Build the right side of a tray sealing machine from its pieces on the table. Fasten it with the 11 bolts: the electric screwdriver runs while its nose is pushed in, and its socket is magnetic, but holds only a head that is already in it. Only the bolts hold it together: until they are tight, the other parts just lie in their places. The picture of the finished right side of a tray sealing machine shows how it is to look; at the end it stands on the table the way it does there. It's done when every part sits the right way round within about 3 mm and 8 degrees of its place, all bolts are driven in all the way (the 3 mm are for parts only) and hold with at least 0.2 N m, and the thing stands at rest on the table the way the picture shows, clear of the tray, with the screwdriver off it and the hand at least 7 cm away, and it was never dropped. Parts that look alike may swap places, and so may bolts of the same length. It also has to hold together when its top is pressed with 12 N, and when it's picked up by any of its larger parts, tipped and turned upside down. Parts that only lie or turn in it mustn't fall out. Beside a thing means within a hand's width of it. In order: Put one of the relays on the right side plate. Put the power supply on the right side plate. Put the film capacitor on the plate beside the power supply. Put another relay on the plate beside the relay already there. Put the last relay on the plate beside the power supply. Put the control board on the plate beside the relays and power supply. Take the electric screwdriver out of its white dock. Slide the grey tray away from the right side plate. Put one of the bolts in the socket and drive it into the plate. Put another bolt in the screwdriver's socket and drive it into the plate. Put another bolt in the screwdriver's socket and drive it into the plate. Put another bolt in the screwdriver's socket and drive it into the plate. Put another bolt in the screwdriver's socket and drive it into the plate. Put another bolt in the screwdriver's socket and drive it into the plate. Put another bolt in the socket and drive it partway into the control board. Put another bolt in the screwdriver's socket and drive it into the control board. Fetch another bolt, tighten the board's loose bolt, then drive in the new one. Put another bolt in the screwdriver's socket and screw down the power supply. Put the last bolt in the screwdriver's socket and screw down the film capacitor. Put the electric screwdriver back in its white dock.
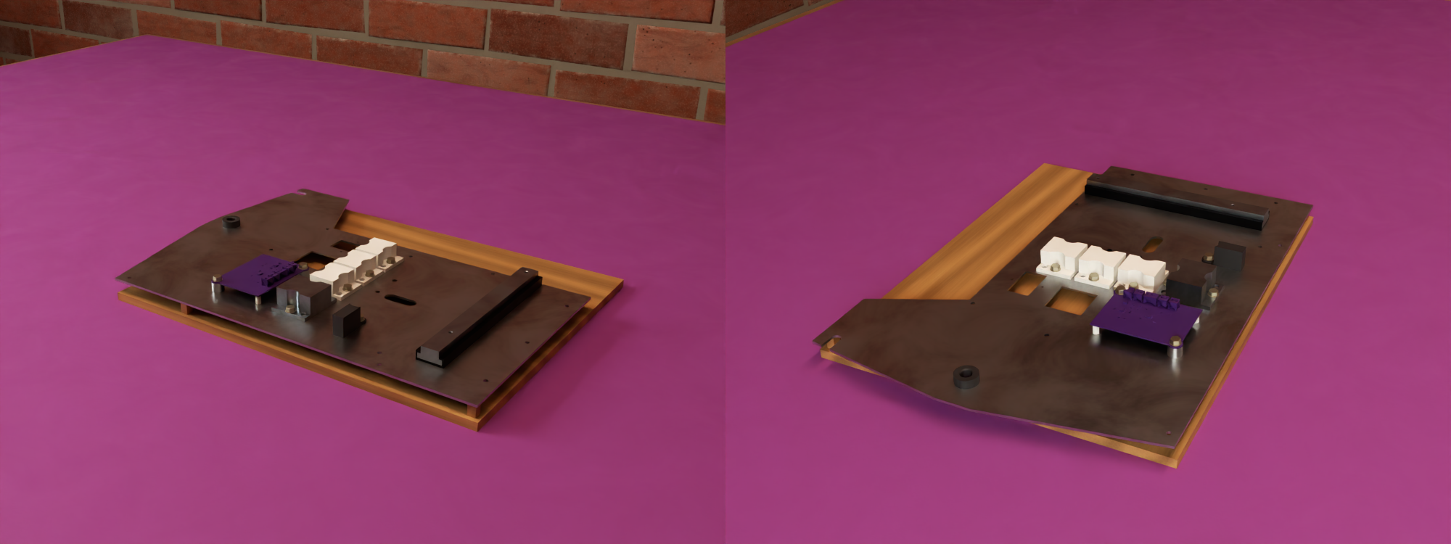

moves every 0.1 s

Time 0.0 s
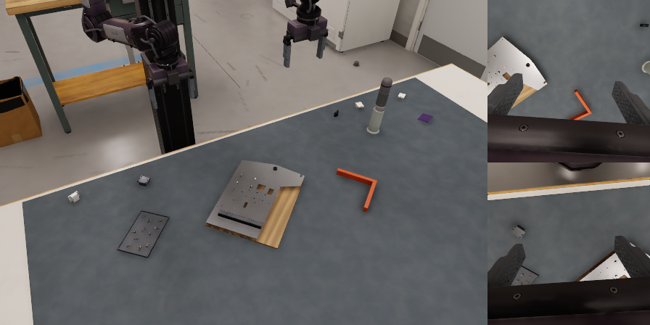C544 R446671493501600500588500547110e379634554 L546647515501600501589499545110e558563585

R499500501 L498499501
hold
R498499500
L499499500
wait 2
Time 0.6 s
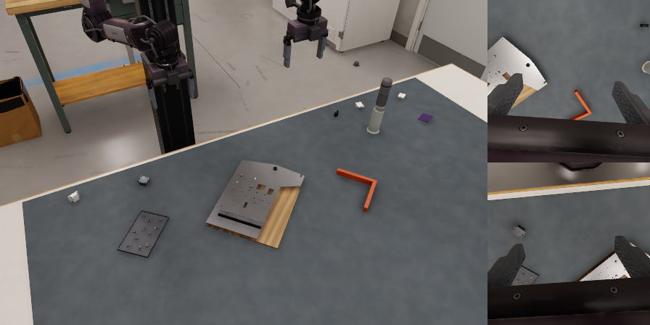C544 R446671493501600500588500547110e379634554 L546647515501600501589499545110e558563585

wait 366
R501499498499499499500
R504497493496496499500
R508493487492492498500
R513490482488488497500
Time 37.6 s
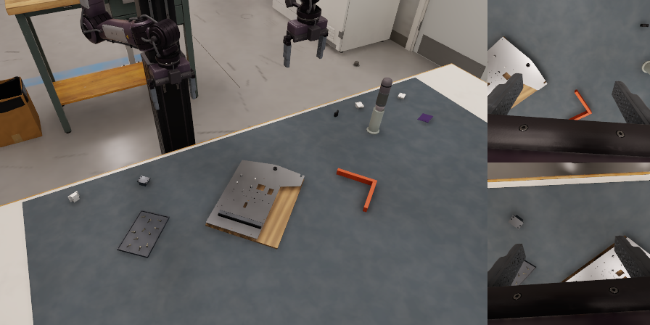C544 R448669490502600493585501552110e378634550 L546647515501600501589499545110e558563585

R518486477485484497500
R522483474483480497500
R526481473481475497500
R528479474479472497500
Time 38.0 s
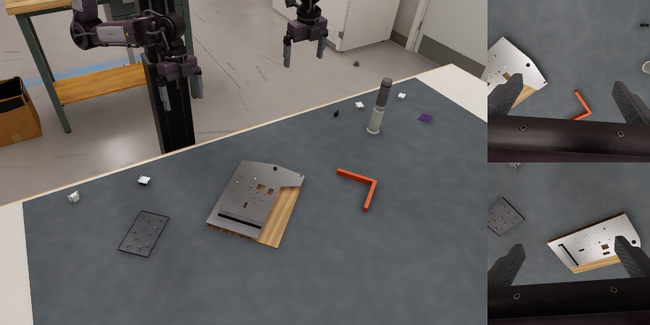C544 R459662479512595471566514574110e374633536 L546647515501600501589499545110e558563585

R528478477478469498500
R526479481478467500500
R521484485478465503500
R513490488480464506500e479471449
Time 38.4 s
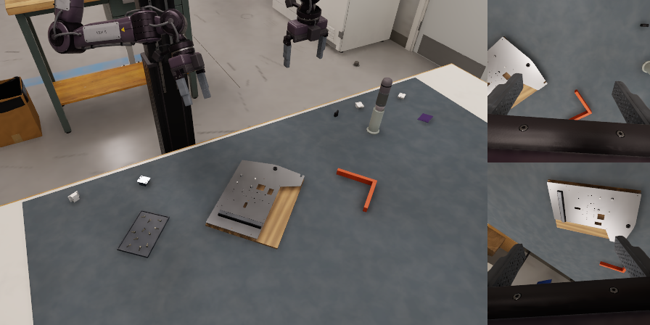C544 R471654471531582451525542587110e366626515 L546647515501600501589499545110e558563585

R503497490482464509500e478466453
R491505490486464512500e477462458
R477511489489466515500e475457463
R462515488492470518500e473453470
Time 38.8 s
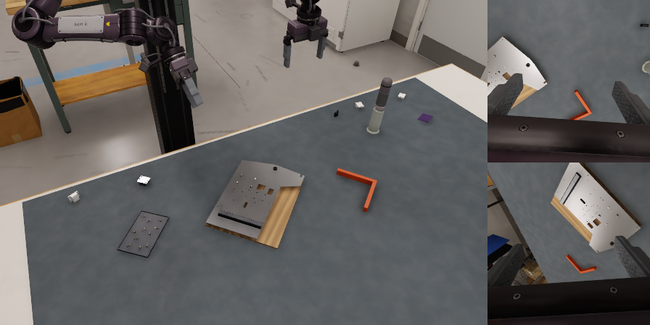C544 R468656467543577453471561574110e356609496 L546647515501600501589499545110e558563585

R447518486496474520500e472451477
R435517484500479521500e472451484
R426514484503483521500e472453491
R420510487506487519500e472455498
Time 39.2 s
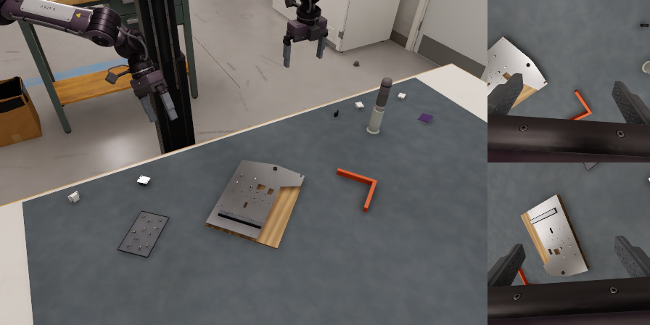C544 R441664460532588465431547555110e343587489 L546647515501600501589499545110e558563585

R418506491508492518500e474460504
R419501497510496516500e476465509
R425497503511499513500e478470513
R431495509511501511500
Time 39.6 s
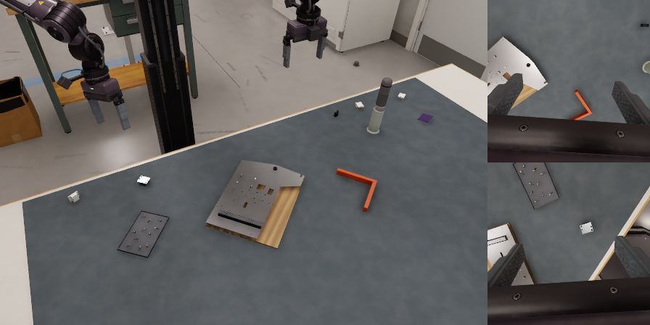C544 R406665458512597480419521554110e330571493 L546647515501600501589499545110e558563585

R441494513511502509500e484481515
R451494515511503506500
R461494514509503504500
R470495514508503503500
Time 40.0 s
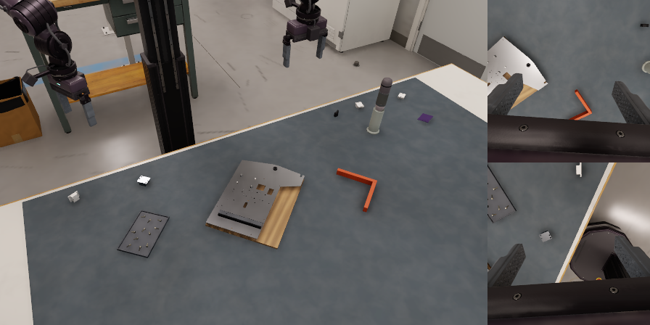C544 R383663464502600495419505559110e323564501 L546647515501600501589499545110e558563585

R479496512506503502500
R487497508504502501500
R494498505
hold
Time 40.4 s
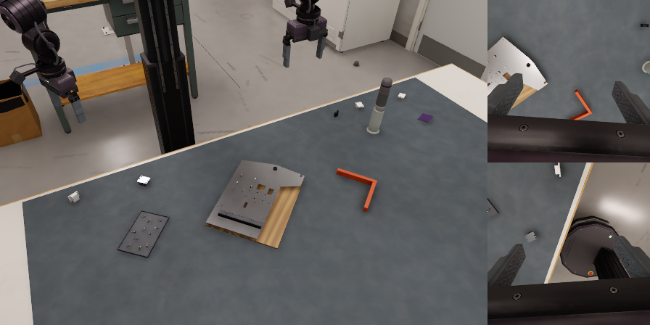C544 R377661467500600501421500561110e321562504 L546647515501600501589499545110e558563585

hold
hold
hold
R500497501 L500497502
B504495500
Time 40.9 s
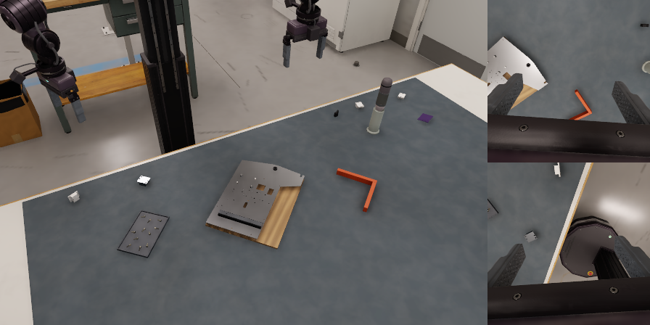C544 R377661467500600501421499561110e321562504 L546646515501600501589499545110e558563585

B512484500
B521471500
B526464500
L494499493 B526464500
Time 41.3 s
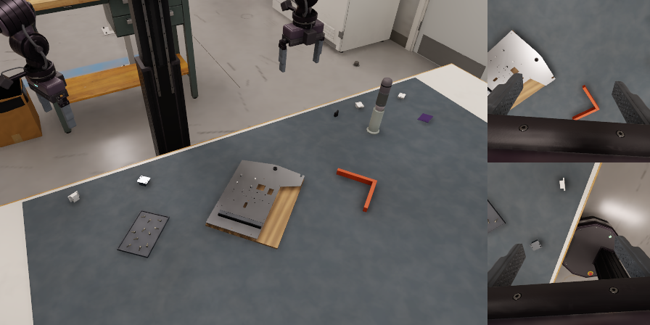C544 R372660456500600501421500561110e315562492 L541646504501600500589499545110e552563572

B521470500
B513482500
hold
hold
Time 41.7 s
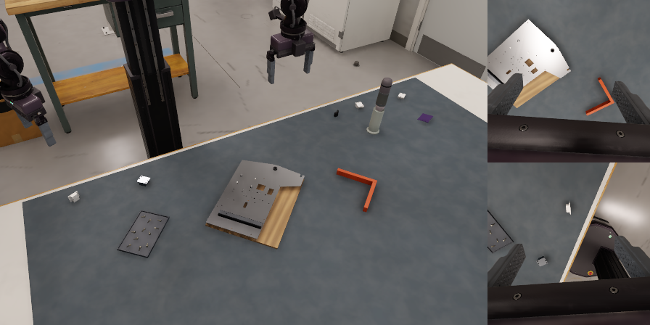C544 R365662444501600502421499561110e309561483 L534646492502600501589498545110e547562564

hold
hold
hold
hold
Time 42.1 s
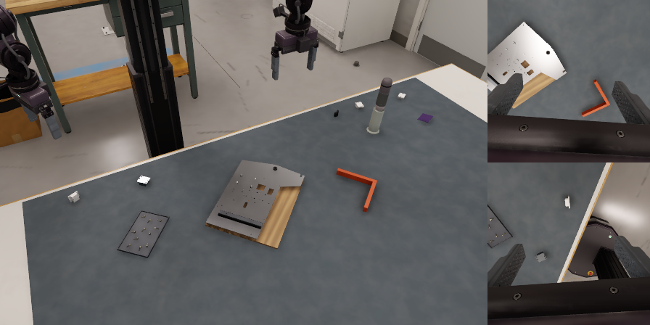C544 R367660447500600501421499561110e310562483 L536646495501600500589499545110e548562564

hold
hold
hold
hold
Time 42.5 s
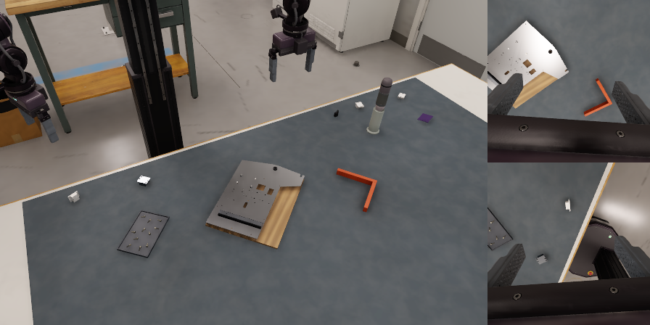C544 R366661446500600501421500561110e310562483 L535646494501600501589498545110e548562564

R501500501 L501501501
R500504499 L499504499
R499509499e501510498 L499508499e499509497
R499513501e501517499 L499513501e500516498
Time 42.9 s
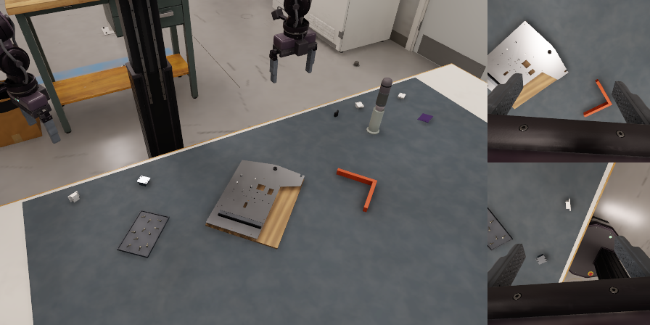C544 R366663445500600501421500561110e310563483 L535648494501600501589499545110e547564563

R499517502e501521499 L499517502e500520498
R500520502e501523498 L500520502e500522498
R501525502e501528498 L501525502e500526498
R501529502e501532498 L501529502e500530498
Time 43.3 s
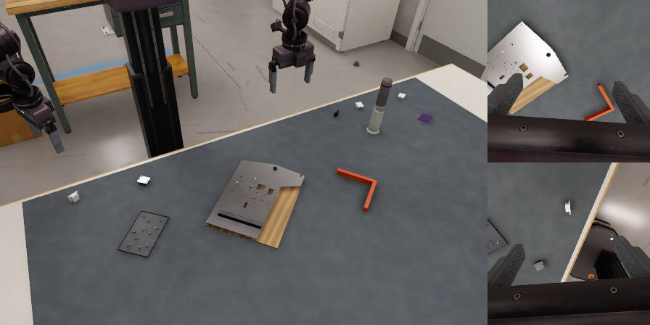C544 R366672446500600501421500561110e310573483 L535658494501600501589499545110e547574564

R500532501e501534498 L500532501e500533497
R499534501e501536498 L499534500e500535497
R499535501e500538498 L499535501e500536498
R500535502e500539498 L500535502e501537498
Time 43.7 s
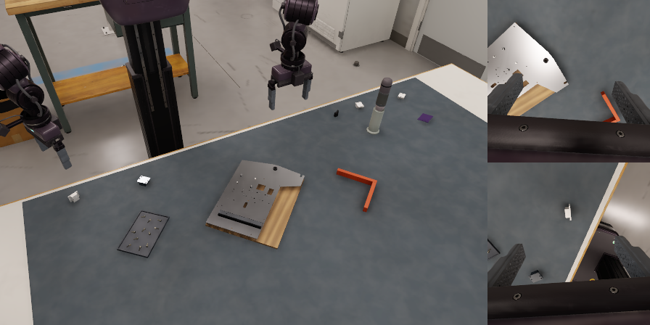C544 R366688446500600501421499561110e311588483 L535673494501600501589499545110e547589563

R500535501e500539498 L500535502e502537498
R500534501e499539497 L500535501e502537498
R499533501e498538497 L500533501e503535497
R499531501e498536496 L500531501e504533497
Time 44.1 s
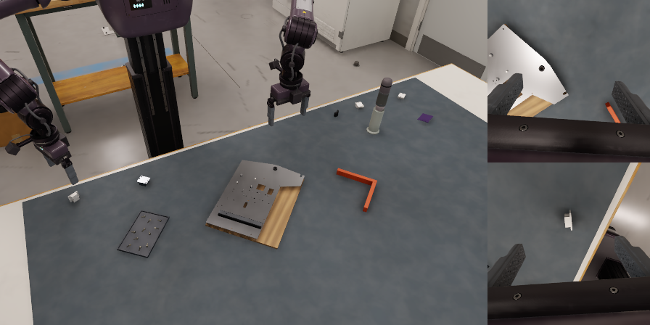C544 R366703446500600501421499561110e311603484 L535688494501600501589499545110e546604564

R500528502e497533495 L500528501e505530497
R500524502e497530495 L500524501e506527497
R500519501e496526495 L500520501e506523497
R500515501e496522494 L500516501e506519497
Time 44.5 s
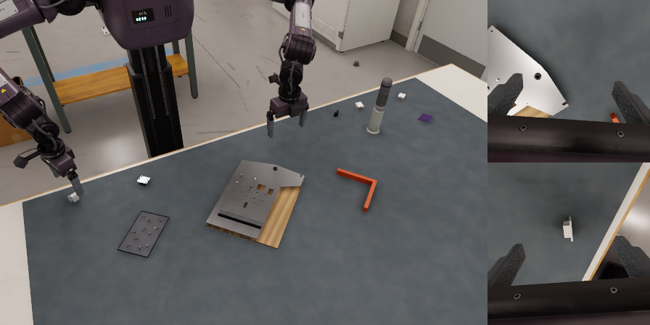C544 R367714446500600501421499561110e311614484 L535700494501600501589499545110e546616564

R499511501e497516495 L500511501e506514497
R499506501e497511495 L500506501e506508497
hold
hold
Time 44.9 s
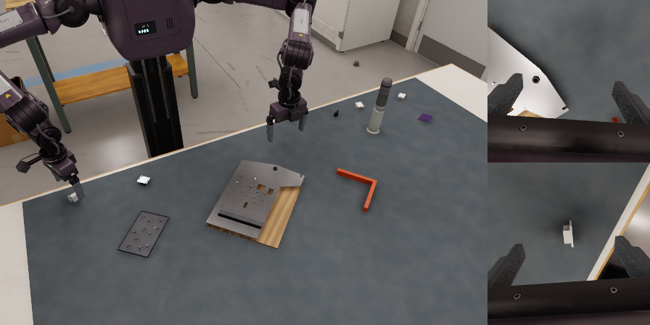C544 R366718446500600501421499561110e311618483 L535703494501600501589499545110e547619564

hold
hold
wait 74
R500499501500500500493
R500500501
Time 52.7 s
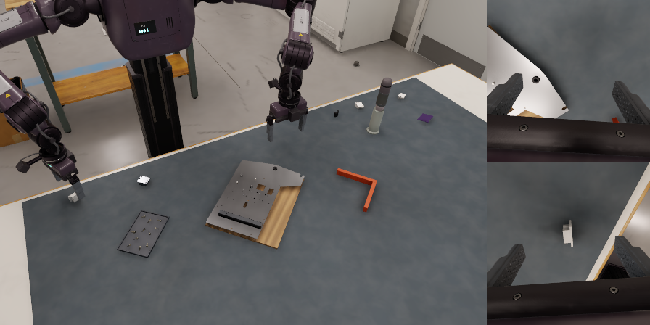C544 R366718446500600501421499561110e311618483 L535703494501600501589499545110e547619563

R500500501500500500473
R500502501
R500504501500500500460
R499506501500500500468
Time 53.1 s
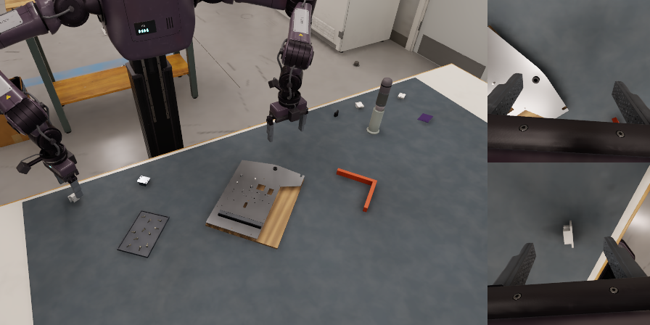C544 R366719446500600501421499561076e311619483 L535703494501600501589499545110e547619563

R499506501499499500460
R500507500499499500472
R500508500500500500481
R500509500
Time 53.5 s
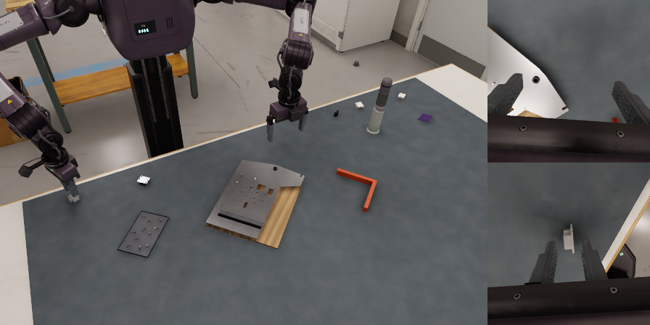C544 R366722445500600501421499561028e312621483 L535703494501600501589499545110e547619563

R500510501
R500508501
R500505500
hold
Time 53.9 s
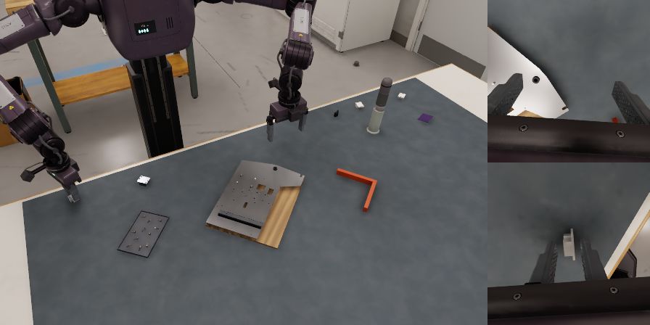C544 R366726445500600501421499561028e312624483 L535703494501600501589499545110e547619563

R500500501
R500499501500500500472
hold
R500499501
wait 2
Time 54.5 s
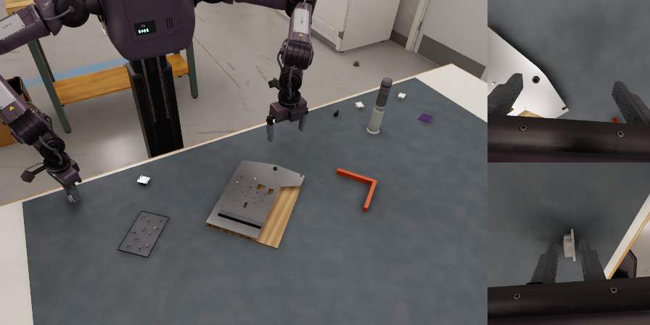C544 R366726445500600501421499561019e312624483 L535703494501600501589499545110e547619563

hold
hold
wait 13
L500500502500500500497
R500497501 L497499500500502501507
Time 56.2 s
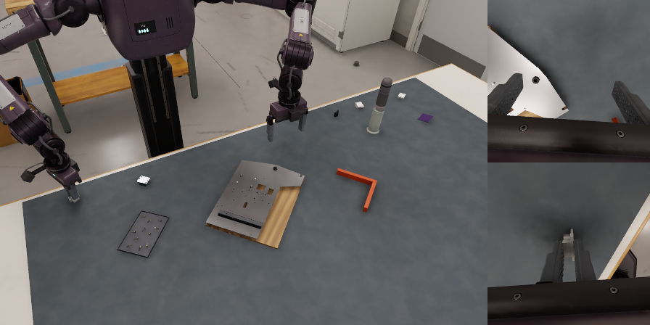C544 R366726445500600501421499561012e312624483 L535703494501600501589499545110e547619564

R500492501 L493497498500505503490
R503485501500499500500 L485495493499510507500e499493491
R507477502501497499500 L475493488498515510481e499487486
R519476504504495497500 L469491484497519513500e498485482
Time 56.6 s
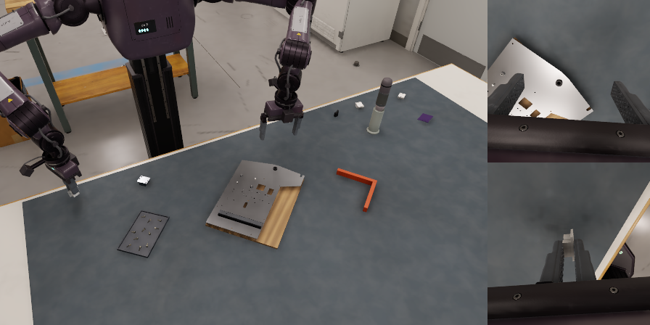C544 R369719446501600503419499558012e312621483 L527701489489599500595510528107e546616560

R532479507508492494500 L465490482496523516471e497484479
R544482508509489492500e518522483 L464488481494524517500e495487479
R549485510510487491500e523516478 L464487482493523517482
R551485510509487490500e526512476 L462487482491523517500
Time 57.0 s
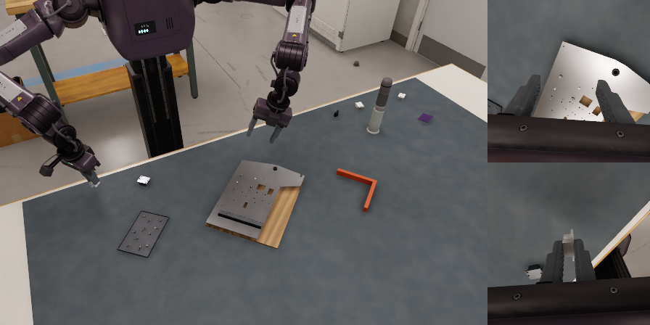C544 R388711449512598517410503544012e319628476 L511696481464593499593536491068e545611553

R550487511509488490500e527509476 L462488484490523516489
R550486509509488489500e528505477 L463486484488522516500
R549486508508488488500e528504478 L463486481486521517490
R549486509507488488500e528501478 L462486481485520517500
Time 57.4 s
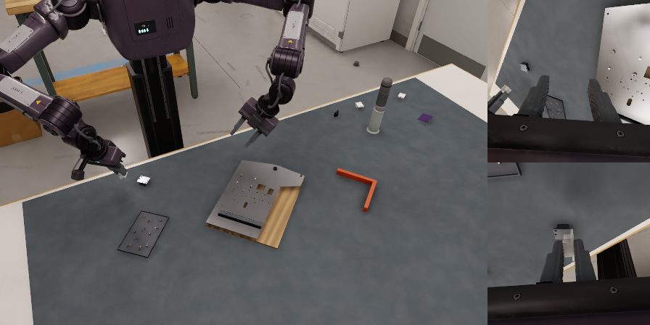C544 R410705453523592533405514527012e330631467 L495690472441581499572552454047e542613546

R550486510507488487500e530497478 L461486483485519517492
R551486509507489486500e532493479 L464487484485517516500
R551486510507489486500e533491480 L469489486485514514497
R551485510506490486500e534490481 L478492490488510511500
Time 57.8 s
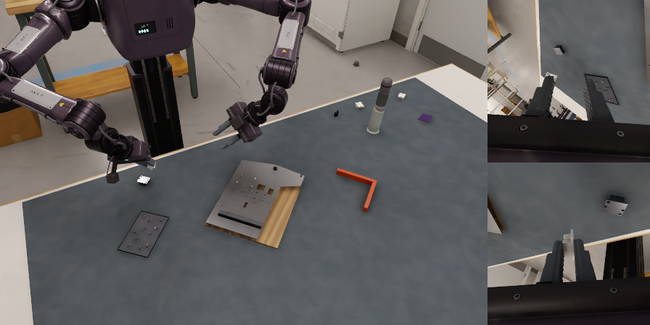C544 R432699457533581548406531513012e343628458 L480685464424566499546552428036e539616539

R551485509506490486500e535494485 L487495495492506506500
R550485508505490485500 L493497498496503503500
R550485510505491485500 L495498499498501502500
R548484509505492485500 L497498500
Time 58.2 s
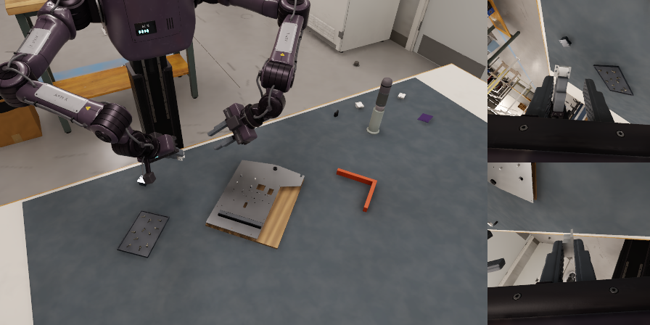C544 R451693460541570558412548504012e358627453 L477684463421562499540550423036e538617538

R543486508504493486500
R532490506503495489500
R519494504502497493500
R509496502
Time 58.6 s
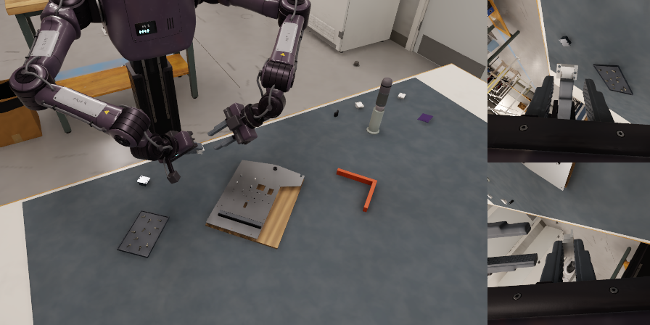C544 R466689462547559566421562500012e369629452 L477684463421562498541550423036e538617538

R503497501500500498500
R501499501
hold
hold
R499499502
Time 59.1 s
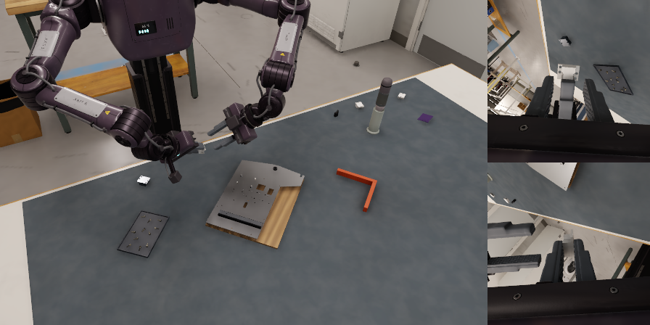C544 R467689462547559566422563500012e370629452 L477684463421562498541550423036e538617538

hold
hold
hold
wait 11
L497502502
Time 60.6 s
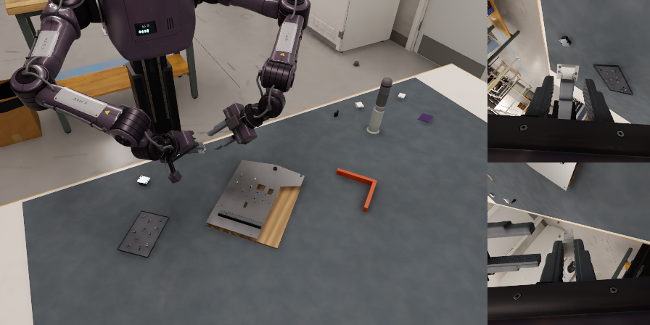C544 R467689462547559566422563500012e370629452 L477684463421562498541549423036e538617538

L493504502499500500500
L488508501499500501500
L485511501499500501500
L485511501
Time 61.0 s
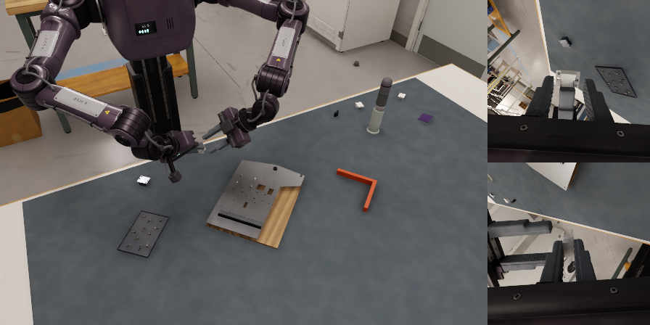C544 R467689462547559566422563500012e370629452 L472689463421561498540549423036e537620537

L487508501
L491505501
L494503502
hold
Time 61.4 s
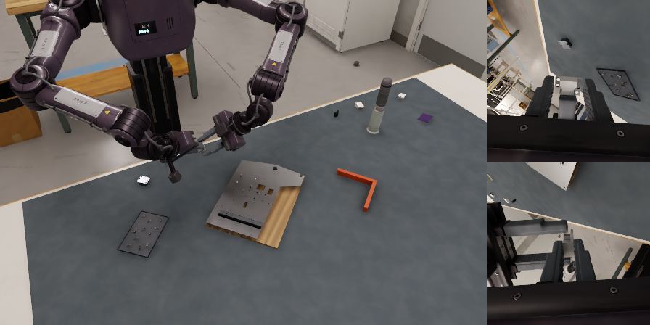C544 R467689462547559566422563500012e370629452 L468691463421561498540549423036e536622537

hold
L499499501500500500464
hold
hold
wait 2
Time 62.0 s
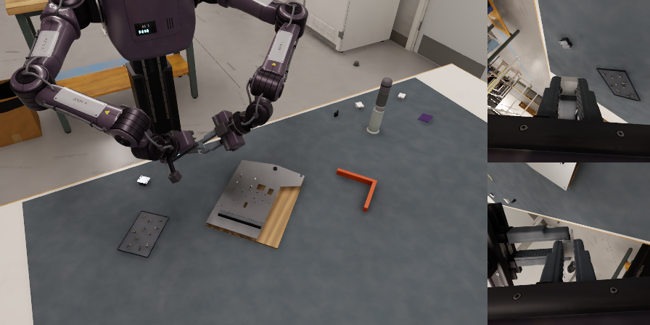C544 R467689462547559566422563500012e370629452 L468691463421561498540549423019e536622537

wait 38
R499499501500500500515
R499499501500500500513
hold
hold
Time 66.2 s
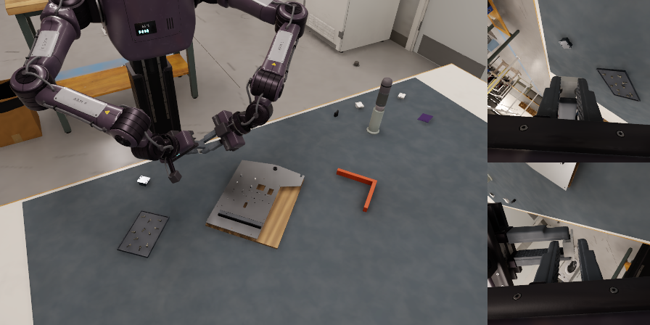C544 R467689462547559566422563500027e370629452 L468691463421561498540549423019e536622537

hold
hold
R499498500
R497496498
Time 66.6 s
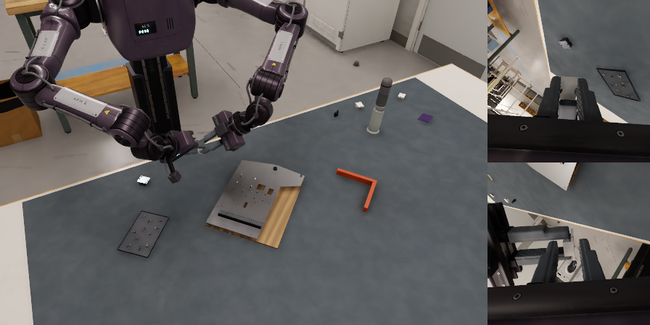C544 R467688462547559566422563500025e370629452 L468691463421561498540549423019e536622537

R493494494499499500500 L501499501
R487491490498499500500 L505497501499500499500
R479495490493496500503 L513499498496503496500
R469506495484491499500 L522506495492508490500
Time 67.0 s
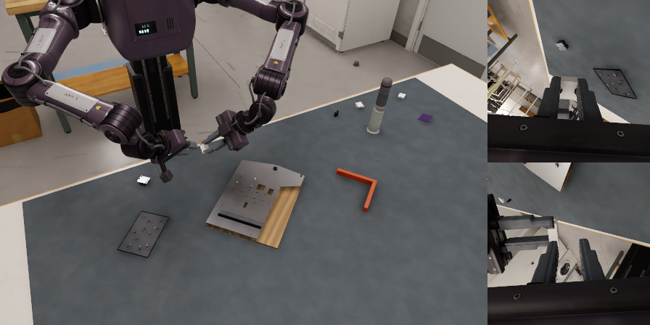C544 R460687458544564563423563491025e367626451 L473691462423564498539544419019e536621537

R464518501478487499506 L529514491488512485500
R464525506476484500500 L533521487485515481500
R465528508476483501503 L535525486485518479500
R466529508476482502500 L536526486486520479500
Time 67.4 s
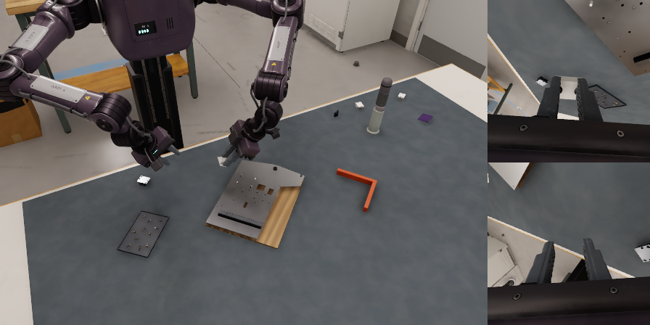C544 R444698459532584545430552451034e355623452 L487701456444583499525516405019e532613529

R466528508477481504504 L536525486488520479500
R466526508478480505500 L536525486490521479500e476489475
R467525508479479506503e494495501 L536526486491522479500
R466525508480479507500 L536524486493523479500e471500475
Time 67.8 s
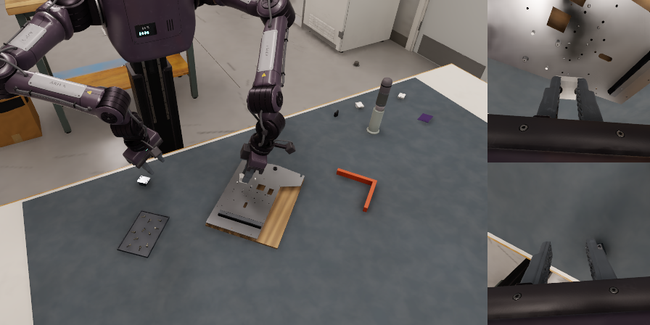C544 R429710462515596522448526419041e350622453 L504712450471596501494499400019e523608519

R468523507482480508500e501496500 L534521486494522479500e471511478
R469524509485482509500 L531521489496521481500
R479516506488486506503 L524515491498516486500e475517485
R486511506493491504500 L515511497499510491500
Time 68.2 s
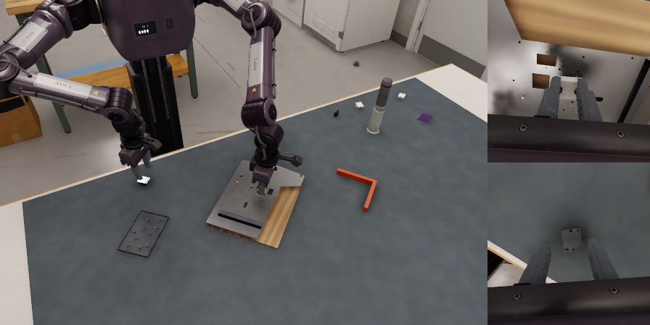C544 R417720464502600503468504405044e350622454 L516720444496600501467500406019e512613511

R493504502496495503500 L507504499499505495500
R496502501498498502500 L504502501500502497500e492510497
R498501502499499501500 L502502503500501499500
hold
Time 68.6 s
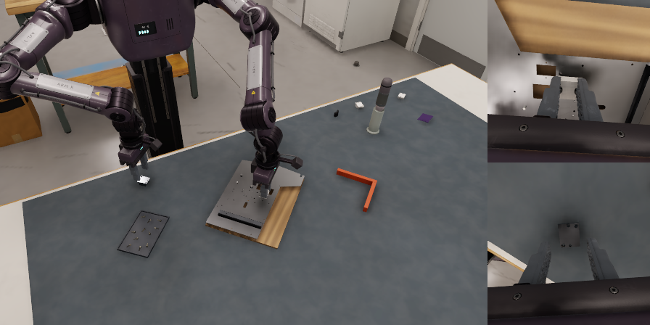C544 R415721465499600500472500404044e350622454 L518721444499600501463500407019e511615511

L500499502500500500500
hold
hold
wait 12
L500500502
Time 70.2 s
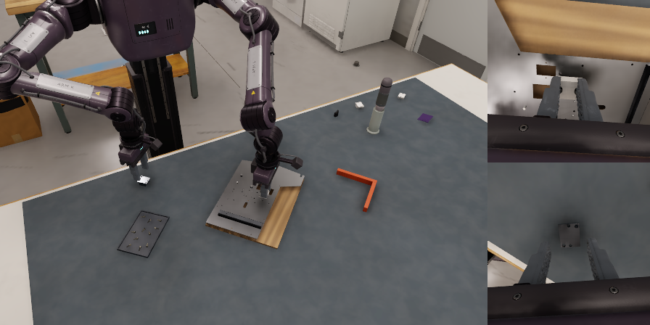C544 R416721465499600500472500404044e350622453 L518721444499600501463501407019e511616511

L499502502500500501500
L499506502e493512498
L499509502
L499508502
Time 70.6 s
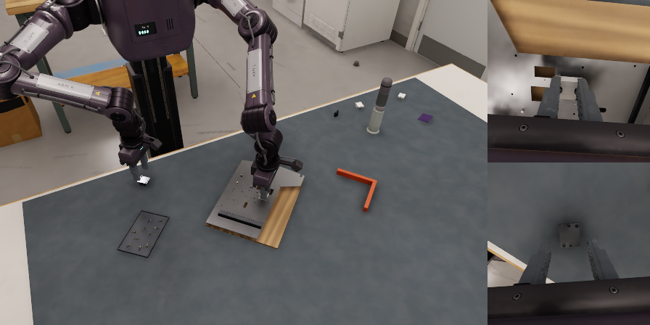C544 R415721465499600500472500404044e350622453 L518724444498600501463500407019e510619510

L500505502
L501503502
hold
hold
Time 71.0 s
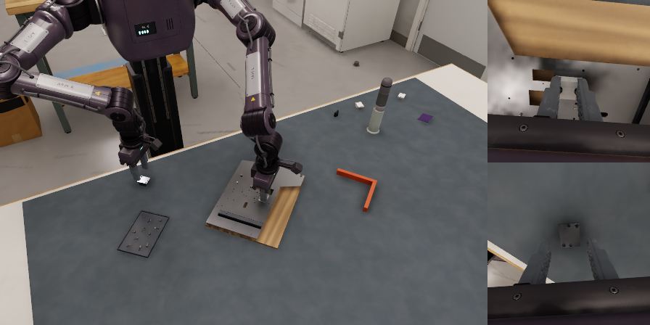C544 R415721465499600500472500404044e350622453 L518725444499600501463500407019e509620510

L500500502
hold
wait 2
L500500502499500500514
L500500502499500500508
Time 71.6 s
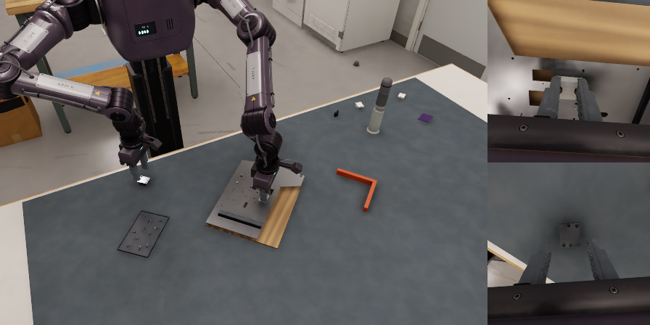C544 R415721465499600500472500404044e350622453 L518726444499600500463500407019e509620510

L500500502500500500500
hold
hold
hold
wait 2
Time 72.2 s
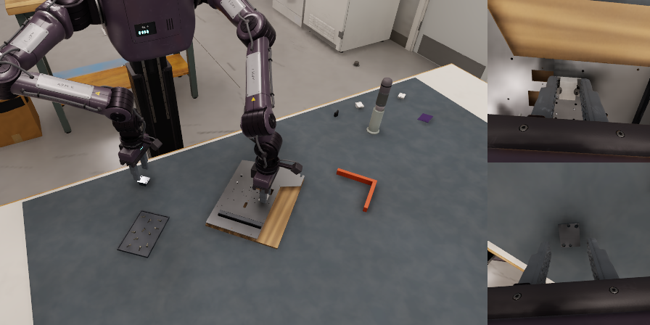C544 R415721465499600500472500404044e350622453 L518726444499600501463500407027e509620510

hold
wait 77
R501502501 L499495503
R501505500 L499489503
R501509500 L500483502
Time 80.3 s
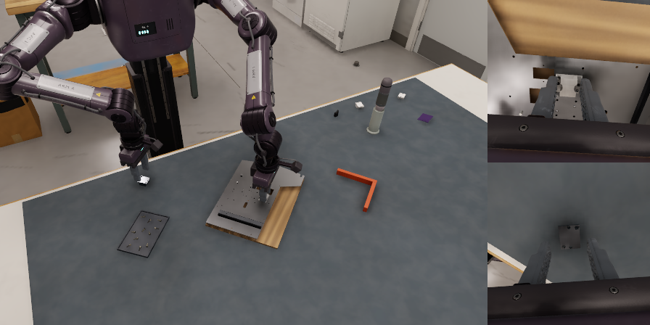C544 R416722464499600500472500404044e351623453 L518724444499600501463500407027e510618511

R501512499 L500479502
R500513500 L500482502
R500511500 L501488502
R500508501 L500493502
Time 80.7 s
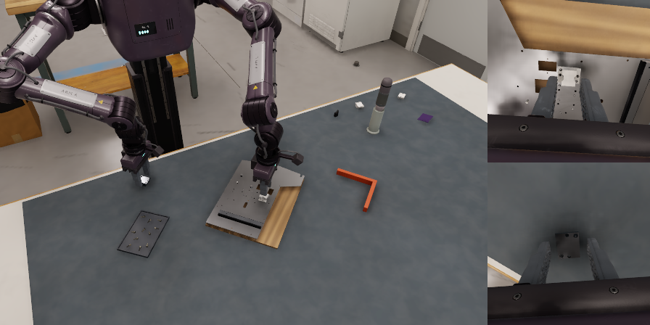C544 R416727464499600501472500404044e352625454 L518717444499600501463500407027e513614512

R501505501 L500495502
R501501502499501499500
hold
R499499501500500500500
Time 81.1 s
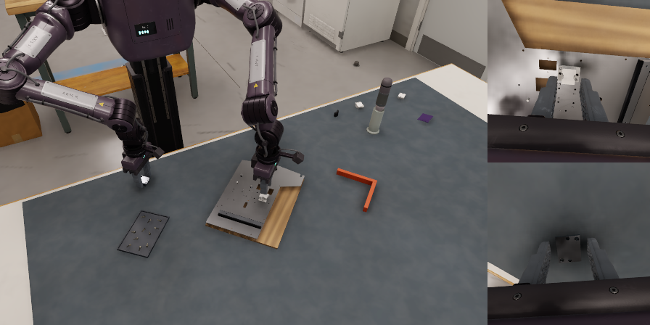C544 R416729464500600500471500404044e352626454 L518716444499600501463500407027e513613512

R500500501500500500460
R500499501500500500460
R500499501500500500460
hold
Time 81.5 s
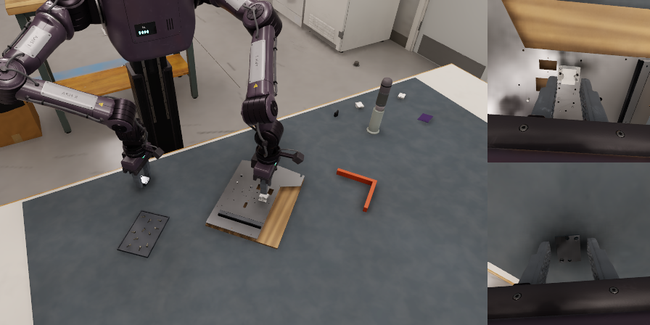C544 R416729464500600500471500404038e352626454 L518716444499600501463500407027e513613512

hold
R500499501500500500470
hold
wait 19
R500497501 L498498503499501502500
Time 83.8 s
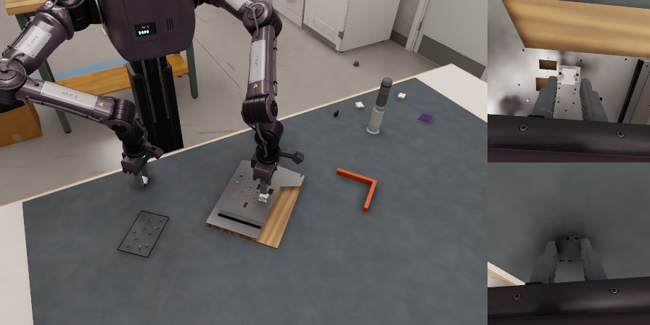C544 R416729464500600500471500404028e352626454 L518716444499600501463500407027e513613512

R500494501 L495497504498502505500
R503487501501499498500 L490494506495505509505
R507478502502497495500 L483491510491508515500
R516474502505494489500e485487503 L478488513487510520503
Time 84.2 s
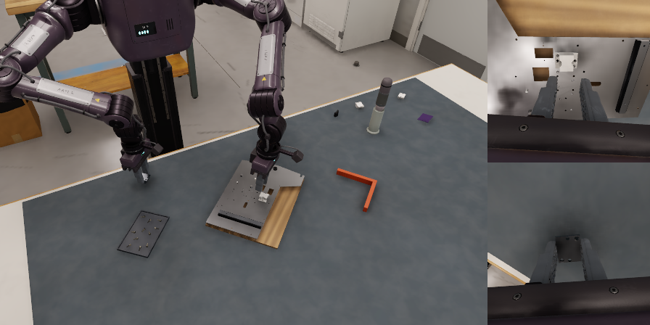C544 R417723464504600502473503404028e349624454 L513714446485599494457488411027e523611519

R527474502508490481500 L475486515484511523500
R533477501509487476500 L473485515482512524505
R533480499509487473500 L472484515481512523500
R532481498508487471500 L473484515480511523504
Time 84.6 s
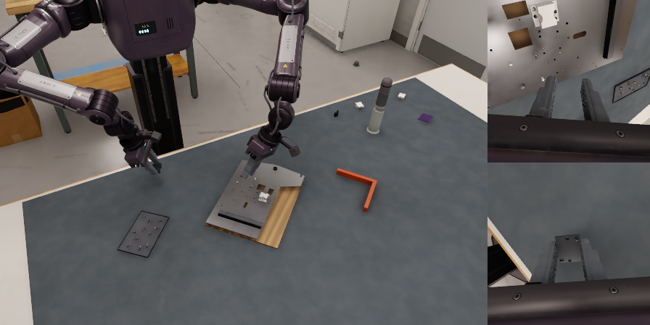C544 R431714464534592518494521402028e339621458 L501708452451583475453451427030e538614538

R531481498506488471500 L474483516479510523500
R531482500505489471500 L475482517478509522505
R532482500505490470500 L476481517477508521500
R531481500504491470500 L476481517476507521500
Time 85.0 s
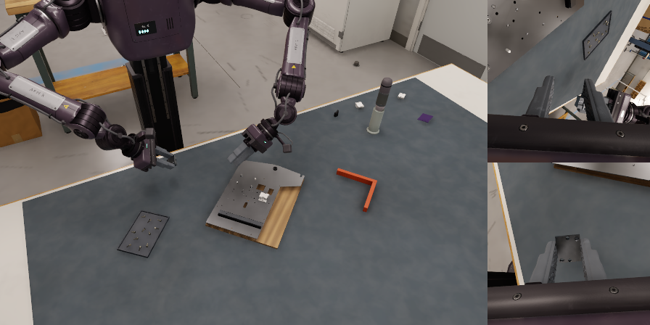C544 R445706464565568534522526406028e335624461 L490700458424553462466418455035e544623554

R531480500503492469500 L476481516476505521500
R530480499502493469500 L478481516476504520503
R528479498501495469500 L479482516478503518500
R526480498501497470500 L485486513483501514500
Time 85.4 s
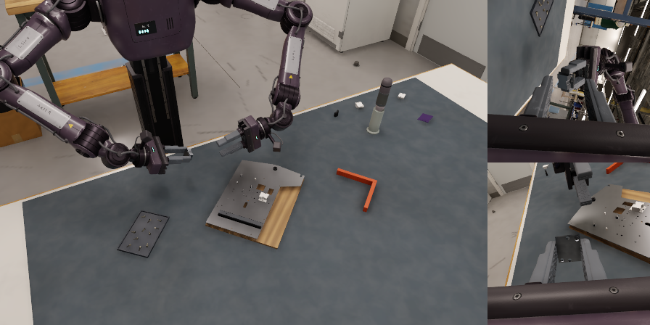C544 R459697463584531544541514410028e339632461 L480692464412514455490401488038e543633564

R524482498501498472500 L491492508489500509500
R518486500501499479500 L495497505494500505500
R510491501500500488500 L497498503497500503500
R505495501500500494500 L497498502498500502500
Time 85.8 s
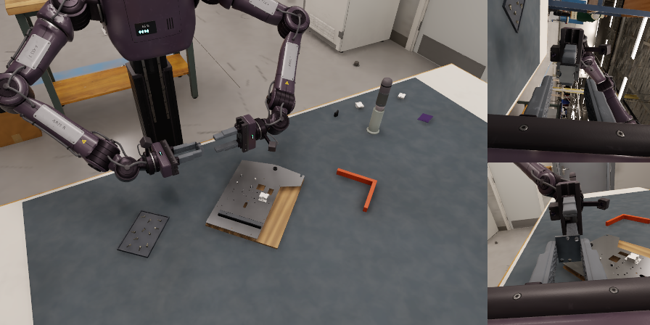C544 R467691462589503546546501411028e345641463 L478690466411501454499400499038e542638566

R503497501500500496500
R502498501500500497500
hold
hold
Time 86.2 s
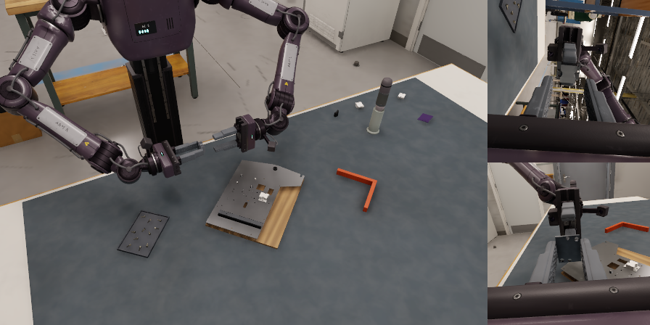C544 R468691462589499546546500411028e346643463 L478689466411500454500400500038e541638566

hold
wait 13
L496500500
L492500498
L486500495
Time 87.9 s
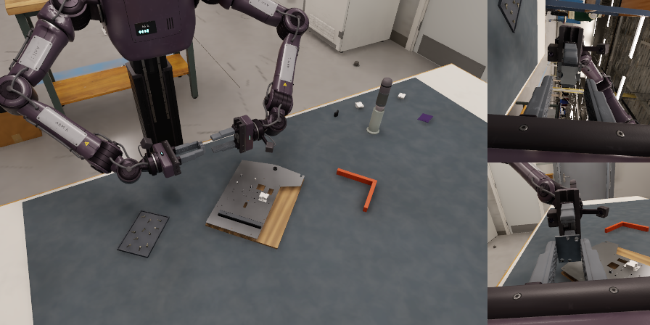C544 R468691462589500546546500411028e346643463 L475690465411500454500400500038e541639565

L483499493499500499500
L483499494
L487499495
L491500497
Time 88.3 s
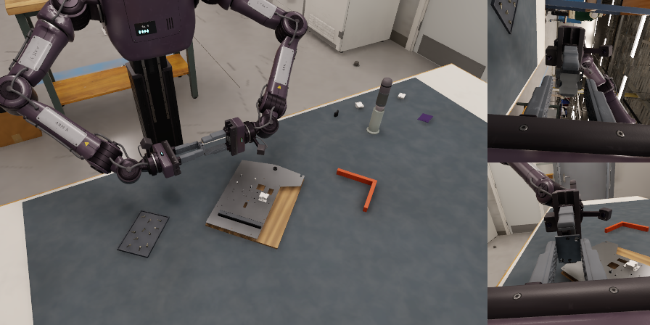C544 R468691462589499546546500411028e346643463 L469690462411500455499400501038e540641562

L495500498
L498499500
L499499500
hold
L500499501500500500462
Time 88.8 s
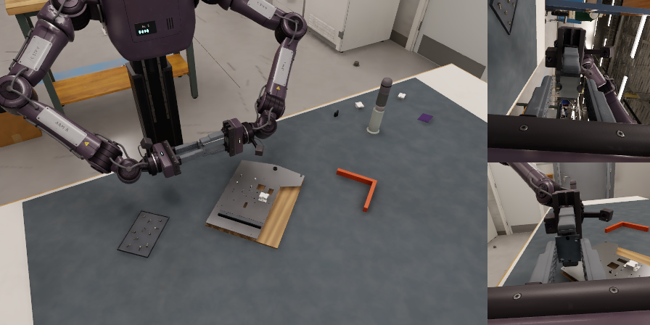C544 R468691462589499546546500411028e346643463 L468690462411500455499400501038e539641561

hold
hold
hold
hold
hold
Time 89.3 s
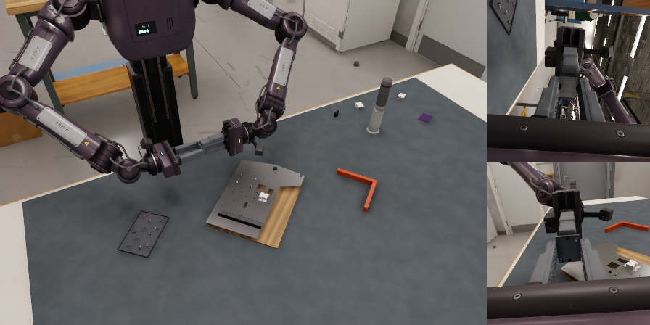C544 R468691462589500546546500411028e346643463 L468690462411500455499400501023e539641561

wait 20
R499499501500500500515
R499499501500500500512
hold
hold
hold
hold
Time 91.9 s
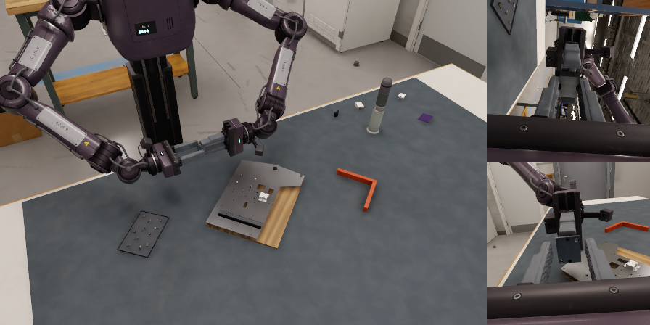C544 R468690462589500546546500411040e346643463 L468690462411500455499400501023e539641561

hold
R498499500
R494500498
R486500495501500501500 L501499502
R478501491502500503500 L504500503
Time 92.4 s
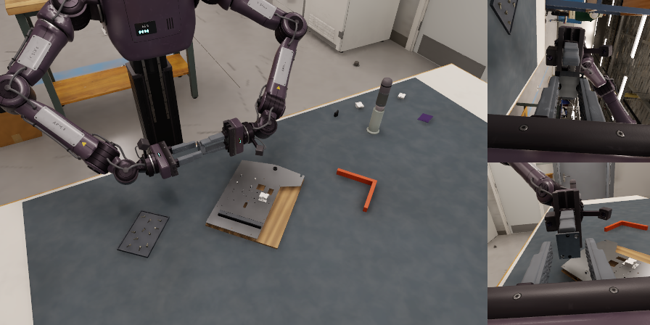C544 R465691461589500546546501411040e344642463 L468690462411500455499400501023e540641561

R471501488507500509500 L508504503500500493500
R467502485513501517500 L512510500499500484500
R467503485516502522500 L513514497499501477500
R470505487518504524500 L513518495500503472500
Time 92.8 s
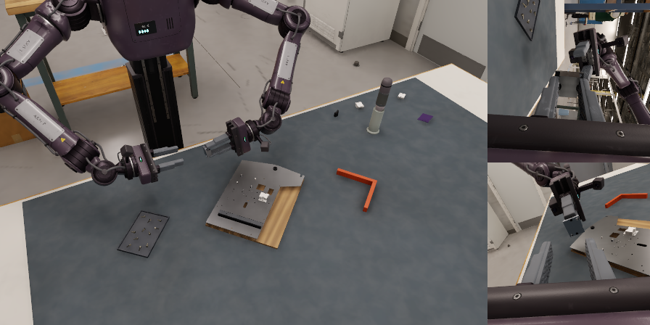C544 R452692454588513546541526413040e336635464 L473694462413518455479402502023e542634560

R473506488519505526500 L513519493500504470500
R474505489518506526500 L512519493500506470500
R474505489518509525500 L513518493501507471500e497472471
R474505490518510525500 L514517494502508471500
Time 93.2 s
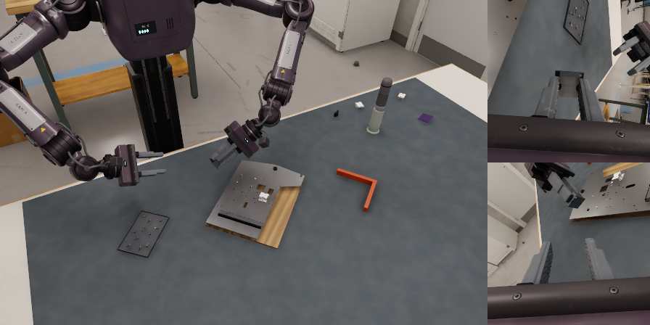C544 R441694450584532544520557420040e330627465 L478702459423551461443418505023e543622551

R473505488517511525500 L514516495503509471500
R473505488516513524500 L514516495503510472500
R474505488515514524500 L515516494504511473500
R474504489515515524500 L515515495505512473500
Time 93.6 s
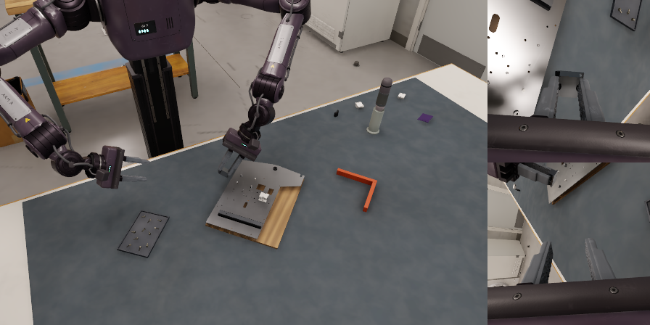C544 R428697444575554539475577441040e327622466 L486711456451584476413453514023e538612537

R474504488514517523500 L515514495506512473500
R474504488513518523500 L515515496508513474500
R473504488512519523500e501491498 L514514496508513476500
R473504488511520522500 L513511496508512479500e461502466
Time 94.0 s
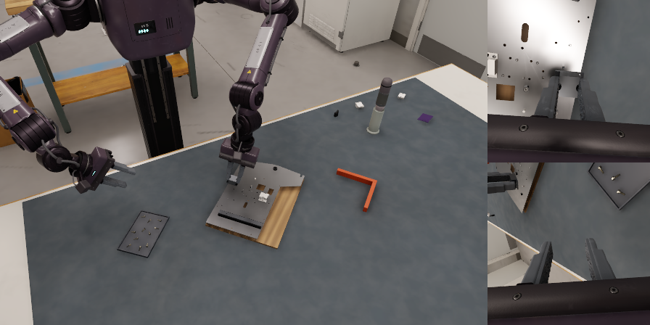C544 R416699438563571532436570470040e325618467 L493717453484598493405487529023e524605519

R473504488510521521500e501495498 L510508497507509484500
R473504489509523521500 L505506500505505490500e477509484
R474503488508524521500e503495497 L502502501502503495500
R474503490507524520500 Le495506497
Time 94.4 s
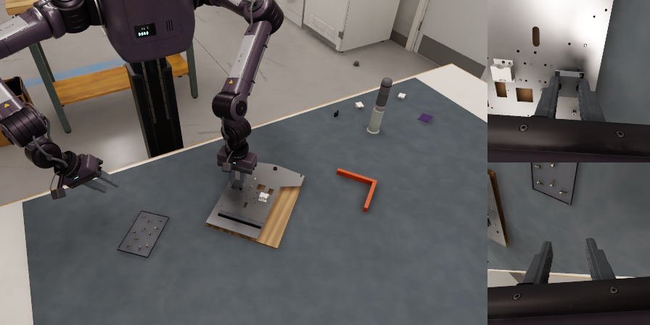C544 R406701432549583525414551501040e324617468 L496720452500600501407500537023e514607512

R475502488505525519500e504495496
R473506489505526519500 L501502503e498505499
R473504489503527518500e503502497
R473501488501527517500
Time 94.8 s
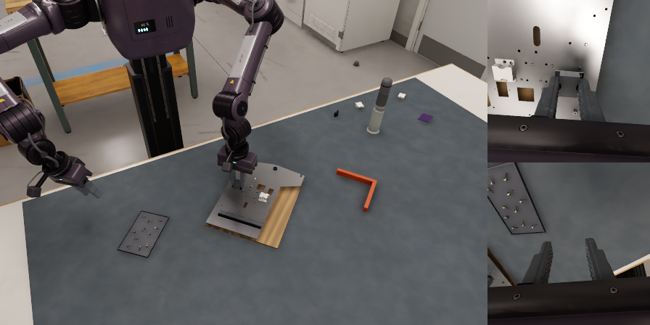C544 R393702426530594515412521543040e325614467 L496720452501600501408500538023e514608512

R471503490500527517500
R473501488499528516500
R475502489498527514500
R476502490496525513500
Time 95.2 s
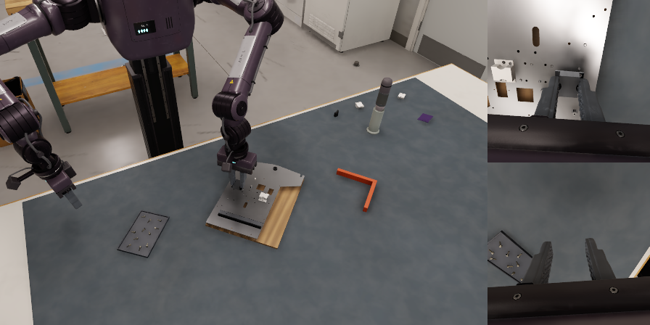C544 R381704420511599506435503576040e325615467 L496720452501600501408500538023e514608512

R482501492497519510500
R490500496498511506500
R495499498498505503500
R497499500499503502500
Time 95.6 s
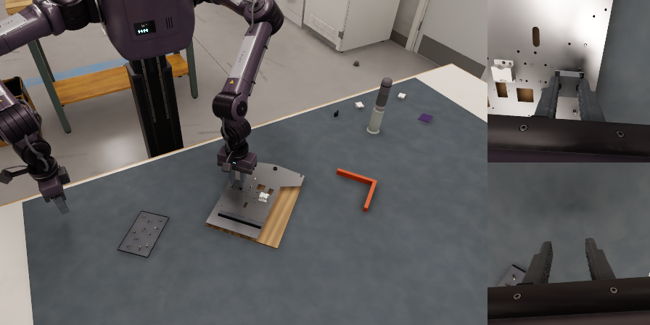C544 R376705417501600501451500587040e325615467 L496720452501600501408500538023e514608512

R498499501
R500499501500501500500
hold
hold
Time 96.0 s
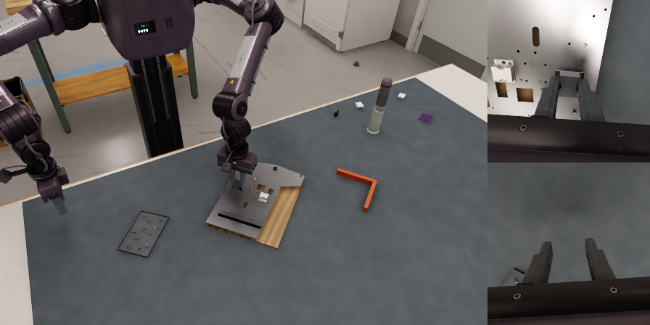C544 R375705416501600501453499588040e325615466 L496720452501600501408500538023e514608512

hold
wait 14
L500501501500499500500
L500503500
L500506500
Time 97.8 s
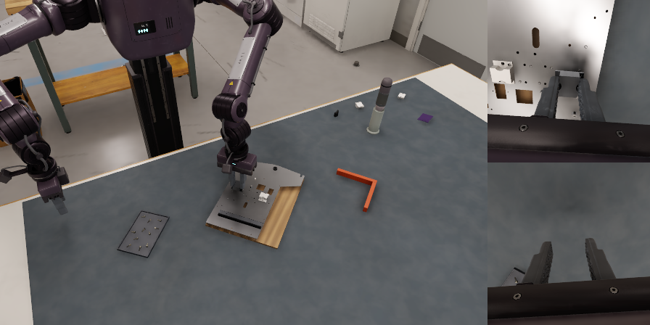C544 R375705416501600501453499588040e325615466 L496721452501600501407500537023e514609512

L500509501
L500508502e496512498
L500506502
hold
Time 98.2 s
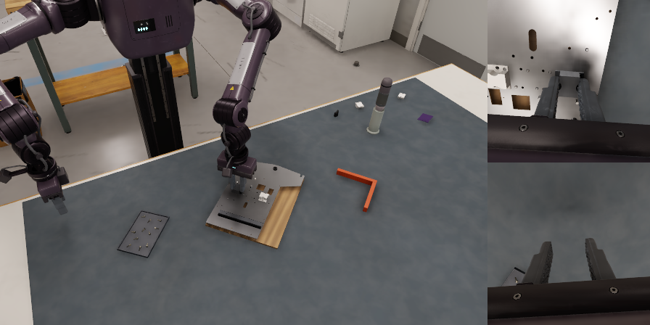C544 R375705416501600501453499588040e325614466 L496725452501600502407500537023e513613512

L500502501500500500500
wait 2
L500500501500500500500
hold
L500500501500500500515
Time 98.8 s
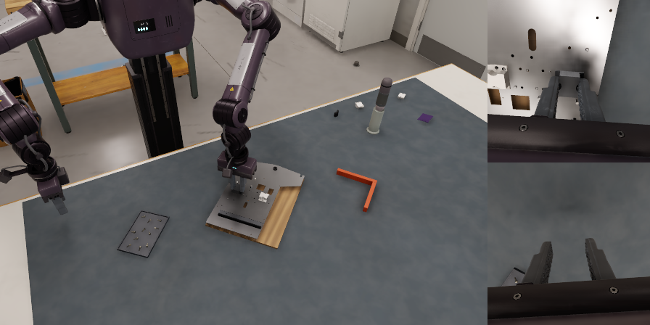C544 R375705416501600501453499588040e326614466 L496725452501600502407500537023e513613512

L500500501500500500507
hold
hold
hold
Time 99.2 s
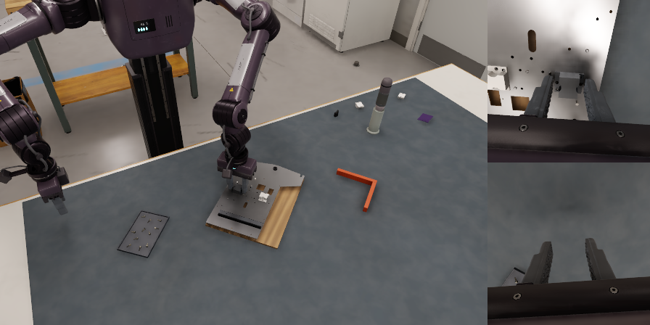C544 R375705416501600501453499588040e326614466 L496725452501600502407500537038e512613511

L500499502500500500497
hold
hold
L500500501499500500497
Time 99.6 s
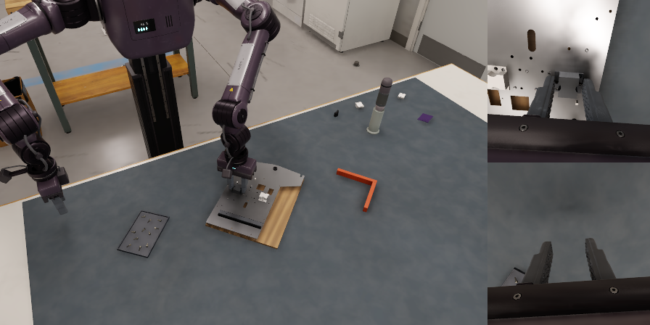C544 R375705416501600501453500588040e325614466 L496725452501600502407500537035e512613511

L500500501499500500497
hold
hold
hold
L501499502
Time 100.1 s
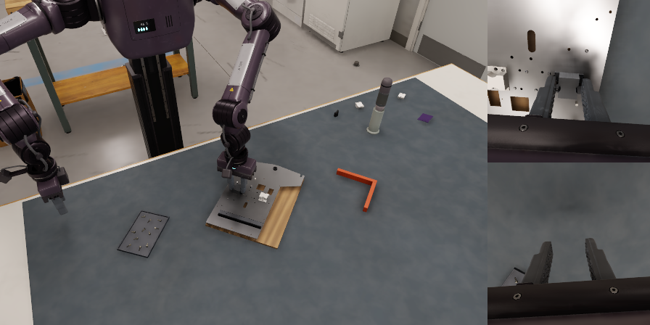C544 R375705416501600501453499588040e325614466 L496725452501600502407500537030e513613512

hold
hold
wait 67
L500498501
L500494501
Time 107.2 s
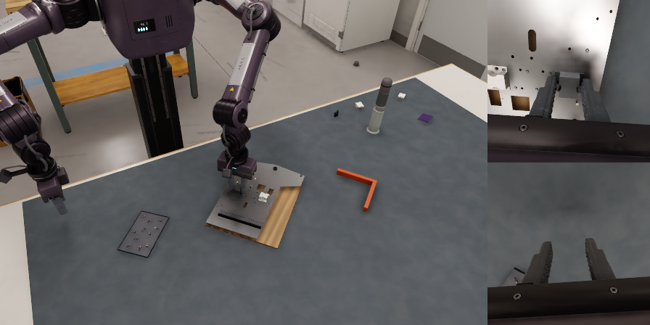C544 R375705416501600501453499588040e325614466 L496725452501600502407500537030e513613512

L500488503
L500481507500501500500
L500478514500504500503
L499481527500509501500
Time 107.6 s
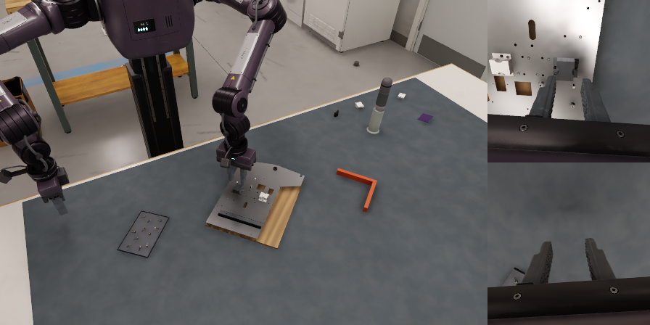C544 R375705416501600501453499588040e325614466 L495717456501600501409500541030e517608514

L499487539500512501500
L499493546500514500500
L498498548501516500494
L497500549501516500500
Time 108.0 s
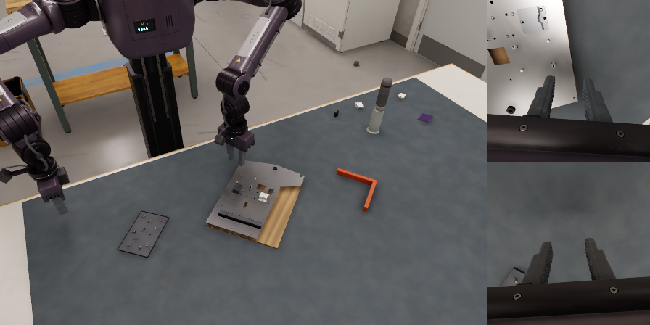C544 R375705416501600501453500588040e325614466 L494714476501600502421499561033e528601524

L497500549500516500492
L497499549500516500500e520502525
L497499548501516501493e520508527
L498499544501514500500e518511527
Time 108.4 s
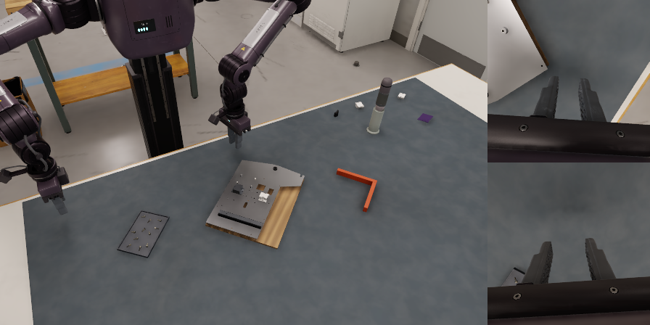C544 R375705416501600501453499588040e325614466 L492714496500600502438499578024e537601535

Re502500498 L499499535500511500500e514511523
L500500523500507500500
L500500512500504500500
L500501507501502500500
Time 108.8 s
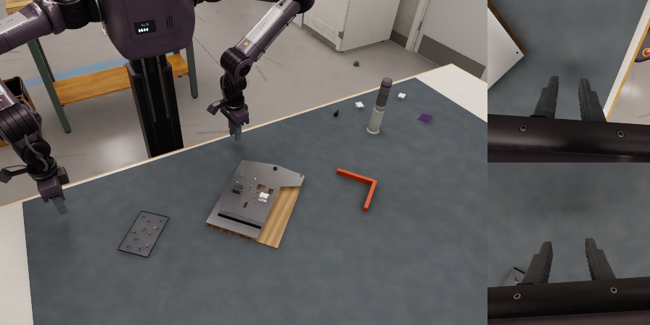C544 R375705416501600501453499588040e326614466 L492714505501600502446499584024e541604543

hold
L500499502
hold
hold
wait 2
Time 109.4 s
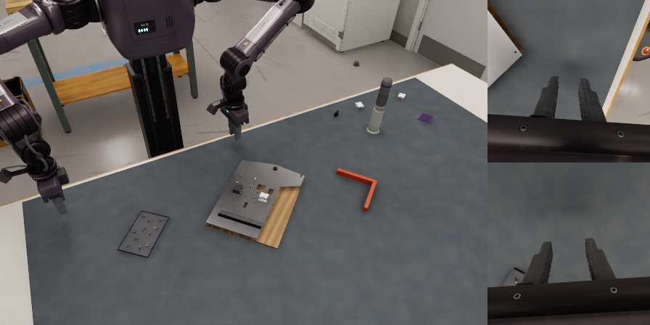C544 R375705416501600501453499588040e325614466 L492714505501600502446499584024e541604543

B500504500
B500512500
B500522500
B500532500
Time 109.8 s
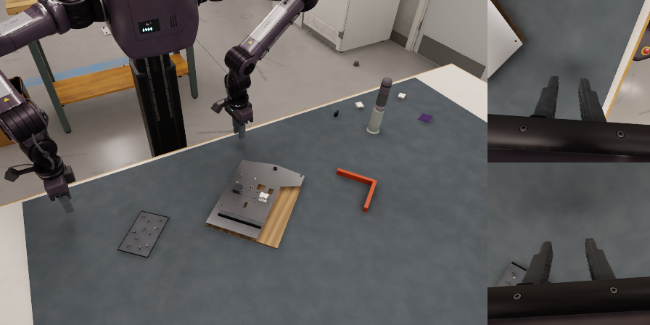C544 R381705419501600501453499588040e330614468 L497714508501600502446499584024e545604545

B500540500
B500547500
B500553500
B500558500
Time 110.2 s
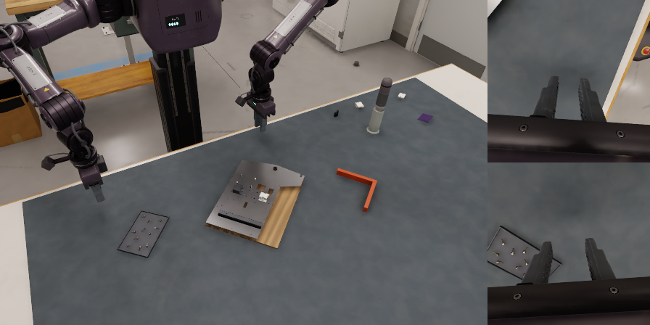C544 R400705429501600501453499588040e348614478 L517714518501600502446499584024e563604555

B500562500
B500565500
B500568500
B500569500
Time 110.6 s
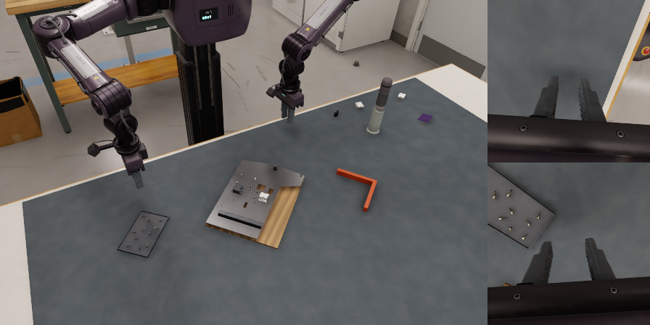C544 R426705443501600501453499588040e373614491 L543714531501600502446499584024e589604567

B500569500
B500566500
B500563500
B500559500
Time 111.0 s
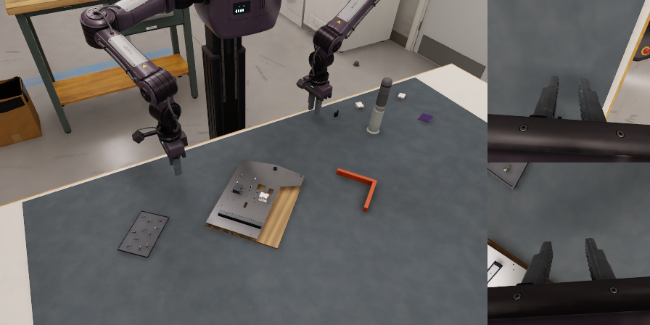C544 R452705456500600501453499588040e399614504 L569714545501600502446499584024e615604581

B500554500
B500548500
B500541500
B500533500
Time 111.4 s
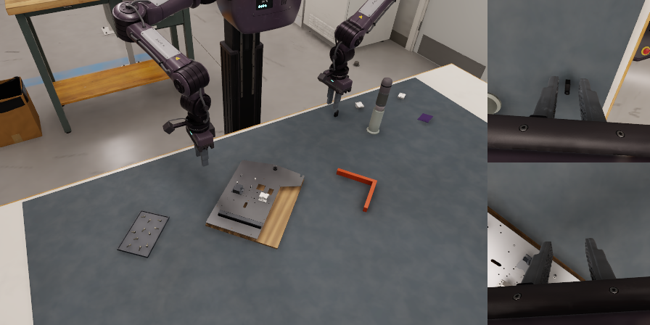C544 R470705466500600501453499588040e418614514 L587714554501600502446499584024e634604591

B500524500
B500516500
hold
hold
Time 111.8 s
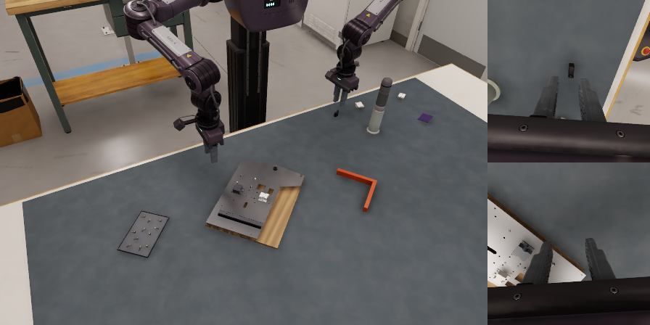C544 R475705468500600501453499588040e425614518 L592714557501600502446499584024e641604594

hold
hold
hold
hold
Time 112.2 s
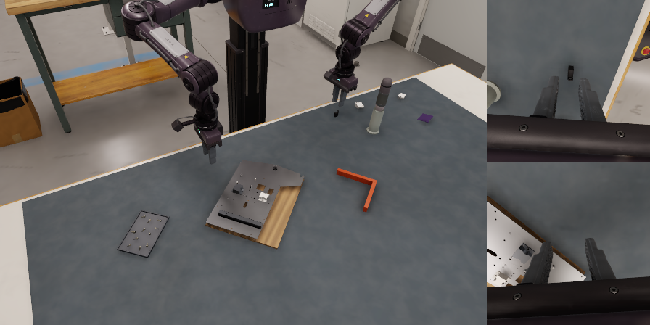C544 R474705468501600501453499588040e425614518 L591714556501600502446499584024e640604594

hold
hold
hold
hold
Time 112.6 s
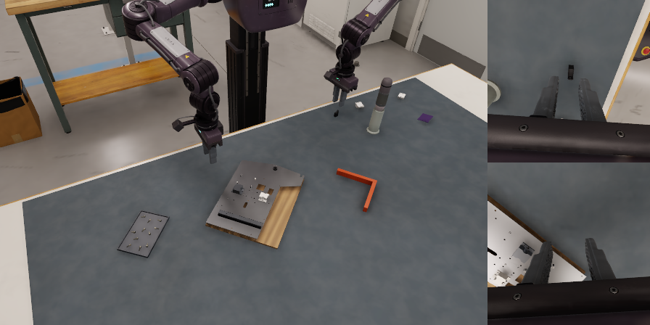C544 R475705468501600501453499588040e425614518 L591714556501600502446499584024e640604594

hold
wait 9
L500502502
L500506503
L501513503499501500500
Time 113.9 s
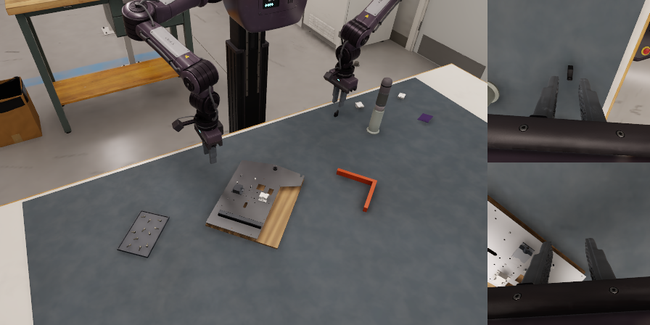C544 R475705468501600501453499588040e425614518 L591715557501600502446499584024e640605594

L503517503
L503519504e501516502
L502518503e502519505
Re502502498 L502515503499501500500
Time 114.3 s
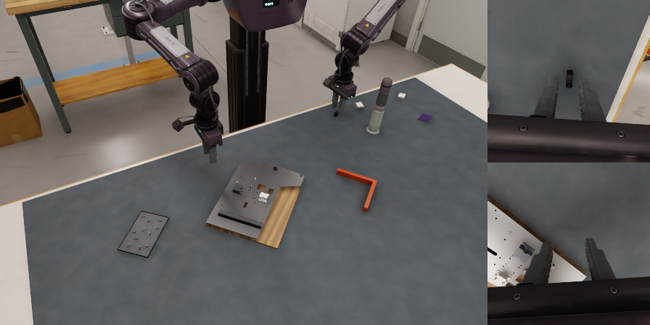C544 R475705468501600501453500588040e425613517 L592723558501600502447499585024e641611595

L501511502
L500506502500500500500
L500503501
hold
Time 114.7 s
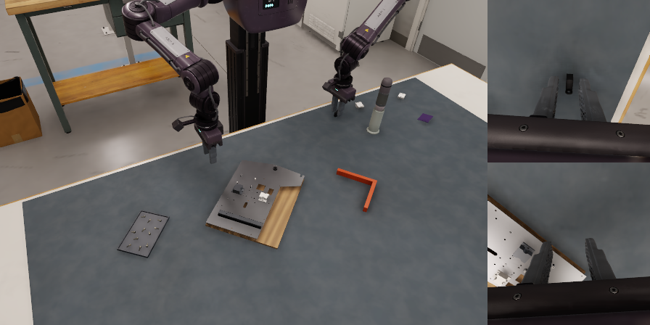C544 R475705468501600501453500588040e425614518 L592727558501600501447499585024e641614595

hold
L501499501500500500476
hold
hold
L500500501
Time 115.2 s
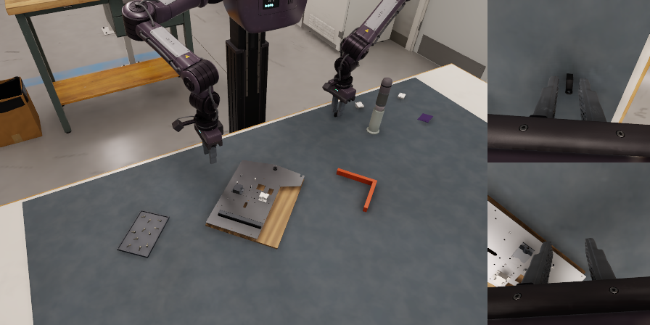C544 R475705468501600501453499588040e425614518 L592727558501600501447499585022e641614595

hold
hold
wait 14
R501499502 L500499501
R505497504501500499500 L500496501e499495498
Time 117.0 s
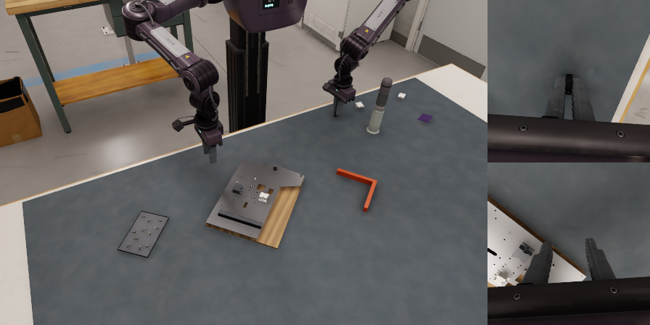C544 R475705468501600501453499588040e425614518 L592727558501600501447499585008e641614595

R511495506502500496503e503500498 L500492501
R522493511503500493500 L498486499499500501500
R531491517505500490495 L494480495498500503500
R540486519506500487500 L487476484497501506500
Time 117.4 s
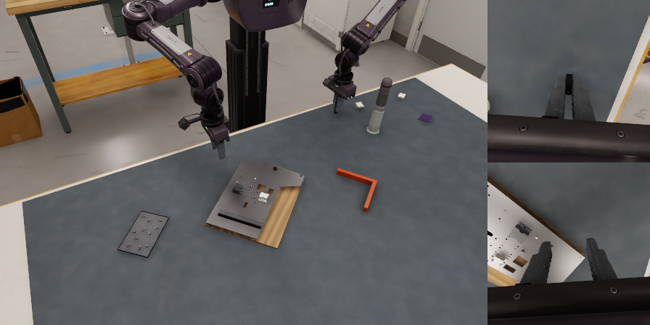C544 R484702472511599506453500588043e425614517 L591721557499600500447500585008e641611596

R544485521507500486489 L479477474496501509500
R546485522508500485500 L473480469494501511500
R548486523508500484493 L470482466493502512500
R547486523508500485500 L469483465493502512500e495499490
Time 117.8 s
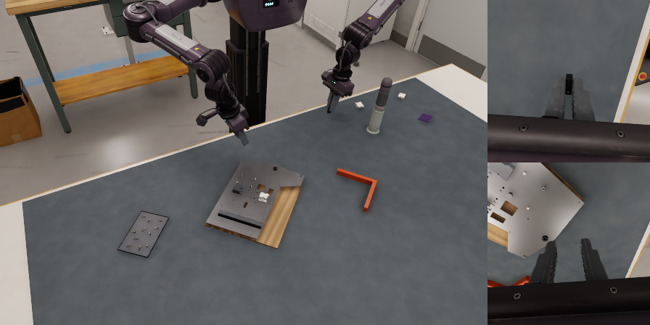C544 R504696481532593517453500588029e426616517 L580712543484598492449499586008e641610594

R546485523508500485500 L468482464493501513500
R546485523507500484500 L468482465492501513500
R544486524507500485496 L469482466492501513500
R541485521507500486500 L468480465492501513500
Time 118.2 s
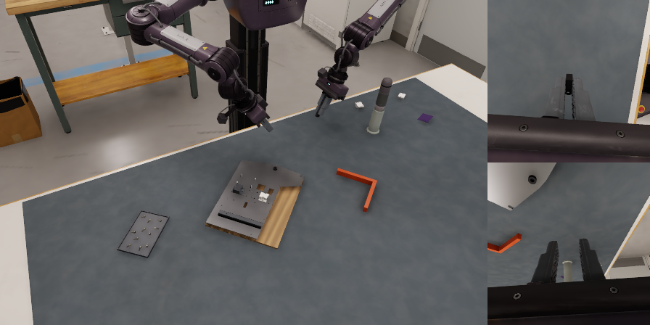C544 R523689491552581527453500588025e428617516 L566705527465592482451498587008e638611590

R536486518506500487500 L468479465492502513500
R525490513504500491500 L469478465492502513500
R514495508502500495500 L471479465492501512500
R507497504501500497500 L473481468492501511500
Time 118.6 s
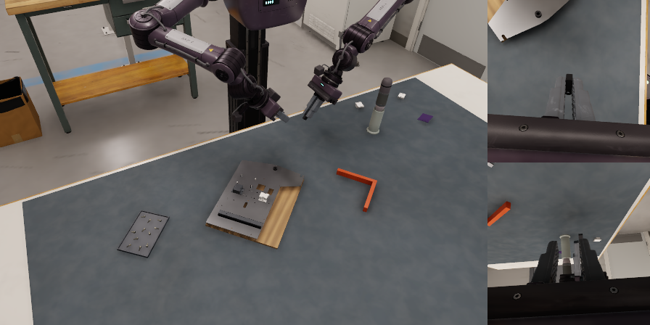C544 R534685496561572533453500588025e430620515 L554697513450583474453499588008e635614585

R503498503 L475483472493501510500
L483488481495500507500
R501499502 L491492491497500504500
L495496497498500503500
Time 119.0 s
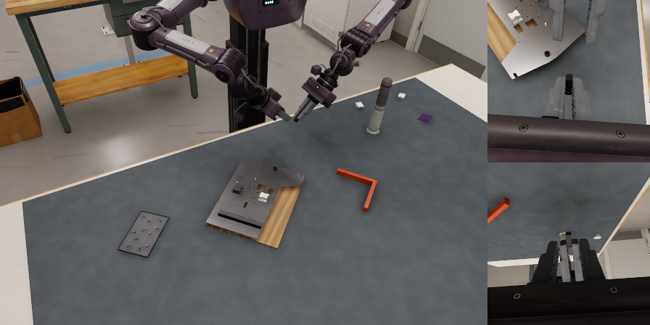C544 R536685497563570533453500588025e430620515 L545691501440573468454501589008e632617581

L498498499
L499499500
hold
hold
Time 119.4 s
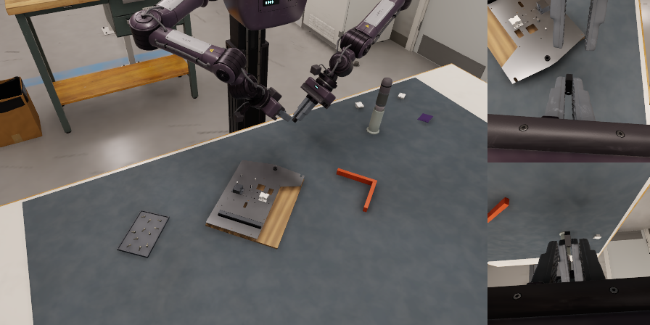C544 R536685497563570533453500588025e430620515 L544691501439572467454501589008e631617581

hold
hold
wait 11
R502502502
R505505503501500500500
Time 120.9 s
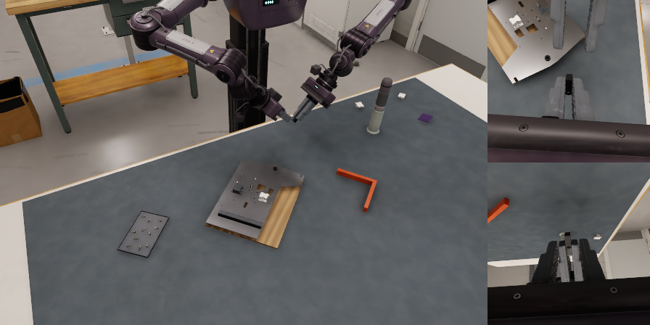C544 R536686497563570533453500588025e430621515 L544691501439572467454501589008e631617581

R510510505
R513513506
R513512506
R510510505
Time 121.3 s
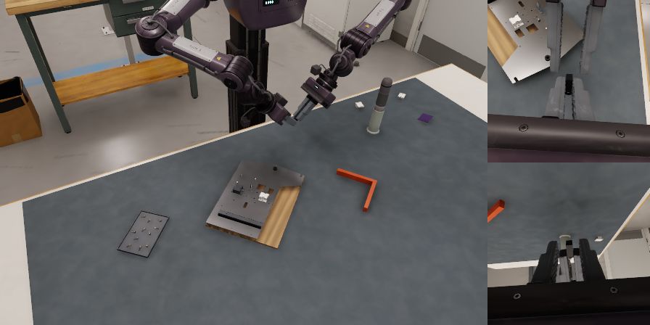C544 R541691499563570534453499588025e434624514 L544691501439572467454501589008e631617581

R507507505
R504503504
R502501502
hold
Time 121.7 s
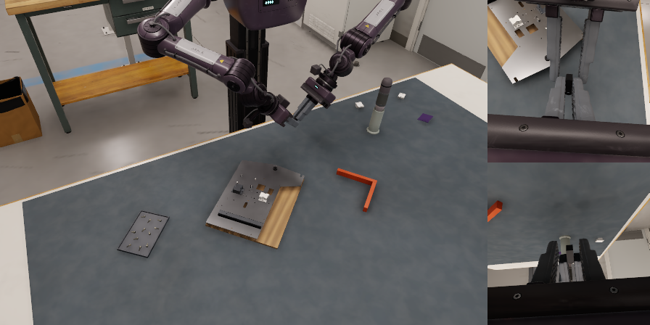C544 R543693500563570534453500588025e435625513 L544691501439572467454501589008e631617581

hold
R501499502500500500475
hold
hold
R500499501
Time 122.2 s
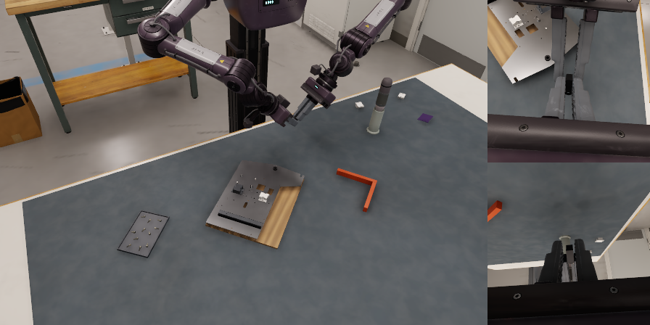C544 R543693500563570534453499588008e435625513 L544691501439572467454501589008e631617581

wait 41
L501499502500500500514
L501499502500500500512
hold
hold
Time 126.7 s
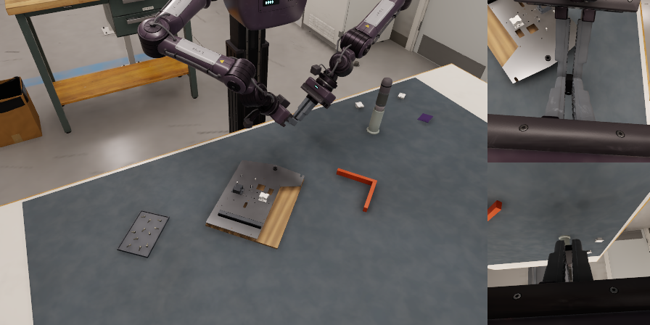C544 R543693500563570534453499588008e435625513 L544691501439572467454501589009e631617581

hold
hold
hold
L503496502
R500499502 L506493504
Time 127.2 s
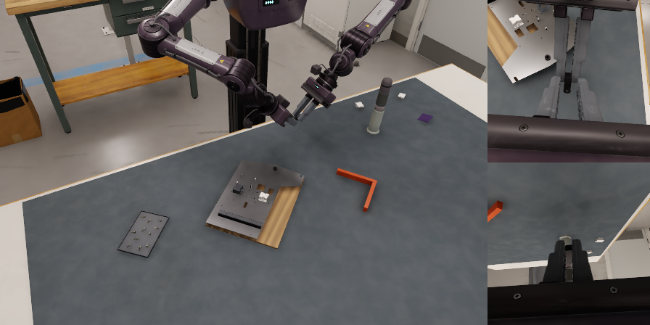C544 R543693500563570534453499588008e435625513 L544690501439572467454501589020e632617581

R498497501 L512488508502498501500
R494495498500501501500 L517484513505496501503
R486498490501503505500 L522485517510489503500
R477504481501506509500 L523489521517482504505
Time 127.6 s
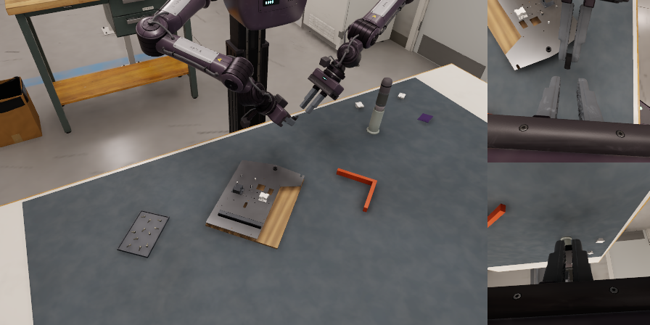C544 R540692498561572533455497589008e434624513 L551684506440573468446493584020e637614588

R471512472501509513500 L522494521521478505500
R468517466502512517500 L519498519521476505507
R466519464501513518500 L517500518521476505500
R464520465500514518500 L516500518520476505503
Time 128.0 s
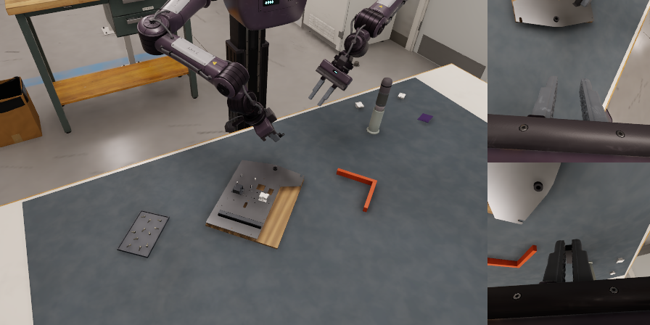C544 R526699483548584526472487595008e436622512 L560683514445579471423466554027e641613595

R464520465499514518500 L516501519519475504500
R464520466499515518500e517496490 L517501519519474503500
R465518465498515517500 L517501519519474504500
R465517464497515517500 L517501518518474504504
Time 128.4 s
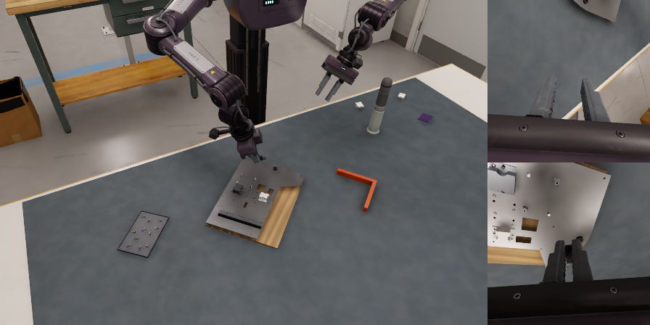C544 R510708466530594516498484599008e442621508 L567683522451583474413452508030e643614601

R464518465496516516500 L517502519518474503500e504497510
R464519465495516515500 L517501519517473503500
R465518468494515514500 L517502518517473502500
R469515473494514513500 L517505517516473502503
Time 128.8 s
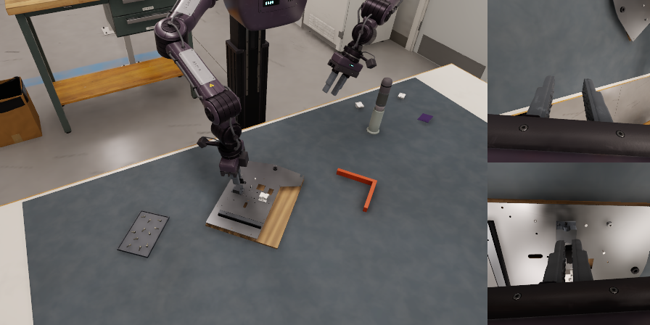C544 R495717450510599505524493597008e449622506 L575684529458588477422452461034e645613607

R478510481496510509500 L518506517515472502500
R489505489497505505500 L519507518515471502500
R495502495498503503500 L518507519515471502500
R498500499 L517508519514471501500
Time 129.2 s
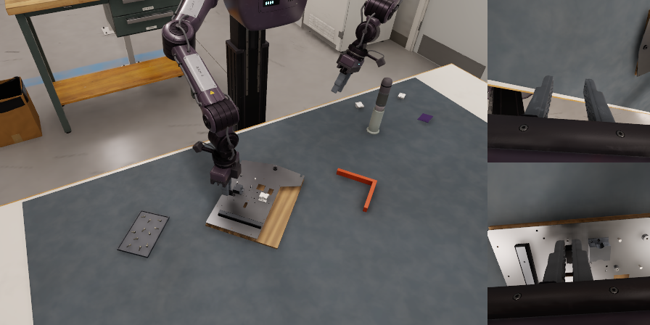C544 R488720444501600500535500594008e454623505 L583688537464591481449463422037e646614613

R499500500 L517509519513471501500e502498509
Re506499499 L517510519513471501503
L518511518512471500500
L518512518512471500500
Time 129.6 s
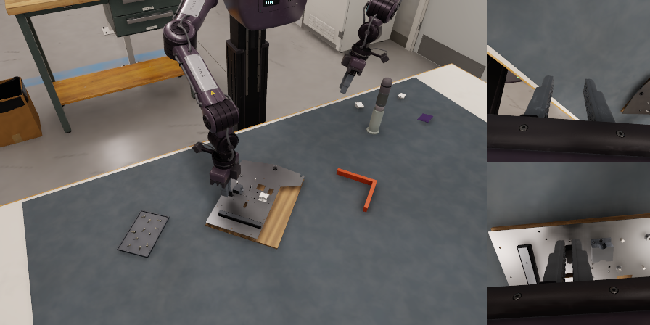C544 R488721443500600500535500594008e455623504 L590692545471594484490480403037e647613618

L517514519512470500500
R499498502 L517513518511470499500
L516514518510469498500
L517514517509469498500
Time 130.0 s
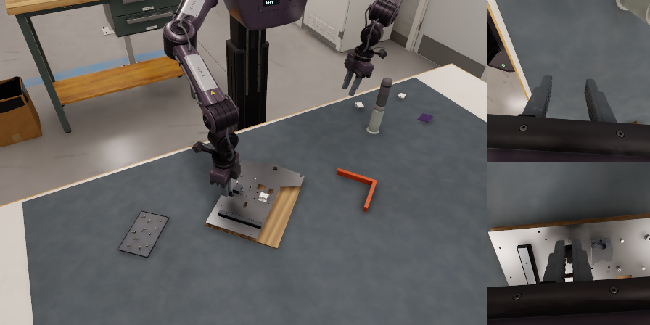C544 R488721443500600500535500594008e454623504 L598698552479597488535496406040e647615623

L517516517508469498500
L517516517508469498500
L517517518508470498500
L517518518507470498500
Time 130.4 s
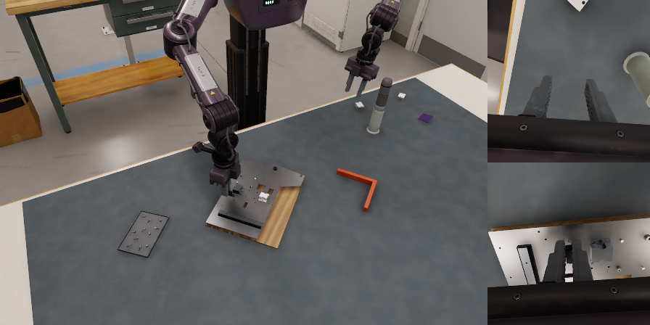C544 R488721443500600500535500594008e454623504 L605706560486599492574505433040e647616628

L517518518506469497500
L516517519506469497500
L517517519505468496500
L518516518504469496500
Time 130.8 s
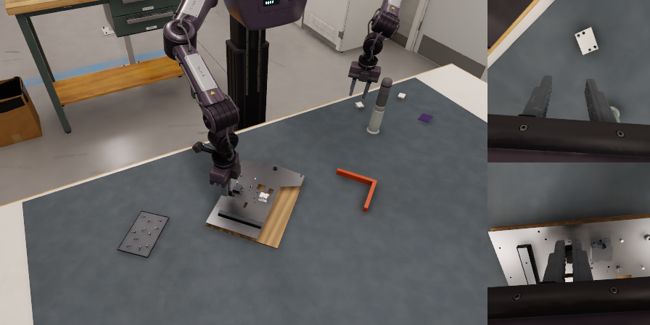C544 R488721443500600500535500594008e454623504 L613714568494600496597505475040e647618632

L517515517504471496500
L515514515503474496500
L509510510502482498500e500500500
L504506506501490499500
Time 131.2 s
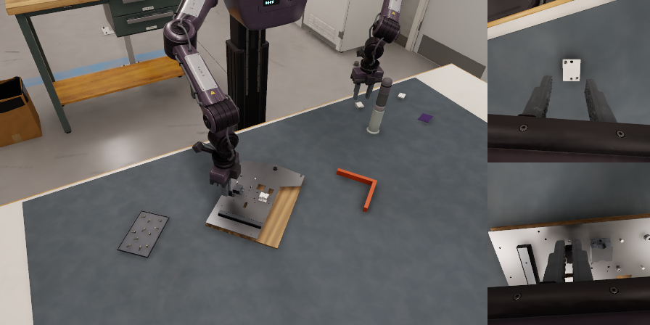C544 R488720443500600500535500594008e455623504 L619720574500600500599500513040e646619635

L502502502500495499500
L501502502500497499500
hold
hold
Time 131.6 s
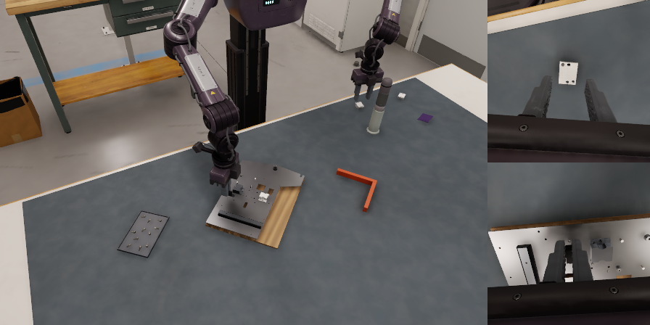C544 R488721443500600500535500594008e455623504 L620721574501600500598499518040e646619635

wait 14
R500500501
R500502502
R500505502
R500506501
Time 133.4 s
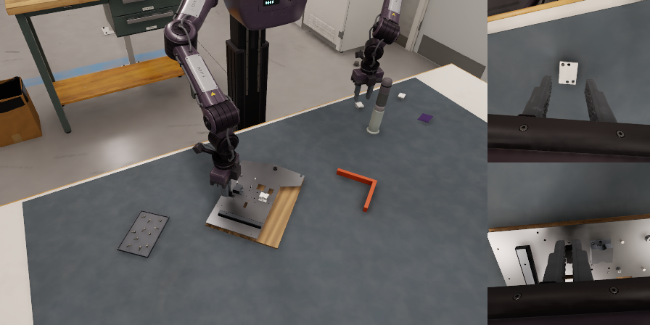C544 R488722444500600500535500594008e455624504 L620721574501600500598499518040e646619635

R500507501
R500507502
R500505502
R499502502
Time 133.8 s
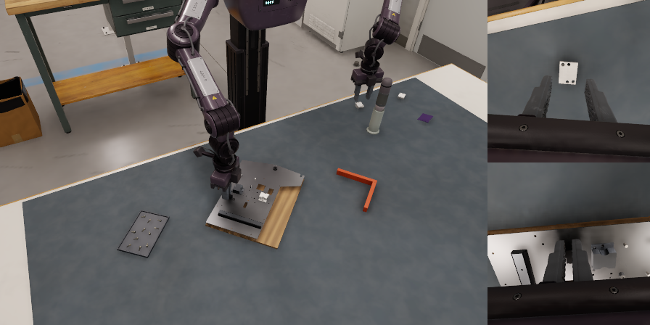C544 R488725444500600500535500594008e457625504 L620721574501600500598499518040e646619635

R499501502
R500501501
hold
hold
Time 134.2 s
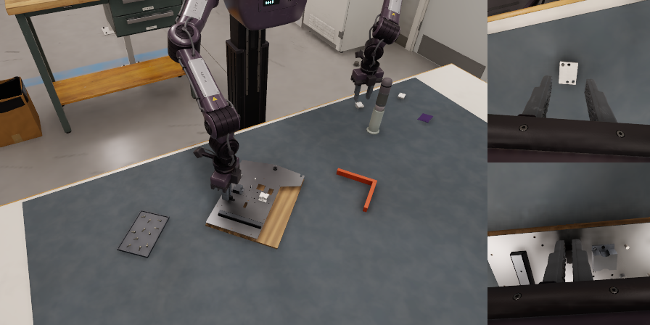C544 R488726444500600500535500594008e457626504 L620721574501600500598499518040e646619635

hold
hold
R499499502500500500514
R499499502500500500508
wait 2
R500499501
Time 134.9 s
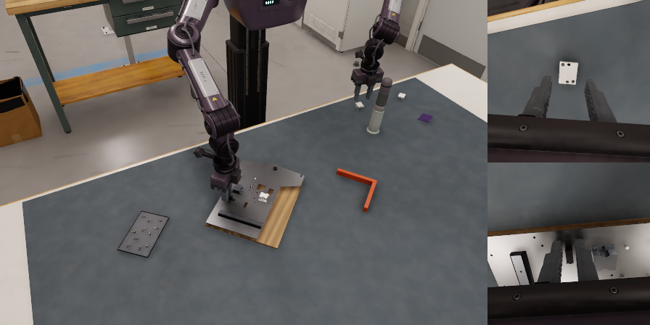C544 R488726444500600500535500594016e457625505 L620721574501600500598499518040e646619635

hold
hold
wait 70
R499497502 L499501502
R499492502 L499504502
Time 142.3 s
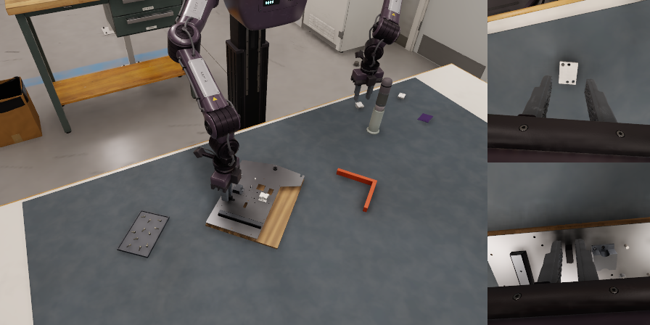C544 R488725444500600500535500594016e457625505 L620721574501600500598499518040e646619635

R499486502 L499508502
R499480501 L499512502500499500500
R500480501 L499513502
R500485501 L499512502
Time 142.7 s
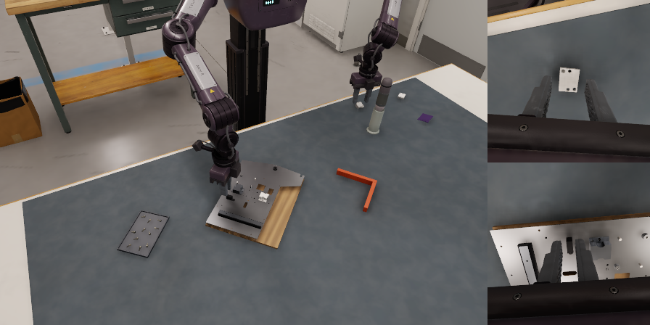C544 R488718444500600500535500594016e453622504 L619726575501600501598499519040e646621634

R500491502 L499509501
R500494502 L499506501
R500496501 L499504501
hold
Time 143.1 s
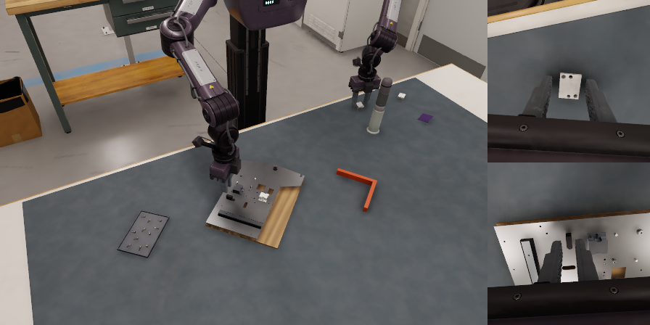C544 R488716444500600500535500594016e453621504 L619729575501600501598499519040e646622633

hold
L500499501500500500460
hold
hold
hold
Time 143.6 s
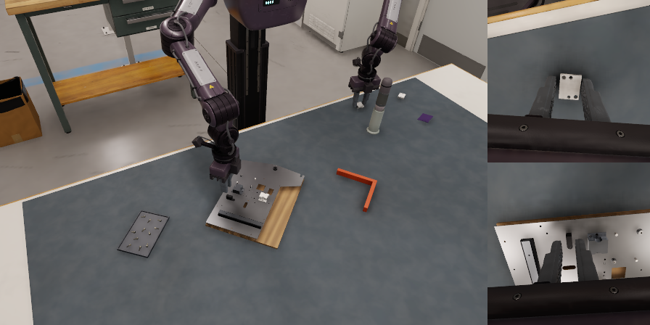C544 R488716444500600500535500594016e453621504 L619729575501600501598499519025e646622633

hold
hold
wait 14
R501498502500500499500 L500498500
R504496505502498498500 L500495500
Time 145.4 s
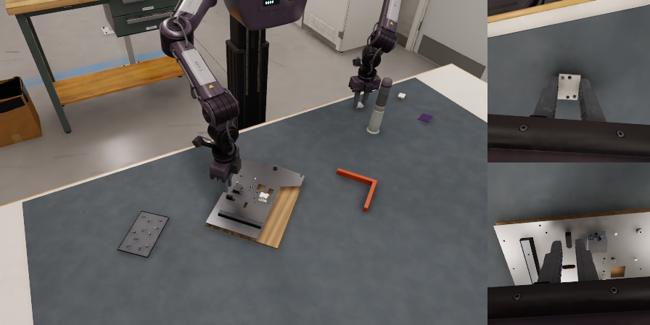C544 R489715444501600501535499594016e453621504 L619729575501600501598499519024e646622633

R508493510505496496506 L499490500499500501500
R516488517508492493500e507492496 L495482497497498502500
R524483524510489490500e508487495 L488476491495496505500
R529478530512487487500e509484495 L478476481489492510500
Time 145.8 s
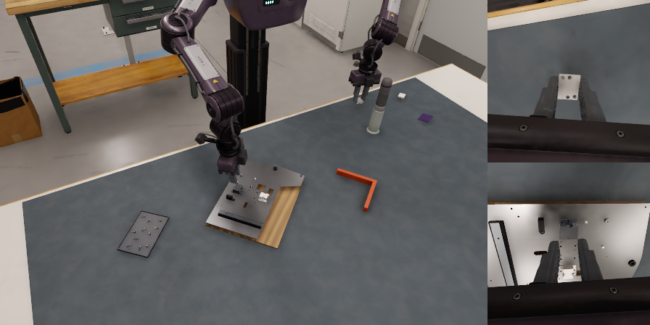C544 R497709452512598514521483596022e453618504 L615720571496600494597506524024e646619636

R533474534514485484500e511483495 L468478471484488516500
R534474534514485483500e511483495 L463480465482486520500
R534474534513485482505e511484495 L462480463482485522500
R533473534512486481500e510485497 L461479462482485523500
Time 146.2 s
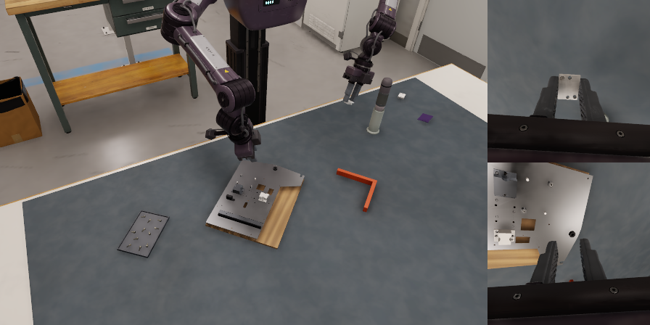C544 R510700465528589536496464593027e456610502 L602713558475592469586536537024e645617642

R533472533512487481503e509485497 L460478462483486525500e499504502
R532473533511487480500e507488498 L460480463484487526500
R532472533511488479503 L460479463484489527500
R532471533510489478500 L460477463485490527500
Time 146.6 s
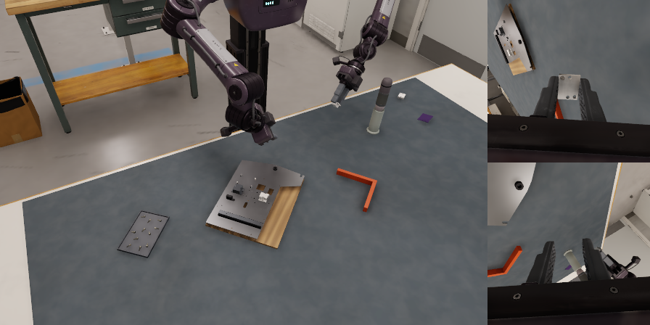C544 R526686481545567559462455581033e457605502 L582703539451563440553576537024e645621642

R530474532509490478500 L461478464486491528500
R526476529508492479500 L462478464487492529500
R523478524507494482503 L462479464487493530500
R515485516505497488500 L461479466487495530500e483541472
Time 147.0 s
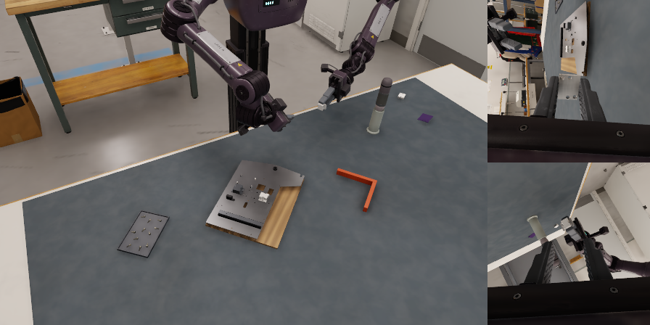C544 R537676492554546571441460571036e456608502 L565694522438525425511597524024e642635633

R508492508502498493500 L462478467488497530500
R504496504501499496500 L462479468488499530500
R502498503501500498500 L463480469489500530500
L467481472490501528500
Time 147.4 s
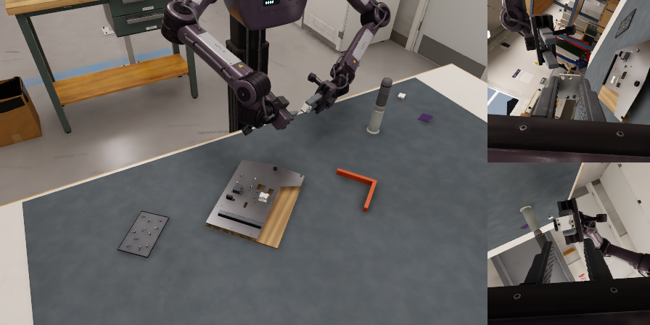C544 R538674493555542572439462569036e456609502 L550684508437483424467594507024e629654621

L472483476491502524500
R500499502 L481488484493502516500
L490493492496501508500
L497497498498500504500
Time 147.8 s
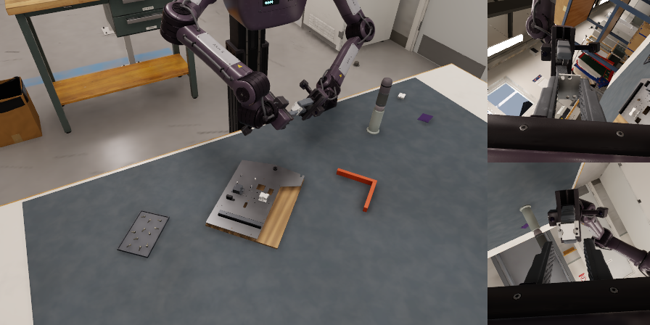C544 R538674493556542572439462569036e456609502 L542680501441464428448585500024e615666613

L499498500499500502500
L500499500500500501500
hold
hold
hold
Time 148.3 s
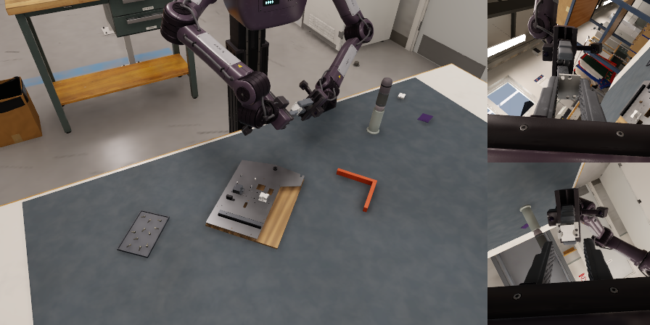C544 R538674493556542572439462569036e456609502 L542680501441463428447585500024e614666613

hold
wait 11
R502501504
R504503507
R506507511
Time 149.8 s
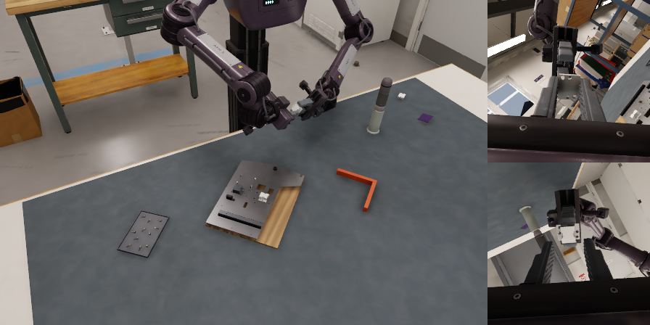C544 R539675495556542572439462569036e456610502 L542680501441463428447585500024e614666613

R509509513501500500500
R509509513
R508507511
R505505508
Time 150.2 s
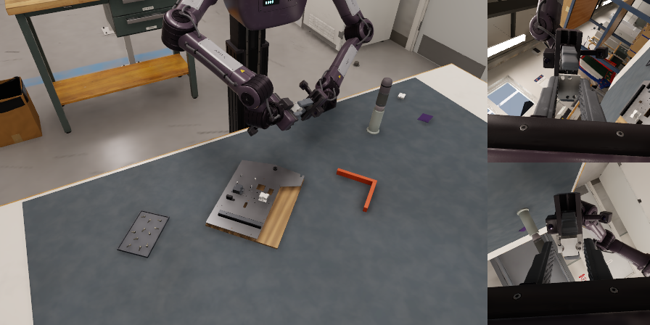C544 R543679499555541572439461569036e455615503 L542680501441463428447585500024e614666613

R504502506
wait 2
R500499501500500500464
hold
R500499502
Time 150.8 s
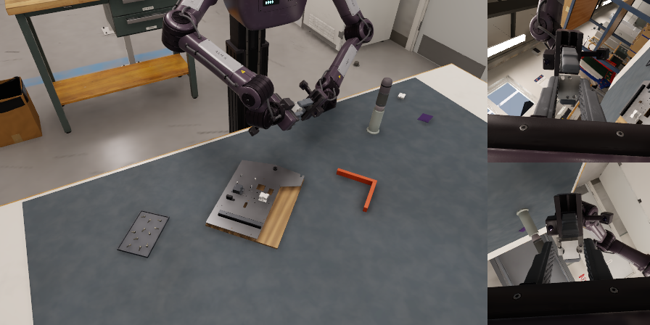C544 R543680500555541572439461569036e455615503 L542680501441463428447585500024e614666613

hold
hold
hold
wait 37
L500499502499501500515
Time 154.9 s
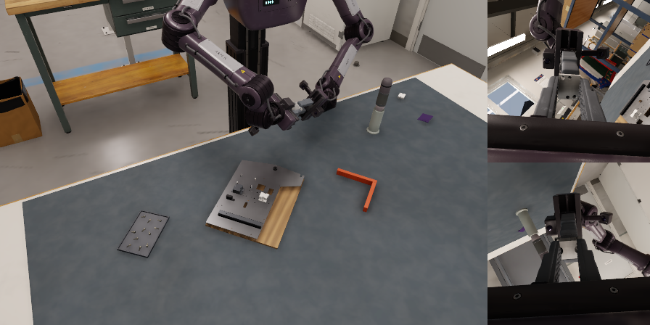C544 R543680500555541573439461569019e455615503 L542680501442463428447585500024e614666613

L500499502499501500513
hold
hold
hold
hold
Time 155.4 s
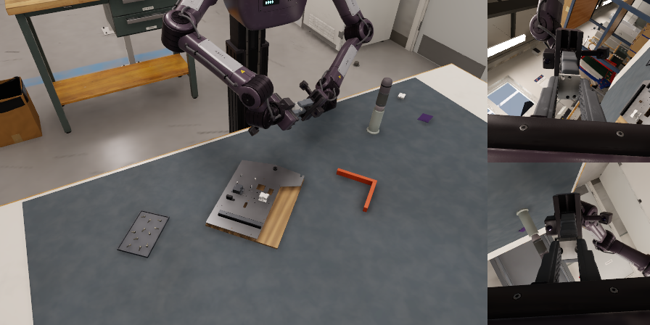C544 R543680500556541572439461569019e455615503 L542680501441463428447585500024e614666613

hold
L500499502500500500500
L501500502
L503501504
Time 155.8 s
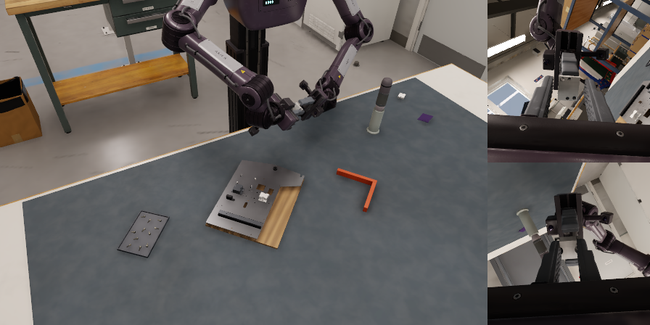C544 R543680500555541572439461569019e455615503 L542680501441463428447585500037e614666613

R500498501 L506503508
R498498498 L512506514500500499500
R495498494499500502500 L518509519500499497500
R489505487497502508500 L525511523501498493500
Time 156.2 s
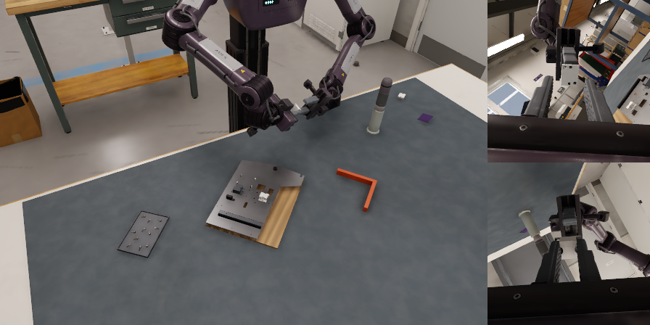C544 R542680498555543572440460570019e456614502 L548683507441465427450586500037e617665618

R484515479494505515500 L531512525502497487500
R480525470491508522500 L535513527502497481500
R477530465489510526500 L538513527502497476500
R476533462488513527500 L540514527503497473500
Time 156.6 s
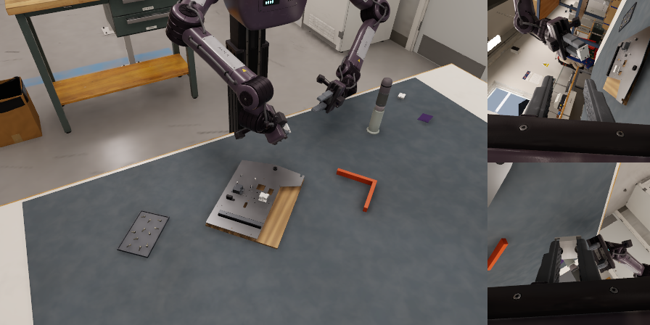C544 R533692483544569557465455582019e460610501 L564690519437488423479598501037e630653629

R476533461487514527500 L540514527503498473500
R474532461486515526500 L540514528503500472500
R472531462485517524500e511499499 L541515527503502472500
R473531462484518523500 L541515528503503473500
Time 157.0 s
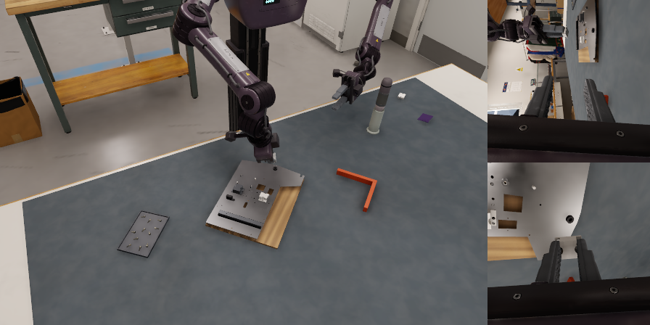C544 R522706465525591532502466594019e465610501 L583696531438518424521598506037e640634640

R474530462483518521500 L539515529504504473504
R476528465482517519500 L540515530504506473500
R478524468483516516500 L541513529504508473500
R484517477488511510500 L542513529505509474500
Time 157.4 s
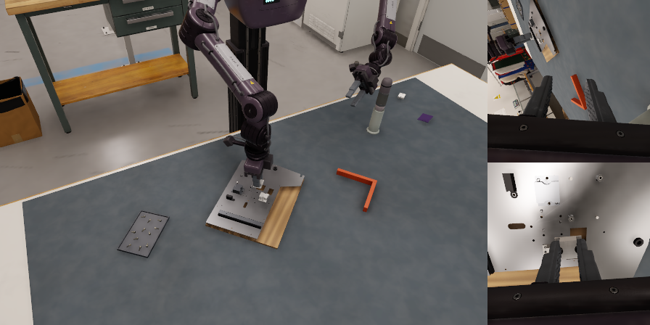C544 R512718450504600505530494595019e469613501 L601703544444547432559580508041e643619648

R492510487493506505500 L542512528505510474500
R496505494496503503500 L542513529506511475500
R498502498498502502500 L541513529507512476500
R499501500 L543513530507514476500
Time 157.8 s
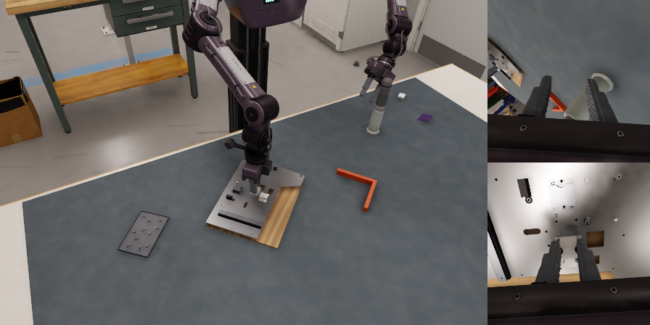C544 R511720447500600500535500594019e471615501 L620709557456572446585553501041e643611654

L544513530507515477500
L543512531508516478503
R499499501 L542511530509516479500
L542511531511517479500
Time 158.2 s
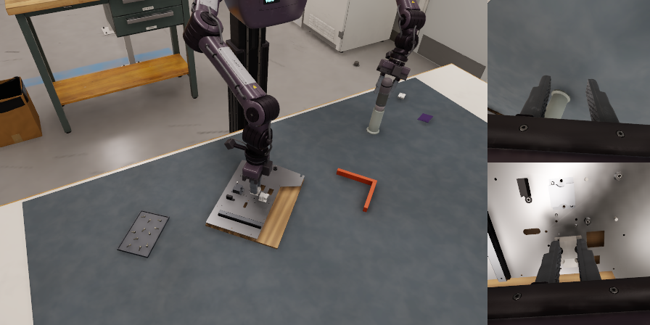C544 R511720447500600500535500594019e472615501 L639714571472589465596524483044e642608655

L542511530511518480500
L543511530512518482496
L543510530513518483500
L541509528512517485500
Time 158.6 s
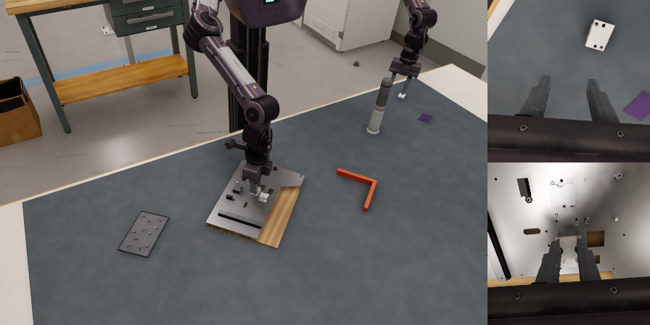C544 R511720447500600500535500594019e472615501 L659719585490599488591504459044e643610652

L536508524511516488506
L524505516508511492500
L513502508505506495500
L506501504503503497500
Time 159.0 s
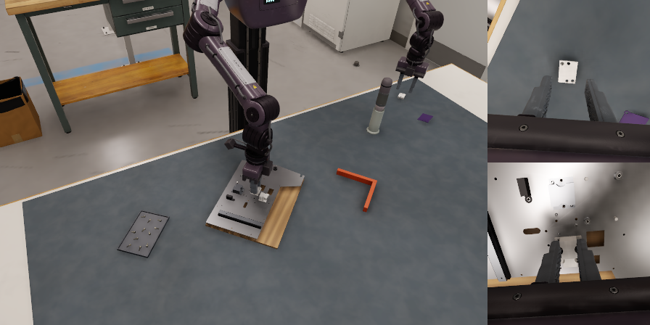C544 R511720447500600500535500594019e471615501 L668721591499600500584501446040e644612649

L502500502
L500500501
hold
hold
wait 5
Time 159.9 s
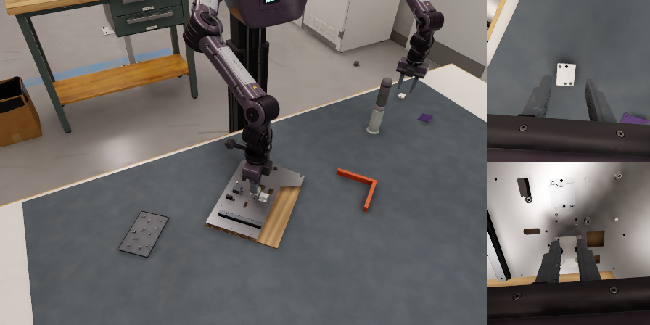C544 R511720447500600500535500594019e471615501 L669721591500600500584500446040e644613649

hold
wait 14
R498500501499500499500
R498502501499500498500
R498505501
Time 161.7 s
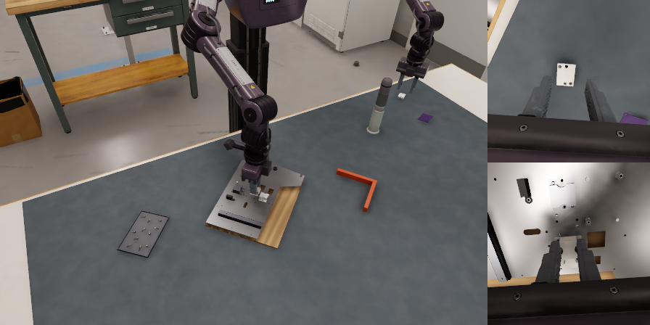C544 R511721447501600499535500594019e470615501 L669721591500600500584500446040e644613649

R499507501
R500508501
R500508500
R499506500
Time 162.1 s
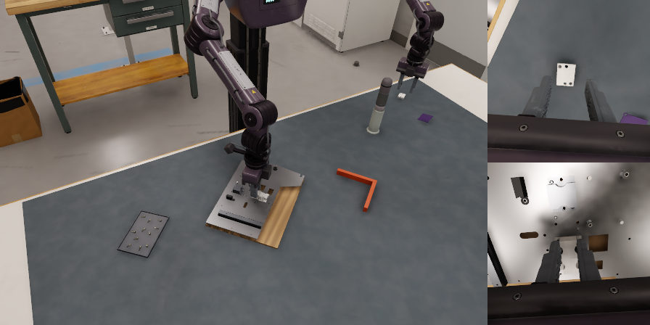C544 R511725447501600500535500594019e472617501 L669721591500600500584500446040e644613649

R498504501
hold
R499503501
hold
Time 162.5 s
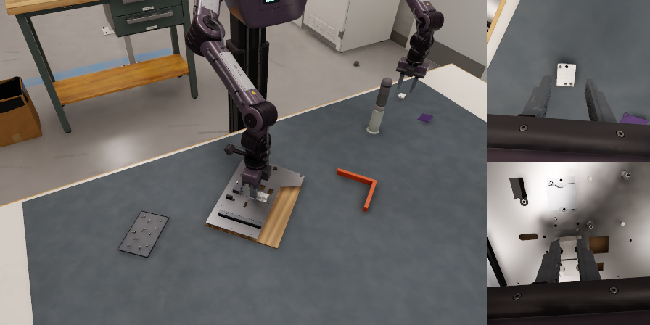C544 R511725447501600500535500594019e473618501 L669721592500600500584500446040e644613649

hold
hold
hold
R499502501499500499515
R499502501499500499508
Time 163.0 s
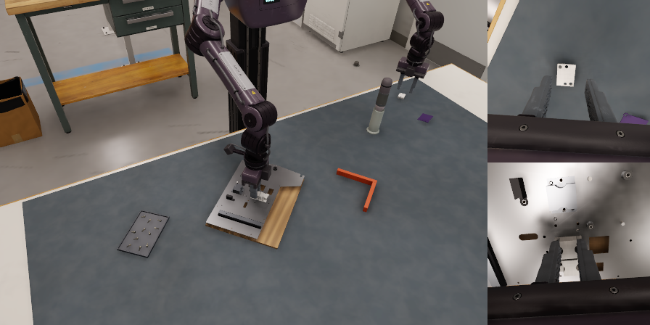C544 R511725447502600499535500594019e472618501 L669721592500600500584500446040e644613649

hold
hold
R499499501500500500497 L499498501
hold
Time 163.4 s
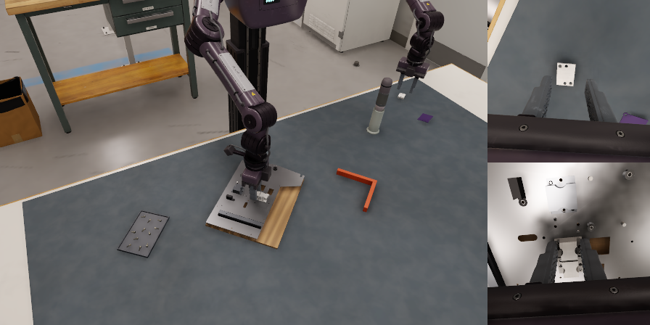C544 R511726447501600499535500594027e472619501 L669721591500600500584500446040e644613649

hold
hold
R499499500500500500497
hold
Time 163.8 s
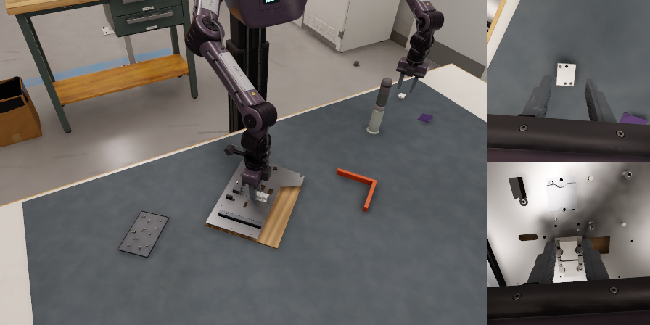C544 R511726446501600499535500594031e472618501 L669721592500600500584500446040e644612649

hold
hold
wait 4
R498500501500500500503
hold
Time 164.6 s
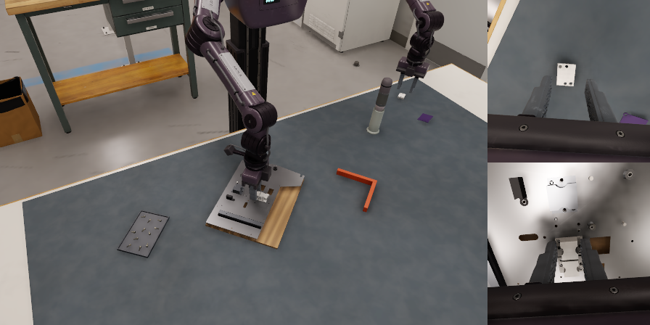C544 R511726446501600499535500594028e472618501 L669721592500600500584500446040e644613649

hold
R499499502500500500497
hold
R499499501
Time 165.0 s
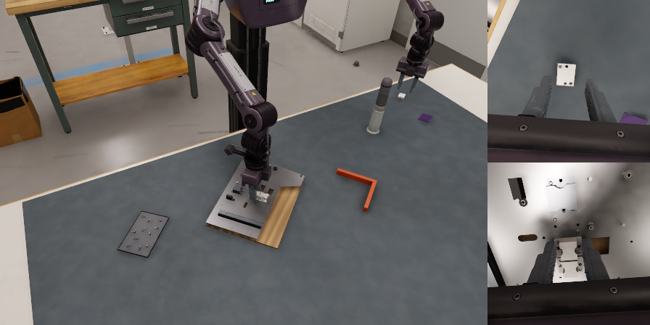C544 R511726447501600499535500594029e472618501 L669721592500600500584500446040e644613649

hold
hold
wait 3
R499499501500500499503
hold
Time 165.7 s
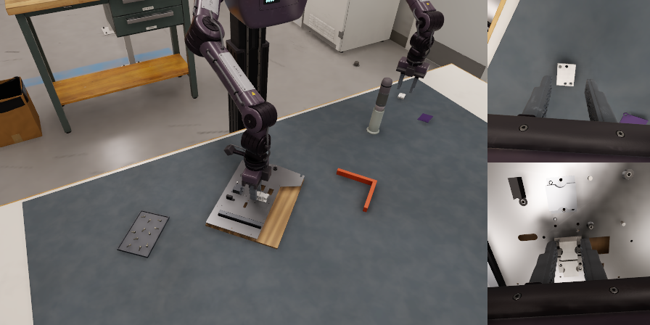C544 R511726447502600499535500594028e472618501 L669721592500600500584500446040e644613649

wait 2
R498500501500500500497
hold
R499499501
hold
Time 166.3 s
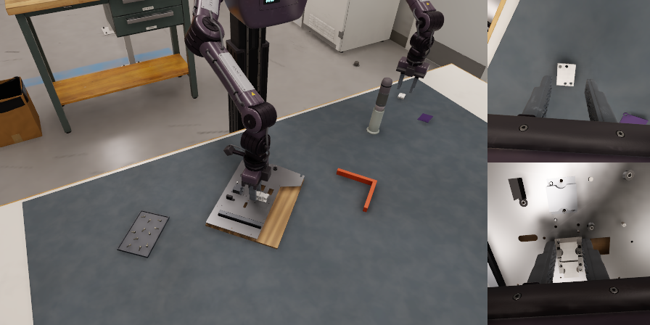C544 R511726447502600500535500594030e472619501 L669721592500600500584500446040e644613649

R499499501500500500497
hold
hold
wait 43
R499495501 L498502501
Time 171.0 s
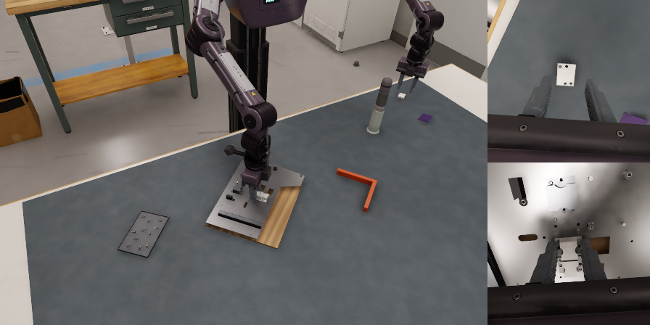C544 R511726447501600500535500594027e472619501 L669721592500600500584500446040e644613649

R499490501 L497505502500500499500
R498484501 L497509503
R498480501 L496512503
R499482501 L496512502
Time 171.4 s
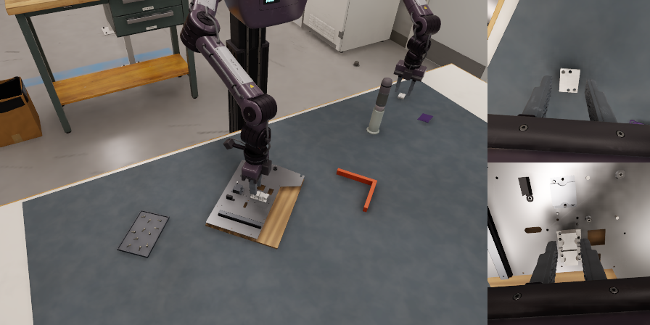C544 R511719447502600499535500594027e469615501 L668726592500600500584500446040e644614648

R499488502 L498510500
R498492501 L499507500
R499495501 L499504500
L499502500
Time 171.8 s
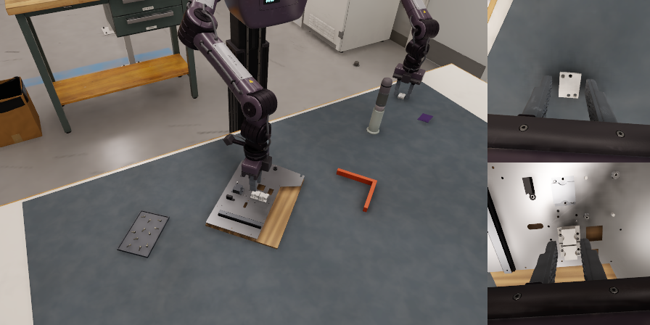C544 R511716447502600499535500594027e468613501 L668729592500600500584500446040e644615647

hold
L499499501
L499498501500500500460
hold
L499499500
hold
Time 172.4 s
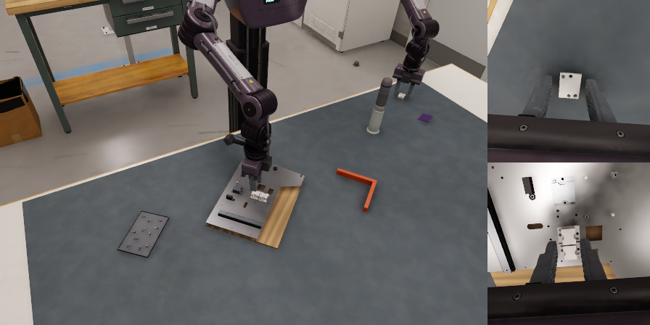C544 R511716447502600500535500594027e468613501 L668729592500600500584500446040e644615647

hold
hold
hold
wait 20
R499499502500499500500 L499498501
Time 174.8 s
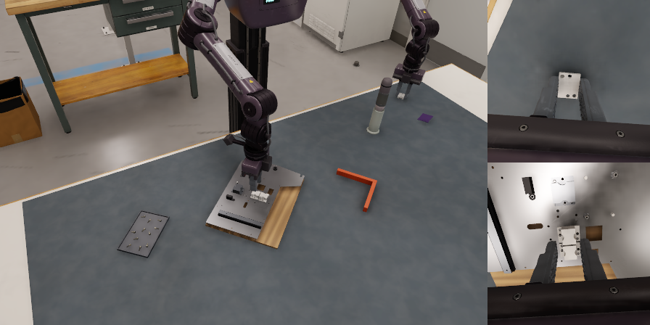C544 R511716447502600500535500594027e468613501 L668729592500600500584500446024e644616647

R501496505502497498500 L499495501
R505492510505495495504 L498490500499500500500
R510485519509491492500 L494481499498501501500
R514480527512487488503 L486475497496503502500
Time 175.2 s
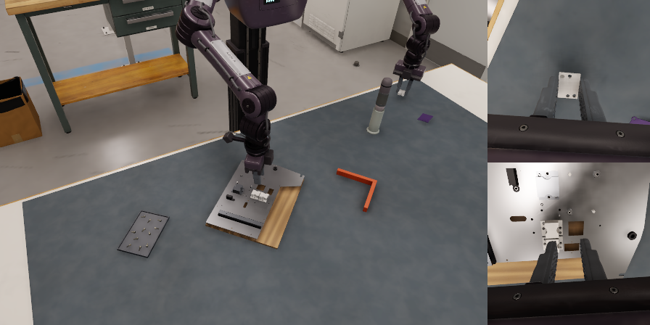C544 R515711453510599510524488596027e466611501 L666723592499600498583500445024e644613649

R518475532515485484500 L473476492492506505500
R520472535516483482504 L461480487488509508500
R520470535515483480500e501493499 L454484484485510510500
R521470536515484478500 L451486483484511510500e494487515
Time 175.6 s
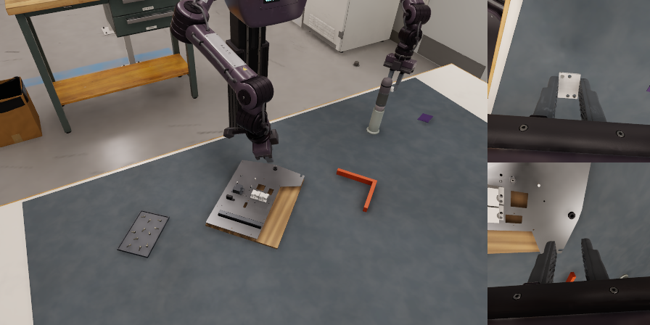C544 R522700466528590533497466594030e463608501 L652716587489598483577498436024e642606657

R520470536514484477503e500496500 L450486483483511509500
R519469536513485476504e499492500 L449485483482511509500
R520466535512486475500 L450483481481510508500e495492510
R519469535511488475500 L450484480481510507500
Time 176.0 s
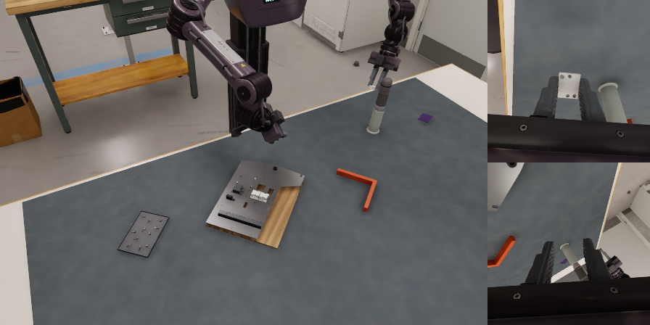C544 R533685483547564560458456580034e460606501 L627709577470586459565487425024e639601663

R516472532510490477500 L452484479481510507500
R514475527508492479500 L453483479481509506500
R509484518506495486504 L453485477480509506500
R504491510504498492500 L453485475479508505500
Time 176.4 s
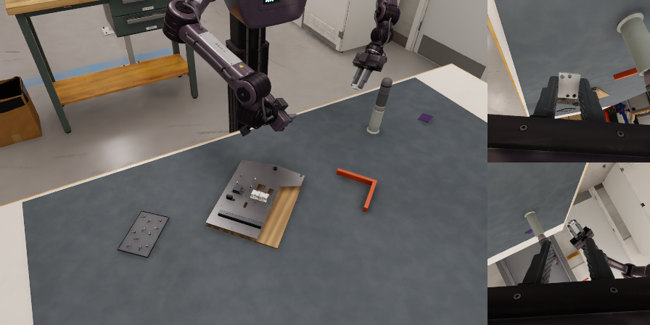C544 R537675493555544571440461570038e457609502 L607702567456568442556470423024e638601663

R502495506502499496497 L456486475479507505500
R501497504501499498500 L458485473478507505500
L459485471478506504500
R500499501500500500507 L460486469479505503500
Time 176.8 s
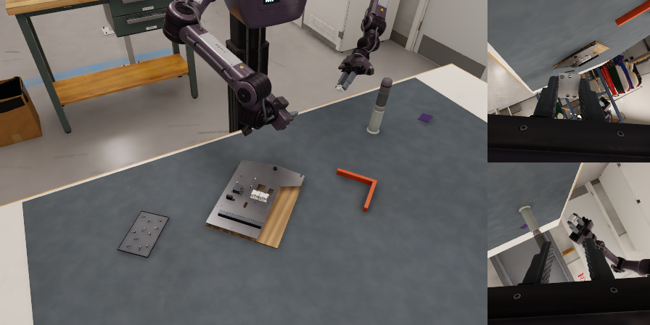C544 R538675494555541572438462569038e457609502 L589696554446544428551449431024e641609657

L461487468479504503500
L463487467478504503500
L465488465478503503500e500539467
R499500501500500500514 L466488463479502502500
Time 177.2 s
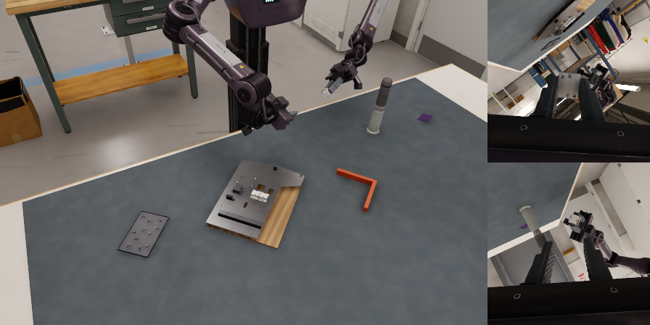C544 R538674494555541572438462569042e457609502 L573691538440516422550431448024e642625645

L467488462479501502500
R499500502500500499487 L468489463480500502500
L469487463480499502500
L469488463480499502500
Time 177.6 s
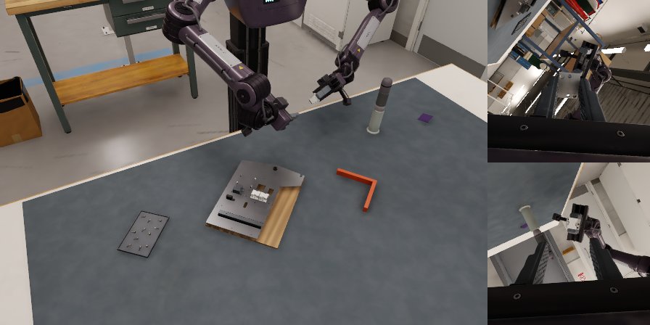C544 R538675494556541572438462569050e457609502 L559686521440490421552420471024e636643630

L468489462479498503500e470540459
R500499501 L469490464480497503500
L472490468482497502500
L477491474484497502500
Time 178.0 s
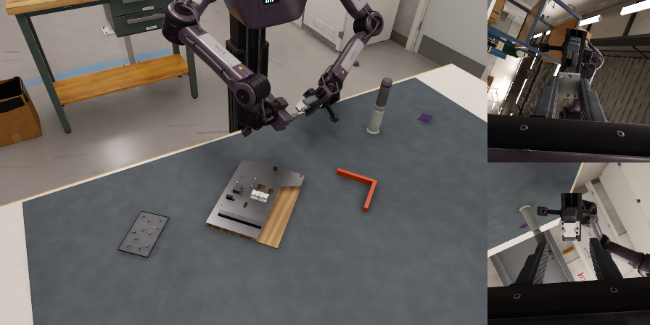C544 R538675493556541572438462569043e457609502 L546681505443464426556417497024e621659613

L485494483489498501500
L492496492495499501500
L497497497498499501500
L499498499
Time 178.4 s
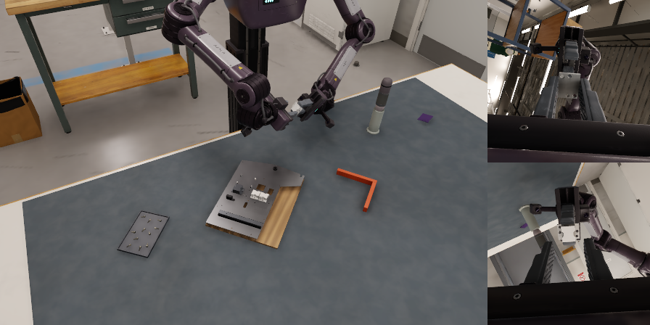C544 R538675493556541572438462569036e457609502 L543680501445458428557418505024e613664608

L500499500499500500500
hold
hold
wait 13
R501500503
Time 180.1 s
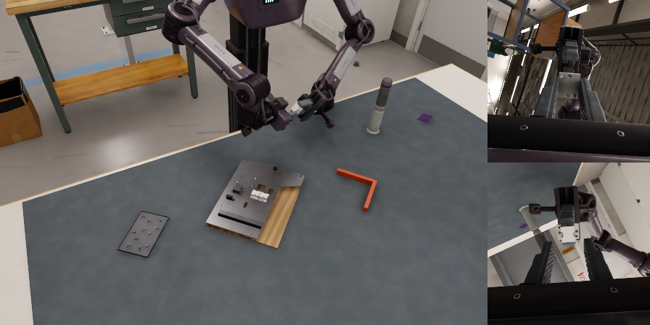C544 R538675493556541572438462569036e457609502 L543680500445458428557418505024e613664608

R503501506
R506503509499501501500
R508506513
R509507514500500501500
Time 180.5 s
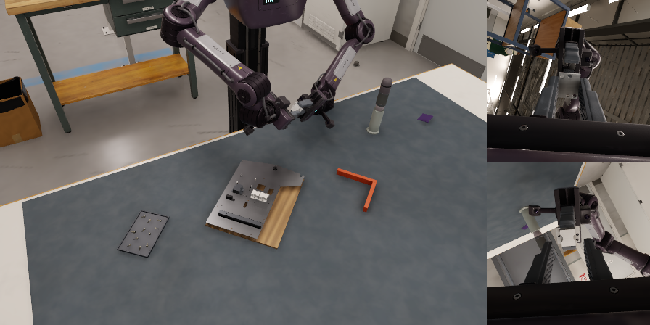C544 R540676496556542572439462570036e455612503 L543680500445458428557418505024e613664608

R508506512
R507504509
R505503507
R503501505
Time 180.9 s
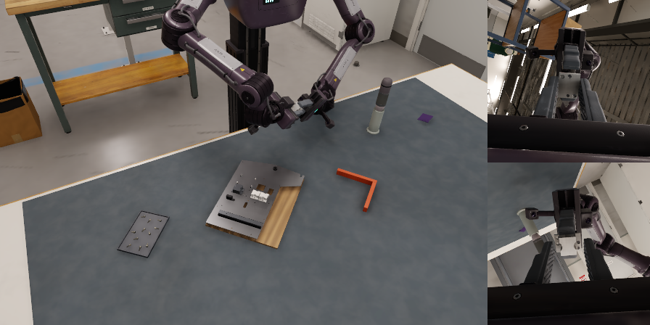C544 R543679500555542572439462569036e455615503 L543680500445458428557418505024e613664607

hold
hold
R500499502500500500464
hold
hold
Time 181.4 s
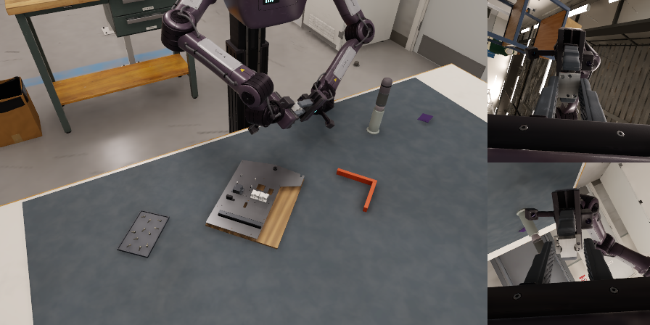C544 R543679501555542572439462569031e455615503 L543680500445458428557418505024e613664607

hold
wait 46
L500499501500500500515
L500499501500500500513
hold
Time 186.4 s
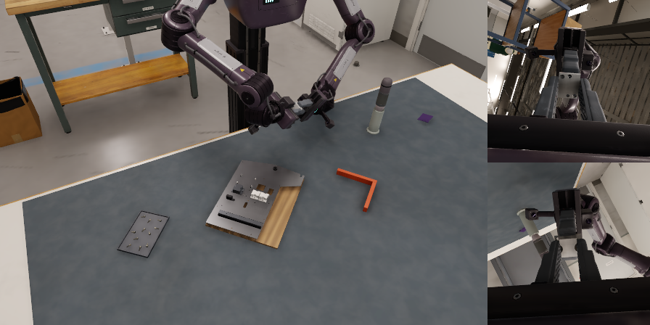C544 R543679500556542572439462569019e455615503 L543680500445457428557418505024e613664607

hold
hold
hold
L502500503
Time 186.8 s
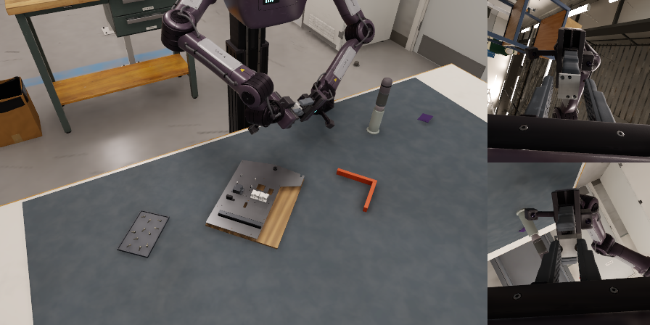C544 R543679501555542572439462569019e455615503 L543680500445458428557418505037e613664607

L504501506
R500499500 L508504511
R497498497499501501500 L512507516502500499500
R492501491498502504500 L518510522506500498500
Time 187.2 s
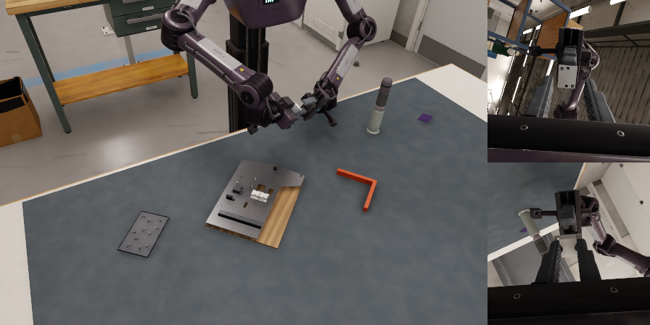C544 R542679499556543571440461570019e455615503 L547683505445460427556417503037e615663611

R486509483496503511500e508487496 L524512527511501496500
R481518475494506518500 L529512530517502494500
R476526467491509523500 L534511531524503492500e545453529
R472531464489511526500 L534511532528502491500
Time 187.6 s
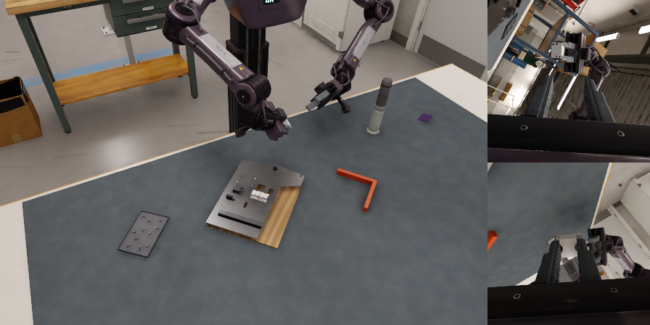C544 R533689486547565560460455580019e457610502 L560688518440489421547415476037e632650623

R470531464488513527500 L534512531529500490500
R469532464487515527500 L534513532530500489500
R470532464486516525500 L535513533530499489500
R471532463485517523500 L536513534530497490500
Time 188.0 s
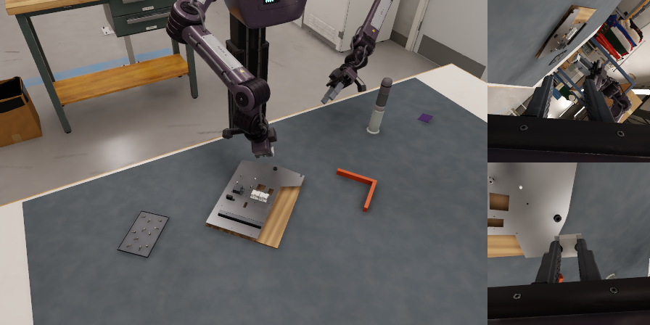C544 R521703469528589536497463593019e460609501 L576694533444534425536428440037e643627639

R470532462483518522500 L537512534530496489500
R470530464483517521500 L537510534529496489500
R472527466484517518500 L536509534529495488500
R477522472486514514500 L537509535529493487500
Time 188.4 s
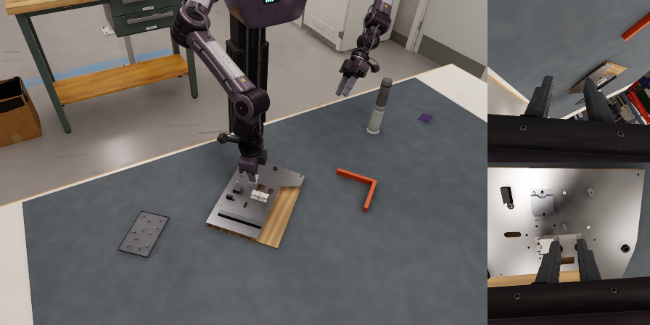C544 R508716453506599509528489595019e463612501 L592699548459572445531455417037e644613649

R485514483490509509500 L537509537528492487500
R492507492494505504500 L538510537527492486500
R496504498497502502500 L540510536527491485500
R498502500498501501500 L539508533526491485500
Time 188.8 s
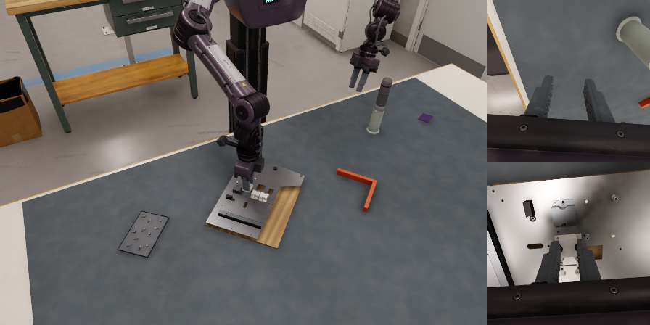C544 R505719449500600501535499594019e464614501 L609703565482595475537483409037e644611649

L536506531524491485500e506505473
L529504525519493487500
L518502516512495492500
L508502508506497496500
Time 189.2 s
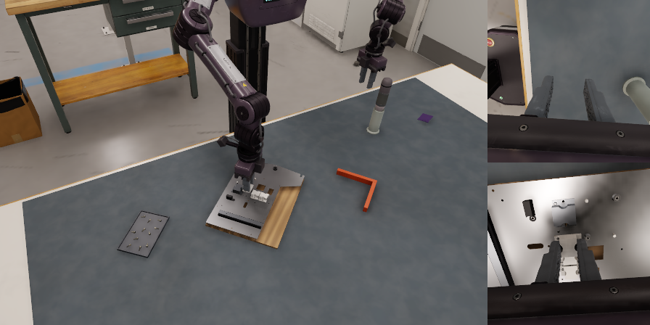C544 R505720449500600500535500594019e465613501 L620704575498600498544498410037e646612642

L503501504503499497500
L501500502
L500500501501500500500
hold
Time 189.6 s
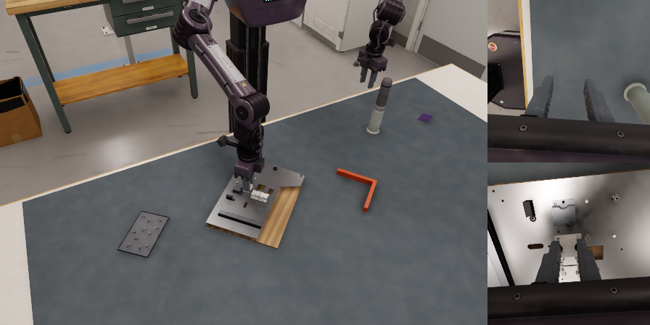C544 R505720449500600500535500594019e464613501 L621704575500600500544500410037e646612640

hold
hold
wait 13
R499501501
R498504500500499499500
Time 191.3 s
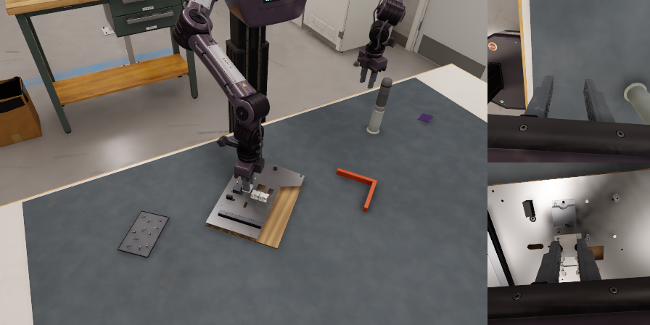C544 R505720449500600500535500594019e465613501 L621704575500600500544500410037e646613640

R498508500
R498510501500500499500
R499509501
R500507501
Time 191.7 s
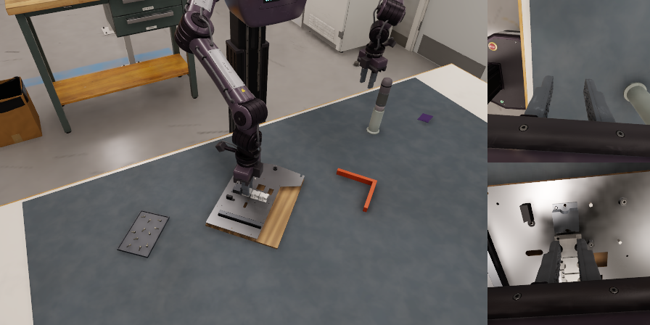C544 R505724449501600500535499594019e465616501 L621704575500600500544500410037e646613640

R500504502
R499502502
R499501501
hold
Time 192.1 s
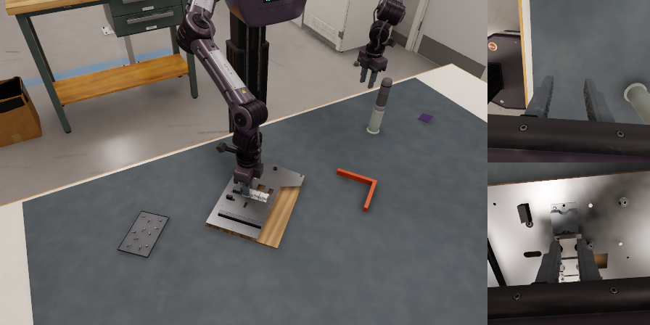C544 R505725449501600500535499594019e466617502 L621704575500600500544500410037e646613640

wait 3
R499501501500500500515
R499501501500500500505
hold
hold
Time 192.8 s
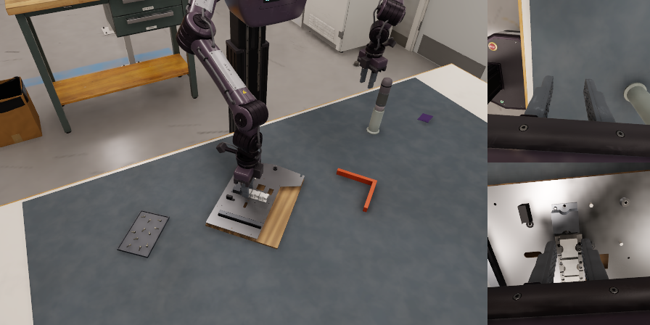C544 R505725449501600501535499594027e466617502 L621705575500600500544500410037e646613640

hold
hold
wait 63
R499499500 L500499500500500500504
R499492500 L504501499500503500500
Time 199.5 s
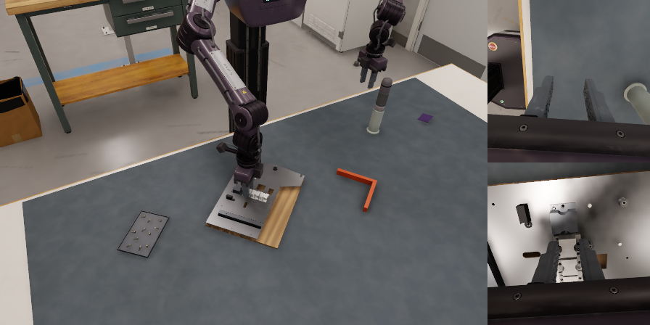C544 R505725449501600501534499594024e466617502 L621704575500600500545500410037e646613640

R499482500 L510503496500506499506
R499477500 L521506493500512499500
R500479501 L533508490500518500505
R499486501 L540511487500522500500
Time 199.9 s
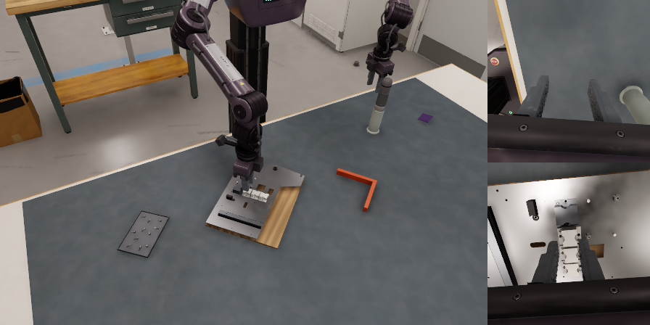C544 R505717449501600500535499594024e463612501 L630707572500600500528500404048e646613638

R500493501 L543513484499524500506
L544513484499525499500
R499499502 L543512484499526499505
L543512484499526499500
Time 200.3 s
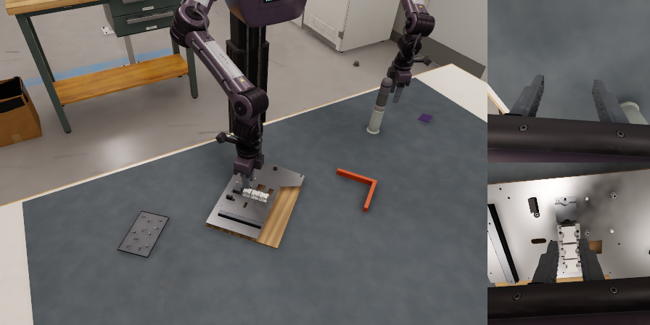C544 R505716449501600500535499594024e462611501 L650713565500600500491500400059e647615633

L543512485499526499506
L544511485500526499500
L544511485500526499504
L540509485499524499500
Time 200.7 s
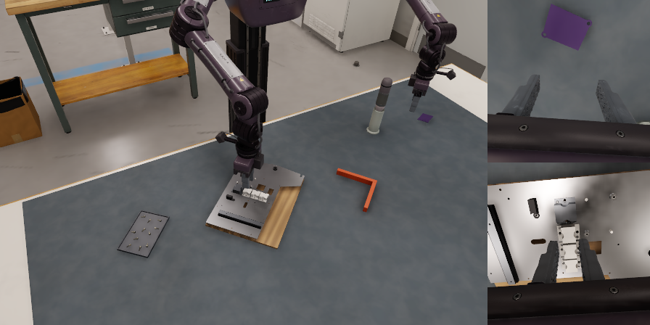C544 R505715449501600500535499594024e462611501 L669719558499600500453499412069e646618621

L536508488499521498500
L525505491500515498500
L514503495500508499500
L506501498500504499500
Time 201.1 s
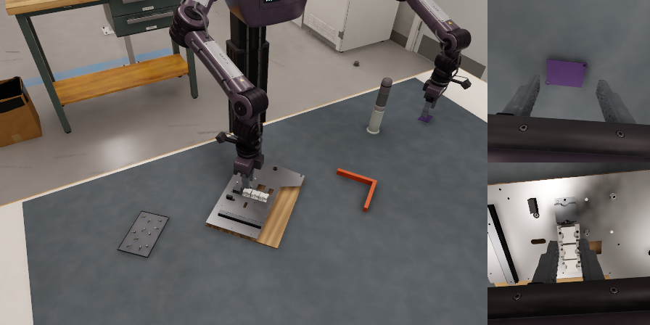C544 R505716449501600501535499594024e462611501 L681722553500600500434500425069e644620610

L503500500500502499505
hold
hold
L498499501499500500497
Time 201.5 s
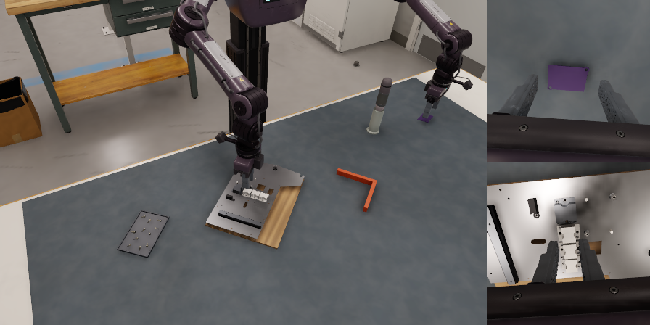C544 R505716449501600500535499594024e462611501 L682722553500600500433500426074e644620609

hold
hold
L499499501500500500507
hold
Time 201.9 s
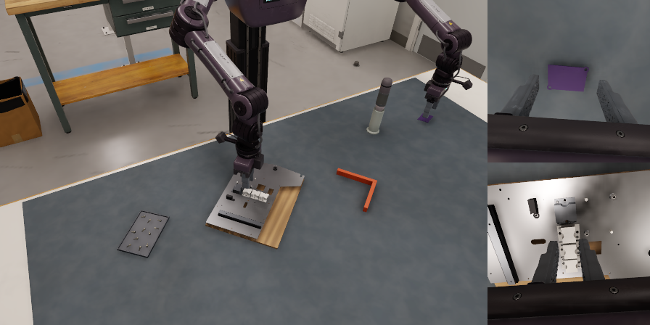C544 R505716449501600500535499594024e462611501 L682722553500600499433499426071e644620609

hold
hold
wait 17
L498502502
L497506503
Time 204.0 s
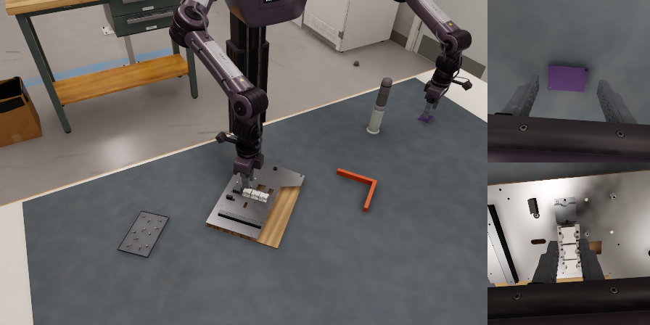C544 R505716449501600501535499594024e462611501 L682723553500600499433499426071e644620609

L497510503500500499500
L498512503499500499500
L498511502
L499509501
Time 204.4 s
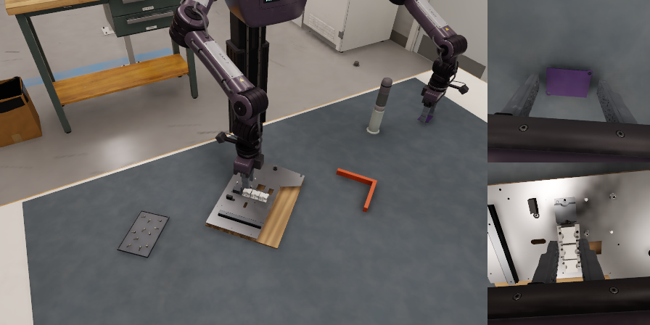C544 R505716449501600500535499594024e462611501 L682729554501600498433499426071e643623609

L499506501
L499503501
hold
hold
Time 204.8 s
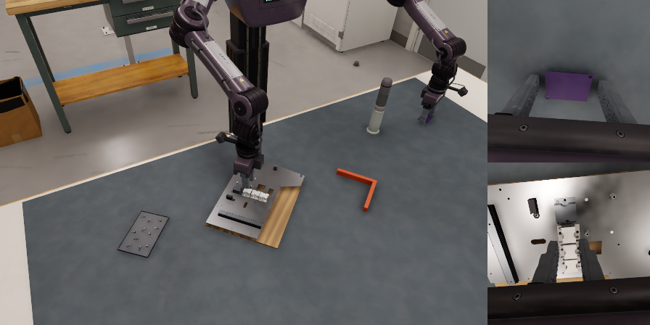C544 R505716449501600501535499594024e462611501 L682730554501600498433499426071e642624608

L499498501500500499460
L499499501500500500460
L499499501500500500460
hold
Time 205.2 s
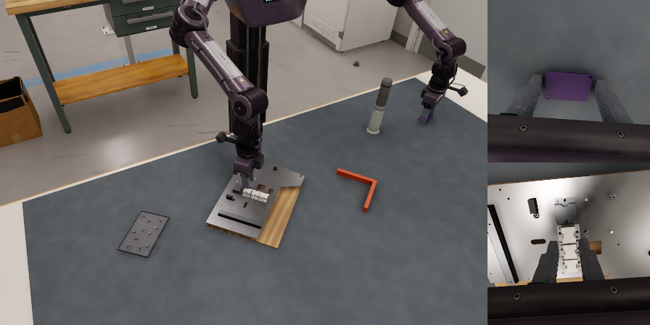C544 R505716449501600501535499594024e462611501 L682730554501600499433500426057e642624608

L498499501500500500460
L499498501500500500460
L499498501500500500490
L499499501500500500490
L498499501500500500490
L498499501
hold
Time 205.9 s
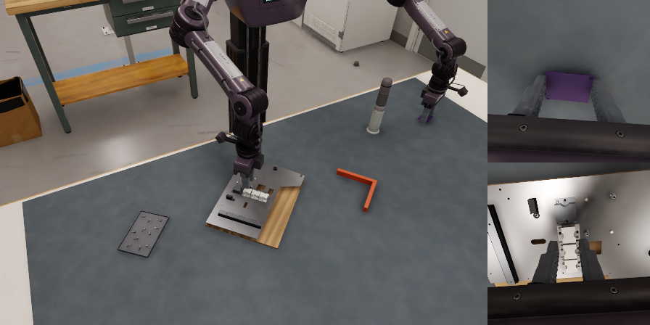C544 R505716449501600501535499594024e462611501 L682730554501600499433500426054e642624608

hold
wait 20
R502496504501500498500 L499495501
R507492509502501496500 L498490501
R515486517503501492500 L497481501499502500500
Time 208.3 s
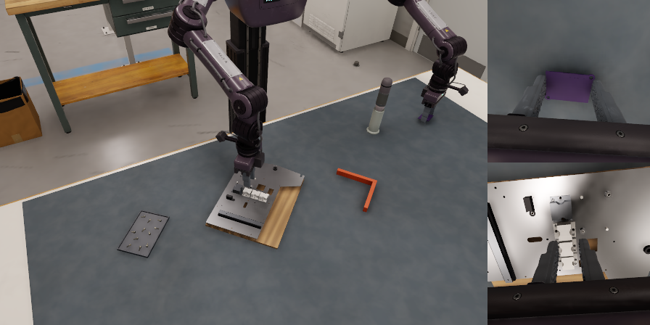C544 R506714450504600502535497594024e460611501 L682728554501600499433500426054e643623609

R523481525505501489500 L494473500499504502500e506485507
R528477530507502486500e483495503 L488465499497508504500
R531474533508502484500 L482459497496513506500
R532471534508502484500 L476457494494517509500
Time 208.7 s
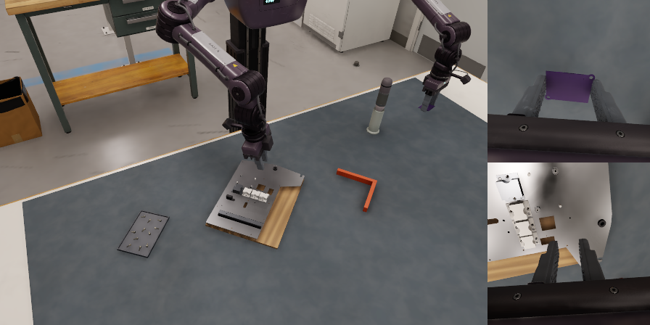C544 R518704463523597511535481592024e451609503 L677714553496600494424493435054e646615617

R532470533508502484503 L472457491492520510500
R532470531509502484500 L471456490491520509500
R532471531509502484500 L471455491490520509500
R532471531509502484496e490502505 L471454492489521509500
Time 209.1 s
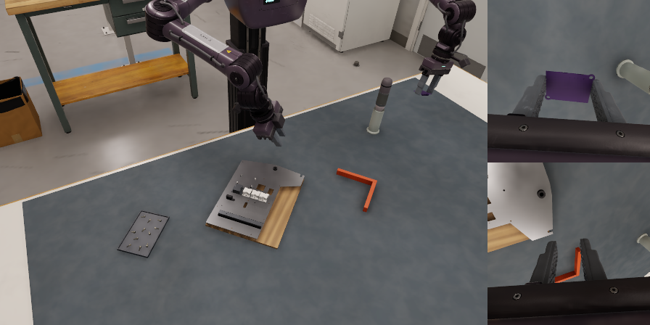C544 R533691477546586521531462587027e443610506 L665695549479597485411475462054e648609624

R531470531509501484500 L472454491488520508500
R531469531509501483500 L472454492487520507500e501483508
R530470532509502484505e491508506 L470456494486520507500
R530469532509502484500 L468455492483521507500
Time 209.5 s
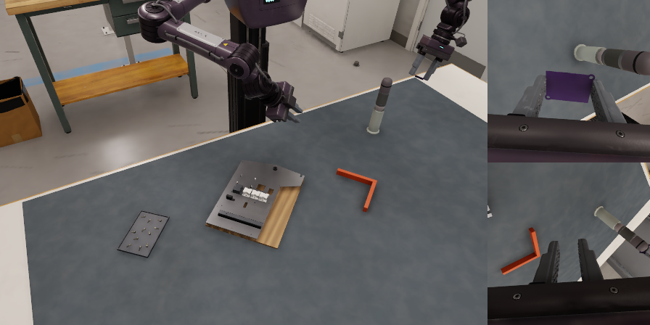C544 R547678490565570531522444580022e438612509 L653676545463590476408461497054e648602630

R531468532509501484500 L467457491481522507500
R531470533509501484500 L466461491480521507500
R531468531509501484500 L464462489478521506500
R530469530509501484500 L464466489476521505500
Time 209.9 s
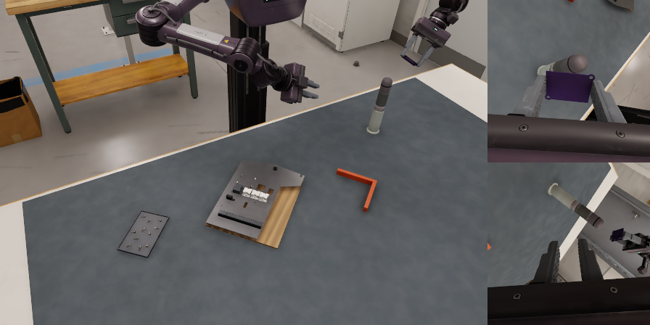C544 R560664504579548538509430571022e436616511 L638658540445576465418459539054e647600635

R530468530509501484500e505512500 L464470490475520505500
R529469530509501484500 L464476490474518505500
R528469530509501484500 L465481491473516504500
R526472528509500485500 L465486491472515503500
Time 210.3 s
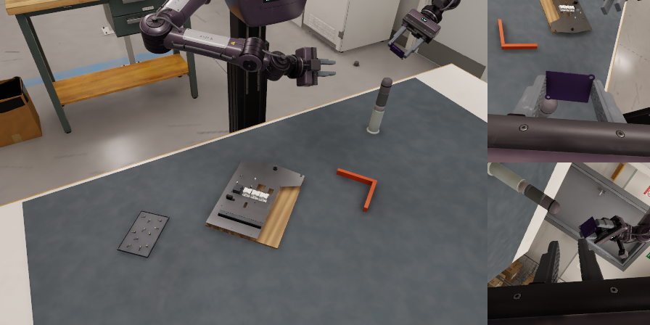C544 R574650517588523542492421560022e438622512 L623647535430557457436477573054e647602641

R522475525507500487500 L465490492472513503500
R515482519505500491500 L465494492471512503500
R508489511503500495500 L466497492470510502500
R503494505502501497500 L466499492469508502500
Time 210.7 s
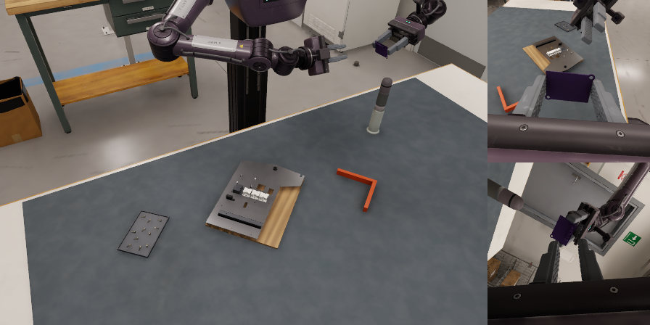C544 R581642525590507543481418554022e442628512 L608644531420534451452511587054e646605644

R501497503 L466499492469507502500
L468499492471505501500
R499499501 L472500492474503501500
L481500495481501501500
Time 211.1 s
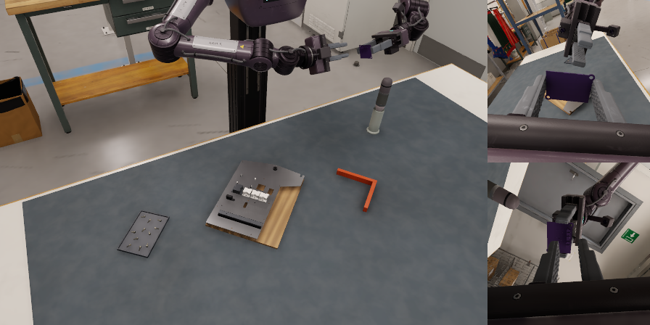C544 R582642526590505542480417553022e442629512 L595644527415510449459547578054e646610642

L489499498490500501500
L495499499495500500500
L496500500497500500500
hold
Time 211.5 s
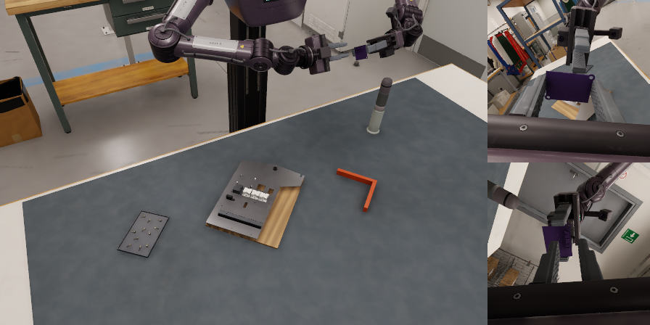C544 R582642526590505542480418553022e442629512 L592644526415504448459556572054e646612640

hold
L499499500
hold
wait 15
R501500502
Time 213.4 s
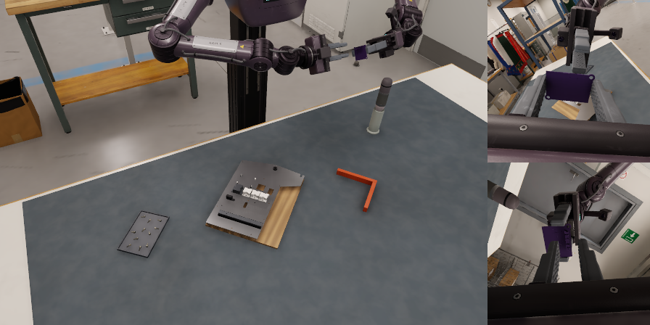C544 R582642526590505542480418553022e442629512 L592644526415504448459556572054e646612640

R505500503500499500500
R511501505
R516501506501499500500e517503494
R516501506
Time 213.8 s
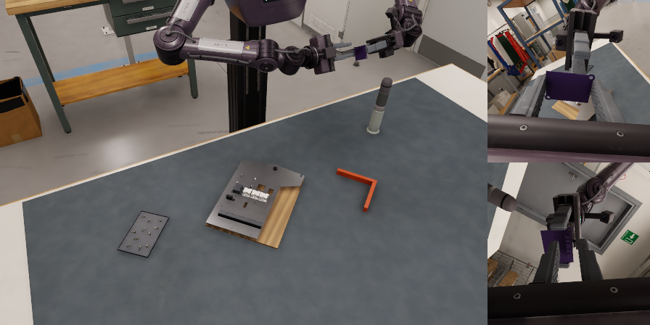C544 R587642528590505544479417552022e447630510 L592644526415504448459556572054e646612640

R513501506
R508501505
R504500503
hold
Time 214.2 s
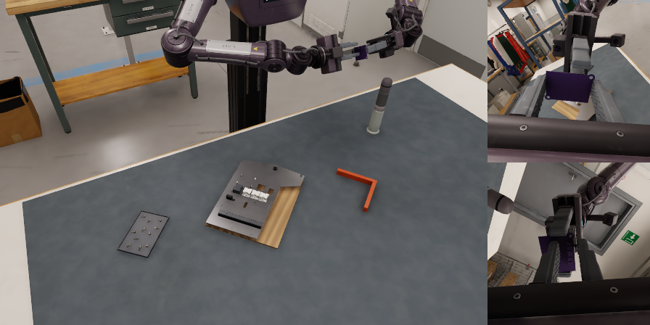C544 R591643529590505544479417552022e452632509 L592644526415504448459556572054e646612640

hold
R499499501500500500478
hold
hold
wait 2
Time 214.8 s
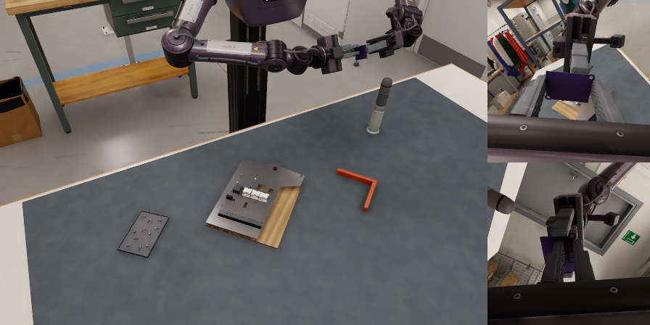C544 R591643529590505544480417552011e452632509 L592644526415504448459556572054e646612640

R499499501500500499500
R499500500
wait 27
L498499501499500500514
L498499501499500500513
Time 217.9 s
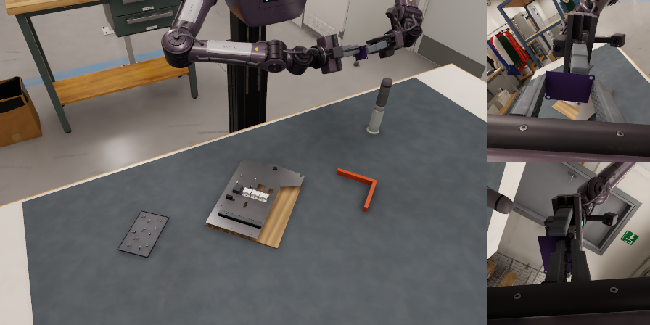C544 R591643529590505544479417552005e452632509 L592644526415504448459556572054e646612640

hold
hold
hold
hold
L500499501
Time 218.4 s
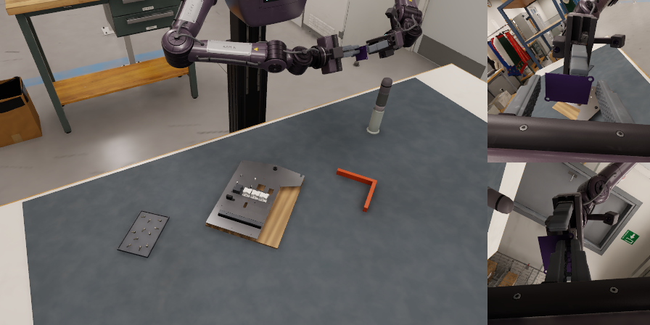C544 R592643529590505544479417552005e452632509 L592644526415504448459556572067e646612640

L503499503
R497499501 L508500507501500500500
R494500499499500500500 L515501512504500501500
R489502495496500500500 L520504515509500501500
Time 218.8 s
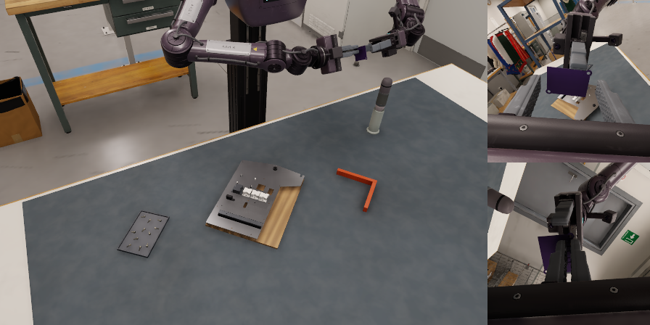C544 R591643529590505543479417552005e451632510 L596644529415504448458554573067e646611643

R482509489487499500500 L518510517519499502500
R476516484479498500500 L514516517527497504500
R474520481473496499500 L508518514531496504500
R474522480469494500500 L504517512531495504500
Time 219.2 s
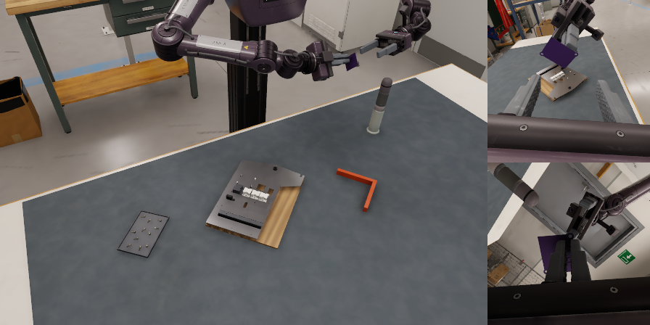C544 R582649523589517543477436573005e444626510 L603651536416519449453522586067e645607648

R474523479468493500500 L503516511531494504500
R474523479469492500500e491479498 L503517512531492504500
R474523479469491501500 L503517512530491503500
R474523480469490501500 L503517512529490503500
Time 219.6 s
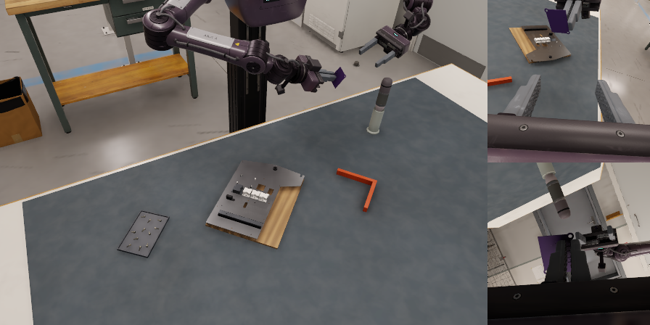C544 R571660513584537540467476591005e440617509 L605658541420537452443479579067e644606650

R474524481471488501500 L503516512529488503500
R474524481471486502500 L504516513529487502500
R474524480471485502500 L504516512528486502500
R473524479472484502500 L504516512527484502500
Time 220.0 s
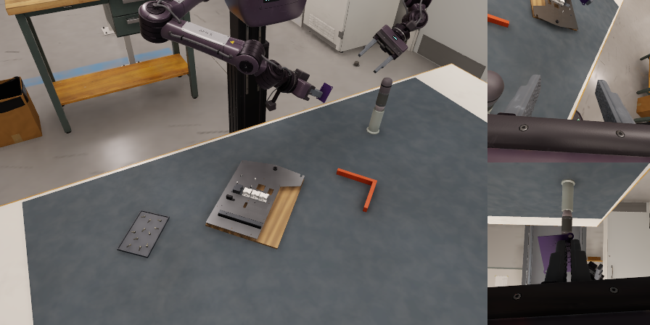C544 R560671505575555536448515584005e438611509 L607666546427553457432447550067e644605651

R473523479473483502500 L505517512527483501500
R473523479473482503500e505487496 L505517512526483501500
R474523479474480503500 L503516512525481501500
R475523478475479504500 L503517512525480500500
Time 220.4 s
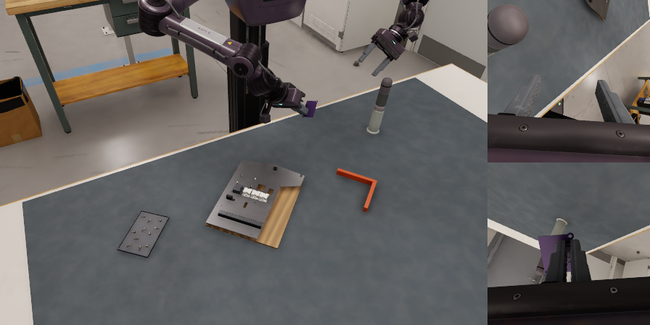C544 R548681495564570530428542555005e439606508 L609673551437568463425434505067e644604652

R475523479477479504500 L504518512524479499500
R474522478477478505500 L505517512523478499500
R473523480478476505500 L505516513521477499500
R473523481480475506500 L506516513521477498500
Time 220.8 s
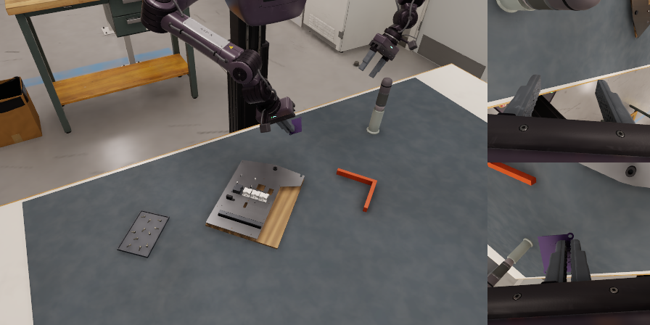C544 R537692486550583523413549511005e443603506 L612681556449581470431441458067e644605651

R474522479481475506500e515490494 L506516514520476498500
R474522479481474507500 L505516514519475497500e502502494
R473522480482474507500e515494495 L506515514518474496500
R473521481484473508500e512504496 L505515512517474495500
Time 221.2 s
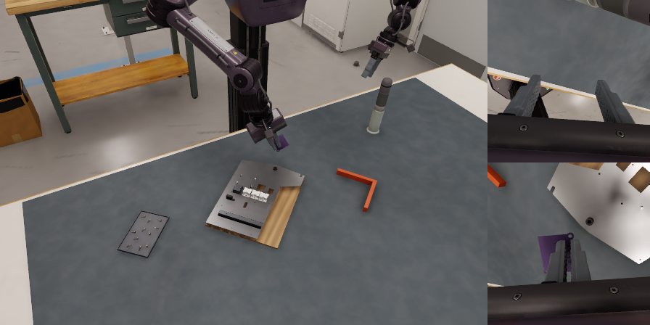C544 R525702476534593515415537464005e448598504 L615688562463590478453461421067e644606650

R471523481486473509500 L504517514516473495500e503504489
R473519478487472509500e515506495 L506514512514472494500
R474520478488472510500e514512495 L506515512513472493500e503500487
R473522481490472510500e513516496 L505517514513472493500
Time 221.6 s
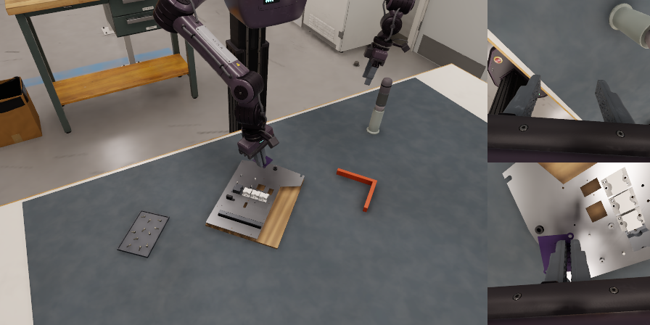C544 R513713467516598506435516426005e454602502 L617696568479597487489484402067e645608646

R476516481491474510500e513512497 L506513512511471492500
R478515485493478509500 L505515514510471492500e502505486
R486507489496485506500e511504498 L505512512508474492500
R493504495498492503500 L504511511506478493500e502503486
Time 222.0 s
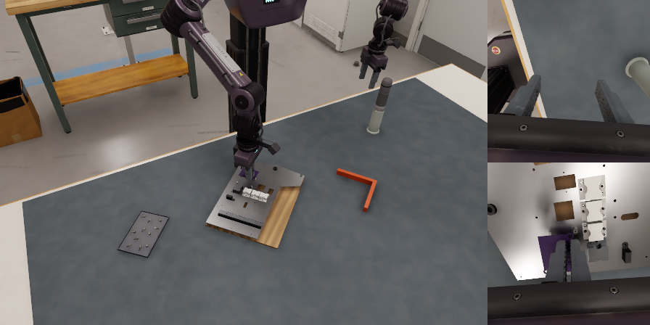C544 R504719459503600499461501408005e458604501 L620702573495600496529498404067e646610642

R495504500499496502500 L502508508504484495500
R499499499 L502502504502491497500
R498501501
R499499500500500500500 L500500501500499499500
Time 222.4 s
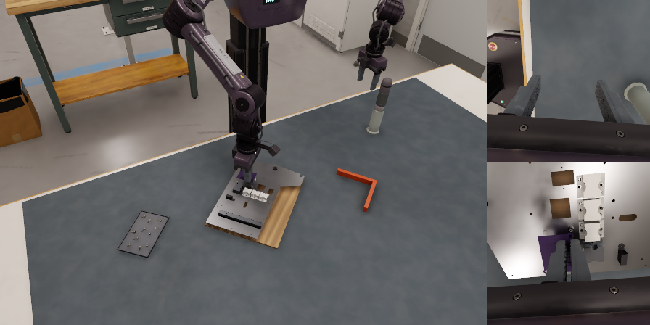C544 R503720458502600499465499406005e459605501 L621704575500600500544500410067e647611639

hold
hold
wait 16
R499500501
R499503500500499500500
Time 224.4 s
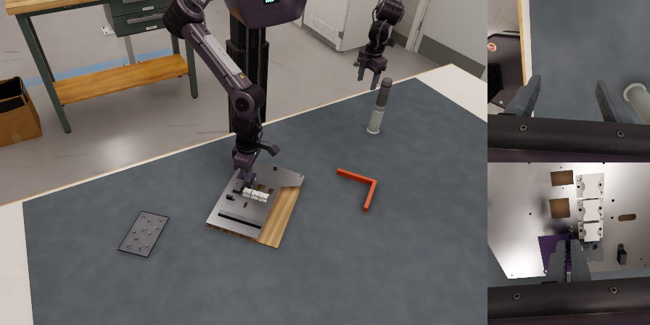C544 R503720458502600499465499406005e459605501 L621704575501600500545499410067e647611639

R499505500e504509499
R500507501
R499507500
R500505500
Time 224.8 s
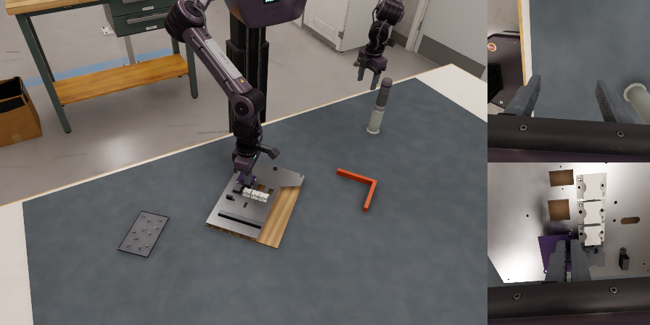C544 R503723458501600499466499406005e460608501 L621705575501600500544499410067e647610639

R500503501 L499499501
hold
hold
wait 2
R499499501500500501507
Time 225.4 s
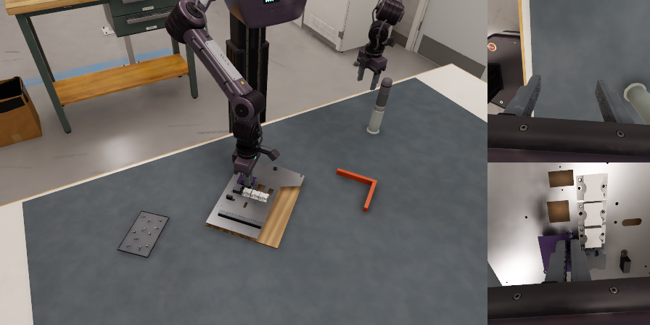C544 R503724458502600499466499406005e461608501 L621704575501600500545499410067e647610639

R499500501
hold
R499501501
R499501500
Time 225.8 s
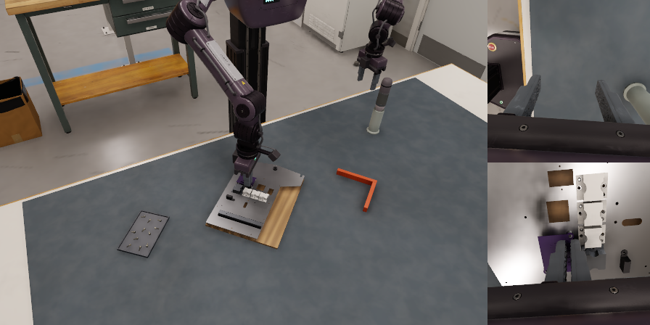C544 R503724458501600499466499406005e461608501 L621704575501600500545499410067e647610639

hold
hold
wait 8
R499500502
hold
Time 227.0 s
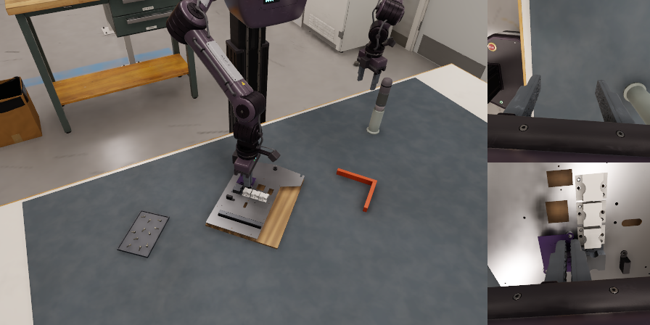C544 R503725458501600499466499406005e461609501 L621704575501600500544499410067e647610639

R499500502500501500500
hold
hold
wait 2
R499500502500500500514
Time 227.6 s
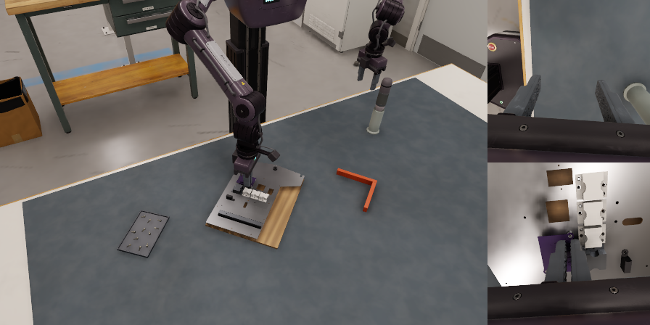C544 R503725458501600499465499406005e461609501 L621704575501600500545499410067e647610639

R499500502500500500505
hold
hold
hold
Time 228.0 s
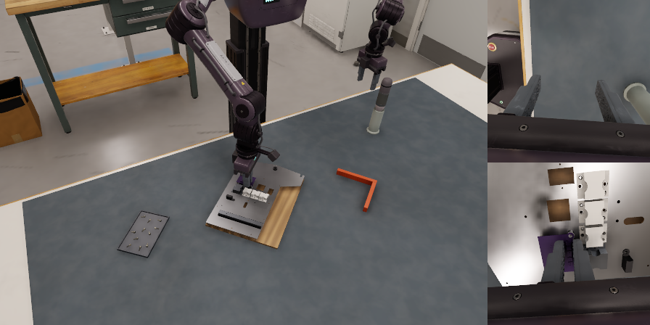C544 R503725458501600499465499406010e461609501 L621704575501600500545499410067e647610639

R500499500
hold
hold
hold
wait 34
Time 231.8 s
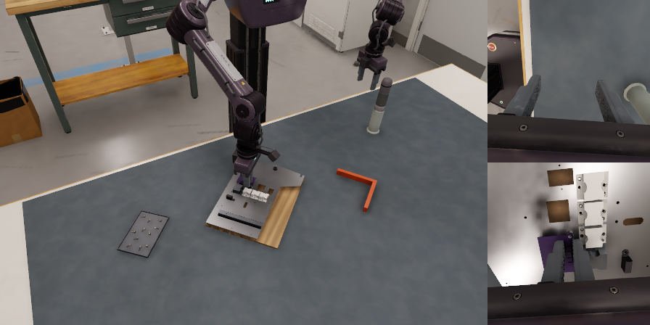C544 R503725458501600499465499406010e461609501 L621704575501600500545499410067e647610639

R499493501 L499496499500502500500
R500484501 L499491495500506500503
R500479501 L500481490500512500500
R499479502 L500471485501519500497
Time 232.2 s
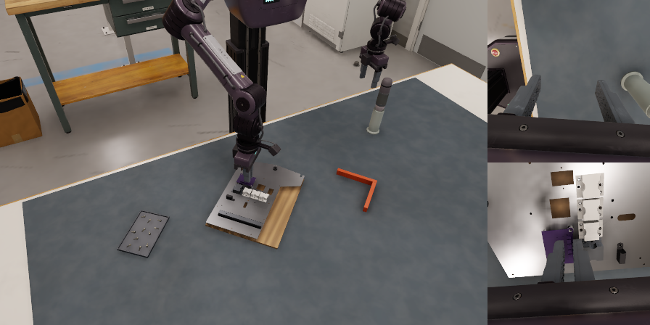C544 R503718458501600499465499406010e459606501 L621699572500600500532500405067e647610637

R499484501 L500463481501525500500e503488480
R499492500e500500500 L502459478500527500500e503478478
R499497500 L503459477500529500497e501470476
Re501503500 L503460476500530500500e499467475
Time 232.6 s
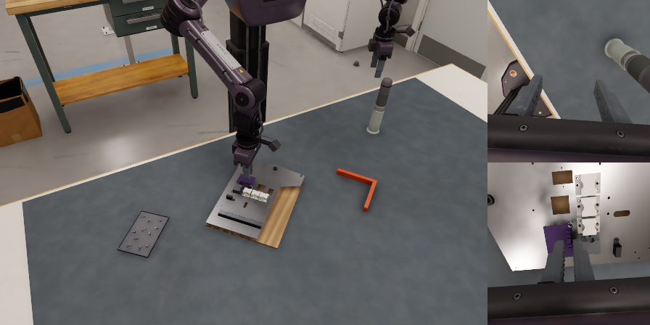C544 R503714458501600499465499406010e458603501 L622681562500600500490500401063e648601629

L501464476500531500500e496466475
L501467477500532500500e494467476
L501470476500532500500e491465475
L501479475500532500503e488464474
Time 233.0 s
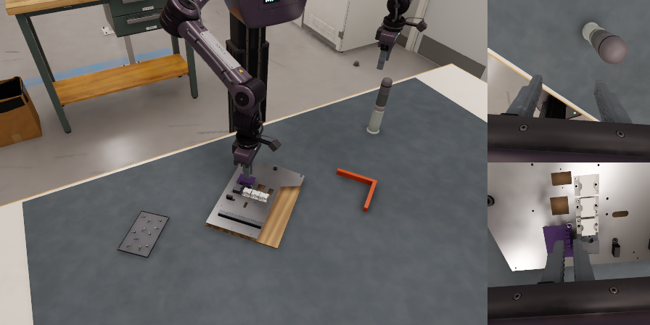C544 R503715458501600499465499406010e457604502 L623668551499600501445500417063e646586620

L502485474500532500500e485467474
L502490474500532500500
L502494477500531500500e489487476
L501496479499529500503
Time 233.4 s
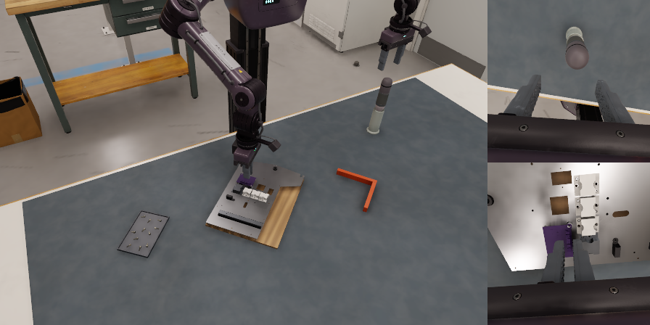C544 R503715458501600499465499406010e457605502 L624664539500600502413501452066e640575610

R500499502 L501497483499523500496
L501498492500513500500
L501499497500507500500
L500499499499504500506
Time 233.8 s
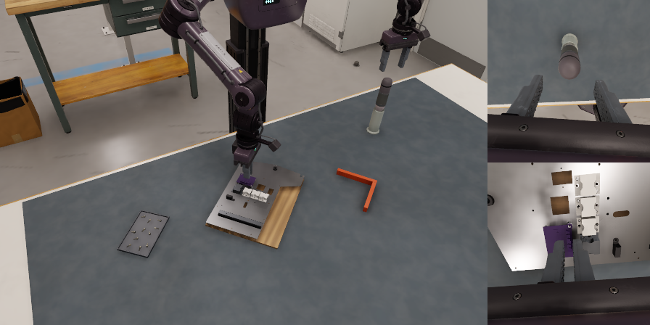C544 R503715458501600499465499406010e457605502 L624664535500600502405500470062e638574605

L500499499500502500500
L500499500500501500500
hold
hold
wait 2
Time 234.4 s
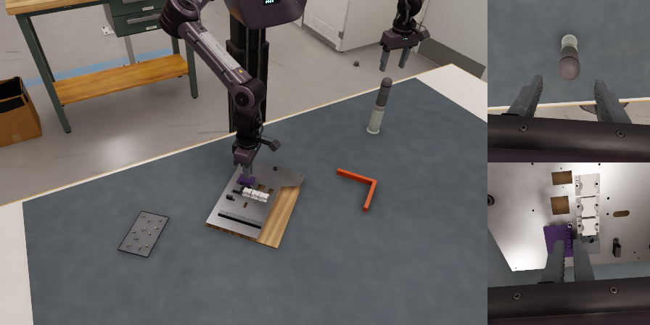C544 R503715458501600499465499406010e457605502 L624664535500600501404500471062e638574605

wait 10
L499501501
L499505501
L500511501
L500520501
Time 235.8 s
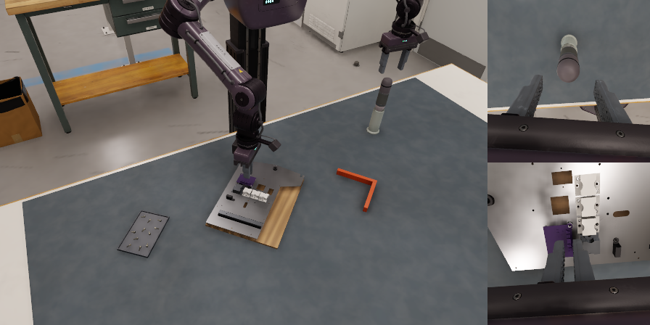C544 R503715458501600499465499406010e457605502 L624666534500600501404500471062e638575604

L500528501
L499533501e502512490
L499536502
L500536502e504524491
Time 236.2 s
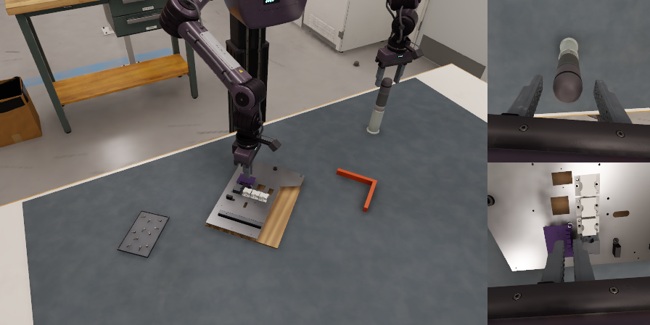C544 R503715458501600499465499406010e457604502 L624681534500600502404500471062e639580601

L501533502
L501525501499500500500
L500516501
L500509502
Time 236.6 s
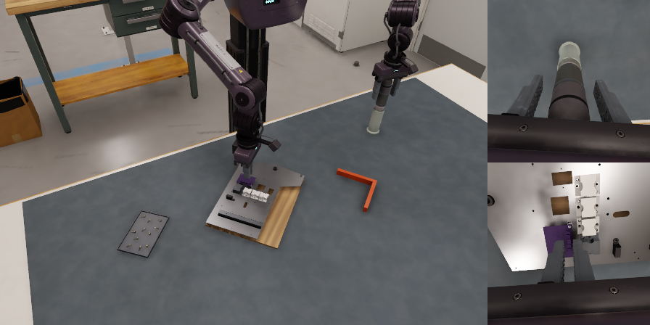C544 R503715458501600499465499406010e457605502 L625692535500600501404500471062e641588599

L500504501
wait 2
L500499501500500500460
L500499501500500500460
L500499501500500500460
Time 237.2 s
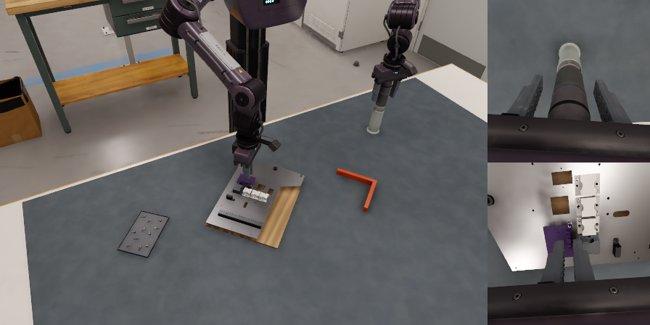C544 R503715458501600499465499406010e457605502 L625694535500600501404500471062e641589598

hold
hold
L500499501500500500460
L500500502500500500463
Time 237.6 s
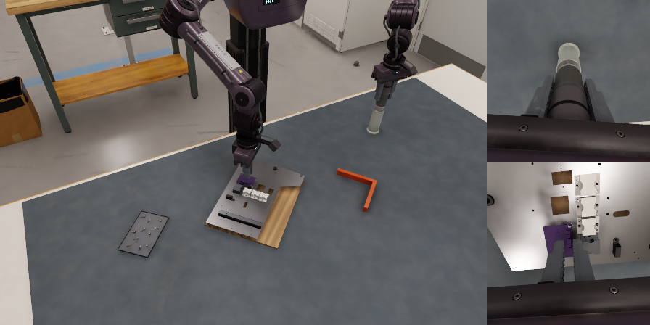C544 R503715458501600499465499406010e457605502 L624693534499600501404500471036e641589598

L501500502
hold
hold
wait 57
R500499501500500500504
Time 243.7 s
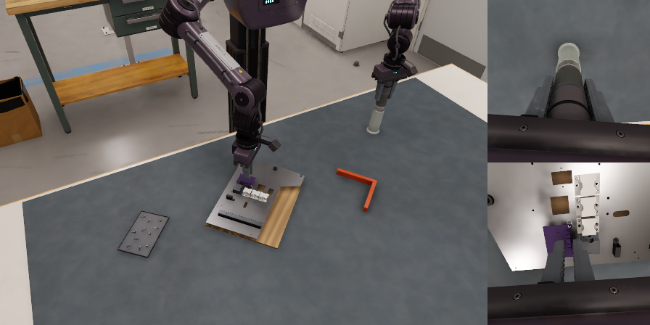C544 R503715458501600499465499406010e457605502 L625693534499600501404499471036e641589599

R504498503500503500500 L501497502
R509498506500507500518 L500493502
R519497510500514500500e514501497 L500485502
R528495514500521500517 L500477501
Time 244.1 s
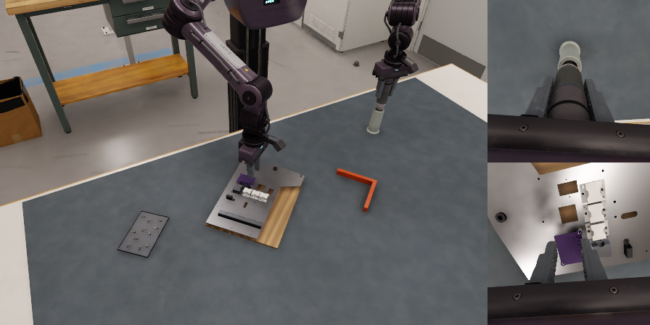C544 R509714461501600499451499413035e459605501 L625690535500600501404500471036e641587599

R535495516500526500500 L500471500
R538496517500530500518 L499469501
R539496517500531500500 L499468501
R540496518501531500518 L499467501
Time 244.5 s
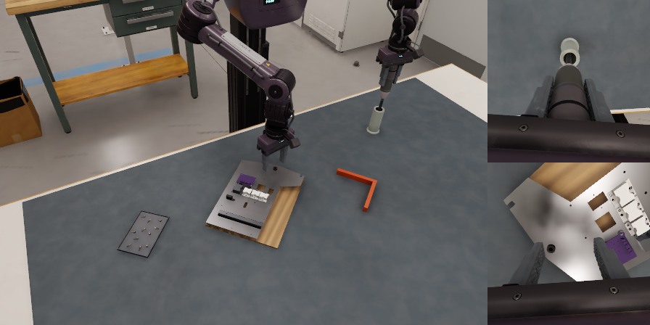C544 R526713468500600499418499443067e468608500 L625677535499600501404500471036e641582602

R540495519501531500500 L498468502
R541495519500531500519 L498469502
R541495519500531500500 L499471502
R540495519500531500516 L500474501e494484500
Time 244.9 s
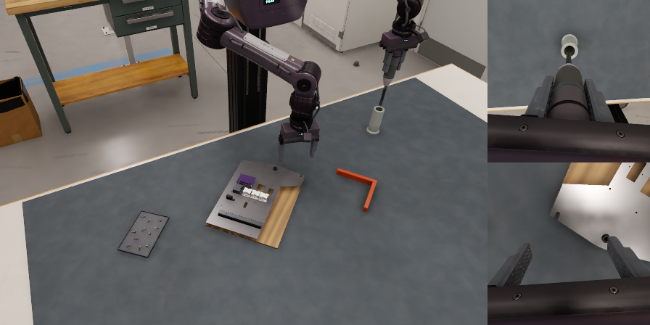C544 R545711476499600500401499487099e481612501 L625664535499600501404500471036e640578605

R537496517500529500500 L499482500
R533497514500527500505e533504507 L498489500
R523499511500519500500 L499493500e497497496
R512498506500511499500 L499494500
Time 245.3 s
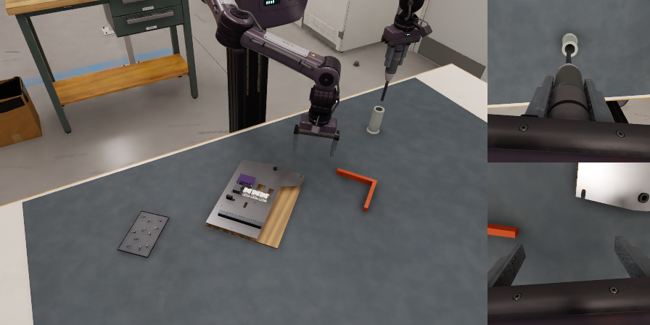C544 R559710482499600501402499521110e493614503 L625660535499600501404500471036e638574606

R505498503500506499500e509497503
R500500503 L497499501
R500498501500501500500
hold
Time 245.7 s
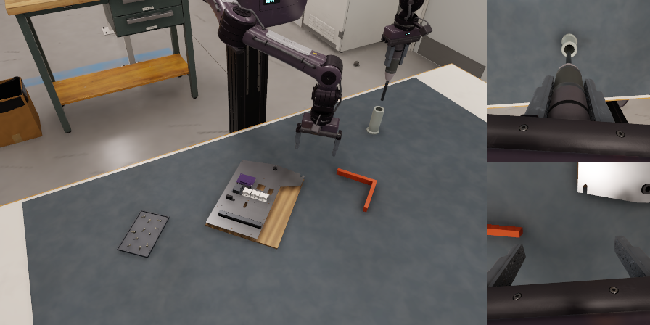C544 R560710482499600501403499526110e495613504 L625660535499600501404500471036e638573606

R499499501
hold
hold
B500498500
B500492500
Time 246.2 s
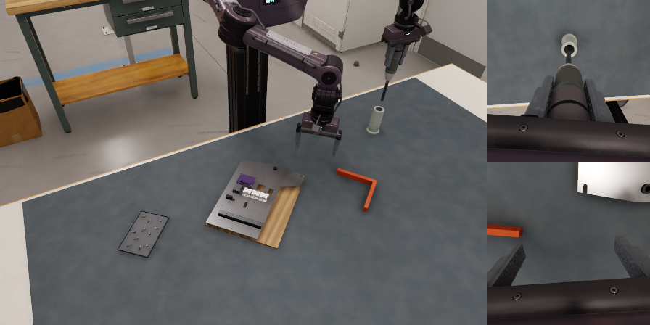C544 R560710482499600501403499525110e495613504 L625660535499600501404499471036e638573606

B500485500
B500478500
B500471500
B500464500
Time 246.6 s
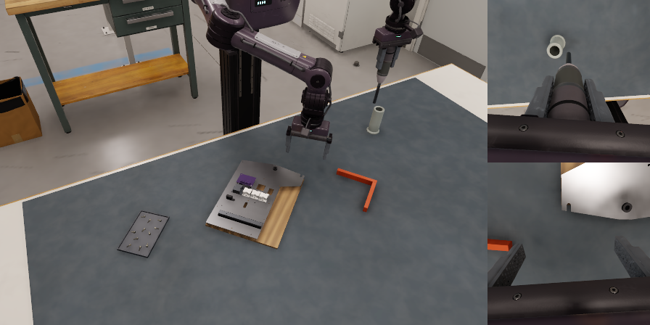C544 R550710477499600501403499525110e486613499 L615660529499600501404500471036e630573601

B500458500
B500453500
B500448500
B500444500
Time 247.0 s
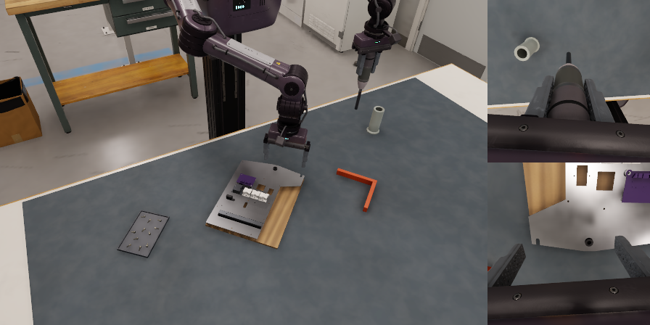C544 R531710467499600501403499525110e468613490 L596660520499600501404500471036e612573592

B499440500
B499436500
B500433500
B500432500
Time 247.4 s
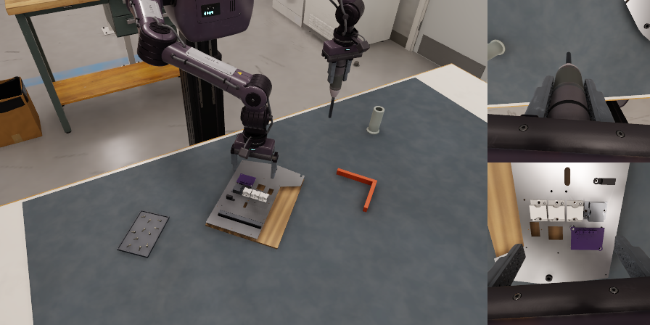C544 R505710454499600501403499525110e444613477 L570660507499600501404500471036e587573579

B500431500
L499498501 B500431500
B500431500
B499431500
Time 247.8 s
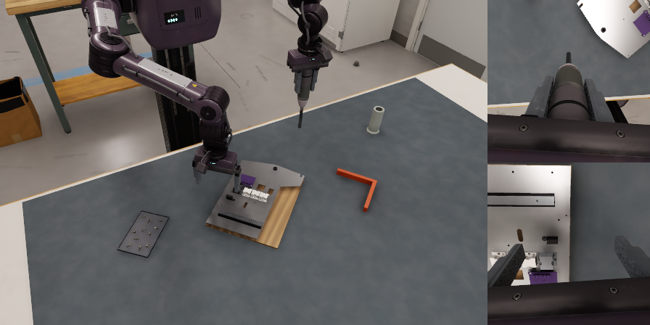C544 R478710440499600501403499525110e417613463 L543660493499600501404500471036e560573565

B499433500
B500436500
B500439500
B500443500
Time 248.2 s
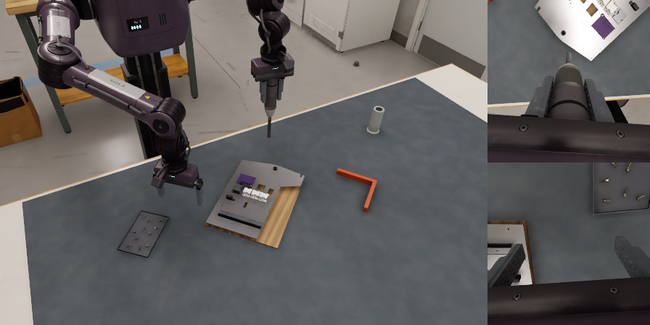C544 R456710429499600501403499525110e391613450 L520660481499600501404500471036e534573552

B500448500
B500452500
B500458500
B500464500
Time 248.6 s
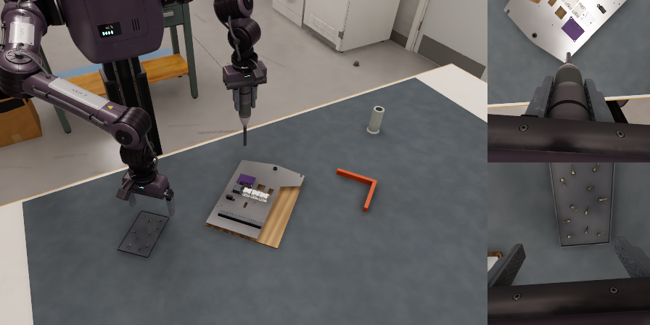C544 R435710418499600501403499525110e372613441 L500660470499600501404500471036e515573543

B500470500
B500477500
B500484500
B500491500
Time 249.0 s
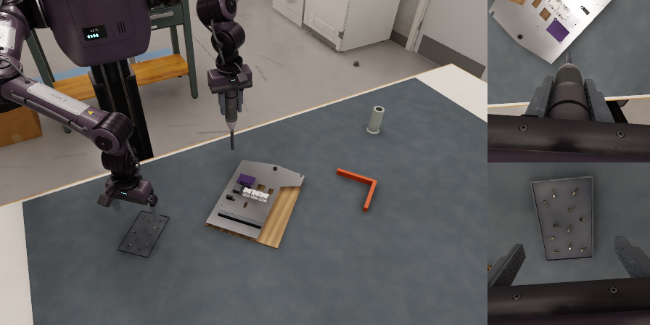C544 R427710414500600501403499525110e363613436 L491660466500600501404500471036e506573538

hold
hold
hold
R499499501
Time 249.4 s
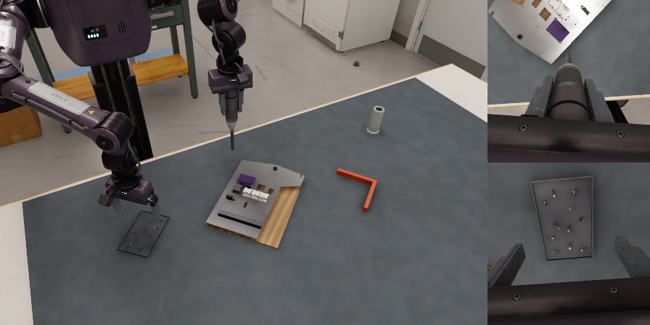C544 R427710414499600501403499525110e362613435 L492660467499600501404499471036e505573537

hold
hold
hold
hold
hold
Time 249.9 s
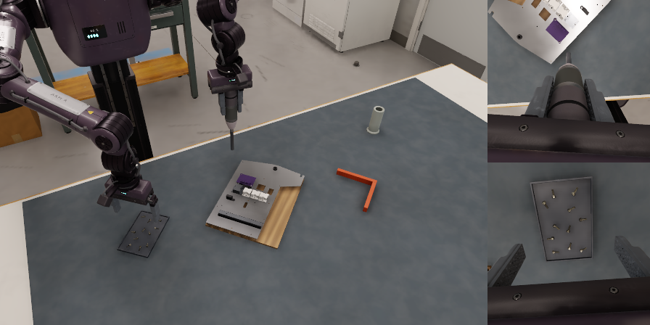C544 R427710414499600501403499525110e362613435 L492660466499600501404500471036e505573537

hold
R498500501 L498499501
R498505501 L498504501
R498513501e504516501 L498512501e499515496
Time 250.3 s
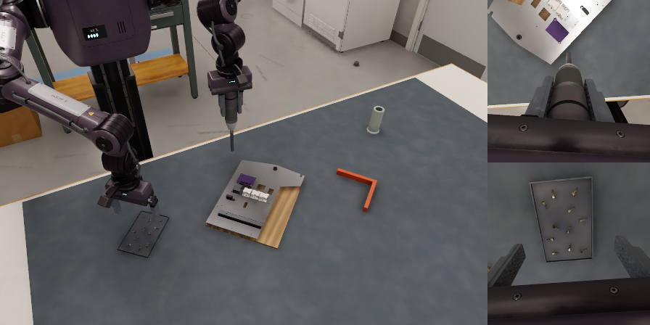C544 R427711414499600501403499525110e362613436 L492662466499600501404500471036e505574537

R499520501e503524501 L499519501e498524497
R499523501e503526500 L499521500e497526497
R499520500e503522500 L499518500e497522497
R498514501 L498513501
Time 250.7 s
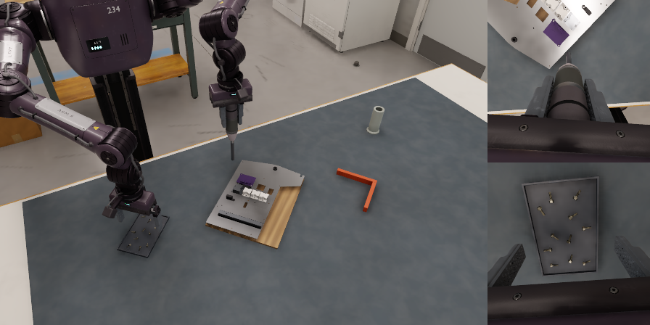C544 R427721414499600501403499525110e362623436 L492672466499600501404500471036e506584537

R498505501 Le497508497
hold
hold
hold
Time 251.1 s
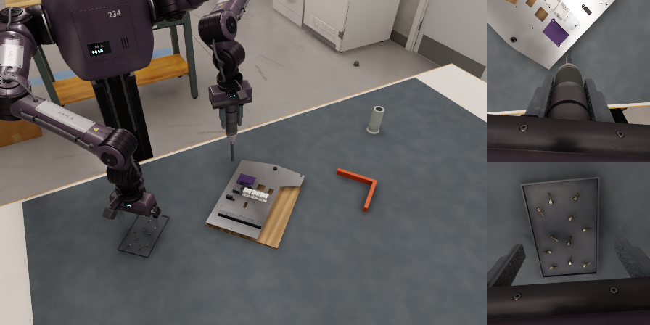C544 R427722414499600501403499525110e362625435 L492672466499600501404500471036e505586537

hold
L499499501
hold
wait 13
R499500501
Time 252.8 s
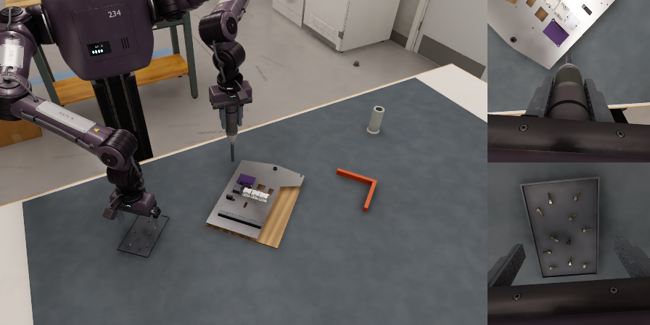C544 R427722414499600501403499525110e362625435 L492672466499600501404500471036e505586537

R500505501
R500511500
R501516499
R501517499499500499500
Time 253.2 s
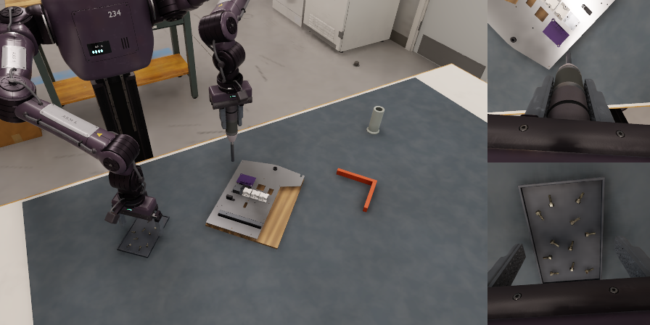C544 R428727413499600501403499525110e364628437 L492672466499600501404500471036e505586537

R500512500
R499506501
R499502501
R498501501
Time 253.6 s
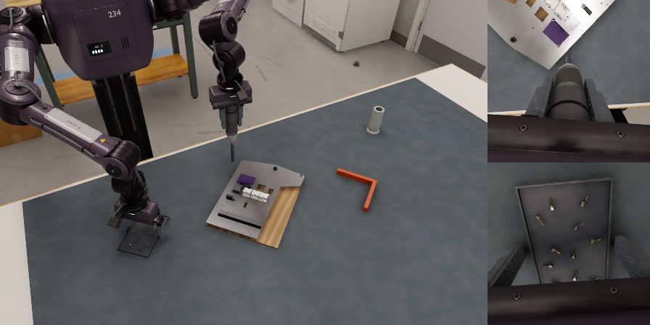C544 R428730413500600500403500525110e365630437 L492672466499600501404500471036e505586537

R498501501
hold
R499499501
R499499501500500500460
R499499501500500500460
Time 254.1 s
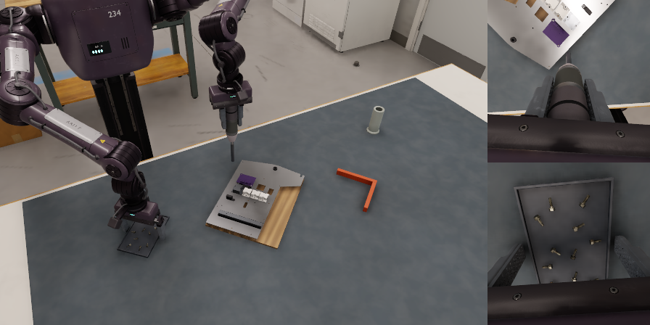C544 R428731413500600500403500525110e365630437 L492672466499600501404500471036e505586537

R498499501500500500460
hold
R499499501500500499460
R499499501500500499490
R499499501500500499490
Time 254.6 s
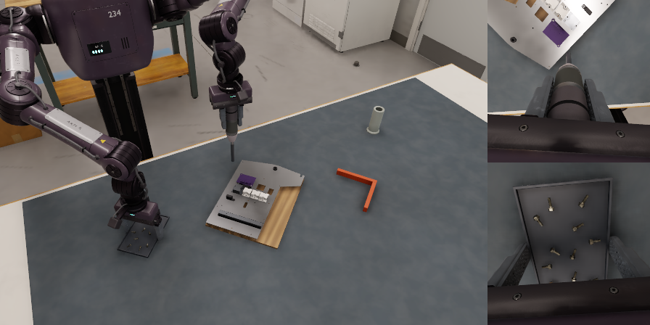C544 R428731413500600500403500525096e365630437 L492672466499600501404500471036e505586537

R499499501500500499490
hold
hold
hold
hold
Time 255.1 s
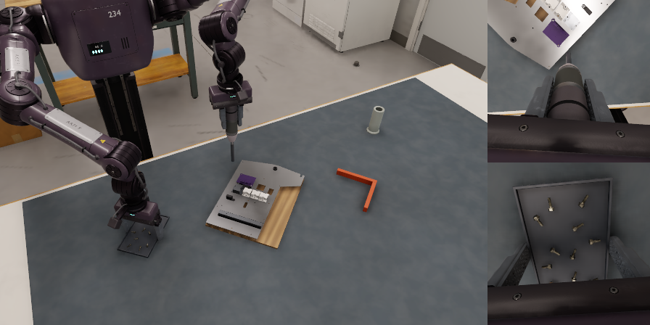C544 R428731413500600500403500525096e365630437 L492672466499600501404500471036e505586537

hold
hold
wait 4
R499497501
R498495502
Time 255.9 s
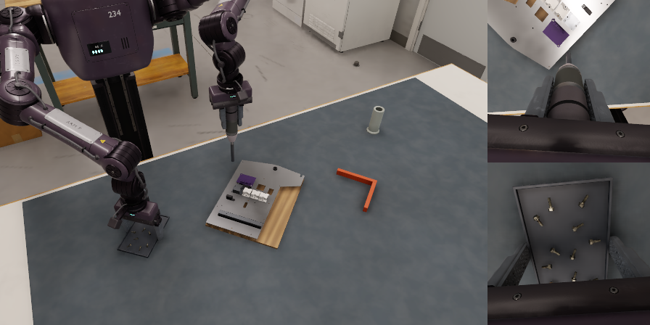C544 R428731413500600500403500525096e365630437 L492672466499600501404500471036e505586537

R495490503
R489487504
R479487506
R471491508
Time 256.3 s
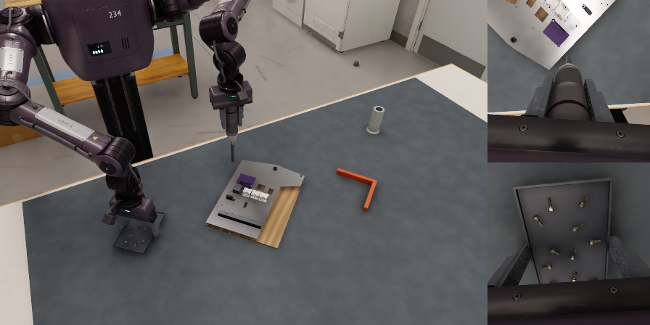C544 R423728415500600500403500525096e358629435 L492672466499600501404500471036e505586538

R468494509
R469496509e475496496
R472497510
R478500509
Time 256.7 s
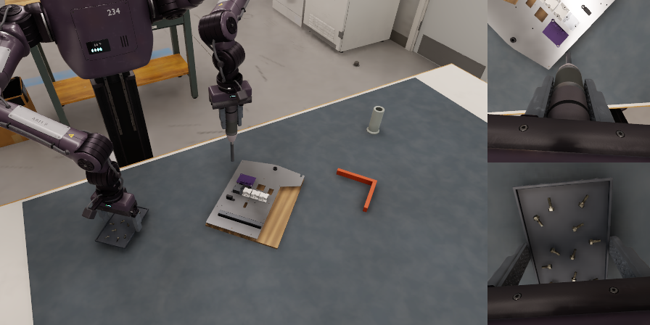C544 R410727418501600500403501525096e344627433 L492672466499600501404500471036e505585537

R486504505
R495504501
R499502500
R500500501
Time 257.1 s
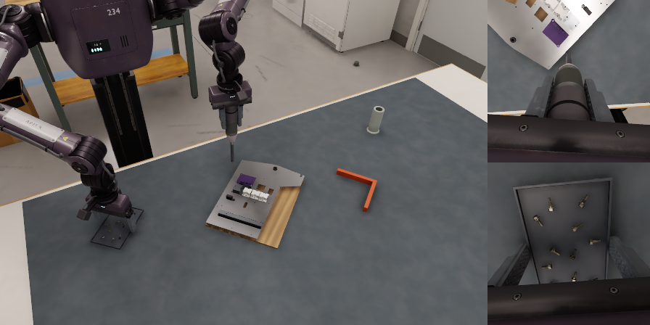C544 R407730419500600501403500525096e341628433 L492672466499600501404500471036e505585537

hold
R499500502500500500514
R499499501
hold
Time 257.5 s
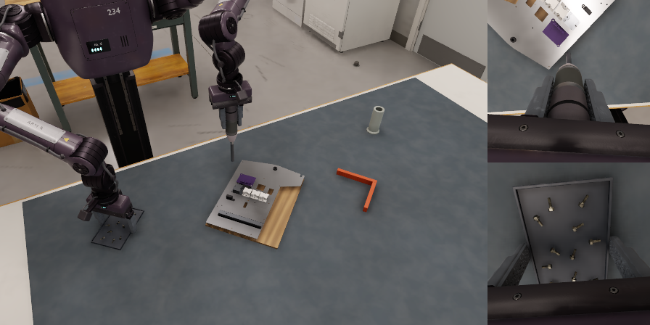C544 R407731419500600501403500525096e342629433 L492672466499600501404500471036e505585537

R499498501
hold
hold
hold
hold
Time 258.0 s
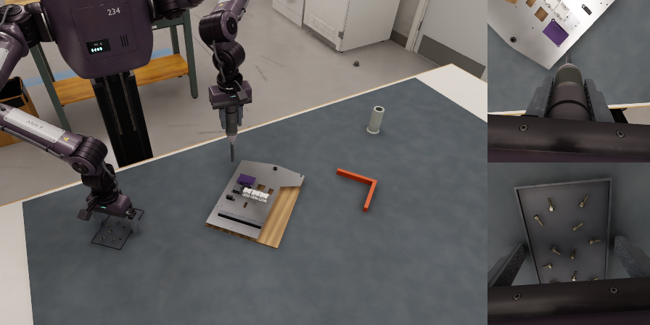C544 R407731419500600501403500525110e342628433 L492672466499600501404500471036e505585537

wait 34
L498498500
R499496501 L495498497
R500491501500500500490 L490499493
R501485499500498500500 L482499486
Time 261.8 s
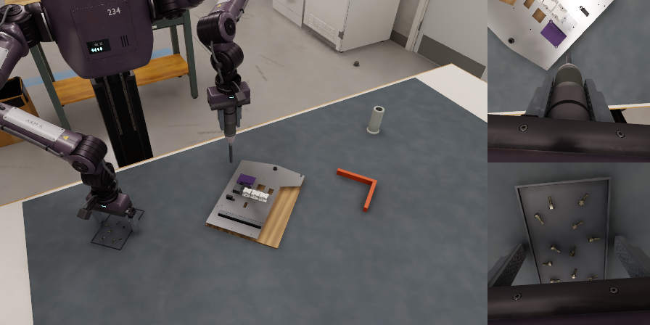C544 R407729419500600501403500525110e342628433 L490672465499600501404500471036e505585535

R501483496500495500467 L475499479
R501487493501492500500 L470498473
R502494492501489500460 L466497471e477494465
R503499492501488500464 L465498471
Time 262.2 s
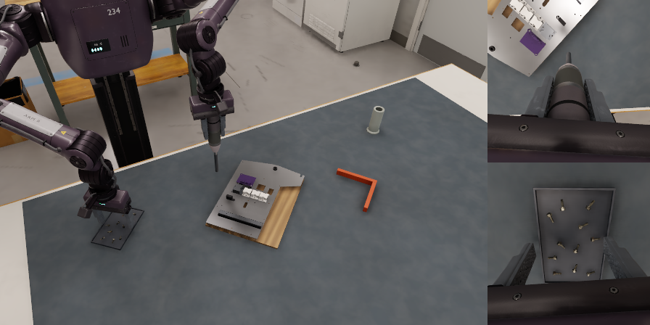C544 R408724417500600502401500514076e343625432 L478673453499600502404500471036e498584522

R503502493501488500460 L466499472
R503503493501488500469 L470499476
R503504493501488500466 L476499480
R502504494501490500500 L485498487
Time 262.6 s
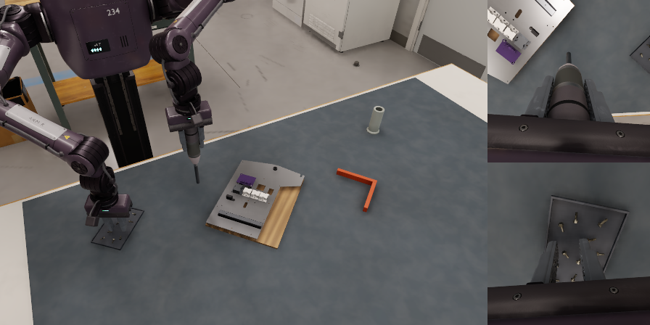C544 R410726413499600504400500495018e347624432 L465673441500600501404500471036e488584510

R502502496500492500490 L492498493
R502501498500494500500 L496497497
R501500499500496499500
R500500500 L499498501
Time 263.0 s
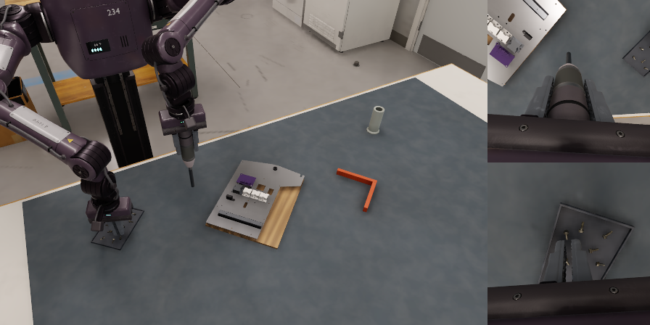C544 R411727411500600504401500486007e349625433 L463673439500600501404500471036e486584508

hold
hold
hold
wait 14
R500500501
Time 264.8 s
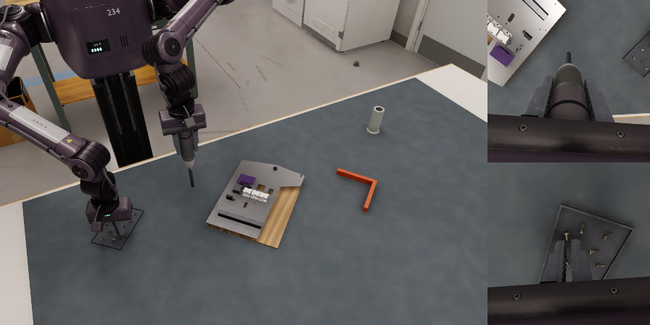C544 R411727411500600504401501486007e349625433 L463673439500600501404500471036e486584508

R501503501500501501500
R501505501500502501500
R501505501
R500504501
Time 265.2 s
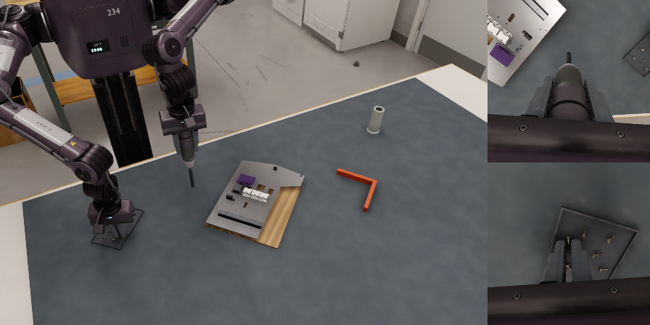C544 R411729411499600504401500487007e351626433 L463673439500600501404500471036e486584508

R500503501
hold
R499500501
R499500502500500500493
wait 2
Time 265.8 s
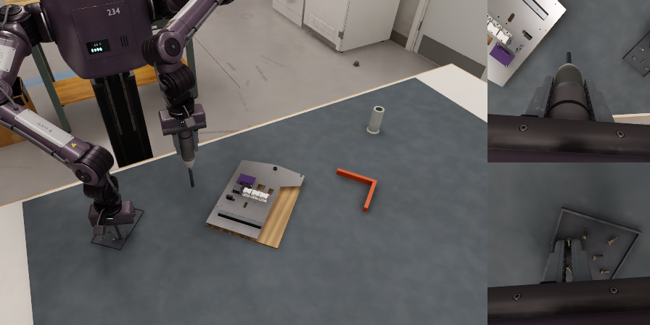C544 R411730411499600504401500487007e351627433 L463673439500600501404500471036e486584508

hold
hold
R499499501
hold
hold
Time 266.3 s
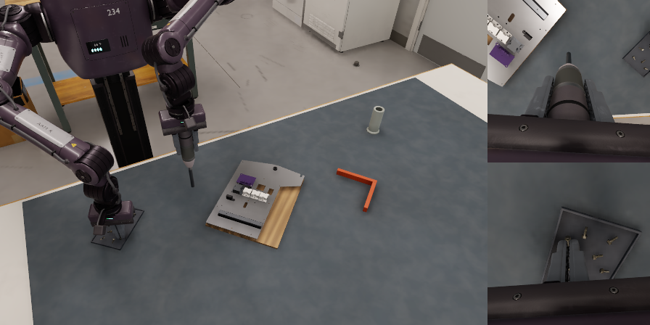C544 R411730411499600504401500487002e351627433 L463673439500600501404500471036e486584508

hold
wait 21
R500497501
R499494502
R504488505499497496500
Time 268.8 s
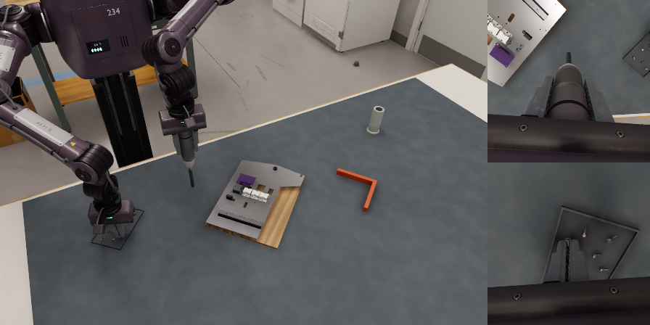C544 R411729411500600504401500487002e351626433 L463673439500600501404500471036e486584508

R511482508499491491500
R521479512497484484500
R531480516495477478500
R536481519492474474500
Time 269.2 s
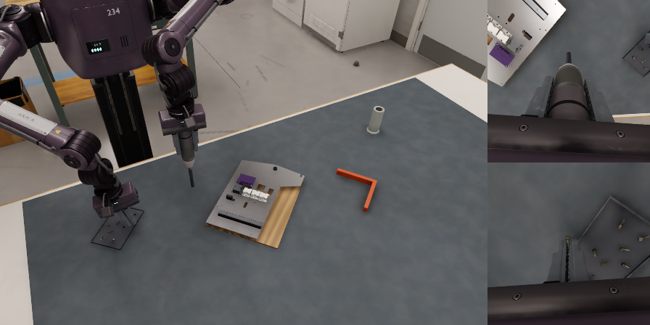C544 R422720416525597502412524459002e340623432 L462673439500600501404500471036e486584508

R536483520489474473500e470502502
R536486520486475473500
R537490520484475473500
R537495520481477473500
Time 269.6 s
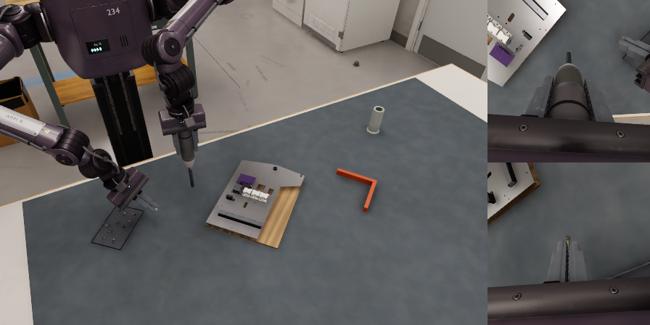C544 R438715425561579500448540425002e329626433 L462673439500600501404500471036e486584507

R535496520479480473500
R534499521477482473500
R534502522474483473500
R533504521474487475500e520533508
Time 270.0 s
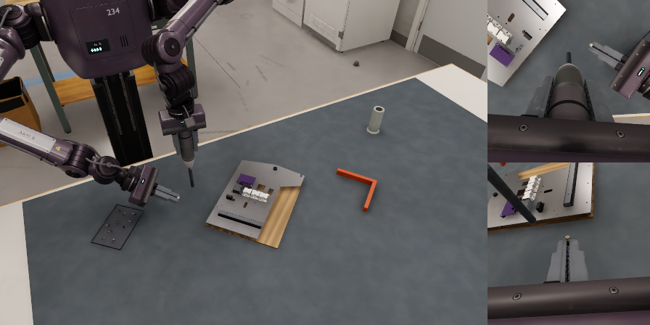C544 R453716433588548497485522404002e328637436 L462673439500600501404500471036e486584507

R529504519476491478500
R522503515482494483500
R513503510489496490500
R506501506494498495500
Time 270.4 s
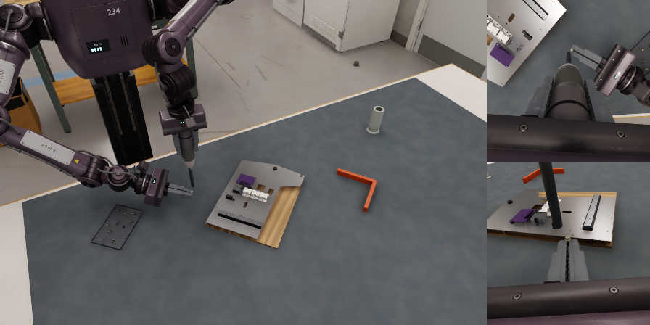C544 R462717438596527496495502400002e336648439 L463673439500600501404500471036e486584507

R503500503496499497500
R501500502498500498500
hold
hold
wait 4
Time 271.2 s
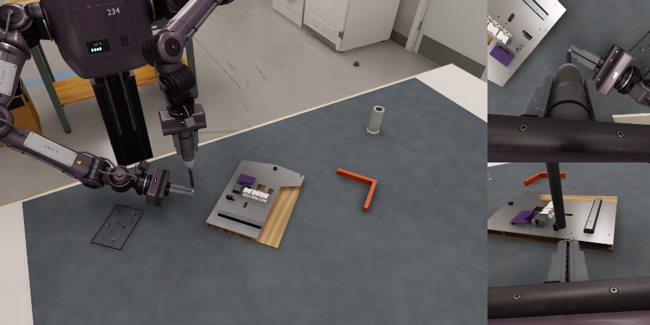C544 R463717438597525496496500400002e337650440 L463673439500600501404500471036e486584507

hold
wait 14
L500498501500497500500
L500499501500492500500e497500498
L500501500499485500500e495497498
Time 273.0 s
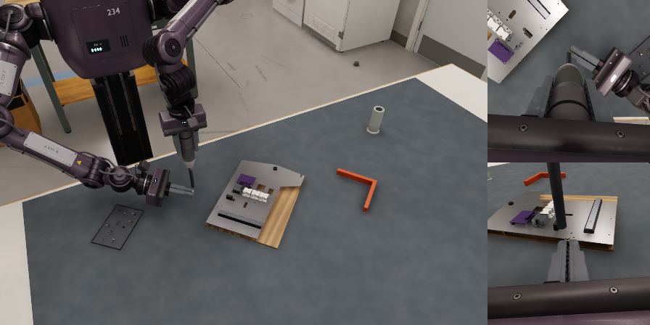C544 R463717438597525496496500400002e337650440 L463673439499600501407500462036e486584507

R500499501 L500501500499480500500
L499501500500476499500e498503495
L499502500500475500500
L499503500500481500500
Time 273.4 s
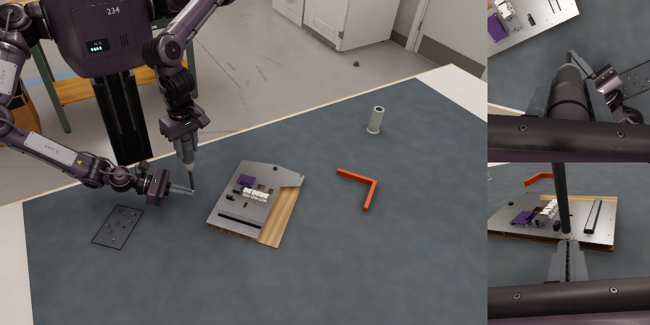C544 R463717438597525496496500400002e338649440 L463675438500600500426500433036e486585507

L500503501500487500500
L499501501
L499500501
L500500501
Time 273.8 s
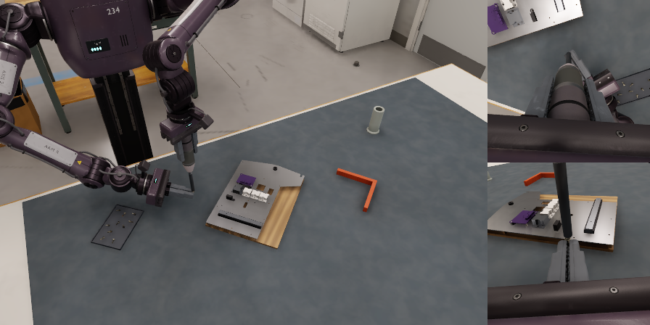C544 R463717438597525496496500400002e338649440 L463676438500600500431500427036e486586506

hold
L500499502
L500499503
hold
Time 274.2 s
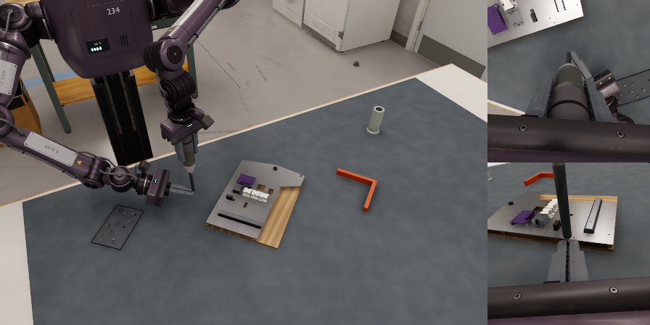C544 R463717438597525496496500400002e338649440 L463676438500600500431500427036e486587506

L499498502500499500500
L499498501
L499499500
L500500500
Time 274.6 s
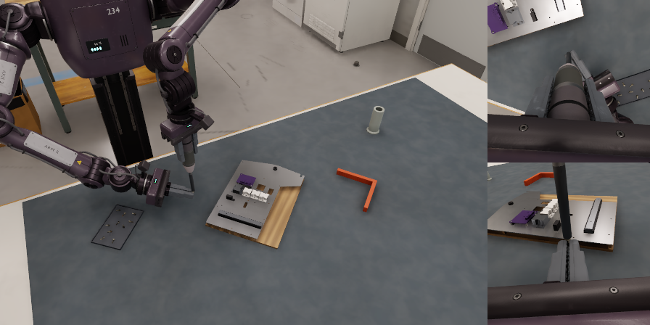C544 R463717438597525496496500400002e338649440 L463677438500600500432500427036e486587506

L500501501500502499500
L500500502499509499500
L500500502499516499500
L500500501500520500500
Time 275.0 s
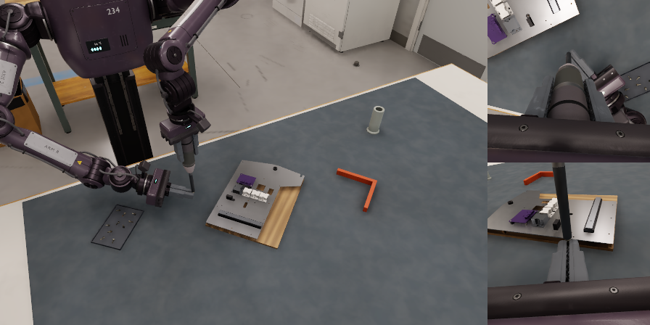C544 R463717438597526496496500400002e338650440 L463677438499600500421500439036e486586506

L500500501500521499500
L499500501499520499500e494495499
R499497501 L499500501499520500500
L500499501499521500500
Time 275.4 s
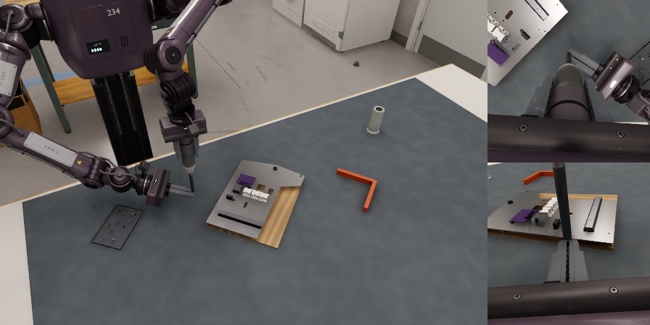C544 R463717438597526496495500400002e338650440 L463677438499600501406500467036e485584506

L500499501499521500500
L500500501499520499500
L500500501499520499500
L500499501500520500500
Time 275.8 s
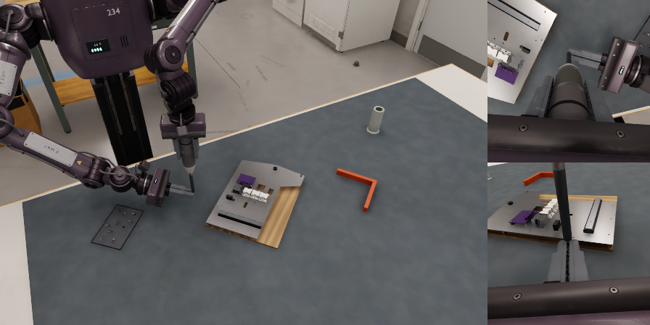C544 R463717438597525496495500400002e338650440 L463677438499600501400499498036e484582507

L500499501500520500500
L500499501499518499500
L500499501499514499500
L500498501499503500500
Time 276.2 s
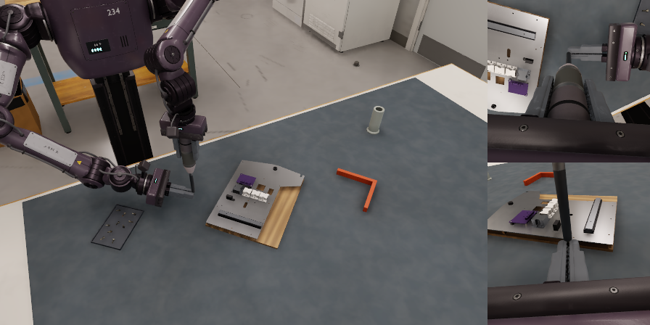C544 R463717438597525496495500400002e338650440 L463677438499600501402499521036e482581507

L500498501499493500500
L499498501499493499500
hold
hold
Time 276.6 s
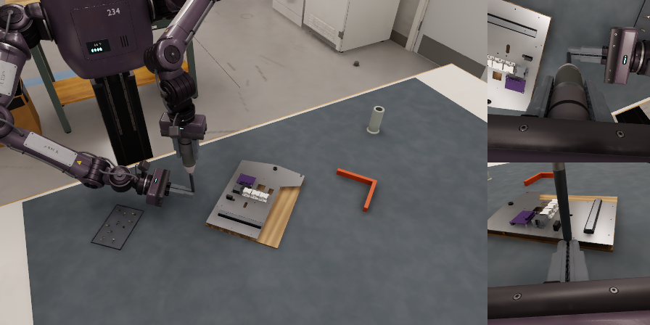C544 R463717438597525496496500400002e337650440 L463677438500600501401500514036e483581507

hold
L500498501
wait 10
R500500501499500500514
R500500501499500500508
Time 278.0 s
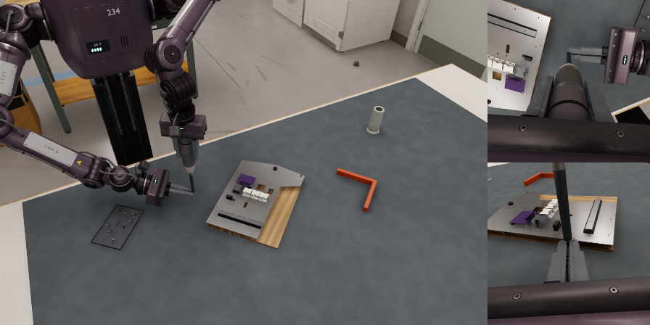C544 R463717438597525495495499400002e338650440 L463677438500600501401500514036e483581507

L500498501500500500500
R499499502
hold
L499498502
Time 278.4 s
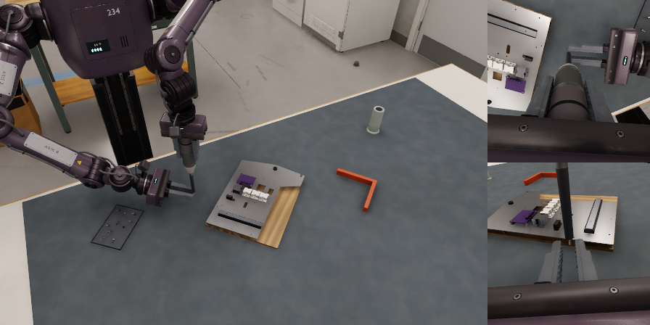C544 R463717438597525495495499400010e338650440 L463677438500600501401500514036e483581507

hold
hold
R499499500
R495499501 L500495501
R489499501499499503500 L503492502
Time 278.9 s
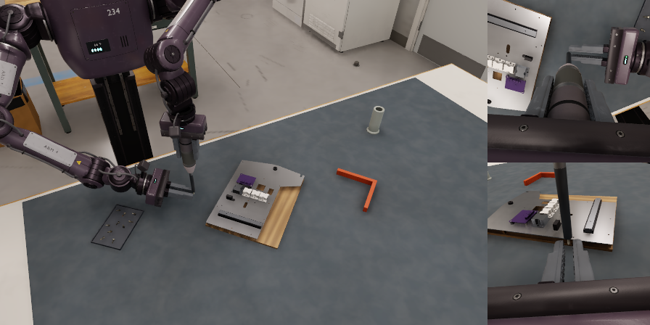C544 R462717438597525495495499400010e337650440 L463677438500600501401500514036e483581507

R479498498494498510500 L514492504
R470496496488495518500 L527495506
R464495495484492527500 L540499508
R459496494482489533500e492440486 L547502509e518510511
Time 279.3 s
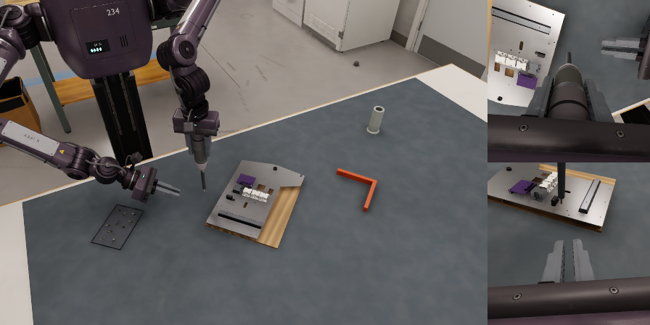C544 R450716436587548496505483402010e329635435 L474675439500600501401499514036e487580511

R457498492482486534500 L550501510
R456502490483483535500e507456494 L551500511
R454507492486481536500 L551501511
R452511492489479536500e527473497 L550502510e513515506
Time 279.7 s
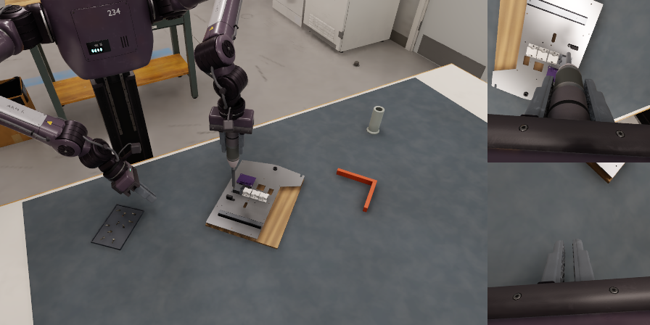C544 R430717432554584497541470414010e331614432 L496677444499600501401499514036e494584517

R453515491491478535500e533485498 L549503509
R455517492494478534500 L546506509
R462516494497481529500 L535508507
R470512494499485523500 L522508505
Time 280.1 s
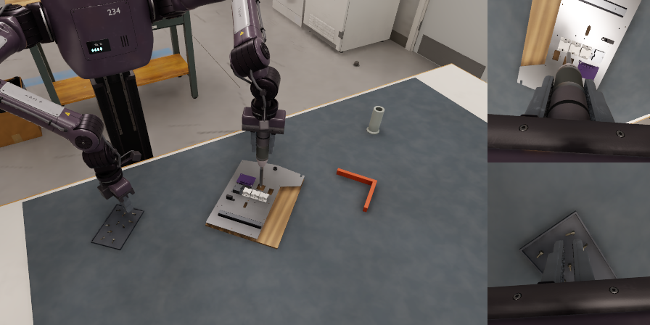C544 R411724428510599497575491435010e345609432 L516680447499600501401499514036e498589518

R482508497500491514500 L509506503e502513496
R493504500 L500503502
R496503501 L498502502
R497502500500500501500 L498500501
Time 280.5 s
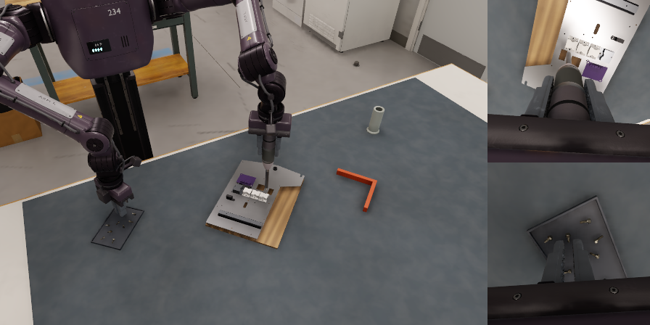C544 R407726427498600498581500441010e351609433 L518683448499600501401499514036e499592518

hold
hold
R499500501
L498498501
hold
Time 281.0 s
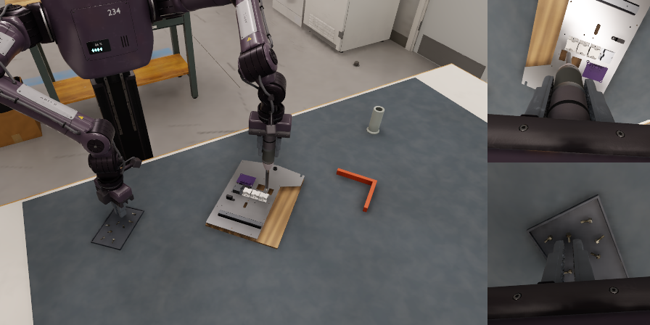C544 R407727427497600498581501441010e352609433 L518683448499600501401499514036e499592518

hold
hold
hold
hold
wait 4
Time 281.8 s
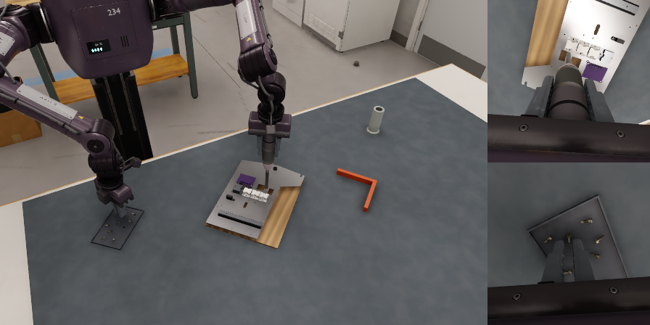C544 R407727427497600498581501441010e352609433 L518683448499600501401499514036e499592518

hold
hold
hold
hold
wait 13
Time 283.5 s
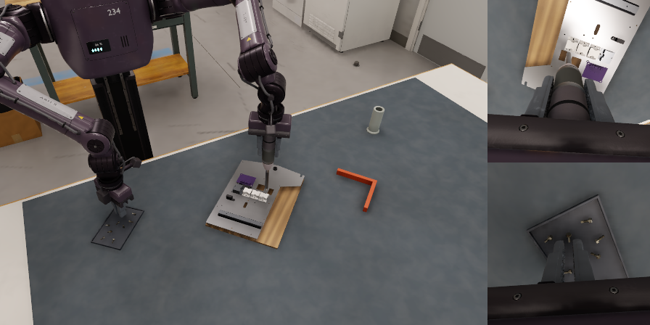C544 R407727427497600498581501441010e352609433 L518683448499600501401499514036e499592518

hold
hold
hold
hold
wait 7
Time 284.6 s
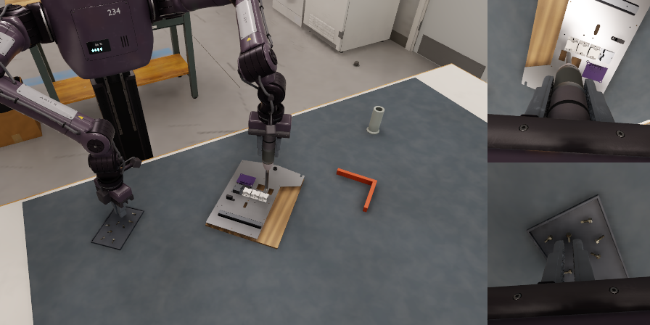C544 R407727427497600498581501441010e352609433 L518683448499600501401499514036e499592518

hold
hold
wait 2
R499501500500499499500 L498500501
R499503500499497499500 L497503501
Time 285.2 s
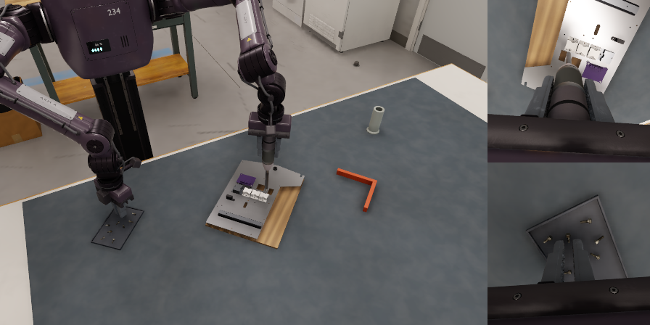C544 R407727426498600498581500442010e352609433 L518684448499600501401499514036e499592518

R499505499 L496505500
R499506500500499500500 L497505500
R498505500 L498504500
R498503500500500500490 L499502500
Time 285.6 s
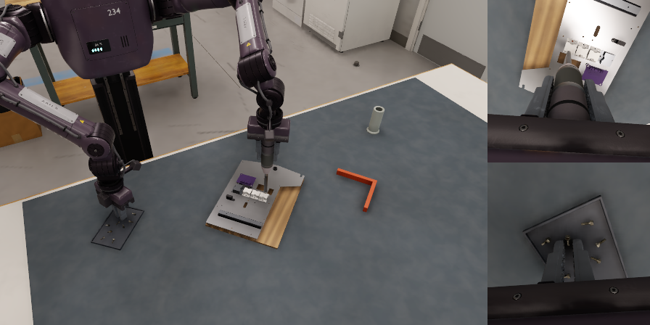C544 R407730426498600497582500443010e352611433 L518687447499600501401499514036e499594517

L499500501
hold
L498499502
L498500501
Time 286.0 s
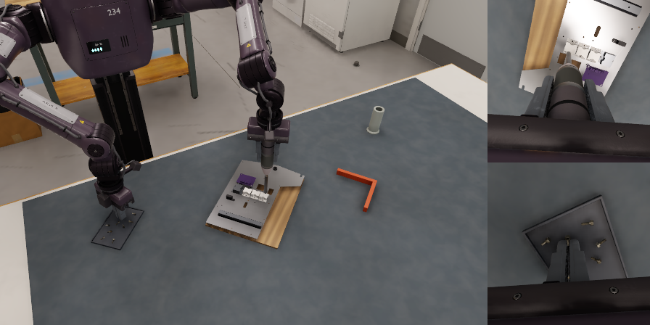C544 R407730426498600497582500443002e352611433 L518688447499600501401499514036e499594517

hold
L498499501
L498499501
L498499501
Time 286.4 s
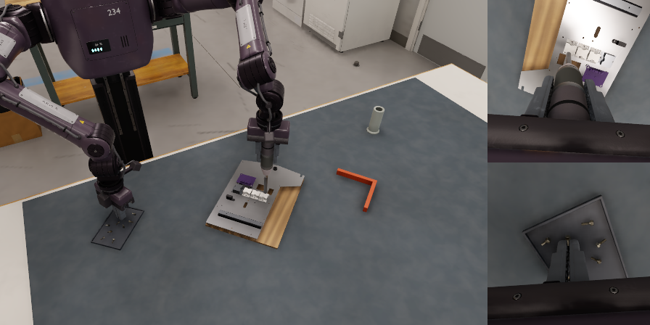C544 R407730426498600497582500443002e352611433 L518688447499600501401499514036e499595517

hold
hold
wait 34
L499499502
hold
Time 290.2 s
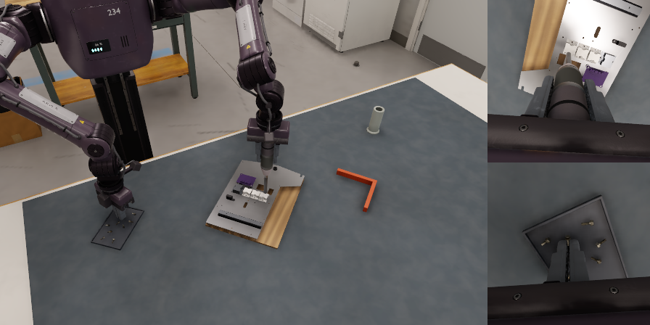C544 R407730426498600497582500443002e352611433 L518688447499600501401499514036e499595517

L499500502
hold
hold
L499499501
hold
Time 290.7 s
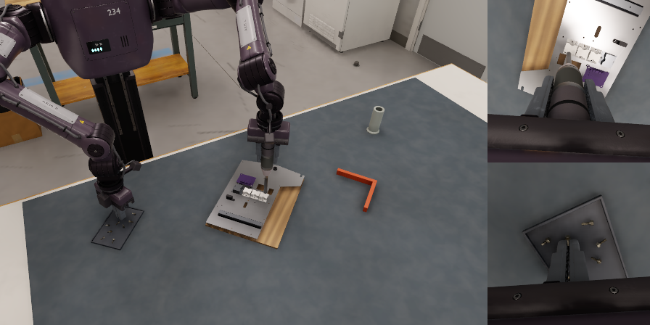C544 R407730426498600497582500443002e352611433 L518689447499600501401499514036e499595517

L498499501
hold
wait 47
R500498501 L499500501
R500494501 L499502501
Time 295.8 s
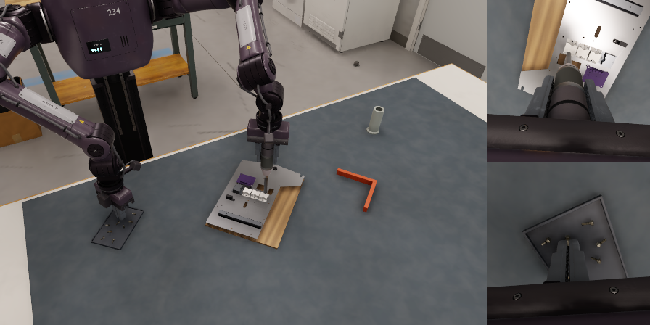C544 R407730426498600497582500443002e352611433 L518689447499600501401499514036e499595517

R505488502502501496500 L499504501e501510497
R516481504504505489500 L499504502
R529478508509509481500 L499504502
R542478511514512474500 L499504501
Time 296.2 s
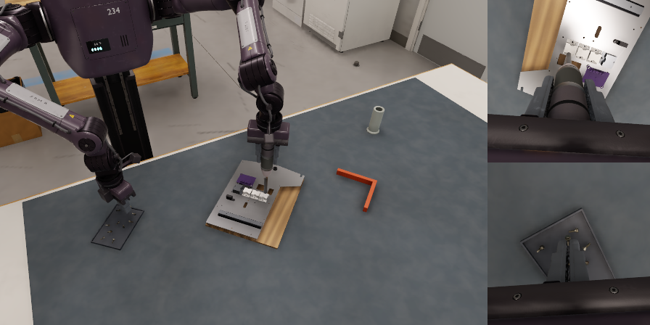C544 R414723428513599504577492437002e345609432 L518690447499600501401499514036e500597517

R551480512518514469500 L499504501
R555483512521514467500
R557488511523514466500 L499504502
R557494510525513467500 L499504502
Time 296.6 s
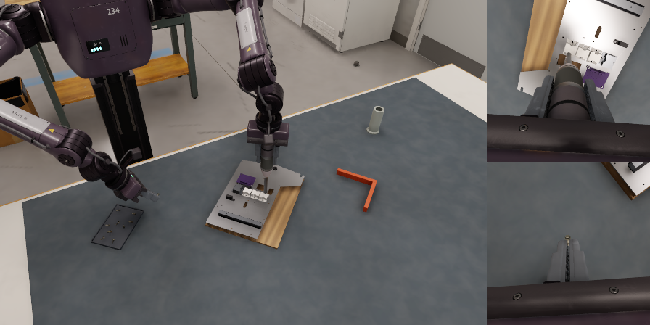C544 R438716434559577524556483419002e333622432 L517690447500600501401500514036e500597517

R553500510526510469500
R548504510525508472500 L500504501
R537505508520506478500
R522503506512504486500
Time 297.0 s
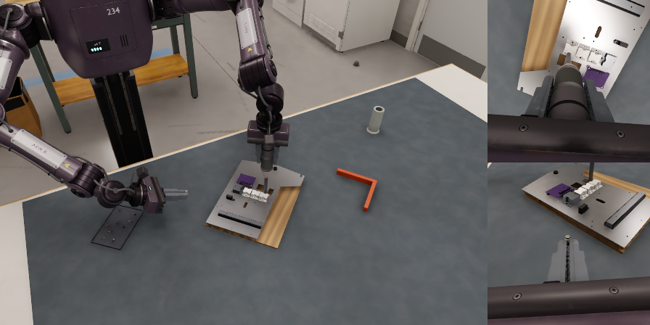C544 R459717438586537536541496409002e339646438 L518690447499600501401499514036e500597516

R511501504506502492500 L499504502
R506500503504501496500
R503500501502500498500
R501500501 L500504501
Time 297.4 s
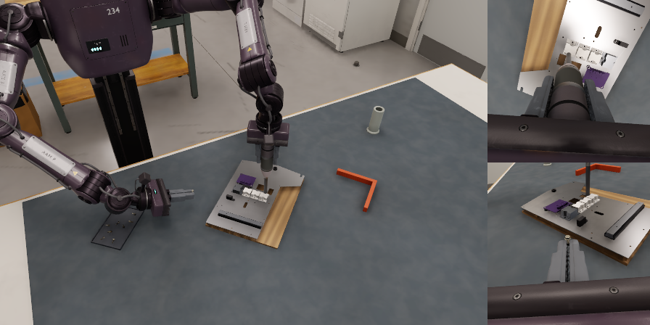C544 R462717439589527537539499408002e341651441 L518690447500600501401499514036e500597517

hold
L499504502
hold
hold
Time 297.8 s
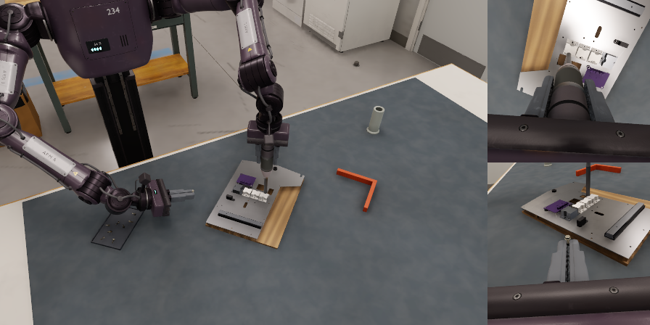C544 R462717439589527537539499408002e341651441 L518690447499600501401499514036e500597517

L499504501
hold
hold
hold
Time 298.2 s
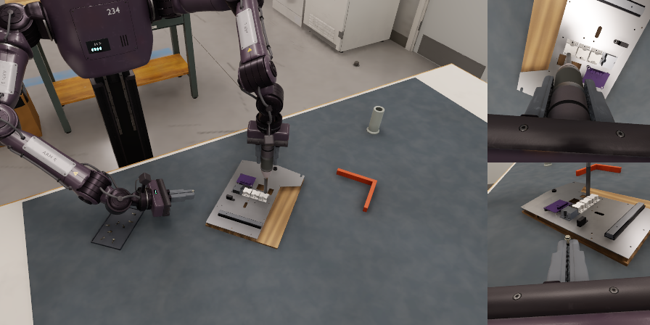C544 R462717439589527537539499408002e341651441 L518691447499600501401499514036e500597516

L499504502
hold
hold
L499504501
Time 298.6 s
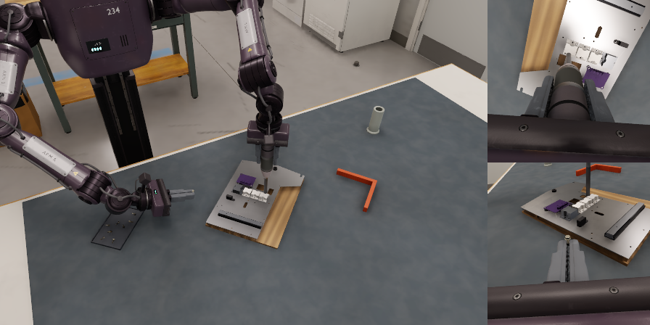C544 R462717439589527537539499408002e341651441 L518691447499600501401499514036e500598517

hold
L499504501
hold
hold
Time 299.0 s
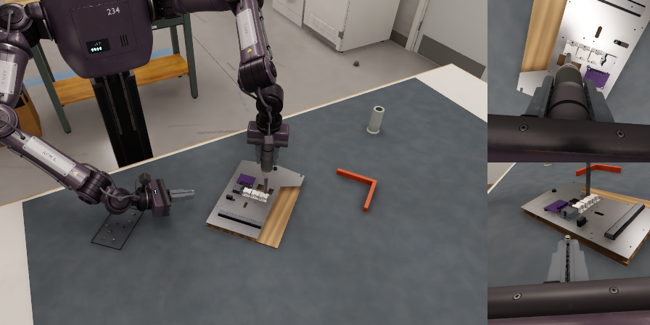C544 R462717439589527537539499408002e341651441 L518691447500600501401499514036e500598516

hold
L499504501
hold
hold
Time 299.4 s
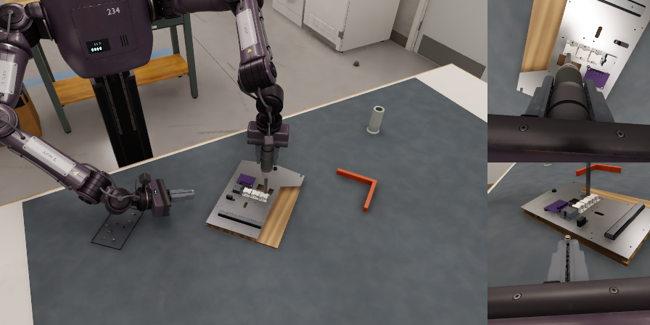C544 R462717439589527537539499408002e341651441 L518691447500600501401499514036e500598516

L499504501
hold
L499505501
hold
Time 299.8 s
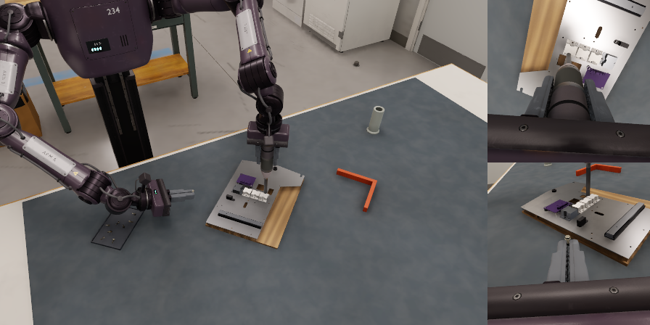C544 R462717439589527537539499408002e341651441 L518691447500600501401499514036e500598516

hold
hold
hold
hold
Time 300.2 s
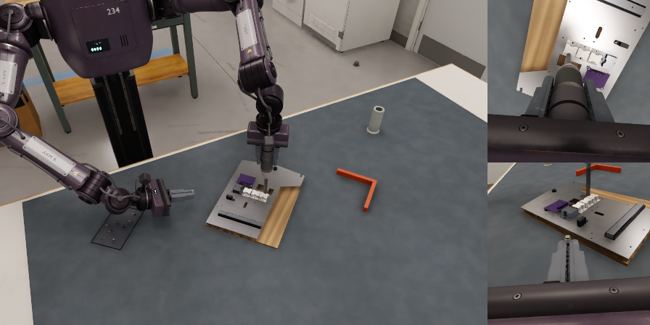C544 R462717439589527537539499408002e341651441 L518691447500600501401499514036e500598516

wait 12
L499504501
L499500501
L499496502
L499489502
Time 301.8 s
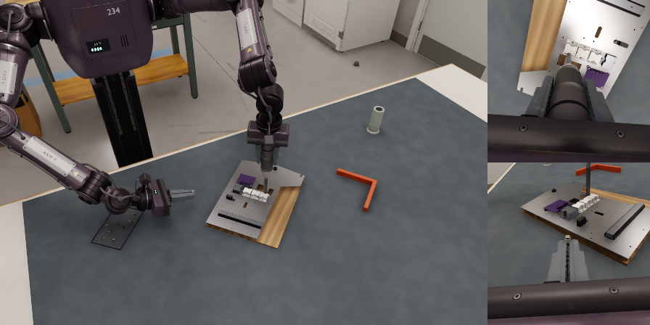C544 R463717439589527537539499408002e341651441 L518690447499600501401499514036e500597516

L499484502
L499481502
L497487502
L498492501
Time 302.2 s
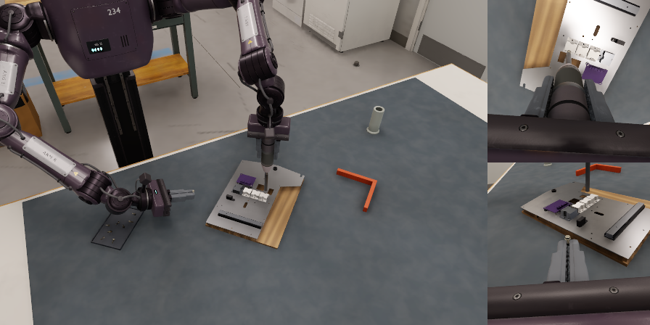C544 R463717439589527537539499408002e341651441 L518685447499600501401499514036e500595518

L499495500
hold
hold
L498497502
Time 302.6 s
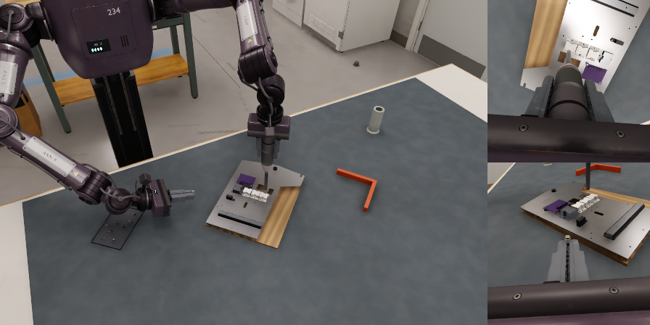C544 R463717439589527537539499408002e341651441 L518684447499600501401499514036e500594518

hold
hold
hold
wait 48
L497498501
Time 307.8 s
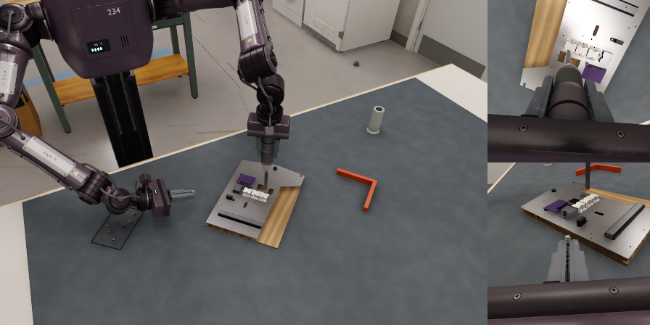C544 R463717439589527537539499408002e341651441 L518684447499600501401499514036e500594518

L493497500
L486495500
L475491498
L465489497
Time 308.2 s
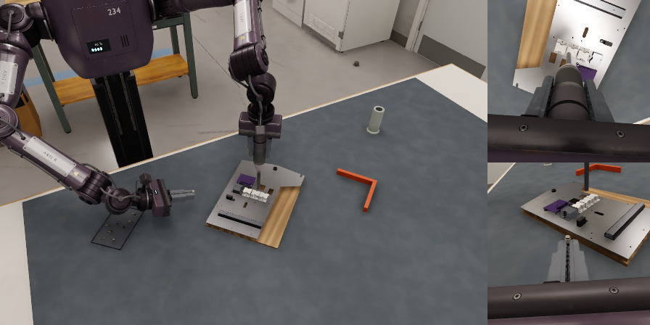C544 R463717439589527537539499408002e341651441 L510682446499600501401499514036e500593518

L458487496
L454487495
L454486494
L453485494e485488488
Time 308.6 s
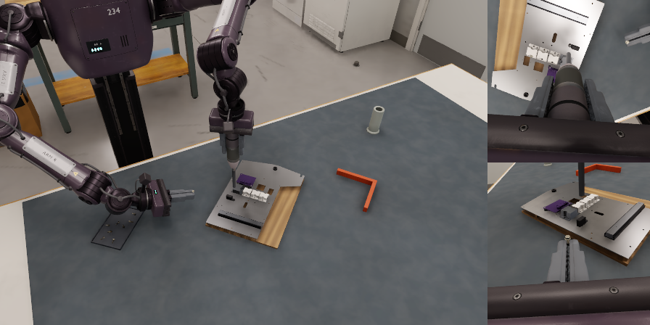C544 R463717439589527537539499408002e341651441 L491677443500600501401500514036e497590516

L453484495
L453484496e481485487
L455486496e479484487
L458488497
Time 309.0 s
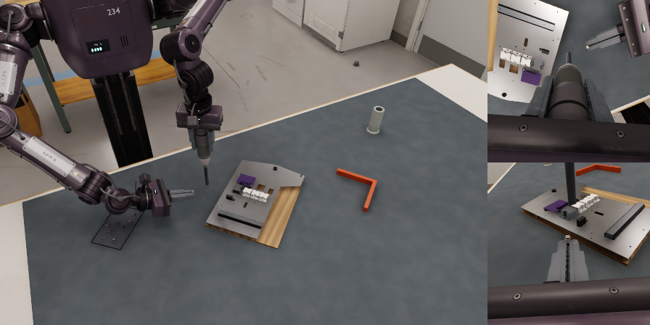C544 R462717439589527537539499408002e341651441 L471671440500600501401500514036e490583512

L467494498
L478499498
L490502499
L497501500
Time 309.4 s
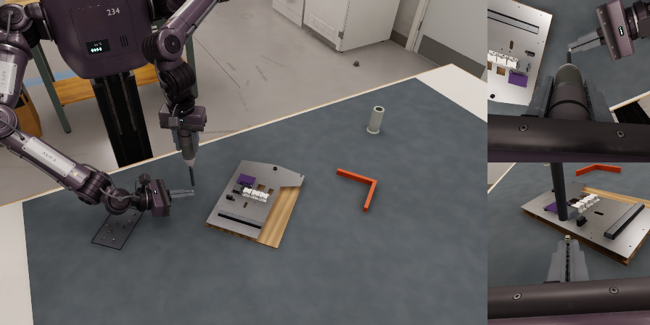C544 R462717439589527537539499408002e341651441 L463672439500600501401500514036e486583508

L500501501
L500501502
hold
hold
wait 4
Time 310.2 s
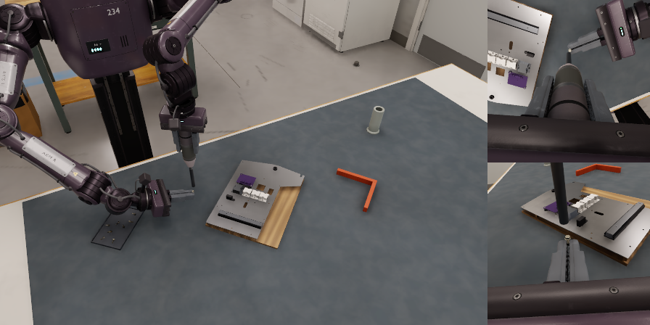C544 R462717439589527537539499408002e341651441 L463672439500600501401500514036e486583508

hold
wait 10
L499500501500497500500
L499502500500493500500
L498504499500490500500
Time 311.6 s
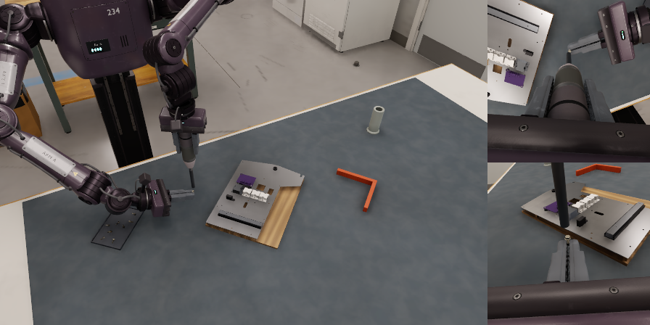C544 R462717439589527537539499408002e341651441 L463674439500600501400499507036e486584508

L498506499499489500500
L499505500499492499500
R499498501 L500503501
L499500501500499500500
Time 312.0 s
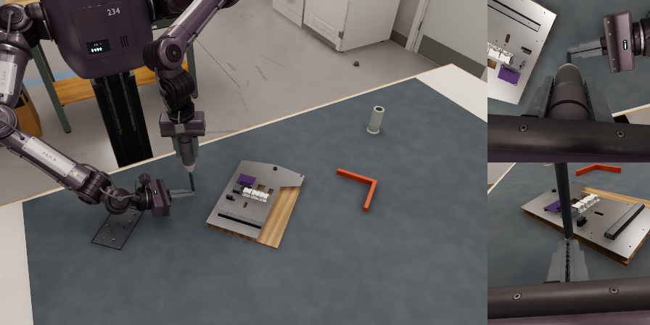C544 R462717439589527537539499408002e341651441 L462676438500600500400500498036e486586507

L500500502
R500499501
L501499502
L500499502
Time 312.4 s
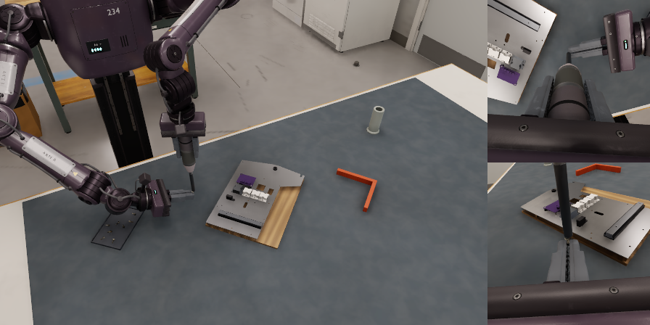C544 R462717439589527537539499408002e341651441 L463676438500600500400500497036e487587507

L498499502
hold
L499499500
L500499500500495500500
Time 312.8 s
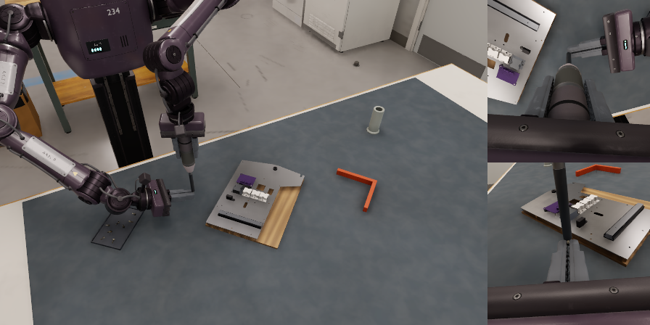C544 R462717438589527537539499408002e341651441 L462677438500600501400500496036e486587506

L500499501500488500500
L500499502499494500500
L500499502499507500500
L500498502500516499500
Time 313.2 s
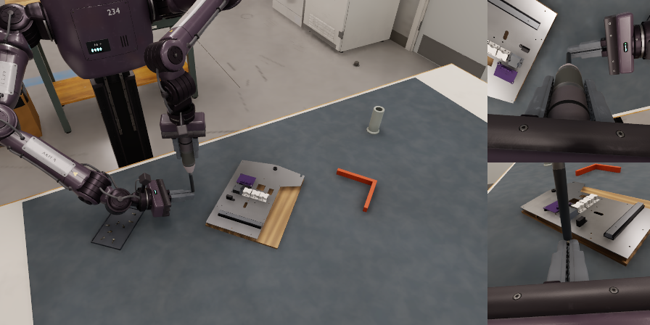C544 R463717439589527537539499408002e341651441 L462677438499600500400499496036e487587507

L500498501500518499500
hold
L500499501500499499500
L500498502500495499500
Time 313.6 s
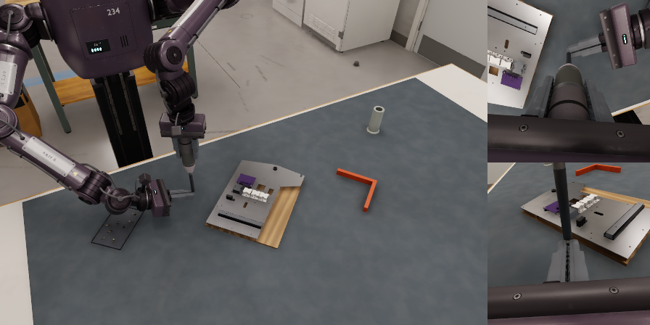C544 R463717439589527537539499408002e341651441 L462677438500600501400500506036e486587506

hold
hold
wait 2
L500499501
hold
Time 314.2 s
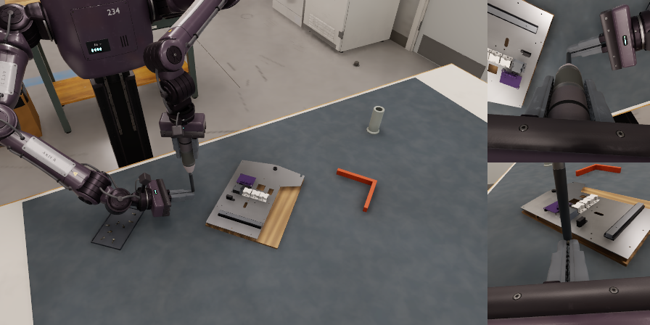C544 R462717439589527537539499408002e341651441 L462677438500600501400500505036e487587507

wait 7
R499499501500500500514
R499499501500500500508
hold
hold
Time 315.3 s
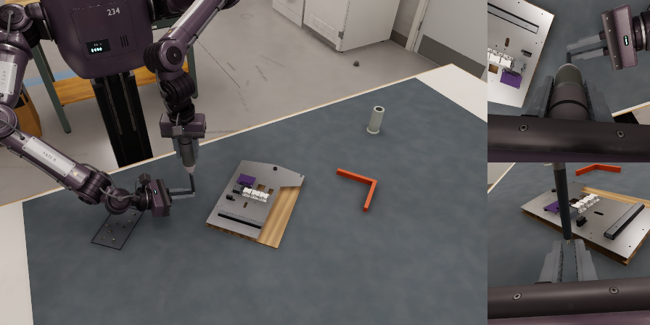C544 R462717438589527537539499408016e341651441 L463677438500600501400500505036e486587506

R499499501 L499497501
R496499500 L499495501
R491498499500501503500 L503493502
R482497498501502510500 L515492502
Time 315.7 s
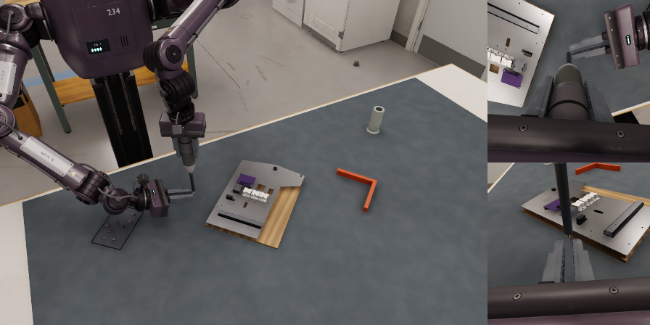C544 R461717438589529536538500408010e339650440 L463676438500600501400500505036e486586507

R474496497502503519500 L527494502e505497506
R467495496502505528500 L539498503
R463495496501508535500 L546502504
R461499496500510537500 L549504504
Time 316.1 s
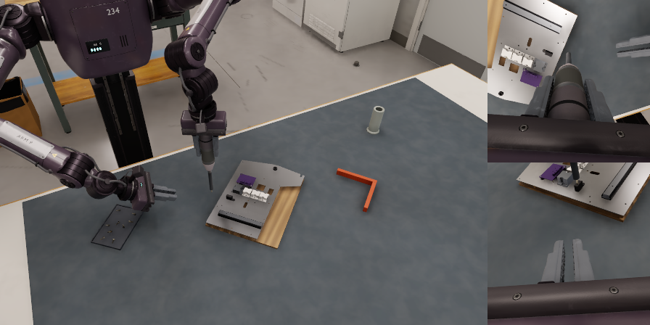C544 R447716436574560531527515405010e331635435 L479676439500600501400500505036e490586511

R460502495499511537500 L549504504
R459507494498513537500 L548504504
R459510494496515536500 L547503504
R458515495494516535500 L547503504
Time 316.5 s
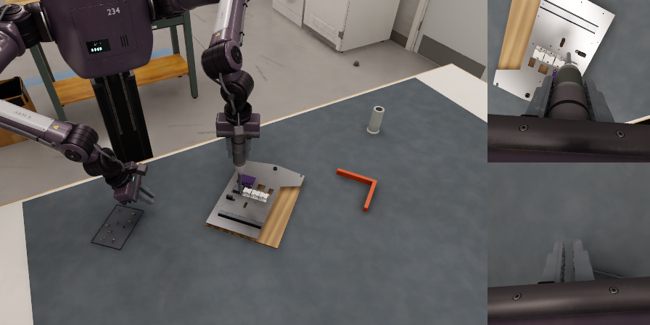C544 R429718433536592517498519402010e336623432 L500678440500600501400500505036e494588513

R460517496492515532500 L542504503
R467515496492513527500e539494502 L531507502
R476512497493510520500 L518507501
R487508498496505511500 L507505501
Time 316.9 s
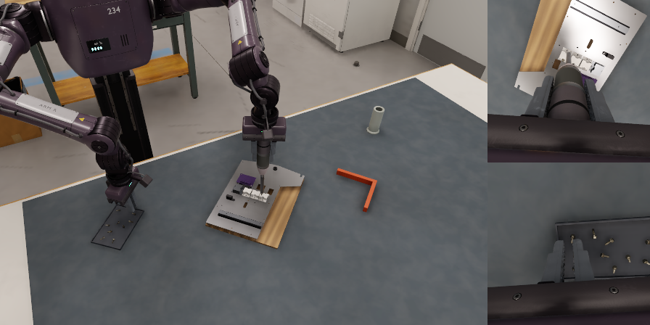C544 R415724431500600502474502404010e350620432 L515682441500600501400500505036e495592512

R494505500 L500502501e499510495
R497502501 L497500501
R498502502500500500500 L498500502
hold
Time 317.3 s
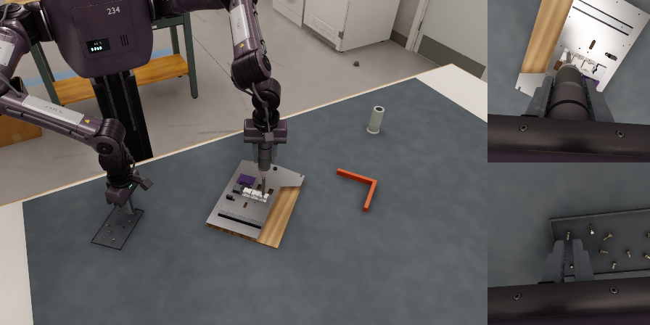C544 R413726431496600501472500404010e351621433 L515683441500600501400500505036e495594512

hold
hold
hold
hold
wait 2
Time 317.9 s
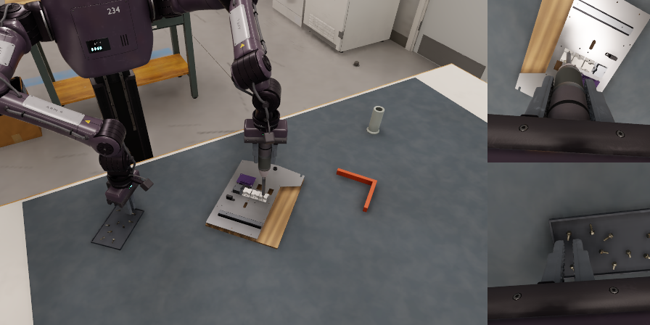C544 R413726431496600501472500404010e352621433 L515684441500600501400500505036e495594512

hold
hold
hold
hold
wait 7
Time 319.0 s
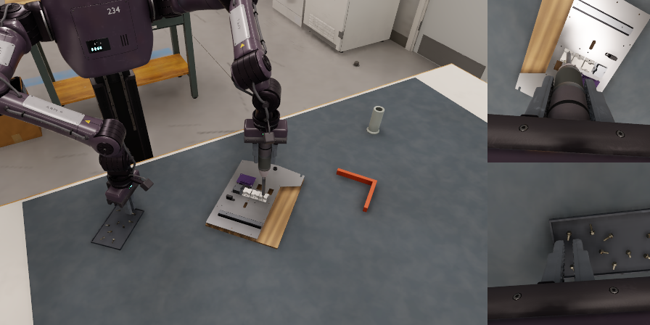C544 R413726431496600501472500404010e352621433 L515684441500600501400500505036e495594512

hold
hold
hold
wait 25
R499502501500501500500 L498500502
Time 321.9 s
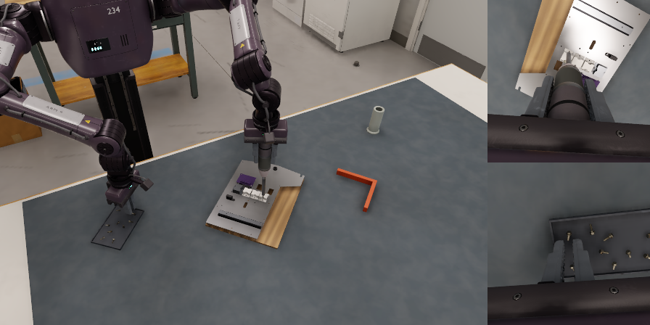C544 R413726431496600501472500404010e352621433 L515684441500600501400500505036e495594512

R499504501 L498503502500500501500
R499506501500501500500 L498504502
R499507500 L499504501
R498506501 L499503502
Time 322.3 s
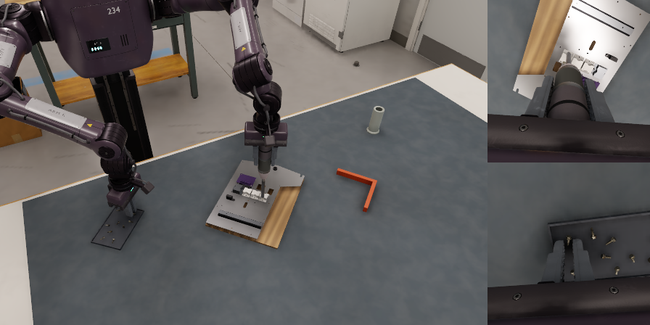C544 R413729430496600502471500404010e352623433 L515686441499600501400499505036e495595511

R498503501500500500490 L499501502
L498499502
R499500501
L498499501
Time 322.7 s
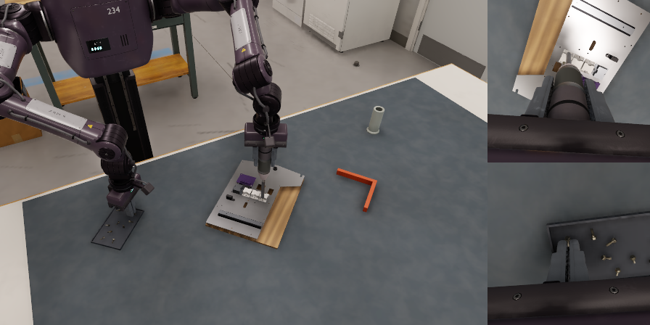C544 R413730431496600501471500404002e353623433 L515687441499600501400499505036e496596512

hold
L499499501
L499499502
L498500502
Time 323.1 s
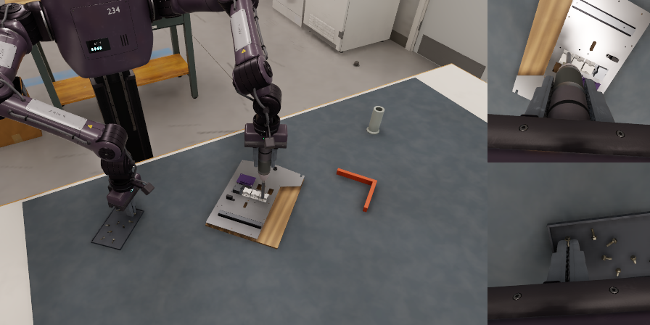C544 R413730431496600501471500404002e353623433 L515687441499600501400499505036e496596511

L499500502
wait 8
L498498501
hold
hold
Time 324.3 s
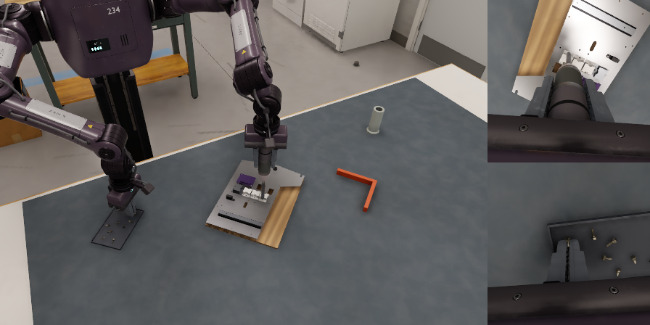C544 R413730431496600501471500404002e353623433 L515688441499600501400499505036e496596511

hold
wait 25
L499500502
hold
L499500501
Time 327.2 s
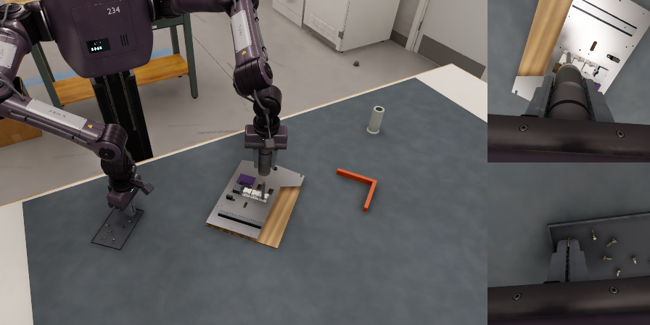C544 R413730431496600501471500404002e353623433 L516689441499600501400499505036e496597511

L498499501
L498499502
L499499502
L499499501
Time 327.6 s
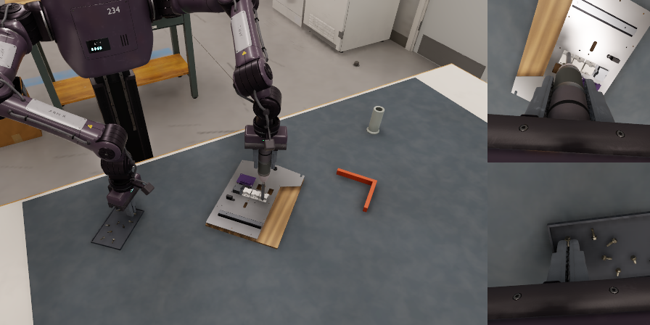C544 R413730431496600502471500404002e353623433 L516689441499600501400499505036e496597511

hold
hold
hold
hold
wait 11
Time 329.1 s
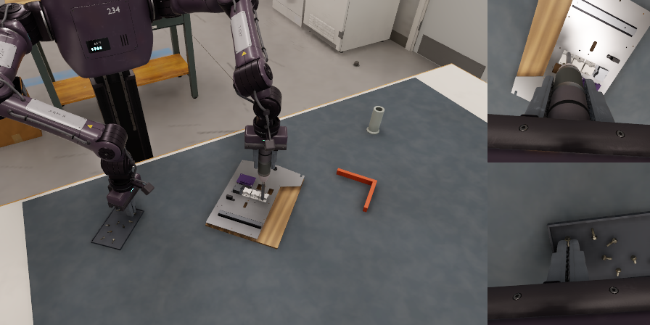C544 R413730431496600502471500404002e353623433 L516689441499600501400499505036e496597511

hold
hold
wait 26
R499499501
R499495501 L499501501
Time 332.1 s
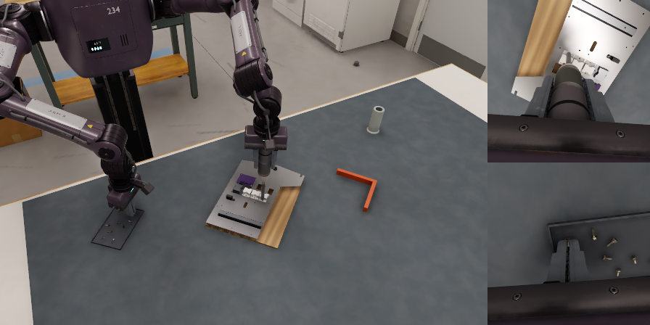C544 R413730431496600502471500404002e353623433 L516689441499600501400499505036e496597511

R502490501501499497500 L499502501
R513482503504495490500 L499503501
R525477506507491481500 L499504501
R536476507508486471500
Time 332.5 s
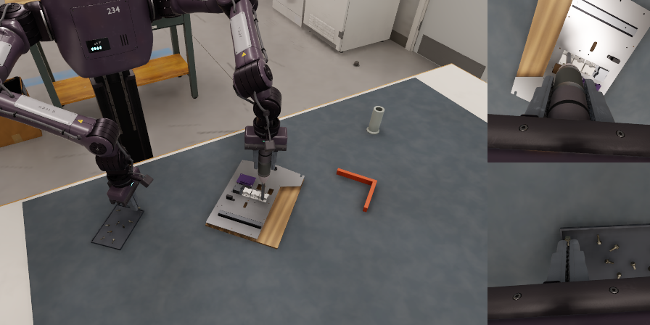C544 R419723432511599508479510403002e346621432 L516690441499600501400499505036e495598511

R544478507508483464500 L499503502
R548482507507482461500 L499503502
R549487507505484459500
R549493507502486457500 L499504501
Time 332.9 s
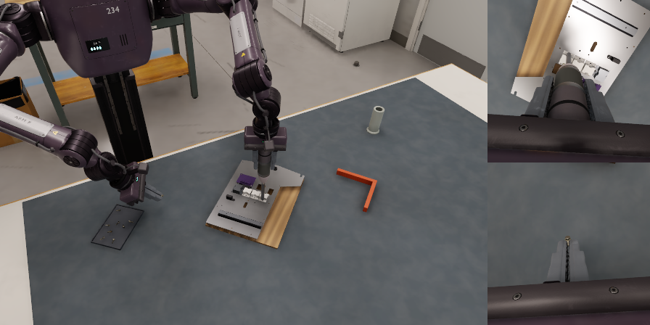C544 R440716435557578526514522404002e334628433 L515690441499600501400499505036e496598511

R546498507500488457500
R542501506498491460500 L499503502
R535503505498494465500 L499503502499500500500
R523503505498497475500
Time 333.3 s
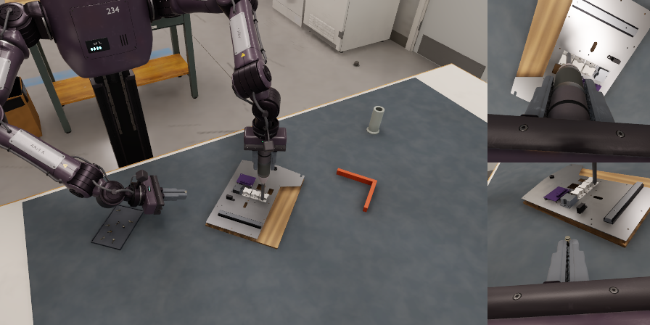C544 R458716437586535537537506407002e338647439 L515690441500600501400500504036e496598511

R513502504498499485500
R507500503499500493500
R503500502500500497500 L499503501
R501500501500500498500 Le499510497
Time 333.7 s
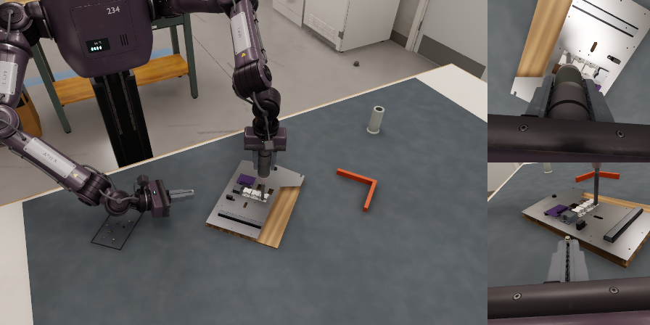C544 R463717438590522537538499408002e342653443 L515690441499600501400499504036e496598511

hold
hold
L500503501
hold
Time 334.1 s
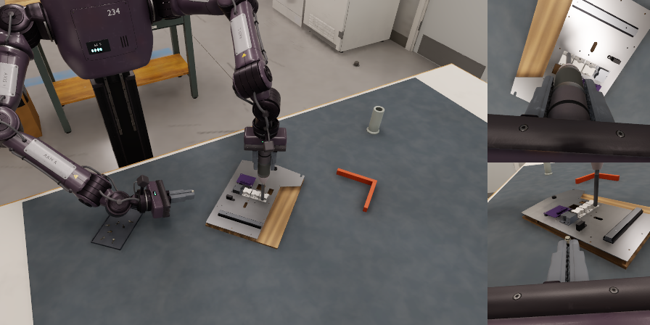C544 R463717438590522537538499408002e341654442 L515690441499600501400499504036e496599511

hold
hold
hold
hold
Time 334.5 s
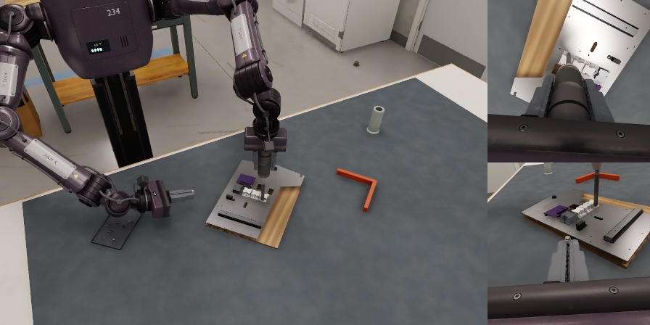C544 R463717438590522537538499408002e341654442 L515691441499600501400499504036e496599511

L499504502
hold
L500503501
hold
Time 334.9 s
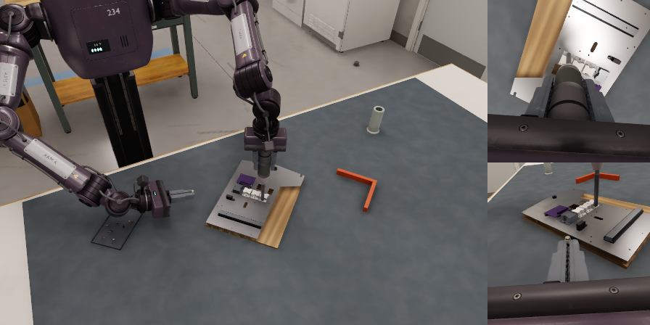C544 R463717439590522537538499408002e341654442 L515691441499600501400499504036e496599511

L499503501
hold
hold
L499504501
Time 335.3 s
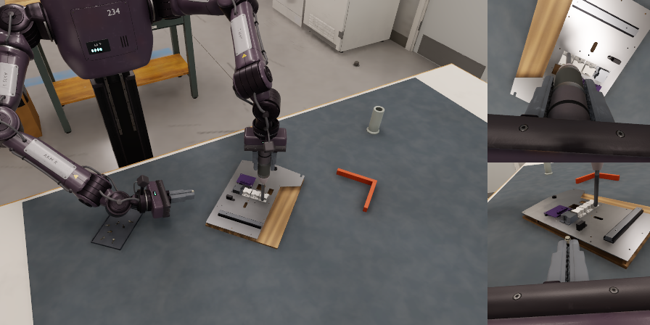C544 R463717438590522537538499408002e341654442 L515691441499600501400499504036e496599511

hold
hold
hold
hold
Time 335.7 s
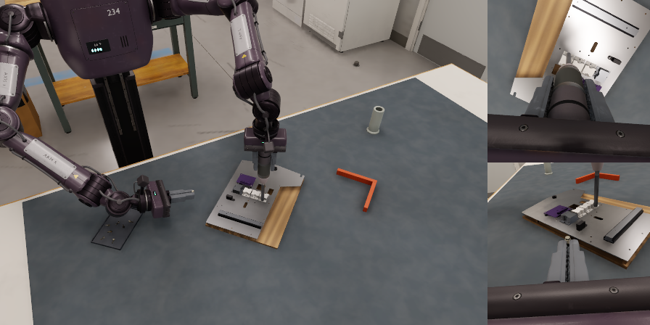C544 R463717438590522537538499408002e341654442 L515691441499600501400499504036e496600511

hold
hold
hold
hold
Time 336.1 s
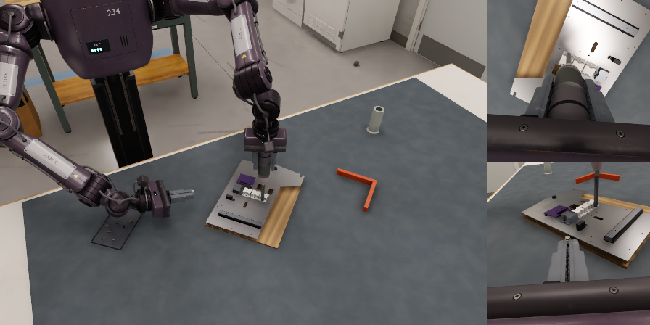C544 R463717438590522537538499408002e341654442 L515691441499600501400499504036e496600511

hold
L499504502
hold
hold
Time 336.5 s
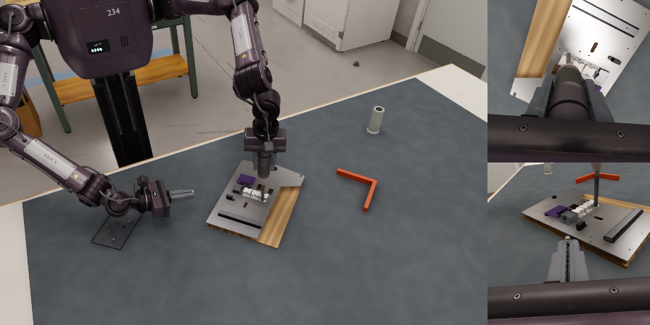C544 R463717438590522537538499408002e341654442 L515691441499600501400499504036e496600511

hold
hold
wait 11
L499502501
L499500501
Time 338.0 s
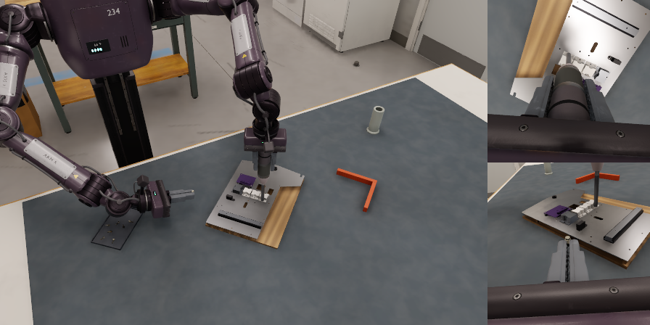C544 R463717438590522537538499408002e341654442 L515691441499600501400499504036e496600511

L499495501
L499488502
L495482502
L483475502
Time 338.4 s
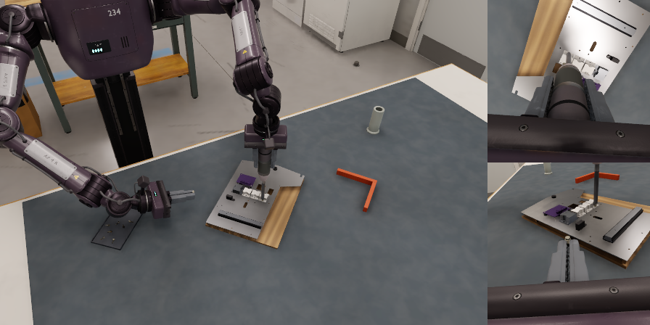C544 R463717438590522537539499408002e341654442 L515687441499600500400499505036e496597512

L469476502
L459480501
L453484500
L452486499
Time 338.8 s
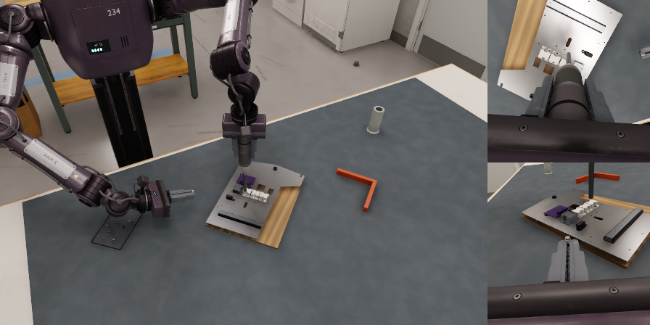C544 R463717438590522537538499408002e341654442 L499679441500600500400500505036e496592514

L452485500e488486493
L452485501
L452484501e484483491
L454485500
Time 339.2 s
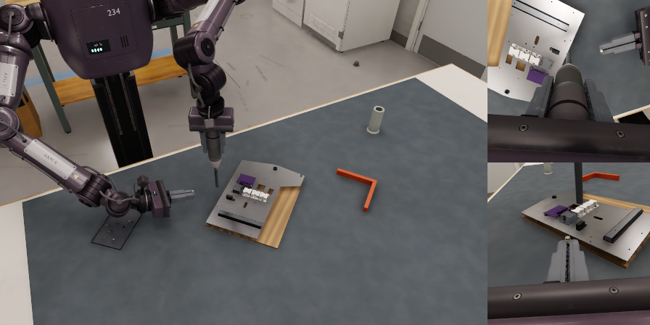C544 R463717438590522537538499408002e341654442 L478673440500600500400500504036e491585512

L458488499e484490489
L467495500
L478499500
R500499501 L490501501
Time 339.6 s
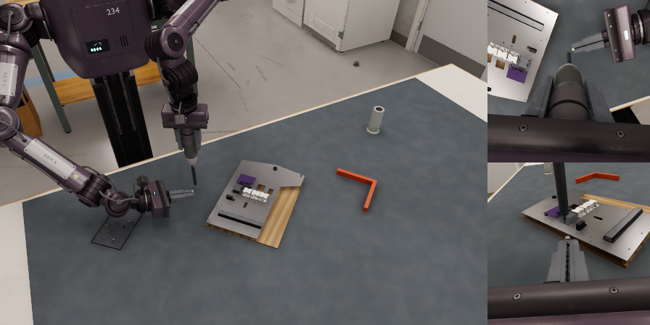C544 R463717438590521537538499408002e341654443 L464670439500600500400500504036e487583509

L497502502
L499502502
hold
hold
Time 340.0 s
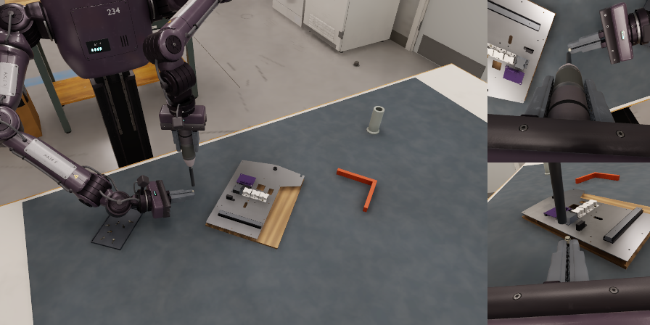C544 R463717438590522537538499408002e341654443 L463672439500600500400500505036e487583509

hold
hold
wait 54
L499500501500498500500
L499503500500495500500
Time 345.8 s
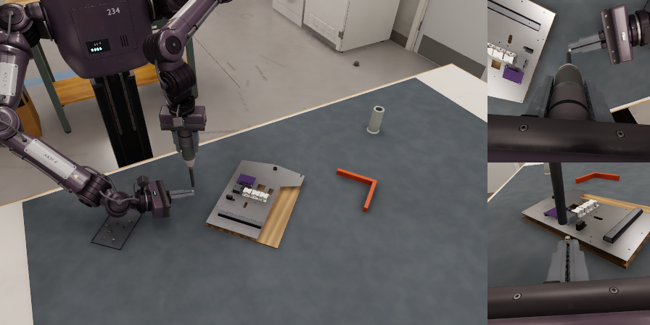C544 R463717438590522537538499408002e341654443 L463672439500600500400500502036e487583508

L498505498500492500500
L498507498500491500500
L499506499500494500500
L500503500
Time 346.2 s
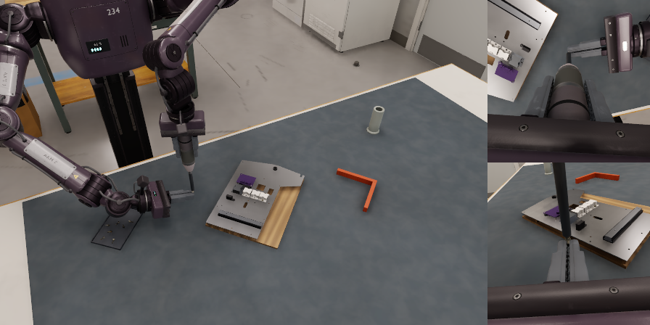C544 R463717438590522537538499408002e341654443 L462676438500600500400500492036e486586507

L500500501500499500500
hold
L500499502
hold
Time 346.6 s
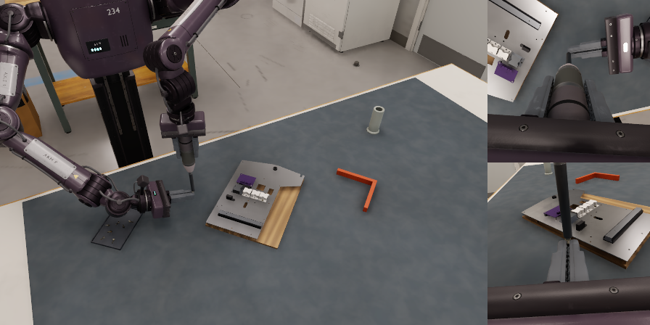C544 R463717438590522537538499408002e341654443 L463676438500600501400500492036e486586506

hold
L499499502
hold
L499499500
L500499500500495500500
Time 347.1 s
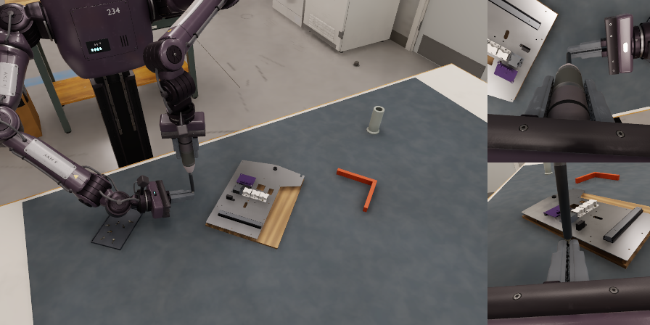C544 R463717438590522537538499408002e341654443 L462676437499600501400499491036e486587506

L500499501500488500500
L500499502499493500500
L500499502499506500500
L499498501500516499500
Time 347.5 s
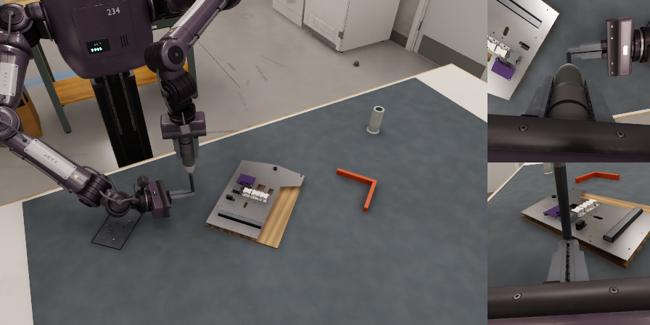C544 R463717438590522537538499408002e341654443 L463677438499600501401499490036e487587506

L499499501500518499500
L499499501499511500500
R499499501 L500498501499500500500
L500498501500495500500
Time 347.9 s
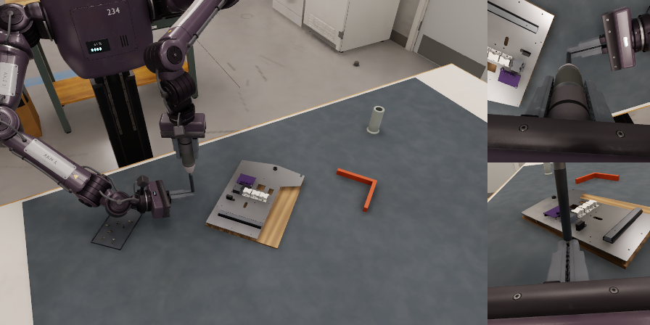C544 R463717438590522537538499408002e341654443 L462677438499600501400499500036e486587506

hold
hold
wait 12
R500499501500500500515
R500499501500500500507
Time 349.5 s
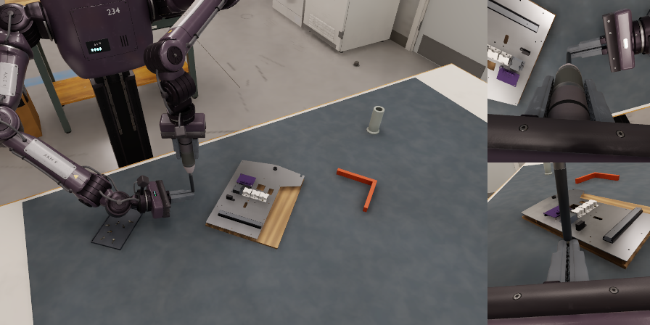C544 R463717438590522537538499408002e341653443 L463677437499600501400499498036e486587506

hold
R499499502
hold
hold
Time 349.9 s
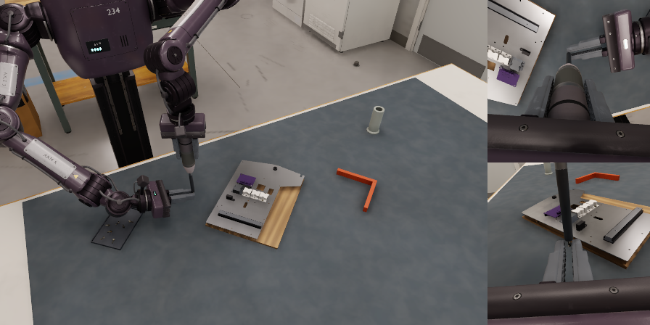C544 R463717438590522537538499408008e341654443 L462677437499600501400499499036e486587506

R498499500 L500497502
R495499498 L500495502
R488499496499500504500 L503492502
R477498493498500511500 L513491505
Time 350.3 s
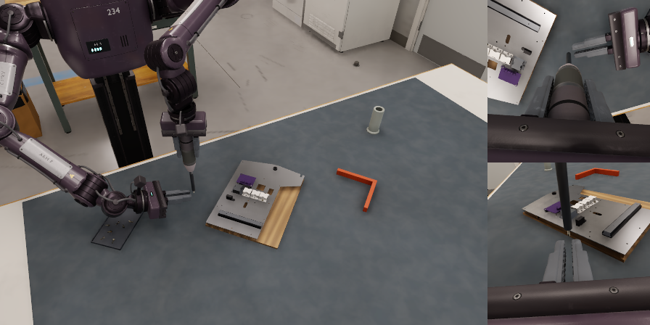C544 R459717437589526537538500408008e339652442 L464675438499600501400499499036e486586507

R468496489498501519500 L525493508
R459495486497503528500 L536498511e511498513
R453496483495504534500 L543502512
R447499480494505537500e493449487 L545503512
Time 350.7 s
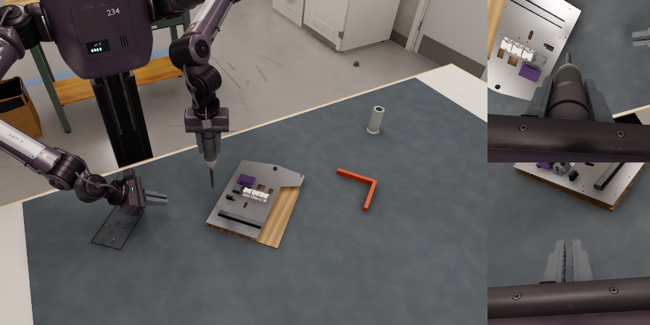C544 R440716429571563530531510406008e329634435 L480675442499600501400499498036e492585513

R445503479493506537500 L545503512
R445507478492508537500 L546504513
R446511479492508536500 L546504512
R447515480491508535500 L546505512
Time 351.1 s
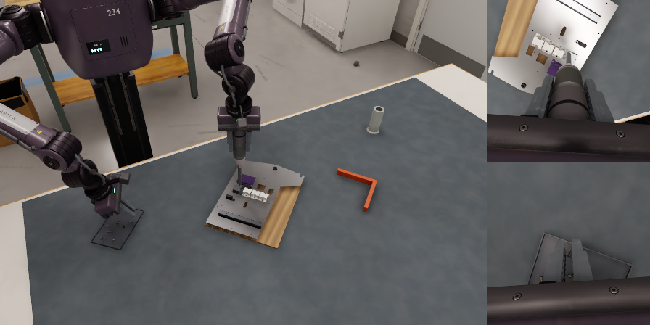C544 R416719420531594514514511402008e331618432 L500678447499600501400499499036e498587519

R451516482490508532500 L541507511
R459514484491507526500 L529508508
R469512488493505519500 L516508505
R483509495496502510500 L505505502
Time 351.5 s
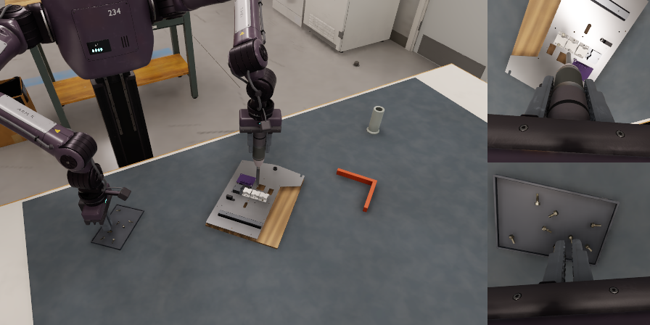C544 R400725413498600502503502400008e341615431 L512682450499600501400499498036e500590522

R493505499498501504500 L499502501
R496503500 L498500500
R498502501 L498500501
hold
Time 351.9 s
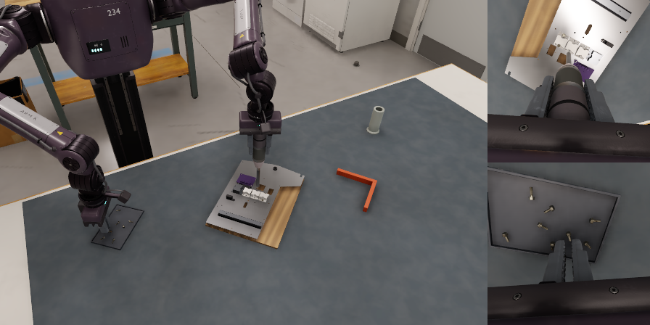C544 R399727413496600501502501400008e343616432 L512684450499600501400499499036e500591521

hold
hold
hold
hold
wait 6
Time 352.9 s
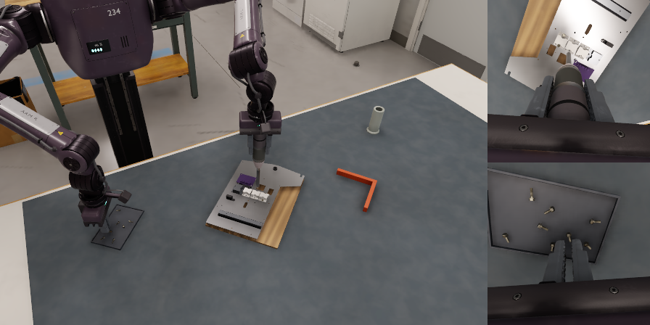C544 R399727413496600501502501400008e343616432 L512684450499600501400499498036e500591521

hold
hold
hold
hold
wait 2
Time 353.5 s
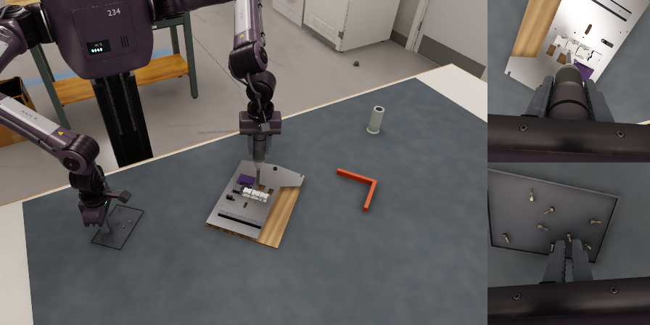C544 R399727413496600501502501400008e343616432 L512684450499600501400499498036e500591521

hold
hold
hold
hold
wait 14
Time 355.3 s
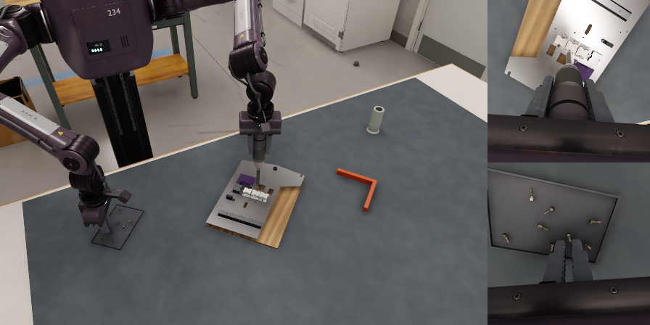C544 R399727413496600501502501400008e343616432 L512684450499600501400499498036e500591521

hold
hold
hold
hold
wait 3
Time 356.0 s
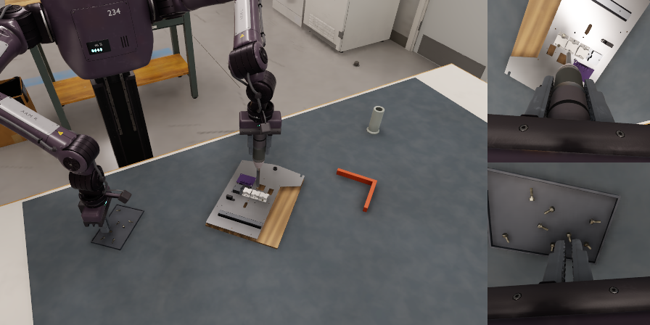C544 R399727413496600501502501400008e343616432 L512684450499600501400499498036e500591521

hold
R499500500500498500500 L498499501
R498503499500492500500 L498501501
R498505499500489500500 L497503501
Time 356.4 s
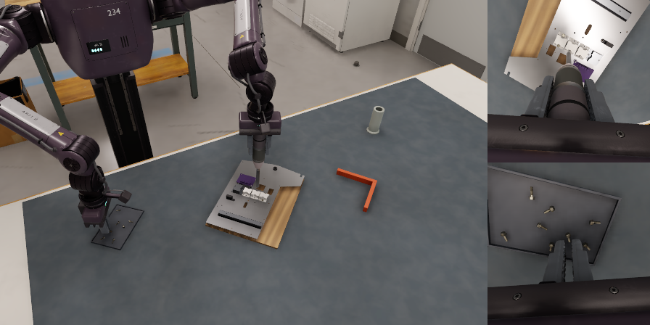C544 R399727412496600500508501400008e343616432 L512684450499600501400499498036e501591521

R498505500500493500500 L497504501
R498506501500497500500 L498504501499500499500e502509496
R498505502 L499503502
R499503502500499500492 L499501502500500500500
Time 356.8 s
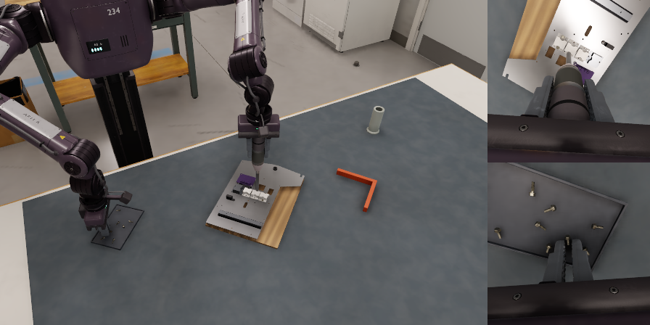C544 R399730412496600500515501401008e344617432 L511687449500600500400500499036e502593522

L499500502
L499499501
hold
L499499501
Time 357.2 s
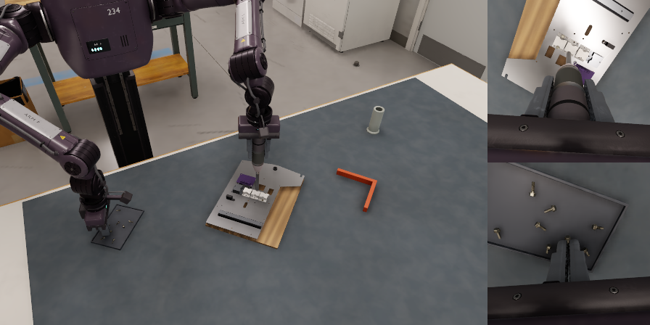C544 R399730412496600500515501401002e344617432 L511687450499600500400499499036e502594521

L499499501
L499499501
L499499501
L499499501
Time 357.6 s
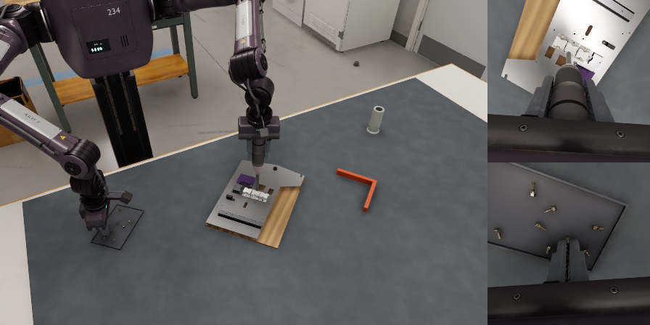C544 R399730412496600500515501401002e344617432 L511688450499600500400499499036e502594521

L499499501
hold
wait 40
L498499501
L498500501
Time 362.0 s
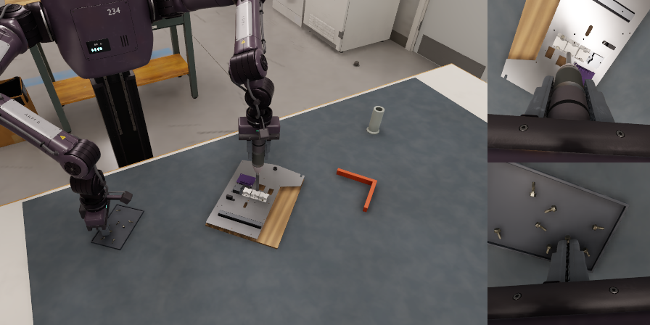C544 R399730412496600500515501401002e344617432 L511688450500600500400500499036e502594521

L499500501
L499499501
L499499501
hold
L499499501
hold
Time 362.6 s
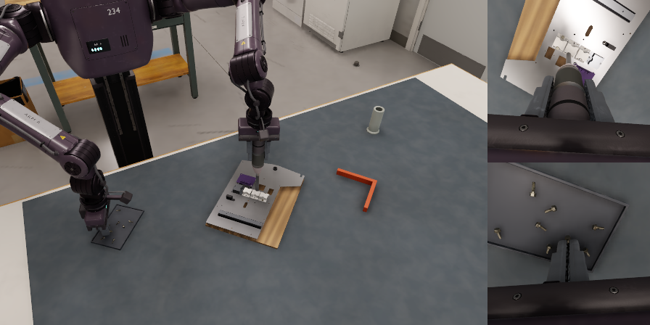C544 R399730412496600500515501401002e344617432 L511689449499600500400499499036e502595521

hold
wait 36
L499499502
hold
L499499503
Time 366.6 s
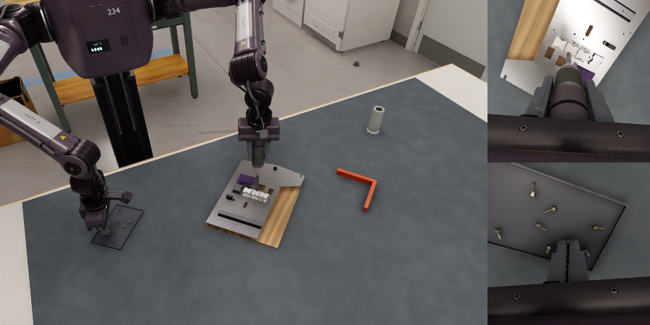C544 R399730412496600500515501401002e344617432 L511689450500600500400500499036e502595521

hold
hold
L498498502
hold
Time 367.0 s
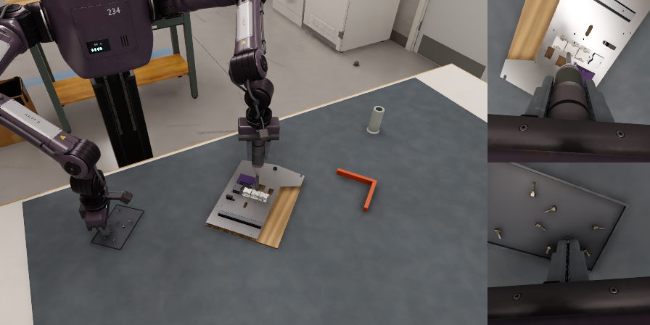C544 R399730412496600500515501401002e344617432 L511689450500600500400500499036e502595522

L499499501
L499499500
hold
hold
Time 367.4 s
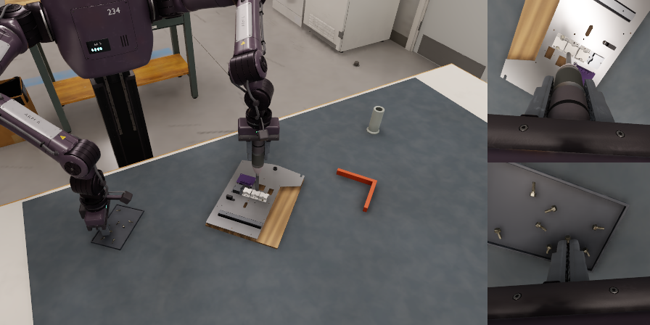C544 R399730412496600500515501401002e344617432 L511689450500600500400500499036e502595521

L499499501
hold
hold
hold
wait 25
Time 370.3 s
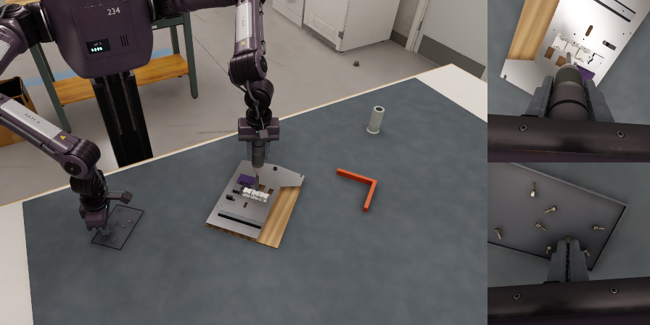C544 R399730412496600500515501401002e344617432 L511689450500600500400500499036e502595521

hold
hold
hold
hold
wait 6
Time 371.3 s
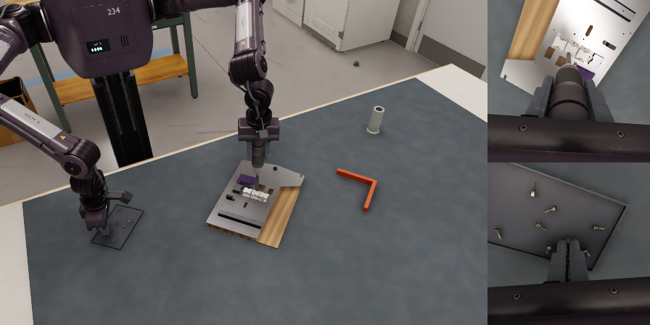C544 R399730412496600500515501401002e344617432 L511689450500600500400500499036e502595521

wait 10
R499500501
R499497501 L499501501
R500492501500500499500 L499502501
R509484504499501494500 L499503501
R520479509499502488500 L499504501
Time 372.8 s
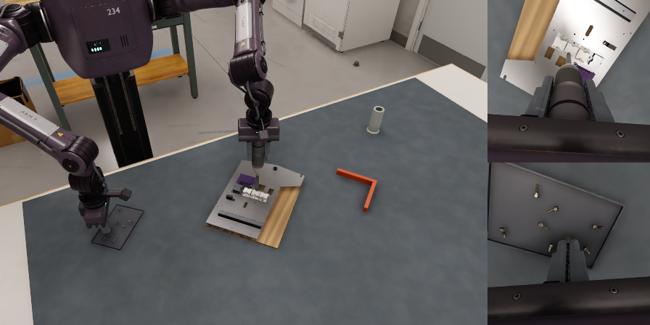C544 R400727413500600500515500401002e342615432 L511690450500600501400500499036e502595521

R533479514499503480500 L498504501
R544481519500504474500e471504502 L499504501
R549483521500504470500 Le498503496
R552484522500503468500
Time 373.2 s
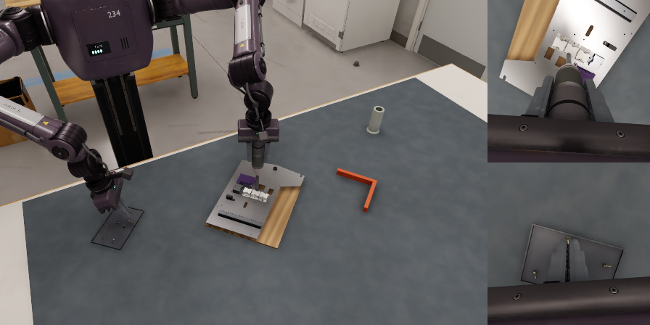C544 R418719421535594499509495400002e330616432 L511690450500600501400500498036e501596521

R553487521501504467500
R552495522502504467500
R551497521501503467500
R550500521501503468500
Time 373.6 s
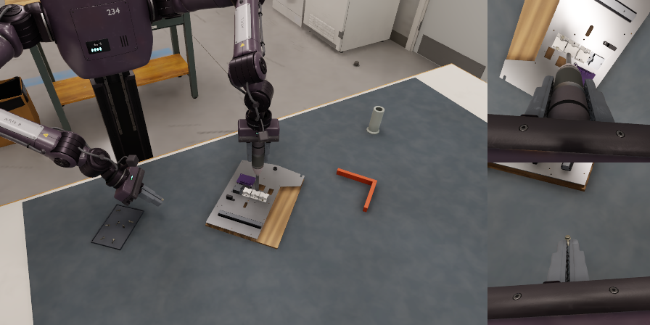C544 R442716430574567498501495400002e325629434 L511690450500600501400500498036e501595520

R546503521502503470500 L499503502
R540503519502502473500
R528503514501501480500 L499503502
R516501508500501488500
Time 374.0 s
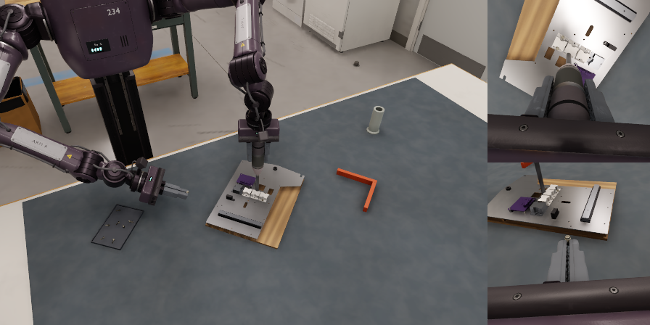C544 R459717438594535497497499400002e332648439 L511690450500600500400500499036e502595520

R508501505500500493500
R504501502 L499503501
R501500502500500499500
hold
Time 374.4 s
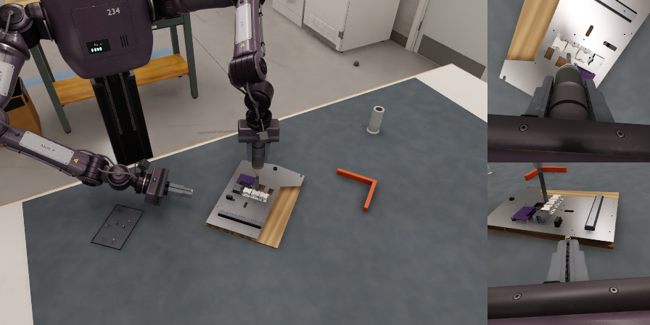C544 R462717439596529497497499400002e334651441 L511690450500600500400500498036e502595520

L499503502
hold
hold
hold
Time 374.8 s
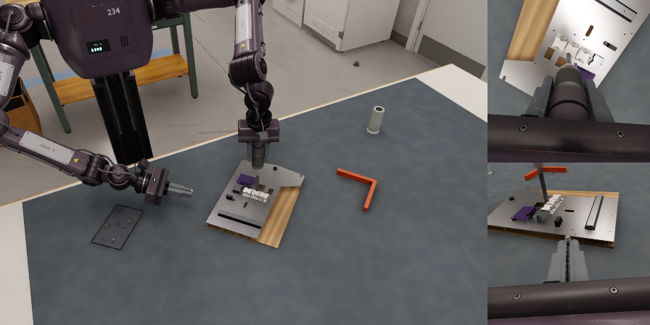C544 R462717439596529496496499400002e334651441 L511690450500600500400500499036e502595521

R500499500
L499503502
hold
L499503501
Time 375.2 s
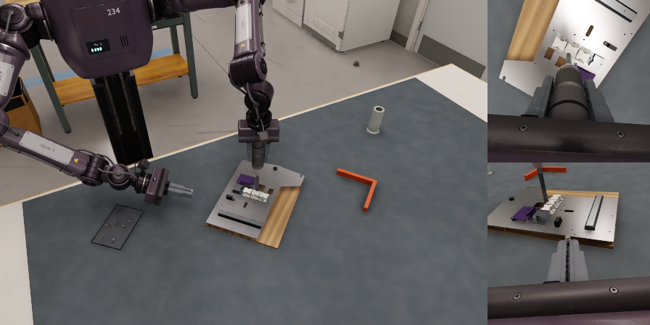C544 R462717439596529496496499400002e334651441 L511691450500600500400500499036e502595521

L499504501
hold
hold
hold
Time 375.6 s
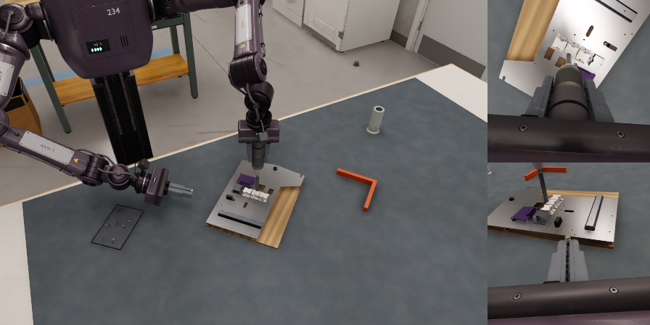C544 R462717439596529496496499400002e334651441 L511691450500600500400500498036e502596520

hold
hold
hold
L499503501
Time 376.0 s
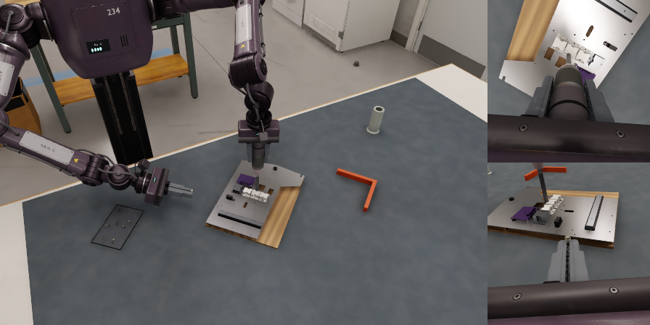C544 R462717439596529496496499400002e334651441 L511691450500600500400500498036e502596520

hold
hold
hold
hold
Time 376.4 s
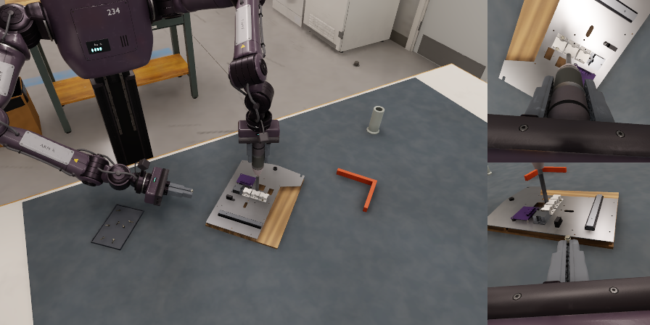C544 R462717439596529496496499400002e334651441 L511691450500600501400500498036e501596520

L499503501
hold
L499503501
hold
hold
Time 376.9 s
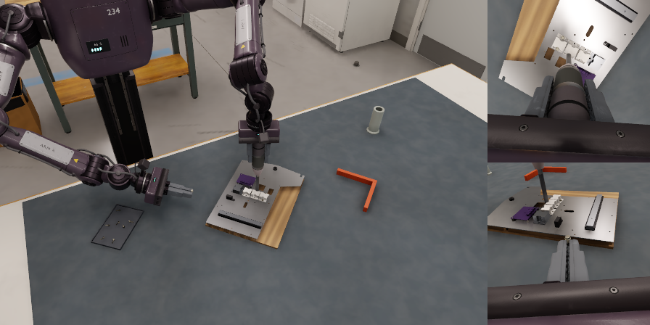C544 R462717439596529496496499400002e334651441 L511691450499600501400500498036e501596520

hold
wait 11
L499502501
L499498501
L498493501
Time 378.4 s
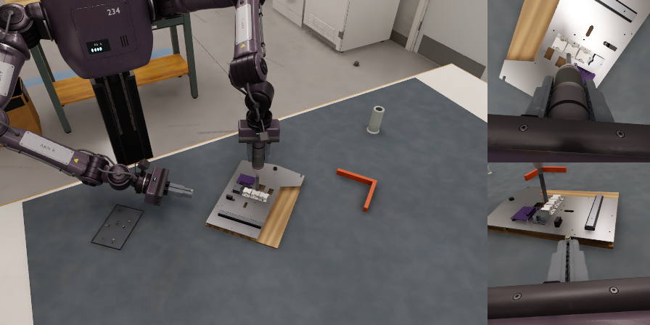C544 R462717439596529496496499400002e334651441 L511690450499600501400499498036e501595520

L498487501
R499499501 L498481502
L498482502
L498489502
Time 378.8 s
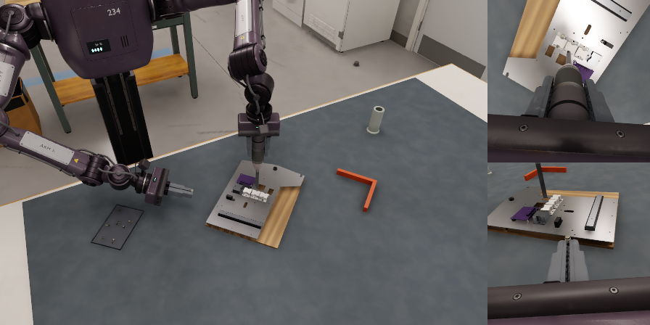C544 R462717439596529496496499400002e334651441 L511685450499600500400499499036e502593522

L499493501
L500495501
hold
hold
hold
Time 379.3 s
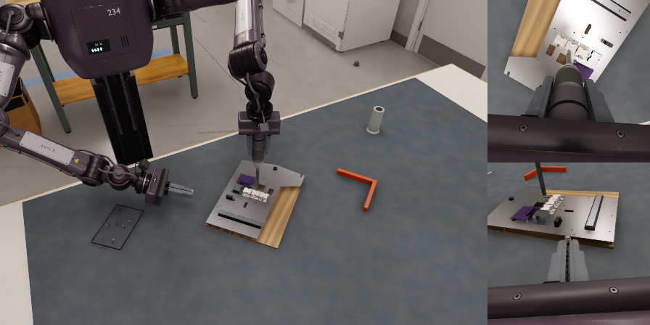C544 R462717439596529496496499400002e334651441 L511684450499600500400499499036e501592522

hold
hold
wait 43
L497497500
L492495499
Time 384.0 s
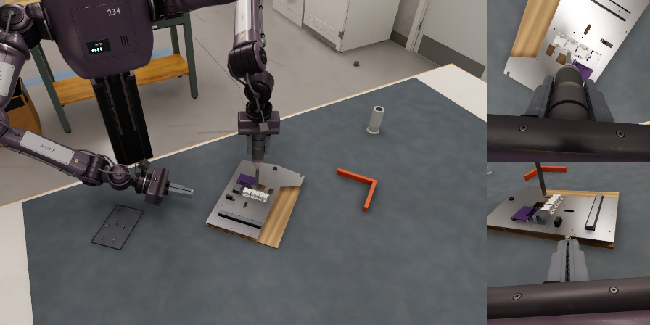C544 R462717439596529496496499400002e334651441 L511684450499600500400499498036e501592522

L483493498
L471489495
L462486493
L456484491
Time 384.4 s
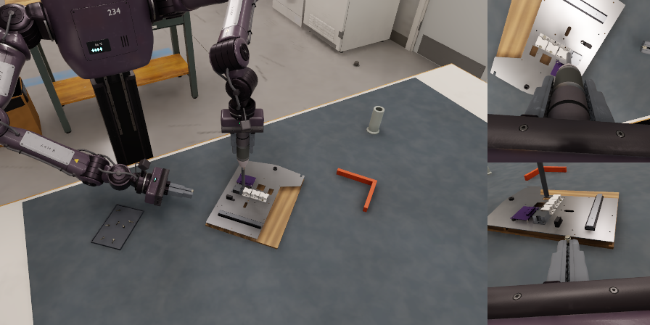C544 R462717439596529496496499400002e334651441 L498679447500600500400500499036e500590520

L453484491
L451483491
L451483491e479485483
L452484491e476483482
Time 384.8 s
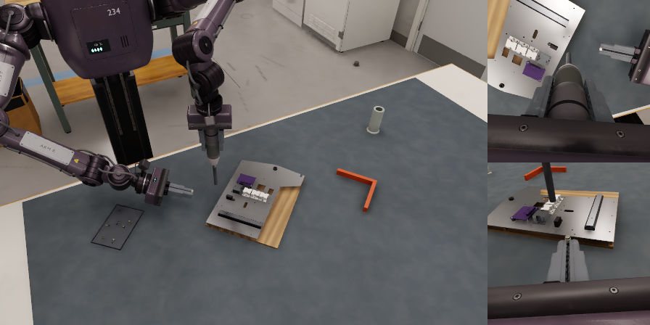C544 R462717439596529496496499400002e334651441 L477673442500600500400500498036e493586514

L455486492
L463492493
L475498496
L488501499
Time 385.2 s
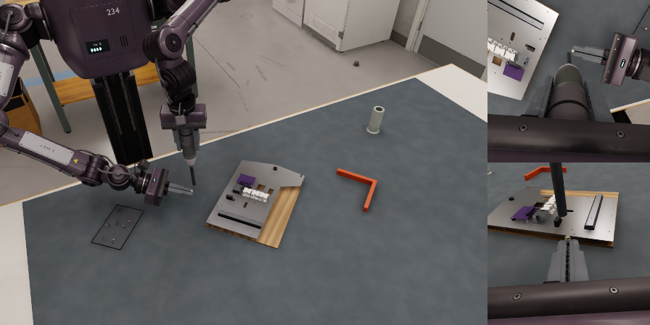C544 R461717439596529496496500400002e334651441 L463671439500600500400500499036e487583509

L497502501
L500502502
L500501502
L500499501
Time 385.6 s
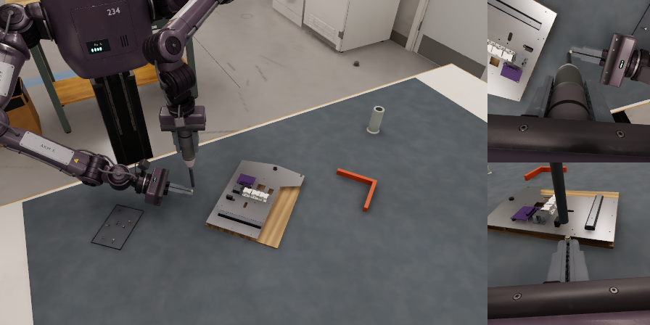C544 R462717439596529496496499400002e334651441 L463672439500600500400500499036e487584508

hold
hold
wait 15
L500499501500497500500
L500499501500492500500e497500497
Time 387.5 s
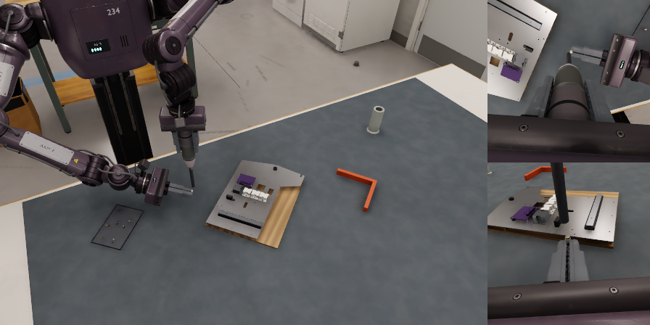C544 R462717439596529496496499400002e334651441 L463672438500600500400500497036e486584508

L498500501500486500500e494496497
L498501501500481500500
L497501501500476500500
L498502500500473500500e498507495
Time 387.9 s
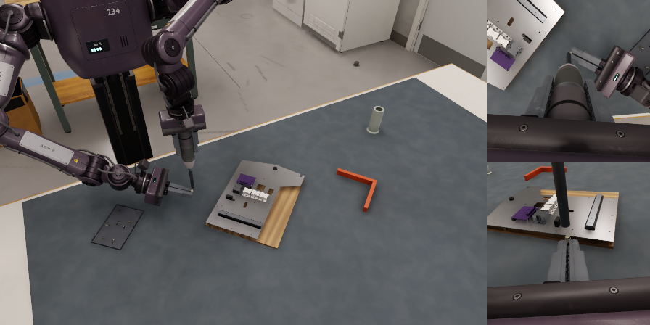C544 R462717439596529496496500400002e334651441 L462673438500600500405500469036e486584507

L498502500500472500500e495501496
L498503501500474500500e495499496
R499498501 L498502501500482500500
L499502501500490500500
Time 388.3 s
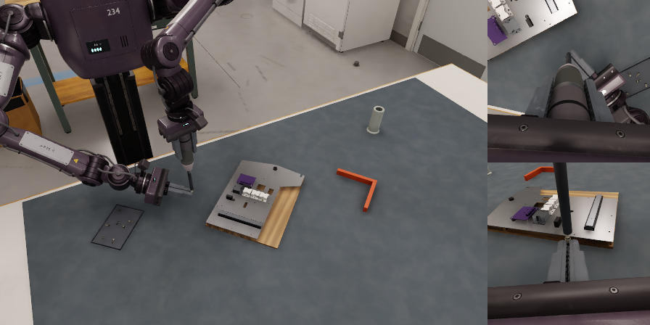C544 R462717439596529496496499400002e334651441 L462675438500600500422500437036e485585506

L500501501
L500500502
L500500502
hold
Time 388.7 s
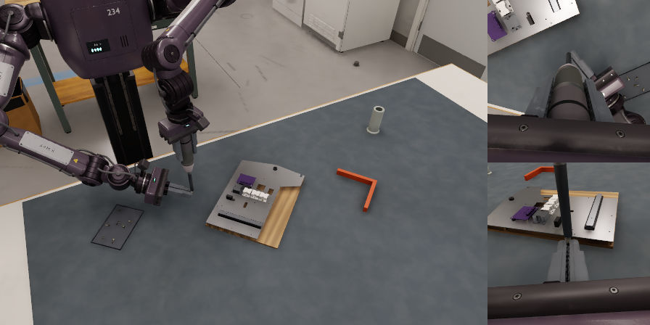C544 R462717439596529496496500400002e334651441 L462676438500600500424500434036e485586506

L500499502
hold
L499499502
L498499502500499500500
L498499501
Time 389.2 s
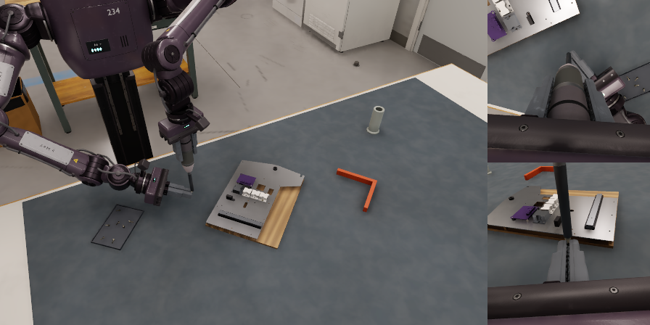C544 R461717439596529496496500400002e334651441 L462676438500600500425500434036e486586506

L499499500500498500500
L501499501499492500500
L501498502499489500500
L500498502499499500500
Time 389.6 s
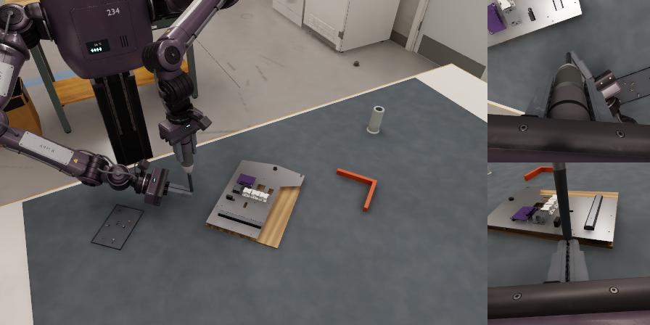C544 R462717439596529496496500400002e334651441 L462677438500600500432500427036e486587506

L500498501500512499500
L499499501500517499500
L499499501499515499500
L500498501499506499500
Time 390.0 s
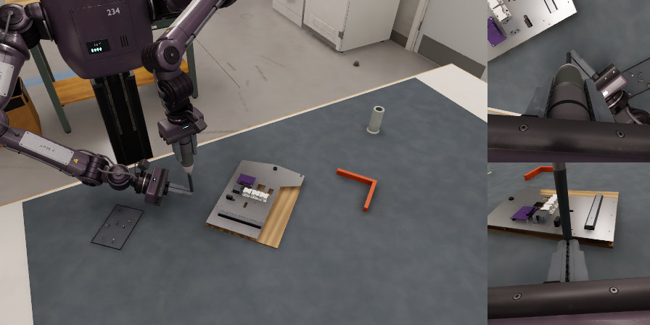C544 R462717439596529496496500400002e334651441 L462677438500600500418500442036e485586506

L501498501500497500500
L500499501499496500500
L500499502499498499500
L500498501
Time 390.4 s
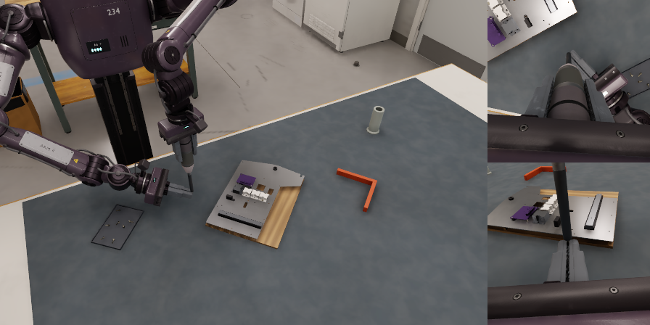C544 R462717439596529496496500400002e334651441 L462677438500600500420500440036e486586506

L500498501
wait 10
R500499501500500500515
R500499501500500500508
hold
R499499501
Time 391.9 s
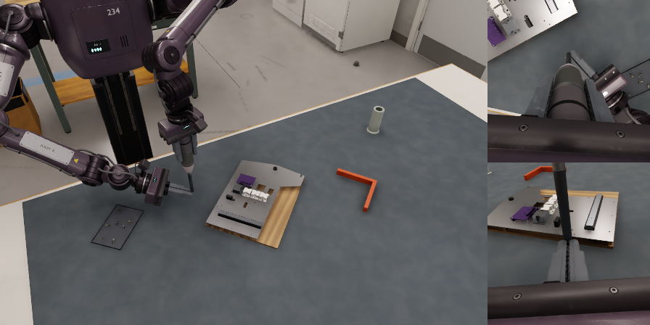C544 R462717439596529496496500400007e334651441 L462677438500600500420500439036e486586506

hold
hold
R498499501 L499497502
R494499501 L499494502
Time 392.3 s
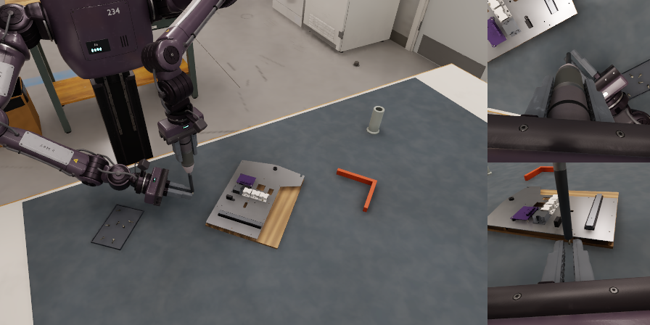C544 R461717439596529496496500400010e334651441 L462677438501600500420500439036e486586506

R487499499498499504500 L504492502
R478498496495498511500 L512492503
R469496491493497519500 L525495505500500501500e506497507
R461494488491495527500 L538500507
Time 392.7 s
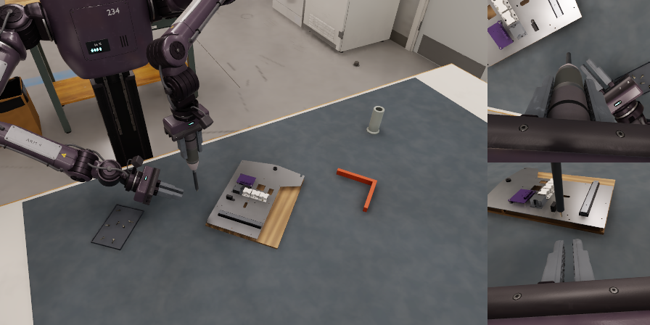C544 R452717436590543497500493400010e327642438 L467675439500600500420500439036e487584509

R455495486489492533500 L545502507500500500500
R451498485489489536500e503447488 L547503507
R449504483491488538500 L547503507
R448510482492487538500 L546503506
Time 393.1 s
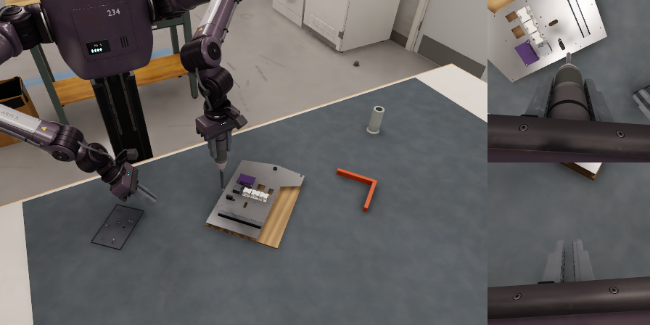C544 R431716429558582497521482404010e326620433 L488677442500600500420500439036e493586514

R449514483494486536500 L543504506
R450517484497486535500 L540504507
R456516486498488530500 L532505506e502504499
R465513488499490524500 L522507503
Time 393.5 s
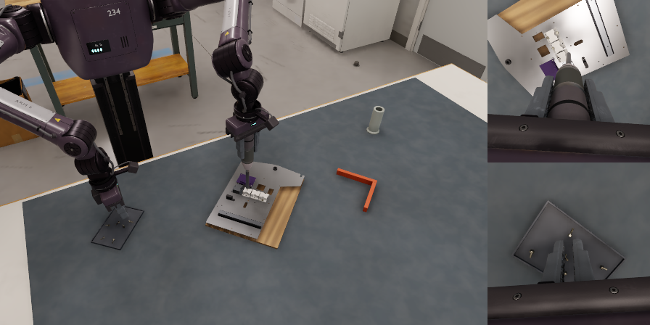C544 R410723421512599498547493412010e340611432 L505680444499600500420500439036e496588517

R477509492500494516500 L511507501e501511494
R489506497500497508500 L503504501
R495505500500499503500 L500501501
R497503501 L499500500
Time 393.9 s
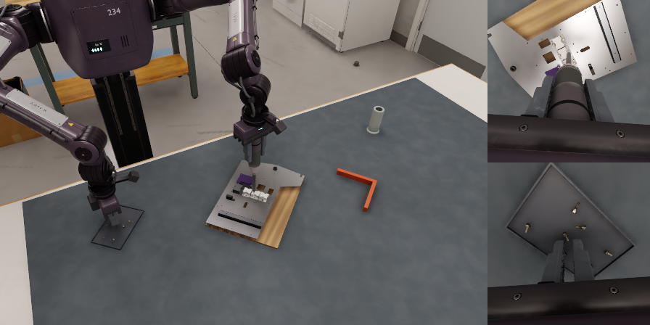C544 R404726418497600499553500415010e347611432 L509683444500600500420500440036e497591516

R498501501 L499500500
hold
R500500501
hold
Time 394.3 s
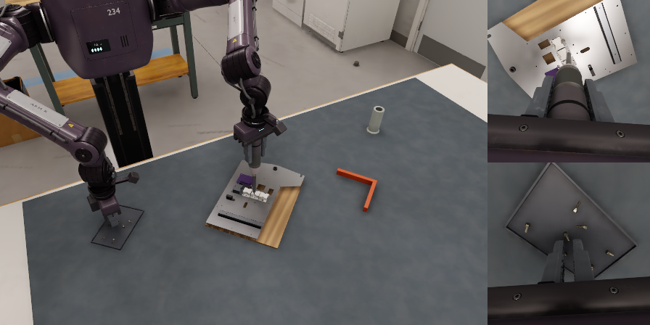C544 R404727418497600499553500415010e348612432 L509683444500600500420500439036e497591516

hold
hold
hold
hold
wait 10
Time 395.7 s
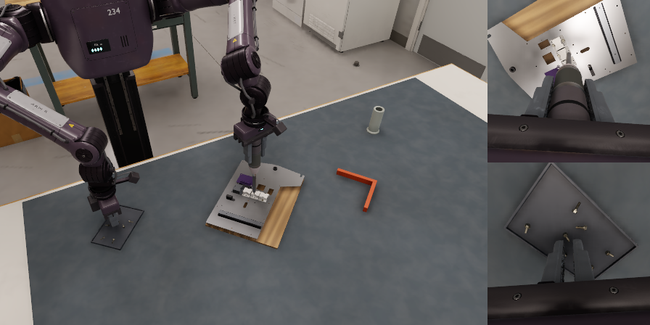C544 R404727418497600499553500415010e348612432 L509683444500600500420500439036e497591516

hold
hold
hold
hold
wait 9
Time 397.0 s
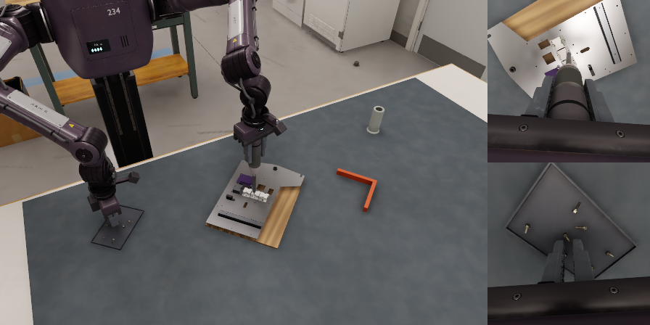C544 R404727418497600499553500415010e348612432 L509683444500600500420500439036e497591516

hold
hold
hold
hold
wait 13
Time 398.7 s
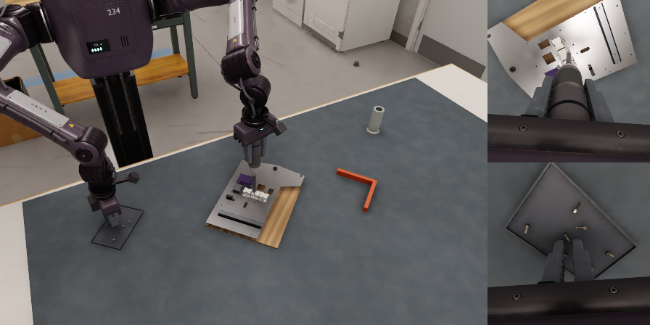C544 R404727418497600499553500415010e348612432 L509683444500600500420500439036e497591516

hold
hold
hold
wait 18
R499499501499499501500
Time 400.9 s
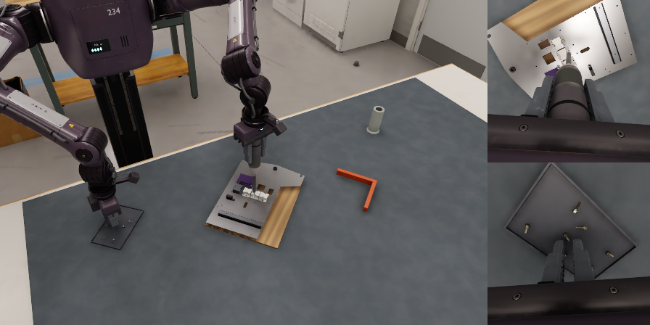C544 R404727418497600498553500415010e348612432 L509683444500600500420500439036e497591516

R498500500497498505500 L499501502
R498501500494497509500 L500505502
R498503500489494516500 L500506501
R496503499486493520500 L500505501
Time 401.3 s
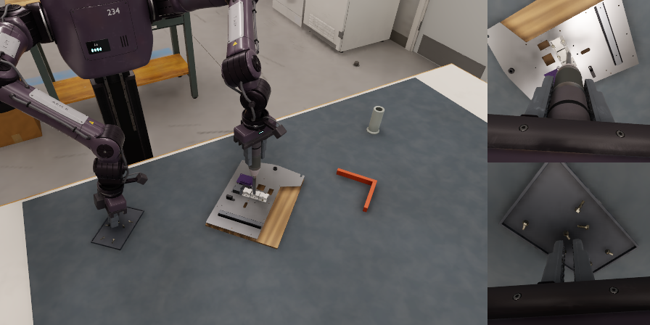C544 R403728418480597486558500419010e358612434 L509686443500600500420500439036e497592515

R498503499490495515500 L500503501
R498505500495497508500 L499501502
R497505500
R497503500499500501490 L497498501
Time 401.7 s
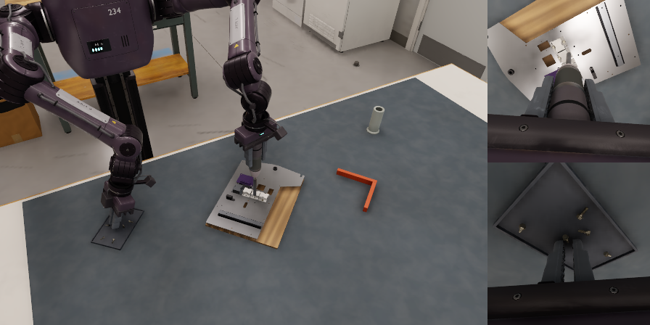C544 R403729417470593478561501421010e370615438 L509687444500600500420500439036e497593515

L498499500
L499500500
L499500500
hold
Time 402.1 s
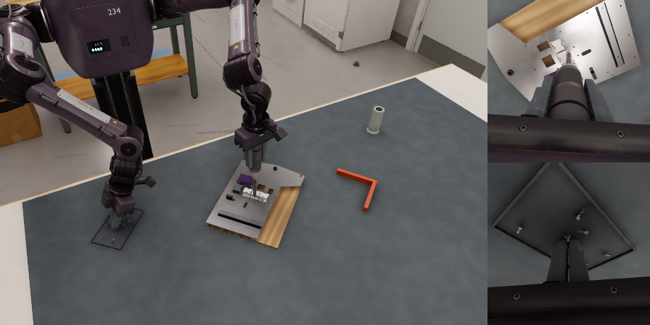C544 R403729417469592477561501421002e370615438 L509688444500600500420500439036e497593515

L498499501
L498499501
R497503502 L498499501
hold
hold
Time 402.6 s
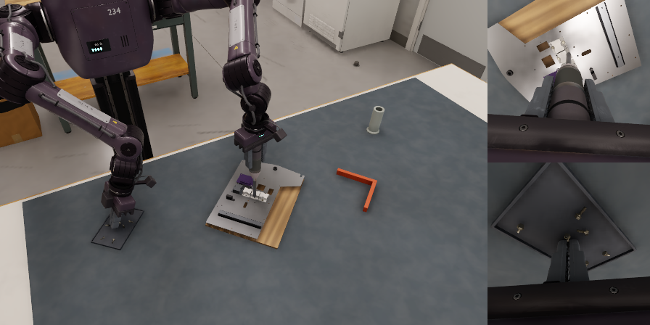C544 R403729417469592477561501421002e370615438 L509688444500600500420500439036e497594515

hold
hold
hold
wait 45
L498499501
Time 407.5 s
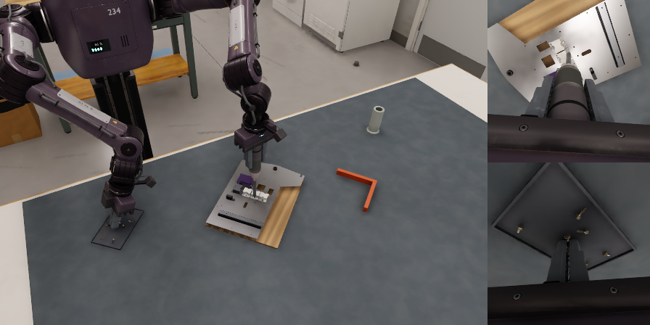C544 R403729417469592477561501421002e370615438 L509688444500600500420500439036e497594515

L498500501
hold
L499499500
L498499500
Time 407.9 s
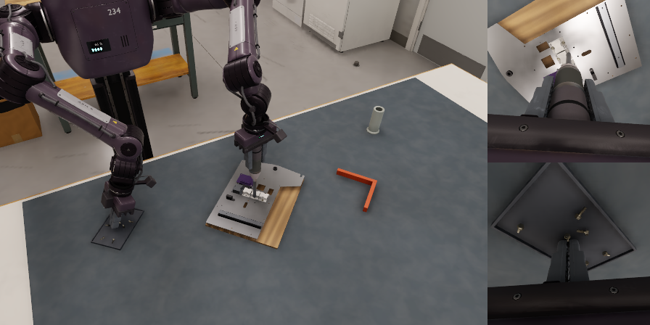C544 R403729417469592477561501421002e370615438 L509689443500600500420500439036e497594515

L498499501
L498500501
hold
hold
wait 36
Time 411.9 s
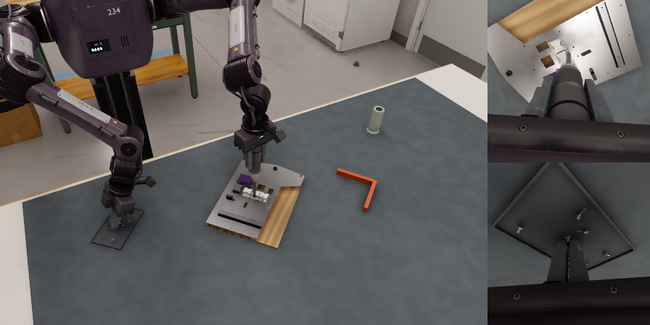C544 R403729417469592477561501421002e370615438 L509689443500600500420500439036e497594514

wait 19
R497503502501500500514 L499500501
R497503502501500500510 L499502501
L499503501
L499504501
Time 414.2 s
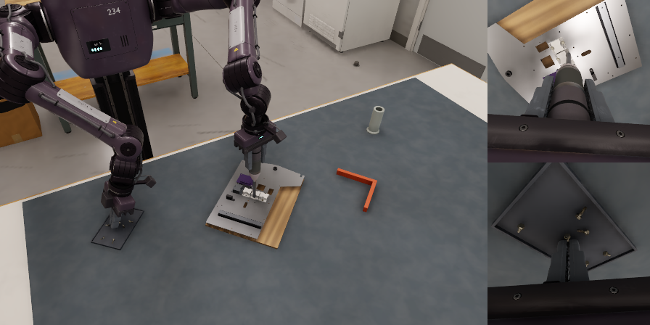C544 R403729417469592477561501421002e370615438 L509690444500600500420500439036e497594514

L499504501
L499504500e500509496
L498504500
hold
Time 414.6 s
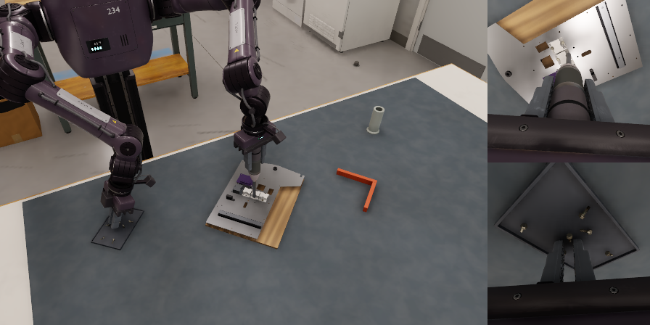C544 R402729418469592477561501421011e370615438 L509690443500600500420500439036e498596514

R499501499
R499497499 Le501508498
R499493499 L499503501
R499491501
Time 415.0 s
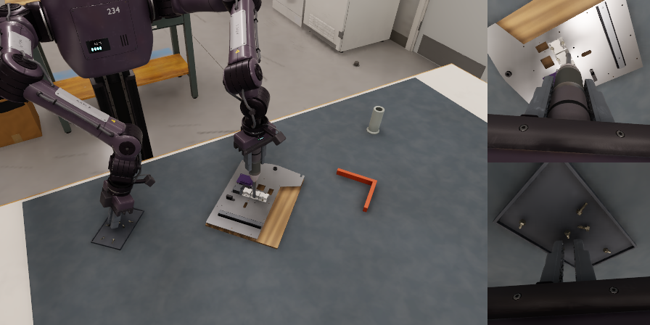C544 R402727417469593478561501421012e370614438 L509690443500600501420500440036e498597514

R499492502 L499503502
R500494501
R500497500
hold
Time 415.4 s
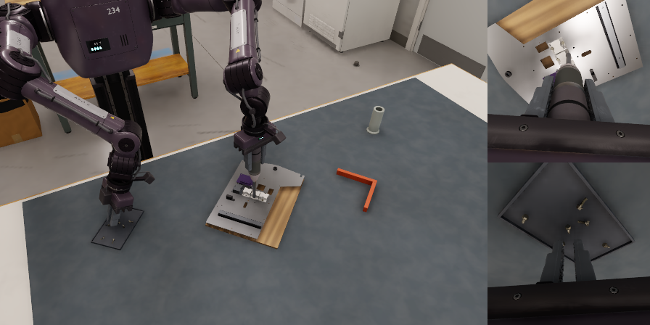C544 R402725417469593478561501421012e369612438 L509690443500600500420500440036e498597514

L499504501
hold
hold
hold
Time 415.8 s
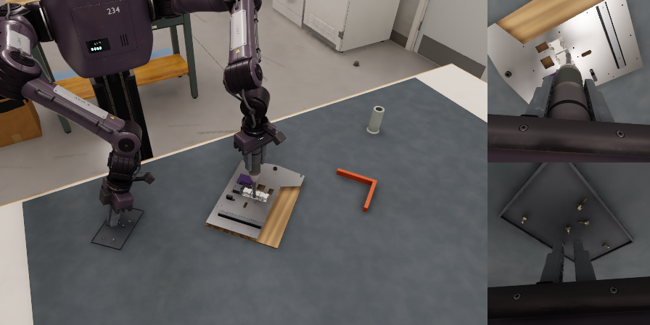C544 R402725417469593478561501421012e369612438 L509691443500600500420500440036e498597514

hold
hold
hold
L500503501
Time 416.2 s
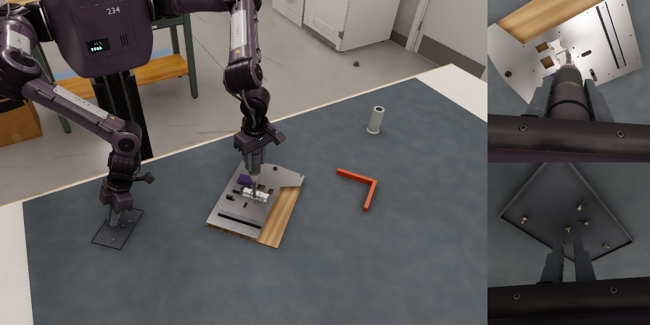C544 R402725417469593478561501421012e369612438 L509691443500600500420500440036e498597514

hold
hold
hold
hold
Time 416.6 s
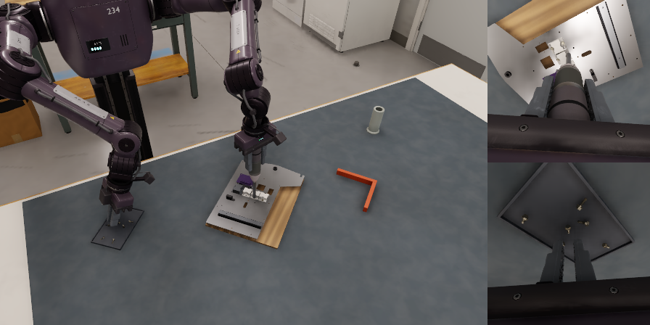C544 R402725417469593478561501421012e369612438 L509691443500600500420500440036e498598514

L499504501
hold
hold
hold
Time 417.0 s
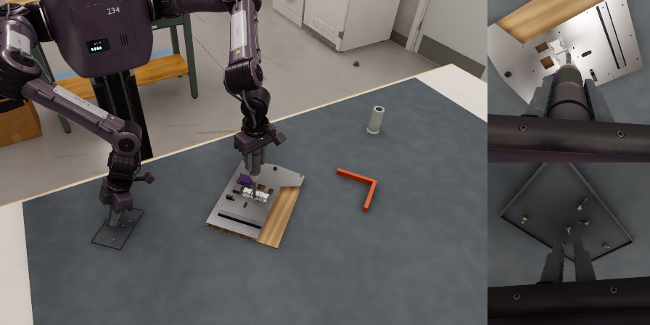C544 R402725417469593478561501421012e369612438 L509691443500600500420500440036e498598514

hold
hold
L499504501
hold
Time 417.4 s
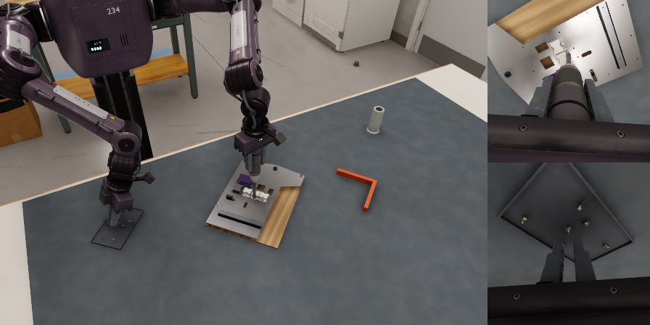C544 R402725417469593478561501421012e369612438 L509691443500600501420500440036e498598514

hold
hold
hold
hold
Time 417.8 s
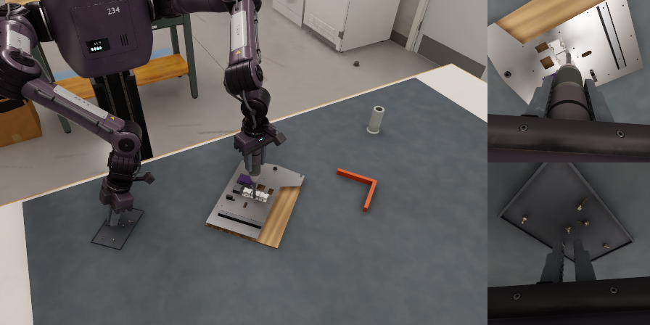C544 R402725417469593478561501421012e369612438 L509691443500600500421500439036e498598514

hold
hold
hold
L499503502
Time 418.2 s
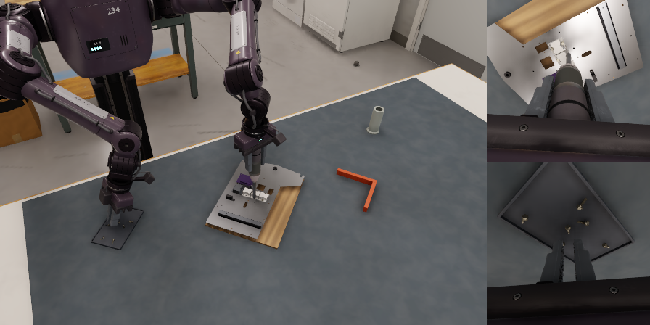C544 R402725417469593478561501421012e369612438 L509691443500600500420500439036e498598514

hold
hold
hold
hold
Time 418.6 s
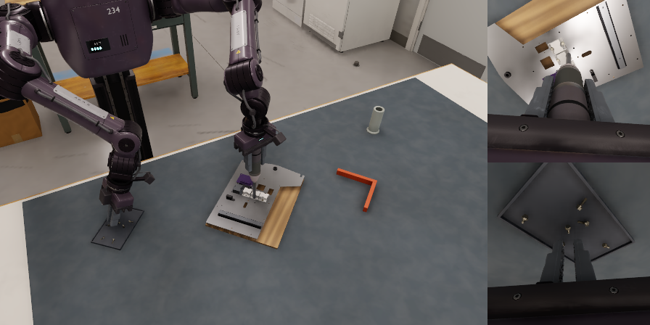C544 R402725417469593478561501421012e369612438 L509691443500600500420500440036e498598514

L499501501
L499497501
L498489501
L497482501
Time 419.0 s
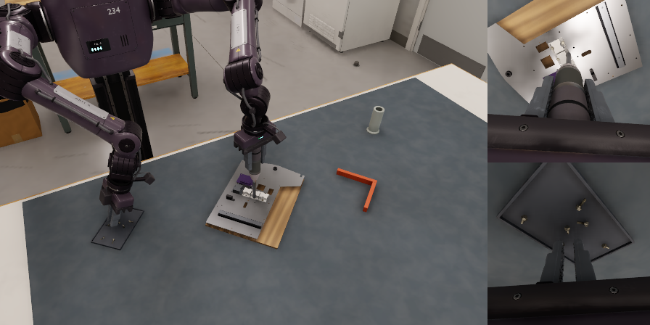C544 R403726417469593478561502421012e369612438 L509689443500600500420500440036e498597515

L485475499
L469475498
L457477497
L452479496e488489492
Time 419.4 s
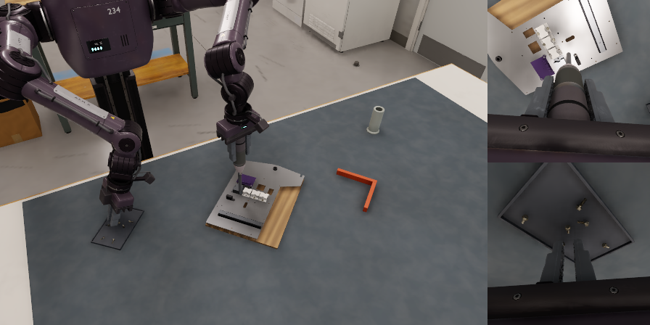C544 R403725417469593478561501421012e369612438 L495679442500600500420500440036e497592515

L451482496e484484490
L451483497
L451482497e481485488
L452483497e477483487
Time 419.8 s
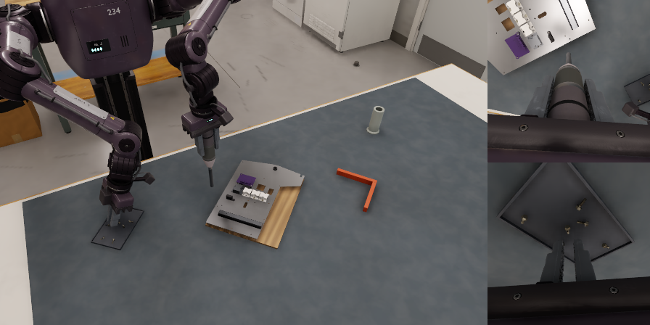C544 R403725417469593478561501421012e369612438 L474672439500600500420500439036e491585512

L458488497
L467495498
L481500500
L494502501
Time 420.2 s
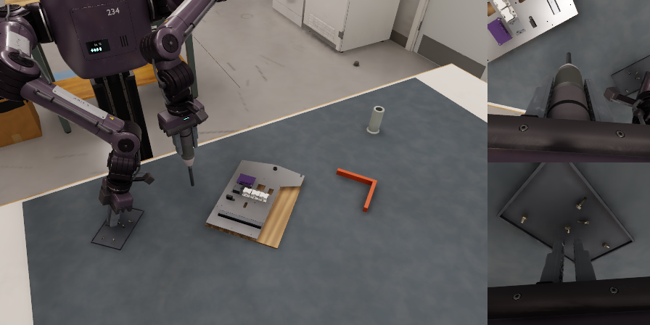C544 R402725417469593478561501421012e369612438 L463671438500600500420500439036e485582508

L499502501
L500502502
hold
hold
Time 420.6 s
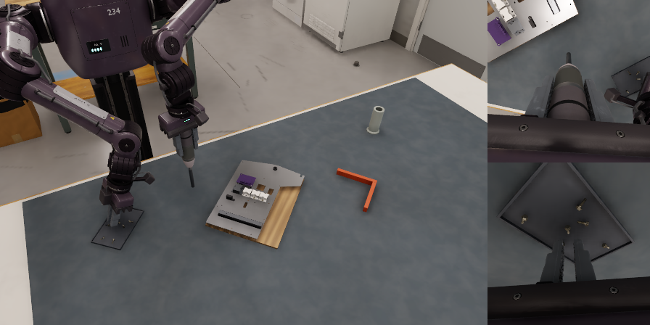C544 R402725417469593478561501421012e369612438 L463672438500600500420500439036e485583508

L499498501
hold
R499499501
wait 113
R499499501500500500503
R499500501501501497500
R500501501503503493500
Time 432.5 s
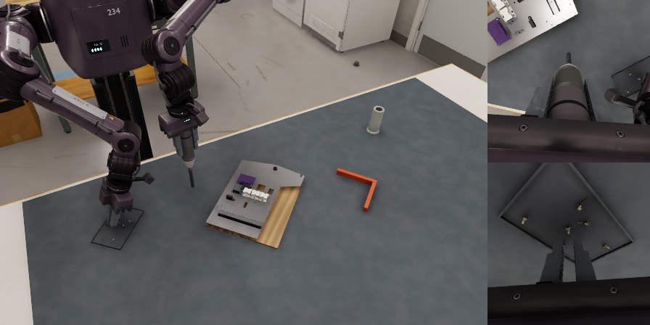C544 R402726417471593479561501421015e368612437 L463672438500600500420500439036e485583508

R500503502508506487495
R501505503513509480500
R501506502512509481500
R500506501507506488504
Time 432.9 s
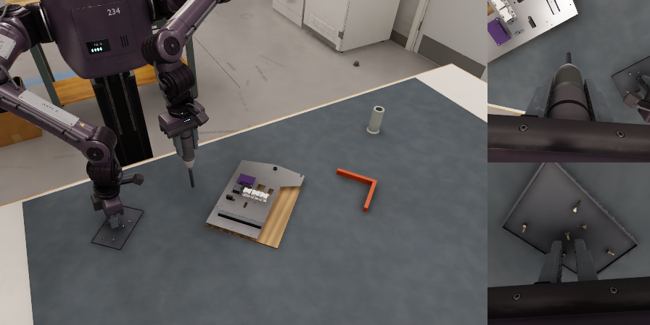C544 R403728418492600495551500414012e351613432 L463672438500600500420500439036e485583508

R500506502
R501504501501500498491
R501501501500500499500
hold
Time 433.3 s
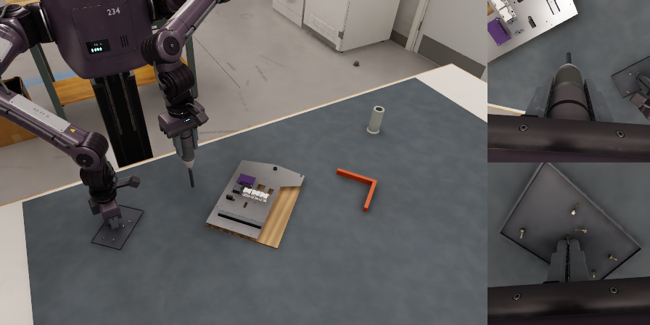C544 R403730418497600498550500413002e348614432 L463672438500600500420500439036e485583508

R499500501
hold
hold
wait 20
R499499501
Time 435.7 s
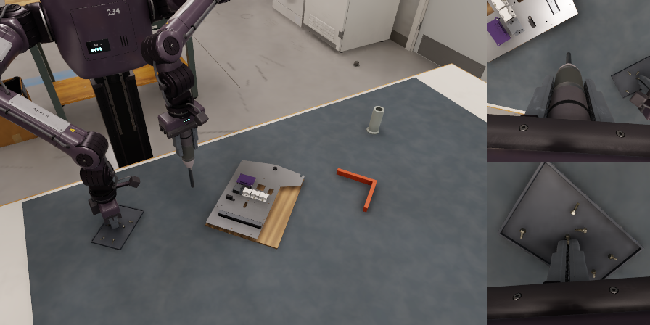C544 R403730418497600498550500413002e348614432 L463672438500600500420500439036e485583508

R499495502
R502490502501500498500
R510483504503501494500
R521480508505501488500
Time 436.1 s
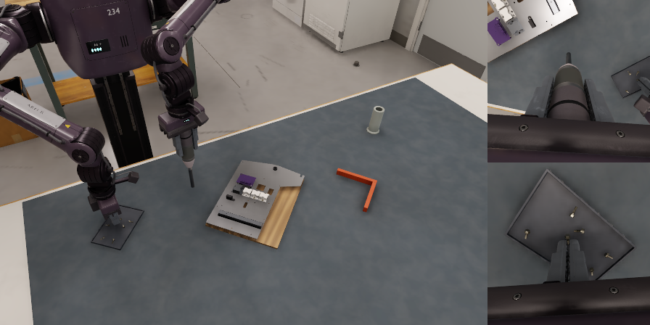C544 R407725419504600501549499413002e345613432 L463672438500600500420500439036e485583508

R534479513508502480500
R544480516511503475500
R549481518513503471500
R552484518513502469500
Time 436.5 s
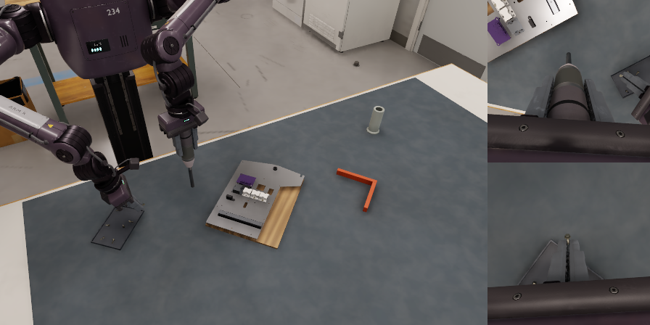C544 R426717426541590517544497411002e335616432 L463672438500600500420500439036e485583508

R551489518514502469500
R550494518515503469500
R550500517515503469500
R547504516514502471500
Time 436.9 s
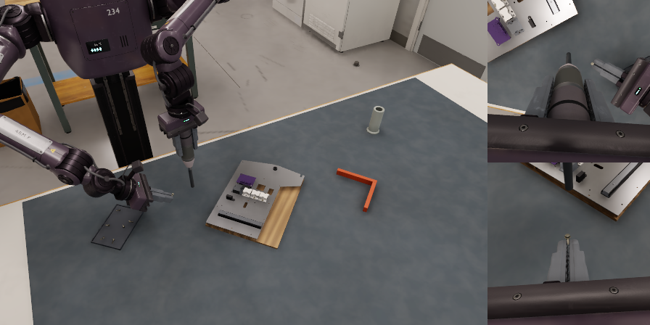C544 R449716434575557532540498408002e333632434 L463672438500600500420500439036e485583508

R541505515513502474500
R532504513510502478500
R520502509506501486500
R511501505504501492500
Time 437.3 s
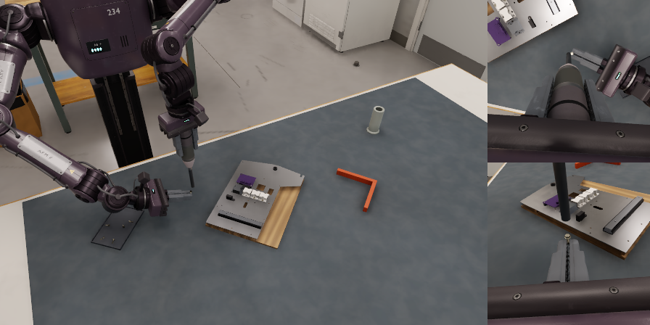C544 R461717438588530537538500408002e339649440 L463672438500600500420500439036e485583508

R505500503502500496500
R502500503501500498500
hold
hold
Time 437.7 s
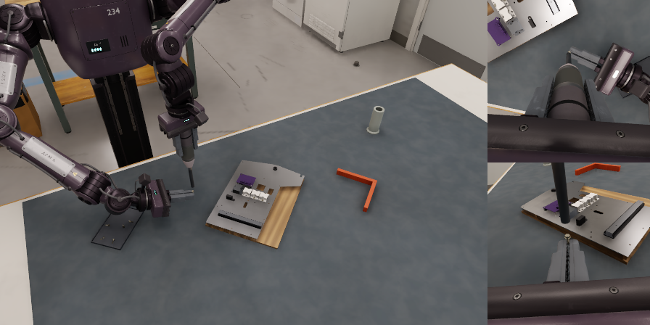C544 R462718438589527537538500408002e341652441 L463672438500600500420500439036e485583508

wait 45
L500499501500498500500
L500502501500493500500
L499505501500489500500
L499507501499487500500
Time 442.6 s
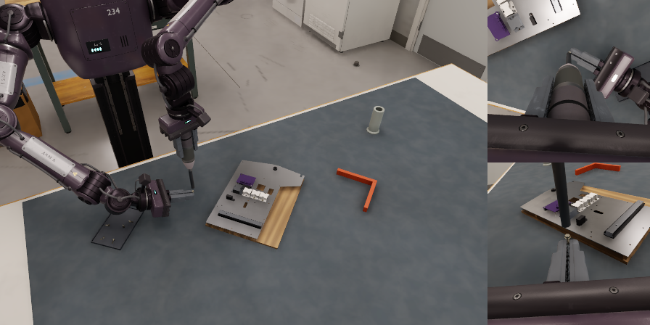C544 R462718438589527537538500408002e341652441 L463674438500600500426500432036e486585507

L499506501499489500500
L499503502
L499500501
L499500501
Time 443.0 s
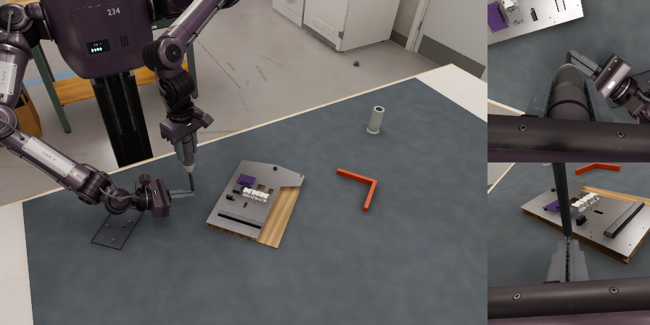C544 R462718438589527537538500408002e341651441 L462676438500600499433500425036e486586507

L500500501
L501499502
hold
L499499503
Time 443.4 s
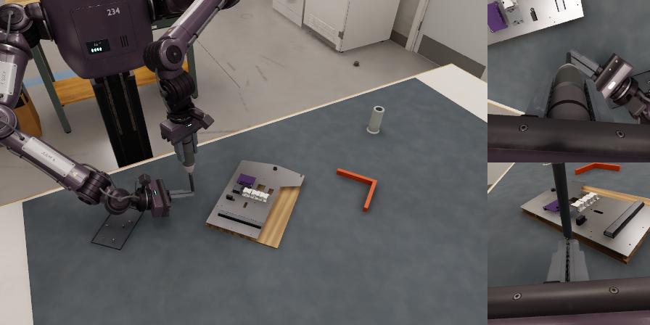C544 R462718438589527537538500408002e341652441 L463677438500600499433500426036e487587507

hold
L499498500
L500498500500496500500
L499499501500489500500
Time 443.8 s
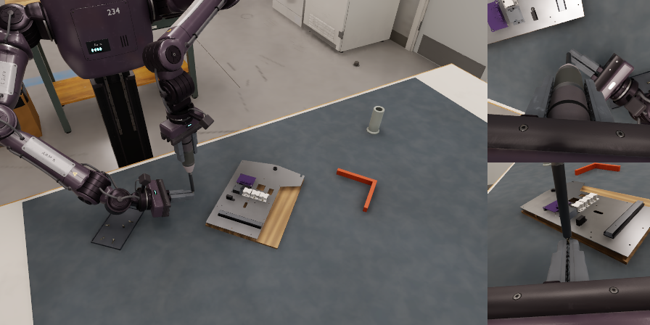C544 R462718438589527537538500408002e341651441 L462677438500600500435500424036e486587506

L499499502499491500500
L499499502499503500500e496498498
L500499501500514500500
L499498501500518500500
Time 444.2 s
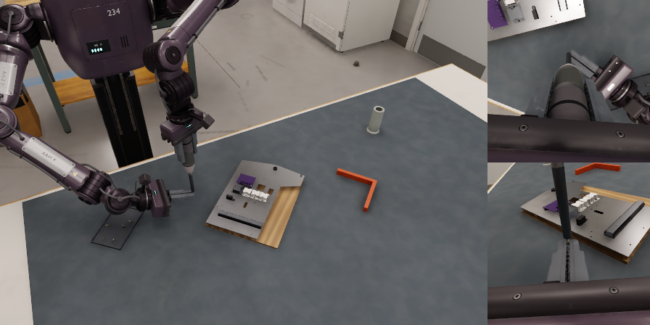C544 R462718439589527537538500408002e341652441 L462677438500600500433500425036e486586506

L499498501499513500500
L500498501499502500500
L500498501500496500500
hold
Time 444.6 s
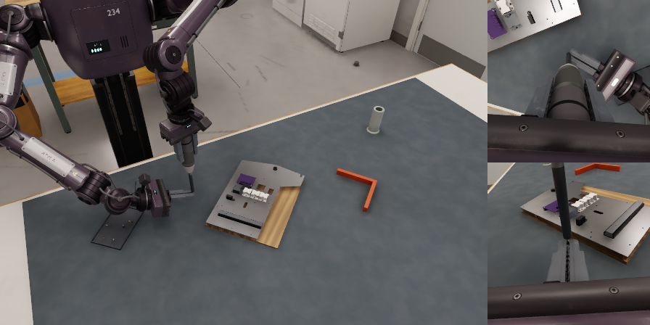C544 R462718438589527537538500408002e341652441 L462677438500600500428500431036e486586507

hold
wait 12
R500499501500500500514
R500499501500500500507
hold
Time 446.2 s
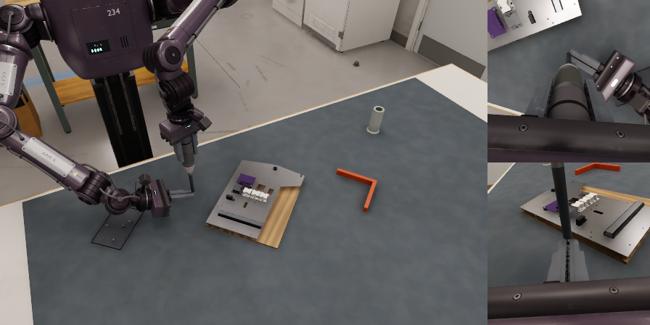C544 R462718438589527537538500408002e341652441 L462677438500600500428500430036e486586506

hold
L500498502500499500500
hold
R499499501
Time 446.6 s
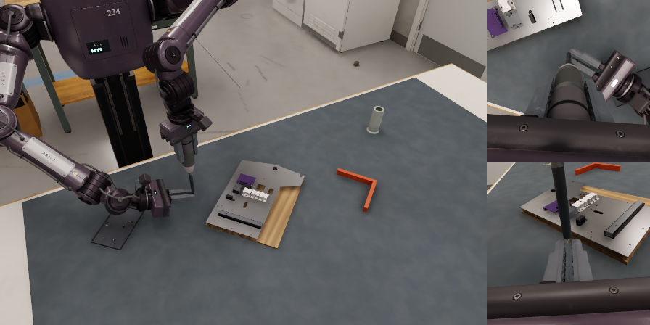C544 R462718438589527537538500408008e341652441 L463677438500600500429500430036e486586507

R495499500 L499496501
R491498498501501502500 L501494501
R483497494505503511500 L510493504
R475496491509505520500e486474489 L522494507
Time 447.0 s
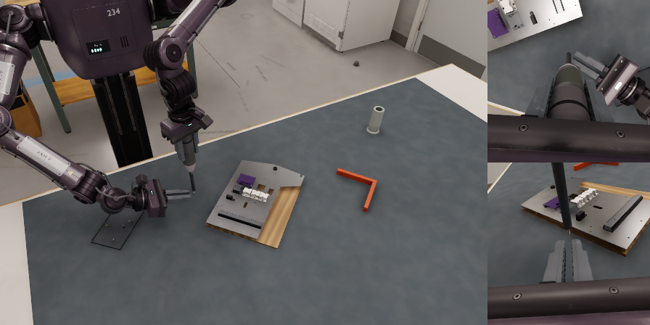C544 R458717437588532536536506407008e337649440 L464676438500600500429500430036e487585508

R470495490513509527500 L535498509
R469494490515513532500 L543503511
R467496490514516534500 L547505511
R466498490512518534500 L547505509
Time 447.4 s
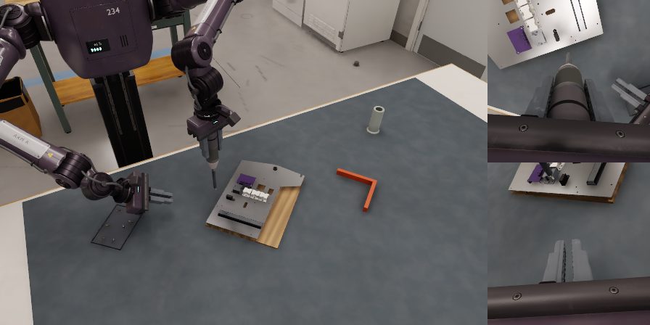C544 R444715432572562531508536407008e330636435 L482677442500600500429500430036e493586514

R465501490511521534500 L546504508
R465504490509523533500 L543504508
R465507490506525532500 L533507508e504504503
R465510489503526531500 L521510507
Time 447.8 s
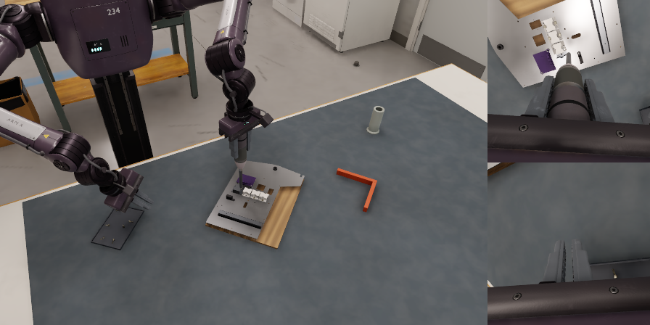C544 R429717427543588521457540419008e332628433 L500680446500600500429500430036e497588518

R464513488501527530500 L509506504
R464515489498528528500 L502503502
R467515491496526525500e528497499 L500501500
R472513493495522521500 L499500501
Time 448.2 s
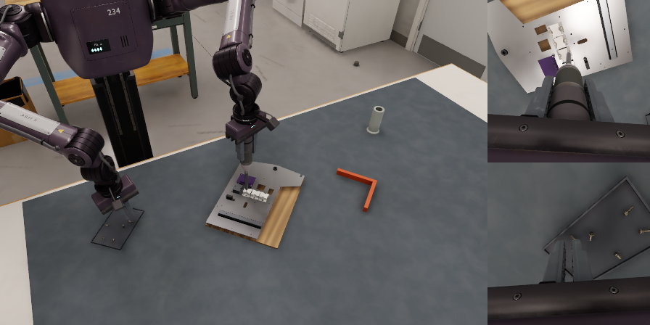C544 R414723422509599508418512445008e341625432 L503683446500600500429500430036e498590518

R483508495496514513500
R494505499 L499498501
R498504501500501501500
R498502501
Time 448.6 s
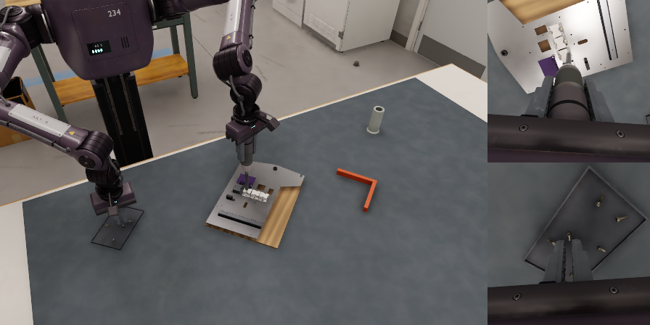C544 R410726421498600504410501455008e346626432 L503684446500600500429500430036e498590518

hold
R499500501
hold
hold
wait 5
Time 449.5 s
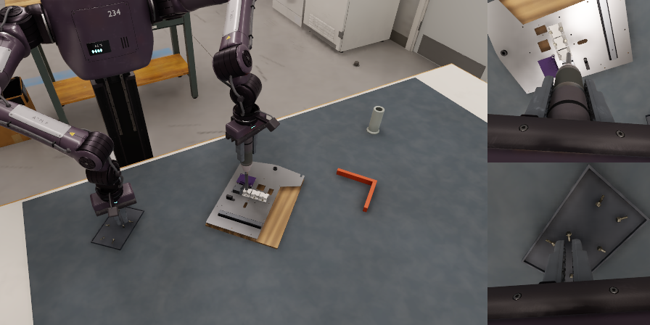C544 R410727421498600504411501455008e346626432 L503684446500600500429500430036e498590518

hold
hold
hold
hold
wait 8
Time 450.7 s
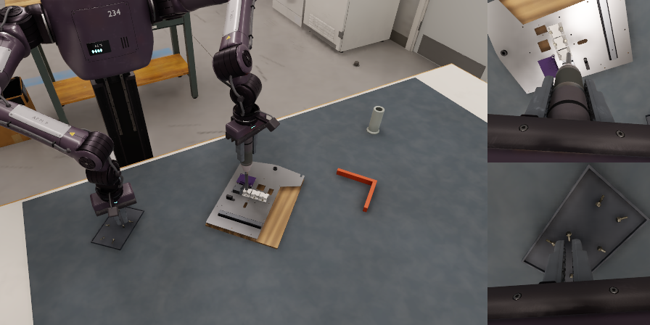C544 R410727421498600504411501455008e346626432 L503684446500600500429500430036e498590518

hold
hold
hold
hold
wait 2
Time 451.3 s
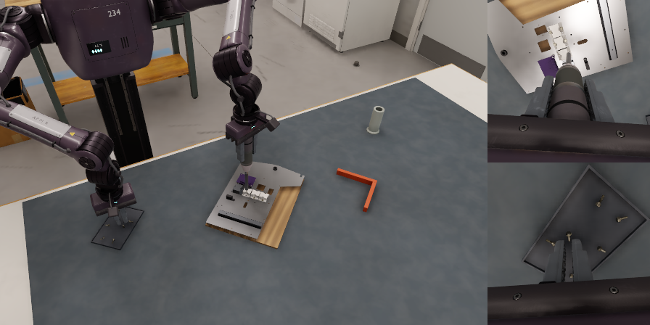C544 R410727421498600504411501455008e346626432 L503684446500600500429500430036e498590518

hold
hold
hold
hold
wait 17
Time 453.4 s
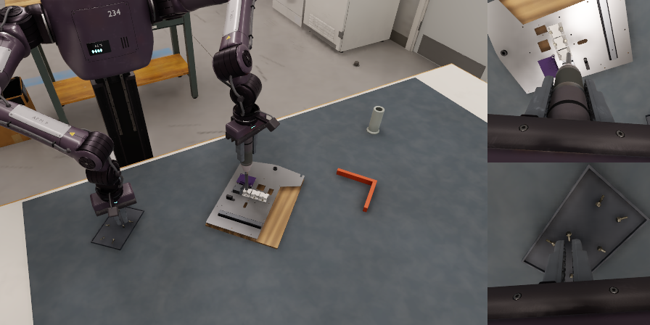C544 R410727421498600504411501455008e346626432 L503684446500600500429500430036e498590518

hold
hold
hold
hold
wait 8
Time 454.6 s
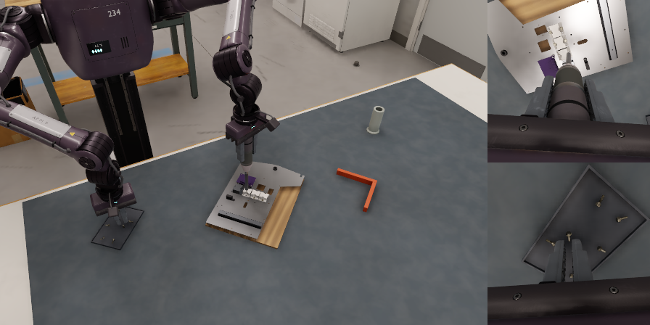C544 R410727421498600504411501455008e346626432 L503684446500600500429500430036e498590518

hold
hold
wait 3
R499501501 L499499501
R498504501499500500500 L498502501
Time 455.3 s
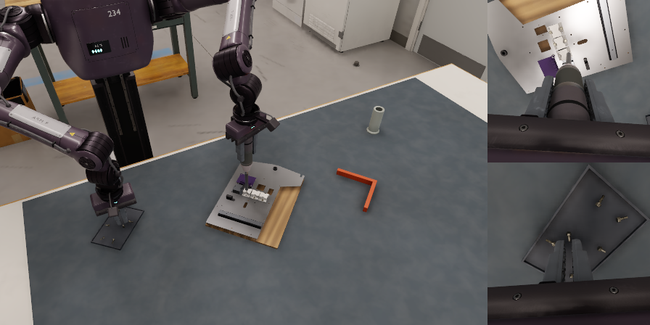C544 R410727421498600504411501455008e346627433 L503684446500600500429500430036e498590518

R498506501 L498504501
R499506501 L498505500
R499505501 L498503501
R499504502500500500492 L498502502
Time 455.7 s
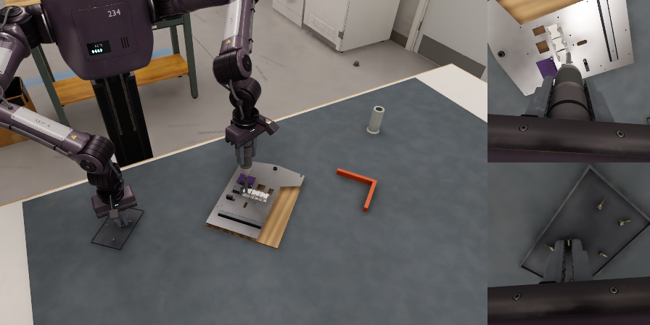C544 R410730421498600504411500455008e346628433 L503686446500600500429500430036e498591518

hold
R499500501 L499499501
L499499501
L499500501
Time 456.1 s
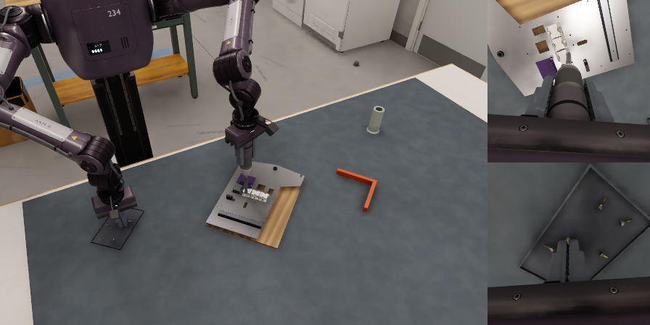C544 R410730421498600503411500455002e346628433 L503687446500600500429500430036e498592518

hold
L499499501
L499499501
L499500501
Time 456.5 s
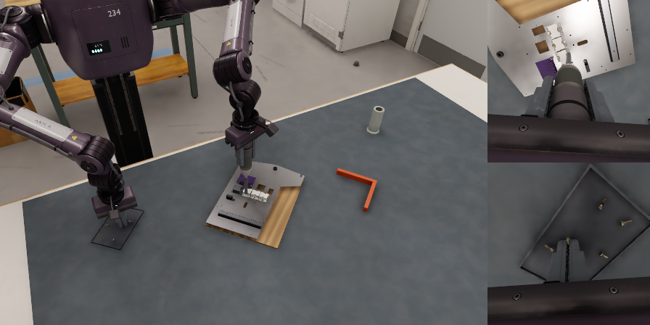C544 R410730421498600504411500455002e346628433 L503688446500600500429500430036e498592517

hold
hold
hold
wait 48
L499499501
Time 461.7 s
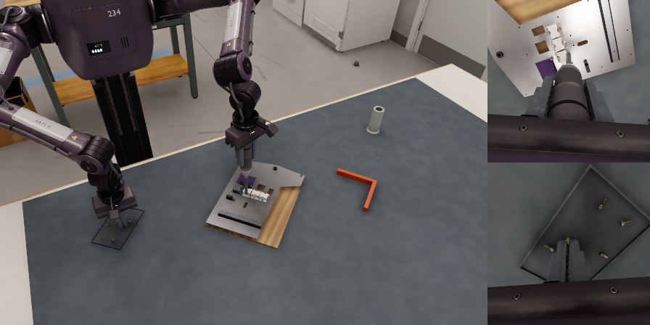C544 R410730421498600504411500455002e346628433 L503688446500600500429500430036e498592517

L499500501
L499500501
hold
L498499501
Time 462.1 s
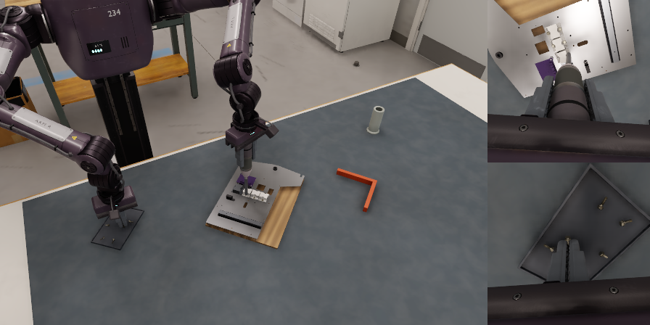C544 R410730421498600504411500455002e346628433 L503689446500600500429500430036e498593517

hold
L498499501
hold
L499499501
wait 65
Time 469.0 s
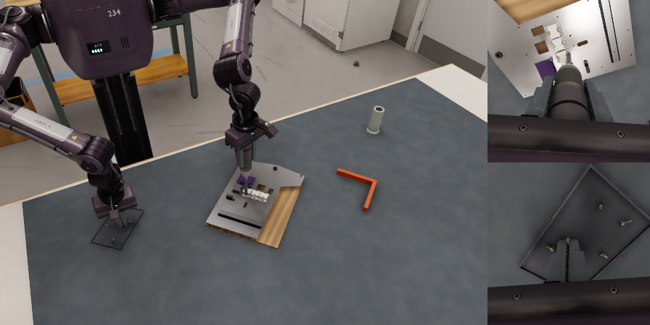C544 R410730421498600504411500455002e346628433 L502689446500600500429500430036e498593517

R499498501 L499500500
R499494501 L498501500
R506487503499497496500 L498503501e501509497
R515481506499492490500 L499504501
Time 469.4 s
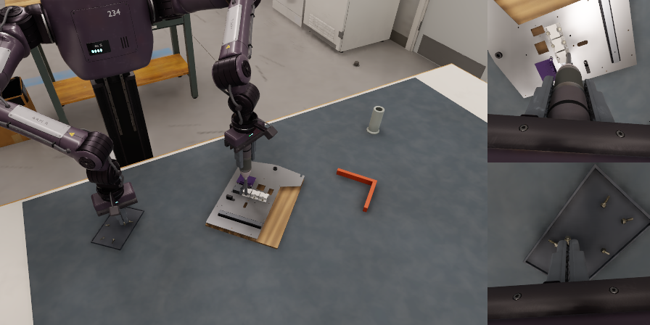C544 R412726422503600503412504452002e345627433 L502690446501600500429501430036e498594517

R526479509497485481500 L499504501
R537478512495480473500 L499503501
R542480515492477470500 L499503501
R545482515488477468500
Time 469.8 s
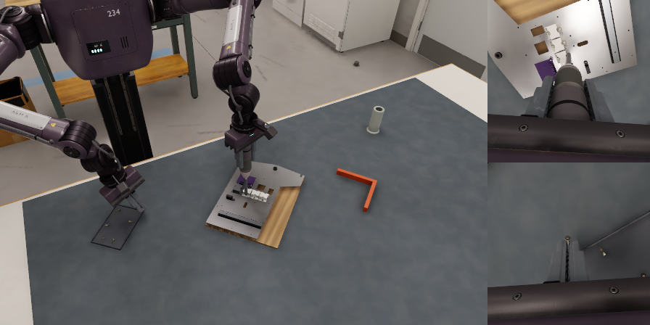C544 R428718427540592500438528427002e332627433 L502690446501600500429501430036e499595517

R545487515486478468500
R544491515483480467500e485519507
R544496515481482467500
R543499515478484468500 L500504501
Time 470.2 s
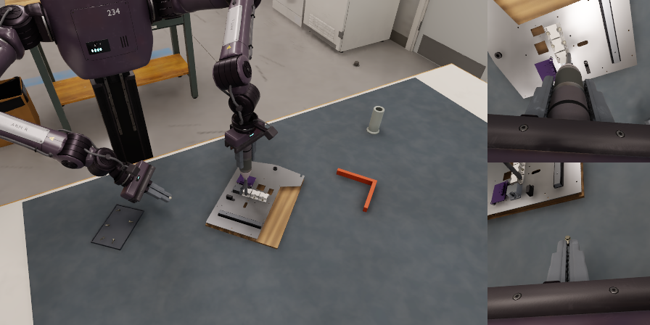C544 R448715433578562498477527406002e326634435 L502690446500600500429501430036e499595516

R539502515477487470500
R535504514478491472500
R526503511483494479500
R514502508489497487500
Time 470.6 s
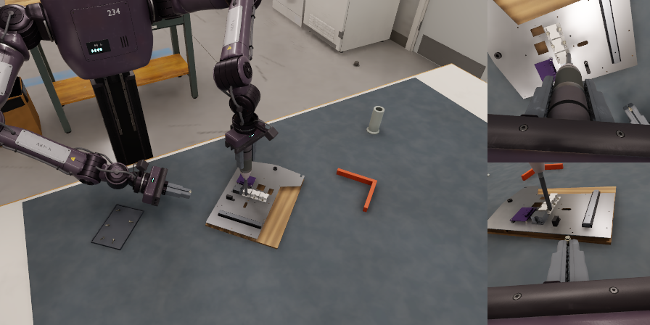C544 R461716438595530496495504400002e333649440 L503690446500600500429500430036e499595516

R506501504494499493500
R503501503497499496500
R502500502 L499503501
hold
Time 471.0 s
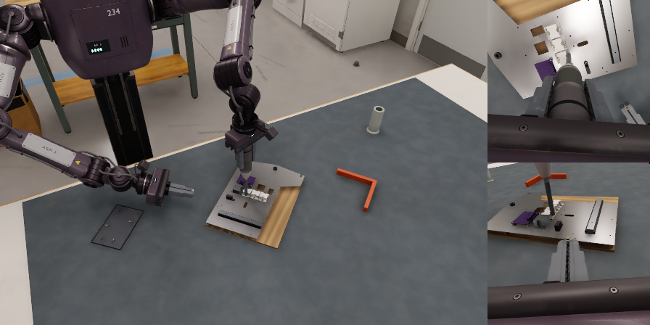C544 R463717439597525496496500400002e335653442 L502690446500600500429500430036e499595516

hold
L499503501
hold
L499503502
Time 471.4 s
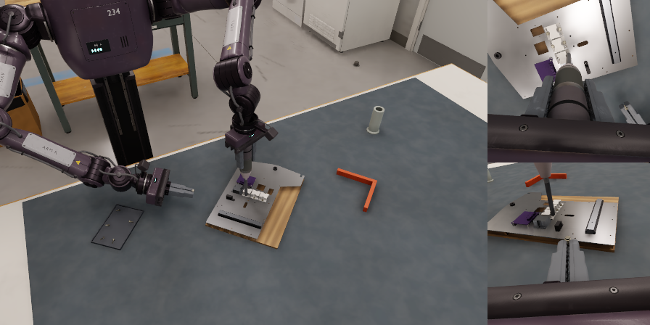C544 R463717439597525496496500400002e335653442 L502691446500600500429500430036e499595516

hold
hold
L499503501
hold
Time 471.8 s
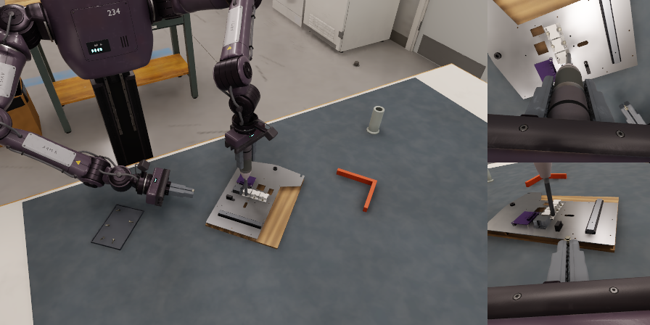C544 R463717439597525496496500400002e335653442 L502691446500600500429500430036e499595516

hold
L500503501
hold
hold
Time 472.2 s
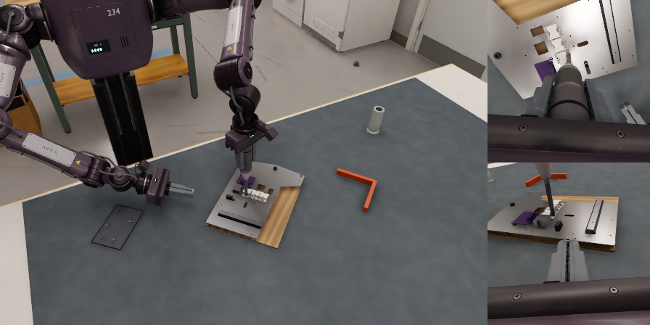C544 R463717439597525496496500400002e335653442 L503691446500600500429500430036e499595516

L499503501
hold
L499503501
hold
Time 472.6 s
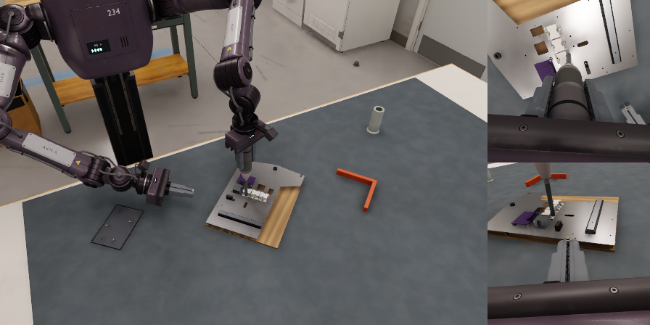C544 R463717439597525496496500400002e335653442 L502691446500600500429500430036e499595516

hold
hold
L500503501
hold
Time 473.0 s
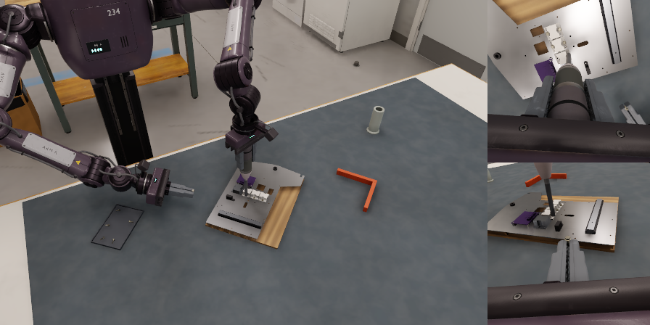C544 R463717439597525496496500400002e335653442 L503691446500600500429500430036e499595516

L499503501
L499504501
hold
hold
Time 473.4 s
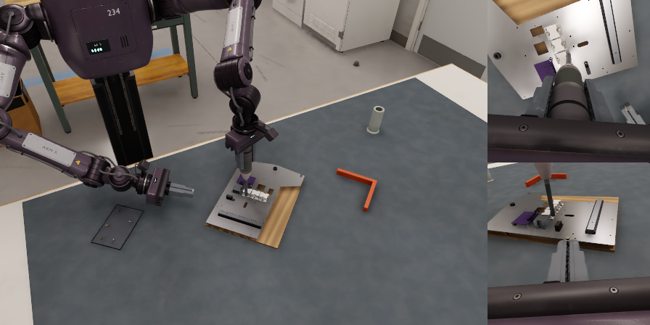C544 R463717439597525496496500400002e335653442 L503691446500600500429500430036e499595516

hold
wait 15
L499501501
L499497501
L500490501
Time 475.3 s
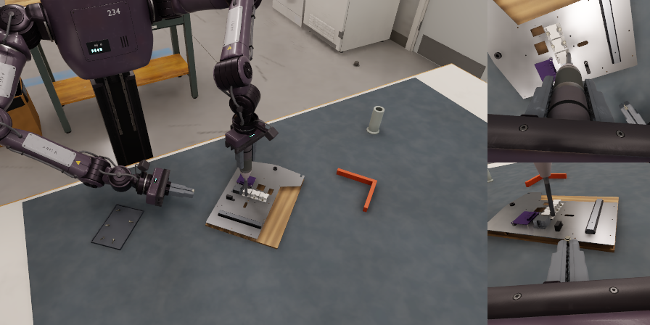C544 R463717439597525496496500400002e335653442 L503690446500600500429500430036e499595516

L497484500
L486476499
L472474498
R498499501 L462476496
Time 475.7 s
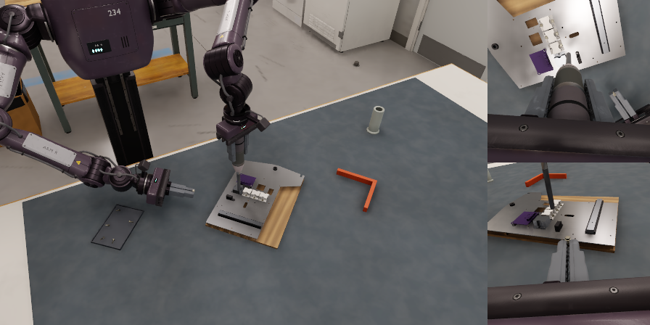C544 R463717439597525496496500400002e335653442 L495681445500600500429500430036e498591517

L456479494
L455481493
L455482493e480487485
L456482493
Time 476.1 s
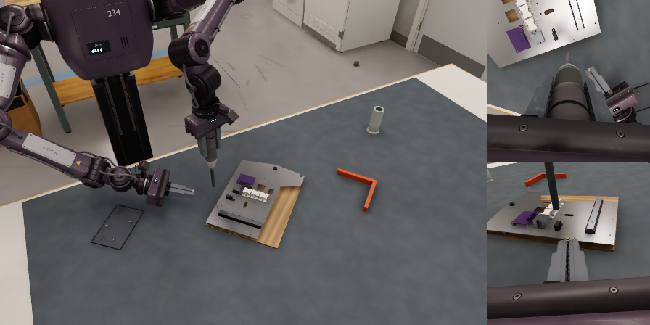C544 R463717439597525496496500400002e335653442 L476674441500600500429500430036e492586513

L457483494e477486486
L465489496e479487489
L476496498
L489500500
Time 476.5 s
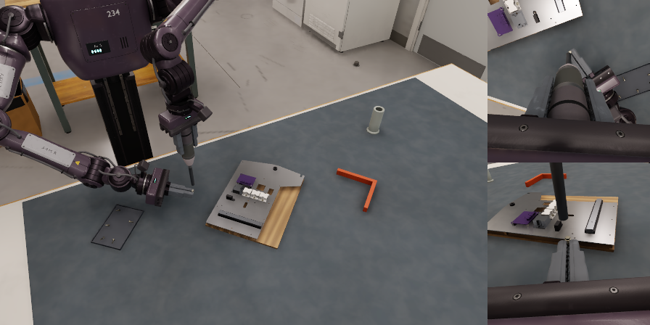C544 R462717439597525496496500400002e335653442 L462671438500600500429500430036e484581509

L498502501
L501502501
L500501502
hold
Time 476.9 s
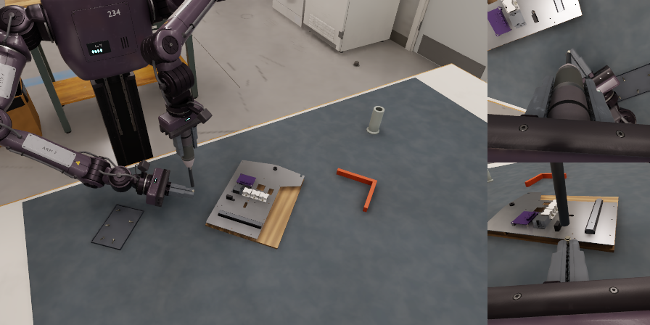C544 R463717439597525496496500400002e335653442 L463672438500600500429500430036e484582508

L499499502
hold
hold
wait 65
L500499501500497500500
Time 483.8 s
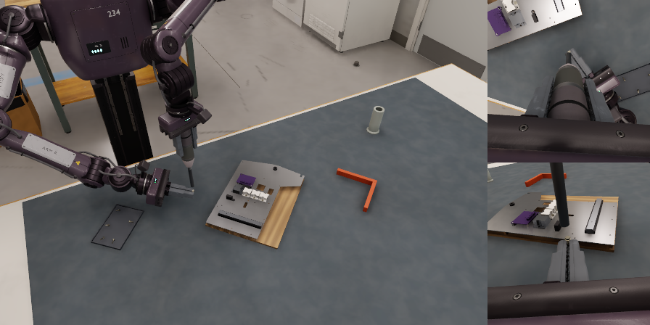C544 R463717439597525496496500400002e335653442 L463672438500600500429500430036e484582508

L500502501500491500500
L500505501500487500500
L500506501500485500500
L500505501500488500500
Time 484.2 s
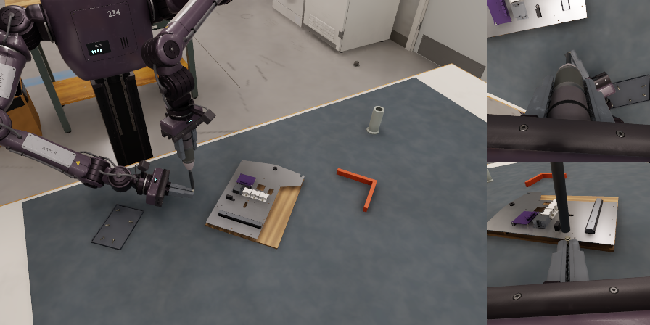C544 R463717439597525496496500400002e335653442 L463674438500600500442500418036e485585507

R499498501 L500503501
L500500501
L499500501
L500500501
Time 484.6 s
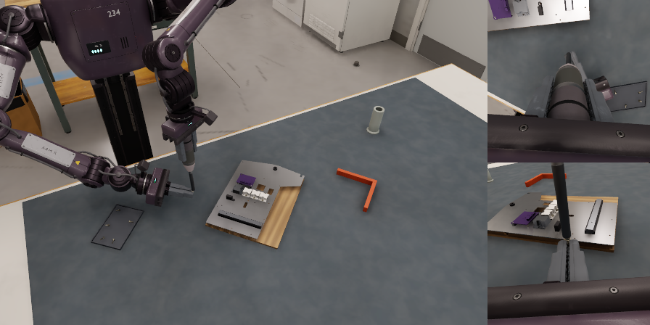C544 R463717439597525496496500400002e334653442 L463676438500600500446500416036e485586507

R500499501
L500499502
L498499503
L498499502
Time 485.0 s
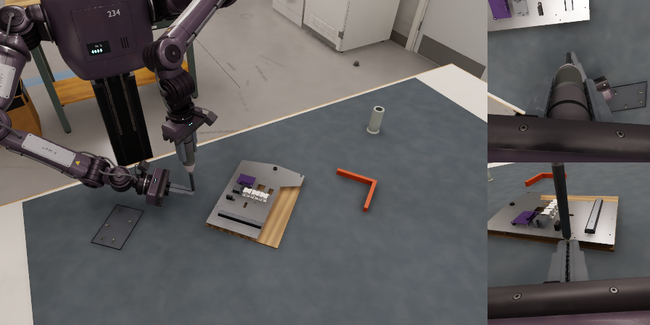C544 R463717439597525496496500400002e334653442 L463676438500600500446500416036e486586507

L499499500
L500500500499495500500
L500500501499488500500
L500499502500493500500
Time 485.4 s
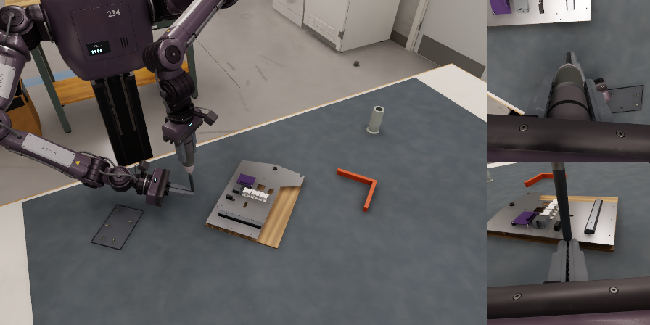C544 R463717438597525496496500400002e334653442 L463677438500600500453500412036e486587507

L500498502500506499500
L499498502500515499500e495495499
L500498502500518500500
L500499501500511500500
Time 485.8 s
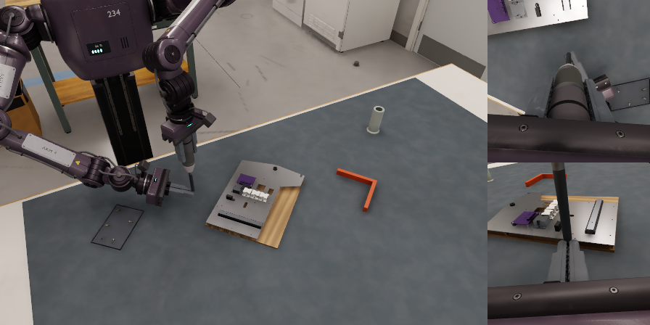C544 R463717439597525496496500400002e334653442 L463677438500600500439500421036e485585507

L500499501500500499500
L499498501500496499500
hold
hold
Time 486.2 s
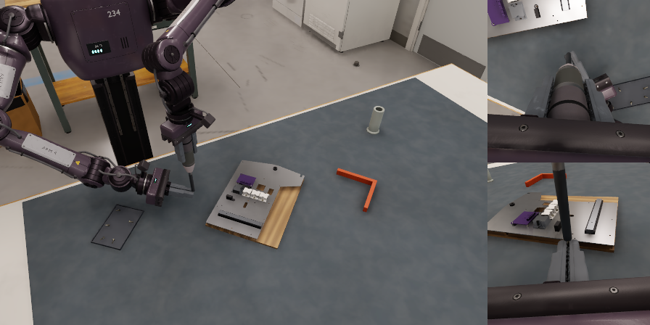C544 R463717439597525496496500400002e334653442 L462677438501600500440500420036e485585507

L500499502
hold
hold
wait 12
R500499501499500500514
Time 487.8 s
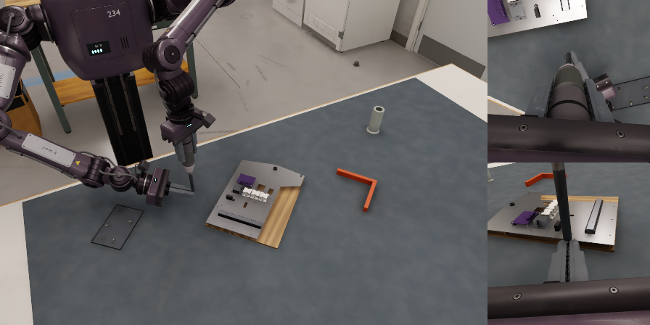C544 R463717439597525496496500400002e334653442 L463677438500600500440500420036e485585507

R500499501499500500507
hold
R499499501
R497500501 L499496501
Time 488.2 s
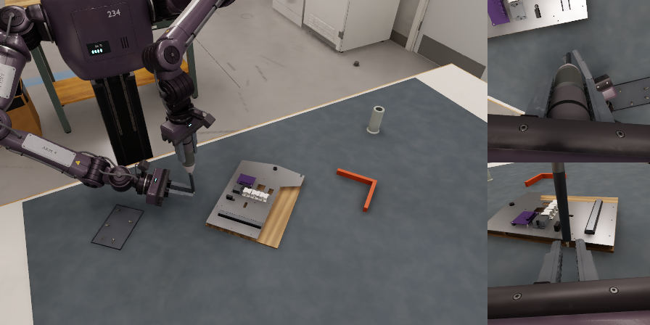C544 R463717438597525496496500400014e334653442 L463677438501600500440501420036e485586507

R493500501 L500494501
R486499498495500504500 L506493503
R477498491486500513500 L517493507
R471497484479499521500e486462485 L530496511
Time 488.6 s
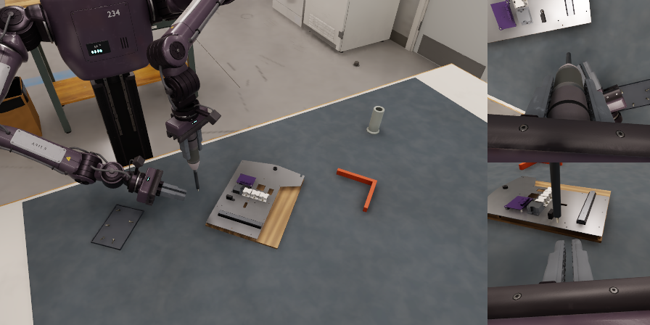C544 R455716435593536492497485401008e330648439 L468675440501600500440500420036e487585509

R467497479474497527500 L541500515
R466497476472494531500 L548503516
R465498475473491533500 L550504516e516502517
R464500474475489534500 L549505515499499500500
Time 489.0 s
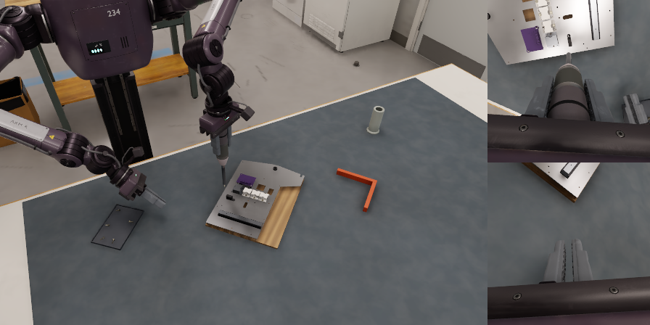C544 R440716424570568479522450416008e326629434 L489677446500600500440500420036e495585517

R463503473478487536500 L546506515
R462505474481485537500 L540507515
R461507474484483537500e536470496 L530508512
R459511475488482538500 L517508507
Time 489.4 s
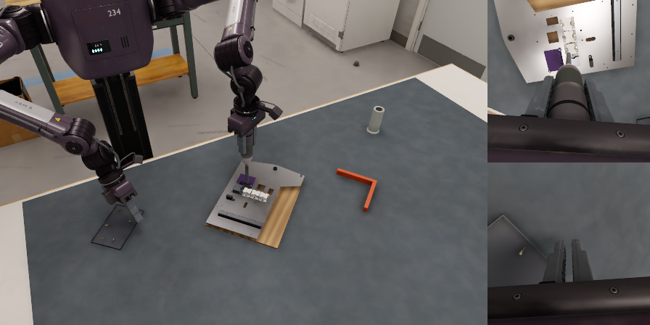C544 R423718412533589469567454441008e336614432 L504681452500600499440500420036e500588524

R459513475491481539500 L506505503
R461513476494482537500 L500502501
R466511480497484533500 L498501501e500507495
R475509487499488525500 L498500502
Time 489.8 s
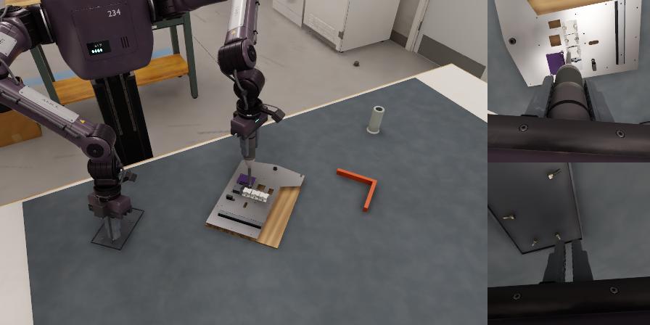C544 R408724402495594465594492465008e354609433 L505683452500600499440500420036e501589524

R487506494500494513500 L499499502
R495504499500498505500
R498503501500499502500
hold
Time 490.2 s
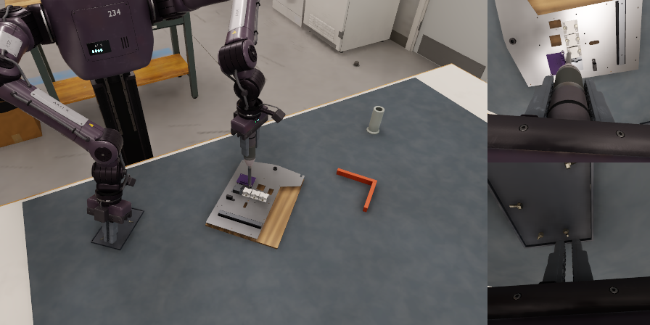C544 R406725401488593465595500469008e359611434 L505684452500600499440500420036e502590524

hold
hold
hold
hold
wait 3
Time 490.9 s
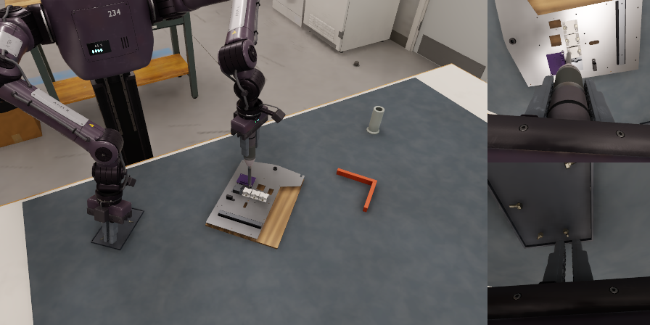C544 R406726401488593465595500469008e360611434 L505684452500600499440500420036e502590524

hold
hold
hold
hold
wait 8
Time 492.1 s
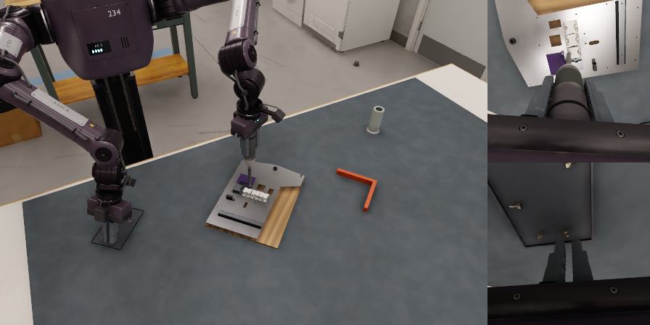C544 R406725401488593465595500469008e360611434 L505684452500600499440500420036e502590524

hold
hold
hold
hold
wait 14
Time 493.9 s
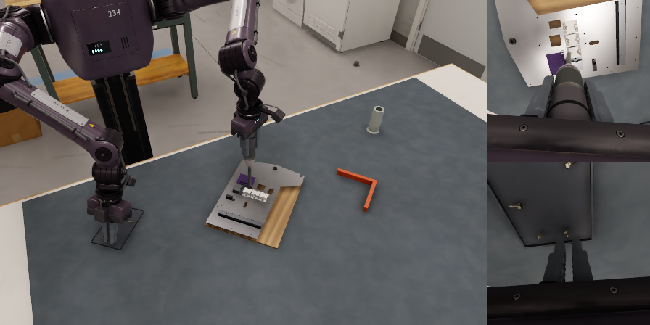C544 R406725401488593465595500469008e360611434 L505684452500600499440500420036e502590524

hold
hold
hold
hold
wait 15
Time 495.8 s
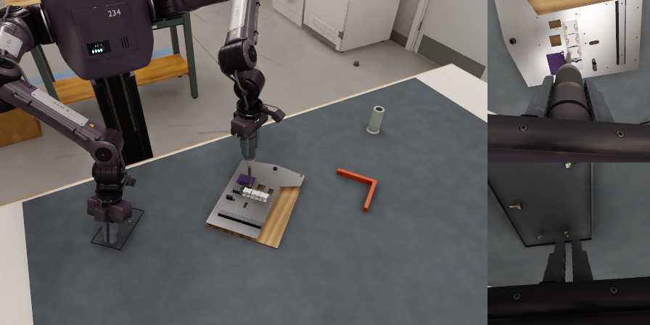C544 R406725401488593465595500469008e360611434 L505684452500600499440500420036e502590524

hold
hold
hold
hold
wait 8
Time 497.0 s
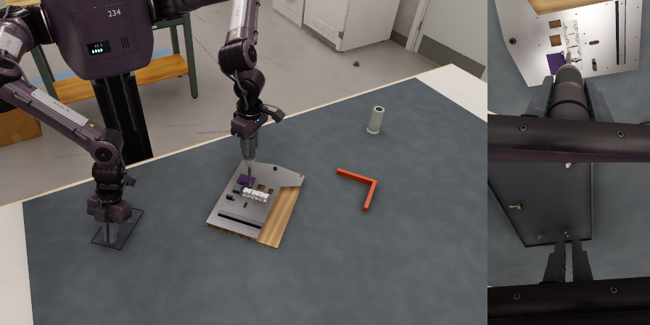C544 R406725401488593465595500469008e360611434 L505684452500600499440500420036e502590524

hold
hold
R498502500 L498500501
R498505500 L498503500
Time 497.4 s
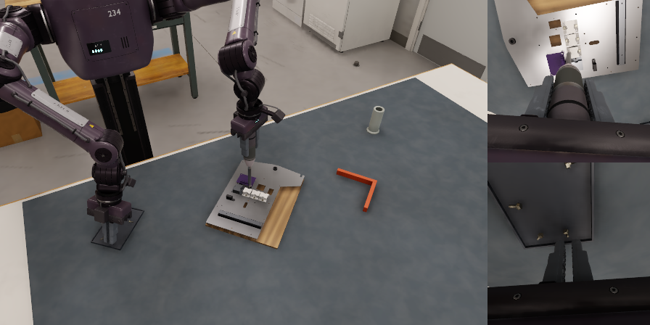C544 R406726401488593465595500469008e360611434 L505684452500600499440500420036e502590524

R498506501 L498505500501500500500
R498506501 L497505501
R499505501 L498503501
R499502501499500500492 L499500501
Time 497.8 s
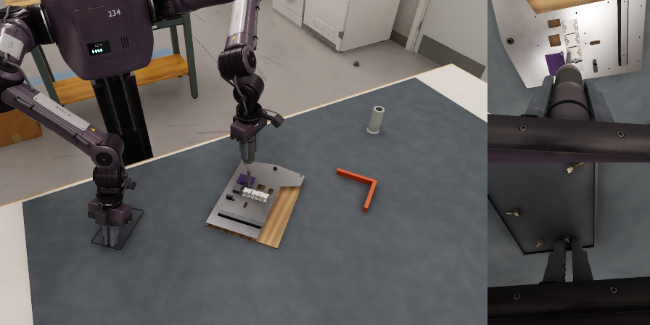C544 R406729401488593465595500469008e360613434 L505687452500600500440500420036e501592523

R499500501 L499499502
R499500501500500500500
L499499501
L498499500
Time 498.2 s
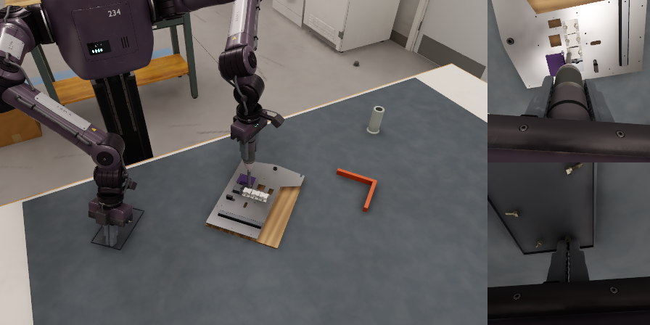C544 R406729401488593464595500469002e361613434 L505687452500600500440500420036e502592523

L498499501
L499499501
L499500501
L499500501
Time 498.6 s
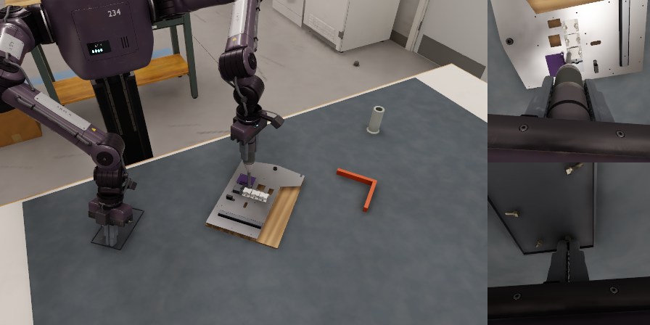C544 R406729401488593464595500469002e361613434 L505688452500600500440500420036e502592523

hold
hold
hold
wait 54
L498499501
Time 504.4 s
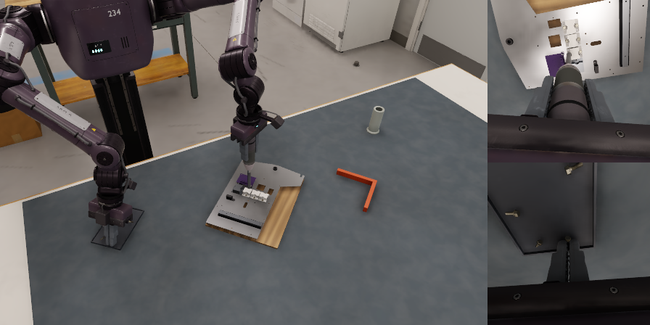C544 R406729401488593464595500469002e361613434 L505688452500600500440500420036e502592523

L499500501
L499500500
hold
L498499501
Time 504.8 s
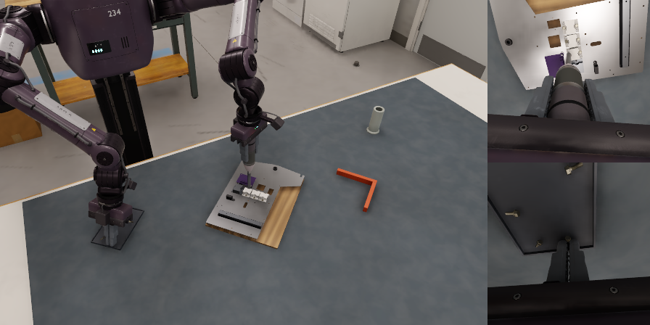C544 R406729401488593464595500469002e361613434 L505689452500600500440500420036e502593522

L499499501
L499499501
L499499501
hold
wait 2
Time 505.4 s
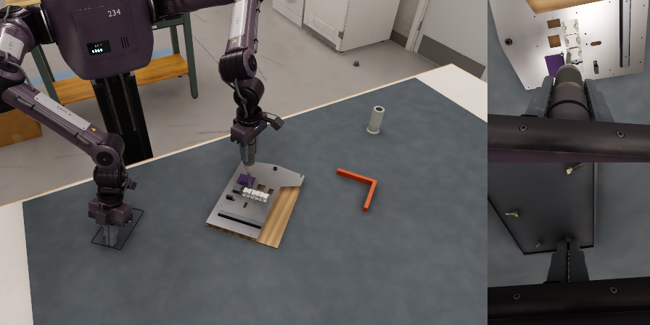C544 R406729401488593464595500469002e361613434 L505689452500600500440500420036e502593522

hold
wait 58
R498498501 L499500501
R498495501 L499502501
R504489503501502496500 L499503501
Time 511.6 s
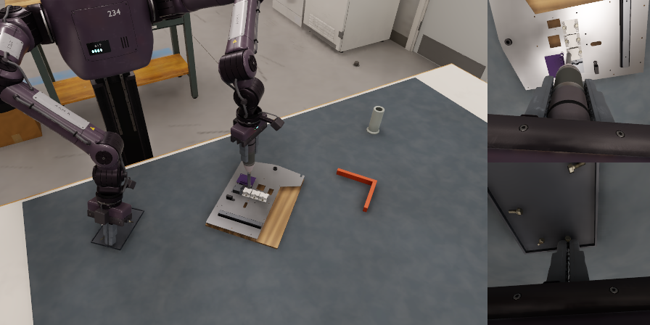C544 R406728401489593465595500469002e360613434 L505690452500600500440500420036e502593522

R514484509504504491500 L499504501
R524482516508508484500 L499504501
R533483522512512477500 L499504501
R540485527516515473500
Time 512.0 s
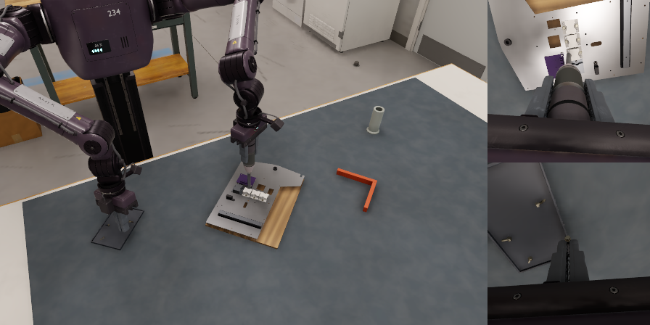C544 R418721409511597478586480454002e351610433 L505690452500600500440500420036e502593522

R545486530519516472500
R547488530522516472500 L499504501
R548492530524515473500
R548496529526514474500
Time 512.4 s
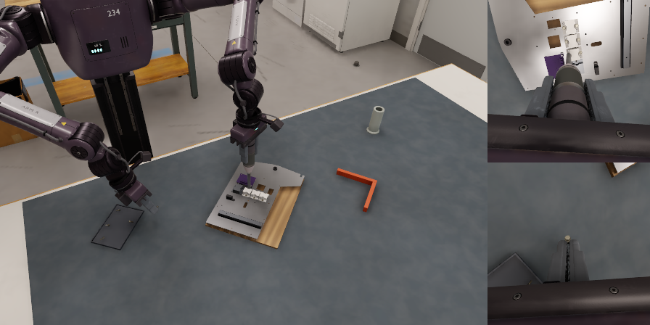C544 R438717423546589504562471427002e341618432 L505690452500600501440501420036e502594522

R548499530529514476500
R545501530529512479500 L499504501
R541501528528509482500
R531501522522507486500
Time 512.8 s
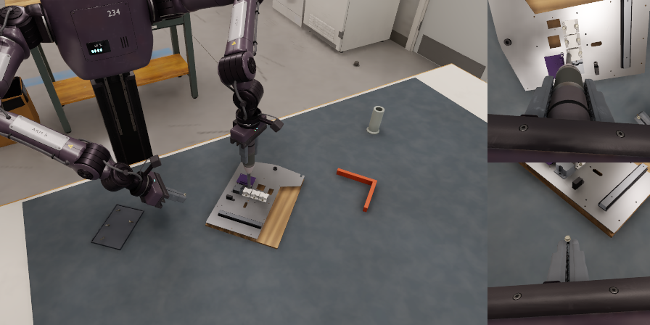C544 R457717435571565527542491410002e341635434 L505690452500600501441501420036e501594522

R518501514514504491500
R509501508508502495500
R505500504504501497500
R502500503
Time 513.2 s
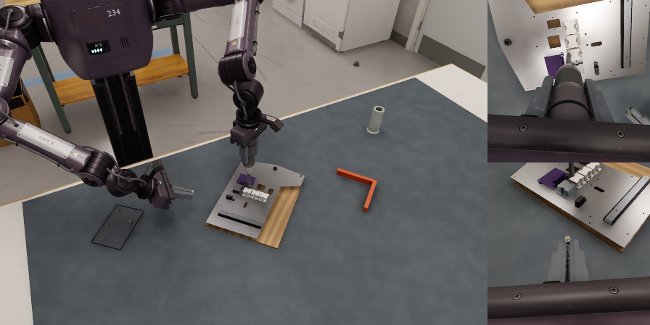C544 R461717438576556532539498408002e343641436 L505691452500600501440501420036e501594522

R500500502501500500500
hold
L499504501
hold
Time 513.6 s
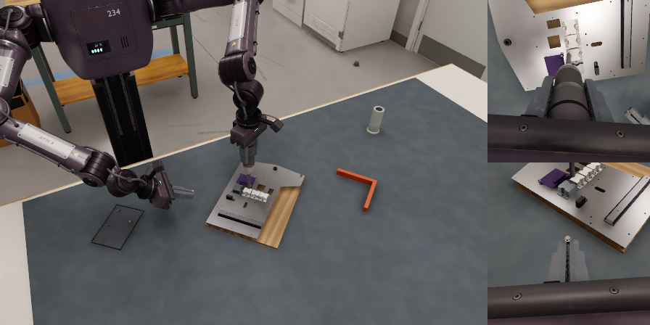C544 R461717438576556532539499408002e343642436 L505691452500600501441501420036e501594522

hold
hold
hold
hold
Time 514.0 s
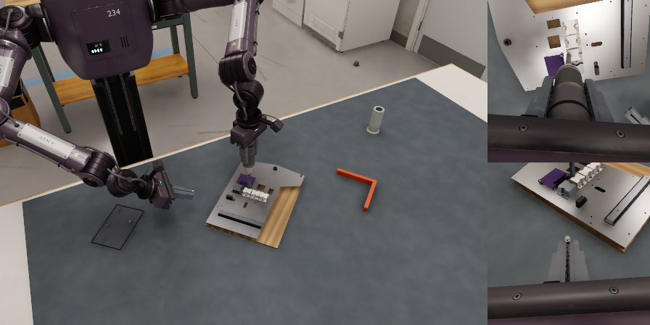C544 R461717438576556532539499408002e343642436 L505691452500600501441501420036e501594521

hold
hold
hold
hold
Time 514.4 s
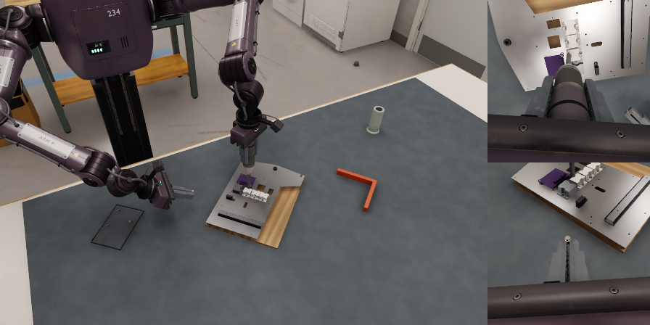C544 R461717438576556532539499408002e343642436 L505691452500600501440501420036e501594521

hold
hold
hold
L499504501
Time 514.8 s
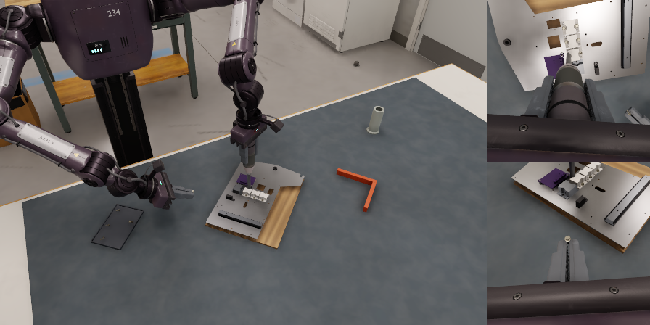C544 R461717438576556532539499408002e343642436 L505691452500600501440501420036e501594521

hold
hold
hold
hold
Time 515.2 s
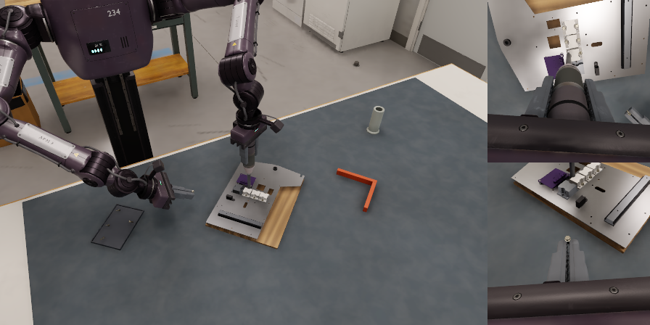C544 R461717438576556532539499408002e343642436 L505691452500600501441501420036e501594521

hold
hold
hold
hold
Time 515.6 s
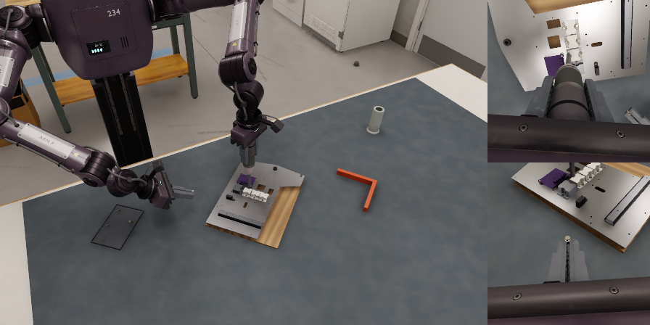C544 R461717438576556532539499408002e343642436 L505691452500600501441501420036e502594521

hold
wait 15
L499501501
L499497501
L498492501
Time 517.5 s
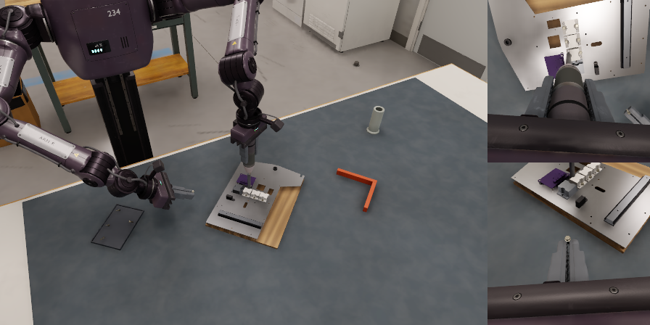C544 R461718438576556532539499408002e343642436 L505690452500600501440501420036e501594522

L498487501
L499482501
L498484501
L498489501
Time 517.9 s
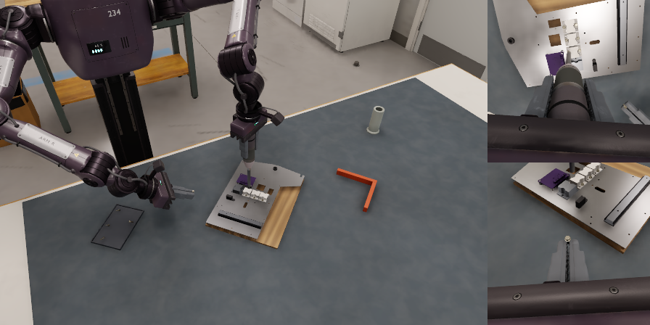C544 R461717438576556532539499408002e343642436 L505685452500600500440500420036e502591523

L498493500
L499496500
hold
hold
hold
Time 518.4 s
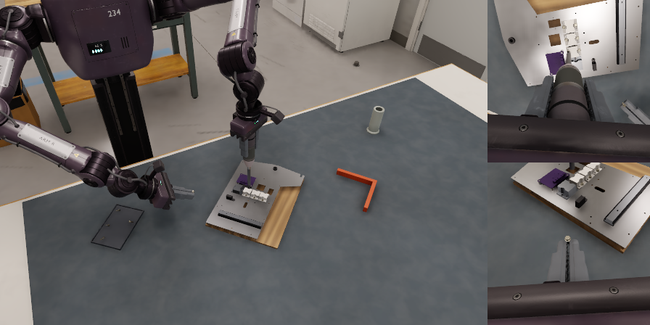C544 R462717438576556532539499408002e343642436 L505684452500600500440500420036e501591523

R499499501
hold
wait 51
L497497501
L492495499
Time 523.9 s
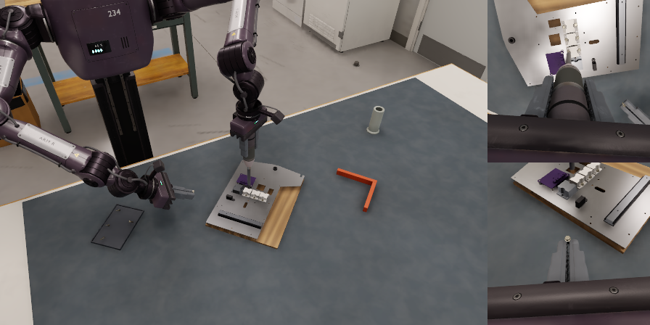C544 R462718438576556532539499408002e343642436 L505684452500600500440500420036e501591523

L484492496
L474489493
L465486491
L459483490
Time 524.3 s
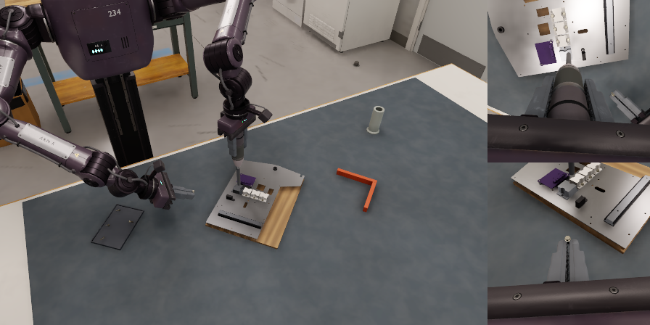C544 R462718438576556532539499408002e343642436 L495680448500600500440500420036e499589520

L457482489
L456482488e481491481
L456483488e478488481
L456483489e475485482
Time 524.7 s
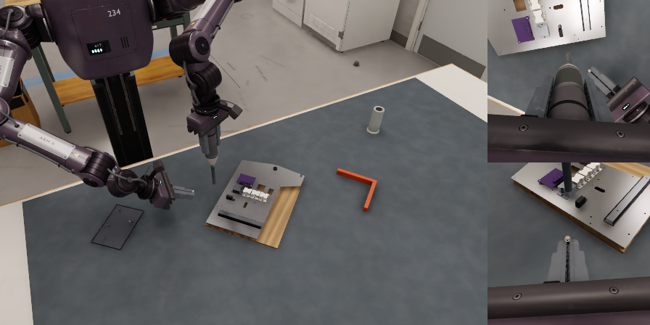C544 R461717438576556532539499408002e343642436 L476673443500600500441500420036e492585513

L460486491
L470492493
L481499496
L492502499
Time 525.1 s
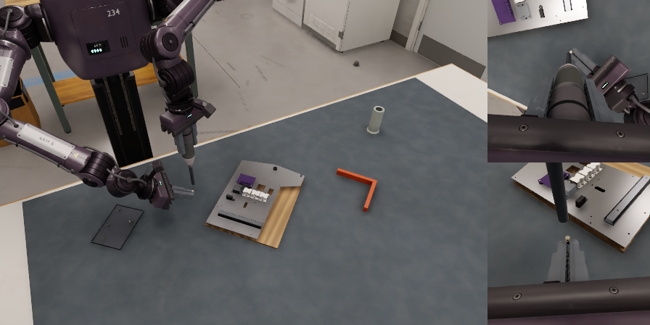C544 R461717438576556532539499408002e343642436 L462670439501600500440501420036e485582508

L499502501
L500501502
L500501502
hold
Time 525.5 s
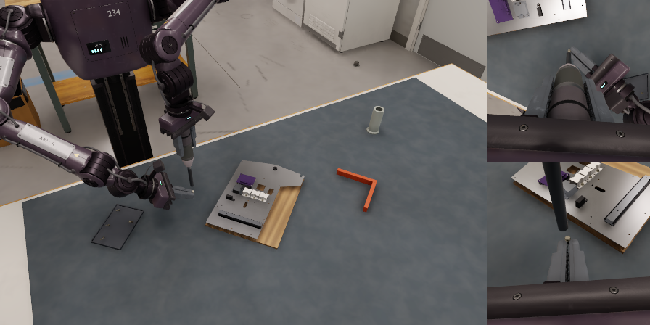C544 R461718438576556532539499408002e343642436 L462672439500600500440500420036e485583508

hold
hold
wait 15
L499499501
L500502501499498500500
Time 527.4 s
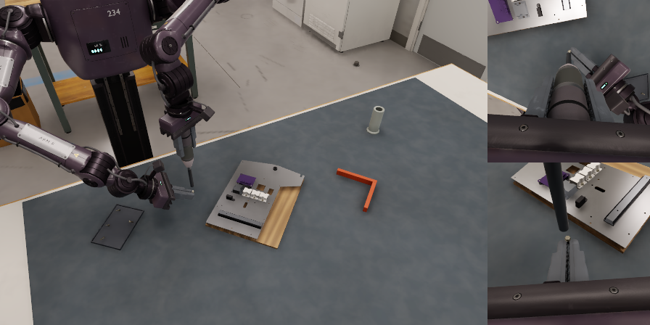C544 R461717438576556532539499408002e343642436 L462672438500600500441500419036e485583508

L500505501499496500500
L500507501500496500500
L500507500500497500500
L500504500500498500500
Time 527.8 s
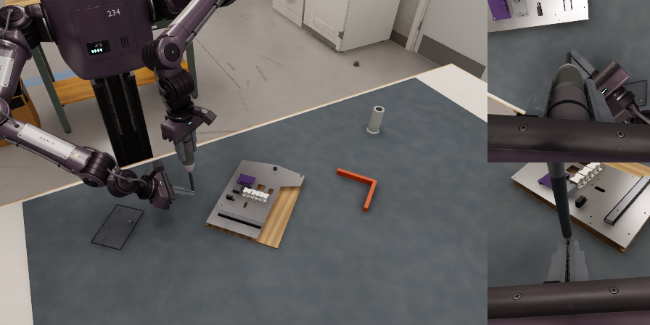C544 R461718438576556532539499408002e343642436 L463676438500600500445500416036e485585507

L500502501
hold
L499500502
L500499502
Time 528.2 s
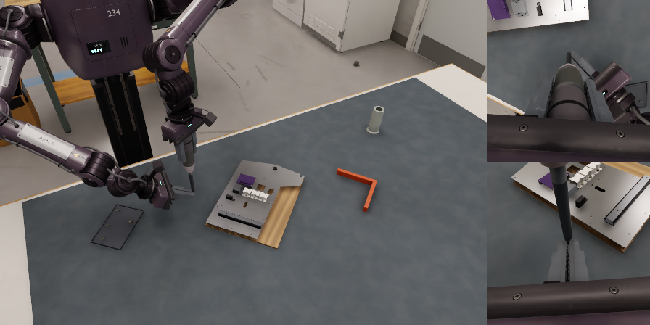C544 R461718438576556532539499408002e343642436 L463677438500600500445500416036e486586507

hold
L499499502
L498499502
L498499501
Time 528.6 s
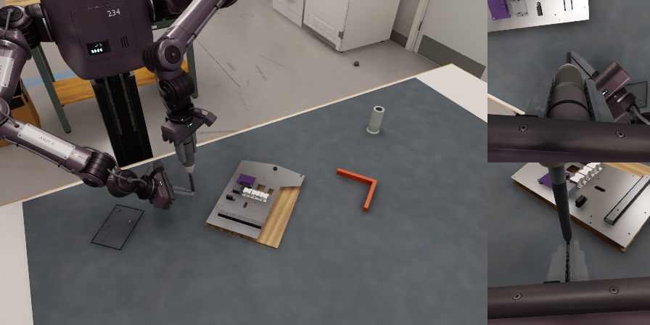C544 R461718438576556532539499408002e343642436 L463677438501600500445500416036e486586507

L499499500500497500500
L500498501500490500500
R499499501 L500498502499489500500
L500498502499501500500e497498499
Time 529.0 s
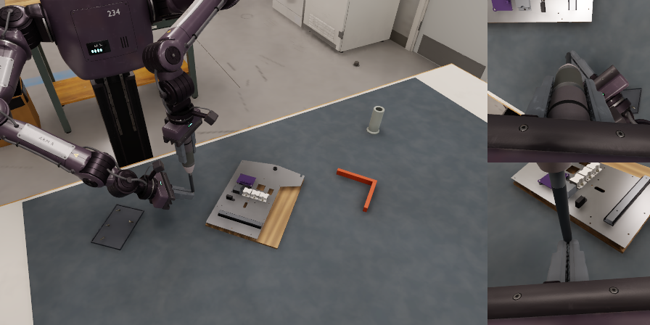C544 R461717438576556532539499408002e343641436 L463677438500600499454500411036e486587507

L500498501500513500500
L500498501500518500500
L499499501499515499500
L499499501499504499500
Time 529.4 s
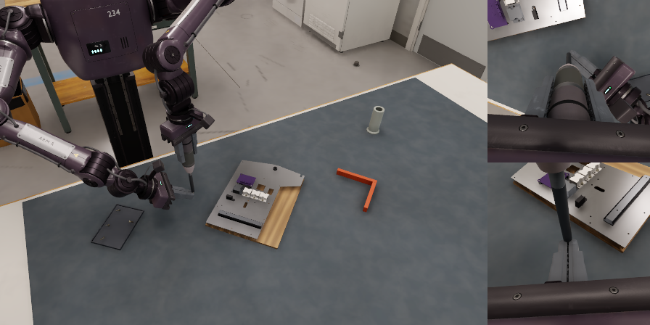C544 R461717438576557532539499408000e343642436 L462677438501600499436500423036e485585507

L500499501500496500500
hold
hold
hold
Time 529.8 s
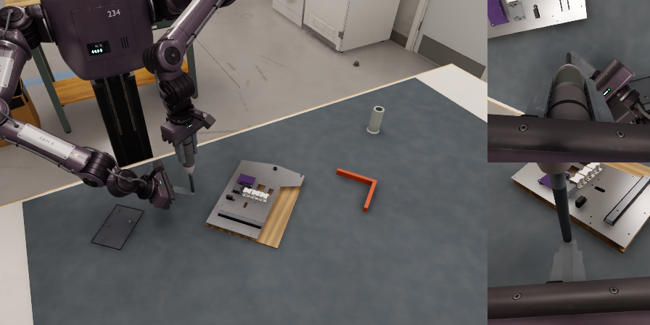C544 R461717438576556532539499408000e343642436 L463677438500600500439500420036e485585507

hold
L499498501499499500500
hold
hold
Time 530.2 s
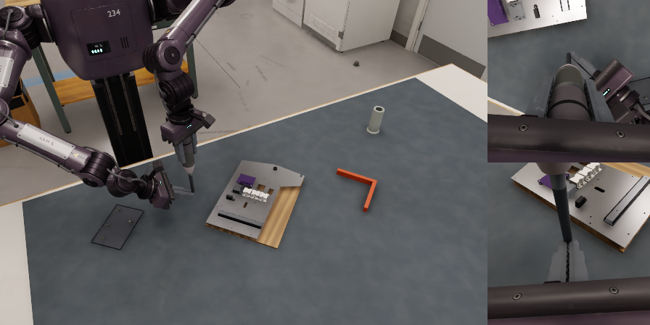C544 R461717438576556532539499408002e343642436 L463677438501600499440500420036e485585507

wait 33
R500500501500500500514
R500500501500500500507
hold
hold
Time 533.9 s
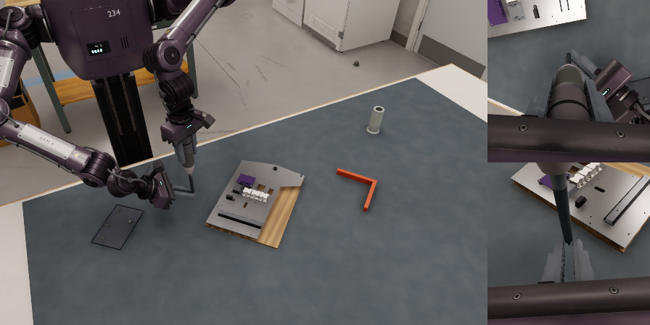C544 R462718438576556532539499408016e343642436 L462678438501600499440500420036e485585507

R499499501 L500498502
R495499500 L500496502
R490498499500501501500 L501493502
R481497498500503507500 L508492504
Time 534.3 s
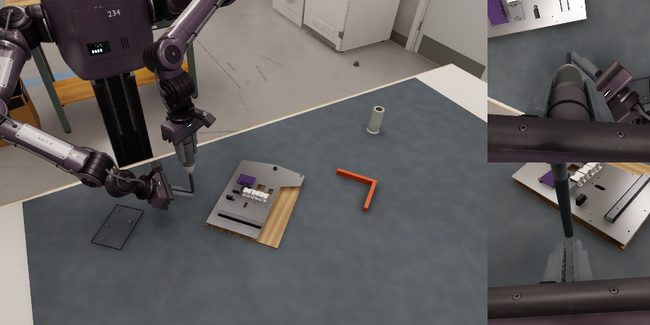C544 R460717438576557532539500408008e341641436 L463677438500600499440499420036e485585507

R471497497501505513500 L517492508
R460496498501507520500 L530496513
R452496498501510525500e486471494 L541500516
R448497498501513527500 L545502517501500500500
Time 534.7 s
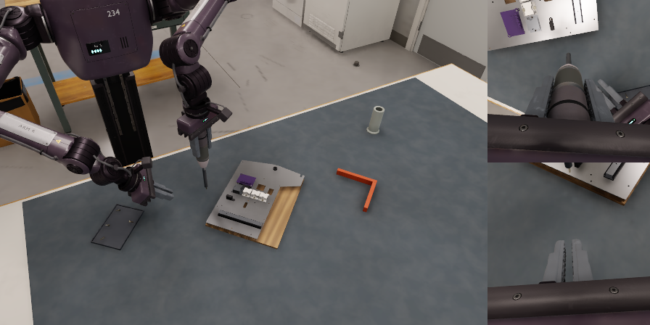C544 R443716436560576525527510404008e333632434 L475676443500600499440499420036e492584514

R447501499500514528492 L543502517
R445507499498515528500 L541502517
R445510499496516527500 L541501517e511501516
R448512499496515525500 L540502517
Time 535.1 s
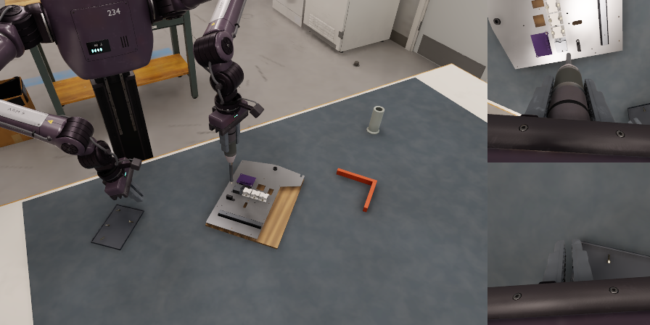C544 R419718435530595512499513401003e330624433 L494677450500600500440500420036e498585522

R453513499495515523500 L537503516
R461513499495513520500 L528506512
R470511498495509515500 L518508507
R483508498497505508500 L508506503e503510499
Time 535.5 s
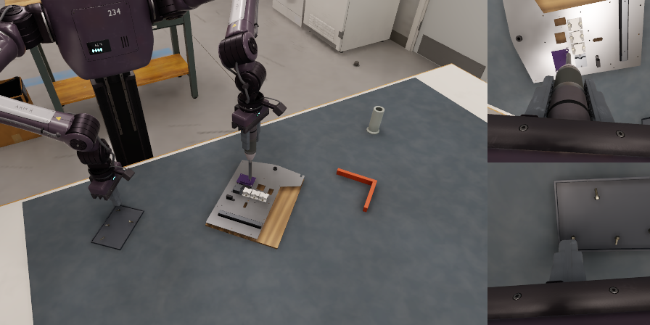C544 R402724434503600501478502402000e333623432 L507681455500600500440500420036e502587527

R493505500499502503500e508499499 L501503502
R497504500 L498501502
R498502501 L498499501
L498499501
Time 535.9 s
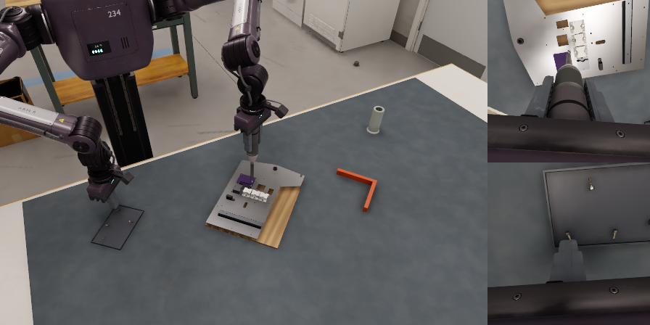C544 R400726434500600501476501403000e335623432 L507682455500600500440500420036e503589527

R499500501
hold
hold
hold
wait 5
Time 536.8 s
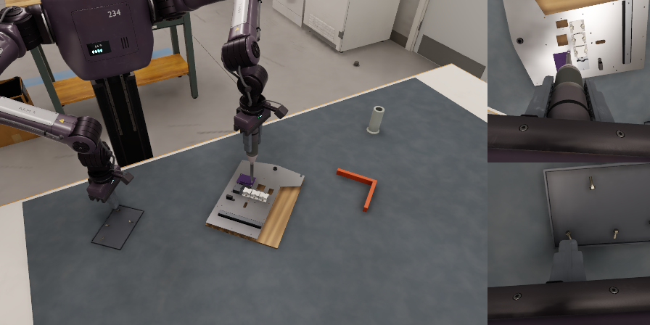C544 R400726434500600501476501403000e335623432 L507682455500600500440500420036e503589527

hold
hold
hold
hold
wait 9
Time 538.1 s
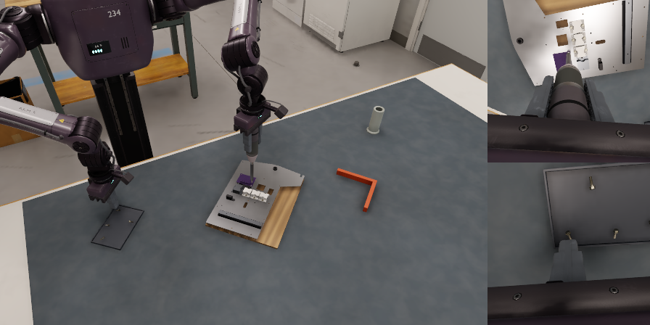C544 R400726434500600501476501403000e335623432 L507682455500600500440500420036e503589527

hold
hold
hold
hold
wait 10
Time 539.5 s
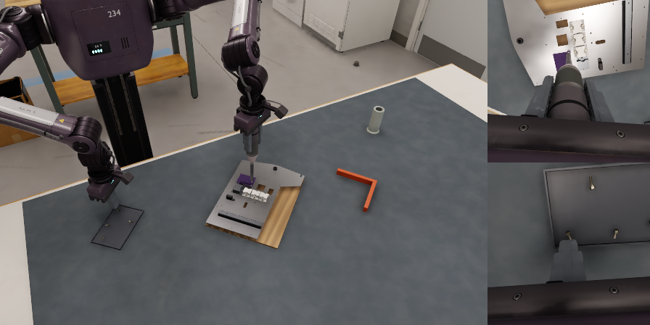C544 R400726434500600501476501403000e335623432 L507682455500600500440500420036e503589527

hold
hold
hold
hold
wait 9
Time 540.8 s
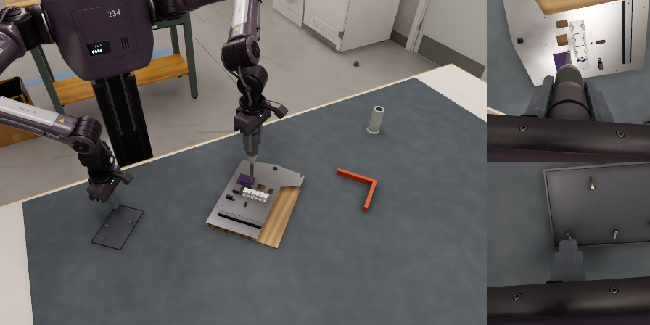C544 R400726434500600501476501403000e335623432 L507682455500600500440500420036e503589527

hold
hold
hold
hold
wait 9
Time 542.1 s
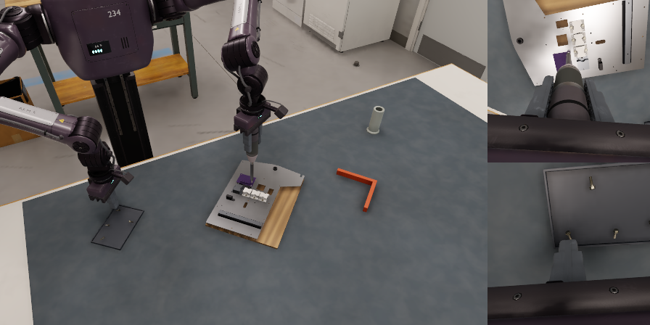C544 R400726434500600501476501403000e335623432 L507682455500600500440500420036e503589527

hold
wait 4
R500500500 L498499501
R501502500500501500500 L498502501
R503504500 L498504501
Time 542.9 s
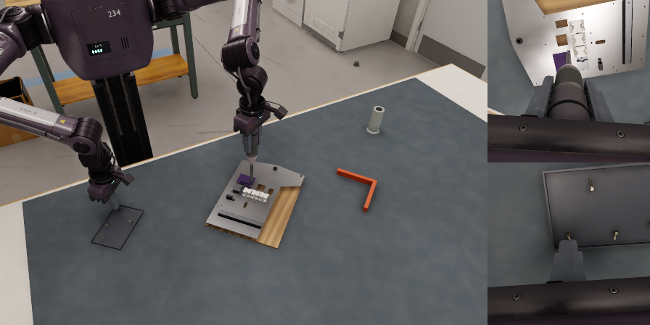C544 R401727434500600501475501403000e335624432 L507684455500600500440500420036e503590527

R504505500500502500500 L498504502499500500500
R504505500 L499503502
R503503500 L499502502
R504501500 L499501501
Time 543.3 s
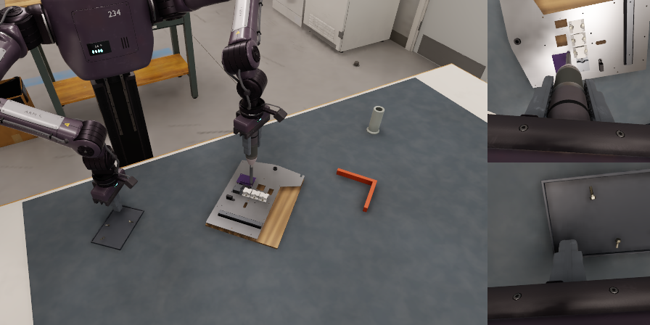C544 R403728433500600501474501403000e338625432 L507686455500600499440499420036e503591527

R506501499
R504499498500498501514 L499499500
R499495499500495502507
R495492500500493502509 L499500501
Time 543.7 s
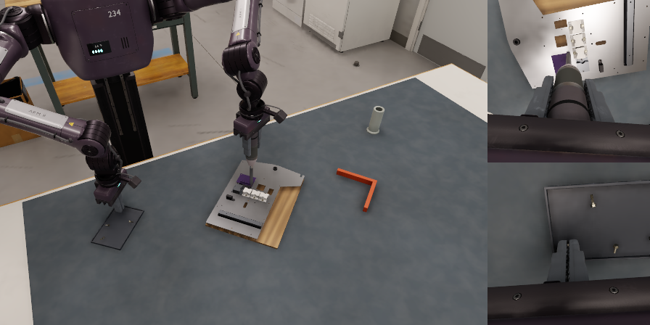C544 R404727432498600501479500402009e340625432 L507686455500600499440499420036e503591527

R494494501500494501500
R495497502500495501500 L498499502
R496498502500496501500 L498500501
R497498501500497501500 L499500501
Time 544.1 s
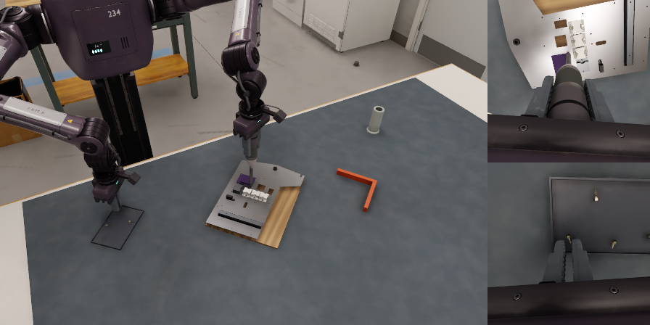C544 R402726433496600501486500401008e340623432 L507686455500600499440499420036e503591527

hold
hold
hold
hold
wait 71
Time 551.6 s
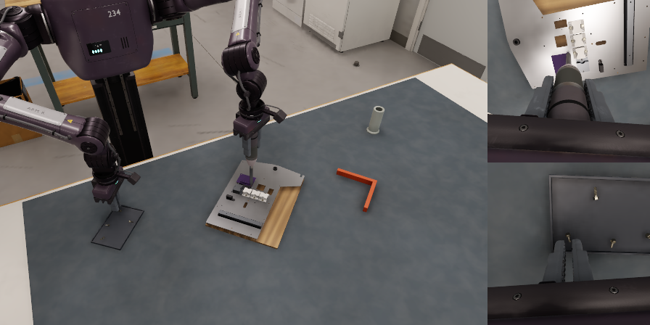C544 R402726433496600501487500401008e340623432 L507686455500600499440499420036e503591527

R499500501500499500500
R499501501500498503500 L499498502
R498501500500496508500 L499497502
R498501500501492514500e541495503 L499495501
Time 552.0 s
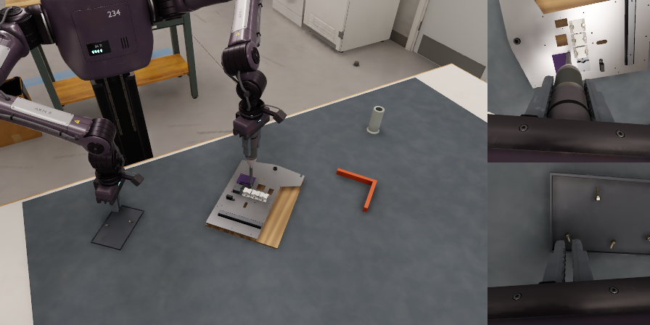C544 R401727432487599501492500400008e344623432 L507686456500600499440500420036e503591527

R497502501501490518500e555490508
R497502501501490519500e559489513
R497502500501491516500e553492516 L499499501
R497503499
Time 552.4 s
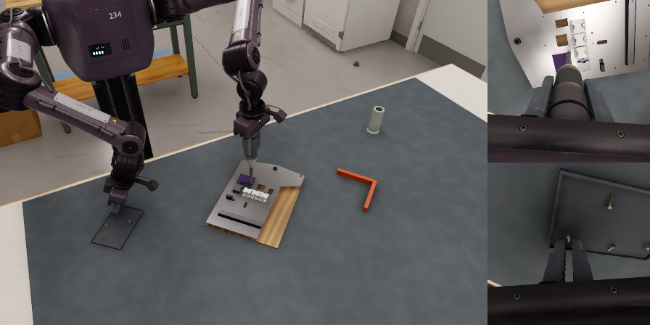C544 R401728432463593499506501400008e367619437 L507686456500600499440499420036e503592528

R499502499500499502500e514498506 L498497500
R497504501 L497499500
R498503501500500500492 L498500500
R499502501 L499501502
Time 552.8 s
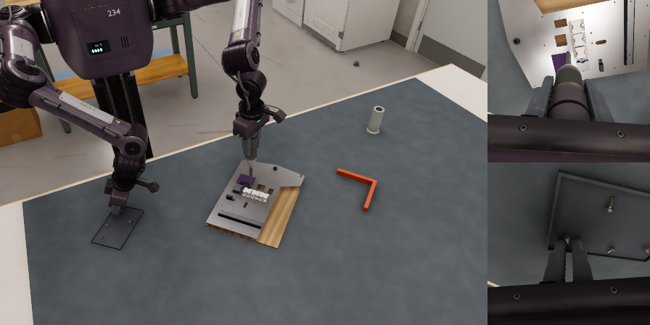C544 R401729432462593499506501400008e370618438 L507687456500600499440499420036e503591527

L499501502
hold
hold
hold
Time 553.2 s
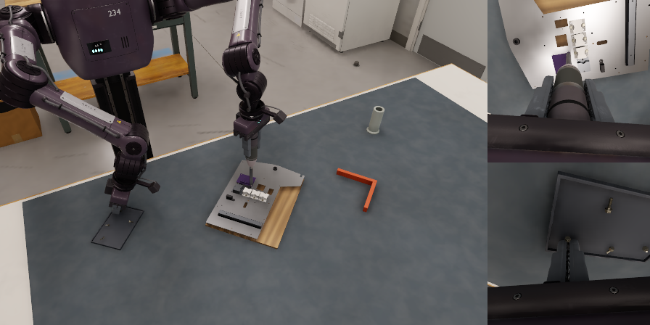C544 R401729432462592499506501400002e371618438 L507687456500600499440499420036e504591527

hold
hold
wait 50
L499499500
L499499499
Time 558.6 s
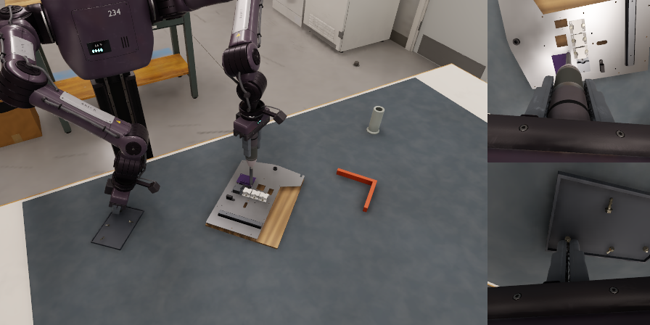C544 R401729432462592499506501400002e371618438 L507688456500600499440499420036e504591527

L499499500
L499499500
hold
L499499500
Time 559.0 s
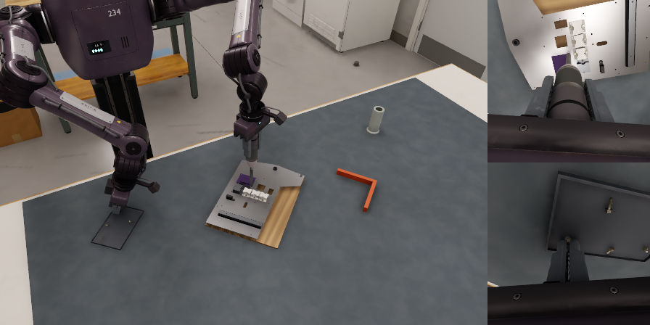C544 R401729432462592499506501400002e371618438 L507688455500600499440499420036e503592526

hold
L498499501
hold
hold
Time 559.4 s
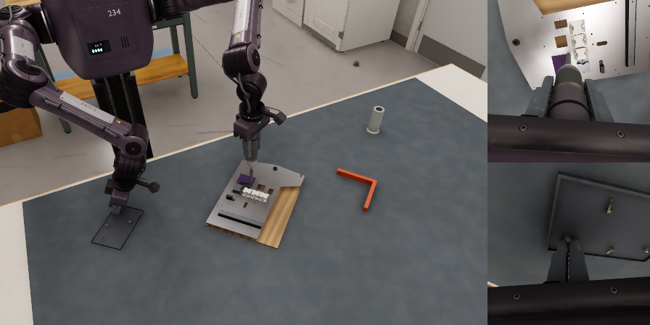C544 R401729432462593499506501400002e371618438 L507688455500600499440499420036e503592526

hold
hold
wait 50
R498498501 L499500500
R498494502
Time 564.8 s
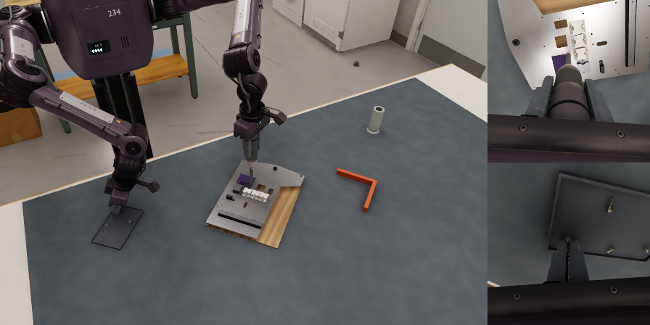C544 R401728432462593499506501400002e371618438 L507688455500600499440500420036e503592526

R504487502500500495500 L498501501
R517481502499501488500 L498502501
R531480503499501479500 L498502501
R544483505499501471500
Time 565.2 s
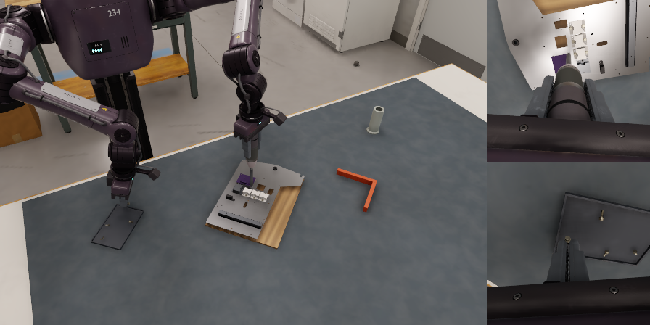C544 R411721433484599498505499400002e362613435 L507688455500600499440500420036e503592526

R554486506499502465500 L499502501
R560488506499502462500
R562491507500502461500
R562494508500502460500
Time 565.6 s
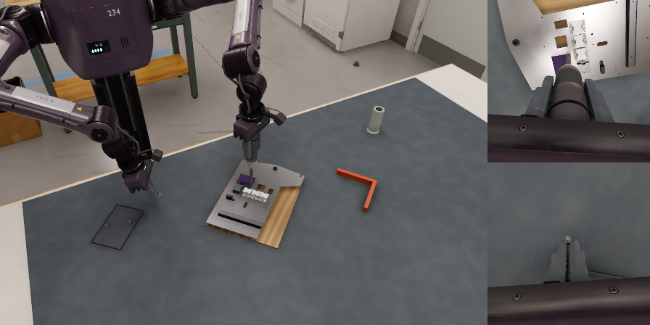C544 R438717437539592498501497400002e346617432 L507688455500600499440500420036e503592526

R559497507501502461500e480535502
R553499505501502464500
R541500502500502471500
R524501501500501481500
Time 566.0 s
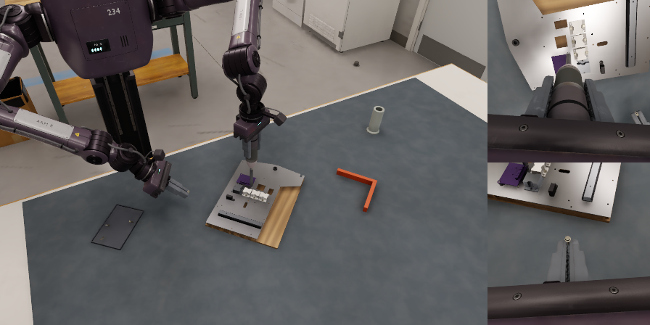C544 R459717438576565497497499400002e341631433 L507689455500600499440500420036e504592526

R512500501500500490500
R506500502500500495500
hold
R500501501500500499500
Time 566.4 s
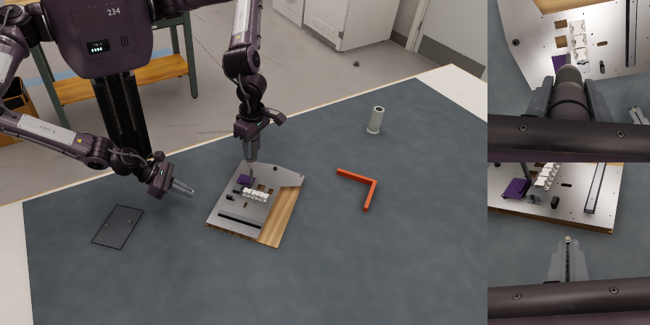C544 R461717439581559497497500400002e341635434 L507689455500600499440500420036e504592526

hold
hold
hold
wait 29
L498502501
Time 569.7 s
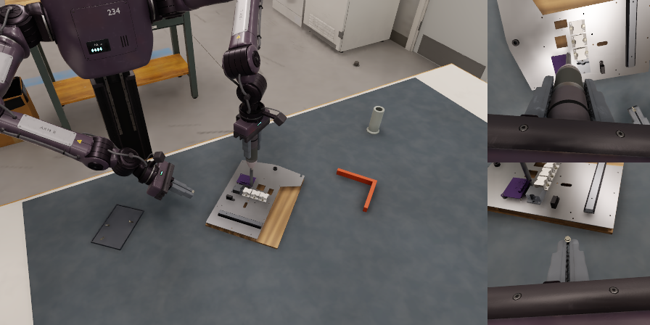C544 R461718439581559497497500400002e341636434 L507689455500600499440500420036e504592526

hold
hold
hold
hold
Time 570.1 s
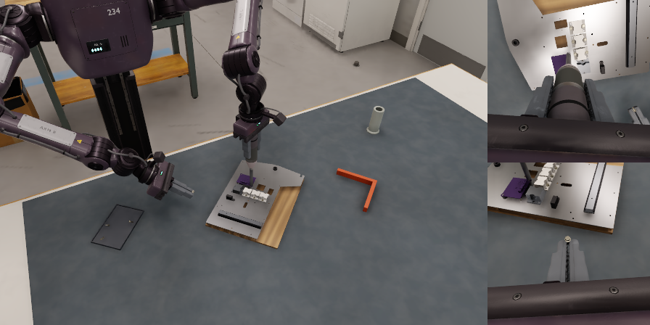C544 R461718439581559497497500400002e341636434 L507689455501600499440500420036e504592526

L499501501
hold
hold
hold
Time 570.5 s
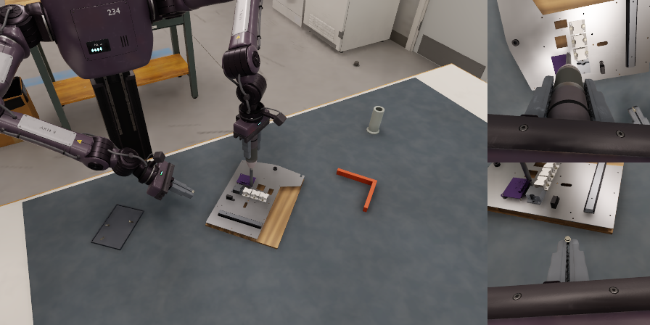C544 R461718439581559497497500400002e341636434 L507689455500600499440500420036e504592526

hold
hold
hold
hold
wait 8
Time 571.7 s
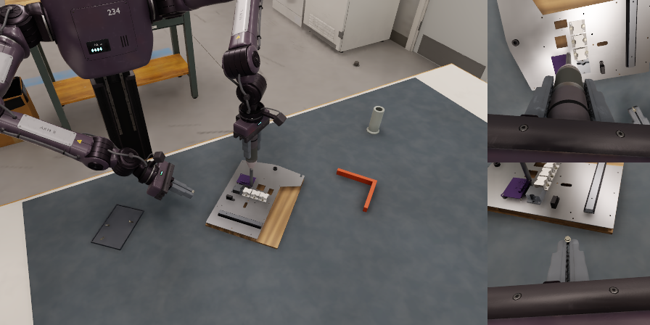C544 R461718439581559497497500400002e341636434 L507689455500600499440500420036e504592526

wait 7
L499500501
L499497500
L498491500
L497482499
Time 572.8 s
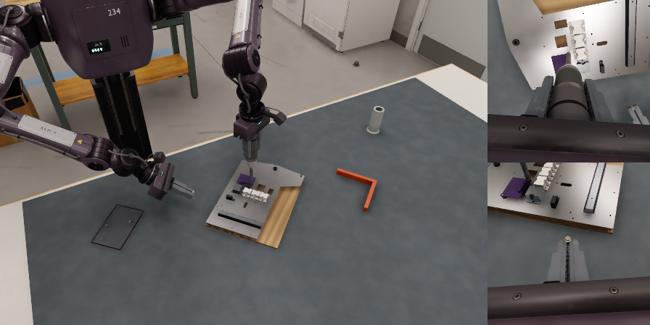C544 R462718438581559497497500400002e341636434 L507687455500600499440500420036e504592526

L487475496
L471477492
L460481487
L455483484
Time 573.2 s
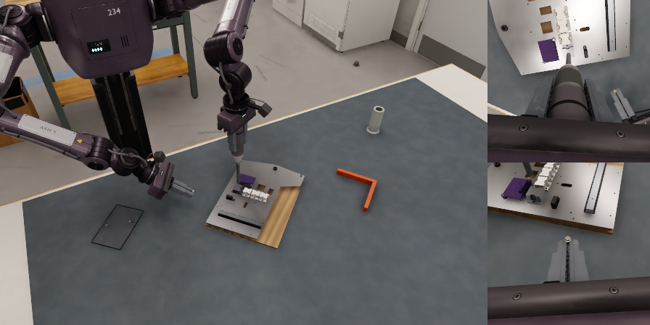C544 R461717439581559497497500400002e341636434 L494678450500600499440499420036e501588524

L453484483
L452485484
L453485485
L453485486e472489477
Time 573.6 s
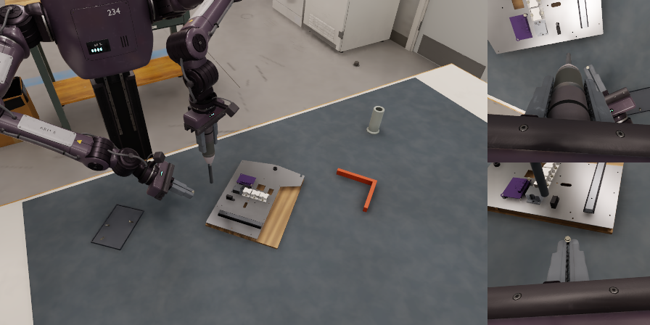C544 R461718438581559497497500400002e341636434 L474672443500600499440499420036e493585515

L459489488e471487480
L468495490
L480500494
L492503499
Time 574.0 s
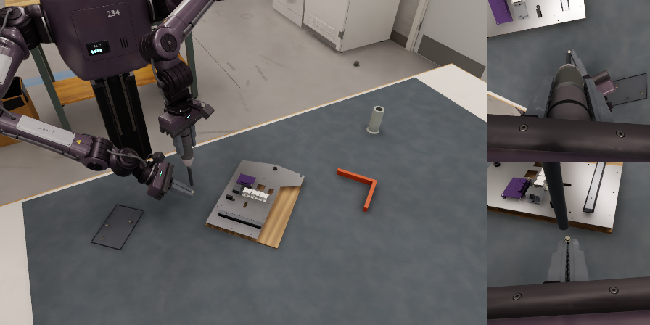C544 R461718438581559497497500400002e341636434 L462671438501600499440500420036e485582508

L500503501
L501502502
hold
hold
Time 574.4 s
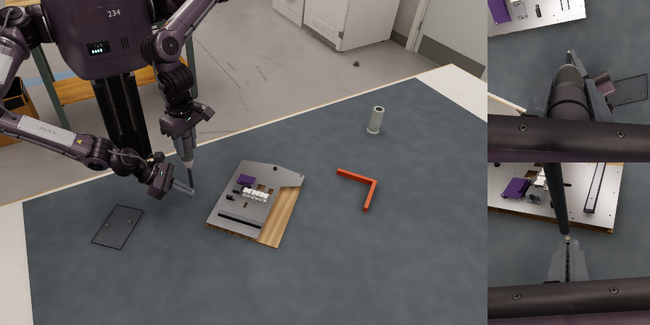C544 R461718438581559497497500400002e341636434 L462672438500600499440499420036e485583508

L500498501
hold
hold
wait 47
L499499502500502500500
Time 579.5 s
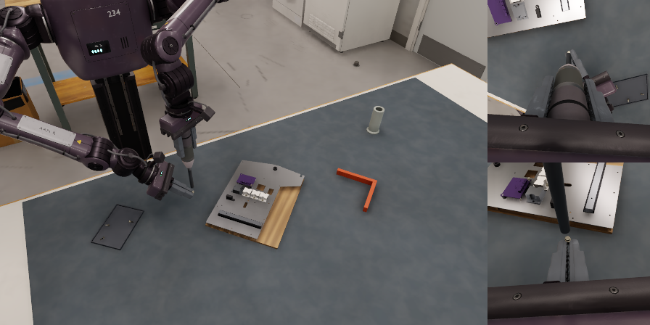C544 R461718438581559497497500400002e341636434 L462672438500600499440499420036e485583508

L499499501500506500500
L499500501500512500500
L500501500500520499500
L500503500500525499500
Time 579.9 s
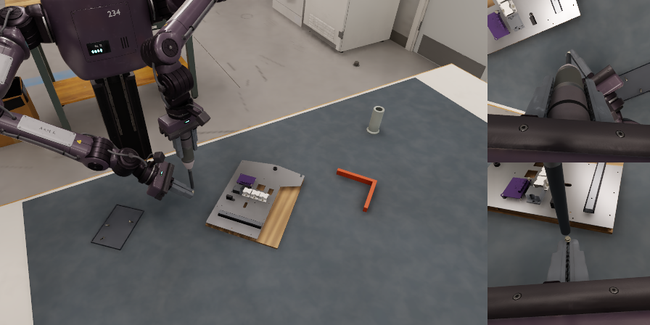C544 R461718438581559497497500400002e341636434 L462674438501600499423500436036e484582508

L500504500500528500500e494496497
L499504501500525500500
R499498501 L500503501500519500500
L500502501500512500500
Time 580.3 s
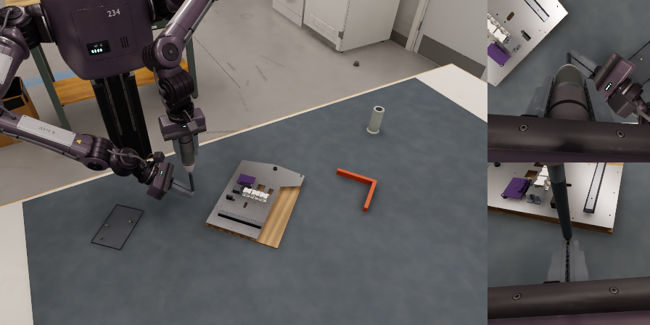C544 R461717438581559497497500400002e341636434 L463676438500600500406500466036e483581507

L500501501
R500499501
L499500502
hold
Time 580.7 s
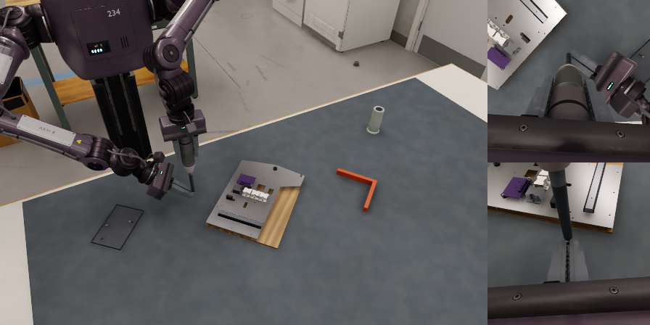C544 R461718438580559497497500400002e341636434 L462677438500600499405500467036e483581507

L500500502
hold
L499499502
hold
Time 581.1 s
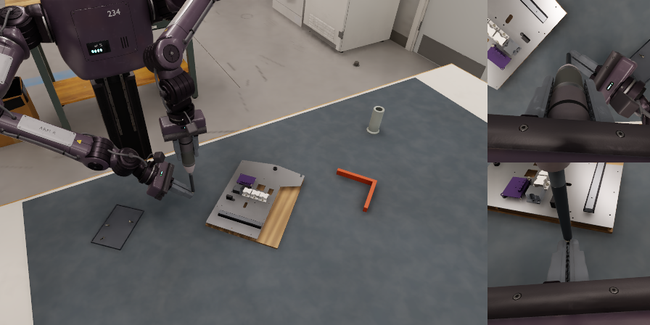C544 R461718438581559497497500400002e341636434 L462677438500600499405500467036e483581507

L499500501
L500500500500496500500
L500499501500488500500
L500499502499492500500
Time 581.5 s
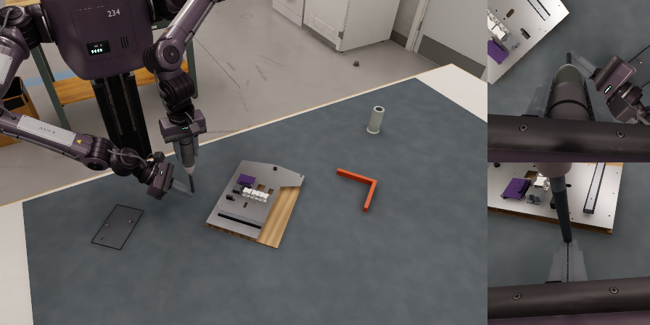C544 R461717438581559497497500400000e341636434 L462677438500600500409500458036e483582507

L500499502499505500500
L500498502500515500500
L500498501500518500500
L499499501500512499500
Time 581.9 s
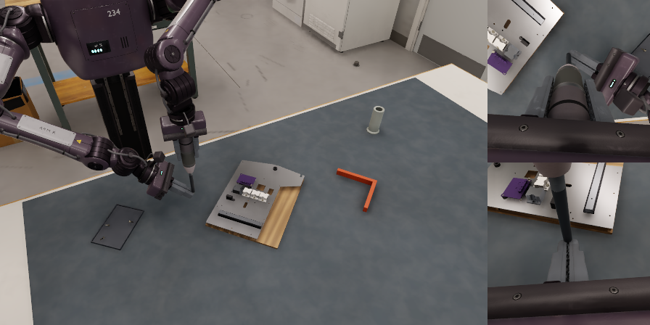C544 R461717438581559497497500400002e341636434 L463677438500600499403500477036e483581507

L499499501500501499500
L500499501500495500500
hold
L500498502
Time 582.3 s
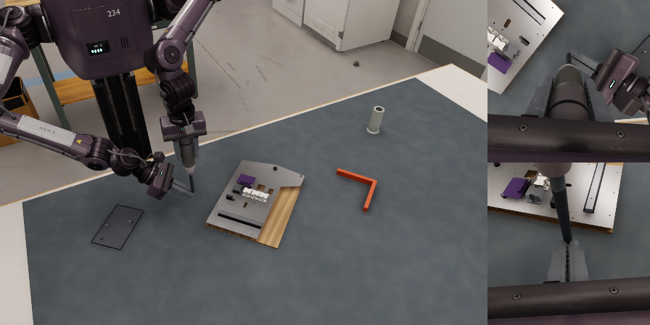C544 R461717438581559497497500400002e341636434 L463678438500600500403500474036e483581507

hold
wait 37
R500500501500500500515
R500500501500500500507
hold
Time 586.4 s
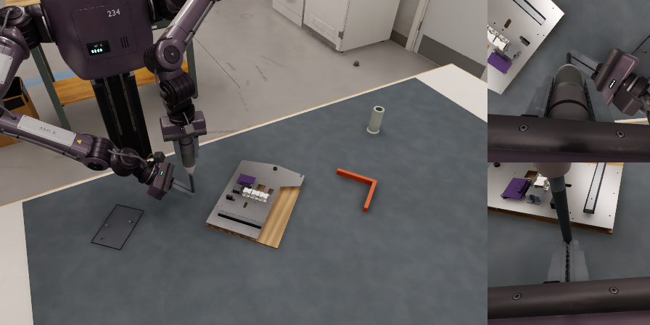C544 R461717438581559497497500400002e341636434 L463678438500600499403500474036e483581507

hold
hold
hold
R498499501
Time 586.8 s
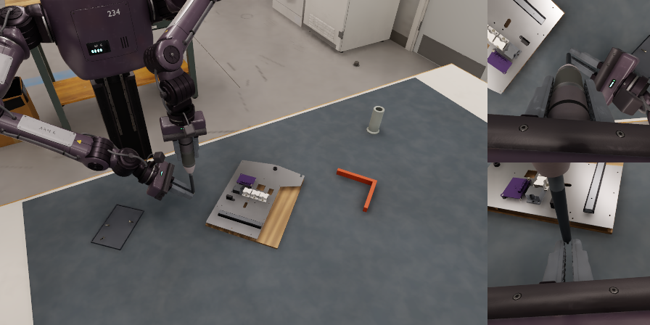C544 R461718438581559497497500400008e341636434 L463678438500600500403500474036e483581507

R495499501 L499496501
R490498500500500501500 L501493503
R480498497501501505500 L507491508
R471497495502502510500 L515492515e509494513
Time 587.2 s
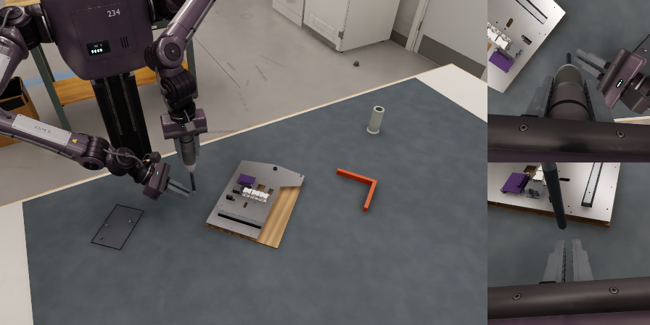C544 R457717438579562497496501400008e337634434 L464676439500600500403500474036e484580509

R463496493503503515500e487475496 L526497523
R456497491504503519500 L533500528e526506524
R453498488504503521500 L536502530
R451500486504504522492 L536502531
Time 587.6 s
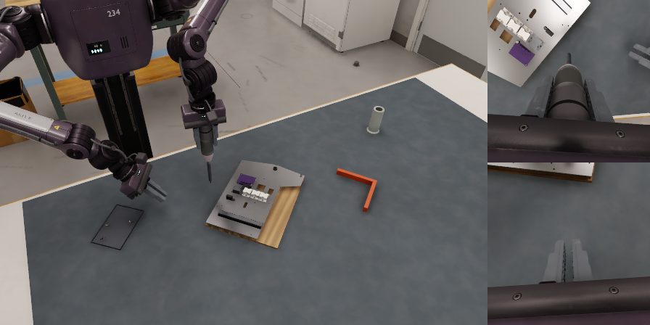C544 R438717433560580498491504400008e330624432 L477676450500600499403500474036e494581520

R451501485504505522500 L535500530
R451506486504505522500e505482499 L534501530e520509528
R451510486503504522500 L532502529
R451511486502504521500 L529504526
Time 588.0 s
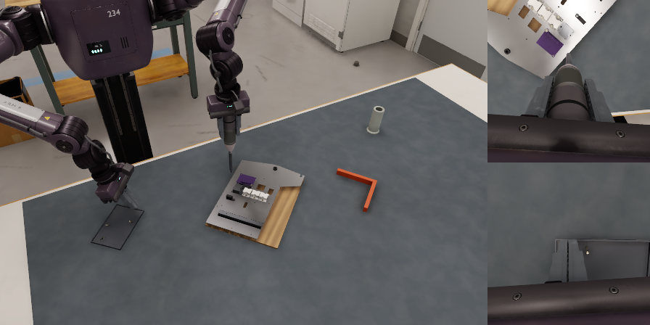C544 R417719427531595499483505402000e330616432 L492677463500600499403499474036e503584534

R453512487502505520500 L521507518
R457512487502505519500 L512508510
R465511489501504515500 L504505505
R475509493501502511500 L500502501
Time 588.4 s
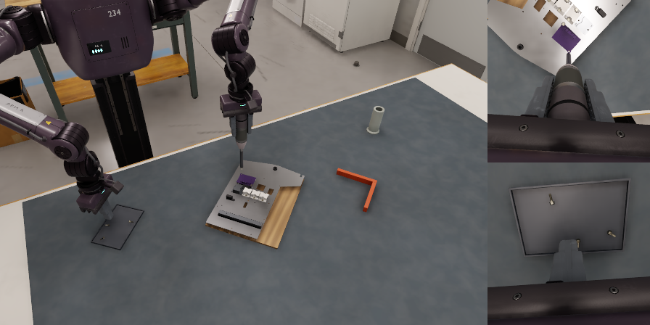C544 R399724421505600500475501403000e333615432 L499681468500600500403500474036e506586539

R486506497500501506500 L498500501
R494503499 L499500501
R498501500
R499501501
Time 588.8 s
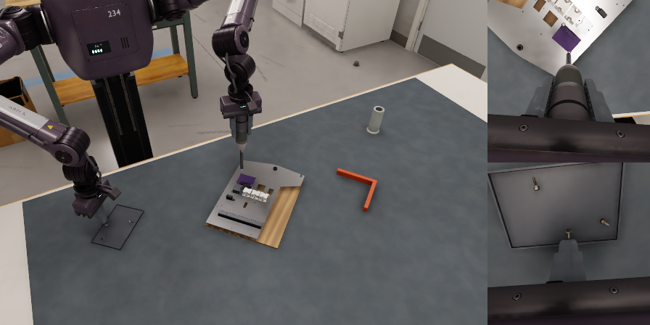C544 R395726420500600500474500403000e335615432 L499682468500600500403500474036e506586539

hold
hold
R499499501500500500500
hold
hold
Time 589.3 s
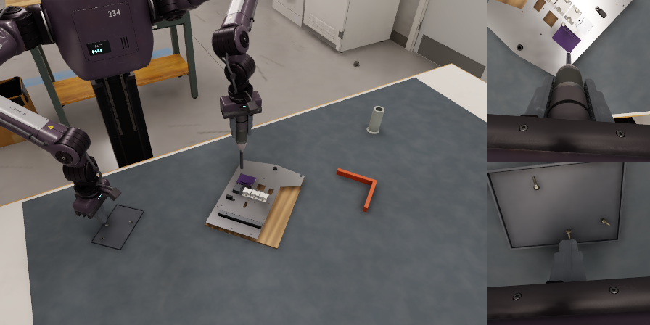C544 R395726420500600500474500403000e335615432 L499682468500600500403500474036e506586539

hold
hold
hold
hold
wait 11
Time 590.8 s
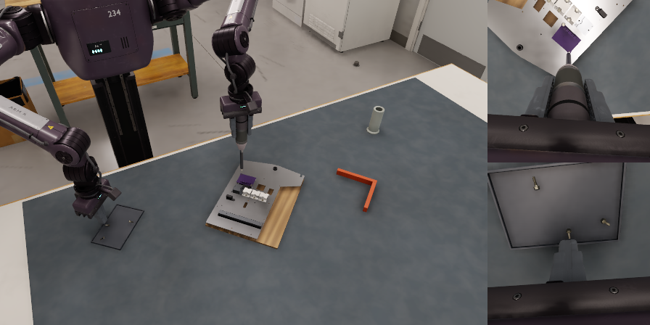C544 R395726420500600500474500403000e335615432 L499682468500600500403500474036e506586539

hold
hold
hold
hold
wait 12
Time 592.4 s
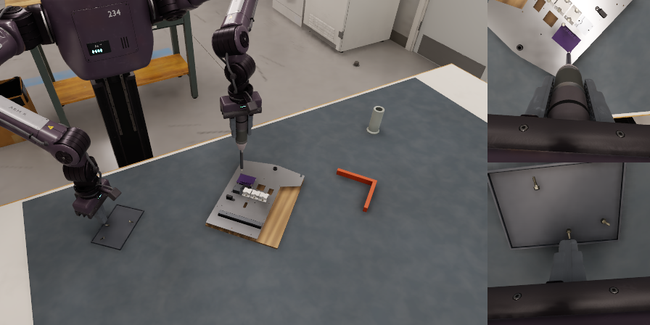C544 R395726420500600500474500403000e335615432 L499682468500600500403500474036e506586539

hold
hold
hold
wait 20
R499500500501500504500 L498500501
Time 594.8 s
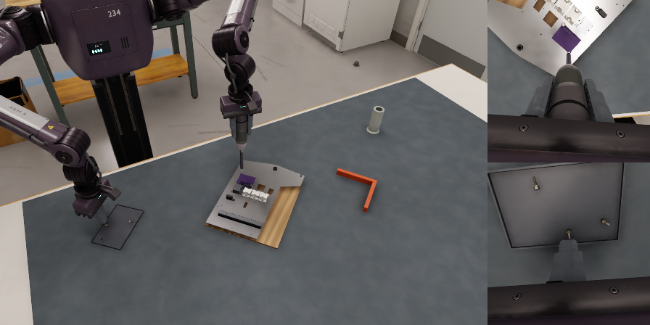C544 R395726420499600500474500403000e335615432 L499682468500600500403500474036e506586539

R499501500503500509514 L498503501
R499503500505500517508 L499505501
R499504500507500524500 L499506501499500500500e503508497
R501503501506500522500 L499504501
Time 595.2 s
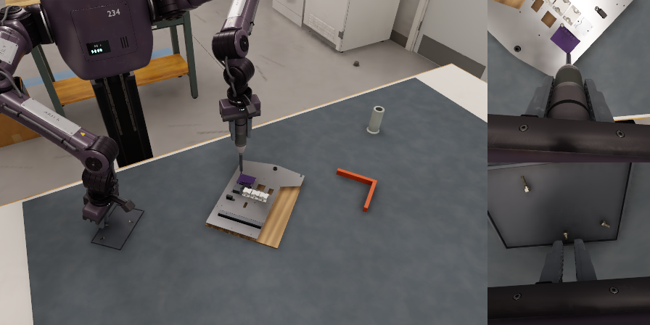C544 R395727419472596508474501403014e354618433 L498685468500600499403500474036e507588539

R501503502504501514500 L499502502
R498504502 L498500501
R497504501500500502494
L497498500
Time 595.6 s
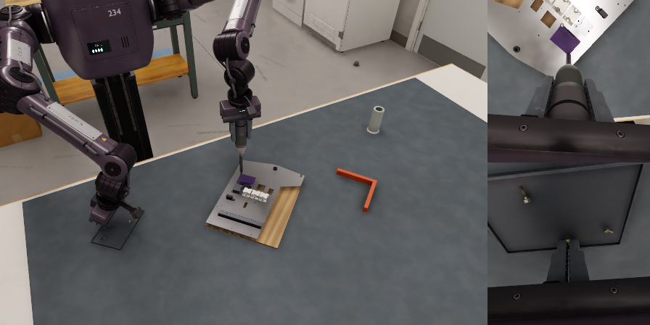C544 R396729419463592511473501404002e366622437 L498686468500600499403499474036e507589539

L499500501
L500501501
hold
L498499501
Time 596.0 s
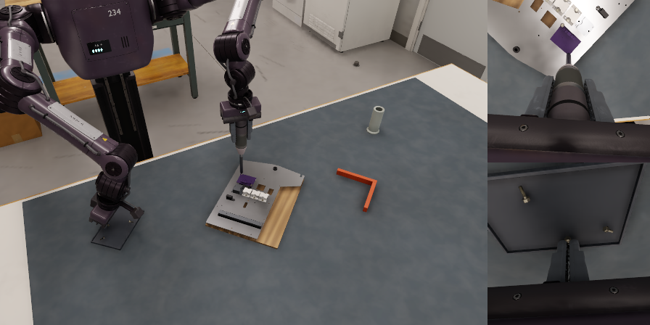C544 R395729419463592511473501404002e367622437 L498687468500600499403499474036e507590539

L498499501
L498499501
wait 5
L499498500
hold
hold
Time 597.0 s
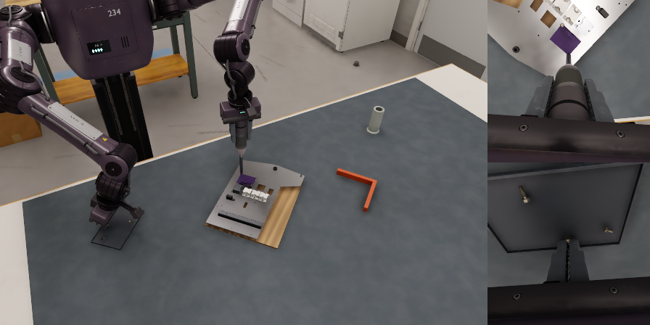C544 R395729419463592511473501404002e367622437 L498687468500600499403499474036e507590538

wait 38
L498499500
L498500500
L499500500
hold
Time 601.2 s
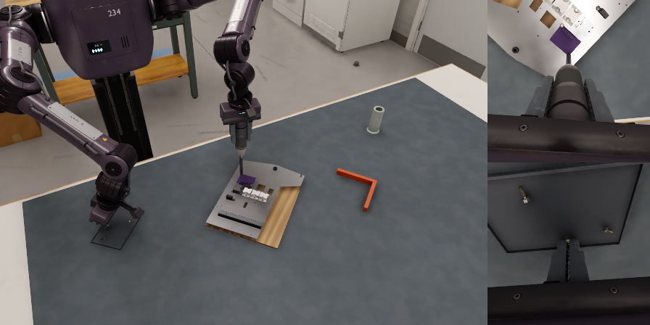C544 R395729419463592511473501404002e367622437 L498688468500600499403499474036e507590538

Le501507497
L499499501
Le502507497
L498499500
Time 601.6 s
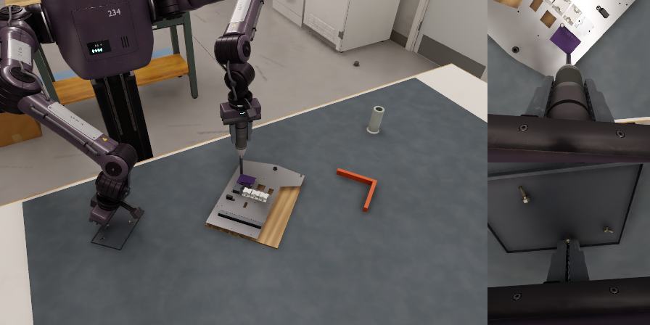C544 R395729419463592511473501404002e367622437 L498688468500600499403499474036e508592539

hold
hold
hold
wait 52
R499499501 L499500500
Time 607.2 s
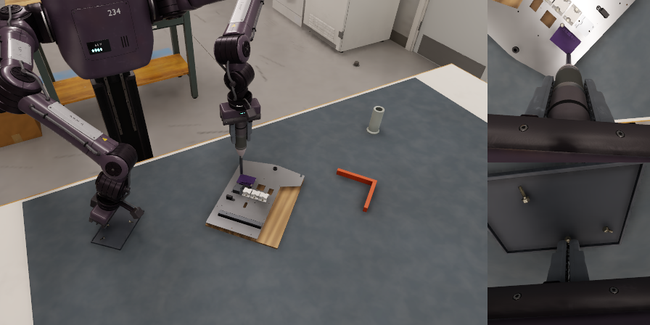C544 R395729419463592511473500404002e367622437 L498688468500600499403500474036e509593538

R499495501 L499502500
R505488503500499495500 L498503500
R516482506500499489500 L498504501
R529482510499498482500 L499504501
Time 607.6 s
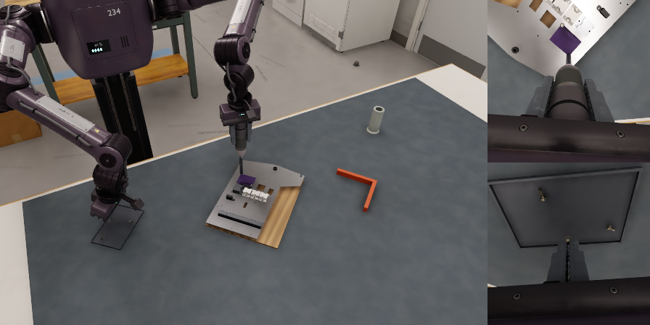C544 R401723421474596510475503403002e362618435 L498689468500600499403500474036e509593538

R542484514498497475500 L499504501
R550485516498496470500
R554486515497496468500e467500495 L499504500
R555489515496496468500 Le499503496
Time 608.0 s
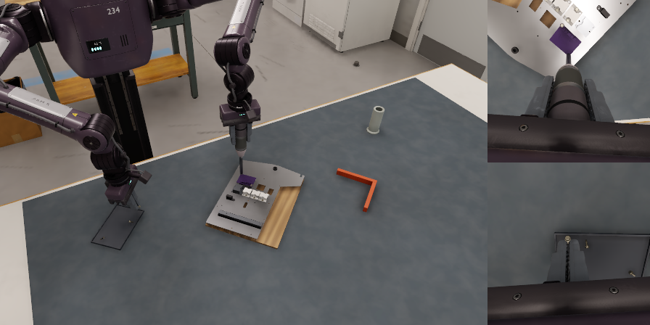C544 R423717428517598506484508402002e347615432 L498689468500600500403500474036e509593538

R556493515495496467500e475516499
R555497515495496467500
R555497515494496467500
R551500515493497468500
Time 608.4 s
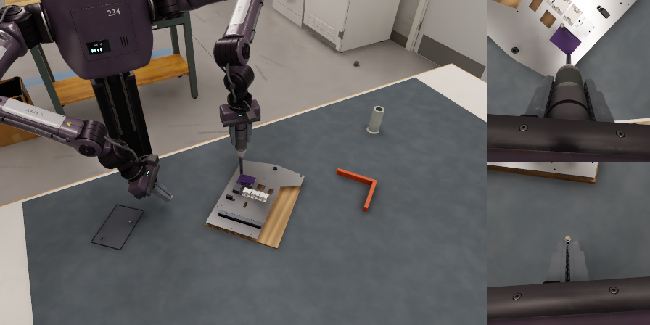C544 R448716435560580501494506400002e339624432 L498689468500600500403500474036e508593537

R545500513493498471500
R533500509494499478500
R520501506496499486500
R510502504498499492500 L499504501
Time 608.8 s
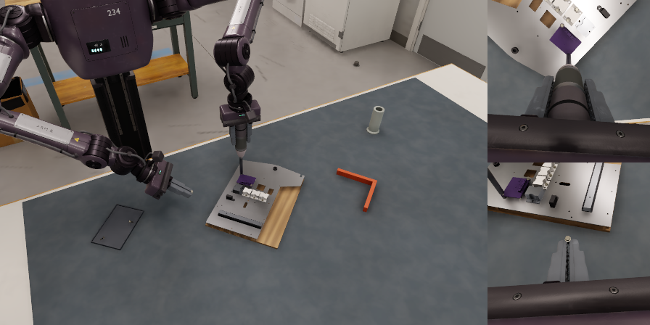C544 R461716438580560497496501400002e339636434 L498689468500600500403500474036e508593537

R504501502499500496500
R501501502499500498500
R500500501
L499504501
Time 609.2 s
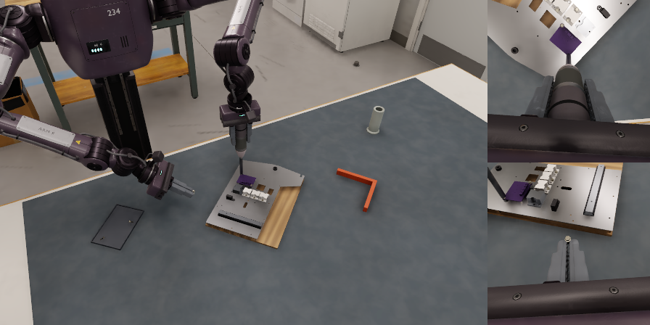C544 R462717438582557497496500400002e340637435 L498689468500600500403500474036e508593537

hold
hold
hold
hold
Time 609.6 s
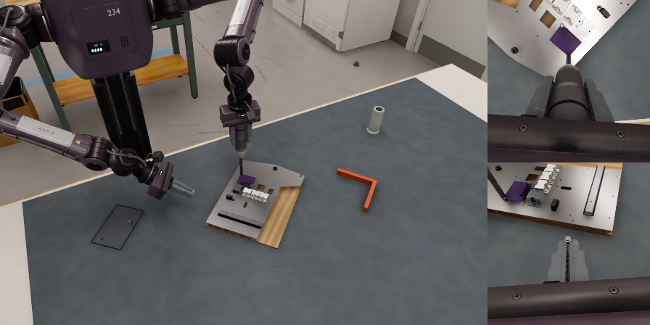C544 R462717438582557497496500400002e340637435 L498689468500600500403500474036e508593537

hold
hold
hold
hold
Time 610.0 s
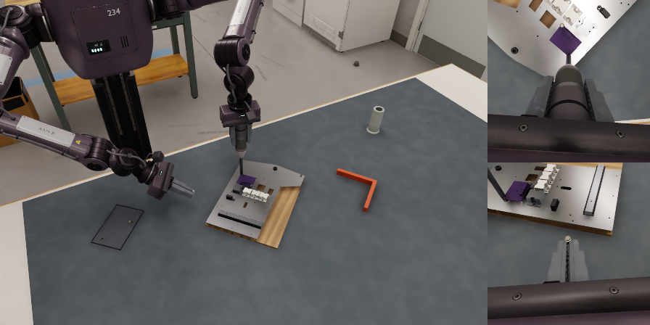C544 R462717438582557497496500400002e340637435 L498690468500600500403500474036e508593537

hold
hold
L499504501
hold
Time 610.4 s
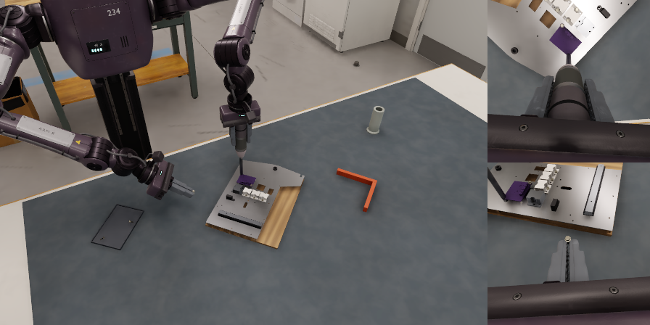C544 R462717438582557497496500400002e339637435 L498690468500600500403500474036e508593537

hold
hold
hold
hold
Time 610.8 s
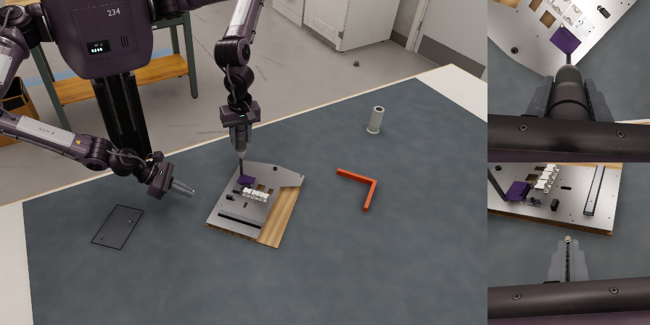C544 R462717438582557497496500400002e340637435 L498690468500600500403500474036e508593537

L499504501
hold
hold
hold
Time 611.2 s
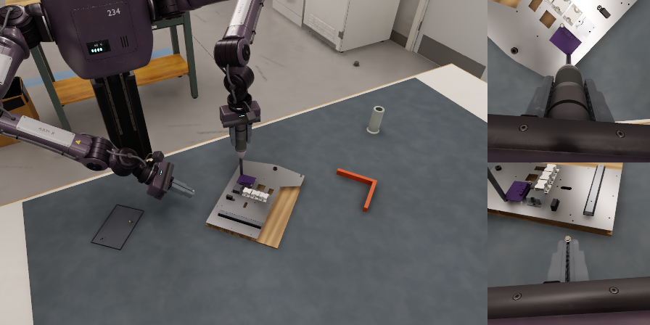C544 R462717438582557497496500400002e340637435 L498690468500600500403500474036e508593537

hold
hold
hold
hold
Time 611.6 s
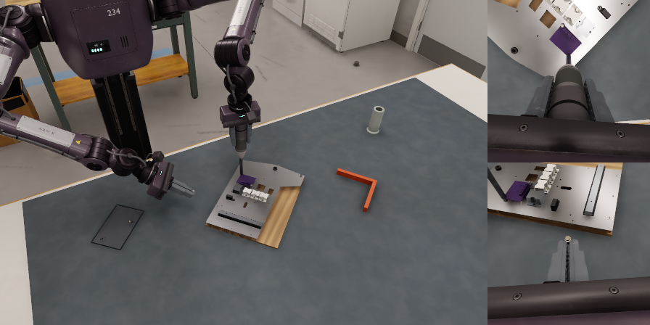C544 R462717438582557497496500400002e340637435 L498690468500600500404500473036e508593537

hold
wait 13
L499502501
L499499501
L499493501
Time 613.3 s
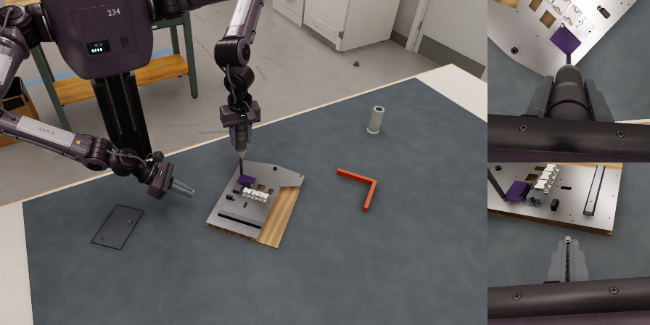C544 R462717438582557497496500400002e340637435 L498689468500600500403500474036e508593537

L498486500
R499499501 L501482496
L506482490
L510488483
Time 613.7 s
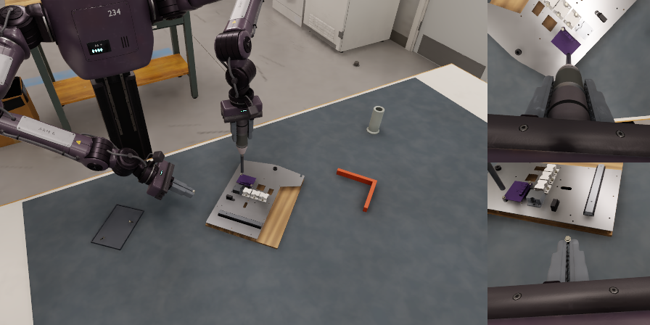C544 R462717438582557497496500400002e339637435 L500684466500600499403499474036e508591537

L513494478
L513498478
L511501482
L506502489
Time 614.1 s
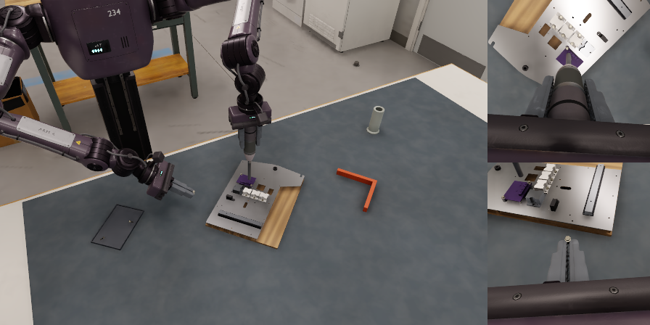C544 R462717438582557497496500400002e339637435 L506683456499600499403499474036e505591529

L502502496
L499501501
hold
hold
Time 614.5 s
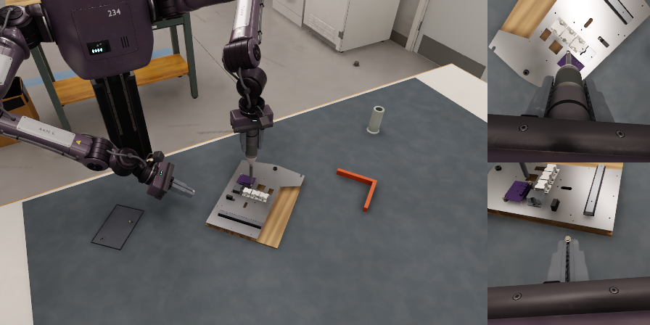C544 R462717438582557497496500400002e339637435 L506685455500600499403499474036e504592528

L499498500
hold
hold
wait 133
L499500501501500500500
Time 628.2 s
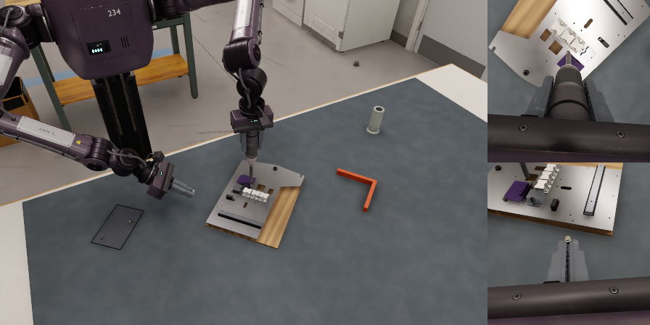C544 R462717438582557497496500400002e339637435 L507685455500600499403499474036e504592528

L499503502502500500500
L499504502
L499503501
L499502501
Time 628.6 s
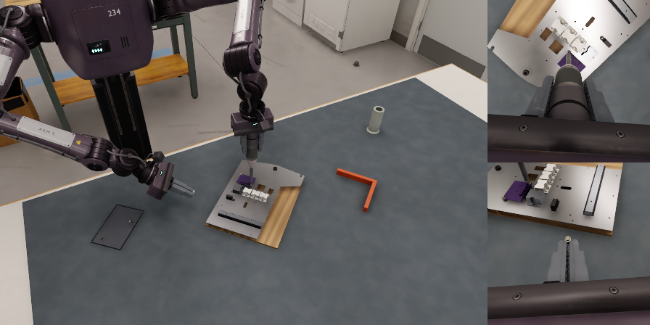C544 R462717438582557497496500400002e339637435 L507687455500600501403500474036e504593526

hold
L499500501
L499500501
L499501500
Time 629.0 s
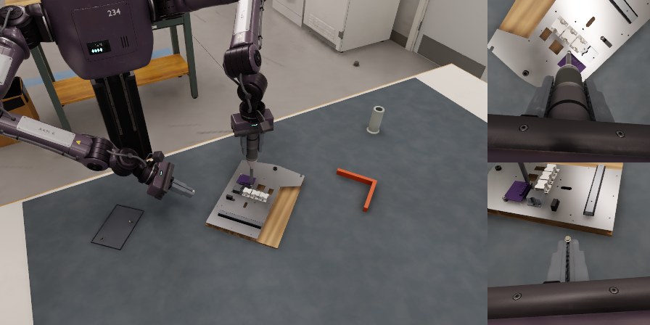C544 R462717438582557497496500400002e339637435 L507688455500600501403500474036e504594526

L498502500
L498503500
L499504500
L499504500
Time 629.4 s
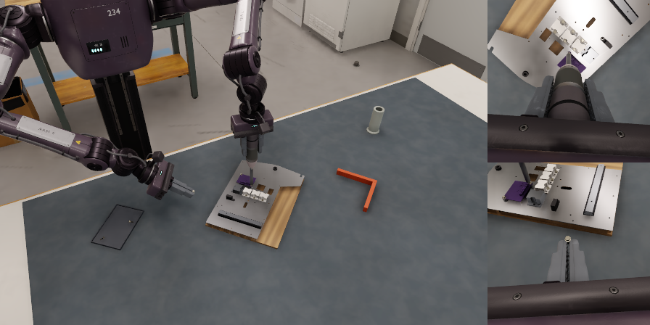C544 R462717438582557497496500400002e340637435 L507688455500600501403500474036e504594525

L499505501
L498505502
hold
hold
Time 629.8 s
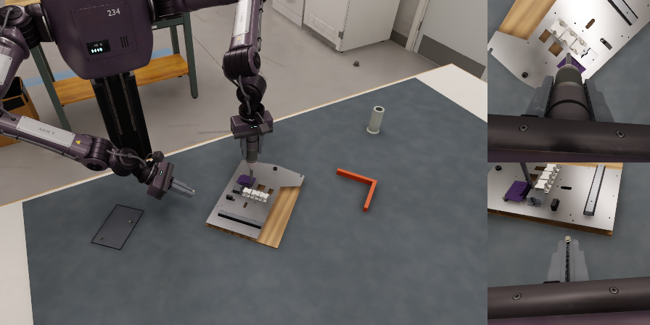C544 R462717438582557497496500400002e340637435 L507689455500600500403500474036e504594526

hold
hold
hold
L499503503
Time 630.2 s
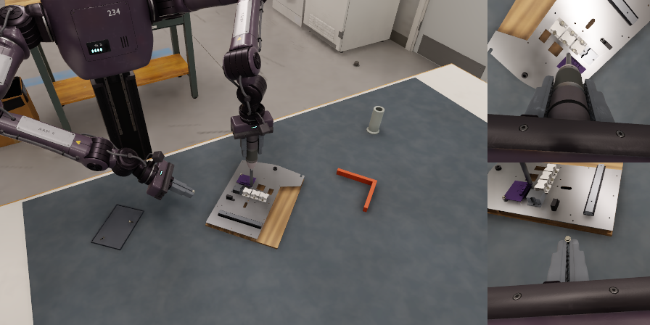C544 R462717438582557497496500400002e340637435 L507689455500600500403500474036e504594526

hold
L499504502
hold
hold
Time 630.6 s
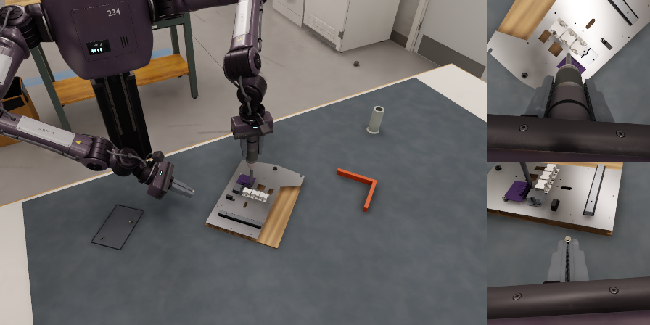C544 R462717438582557497496500400002e339637435 L507689455500600500403500474036e504595525

L499504503
hold
hold
hold
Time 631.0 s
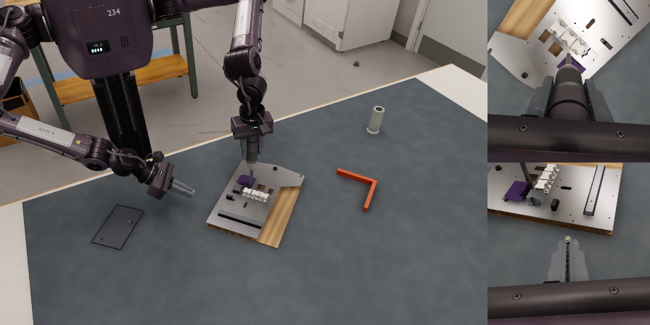C544 R462717438582557497496500400002e339637435 L507690455500600500403500474036e504595526

hold
L499504503
hold
L499504503
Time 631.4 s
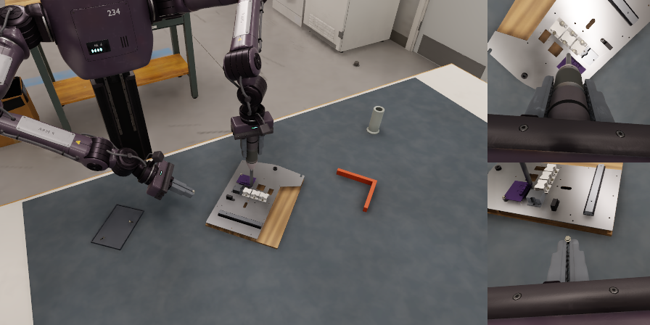C544 R462717438582557497496500400002e339637435 L507690455500600500403500474036e504595526

hold
hold
L499504503
L499505503
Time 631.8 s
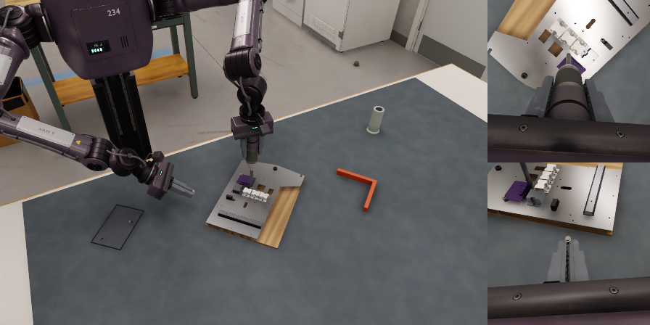C544 R462717438582557497496500400002e340637435 L507690455500600500404500473036e504595526

hold
hold
hold
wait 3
L499503503
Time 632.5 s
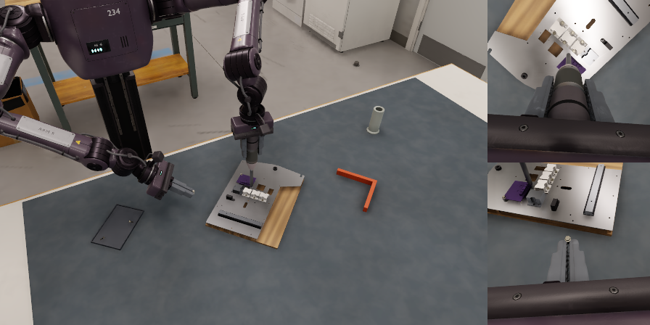C544 R462717438582557497496500400002e340637435 L507690455500600500403500474036e504595526

L499500503
L498495503
L497487503
L492480501
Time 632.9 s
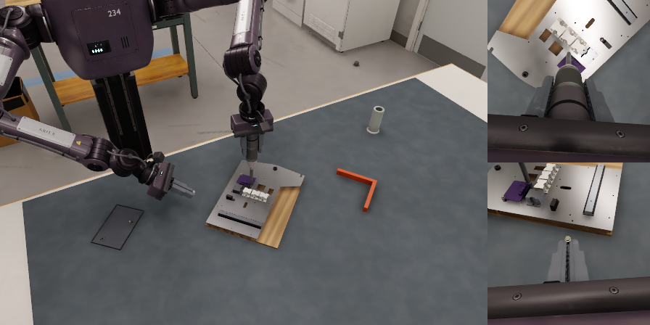C544 R462717438582557497496500400002e339637435 L507687455500600500403500474036e504594527

L479475494e489487489
L465478488
L456480484
L453482484
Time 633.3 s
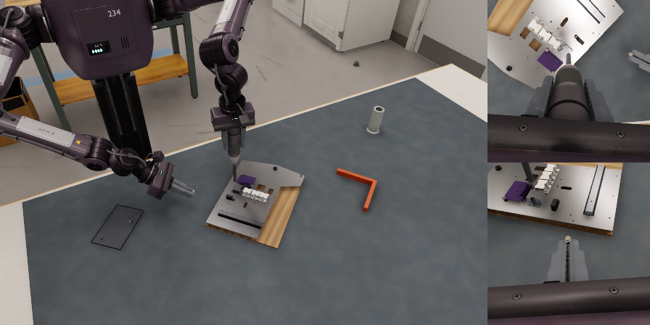C544 R462717438582557497496500400002e339638435 L491678449500600501403500474036e500589522

L452484485
L452485486e477487477
L453485488e474484478
L456485489
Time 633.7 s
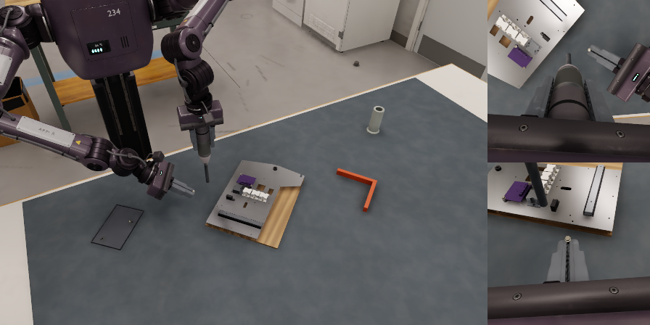C544 R462717438582557497496500400002e339637435 L471672442500600501403500474036e491584514

R499500501 L465492490
L476498492
L489502496
L498502499
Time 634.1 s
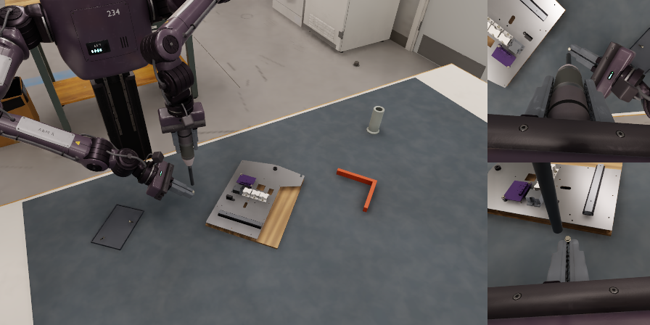C544 R461717438582557497496500400002e339637435 L462672439500600501403500474036e486583508

L501502501
hold
hold
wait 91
L499499501
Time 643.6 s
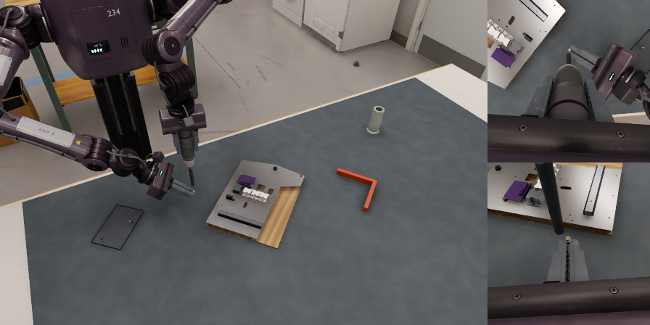C544 R462717438582557497496500400002e339637435 L463672439500600501403500474036e486584508

L499502500500502500500
L500504499499504500500
L500505499499504500500
L500505499499504500500
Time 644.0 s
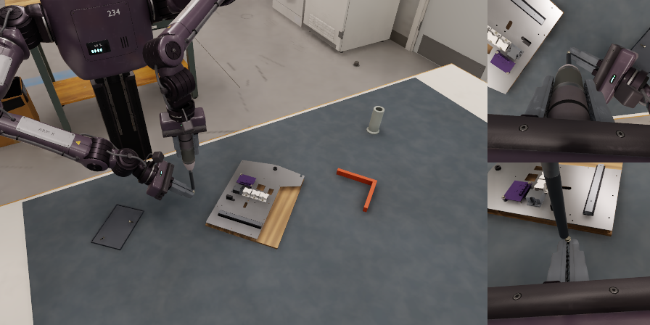C544 R462717438582557497496500400002e339637435 L463675438500600500402500479036e486585507

R499498501 L500504500
L500502501
hold
L500499501
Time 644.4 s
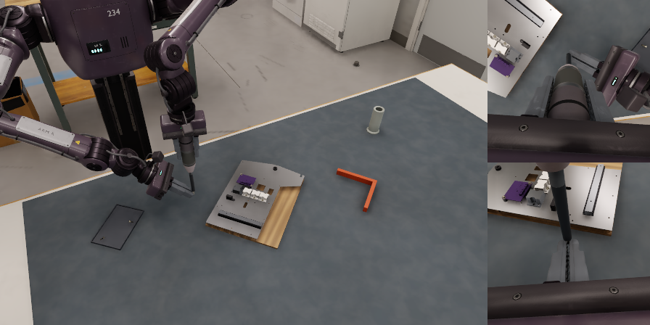C544 R461717438582557497496500400002e339637435 L463676438500600499402500480036e486586507

R500499501
hold
L499499502
hold
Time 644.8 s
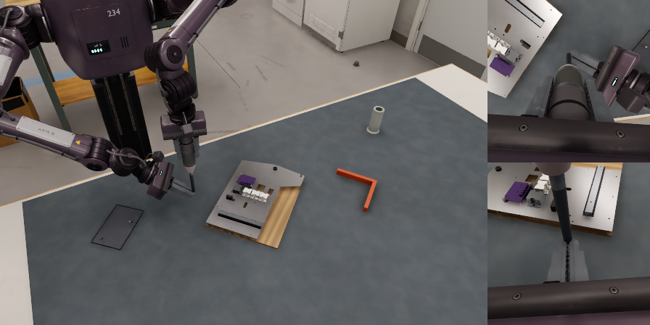C544 R462717438582557497496500400002e339637435 L463677438500600499402500480036e486586507

L499498500
L500498500500498500500
L500498501500491500500
L500498502499489500500
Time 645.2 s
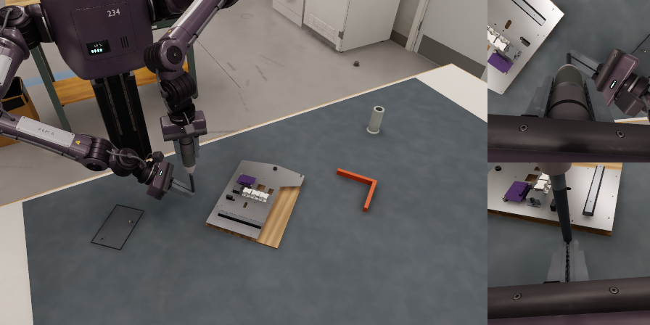C544 R462717438582557497496500400002e339637435 L463677437500600500404500472036e486586507

L500498502499499500500
L499499501500512499500
L499499501500518499500
L499499501500516500500
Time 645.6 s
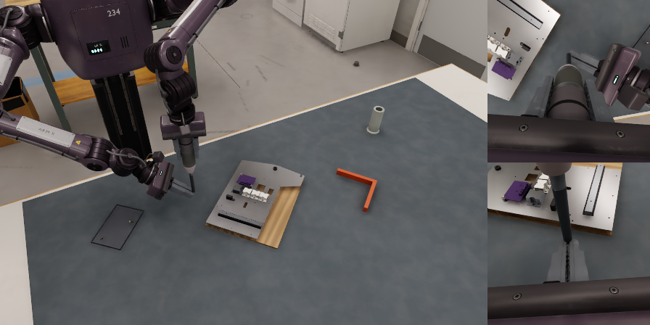C544 R461717438582557497496500400002e339637435 L463677437500600500401500489036e486586507

L500499502500505500500
L500498502499496500500
hold
hold
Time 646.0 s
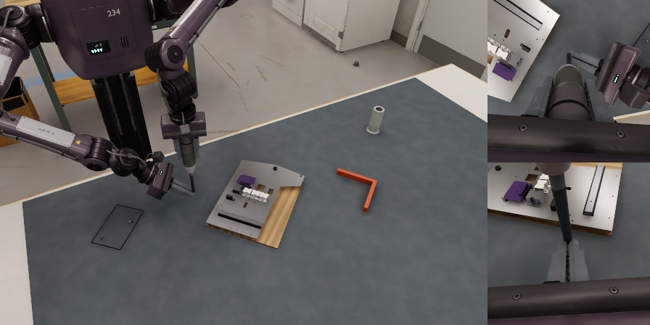C544 R462717438582557497496500400002e339637435 L463677438500600499401500488036e486586507

L499499501500499499500
hold
L500499501500500500500
hold
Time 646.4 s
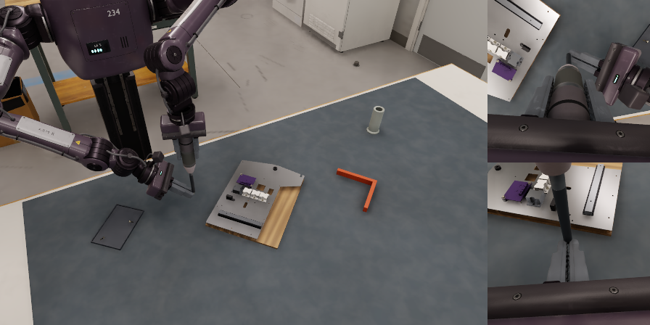C544 R462717438582557497496500400002e339637435 L463677437500600499401500487036e486586507

hold
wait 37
R499499501500500500515
R500499501500500500507
hold
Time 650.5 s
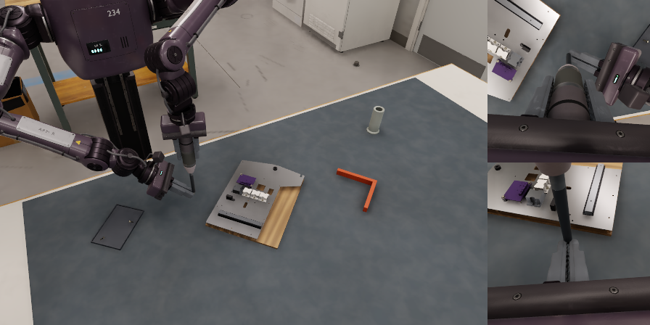C544 R462717438582558497496500400009e340637435 L463677437500600499401500487036e486586507

hold
hold
hold
R499500501
R496500501 L499496501
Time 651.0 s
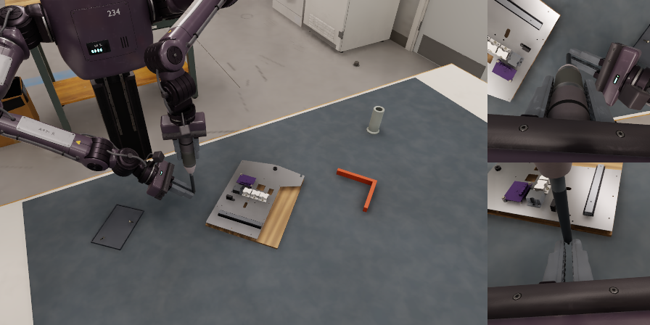C544 R462717438582557497496500400008e340637435 L463677438500600499401500487036e486586507

R492500502 L499494501
R485500498497498504500 L505493503e499496502
R476500491494495508500 L515494507
R467498484491492513500 L527496511
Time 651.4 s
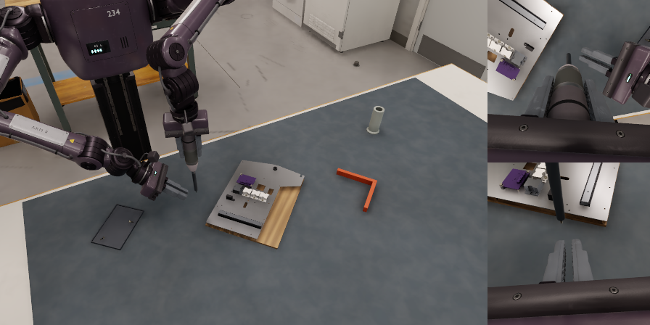C544 R455717436578562497500495400008e336634434 L466676439500600499401500487036e487584509

R460498481489489518500e494465494 L537501514
R457497479488486521500 L543505516
R454498477489484522492 L545506517
R452501476490483522500 L544505517
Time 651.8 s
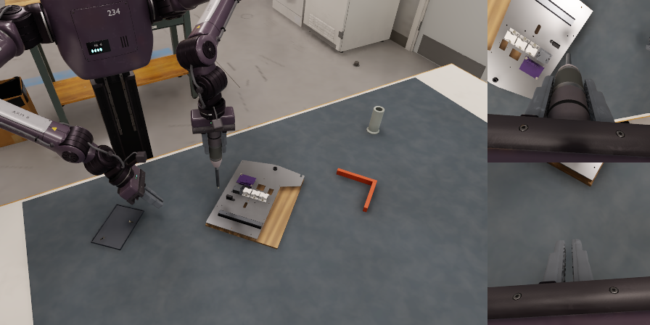C544 R436716426558581498523482405008e332619432 L484678445500600499401500487036e495585517

R451504474491483522500 L541504515
R451506475492482522500 L533505512
R451508475494481522500e513488500 L522508508
R452509476495481521500 L511508505e500505498
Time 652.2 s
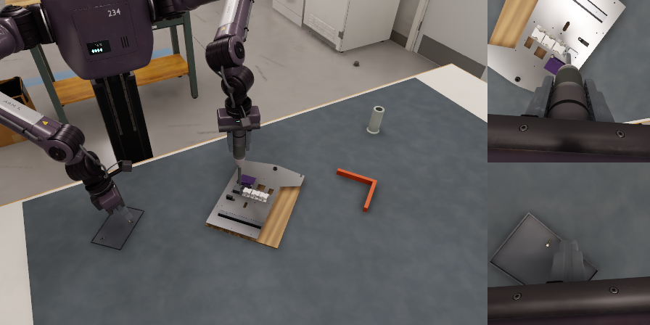C544 R415719415530595499554483417000e334610432 L498681450500600499401499487036e500588523

R455511477497482521500e519499499 L503503502
R462510479498484518500 L499499500
R468512486500486514500 L498501501e502509495
R479507491500491509500e515505500 L499500501
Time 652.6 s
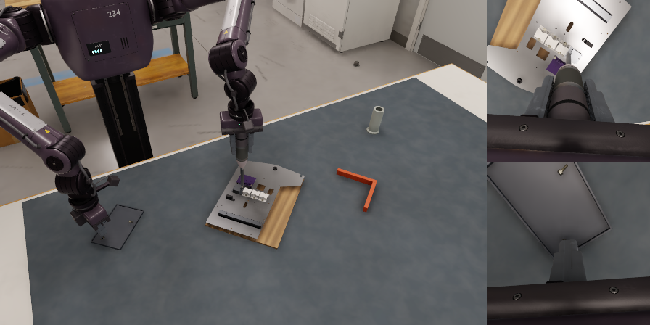C544 R399724405504600501575497434000e341609432 L499683450500600499401500487036e500589523

R491506497500496505500
R497504500
R498502500
R498502500
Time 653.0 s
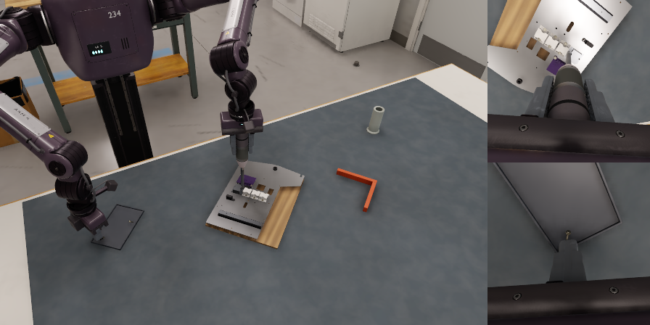C544 R396726404500600501577501437000e343610432 L500684450500600499401500487036e501591523

hold
hold
hold
hold
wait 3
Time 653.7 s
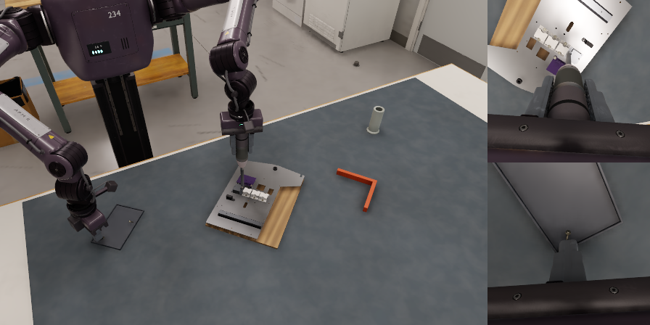C544 R396726404500600501577500437000e343611432 L499684450500600499401500487036e501591523

hold
hold
hold
hold
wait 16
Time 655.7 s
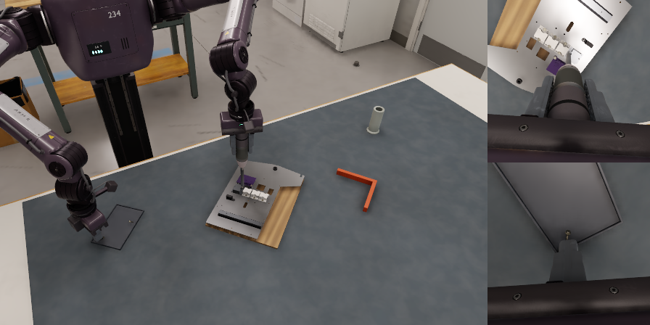C544 R396726404500600501577500437000e343611432 L499684450500600499401500487036e501591523

hold
hold
hold
hold
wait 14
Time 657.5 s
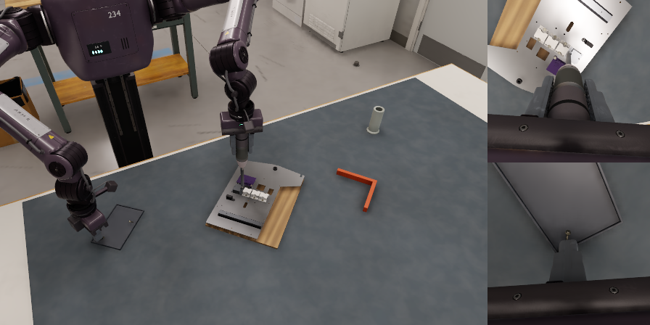C544 R396726404500600501577500437000e343611432 L499684450500600499401500487036e501591523

hold
hold
hold
hold
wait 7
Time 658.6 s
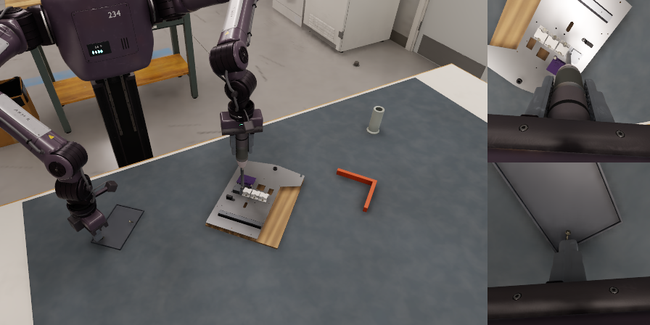C544 R396726404500600501577500437000e343611432 L499684450500600499401500487036e501591523

hold
hold
hold
hold
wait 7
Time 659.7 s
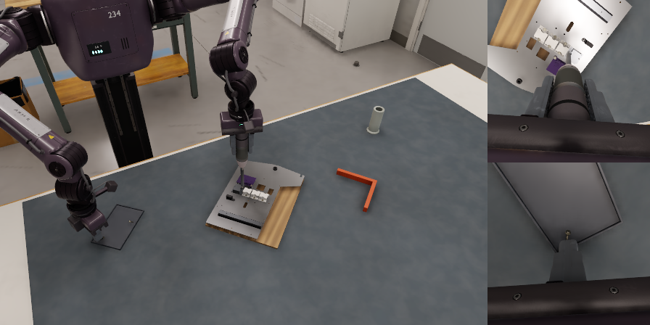C544 R396726404500600501577500437000e343611432 L499684450500600499401500487036e501591523

R500500502 L499499501
R501501504499501500500 L499502501
R503503505499502500500 L499504501
R503505504500503500500 L499505501
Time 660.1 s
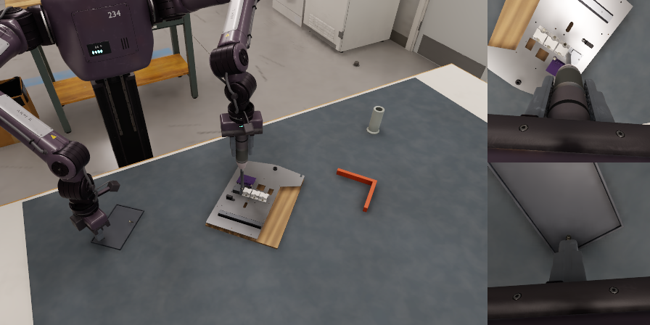C544 R397727405500600500576500435000e344611432 L499685450500600500401500487036e501591523

R503504504 L499504501
R503502504 L498502501
R503501505 L498500501
R504501507 L499499501
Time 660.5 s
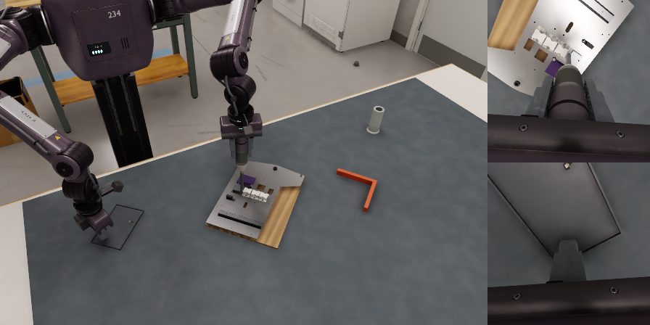C544 R399728406500600500575500434000e345612432 L499687450500600499401500487036e501592522

R505501508 L499499501
R505501508 L499500501
R502499505500502501514
R497494501499504501508 L499500501
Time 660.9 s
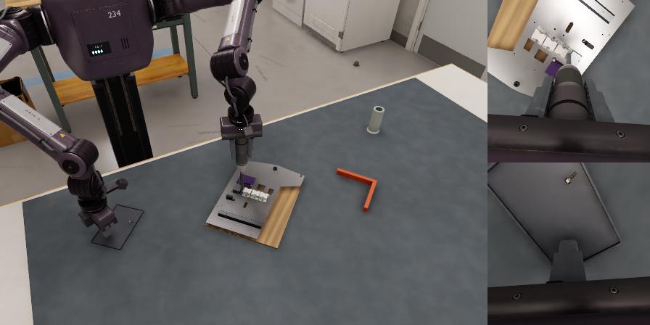C544 R401728409499600500574501433000e346613432 L499688450500600499401500487036e501593522

R495492498498505501510
R495494497498504501500 L499499501
R495497498499503501500 L499499501
R496499499499502501500
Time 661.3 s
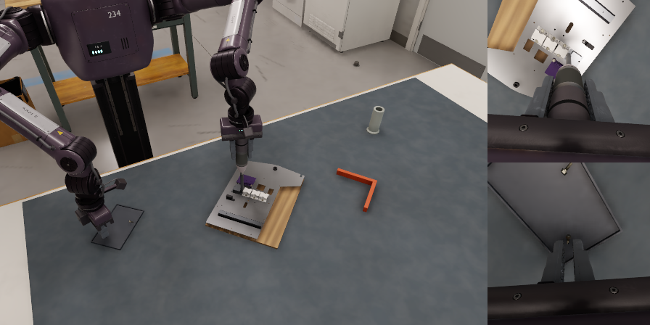C544 R399726407497600498570500429010e345611432 L499688450500600499401500487036e501593522

R497499499500502500500
R498499500500501500500
hold
hold
hold
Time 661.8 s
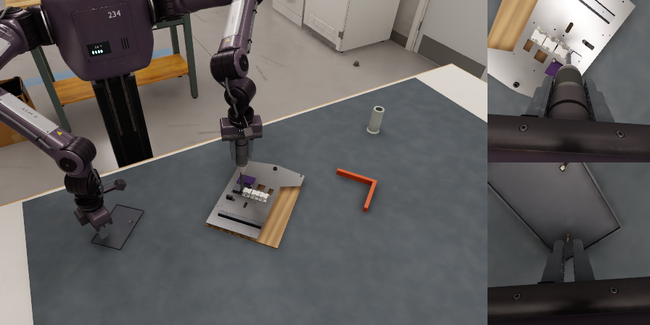C544 R398726407497600498569500428010e345611432 L499688450500600500401500487036e501593522

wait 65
R499500501500501500500
R498502501500506500500
R497505501500511500500 L499499502
R498506501500510500500
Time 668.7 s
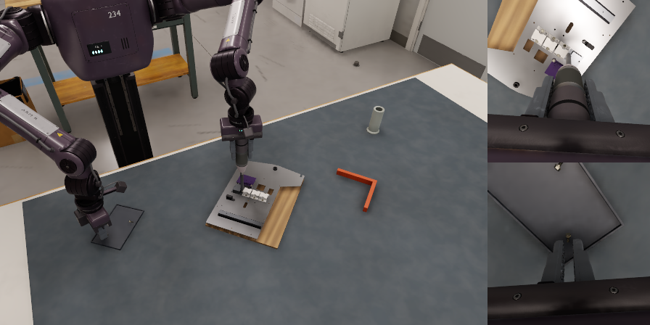C544 R398728407497600498563501422010e345613432 L499689450500600499401500487036e501593522

R499506501500506500500 L499499502
R499504501 L499499501
R499503501 L499500501
hold
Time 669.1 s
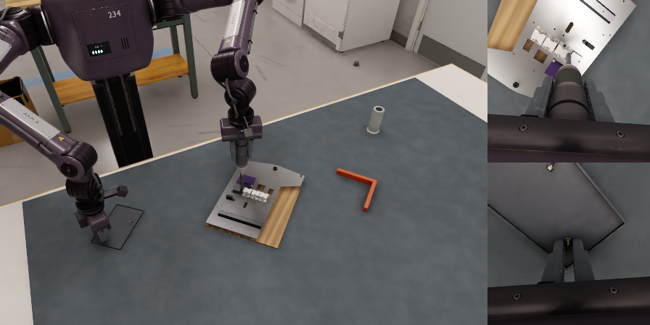C544 R398730407496600498558501419010e345615432 L499689450500600500401500487036e501593522

hold
R499500501500500499490
hold
R499500501500500500500 L499499501
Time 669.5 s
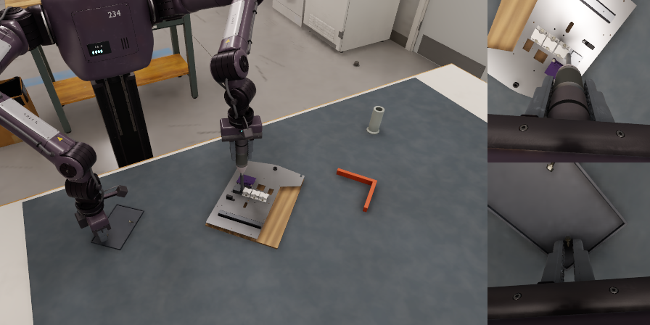C544 R398730407497600498558500419010e345615432 L499689450500600500401500487036e501593522

hold
hold
hold
hold
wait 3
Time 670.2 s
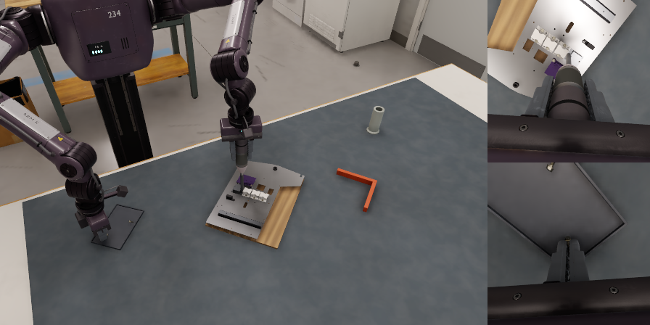C544 R398730407497600498558500419002e345615432 L499689450500600500401500487036e501593522

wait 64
R499499501
R499497501 L500501501
R500493501 L500502501
R507487503500502496500 L499503501
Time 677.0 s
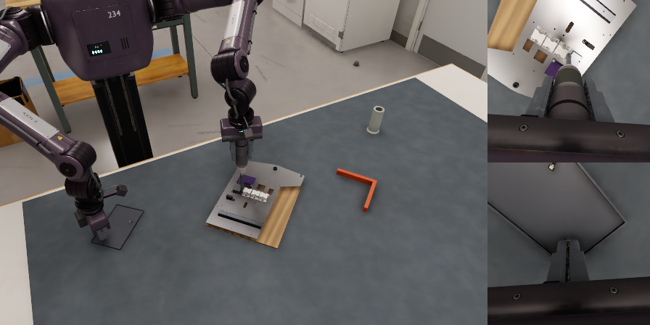C544 R398729407497600498558500419002e345614432 L499689450500600500401500487036e501594522

R516482507500505491500 L499504501
R528482513500508484500 L499504501
R538483518500510478500 L500504501
R543484520502512474500
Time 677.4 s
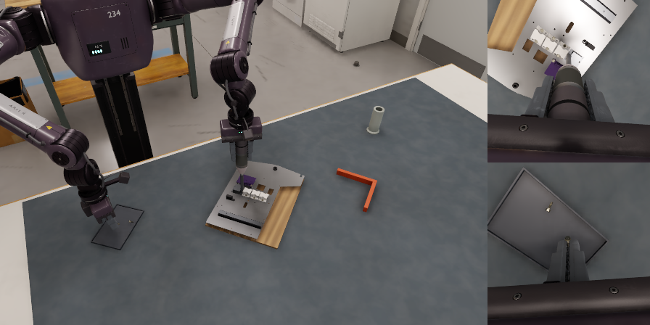C544 R409722413519598498548489413002e335614432 L499690450500600500401500487036e501594521

R546484521503513472500
R547486523504512471500 L499503501
R547489524506511471500
R546493525507511471500e491529505
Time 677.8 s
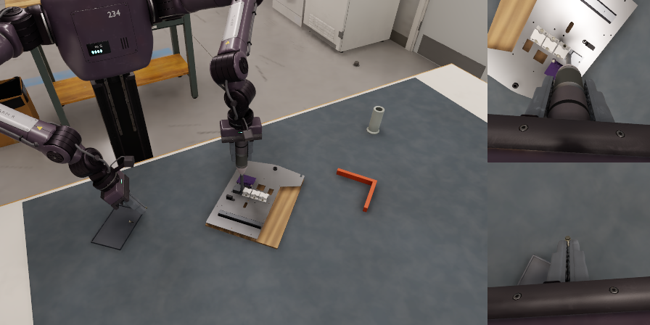C544 R430716423557582497524480405002e325623433 L499690450500600500401500487036e501594521

R545496524508510471500 L500503501
R545499523509509470500 L500504501
R544501522510508471500
R540502520509506474500
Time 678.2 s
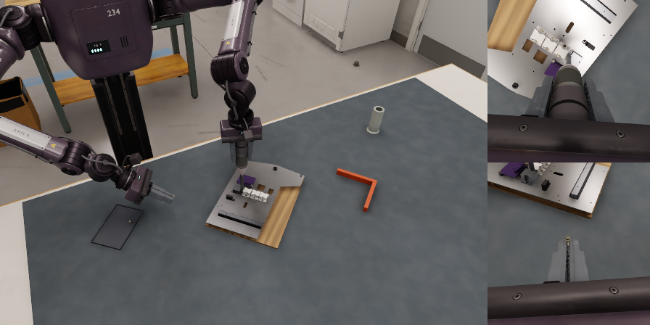C544 R450716433585552497503489401002e326639437 L499690450500600500401500487036e501594521

R534503518508504477500
R524503513506503483500 L499504501
R513502508504502490500
R507500504502501495500 L499503501
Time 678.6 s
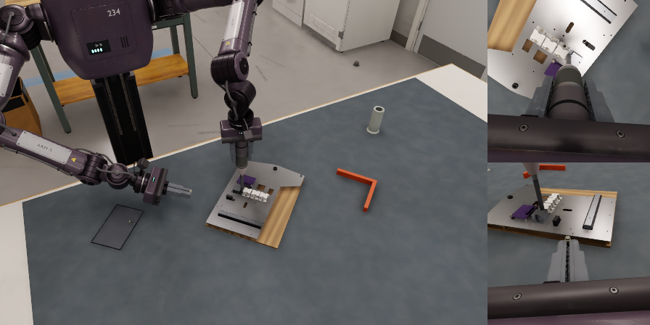C544 R461716438596529496496499400002e332652442 L499690450500600500401500487036e501594521

R503501502
R502500502500500499500
hold
hold
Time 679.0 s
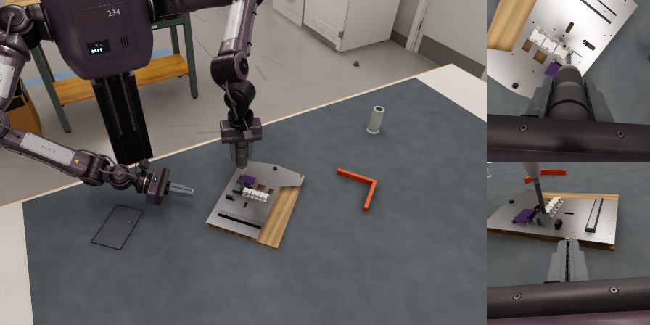C544 R462717439596527496496500400002e333654442 L499691450500600500401500487036e501594521

hold
hold
L500504502
hold
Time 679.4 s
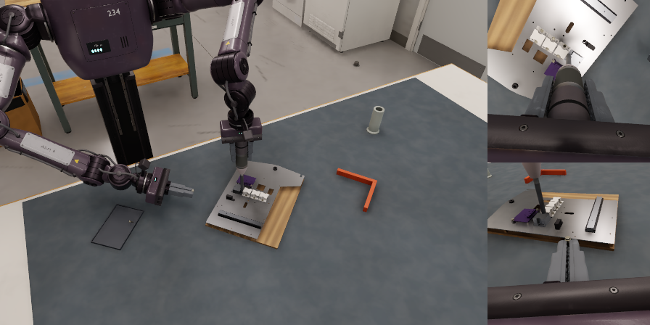C544 R462717439596527496496500400002e333654442 L499691450500600500401500487036e501594521

hold
L499503501
hold
hold
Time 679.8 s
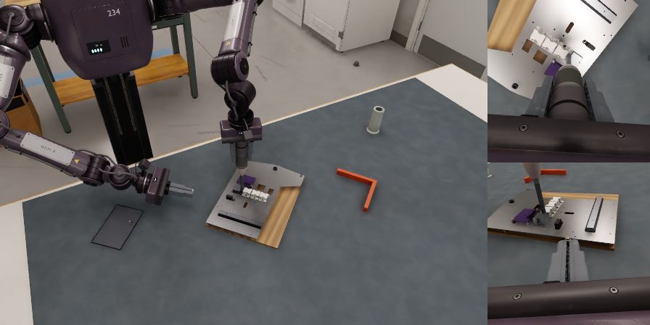C544 R462717439596527496496500400002e333654442 L499691450500600500401500487036e501594521

hold
hold
L499504501
hold
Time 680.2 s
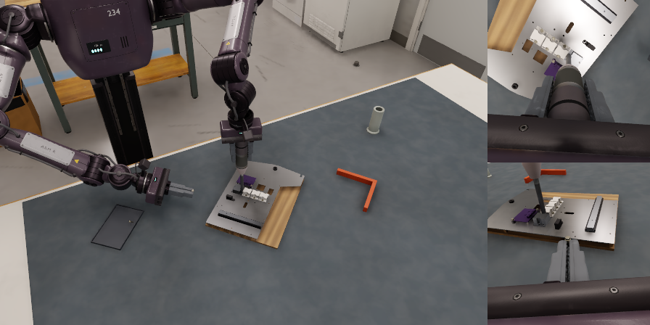C544 R462717439596527496496500400002e333654442 L499691450500600500401500487036e501594521

hold
hold
hold
hold
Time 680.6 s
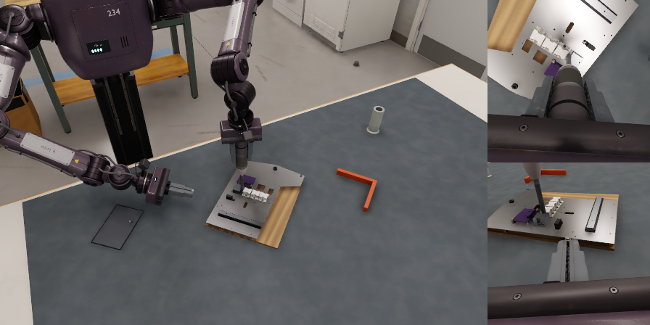C544 R462717439596527496496500400002e333654442 L499691450500600500401500487036e501594521

hold
hold
hold
hold
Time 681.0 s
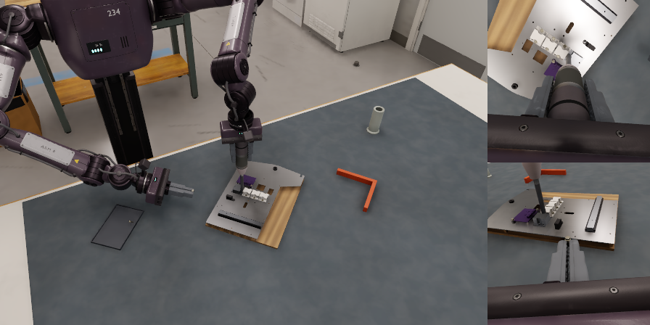C544 R462717439596527496496500400002e333654442 L499691450500600500401500487036e501594521

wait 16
L499502501
L500499500
L500493500
L499486501
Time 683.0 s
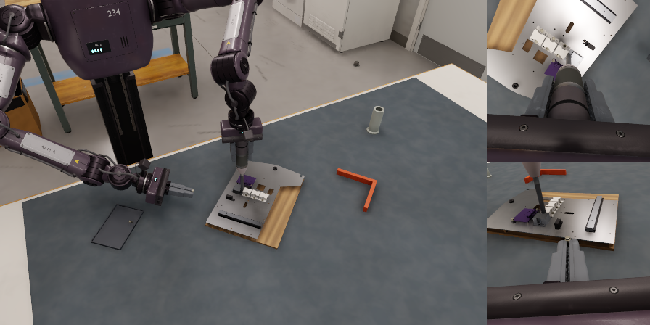C544 R462717439596527496496500400002e333654442 L499690450500600500401500487036e501594521

L492479498
L481474495
L469476492
L461479488
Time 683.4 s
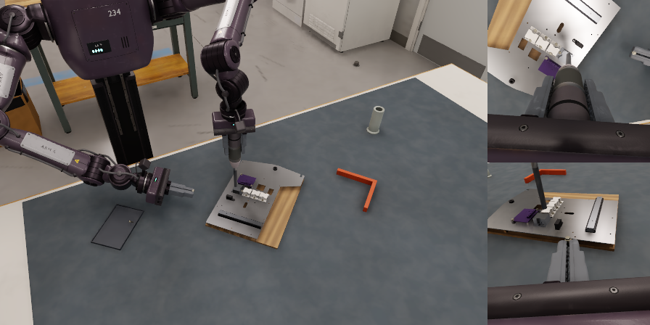C544 R463717439596527496496500400002e333653442 L492681448500600499401500487036e499589520

L458481487
L457481489e481491482
L458481490
L460482490e476487482
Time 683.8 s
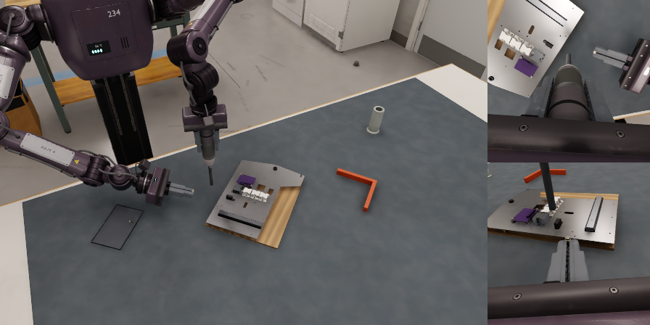C544 R462717439596527496496500400002e333654442 L474673442500600499401500487036e492586513

L466488491e477487484
L476494494
L487499497
L495501500
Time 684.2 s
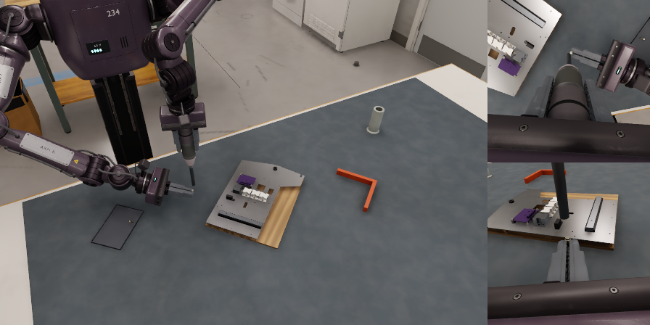C544 R462717439596527496496500400002e333653442 L463671438500600499401500487036e485582509

L499502502
R500499501 L500501502
L500500502
hold
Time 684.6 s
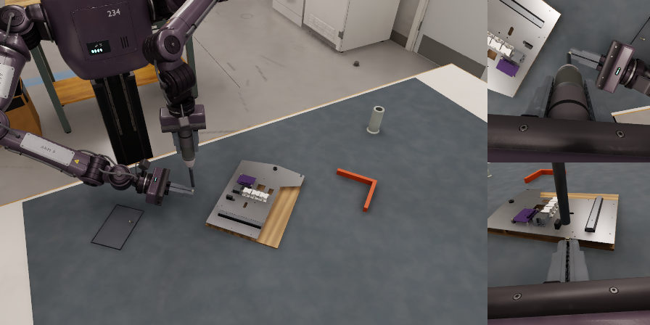C544 R462717439596527496496500400002e333653442 L463672438500600499401500487036e485583509

hold
hold
hold
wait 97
L499499501500502500500
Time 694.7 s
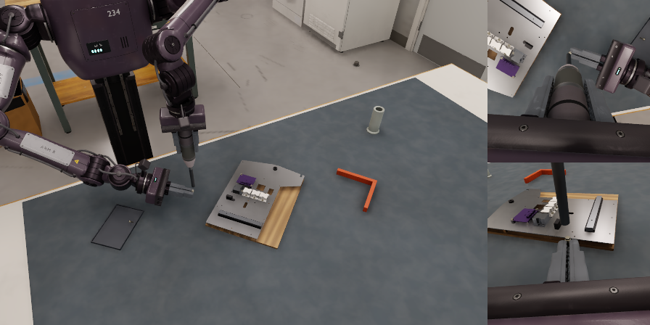C544 R462717439596527496496500400002e333653442 L463672438500600499401500487036e485583509

L498502501500506500500
L498504501500510500500
L498505501500512500500
L498505501499511500500
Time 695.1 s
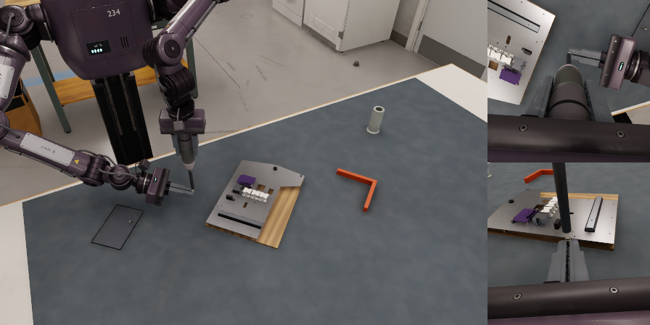C544 R462717439596527496496500400002e333653442 L462675438500600499400500503036e485583508

R499498501 L499504501
L500501502500501500500
L499500502
L499500502
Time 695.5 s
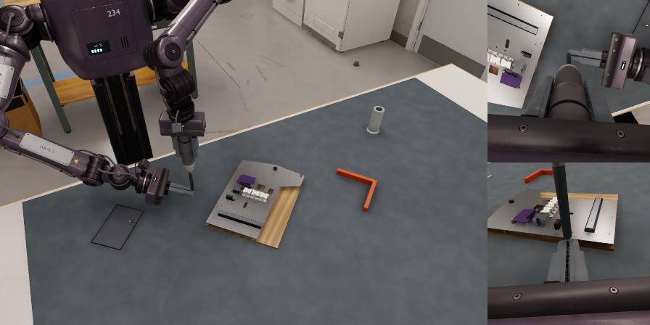C544 R462717439596527496496500400002e333653442 L462676438500600499400500505036e485584508

L500500501
hold
L500499502
L499499502
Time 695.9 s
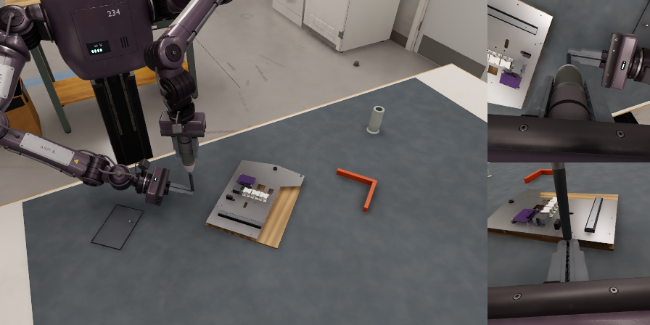C544 R462717439596527496496500400002e333653442 L462677438500600499400500505036e485584508

L499498501
L499498500500497500500
L500498500500490500500
L500499501499490500500
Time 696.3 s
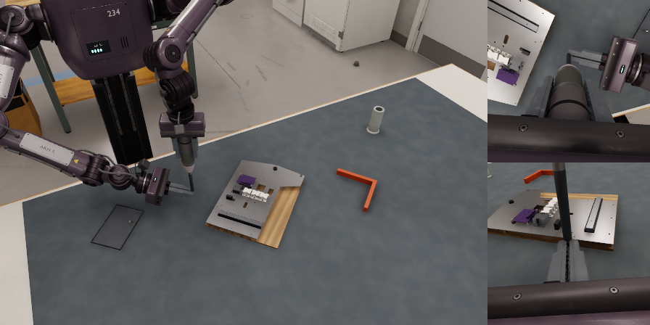C544 R462717438596527496496500400002e333653442 L462677438500600500400499496036e485585507

L500499502499502500500
R500499502 L500498502499514500500
L500498502500518499500
L500498502500514499500
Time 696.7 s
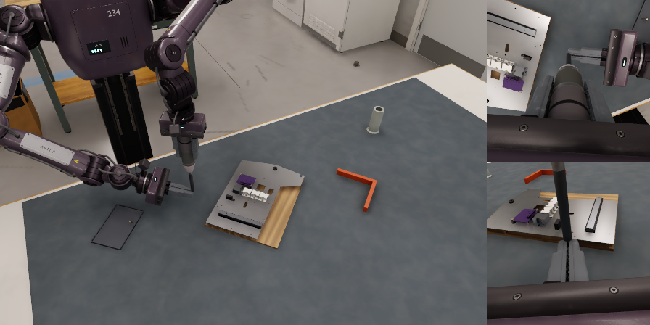C544 R462717439596527496496500400002e333653442 L462677438499600500401499515036e485584508

L500499501499503500500
L500499501499496500500
L500498501500496499500
hold
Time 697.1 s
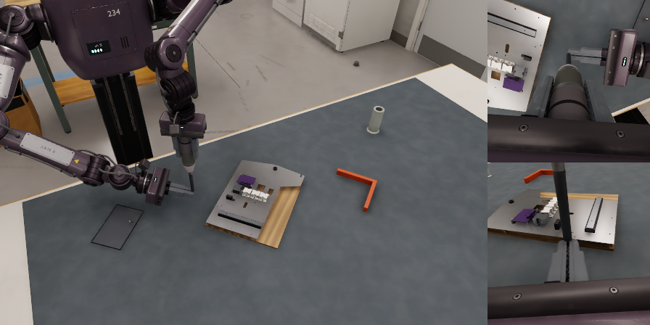C544 R462717439596527496496500400001e333653442 L462677438499600500401499512036e485584508

hold
hold
hold
hold
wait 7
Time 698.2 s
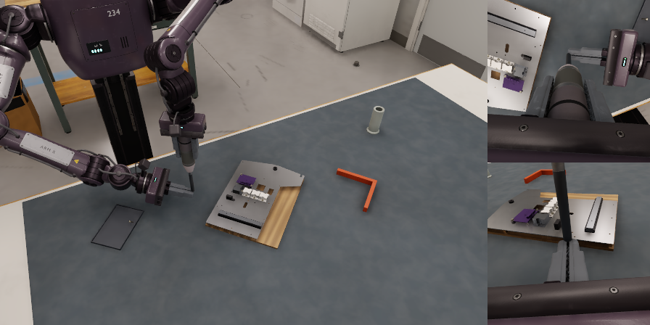C544 R462717439596527496496500400001e333653442 L462677438499600499401499512036e485584508

hold
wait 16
R499500501500500500515
R499500501500500500508
hold
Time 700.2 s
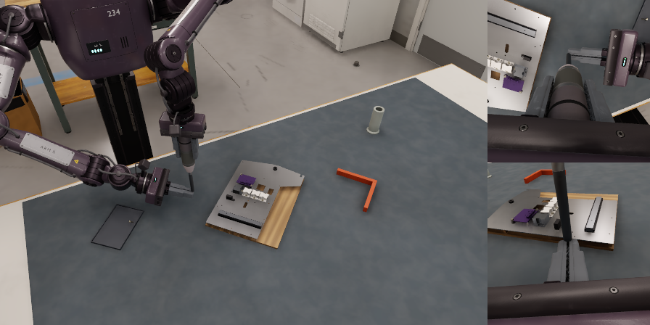C544 R462717439596527496496500400003e333653442 L462677438499600499401499512036e485584508

hold
hold
R497499501 L499496502
R493499501501500500500 L500494502
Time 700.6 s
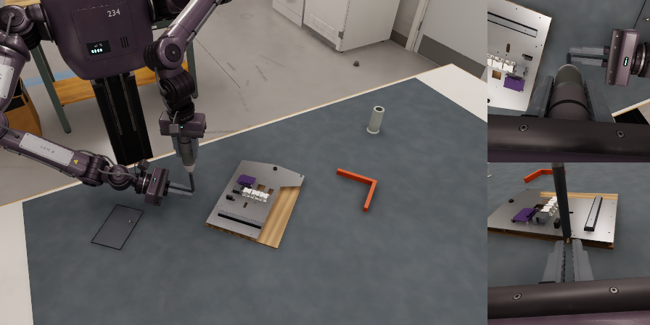C544 R461717439596527496496500400009e333653442 L462676438500600499401500512036e485584508

R488499500510503503500 L508494505e501496504
R482498497522507508500 L520495511
R481497494530511511500e484485495 L532498517
R483497494533514513500 L542502521
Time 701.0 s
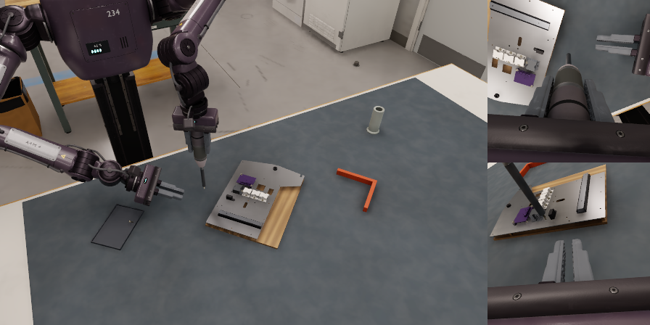C544 R454716437591541496481533407009e326649441 L472676443500600499401500512036e489582513

R485497494534517514500 L545505523
R485497494534520514491 L544507523
R484497494533522514500 L535509520
R483497494532523514500 L525511514e512513509
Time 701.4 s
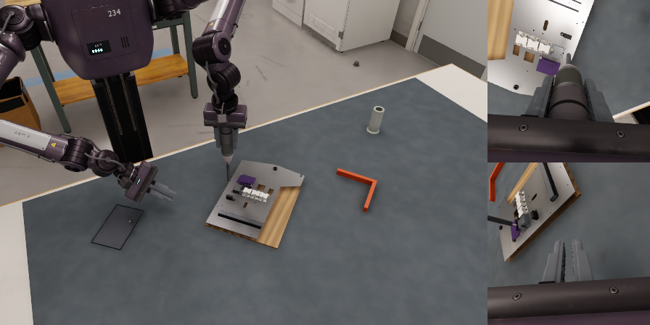C544 R447715435579562496447564445009e322645440 L490680452500600499401500512036e498584523

R482499493530525514500 L513510507
R482500493529527514500e508493495 L504506503
R483501494527528514500 L500502501500500500500
R483502493525530514500 L499501501
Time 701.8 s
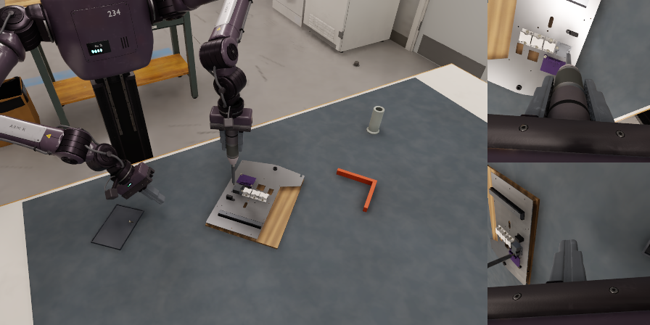C544 R440715431562578497421562500000e323642438 L492683453499600499401499512036e501587525

R483504494523531515500
R483505494522533515500
R482506494520534515500 L499498501
R482507494517535515500
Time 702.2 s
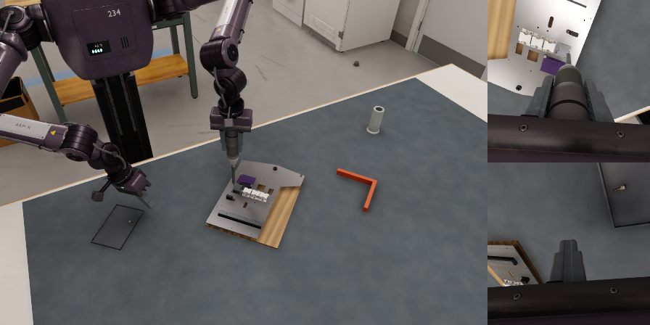C544 R433718428541591498425535557000e330643437 L492684453499600499401499512036e501588525

R482507494515536515500
R482508495513536515500
R482508495511537515500e527494497
R482508495509538515500e529483494
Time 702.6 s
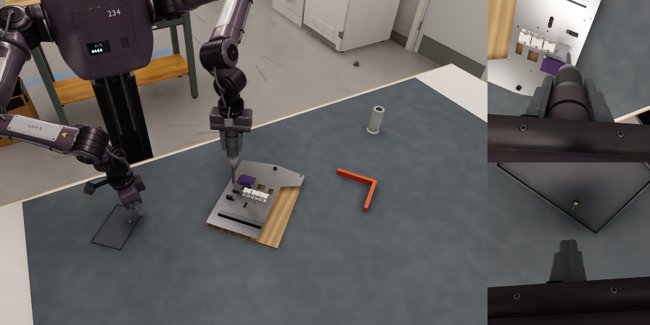C544 R426722424518598500464507593000e339643437 L492684453499600499401500512036e501587525

R482508495506536515500e529478493
R483508496503533514500e528479495
R488506497501523509500e521485498
R494504499501510504500
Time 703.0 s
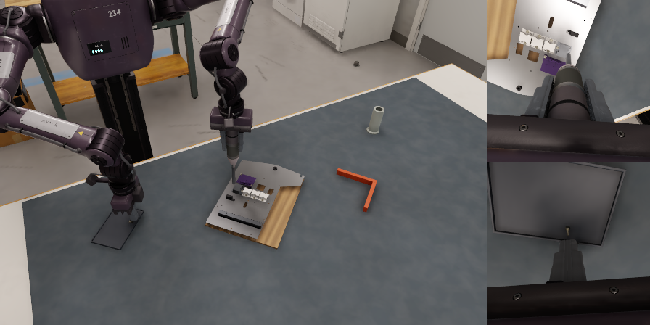C544 R420725422501600500503500600000e349634434 L493683453499600499401499512036e501587525

R497503500500503501500e508496500
R498503500500501501500
R499501500
hold
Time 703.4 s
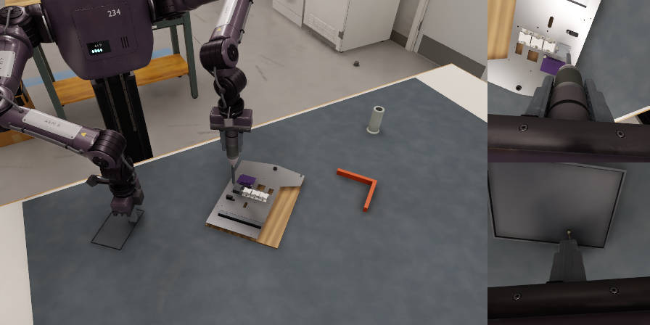C544 R420726421500600500505500600000e351633434 L493684453499600499401499512036e501587525

hold
hold
hold
hold
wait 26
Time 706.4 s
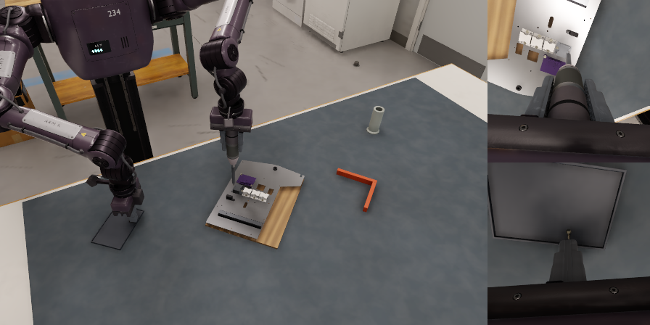C544 R420726421500600500505500600000e351633434 L492684453499600499401499512036e501587525

hold
hold
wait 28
R498500501499502497500 L499500501
R499500501498504494514 L499503501
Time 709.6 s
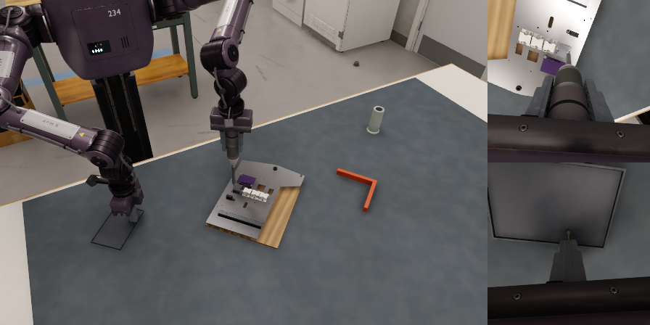C544 R420727421503600499507501600000e349634434 L493684453499600499401499512036e501588525

R498501501497506488507 L498504501
R499501500497509481509 L498504500
R498501500497510479500e449508505 L498503501
R498502500497510479500 L498501501
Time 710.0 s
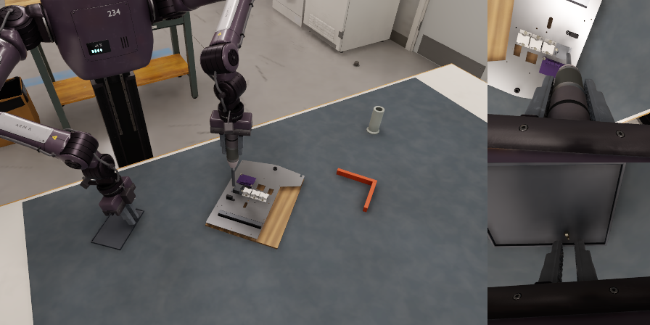C544 R420727421528596493520501598009e332637435 L492687453499600499401500512036e501589524

R499503500498507485500 L499500501
R499504500 L499500501
R500503501 L500500501
R500503502500500500492 L500500502
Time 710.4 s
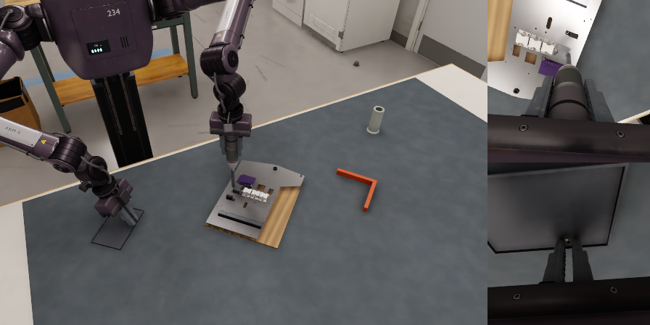C544 R420729421537593491525500597008e323639437 L492687453499600499401500512036e501589523

L500500501
hold
L499499501
L499499501
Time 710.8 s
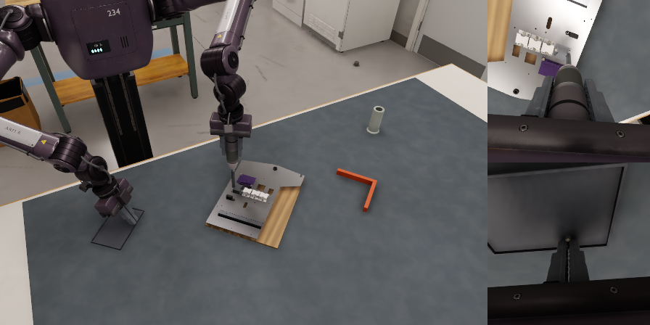C544 R420729421537593491525500597002e323639437 L492688453499600499401500512036e501590523

hold
hold
hold
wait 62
L499499501
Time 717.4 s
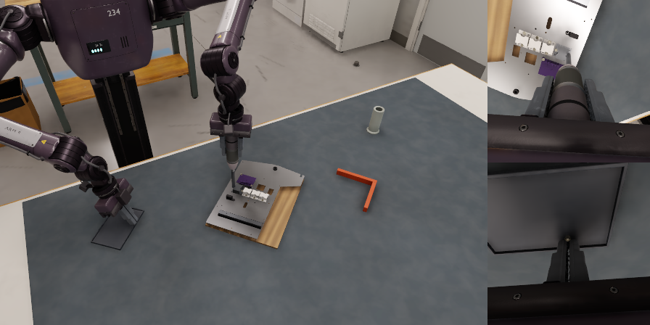C544 R420729421537593491525500597002e323639437 L492688453499600499401500512036e501590523

hold
L500500501
Le501507497
L499499501
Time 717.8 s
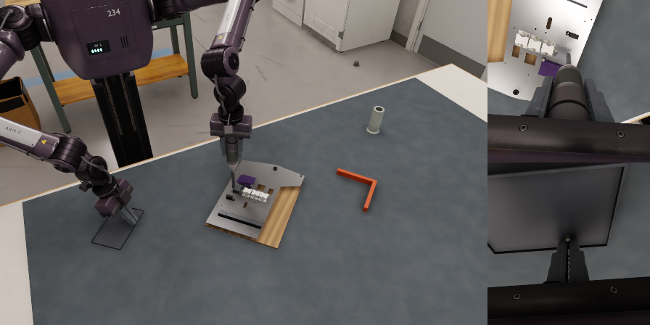C544 R420729421537593491525500597002e323639437 L492689453499600499401500512036e501591523

L499500501e501508497
hold
hold
hold
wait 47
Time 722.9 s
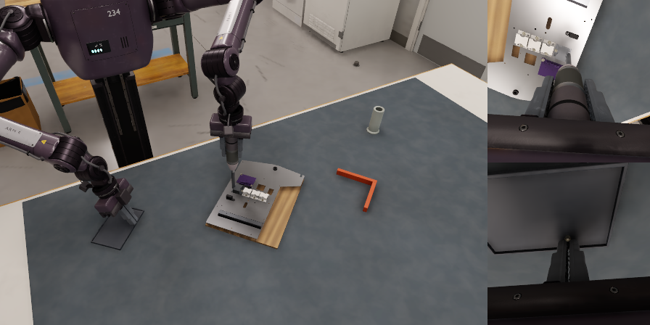C544 R420729421537593491525500597002e323639437 L492689453500600499401500512036e502593523

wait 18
L500499503
hold
hold
hold
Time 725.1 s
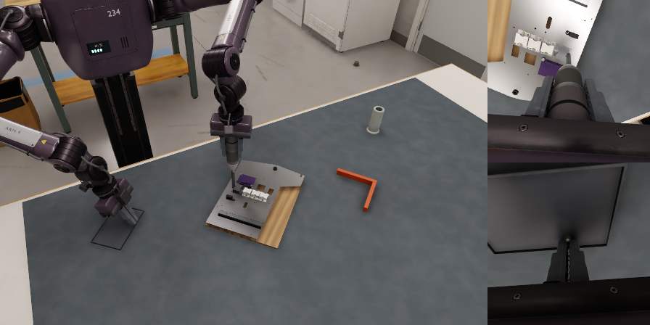C544 R420729421537593491525500597002e323639437 L492689453499600499401499512036e502593524

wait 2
L499499501
hold
L499499500
hold
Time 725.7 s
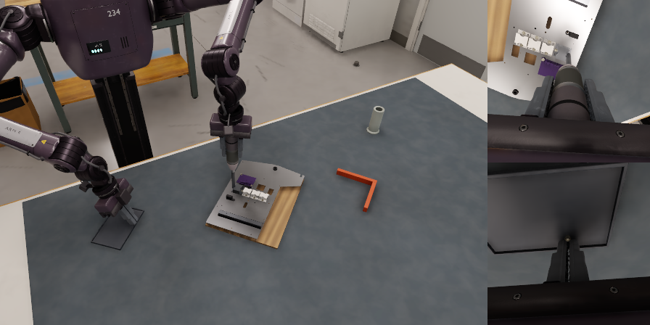C544 R420729421537593491525500597002e323639437 L492689453500600500401500512036e502593524

hold
hold
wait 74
R499498501
R499495501 L500501501
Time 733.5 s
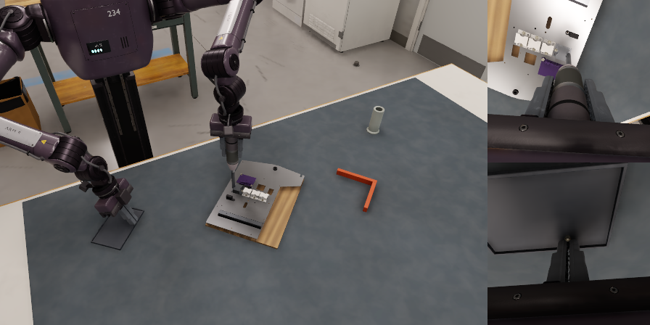C544 R419729421536593491525500597002e323639437 L492689453500600500401500512036e502593523

R502489501497495499500 L500503501
R508483504492485499500 L499504501
R515481507487476499500e505489495 L499504501
R520483507482470499500 L500504501
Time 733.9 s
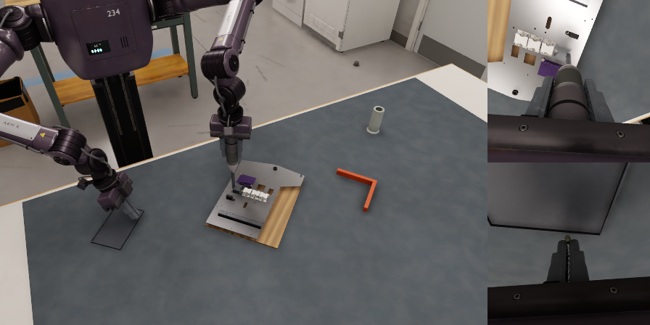C544 R423723423540591489504511599002e323636436 L492690453500600500401500512036e502593523

R521487507479467499500 L500504501
R521489508478466499500
R520489508478466500500e509491496
R520490509477467501500
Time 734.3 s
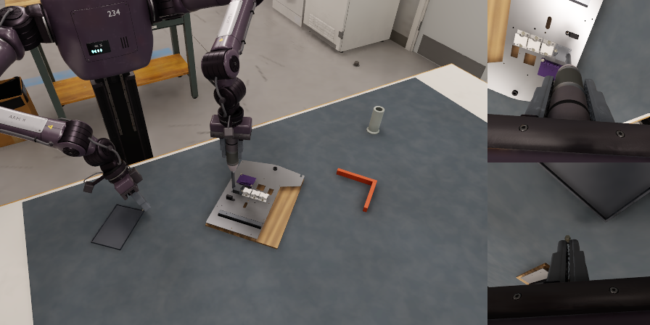C544 R432718427549586482457541580002e326632435 L492690453500600500401500512036e502593523

R520492509475468501500
R520494509475468502500 L499504501
R520494508474469503500e517490496
R520496508473470503500 L499503501
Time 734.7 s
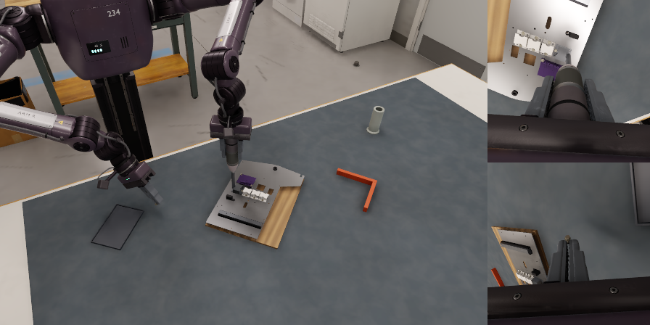C544 R440715431557579476427561531002e332629433 L492690453500600500401500512036e502593523

R520497509472470504500
R520498509472471505500
R520499508471472505500e527490498
R519501508470473505500
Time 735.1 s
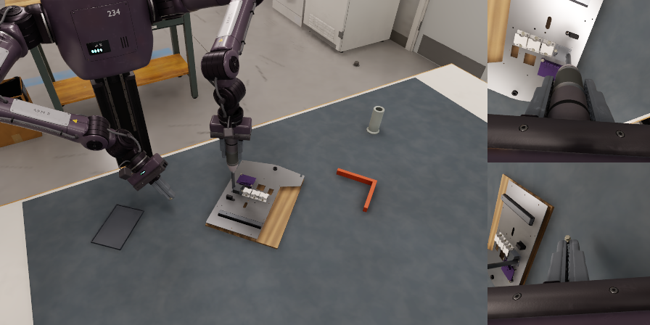C544 R449715434564571471423556470002e342625432 L492690453500600500401500512036e502594523

R519502508470474506500
R519502508469475507500e525501503 L499503501
R518502509470476507500e518511504
R516502509472479506500e514515504 L499504501
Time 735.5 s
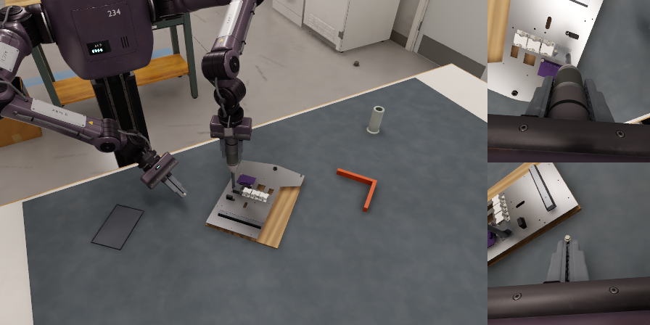C544 R457717438570563465440524424002e352625433 L492691453499600500401499512036e502593523

R513502507478484505500e512511504
R508501504485490504500e507509503
R504500502492494502500 L500503501
R501500502497498500500e500505501
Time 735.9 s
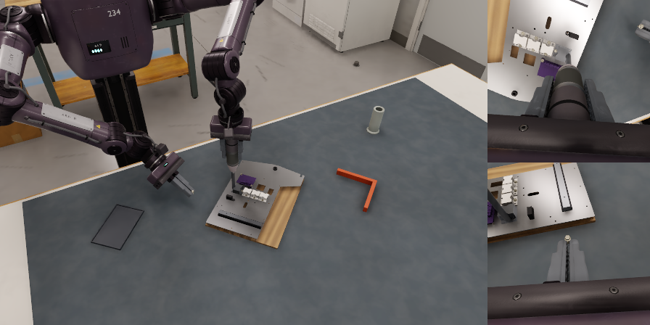C544 R461718439573558463454501411002e356628434 L492691453499600500401499512036e502594523

R500499500 L499504501
R499500500500500500500
hold
hold
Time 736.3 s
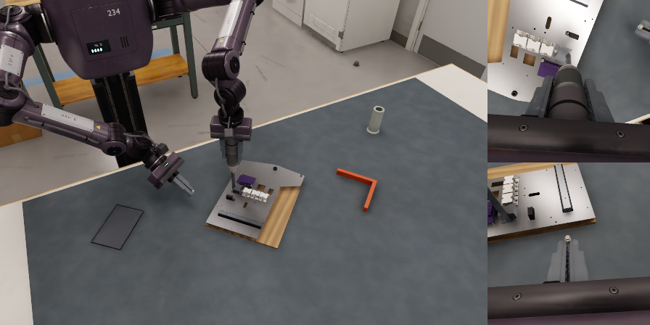C544 R461718439573558463454500411002e355629434 L492691453499600500401499512036e502594523

hold
hold
hold
L499504502
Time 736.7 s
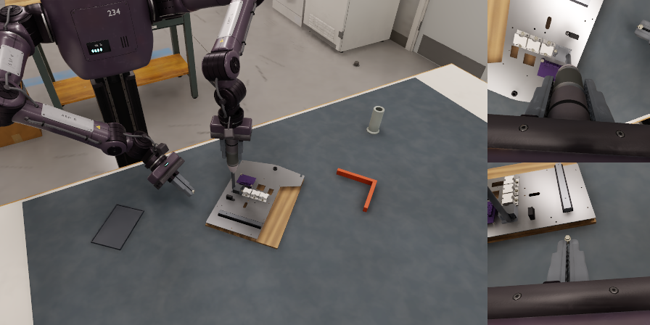C544 R461718439573558463454500411002e355629434 L492691453499600500401499512036e502594523

hold
hold
hold
hold
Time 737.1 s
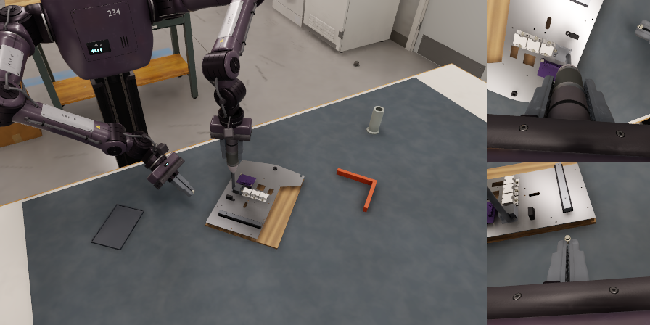C544 R461717439573558463454500411002e355629434 L492691453499600499401499512036e502594523

hold
hold
L499503501
hold
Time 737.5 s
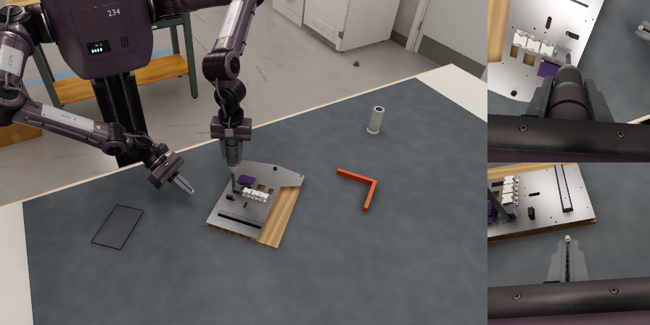C544 R461718439573558463454500411002e355629434 L492691453499600500401499512036e502594523

hold
L499504501
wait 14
L499503501
L499501501
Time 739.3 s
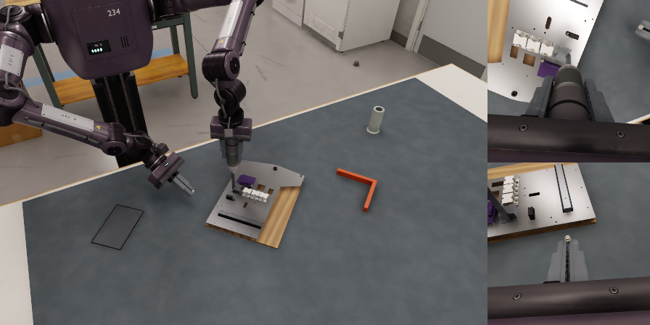C544 R461718439573558463454500411002e355629434 L492691453499600500401499512036e502594522

L499498501
L498492501
L498485501
L489476497
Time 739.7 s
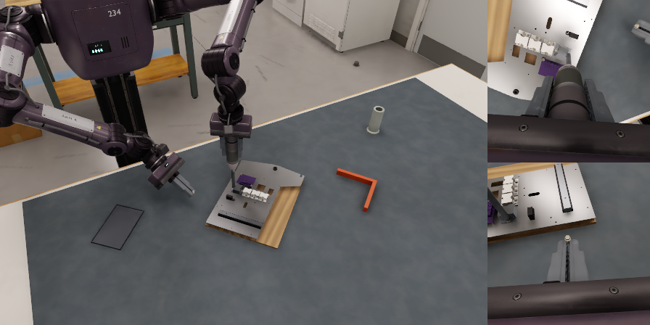C544 R462718439573558463454500411002e355629434 L492688453499600500401500512036e502592524

L476471491
L466472486
L462475483
L460477482
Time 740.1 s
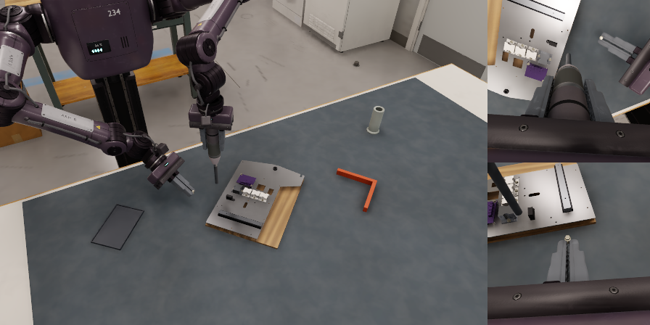C544 R461718439573558463454500411002e355629434 L478676446500600499401500512036e497588518

L460478483e473485478
L464483486
L472491489e480493483
L483498494
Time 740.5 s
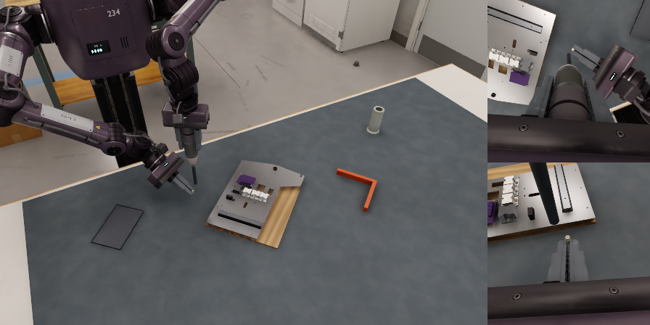C544 R461717439573558463454500411002e355629434 L464671439500600499401500512036e487583510

L494502498
L499503501
L500501501
hold
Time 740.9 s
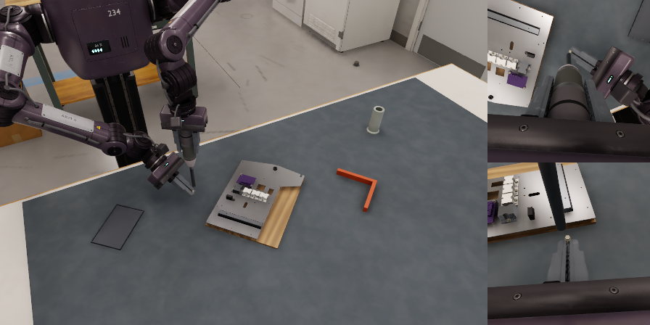C544 R462718439573558463454500411002e355629434 L463672439500600499401500512036e486583509

hold
hold
hold
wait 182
L499500501500496500500
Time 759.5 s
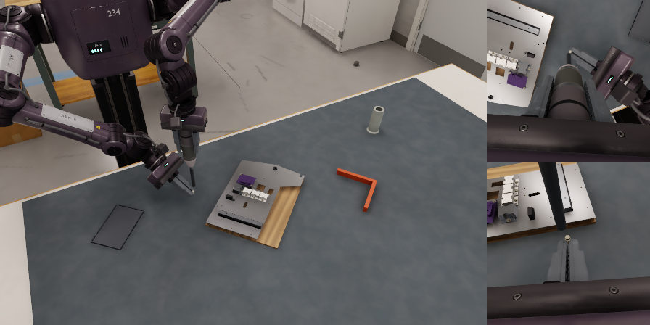C544 R461718439573558463454500411002e355629434 L463672439500600499401500512036e486583509

L498503500500490500500
L498506499500485500500
L497507499500482500500
L497506500500486500500
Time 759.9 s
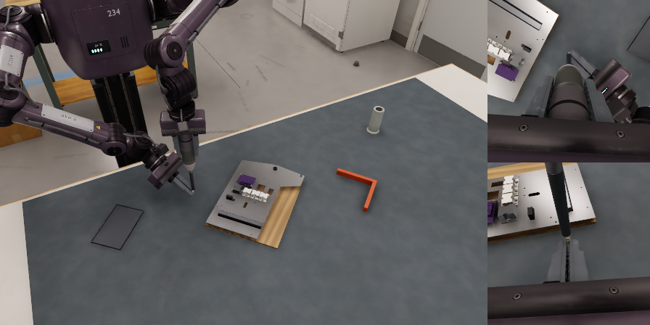C544 R462718439573558463454500411002e355629434 L463675438500600499401500489036e487586508

R499498501 L498503501
L499501501500499500500
hold
L500499501
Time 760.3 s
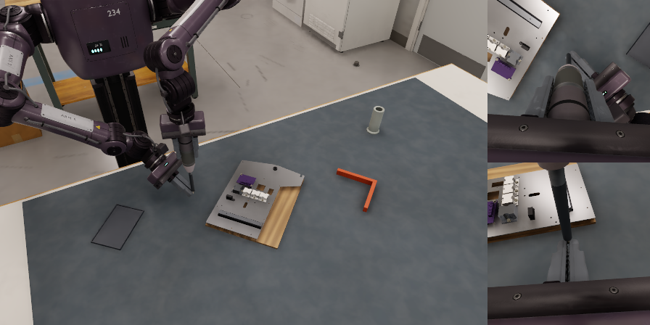C544 R461717439573558463454500411002e355629434 L462677438500600499401500486036e487587507

hold
hold
L498498502
hold
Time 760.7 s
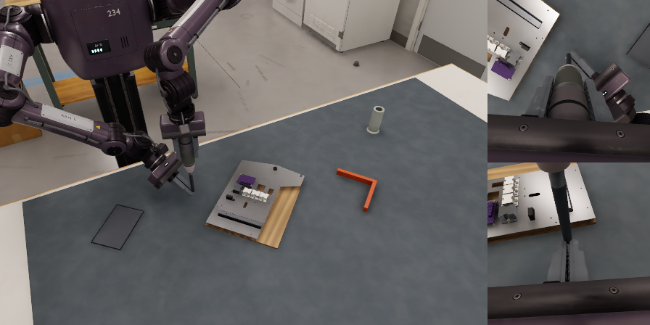C544 R461717439573558463454500411002e355629434 L462677438500600499401500486036e487587507

L499498500
L500498500500495500500
L500499501500487500500
L500499502499493500500
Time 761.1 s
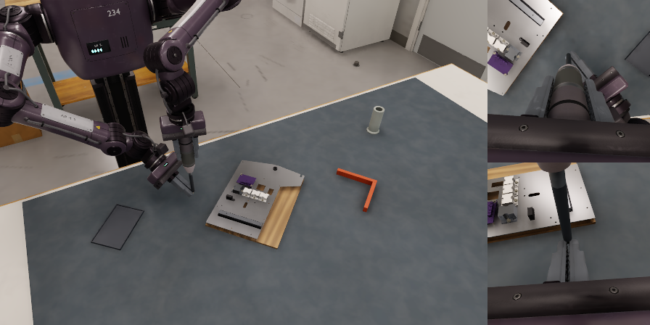C544 R461717439573558463454500411001e355629434 L463677438500600500403500476036e487588507

L500499502499507500500
L499498502500516500500
L499499502500518499500
R499499501 L499499501500511499500
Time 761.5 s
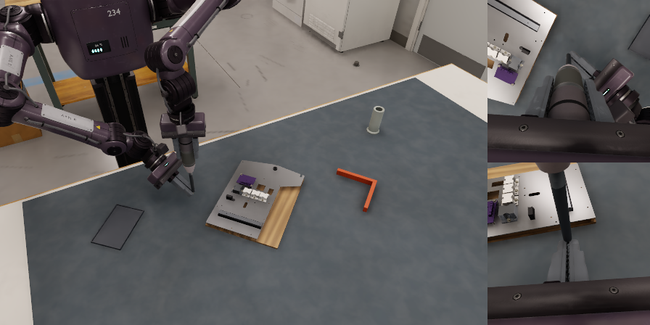C544 R461717439573558463455500411002e355629434 L462677438500600499400500497036e487587507

L500499501500499500500
L499499501500495500500
hold
hold
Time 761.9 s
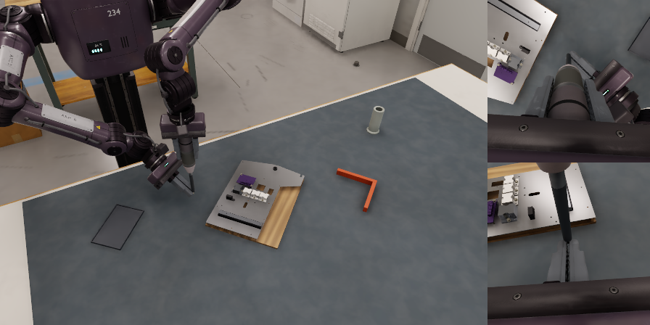C544 R461718439573558463454500411002e355629434 L462677438500600499400500493036e487587507

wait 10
R499499501500500500515
R499499501500500500507
hold
hold
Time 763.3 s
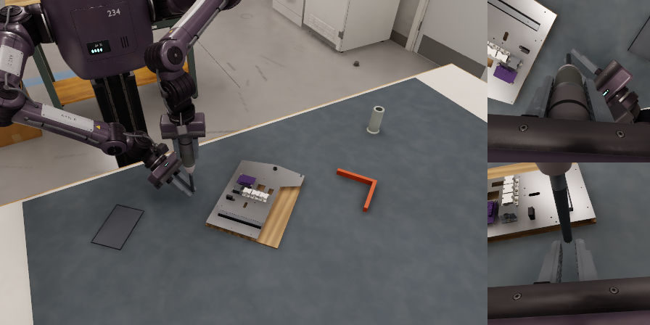C544 R461717439573558463454500411017e355629434 L462678438500600499400499493036e487587507

L500498501
hold
hold
R496498501 L499496501
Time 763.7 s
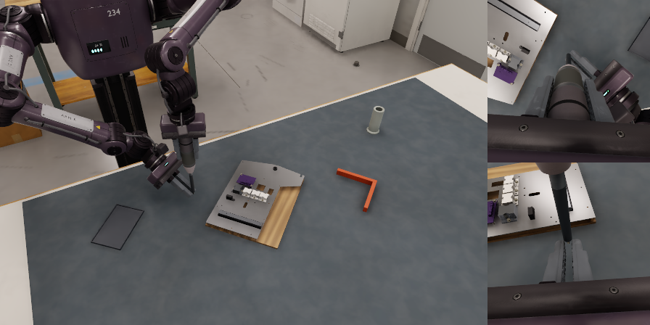C544 R461717439573558463454500411008e355629434 L463677438499600499400499493036e487588507

R491496503 L499494501
R484487502 L506492502
R476476499 L517493503
R471468497e459488495 L530497504e506498507
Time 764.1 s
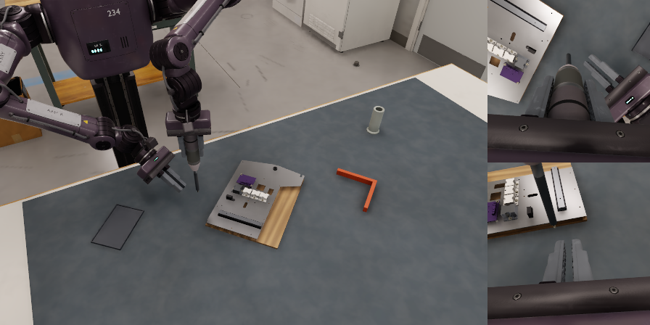C544 R453710439573558463454500411008e348624433 L468676438499600499400499493036e488587509

R469463496 L541501505
R470462495 L545504505
R473463495 L546507506
R479472495 L538510506
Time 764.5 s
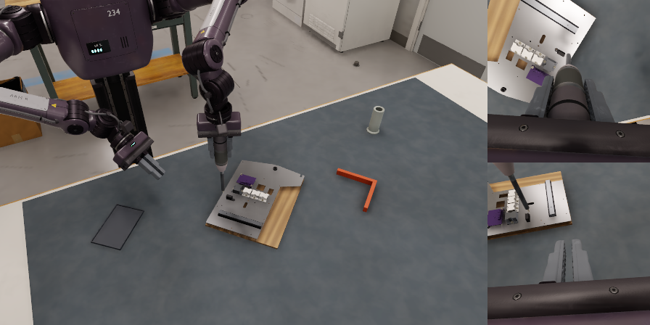C544 R441694437573558463454500411008e329616432 L487679440499600500400499493036e493588513

R487483496 L525512504
R493491498 L513510503
R496496499 L504505502
R498498500 L499501501
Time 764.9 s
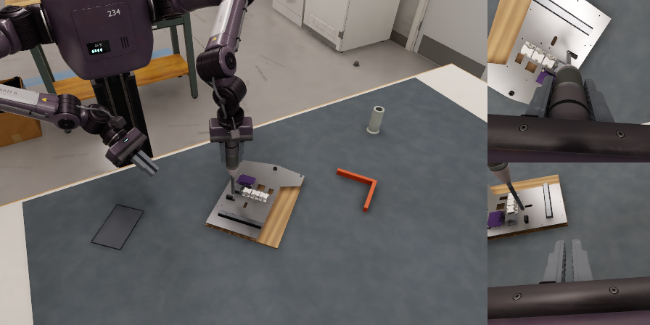C544 R438691435573558463454500411008e323614433 L493683441499600499400499493036e495590514

L498500501
L499500501
hold
hold
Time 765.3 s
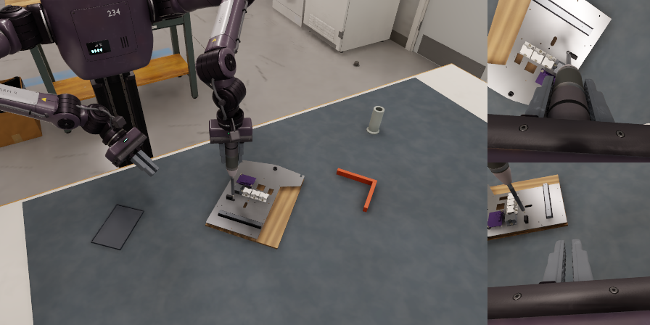C544 R438691435573558463454500411008e323614433 L493684441499600499400499493036e495591514

hold
R499499501
hold
hold
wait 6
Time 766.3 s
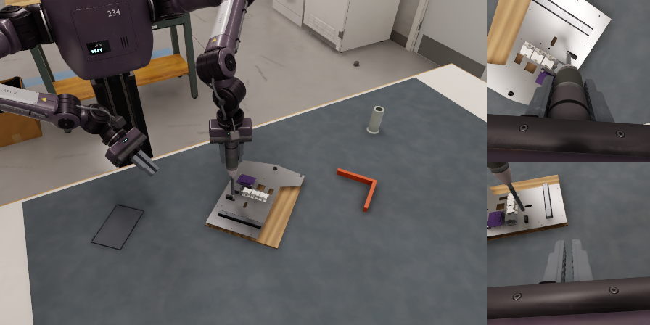C544 R438691435573558463454500411008e323614433 L492684441499600499400499493036e495591514

hold
hold
hold
hold
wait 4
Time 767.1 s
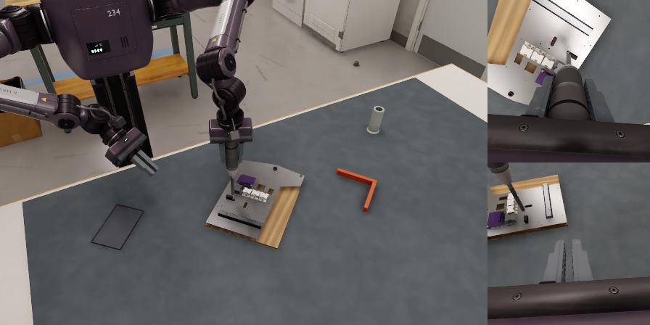C544 R438691435573558463454500411008e323614433 L492684441499600499400499493036e495591514

hold
hold
hold
hold
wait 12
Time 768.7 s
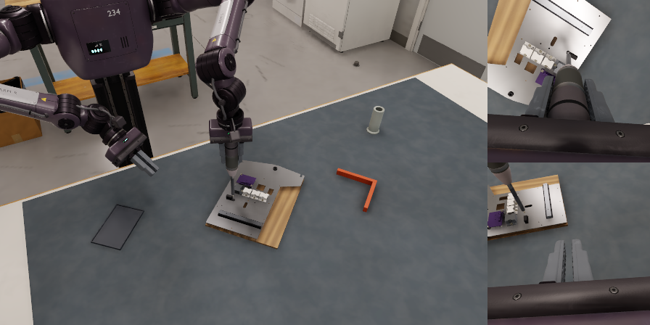C544 R438691435573558463454500411008e323614433 L492684441499600499400499493036e495591514

hold
hold
hold
hold
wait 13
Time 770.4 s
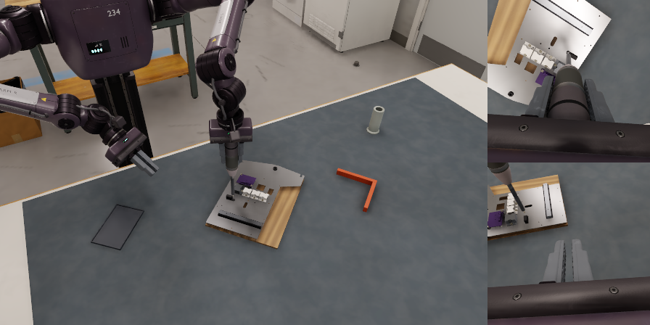C544 R438691435573558463454500411008e323614433 L492684441499600499400499493036e495591514

hold
hold
hold
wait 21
L499499502
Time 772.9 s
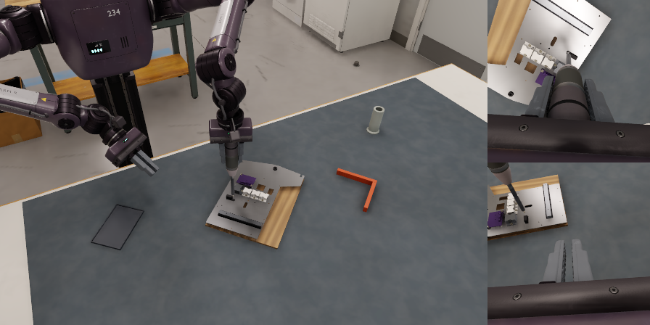C544 R438691435573558463454500411008e323614433 L492684441499600499400499493036e495591514

L499501502
L499504502
L499505501
L499505501
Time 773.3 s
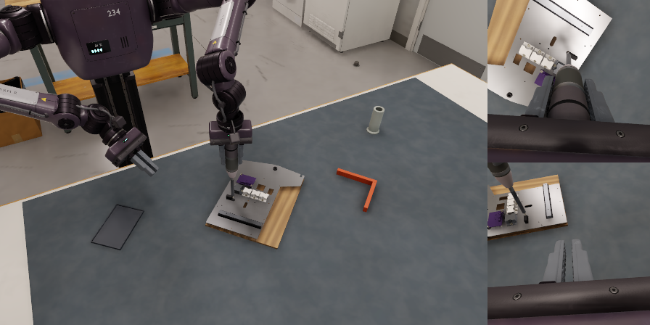C544 R438691435573558463454500411008e323614433 L492686441499600499400499493036e495592514

L500503501
L500502502
hold
L499499502
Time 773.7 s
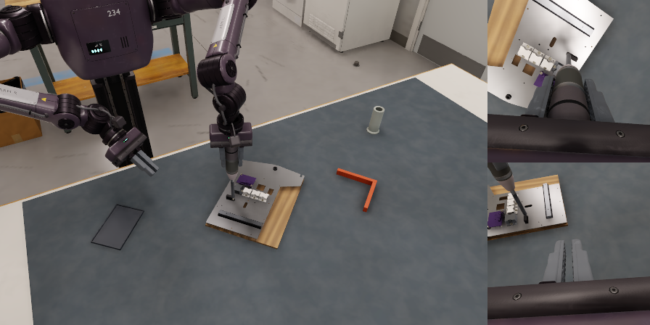C544 R438691435573558463454500411008e323614433 L492688441499600499400499493036e496593514

L499499502
hold
L500499501
L500499501
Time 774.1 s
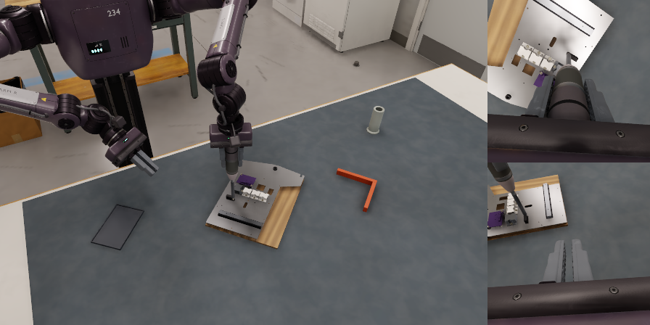C544 R438691435573558463454500411008e323614433 L492688441499600499400499493036e496593514

L499500501
hold
hold
L500498501
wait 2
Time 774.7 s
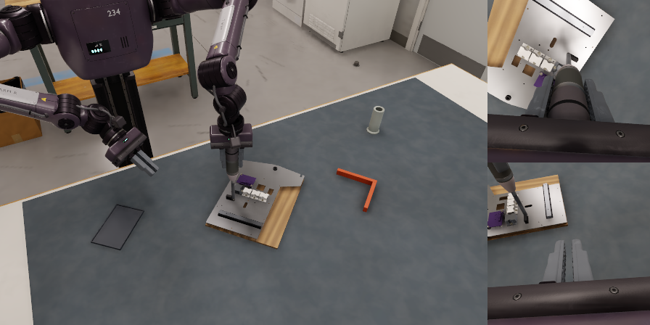C544 R438691435573558463454500411008e323614433 L493689441499600499400499493036e496593513

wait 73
L499499501
L499500501
hold
L499499501
L499499501
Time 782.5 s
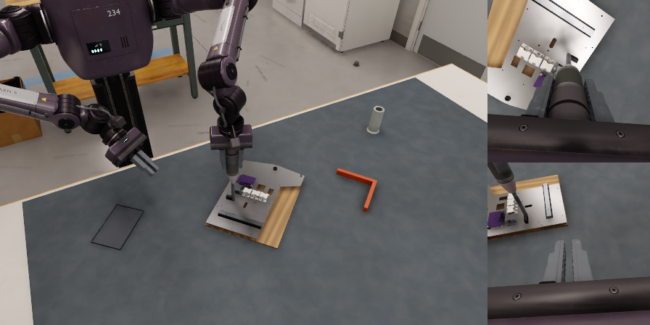C544 R438691435573558463454500411008e323614433 L493689441499600499400499493036e496594513

hold
L499499502
hold
hold
L500499501500500500500
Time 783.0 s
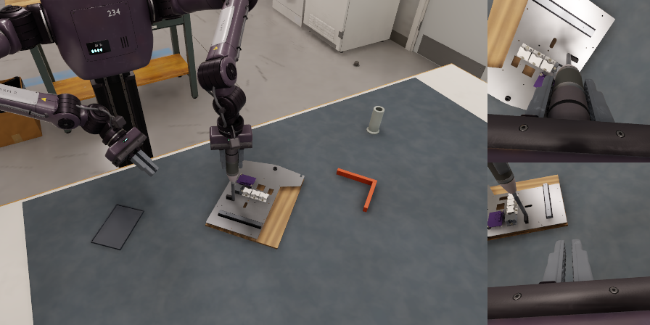C544 R438691435573558463454500411008e323614433 L493689441500600499400500493036e496594513

hold
hold
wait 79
L499501502
L499503502
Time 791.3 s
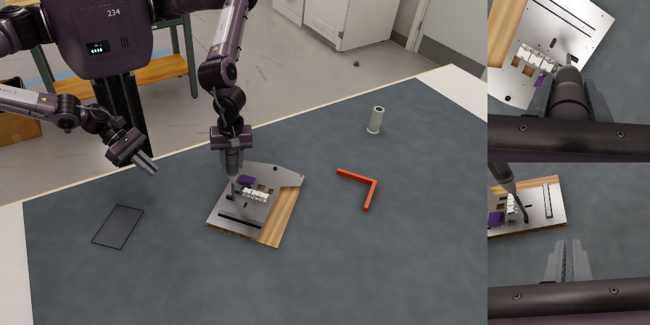C544 R438691435573558463454500411008e323614433 L493690441500600499400500493036e496594513

L499504501
L499505501
L499505501
hold
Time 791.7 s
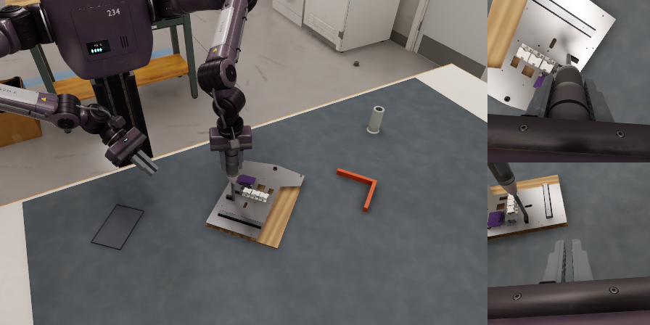C544 R438691435573558463454500411008e323614433 L492690441500600500400500493036e496594513

L499504501
hold
hold
hold
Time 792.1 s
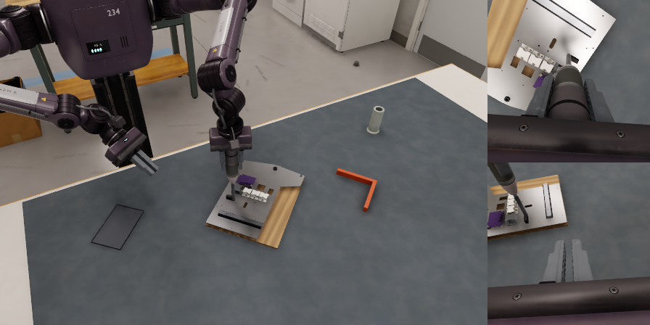C544 R438691435573558463454500411008e323614433 L492690441500600500400500493036e495594512

hold
hold
hold
hold
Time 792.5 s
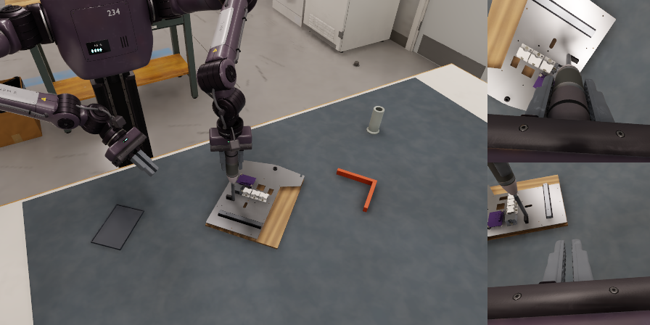C544 R438691435573558463454500411008e323614433 L492691441500600500400500493036e495594512

hold
L499504502
hold
L499504501
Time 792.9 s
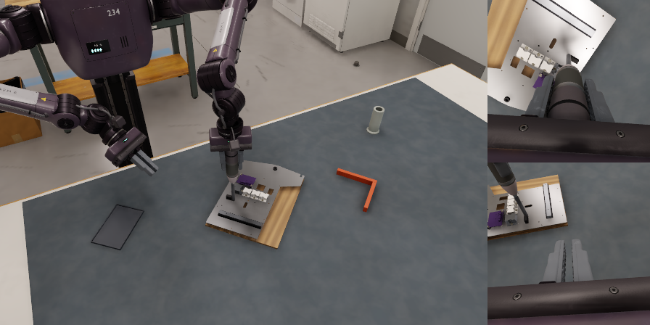C544 R438691435573558463454500411008e323614433 L492691441500600499400500493036e495594513

hold
hold
hold
hold
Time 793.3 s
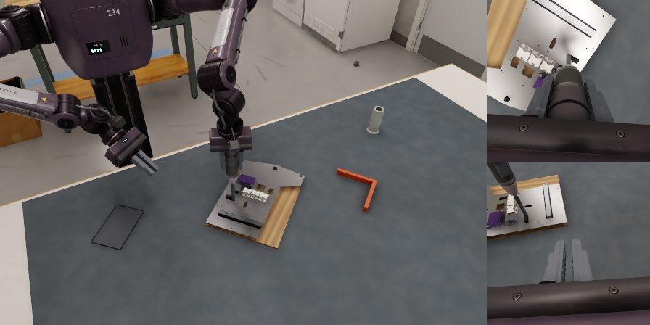C544 R438691435573558463454500411008e323614433 L492691441500600500400500493036e495595512

hold
hold
L499504501
hold
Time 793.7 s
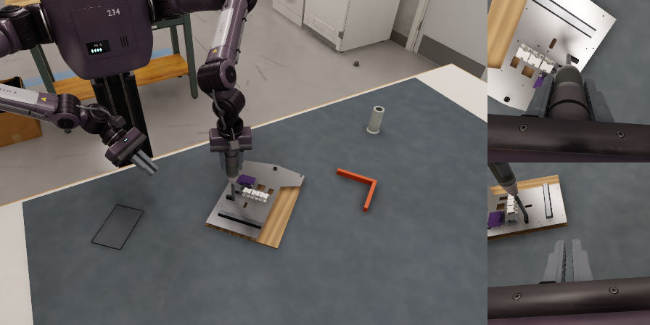C544 R438691435573558463454500411008e323614433 L492691441500600500400500493036e495595512

hold
hold
L499504502
hold
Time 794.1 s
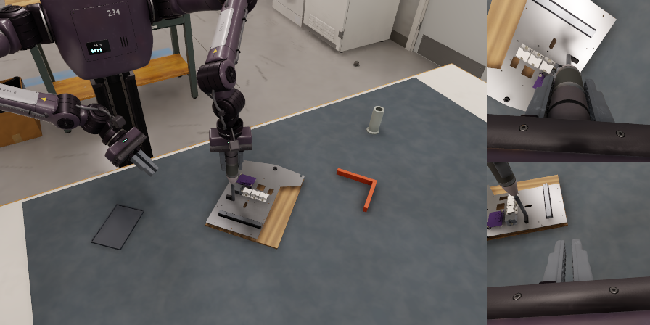C544 R438691435573558463454500411008e323614433 L492691441500600500400500493036e495595512

hold
hold
hold
hold
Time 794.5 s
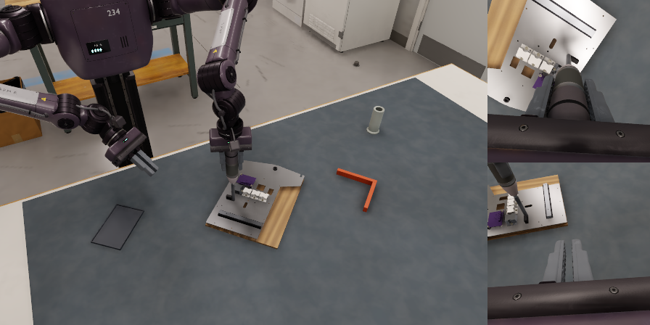C544 R438691435573558463454500411008e323614433 L492691441500600500400500493036e495595512

L500504501
hold
hold
hold
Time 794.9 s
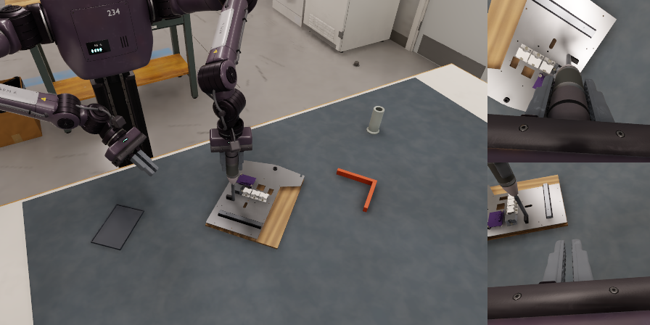C544 R438691435573558463454500411008e323614433 L493691441500600500400500493036e495595512

hold
L499504502
hold
hold
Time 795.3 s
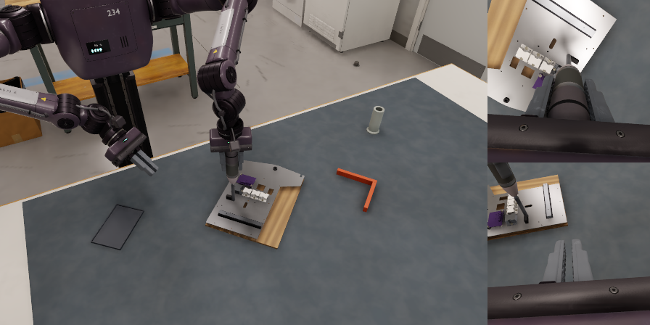C544 R438691435573558463454500411008e323614433 L492691441500600499400500493036e496595512

hold
hold
hold
hold
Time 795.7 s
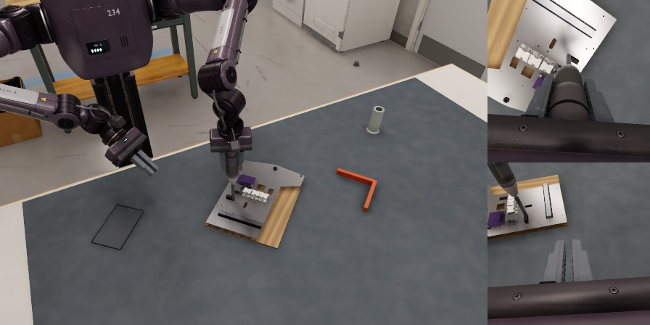C544 R438691435573558463454500411008e323614433 L493691441500600499400500493036e496595512

hold
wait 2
L499501501
L500497501
L501489504
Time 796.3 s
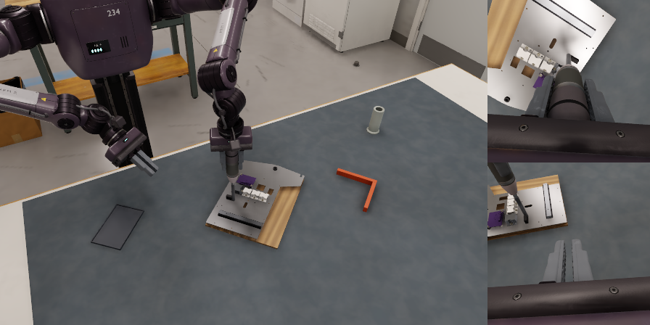C544 R438691435573558463454500411008e323614433 L493690441500600500400500493036e495594512

L503480508
L509472516
L513470525e508483521
L518473531
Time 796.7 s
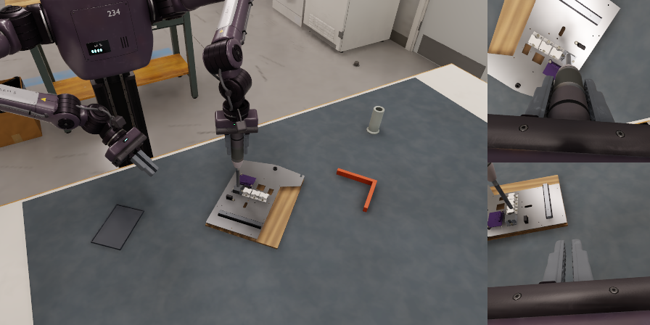C544 R438691435573558463454500411008e323613433 L497680449500600499400500493036e499589521

L522476534
L523478535501499500500
L522478536
L522476537501500500500
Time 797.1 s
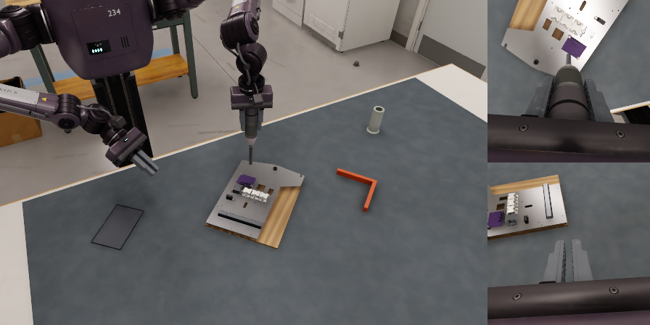C544 R438691435573558463454500411008e323614433 L507670464499600500400499492036e505585536

L522475537501500500500e504492530
L520477534
L516480530501500500500
L512486521
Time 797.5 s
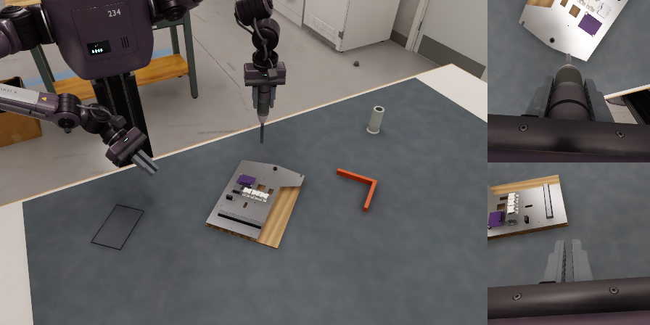C544 R438691436573558463454500411008e323614433 L516662478499600501400499492036e507583550

L507492512
L504495506
L501496503
L500497502
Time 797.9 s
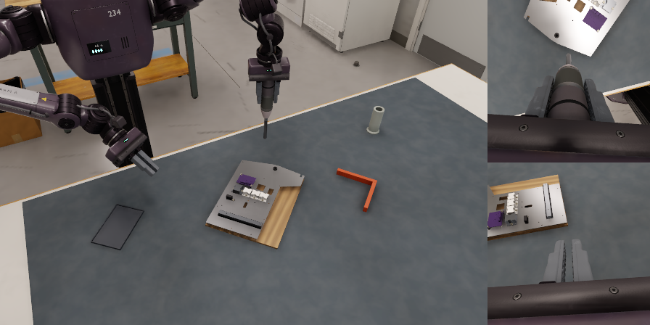C544 R438691435573558463454500411008e323614433 L518661480499600501400499492036e507583553

hold
hold
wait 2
B500502500
B500507500
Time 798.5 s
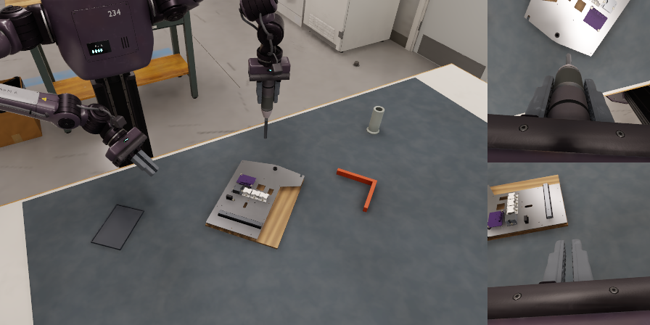C544 R438691436573558463454500411008e323614434 L518661481499600501400499492036e507583553

B500515500
B500523500
B500530500
B500536500
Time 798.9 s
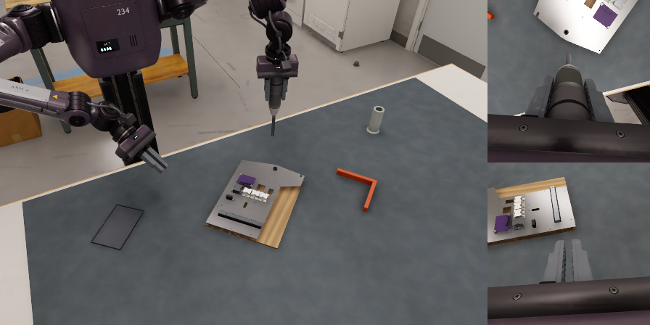C544 R446691440573558463454500411008e331614438 L526660485499600501400499493036e515583558

B500541500
B500547499
B500552499
B500555500
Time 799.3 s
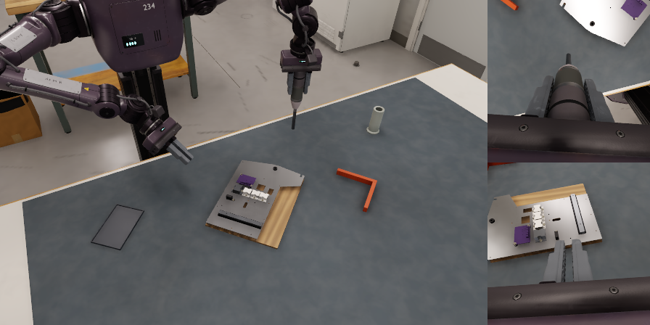C544 R464691449573558463454500411008e349614447 L544660494499600501400499493036e534583567

B500558500
B501561500
B501563499
L499498501 B500563499
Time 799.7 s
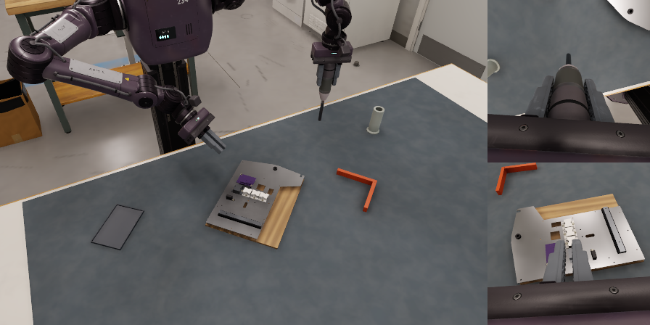C544 R485691459573558463454500411008e373614459 L565661504499600501400499493036e557583579

B500563500
B500562500
B500559500
B500556500
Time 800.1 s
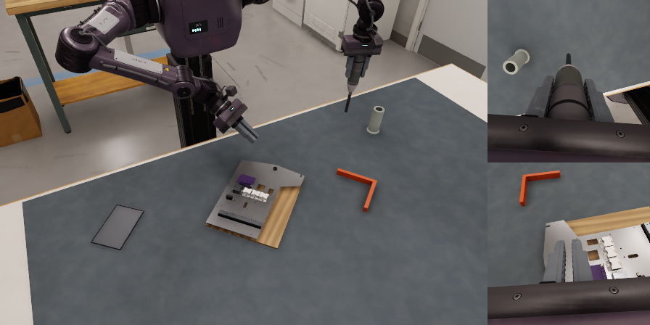C544 R512691474572558463454500411008e397614472 L592661518499600501400499493036e581583591

B500553500
B500549499
B500544499
B500538500
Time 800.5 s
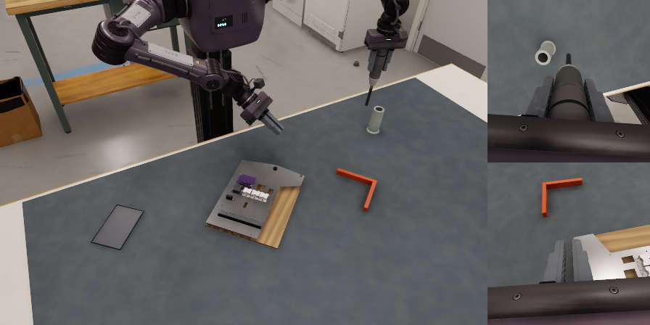C544 R532691483572558462454500411008e416614482 L611661528499600501400499493036e601583601

B500531500
B500524500
B500518500
B500510500
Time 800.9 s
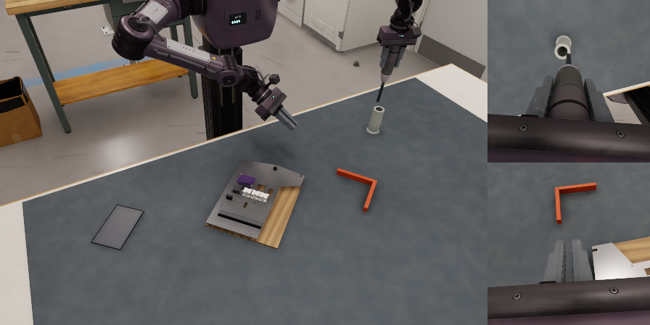C544 R542691489572558462454500411008e426614487 L622661533499600501400499493036e611583606

hold
hold
hold
hold
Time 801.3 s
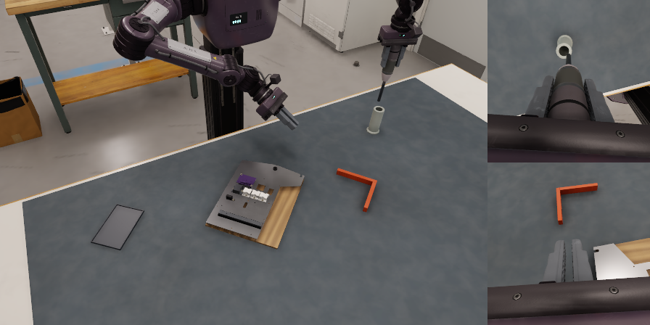C544 R542691489572558462454500411008e427614487 L621660533499600501400499493036e612583606

hold
hold
hold
hold
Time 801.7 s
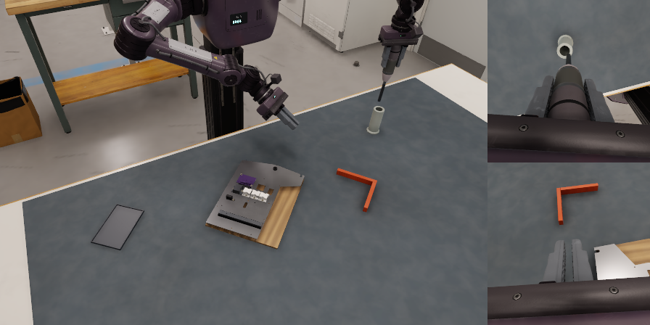C544 R542691489572558462454500411008e427614487 L622661534499600501400499493036e612583606

hold
hold
hold
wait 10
L499499501
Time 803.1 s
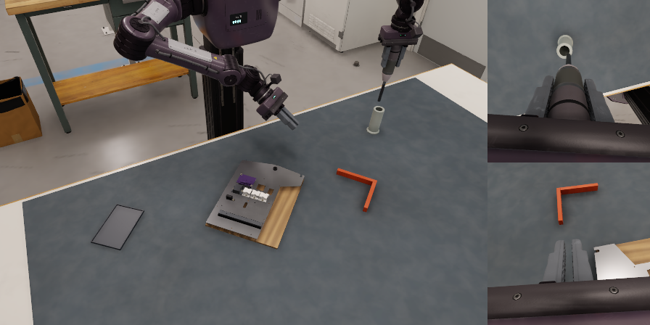C544 R542691489572558462454500411008e427614487 L622661534499600501400499493036e612583606

L501502501
L503507502499500500500
L504514504498500500500
L504521504
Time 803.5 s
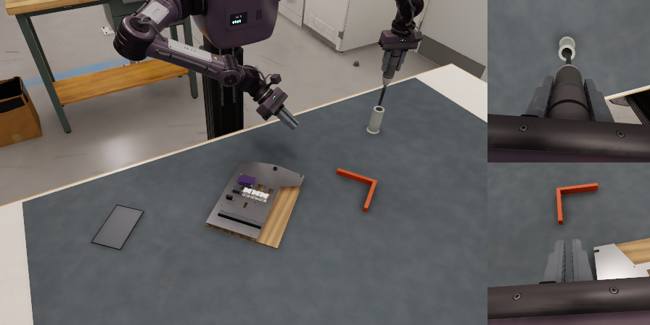C544 R542691489572558463454500411008e427614487 L624666534499600500400499493036e613585608

L502527503
L499531501
L497532500
L497531500
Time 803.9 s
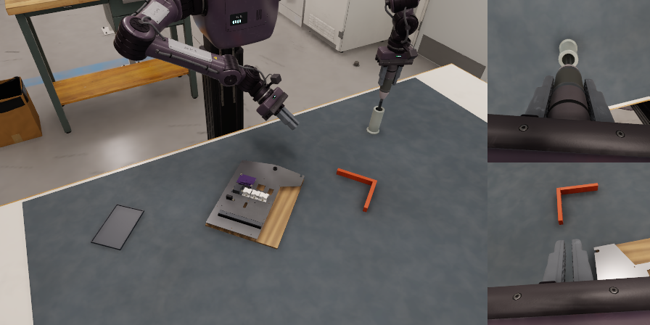C544 R542691489572558463454500411008e427614487 L624681534499600500400499493036e615591607

L498530500
L499526500e504516494
L499517500
L499509501
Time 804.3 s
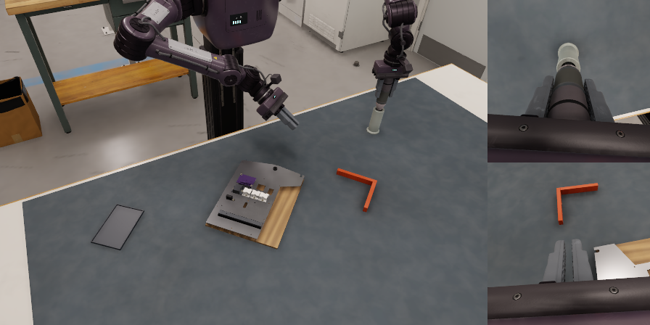C544 R542691489572558462454500411008e427614487 L624691534499600500400499493036e617597605

L498504501e502507497
L498504501
L499502501
L499500501
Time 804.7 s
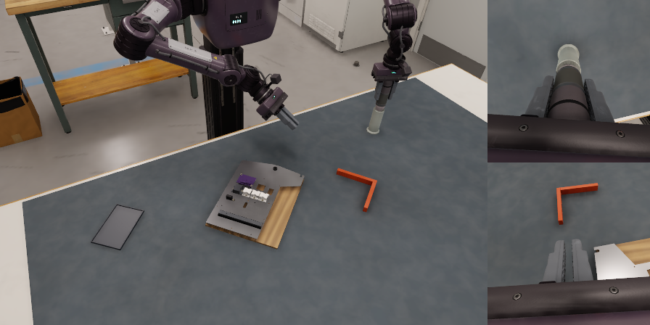C544 R542691489572558462454500411008e427614487 L624694534499600499400499493036e617599605

hold
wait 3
L499500501500500499526
hold
L499500501500500500500
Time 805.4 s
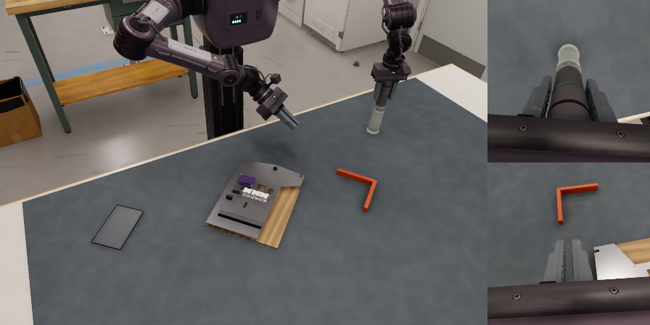C544 R542691489572558462454500411008e427614487 L624694534500600499400500493048e617599605

hold
hold
hold
L499498501
L499494501
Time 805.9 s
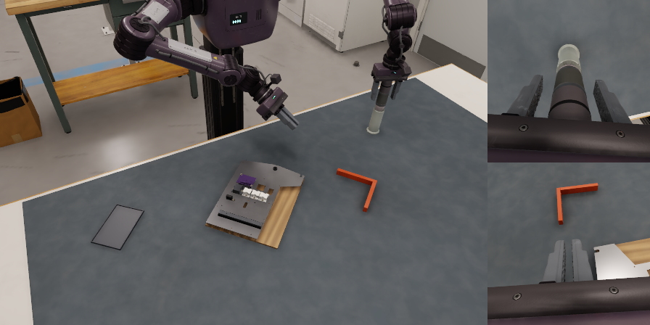C544 R542691489572558462454500411008e427614487 L625693535499600499400499493062e617599605

L499488501
L499478501
L499470500
L498464501
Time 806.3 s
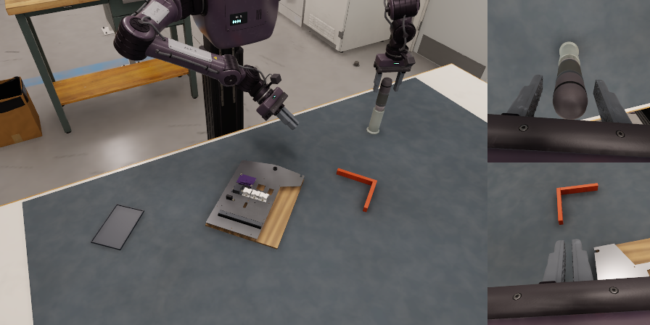C544 R542691489572558462454500411008e427614487 L625683535499600499400499493062e617597607

L498462501
L499463501
L499468501e495484497
L499478500
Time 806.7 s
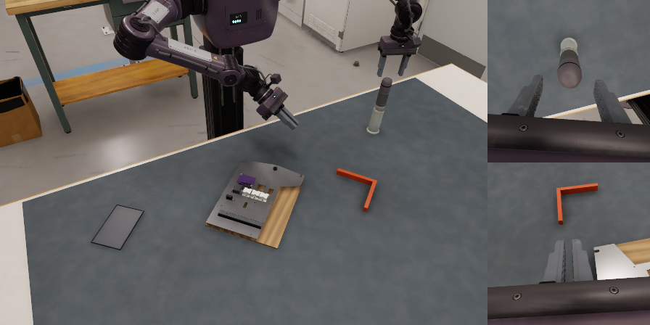C544 R542691489572558462454500411008e427614487 L625669535499600499400499493062e615591609

L499487500e495489496
L499493501
L499495501
hold
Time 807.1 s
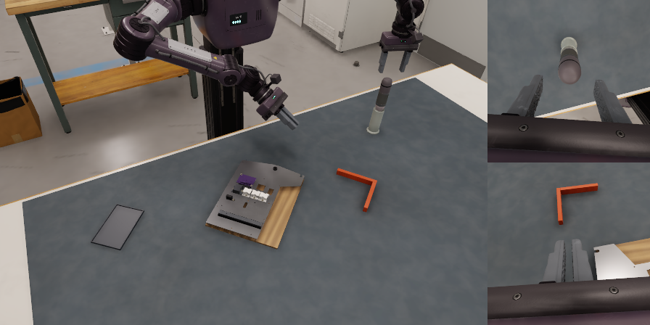C544 R542691489572558462454500411008e427614487 L625666535499600499400499493062e614588608

hold
hold
L498499500
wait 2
L499499501
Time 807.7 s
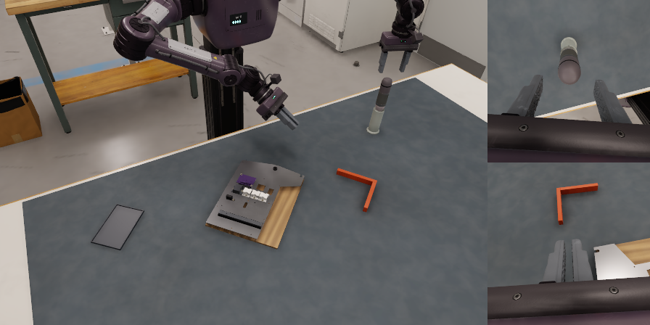C544 R542691489572558462454500411008e427614487 L625666534499600499400499493062e614588608

hold
hold
hold
hold
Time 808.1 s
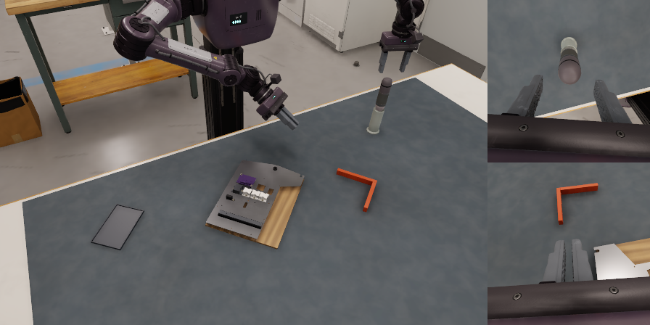C544 R542691489572558462454500411008e427614487 L625666534499600499400499493062e614588608

hold
hold
hold
hold
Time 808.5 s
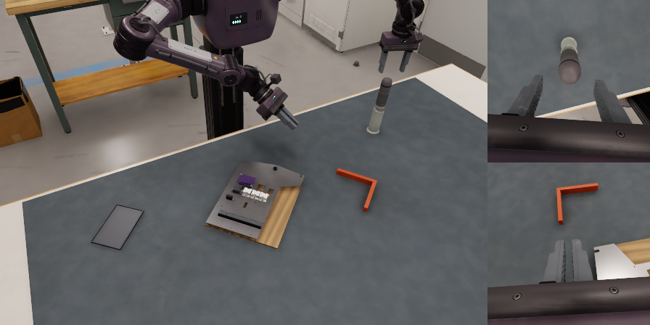C544 R542691489572558462454500411008e427614487 L625666534499600499400499493062e614588608

done
